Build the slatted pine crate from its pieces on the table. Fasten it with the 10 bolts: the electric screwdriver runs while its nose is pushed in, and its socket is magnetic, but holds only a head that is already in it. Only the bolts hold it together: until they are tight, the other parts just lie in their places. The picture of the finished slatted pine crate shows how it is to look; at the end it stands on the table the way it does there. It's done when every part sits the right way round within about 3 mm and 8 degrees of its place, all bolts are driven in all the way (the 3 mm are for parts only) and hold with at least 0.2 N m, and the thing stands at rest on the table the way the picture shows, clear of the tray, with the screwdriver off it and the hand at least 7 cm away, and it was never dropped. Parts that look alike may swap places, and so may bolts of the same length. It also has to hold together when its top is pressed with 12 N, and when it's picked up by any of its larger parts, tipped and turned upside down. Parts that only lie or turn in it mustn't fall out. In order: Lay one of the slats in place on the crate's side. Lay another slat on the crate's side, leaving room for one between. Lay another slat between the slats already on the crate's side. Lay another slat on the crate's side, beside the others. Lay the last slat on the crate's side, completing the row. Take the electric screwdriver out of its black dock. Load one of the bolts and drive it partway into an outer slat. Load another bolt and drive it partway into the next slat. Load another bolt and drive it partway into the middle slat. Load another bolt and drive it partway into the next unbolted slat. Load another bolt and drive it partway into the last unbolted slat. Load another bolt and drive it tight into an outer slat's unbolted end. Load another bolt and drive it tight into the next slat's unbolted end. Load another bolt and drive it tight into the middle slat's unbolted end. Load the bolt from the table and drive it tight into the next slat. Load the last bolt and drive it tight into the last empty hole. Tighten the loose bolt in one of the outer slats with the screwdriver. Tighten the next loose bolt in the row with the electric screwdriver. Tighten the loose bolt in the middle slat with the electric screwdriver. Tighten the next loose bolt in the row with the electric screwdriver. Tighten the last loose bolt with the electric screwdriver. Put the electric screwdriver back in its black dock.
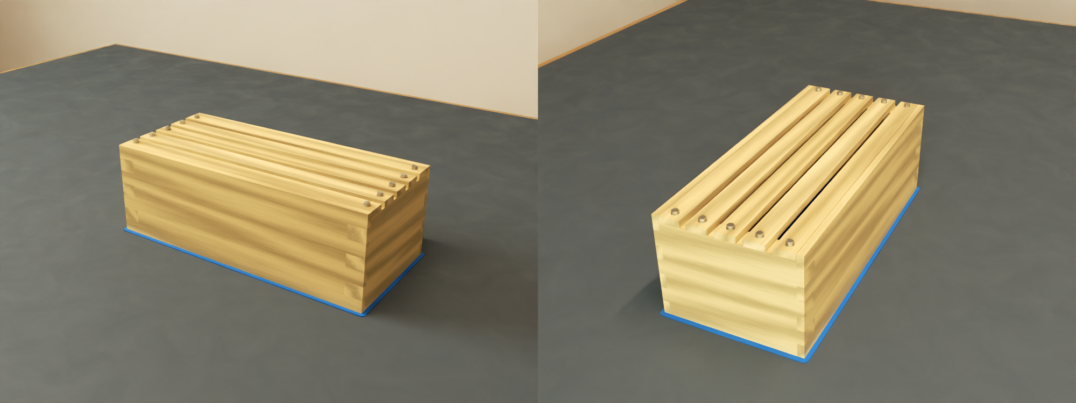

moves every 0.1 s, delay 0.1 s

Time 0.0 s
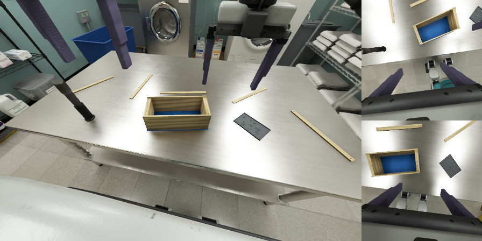C550 R532552327500600500598500479128e584513281 L452530315500600500598500478128e395475267 E512550

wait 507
B508500500
B523500500
B535500500
B538500500
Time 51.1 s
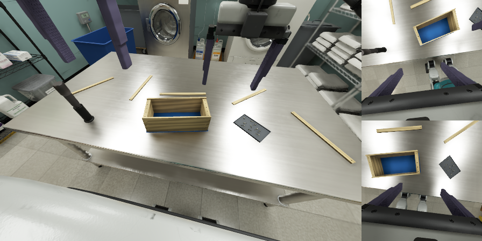C550 R532552327500600500598500479128e584513282 L452530315500600500598500478128e396475268 E512550

B529500500
B513500500
hold
hold
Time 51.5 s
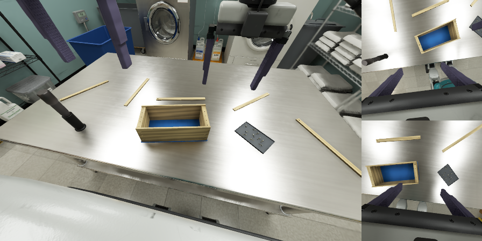C550 R532553327500600499598500479128e584513280 L452530315500600499598500478128e395475267 E512550

hold
hold
hold
hold
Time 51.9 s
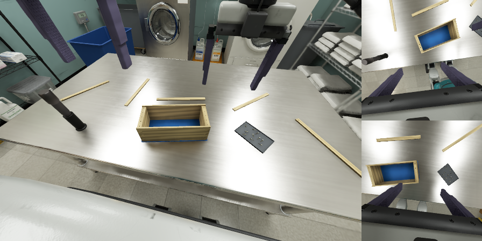C550 R532553327500600500598500479128e584513281 L452530315500600500598500478128e395475267 E512550

hold
hold
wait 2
E492497
E468490
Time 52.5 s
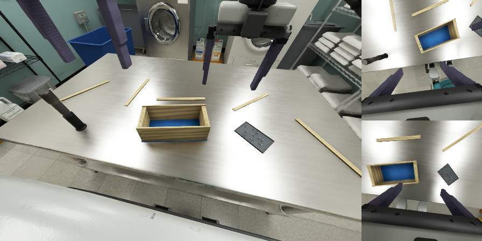C550 R532552327500600500598500479128e584513281 L452530315500600500598500478128e395475267 E512550

E435479
E404469
E386462
E385462
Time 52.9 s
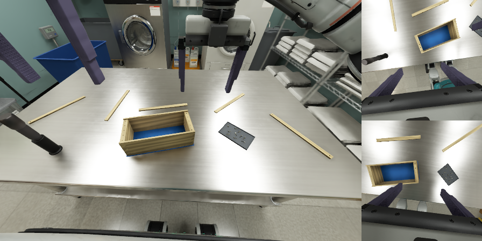C546 R510554332500600500600500501128e570514298 L434531303500600500600500500128e390477243 E499546

E403468
E436479
hold
hold
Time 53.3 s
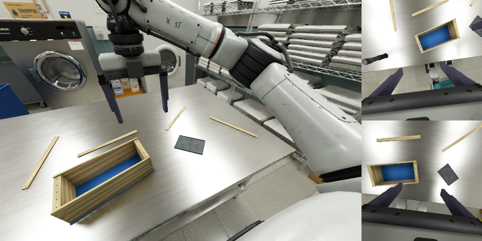C537 R465557326500600500590500543128e534517321 L409535268500600500590500543128e394480195 E474538

hold
hold
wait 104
R501500500500501500500
R503501502500504499500e504494499
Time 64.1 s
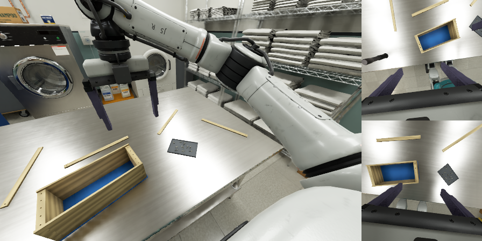C537 R461557325500600500588500547128e530518323 L407535264500600500588500547128e395480191 E472537

R507502504500509498497e508489499
R513502508499517497500e512485498
R519503511499524496494e516482497
R524505513500531495500e518477494
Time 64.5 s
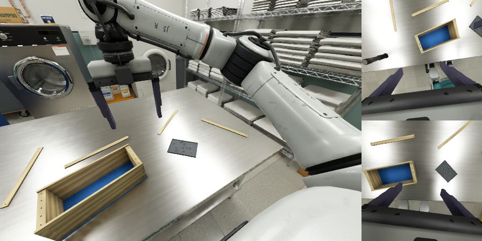C537 R464558326503600499594497534128e533514323 L407535264500600500588500547128e395480191 E472537

R527505514500535494496e518479495
R528505515500537494500
R528506516501537493496
R528507516501537493500
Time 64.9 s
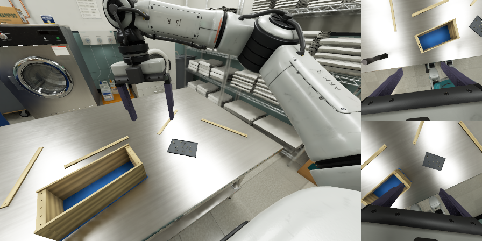C537 R475560332510599496598489484119e541506321 L407535264500600500588500547128e395480191 E472537

R527506515502537493497e513498500
R527506515503537493500
R526505514503536494497
R526505515503536494500
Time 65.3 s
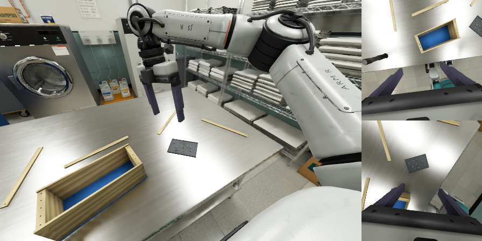C537 R487563339517598491572481434112e546506322 L407535264500600500588500547128e395480191 E472537

R526505515503537493497
R526505514504537493500
R526505513505537493497e514498499
R525506513505536493500
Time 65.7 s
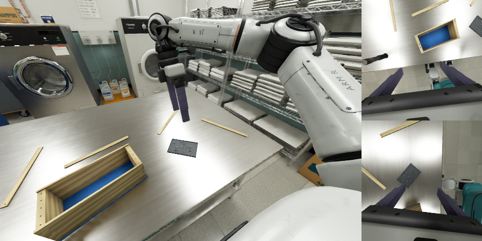C537 R498565345520597485524480405106e552507322 L407535264500600500588500547128e395480191 E472537

R523506514505536494497
R523505514505537494500
R524504514505537494497
R524505514505536493500e511499498
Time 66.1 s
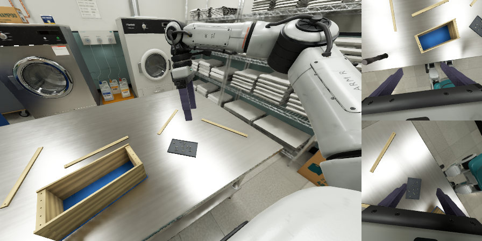C537 R509568351519596481468488406100e558507322 L407535264500600500588500547128e395480191 E472537

R524505514505536493497
R523505514505537494500
R521504513505533495500
R513502508503519496500
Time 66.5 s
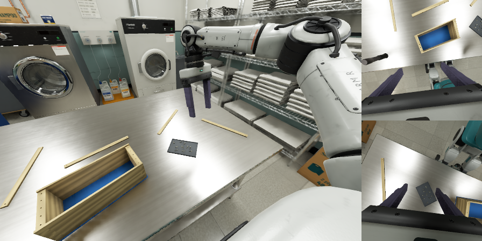C537 R519570357517596477422499437094e563508321 L407535264500600500588500547128e395480191 E472537

R504500502502506498500
hold
hold
hold
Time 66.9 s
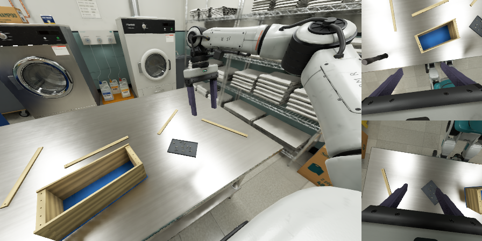C537 R523571359516596478413503452094e565508321 L407535264500600500588500547128e395480191 E472537

hold
hold
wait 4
R503501502500505499497
R513505508502519497500
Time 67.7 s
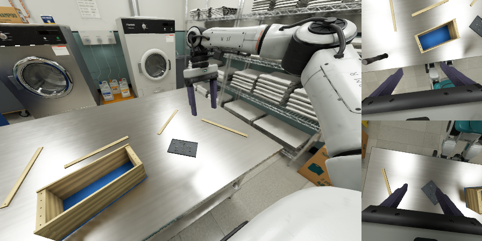C537 R523571359516596478412504452094e565508321 L407535264500600500588500547128e395480191 E472537

R522507513504531496504
R525507515505536495500e512500497
R524505516506537494497
R524505516506537494500
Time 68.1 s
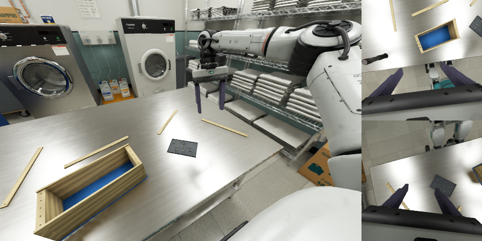C537 R532573364512596476401512496085e568509321 L407535264500600500588500547128e395480191 E472537

R524506516506537495500
R524507516506536495500
R523506515506536495494e514511500
R523506515506537495500
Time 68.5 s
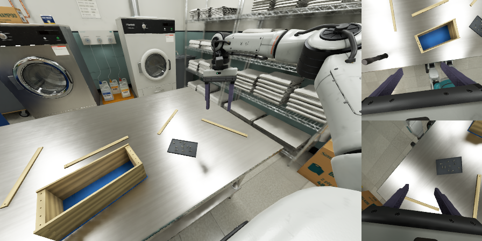C537 R542576371507598480415517550079e573510320 L407535264500600500588500547128e395480191 E472537

R524506516505537496500
R524506517505537496500e512509500
R524507516506537496494
R524507516506537497500
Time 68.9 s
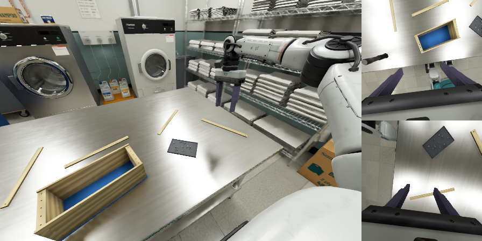C537 R553579378503599484457516589073e579515320 L407535264500600500588500547128e395481191 E472537

R524506516506537497497e510510498
R523505517506537497500
R523506517506536498500
R523507515506535499500
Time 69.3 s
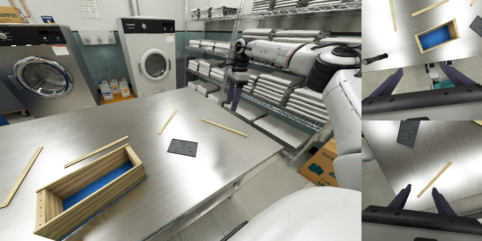C537 R563581385501600492512508599070e583518319 L407535264500600500588500547128e395480191 E472537

R521509513505531499496e510509498
R517509511504525499500
R512509509503517500500
R507508505502509500500
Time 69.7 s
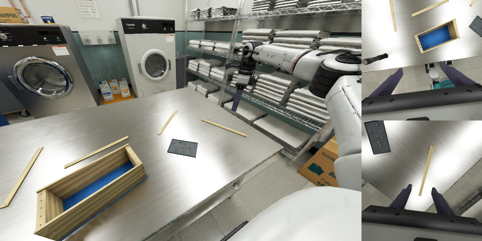C537 R571585390500600499552501585066e587521318 L407535264500600500588500547128e395480191 E472537

R503506502501504499500
R501503500
R500501500
hold
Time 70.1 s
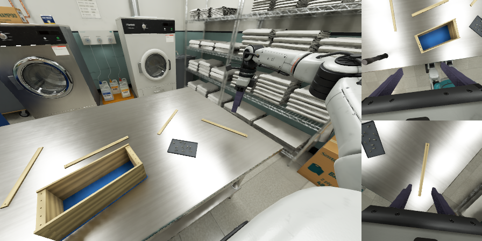C537 R573587391500600500557500582066e588522318 L407535264500600500588500547128e395480191 E472537

hold
hold
hold
R500500500
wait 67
R500503500500500500503
R501507499
R503515497500500501491
R506524496
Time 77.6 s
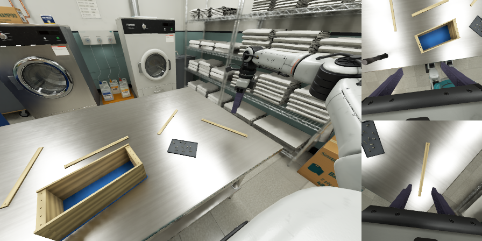C537 R573589391500600500557500582067e588523318 L407535264500600500588500547128e395480191 E472537

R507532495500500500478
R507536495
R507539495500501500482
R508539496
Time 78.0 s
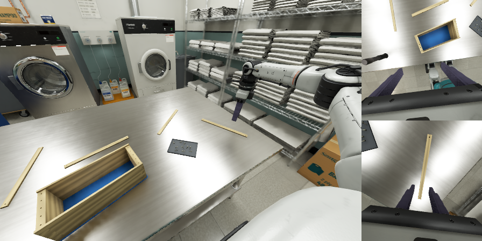C537 R576604389500600500557500582039e593528316 L407535264500600500588500547128e395480191 E472537

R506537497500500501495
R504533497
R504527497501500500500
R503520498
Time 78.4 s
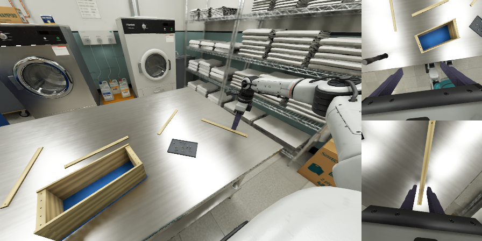C537 R578619387499600500557500582034e594533316 L407535264500600500588500547128e395480191 E472537

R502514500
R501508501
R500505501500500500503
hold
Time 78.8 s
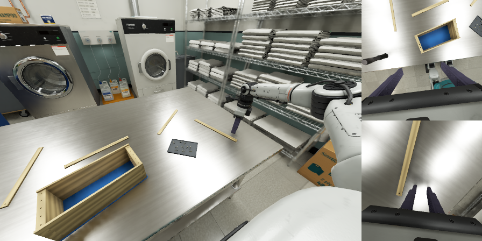C537 R579625387500600500557500582034e594536316 L407535264500600500588500547128e395480191 E472537

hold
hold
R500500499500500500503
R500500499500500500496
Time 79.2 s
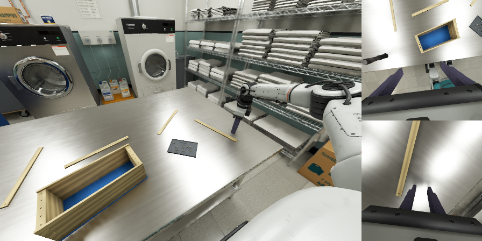C537 R579625387500600501557500582037e594536317 L407535264500600500588500547128e395480191 E472537

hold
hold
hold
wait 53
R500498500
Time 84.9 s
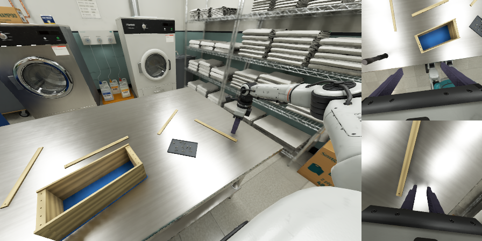C537 R579625387500600501557500582033e594536316 L407535264500600500588500547128e395480191 E472537

R500496500
R497494500500501500500
R493493499500502500500
R487494496500503500500
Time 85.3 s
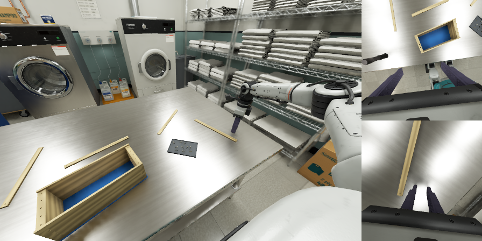C537 R578623387500600501558500581033e594535316 L407535264500600500588500547128e395480191 E472537

R482496493500504500500
R478498492499505500500
R476500491499506500500
R476502491500506500500
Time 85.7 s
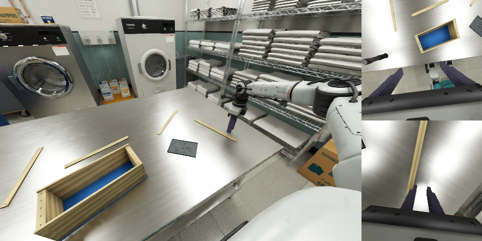C537 R570621384500600500563500577033e595534316 L407535264500600500588500547128e395480191 E472537

R479503492500505500500
R485504495499504500500
R490506497
R495506499500501500500
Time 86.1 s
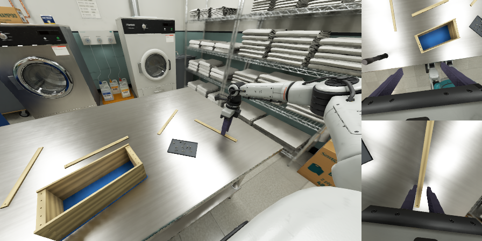C537 R562623381500600500569500573033e593533317 L407535264500600500588500547128e395480191 E472537

R498505499
R499503499
hold
hold
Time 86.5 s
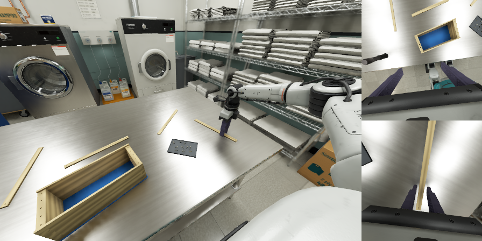C537 R561625381500600500569500572033e592534317 L407535264500600500588500547128e395480191 E472537

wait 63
R500501500
R500503500500500500468
hold
hold
hold
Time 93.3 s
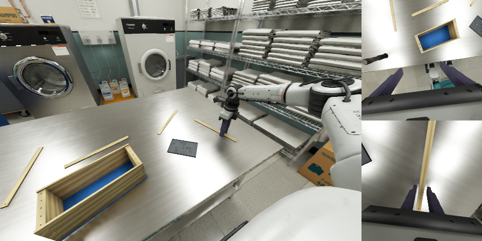C537 R561625381500600500569500572022e592534317 L407535264500600500588500547128e395480191 E472537

hold
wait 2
R500498500
R500495500
R500492500
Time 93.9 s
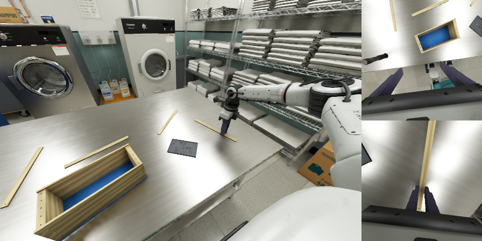C537 R561625381500600500569500572018e592534317 L407535264500600500588500547128e395480191 E472537

R500489500
R499489499500499501500
R497490499499498501500
R489488497499494504500
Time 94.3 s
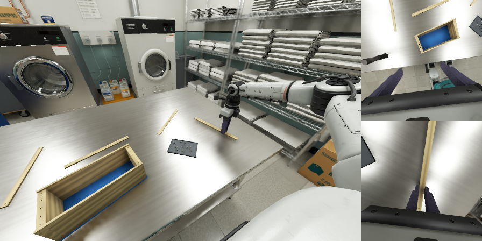C537 R560621381500600500569500573018e594533317 L407535264500600500588500547128e395480191 E472537

R479483494498488507500
R468479489498481511500
R459477485498474515500
R454477484499470517500
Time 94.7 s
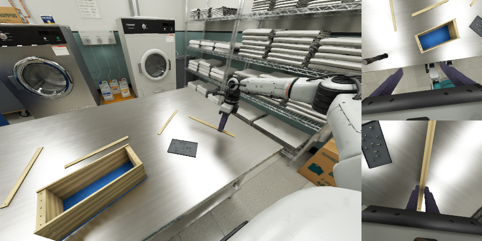C537 R552614378490599497554508584018e594532316 L407535264500600500588500547128e395480191 E472537

R452477483501468518500
R451477482503467518500
R451476481505467519500
R451475481507468520500
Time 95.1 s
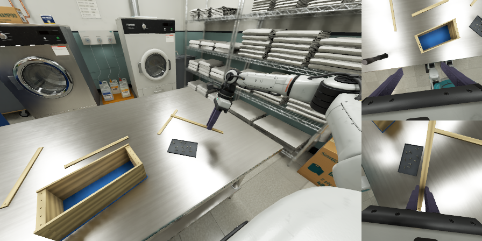C537 R531604371468594488507514599018e593532317 L407535264500600500588500547128e395480191 E472537

R451475483508469520500
R450475483509470521500e490500506
R450475482511471522500
R451475482512472523500
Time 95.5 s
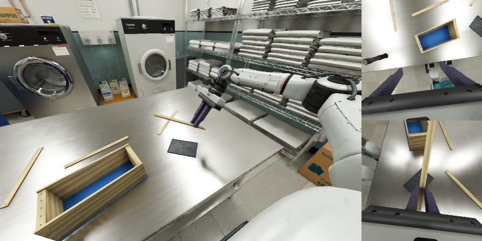C537 R509593363449584479458497591018e590533319 L407535264500600500588500547128e395480191 E472537

R451474481513473524500
R451473481514475525500
R451472480514477526500
R451472480514479527500
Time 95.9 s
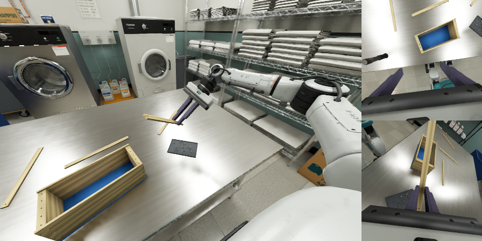C537 R488582355433568470433462563018e585536321 L407535264500600500588500547128e395480191 E472537

R452472482515481528500
R452471482515483530500
R451470481514486531500
R451470481513489531500e477519506
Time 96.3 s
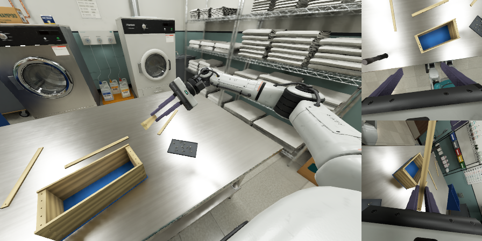C537 R466569347420544460443424531018e577543325 L407535264500600500588500547128e395480191 E472537

R452470482513491531500
R456472484512494529500
R462476487509496525500
R472482490506498518500
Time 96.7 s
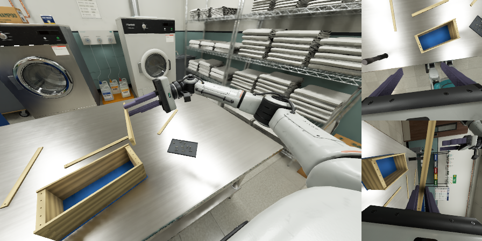C537 R446556339412515454480402507018e566551327 L407535264500600500588500547128e396480191 E472537

R482489494504500512500
R491495497502500507500
hold
hold
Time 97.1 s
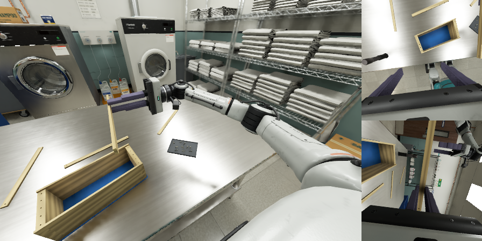C537 R437551336412500453500400500018e559557327 L407535264500600500588500547128e395480191 E472537

hold
R500500499
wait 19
L499500501501499500500
L497501503502498500500
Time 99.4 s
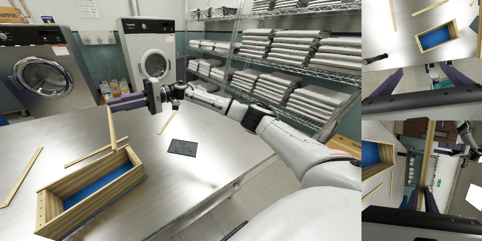C537 R437551336412500453500400500018e559557327 L407535264500600500588500547128e395480191 E472537

L494501504504496500500
L492502507506494501500e501500492
L489502509507493501500
L486502511509491501500e501501489
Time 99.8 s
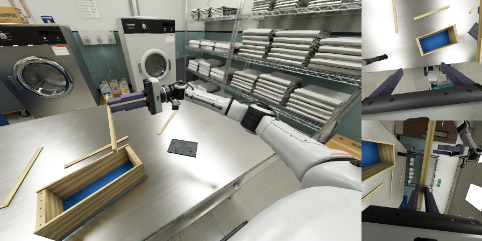C537 R437551336412500453500400500018e559557327 L405535266500600506585497552128e395481189 E472537

L482502513511490501500
L480501514513488500500e500503483
L477500516515487500500
L474498517517486500500e500505480
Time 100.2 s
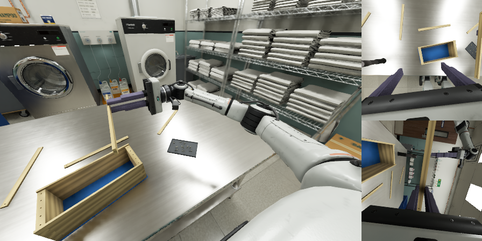C537 R437550336412500453500400500018e559557327 L398536271497598521577489563128e395482183 E472537

L472497517518486499500e501506478
L471495516519485499500e500508477
L470493516521485498500e499510476
L469491516523486497500e499512476
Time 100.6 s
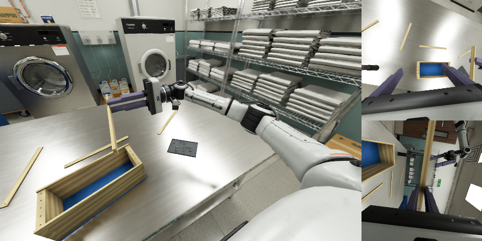C537 R437550336412500453500400500018e559557327 L386535279491589545561469573128e395484174 E472537

L470489515524486496500e499514476
L472487514525487494500e498516476
L475484512526489493500
L479482511527490492500e498519477
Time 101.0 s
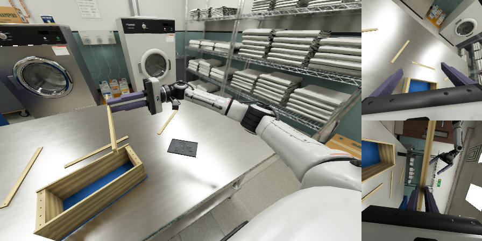C537 R437550336412500453500400500018e559557327 L373531285485569571543440568128e394490164 E472537

R500500500 L484480509528492491500
L489477507529494490500
L495476505529497488500
L502474503530499487500
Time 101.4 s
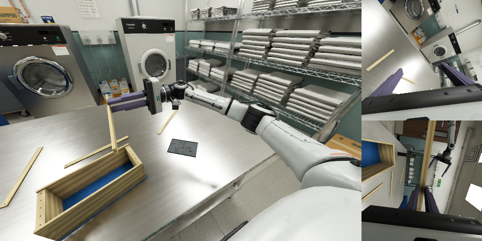C537 R437550336412500453500400500018e559557327 L365522290483537591525412540128e392500154 E472537

L508471500531502486500
L511469495532504485500e492530489
L511468491532507484500e490531493
L511470488530509486500
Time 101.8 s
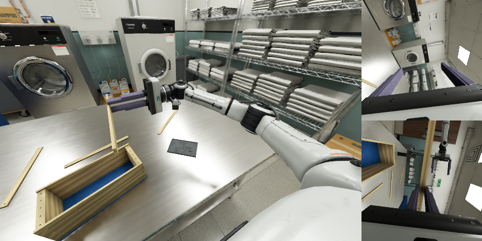C537 R437550336412500453500400500018e559557327 L368510289488495599504400495128e389512148 E472537

L509474488528511488500e485536503
L505481491525512490500e483537510
L503490496520512493500e481535516
L504500504515513496500e481532521
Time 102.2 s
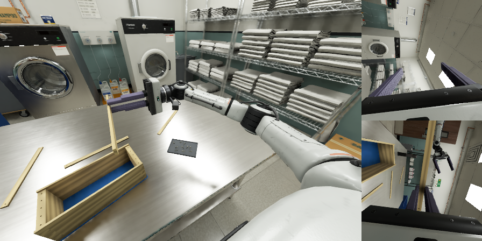C537 R437550336412500453500400500018e559557327 L371498284499456590481412456128e383526150 E472537

L511506511512514499500
L515517519507515501500
L523518523504516504500e483519534
L531522525501517506500e485512535
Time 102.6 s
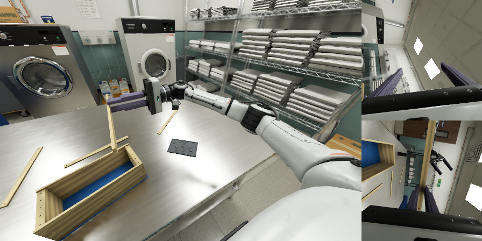C537 R437550336412500453500400500018e559557327 L376501289515440579468422447128e375538161 E472537

Re501501500 L537525525499518508500e487506536
L541528525497518510500
L547530525495520513500e490496538
L546531521493518513500
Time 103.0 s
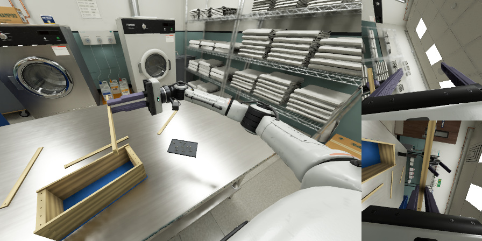C537 R437551336412500453500400501018e559557327 L390511299540443572464418456128e370543176 E472537

L540534515492516513500e495490530
L536535513491515513500
L532533510491514514500e498487526
Re501504501 L527533507491512513500
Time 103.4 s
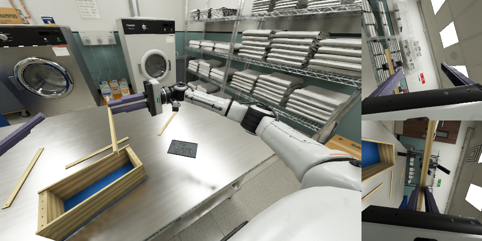C537 R437552336412500453500400500018e559558327 L409527307568461563472408474128e368541190 E472537

L522531504491511513500e501485521
Re501503501 L517529503491509512500
L513523501493507511500e502483515
L509524501493506509500
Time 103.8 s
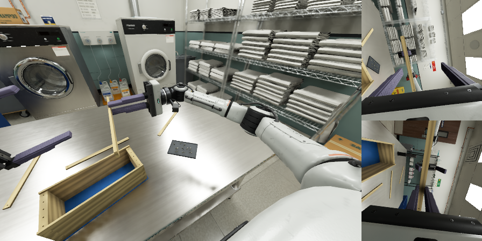C537 R437552336412500453500400500018e559558327 L419541309583483554487401489128e368537199 E472537

L506514500495505508500
L504513499496503506500
L502509500497502504500
L501504500
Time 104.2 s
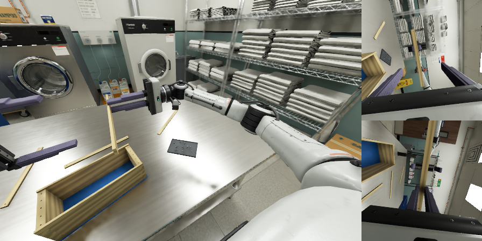C537 R437550336412500453500400500018e559557327 L422547309588498548498400498128e368531203 E472537

hold
hold
hold
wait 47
L502500501500500500489
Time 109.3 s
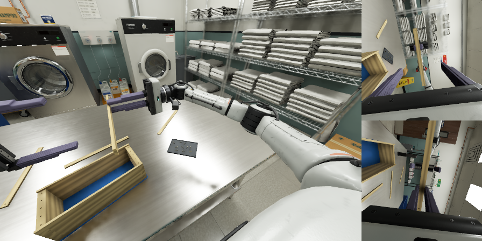C537 R437551336412500453500400500018e559558327 L422548309588500548500400500128e369531204 E472537

L506501501
L513501502500500500461
L521502503
L528502505500500500460
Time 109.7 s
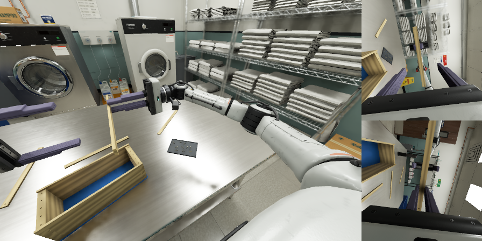C537 R437551336412500453500400500018e559558327 L426549309588500548500400500094e369531204 E472537

L533503507500500500465e502498509
L534503508500500500467
L531503508
L525502507500499500497
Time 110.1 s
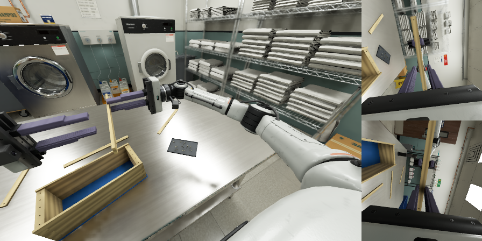C537 R437550336412500453500400500018e559557327 L440549312588500547500400500035e369529208 E472537

L518501507
L512501505
L507501503
L504501502
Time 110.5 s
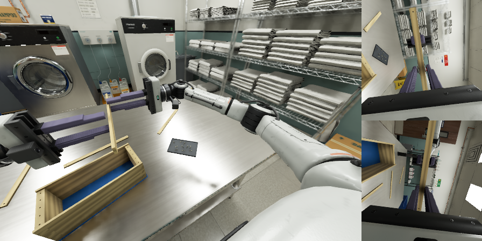C537 R437550336412500453500400500018e559557327 L447550315588500548500400500032e370530212 E472537

hold
hold
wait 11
L500499500
L501498501
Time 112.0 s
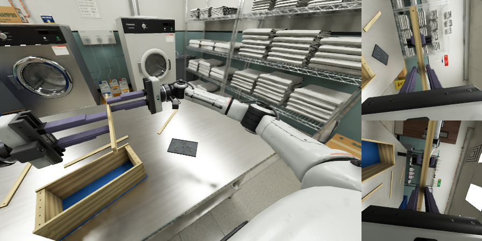C537 R437550336412500453500400500018e559557327 L448550315588500548500400500032e370530213 E472537

L502498501500500500468
hold
hold
hold
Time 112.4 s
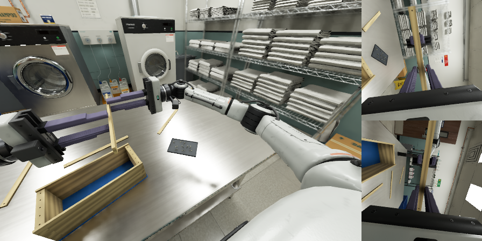C537 R437550336412500453500400500018e559557327 L448549315588500548500400500029e370530213 E472537

hold
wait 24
R500500500500500500514
R500500500500500500512
hold
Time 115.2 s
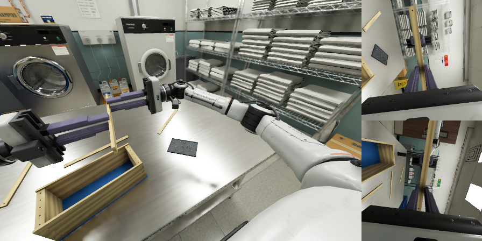C537 R437549336412500453500400501018e559557327 L449549315588500548500400500018e370530213 E472537

hold
R501500501
R505500503
R510500505
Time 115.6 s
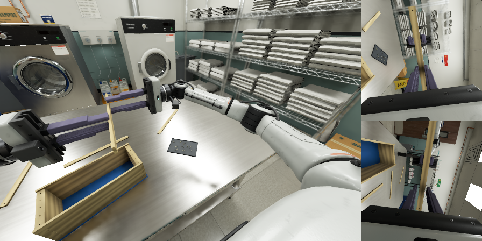C537 R437550336412500453500400501030e559557327 L449549315588500548500400500018e370530213 E472537

R515500507
R516500508501500500500
R513501506501500499500 L498500499
R512503503502498498500 L496500498
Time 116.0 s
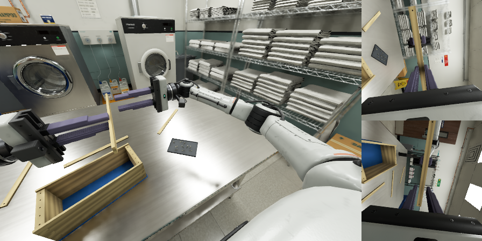C537 R443550339412500453500400500030e562557327 L448549315588500548500400500018e370530213 E472537

R516507501504495495500 L494500496
R523511499508492491500 L492501495
R529515496512489487500 L492501495500501501500
R533519495515487485500 L493503495499503503500
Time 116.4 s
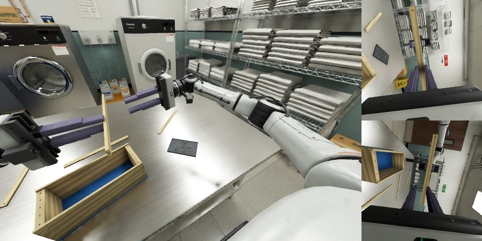C537 R451553339417513446490401491030e564553327 L446550314588500548500400500018e370530211 E472537

R536522495518485484500e499474503 L492507493497507506500
R538523494520485484500 L491512490495511510500e505482510
R538521494521485486500 L491517488493515516500
R538520494521485487500 L491520487493518521500
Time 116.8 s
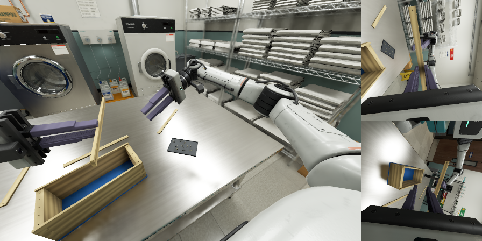C537 R467563337436546439473412461030e565543328 L442553310592512537512401504018e371526212 E472537

R539523495522486488500 L491524487494519523500
R538521496523487489500 L490523487495520524500
R537519497523487491500 L490523487497521525500
R536519498523487493500 L489522488499521525500
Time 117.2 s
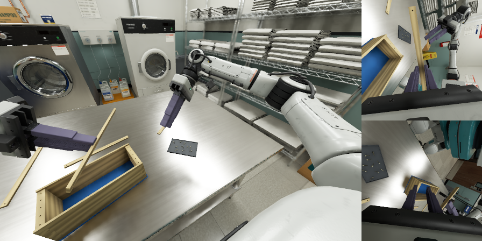C537 R484573335458575449471436429030e571536327 L437563304588546508546411503018e377516224 E472537

R536520499523487494500 L488523488501521525500
R536520500524488495500 L487522489503521525500
R536518500524489497500 L486521490505521524500
R534515500523489499500 L486520491507521523500
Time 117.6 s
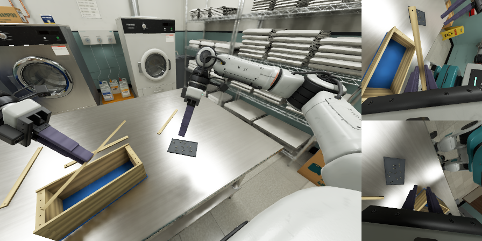C537 R500581334472592473483468407030e583534322 L432573299564575485573434482018e386509235 E472537

R529513501520490500500 L486520492509521523500
R523511501517493500500 L485520493511521523500
R516508500512495501500 L486520494512521522500
R510504500507497501500 L487519496513520519500
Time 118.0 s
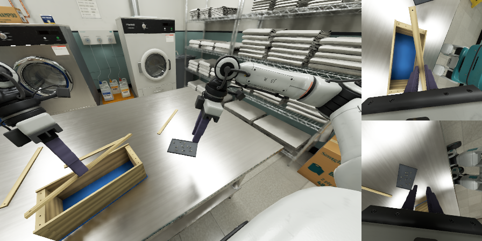C537 R511587335474597498495496400030e598535314 L426582296529594483580466450018e392501236 E472537

R505502500 L487519497513518516500
L489519498512514513500e503486490
L493519498509510509500
L497516499505507505500
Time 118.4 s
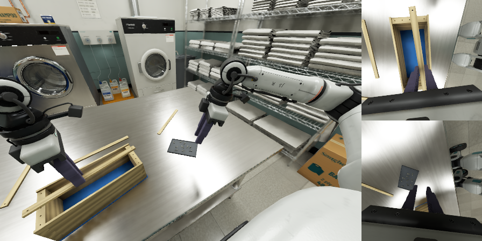C537 R513588335474596501497500400030e602536311 L421591295504600497569495428018e395494232 E472537

L498513499502503502500
L500509500
hold
L500501500
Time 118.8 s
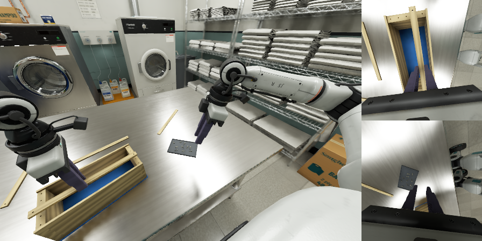C537 R513588335474597501497500400030e601536311 L420596295501600500566499425018e395494233 E472537

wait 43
L500501500
L500503500
L500505499
L501506499501500501500
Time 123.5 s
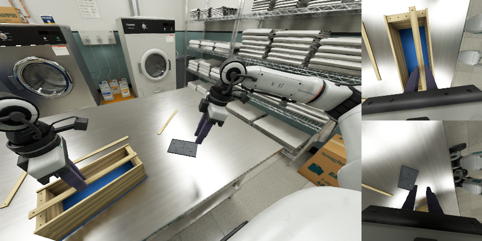C537 R513588335474597501496500400030e601536311 L420596295501600499566499425018e395494233 E472537

L501507500
L501506500
L500505500
L500503500
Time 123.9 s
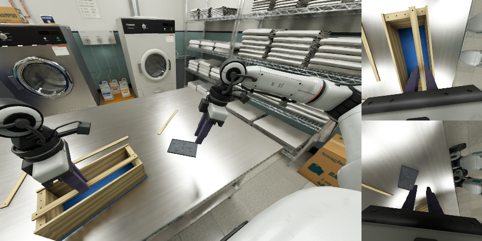C537 R513588335474597501496500400030e601536311 L420599294500600500566500425018e395495234 E472537

hold
hold
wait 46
L501501500
L501502500
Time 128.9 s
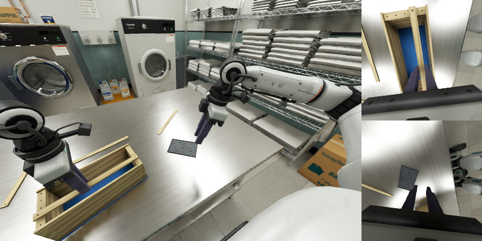C537 R513588335474597501496500400030e601536311 L420600294500600500566500425018e395495234 E472537

L500503500
L500503500500500500515
L500502500500500500507
hold
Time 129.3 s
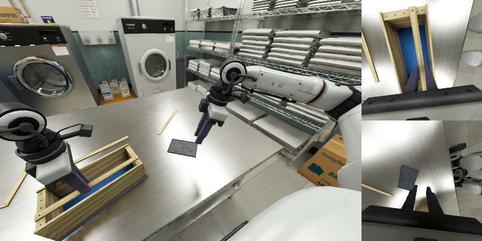C537 R513588335474597501496500400030e601536311 L421601294500600500566500425020e395496235 E472537

hold
hold
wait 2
L500497500
L500494500
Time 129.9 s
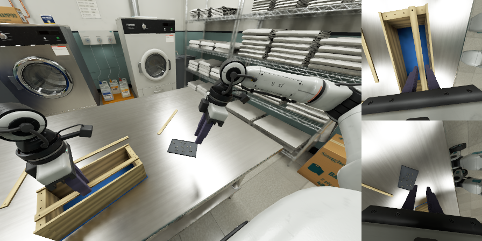C537 R513588335474597501496500400030e601536311 L421601294500600500566500425025e395496235 E472537

L500492500
L499491500
L498491499500501500500
L496492497499502500500
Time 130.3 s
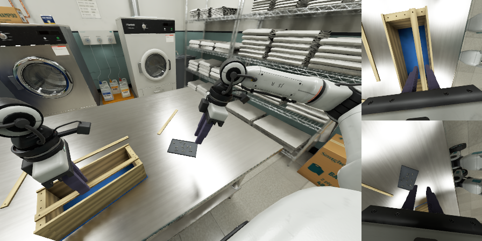C537 R513588335474597501496500400030e601536311 L420598294500600500566500425025e395494233 E472537

L491491491498505502500
L484489485497509504500e492500487
L477489477496513505500e483506481
L471490473495517507500e477512477
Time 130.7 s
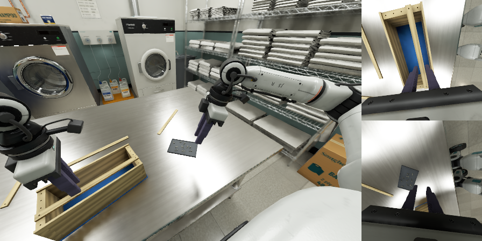C537 R513588335474596501496500400030e601536311 L416594291497600498560500420025e393493229 E472537

R500500500 L468492469495519508500e475517474
L468492469495519509500e475520472
L471492472496517508500e478520474
L475493478497514507500
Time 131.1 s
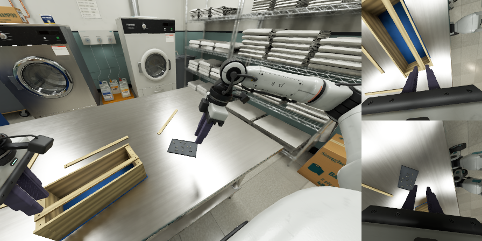C537 R513588335474596501496500400030e601536311 L403590278485599494536500407025e382500217 E472537

L482495485498510506500
L489497490498507504500
L495498495
hold
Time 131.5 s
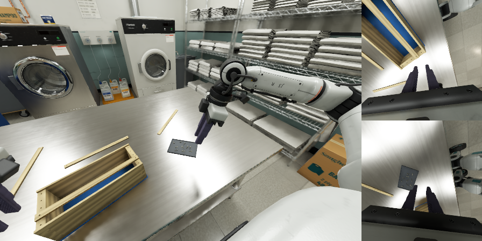C537 R513588335474596501496500400030e601536311 L395588271476597495520500402025e378503210 E472537

L500500500
hold
hold
hold
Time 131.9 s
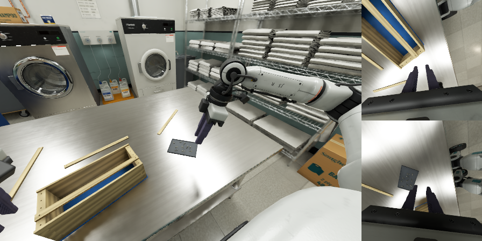C537 R513588335474597501496500400030e601536311 L395587270475597494520499402025e378503209 E472537

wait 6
R499500500500499500500 L499500499 B500500504
R495500500500498500500 L497500495500499500500 B500500515
R487500501500497500500 L494500488500497500500 B500500529
R479500501500496500500 L491501481500495500500 B500500543
R475500500500494499500 L489501478500494500500 B500500555
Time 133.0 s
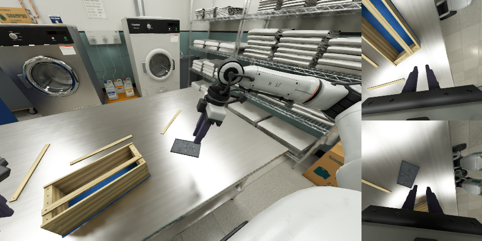C537 R511588335474596500499500400030e599536313 L393587268475597494522499402025e377504207 E472537

R476500500500494499500 L490500478500494500500 B500500563
R480500499500495500500 L492499481500495500500 B500500569
R485500499501497501500 L495500485500497500500 B500500572
R490499500501498501500 L496500490500498501500 B500500572
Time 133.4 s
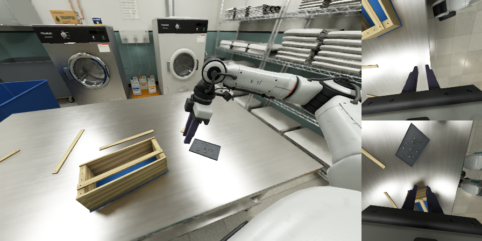C537 R501588335475597497508499400030e590535319 L389587259476597492530499404025e375507197 E472537

B500500568
R502500500500501500500 L501500503499500500500 B500500562
R509500500500502500500 L504500508499502500500 B500500552
R515500501500503500500 L506500513500503500500 B500500540
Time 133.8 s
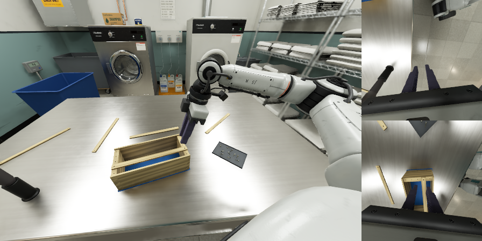C537 R499588335474597498509500400030e588535320 L388588257476597492531500405025e374508195 E472537

R520500501500505500500 L508499518500504500500 B500500527
R523500500500506500500 L509500522500506500500 B500500513
R525500500500506500500 L510500523500506500500
R522500500500505500500 L510500520500505500500
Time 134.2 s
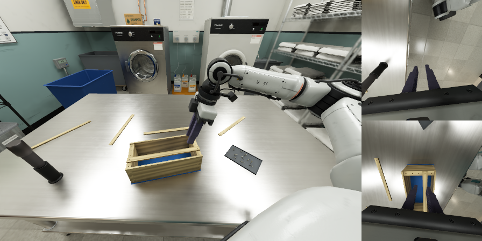C537 R507588335474597499502500400030e595536316 L391588264476597493525499403025e376506203 E472537

R514500499500503500500 L507500513500503500500
R506500499 L503500506
R502500500 L501500502501501500500
hold
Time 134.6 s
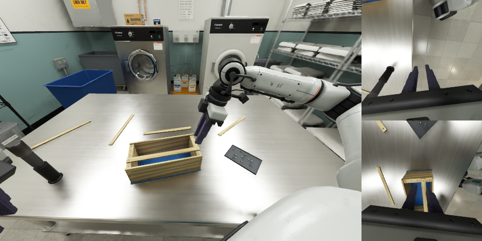C537 R513588335474597501497500400030e601536311 L394587270475597494520499402025e378504209 E472537

hold
hold
hold
L500500500
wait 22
R501500501500500500505
R504500504500499499500
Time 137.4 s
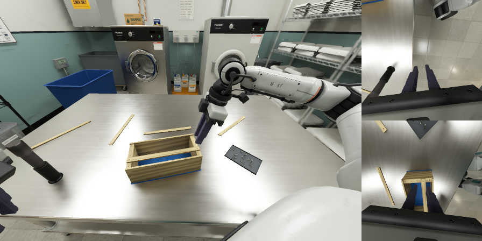C537 R513588335474597501497500400030e601536311 L395587270475597495519500402025e377504209 E472537

R508500509500497498500
R515500516500494497500
R521499523500491495507
R528499529500489493500
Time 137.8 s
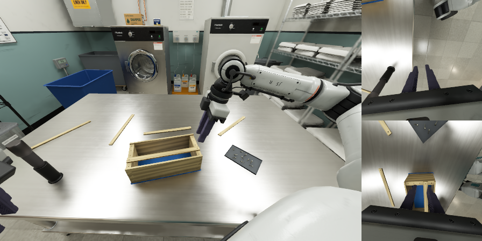C537 R517588339477597500502500400035e601537311 L395587270475597495519500402025e378504209 E472537

R532498533501488493505
R534498535502488493500
R534499536502488492505
R534498537503488492500
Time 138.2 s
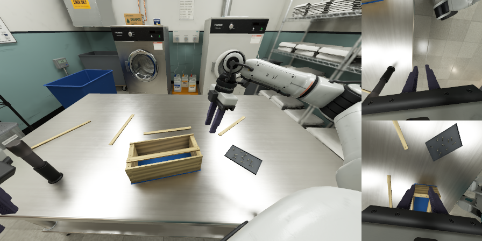C537 R530587352487599497519500402045e600536312 L395587270475597495519500402025e377504209 E472537

R534497537503487492504
R534497537503487492500e491494506
R533498538504488492505
R533499538505488493500
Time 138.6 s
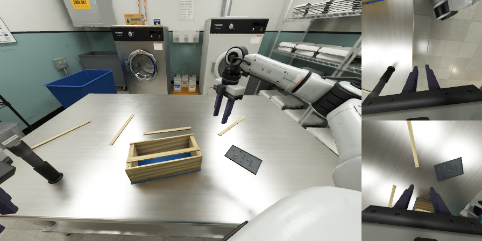C537 R545586368498600498538499407054e596535315 L395588270475597495519500402025e377504209 E472537

R532500538505487493505
R531500537505488493500
R529501534505489494500
R524503527504491495500
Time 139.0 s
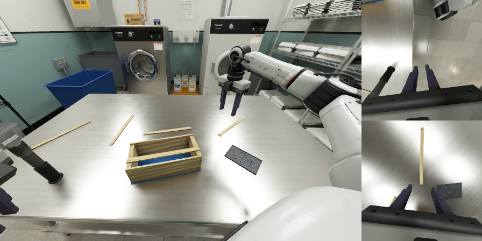C537 R559586384507600504554499416064e592534318 L395588270475597495519500402025e377504209 E472537

R518505521503493496500
R510506513503496497500
R504505507502499499505
R501503502
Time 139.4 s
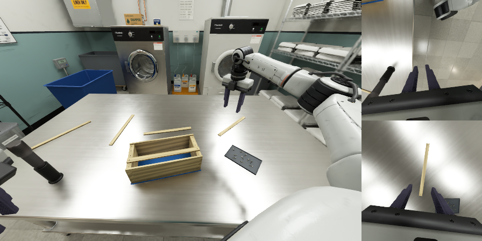C537 R567588393512599509563499422064e590535319 L395588270475597495519500402025e377504209 E472537

hold
hold
R500500500501500499497
hold
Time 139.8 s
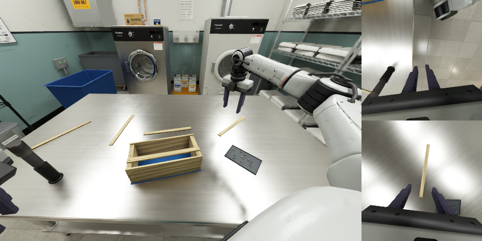C537 R568589393512599509563500422069e590535319 L395588270475597495519500402025e377504209 E472537

R500500500500500500500
R500500501500500500507
hold
hold
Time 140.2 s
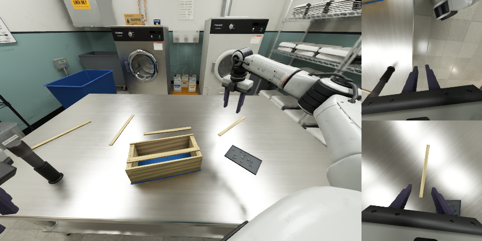C537 R568589393513599510563500422066e590535319 L395588270475597495519500402025e377504209 E472537

hold
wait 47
R500501500499500501497
R500506499
R501512499499500501490
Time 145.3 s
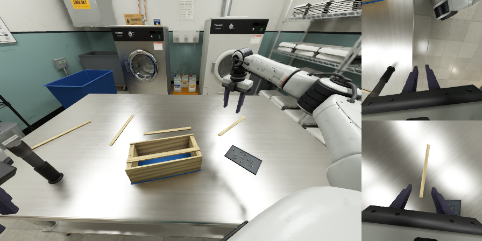C537 R568590393512599509563500422066e590535319 L395588270475597495519500402025e377504209 E472537

R502519499498500502500
R502526498497500503491
R502534497497500504500
R502539496497500505491
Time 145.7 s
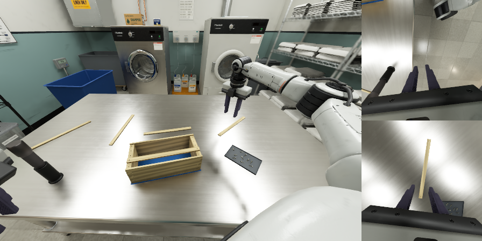C537 R568599393509599506563499422047e590538319 L395588270475597495519500402025e377504209 E472537

R502539496497500505500
R501537497497500504495
R500534498497500503500
R500529499498500502500
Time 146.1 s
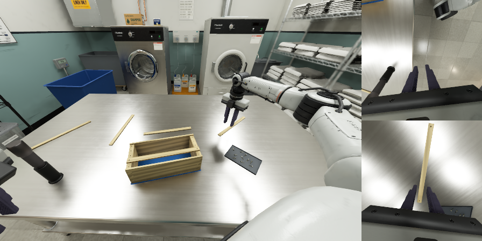C537 R569616391502600501563499422033e590543319 L395588270475597495519500402025e377504209 E472537

R500522500
R500515500500500501500
R500509500
R500505501500500500503
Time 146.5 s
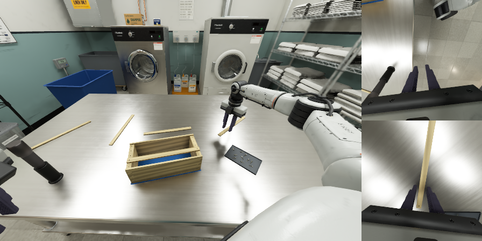C537 R569625391500600500563499422033e589547319 L395588270475597495520500402025e377504209 E472537

hold
hold
hold
R500500500500500500503
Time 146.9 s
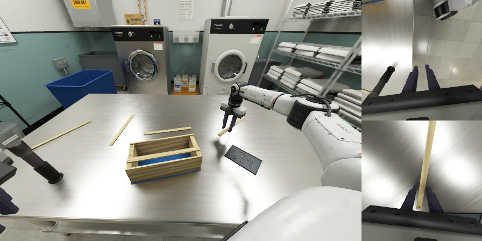C537 R569626391500600500563499422036e588548320 L395588270475597495520500402025e377504209 E472537

R500500500500500500496
hold
hold
R500500500500500500506
hold
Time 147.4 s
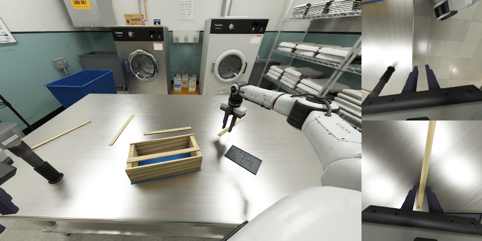C537 R569626391500600500563499422032e588548320 L395588270475597495519500402025e377504209 E472537

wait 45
R500501500
R500501500500500500468
R500501500
hold
hold
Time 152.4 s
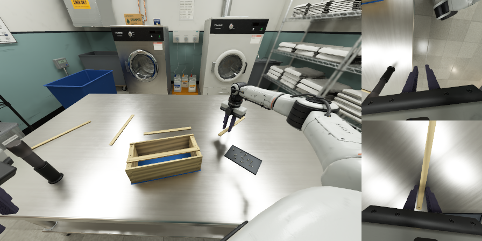C537 R569626391500600500563499422019e588548320 L395588270475597495519500402025e377504209 E472537

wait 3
R500498500
R500495500
R500491500
R500489500
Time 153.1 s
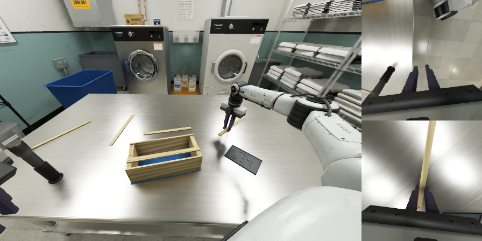C537 R569625391500600500563499422018e588548320 L395588270475597495519500402025e377504209 E472537

R499489499501499501500
R497489498501498501500
R491486494503496503500
R483482490505494505500e522490487
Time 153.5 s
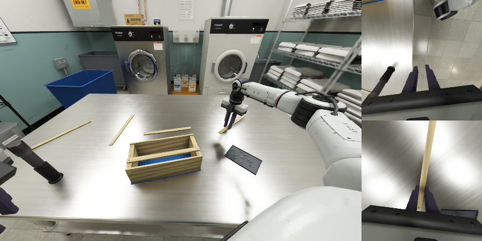C537 R568620391500600501564501423018e590546319 L395588270475597495519500402025e377504209 E472537

R476477485508491508500
R470474481509488510500
R465472478509486512500
R463472477509485514500
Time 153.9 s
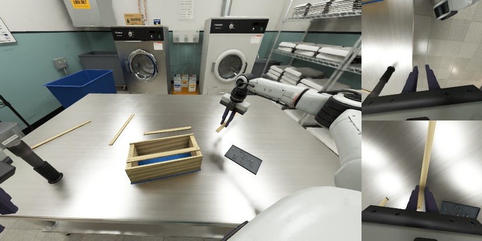C537 R558610385489599512573516433018e602542311 L395587270475597495519500402025e377504209 E472537

R462473476509485515500
R462473476508485515500
R462472476508485515500
R463471475507485516500
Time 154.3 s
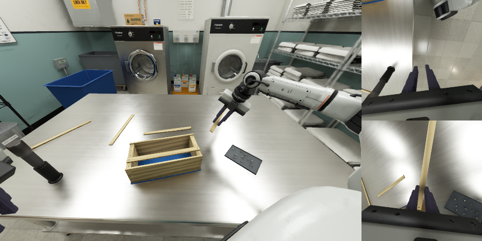C537 R542598375466592520579540454018e611540301 L395587270475597495520500402025e377504209 E472537

R464470474506485516500
R464470474505485516500
R463470473504485516500
R463470473503485517500
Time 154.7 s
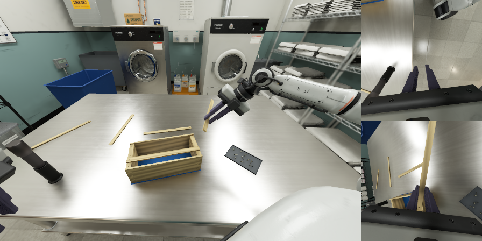C537 R526585363442579518575561477018e616539295 L395587270475597495520500402025e377504209 E472537

R463470472503485517500
R464470472502486517500
R465470471501486517500
R465470470500485517500
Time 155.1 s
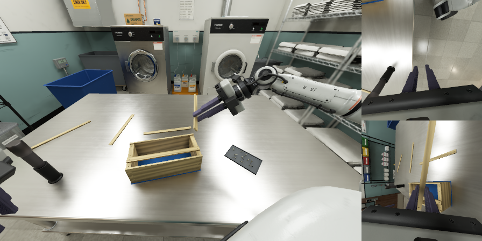C537 R510572351421561507561579495018e616539294 L395587270475597495520500402025e377504209 E472537

R465470470499485517500
R465470471498485517500
R466469471497485517500e487502517
R467468470496485517500
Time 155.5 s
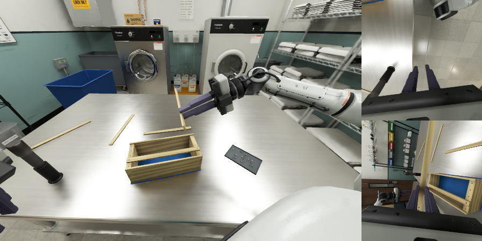C537 R495559338409540487539592505018e613541299 L395587270475597495520500402025e377504209 E472537

R467469469495486516500
R468471469495486516500e479507521
R473473473495487514500
R478478478495489512500
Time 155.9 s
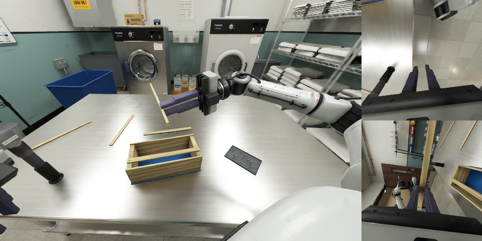C537 R480547325408515465514599505018e605544308 L395589270475597495520500402025e377505209 E472537

R484485484496493509500
R490489489497495505500
R496494494
R499498498500499501500
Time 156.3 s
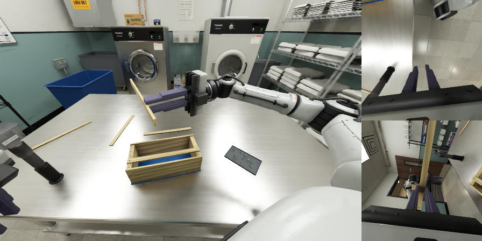C537 R473539317412501453501600500018e598547313 L395589270475597495519500402025e377505210 E472537

hold
hold
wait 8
B500500499
R502500501500501500500 L501500502 B500500494
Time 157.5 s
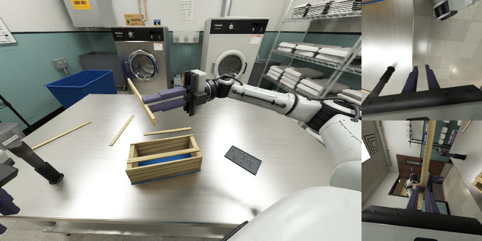C537 R473539317412500452500600500018e598547314 L395589270475597495520500402025e377505209 E472537

R505500502500502500500 L503500506500502500500 B500500485
R510500503500503500500 L506500510500503500500 B500500475
R514500504500503500500 L508500514500504500500 B500500466
R515500504500504500500 L509500515500504500500 B500500458
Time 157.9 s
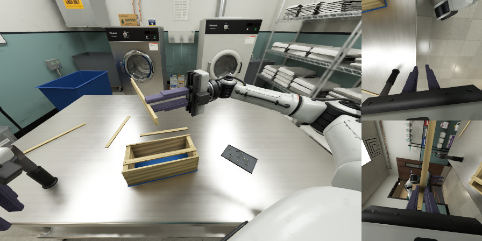C537 R475539318411500455500600500018e600547312 L396589273475597495517500401025e378504212 E472537

R515501503500504500500e514502487 L509500515500504500500 B500500450
R514500503500503500500 L509500514500504500500 B500500443
R513500503500503500500 L509500513500503500500 B500500436
R512500502500503500500e510501489 L508499511501503500500 B500500431
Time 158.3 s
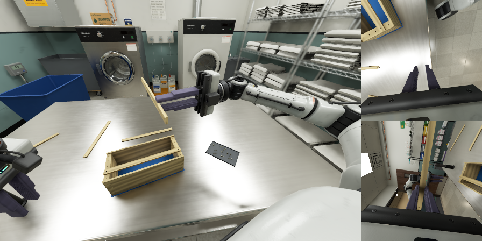C537 R481539319408500460500600500018e606547306 L400589279475597496511499401025e381504219 E472537

R511500502500503500500 L507499510501503500500 B500500427
R509500501500502500500e507502492 L505500508500503500500 B500500423
R507500501 L504501507 B500500420
R505500501500501501500 L504500505500501500500 B500500419
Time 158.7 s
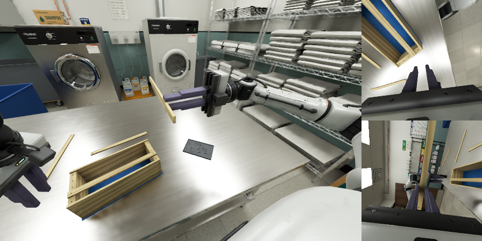C537 R486539320407500464500600500018e610547302 L403589284475597498507500400025e382503223 E472537

R504499501 L503499503 B500500420
B500500421
R499500500 L499500500 B500500422
R497500500 L498500499 B500500425
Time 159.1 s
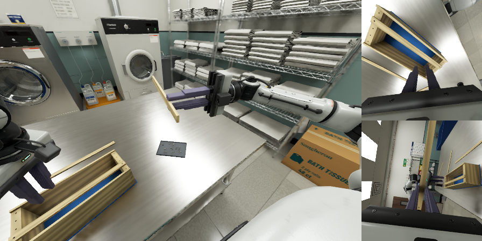C537 R488539320406500465500600500018e612546300 L404588285475597498506499400025e383503224 E472537

R496500499500499500500 L497500496 B500500430
R494500498500498500500 L496500494501499500500 B500500436
R492500498500498500500e493500508 L494500492501497500500 B500500442
R490500498500498500500 L494500491500497500500 B500500448
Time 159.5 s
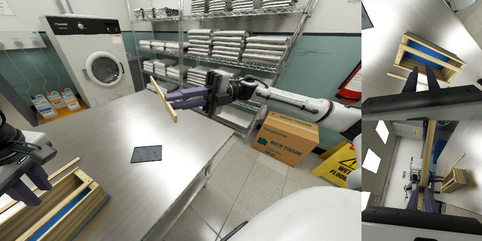C537 R486539320407500464500600500018e610547302 L403588284475597498507500400025e382503223 E472537

R489499498500497500500e491499510 L493500489500497500500 B500500456
R488500498500497500500 L492500488500497500500 B500500465
R486500497500496500500e488499512 L492501487500497500500 B500500474
R485501496500496499500 L491501486500496500500 B500500483
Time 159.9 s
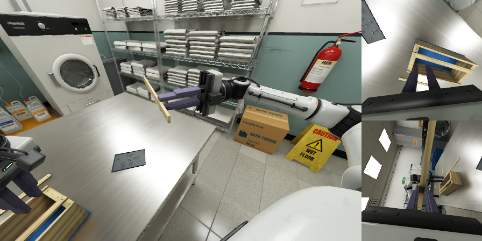C537 R481538319408499460499600500018e606547306 L400588279475597497511500401025e380504218 E472537

R485500496500496500500 L491500485500496500500 B500500492
R485500496500497500500 L491500485500496500500
R487500497500497500500e488499509 L493500487500497500500
R492500498 L496500492500498500500
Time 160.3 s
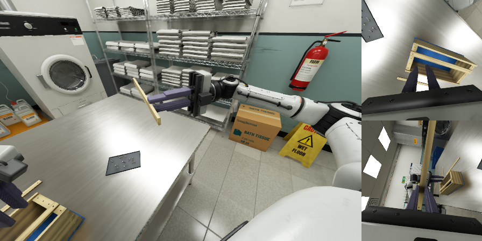C537 R475539318411500454500600500018e600548312 L396589273475597496517500401025e378505212 E472537

R497500499 L499500496
R499501499500500500500 L499500498499499500500
hold
hold
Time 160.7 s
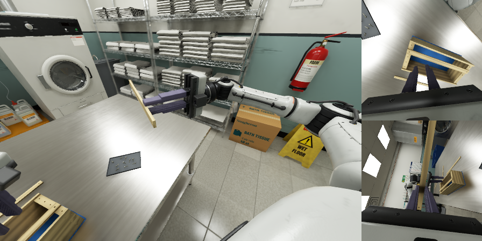C537 R473541317412500453500600500018e598549313 L395590270475597495519500402025e377506210 E472537

hold
hold
R500500500
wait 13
R498500499 L500499501501501500504
R494500497 L500497503504504500500
R487500493e492507505 L499494507507508500500
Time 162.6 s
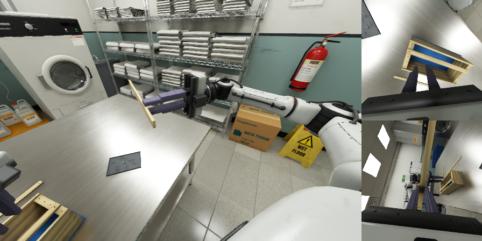C537 R472540317412500453500600500018e598549313 L395590271475597495519500402025e377506210 E472537

R478501488e485514508 L500489512511512500500
R470501484e478518510 L501485515515516499505
R463499481e471520512 L502483517519520497500
R460499479e467518513 L502482518521522496504
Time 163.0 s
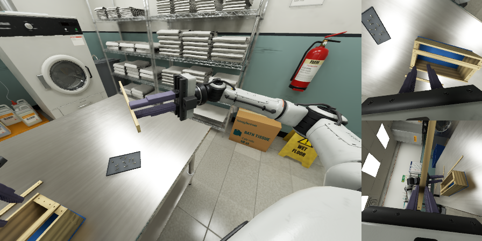C537 R463541312412500453500600500018e591554316 L395585275477596515502516401034e374508200 E472537

R459500479 L502480519521522495500
R462500479 L504479519521521493505
R467500481 L505479519520521492500
R474501484 L505479518519521491504
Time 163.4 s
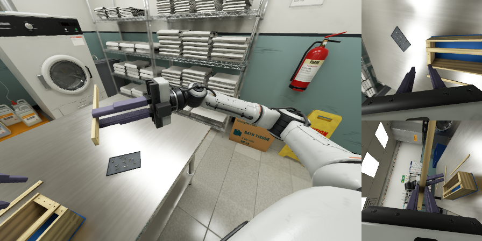C537 R446540303412500453500600500018e577559322 L396576283495587549474546415043e371521181 E472537

R482501490500500499500 L505478517519521489500
R490500495 L506478515519521488504
R496500498 L506477514518521487500
L506476513517520486504
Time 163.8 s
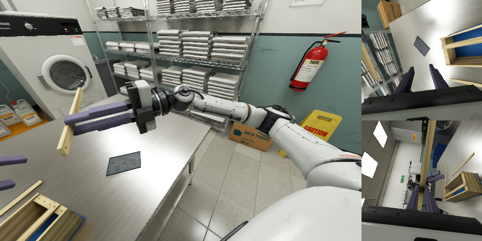C537 R437540298412500453500600500018e570559325 L398567291526568568461572443051e372532171 E472537

L506475513516519485500
L507476512515519484505
L507475511514520483500e493494528
L507475510513519482504
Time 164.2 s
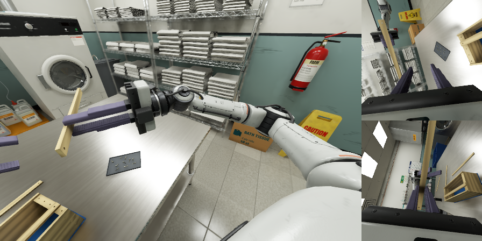C537 R437540298412500453501600500018e570558325 L401557296559542569467590472060e370532175 E472537

L506475510512518481500
R500501500 L506478509510516482500
L506481509508513485500
L506487507505509489500
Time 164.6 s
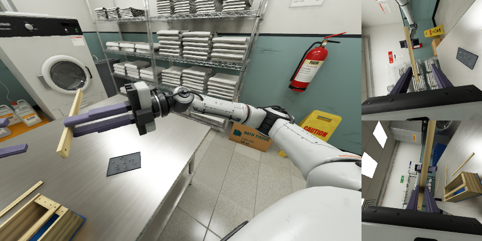C537 R437541298412500453501600500018e570559325 L403547300583512554489599495064e368533191 E472537

L506493505502505494500
L504497503501502497505
hold
hold
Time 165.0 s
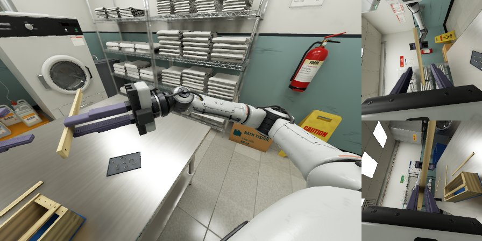C537 R437541298412500453500600500018e570559325 L405543303588500547500600500064e368535200 E472537

hold
hold
L500500500500500500497
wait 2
L500500500500500500507
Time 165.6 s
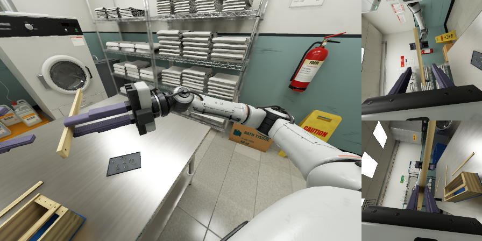C537 R437541298412500453500600500018e570559325 L405543303588500547500600500069e368535200 E472537

hold
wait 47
L502500501500500500497
L505500504
L510499508500500500487e501495506
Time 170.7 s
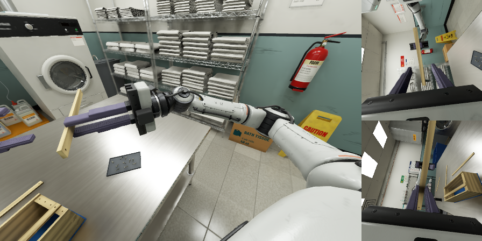C537 R437541298412500453500600500018e570559325 L405543303588500547500600500066e368535200 E472537

L515498514
L520497520
L524497523500499501487
L524497523500499501481
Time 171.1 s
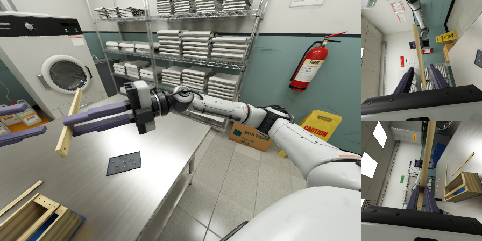C537 R437541298412500453501600500018e570559325 L412542309588500547500600500053e368533204 E472537

L523497521
L520498517
L516499511
L511499507
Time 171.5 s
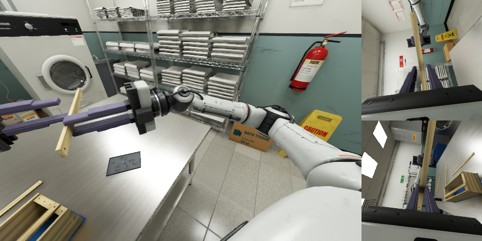C537 R437541298412500453500600500018e569559325 L422541318588500547499600500034e370532211 E472537

L507500504
L504500502500500500503
hold
hold
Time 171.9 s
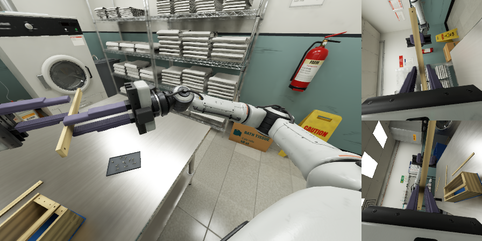C537 R437541298412500453500600500018e570559325 L425541320588500547499600500034e370532213 E472537

L500500500500499500495
hold
hold
hold
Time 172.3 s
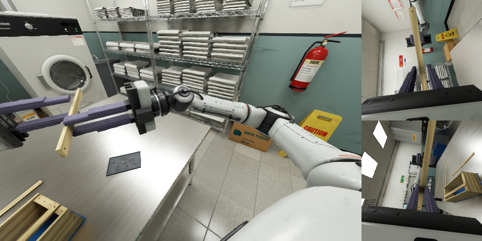C537 R437541298412500453500600500018e570559325 L426541320588500548499600500032e370532213 E472537

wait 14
L501500501
L502500501500500500468
L502500501
hold
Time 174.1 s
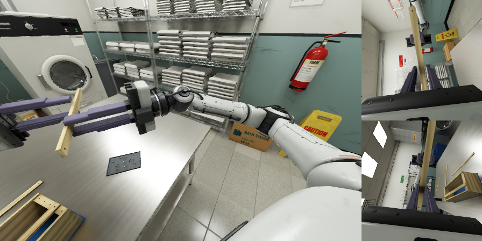C537 R437541298412500453500600500018e570559325 L426541320588500548499600500032e370532213 E472537

hold
hold
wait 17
E502500
E517501
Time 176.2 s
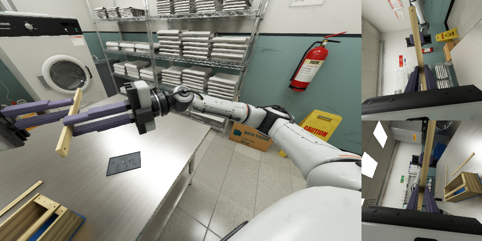C537 R437541298412500453500600500018e570559325 L426541320588500548499600500018e370532213 E472537

E544504
E576506
E607509
E632511
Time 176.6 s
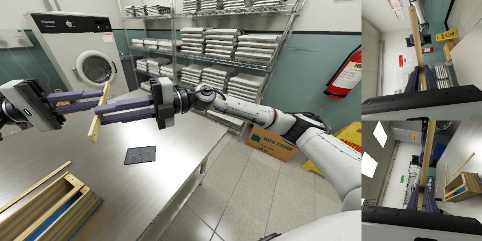C538 R453540309404500472500600500018e588558308 L447540333596500529499600501018e370532239 E483538

E647512
E652512
E645512
E629510
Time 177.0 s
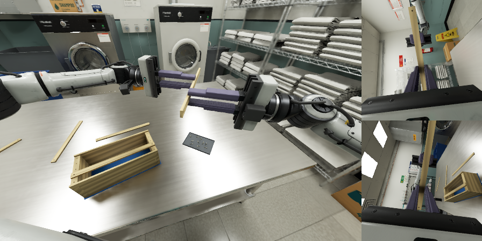C540 R509539319406500533500600500018e617557239 L518539342594500467500600501018e401531312 E519541

E602508
E568505
hold
hold
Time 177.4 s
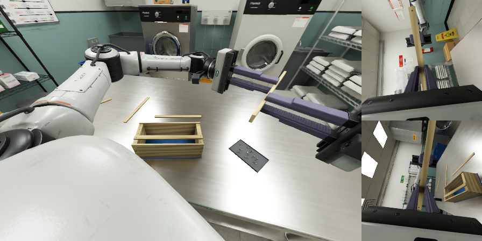C542 R545538306428500570500600500018e611557188 L563538323572500431500600501018e444530344 E544543

hold
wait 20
R500500500500500500515
R500500500500500500512
hold
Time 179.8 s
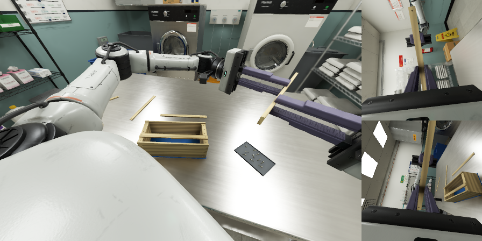C543 R548538305430500572500600500018e610556185 L566538321570500429500600501018e447530346 E546543

hold
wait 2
R500500499
R503500497
R507500493
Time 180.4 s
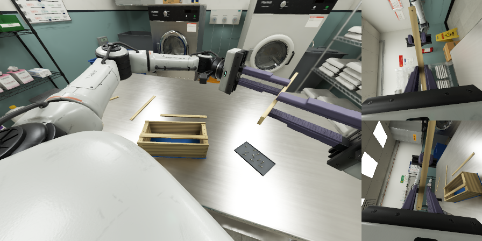C543 R548538305430500572500600500030e610556185 L566538321570500429500600501018e447530346 E546543

R511500489
R512500487
R510500489499500499500 L499500501
R509502491498500498500 L497500503
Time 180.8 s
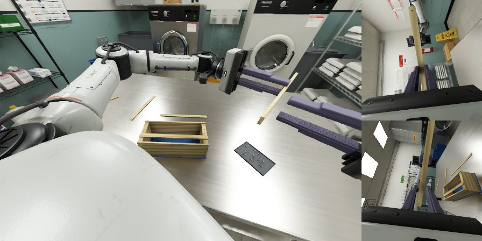C543 R552538300430500572500600500030e609557180 L566538321570500429500600501018e447530346 E546543

R512508488495500495500 L495500505
R517514482492500492500e502480480 L494500506
R522522475487500487500 L493500505500501501500
R525528470483500484500 L492503505502502502500
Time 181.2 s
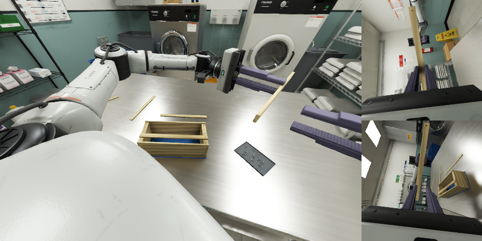C543 R557542294431511572507599492030e610553173 L564539323570500429500600501018e446530346 E546543

R527531468481500482500 L486509506505504505500
R529532467480499481500 L478515508509506508500
R529532467480499480500 L470522508514510512500
R528532466480500480500 L465528509518513515500
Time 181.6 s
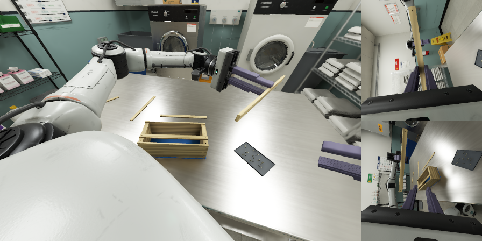C543 R569556281438546564532589467030e610542164 L558543326566511426493599508018e445528345 E546543

R528532465480500480500 L461532509521514516500e506479496
R530532464479500480500e500485499 L459534509523514515500
R531531464479500480500 L458533509525515514500e501481496
R531529464480499480500e500487504 L457533509526516513500
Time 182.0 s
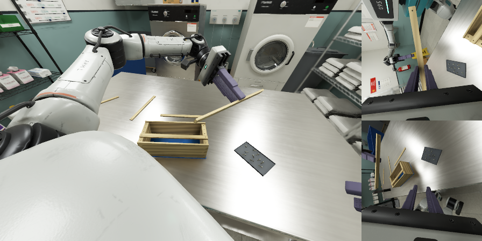C543 R581570265457578545554562443030e609536162 L541556330545546423477589540018e446520344 E546543

R532529464479499480500 L458534511526515512500
R532525464480499480500 L459531513526515511500
R528524467482500482500 L459531514527515509500e485486494
R524521472485500485500 L460531514527515507500
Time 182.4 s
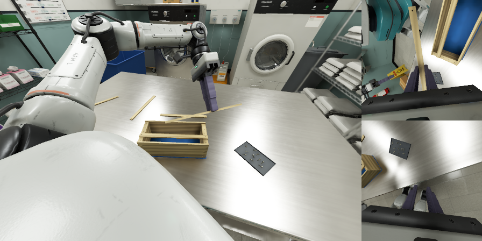C543 R595581249483597518567525430030e610531163 L523569335519578441477562575018e443514342 E546543

R517515481489500489500 L460530514527515506500e473502496
R511510488492500493500 L462530515527514504500
R505505494 L466529514525512503500e470515496
L472527512521511502500
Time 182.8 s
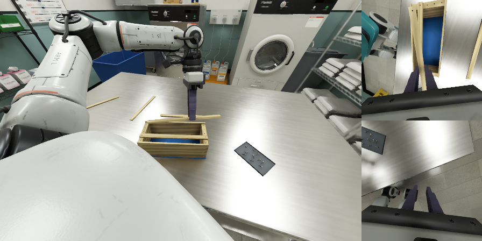C543 R603588240499600501569501428030e610531165 L506583341503597475492525597018e431514340 E546543

L481524509515508501500
L489520506509505500500
L495515503504502500500
L498510501
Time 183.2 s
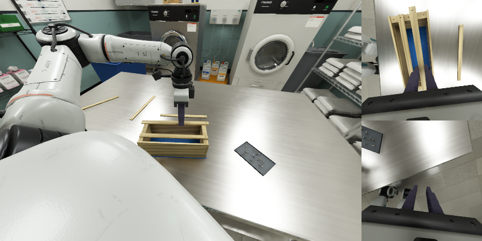C543 R604588239500600500569500428030e610531165 L497593345500600499504501600018e422519339 E546543

L500505500500500500500
hold
hold
hold
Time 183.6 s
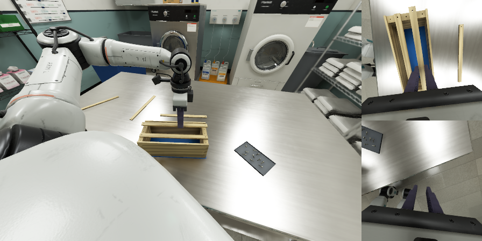C543 R604588239500600500569500428030e610531165 L497596345500600500505500600018e422520339 E546543

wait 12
L500502501
L500503501
L500505501
L500506500
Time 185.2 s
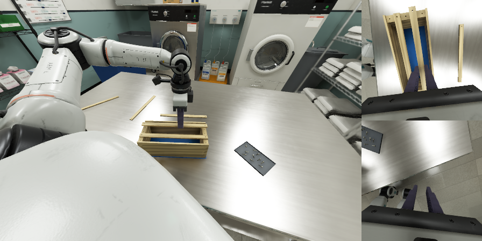C543 R604588239500600500569500428030e610531165 L497597346500600500505500600018e422521339 E546543

L500507500500501499500e498508501
L500507501
R500500500 L500505501500500500500
L500502500
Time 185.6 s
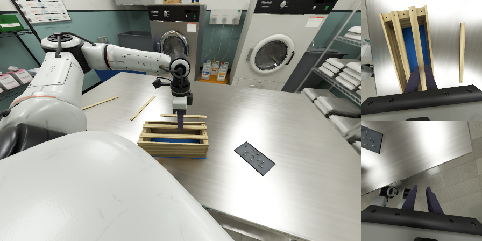C543 R604588239500600500569500428030e610531165 L497600346501600500506500600018e422523339 E546543

hold
hold
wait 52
L500501500
L499502500
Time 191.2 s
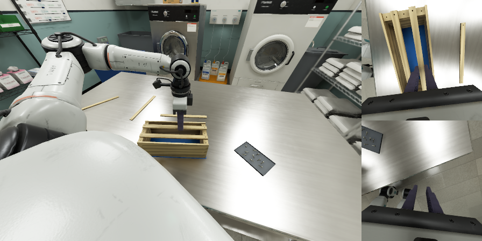C543 R604588239500600500569500428030e610531165 L497600346501600500506500600018e422523339 E546543

L499503499
L499504499500500500515
L500503500500500500507
L500501500
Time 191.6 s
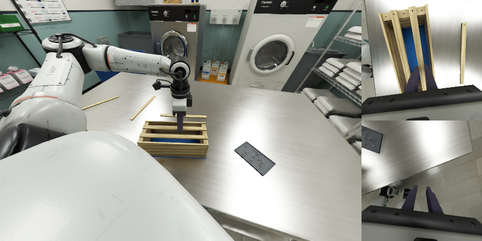C543 R604588239500600500569500428030e610531165 L496602346501600500506500600018e422524339 E546543

hold
hold
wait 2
L500498500
L500496500
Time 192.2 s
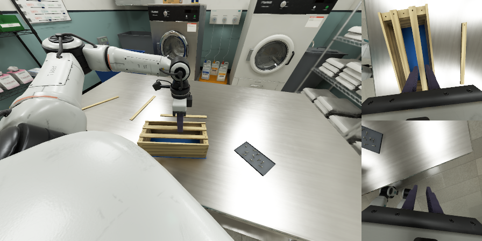C543 R604588239500600500569500428030e610531165 L496602346500600500506500600025e422524339 E546543

L500492500
L501490500
L501491502
L500493503500500500505
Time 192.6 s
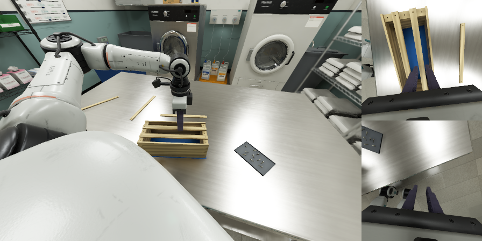C543 R604588239500600500569500428030e610531165 L497599346501600500506500600025e422523339 E546543

L501493509
L503493518500500500513
L505494528
L505496538500501500515
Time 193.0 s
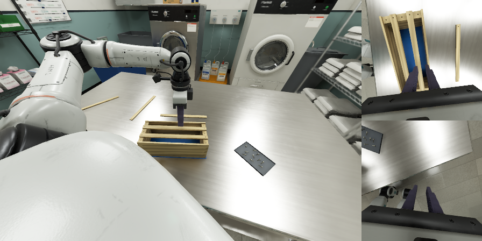C543 R604588239500600500569500428030e610531165 L497595350501600500505500600031e422522339 E546543

L505499544
L505500547500500500509
L506501549501500500500
L506501549501501500507
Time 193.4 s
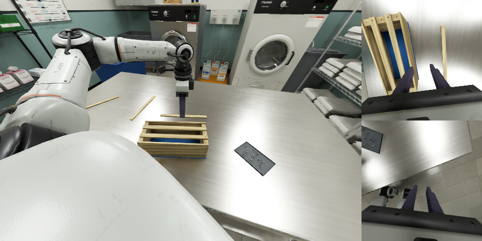C543 R604588239500600500569500428030e610531165 L500595368501600499506501600055e429522341 E546543

L505502548
L504504546502500500504
L504506538502500500500
L503508528
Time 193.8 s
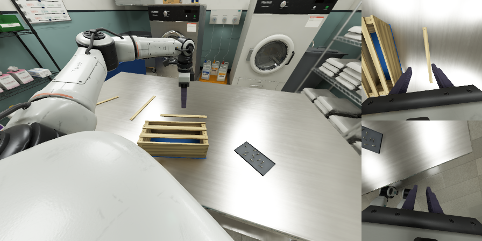C543 R604588239500600500569500428030e610531165 L502595389501600499507501600066e441522344 E546543

L502508518
L501506509
L500503503
hold
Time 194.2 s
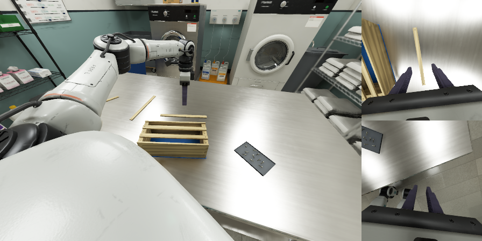C543 R604588239500600500569500428030e610531165 L503599397500600500507500600066e449525345 E546543

hold
hold
hold
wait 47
L501502500500500500497
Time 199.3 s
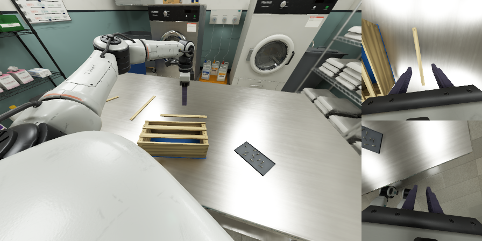C543 R604588239500600500569500428030e610531165 L503599397501600500507500600066e448525345 E546543

L502506499500500500507
L503512498500500500490e504501500
Re500499500 L504520497500500500490
L506525496500500500478
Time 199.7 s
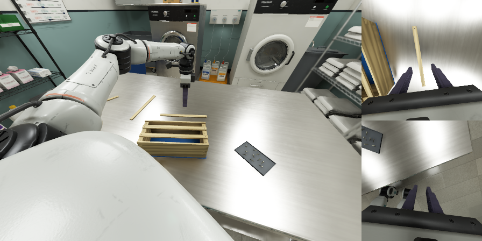C543 R604588239500600500569500428030e610530165 L504602397500600500507500600063e449524345 E546543

L508531495
L508533495500500500472
L507530496
L505525498500500500500
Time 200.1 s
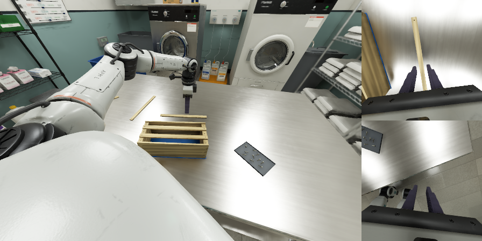C543 R604589239500600500569500428030e610531165 L507616395500600500507500600034e452529346 E546543

L503519499
L502513500
L500508500
L500504500500500500503
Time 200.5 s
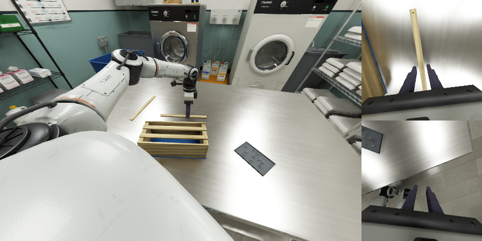C543 R604588239500600500569500428030e610531165 L508624394500600500507500600034e455534346 E546543

L500502500
hold
L500500500500500500495
hold
hold
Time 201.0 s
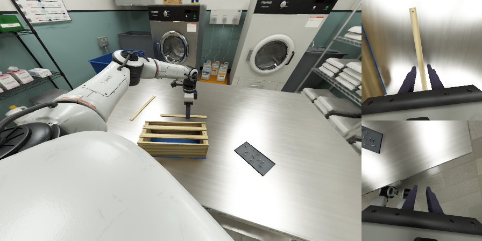C543 R604588239500600500569500428030e610531165 L508624394500600500507500600037e455534346 E546543

L500500500500500500505
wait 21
L500501500
L500502500500500500468
hold
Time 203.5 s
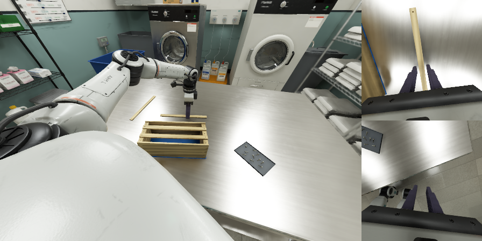C543 R604588239500600500569500428030e610531165 L508624394500600500507500600032e455534346 E546543

hold
hold
hold
hold
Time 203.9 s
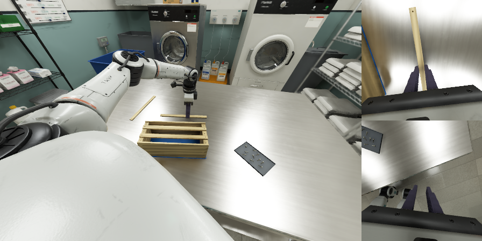C543 R604588239500600500569500428030e610531165 L508625394500600500507500600018e455535346 E546543

L500499500
L500496500
L500493500
L500490500
L500489499
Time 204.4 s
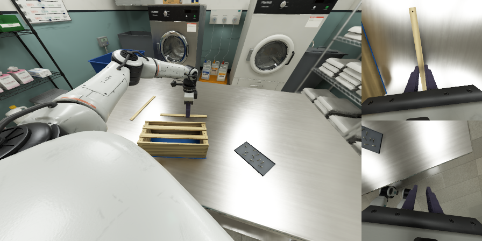C543 R604588239500600500569500428030e610531165 L508623394500600500507500600018e455534346 E546543

L500490499
L502488497
L504481493500499500500
L507472490500498500500
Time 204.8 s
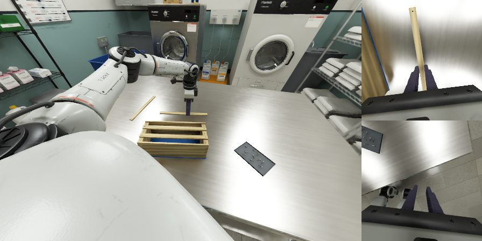C543 R604588239500600500569500428030e610531165 L508619393500600500507500600018e454531346 E546543

L510466487500497500500
L511463484499497500500
L511461481499496500500
L512463479499496501500
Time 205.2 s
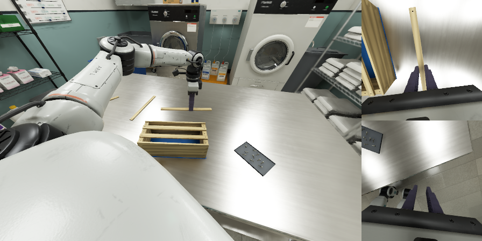C543 R604588239500600500569500428030e610531165 L512605388501600500503500600018e451525345 E546543

L514467476500496501500
L516474474500496500500
L517481471499496500500
L520489468499496500500
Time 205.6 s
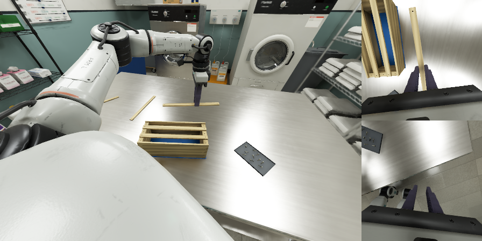C543 R604588239500600500569500428030e610531165 L518590378500600501497499600018e451518344 E546543

L524495463500496500500e511489497
L525499460500496500500
L525500461499497500500
L524501462499497500500
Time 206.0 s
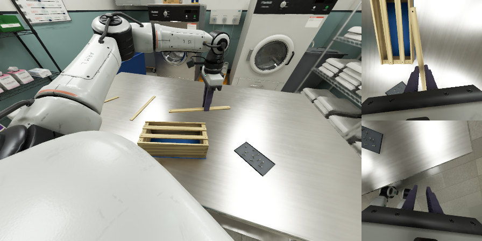C543 R604589240500600500569500428030e610531165 L528588362500600500490500600018e456514342 E546543

L524501462500496500500
L524500461500496499500
L525501461499496499500e522492493
L523502464499496500500
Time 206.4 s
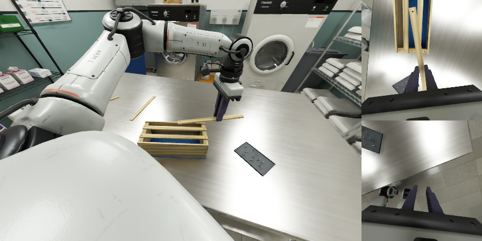C543 R604589239500600500569500428030e610531165 L538588345500600500485500599018e464512341 E546543

L521501469500497500500
L516501475500498500500
L511501483500498500500
L507501490
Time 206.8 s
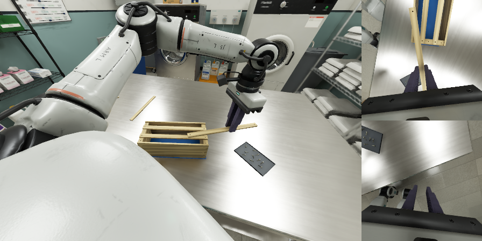C543 R604589239500600500569500428030e610531165 L547588331499600500480500598018e473509337 E546543

hold
hold
hold
hold
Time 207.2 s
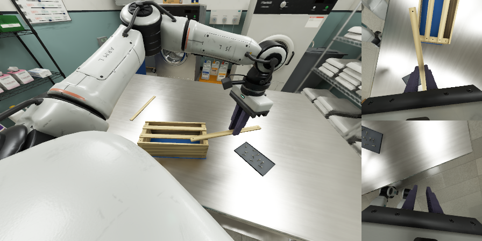C543 R604589239500600500569500428030e610531165 L549589329500600500479500598018e475509337 E546543

hold
L500500500
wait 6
B500500499
R501500498 L502500499 B500500493
R502500493500501499500 L507500496500501500500 B500500484
R503500487500503500500 L512500493500503500500 B500500475
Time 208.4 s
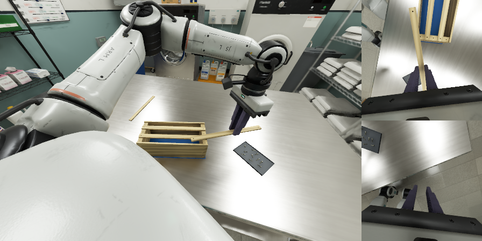C543 R604589239500600500569500428030e610531166 L549589328500600500479500598018e475509336 E546543

R503500484500504500500 L514500491500504500500 B500500466
R502500483500504500500 L515500490500504500500 B500500457
R502500484500504500500 L515500490500504499500 B500500449
R502500484500504500500 L514499490500504499500 B500500442
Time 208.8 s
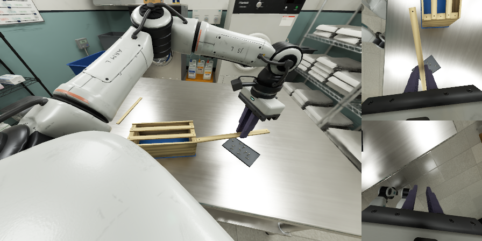C543 R605589232501600500565500424030e609532161 L556589325499600499485500599018e479510334 E546543

R501500485500503500500 L513500491500504500500 B500500436
R501500487500503500500 L511500492501503500500 B500500431
R501500489 L510500493501502500500 B500500427
R501500490500502500500 L508500494500502499500 B500500423
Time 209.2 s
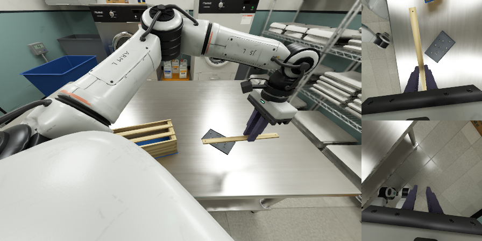C543 R605589226501600500561500421030e608533156 L561589321500600500490500600018e483511332 E546543

R501500491500502500500 L507500494 B500500420
R500500493499502500500 L506500496500502500500 B500500419
R500500496 L504499497 B500500419
R500500498 B500500420
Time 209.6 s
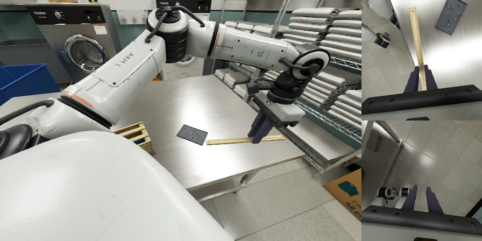C543 R606589223501600500559499419030e606533152 L564589319499600500493500600018e486511330 E546543

R500500500 L499499500 B500500422
R500500502 L498500502500499499500 B500500425
R500500505500499500500 L496500503 B500500429
R499500507500498500500 L494500504500499500500 B500500434
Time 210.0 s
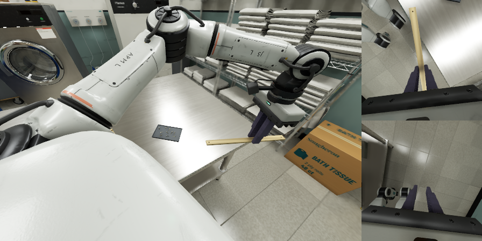C543 R606589223501600500559499419030e606533152 L563589319500600500492500600018e487511330 E546543

R499500509500498500500 L493500506500498500500 B500500441
R499500511500498500500 L491500507500497500500 B500500448
R499499512500497500500 L489500508500497500500 B500500455
R499499513500497500500 L488500509500497500500 B500500463
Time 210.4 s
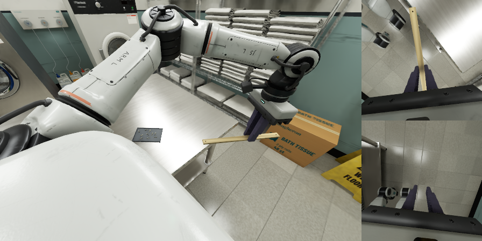C543 R605589227500600500562500421030e607533154 L560589321500600500489500599018e485511332 E546543

R498500515500497500500 L487500509500497500500e487496504 B500500472
R497500517500496500500 L485501510499496500500 B500500481
R497500517500496500500 L484500510499496500500 B500500490
R497500517500496500500 L484500510500496500500 B497500497
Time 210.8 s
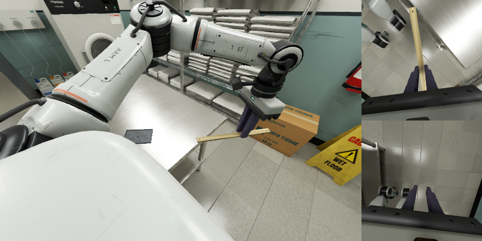C543 R605588234500600500566500425030e608532159 L554588326500600499484501599018e480509334 E546543

R498500515500496500500e503495514 L487500508500496501500 B489500501
R498500510 L490499505 B479500501
R498499504 L494498502500499500500 B468500500
B458500499
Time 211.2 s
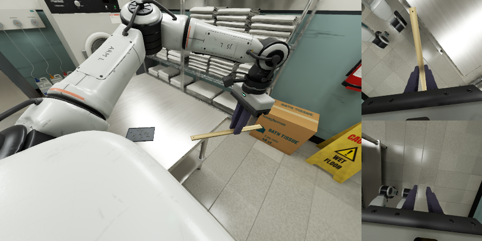C543 R604588239500600499569500428030e611530166 L549587329499600499480501598018e477509337 E546543

B450500499
L500500499501500500500 B444500500
R500499500500499500500 B439500500
B435500500
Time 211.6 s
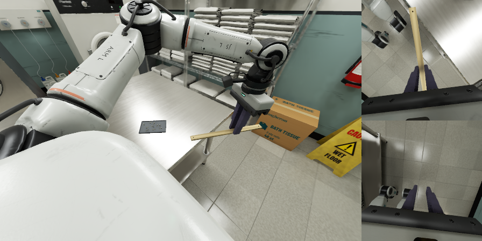C543 R604588239500600500569500428030e612530167 L549588329499600500479500598018e477509339 E546543

L499499500 B433500499
B433500499
B435500500
B438500500
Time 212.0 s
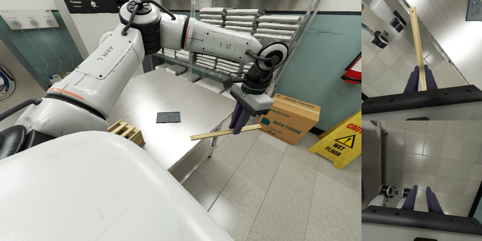C543 R604587239500600500570500428030e613530168 L549587329500600500479500598018e478509339 E546543

B443500500
B449500500
B458500500
B467500500
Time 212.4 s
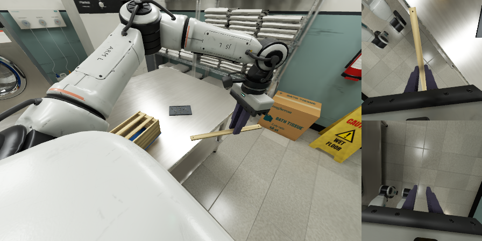C542 R604587239500600500570500428030e612530167 L549587329500600500479500598018e477509338 E546543

B477500500
B487500500
B496500502
R500501504 L498501502499499500500 B500500509
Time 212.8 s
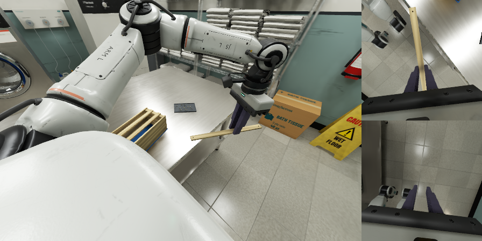C542 R604587239500600500570500428030e610530166 L549587329500600500479500598018e475509337 E546543

R498501509500498500500 L492501505499498500500 B501500520
R496500515500496500500 L485500508500496500500 B500500532
R495499520500495500500 L481500510500495500500 B499500543
R495500521500495500500 L480500510500495500500 B499500552
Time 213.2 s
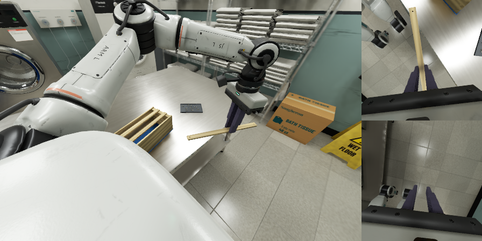C543 R603588244500600500572500431030e610530167 L544587331500600500475500597018e473509338 E546543

R494500519500496499500 L481500509500496500500e482496504 B500500560
R495500516500496499500 L483500508500496500500 B500500567
R496500514500497500500 L486500506500496500500 B500500573
R496500512500497500500 L487500505500497501500 B500500576
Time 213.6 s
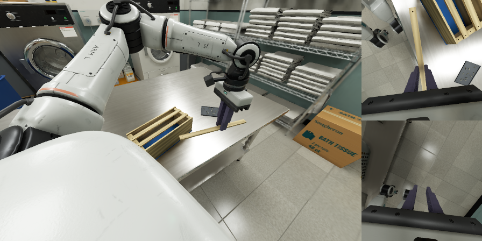C543 R601589252500600499577499436030e610529174 L537589335500600500469501595018e466509340 E546543

R497500509 L490499504 B500500577
R498500505501499500500 L494500502500499501500 B500500577
R499500502 B500500576
R500500500 L501499500 B500500573
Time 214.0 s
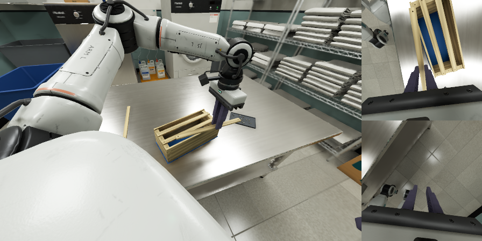C543 R600589255500600500578500438030e611529178 L533589336500600500466500594018e463509341 E546543

R501500497 L504499499500501500500 B500500567
R503500492500502500500 L508500497500502500500 B500500560
R504500488500503500500 L511500495500503500500 B500500552
R504500486500503500500 L514500493501503500500 B500500543
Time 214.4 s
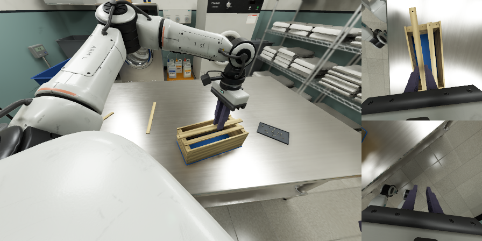C543 R600589253500600500577500436030e611529177 L536588336500600499468501595018e463509340 E546543

R505499484500504500500 L516500492501504500500 B500500532
R505500482500504500500 L518500491500504500500 B500500521
R506500480500505500500 L520500490500505500500 B500500509
R505500480500505500500 L520500490500505500500
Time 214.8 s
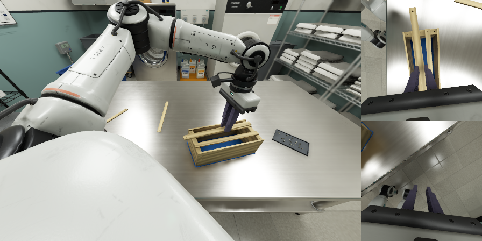C543 R602589246500600500573499432030e611530173 L543588332500600500474500596018e468509339 E546543

R504500483500504500500 L516500491500504500500
R502500489500502500500 L510500494500502499500
R501500496500501500500 L504500498500501499500
R500500499 L501500500
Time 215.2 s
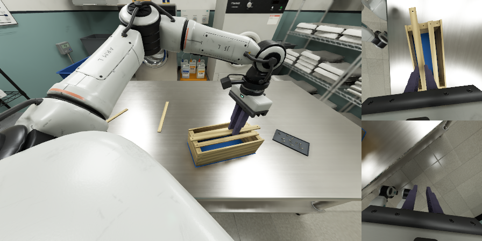C543 R604588240500600500570500428030e610531166 L548588329500600500479500598018e475510337 E546543

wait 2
L500499500
R500500499 L501499500
R500500500 L500500500
hold
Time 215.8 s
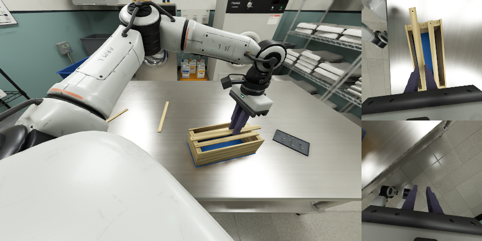C543 R604589239500600500570500428030e610531165 L549588329500600500479500598018e475510337 E546543

hold
hold
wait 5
L501500503
L504501508
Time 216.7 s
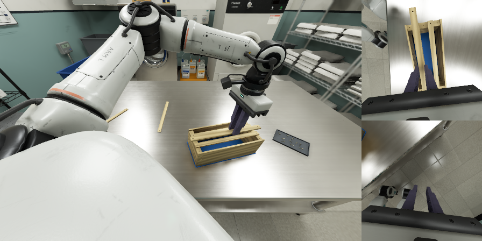C543 R604589240500600500570500428030e610531166 L549588329500600500479500598018e475510337 E546543

L506504512
L507508515500499500500
L506511515
L505513512
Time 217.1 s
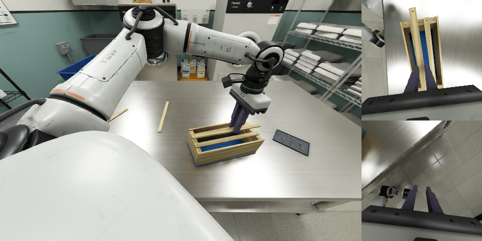C543 R604589240500600500570500428030e610531166 L551590334500600500478500598018e477512337 E546543

L503512507
L502509503
L500505501
hold
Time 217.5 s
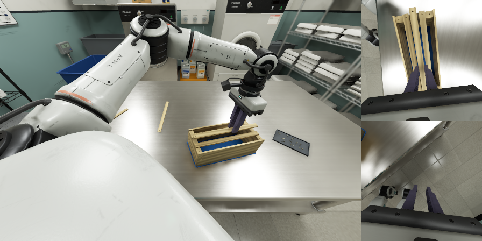C543 R604589240500600500570500428030e610531165 L552595337500600500478500598018e478515337 E546543

L500501500
hold
hold
hold
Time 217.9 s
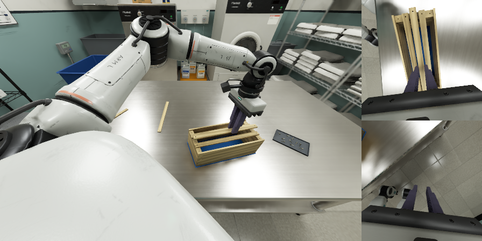C543 R604589240500600500570500428030e610531165 L552596337500600500478500598018e478515337 E546543

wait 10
L500502500
L500504500
L499505500
L500506499
L500506499
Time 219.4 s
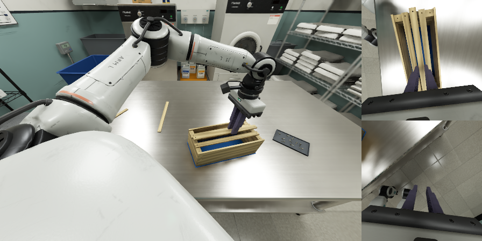C543 R604589240500600500570500428030e610531165 L552597337500600500478500598018e478516338 E546543

L500505500
L499503500
hold
L500501500
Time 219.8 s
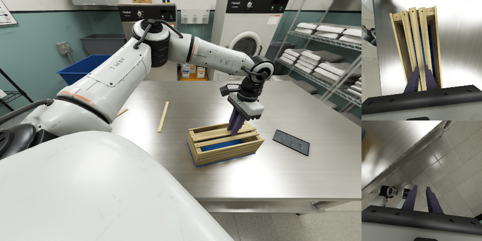C543 R604589240500600500570500428030e610531165 L552599337500600500478500598018e478517338 E546543

hold
L500500500
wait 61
L501501501
L501502501
L501502500
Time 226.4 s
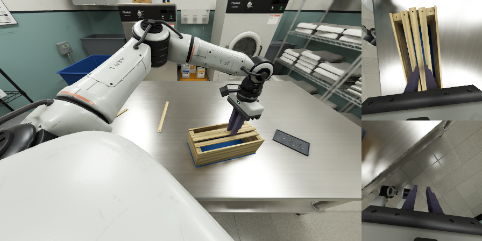C543 R604589240500600500570500428030e610531166 L552600337500600500478500598018e479517338 E546543

L500502500500500500514
L500501500500500500507
hold
hold
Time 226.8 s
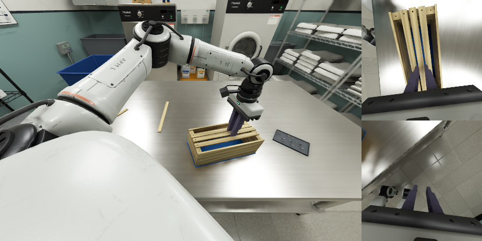C543 R604589240500600500570500428030e610531165 L552600337500600500478500598018e479517338 E546543

L500500500
hold
L500499500
L500496500
L500493500
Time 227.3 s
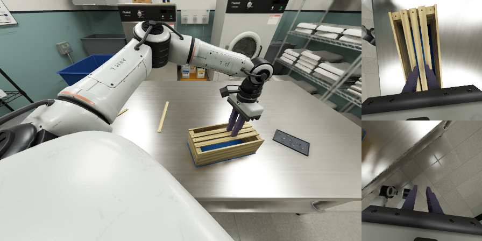C543 R604589240500600500570500428030e610531165 L552600337500600500478500598025e479517338 E546543

L500491500
L499491501
L498492501500499500500
L494493504500497500506
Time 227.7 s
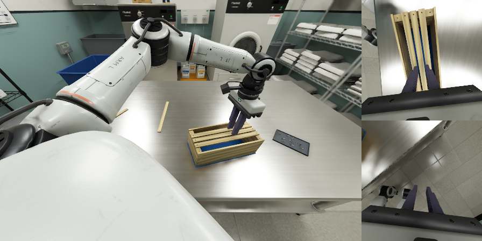C543 R604589240500600500570500428030e610531166 L552597337500600500478500598025e478516338 E546543

L487493509500494500500
L478494516500491500500
L469496521500487500500
L464498525500485501505e467496507
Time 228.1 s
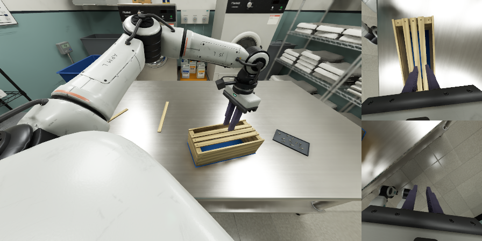C543 R604589240500600500570500428030e610531166 L547594341500600500470500595030e472514339 E546543

L461500527499484501500
L461501528499483500504
L461502528500483500500
L461501527500483501505
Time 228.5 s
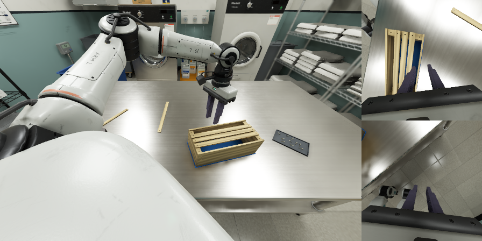C543 R604589240500600500570500428030e610531165 L531594353500600499448501585039e457515342 E546543

L462501527500483501500
L462501528500484501504e471502498
L460501529501484501500
L460500529501483500504
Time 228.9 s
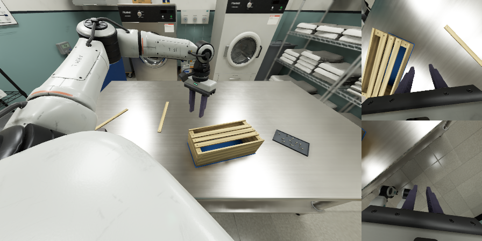C543 R604589240500600500570500428030e610531165 L514594365500600499428501569048e443516343 E546543

L461501529500483500500e473514498
L461502529500483500504
L460502530500484501500
L460501530500484501504
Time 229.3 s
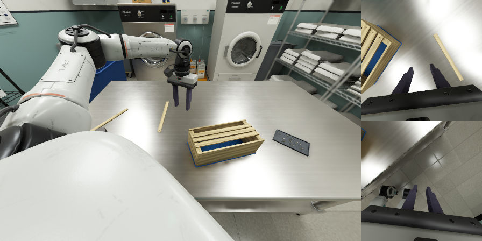C543 R604588240500600500570500428030e610531165 L497594378501600499413501549056e431521342 E546543

L460501530500483501500
L462502529501483501504
L464503526501485500500
L469505522500487500500
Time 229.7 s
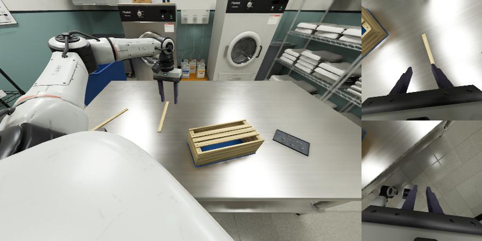C543 R604588240500600500570500428030e610531165 L479595391500600499403501525064e424524340 E546543

L475506518500490501500
L484507512501493501500
L492506506
L497505502500499500505
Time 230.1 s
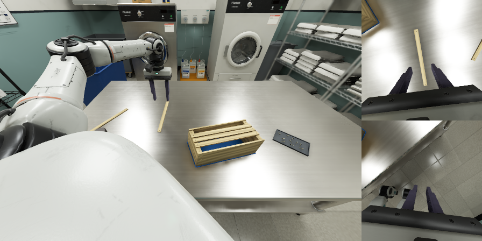C543 R604588240500600500570500428030e610531165 L469597399501600499400501510064e422526340 E546543

hold
hold
hold
L500500500501500500497
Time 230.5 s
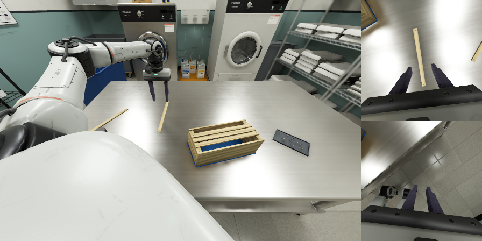C543 R604588240500600500570500428030e610531165 L468599399501600499400501509069e422526340 E546543

hold
L500500500
hold
hold
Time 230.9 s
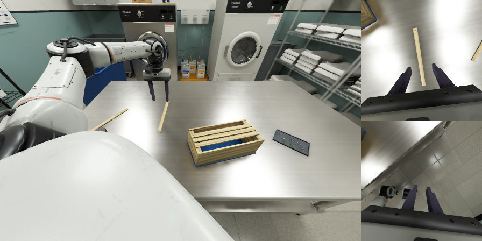C543 R604588240500600500570500428030e610531166 L468599399501600500400501509066e422527340 E546543

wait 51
L500502501500500500496
L501506502
L502512504500500500487
L503520507
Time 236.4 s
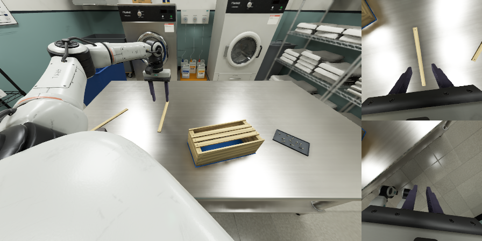C543 R604588240500600500570500428030e610531166 L468600400501600500400501509062e422527340 E546543

L503528508500500501487
L504533509
L504533509500500500493
L503530508
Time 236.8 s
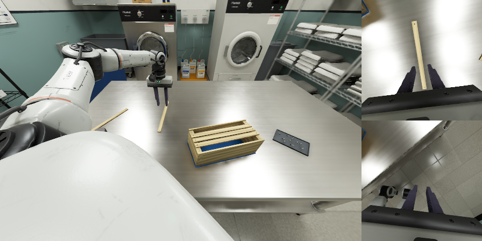C543 R604588240500600500570500428030e610531166 L469611403500600500400500509040e428530342 E546543

L503525506
L502518503
L501512502
L501507501
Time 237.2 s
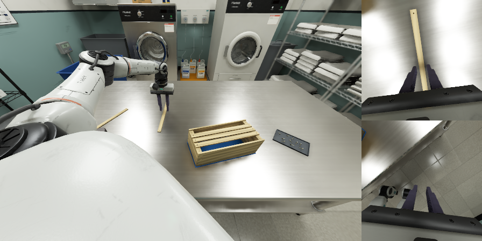C543 R604588240500600500570500428030e610531165 L471622406500600499400500509033e433534344 E546543

L501504500500500500503
hold
hold
hold
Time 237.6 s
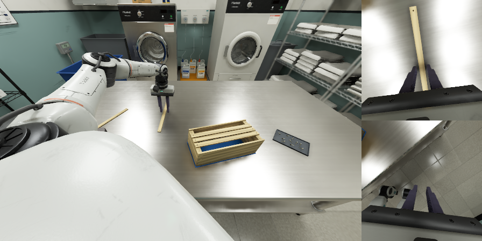C543 R604588240500600500570500428030e610531166 L471624406500600499400500509033e434535344 E546543

L500500500500500500496
hold
hold
hold
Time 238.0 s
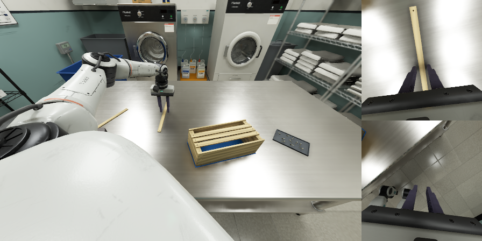C543 R604588240500600500570500428030e610531166 L471624406500600499400500509032e434535344 E546543

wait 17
L499501500
L498502500500500500468
hold
hold
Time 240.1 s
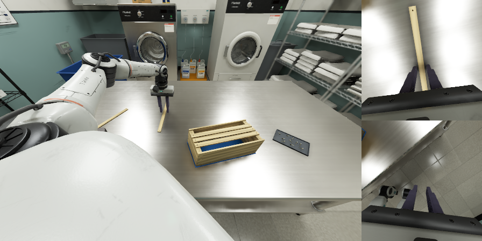C543 R604588240500600500570500428030e610531166 L470625406500600499400500509032e434535344 E546543

hold
hold
hold
L500498500
L500496500
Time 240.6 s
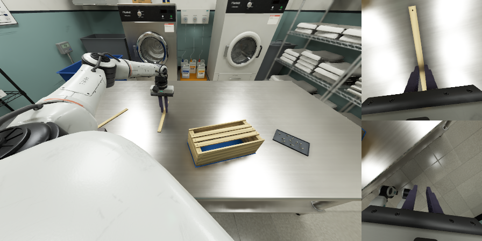C543 R604588240500600500570500428030e610531166 L470625406500600499400500509018e434535344 E546543

L500493500
L500490500
L501489499
L501490498500501500500
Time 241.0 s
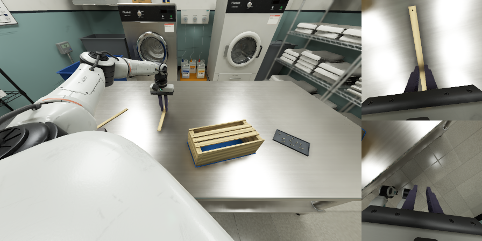C543 R604588240500600500570500428030e610531165 L470622406500600500400500509018e433534344 E546543

L503488497500502500500
L507481494500504500500e496489498
L512473489500507500500
L515467485500510500500
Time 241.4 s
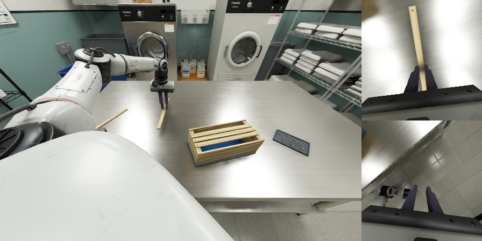C543 R604588240500600500570500428030e610531165 L472616404500600500401500512018e431531343 E546543

L518466482499512500500
L522466479499513500500
L525471477499513500500
L527478474499513500500
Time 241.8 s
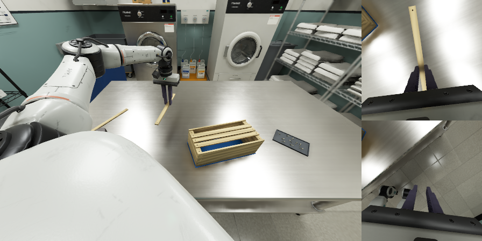C543 R604589240500600500570500428030e610531165 L480602397500600500404500529018e429526342 E546543

L530486472499513500500
L532492471500513500500e509491501
L533497469500514500500
L535499468499514500500
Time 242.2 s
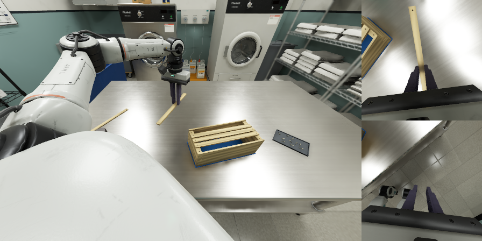C543 R604589240500600500570500428030e610531165 L493595385500600500412500547018e431523342 E546543

L536500467499513500500
L535499467499513500500
L535499468500513499500e520492501
L534500468500513499500
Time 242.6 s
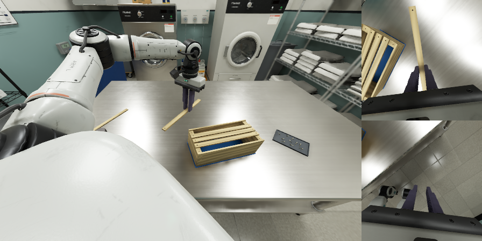C543 R604589240500600500570500428030e610531165 L508594370499600500423499564018e438520343 E546543

L534500469499513500500
L534499469499513500500
L534499469500513499500
L535499468500514499500
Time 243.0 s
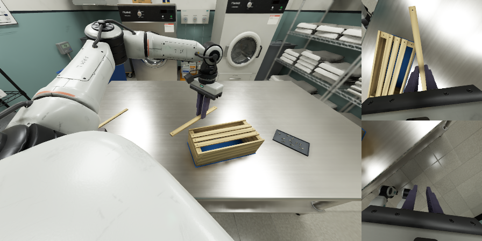C543 R604588240500600500570500428030e610531166 L523594357499600500438500578018e450517343 E546543

L535499468499514500500
L534498468499513500500e533494494
L533497469500513499500
L534495470500513499500
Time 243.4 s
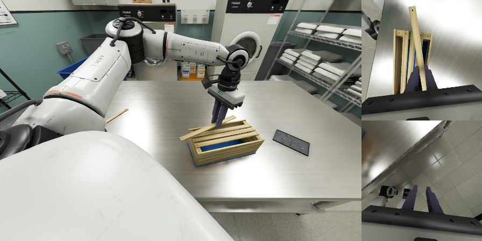C543 R604589240500600500570500428030e610531165 L537594342499600499455500589018e464516342 E546543

L533496470500512500500
L530497473500511500500
L523500479500509499500
L515505486500506499500
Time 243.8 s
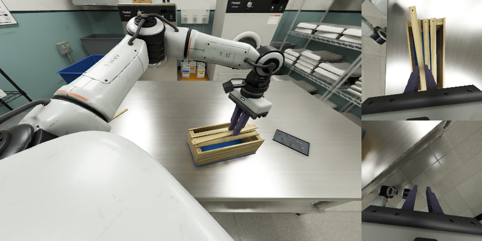C543 R604588240500600500570500428030e610531166 L551592330499600500472500596018e478515337 E546543

L508508492500503499500
L503509496
L500507498
L500504500
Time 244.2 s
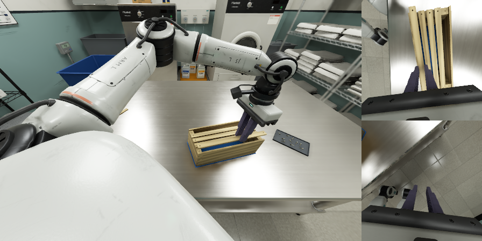C543 R604588240500600500570500428030e610531166 L556595325500600500478500598018e482516336 E546543

hold
hold
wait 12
L500501500
L500503501
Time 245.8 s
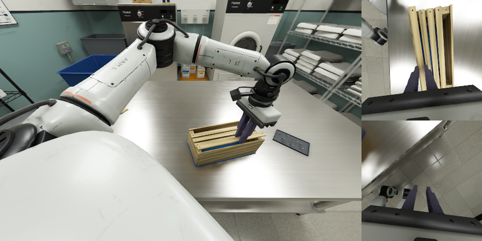C543 R604588240500600500570500428030e610531166 L556596325500600500478500597018e482517336 E546543

L500505501500501501500
L499506500
L499506500
L500505500
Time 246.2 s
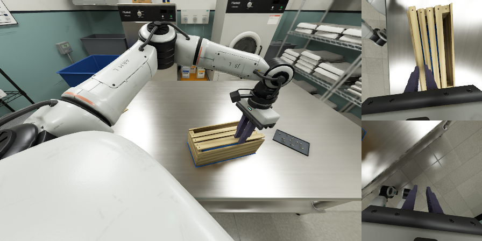C543 R604588240500600500570500428030e610531166 L556598325499600500479500598018e483518336 E546543

L500504500
L500503500
hold
hold
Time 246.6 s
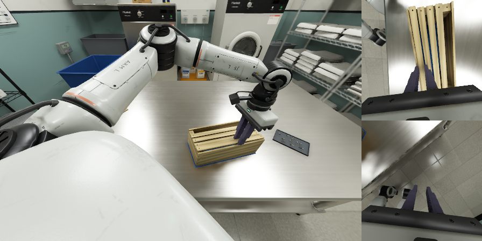C543 R604588240500600500570500428030e610531166 L556599325499600500479500598018e483518336 E546543

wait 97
L501501500499499500500
L501502500
L501502500
L500502500501500500514
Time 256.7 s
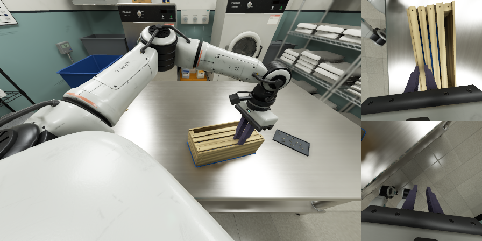C543 R604588240500600500570500428030e610531165 L556600325499600499478501597018e483519336 E546543

L500501500501500500507
L500500500
L500500500
hold
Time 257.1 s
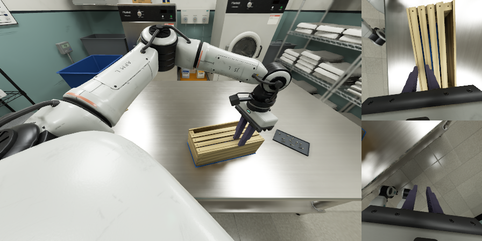C543 R604588240500600500570500428030e610531166 L556600325499600500478500597025e483519336 E546543

hold
L500499500
L500497500
L500493500
L500491500
L500490500
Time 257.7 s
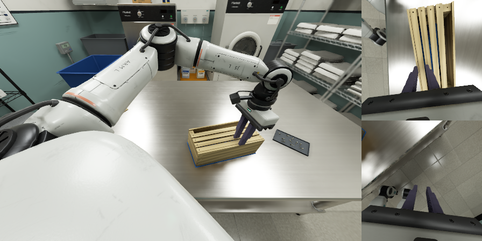C543 R604588240500600500570500428030e610531166 L556598325499600500478500597025e483518336 E546543

L499492501500501500500
L496493502500504500505
L491492502500510500500e491494502
L486492504500517500500
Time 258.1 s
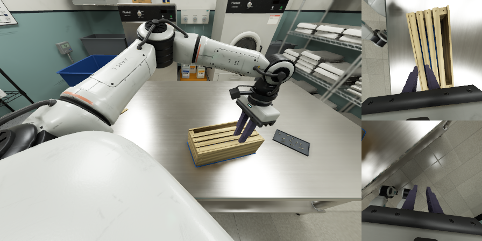C543 R604588240500600500570500428030e610531165 L555595326499600500482500598025e482517336 E546543

L480494506499523500500
L477496507499527500503
L475498507500529500500
L474499507500530500504
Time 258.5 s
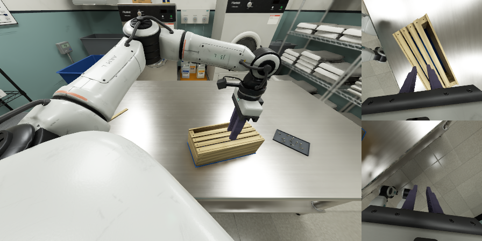C543 R604588240500600500570500428030e610531165 L546592328500600500518501598033e474516339 E546543

L473498507500531501500
L473498508500531501503e474500505
L474498508500530500500
L474499507500530500503
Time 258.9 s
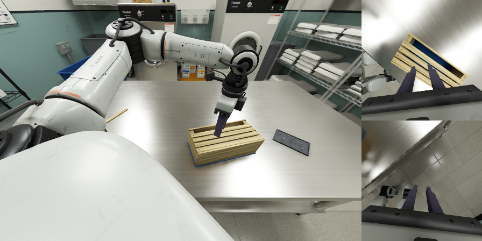C543 R604588240500600500570500428030e610531165 L534591332500600500560500580040e462517342 E546543

L473499508500531501500
L473498508500531501503
L473498507499531501500
L473499507500531501504
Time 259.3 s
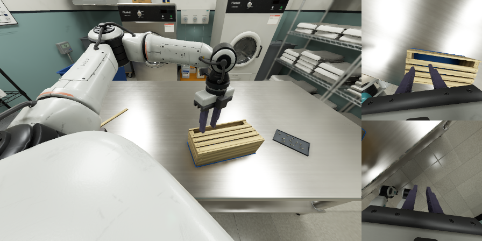C543 R604588240500600500570500428030e610531165 L523591335500600500590500544046e450519344 E546543

L474499507500531500500e473503498
L474499507500531500503
L473498507500530501500
L473499507500530501503
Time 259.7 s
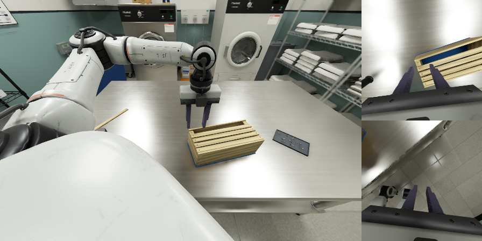C543 R604589240500600500570500428030e610531166 L511590338501600501600499499053e437522343 E546543

L473499507500531501500
L473499507500531501504
L473499508500531501500
L473498508500531501503
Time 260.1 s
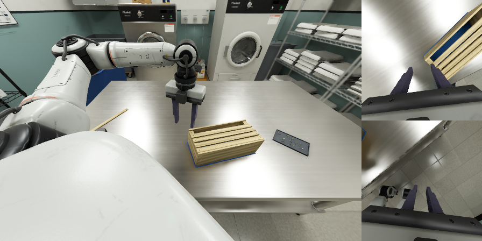C543 R604589240500600500570500428030e610531165 L499590342501600500589500454060e425526341 E546543

L474497508500531500500
L475497507500529501500
L478498507500526501500
L483499506500521501503
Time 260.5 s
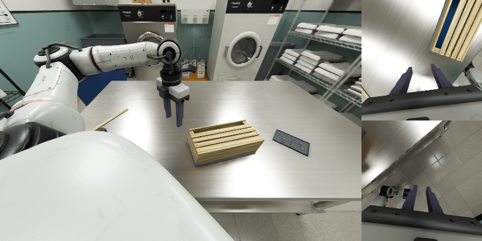C543 R604589240500600500570500428030e610531165 L488589345500600500560500420063e415530337 E546543

L488499504500514500500
L493499502500508500500
hold
hold
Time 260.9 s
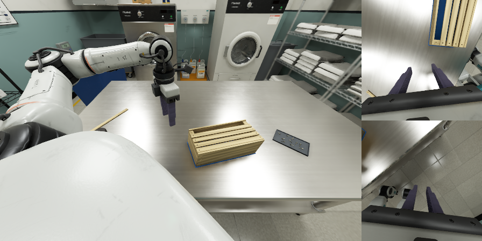C543 R604589240500600500570500428030e610531165 L484588347501600500544500410066e410532334 E546543

hold
hold
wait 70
L499500503
L499498508
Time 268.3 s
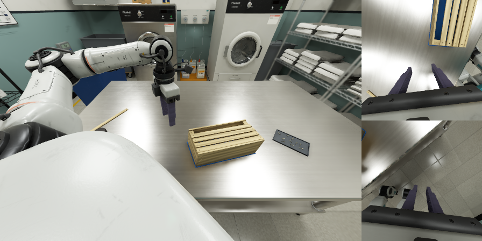C543 R604589240500600500570500428030e610531165 L484588347501600500544500410066e410532334 E546543

L500496516
L500493524
L500492530e507493504
L500491531
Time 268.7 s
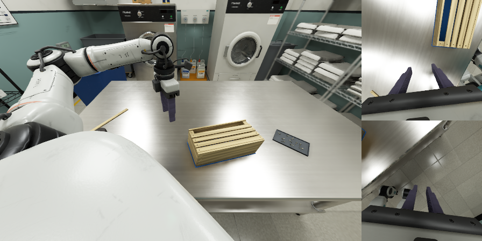C543 R604589240500600500570500428030e610531166 L483587353501600500544500410066e411531335 E546543

L500493526
L500496518
L500497510
hold
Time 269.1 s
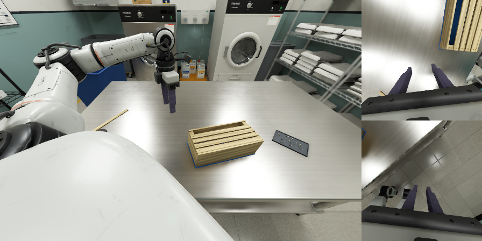C543 R604590240500600500570500428030e610531165 L484585364501600500544499410066e414530337 E546543

hold
hold
hold
hold
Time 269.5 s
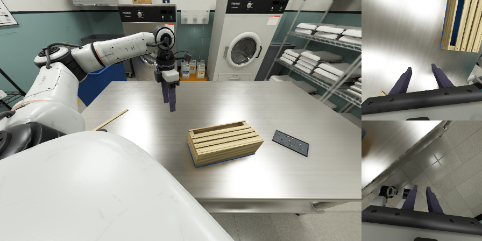C543 R604590240500600500570500428030e610531165 L484585365501600500544500410066e415530337 E546543

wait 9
B500500502
R499500503500499500500 L497500500 B500500510
R498500510500498500500 L488500500500498500500 B500500523
R496500518500496500500 L478500500500496500500 B500500537
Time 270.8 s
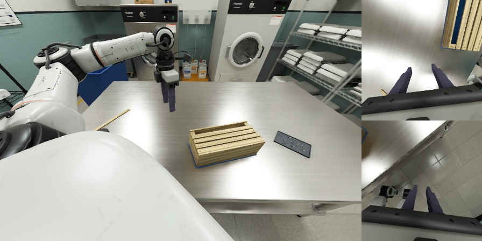C543 R603590241500600500570500429030e609531165 L482585365500600500545500410066e415530338 E546543

R494500523500495500500 L472501499500494500500 B500500550
R493500523500494500500 L471500498500494500500 B500500560
R494499521500495500500 L473500498500495500500 B500500568
R495499517500496499500 L479500498500496500500 B500500572
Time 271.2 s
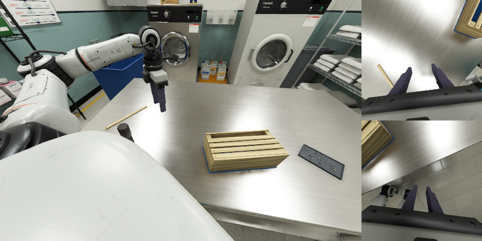C543 R601590250500600500576500435030e610531172 L471585365501600501552500414066e409533334 E546543

R496500512500497499500 L485500498 B500500573
R498500506 L492499499500499501500 B500500571
R500500500501500500500 L499499500 B500500566
R502500495501501500500 L506500501500501500500 B500500558
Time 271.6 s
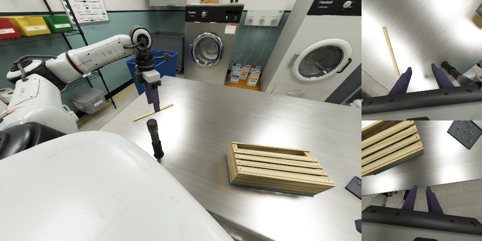C543 R600590254500600499578499437030e611531178 L465585364500600501554500416066e404535330 E546543

R504500490501502500500 L514500501500502500500 B500500547
R505500484500504500500 L520500502500504500500 B500500535
R507501479500505500500 L525500502500505501500 B500500521
R507500477500506500500 L529500501500505501500
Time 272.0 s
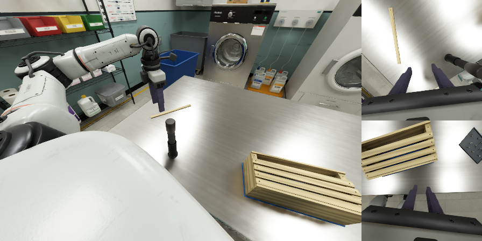C543 R601590249500600500575499434030e611531175 L472585365501600500551500414066e406534332 E546543

R506500477500506500500 L530500501500505500500
R504500481500504500500 L524500501500505500500
R502500489500502500500 L513500500
hold
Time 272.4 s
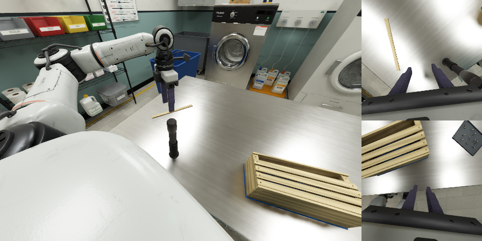C543 R604590240501600500570500429030e610532167 L483585365500600500544500410066e414531337 E546543

L501500501500500499500
R500500500
L500500500
R500500499
L501500500
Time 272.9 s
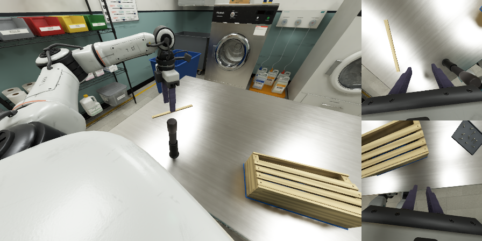C543 R604590240501600500570500428030e610532166 L484585365500600500544500410066e415531337 E546543

R500500500 L500500500
hold
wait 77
L500500500500499500500
L500500501500496500500
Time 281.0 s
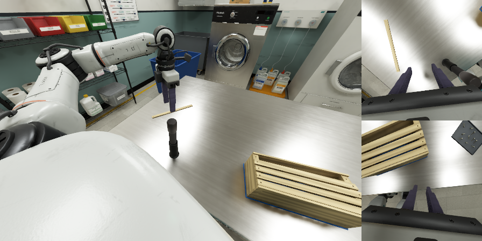C543 R604590240501600500570500428030e610532165 L484585365500600500544500410066e415531337 E546543

L500500502499491500500
L500501504499483500500
L501502505499476500500
L501502507498469500500
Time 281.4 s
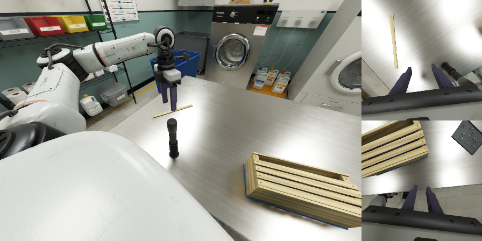C543 R604590240501600500570500428030e610532165 L483585366500600499561499421066e415531337 E546543

L500502508498464500500
L500502509498462501500
L500502509498461501500
L500503508499461501500
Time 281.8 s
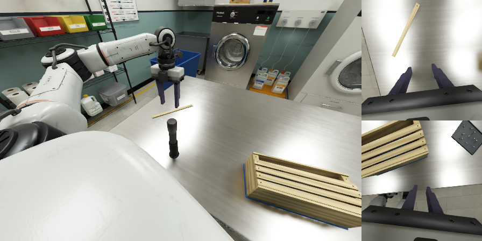C543 R604590240501600500570500428030e610532165 L484586370501600496593498463066e417531338 E546543

L500503508499462501500e502497501
L500503508498462501500
L500503508498461501500
L500503509499461502500
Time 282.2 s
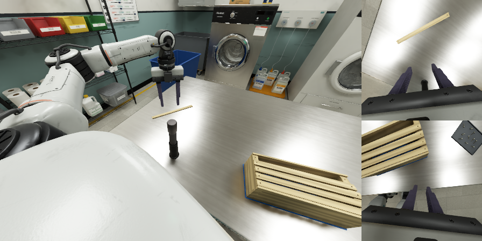C543 R604591240501600500570500429030e610532165 L484588373502600494598500521066e419531339 E546543

L500502509499461502500
L500503508499461502500
L500503508498462502500
L501503509498462502500e505496502
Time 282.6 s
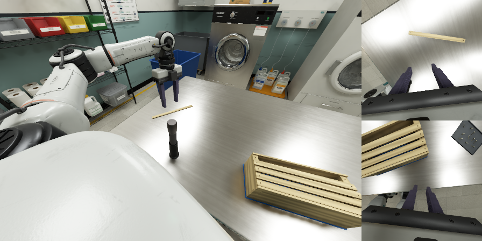C543 R604591240501600500570500429030e610533165 L484589377502600493569503572066e420532340 E546543

Re500502501 L501502509499461503500
L500502509499461503500e505498501
L500502509499462503500
L501501509499462503500
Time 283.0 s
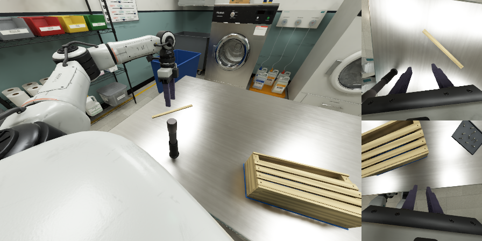C543 R604590240501600500570500428030e610532165 L484589381503600492518508598066e423530341 E546543

L500503508499461503500
L500503509499461503500
L500502509500464503500
L500502506500478502500
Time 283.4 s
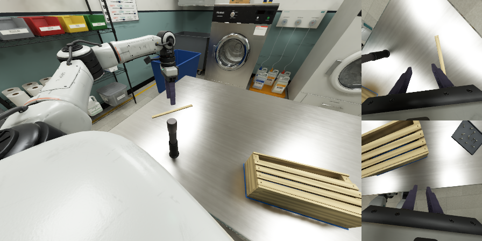C543 R604590240501600500570500428030e610532165 L484590385503600491461509592066e425529341 E546543

hold
hold
hold
hold
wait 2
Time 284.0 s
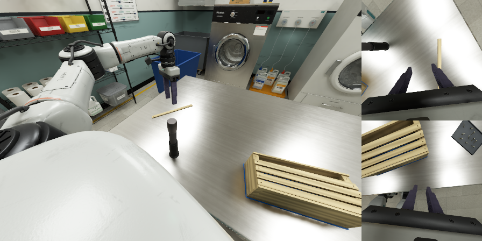C543 R604590240501600500570500429030e610532166 L484591386503600492450509586066e426529342 E546543

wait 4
L500500501500495500500
L500501504499480501500
L500502507499466502500e504497501
L501503509499461503500
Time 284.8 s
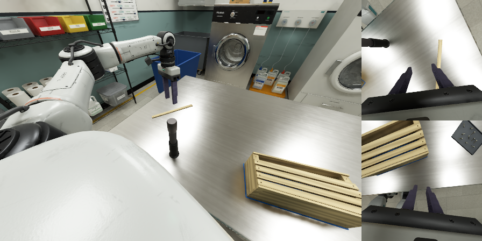C543 R604590240501600500570500429030e610532166 L484591387503600491439509579066e426530342 E546543

L500502509499461503500
L500502509499462503500
L500502510500462504500
L501502510500461504500
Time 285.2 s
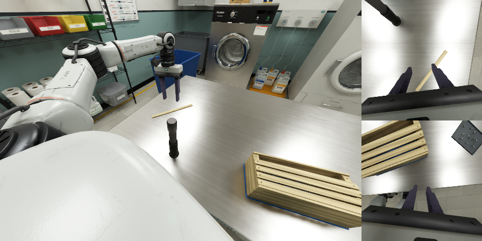C543 R604589240501600500570500428030e610532166 L484591391504600491405506531066e429528343 E546543

L501503510500461503500
L500503510500462503500
L500503509500462503500e506497501
L500503509501461503500
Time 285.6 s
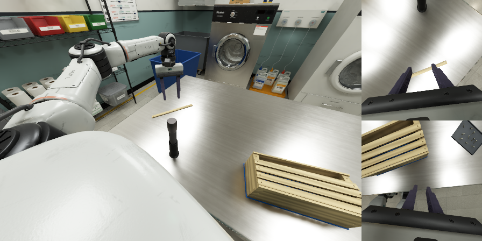C543 R604589240501600500570500428030e610532166 L484592395503600493403501474066e433529343 E546543

L500503509501461503500
L500503509500461503500
L500503509500462502500
L499502509501462502500
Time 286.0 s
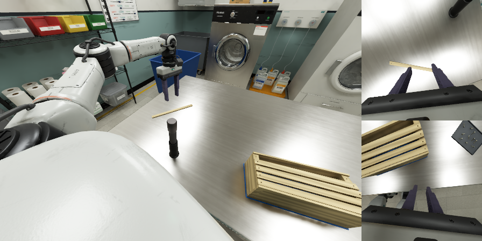C543 R604589240501600500570500429030e610532166 L485594399502600495434497425066e436528344 E546543

L499502509501461502500
L500502509501461502500
L500503510502462502500
L500505509502464502500
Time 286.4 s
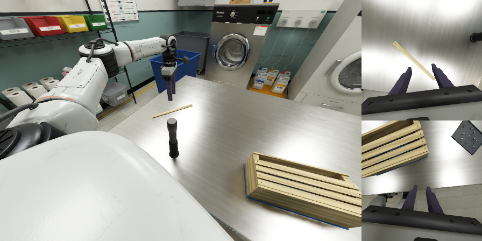C543 R604589240501600500570500429030e610532166 L484595403502600497487497401066e438528345 E546543

L500506508501467502500e507498501
Re500498500 L499507506501474501500
L500508505501481500500e503501500
L499509503501489500500
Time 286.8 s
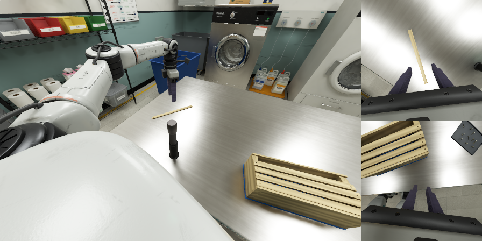C543 R604591240501600500570500429030e610533165 L484599406500600499535499406066e441530345 E546543

L501504502
R500500500 L499504500500499500500
hold
hold
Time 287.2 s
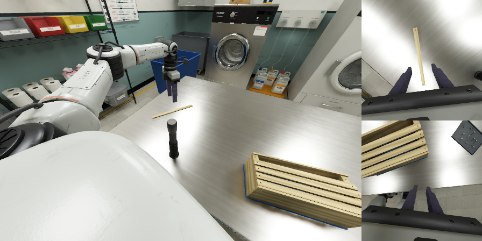C543 R604590240501600500570500428030e610532166 L484601407500600500544500410066e441530345 E546543

hold
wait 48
L500502500500500500496
L499506500
L496514500500500500486
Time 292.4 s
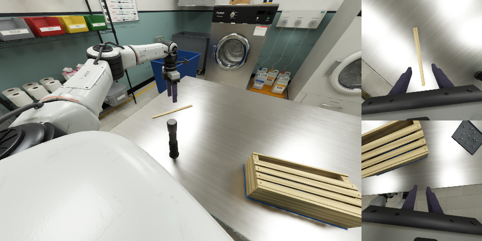C543 R604590240501600500570500428030e610532166 L484602407500600500544500410066e441530345 E546543

L493522500
L490528500500501500474
L489531499
L490531499500500500493
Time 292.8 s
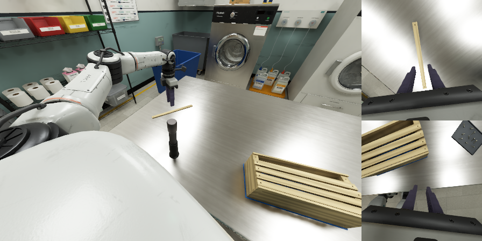C543 R604590240501600500570500429030e610532166 L481612407500600500544500410040e439534345 E546543

L492529499
L495524499500500500500
L498518499
L500512500
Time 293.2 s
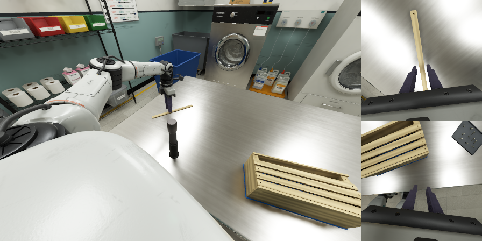C543 R604590240501600500570500429030e610532165 L478623407500600500544500410033e438538345 E546543

L500507501
L500504500
L500502500
hold
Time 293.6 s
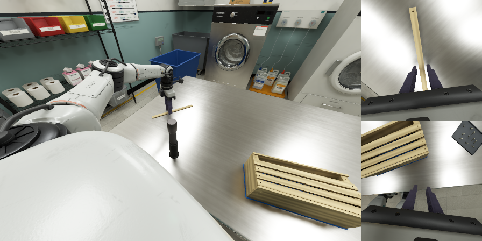C543 R604590240501600500570500428030e610532166 L478626407500600500544500410033e439540345 E546543

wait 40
L500501500
L500503499500500500467
L500504499
L500502500
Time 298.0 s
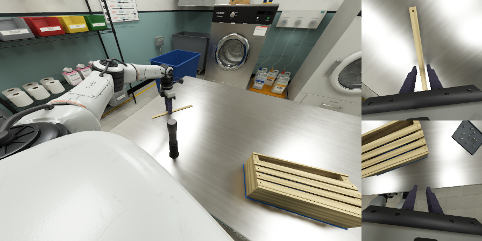C543 R604590240501600500570500428030e610532166 L478627407500600500544500410033e439540345 E546543

hold
hold
hold
R500500500500500500504
R499500502501503502500 L500498500
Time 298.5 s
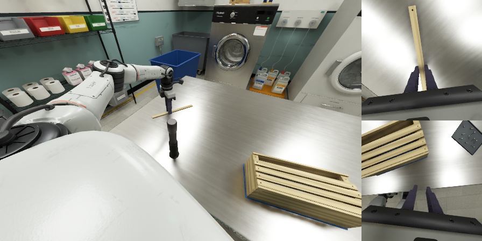C543 R604590240501600500570500428030e610532166 L478627406500600500544500410018e439541345 E546543

R498499504501507504500 L500495500
R497498507502514507500 L500492500
R496497511503520510507 L500489500
R495497513503526515500 L500489499499500500500
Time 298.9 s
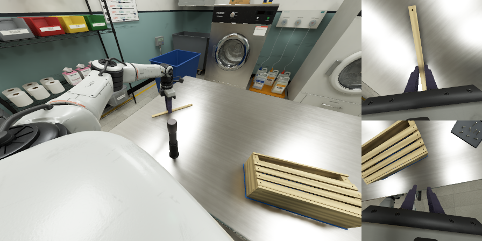C543 R603590242493600503558506419037e610533166 L478625407500600500544500410018e438540345 E546543

R495496515503530518500 L501489497
R494494517503532520500 L506486493497500499500
R494493518501533521506 L511481487494499497500
R494493518499532522500 L517474481491498495500
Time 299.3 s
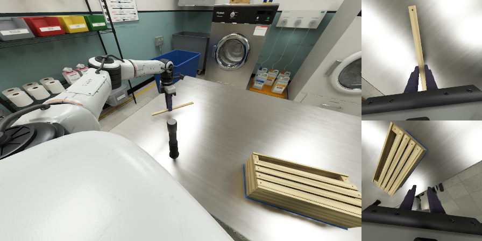C543 R600587249470594515512520403043e610535165 L480619404502600497544496410018e437538345 E546543

R494493517498530523503 L521471475489497494500
R495493517497530524500 L525472470487497494500
R495492517496529525503e499504496 L529475466486497493500
R496492517495527526500 L531479463486497492500
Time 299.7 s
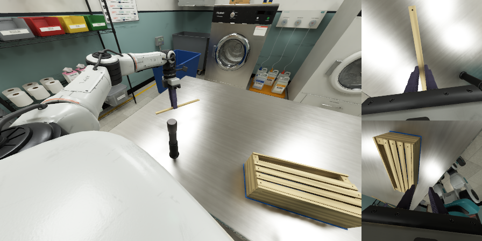C543 R598584257449580531461511408049e610538165 L489607393511597480546478414018e438535345 E546543

R496492517493526527503 L532483461486497492500
R496493517492525528500 L532486461486497492500
R497492517491524529503 L532487461486497492500
R497492517490522530500 L532487461487497491500
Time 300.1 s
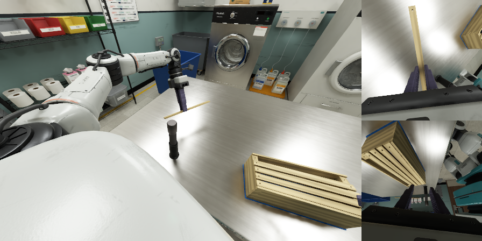C543 R596582264435560546431478431055e610542164 L503601376523590462546456423018e438535345 E546543

R497491517489520531503 L532487461487497491500
R497491517488519531500 L531486461486497491500e497497499
R498491517487517532503 L532485461486497491500e499487499
R498492517487515532500e501511504 L533486461487497491500e501485499
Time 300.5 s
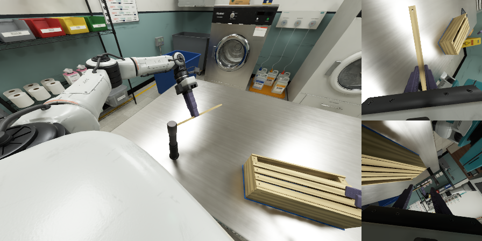C543 R595580272427536558435436459061e610548165 L517597359535577446542436436018e437539345 E546543

R498494517486514533503 L533489462488497491500e502491499
R498492517486512533500e502515503 L533488463488496490500e501498499
R498488516487509532500 L533485463487496490500
R497491515488507528500 L532485463487497490500
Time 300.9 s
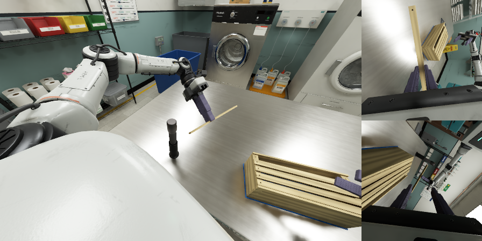C543 R594572279427513567470406486064e610549168 L531587342548560436536420452018e438530345 E546543

R497495513490506522500 L532486463488497490500e502505501
R497497510494504514500 L531486462488497490500
R496498507497502508505 L531485462488497489500
R497500504 L531486463488496489500
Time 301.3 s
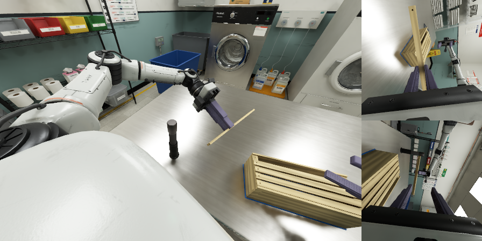C543 R593572285430501572499400500064e610552170 L545582325557540428525408469018e439534345 E546543

L532484464489496490500
L532483465489496490500
R501500500500500500497 L531483465489497489500
L527484468490497490500
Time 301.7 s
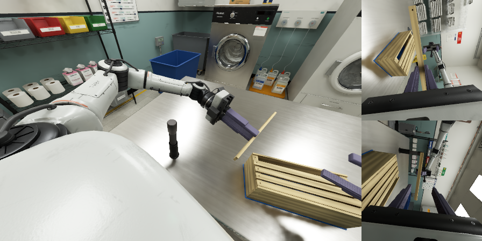C543 R593571285430500572500400500069e610552170 L558575310566518427512402487018e443540346 E546543

R500500500 L524485473491497491500
R500500499500500500507 L518489481493497493500
R500500500 L512493488496498496500
L506497494498499498500
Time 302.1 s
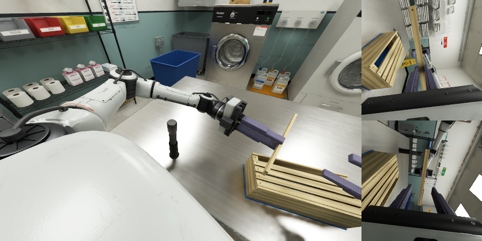C543 R593571285430500572501400500066e610552170 L567570299569501428501400499018e448547345 E546543

hold
L500500500
hold
hold
hold
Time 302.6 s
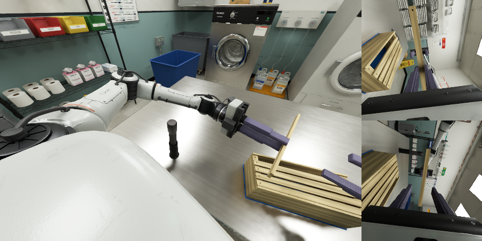C543 R593571285430500572501400500066e610552170 L568569298570500428500400500018e449549345 E546543

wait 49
R500500500500500500496
R498500502
R496499506501500500487
R493498514
R490497521500500500488
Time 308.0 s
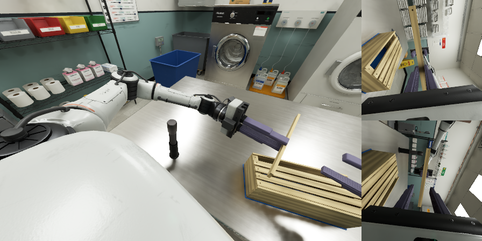C543 R592571287430499572501400500053e610553171 L568569298570500428500400500018e449548345 E546543

R486496527
R484496531500500500493
R484497530
R486498527
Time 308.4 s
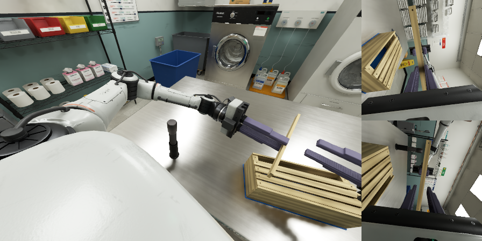C543 R585570299430499571501400500034e610554180 L568569298570500428500400500018e449548345 E546543

R488499520
R490499514
R493499509
R495499506500500499503
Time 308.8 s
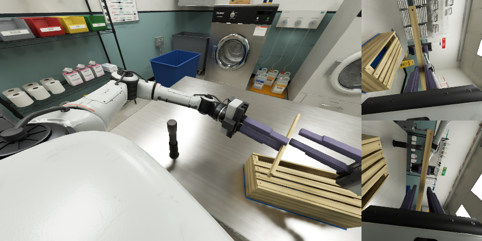C543 R580569307430499572501400500034e610555187 L568569298570500428500400500018e449548345 E546543

hold
hold
hold
R500500500500500500503
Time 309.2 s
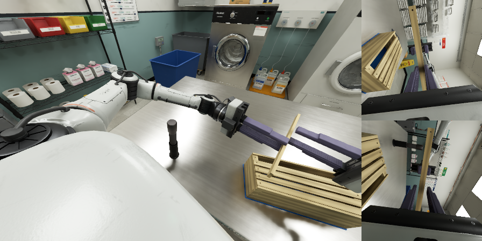C543 R580569308430500571500400500036e610555188 L568569298570500428500400500018e449548345 E546543

R500500500500500500495
hold
hold
hold
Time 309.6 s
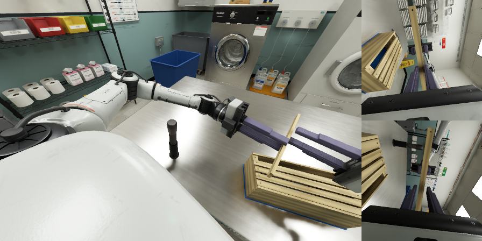C543 R580569308430500572500400500032e610555188 L568569298570500428500400500018e449549345 E546543

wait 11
R499500501
R498501503
R497501503500500500468
hold
hold
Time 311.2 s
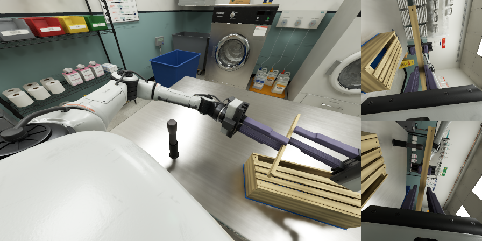C543 R579569309430500572500400500032e610555189 L568569298570500428500400500018e449548345 E546543

hold
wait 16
E494500
E474501
E443501
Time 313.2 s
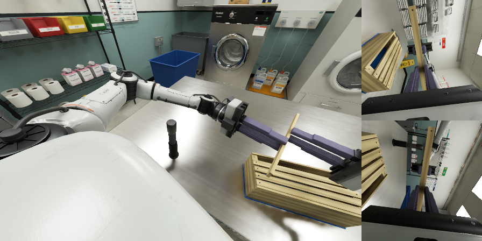C543 R578569310429500571500400500018e610555190 L567569299571500429500400500018e447548345 E545543

E409501
E381500
E364500
E361500
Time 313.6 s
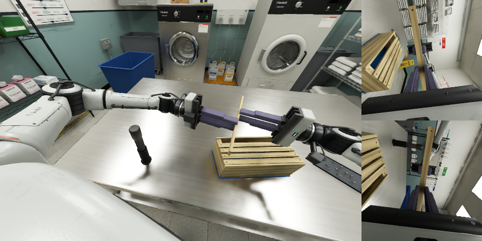C543 R540569335408500538500400500018e616555237 L535569321592500462500400500018e407548317 E522543

E372500
E397500
E431500
hold
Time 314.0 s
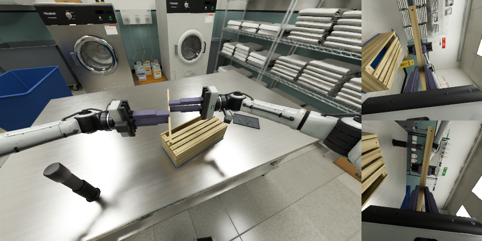C543 R480569343401500486500400500018e595555297 L483569328599500514500400500018e374548260 E492543

hold
hold
hold
hold
hold
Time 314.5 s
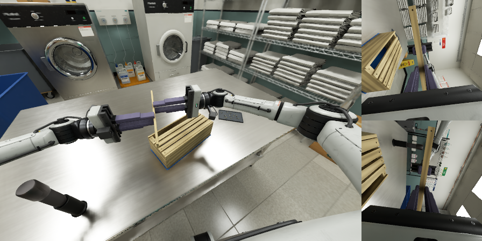C543 R471569341403500478500400500018e589555305 L474569327598500522500400500018e372548249 E487543

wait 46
L500500500500500500515
L500500500500500500512
hold
hold
hold
hold
hold
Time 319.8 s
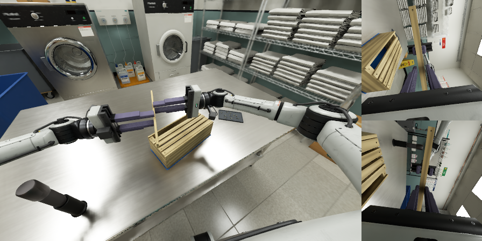C543 R471569341403500478500400500018e589555305 L474569327598500522500400500030e372548249 E487543

L496500499
L492500498
L486500497
L483500496
R502500501 L485500496500501501500
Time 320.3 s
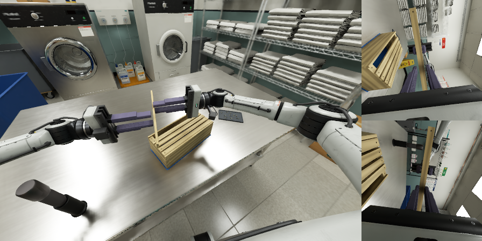C543 R471569341403500478500400500018e589555305 L471569326598500522500400500030e371548247 E487543

R503500501 L489500497500502502500
R506500502 L489502495500505505500
R508500502 L486506491500509509500
R509500502 L482509487501514514500
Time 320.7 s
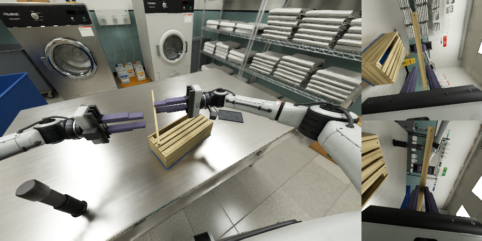C543 R472569342403500478500400500018e590555305 L465569324598503519504400499030e369546246 E487543

R508499501502500500500 L479511484502518518500
R507495501508498499500e503491501 L477512482503520521500
R506491501514496498500 L477512481505521522500
R505487502522495497500 L476513482507521521500
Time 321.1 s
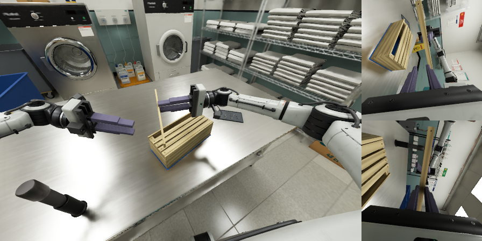C543 R475568342403501477500400494018e592553304 L456573317596528495527404493030e371537250 E487543

R504484502528493496500 L475513484509521521500
R502483502531491495500 L474512485510520520500
R501484502532490494500 L474511485512520519500
R501490503532489492500 L473511485513520518500
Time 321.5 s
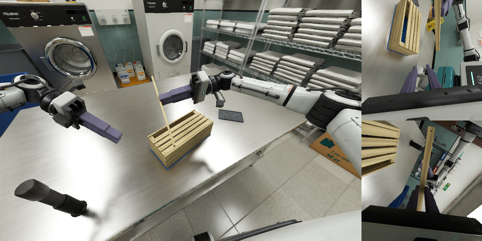C543 R477561343406518471497410457018e590545306 L445578310578557475549419469030e375529255 E487543

R501497505532488491500e486472507 L474511487515520517500
R502507506530487489500 L474511488516519515500
R502516506529486486500 L475510489517518514500
R503525505527485484500 L475510490518518513500
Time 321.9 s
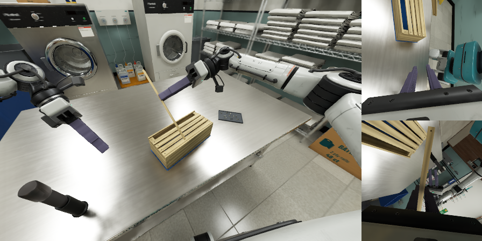C543 R478562345416545469498441420018e584535309 L434585305553580471553442438030e375523253 E487543

R504527503526483482500 L475508491519518511500
R505528502524481481500 L475508491520517509500
R506528503523480481500 L476507492520517507500
R507528502521479481500 L479506493518515505500
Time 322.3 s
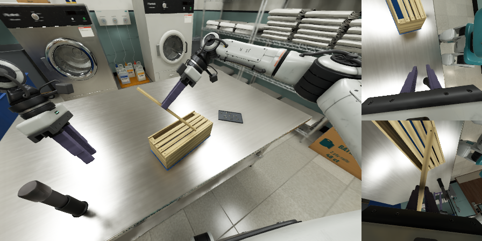C543 R480573347439575474511475404018e574528312 L423589300532594485541473413030e369521242 E487543

R507527502520479480500 L483505494515513503500
R507525504518478480500 L488503495511509502500
R506525504517477480500e467488498 L492502497508506501500
R506525505514478482500 Le498504490
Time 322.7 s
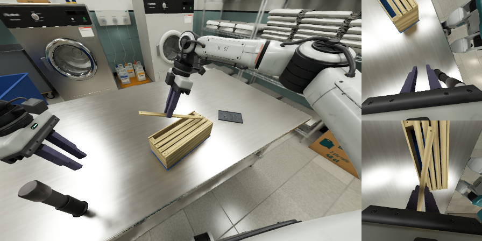C543 R483585348472595485539497408018e562522313 L415591298525597503524496403030e364524229 E487543

R505524504512481485500 L499500499
R503521503508487489500
R502519500505492493500
R501514500502496497500 L500501500
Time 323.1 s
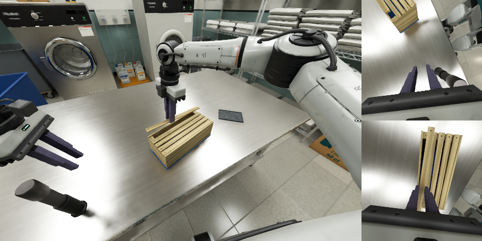C543 R485594350497600498562500422018e551519312 L414590298525597505521500402030e363524227 E487543

R501510500
R500505501500500500500
hold
hold
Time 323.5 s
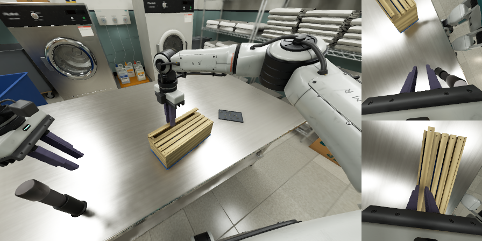C543 R485598350500600500565500424018e550521313 L414590298525597505521500402030e363524227 E487543

hold
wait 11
R500501500
R499503501
R499505501
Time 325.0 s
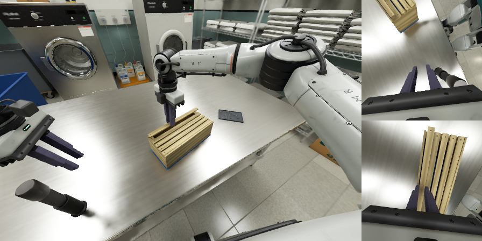C543 R485599350500600500565500424018e550521313 L414590298525597505521500402030e364524227 E487543

R500506501
R500506501501500499500
R500505501
R499504500
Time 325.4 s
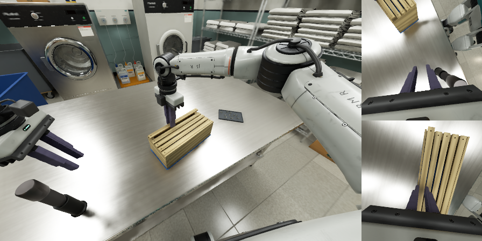C543 R485601350501600500565500424018e549522313 L414590298525597505521500402030e364524227 E487543

R500502500
R500501500
hold
hold
hold
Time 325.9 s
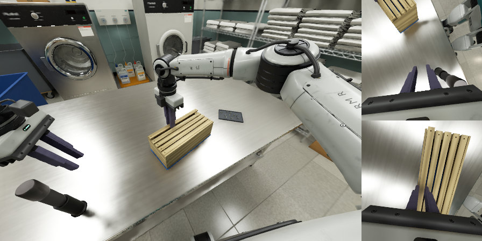C543 R485602350501600500565500424018e549522313 L414590298525597505521500402030e364524227 E487543

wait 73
R501501500
R501502499
R500503499
R500503500500500500515
R500501500500500500507
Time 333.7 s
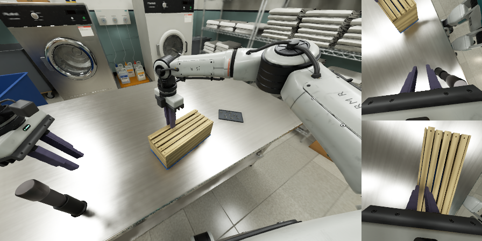C543 R485603350501600500565500424018e549523313 L414590298525597505521500402030e364524227 E487543

R500500500
hold
hold
hold
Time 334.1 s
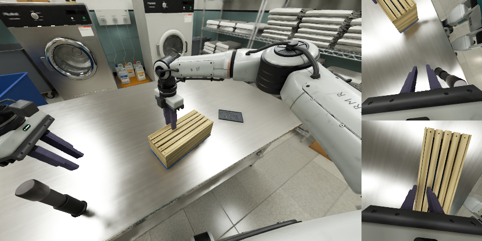C543 R485603350501600500565500424033e549523313 L414590298525597505521500402030e364524227 E487543

hold
hold
R500499500 L500498500
R500496501 L500494500
R500493501 L500487500
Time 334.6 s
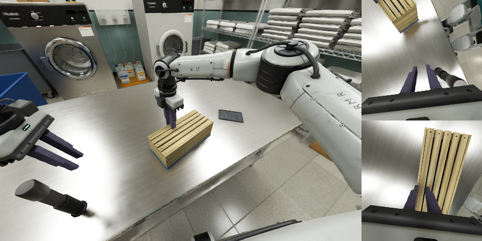C543 R485603350501600500565500424025e549523313 L414589297525597505521500402030e364524227 E487543

R500491500 L500480500
R501491500 L500473500
R502492499 L500469499
R507490497499502501500 L499468499
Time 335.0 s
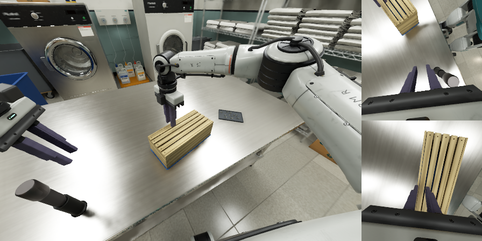C543 R485599350501600501565500424025e549521313 L414580297525597505521500402030e364522227 E487543

R514486494498504502500 L499471499
R523482490498506503500 L499477500
R531480486497508503500 L500484500500500500500
R536479485497509504500 L500491500
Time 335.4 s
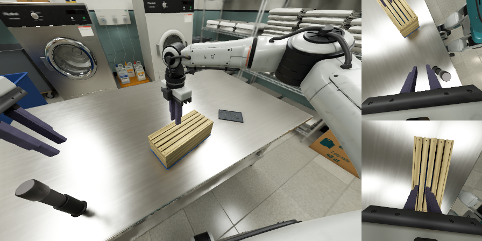C543 R493593347497600499560500420025e558518312 L414568297525597505521500402030e365518227 E487543

R538480484497510504500e548488489
R539480483496511504500
R539479481496511505500
R540479481497511505500
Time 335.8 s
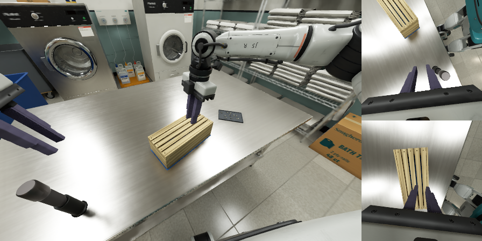C543 R509584340490599495547500412025e579513307 L414567297525597505521500402030e365518227 E487543

R541480482497510504500
R541481483497510504500
R540481484497511505500e541503470
R538481485497510505500
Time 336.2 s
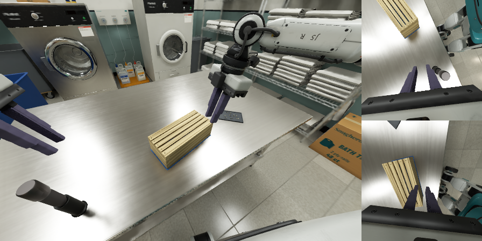C543 R527575332482598495532501405025e600514296 L414567297526597505521500402030e365518227 E487543

R534483486497508504500
R526486489498507503500
R517491492499505501500
R510495495499502500500
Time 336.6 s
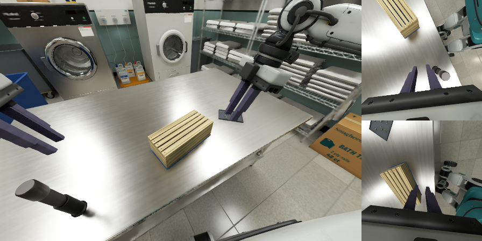C543 R539568326475597495520500402025e614516284 L414567297525597505521500402030e365518227 E487543

R504498498499501500500
L500500500
hold
hold
hold
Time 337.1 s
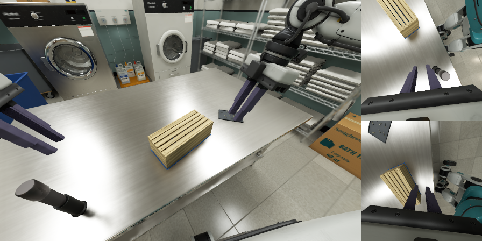C543 R541567325474597495519500402025e616517282 L414567297525597505521500402030e365518227 E487543

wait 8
R499500501 L499500499 B500500503
R497500501500499500500 L497500497 B500500509
R493500502500498500500 L495500495500498500500 B500500515
R490500503500497500500 L493500493 B500500521
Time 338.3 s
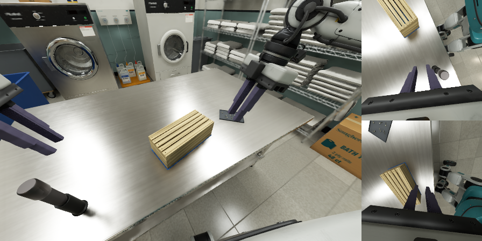C543 R541567326474597495519500402025e615517283 L413567297525597505521500402030e365518226 E487543

R489500503500497500500 L492500492500497500500 B500500527
R489500504500498500500 L492500492500497500500 B500500533
R489499504500498500500 L492500491500497500500 B500500538
R489500503500497500500 L493500492500498500500 B500500544
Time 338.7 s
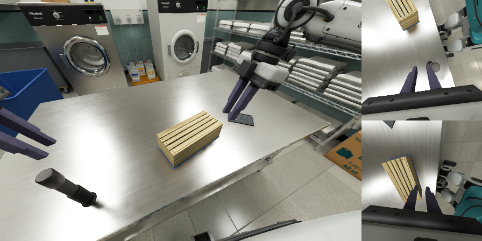C543 R536567327475597493523499403025e612515286 L410567293525597507526500403030e363520222 E487543

R490500502 L493500492500498500500 B500500549
R490500502501498500500 L493500492500498500500 B500500553
R491500502501498500500 L494500492500498500500 B500500558
R492500502500498500500 L495500493500498500500 B500500562
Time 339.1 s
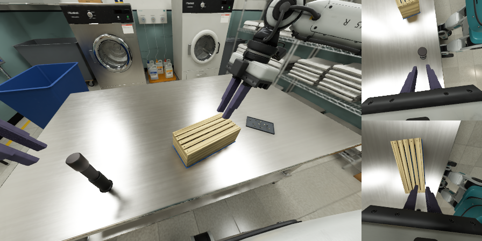C543 R532567328475597493526500404025e608514289 L407567290525596508529500404030e362522218 E487543

R492500502500498500500 L495500494500498500500 B500500566
R492500502500498500500 L495500494500498500500 B500500570
R492500502500498500500 L495500493500498500500 B500500574
R493500501500498500500 L495500494500498500500 B500500576
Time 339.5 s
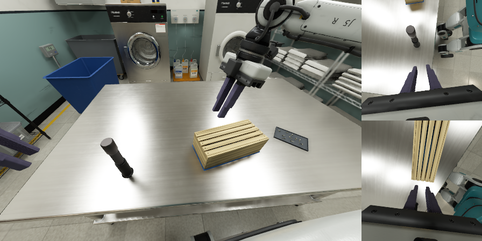C543 R528567329476597492529499404025e605513292 L405567287525596509532500405030e362524214 E487543

R494500501 L496499495 B500500578
R495500501501499501500 L497499496499499500500 B500500581
R495500501 L498500496499499500500 B500500583
R496499501500499500500 L498501497500499500500 B500500584
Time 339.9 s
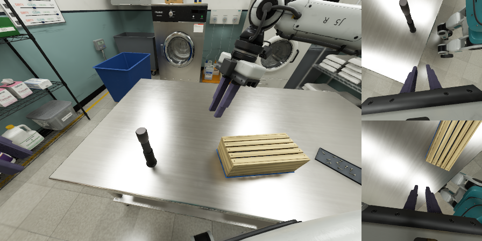C543 R525567330475597491532500405025e603513293 L403567285525596509534500406030e361525212 E487543

R497499501 L498500497 B500500584
R498500500500499500500 B500500585
R499500500 L499500499 B500500585
B500500585
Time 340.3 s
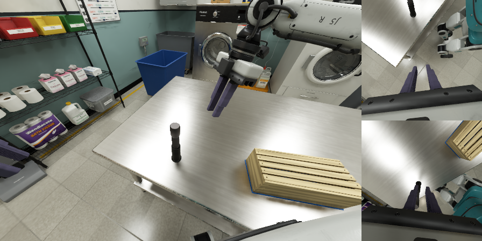C543 R524567330476597491533499406025e602512294 L402567284525596510535500406030e361526210 E487543

B500500584
R501500500 L501500500 B500500583
R502500500 L502500501 B500500581
R503500500500501500500 L502500502 B500500579
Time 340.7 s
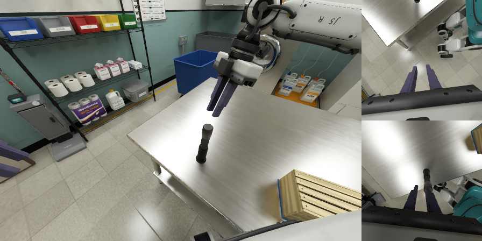C543 R524567330476597491533499406025e602512294 L402567284525596510535500406030e361526210 E487543

R504500499 L502500503 B500500576
R504500499501501500500e505498495 L502500503500501500500 B500500574
R505500499501501500500 L503500504 B500500570
R505500498500502500500 L504500505500502500500 B500500567
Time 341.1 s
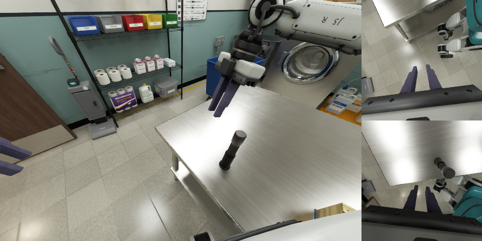C543 R525567330476597491532499405025e603512293 L403567285525596509534500406030e361526211 E487543

R507501499 L505500506 B500500563
R508500499500502500500 L504500506500502500500 B500500558
R508500498500502500500 L505500506 B500500553
R508500498500502500500 L506499506500502500500e502492507 B500500549
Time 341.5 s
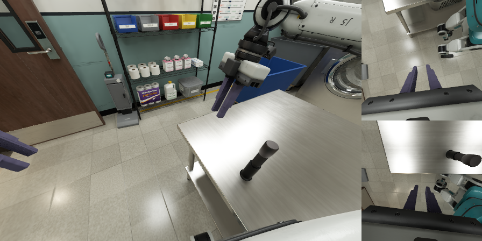C543 R528567330475597492530499405025e605513292 L405567287525596509532500405030e362524214 E487543

R509500498500502500500 L506499506500502500500 B500500544
R509500497500502500500 L505500507500502501500 B500500539
R509500497500502501500 L506501508500502501500 B500500533
R510500497500502500500 L507500508500503500500 B500500528
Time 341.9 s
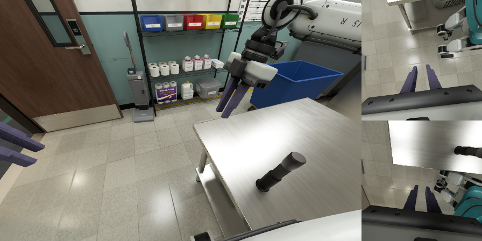C543 R532567328475597493527499404025e608514289 L407567290525596508529500404030e363521217 E487543

R511500497500503500500 L507499508500503500500 B500500522
R510500497500503500500 L507500508500502500500 B500500516
R511500497500503500500 L508500509500502500500 B500500509
R512500497500503500500 L508500509500503500500
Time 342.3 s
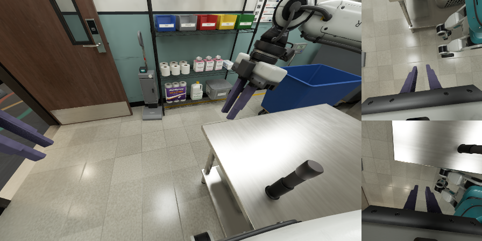C543 R536567327475597494523500403025e612516286 L410567293525597507526500403030e364519222 E487543

R511500497 L508500508500503500500 B496500501
R508500497500502500500 L506500506500502500500 B488500500
L503499502 B479500500
R502499497 L502499500 B470500500
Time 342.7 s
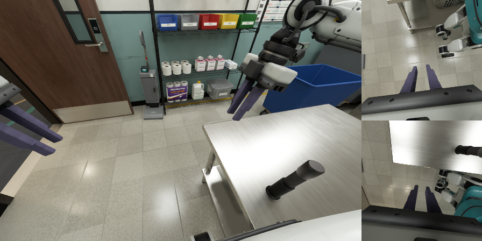C543 R541567326474597494519499402025e615517282 L413567297525597505522500402030e365517226 E487543

B462500500
B455500500
B449500500
B444500500
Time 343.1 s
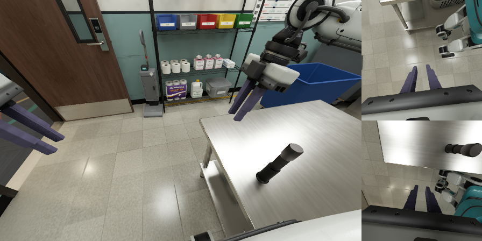C543 R541567325474597495519500402025e616518282 L414567297526597505522500402030e365517227 E487543

B439500500
B435500501
B433500501
B431500500
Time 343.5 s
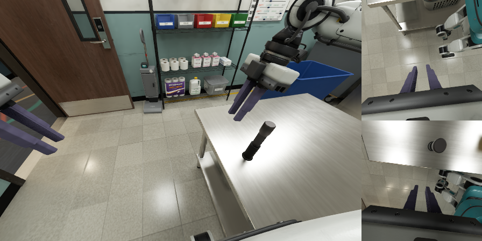C543 R541567325474597495519500402025e616518283 L414567297526597506522500402030e365517227 E487543

B430500500
B431500500
B432500500
R500500501 B435500500
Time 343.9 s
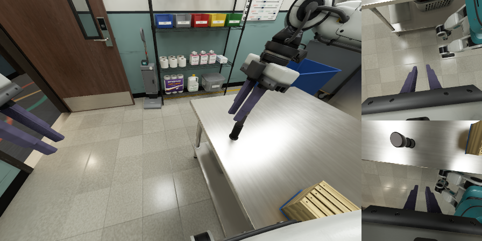C543 R541567325474597495519500402025e615518283 L414567297526597506522500402030e365517227 E487543

B439500500
B444500500
B449500500
B455500500
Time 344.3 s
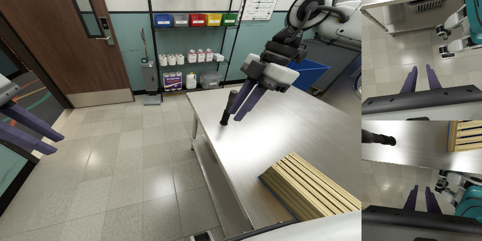C543 R541567326474597495519500402025e616518283 L414567297525597506522500402030e365517227 E487543

B462500500
B470500500
B479500500
B487500500
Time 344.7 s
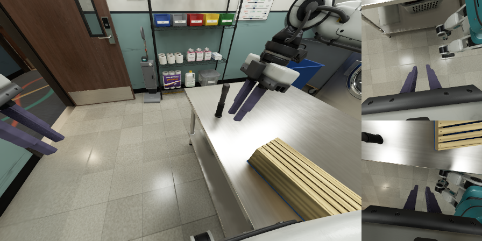C543 R541567326474597495519500402025e615518283 L414567297525597506522500402030e365517227 E487543

hold
R501501500 L501500502500501500500 B500500496
R504501499500501500500 L503500504500502500500 B501500488
R509500497500502500500 L507500507500502500500 B500500480
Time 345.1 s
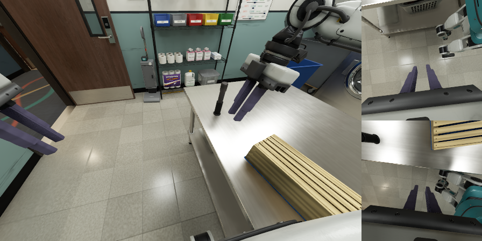C543 R541567325474597495519500402025e616518283 L414567297526597506521500402030e365517227 E487543

R513499495500503500500e509502490 L510499508500503500500 B499500472
R514500495500504500500 L511500510500504500500 B499500465
R514501495500504500500 L511501510500503500500 B500500458
R513500495500503500500 L510501509500503500500 B500500451
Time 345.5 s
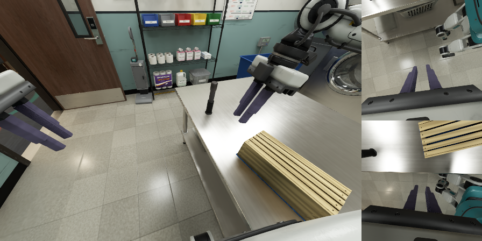C543 R546568324474597496514500401025e619520279 L418568301526596505517500401030e367516232 E487543

R512499495500503500500 L510499509500503500500 B500500445
R512500494500503500500 L510499508500503500500 B500500439
R511500495499502500500 L509500508500503500500 B500500434
R510500495499502500500 L508501507500502500500 B500500430
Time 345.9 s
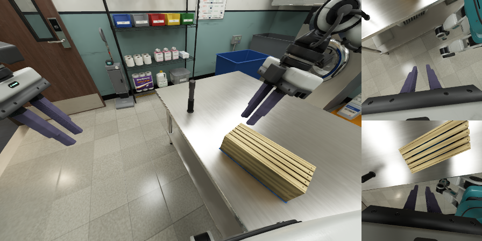C543 R551568321474596498510500400025e623523274 L422567305526596503512500401030e369514237 E487543

R508500496500502500500 L508500506501502500500 B500500426
R507500496500502499500 L507499505501502500500 B500500422
R507500496500502499500 L506500504500502500500 B500500420
R506500497500502500500 L505500504 B500500418
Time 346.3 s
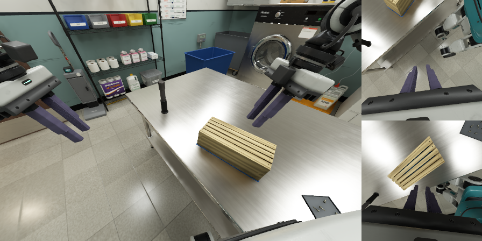C543 R555568320474596498507500400025e625525271 L425568307526596502509500400030e371513241 E487543

R504500498 L503500503 B500500417
R503500499 L502500501501501500500 B500500417
B500500418
B500500419
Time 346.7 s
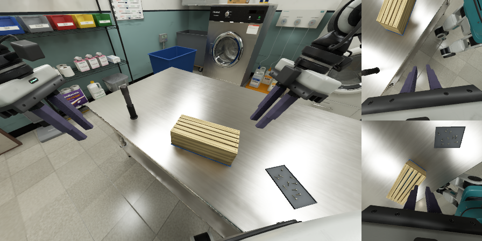C543 R557568318474596499505500400025e626526269 L427568308526596502507500400030e372513243 E487543

R498500500 L499500500500499500500 B500500421
R497500501 L498500499 B500500424
R496500502500499500500 L496500497500499500500 B500500428
R495500503500498500500 L495500496 B500500432
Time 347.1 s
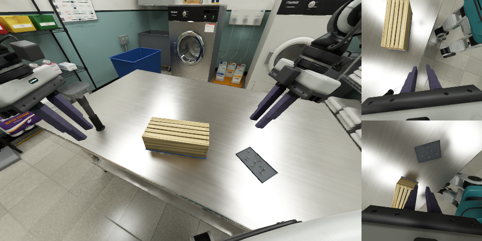C543 R557568319474596499505500400025e625526270 L427568308526597502508500400030e372513242 E487543

R493500503 L494500495500498500500 B500500436
R492500503500498499500 L494500495 B500500442
R491500504500498499500 L492500494500497500500 B500500448
R490500505500497500500 L491500493501497500500 B500500454
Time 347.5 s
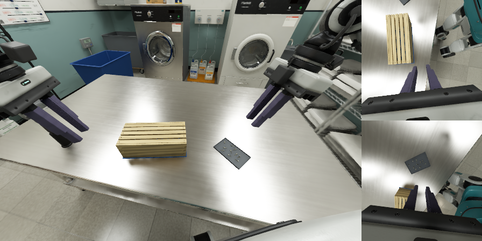C543 R554568320474597498508500400025e624525272 L424568306526597502510500400030e370514240 E487543

R489499505500497500500 L491500492501497500500 B500500461
R489499505500497500500 L490499492500497500500 B500500469
R487500505500497500500 L489500491500497500500 B500500477
R486500506500497500500 L489501490500497500500 B500500484
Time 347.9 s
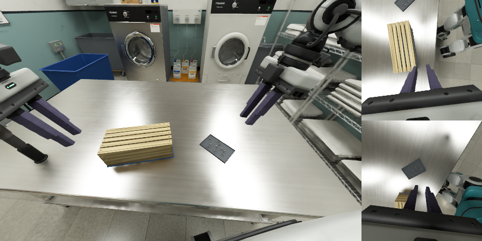C543 R549568322474597497512500401025e621522276 L420567303526597504514500401030e368515235 E487543

R486500506500496500500 L489500490500496500500 B500500492
R487500505500496500500e491491508 L490500490500497500500
R489500504 L491500491499497500500e497502488
R492499503500498500500 L494500494
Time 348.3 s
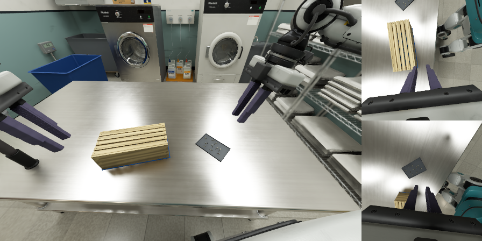C543 R543568325475597495517499401025e617518281 L416567299526597506519501402030e365517229 E487543

R496500502 L498499497500499500500
hold
R499500500 L499500500
hold
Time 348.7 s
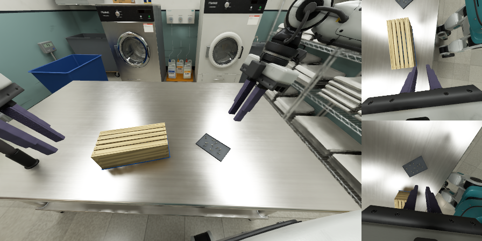C543 R541567326475597494519499402025e615517282 L414567297526596506521500402030e365517227 E487543

hold
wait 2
E502500
E518498
E547494
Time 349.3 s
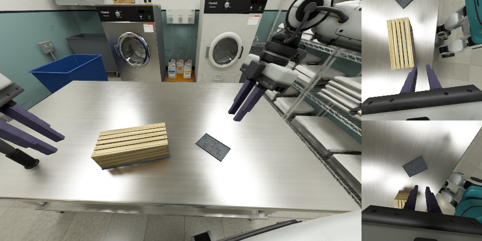C543 R541567325475597495519499402025e615517282 L414567297526597506521500402030e365517227 E487543

E581489
E608485
E622483
E618483
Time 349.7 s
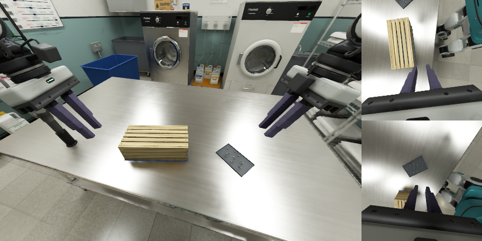C541 R566568309474597502491499400025e626518247 L436568317526597498493500400030e370518263 E503541

E598486
E563491
hold
hold
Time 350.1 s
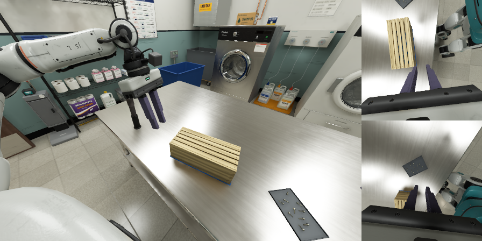C537 R594569270477597513448499414025e621519188 L481569334523597487451500413030e397519314 E529537

hold
hold
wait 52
L500500500500500500504
L499500501499498497500
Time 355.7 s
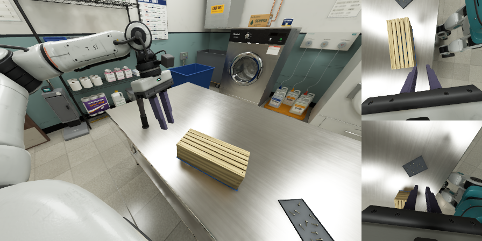C537 R596570265478597514445499417025e619519183 L485569334522597486447500415030e401520318 E531537

L499500503497496494503
L497500505494493488500
L497500509491490482500
L496500511488486477500
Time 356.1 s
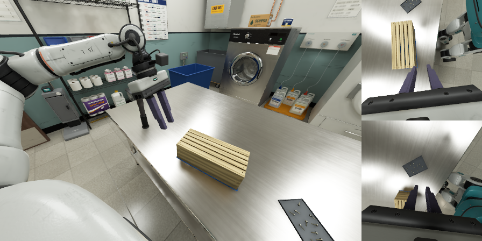C537 R596570265478597514445499417025e619519183 L484569335532593483452501412034e396523316 E531537

L496499514487483473506
L495497516488481471500
L494496517489479471508
L494497518489477472500
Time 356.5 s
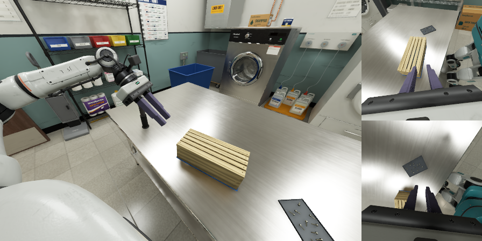C537 R596570265478597514445499417025e619519183 L483569341569570481475498403033e382536304 E531537

L492497519490476473511
L490496521490475475500e481522460
L488496522490473476503
L488497522490471479500
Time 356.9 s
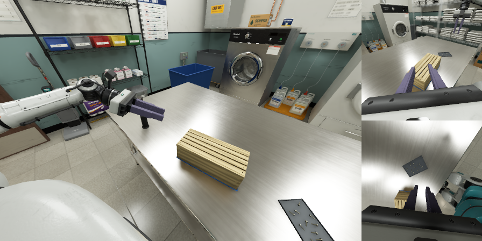C537 R596570265478597514445499417025e619519183 L479568350594535502508486401044e372546287 E531537

L486499523490469482503
L484500524489469485500
L482502524488469487503
L481504524488470491500
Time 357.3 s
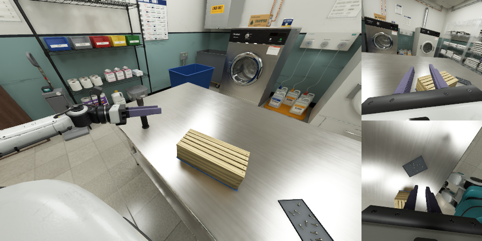C537 R596570265478597514445499417025e619519183 L473567360590512542543464417050e367553272 E531537

L481504523488471495503
L481505522489473499500
L480506521489475503503
L480507520488477507500
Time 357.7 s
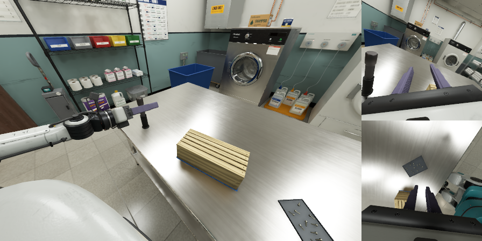C537 R596570265478597514445499417025e619519183 L465569370566515574568447450056e366546270 E531537

L481509519488479511503
L480510519487480515500
L477511519486482518504
L475511519484483521500
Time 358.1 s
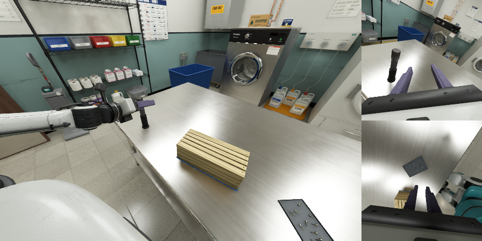C537 R596570265478597514445499417025e619519183 L456573378535538586587453485062e369534282 E531537

L475511520482484523503
L477512519483486522500
L479512519486488519500
L482514519490491514500
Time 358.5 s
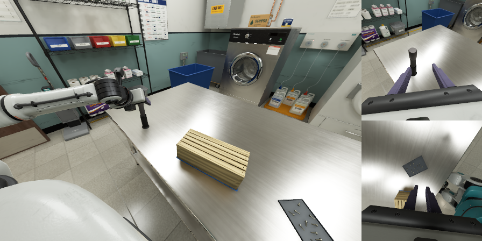C537 R596570265478597514445499417025e619519183 L446578386500564577598484513069e379539301 E531537

L487516520494495508500
L491517518497497504500
L494516516500499501504
L496512512
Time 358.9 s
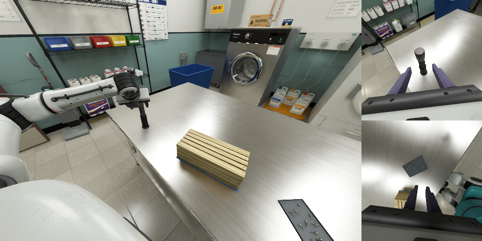C537 R596570265478597514445499417025e619519183 L441585394484571568597500523069e387543310 E531537

L497508508
L499503505
L500501502500500500497
hold
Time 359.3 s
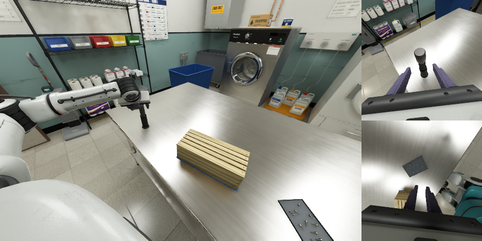C537 R596570265478597514445499417025e619519183 L439588398484571569597500523073e388544310 E531537

hold
hold
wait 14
L500500500500500500503
L500502502
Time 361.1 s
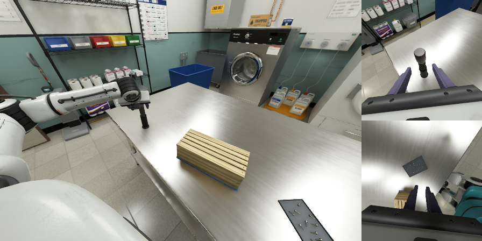C537 R596570265478597514445499417025e619519183 L439588398484571569597500523070e388544310 E531537

L499505505500500500494
L497510509
L496514514500500501485
L496517518
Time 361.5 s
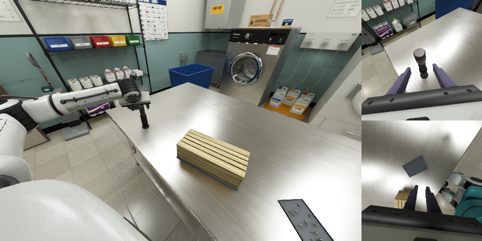C537 R596570265478597514445499417025e619519183 L439591400484571569597500523073e388545311 E531537

L496518520500500500480
L497518518
L497515516
L497512512
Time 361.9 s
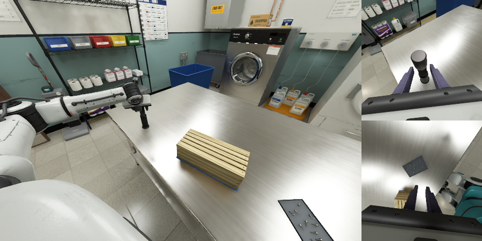C537 R596570265478597514445499417025e619519183 L437598408483571568597501523053e391547313 E531537

L497509508501500500497
L499506505
L500503503
hold
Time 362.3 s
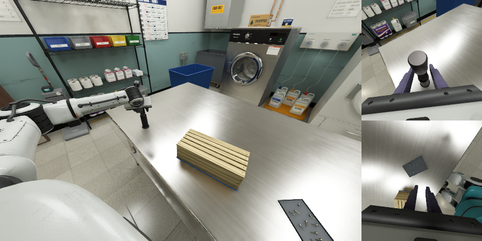C537 R596570265478597514445499417025e619519183 L436603412483571569597500523050e393549314 E531537

L499500501
hold
L500500500
hold
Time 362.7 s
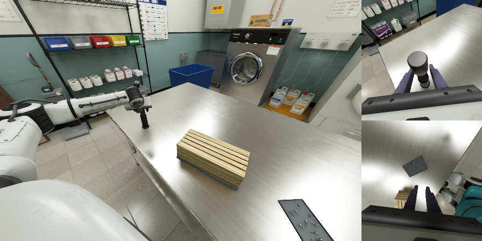C537 R596570265478597514445499417025e619519183 L436603413483571569597500523050e393549315 E531537

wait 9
L500500500500500500460
L500500500500500500460
L500500500500500500460
hold
L500500500500500500460
L500500500500500500490
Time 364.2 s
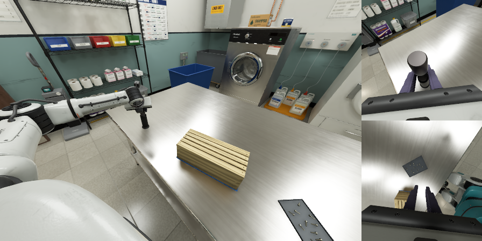C537 R596570265478597514445499417025e619519183 L436603413483571569597500523031e393549315 E531537

L500500500500500500490
L500497500500500500490
L500494500
L500486500
L499478499500500500500
L499472498e498490500
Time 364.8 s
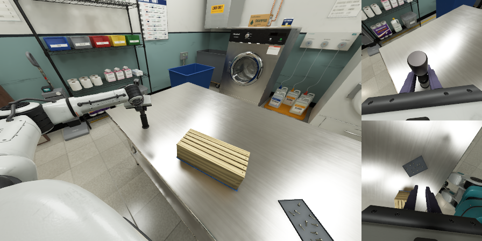C537 R596570265478597514445499417025e619519183 L436599413483571569597500523031e393549314 E531537

L500467499
L501461499
L501459499
L501462499
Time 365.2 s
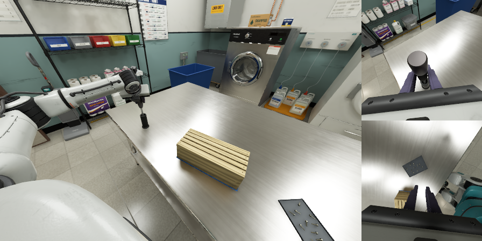C537 R596569265478597514445499417025e619519183 L436584412484571568597500523031e393544315 E531537

L500467500
L500476501
L500484501
L500492500
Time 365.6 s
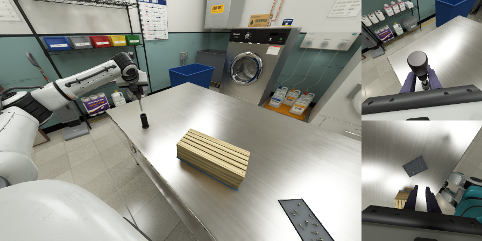C537 R596569265478597514445499417025e619519183 L436572412484571568597500523031e394542316 E531537

hold
L500499500
L500499500
hold
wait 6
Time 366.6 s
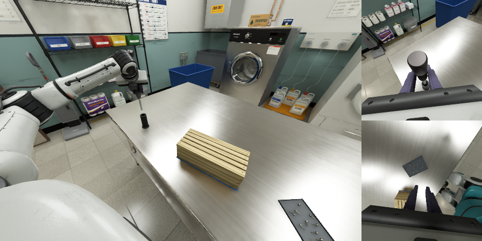C537 R596570265478597514445499417025e619519183 L436571412483571569597500523031e394542316 E531537

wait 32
E488502
E461506
E428511
E403515
E397516
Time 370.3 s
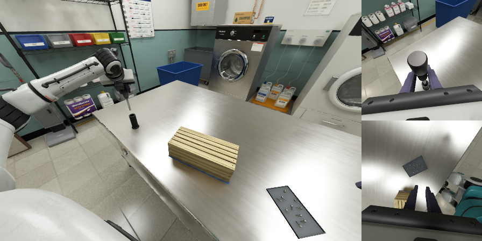C538 R590569278476597511457499410025e624519200 L412570403475571566593500536031e384541302 E524538

E412514
E443509
hold
hold
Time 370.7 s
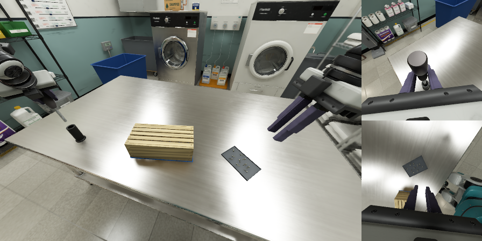C541 R564568311474597501494499400025e625517251 L352569359451571551573500569031e364540254 E501542

hold
hold
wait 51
R500502500500501499500 L503499500500501499500
R500508502500502498500 L509499499500504498500
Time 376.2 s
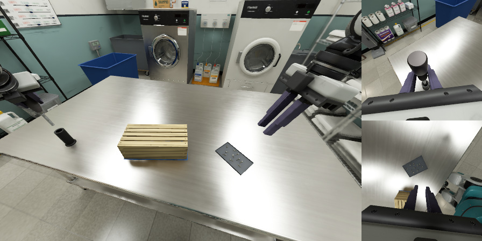C542 R561568314474597500498499400025e624517256 L347569353450571549570500571031e363540249 E499542

R500516503500504495497 L518499498500508495500
R499525504499508491500 L530499497499513491500
R498533506499511488490 L541499495498517488500
R499540507498513486500 L549499493498520485500
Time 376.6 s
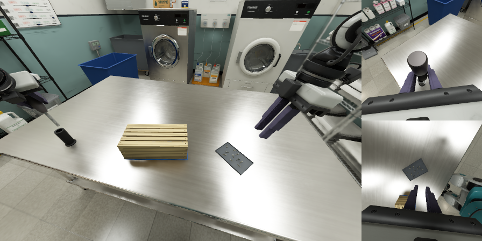C542 R560574315482598501491499400025e623517259 L355569353461575554578495563031e362539246 E499542

R498545507497514484500e478494529 L555499492498522483500
R497547506497515484500 L558499492497523483500e498496493
R497547507496515484496 L558499492495523483500
R498546506495514484500 L558497491495522482500
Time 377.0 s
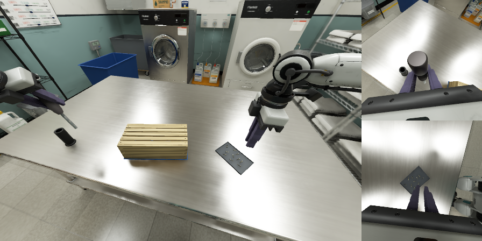C542 R559593318505600497470499405015e613514272 L378569349498582558590477536031e360539242 E499542

R499545505495513486500 L558498490494521482500
R499541504495512489500 L558498488493520482500
R499537503496509491500 L558498486493520482500
R499531502498505494500 L557498486492519482500e507504519
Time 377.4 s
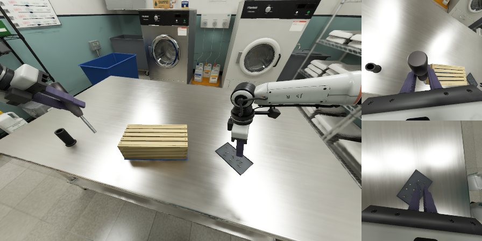C542 R559613320524596485451499413011e598520287 L402569345536582545589455510031e362540246 E499542

R499523500499503497503 L556497485491519483500
R499514500 L556497485490518484500
R500508500 L555497486489517484500e514509529
R500503500501500501497 L554494486488516484500
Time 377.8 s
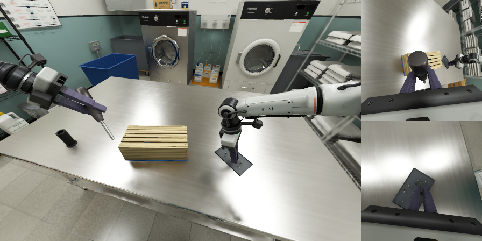C542 R558626320529594481446500416012e591527293 L427570338565573520575434494031e366545255 E499542

L552493486488515485500
L552494486487514486500
L549495487487513487500
L543495489488511489500e522509526
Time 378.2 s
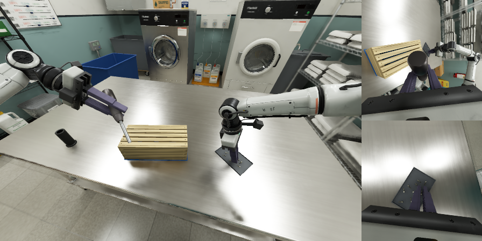C542 R558625321529594482446500416008e592527292 L450567332582557490556418493031e374549269 E499542

L535495491490509492500
L524495493493506494500
L514496495496503497500
L505498498
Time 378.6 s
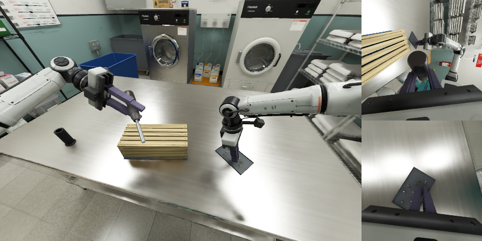C542 R558624320528594482446500416008e592526292 L465563328585543470544410500031e383551278 E499542

hold
hold
L500500500500500499500
hold
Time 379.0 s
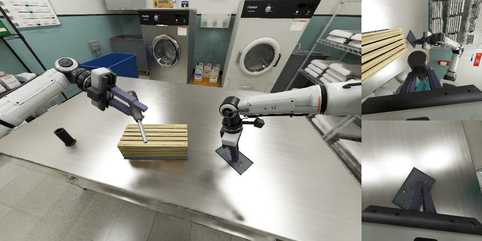C542 R558624320528594482446500416008e592526292 L467563327586541469544410500031e384551279 E499542

L500499500500500500500
hold
hold
hold
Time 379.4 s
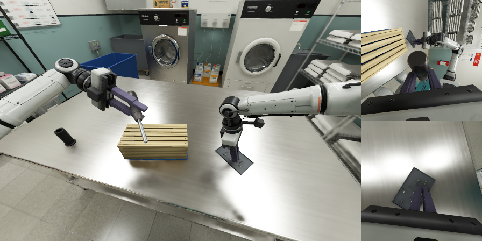C542 R558624320528594482446500416008e592526292 L467563327586541469543410501031e384551279 E499542

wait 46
R500501500
R499503500
R498504499
R499505499
R499505500
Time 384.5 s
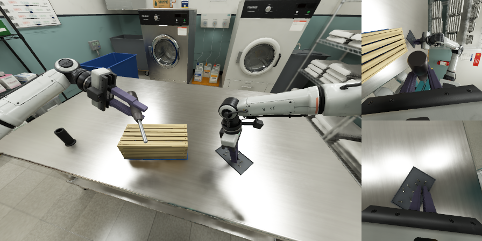C542 R558625320529594482446500416008e592527292 L467563327586541469543410501031e384551279 E499542

R500505500
R500506500
R500506499
R500504499
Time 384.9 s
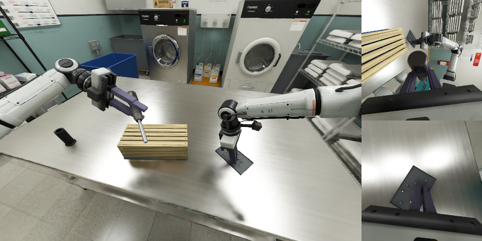C542 R558627321529594482446500416008e591528293 L467563327586541469543410501031e384551279 E499542

R500500500
hold
hold
hold
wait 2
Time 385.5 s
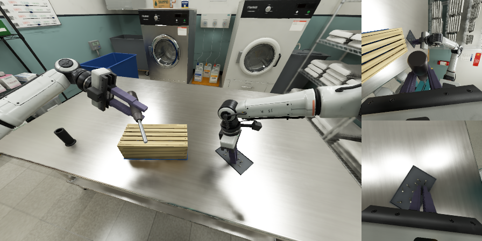C542 R558627320528594482446500416008e591528293 L467563327586541469543410501031e384551279 E499542

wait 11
R500500500500500500492
hold
hold
hold
hold
hold
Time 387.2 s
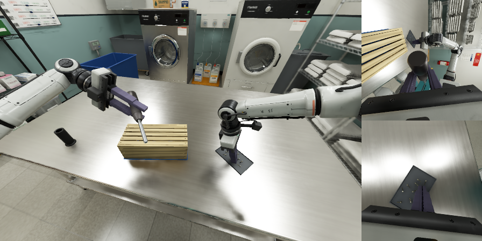C542 R558627320528594482446500416002e591528293 L467563327586541469543410501031e384551279 E499542

R500499499
R500497499
R499494500
R499491500
R500489500
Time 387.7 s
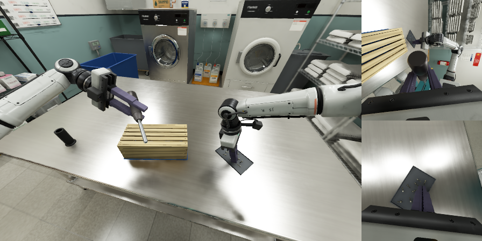C542 R558625320528594482446500416002e591527292 L467563327586541469543410501031e384551279 E499542

R501488500
R501489500
hold
hold
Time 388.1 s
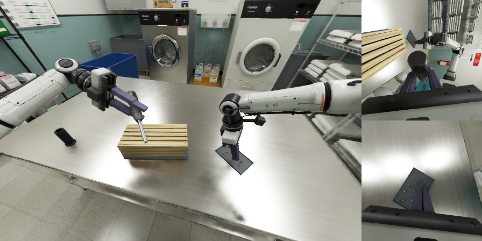C542 R558621320528594482446500416002e593525291 L467563327586541469543410501031e384551279 E499542

hold
R500500499
hold
hold
hold
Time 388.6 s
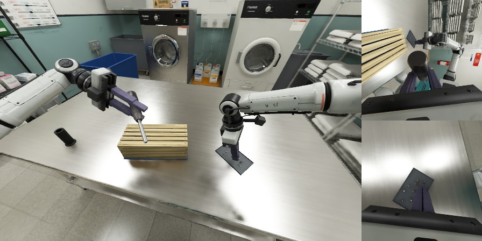C542 R558621320528594482446500416002e593525291 L467563327586541469543410501031e384551279 E499542

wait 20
R499499501501498502500 L503499499502502501500
R497498502503496505500 L507500499504505503500
R494496504506494510500 L515501498509509506500
R490495506508491515500 L522501497513512508500
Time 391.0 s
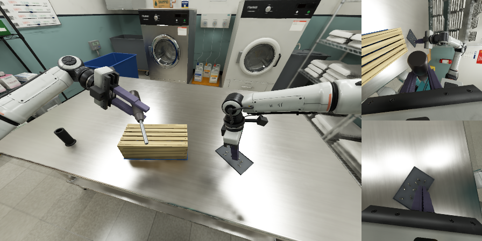C542 R557620321524596486449500414002e595524290 L469563327583545467546411494031e385550281 E499542

R487492506509488520500 L528501497517515509500
R486491506509486523500 L532500497520517509500
R485490506509485525500 L535499498522518508500
R484490505508484526500 L535499498523517506500
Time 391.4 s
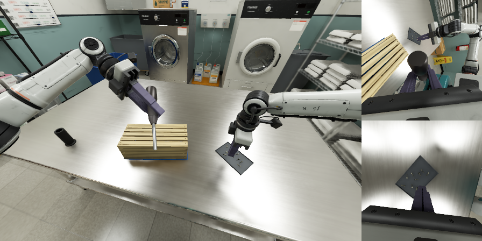C542 R551617324495600501467499406002e608525280 L481564326567564463551424460031e396545289 E499542

R483489503506484527500 L535499499523515504500e521485511
R483488502504485527500e520516476 L536499500523514502500
R484487502503485527500 L537499500523513501500
R484487502502485527500 L538498501523512499500
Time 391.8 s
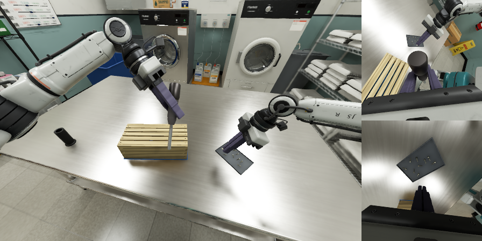C542 R544612325456590504490499401002e620532268 L497564325556579475541447426031e407539295 E499542

R485487501500485527500 L538498501523511497500
R486485501499485527500 L539496501522511495500
R485485500498486525500 L539495501521510493500
R483487499498487522500 L539495500519509491500e509503503
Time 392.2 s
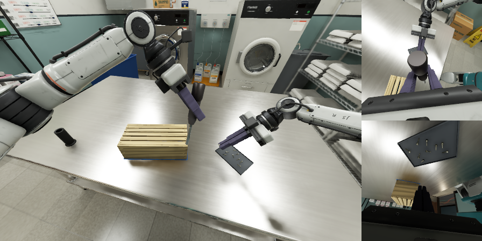C542 R537606326425565490512499401002e621541266 L514563325557582493525475407031e414537297 E499542

R482491499498491516500 L537498500517507490500
R483494499498494510500 L533500499514506491500
R486497499499497505500 L525503499511504492500
R490499499 L518505500507502494500
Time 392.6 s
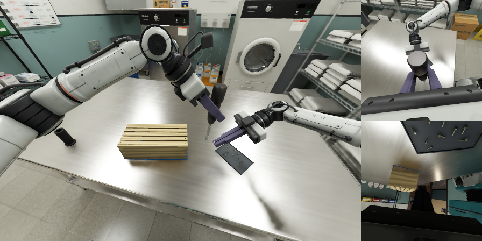C542 R530602325415548478525500403002e616548273 L530563325567574505513496401031e418539298 E499542

R494500499 L509507500503501496500
L503507500
L500505500
L500501500500500500500
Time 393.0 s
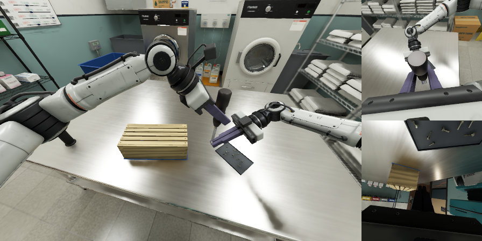C542 R528602325415547478525500403002e615549274 L533566325571570508511500401031e419544298 E499542

hold
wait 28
L500501501
L500506502
L500509502
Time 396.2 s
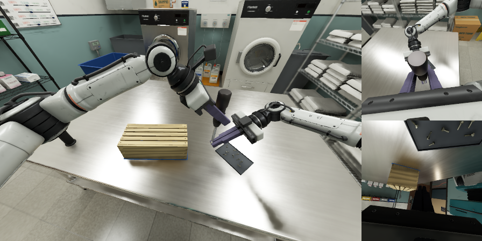C542 R528602325415547478525500403002e615549274 L533567325570571508511500401031e419544298 E499542

R500499500 L500507502
L500503501
L500502500
hold
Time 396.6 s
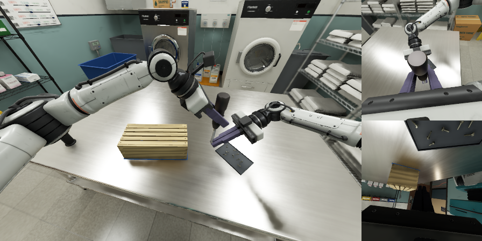C542 R528601325415547478525500403002e615549273 L534570326571570508511499401031e419546298 E499542

hold
hold
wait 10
L500500498
hold
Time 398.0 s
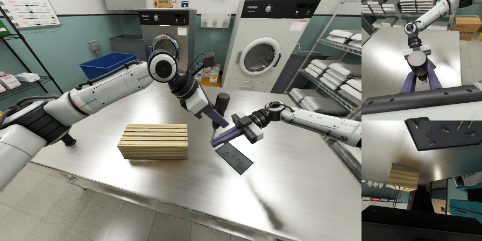C542 R528602325415548478525500403002e615549274 L534570326571570508511500401031e419546298 E499542

L500501498
L500499499
hold
hold
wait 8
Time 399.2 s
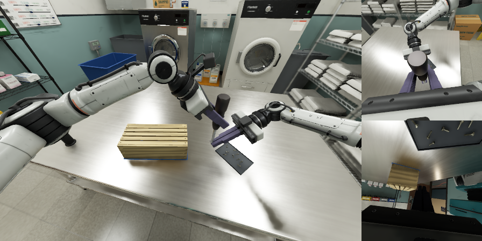C542 R528601325415547478525500403002e615549273 L534570326570570508511500401031e418546298 E499542

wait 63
R500501500500500500514
R500501500500500500512
hold
hold
hold
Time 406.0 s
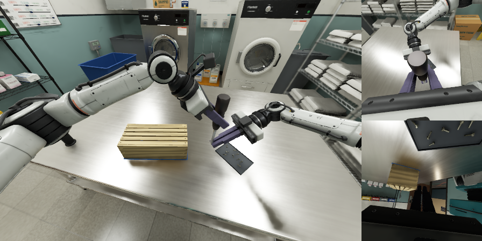C542 R528602325415547478525500403015e615549274 L534570326571570508511500401031e418546298 E499542

hold
R501499500
R505499501 L500500500
R510500503
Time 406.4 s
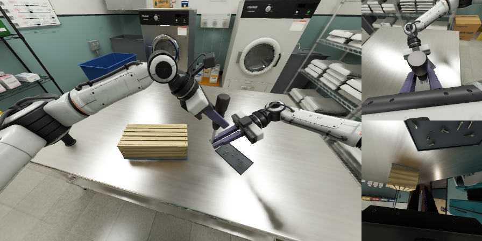C542 R529602325415547478525500403014e615549274 L534570326571570508511500401031e418546298 E499542

R514500504
R514500504 L499498500
R510500503500501499500 L499495500
R507501502500503497500 L500490500
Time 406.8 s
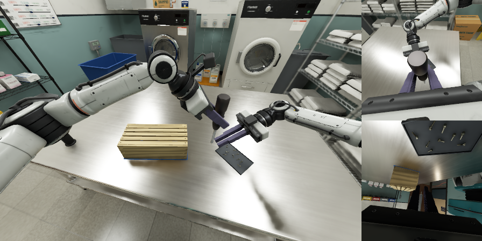C542 R534602327415547478524500403014e615549273 L534570326570571508511500401031e418546298 E499542

R508503503501507494500e509490490 L500485499
R510505504502512491500 L500484499
R512507505502517487500 L499488500
R512509505501520484500 L494494501500497500500
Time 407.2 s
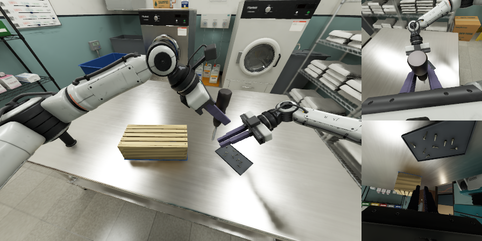C542 R538605328418557491511500401014e619547269 L534566326570571508511500401031e419544299 E499542

R511507504499523482500 L485496503500493500500
R510507503498524482503 L475497504501490500500
R511507503497524482500 L465500506500486500500
R512508502495524482500 L460504508499484500500e464498487
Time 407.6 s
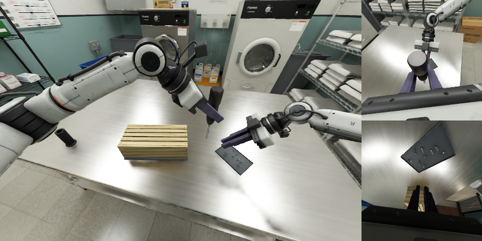C542 R543608330437576515477500403014e625539260 L526564327569570517523500403031e413543297 E499542

R512507501493524483500e494480509 L459509509499483500500
R513507500491524484495 L464511508500485500500
R513506500490525484500 L473512505500488500500
R512508497488525485493 L483514502499492501500
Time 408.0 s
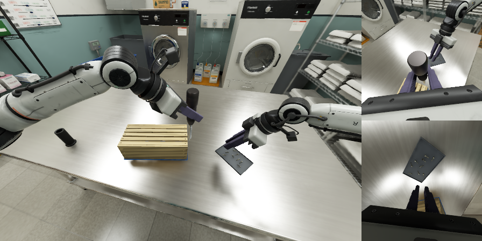C542 R548611331465591523444500417017e624531262 L509568331564570532546500411031e399542291 E499542

R511506498487525486500 L492510502500496501500
R511506497486524487500 L497506500
R510506495485524489500e474489526
R509505494484524490500
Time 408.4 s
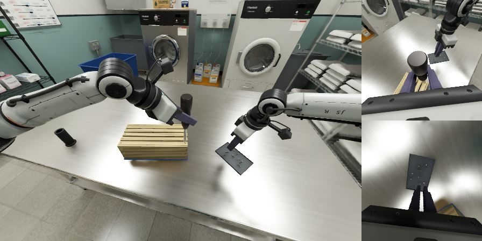C542 R553614329491599512418499443010e615525273 L506572331561571536550500414031e395544289 E499542

R509504495483524492500
R508505494483524493500
R507505494483524495500 L500500500
R505505494483522497500
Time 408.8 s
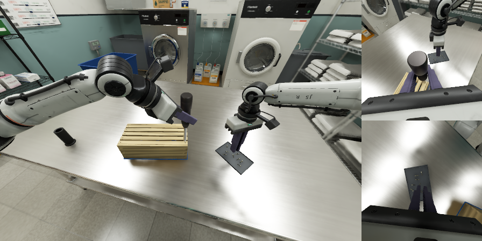C542 R557615327503599487403499476010e605523283 L506571331561571536550500414031e395544289 E499542

R504508495486518498500
R503512496489514499500
R502515497493509500500
R501515498497504500500
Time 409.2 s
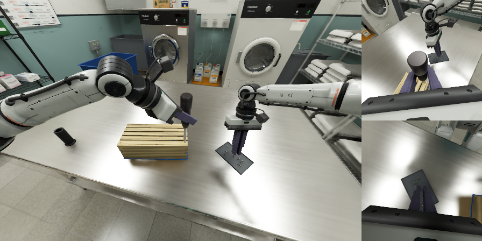C542 R559619325499594467400499502010e599528288 L506571331561571536550500414031e395544289 E499542

R500512499
R500507500
R500503500500500500500
R500501500
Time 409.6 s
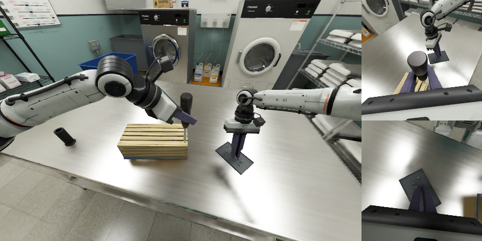C542 R559623324498594466400499504010e598531289 L506571331561571536550500414031e395544289 E499542

hold
hold
hold
hold
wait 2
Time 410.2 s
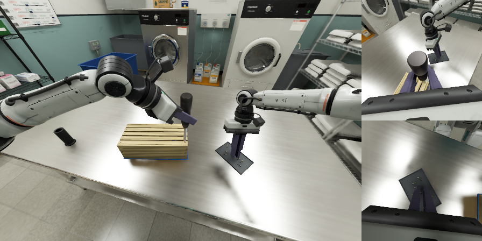C542 R559624324498594465400499504010e598531289 L506571331561571536550500414031e395544289 E499542

hold
hold
hold
hold
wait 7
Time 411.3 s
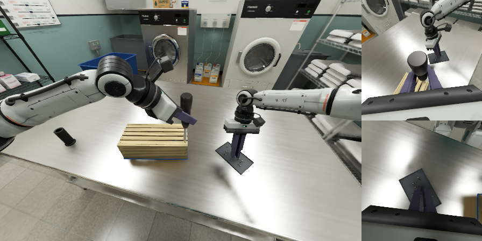C542 R559624324498594465400499504010e598531289 L506571331561571536550500414031e395544289 E499542

hold
hold
hold
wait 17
R501502499
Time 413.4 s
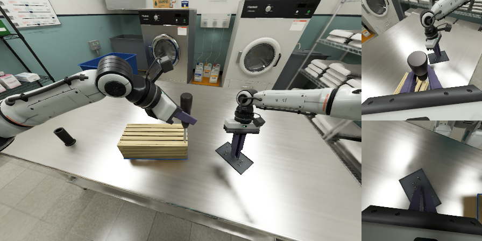C542 R559624324498594465400499504010e598531289 L506571331561571536550500414031e395544289 E499542

R501504499
R500505500
R500506500
R500506500
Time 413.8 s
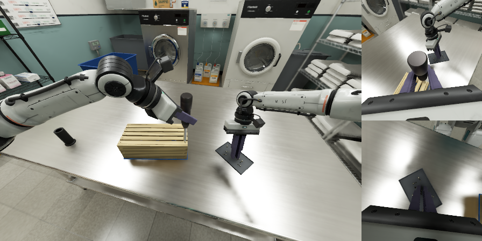C542 R559625324498594465400499504010e598532289 L506571331561571536550500414031e395544289 E499542

R500505500
R500504500
R500500500
hold
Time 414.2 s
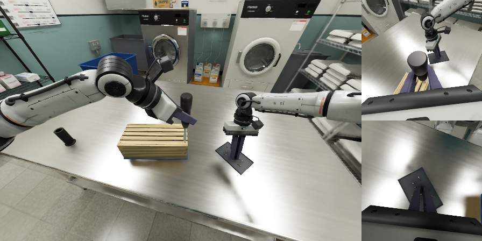C542 R559627324498594465400499504010e597533290 L506571331561571536550500414031e395544289 E499542

hold
hold
hold
hold
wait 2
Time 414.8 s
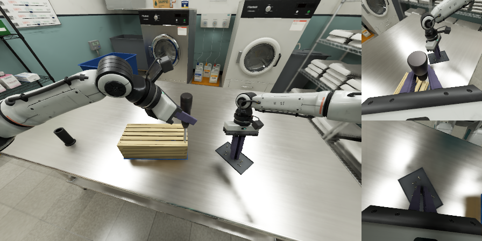C542 R559627324498594465400499504010e597533290 L506571331561571536550500414031e395544289 E499542

hold
hold
hold
hold
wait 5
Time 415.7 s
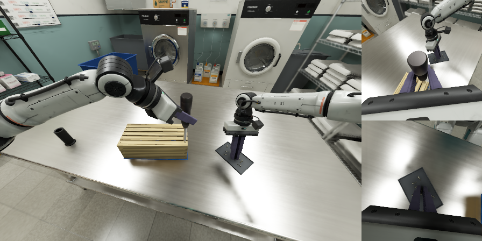C542 R559627324498594465400499504010e597533290 L506571331561571536550500414031e395544289 E499542

hold
hold
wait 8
R500500500500500500490
L501500501
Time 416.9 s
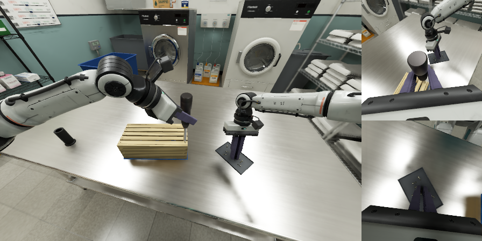C542 R559627324498594465400499504010e597533290 L506571331561571536550500414031e395544289 E499542

L502501501
L501502501
L500502500
L499502500
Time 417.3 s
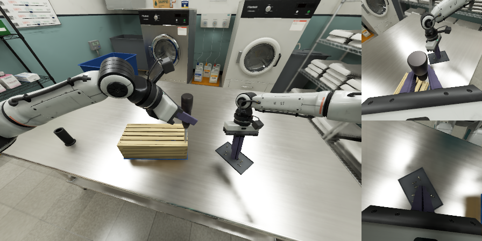C542 R559627324498594465400499504002e597533290 L507572332561571535550500414031e395544289 E499542

L499501499
hold
hold
hold
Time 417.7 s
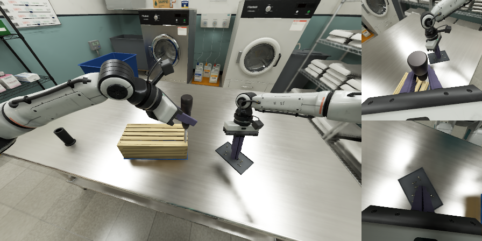C542 R559627324498594465400499504002e597533290 L506573331561571536550500414031e395545289 E499542

L500499500
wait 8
R500499500
R500497500 L501501499
R500494500 L501502499
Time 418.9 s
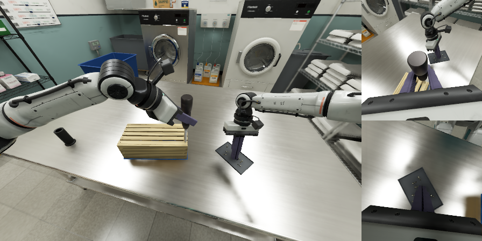C542 R559627324498594465400499504002e597533290 L506573332561571536550500414031e395545289 E499542

R500491500 L501503499
R500489500 L500502499
R500488499 L500502499
R500489499 L500502499
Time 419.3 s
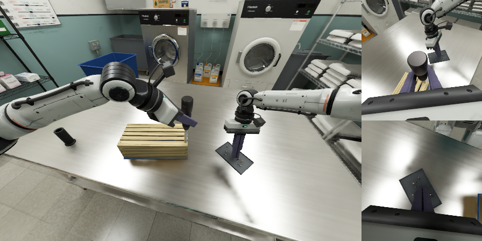C542 R559623324498594465400499504002e598531289 L507574331561571536550500414031e395546289 E499542

hold
R501498500
hold
hold
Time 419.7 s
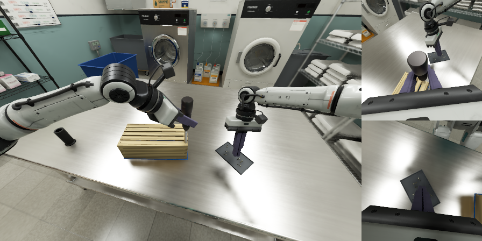C542 R559620324498594465400499504002e599530289 L507575331561571536550500414031e395546289 E499542

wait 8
L500502500
L500504500
L500505500
L500505500
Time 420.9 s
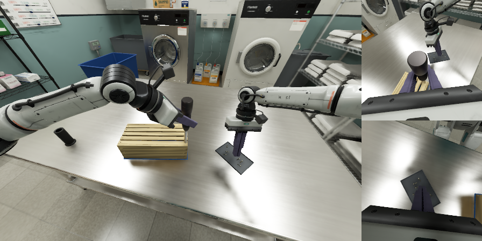C542 R559620324498594465400499504002e599530289 L507575331561571536550500414031e395546289 E499542

hold
hold
hold
hold
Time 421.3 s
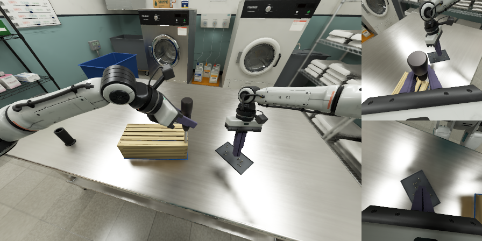C542 R559620324498594465400499504002e599530289 L507575331561571536550500414031e395546289 E499542

hold
hold
hold
L501504500
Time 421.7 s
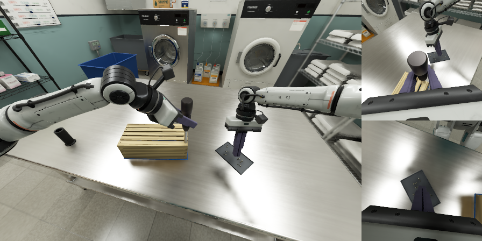C542 R559620324498594465400499504002e599530289 L507575331561571536550500414031e395546289 E499542

hold
L500504500
L500504500
hold
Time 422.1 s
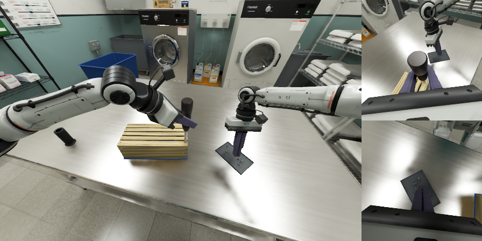C542 R559620324498594465400499504002e599530289 L507575331561571536550500414031e395546289 E499542

hold
L501505500
hold
L500504500
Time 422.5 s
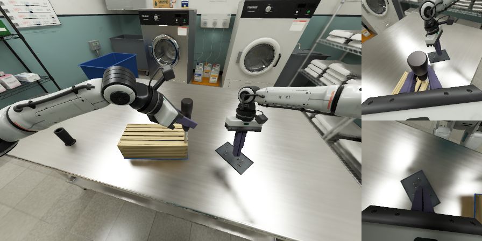C542 R559620324498594465400499504002e599530289 L507576331561571536550501414031e395547289 E499542

hold
hold
hold
hold
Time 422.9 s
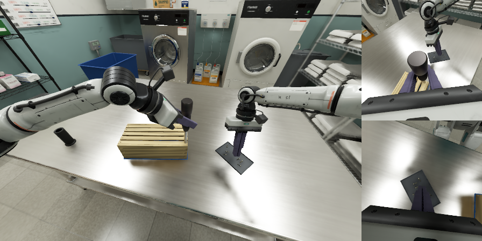C542 R559620324498594465400499504002e599530289 L507576331561570536550500414031e395547289 E499542

hold
L500501500
L500498500
L500495500
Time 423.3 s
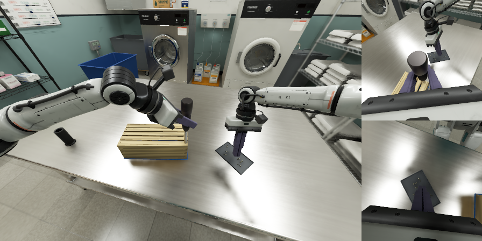C542 R559620324498594465400499504002e599530289 L507575331561570536550500414031e395547289 E499542

L500493500
L500490500
L500489500
L501491500
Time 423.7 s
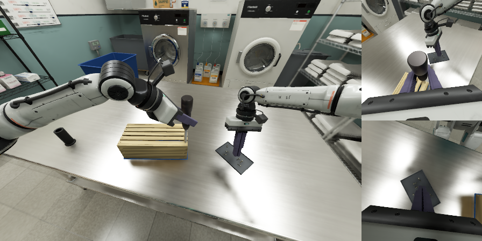C542 R559620324498594465400499504002e599530289 L507573331561571535550500414031e395545289 E499542

L501491500
L500492500
L499493500
L499495500
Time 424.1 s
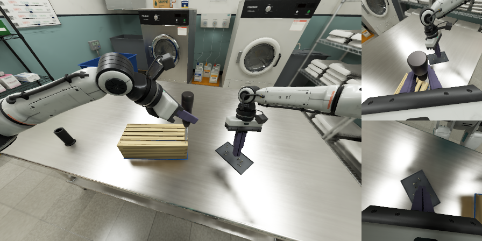C542 R559620324498594465400499504002e599530289 L507570331561571536550500414031e396544289 E499542

hold
hold
hold
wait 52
R499500500502499500500
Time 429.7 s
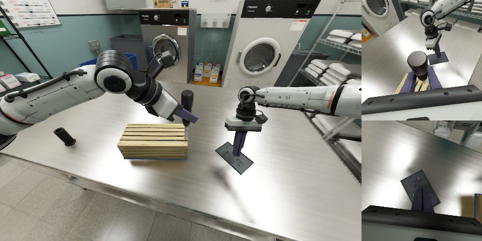C542 R559620324498594465400499504002e599530289 L507569331561571536550500414031e396543289 E499542

R498499501504496500500
R498497501508492500500 L503498499
R496496502512488501500 L508496499
R494495503516484502500 L515494498500501500500
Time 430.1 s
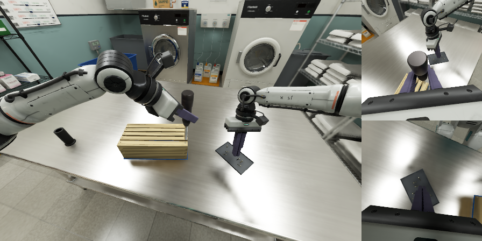C542 R559620324500596471400500498002e600528287 L507569331561571535550500414031e396543290 E499542

R492495504519480504500 L523492497
R490494505520478505500 L531490496500501500500
R489492505520479507500 L537489495500502500500
R488491504519479509500 L537491495
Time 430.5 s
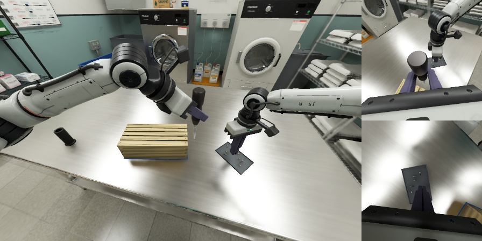C542 R555618326500600498405500470002e608525280 L517566330562571534549500413031e405541294 E499542

R487491503518478511500 L533494495501501499500
R487491502517478512500 L525498496501501499500e520495506
R486491501517479513500e524510468 L516502497
R485490501515479515500 L508505499500501500500
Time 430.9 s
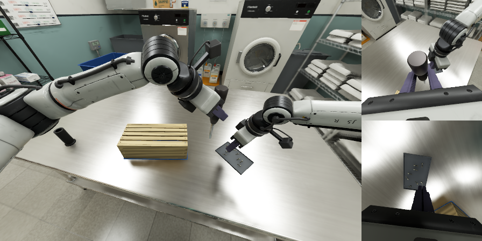C542 R550613328481595523420499440002e619527268 L531564328562571533547500412031e417538298 E499542

R485490500514478516500 L503506499
R485490499513478517500 L500505500
R485489498511479517500
R486489498510480518500e507522485
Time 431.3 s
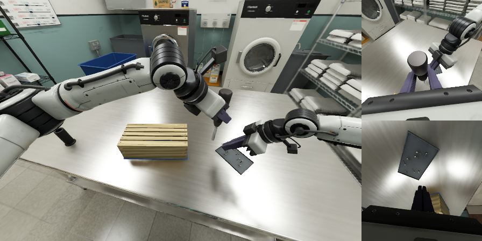C542 R543609328451581532444499417002e627533255 L533566328563571533546500411031e419539299 E499542

R487489497509479519500e504527490
R486489496507480518500 Le500498500
R484488495505482517500e496519507
R482490494504485514500
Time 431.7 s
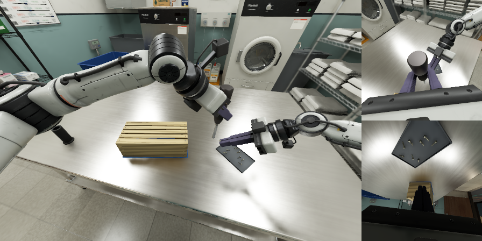C542 R537601327424561522471498404002e629539251 L533563328563571533546500411031e419536299 E499542

R483494495503490510500
R484496497502494506500
R488498498
R492500498
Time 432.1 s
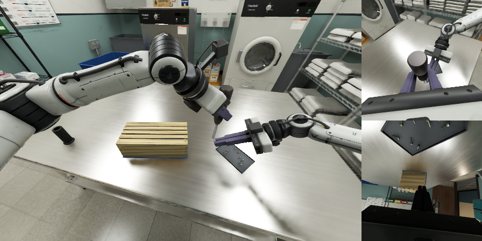C542 R530598325412547511487499401002e627545256 L533563328563571533546500411031e419536299 E499542

hold
hold
hold
hold
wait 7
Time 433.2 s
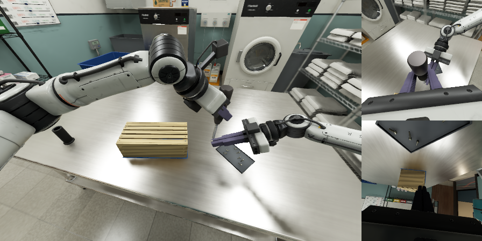C542 R528598324412547511488499401002e626545257 L533563328563571533546500411031e419536299 E499542

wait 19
L499502499
L498506498
L498507498
R500499500 L499505499
L500504500
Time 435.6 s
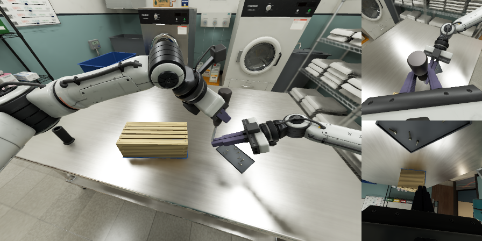C542 R528598324412547511488499401002e626545257 L533566327563570533547500411031e418537298 E499542

L500503500
hold
hold
hold
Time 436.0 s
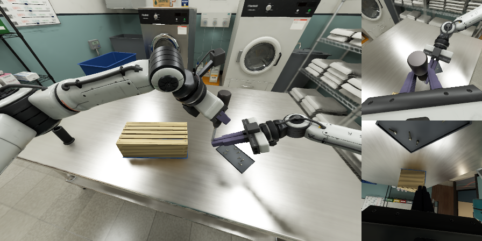C542 R528598324412547511488499401002e626545257 L533567327563570533546500411031e418538298 E499542

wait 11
L500500500500499500500
R500499500500502500500 L500500500500498500500
R500499500500504500500 L500499500500496500500
R501499500500505501500 L500499500500495500500
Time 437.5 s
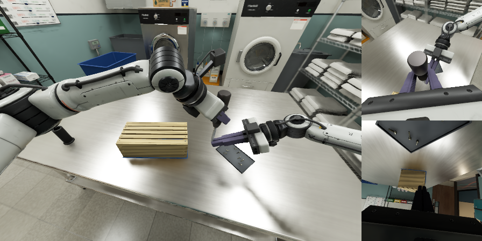C542 R528598325413547513486500401002e627545256 L533567328562571534548500413031e418538298 E499542

R501500500500504501500 L500499500500496500500
R500500500500502500500
hold
hold
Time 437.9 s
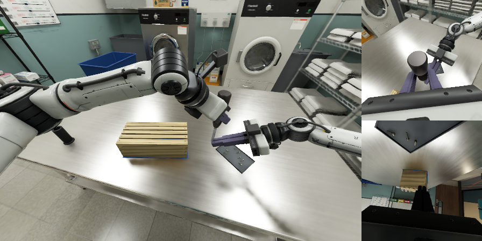C542 R528598324413547516481499402002e628544254 L533567328560571537552500415031e419538299 E499542

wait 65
R500501500500500500514
R500501500500500500512
hold
hold
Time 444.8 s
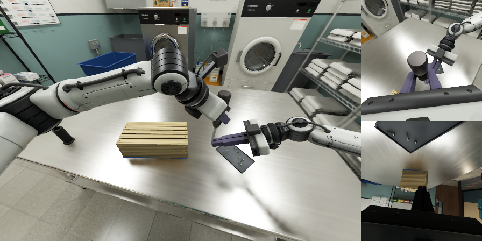C542 R528598325413547516481499402002e627544254 L533567328560571537552500415031e419538299 E499542

hold
hold
R501500499
R506500499
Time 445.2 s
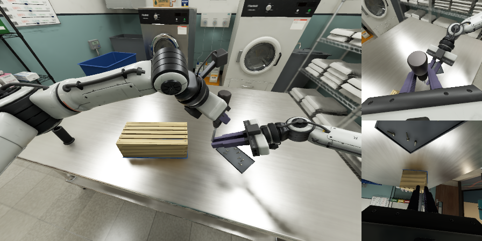C542 R528598325413547516481499402014e627544254 L533567328560571537552500415031e419538299 E499542

R511500499 L500497500
R514500498 L500494500
R514500497 L499491499
R511500497498501500500 L499486499
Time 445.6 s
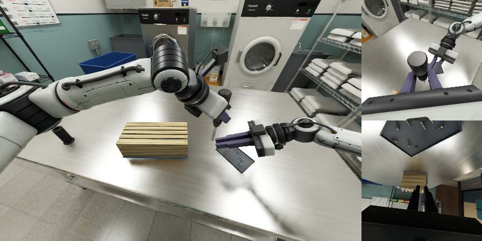C542 R533598324413547516481499402014e628544252 L533566328560571537552500415031e419537299 E499542

R509501499495503499500 L499484500
R509502500490505499500 L498488501
R511503501484508499500 L494493503
R512505501477512499500 L486494506
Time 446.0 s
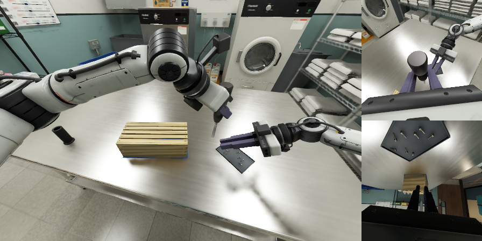C542 R537599323414549516475489404014e629543249 L532561328560571537552500415031e419534299 E499542

R512506501472515498500 L478496508
R510505502470516497500 L469500512500501500500
R510506503469517497503 L464505514
R510506503469518496500e496490510 L462509514500501500500e468508487
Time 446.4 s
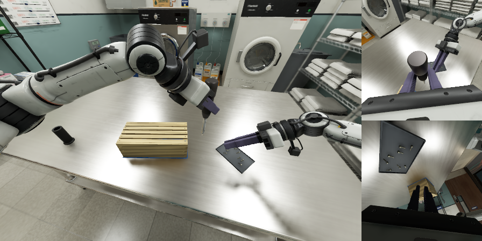C542 R542601324419558512455453424014e629541251 L521560332561570537552500414031e411536297 E499542

R510506503470519495500 L467511512
R510507503471521494495 L474512509
R511508502471522493500 L483512505
R511506503472522493500 L492508503
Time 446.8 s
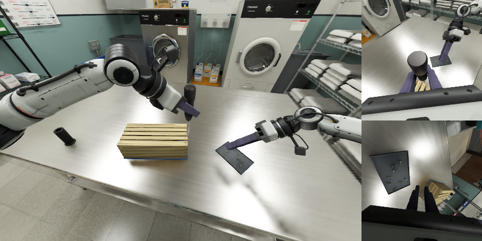C542 R547607325427568507434432468015e627540255 L508568337561570536551500414031e399542291 E499542

R510506503473523492500e494489513 L497505501
R510507503473524491500
R511507503475525491500
R511507502476526490500e492487512 L500500499499501500500
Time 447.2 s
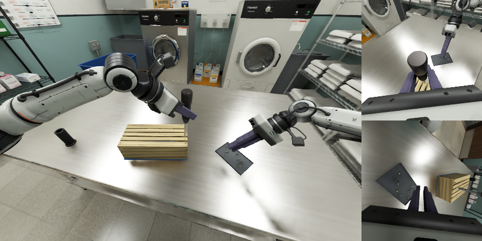C542 R551611327437577501424438521012e625538260 L507571338561571536551500414031e397545290 E499542

R510505502477527489503
R510505503478528488500 L500498500500500500500
R510506503479529487500 L500498500
R511507502480530487495e489493512
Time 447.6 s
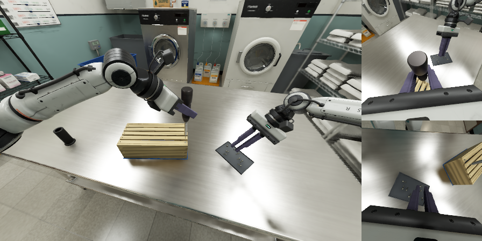C542 R556612328450586496435465568015e622531265 L507569338561571536551500414031e398544290 E499542

R511507502483528487500 Le499500500
R511510501486525489500e493502509
R508513501490520491500
R505518500493513494500
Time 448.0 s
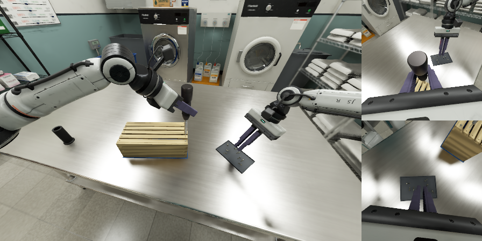C542 R561614328463593492465494593009e618526270 L507567338561571536551500414031e398541291 E499542

R502515502496507496500
R501512500
R500507500
R500503500
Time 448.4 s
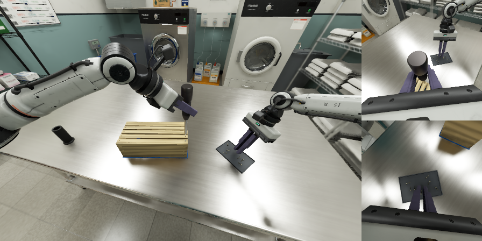C542 R562620329467594490473501596009e615527273 L507567338561571536551500414031e398542290 E499542

R500501500
hold
hold
hold
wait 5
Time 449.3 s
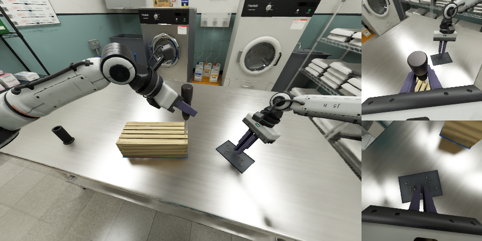C542 R562620329467594490473501596009e615528273 L507567338561571536551500414031e398542290 E499542

hold
hold
hold
hold
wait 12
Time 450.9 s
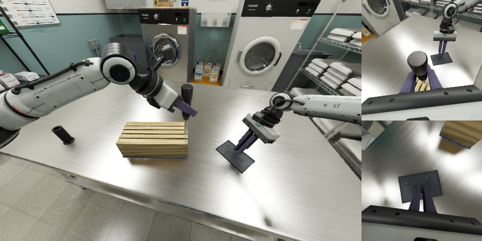C542 R562620329467594490473500596009e615528273 L507567338561571536551500414031e398542290 E499542

hold
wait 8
R500501500
R500503500
R500505500
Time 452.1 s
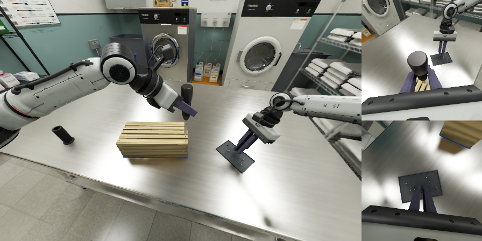C542 R562621329467594490473500596009e615528274 L507567338561571536551500414031e398542290 E499542

R501505500
R501505500
R500506500
R500506500
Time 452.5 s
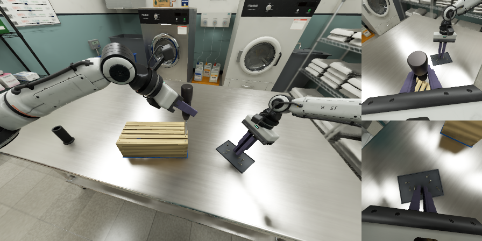C542 R562623329467594490473500596009e615529274 L507567338561571536551500414031e398542290 E499542

R500504500
R500500500
hold
hold
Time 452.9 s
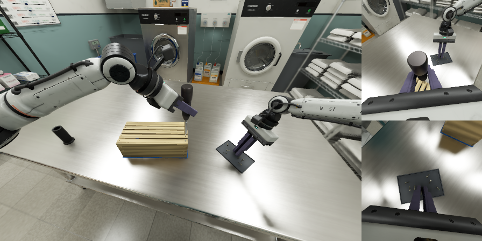C542 R562623329467594490473500596009e615529274 L507567338561571536551500414031e398542290 E499542

hold
hold
hold
hold
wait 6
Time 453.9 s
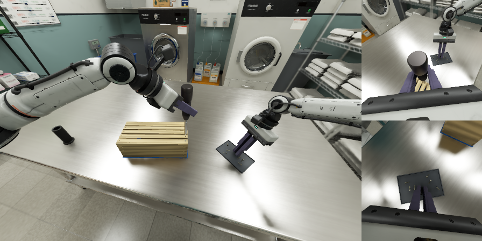C542 R562623329467594490473500596009e615529274 L507567338561571536551500414031e398542290 E499542

hold
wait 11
R500500500500500500491
L500502500
L500504501
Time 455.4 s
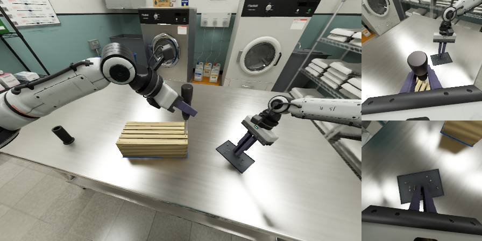C542 R562623329467594490473500596009e615529274 L507567338561571536551500414031e398542290 E499542

L500504501
L500503500
L500502500
L500501499
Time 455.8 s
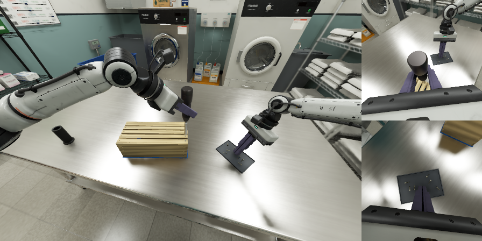C542 R562623329467594490473500596002e615529274 L507569338561571535551499414031e398543290 E499542

hold
hold
L500499500
hold
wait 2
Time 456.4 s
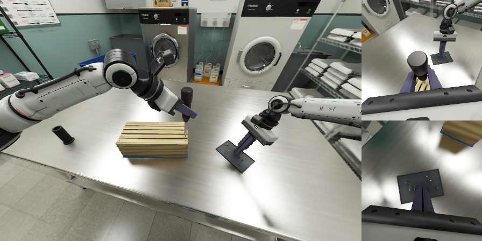C542 R562623329467594490473500596002e615529274 L507570338561571536551500414031e398543290 E499542

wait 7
R500497500 L500500500
R500494500 L499501500
R499491500 L499502500
R499488499 L499502500
R500487499 L499502499
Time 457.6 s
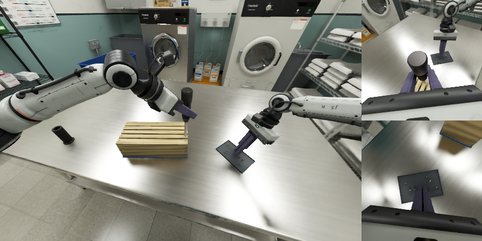C542 R562621329467594490473500596002e615528274 L507570338561571535551499414031e397544290 E499542

R500489500 L499502499
R500494500
hold
hold
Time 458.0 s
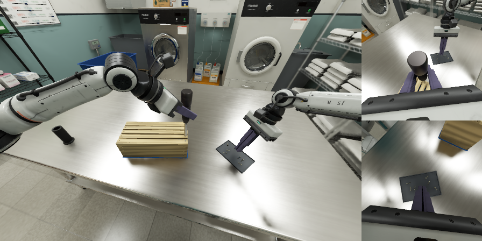C542 R562617329467594490473500596002e616527273 L507571338561571536551500414031e397544290 E499542

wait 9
L500503500
L500505500
L500506500
R500500500 L500506500
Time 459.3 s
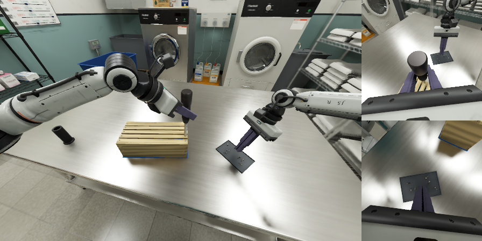C542 R562617329467594490473500596002e616527273 L507572338561570536551500414031e397544290 E499542

hold
hold
L500505500
L500506500
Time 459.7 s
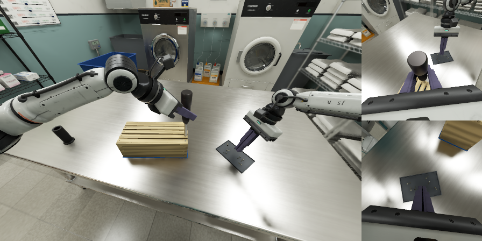C542 R562617329467594490473500596002e616527273 L507572338561570536551500414031e397545290 E499542

hold
hold
hold
hold
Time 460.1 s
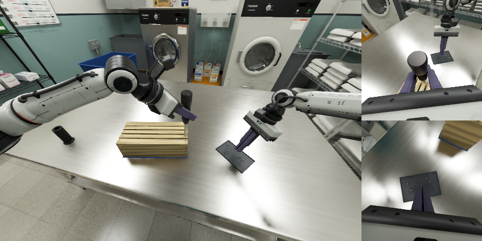C542 R562617329467594490473500596002e616527273 L507572338561570536551500414031e397545290 E499542

hold
hold
L500506500
hold
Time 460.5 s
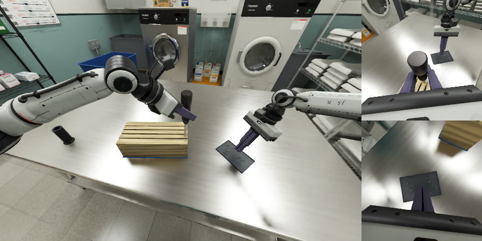C542 R562617329467594490473500596002e616527273 L507572338561570536551500414031e397545290 E499542

hold
hold
hold
hold
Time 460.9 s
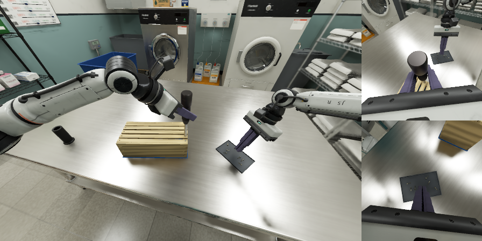C542 R562617329467594490473500596002e616527273 L507572338561570536551500414031e397545290 E499542

hold
hold
hold
hold
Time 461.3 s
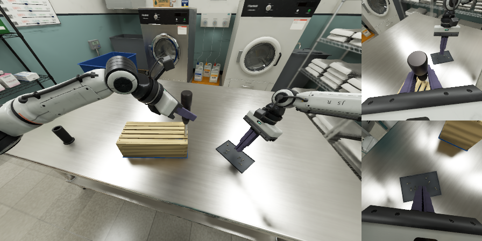C542 R562617329467594490473500596002e616527273 L507572338561570536551500414031e397545290 E499542

L500504500
L500502500
L500498500
L500496500
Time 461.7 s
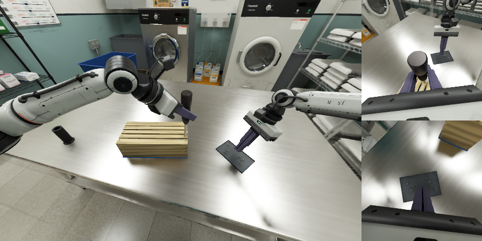C542 R562617329467594490473500596002e616527273 L507572338561570536551500414031e397545290 E499542

L500494500
L500491500
L500489499
L500491499
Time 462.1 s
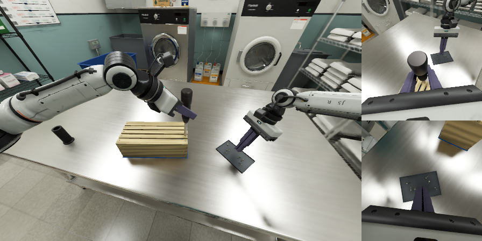C542 R562617329467594490473501596002e616527273 L507570338561571536551500414031e397544290 E499542

L501492500
L501493500
L500494500
L499495500
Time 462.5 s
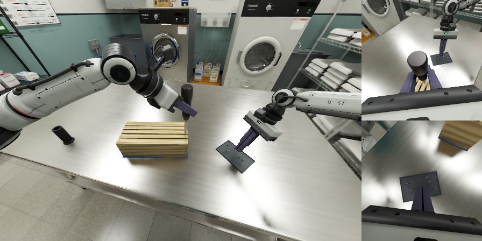C542 R562617329467594490473500596002e616527273 L507567338561571535551500414031e398542291 E499542

hold
hold
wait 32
L501499499
R498499500501496502500 L505497497500502500500
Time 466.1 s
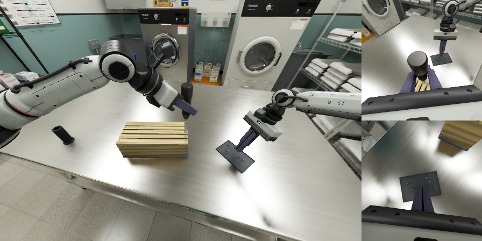C542 R562617329467594490473500596002e616527273 L507566338561571536551500414031e398542291 E499542

R497498500503491503500 L511495494500505500500
R495497499506484505500 L519492491500509500500
R492495499508478508500 L527490488500513500500
R490495498510472511500 L534487486501516500500
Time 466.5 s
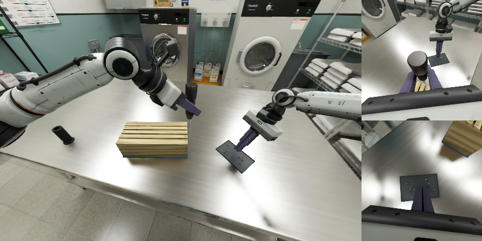C542 R560616329464593490461495592002e616528272 L512564335564571531544499410031e401541292 E499542

R489494498512468512500 L538486484501517500500
R489493498514467513500 L535489484500515499500
R489492498515467513500 L530495486500513499500
R488492498516468514500 L521501490501510499500
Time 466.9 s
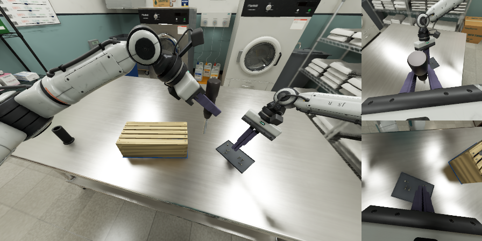C542 R556613328454588487427471562002e617532272 L527560329569571515521500402031e414540297 E499542

R488493499518469514500 L513506493501506500500e509501502
R489493498519469515500 L505507496
R489492498520470515500 L501506499
R489492499520471515500 L499504500499500500500
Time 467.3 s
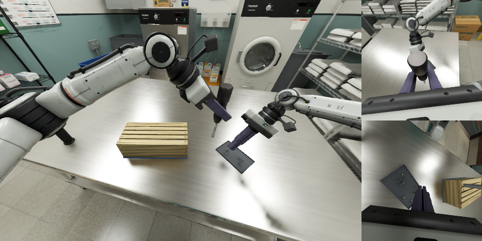C542 R550611327443581485418444513002e618537271 L533562325570571508511501401031e419541299 E499542

R489491499521471515500
R489492498523472515500
R489493498524473515500
R489493499524474516500
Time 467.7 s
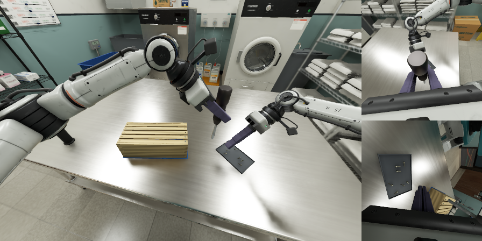C542 R546607327433572482438432460002e618542270 L533564325570571508511500401031e419542298 E499542

R488492499524475516500
R489492499526476516500
R490492498527477516500e499508500
R490492498527478516500
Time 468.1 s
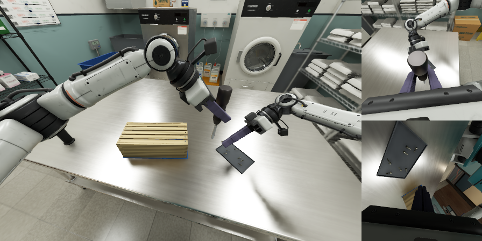C542 R541604326424562480476446419002e618547270 L533564325570571508511500401031e419542299 E499542

R488492499527479516500
R486493498525482515500
R485495498521485513500
R484496498516490509500
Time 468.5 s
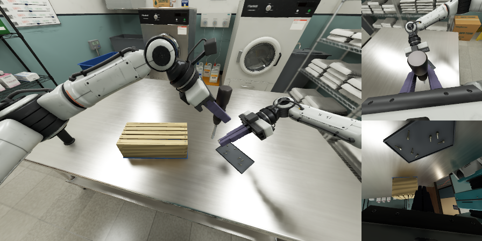C542 R536601326417552478513481403002e617551271 L533564325570571508511500401031e419542298 E499542

R485498499510494506500
R487498499505497503500
R491499500
R496500500
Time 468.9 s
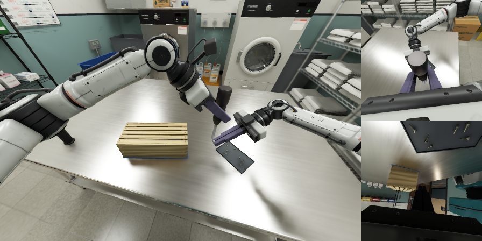C542 R529600325415547477525499403002e615554272 L533564325570571508511500401031e419542299 E499542

hold
hold
hold
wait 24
L500501500
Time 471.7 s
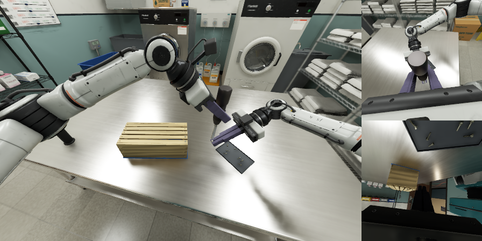C542 R528600325415547478525499403002e615554272 L533564325570571508511500401031e419542299 E499542

L502507500
L503510501
L502508501
R500499500 L501504500
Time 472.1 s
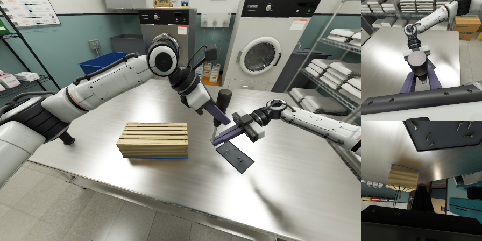C542 R528600325415547478525499403002e615554272 L534567326570571507511500401031e419544298 E499542

L500502500
L500501500
L500501500
hold
hold
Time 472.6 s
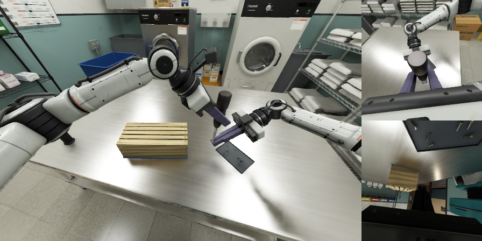C542 R528600325415547478525499403002e615554272 L534568326570571508511500401031e419545298 E499542

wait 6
R500499500500500501500
hold
hold
hold
hold
L499500500
hold
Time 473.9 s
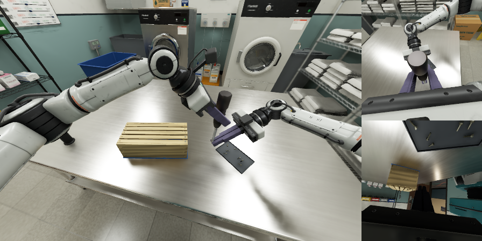C542 R528600325415547478525499403002e615554272 L534568326570571508511500401031e419545298 E499542

L499499499
hold
L500499500
hold
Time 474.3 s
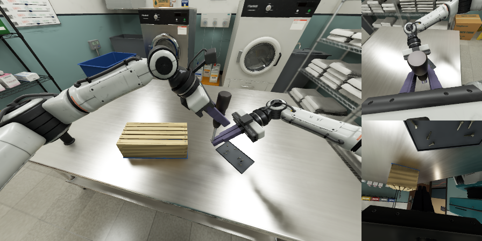C542 R528599325414547478525499403002e615554272 L534568326570571508511500401031e419545298 E499542

hold
hold
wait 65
R500501500500500499514
R500501500500500499512
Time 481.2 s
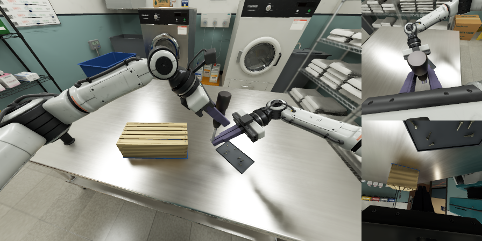C542 R528599325414547478525499403002e615554272 L534568326570571508511500401031e419545298 E499542

hold
hold
hold
hold
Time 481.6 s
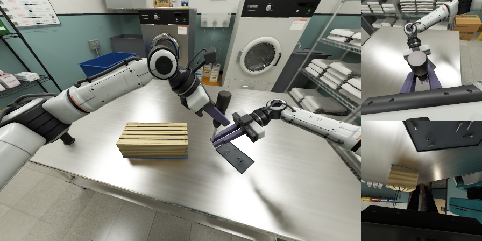C542 R528600325415547478525499403014e615554272 L534568326570571508511500401031e419545298 E499542

hold
R503499500
R507499502
R512499503 L500497499
R514499503 L500494499
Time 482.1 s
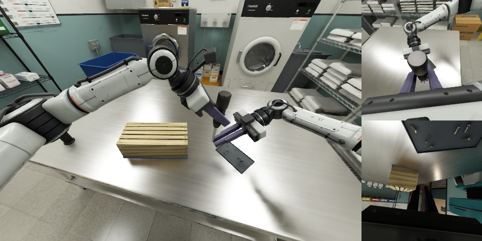C542 R530600326415547477525499403014e615554272 L534568326570571508511500401031e419545298 E499542

R513500503 L500488499
R510501502501500499500 L500484500
R509503503502500494500 L499485501
R510505504503501489503 L498490501
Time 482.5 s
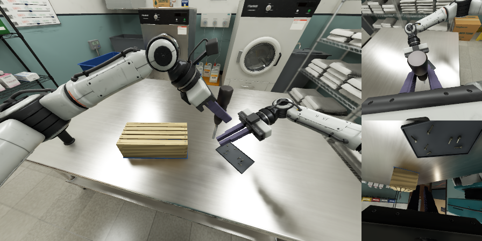C542 R536600327416549478525500403014e616554271 L534563326570571508511500401031e420542299 E499542

R511508504504502482500 L494493504500498500500
R513512504505503476500 L488494507500495500500
R513512505506503473496 L480496512501491500500
R513513505506503471494 L473500518500488500500
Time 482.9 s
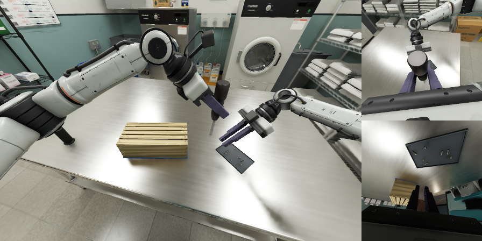C542 R541604329433572484521499402017e617548271 L530560328570571511516500401031e418541298 E499542

R513512504506503470500 L469503522500486500500
R513511504506503470500e489479514 L467505523500485500500e474499491
R514510504506503470500 L467507521500486500500
R515509504505503470500 L469508519500487500500
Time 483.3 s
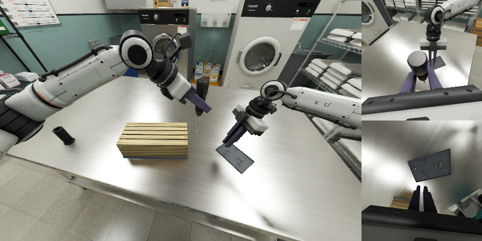C542 R547610331470595494516499401011e615540275 L517562338566570526537500407031e408541295 E499542

R515508504505503470500 L476510514500490500500
R515507504504503470500 L483510510500493500500
R512508503504503474500 L490509505500496501500
R510511502503502478503 L495507502500498500500
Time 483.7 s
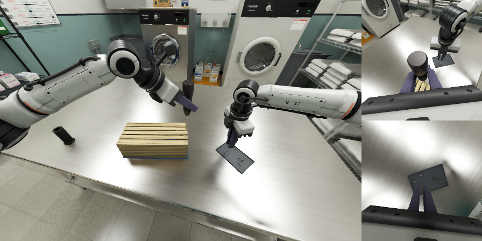C542 R553613332514599501511499401011e604534285 L508567343562570535549500413031e401543292 E499542

R507514501502501484500 L499504500
R505515501501501491500 L500501500500500500500
R503513500500500496496
R501511499
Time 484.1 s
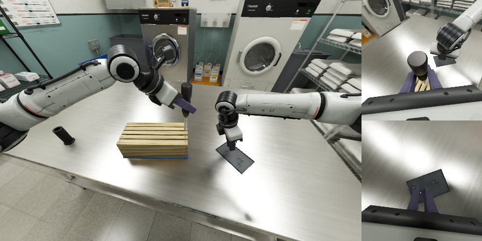C542 R556619333534594503509500400014e595535291 L507569344561570536550500413031e400544291 E499542

R499506500
hold
R500500500
hold
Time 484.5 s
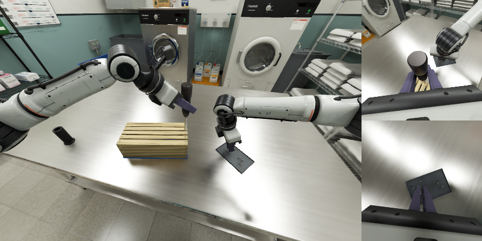C542 R556621333534594503510499400008e594536292 L507568344561570536550500413031e400544291 E499542

hold
hold
hold
hold
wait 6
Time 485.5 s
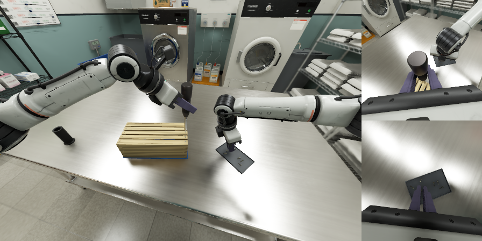C542 R556621333534594503510499400008e594536292 L507568344561570536550500413031e400544291 E499542

hold
hold
hold
hold
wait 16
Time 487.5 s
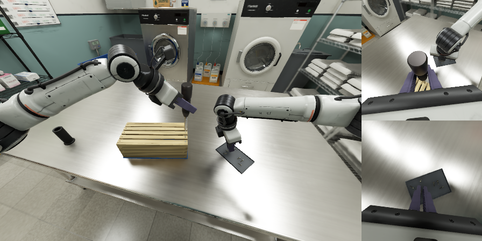C542 R556621333534594503510499400008e594536292 L507568344561570536550500413031e400544291 E499542

hold
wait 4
R500502500
R501504500
R501505501
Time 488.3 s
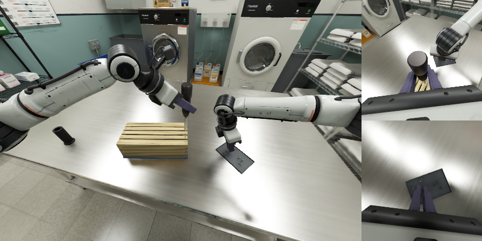C542 R556622333534594503510499400008e594536292 L507568344561570536550500413031e400544291 E499542

R501506501e498499501
R500506500
R499505500
R499506500
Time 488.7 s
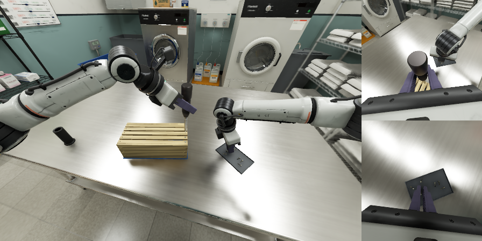C542 R557625333534594503510499400008e593537292 L507569344561570536550500413031e400544291 E499542

R500504500
R500500500
hold
hold
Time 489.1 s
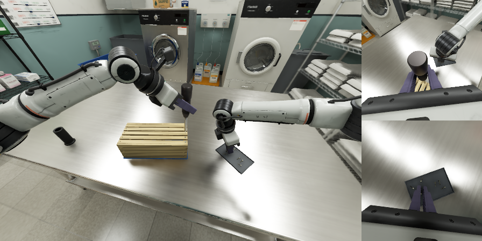C542 R556625333534594503510499400008e593538293 L507569344561570536550500413031e400544291 E499542

hold
hold
hold
hold
hold
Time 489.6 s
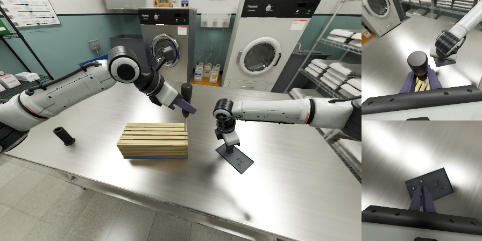C542 R556625333534594503510499400008e593538292 L507569344561570536550500413031e400544291 E499542

hold
hold
hold
hold
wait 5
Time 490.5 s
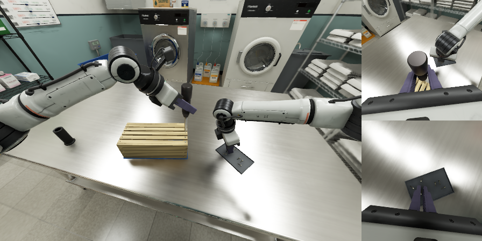C542 R556625333534594503510499400008e593538292 L507569344561570536550500413031e400544291 E499542

hold
hold
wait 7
R500500500500500500492 L500501500
L500503500
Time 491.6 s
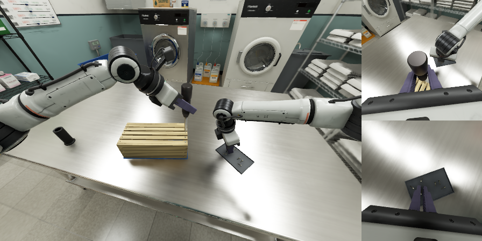C542 R556625333534594503510499400008e593538292 L507569344561570536550500413031e400544291 E499542

L500504500
L500502500
L500501500
L500502500
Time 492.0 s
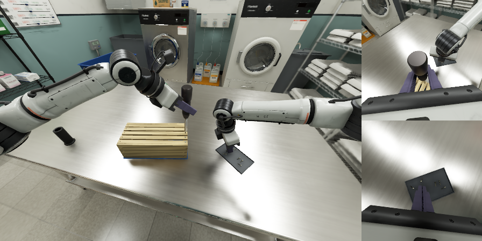C542 R556625333534594503510499400001e593538292 L507571344561570536550500413031e400545291 E499542

hold
hold
hold
hold
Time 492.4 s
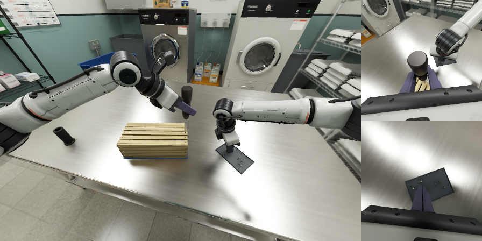C542 R556625333534594503510499400002e593538292 L507571344561570536550500413031e400545291 E499542

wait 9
R500498499 L499500500
R501496499 L498502500
R501493500 L499503500
R500490500 L499503500
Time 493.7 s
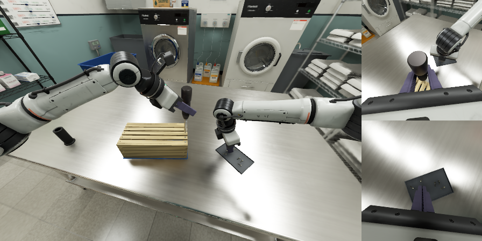C542 R557625333534594503510499400002e593537292 L507572344562570536550500413031e399546291 E499542

R500488500 L500502500
R501488499 L500501500
R501491499 L500501500
hold
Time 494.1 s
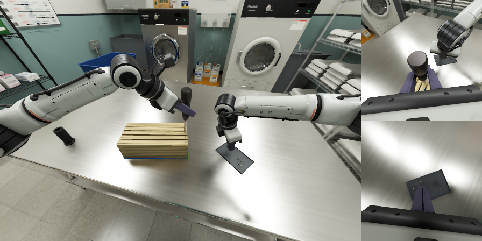C542 R557620333534594503510499400002e594535292 L507573344562570536550500413031e399546291 E499542

R500499500
hold
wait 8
L500501499
L499500498
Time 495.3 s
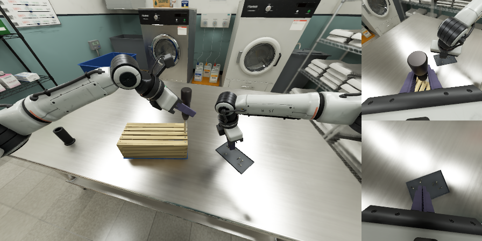C542 R557619333534594503510499400002e594535292 L507573344562570536550500413031e399546291 E499542

hold
hold
L500499500
hold
hold
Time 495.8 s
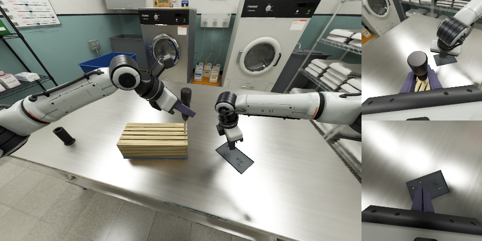C542 R557619333534594503510499400002e594535292 L507573344562570536550500413031e399547291 E499542

hold
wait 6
L500501499
L500504499
L499508499
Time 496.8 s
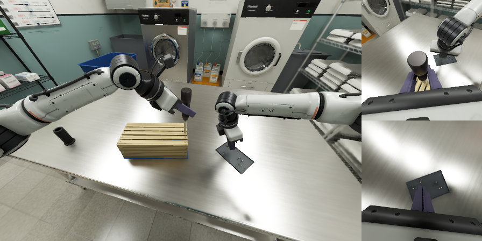C542 R557619333534594503510499400002e594535292 L507573344562570536550500413031e399547291 E499542

L499510500
hold
L500507500
hold
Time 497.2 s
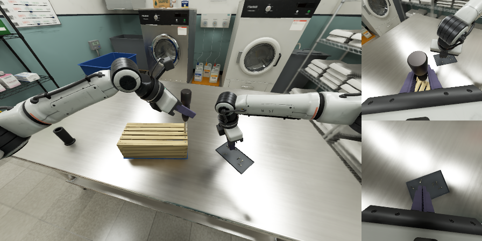C542 R557619333534594503510499400002e594535292 L507574344562570536550500413031e399548291 E499542

hold
hold
hold
hold
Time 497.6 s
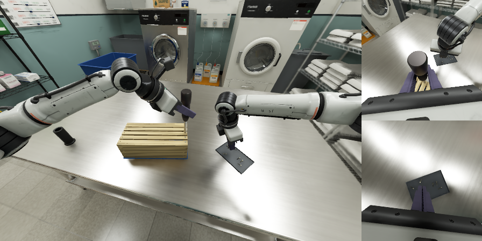C542 R557619333534594503510499400002e594535292 L507574344562570536550500413031e399547291 E499542

hold
hold
hold
hold
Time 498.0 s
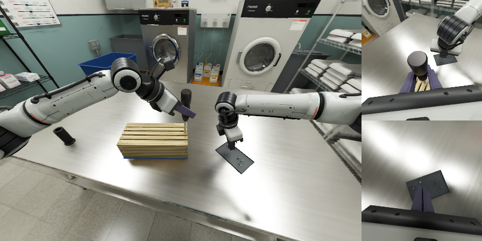C542 R557619333534594503510499400002e594535292 L507574344562570536550500413031e399547291 E499542

hold
hold
hold
hold
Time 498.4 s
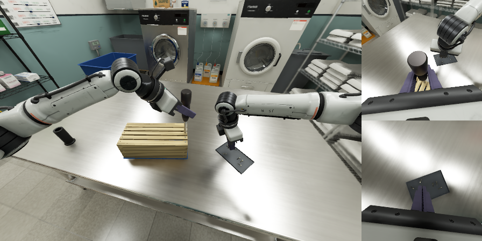C542 R557619333534594503510499400002e594535292 L507574344562570536550500413031e399548291 E499542

hold
hold
hold
hold
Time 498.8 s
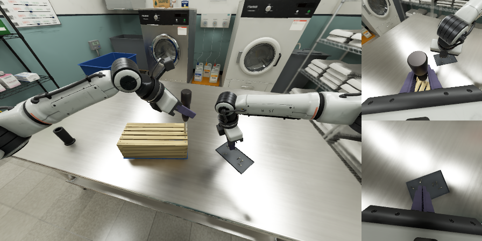C542 R557619333534594503510499400002e594535292 L507574344562570536550500413031e399548291 E499542

hold
hold
hold
L499502499
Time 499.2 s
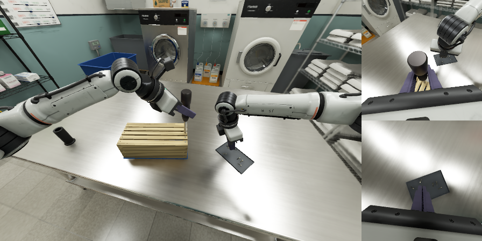C542 R557619333534594503510499400002e594535292 L507574344562570536550500413031e399548291 E499542

L499498499
L499496500
L499494500
L500491499
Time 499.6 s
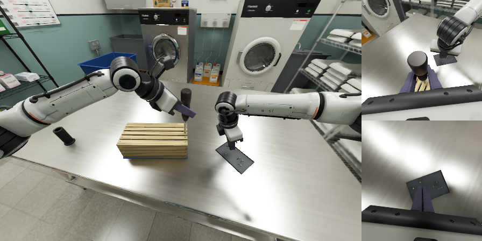C542 R557619333534594503510499400002e594535292 L507574344562570536550500413031e399547290 E499542

L500488499
L500491500
L500492500
L500492500
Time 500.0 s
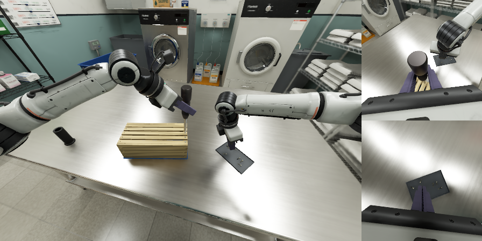C542 R557619333534594503510499400002e594535292 L507570344561571535550500413031e399545291 E499542

L500493500
L500496500
hold
hold
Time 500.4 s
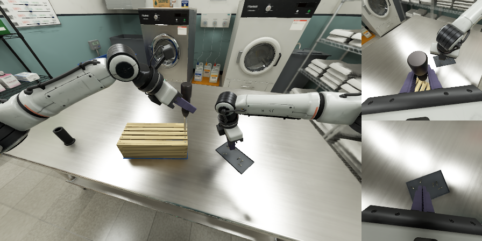C542 R557619333534594503510499400002e594535292 L507568344561570536550500413031e400544291 E499542

hold
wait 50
R499500499500500502500
R497499499500500506500
R492496498499500513500 L503498497500501500500
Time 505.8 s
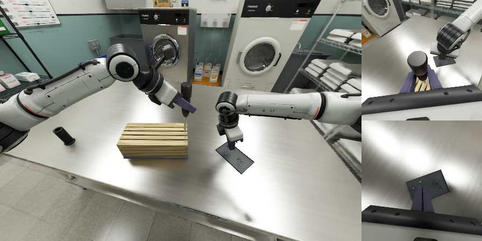C542 R556619333532595503510500400002e595535291 L507568344561570536550500413031e400544291 E499542

R488494497498500519500 L508497494500502500500
R485493495497500525500 L516494489500505500500
R483491493496500529500 L523491484500507500500
R482488493496500531500 L531488480500509500500
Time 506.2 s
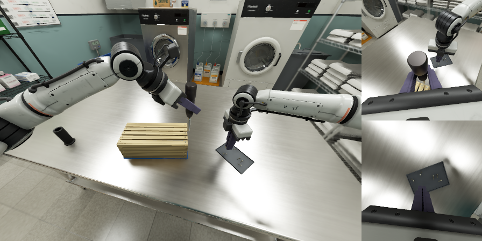C542 R551616331502600500510499400002e605536285 L512567340563571532545500411031e402544292 E499542

R482487494496500531500 L536487477500511500500
R482486494497500532500 L537489477500511500500
R483485494497500532500 L534493479500510500500
R483484494496500532500 L526498484500508500500e518496505
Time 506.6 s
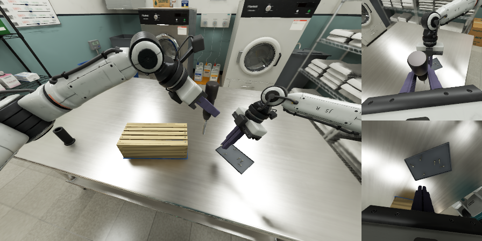C542 R543610328456590495511499401002e616542273 L527562330567571522531500405031e412542297 E499542

R483483494496500531500 L518503489500505499500
R482484495497500529500 L509506494500503499500
R482486495497500525500 L503508497
R482488496498500519500 L501503500
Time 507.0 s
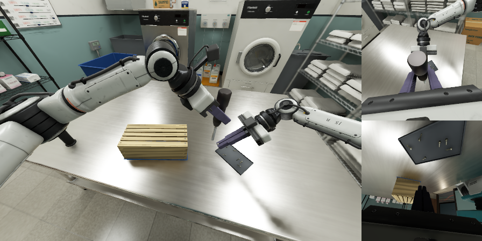C542 R535605326422562491511499401002e620550266 L533566326569570517524500403031e418544298 E499542

R483491497499500513500 L500501499
R486495498499500507500
R489499498 L499499500
R493500499500500501500
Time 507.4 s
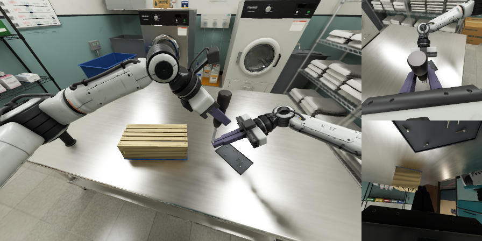C542 R529602325413548490511499401002e620555265 L534567326569570517524500403031e418544298 E499542

hold
hold
hold
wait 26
L500502500
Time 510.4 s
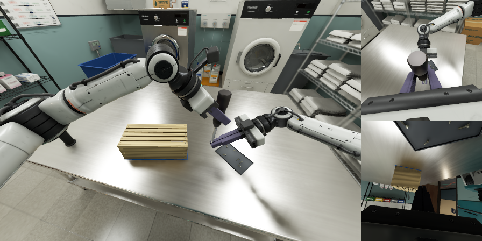C542 R528602325412547490511499401002e619555265 L534567326569570517524500403031e418544298 E499542

L500506501
L500507501
L499505501
L499503501
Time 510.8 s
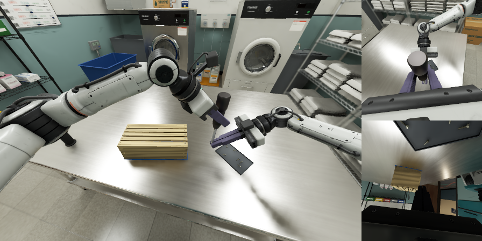C542 R528602325412547490511499401002e619555265 L534569327569570517524499403031e418546298 E499542

L500502500
L500501500
hold
hold
hold
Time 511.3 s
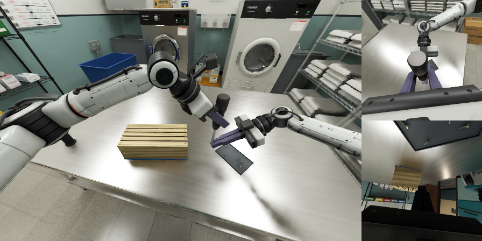C542 R528602325412547490511499401002e619555265 L534571327569571517524499403031e418546298 E499542

hold
R500500499
hold
hold
R500500500 L500499500501500500500
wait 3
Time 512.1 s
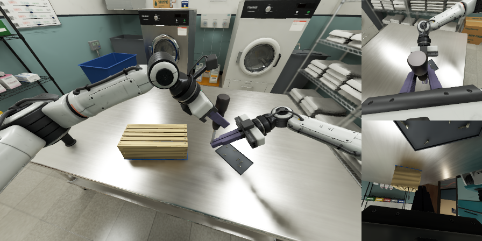C542 R528602325412547490511499401002e620555265 L534571327569571517524500403031e418546298 E499542

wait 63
R500501500500499500514
R500501500500499500512
hold
hold
R501499500
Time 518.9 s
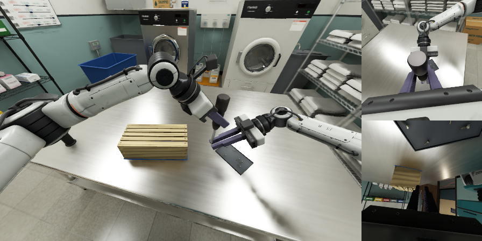C542 R528602325412547489512499401014e619556266 L534571327569570517524500403031e418546298 E499542

R505499500
R510499501 L500498500
R514500502 L500495500
R515500503 L500492499
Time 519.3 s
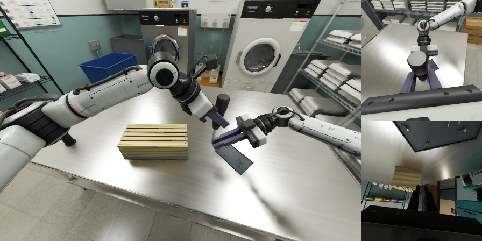C542 R530602325412547489512499401014e620555265 L534570327569570517524500403031e418546298 E499542

R512501502500501499500 L500487499
R510502501500501496500 L500484500
R512504503501502491500 L499486501
R515506505502503486500 L497491503500499500500
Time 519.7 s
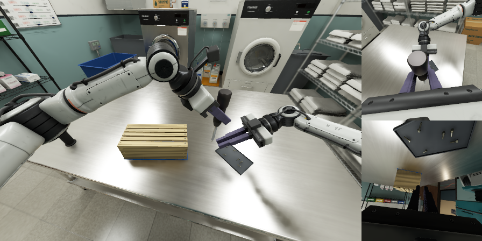C542 R535602326413549490511499401014e621554264 L534566327569570517524500403031e419544298 E499542

R517509506502505480500 L491495508500497500500
R518512507501506475500 L484496514500495500500
R519512508500507471500 L477498520500493500500
R519513507500507470503 L472501525500491500500
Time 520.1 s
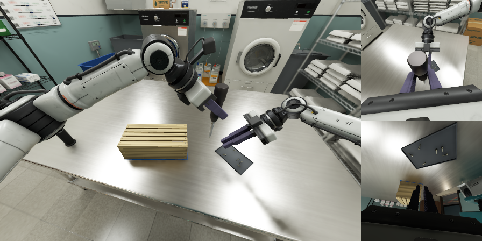C542 R543606329430572497504499400014e622548264 L530563330568571520528500404031e417543298 E499542

R520512507500507470500 L468504528500490500500
R521512507499507469500e484483524 L466505529500490500500
R522510507498508469500 L468507527500491500500
R521509507497508470497 L473509523500492500500e484501493
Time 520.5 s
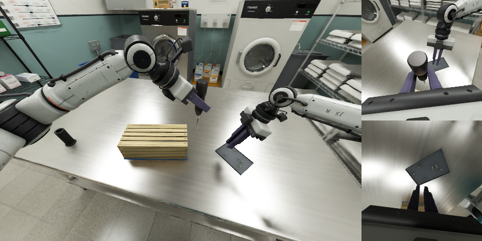C542 R551612332469595501492499400015e618541271 L517564342565570529541500409031e408544295 E499542

R521508506496508470500 L479511517501493501500
R520508504495507471500 L485510512501495501500
R517510503495506475500 L492509506
R514512503496504481500 L497506502
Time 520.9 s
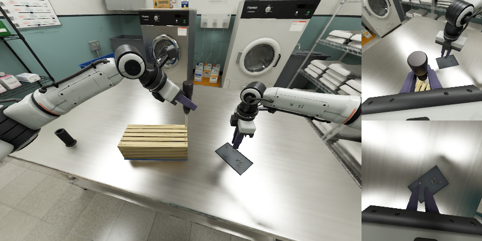C542 R561616334512599496480499402016e605537284 L508570350561571536550501413031e403546293 E499542

R510515501498503487500 L500503499
R506515500499502492500
R502512499
R500509499
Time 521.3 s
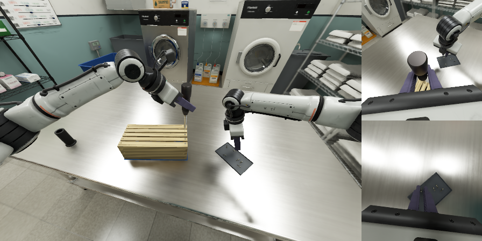C542 R565622335533594491475499403012e596539291 L507572350561571536551501414031e403547292 E499542

hold
hold
hold
hold
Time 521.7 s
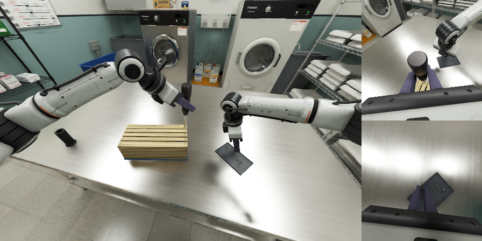C542 R565625335533594491475499403012e595540291 L507572350561571536550501414031e403547292 E499542

hold
hold
hold
hold
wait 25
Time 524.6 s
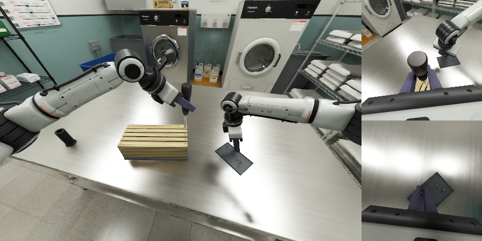C542 R565625335533594491475499403012e595540291 L507572350561571536550501414031e403547293 E499542

hold
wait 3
R500502500
R499504500
R499505500
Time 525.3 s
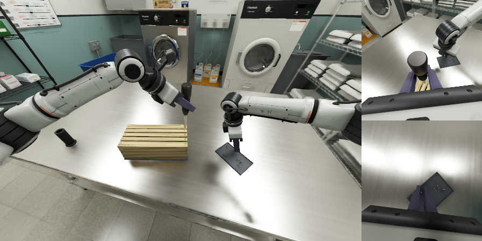C542 R565625335533594491475499403012e595541291 L507572350561571536550501414031e403547293 E499542

R500505500
R500504500
R500502500
hold
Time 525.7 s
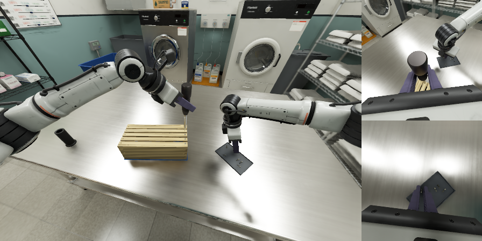C542 R565627335533594491475499403012e595542291 L507572350561571536550501414031e403547293 E499542

R500500500
hold
hold
hold
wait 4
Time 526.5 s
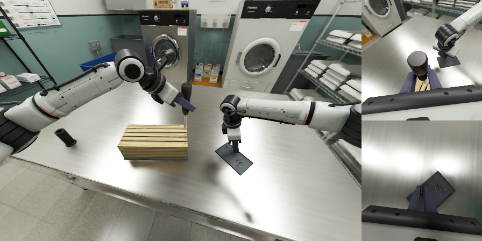C542 R565627335533594491475499403012e595542291 L507572350561571536550501414031e403547293 E499542

hold
hold
hold
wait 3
R500500499
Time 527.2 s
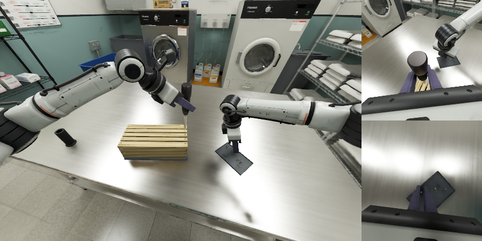C542 R565627335533594491475499403012e595542291 L507572350561571536550501414031e403547293 E499542

R500500497
R500500496
R499499495
R499499494
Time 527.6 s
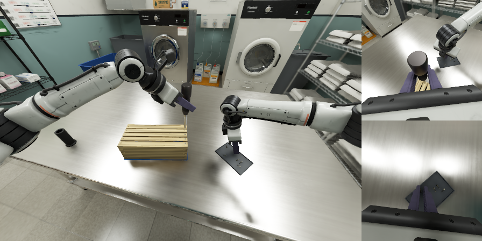C542 R565627334533594491475499403012e595542291 L507572350561571536550501414031e403547293 E499542

R500500494
R500500494
R499500493
R499499494
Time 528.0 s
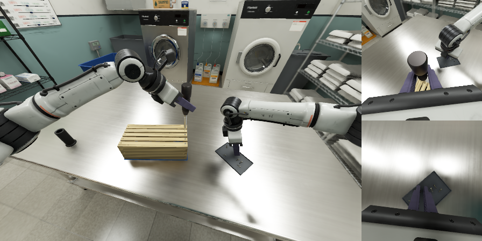C542 R565627331533594491475500403012e596542290 L507572350561571536550501414031e403547292 E499542

R499498495
R500497498500497500500
R501496500500493500503
R502496502500484500500
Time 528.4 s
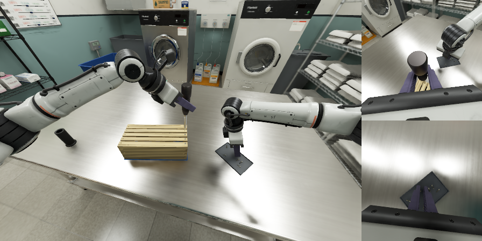C542 R565626330534594492478500402012e598541290 L507572350561571536550501414031e403547293 E499542

R503498504500476500500
R504498504500472500495
R503498504500470500500
R503498504500470500500
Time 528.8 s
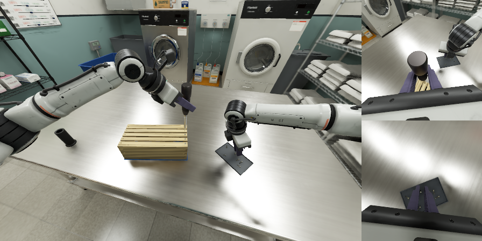C542 R566625331534594505514500401015e601539287 L507572350561571536550501414031e403547292 E499542

R502499504500471500504
R502499503500476500500
R501499502500483500500
R500500501500491500500
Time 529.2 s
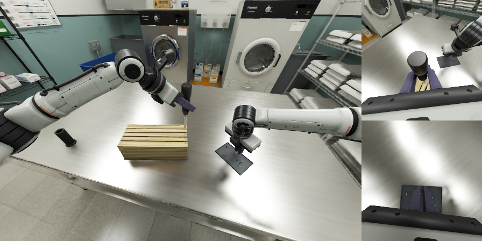C542 R567624333530594518551500414009e607538283 L507572350561571536550501414031e403547293 E499542

hold
hold
R500500499500500500500
hold
hold
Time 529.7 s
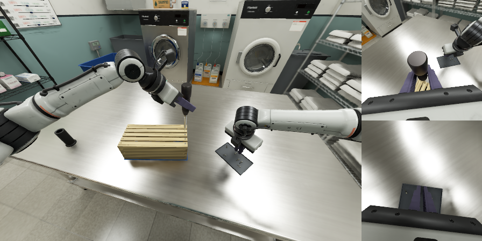C542 R567625333529594519556500417009e608538282 L507572350561571536550501414031e403547292 E499542

hold
hold
hold
hold
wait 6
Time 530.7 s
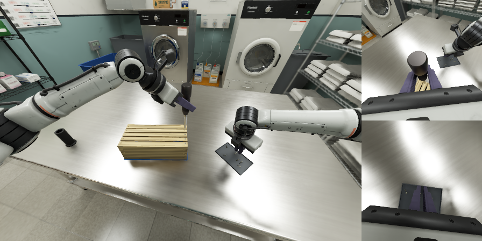C542 R567625333529594519556500417009e608538282 L507572350561571536550501414031e403547293 E499542

hold
hold
hold
hold
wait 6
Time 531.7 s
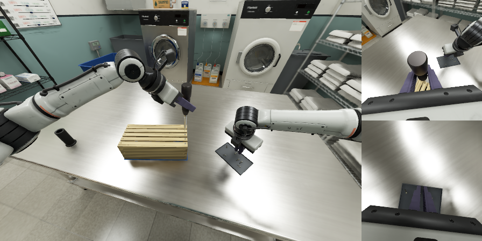C542 R567625333529594519556500417009e608538282 L507572350561571536550501414031e403547293 E499542

hold
hold
hold
hold
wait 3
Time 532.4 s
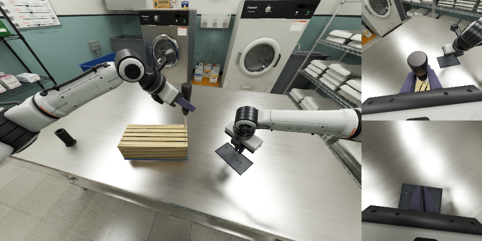C542 R567625333529594519556500417009e608538282 L507572350561571536550501414031e403547293 E499542

hold
hold
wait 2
R500501501
R500503503
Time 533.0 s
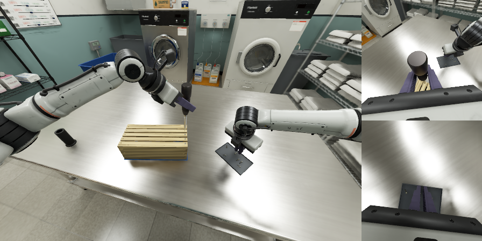C542 R567625333529594519556500417009e608538282 L507572350561571536550501414031e403547293 E499542

R499505503
R499505501
R499505500
R500505500
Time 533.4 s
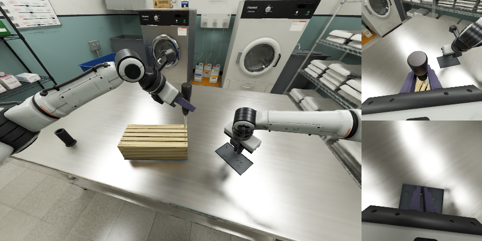C542 R567627333529594519556500417009e607538283 L507572350561571536550501414031e403547292 E499542

R500506500
R500506500
hold
R500500500
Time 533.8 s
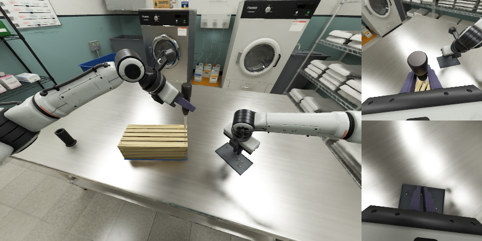C542 R567628334529594519556500417009e607539283 L507572350561571536550501414031e403547293 E499542

hold
hold
hold
hold
hold
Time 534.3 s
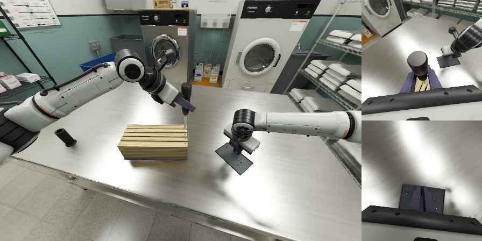C542 R566628334529594519556500417009e607539283 L507572350561571536550501414031e403547293 E499542

hold
hold
hold
hold
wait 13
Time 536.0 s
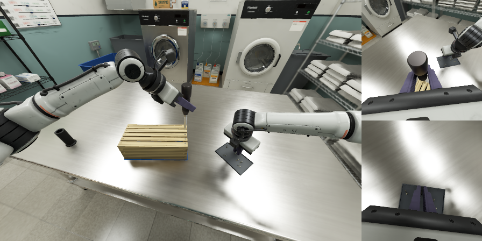C542 R566628334529594519556500417009e607539283 L507572350561571536550501414031e403547293 E499542

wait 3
R500500500500500500491
L500502499
L500505498
L500505499
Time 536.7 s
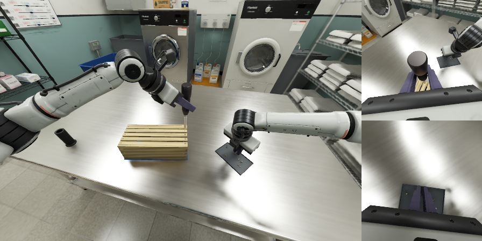C542 R566628334529594519556500417009e607539283 L507572350561571536550501414031e403547292 E499542

L500502499
L500502499
hold
hold
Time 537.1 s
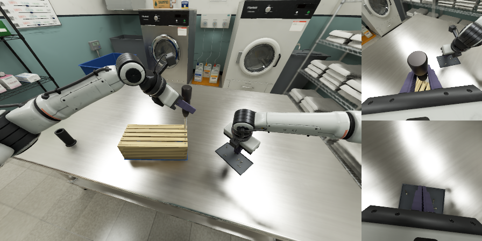C542 R566628334529594519556500417002e607539283 L507574350561571536550501414031e402548292 E499542

hold
hold
hold
hold
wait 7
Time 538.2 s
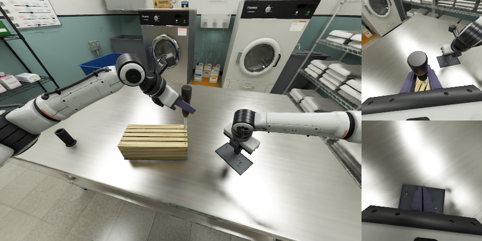C542 R566628334529594519556500417002e607539283 L507574350561570536550501414031e402548292 E499542

L499501500
hold
L499501501
hold
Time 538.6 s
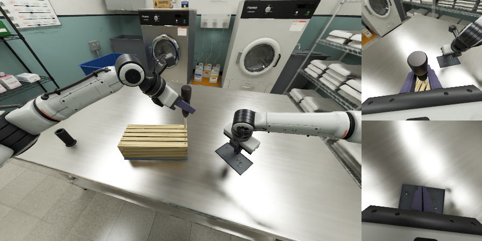C542 R566628334529594519556500417002e607539283 L507574350561570536550501414031e402548292 E499542

hold
hold
hold
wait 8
L499500501
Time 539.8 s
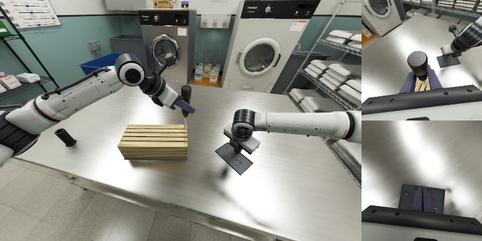C542 R566628334529594519556500417002e607539283 L507574350561570536550500414031e402548292 E499542

hold
L499500501
hold
hold
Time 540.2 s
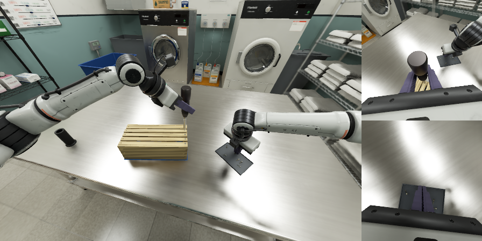C542 R566628334529594519556500417002e607539283 L506575350561571536550500414031e402548292 E499542

hold
hold
hold
R500500499
hold
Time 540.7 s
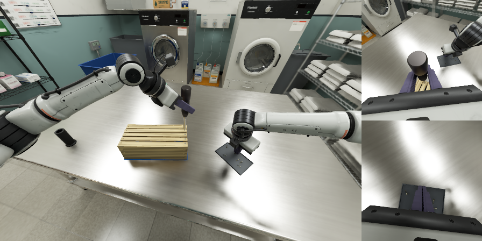C542 R566628334529594519556500417002e607539283 L507574350561571536550501414031e402548292 E499542

hold
L500499500
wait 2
R500499500
R500497500 L501501499
R500494501 L502502498
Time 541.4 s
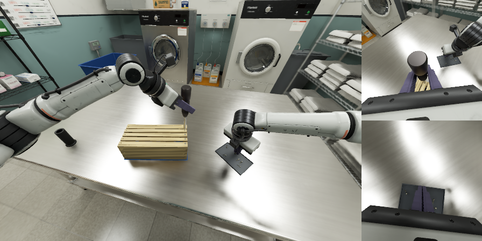C542 R566628333529594519556500417002e607539283 L507574350561571536550501414031e402548292 E499542

R500490501 L502502499
R500488500 L500502500
R500487500 L499502500
R500490500 L499501500
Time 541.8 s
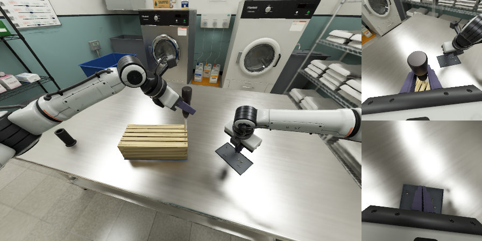C542 R566624334529594519556500417002e608538282 L507575350561571536550501414031e402549292 E499542

R500495500
hold
hold
hold
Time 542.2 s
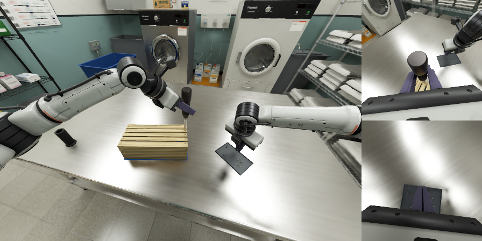C542 R567622334529594519556500417002e608537282 L507576350561571536550500414031e402549292 E499542

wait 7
L500500500
L500503500
L500505500
L500507500
L500507500
hold
hold
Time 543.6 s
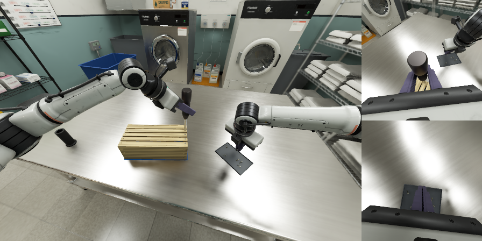C542 R567622334529594519556500417002e608537282 L507577350561571536550501414031e402550292 E499542

L500506501
hold
R500500500
hold
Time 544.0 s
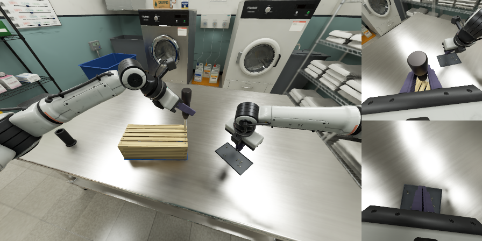C542 R567622334529594519556500417002e608537282 L507577350561571536550501414031e402550292 E499542

L500506500
hold
hold
hold
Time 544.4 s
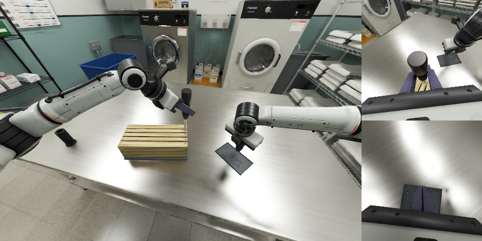C542 R567622334529594519556500417002e608537282 L507577350561571536550501414031e402550292 E499542

hold
hold
L500506501
L500507501
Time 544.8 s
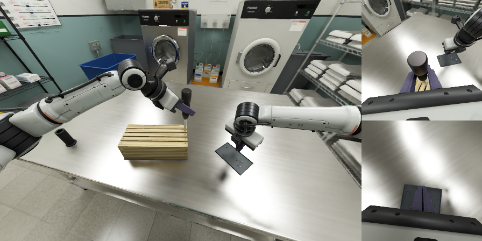C542 R567622334529594519556500417002e608537282 L507577350561571536550501414031e402550292 E499542

hold
hold
L500506500
hold
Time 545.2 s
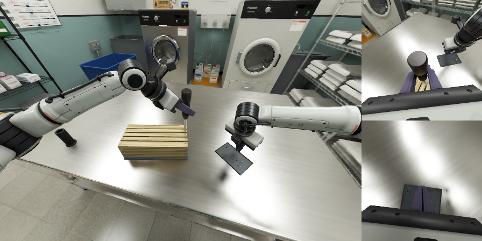C542 R567621334529594519556500417002e608537282 L507577350561571536550501414031e402550292 E499542

hold
hold
hold
L500503501
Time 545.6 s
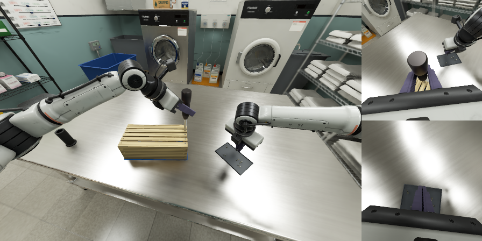C542 R567622334529594519556500417002e608537282 L507577350561570536550501414031e402550292 E499542

L500499501
L500496501
L500495500
L500492500
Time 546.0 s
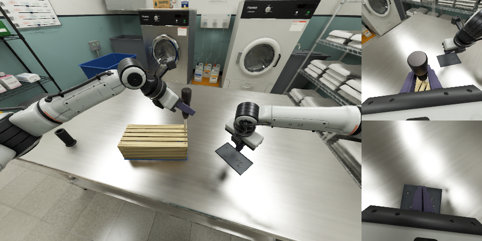C542 R566622334529594519556500417002e608537282 L507576350561571536550500414031e402549292 E499542

L500489499
L499491498
L500493499
L500493500
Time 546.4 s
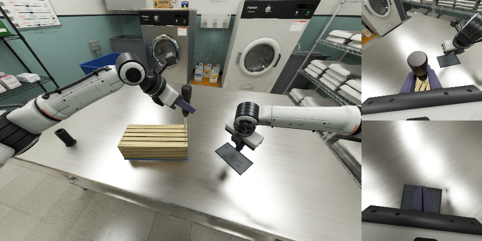C542 R566621334529594519556500417002e608536282 L507573350561571536550501414031e402548292 E499542

L501493500
hold
hold
hold
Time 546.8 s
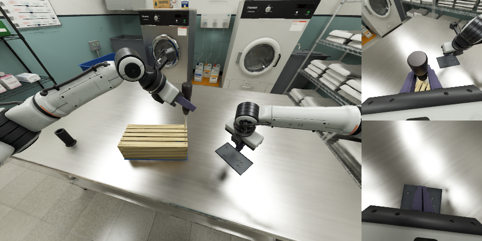C542 R567622334529594519556500417002e608536282 L507571350561571536550501414031e403547293 E499542

L499499499
hold
hold
hold
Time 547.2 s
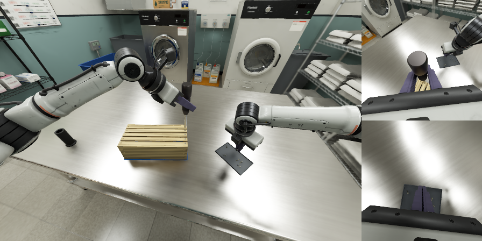C542 R567622334529594519556500417002e608537282 L507571350561571536550501414031e403547293 E499542

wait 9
L500499500
hold
hold
hold
hold
hold
R499500499499500501500 L501499499
R497499498497501504500 L505498496500501500500
R494498497495503507500 L510496491500503500500
R489496496493506512500 L516492486500504500500
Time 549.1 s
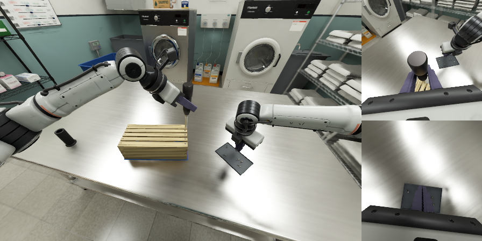C542 R566621333525595516555499416002e608537282 L509571349561571535549501413031e403547293 E499542

R485495494490508517500 L522490481500505500500
R481493492488509521500 L527490477500507500500
R479491492488509524500 L530490474500508500500
R479489492489510525500 L531489473500508499500
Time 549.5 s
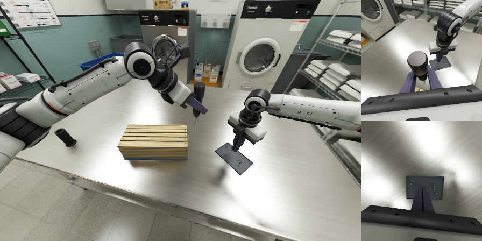C542 R558619330500600499545499410002e611538279 L519567340564571530541501409031e408545295 E499542

R479488492489510525500 L530490473499507499500
R479488493490510526500 L527494477499506500500e517493506
R478488495491510526500e511511486 L521498482500505500500
R478487495492510526500 L514502488500504499500
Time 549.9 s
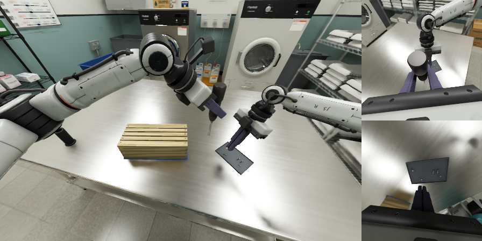C542 R549612327461591487530500405002e615540274 L531562330567571523532500405031e417541298 E499542

R477486496494510527500 L508504492500503499500
R478488496494510527500 L503508496
R480486497495510526500 L501506500
R480487498497509523500
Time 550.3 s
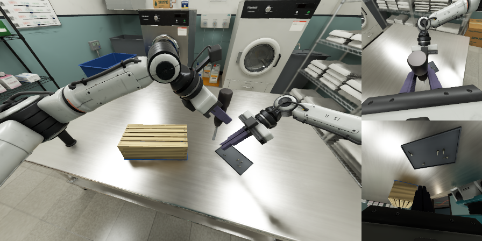C542 R539607326427568488516499401002e620548268 L534566327568570520529500404031e419543298 E499542

R480489498498507518500
R481492498499504512500
R483495498499502507500
R487497499500501504500
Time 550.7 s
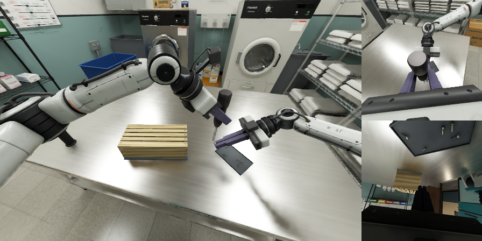C542 R531603325413548494507500400002e622553263 L534567327568570520529500404031e419544298 E499542

R492500499
R497500499500500500500
R499500500
R500500500
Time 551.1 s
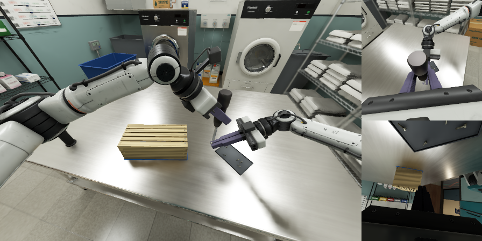C542 R528603325412546494506500400002e621554263 L534567327568570520529500404031e419544298 E499542

hold
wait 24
L498503499
L497508499
L497509499
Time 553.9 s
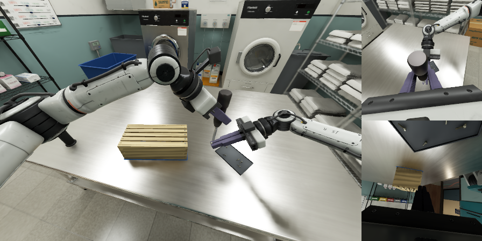C542 R528603325412547494506500400002e621554263 L534567327568570520529500404031e418544298 E499542

R500499500 L499506499
L500503499
L500501500
L499501500
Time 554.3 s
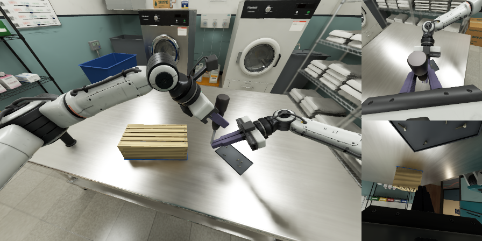C542 R528603325412547494506500400002e621554263 L533571327568570520529500404031e417546298 E499542

hold
hold
hold
hold
R500499500
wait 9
L501500500
L502500501
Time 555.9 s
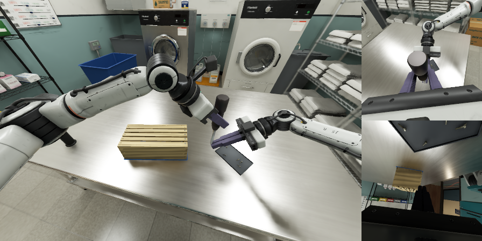C542 R528603325412547494506500400002e621554263 L533571327568570520529500404031e417546298 E499542

hold
hold
hold
hold
hold
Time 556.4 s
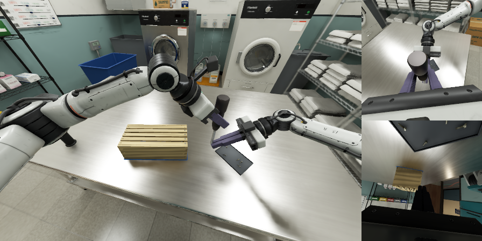C542 R528603325412547494506500400002e621554263 L534571327568571520529499404031e418546298 E499542

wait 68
R500501500500500500514
R500501500500500500512
hold
hold
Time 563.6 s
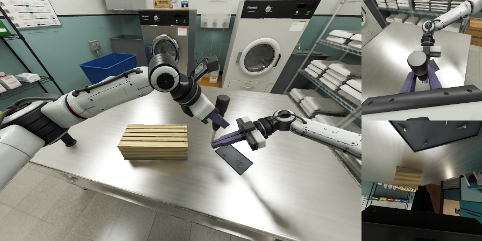C542 R528603325412546494506500400002e621554263 L534571327568570520529500404031e418546298 E499542

hold
hold
R500499500
R504499500
R510499501 L499498500
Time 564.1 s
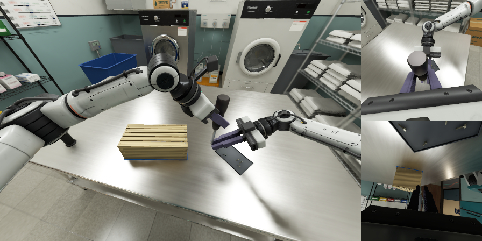C542 R528603325412546494507500400014e621554263 L534571327568570520529500404031e418546298 E499542

R514500501 L500496500
R515500501 L500492500
R512500501500501499500 L500488500
R509501501500503498500 L499485500
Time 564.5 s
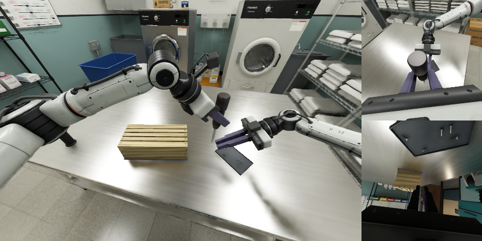C542 R534603325412547494506500400014e622554262 L534569327568570520529500404031e418545298 E499542

R507501502500508497500 L498488501
R508502503500513495500e511488483 L497491504500499500500
R509505505499519492500 L492493509500497500500
R508506507498524490500 L485494516500496500500
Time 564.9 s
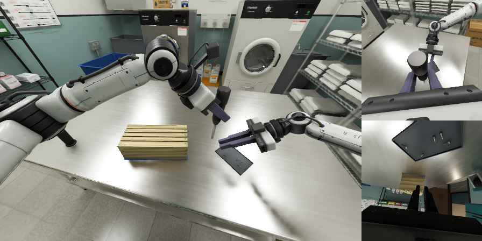C542 R538604327415552507491499400014e625551257 L533565328568570521530499405031e418543298 E499542

R506506506498525490500 L479497522500495500500
R505504506497524490500 L476500526500494500500
R505504505496523492500 L476503527501494500500
R505503504496522493500 L476504527501494500500
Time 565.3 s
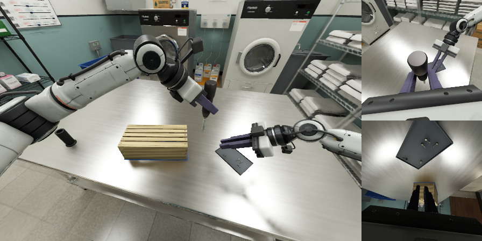C542 R540607329431565533456500410014e630545248 L524564338566570526537500407031e414543297 E499542

R505504503495521493500e500491503 L476505526500494500500
R505504503494522493500 L476505526500494501500
R506504503493524493500e496503512 L477506526500493501500
R507504503492526493500 L480507522500494500500
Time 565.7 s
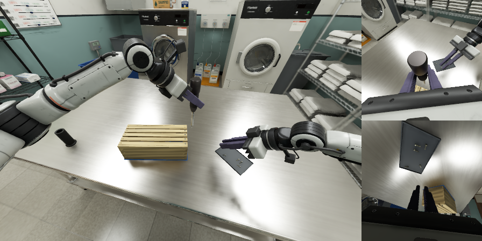C542 R542608331452574547430499429014e630541249 L513566350563571532546500411031e409544295 E499542

R508504503491528493500 L483509517500496500500
R507503502491529494500 L487508512501497500500
R507505500490530495500 L494508505e495501497
R507505500489530497500e479503533 L499505501
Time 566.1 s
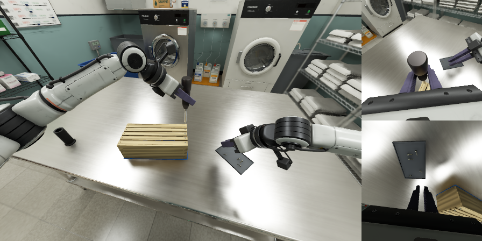C542 R546609331480584550407500463014e625542259 L507569357561570536551500414031e406546294 E499542

R507505499488530498500 L500502499
R506506497488529499503 L500501499
R504504497488529500500
R504503496488529501500
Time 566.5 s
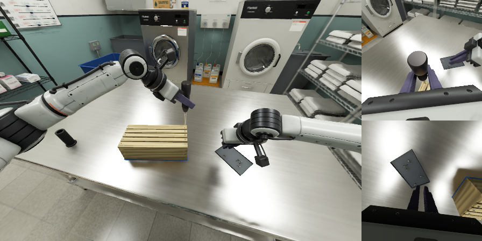C542 R548613331502592539400499507014e616545272 L507573357561571536551501414031e405547294 E499542

R503504497489529502500
R502504497489528504496e487500513
R502504497490528505500
R501503497490529506500
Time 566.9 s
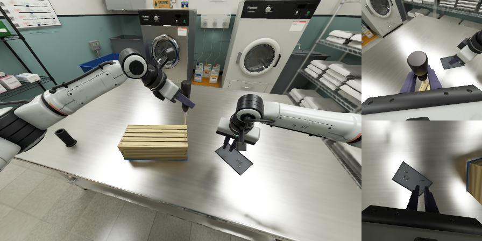C542 R550614329510598519413499549017e609546280 L507572357561571536551501414031e405547294 E499542

R500503497491529507506
R499503497492528508500
R499502498493528509500
R499502499494529510500
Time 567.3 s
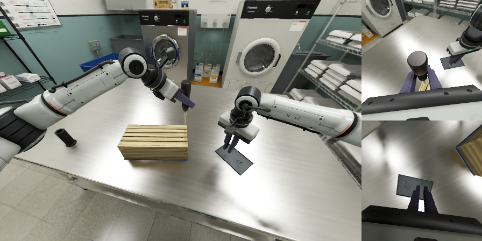C542 R550615328504600503442500581013e607547282 L507572357561570536551501414031e405547294 E499542

R499503499495529511500
R498503500497528511500
R498503501498528511503
R498502502499528512500
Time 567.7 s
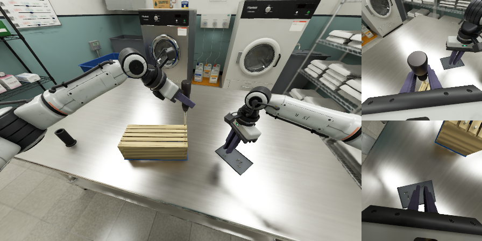C542 R549617328487599498482499598016e611550278 L507572357561570536551501414031e405547294 E499542

R498502502500528512496e517501481
R499504502501526510495
R499507503501522509500
R500511502501516507500
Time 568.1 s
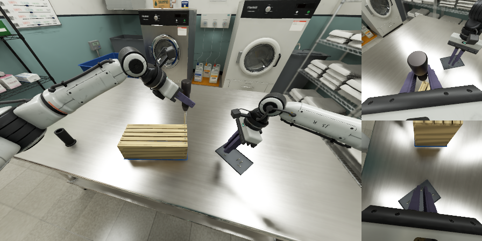C542 R548618329472596507522499598011e617551270 L507571357561570536551501414031e406547294 E499542

R500515500501510504500
R500514500501505502500
R500511500
R500507499
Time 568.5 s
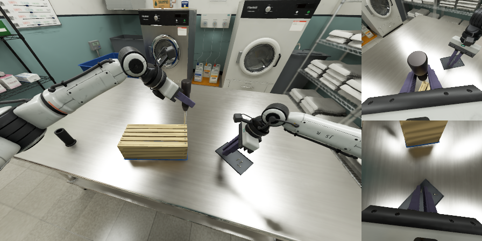C542 R548623329468594512535500594011e620553266 L507571357561570536551501414031e406547294 E499542

hold
R500500500
hold
hold
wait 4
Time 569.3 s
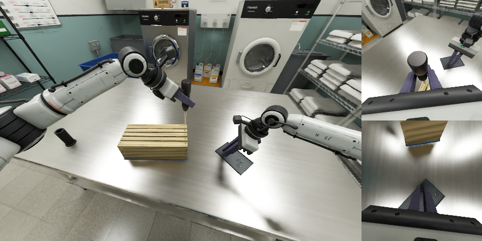C542 R548624329468594512535500594011e620554266 L507571357561570536551501414031e406547294 E499542

hold
hold
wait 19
R500502501
R499503501
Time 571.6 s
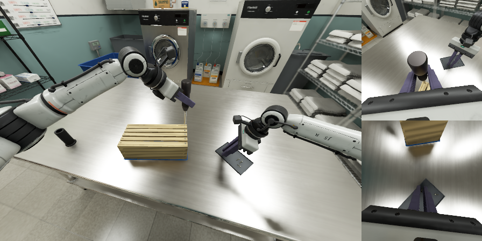C542 R548624329468594512535500594011e620554266 L507571357561570536551501414031e406547294 E499542

R499504501
R500504500
hold
R501502499
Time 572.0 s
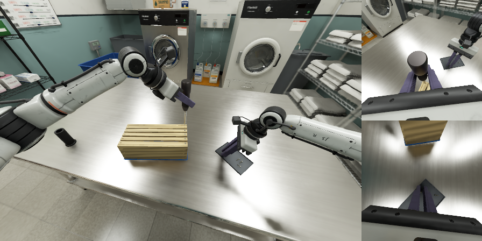C542 R548626330468594512535500594011e619554266 L507571357561570536551501414031e406547294 E499542

hold
R500501500
hold
hold
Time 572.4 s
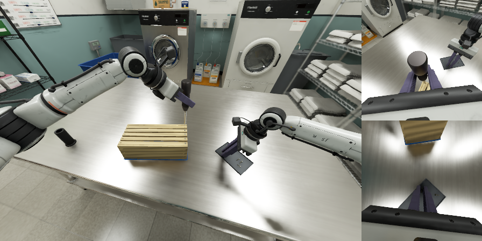C542 R548627330468594512535500594011e619555266 L507571357561570536551501414031e406547294 E499542

hold
hold
hold
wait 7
R501500501
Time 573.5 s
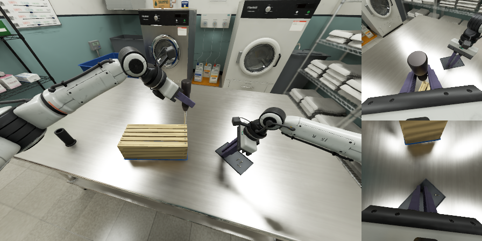C542 R548627330468594512535500594011e619555266 L507571357561570536551501414031e406547294 E499542

R501499502
R501499504
R501500506
R501500506
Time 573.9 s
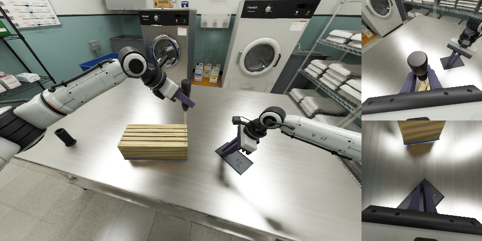C542 R548627331468594512535500594011e619555266 L507571357561570536551501414031e406547294 E499542

R501498505
R501496502500498500500
R499495500500494500503
R496496499500485500500
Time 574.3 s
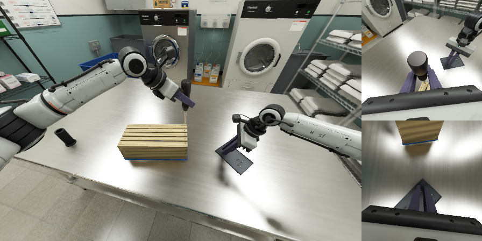C542 R549626332468594511533500595011e618555267 L507571357561570536551501414031e406547294 E499542

R495497498500477500500
R495497497500477500495
R496498497500481500500
R498499498500489500500
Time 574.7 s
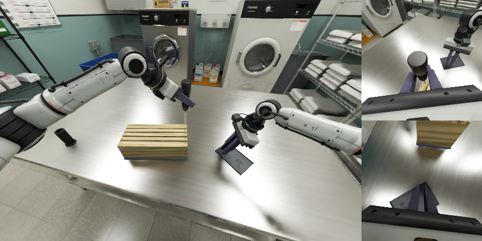C542 R547624332466594501503500600014e616555271 L507571357561571536551501414031e406547294 E499542

R500500499500497500504
hold
hold
hold
hold
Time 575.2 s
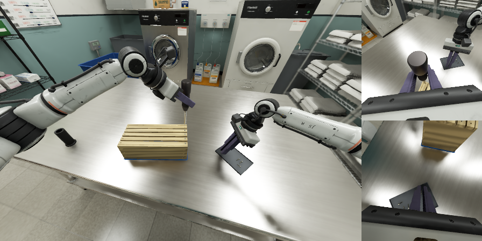C542 R546624331466594499497500600008e615555272 L507571357561570536551501414031e406547294 E499542

hold
hold
hold
hold
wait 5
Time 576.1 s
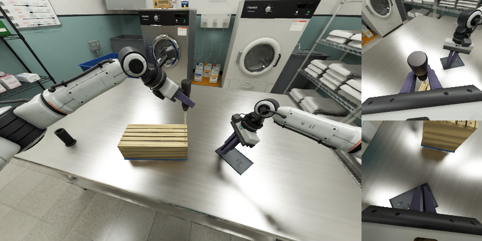C542 R546624331466594499497500600008e615555272 L507571357561570536551501414031e406547294 E499542

hold
hold
hold
hold
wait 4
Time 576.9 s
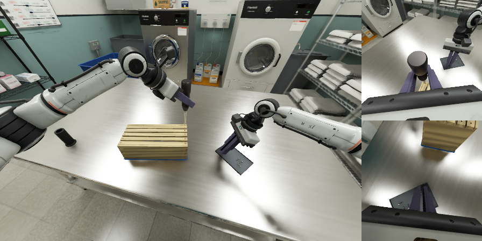C542 R546624331466594499497500600008e615555272 L507571357561570536551501414031e406547294 E499542

hold
hold
hold
hold
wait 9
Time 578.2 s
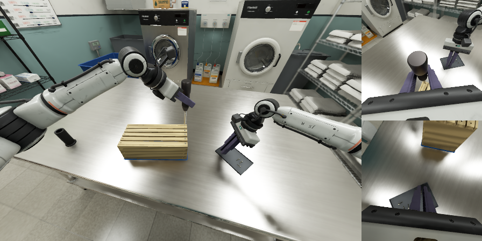C542 R546624331466594499497500600008e615555272 L507571357561570536551501414031e406547294 E499542

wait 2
R500501500
R500503500
R500505500
R500506500
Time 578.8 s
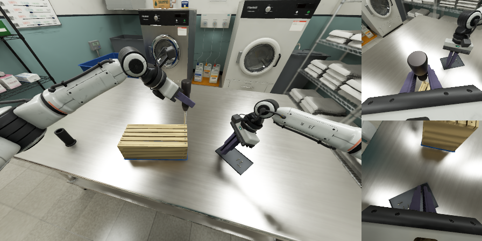C542 R546625331466594499497500600008e614555272 L507571357561570536551501414031e406547294 E499542

R500506500
R500506500
R500499500
hold
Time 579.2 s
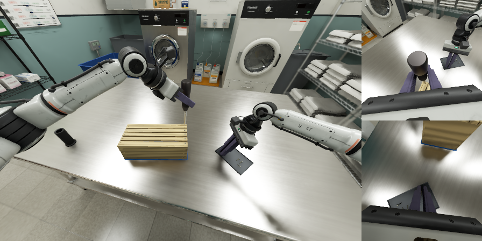C542 R546628331466594499497500600008e614556272 L507571357561570536551501414031e406547294 E499542

hold
hold
hold
hold
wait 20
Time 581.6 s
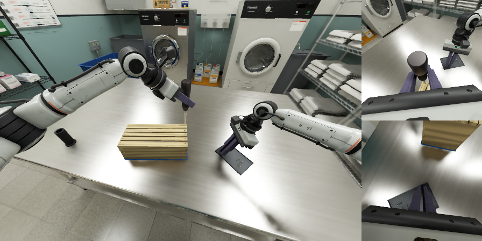C542 R546627331466594499497500600008e614556272 L507571357561570536551501414031e406547294 E499542

hold
hold
hold
hold
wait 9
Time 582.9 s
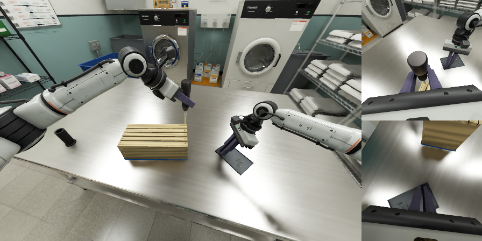C542 R546627331466594499497500600008e614556272 L507571357561570536551501414031e406547294 E499542

hold
hold
hold
hold
hold
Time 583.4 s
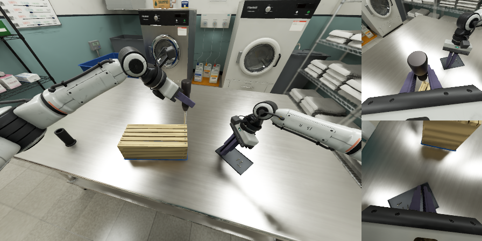C542 R546627331466594499497500600008e614556272 L507571357561570536551501414031e406547294 E499542

hold
hold
hold
hold
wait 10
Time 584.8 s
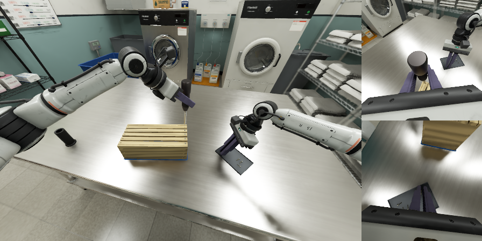C542 R546627331466594499497500600008e614556272 L507571357561570536551501414031e406547294 E499542

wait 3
R500498500
R500495500
R500493500
R500492500
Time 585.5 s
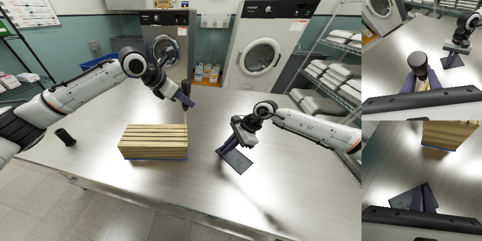C542 R546626331466594499497500600008e614556272 L507571357561570536551501414031e406547294 E499542

R500493500
R500495500
R501497500
R502498500500499500503
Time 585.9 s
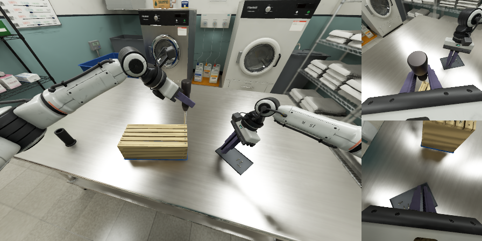C542 R546623331466594499497500600008e615555272 L507571357561570536551501414031e406547294 E499542

R503501499
R503503499
R503505499
R502504500
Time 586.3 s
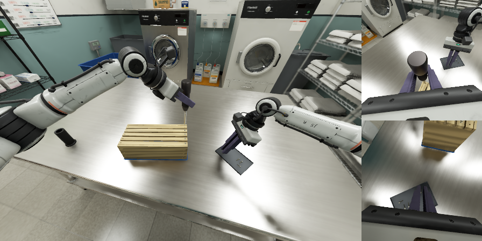C542 R547623331466594499496500600011e615555272 L507571357561570536551501414031e406547294 E499542

hold
hold
hold
hold
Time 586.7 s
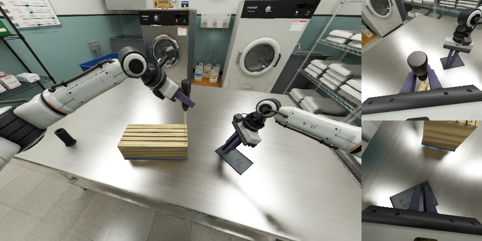C542 R548624331466594499496500600011e615555272 L507571357561570536551501414031e406547294 E499542

hold
hold
R500500499
hold
hold
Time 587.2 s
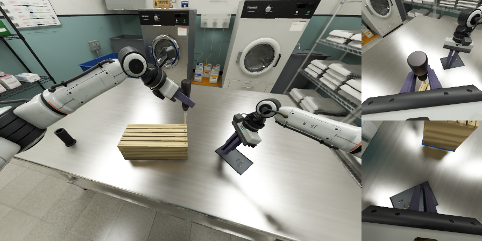C542 R548624331466594499496500600011e615555272 L507571357561570536551501414031e406547294 E499542

hold
hold
R500500500
hold
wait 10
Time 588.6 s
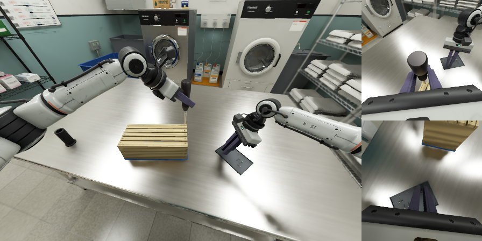C542 R548624331466594499496500600011e615555272 L507571357561570536551501414031e406547294 E499542

hold
hold
hold
hold
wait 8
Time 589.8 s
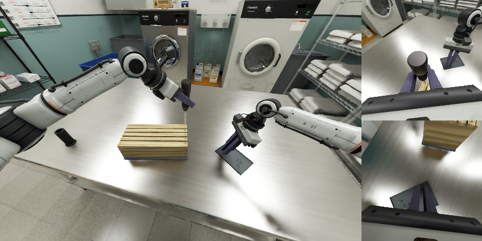C542 R548624331466594499496500600011e615555272 L507571357561570536551501414031e406547294 E499542

hold
R500502500
R500504501
R500505501
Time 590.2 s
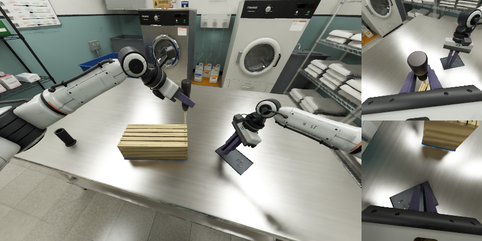C542 R548625331466594499496500600011e615555272 L507571357561570536551501414031e406547294 E499542

R500504501
R500503500
hold
R500501500
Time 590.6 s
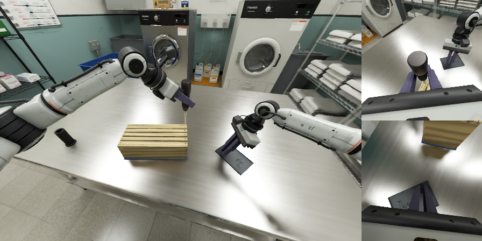C542 R548626331466594499496500600011e615556272 L507571357561570536551501414031e406547294 E499542

hold
hold
hold
hold
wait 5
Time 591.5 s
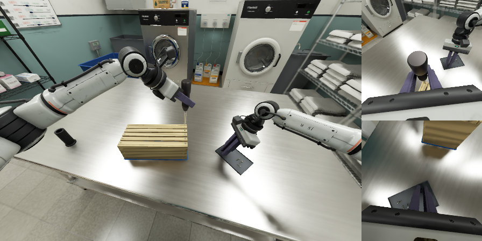C542 R548627332466594499496500600011e615556272 L507571357561570536551501414031e406547294 E499542

hold
hold
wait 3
R500500501
R500500503
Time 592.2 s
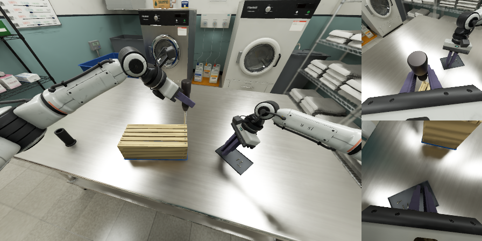C542 R548627332466594499496500600011e615556272 L507571357561570536551501414031e406547294 E499542

R499499505
R499498505
R500496503500499499500
R499495500501494499503
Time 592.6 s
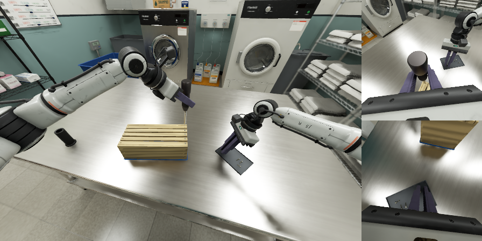C542 R548626333466594498496500600011e614556273 L507571357561571536551501414031e406547294 E499542

R497496497501486500500
R496497495500482500500
R496498496500482500500
R497498497500487500495
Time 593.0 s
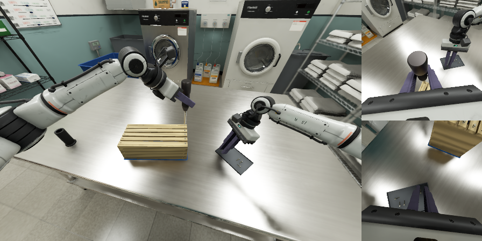C542 R547624332467594492476500597014e612556275 L507571357561571536551501414031e406547294 E499542

hold
R500500499
R500500499500500500504
hold
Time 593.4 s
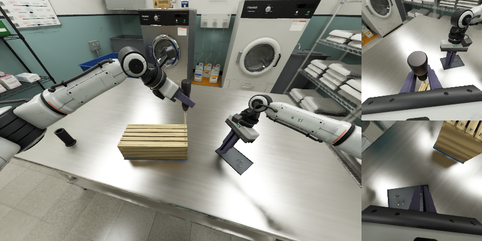C542 R546624332468594489468500595008e610556277 L507571357561570536551501414031e406547294 E499542

R500500500
hold
hold
hold
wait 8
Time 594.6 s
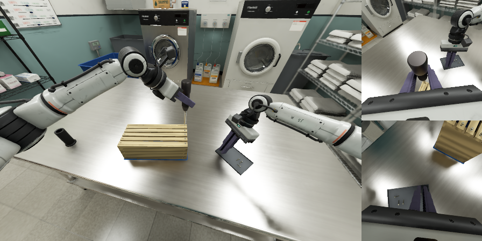C542 R546624332468594489468500595008e610556277 L507571357561570536551501414031e406547294 E499542

hold
hold
hold
hold
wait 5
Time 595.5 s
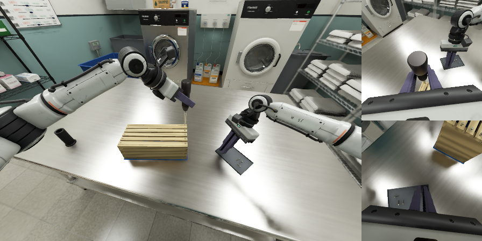C542 R546624332468594489468500595008e610556277 L507571357561570536551501414031e406547294 E499542

hold
hold
hold
hold
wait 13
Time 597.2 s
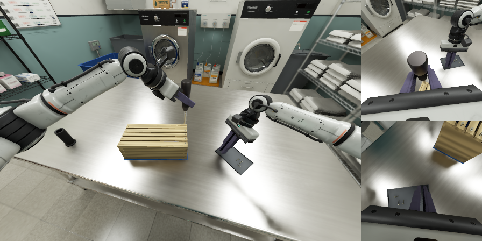C542 R546624332468594489468500595008e610556277 L507571357561570536551501414031e406547294 E499542

R501502499
R502504499
R501506499
R500506500
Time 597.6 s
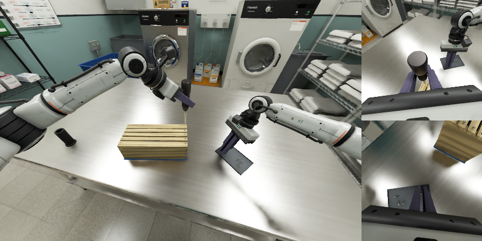C542 R546625331468594489468500595008e610556277 L507571357561570536551501414031e406547294 E499542

R500506500
R500505500
R500505500
R500504500
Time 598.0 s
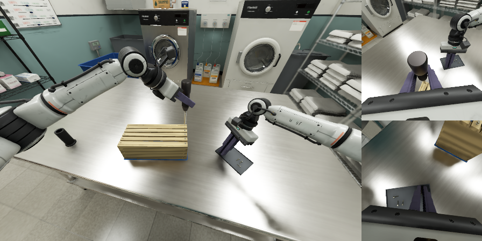C542 R546628331468594489468500595008e610557277 L507571357561570536551501414031e406547294 E499542

R500500500
hold
hold
hold
hold
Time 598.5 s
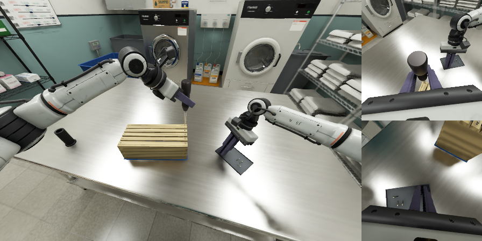C542 R546628331468594489468500595008e610557277 L507571357561570536551501414031e406547294 E499542

hold
hold
hold
hold
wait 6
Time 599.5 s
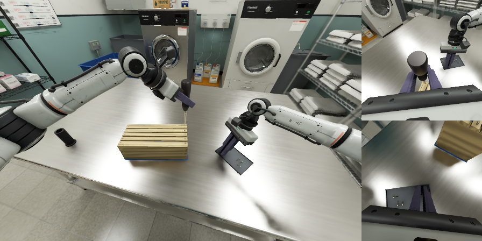C542 R546628331468594489468500595008e610557277 L507571357561570536551501414031e406547294 E499542

hold
hold
hold
hold
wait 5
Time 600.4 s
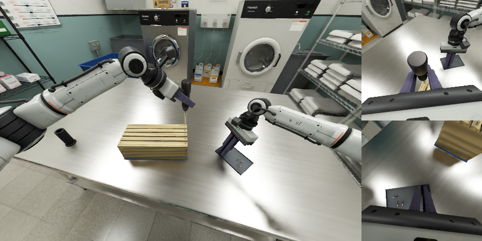C542 R546628331468594489468500595008e610557277 L507571357561570536551501414031e406547294 E499542

hold
R500500500500500500492
L500501499
L501504497
L501505497
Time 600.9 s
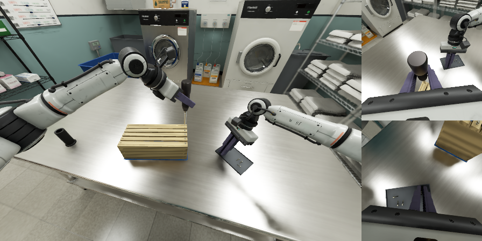C542 R546628331468594489468500595006e610557277 L507572357561570536551501414031e405547294 E499542

L500503499
L499501500
L499501500
L499501500
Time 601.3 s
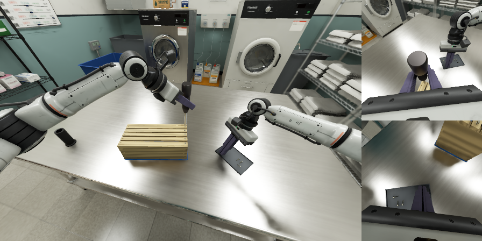C542 R546628331468594489468500595002e610557277 L507573356561570536551501414031e405548294 E499542

hold
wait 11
R500498499 L500500500
R500496499 L500501501
R500492500 L500502501
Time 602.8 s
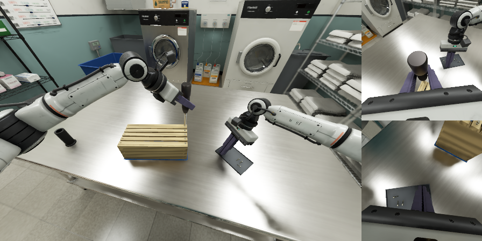C542 R546627331468594489468500595002e610557277 L507574356561570536551501414031e405548293 E499542

R500489500 L500502500
R500488499 L500502500
R500488500 L500502500
R500492500
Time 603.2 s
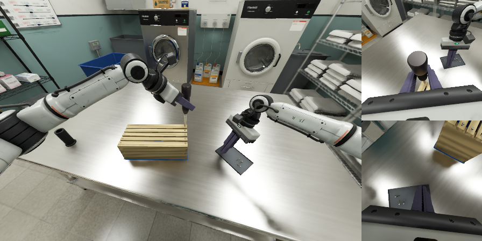C542 R547623331468594489468500595002e611555277 L507575356561570536551501414031e405549293 E499542

R500497500
hold
hold
R500500500
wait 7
L500500500
L501500500
hold
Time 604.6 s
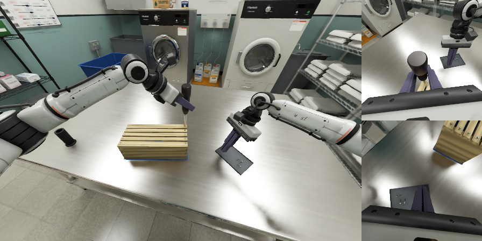C542 R547621331468594489468500595002e611555277 L507575356561571536551500414031e405549293 E499542

hold
hold
hold
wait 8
L501501501
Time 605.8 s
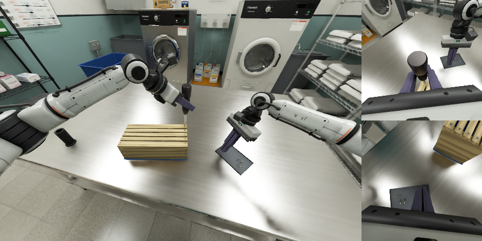C542 R547621331468594489468500595002e611555277 L507575356561571536551501414031e405549294 E499542

L501504501
L501505500
L500506500
hold
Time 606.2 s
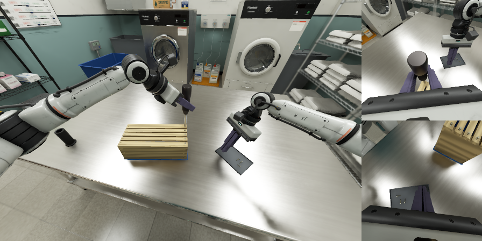C542 R547621331468594489468500595002e611555277 L507576357560571536551501414031e406549294 E499542

hold
L501505501
hold
hold
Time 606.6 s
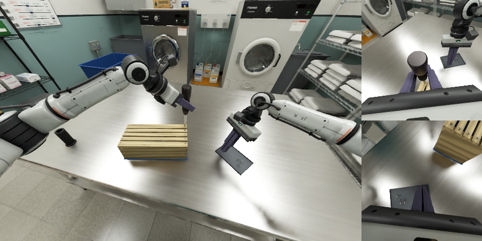C542 R547621331468594489468500595002e611555277 L507576357561571536551501414031e405549294 E499542

hold
hold
hold
hold
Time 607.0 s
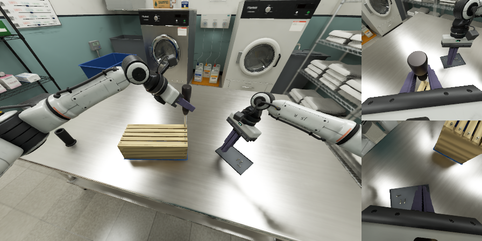C542 R547621331468594489468500595002e611555277 L507576357561571536551501414031e406549294 E499542

hold
hold
hold
L501505500
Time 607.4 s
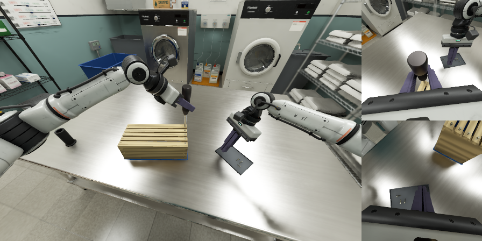C542 R547621331468594489468500595002e611555277 L507576357560571536551501414031e406549294 E499542

hold
hold
L501505501
hold
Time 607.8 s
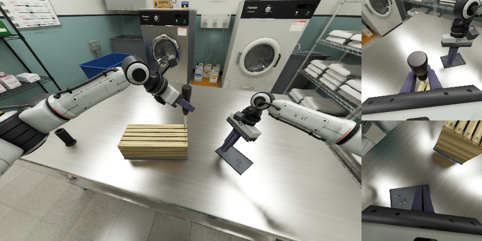C542 R547621331468594489468500595002e611555277 L507577357560571537551501414031e406549294 E499542

hold
hold
hold
hold
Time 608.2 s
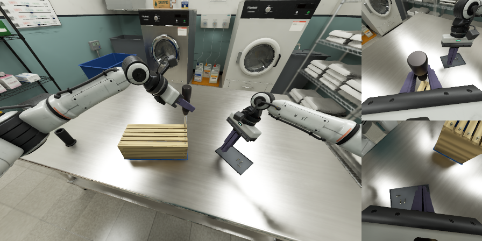C542 R547621331468594489468500595002e611555277 L507577357560571536551501414031e406550294 E499542

hold
L500501501
L500498501
L501496500
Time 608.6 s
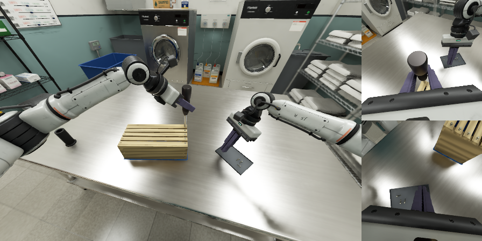C542 R547621331468594489468500595002e611555277 L507576357560571536551501414031e406549294 E499542

L501493500
L501490500
L501488500
L500492500
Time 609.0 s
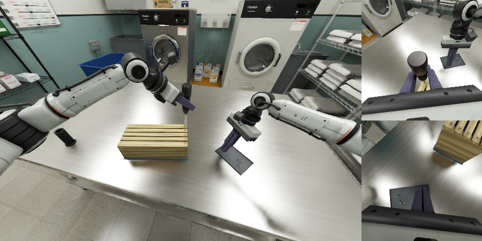C542 R547621331468594489468500595002e611555277 L508574356561571536551501414031e406548294 E499542

L499492500
L499492500
L499493500
L500496499
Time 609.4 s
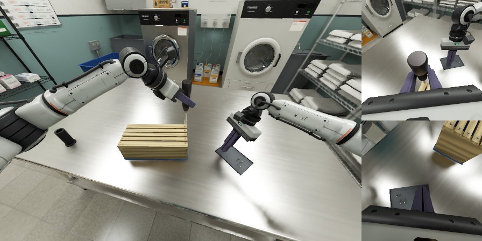C542 R547621331468594489468500595002e611555277 L507571357561570536551501414031e406547294 E499542

hold
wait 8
L500499500
hold
hold
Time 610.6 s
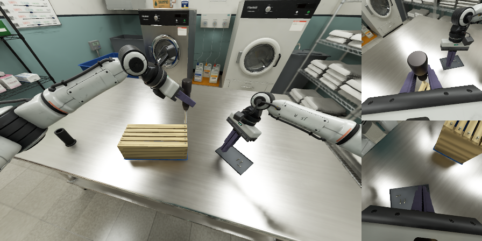C542 R547621331468594489468500595002e611555277 L507570356561571536551501414031e406547294 E499542

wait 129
R500500500500499499500
R500499500501497498500
R501498499501493497500
R501498499502487495500
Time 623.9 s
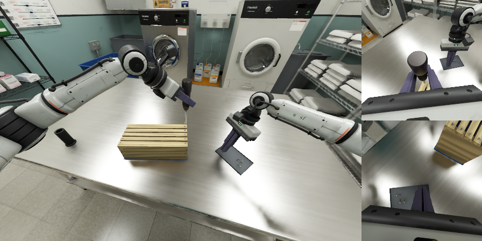C542 R547621331470595489464500593002e610554277 L508570356561570536551501414031e406547294 E499542

R501498499504482492500
R501497498506477490500
R501496498508474489500
R501495499509472490500
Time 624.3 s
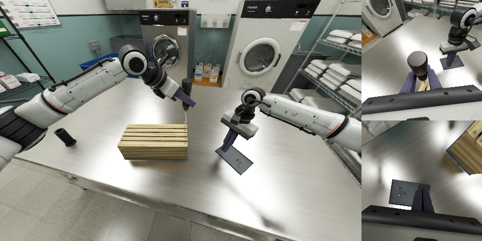C542 R547620331485598489439500579002e607553281 L508570356561571536551501414031e406547294 E499542

R501495501510472491500
R500495501511472493500
R499495501512473494500 L500499499
R499495501512473495500 L503498496500501500500
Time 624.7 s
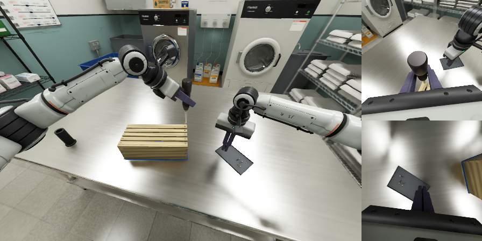C542 R547618331500600502411499546002e605550283 L508570356561570536551501414031e406547294 E499542

R499495502512472496500 L508497492500503500500
R498494502513472497500 L514495484500505500500
R496494502513473499500 L519493477500507500500
R495494502513473501500 L524490470500509500500
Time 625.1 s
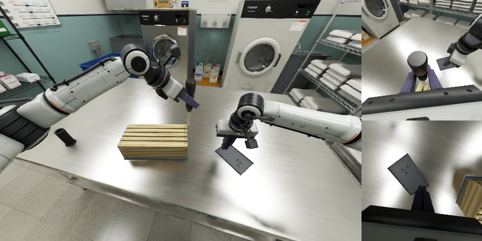C542 R547615332501598522400500506002e609548279 L512569351563571533546500411031e407547295 E499542

R495495501513473502500e520496478 L528488467500510500500
R494494501513472503500 L530488465500510500500
R493494500513472505500 L529490466499510500500
R493494499512472507500 L526494470499510500500
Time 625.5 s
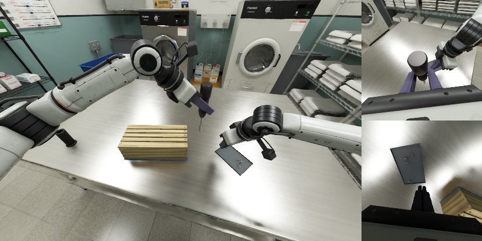C542 R544614333485591538407500464002e617548271 L524566337567571523532500405031e412546297 E499542

R492493499511472508500 L523496475500509499500
R492492498511472508500 L517501482500506499500
R492493497510473509500 L510505488500504500500
R492493496508473510500 L505506494
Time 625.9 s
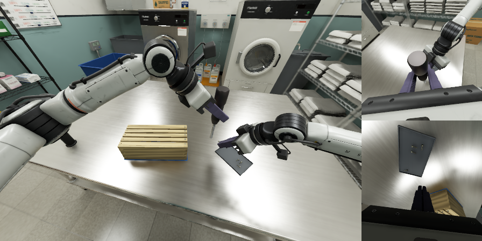C542 R540611332459581541429500429002e625547258 L533565327569570515522500402031e418546298 E499542

R493493496507474511500 L501505498
R494493496507475511500 L500504500
R494493495506475511500e499513500
R493493493504473512500 Le499498500
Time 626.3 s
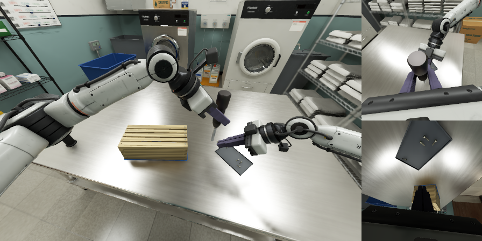C542 R538608330433569528461499408002e628548252 L534568326569571515521500402031e419547298 E499542

R493492492503472513500e489519516
R491491492503474513500
R489493492501477512500
R488493494500482509500 L499498500
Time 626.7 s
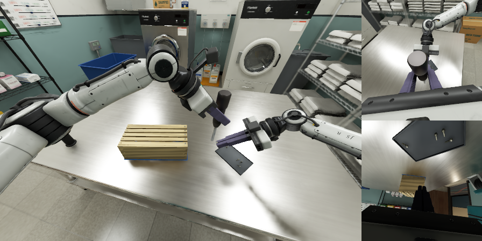C542 R534604327415553501499499400002e624555258 L534567326569571515521500402031e419546298 E499542

R487496494500488506500
R488498496500493503500
R490500498
R494501499
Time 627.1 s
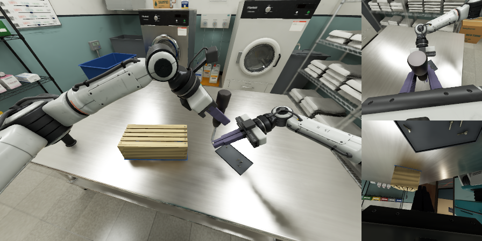C542 R529602325412546486515500401002e618560265 L533567326569571515521500402031e419546298 E499542

hold
R499500500
hold
hold
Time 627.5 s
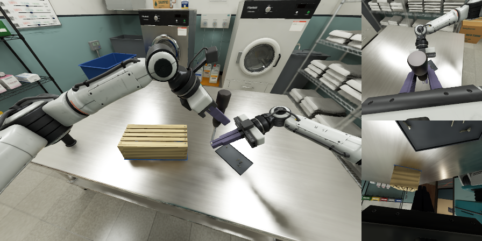C542 R528603325413546486515500401002e618560266 L533567326569571515521500402031e419546298 E499542

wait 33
L500501500500499500500
L501506500500498500500
L501509499500497500500
L500508499
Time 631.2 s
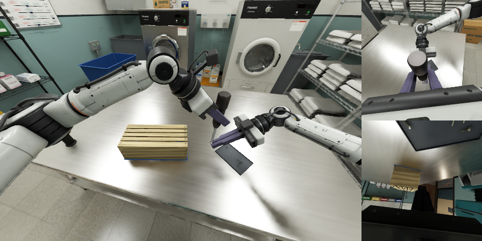C542 R528603325413547486515500401002e618560266 L534569326569571516523500403031e419547298 E499542

R500499499 L500505499
L500503500
L500501500
hold
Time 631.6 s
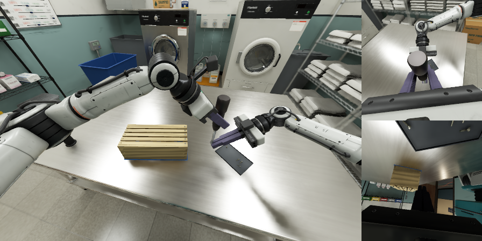C542 R528603325413547486515500401002e618560266 L534571326569571517524500403031e419548298 E499542

R500500500
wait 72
R500501500500500500514
R500501500500500500512
hold
hold
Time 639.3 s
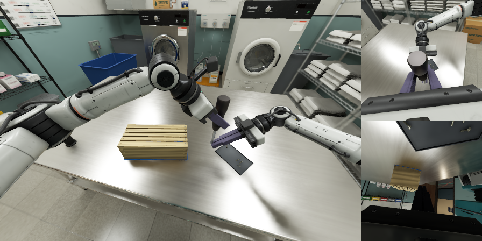C542 R528603325412546486515500401002e618560266 L534572326569571517524500403031e419548298 E499542

hold
hold
R501499500
R505499501
R510499502 L500498499
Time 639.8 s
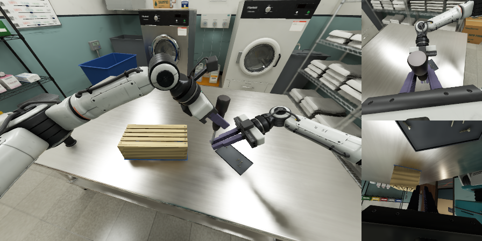C542 R528603325413546486515499401014e618560266 L534571326569571517524500403031e419548298 E499542

R514500503 L500496499
R515501503 L500491499
R512501501500499499500 L500486500
R509501500501497498500 L500484501
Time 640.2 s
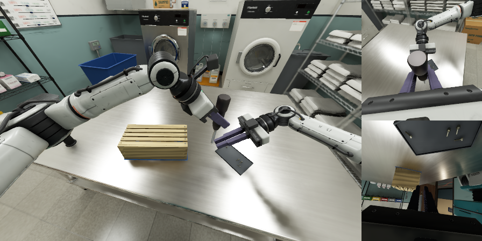C542 R534603326412546486515499401014e618560265 L534570326569571517524500403031e419547298 E499542

R509502498501493495500 L498487500
R511504496502488492500 L493491500
R512505494504483489500 L484493501500498500500
R512507492505479486500 L474494502e477497494
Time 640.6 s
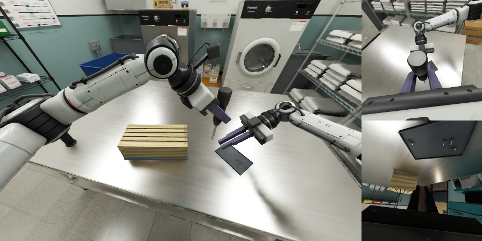C542 R538604325418553479525500403014e616558268 L533565326569571517524500403031e418545298 E499542

R512507491507476485500 L464495501500497500500
R513508491508475485500 L456497502500496500500
R513508492510475485500 L452500501499496500500
R513508493511475486500e490486513 L450502501499496500500
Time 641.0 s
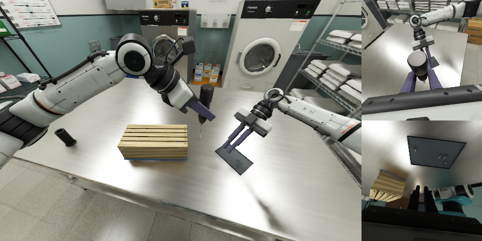C542 R544607321441571460556500417014e610554278 L518563327568570521529500404031e406545294 E499542

R513507494512475488500 L449502501500496500500
R513506495513475490503 L448502501500496500500e460502472
R512506496514475491500 L450503502500496500500
R512506498515476492500 L451503504500496500500
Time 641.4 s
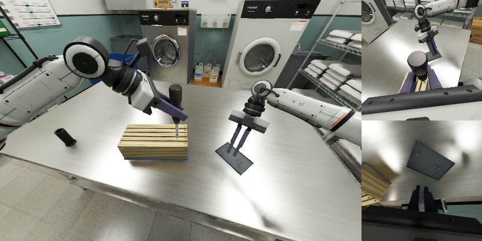C542 R550610319472586458583500444014e607549282 L496563328567570525535500406031e388547283 E499542

R512505499516476493500 L451503505499496500500
R511505498516475495496 L450502505499496501500
R510505498516475497500 L450502504500496501500
R509505499517476498495 L450502503500495500500e477495465
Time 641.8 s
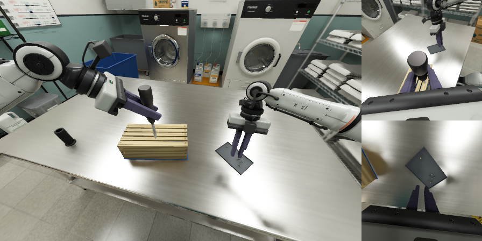C542 R555612318495596474598500478017e609547280 L474564330565570528540499408031e375547270 E499542

R508505499517476500500 L450502503500495500500
R507505499516475502500 L451502503500496500500
R506505499516475503500 L455504503500496501500
R505504499516476505500 L460505503500496501500
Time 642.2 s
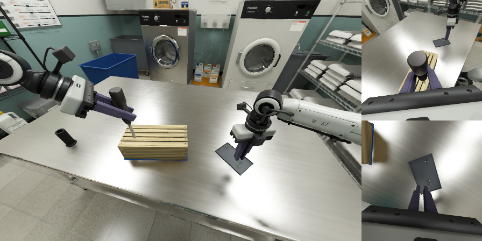C542 R558616318500600499599500516012e617546272 L453567331564570533546500411031e366547255 E499542

R504503499515476506500 L469507501500497500500
R503505499514477507500 L479509500
R502508498512481507500 L489509500
R502511498509485506500 L496506500499499501500
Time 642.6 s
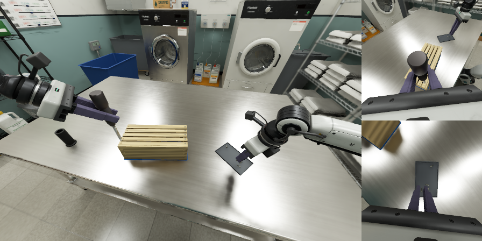C542 R560617317488597520587500550012e626546257 L439570332562570536550500413031e362545246 E499542

R502514499505490504500 L499503499
R501514499502495502500 L500501500500500500500
R500511500501498501500 L500500500
R501507500
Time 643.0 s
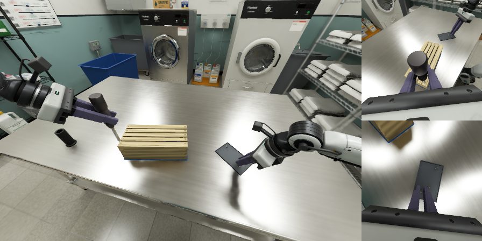C542 R561623317479594526577500564012e629546249 L438572332562570536550499414031e362545245 E499542

R501504500
hold
hold
hold
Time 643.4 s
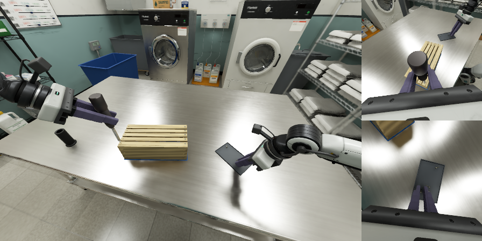C542 R561625317478594526577500564012e629547249 L438572332562570536550499414031e362545245 E499542

hold
hold
hold
hold
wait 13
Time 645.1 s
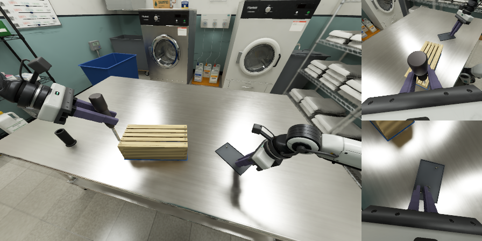C542 R561625317478594526577500564012e629547249 L438572332562570536550499414031e362545245 E499542

hold
hold
hold
hold
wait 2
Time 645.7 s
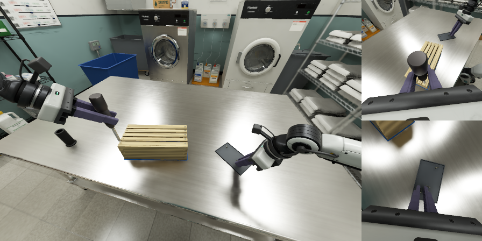C542 R561625317478594526577500564012e629547249 L438572332562570536550499414031e362545245 E499542

hold
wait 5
R500502499
R500505498
R500505498
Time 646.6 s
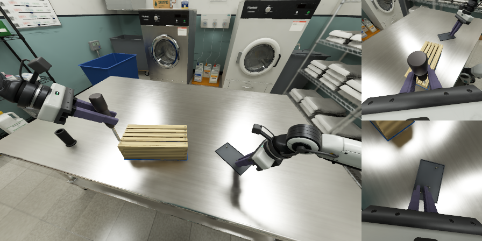C542 R561625317478594527577500564012e629547249 L438572332562570536550499414031e362545245 E499542

R501504499
R501503500
R500503500
hold
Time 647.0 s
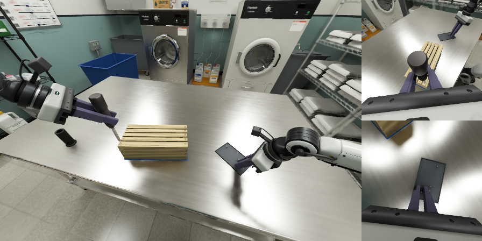C542 R561627316478594527577500564012e629547248 L438572332562570536550499414031e362545245 E499542

hold
hold
hold
hold
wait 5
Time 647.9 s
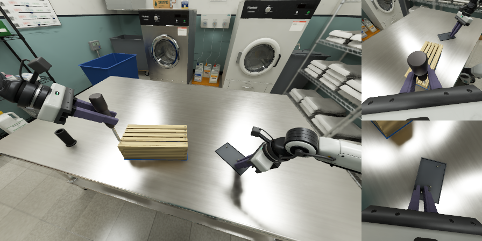C542 R561627316478594526577500564012e629548249 L438572332562570536550499414031e362545245 E499542

hold
hold
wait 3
R500500499
R499499498
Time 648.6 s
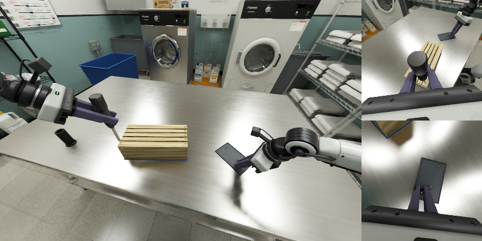C542 R561627316478594526577500564012e629548249 L438572332562570536550499414031e362545245 E499542

R497499497
R496499497
R496499497
R498497499500502500503
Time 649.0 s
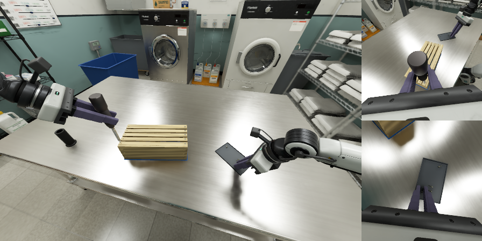C542 R559627315478594527577500564012e629548249 L438572332562570536550499414031e362545245 E499542

R500495502500509500503
R501495505500515500497
R500496506500516500500
R499498505500513500500
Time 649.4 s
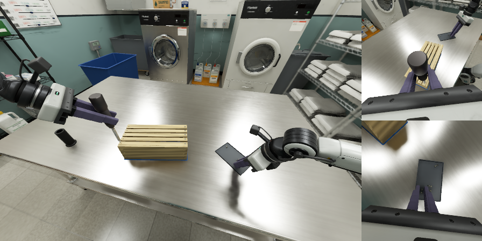C542 R559625316483594529586500551015e629548250 L438572332562570536550499414031e362545245 E499542

R500499503500508500500
hold
hold
hold
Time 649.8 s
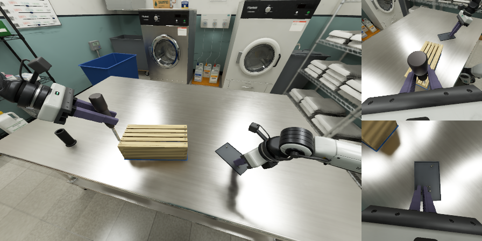C542 R559625318486594531590500543008e628549252 L438572332562570536550499414031e362545245 E499542

hold
hold
hold
hold
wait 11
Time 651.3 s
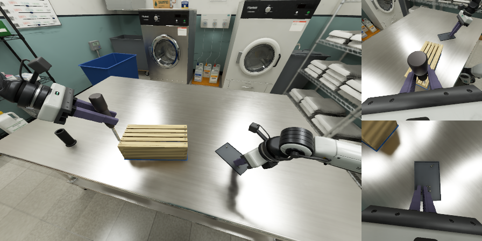C542 R559625317486594531590500543008e628549252 L438572332562570536550499414031e362545245 E499542

hold
hold
hold
hold
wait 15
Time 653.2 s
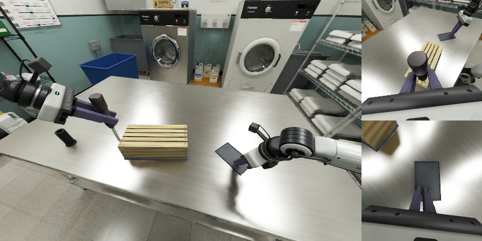C542 R559625317486594531590500543008e628549252 L438572332562570536550499414031e362545245 E499542

hold
R500501500
R501503500
R501505500
R501506499
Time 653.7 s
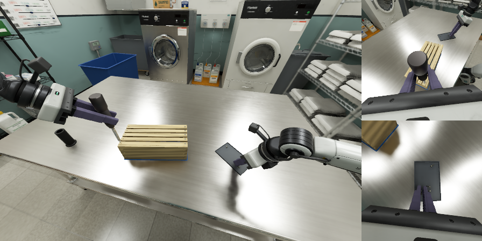C542 R559625318486594531590500543008e628549252 L438572332562570536550499414031e362545245 E499542

R500506499
R500506500
R500506500
R500505500
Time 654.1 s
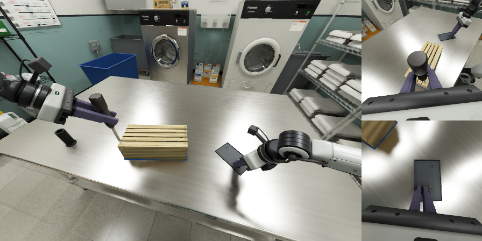C542 R559628317486594531590500543008e628550252 L438572332562570536550499414031e362545245 E499542

R500500500
hold
hold
hold
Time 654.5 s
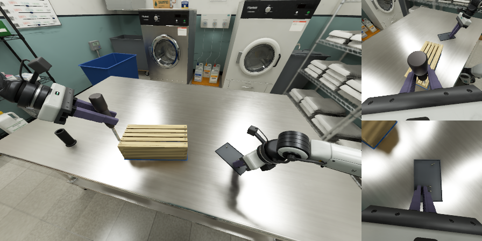C542 R559628317486594531590500543008e628550252 L438572332562570536550499414031e362545245 E499542

hold
hold
hold
hold
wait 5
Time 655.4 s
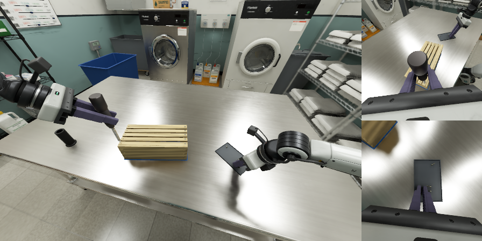C542 R559628317486594531590500543008e628550252 L438572332562570536550499414031e362545245 E499542

hold
hold
hold
hold
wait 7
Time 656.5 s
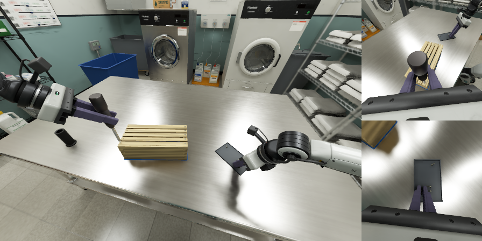C542 R559628317486594531590500543008e628550252 L438572332562570536550499414031e362545245 E499542

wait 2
R500500500500500500492 L500500500
L499502502
L499504502
L499504501
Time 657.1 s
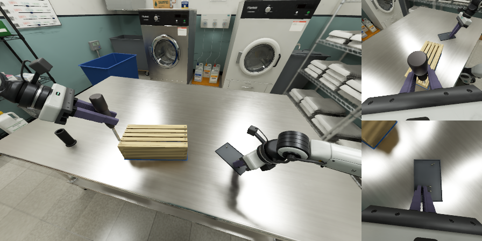C542 R559628318486594531590500543002e628550252 L438573333562570535550499414031e362546245 E499542

L499502500
L500501499
L500501499
hold
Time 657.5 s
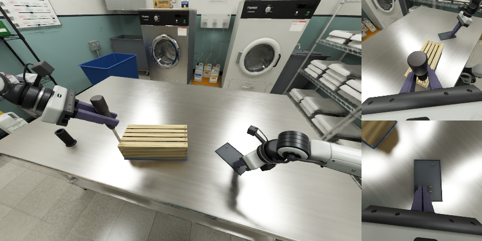C542 R559628318486594531590500543002e628550252 L438574333562570536550499414031e362546245 E499542

hold
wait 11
L500500500
hold
hold
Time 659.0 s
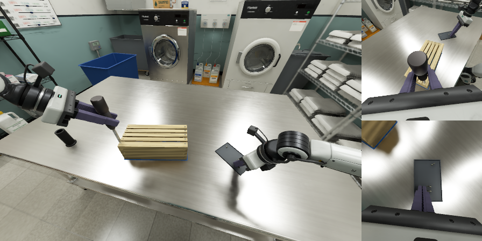C542 R559628318486594531590500543002e628550252 L438574333562570536550499414031e362546244 E499542

L500499500
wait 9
R500499499
R500496500 L499501499
R500492500 L499502499
R500489500 L500502499
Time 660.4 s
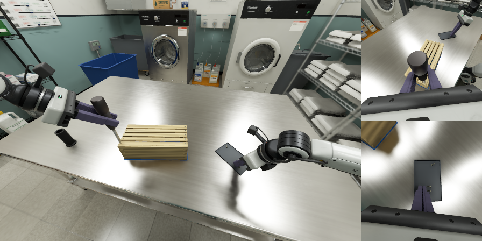C542 R559627317486594531590500543002e628550252 L437575333562570536550499414031e362546244 E499542

R500488500 L500502499
R500488500 L500502500
R500492500
hold
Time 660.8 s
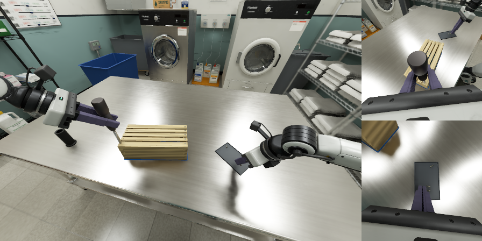C542 R559622317486594531590500543002e628548251 L437576333562570536550499414031e361546244 E499542

L499500500
hold
hold
L500500500
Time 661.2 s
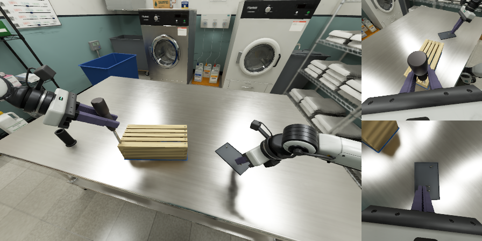C542 R559622317486594531590500543002e628548251 L437576333562570536550499414031e361546244 E499542

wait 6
L500502500
L500504500
L500506500
L500506500
R500500500 L500506500
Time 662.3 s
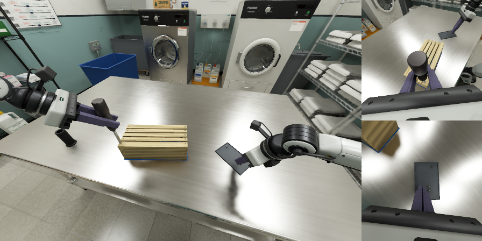C542 R559622318486594531590500543002e628548251 L437577333562570536550499414031e361546244 E499542

hold
hold
L499506500
hold
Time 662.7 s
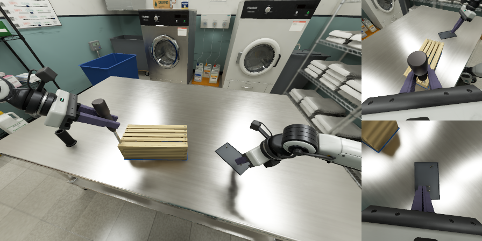C542 R559622317486594531590500543002e628548251 L437577333562570536550499414031e361546244 E499542

hold
hold
hold
hold
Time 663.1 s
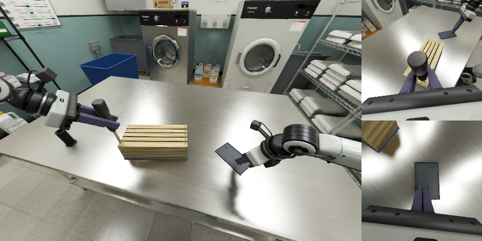C542 R559622317486594531590500543002e628548251 L437577333562570536550499414031e361546244 E499542

L500506500
hold
hold
hold
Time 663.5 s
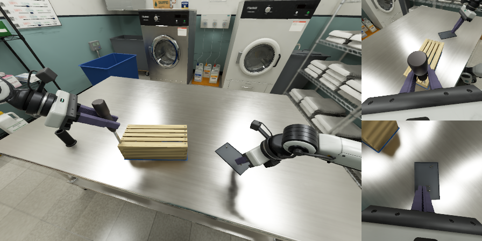C542 R559622317486594531590500543002e628548251 L437577333562570536550499414031e361546244 E499542

L500506500
hold
hold
L500506500
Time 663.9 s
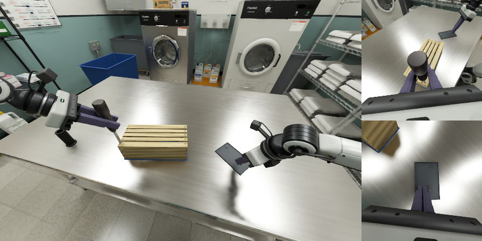C542 R559622317486594531590500543002e628548251 L437577333562570536550500414031e361546244 E499542

hold
hold
hold
L500506500
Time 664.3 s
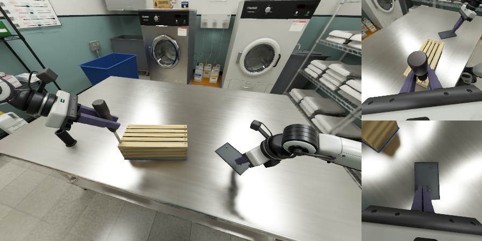C542 R559622317486594531590500543002e628548251 L437578333562570536550500414031e361546244 E499542

hold
hold
L499506500
hold
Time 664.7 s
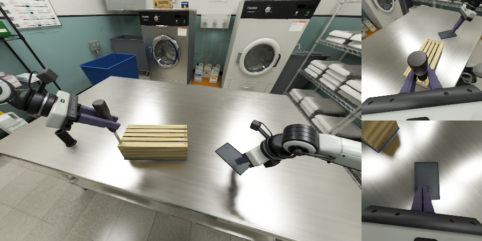C542 R559622317486594531590500543002e628548251 L437578333562570536550500414031e361546244 E499542

hold
L500506501
hold
hold
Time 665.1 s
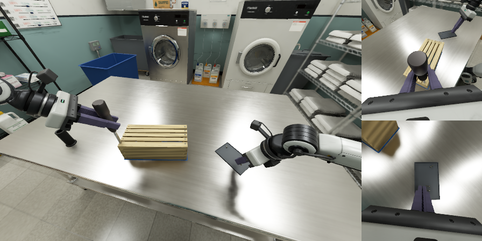C542 R559622318486594531590500543002e628548251 L437578333562570536550499414031e361546244 E499542

hold
hold
hold
hold
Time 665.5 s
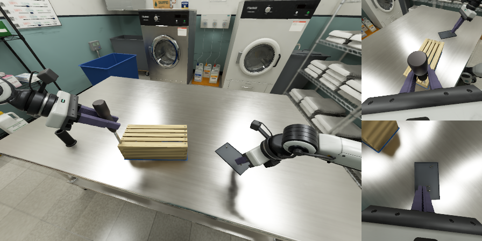C542 R559622317486594531590500543002e628548251 L437578333562570536550499414031e361546244 E499542

hold
hold
hold
hold
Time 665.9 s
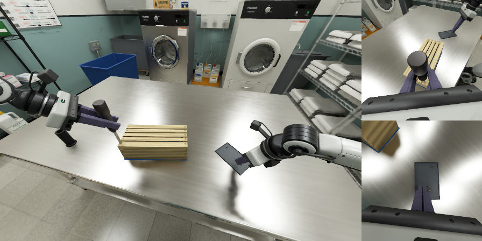C542 R559622317486594531590500543002e628548251 L437578333562570536550499414031e361546244 E499542

hold
hold
hold
hold
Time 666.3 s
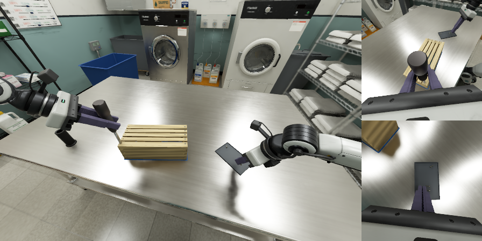C542 R559622317486594531590500543002e628548251 L437578333562570536550499414031e361546244 E499542

hold
hold
hold
hold
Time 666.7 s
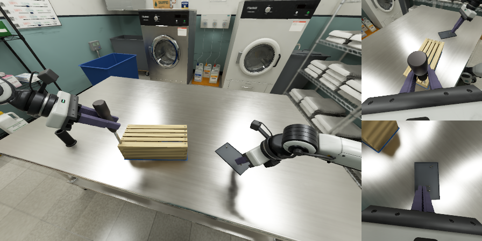C542 R559622317486594531590500543002e628548251 L437578333562570536551499414031e361546244 E499542

hold
hold
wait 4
L499504500
L499501500
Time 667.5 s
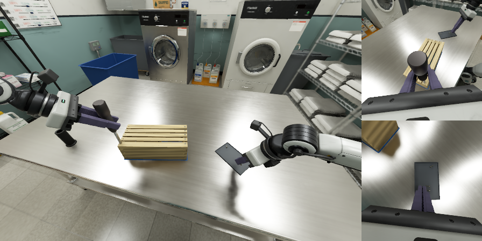C542 R559622317486594531590500543002e628548251 L437578333562570536550499414031e361546244 E499542

L500498500
L499496501
L499494501
L499491500
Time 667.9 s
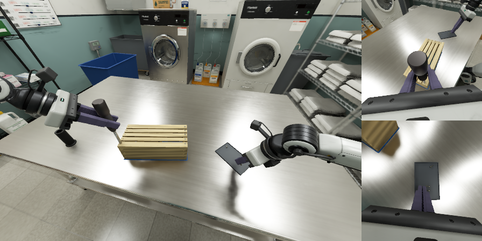C542 R559622317486594531590500543002e628548251 L437577333562570535550499414031e361546244 E499542

L500488500
L501491499
L500493500
L500494500
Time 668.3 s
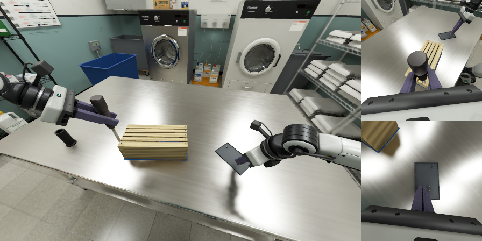C542 R559622317486594531590500543002e628548251 L437573333562570536550500414031e362546245 E499542

L500494499
hold
hold
hold
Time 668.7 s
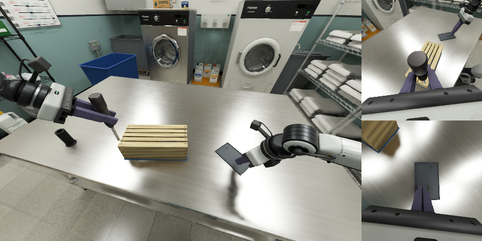C542 R559622317486594531590500543002e628548251 L437572333562570536550499414031e362546245 E499542

hold
hold
L500499500
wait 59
L501499500
R499499500498503499500 L505497499
R499498501496507498500 L512494499500501500500
R498497501492512497500 L521490499
R497497501488517496500 L530487500500502500500
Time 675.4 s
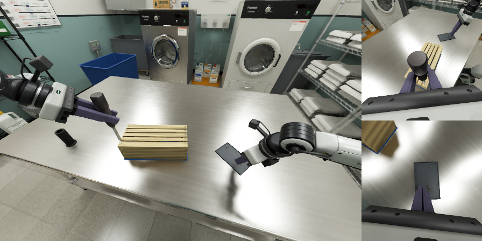C542 R559622318488595529592500538002e627548254 L440571332562570535550499413031e362546247 E499542

R496496500484521496500 L539485499500503500500
R494494499482524497500 L546486497500503500500
R492493499482526499500 L547490497500503500500
R491493499482526500500 L547494498501503499500e518500531
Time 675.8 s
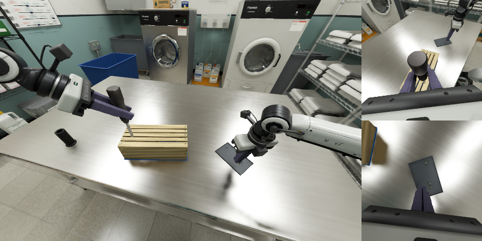C542 R557620317499600509600500508002e619550268 L456565332563571533547499412031e368548259 E499542

R490493499481525502500e482500521 L548497498501503499500
R489493499481525504500 L549498497500503499500
R488492501483526506500 L550498495500503500500
R488493501484526508500 L549499494500503500500
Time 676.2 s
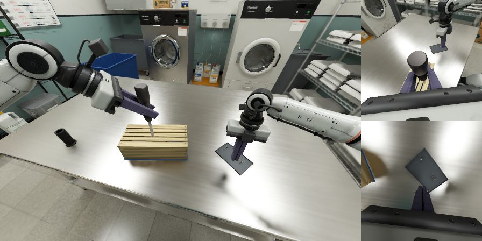C542 R553616317494598481595500470002e611551278 L477564331564570530543500410031e377548272 E499542

R487491502484526510500 L549498495500503500500
R487491503485526511500 L549497496500503499500
R486491504486525512500 L549497497501503499500
R486491505487525514500 L548498497501503500500
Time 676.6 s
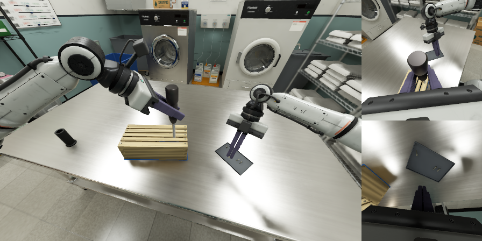C542 R547613318470589465576500435002e609553279 L499564329565571527539499408031e391547286 E499542

R486491505489526515500 L547498498500503500500
R486490506491526516500 L547499498500503500500
R485489507492526517500 L543499498501503499500
R486489508493525518500 L538500499
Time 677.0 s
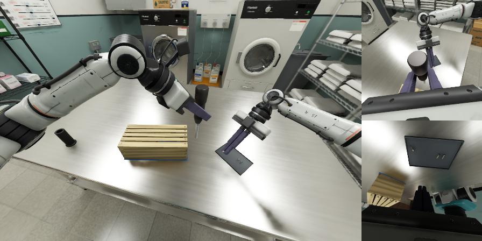C542 R541608320439573469546500411002e613557273 L520563328566571524534500406031e408546295 E499542

R485490508496523517500 L528503499500501500500
R484491508497520514500 L518506499500501500500
R483493505498515511500 L508507500
R484496503500509507500 L502507500
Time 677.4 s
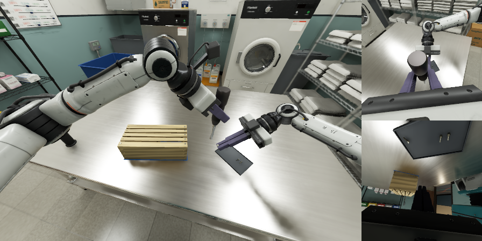C542 R534604324416553489513500401002e619561262 L533565327567571523532500405031e419546298 E499542

R487498501500505504500
R491499500 L500501499
R495500500500500500500
hold
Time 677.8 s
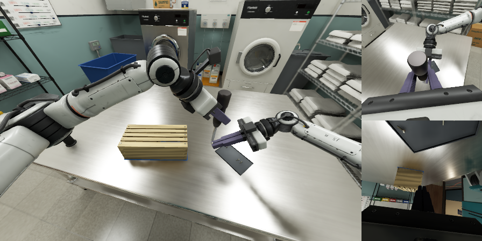C542 R529603325412547497503500400002e621563259 L533567327567570523532500405031e419547298 E499542

hold
hold
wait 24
L499502501
L499508501
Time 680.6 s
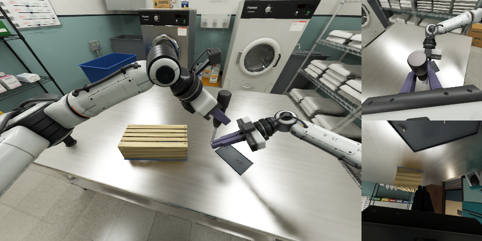C542 R528603325412547497504500400002e620563260 L533567327567570523532500405031e419547298 E499542

L499510501
R500499500 L500506500
L500503499
L500502499
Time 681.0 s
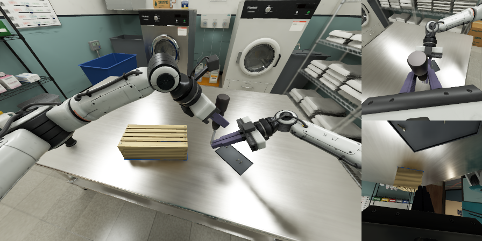C542 R528603325412547497504500400002e620563260 L533571327567570523532500405031e419549298 E499542

L499501500
hold
hold
hold
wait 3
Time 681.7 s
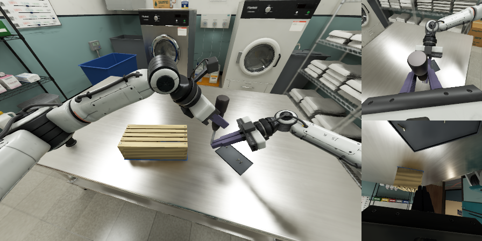C542 R528603325412547497504500400002e620563260 L533571327567570523532500405031e419550298 E499542

hold
hold
hold
hold
hold
hold
hold
hold
hold
hold
hold
hold
hold
hold
L500499500500500501500
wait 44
R500501500500500500514
R500501500500500500512
hold
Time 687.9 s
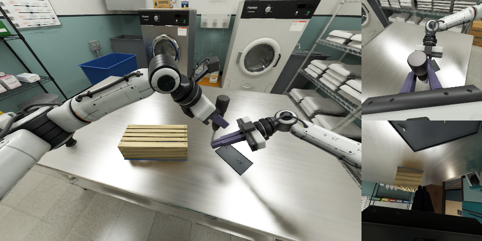C542 R528603325412547497504500400002e620563260 L533572327567571523532500405031e419550298 E499542

R500500499
hold
hold
R503500500
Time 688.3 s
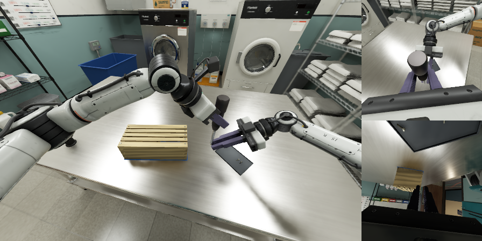C542 R528603325412547497504500400014e620563260 L533571327567571523532500405031e419549298 E499542

R507500501
R512500501 L500498499
R514500500 L500495499
R514500500 L500490500
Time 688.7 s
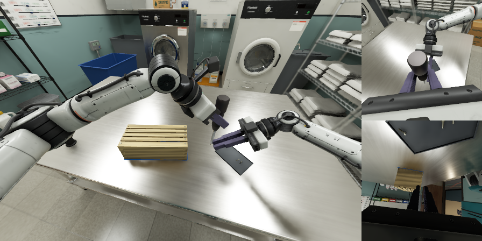C542 R531603325412547497504500400014e621562259 L533571327567571523532500405031e419549298 E499542

R510501500500499499500 L500485500
R508502501500497496500e499494506 L499485500
R510504503501494492500 L497489500
R511506504502489488503 L491493501
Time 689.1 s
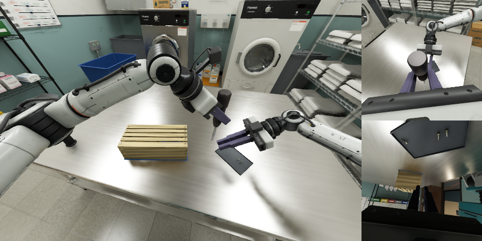C542 R536604325413549495505500400014e622561259 L533566327567571523532500405031e420547298 E499542

R511509504503485483500 L482493502500499499500e483496496
R510509506504483479496 L471494503500498499500
R510510507506482478500 L461497504500498500500
R510511507508482478493 L454501505500498500500
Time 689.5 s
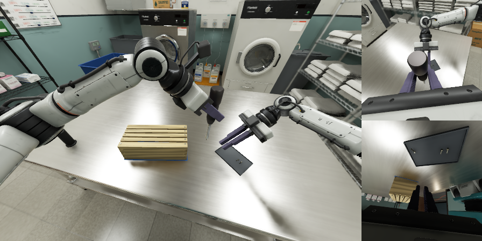C542 R541607327429568481526500403016e616558270 L526564328567570524534500406031e413546297 E499542

R511510508509482478500 L451502506500497500500
R511509509511481479500 L450502506500497501500
R511508510513481480500 L451503505499497501500
R511508511514481481500 L451503504499497500500
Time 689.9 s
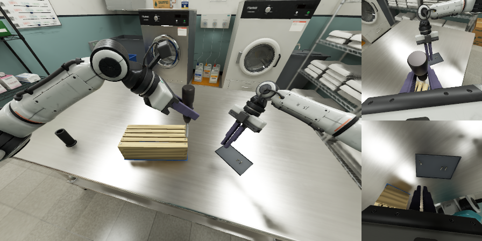C542 R546612331461589477552500414008e608553280 L505565331566570527537500407031e397549289 E499542

R510507512515481482500 L450503505500497500500
R509507514516482484503 L450502506500497501500
R509506515517482485503 L450502506500497501500e471497471
R509506515518481486492 L450503506500497500500
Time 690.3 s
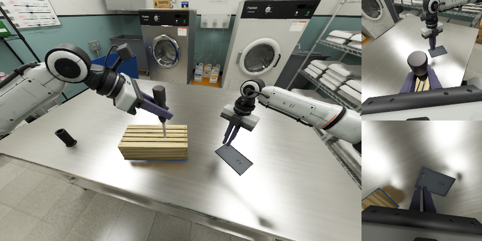C542 R550615336492599491574500432008e604549284 L484566333565570530542500409031e382550277 E499542

R507505515519481487500 L450503506500497500500
R507507513518484490500 L451503506499497501500
R506510512516487493500 L451502507500497501500
R504514508511490495500 L453502506500497500500
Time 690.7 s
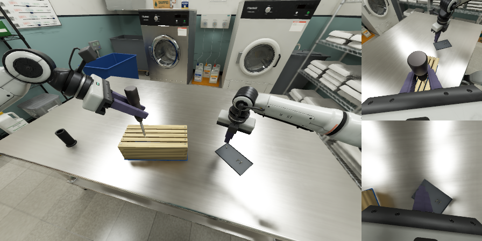C542 R554618343510598519589500455000e606548283 L462568336563571532546500411031e371550264 E499542

R501515505507494497500 L455504506500497500500
R500514502504497499500 L462506505500497501500
R500511500 L472508503
R500506500500500500500 L483508501500499500500
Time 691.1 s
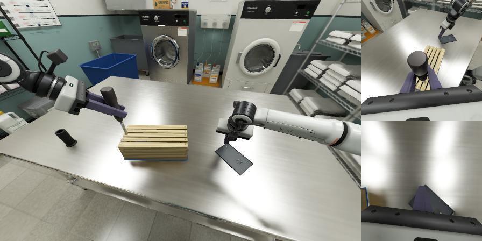C542 R555624345512594532593500465000e608551281 L443570338562570535549500413031e366549254 E499542

L491507501500499500500
R500501500 L497506500
hold
hold
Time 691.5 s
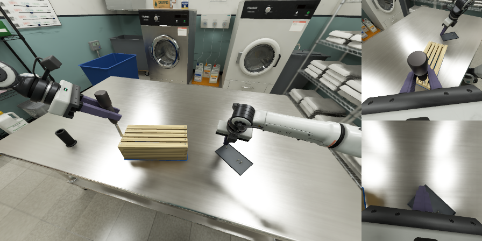C542 R555626345512594532594500465000e607552281 L438573339561571535550500413031e364549251 E499542

hold
hold
hold
hold
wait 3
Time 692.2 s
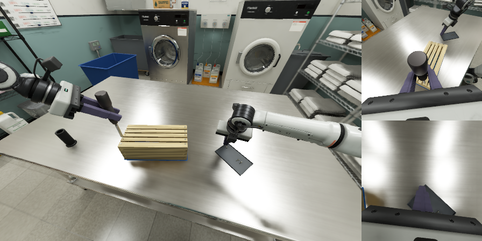C542 R555626345512594532593500465000e607552281 L438573339561571536550500414031e364549251 E499542

hold
hold
hold
hold
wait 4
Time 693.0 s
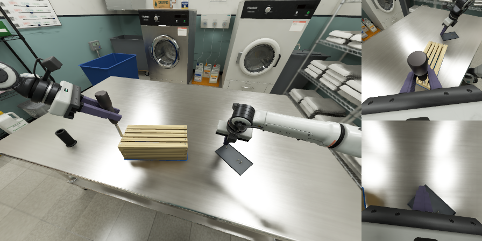C542 R555626345512594532593500465000e607552281 L438573339561571536550500414031e364549251 E499542

hold
hold
hold
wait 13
R500501499
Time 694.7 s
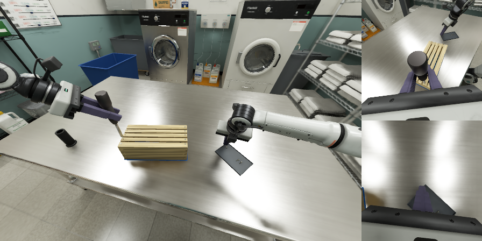C542 R555626345512594532593500465000e607552281 L438573339561571536550500414031e364549251 E499542

R501502499
R501503499
R501503499
hold
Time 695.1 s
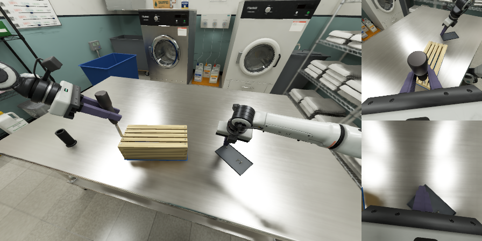C542 R555627345512594532594500465000e607552281 L438573339561571536550500414031e364549251 E499542

R500502500
hold
hold
hold
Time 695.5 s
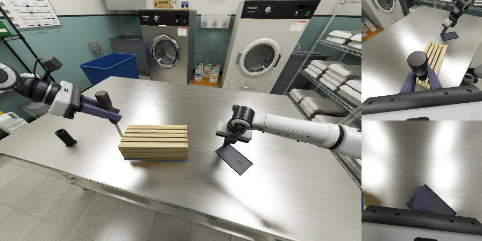C542 R555628345512594532593500465000e607552280 L438573339561571536550500414031e364549251 E499542

hold
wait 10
R500500499
R500500498
R499500496
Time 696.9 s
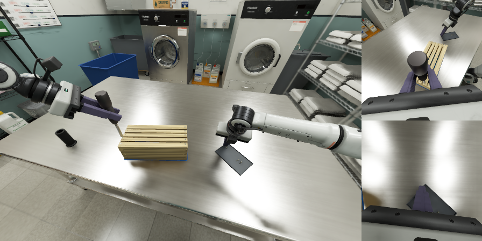C542 R555628345512594532593500465000e607552280 L438573339561571536550500414031e364549251 E499542

R499500495
R499500495
R499500495
R498500495
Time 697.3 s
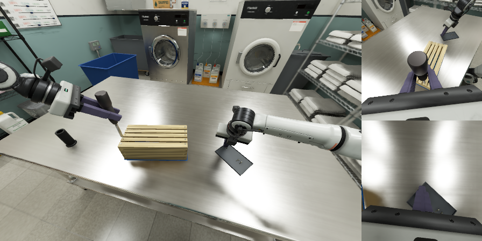C542 R554628343512594532594500465000e608553280 L438573339561571536550500414031e364549251 E499542

R498500495
R498500495
R498500495
R498499495
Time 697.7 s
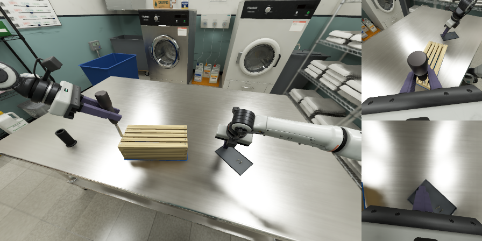C542 R553628341512594532593500464000e608553280 L438573339561571535550500414031e364549251 E499542

R499497496500500500514
R501496498500500500507
R503495500500500500509
R505496500
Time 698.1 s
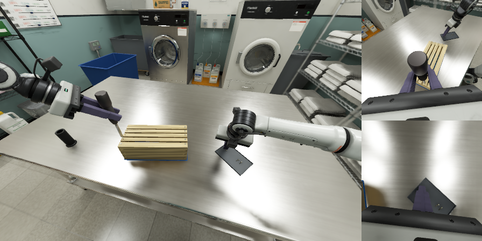C542 R553626340512594532594500465000e609552279 L438573339561571536550500414031e364549251 E499542

R506498500
R504499500
R502499500
hold
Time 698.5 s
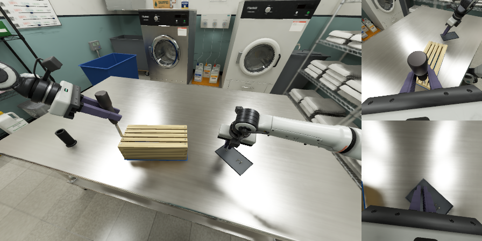C542 R555625340512594532594500465008e610552278 L438573339561571536550500414031e364549251 E499542

R500500500
hold
hold
hold
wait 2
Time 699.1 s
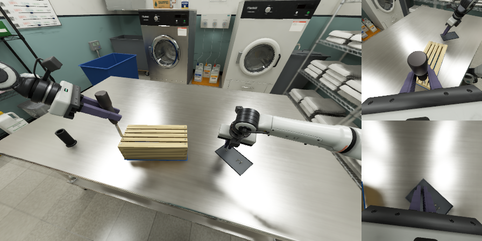C542 R555625340512594532594500465008e610552278 L438573339561571536550500414031e364549251 E499542

hold
hold
hold
hold
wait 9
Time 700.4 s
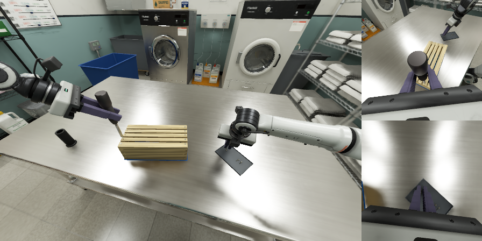C542 R555625340512594532594500465008e610552278 L438573339561571536550500414031e364549251 E499542

hold
hold
hold
hold
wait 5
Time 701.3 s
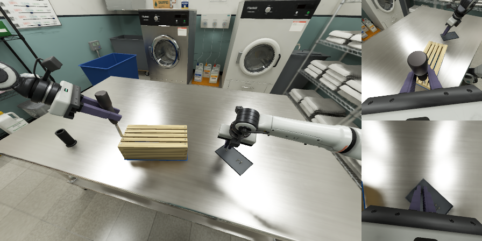C542 R555625340512594532594500465008e610552278 L438573339561571536550500414031e364549251 E499542

hold
hold
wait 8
R500501501
R500503502
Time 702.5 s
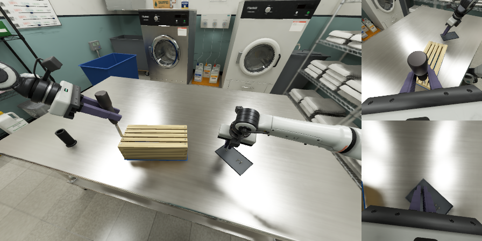C542 R555625340512594532594500465008e610552278 L438573339561571536550500414031e364549251 E499542

R500505502
R501506501
R501506501
R500506500
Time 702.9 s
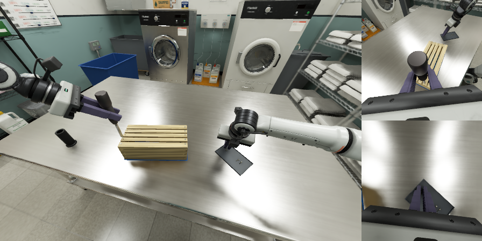C542 R555627340512594532594500465008e610552278 L438573339561571536550500414031e364549251 E499542

R499506500
R500505500
R500500500
hold
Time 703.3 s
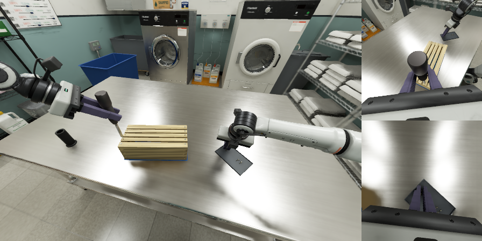C542 R555629341512594532593500465008e609553279 L438573339561571536550500414031e364549251 E499542

hold
hold
hold
hold
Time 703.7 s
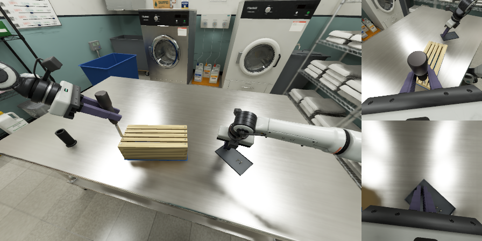C542 R555629341512594532594500465008e609553278 L438573339561571536550500414031e364549251 E499542

hold
hold
hold
hold
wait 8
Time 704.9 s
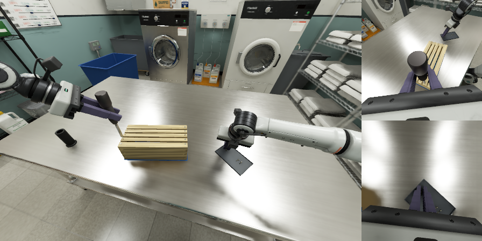C542 R555629341512594532594500465008e609553278 L438573339561571536550500414031e364549251 E499542

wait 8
R500500500500500500492
L500500500
L500501499
L501502499
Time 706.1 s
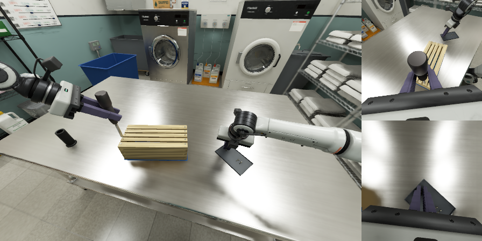C542 R555629341512594532594500465008e609553278 L438573339561571536550500414031e364549251 E499542

L501502500
L500502500
hold
L500500500
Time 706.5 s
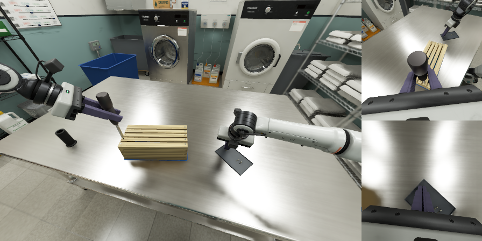C542 R555629341512594532594500465002e609553278 L438575339561571536550500413031e364549251 E499542

hold
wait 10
L499501499
L498501499
hold
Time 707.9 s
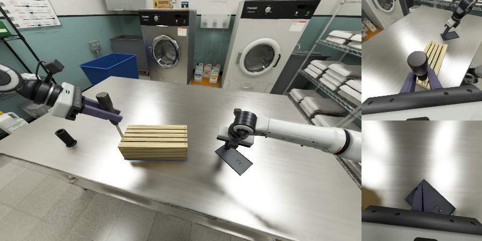C542 R555629341512594532594500465002e609553279 L438575339561570536550500414031e364549251 E499542

hold
hold
L500498500
hold
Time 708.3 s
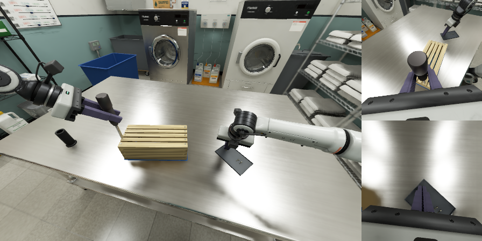C542 R555629341512594532594500465002e609553278 L438575339561571535550500414031e364549250 E499542

hold
hold
hold
hold
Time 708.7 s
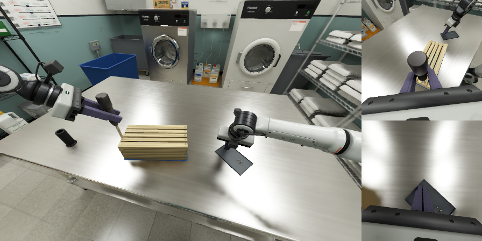C542 R555629341512594532594500465002e609553278 L438575339561571535550500414031e364549250 E499542

hold
hold
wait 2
R501498499 L500500500
R501495499 L500501500
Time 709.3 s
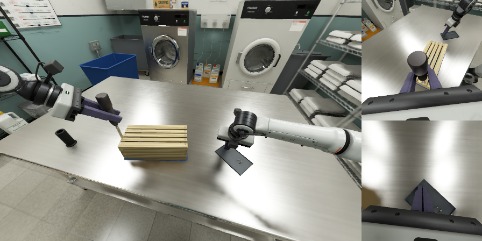C542 R555629341512594532594500465002e609553278 L438575339561571536550500414031e364549250 E499542

R500492500 L500502500
R500489500 L500502500
R500487500 L500501500
R500488500 L501501500
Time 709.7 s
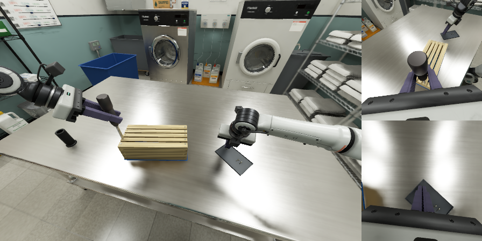C542 R555625340512594532594500465002e610552278 L438576339561571535550500413031e364550250 E499542

R500492500
R500497500
hold
hold
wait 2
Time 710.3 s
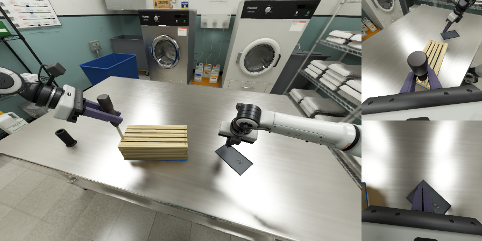C542 R555622340512594532594500465002e610550278 L438577339561571535550500414031e364550250 E499542

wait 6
L500501500
L500504500
L500505500
L500506500
hold
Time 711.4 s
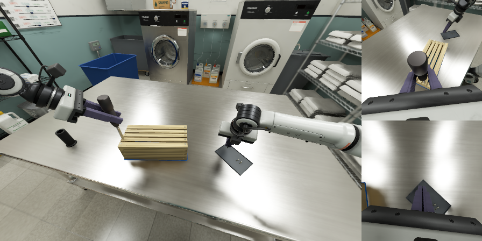C542 R555622340512594532594500465002e610550279 L438577339561571536550500414031e364550250 E499542

L500505500
L500505500
hold
L500506500
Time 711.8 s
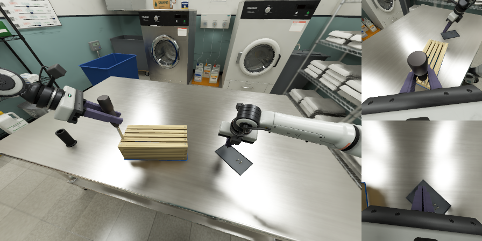C542 R555622340512594532594500465002e610550279 L438577339561571536550500414031e364550250 E499542

hold
L500506500
hold
L500506500
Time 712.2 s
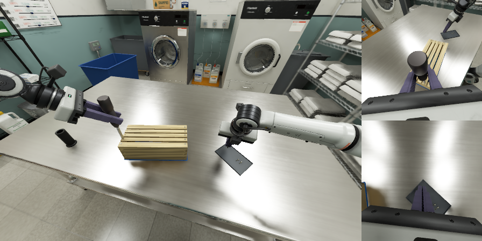C542 R555622340512594532594500465002e610550279 L438578339561570536550500414031e364550250 E499542

hold
L500506500
hold
L500506500
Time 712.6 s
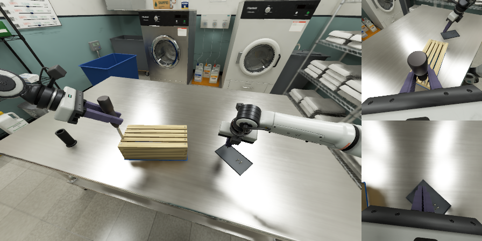C542 R555622340512594532594500465002e610550279 L438578339561570536550500414031e364550250 E499542

hold
L500506500
hold
L500507500
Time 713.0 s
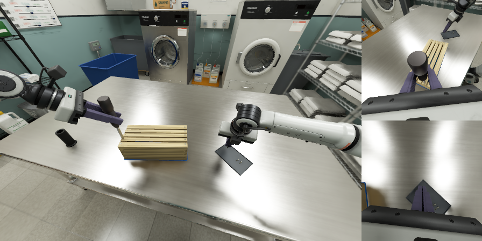C542 R555622340512594532594500465002e610550279 L438578339561570536550500414031e364550250 E499542

hold
L500506500
hold
hold
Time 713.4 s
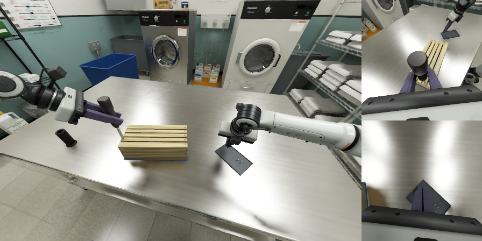C542 R555622340512594532594500465002e610550279 L438578339561570536550500414031e364550250 E499542

hold
L500506500
hold
hold
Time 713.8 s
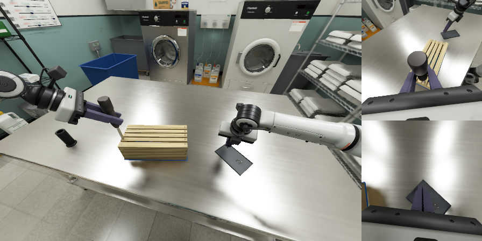C542 R555622340512594532594500465002e610550279 L438578339561570536550500414031e364550250 E499542

L500507500
hold
L500506500
hold
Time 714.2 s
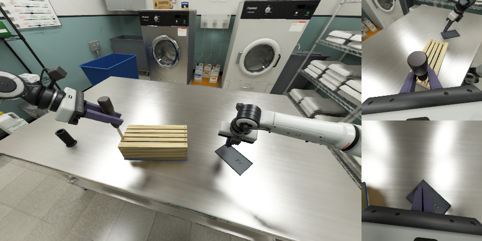C542 R555622340512594532594500465002e610550279 L438578339561570536550500414031e364550250 E499542

hold
hold
L500506500
hold
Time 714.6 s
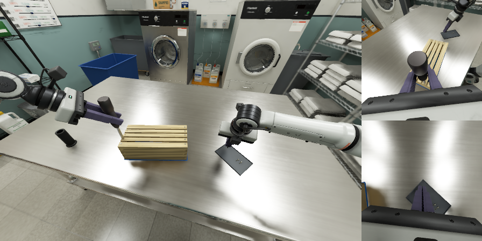C542 R555622340512594532594500465002e610550279 L438579339561570536550500414031e364550250 E499542

L500507500
hold
L500506500
hold
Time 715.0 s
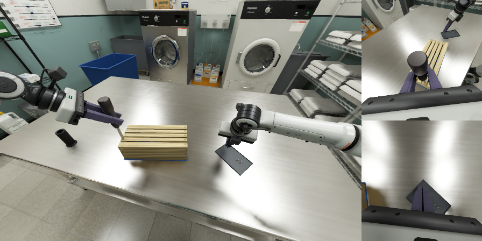C542 R555622340512594532594500465002e610550279 L438579339561570536550500414031e364550250 E499542

hold
L500506500
hold
hold
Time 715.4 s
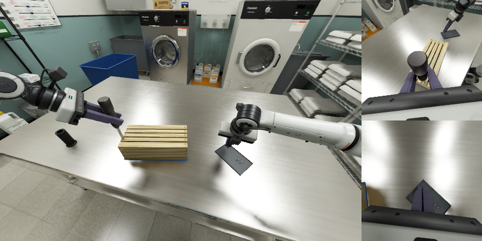C542 R555622340512594532594500465002e610550279 L438579339561570536550500414031e364550250 E499542

hold
L500506500
hold
hold
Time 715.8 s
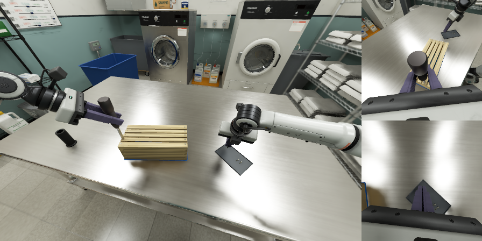C542 R555622340512594532594500465002e610550279 L438579339561570536551500414031e364550250 E499542

hold
hold
hold
hold
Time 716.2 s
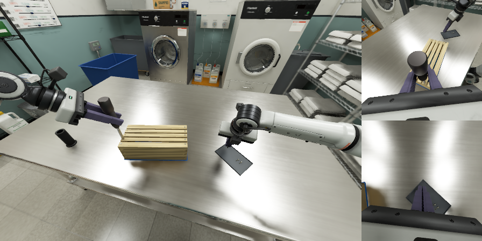C542 R555622340512594532594500465002e610550279 L438579339561570536550500414031e364550250 E499542

hold
hold
L500505500
L500502500
L500499500
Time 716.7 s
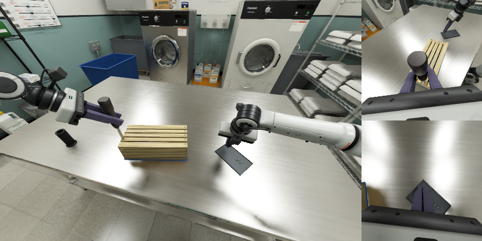C542 R555622340512594532594500465002e610550279 L438579339561570536550500414031e364550250 E499542

L500497500
L500495500
L500493500
L501490500
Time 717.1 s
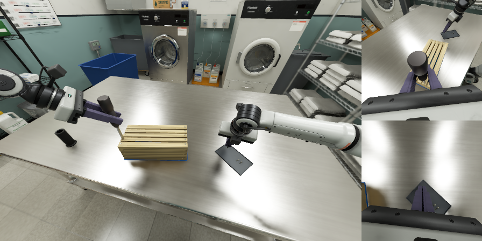C542 R555622340512594532594500465002e610550278 L438578339561571535550500414031e364550250 E499542

L501488500
L500492500
L499493500
L499494500
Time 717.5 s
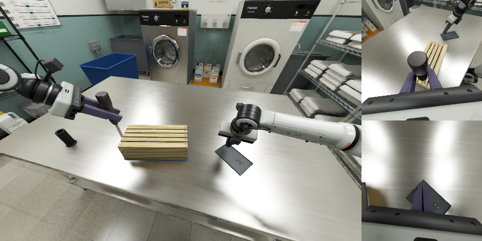C542 R555622340512594532594500465002e610550278 L438574339561571535550500413031e364549251 E499542

hold
hold
hold
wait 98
R500500500499500500500 L501499499
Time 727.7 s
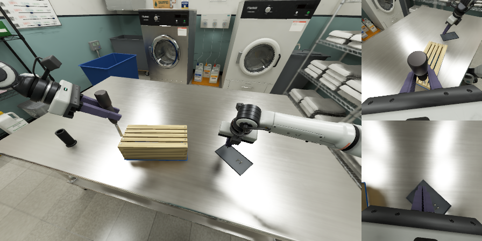C542 R555622340512594532594500465002e610550278 L438573339561571536550500414031e364549251 E499542

R499499498497502501500 L506496499
R497498496494505502500 L512493498500501500500
R496496494490509504500 L522490497500502500500
R493495491486512507500 L531488496500503500500
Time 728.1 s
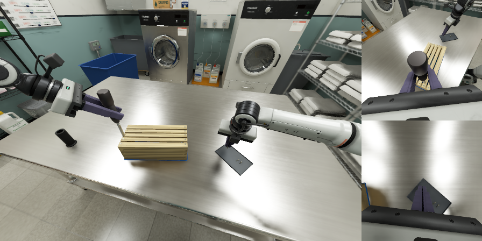C542 R555622339512596525592499460002e609550279 L442571338561571535549500413031e365549253 E499542

R492494488482515510500 L540486495500504500500
R491493487481517512500 L545487495500504500500
R489492487481518514500 L548490495500504500500
R488492488481518515500 L549494494501504499500e519500527
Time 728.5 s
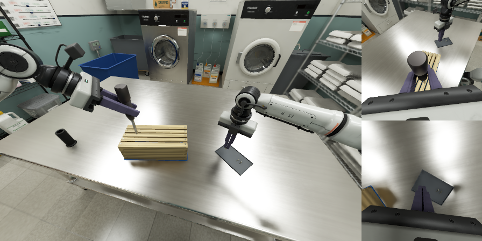C542 R551619334498600498580500440002e606550283 L459566336563571531544500410031e371550263 E499542

R488491489483518516500 L548497494501504499500
R487490490484518518500 L547498494500504499500
R487490491485518519500 L548498493500504500500
R487489493487518520500 L549497493500504500500
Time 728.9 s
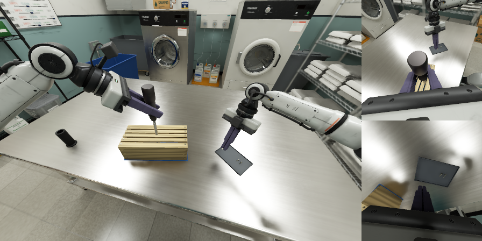C542 R545615329469592477560500420002e606553282 L480565334565571528539500408031e380551275 E499542

R488489493488518520500 L549498493500504499500
R487488493489518521500 L548499494500504499500e530497524
R487488494491518522500 L548499494500504499500
R487487495493518522500 L548499494500504500500
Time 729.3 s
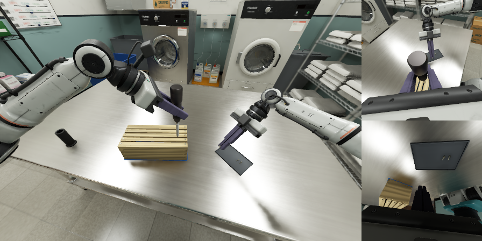C542 R539609327437573475536500407002e611557276 L502565331567571523533500406031e393550286 E499542

R486488497495516520500 L549498493501504500500
R485491497496513517500 L548498493501504500500
R484493498498509512500 L543499494500503499500
R485495499499506508500 L537501494500503499500
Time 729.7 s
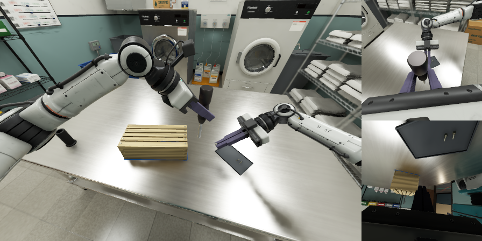C542 R533605325415551487515500401002e617562265 L523564328568571519528500404031e410548295 E499542

R487498499 L527503496
R492499500 L517506497500501500500
R496500499 L508507498500501500500
L502505499
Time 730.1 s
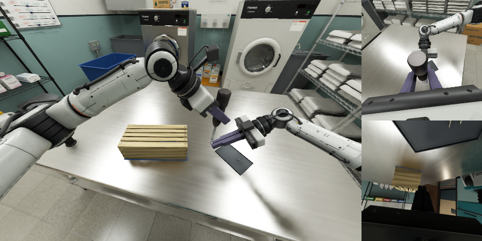C542 R528603325412547490511500401002e618564263 L533567326568571518525500403031e420548298 E499542

L499502499
R500500500
hold
L500500500
hold
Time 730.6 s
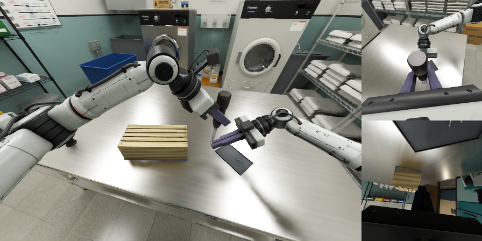C542 R528603325412547490511500401002e618564263 L533568326569571517525500403031e420549298 E499542

hold
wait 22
L500502500
L499506501
L499507502
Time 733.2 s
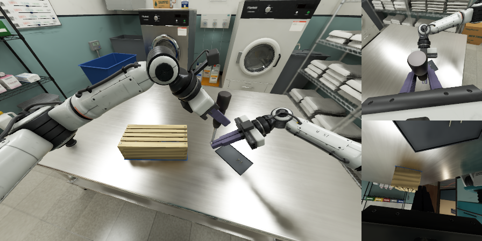C542 R528603325412547490511500401002e618564263 L534568326569571517525500403031e420550298 E499542

R500499500 L500505501
L500503501
L500502500
hold
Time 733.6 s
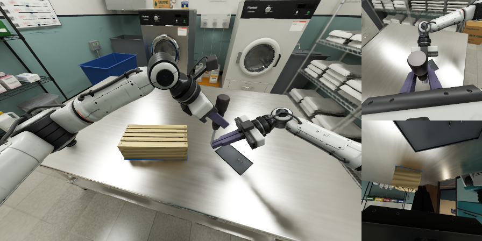C542 R528603325412547490511500401002e618564263 L534571327569571517525500403031e420551298 E499542

hold
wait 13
L501499499
L501499498
hold
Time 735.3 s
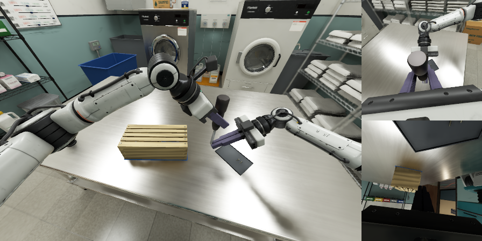C542 R528603325412547490511500401002e618564263 L534571327569571517525500403031e420552298 E499542

R500501500500500500500
hold
hold
hold
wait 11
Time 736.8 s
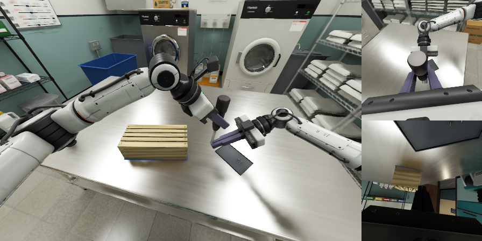C542 R528603325412547490512500401002e618564263 L534571326568571518525500403031e420551298 E499542

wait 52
R500502500500500499514
R500502500500500499512
hold
hold
hold
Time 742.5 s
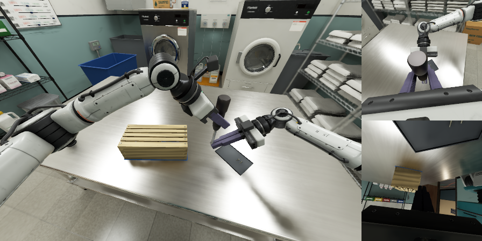C542 R528604325412547490512500401002e618564263 L534571326569571517525500403031e420551298 E499542

hold
R501500500
R506499500
R511499501e503495498 L500498500
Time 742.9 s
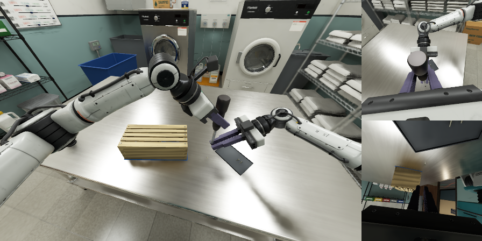C542 R528604325413547490512500401014e618564263 L534571326569571517525500403031e420552298 E499542

R514500502 L500495500
R514500502 L500491500
R511500502500501500500 L500486499
R509501501500504498500 L499484499
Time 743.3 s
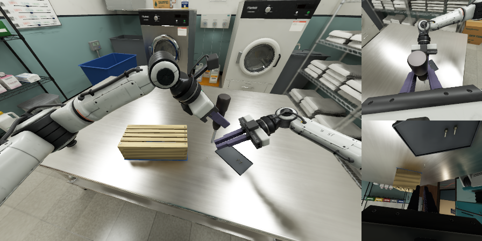C542 R534604326413547490512500401014e619563262 L534570326569571517525500403031e420551298 E499542

R510502502500509496500 L497487500
R511503502500514493503 L493491501
R512505503500520490500 L486493503500499500500e487495498
R512506503499524487500 L477494504500498500500
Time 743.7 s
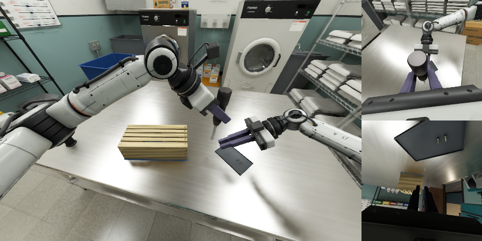C542 R538605327415553501499500400014e623560257 L532565326569571517525500403031e420548298 E499542

R512506502497526486500 L467497506500497500500
R511506501496527486494 L460500508500496500500
R512506500494527487500 L457502508500496500500
R512506499493527488493 L455501507500497500500
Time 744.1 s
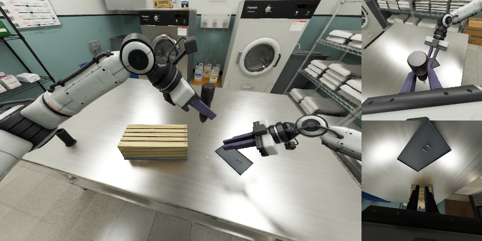C542 R543607328433569528462500408017e629550246 L519563329568570521529500404031e409548295 E499542

R513506499492528489500 L454502507500497500500
R514506499491529489500 L454502508500496500500
R514506499489529490500e492502519 L455502509499496500500e469500479
R514506498488528491500 L455501510499496501500
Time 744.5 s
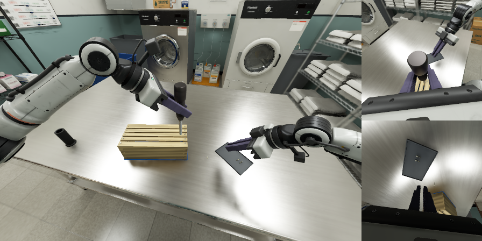C542 R549610327461582541428500431010e630549247 L500564333567570525534500406031e394551287 E499542

R513506497488528492500 L453502510500496501500
R512507495487528494503 L453503510500496500500
R512505494486528495503 L455501509500497500500
R511504493486528497503 L456501508500497500500
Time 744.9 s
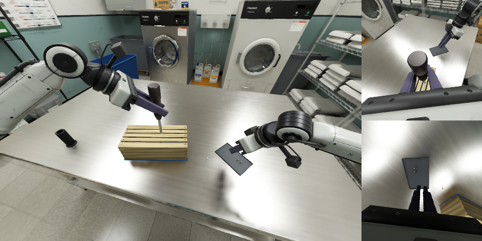C542 R555613326487593536406500466010e624552258 L479566337566570528540500408031e382552277 E499542

R510504493486528498496 L456501508500496500500
R509504493485528499494 L456502508500496500500
R507504492485527501500 L456502508500496500500
R507504492486527503500e494499509 L456504507500496500500
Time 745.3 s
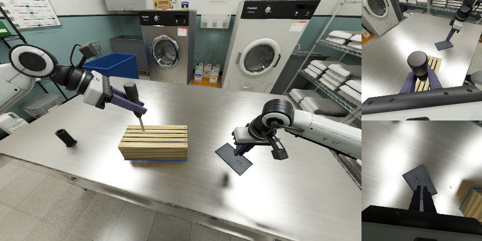C542 R559615323501599517400500508003e619555267 L460567341564570531544500410031e374552267 E499542

R507503492487528504500 L458504507500496501500e488495481
R506502493487528505495 L464505507500497501500
R504503493487527507500 L473506505500498500500
R504504494488527508500 L482509503
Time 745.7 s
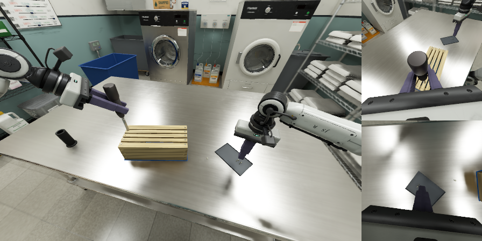C542 R562617319498600496412500548000e617555270 L443569344562570535549500413031e368551259 E499542

R504504494490527509500 L492507502500499500500
R503505495492525510500 L498505500
R502508496493521509500
R502511498495517507500 L500500500
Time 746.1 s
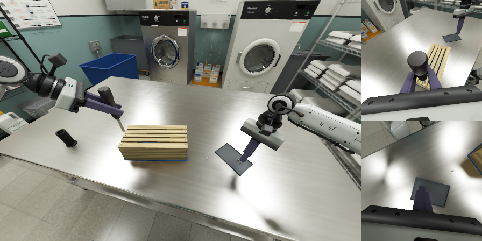C542 R563619317480597484438500579000e619556265 L438573345562570536550499414031e367552256 E499542

R502514499497511504500
R501514499499506503500
R500512499
R500508500
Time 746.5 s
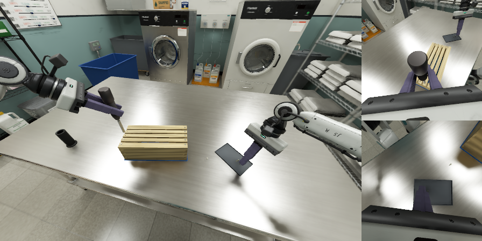C542 R564625316469594484454500589000e621558261 L438573345562570536550499414031e367552256 E499542

hold
hold
hold
hold
hold
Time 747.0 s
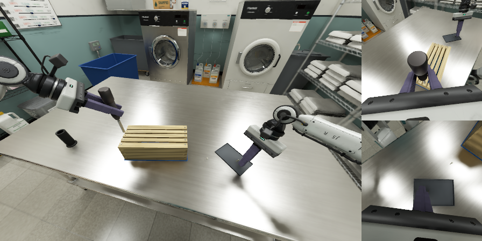C542 R564627316469594484454500589000e621559261 L438573345562570536550499414031e367552256 E499542

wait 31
R500501500
R500502500
R500503500
R500503500
R500503500
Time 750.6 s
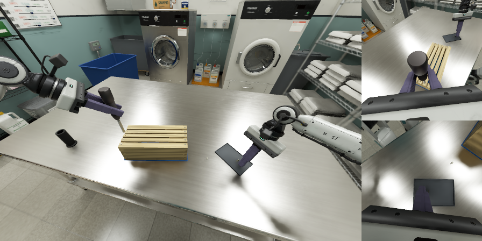C542 R564627316469594484454500589000e621559261 L438573345562570536550499414031e367552256 E499542

R500502500
R500502500
hold
hold
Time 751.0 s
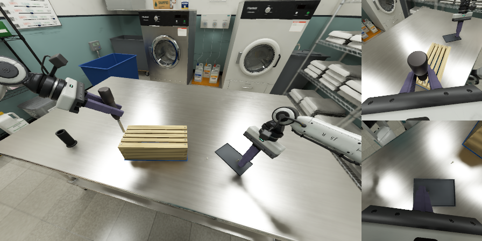C542 R564628316469594484454500589000e621559261 L438573345562570536550499414031e367552256 E499542

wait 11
R501500501
R502500501
R503499502
R505499503
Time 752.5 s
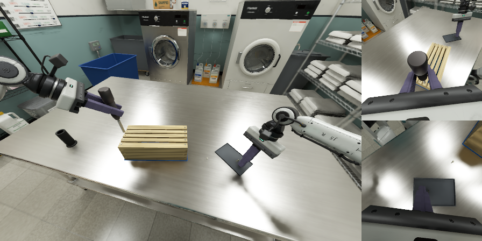C542 R564629316469594484454500589000e621559261 L438573345562570536550499414031e367552256 E499542

R505500503
R505500503
R504499502
R503497501500500500514
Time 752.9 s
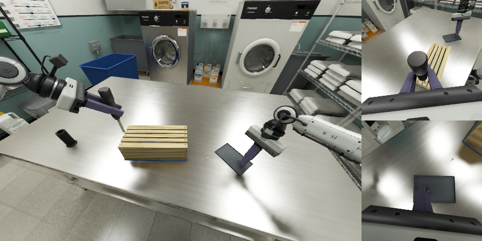C542 R566628318469594484454500589000e621559261 L438573345562570536550499414031e367552256 E499542

R501496501500499500507
R498496502500497499509
R496496503500497499500
R495497503500497500500
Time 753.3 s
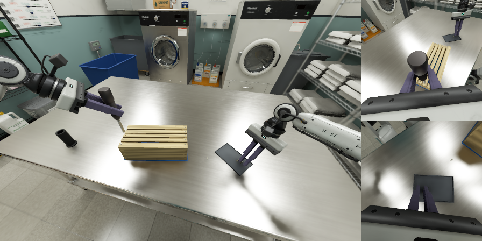C542 R566627318470594483452500588004e620559262 L438573345562570536550499414031e367552256 E499542

R496498502500497500500
hold
hold
hold
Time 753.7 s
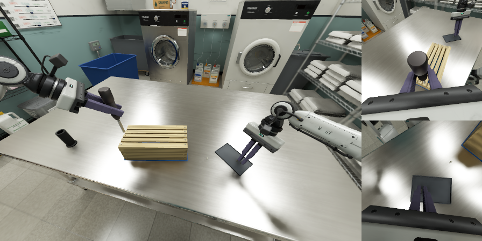C542 R565626319471594483449500586008e619559264 L438573345562570536550499414031e367552256 E499542

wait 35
R500502500
R499504499
R499505499
R499505499
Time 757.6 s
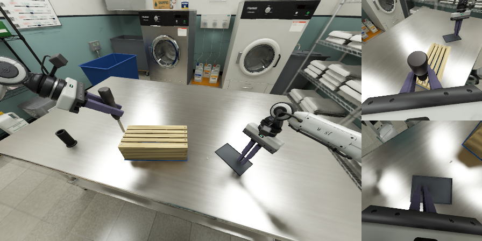C542 R565627319471594483449500586008e619559264 L438573345562570536550499414031e367552256 E499542

R500506500
R500506500
R500506500
R500500500
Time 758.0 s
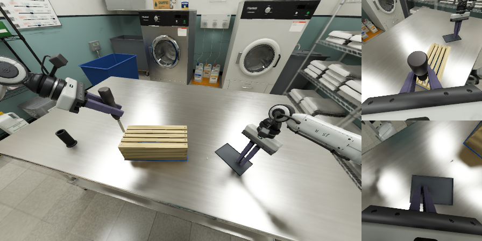C542 R565629319471594483449500586008e619560264 L438573345562570536550499414031e367552257 E499542

R500497500
hold
hold
hold
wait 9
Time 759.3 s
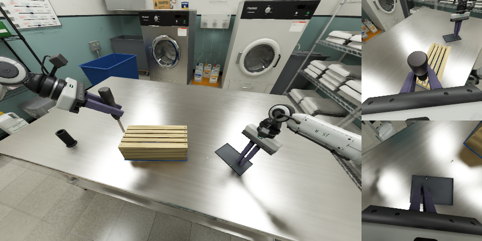C542 R565629319471594483449500586008e619560264 L438573345562570536550499414031e367552256 E499542

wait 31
R500498500
R500496500
R500493500
R500492500
R499492500
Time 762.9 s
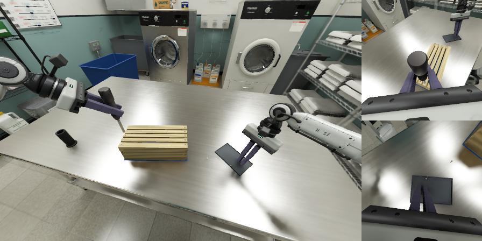C542 R565627319471594483449500586008e619560264 L438573345562570536550499414031e367552256 E499542

R499494500500501500500
R497495502500504500500
R494497504500507500500
R492500505500508500500
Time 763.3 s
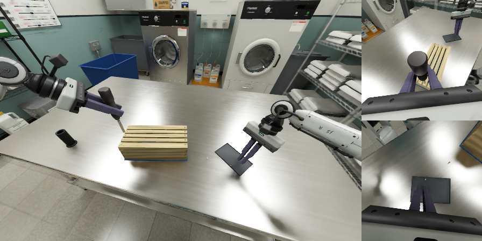C542 R564625319470594483452500588008e619559264 L438573345562570536550499414031e367552256 E499542

R492503504500508500500
R495504503500506500500
R497505502500504500500
hold
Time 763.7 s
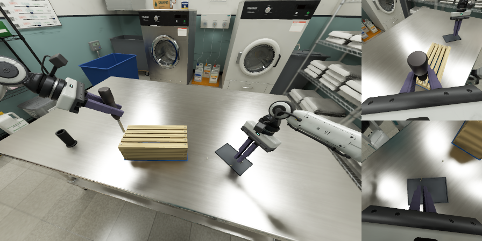C542 R561625321469594487462500592008e619559265 L438573345562570536550499414031e367552256 E499542

hold
hold
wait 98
R501500499
R504499499500497501500
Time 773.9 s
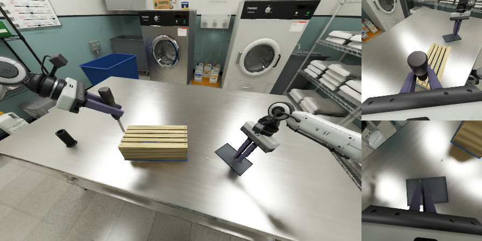C542 R561626322469594487463500593008e618560265 L438573345562570536550499414031e367552256 E499542

R508498498500494501505
R510498497500492500500
R510500497500492500500
R509501498500493500500
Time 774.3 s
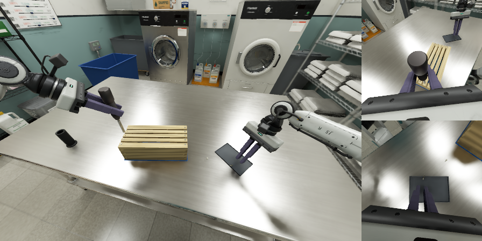C542 R564626321469594484455500589013e619559264 L438573345562570536550499414031e367552256 E499542

R507502499500495500497
hold
hold
hold
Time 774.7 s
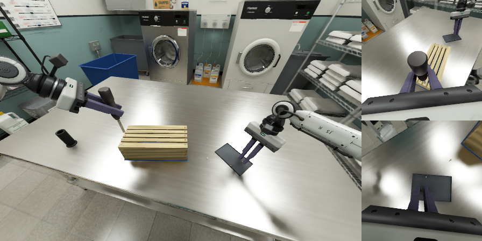C542 R566626320470594483450500586013e619559264 L438573345562570536550499414031e367552256 E499542

hold
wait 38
R499502499
R499504498
R499505498
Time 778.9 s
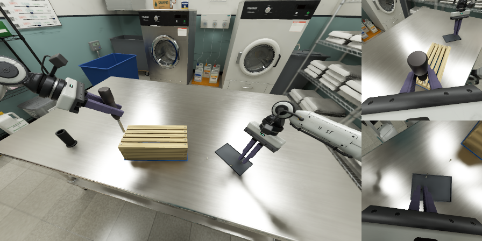C542 R566626320470594483450500586010e619559264 L438573345562570536550499414031e367552256 E499542

R500504499
R500503500
R500502500
hold
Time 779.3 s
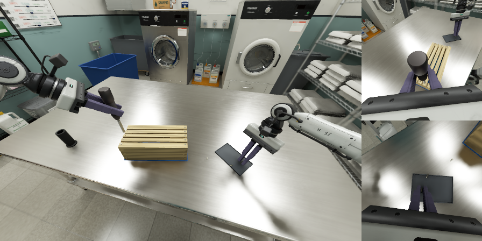C542 R566628320470594483450500586010e619560264 L438573345562570536550499414031e367552256 E499542

R501501499
hold
hold
hold
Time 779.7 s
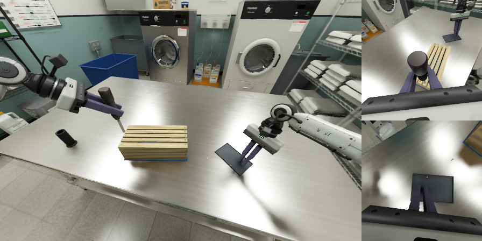C542 R566629320470594483450500586010e619560264 L438573345562570536550499414031e367552256 E499542

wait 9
R499500501
hold
R498500502
R498499504
R498498504
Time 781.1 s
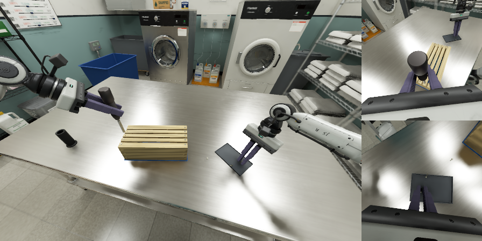C542 R565629320470594483450500586010e618560265 L438573345562570536550499414031e367552256 E499542

R499497503
R498496501501496500500
R498495498501489500500
R498495495500484500503
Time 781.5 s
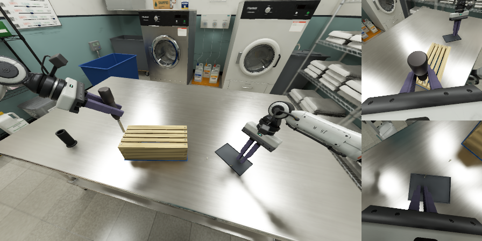C542 R565627321471594482446499584010e618560266 L438573345562570536550499414031e367552256 E499542

R498497494500484500500
R498498496500489500500
R499499498500495500496
hold
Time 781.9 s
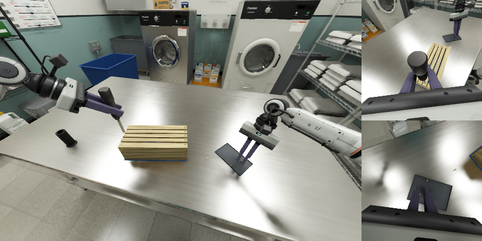C542 R564626319475594477431499572013e616560269 L438573345562570536550499414031e367552256 E499542

hold
R500500500500500500505
hold
hold
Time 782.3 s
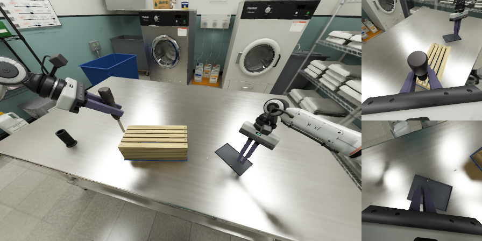C542 R564626319475594476430500572008e616560269 L438573345562570536550499414031e367552256 E499542

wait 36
R501502500
R502505499
R502506498
R502506499
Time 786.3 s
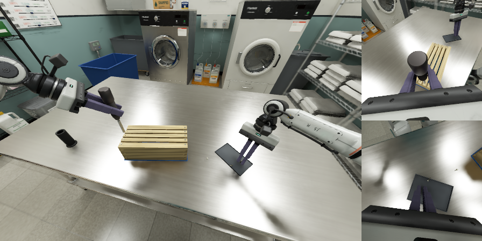C542 R564627319475594476430500572008e616560269 L438573345562570536550499414031e367552256 E499542

R500506499
R499506500
R500505500
R500505499
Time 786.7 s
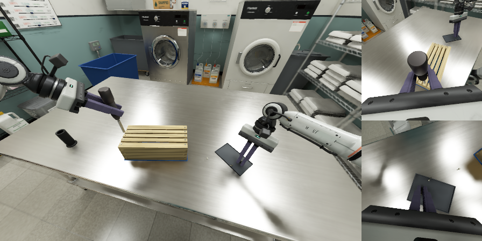C542 R565630319475594476430500572008e616561268 L438573345562570536550499414031e367552256 E499542

R500500500
hold
hold
R500500499
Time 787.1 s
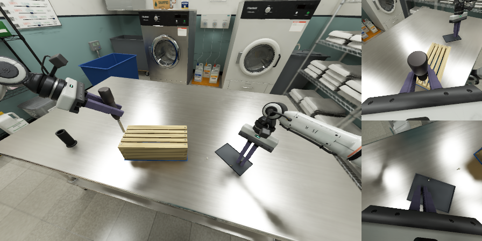C542 R565630319475594476430500572008e615561268 L438573345562570536550499414031e367552256 E499542

hold
hold
hold
hold
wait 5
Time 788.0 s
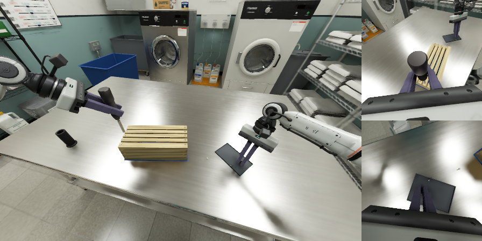C542 R565630319475594476430500572008e616561268 L438573345562570536550499414031e367552256 E499542

hold
hold
hold
hold
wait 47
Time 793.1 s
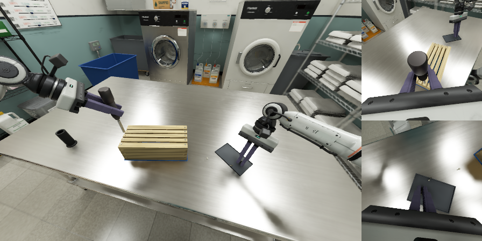C542 R565630319475594476430500572008e616561268 L438573345562570536550499414031e367552256 E499542

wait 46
R500500500500500500492
hold
hold
hold
R500499500
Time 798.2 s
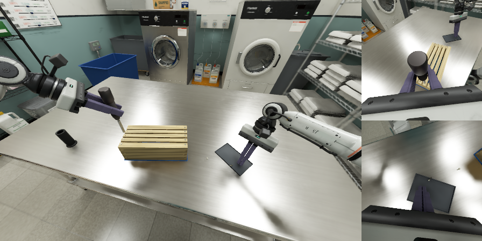C542 R565630319475594476430500572001e615561268 L438573345562570536550499414031e367552256 E499542

R500497500
R500494500
R501490500
R500488500
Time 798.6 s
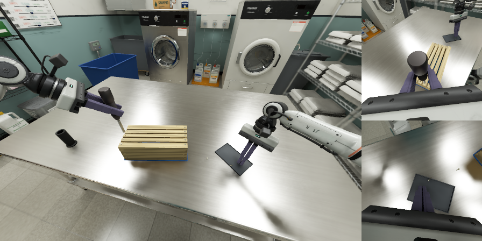C542 R564628319475594476430500572002e616561268 L438573345562570536550499414031e367552256 E499542

R500488500
R500490500
R500494500
hold
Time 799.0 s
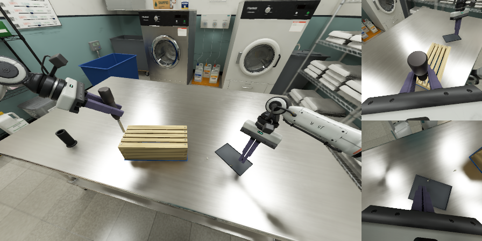C542 R565624319475594477430499572002e616559269 L438573345562570536550499414031e367552256 E499542

hold
hold
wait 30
R499500500501499499500 L502498499
R499499500502495498500 L508496498500501500500
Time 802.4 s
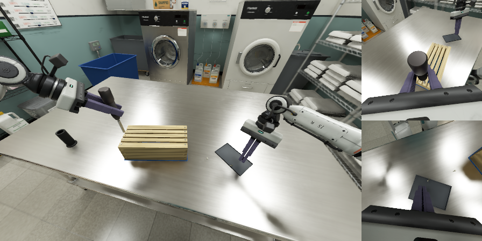C542 R565623319475594476430500572002e616559269 L438573345562570536550499414031e367552256 E499542

R499498501504490496500 L516492497500502500500
R498498503506485495500 L524488495500503500500
R496497503509480494500 L532486493500503500500
R496496504512476493500 L540486491500504500500
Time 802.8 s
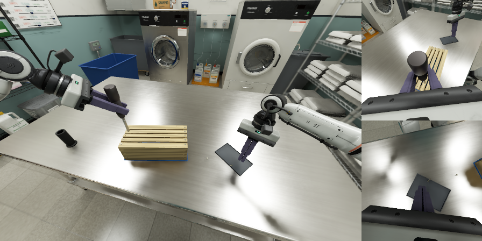C542 R564622320485597480418500558002e615558270 L446569343563570533548499412031e369552260 E499542

R495496505514473493500 L546487491500505500500
R493495506515473495500 L549490491501505500500
R492495506515473497500 L549495491500505500500
R491494506515473498500 L549498490500505499500e520500524
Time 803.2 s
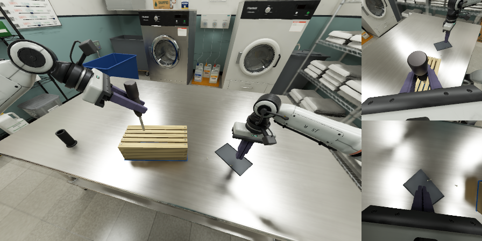C542 R561620322499600498402499521002e615557271 L466565339565570529541500409031e375552269 E499542

R490494507516472500500 L549499491500505499500
R489493507516472502500 L550499491501505500500
R489493506515473503500 L549498491501505500500
R488493505515473505500 L548499491500505500500
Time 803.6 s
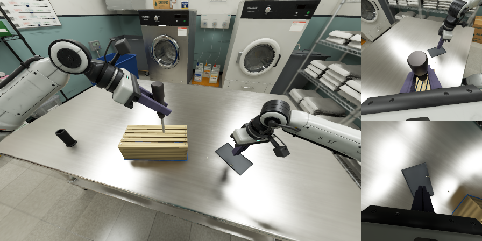C542 R557617325495598521402500479002e619555266 L488565335567570524534500406031e386552280 E499542

R487493505515472507500e516491475 L547499492500505500500
R486493505514472508500 L548498491500505500500
R485493504513472509500 L549497492500505500500
R485493501511472511500 L549497491500505499500
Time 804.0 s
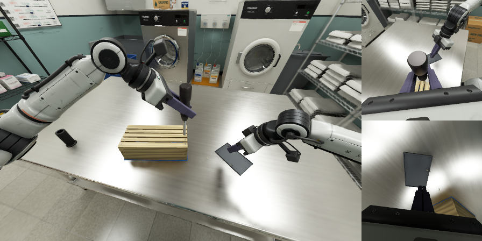C542 R551614327474590535419500441002e625553257 L509564332568571519527499404031e400551290 E499542

R485492501510472512500 L547498490501505499500e534493514
R485491501510473513500 L542499490501504500500
R485492500509473514500 L534502492500503500500
R485493499507472514500 L525506494500502499500
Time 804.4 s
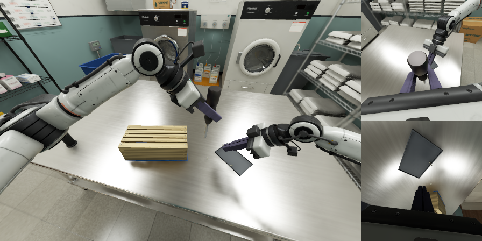C542 R544611328444577531450499413002e629551249 L528565327569571514520500402031e415549297 E499542

R485491499506472515500 L515507496500502499500
R485490496504472516500 L506507498
R485490495503473515500 L501506500
R483491494501476514500
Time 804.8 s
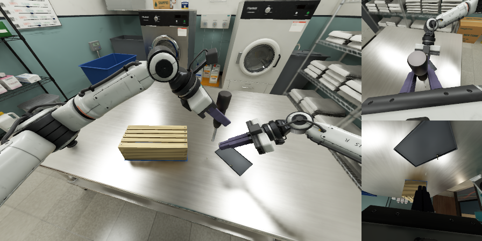C542 R538608327420560508490499401002e626557253 L534568326570570512518500402031e421551298 E499542

R483493495500480511500
R484495496500486507500
R485497497500492504500
R488499498
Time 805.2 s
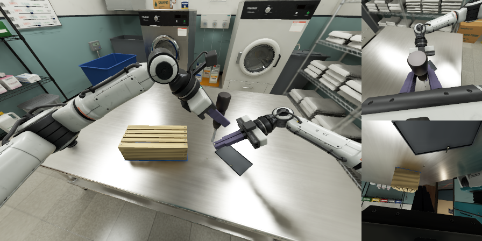C542 R531605325413547486516500401002e617565264 L534569326570570513518500402031e421551298 E499542

R493500500
R497500500
hold
hold
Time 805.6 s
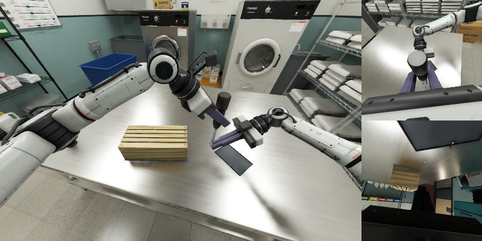C542 R528605325413547485517500402002e615566266 L534569326570570512518500402031e421551298 E499542

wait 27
L499502500500499500500
L498507500500497500500
L498509500500496500500
L498506500
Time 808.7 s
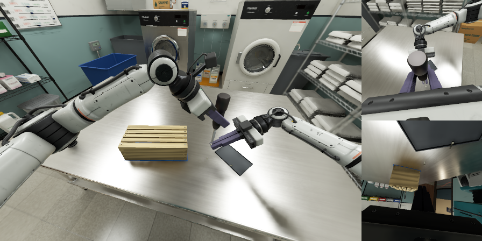C542 R528605325413547485517500401002e615566266 L534570326570570514520500402031e420552298 E499542

L499504499
L500503499
hold
hold
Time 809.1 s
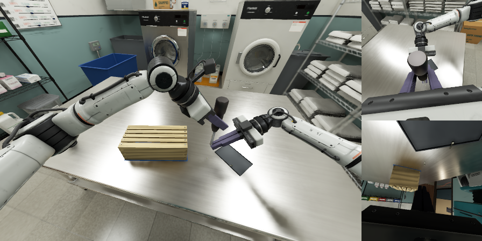C542 R528605325413547485517500401002e615566266 L533573326569570515522500402031e419554297 E499542

hold
hold
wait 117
R500501500500500500515
R500501500500500500512
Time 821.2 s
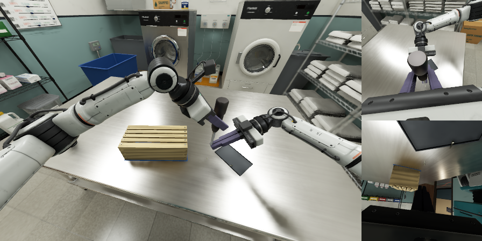C542 R528605325413547485517500401002e615566266 L533573326569570515522500402031e419554297 E499542

hold
hold
L499499500500500501500
hold
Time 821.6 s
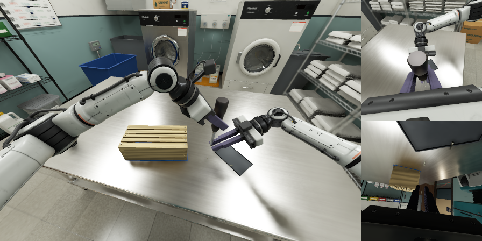C542 R528605325413547485517500401014e615566266 L533573326569570515522500402031e419554297 E499542

R501499500
R505499501
R510499502 L500498499
R514499502 L500496500
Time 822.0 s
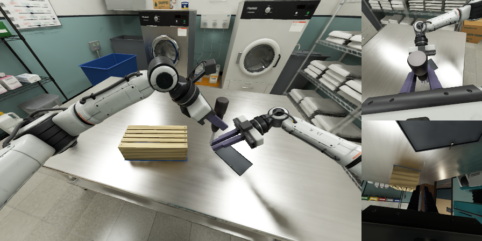C542 R529605325413547485517500401014e615566266 L533573326569571515522500402031e420553297 E499542

R515500502 L500491500
R511501502500499499500 L500486500
R507502501501497497500 L499484499
R505504500502493493500 L497487499
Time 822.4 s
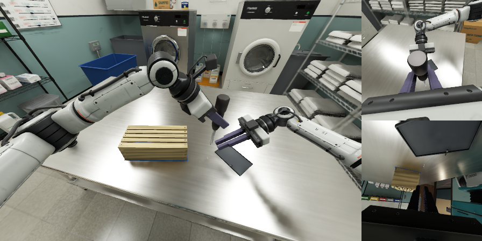C542 R535605326413547484518500402014e616565265 L533570326569571515522500402031e420552298 E499542

R505506499503489489500 L493491500
R503508499504485485500 L485493503500499499500
R500510498506481482503 L475494505500498499500
R498511497509479480500 L464496507500497500500
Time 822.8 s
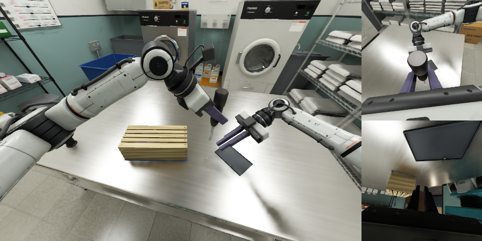C542 R537607326424560474533500405014e612563272 L530566326569571516523500403031e418550297 E499542

R498511498511479480500 L457499508500496500500
R498511500513478481495 L453501508500495500500
R498511501514478482500 L451502509500495501500e462501482
R498510502516479484500 L450502510500496501500
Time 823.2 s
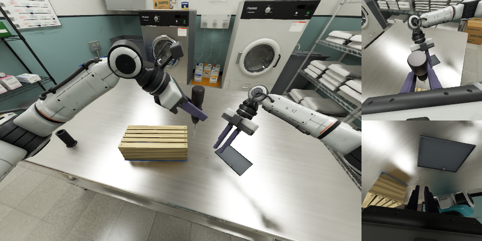C542 R536612325456583466561500421017e603558283 L512565330568570520529500404031e404552292 E499542

R498509503517478485500 L450502510499496500500
R497508504518478486500 L451502510499496500500
R496508504519478488500 L451502510500495501500
R496508505519479490500 L451501509500495501500
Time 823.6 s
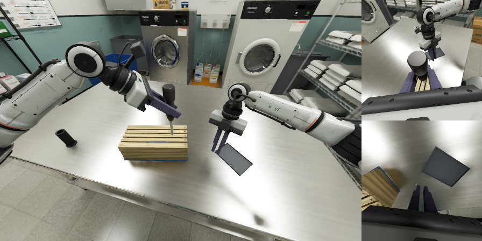C542 R535616326487597479584500445012e598554288 L491566334567570524534499406031e389553283 E499542

R494507505520479492500e500494501 L451500509500495500500
R493507505521478493500 L450501510500496500500
R493506505521479495503 L449502510500496501500
R493509505519482497500 L449502509500495501500
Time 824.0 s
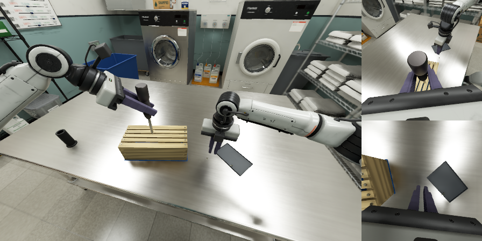C542 R533620329503600508597500475012e598552288 L469567339565570529541500409031e378553272 E499542

R494511505516485498497 L451502508500495500500
R495513503511489499500 L453504508500496500500e485495478
R497513501506493500500 L458506508500496500500
R499511500503497501500 L468509507500497501500
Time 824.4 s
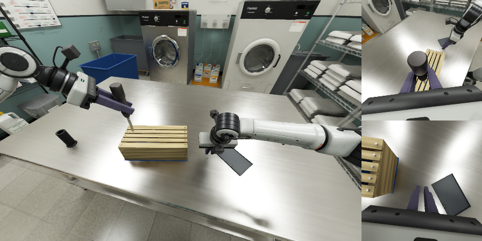C542 R530625331502595532600499498015e600554286 L448568343563570533547500412031e370552262 E499542

R500508499 L479510505500498501500
L489509503
L496507501500499500500
hold
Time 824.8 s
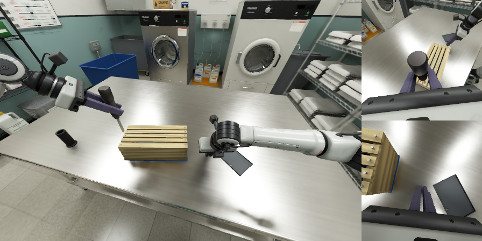C542 R530628330500594535600500501008e601556284 L438573345561571535550500413031e368552257 E499542

hold
hold
hold
hold
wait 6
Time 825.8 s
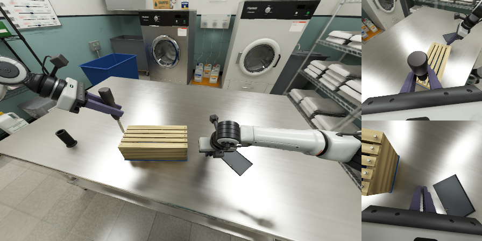C542 R530628331500594535600500501008e601556284 L437573345561571536550500414031e367552257 E499542

hold
hold
hold
hold
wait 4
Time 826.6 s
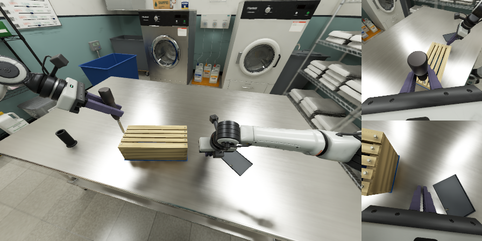C542 R530628331500594535600500501008e601556284 L437574345561571536550500414031e367552257 E499542

hold
hold
hold
hold
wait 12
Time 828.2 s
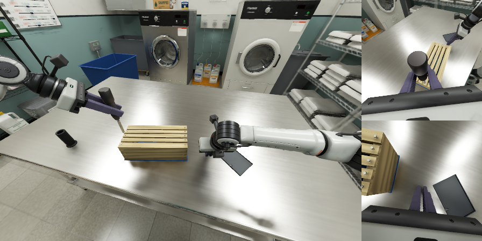C542 R530628331500594535600500501008e601556284 L437574345561571536550500414031e367552257 E499542

hold
hold
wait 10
R500500499
R500500497
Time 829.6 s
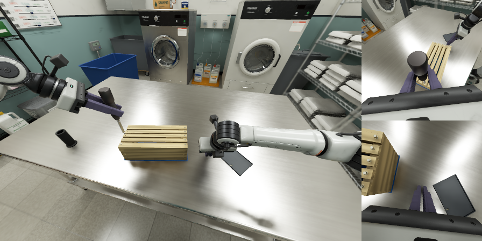C542 R530628331500594535600500501008e601556284 L437573345561571536550500414031e367552257 E499542

R500500496
R500500496
R500499496
R499499496
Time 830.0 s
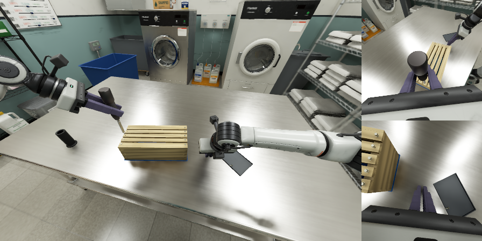C542 R530628329500594535600500501008e602556284 L437573345561571536550500414031e367552257 E499542

R498498496
R496498496
R496498497
R497498498
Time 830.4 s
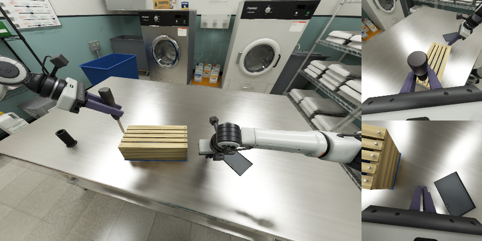C542 R529627327500594535600500501008e601556284 L437574345561571536550500414031e367552257 E499542

R498499498
R499499499
hold
hold
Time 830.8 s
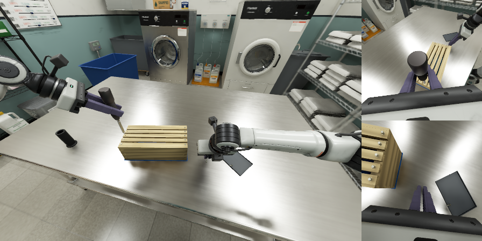C542 R528627327500594535600500501008e601556285 L437574345561571536550500414031e367552257 E499542

hold
hold
hold
hold
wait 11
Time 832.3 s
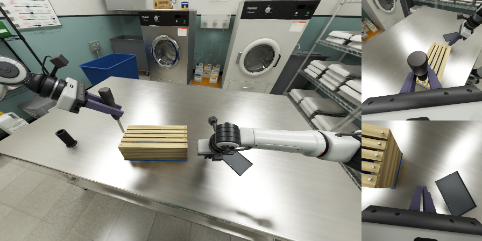C542 R528627327500594535600500501008e601556285 L437574345561571536550500414031e367552257 E499542

hold
hold
hold
hold
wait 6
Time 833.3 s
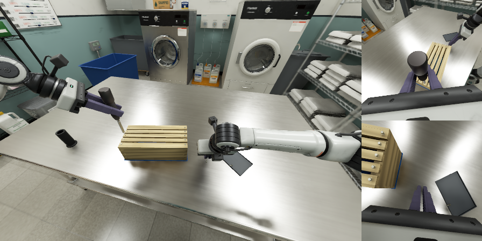C542 R528627327500594535600500501008e601556285 L437573345561571536550500414031e367552257 E499542

hold
hold
hold
hold
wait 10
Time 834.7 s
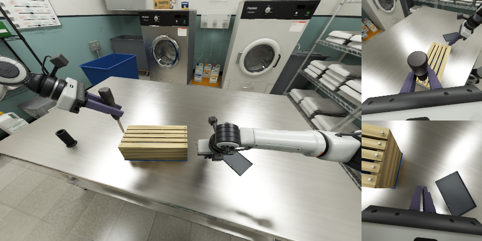C542 R528627327500594535600500501008e601556285 L437574345561571536550500414031e367552257 E499542

hold
hold
hold
hold
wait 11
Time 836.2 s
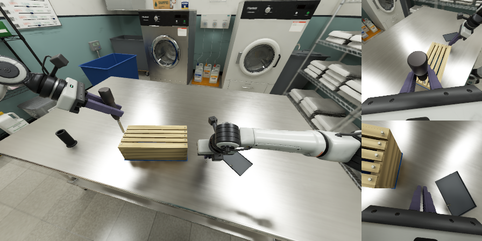C542 R528627327500594535600500501008e601556285 L437573345561571536550500414031e367552257 E499542

hold
hold
hold
hold
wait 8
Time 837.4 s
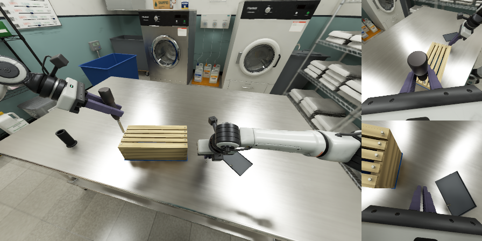C542 R528627327500594535600500501008e601556285 L437573345561571536550500414031e367552257 E499542

hold
hold
hold
hold
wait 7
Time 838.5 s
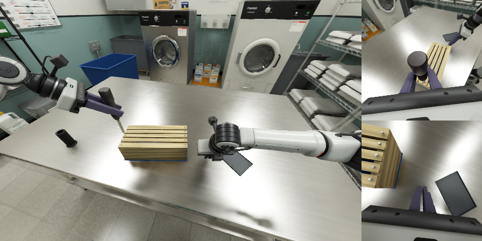C542 R528627327500594535600500501008e601556285 L437573345561571536550500414031e367552257 E499542

hold
hold
hold
hold
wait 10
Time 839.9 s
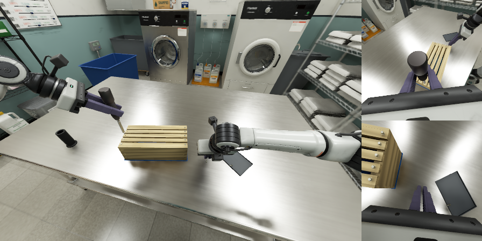C542 R528627327500594535600500501008e601556285 L437574345561571536550500414031e367552257 E499542

hold
hold
hold
hold
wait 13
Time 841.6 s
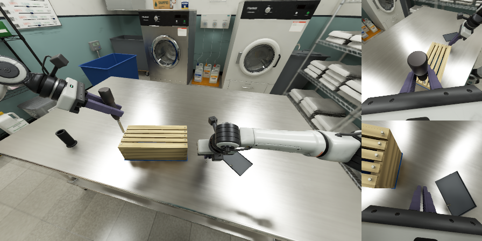C542 R528627327500594535600500501008e601556285 L437574345561571536550500414031e367552257 E499542

hold
hold
hold
hold
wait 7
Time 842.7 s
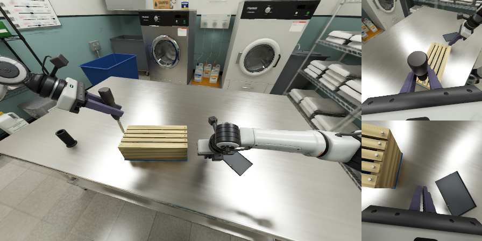C542 R528627327500594535600500501008e601556285 L437574345561571536550500414031e367552257 E499542

hold
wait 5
R500501500500501500500
R500503499500506500500
R500505498500511500500
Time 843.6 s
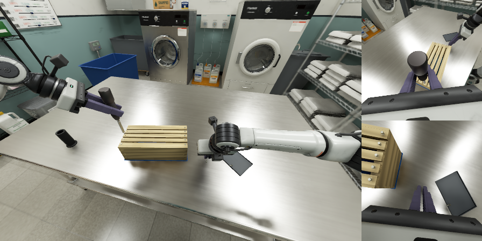C542 R528627327500594535600500500008e601556285 L437573345561571536550500414031e367552257 E499542

R500504498500513500500
R500502498500515500500
R500500498500516500500
R500500498499516500500
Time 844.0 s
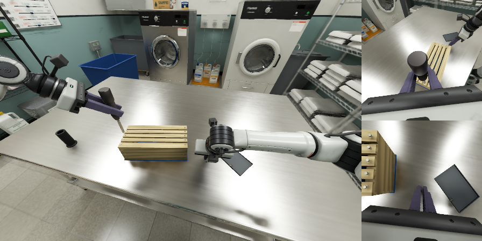C542 R528628326507594534598500481008e597559287 L437574345561571536550500414031e367552257 E499542

R500502499499511500500
R500504499500505500500
R500505499
R500506500
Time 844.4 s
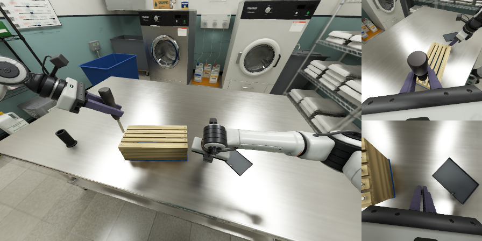C542 R528629326512594532594500465008e593560288 L437574345561571536550500414031e367552257 E499542

R500506500
R501504500
R500500500
hold
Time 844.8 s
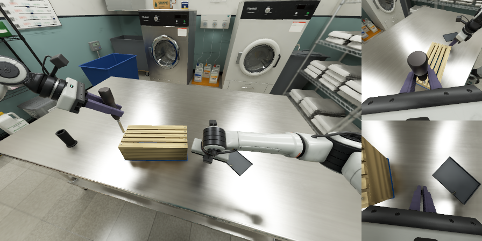C542 R528631326512594532594500465008e593561288 L437573345561571536550500414031e367552257 E499542

hold
hold
hold
hold
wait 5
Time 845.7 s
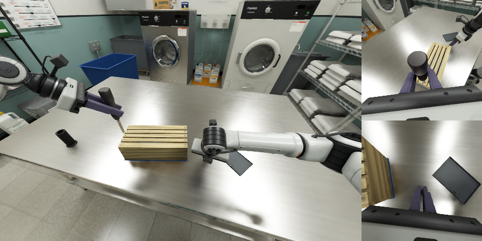C542 R528630326512594532594500465008e593561288 L437573345561571536550500414031e367552257 E499542

hold
hold
hold
hold
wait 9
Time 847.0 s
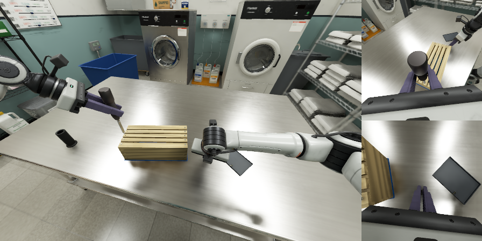C542 R528630326512594532594500465008e593561288 L437573345561571536550500414031e367552257 E499542

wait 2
R500500500500500500492 L500500500
L501502500
L501504499
L501503499
L500502499
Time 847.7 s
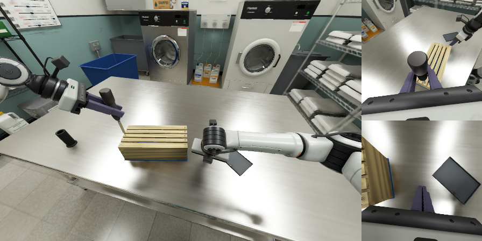C542 R528630326512594532594500465002e593561288 L438575345561571536550500414031e367552257 E499542

L500501499
L500501500
L500500500
hold
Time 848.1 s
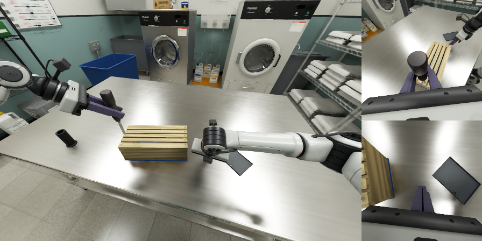C542 R528630326512594532594500465002e593561288 L438576345561571536550500414031e367553256 E499542

hold
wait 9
R500499500 L500500500
R500496500 L500501500
R501492500 L500502500
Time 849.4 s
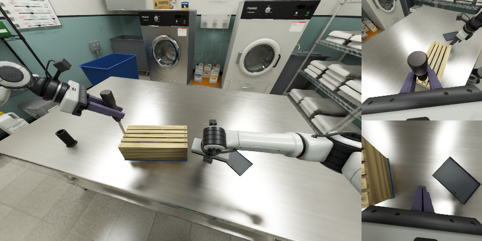C542 R528630326512594532594500465002e593561288 L438576345561571536550500414031e367553256 E499542

R501490500 L499502500
R500489500 L499502500
R500488500 L500502499
R500491500
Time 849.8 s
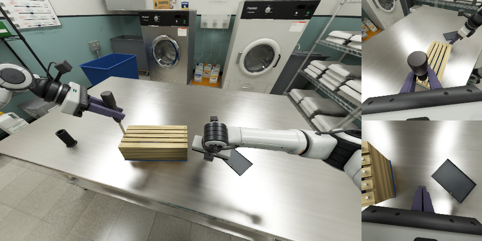C542 R528626326512594532594500465002e594559289 L438577345561570536550500414031e367553256 E499542

R500496499
L500500500
R500500500
hold
hold
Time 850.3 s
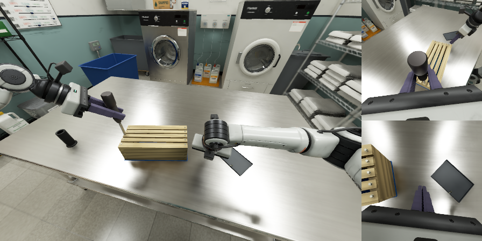C542 R528624326512594532594500465002e594558289 L438577345561570536550500414031e367553256 E499542

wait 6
L500501500
L500503500
L500505500
L500506500
hold
L500505500
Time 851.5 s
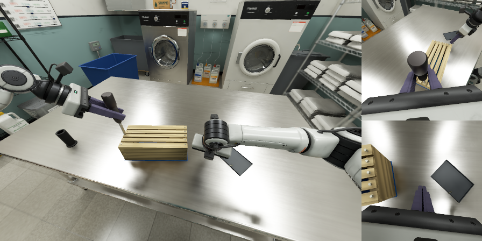C542 R528624326512594532594500465002e594558289 L438578345561570536550500414031e367553256 E499542

hold
L500505500
L500505500
L500506500
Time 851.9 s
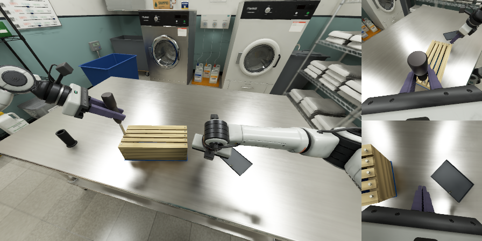C542 R528624326512594532594500465002e594558289 L438578345561570536550500414031e367553256 E499542

hold
hold
hold
L500506500
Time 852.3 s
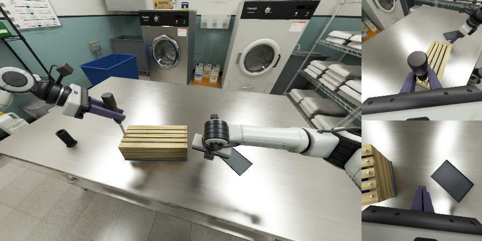C542 R528624326512594532594500465002e594558289 L438578345561570536550500414031e367553256 E499542

hold
hold
hold
hold
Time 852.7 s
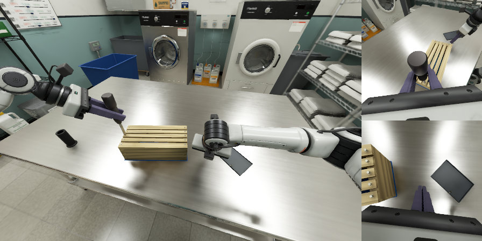C542 R528624326512594532594500465002e593558289 L438579345561570536550500414031e367554256 E499542

L500506500
hold
L500506500
hold
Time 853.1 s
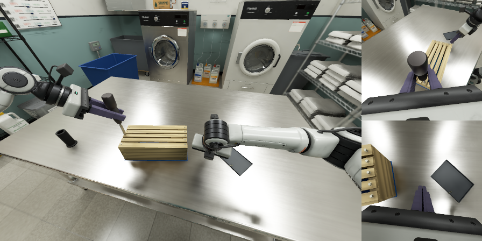C542 R528624326512594532594500465002e593558289 L438579345561570536550500414031e367554255 E499542

L500506500
hold
hold
L500506500
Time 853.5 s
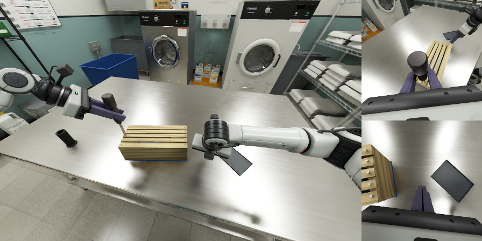C542 R528624326512594532594500465002e593558289 L438579345561570536550500414031e367554255 E499542

hold
L500507500
hold
hold
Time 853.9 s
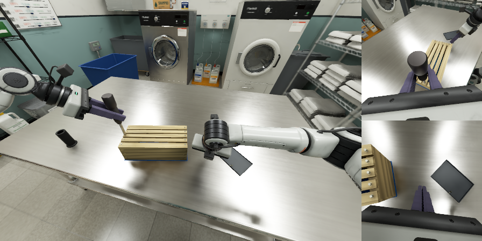C542 R528624326512594532594500465002e593558289 L438579345561570536550500414031e367554255 E499542

hold
hold
hold
hold
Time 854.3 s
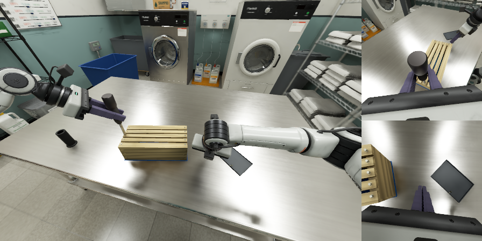C542 R528624326512594532594500465002e593558289 L438579345561570536550500414031e367554255 E499542

hold
hold
hold
hold
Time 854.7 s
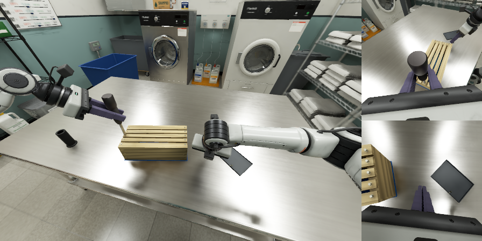C542 R528624326512594532594500465002e593558289 L438579345561570536550500414031e367554255 E499542

L500506500
L500507500
hold
hold
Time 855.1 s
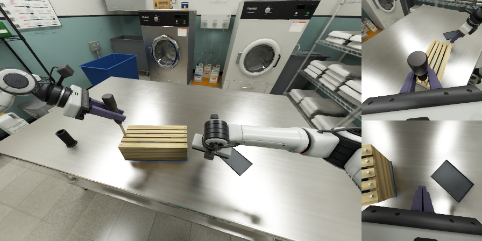C542 R528624326512594532594500465002e593558289 L438579345561570536550500414031e367554255 E499542

hold
hold
hold
hold
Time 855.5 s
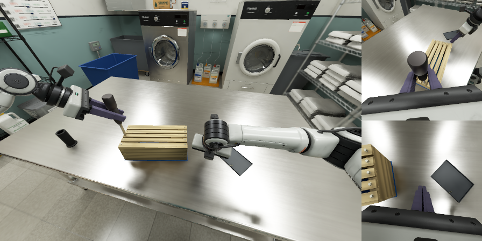C542 R528624326512594532594500465002e593558289 L438580345561570536550500414031e367554255 E499542

hold
L500507500
hold
hold
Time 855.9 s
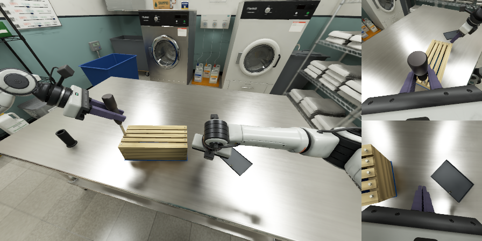C542 R528624326512594532594500465002e593558289 L438580345561570536550500414031e367554255 E499542

hold
L500507500
hold
hold
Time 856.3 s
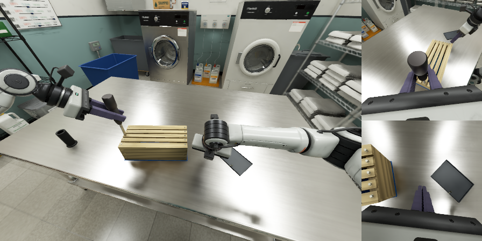C542 R528624326512594532594500465002e593558289 L438580345561570536550500414031e367554255 E499542

hold
hold
L500503500
L500500500
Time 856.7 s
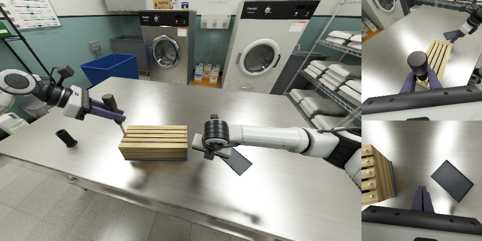C542 R528624326512594532594500465002e593558289 L438580345561570536550500414031e367554255 E499542

L500497500
L500495500
L499494500
L499491500
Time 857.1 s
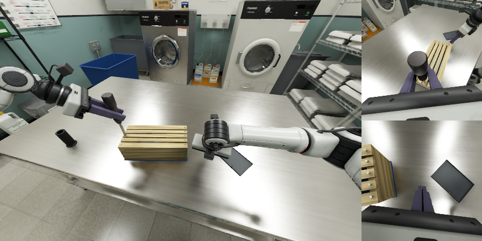C542 R528624326512594532594500465002e594558289 L438579345561571535550500414031e367553255 E499542

L500488500
L500491499
L500493500
L500494500
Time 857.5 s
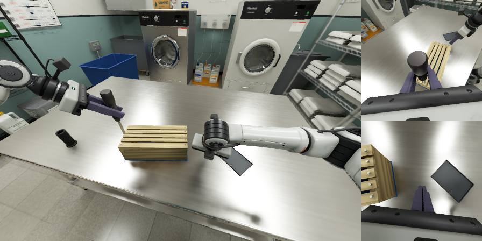C542 R528624326512594532594500465002e594558289 L438575345561571536550500414031e367553256 E499542

L501496500
hold
hold
hold
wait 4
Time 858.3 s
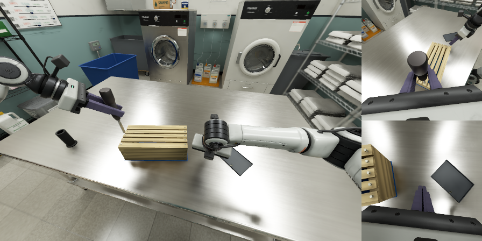C542 R528624326512594532594500465002e594558289 L438574345561571536550500414031e368552257 E499542

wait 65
R500499500499501500500 L501498499
R501498499497503501500 L506496498
R502497499494506502500 L513493497
R504496498490510505500 L522490495500501500500
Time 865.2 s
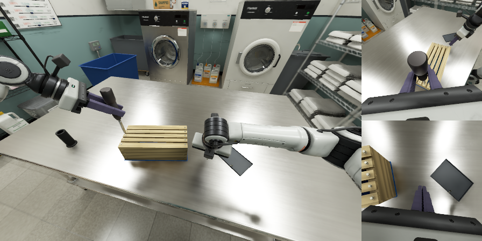C542 R528624325512595528593499462002e594558289 L440573345561571536550500414031e368552257 E499542

R505495496485514508500 L530487494500502500500
R506493495482518510500 L540487492500502500500
R506492495481520512500 L547489490500502500500
R504491496482520515500 L548491490500502500500
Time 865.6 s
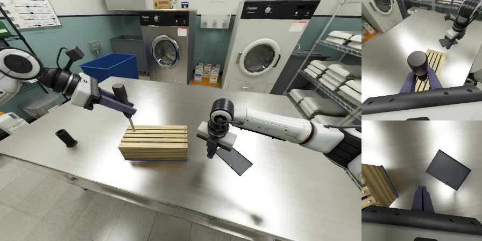C542 R530621324503600504581499442002e595557288 L454568342562571534548500412031e371552263 E499542

R503491497483520516500 L548493490500502499500e517499523
R503490497484520517500 L549496490500502499500
R503490498485521518500 L549497491500502499500
R502489499487521520500 L549497492500502500500
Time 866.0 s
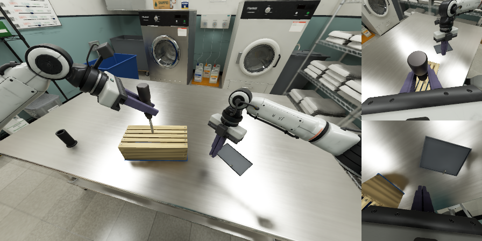C542 R532617322476595481560499420002e601559284 L476566337563571532546500411031e379553273 E499542

R502488500489520521500 L548497492500502500500
R503488501490520521500 L548497492501502500500
R503488502492520522500 L548498491501502499500
R502487503494521523500 L549498491500502499500
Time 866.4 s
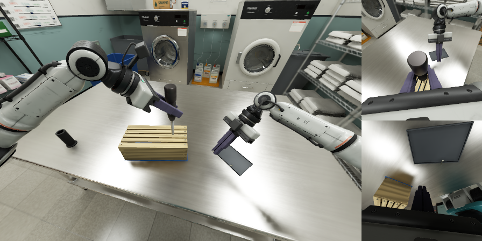C542 R533612322442579480533500406002e610562274 L497566334564571531543500410031e391553285 E499542

R502486504495520522500 L548497491500502500500e535493521
R499487504497517520500 L548496492500502500500
R495490503498514517500 L546497492500502499500
R492493502499510512500 L542499492
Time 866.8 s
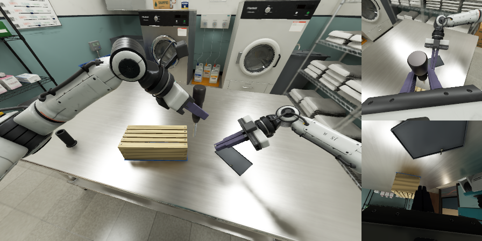C542 R532606324417556496505500400002e619566260 L518565330565571528541500409031e407550294 E499542

R490495501500507508500 L535502493501501500500
R490498500 L525505494
R492500500 L516507496500501499500
L507507498
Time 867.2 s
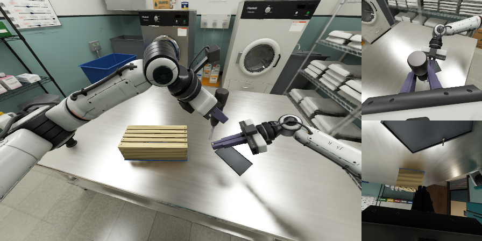C542 R529604325412547503497499400002e621568255 L532566327565571528539501408031e420549298 E499542

L502506499
hold
hold
hold
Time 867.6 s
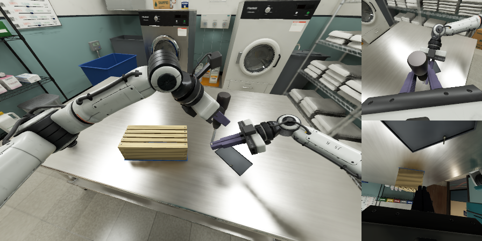C542 R528604325412547503497499400002e621568255 L533569327566570528539500408031e421551298 E499542

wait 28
L500503500500499500500
L501507500500498500500
L501508500500498500500
R500499500 L500505500
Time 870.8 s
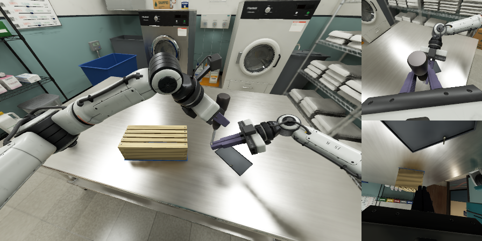C542 R528604325412547503497500400002e621568255 L533570327565570529540500408031e421552298 E499542

L500503500
L500502500
L500501500
hold
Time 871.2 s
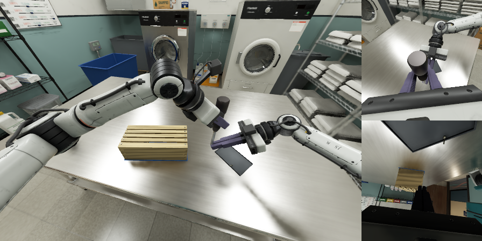C542 R528604325412547503497500400002e621568255 L533573327565570529541500409031e421553297 E499542

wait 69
R500500500500500500514
R500500500500500500512
hold
hold
hold
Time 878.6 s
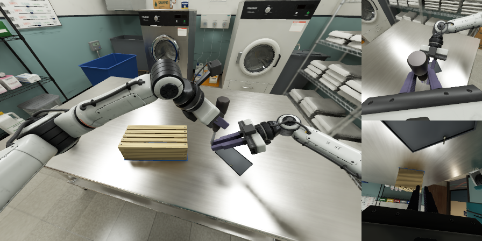C542 R528604325412547503497499400014e621568255 L533573327565570529541500409031e421554297 E499542

hold
R502500500
R506500500
R511500500 L500497500
R514500499 L500494500
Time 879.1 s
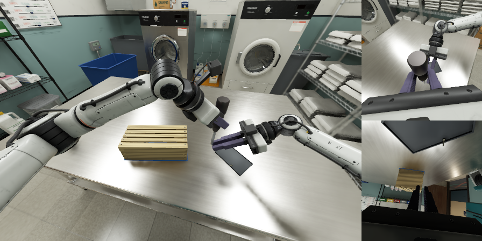C542 R530604325412547503497500400014e621568255 L533573327565570529541500409031e421554297 E499542

R514500500 L500490500
R511501501499501499500 L501486500
R508502500495503498500 L500485500
R508502498490505497500 L498488500
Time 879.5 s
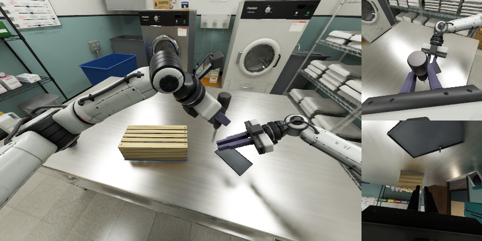C542 R535604325412548503496498400014e622566253 L534568327565570529541500409031e422551298 E499542

R508503497484508495500 L493491501
R507505497478512493500 L485493504500499500500e488494498
R506507497475515492500 L476494506
R504507497473517492500 L467496508500499500500
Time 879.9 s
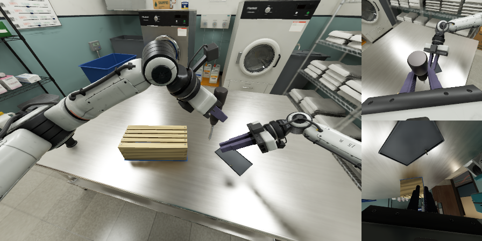C542 R538607324417555501480472406014e623564253 L529565329564570530542500409031e419549298 E499542

R503508497472518492503 L460500510
R503507497472519491500 L455501511500499500500
R503507496473520491500 L454502510500498501500
R503506496474521491495 L455502510
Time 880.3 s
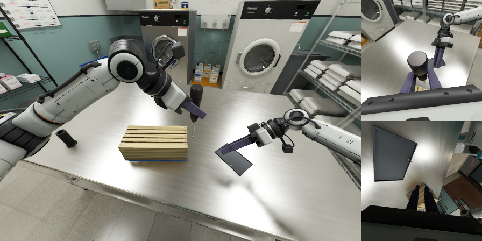C542 R540610322424565498452442434017e623560255 L511565333564570531543500410031e406551293 E499542

R504507496475522491500 L457502511500499500500
R503507497475522490500 L456503510500498500500
R503507496476523490504 L455502510
R503506496477524490500 L455502511
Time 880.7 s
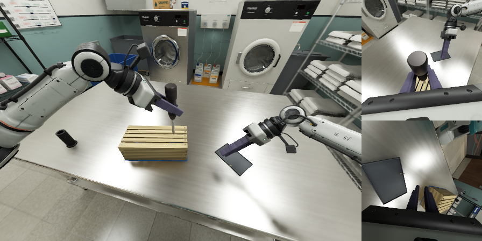C542 R541613321433574495428434478012e623558258 L492567338563570532545500411031e392553285 E499542

R504506496478525490500 L455502512499499500500
R503506497479525489500 L455501512500498500500e477497480
R503507497480526489500e498494508 L455501511500498501500
R504507496481527489500 L454500510500498501500
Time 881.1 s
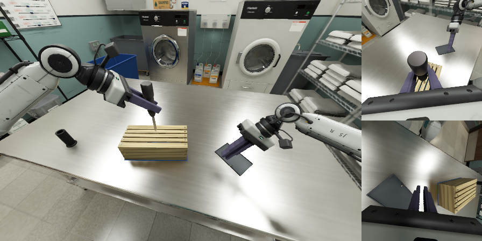C542 R543615319443582493420447527011e622556261 L472567343563570533547500412031e381552276 E499542

R504506497482527489503 L455500510500498500500
R503506496483527489500 L455502510
R503506497485528489500 L457502511500498500500
R504506498486529488500 L460504511
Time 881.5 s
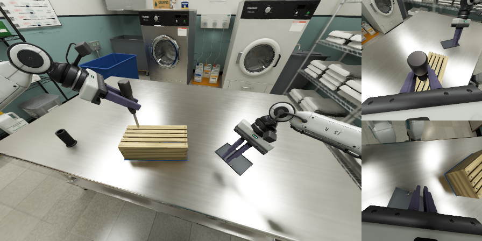C542 R545618318454588492434472569011e621554264 L453567348562570535549500413031e374552268 E499542

R504507498487528489495 L465507510500499501500
R503510497489525491500 L473509507500499501500
R503513497491520493500 L483509503
R502513498494514495504 L493507501
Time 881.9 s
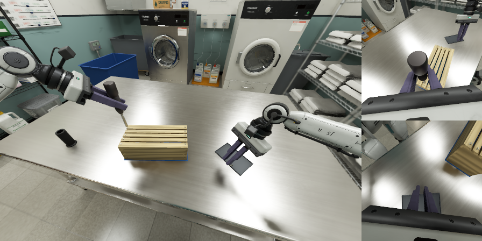C542 R546622317464593491464495593014e620553266 L439571351561571536550500414031e371552264 E499542

R502513499497508497500 L498506500
R501510500
R500507500
R500503500500500499500
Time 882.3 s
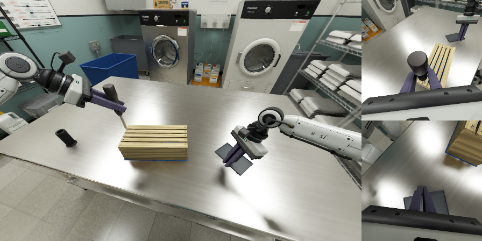C542 R547627316467594491473500596008e619555267 L438573351561571536550500414031e371553262 E499542

hold
R500499500500500500500
R500500499
hold
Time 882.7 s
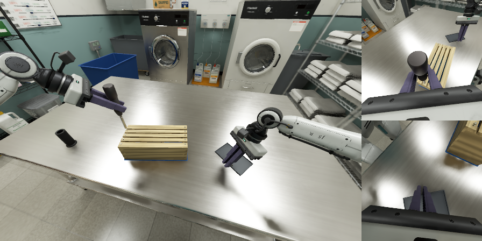C542 R547627316467594491473500596008e618555267 L438573351561571536550500414031e371553262 E499542

hold
hold
hold
hold
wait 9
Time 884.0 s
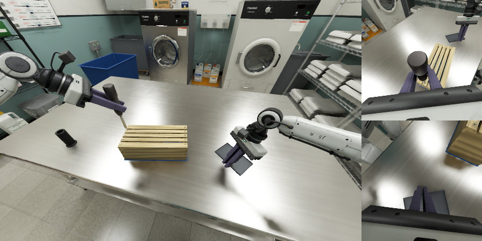C542 R547627316467594491473500596008e619555267 L438573351561571536550500414031e371553262 E499542

hold
hold
hold
hold
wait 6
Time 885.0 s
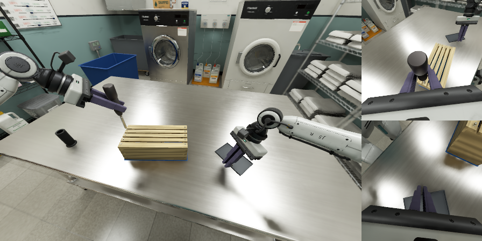C542 R547627316467594491473500596008e618555267 L438573351561571536550500414031e371553262 E499542

hold
hold
hold
hold
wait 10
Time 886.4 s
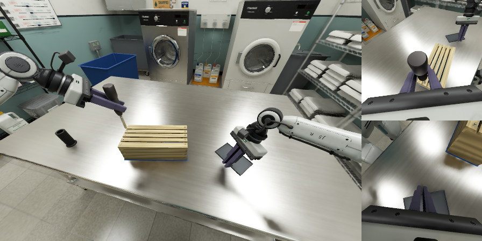C542 R547627316467594491473500596008e618555267 L438573351561571536550500414031e371553262 E499542

hold
hold
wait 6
R501500500
R502500501
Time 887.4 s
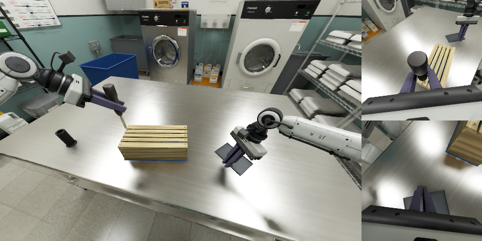C542 R547627316467594491473500596008e618555267 L438573351561571536550500414031e371553262 E499542

R503501501
R504501501
R505501501
R505501502
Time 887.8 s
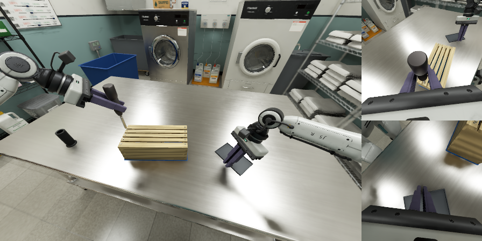C542 R548628317467594491473500596008e619555267 L438573351561571536550500414031e371553262 E499542

R506501502
R506500502
R506500501
R506500501
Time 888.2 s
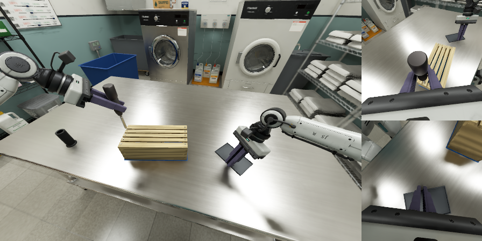C542 R551628318467594491473500596008e619555266 L438573351561571536550500414031e371553262 E499542

R506500501
R506500502
R506500502
R505500501
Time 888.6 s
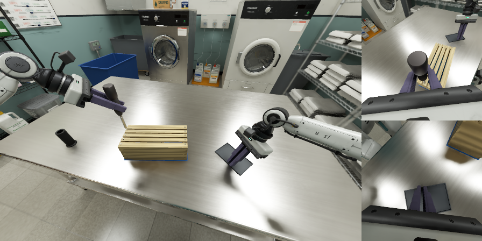C542 R553628318467594491473500596008e620554265 L438573351561571536550500414031e371553262 E499542

R505500501
R506500502
R506500502
R506500502
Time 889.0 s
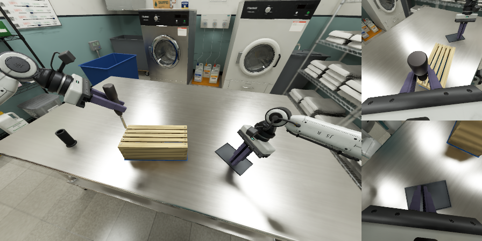C542 R556628319467594491473500596008e620554265 L438573351561571536550500414031e371553262 E499542

R505499501
R503498500
R501496499
R500495497
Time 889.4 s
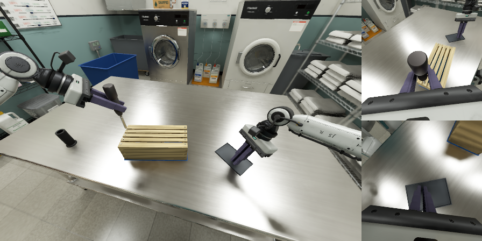C542 R557627319467594491473500596008e621554264 L438573351561571536550500414031e371553262 E499542

R500496496
R500497496
R500498496
hold
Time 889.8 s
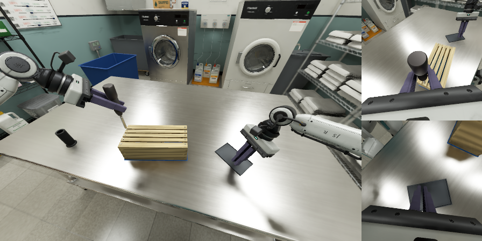C542 R557626318467594491473500596008e622553263 L438573351561571536550500414031e371553262 E499542

hold
hold
hold
hold
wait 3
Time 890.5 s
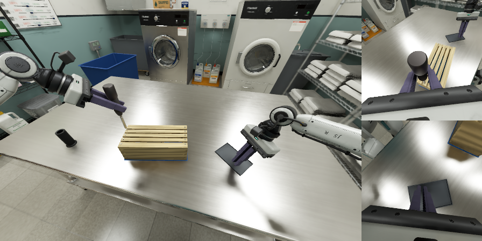C542 R557626317467594491473500596008e622553263 L438573351561571536550500414031e371553262 E499542

hold
hold
hold
hold
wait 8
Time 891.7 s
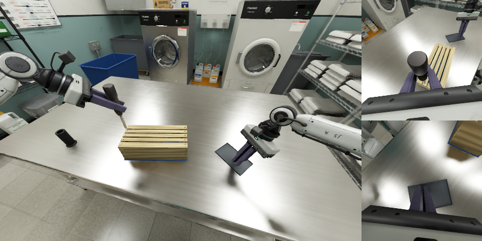C542 R557626317467594491473500596008e622553263 L438573351561571536550500414031e371553262 E499542

hold
hold
hold
hold
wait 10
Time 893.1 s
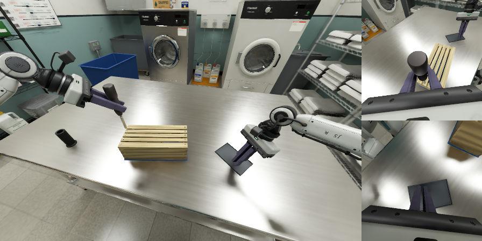C542 R557626317467594491473500596008e622553263 L438573351561571536550500414031e371553262 E499542

hold
hold
hold
hold
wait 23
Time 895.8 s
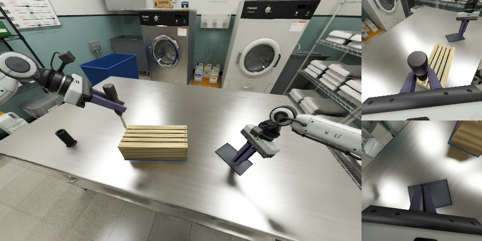C542 R557626317467594491473500596008e622553263 L438573351561571536550500414031e371553262 E499542

hold
hold
hold
hold
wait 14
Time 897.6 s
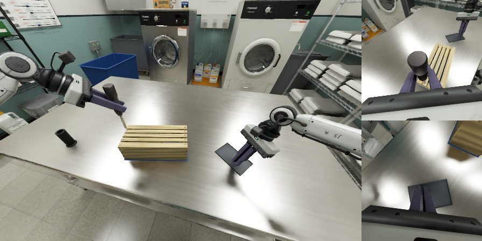C542 R557626317467594491473500596008e622553263 L438573351561571536550500414031e371553262 E499542

hold
hold
hold
hold
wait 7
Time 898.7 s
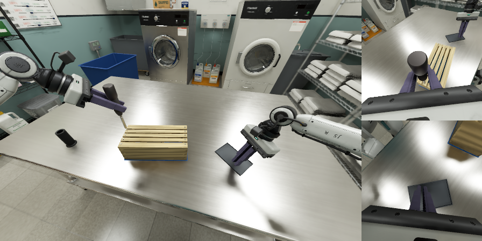C542 R557626317467594491473500596008e622553263 L438573351561571536550500414031e371553262 E499542

hold
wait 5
R499501499
R498502498
R498504497
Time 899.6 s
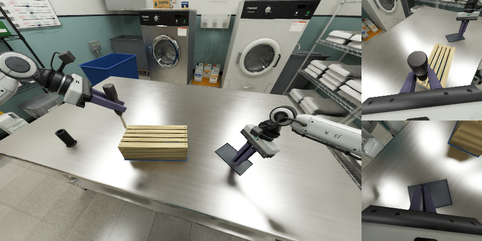C542 R557626317467594491473500596008e622553263 L438573351561571536550500414031e371553262 E499542

R498505498
R499505499
R500505500
R500506500
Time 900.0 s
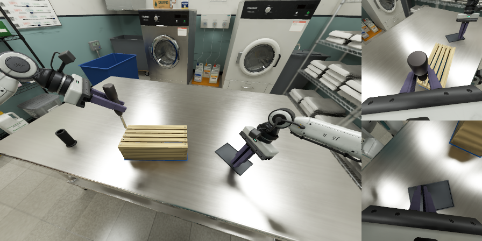C542 R556628316467594491473500596008e622554262 L438573351561571536550500414031e371553262 E499542

R500506500
R500504500
R500500500
hold
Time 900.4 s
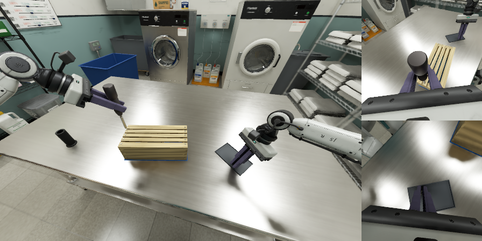C542 R556629317467594491473500596008e622554263 L438573352561571536550500414031e371553263 E499542

hold
hold
hold
hold
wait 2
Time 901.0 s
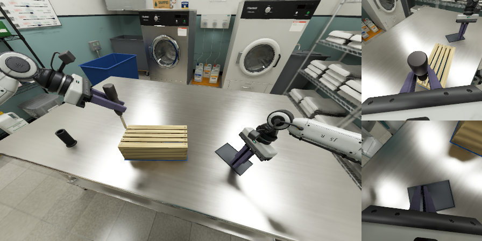C542 R556629317467594491473500596008e622554263 L438573351561571536550500414031e371553262 E499542

hold
hold
hold
hold
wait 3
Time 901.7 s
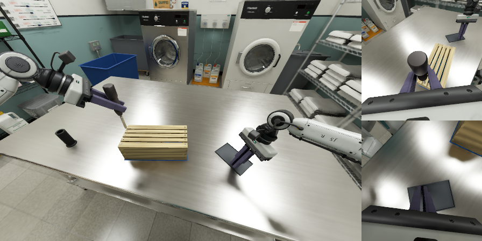C542 R556629317467594491473500596008e622554263 L438573351561571536550500414031e371553262 E499542

hold
hold
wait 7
R500500500500500500492
L499501500
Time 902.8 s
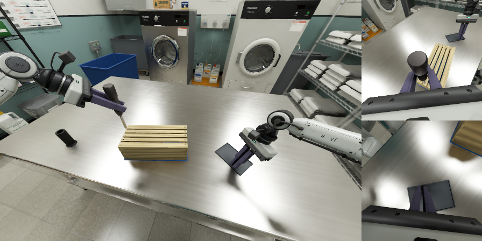C542 R556629317467594491473500596008e622554263 L438573351561571536550500414031e371553262 E499542

L499504500
L499504500
L500503500
L500502499
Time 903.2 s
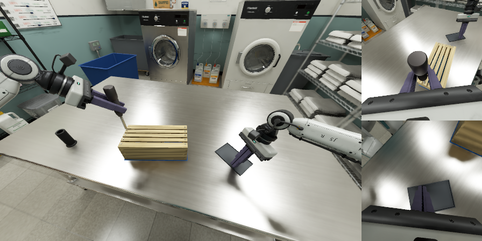C542 R556629317467594491473500596002e622554263 L438574352561571536550500414031e371553262 E499542

L500502499
hold
hold
hold
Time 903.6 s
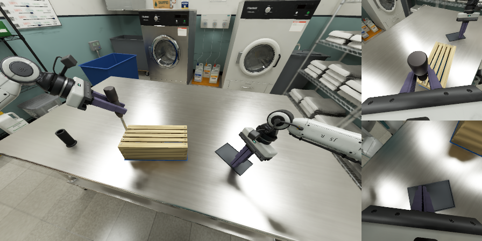C542 R556629317467594491473500596002e622554263 L438575351561571536550500414031e371554262 E499542

hold
hold
hold
hold
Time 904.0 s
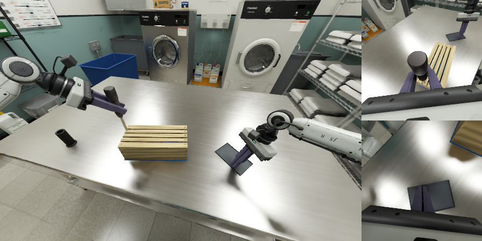C542 R556629317467594491473500596002e622554263 L438575351561571536550500414031e371554262 E499542

hold
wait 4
R500499499
R500497499 L501500500
R501494500 L501501500
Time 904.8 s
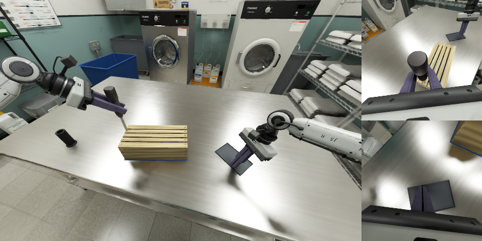C542 R556629316467594491473500596002e622554263 L438575351561571536550500414031e371554262 E499542

R501491500 L500502500
R500488500 L500502500
R500487500 L500502500
R500489500 L500501499
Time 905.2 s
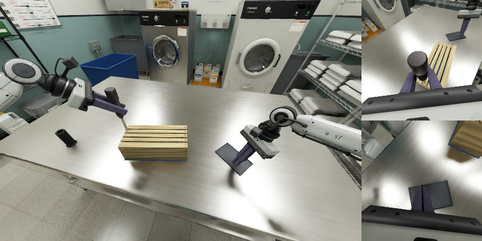C542 R556625316467594491473500596002e622553262 L438577352561571536550500414031e371554262 E499542

R500494500
hold
L500500500
hold
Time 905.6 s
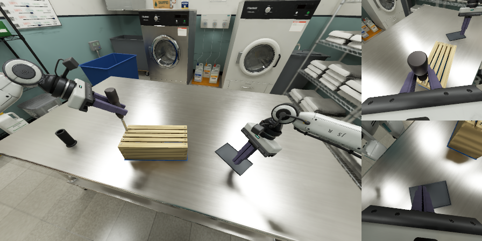C542 R557623316467594491473500596002e622552262 L438577351561571536550500414031e370554261 E499542

hold
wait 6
L500500500
L500502500
L500504500
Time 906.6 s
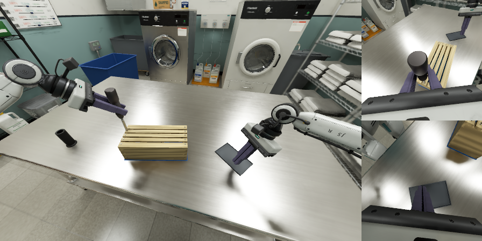C542 R556623317467594491473500596002e622552262 L438577352561571536550500414031e370554262 E499542

L500506500
hold
L500505500
hold
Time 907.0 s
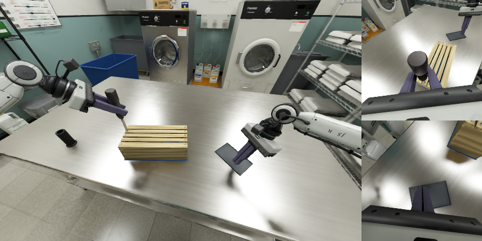C542 R556623317467594491473500596002e622552263 L438578352561571536551500414031e370555262 E499542

hold
hold
L500505500
hold
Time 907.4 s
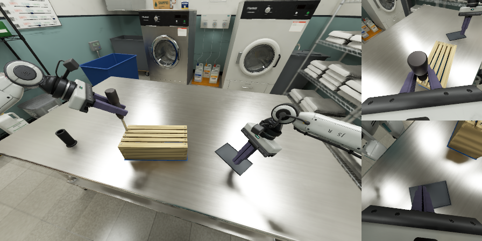C542 R556623317467594491473500596002e622552262 L438578352561571536551500414031e370555261 E499542

L500506500
hold
hold
hold
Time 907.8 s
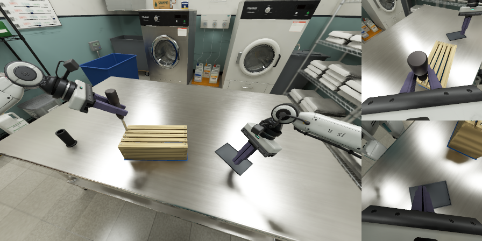C542 R556623317467594491473500596002e622552263 L438578352561571536551500414031e370555261 E499542

hold
hold
hold
hold
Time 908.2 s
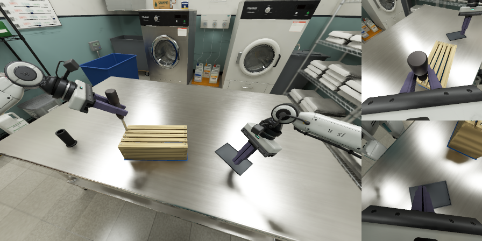C542 R556623317467594491473500596002e622552263 L438578352561571536551500414031e370555261 E499542

hold
hold
hold
L500505500
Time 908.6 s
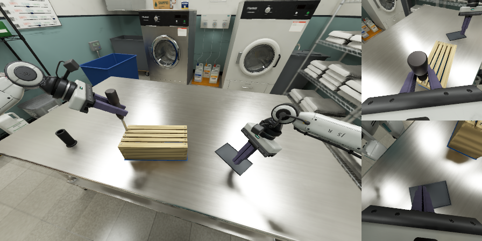C542 R556623317467594491473500596002e622552262 L438578352561571536551500414031e370555261 E499542

hold
hold
L500506500
hold
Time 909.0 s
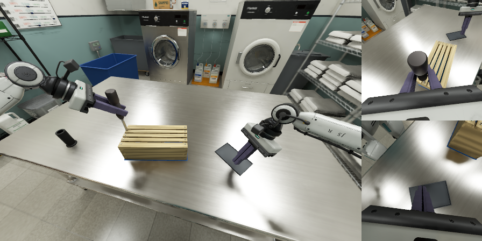C542 R556623317467594491473500596002e622552262 L438578352561571536551500414031e370555261 E499542

L500505500
hold
hold
hold
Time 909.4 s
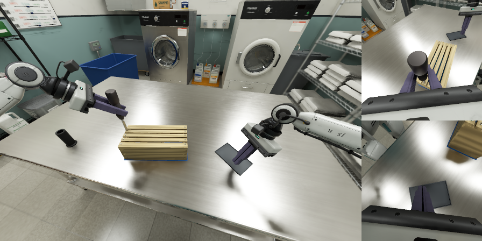C542 R556623317467594491473500596002e622552263 L438578352561571536551500414031e370555261 E499542

hold
hold
L500505500
hold
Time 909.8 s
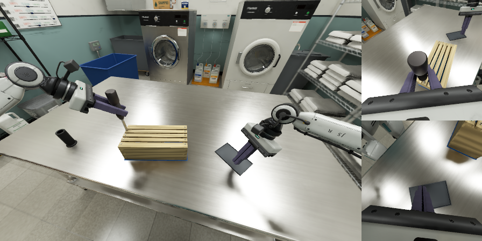C542 R556623317467594491473500596002e622552262 L438578352561571536551500414031e370555261 E499542

hold
L500505500
L500506500
hold
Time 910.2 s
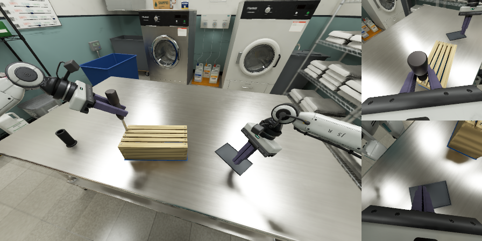C542 R556623317467594491473500596002e622552263 L438578352561571536551500414031e370555261 E499542

hold
hold
L500506500
hold
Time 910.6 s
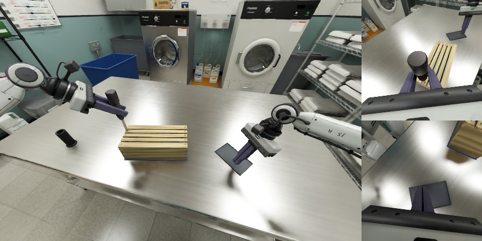C542 R556623317467594491473500596002e622552263 L438579352561571536551500414031e370555261 E499542

hold
hold
L500506500
hold
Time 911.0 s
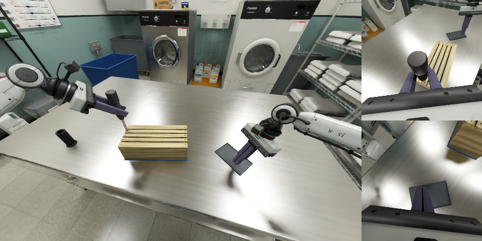C542 R556623317467594491473500596002e622552263 L438579352561570536551500414031e370555261 E499542

L500506500
hold
L500507500
hold
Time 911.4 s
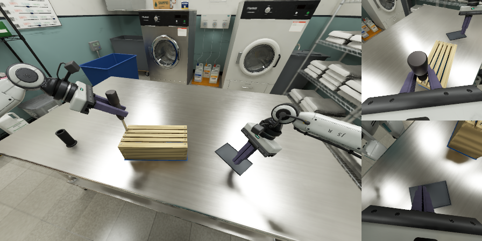C542 R556623317467594491473500596002e622552263 L438579352561570536551500414031e370555261 E499542

hold
L501506500
hold
hold
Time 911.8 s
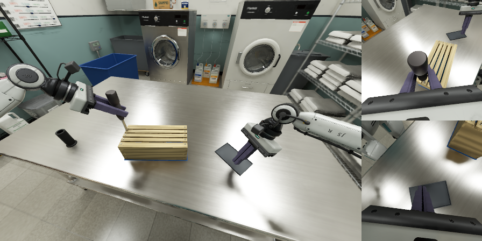C542 R556623317467594491473500596002e622552263 L438579352561571536551500414031e370555261 E499542

hold
L500504500
L500501500
L501498500
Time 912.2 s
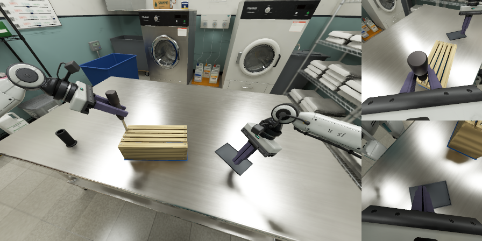C542 R556623317467594491473500596002e622552263 L438579352561571536551500414031e370555261 E499542

L501496500
L501494500
L501491500
L501488500
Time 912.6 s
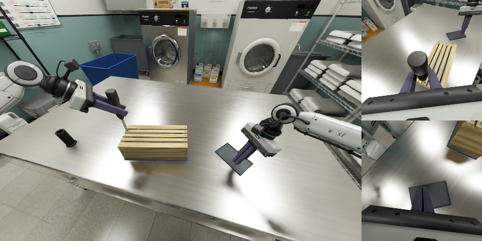C542 R557622316467594491473500596002e622552262 L438578351561571536550500414031e371555261 E499542

L500491499
L499493500
L499493500
L499495500
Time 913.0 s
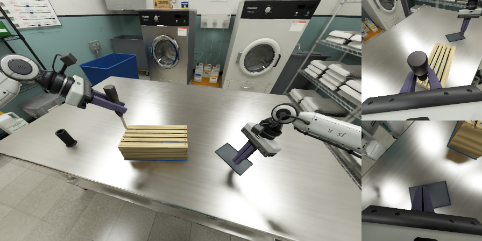C542 R557622316467594491473500596002e622552262 L438574352561571536550500414031e371554262 E499542

hold
hold
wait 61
L501498499
R500500500501497499500 L506496498
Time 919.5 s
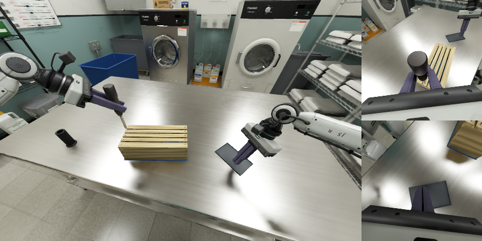C542 R556623316467594491473500596002e622552262 L438573352561571536550500414031e371553263 E499542

R500499501501493497500 L512494497500501500500
R500499501502487494500 L521491494
R500498501504482491500 L530488492500502500500
R499497501506478490500 L538486490500502500500
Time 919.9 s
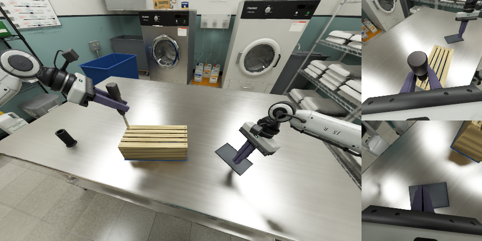C542 R557622317473596489463500593002e621552265 L443571350561571535550500413031e372553264 E499542

R498497503507475489500 L543486488500502500500
R498497504508473489500 L547489487500503500500
R498495505509473490500 L549493488500503499500e516498520
R497495505510473491500 L550496488500503499500
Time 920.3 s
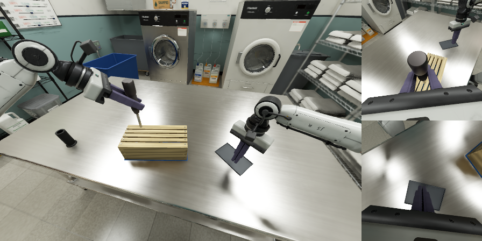C542 R556621318492599493432500573002e616551272 L462566345562571533547500412031e377553272 E499542

R496495506511473493500 L550496487500503499500
R496496505512473494500 L549497487500503499500
R495495506513473495500 L549498488
R494494506513473497500 L549498488501502500500
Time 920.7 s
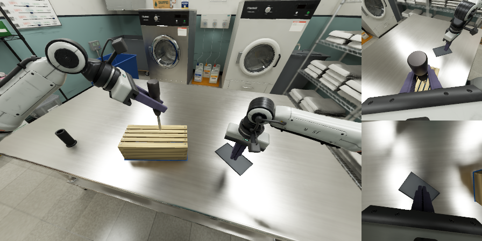C542 R554619321504600509408500540002e615550274 L483565340564571530543500410031e386553281 E499542

R494495506513474498500e510494489 L548497489501503500500
R493495506513474499500 L548497488500503500500
R492494506513473501500 L547497487500503499500
R491494505513473503500 L547497486
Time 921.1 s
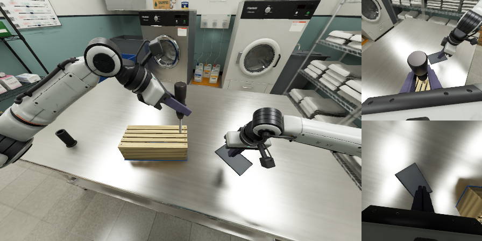C542 R552617324500596529400500501002e618549270 L505565335565571528540500408031e400552290 E499542

R491494505513473504500 L546496487500502500500
R490493505513473505500 L543498489500503500500
R489493504513473506500 L537502492e528495509
R489493503512473507500 L528505493500501499500
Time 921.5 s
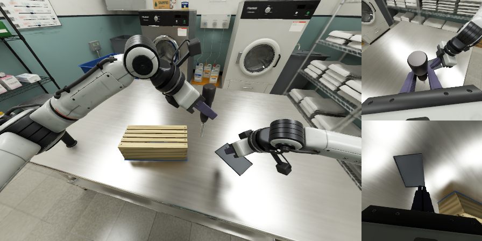C542 R547614326480588543408499460002e625548259 L524564329566571525536500407031e415550297 E499542

R489494502511473508500 L519507495
R489493502509474509500 L509508497500501500500
R489493501508475510500 L503507499
R490493500507476510500
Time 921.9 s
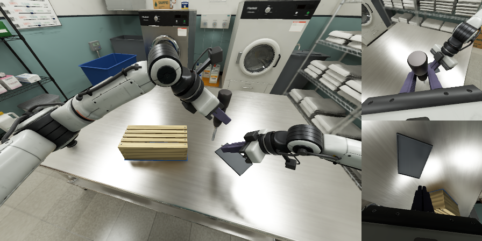C542 R542611327453577544431499428002e629546248 L534567327566571525535500406031e421550298 E499542

R492494500507477510500
R492494499506477510500
R490493498505475511500
R488492497504474512500
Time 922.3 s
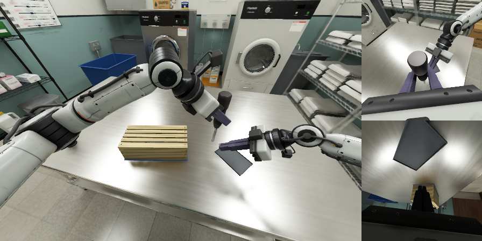C542 R539609327430564530460499408002e630547248 L534568327566571524535500406031e422551298 E499542

R486492496503476512500
R485493496502481510500
R485494497501487507500
R487496498501493504500
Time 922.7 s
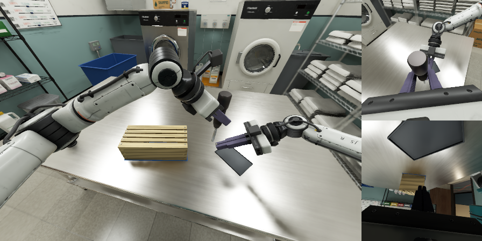C542 R533605326414550505494499400002e625555256 L534568327566571524535500406031e422551298 E499542

R489499498500497501500
R493500499500499500500
hold
R499500500
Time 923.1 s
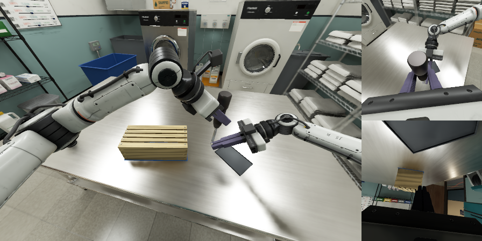C542 R529605325412547499501499400002e622557260 L534568327566571524535500406031e422551298 E499542

hold
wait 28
L500500500
L499505500
L499511501
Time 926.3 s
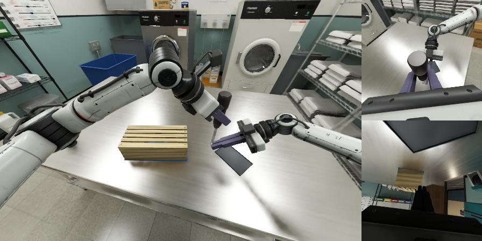C542 R528605325412547499501499400002e622557260 L534568327566571524535500406031e422551298 E499542

L499511501
R500499500 L499507501
L500503500
L500501499
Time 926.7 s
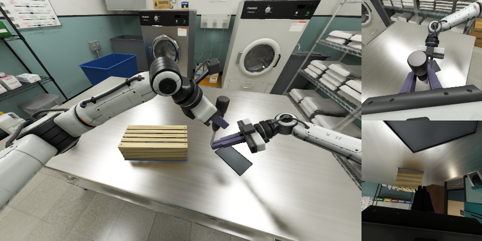C542 R528604325412547499501499400002e622557260 L534573327567571524535500406031e421554297 E499542

L499501499
hold
hold
L500499500
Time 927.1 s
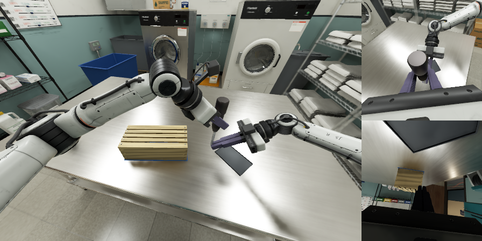C542 R528604325412547499501499400002e622557260 L534573327567570524535500406031e420554297 E499542

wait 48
R500500499500500500514
R500500499500500500512
hold
R500500500
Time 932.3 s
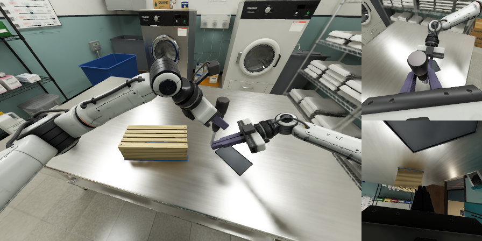C542 R528604325412547499500499400002e622557260 L534573327566571524535500406031e421554297 E499542

hold
hold
R502500500
R507500500
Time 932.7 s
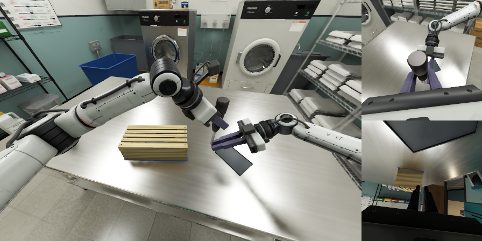C542 R528604325412547499501499400014e622557260 L534573327566571524535500406031e421554297 E499542

R512500500 L500498499
R514501500 L500495499
R513500499 L500490500
R511500499500500499500 L499485500
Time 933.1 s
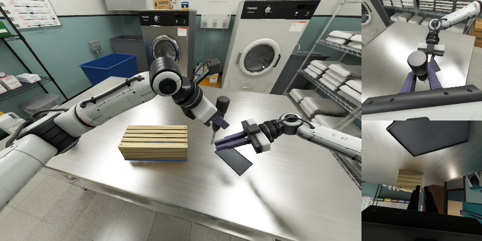C542 R533605325412547499501499400014e623556259 L534572327566571524535500406031e421554297 E499542

R512499498500500497500 L499484500
R517497496500500493500 L498488501
R524495492500500488500 L493492502
R532492488500500482500 L485493505500499500500
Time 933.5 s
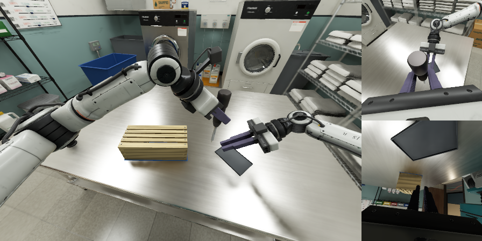C542 R540604324416554499500499400014e625554256 L533567327566571524535500406031e421551298 E499542

R536490485500499478500 L476494507500498500500
R537489484500499477500 L467496510500498500500
R538489483500500476500 L461498513500498500500
R540489483500500475500 L457500514500498500500
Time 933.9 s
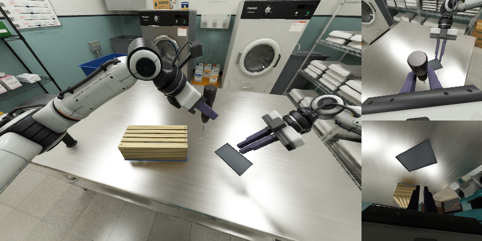C542 R556600317437578499500500400014e629545250 L521565331566571526537500407031e414551296 E499542

R539489484500500476500 L456501514500498500500
R534489486500500479500 L456501515500498500500
R527491489500499483500 L456502515500497500500e470500484
R519494493499499488500 L456502515
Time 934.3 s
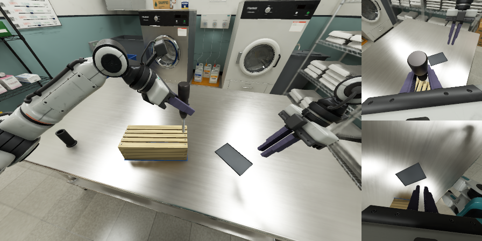C542 R572595310466594501499500400014e631540245 L502565338565570528540500408031e400553290 E499542

R510496495499500493500 L455502515500498501500
R503498498 L454503515500497501500
L453504514500497500500
R500500500 L453504514500497500500
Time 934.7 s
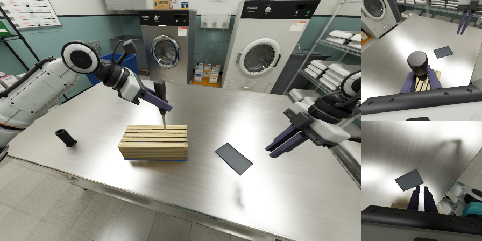C542 R576593309474597500500500400014e631539245 L483566344564570531544500410031e389553283 E499542

L454503514
L454501514500498500500
L454500514500497500500
L454501513500497501500e486495486
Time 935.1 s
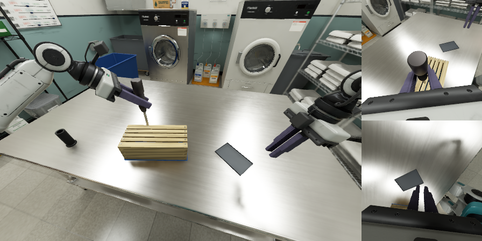C542 R576593309474597500500500400014e631539245 L462568351563570533546499411031e380554275 E499542

Re500498500 L456502512500497501500
L459503511
L465505509500498500500
L474509507
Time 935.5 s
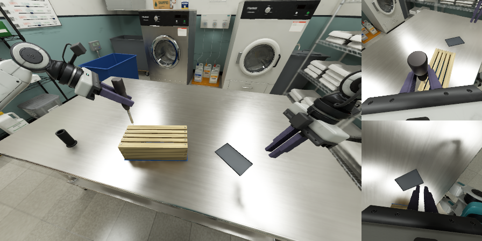C542 R576594309474597500500500400014e631539245 L444569356562570535549500413031e375552270 E499542

L484509505
L492507503
L498504501
L500502500
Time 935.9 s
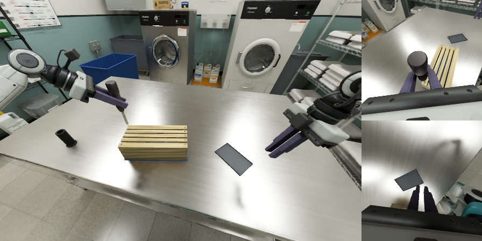C542 R576594309474597500500500400014e631539245 L438573358562570535550500413031e374553268 E499542

hold
hold
hold
hold
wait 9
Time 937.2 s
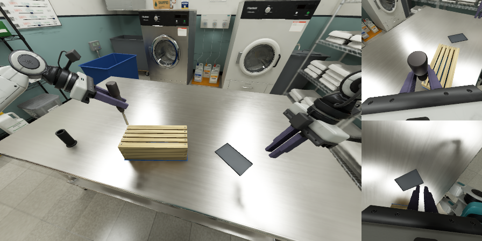C542 R576594309474597500500500400014e631539245 L438574358562570535550500413031e374553267 E499542

hold
hold
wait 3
L500500500
L501501499
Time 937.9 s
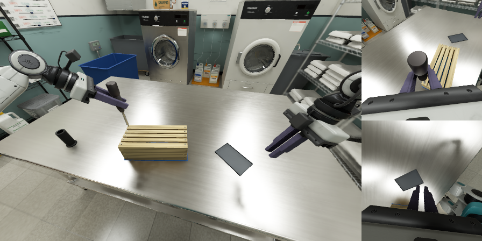C542 R576594309474597500500500400014e631539245 L438574358562570535550500413031e374553267 E499542

L501503499
L500503500
L499502500
L500501499
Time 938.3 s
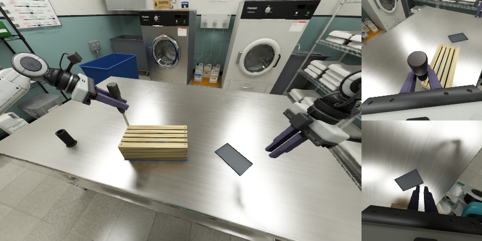C542 R576594309474597500500500400014e631539245 L438575358562570535550500413031e374554267 E499542

hold
hold
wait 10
L500500500
L500502501
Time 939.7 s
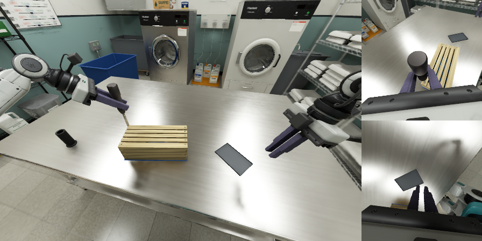C542 R576594309474597500500500400014e631539245 L438575358562570535550500413031e374554267 E499542

L500503501
L500502500
L500501500
L500501500
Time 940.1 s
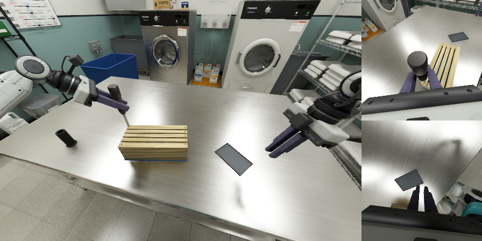C542 R576594309474597500500500400014e631539245 L438577358562570535550500413031e374555267 E499542

L500501500
hold
hold
hold
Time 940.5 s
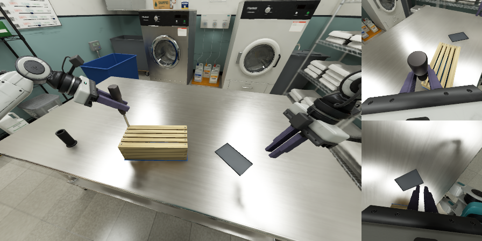C542 R576594309474597500500500400014e631539245 L438577358562570535550500413031e374555267 E499542

hold
hold
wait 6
L500500499
L499500499
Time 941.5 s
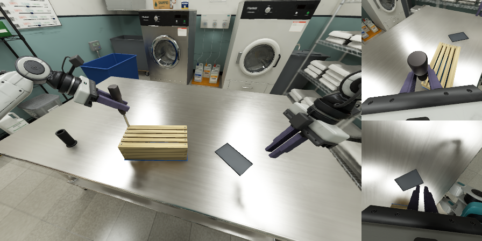C542 R576594309474597500500500400014e631539245 L438577358562570535550500413031e374555267 E499542

L499500499500499500500
hold
hold
hold
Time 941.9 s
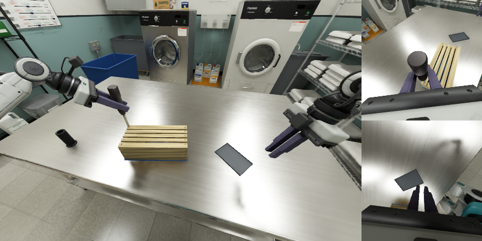C542 R576594309474597500500500400014e631539245 L438577358561570536551500414031e374555266 E499542

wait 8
L500501500
L500504500
L500506500
L500506500
hold
L500505500
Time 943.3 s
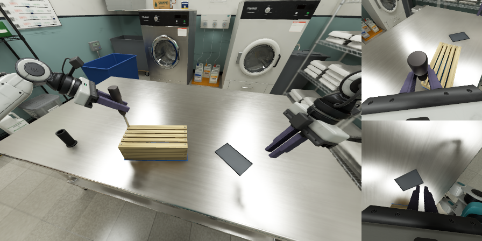C542 R576594309474597500500500400014e631539245 L438578358561570536551500414031e374555266 E499542

hold
hold
hold
hold
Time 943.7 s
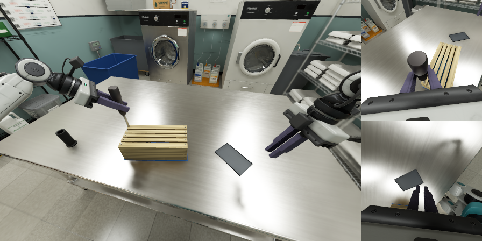C542 R576594309474597500500500400014e631539245 L438578358561570536551500414031e374555266 E499542

L500505500
hold
hold
L500505500
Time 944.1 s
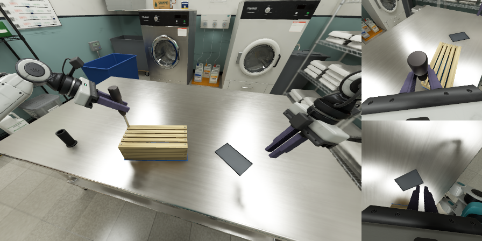C542 R576594309474597500500500400014e631539245 L438578358561570536551500414031e374555266 E499542

L500506500
hold
hold
L500506500
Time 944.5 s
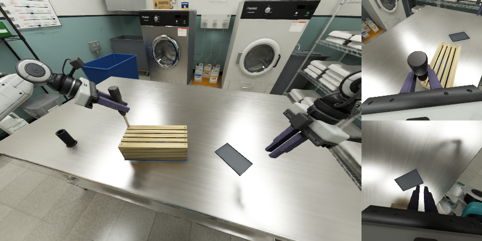C542 R576594309474597500500500400014e631539245 L438578358561570536551500414031e374555266 E499542

hold
hold
L500506500
hold
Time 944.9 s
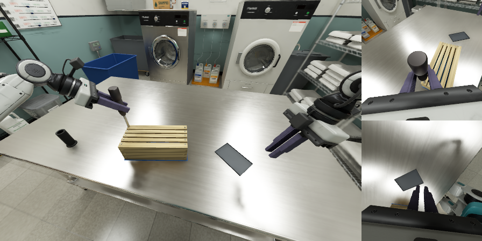C542 R576594309474597500500500400014e631539245 L438578358561570536551500414031e374555266 E499542

L500507500
hold
hold
hold
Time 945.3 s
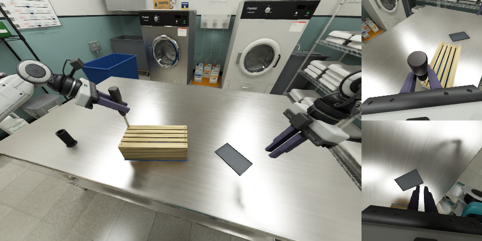C542 R576594309474597500500500400014e631539245 L438579358561570536551500414031e374556266 E499542

hold
hold
L500507500
hold
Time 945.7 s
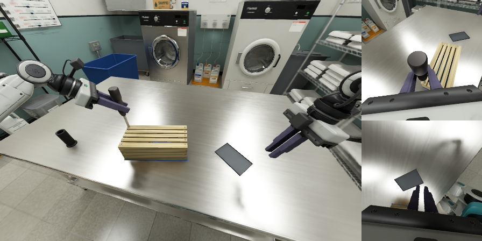C542 R576594309474597500500500400014e631539245 L438579358561570536551500414031e374556266 E499542

hold
hold
hold
hold
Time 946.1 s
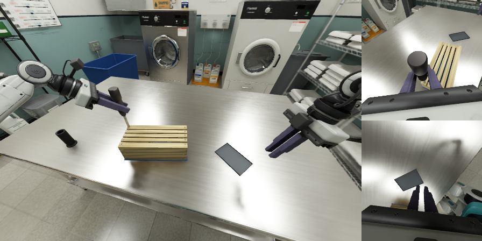C542 R576594309474597500500500400014e631539245 L438579358561570536551500414031e373556266 E499542

hold
L500507500
hold
hold
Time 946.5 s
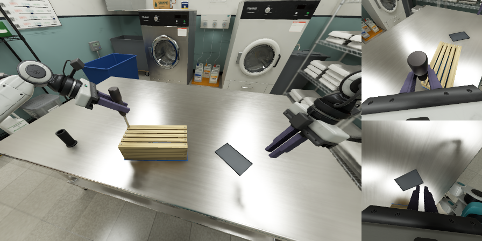C542 R576594309474597500500500400014e631539245 L438579358561570536551500414031e373556266 E499542

hold
hold
hold
hold
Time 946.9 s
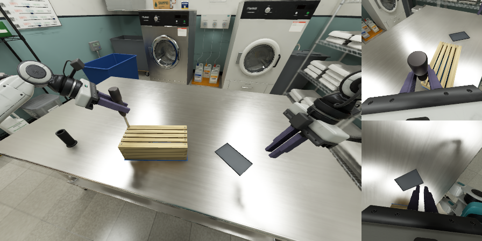C542 R576594309474597500500500400014e631539245 L438579358561570536551500414031e373556266 E499542

hold
hold
hold
hold
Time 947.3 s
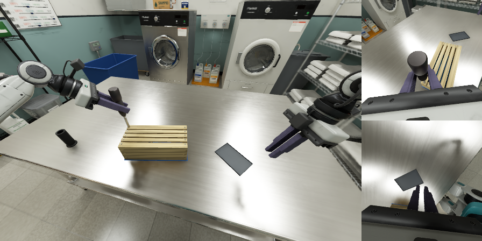C542 R576594309474597500500500400014e631539245 L438579358561570536551500414031e373556266 E499542

hold
hold
hold
hold
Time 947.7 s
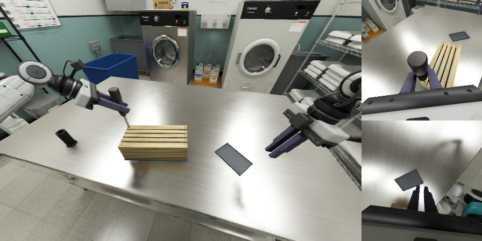C542 R576594309474597500500500400014e631539245 L438579358561570536551500414031e373556266 E499542

hold
hold
hold
hold
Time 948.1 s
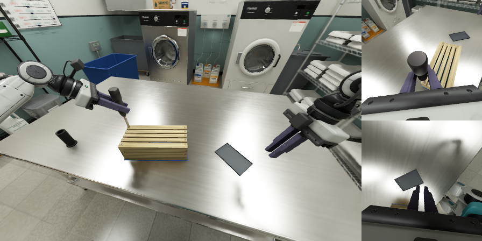C542 R576594309474597500500500400014e631539245 L438579358561570536551500414031e373556266 E499542

hold
L500505500
L500501500
L500498500
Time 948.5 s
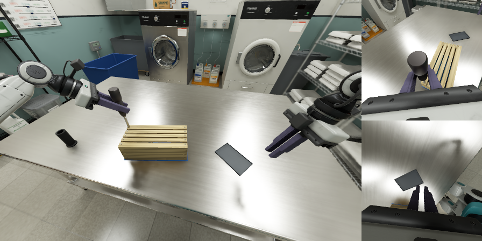C542 R576594309474597500500500400014e631539245 L438579358561570536551500414031e373556266 E499542

L500497500
L500494500
L500491500
L500488499
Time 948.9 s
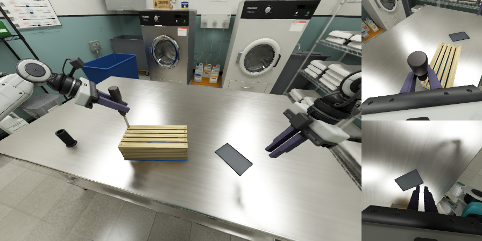C542 R576594309474597500500500400014e631539245 L438578358561570536551500414031e374555266 E499542

L500490499
L500493500
L499493500
L500494499
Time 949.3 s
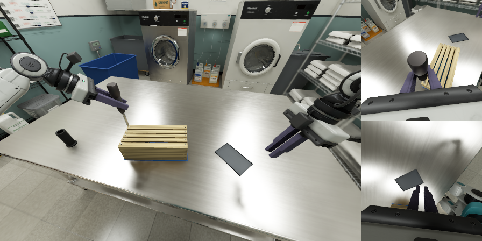C542 R576593309474597500500500400014e631539245 L438574358561570536551500414031e374554267 E499542

L500496500
L500498500
hold
hold
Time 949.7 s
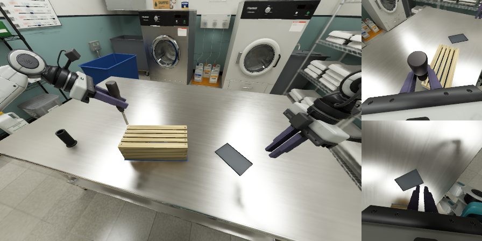C542 R576594309474597500500500400014e631539245 L438573358561570536551500414031e374554267 E499542

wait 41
L504497498
L510495496
L519490493
L527487490
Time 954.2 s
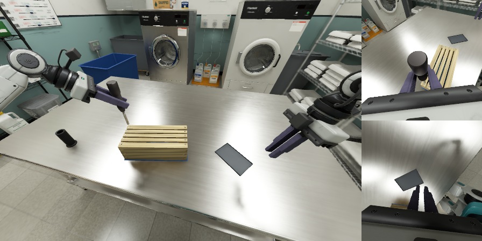C542 R576594309474597500500500400014e631539245 L440572357561570536551500414031e374554267 E499542

L534485487
L540486485500501500500
L543489484
L545493484
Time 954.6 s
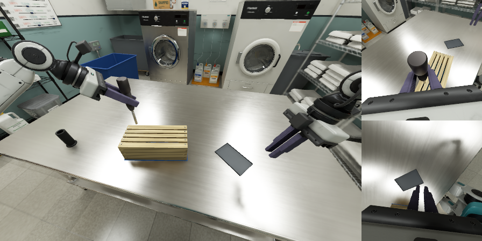C542 R576594309474597500500500400014e631539245 L454567352561571536551500414031e377553271 E499542

L544496483e511498513
L543498482
L544500481
L545501482
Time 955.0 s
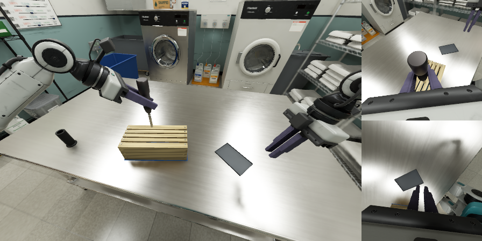C542 R576594309474597500500500400014e631539245 L473565344561571536551500414031e382552277 E499542

L545502483
L544504484
L541508485
L538511485
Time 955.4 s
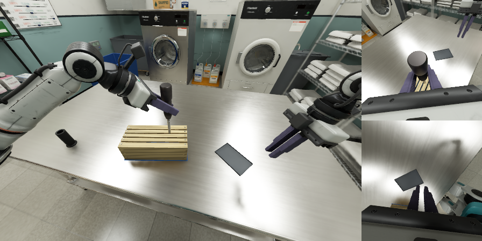C542 R576594309474597500500500400014e631539245 L493567337561571536551500414031e391553285 E499542

L529513488
L519513492
L510511496e503503501
L504508498
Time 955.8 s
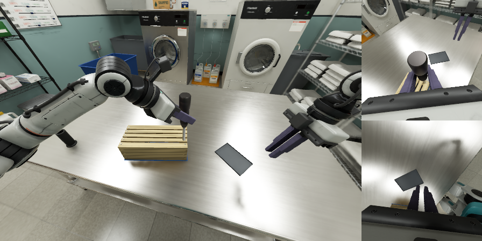C542 R576594309474597500500500400014e631539245 L506572332561571536551500414031e399556289 E499542

hold
hold
hold
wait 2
L500500500
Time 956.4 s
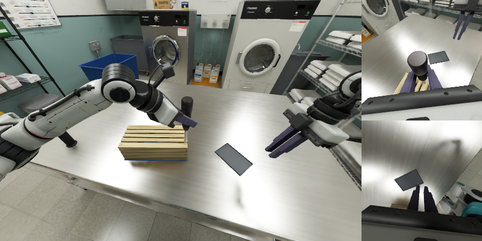C542 R576594309474597500500500400014e631539245 L507575331561571536550500414031e399556289 E499542

hold
hold
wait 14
L499502499
L499504499
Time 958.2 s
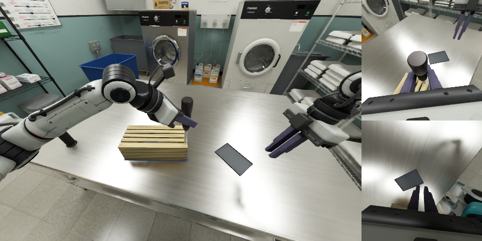C542 R576594309474597500500500400014e631539245 L507575331561571536550500414031e399557289 E499542

L499505500
L500503500
L500503500
hold
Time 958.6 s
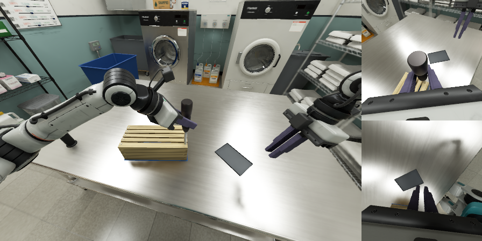C542 R576594309474597500500500400014e631539245 L507577331561571536550500414031e399558288 E499542

L499501500
L499500500
hold
hold
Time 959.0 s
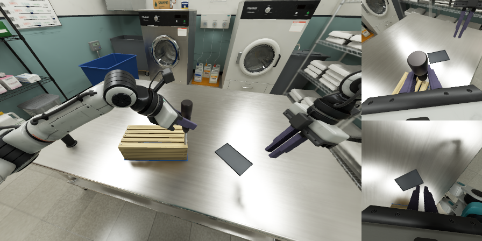C542 R576594309474597500500500400014e631539245 L507578331561571536550500414031e398558288 E499542

hold
hold
hold
hold
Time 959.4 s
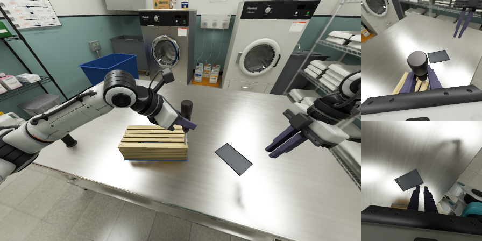C542 R576594309474597500500500400014e631539245 L507577331561570536550500414031e398558288 E499542

hold
hold
hold
hold
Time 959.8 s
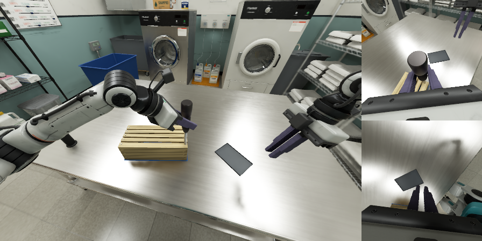C542 R576594309474597500500500400014e631539245 L507577331561570536550500414031e398558288 E499542

L500502500
L500505500
L500506500
L500506500
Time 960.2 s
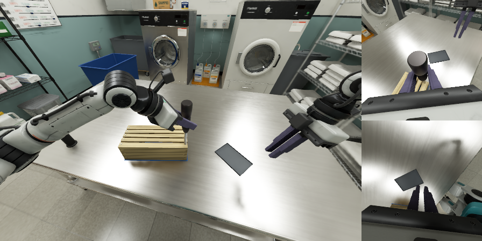C542 R576594309474597500500500400014e631539245 L507578332561570536550500414031e398558288 E499542

hold
hold
L500504500
hold
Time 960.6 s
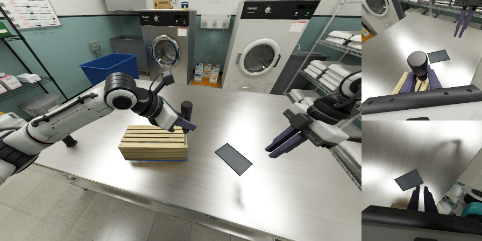C542 R576594309474597500500500400014e631539245 L507579331561570536550500414031e398559288 E499542

L500505500
hold
hold
hold
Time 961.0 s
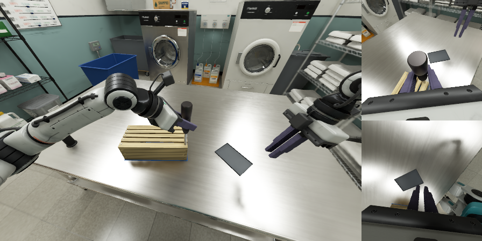C542 R576594309474597500500500400014e631539245 L507579331561570536550500414031e398559288 E499542

L500505500
hold
hold
hold
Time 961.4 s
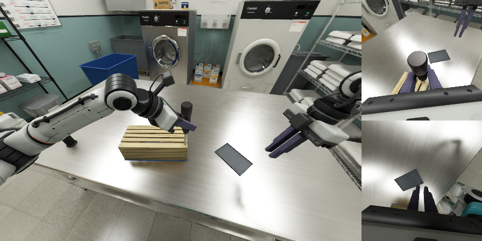C542 R576594309474597500500500400014e631539245 L507579331561570536550500414031e398559288 E499542

hold
hold
hold
hold
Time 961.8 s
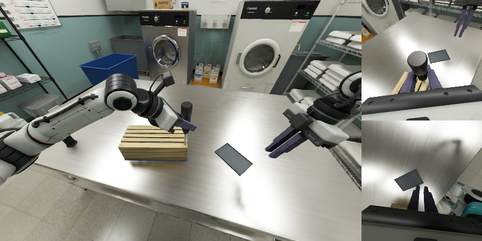C542 R576594309474597500500500400014e631539245 L507579331561570536550500414031e398559288 E499542

hold
hold
hold
hold
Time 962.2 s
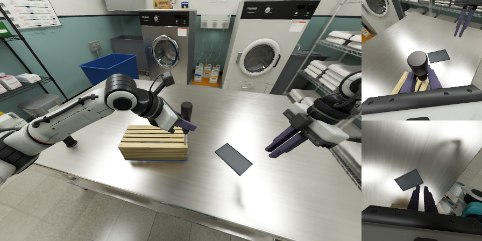C542 R576594309474597500500500400014e631539245 L507579331561570536550500414031e398559288 E499542

hold
L499505500
L500505500
hold
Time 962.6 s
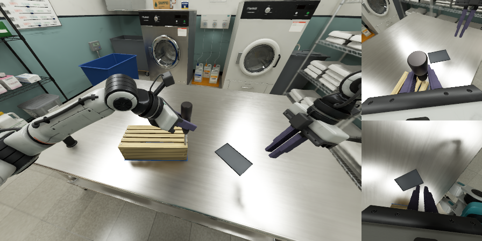C542 R576594309474597500500500400014e631539245 L507579331561570536551500414031e398559287 E499542

hold
hold
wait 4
Le513529496
L500502500
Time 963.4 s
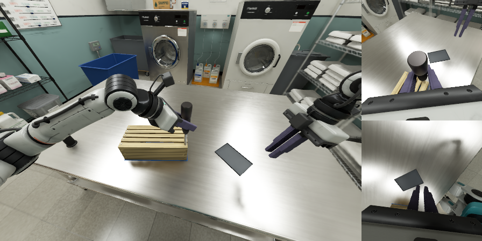C542 R576594309474597500500500400014e631539245 L507579331561570536550500414031e398559287 E499542

L499500501
L499496500
L499495500
L500492500
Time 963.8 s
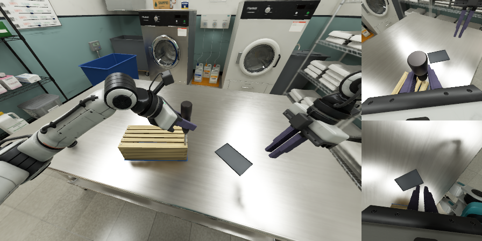C542 R576594309474597500500500400014e631539245 L506579331562570536550500414031e402566287 E499542

L500488500
L500487502
L500493506
L500494509
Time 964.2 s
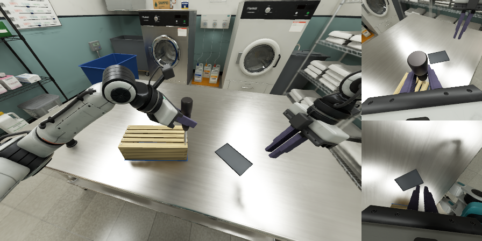C542 R576594309474597500500500400014e631539245 L507575332561571536550500414031e402564288 E499542

L500494509
L501496509
L500498510
L499499507
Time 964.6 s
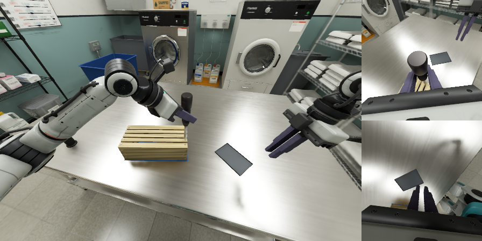C542 R576594309474597500500500400014e631539245 L507573336561571535550500414031e404562289 E499542

L499499503
hold
L500500500
hold
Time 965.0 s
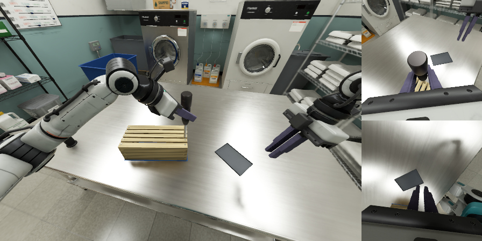C542 R576594309474597500500500400014e631539245 L507573338561571536550500414031e404562289 E499542

hold
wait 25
L500503500
L501508499
L501509499
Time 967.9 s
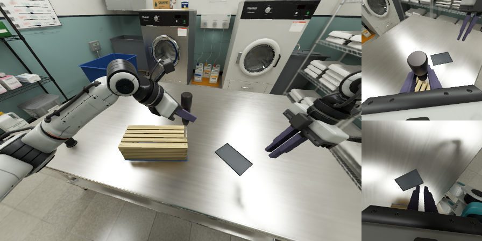C542 R576594309474597500500500400014e631539245 L507575338561571536550500414031e404563289 E499542

L500506499
hold
L499501500
hold
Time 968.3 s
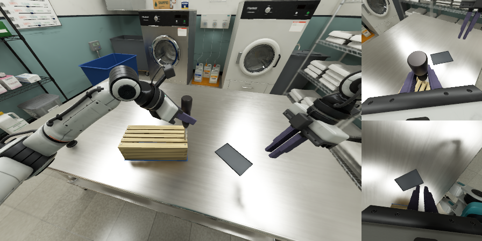C542 R576594309474597500500500400014e631539245 L507577338561571536550500414031e404564288 E499542

hold
hold
hold
hold
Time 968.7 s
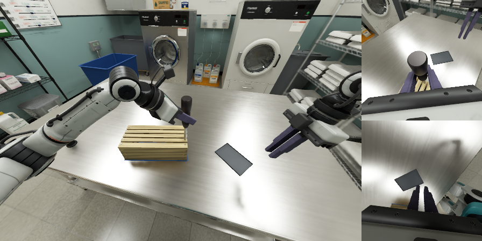C542 R576594309474597500500500400014e631539245 L507577338561571536550500414031e404564288 E499542

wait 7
L500502499
L500504499
L500507500
L500508500
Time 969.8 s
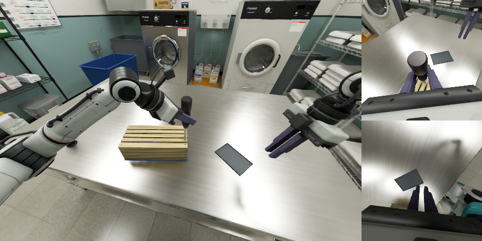C542 R576594309474597500500500400014e631539245 L507578338561570536550500414031e404565288 E499542

hold
hold
hold
L500505500
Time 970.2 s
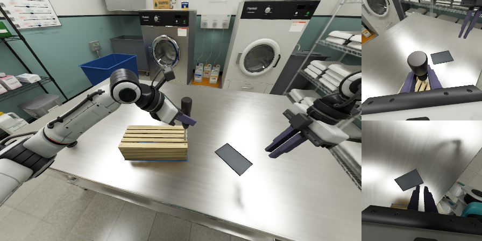C542 R576594309474597500500500400014e631539245 L507579338561570536550500414031e403565288 E499542

hold
L500506500
hold
hold
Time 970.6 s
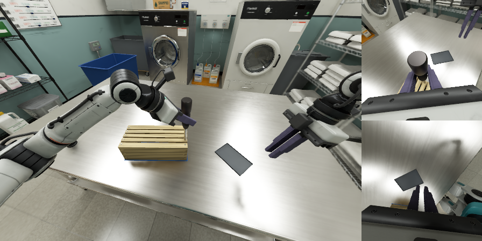C542 R576594309474597500500500400014e631539245 L507579338561570536550500414031e403565288 E499542

hold
L500506500
hold
L500506500
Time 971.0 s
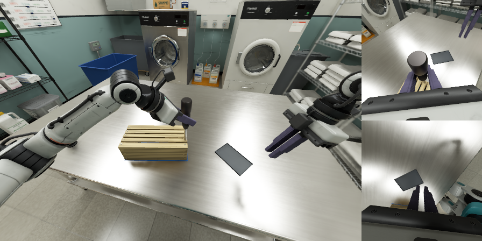C542 R576594309474597500500500400014e631539245 L507579338561570536550500414031e403565288 E499542

hold
hold
hold
hold
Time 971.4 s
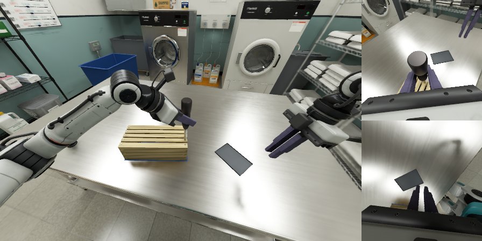C542 R576594309474597500500500400014e631539245 L507579338561570536550500414031e403566288 E499542

L500506500
hold
hold
L500506500
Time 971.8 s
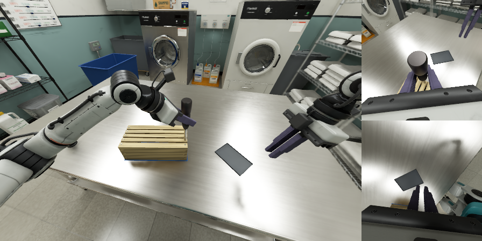C542 R576594309474597500500500400014e631539245 L507579338561570536550500414031e403566288 E499542

hold
hold
L500506500
hold
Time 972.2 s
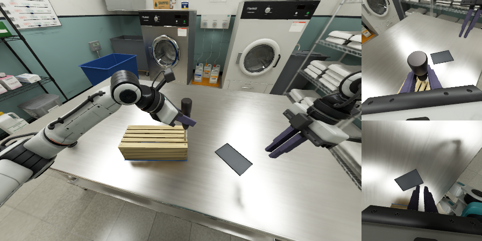C542 R576594309474597500500500400014e631539245 L507579338561570536550500414031e403566288 E499542

hold
hold
L500506500
hold
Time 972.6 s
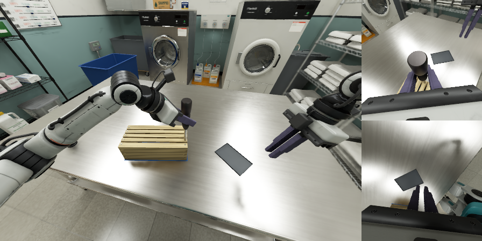C542 R576594309474597500500500400014e631539245 L507580338561570536551500414031e403566288 E499542

hold
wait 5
Le510519496
L500504500
L500501500
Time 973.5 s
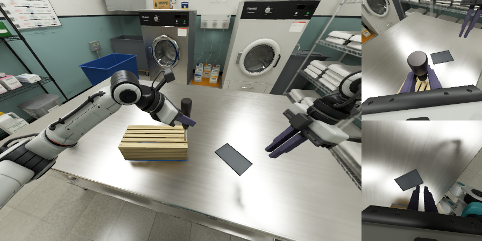C542 R576594309474597500500500400014e631539245 L507579338561570536550500414031e405568288 E499542

L500497500
L500496500
L500494500
L500491500
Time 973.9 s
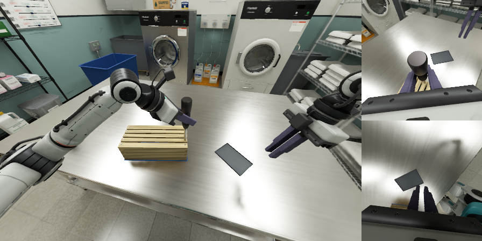C542 R576594309474597500500500400014e631539245 L507579338561571536550500414031e406569287 E499542

L500491502
L500493506
L500494509
L500494509
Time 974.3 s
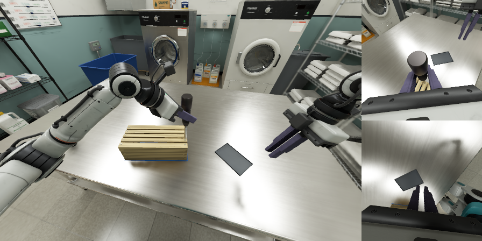C542 R576594309474597500500500400014e631539245 L507575339561571536550500414031e407567289 E499542

L500495509
L500497509
L500499508
hold
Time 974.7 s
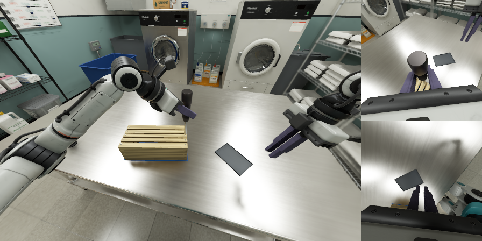C542 R576594309474597500500500400014e631539245 L507574343561571535550500414031e409566290 E499542

hold
hold
hold
hold
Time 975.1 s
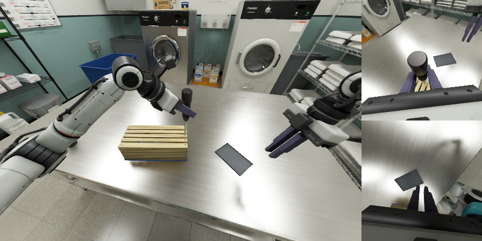C542 R576594309474597500500500400014e631539245 L507574344561571536550500414031e409566290 E499542

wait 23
L499503500
L499508500
L499508500
L499504500
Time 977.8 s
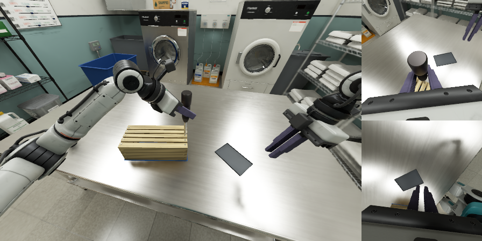C542 R576594309474597500500500400014e631539245 L507576344561571536550500414031e409567290 E499542

L500502499
L500502499
hold
hold
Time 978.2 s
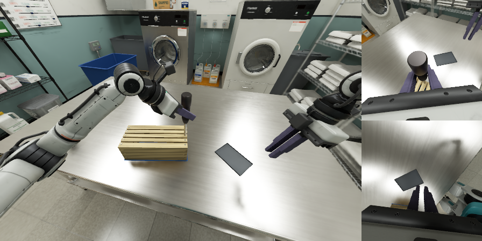C542 R576594309474597500500500400014e631539245 L507578344561571536550500414031e408568289 E499542

hold
L500500500
hold
hold
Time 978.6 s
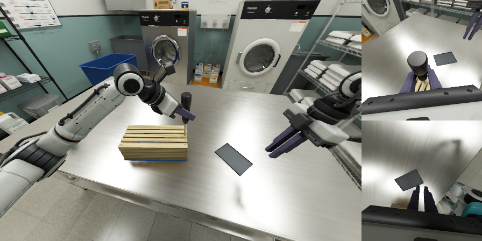C542 R576594309474597500500500400014e631539245 L507578344561571536550500414031e408568289 E499542

hold
hold
hold
hold
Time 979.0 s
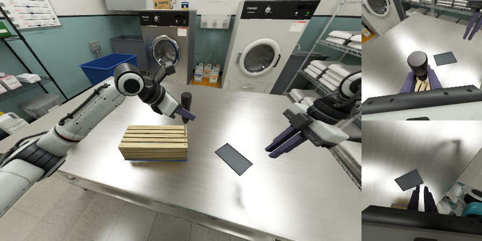C542 R576594309474597500500500400014e631539245 L507578344561571536550500414031e408568289 E499542

hold
hold
hold
hold
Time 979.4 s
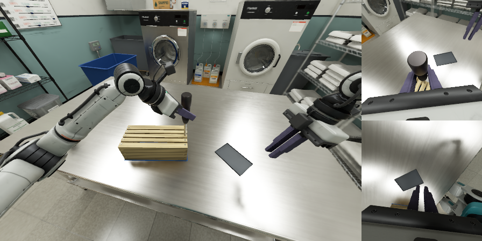C542 R576594309474597500500500400014e631539245 L507578344561571536550500414031e408568289 E499542

hold
hold
hold
hold
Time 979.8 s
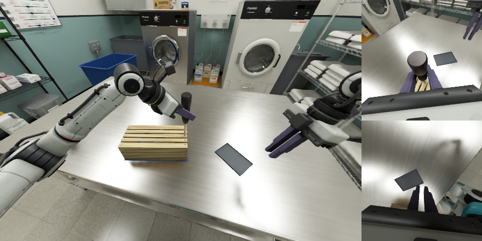C542 R576594309474597500500500400014e631539245 L507578344561571536550500414031e408568289 E499542

hold
hold
hold
hold
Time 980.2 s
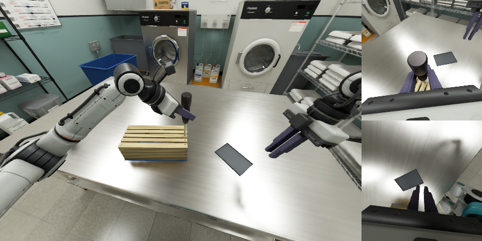C542 R576594309474597500500500400014e631539245 L507578344561571536550500414031e408568289 E499542

hold
hold
hold
hold
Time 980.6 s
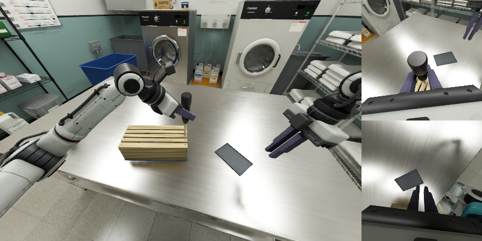C542 R576594309474597500500500400014e631539245 L507578344561571536550500414031e408568289 E499542

L500502501
L500504501
L500505500
L500505500
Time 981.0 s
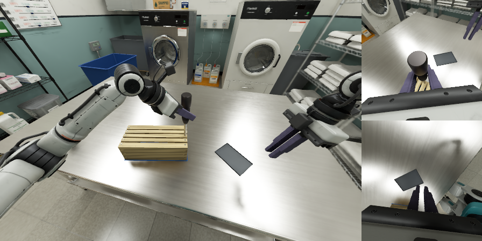C542 R576594309474597500500500400014e631539245 L507578344561571536550500414031e408568289 E499542

hold
L500504501
L500504501
hold
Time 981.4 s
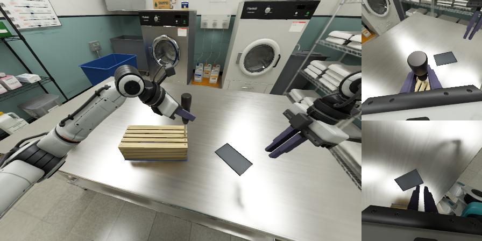C542 R576594309474597500500500400014e631539245 L507579344561570536550500414031e408568289 E499542

L500504500
hold
L500505500
hold
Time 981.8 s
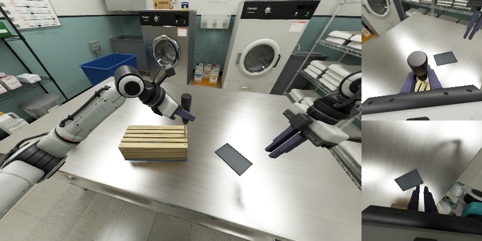C542 R576594309474597500500500400014e631539245 L507579344561570536550500414031e408568289 E499542

hold
L500504501
hold
L500505501
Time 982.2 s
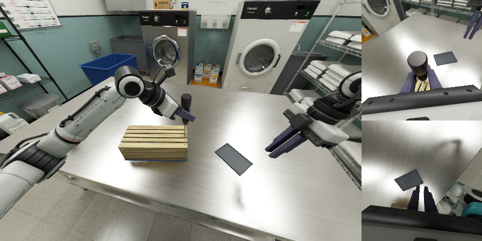C542 R576594309474597500500500400014e631539245 L507579344561570536550500414031e408569289 E499542

hold
hold
hold
hold
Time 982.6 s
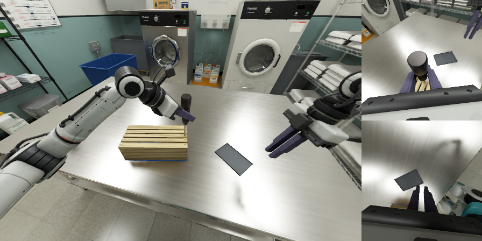C542 R576594309474597500500500400014e631539245 L507579344561570536550500414031e408569289 E499542

hold
hold
hold
hold
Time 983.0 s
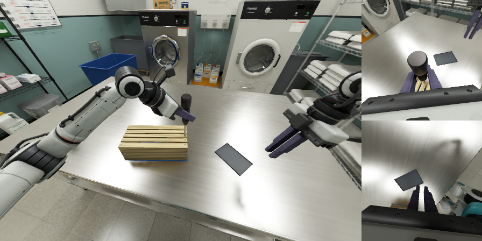C542 R576594309474597500500500400014e631539245 L507579344561570536550500414031e408569289 E499542

L500505500
hold
hold
L500504501
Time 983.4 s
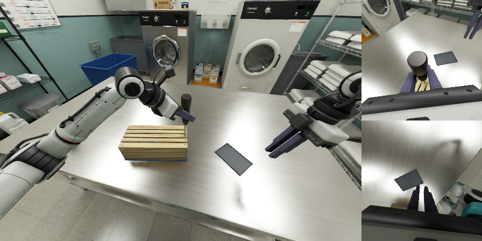C542 R576594309474597500500500400014e631539245 L507579344561570536551500414031e408569289 E499542

hold
L500505501
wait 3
L500506501
hold
hold
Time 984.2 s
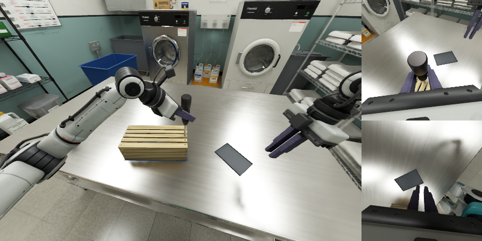C542 R576594309474597500500500400014e631539245 L507580344561570536550500414031e408569289 E499542

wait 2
Le508513497
L500503501
L500500500
L500497501
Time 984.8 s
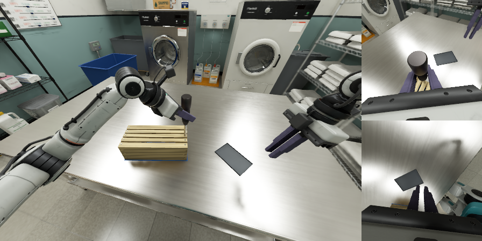C542 R576594309474597500500500400014e631539245 L507579344561570536550500414031e410571288 E499542

L501495501
L501493501
L500490500
L500488503
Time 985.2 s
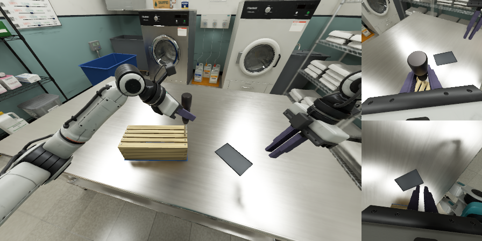C542 R576594309474597500500500400014e631539245 L507578344561571535550499414031e411570289 E499542

L500493506
L500494509
L500493509
L500495509
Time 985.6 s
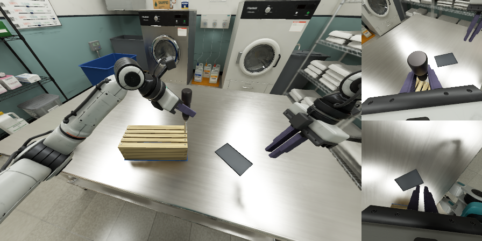C542 R576594309474597500500500400014e631539245 L507575347561571535550500414031e412568290 E499542

L499498509
L499499506
hold
L500499500
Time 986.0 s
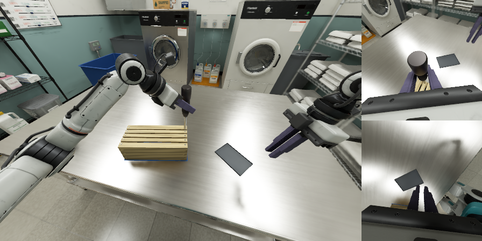C542 R576594309474597500500500400014e631539245 L507574350561571535550500414031e413567291 E499542

hold
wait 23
L500500500
L500505500
L501509499
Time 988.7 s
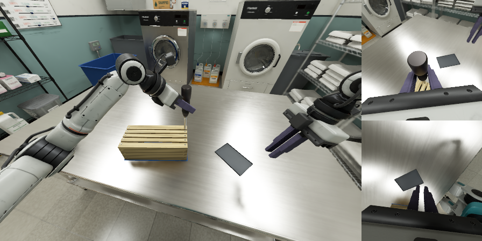C542 R576594309474597500500500400014e631539245 L507574350561571536550500414031e413567291 E499542

L500507499
L500504499
L500502500
L500501500
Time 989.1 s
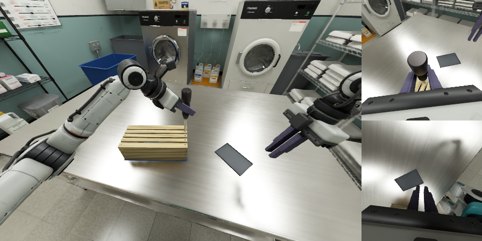C542 R576594309474597500500500400014e631539245 L507577350561571536550500414031e413569290 E499542

hold
hold
hold
hold
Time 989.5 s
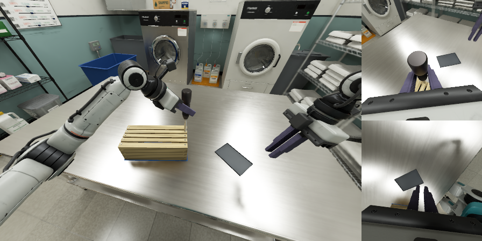C542 R576594309474597500500500400014e631539245 L507577350561571536550500414031e413569290 E499542

hold
hold
hold
hold
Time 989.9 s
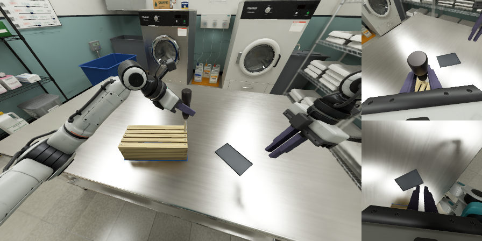C542 R576594309474597500500500400014e631539245 L507577350561570536550500414031e413569290 E499542

hold
hold
hold
hold
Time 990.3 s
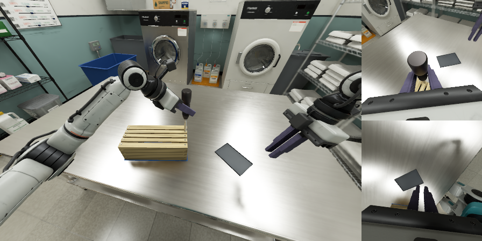C542 R576594309474597500500500400014e631539245 L507577350561570536550500414031e413569290 E499542

L499500500
hold
L499501499
L499500499
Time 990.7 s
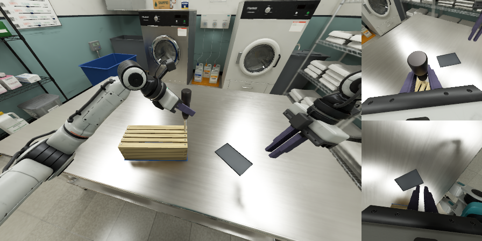C542 R576594309474597500500500400014e631539245 L507577350561571536550500414031e413569290 E499542

hold
hold
hold
hold
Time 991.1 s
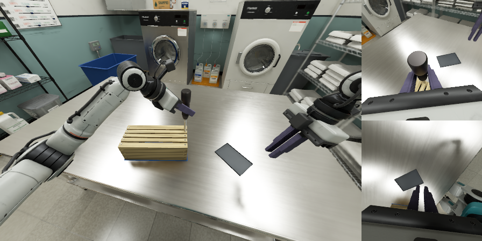C542 R576594309474597500500500400014e631539245 L507577350562570536550500414031e412569290 E499542

hold
hold
hold
hold
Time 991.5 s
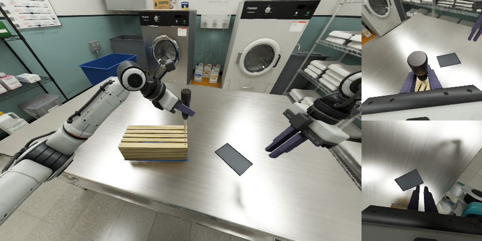C542 R576594309474597500500500400014e631539245 L507577350562570536550500414031e412569290 E499542

hold
hold
L500503500
L500505500
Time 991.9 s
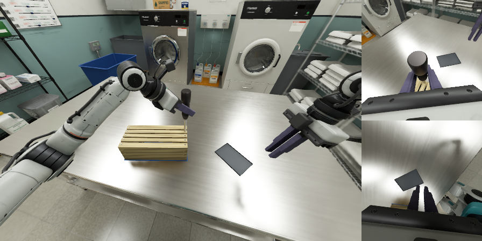C542 R576594309474597500500500400014e631539245 L507577350562570536550500414031e412569290 E499542

L500506500
L500506500
hold
hold
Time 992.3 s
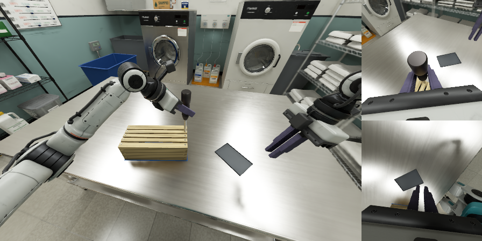C542 R576594309474597500500500400014e631539245 L507578350562570536550500414031e412570290 E499542

L499504500
L499505500
hold
L500505500
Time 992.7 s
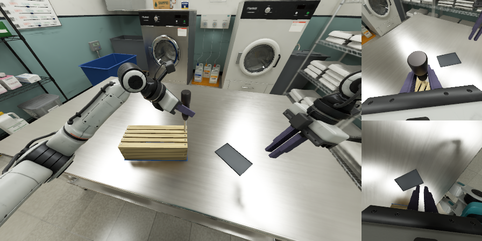C542 R576594309474597500500500400014e631539245 L507579350562570536550500414031e412570290 E499542

hold
L500505500
hold
L500506500
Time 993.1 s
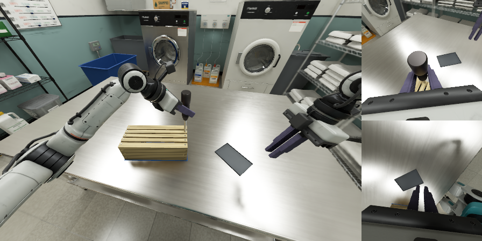C542 R576594309474597500500500400014e631539245 L507579350562570536550500414031e412570290 E499542

hold
hold
hold
hold
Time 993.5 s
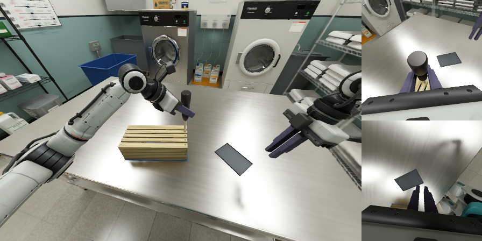C542 R576594309474597500500500400014e631539245 L507579350562570536550500414031e412570290 E499542

hold
hold
hold
hold
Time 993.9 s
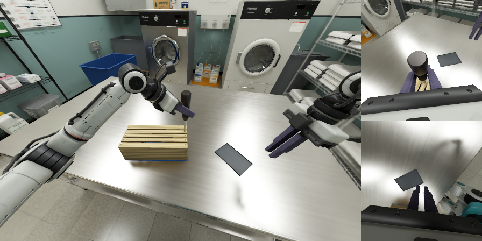C542 R576594309474597500500500400014e631539245 L507579350561570536550500414031e412570290 E499542

hold
hold
hold
L499505500
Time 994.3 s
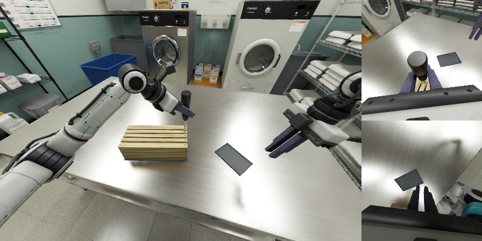C542 R576594309474597500500500400014e631539245 L507579350561570536550500414031e412570290 E499542

hold
hold
hold
L500505500
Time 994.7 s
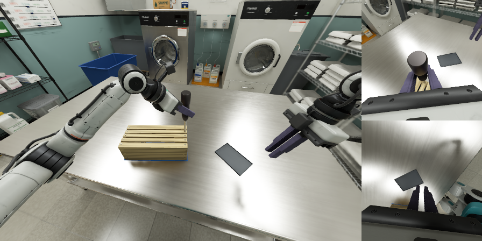C542 R576594309474597500500500400014e631539245 L507579350561570537551500414031e412570289 E499542

L500506500
hold
hold
L499506500
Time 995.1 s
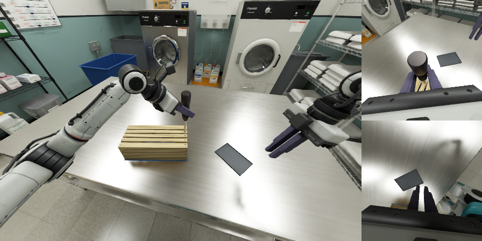C542 R576594309474597500500500400014e631539245 L507579350562570536550500414031e412570289 E499542

hold
hold
L500506500
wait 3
Le507510498
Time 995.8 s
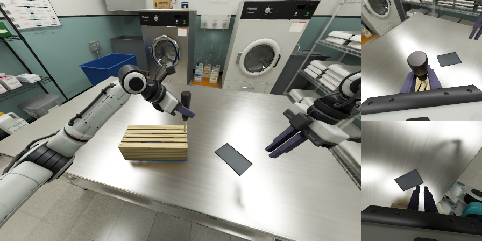C542 R576594309474597500500500400014e631539245 L507580350562570536550500414031e412570289 E499542

L499503500
L499500500
L499497500
L500496500
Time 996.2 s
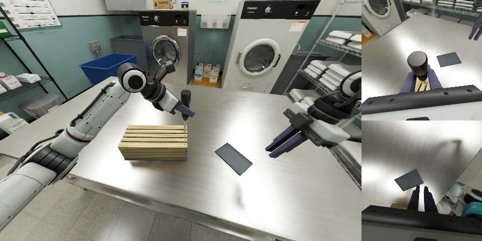C542 R576593309474597500500500400014e631539245 L507578350562570536550500414031e414572289 E499542

L500494500
L500491500
L500489502
L500491506
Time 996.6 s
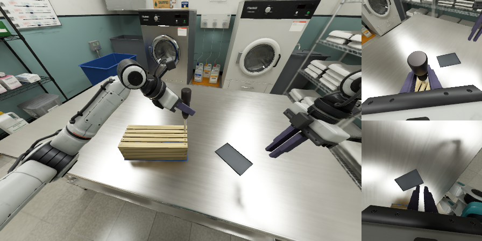C542 R576593309474597500500500400014e631539245 L507576350561571536550500414031e414570290 E499542

L500494509
L500494510
L500495510
L500497509
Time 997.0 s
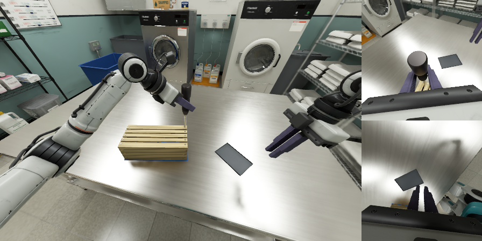C542 R576593309474597500500500400014e631539245 L507574354561571535550500414031e416568292 E499542

L500499506
hold
hold
L499499500
hold
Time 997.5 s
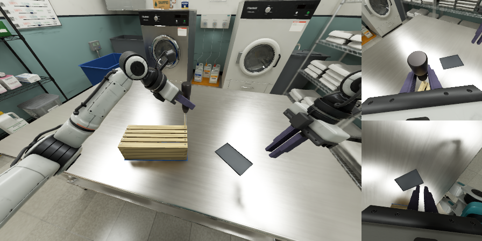C542 R576593309474597500500500400014e631539245 L507573356561571536550500414031e417567292 E499542

hold
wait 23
L500500500
L500503500
L500507500
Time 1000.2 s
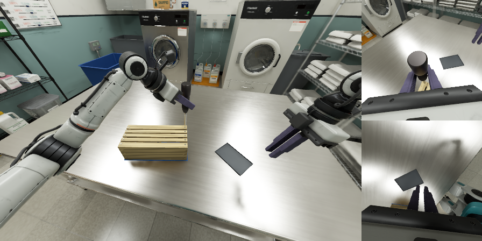C542 R576593309474597500500500400014e631539245 L507574357561571536550500414031e417567292 E499542

L500507500
L500505500
hold
L500501499
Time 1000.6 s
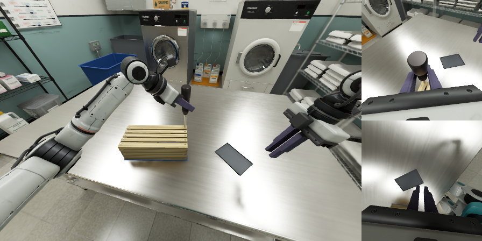C542 R576593309474597500500500400014e631539245 L507577357561571536550500414031e417569292 E499542

hold
L500500500
hold
hold
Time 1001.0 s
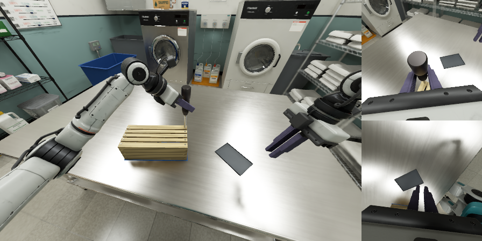C542 R576593309474597500500500400014e631539245 L507577357561571536550500414031e417569291 E499542

hold
hold
hold
hold
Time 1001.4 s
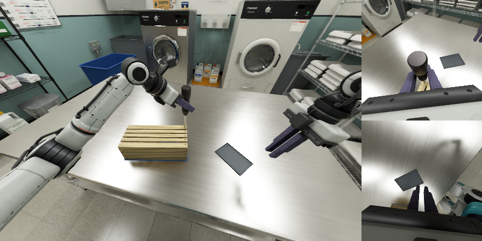C542 R576593309474597500500500400014e631539245 L507577357561571536550500414031e417569291 E499542

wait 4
L500502499
L500505499
L500506500
L500507500
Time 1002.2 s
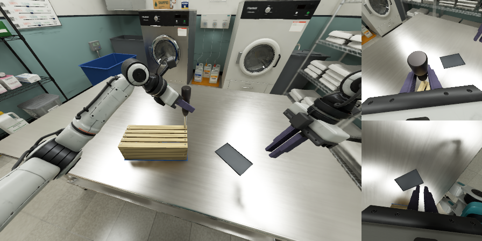C542 R576593309474597500500500400014e631539245 L507578357561570536550500414031e417569291 E499542

hold
hold
L500506500
hold
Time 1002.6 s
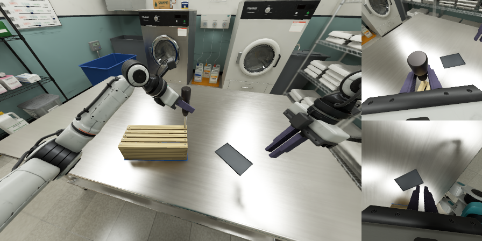C542 R576593309474597500500500400014e631539245 L507578357561570536550500414031e416570291 E499542

hold
L500506501
hold
hold
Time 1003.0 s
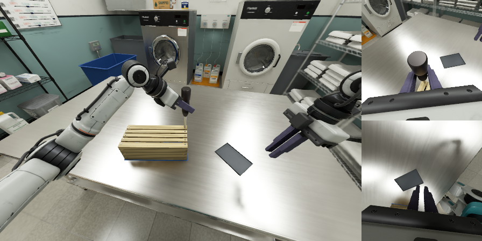C542 R576593309474597500500500400014e631539245 L507579357561570536550500414031e416570291 E499542

L500506500
hold
hold
L500507501
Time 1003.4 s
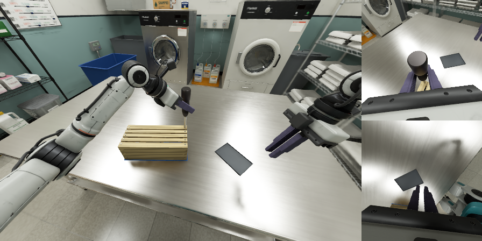C542 R576593309474597500500500400014e631539245 L507579357561570536550500414031e416570291 E499542

hold
hold
hold
hold
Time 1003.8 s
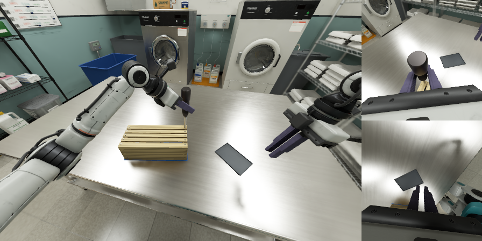C542 R576593309474597500500500400014e631539245 L507579357561570536550500414031e416570291 E499542

L500507500
hold
hold
hold
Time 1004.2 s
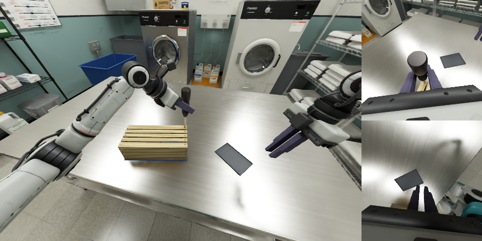C542 R576593309474597500500500400014e631539245 L507579357561570536550500414031e416570291 E499542

L500507501
hold
hold
L500507500
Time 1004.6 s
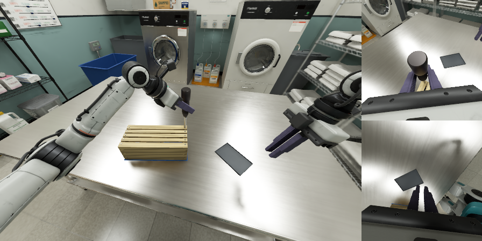C542 R576593309474597500500500400014e631539245 L507579357561570536551500414031e416570291 E499542

hold
hold
hold
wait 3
Le506509497
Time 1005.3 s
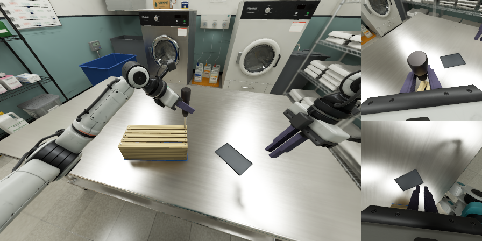C542 R576593309474597500500500400014e631539245 L507579357561570536550500414031e416570291 E499542

L500505500
L500502500
L500499500
L500497500
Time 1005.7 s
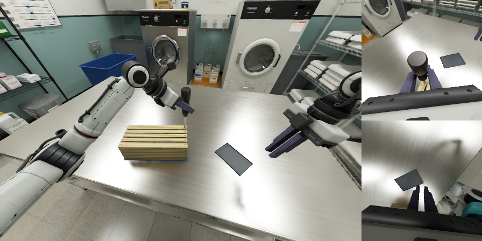C542 R576593309474597500500500400014e631539245 L507579357561570536550500414031e418572291 E499542

L500495500
L500493500
L500490500
L499488499
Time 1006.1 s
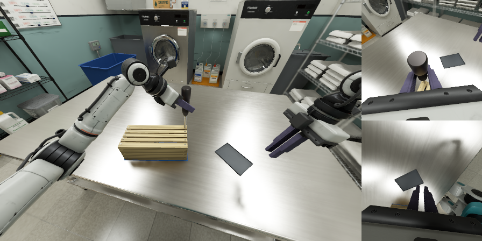C542 R576593309474597500500500400014e631539245 L507577357561571536550500414031e418571291 E499542

L499493499
L500493501
L500495501
L500497500
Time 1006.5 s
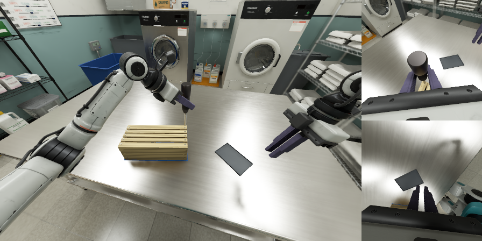C542 R576593309474597500500500400014e631539245 L507574357561571536550500414031e419569292 E499542

hold
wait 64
E511498
E536494
E569489
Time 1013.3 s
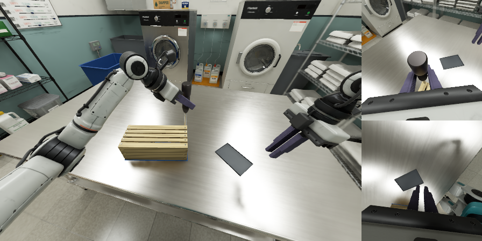C542 R576594308474597500499500400014e631539244 L508574357562571535550500413031e419568293 E500542

E595486
E604484
E591486
E560491
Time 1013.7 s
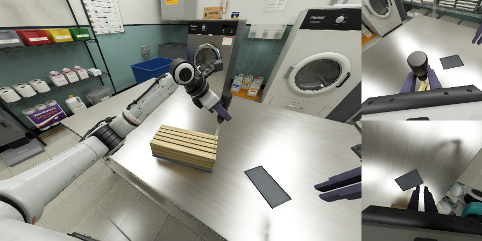C539 R598595276476597509465500406014e628540197 L551575344570571512517500402031e446570314 E519539

hold
hold
hold
hold
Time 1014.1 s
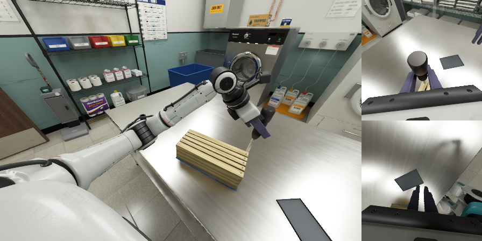C537 R606595254478597513447500415014e619541170 L573575330571571498497500400031e464570323 E531537

hold
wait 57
L498498501
L493496504500499500500
L487493508501497501500
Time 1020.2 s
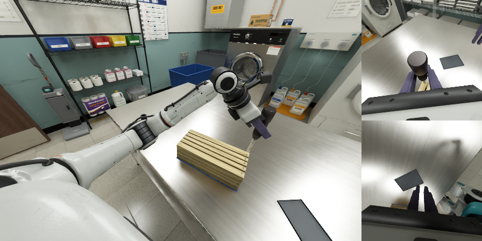C537 R606595253478597514446500416014e619541170 L573575331571571498497500400031e464570323 E531537

L478490514501494502500
L469487521501491503500
L459487526501489504500
L453488529501487504500
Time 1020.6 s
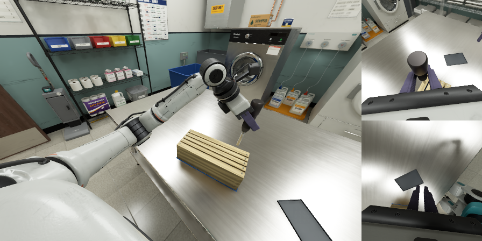C537 R606595253478597514447500416014e619541170 L562571338568573506507502400031e459569325 E531537

L451491531501485505500
L450496531500484506500
L448499531500482506500
L447500531500481506500
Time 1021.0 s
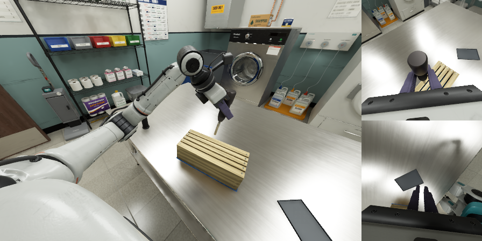C537 R606595253478597514446500416014e619541170 L541568351560577522530504405031e446566328 E531537

L449500531500481505500
L450500531500480504500
L449500530500479504500
L447500530500479503500
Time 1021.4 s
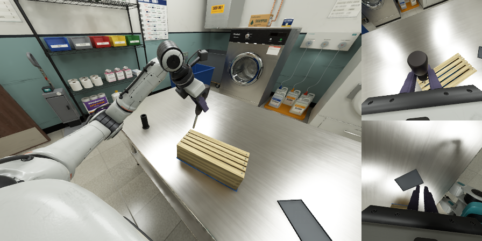C537 R606595253478597514446500416014e619541170 L519568365545581538556507418031e434564328 E531537

L447500529500478502500
L448500529501478501500
L449499530502478500500
L449500530502477500500
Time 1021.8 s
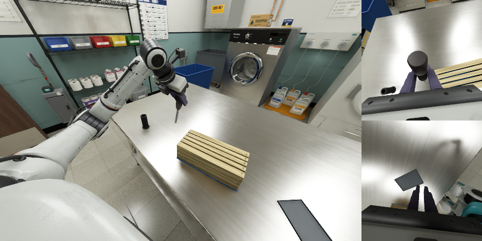C537 R606595253478597514446500416014e619541170 L496569378529581550579509440031e423562327 E531537

L448499531502477499500
L448498531503477498500
L447497530504478497500
L446498529504478497500
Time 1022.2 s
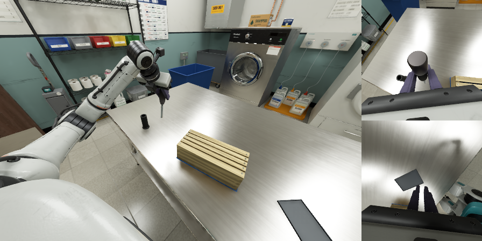C537 R606595253478597514446500416014e619541170 L473569392512579561595508471031e414561324 E531537

L446500529504478497500
L448502528505479497500
L452504527506480497500e485497492
L457507524505483498500
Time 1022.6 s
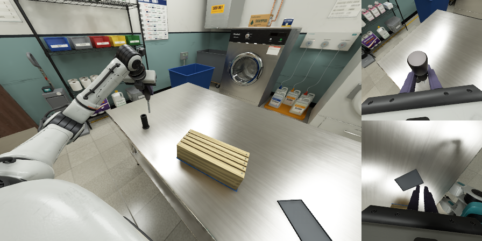C537 R606595253478597514446500416014e619541170 L450570405495574567600504503031e406561320 E531537

L466509518504487498500
L477510512504491499500
L487509507502495500500
L495506503501498500500
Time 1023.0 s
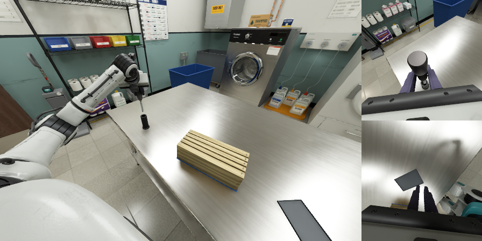C537 R606596253478597514447500416014e619541170 L437574412485571569598500521031e402561318 E531537

L499502501
hold
L500499499
hold
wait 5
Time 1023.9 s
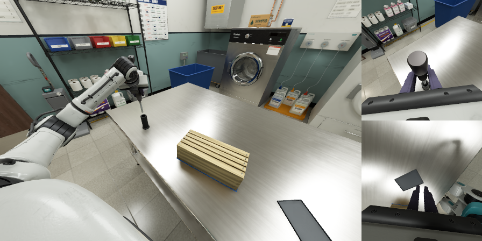C537 R606596253478597513447500416014e619541170 L436576413484570569598500522031e401562317 E531537

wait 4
L500500500
L500503500
L500508500
L500512500
L501518500
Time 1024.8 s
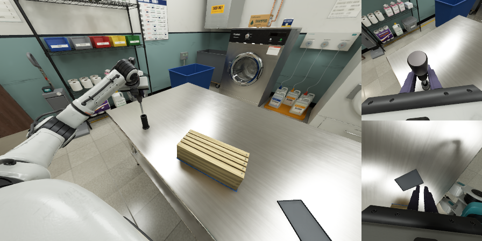C537 R606596253478597513447500416014e619541170 L436578413484570569597500522031e401562317 E531537

L500524500
L500529500
L500532499
L500532498
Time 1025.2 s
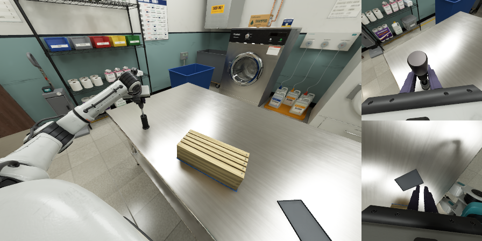C537 R606596253478597514447500416014e619541170 L436590413484570569597500522031e399565314 E531537

L500529499
L501522499
L501515499
L501507499
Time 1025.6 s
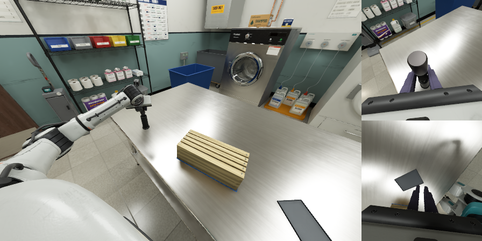C537 R606596253478597513446500416014e619541169 L437602413484570569597500522031e398569311 E531537

hold
hold
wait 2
L500499500
L500501500
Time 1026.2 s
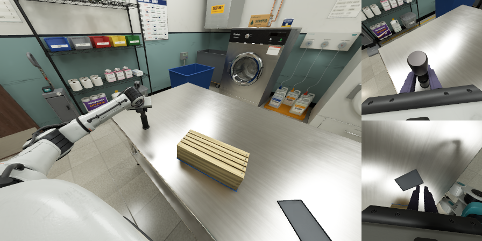C537 R606596253478597513446500416014e619541170 L437603413484570569597500522031e398570311 E531537

L500503500
L500504500
L500503500
L500499500
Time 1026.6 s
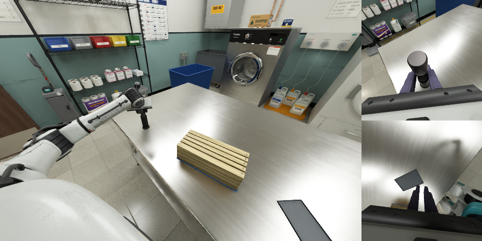C537 R606596253478597514446500416014e619541170 L437604413484570569597500522031e398570311 E531537

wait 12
L500499500500500500529
hold
hold
hold
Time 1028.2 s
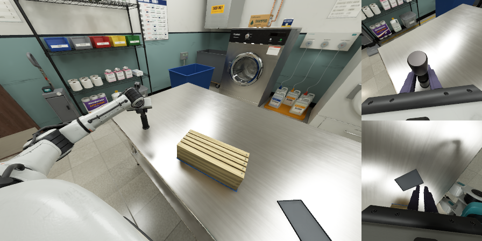C537 R606596253478597514446500416014e619541170 L437604413484571569597500522031e398570311 E531537

hold
hold
hold
L501498497
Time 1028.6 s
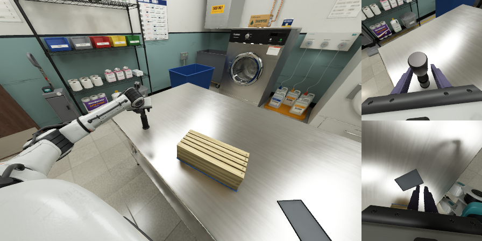C537 R606596253478597514447500416014e619541170 L436604413484570569597500522060e398570311 E531537

L502494493
L503487487
L504481482
L505474476
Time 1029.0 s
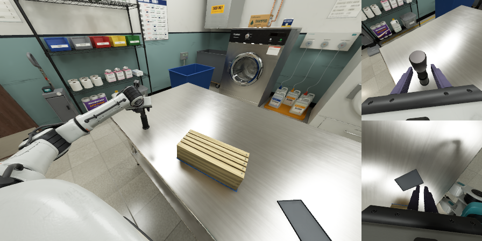C537 R606596253478597513446500416014e619541170 L438600409484570569598500522060e397569311 E531537

L506471472
L506467473
L507465476
L506466480
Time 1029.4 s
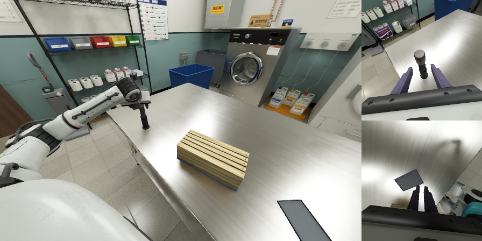C537 R606596253478597514446500416014e619541170 L440587398484570569598500522060e393565310 E531537

L504470484
L502477488
L501485493
L501492497
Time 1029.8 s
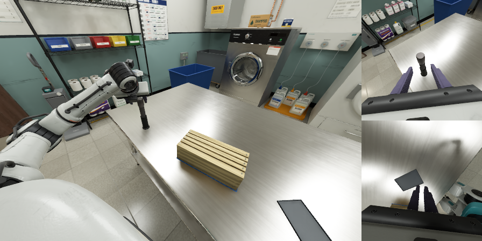C537 R606596253478597514447500416014e619541170 L442575391484570569598500522060e394562312 E531537

L501497499
hold
hold
hold
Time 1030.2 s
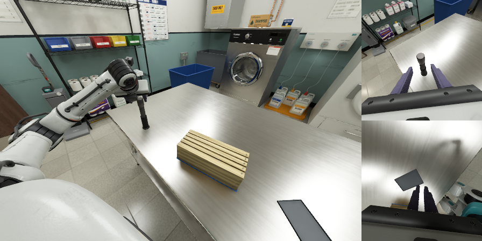C537 R606596253478597514447500416014e619541170 L442574390484571569598500522060e394561312 E531537

hold
hold
hold
hold
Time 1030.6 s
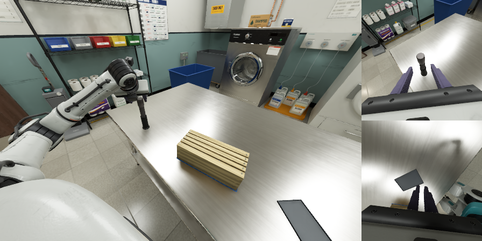C537 R606596253478597514447500416014e619541170 L442574390484571569598500522060e394561312 E531537

hold
hold
hold
hold
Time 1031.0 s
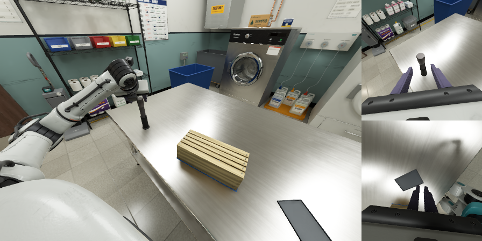C537 R606596253478597514447500416014e619541170 L442574391484571569598500522060e394561312 E531537

done
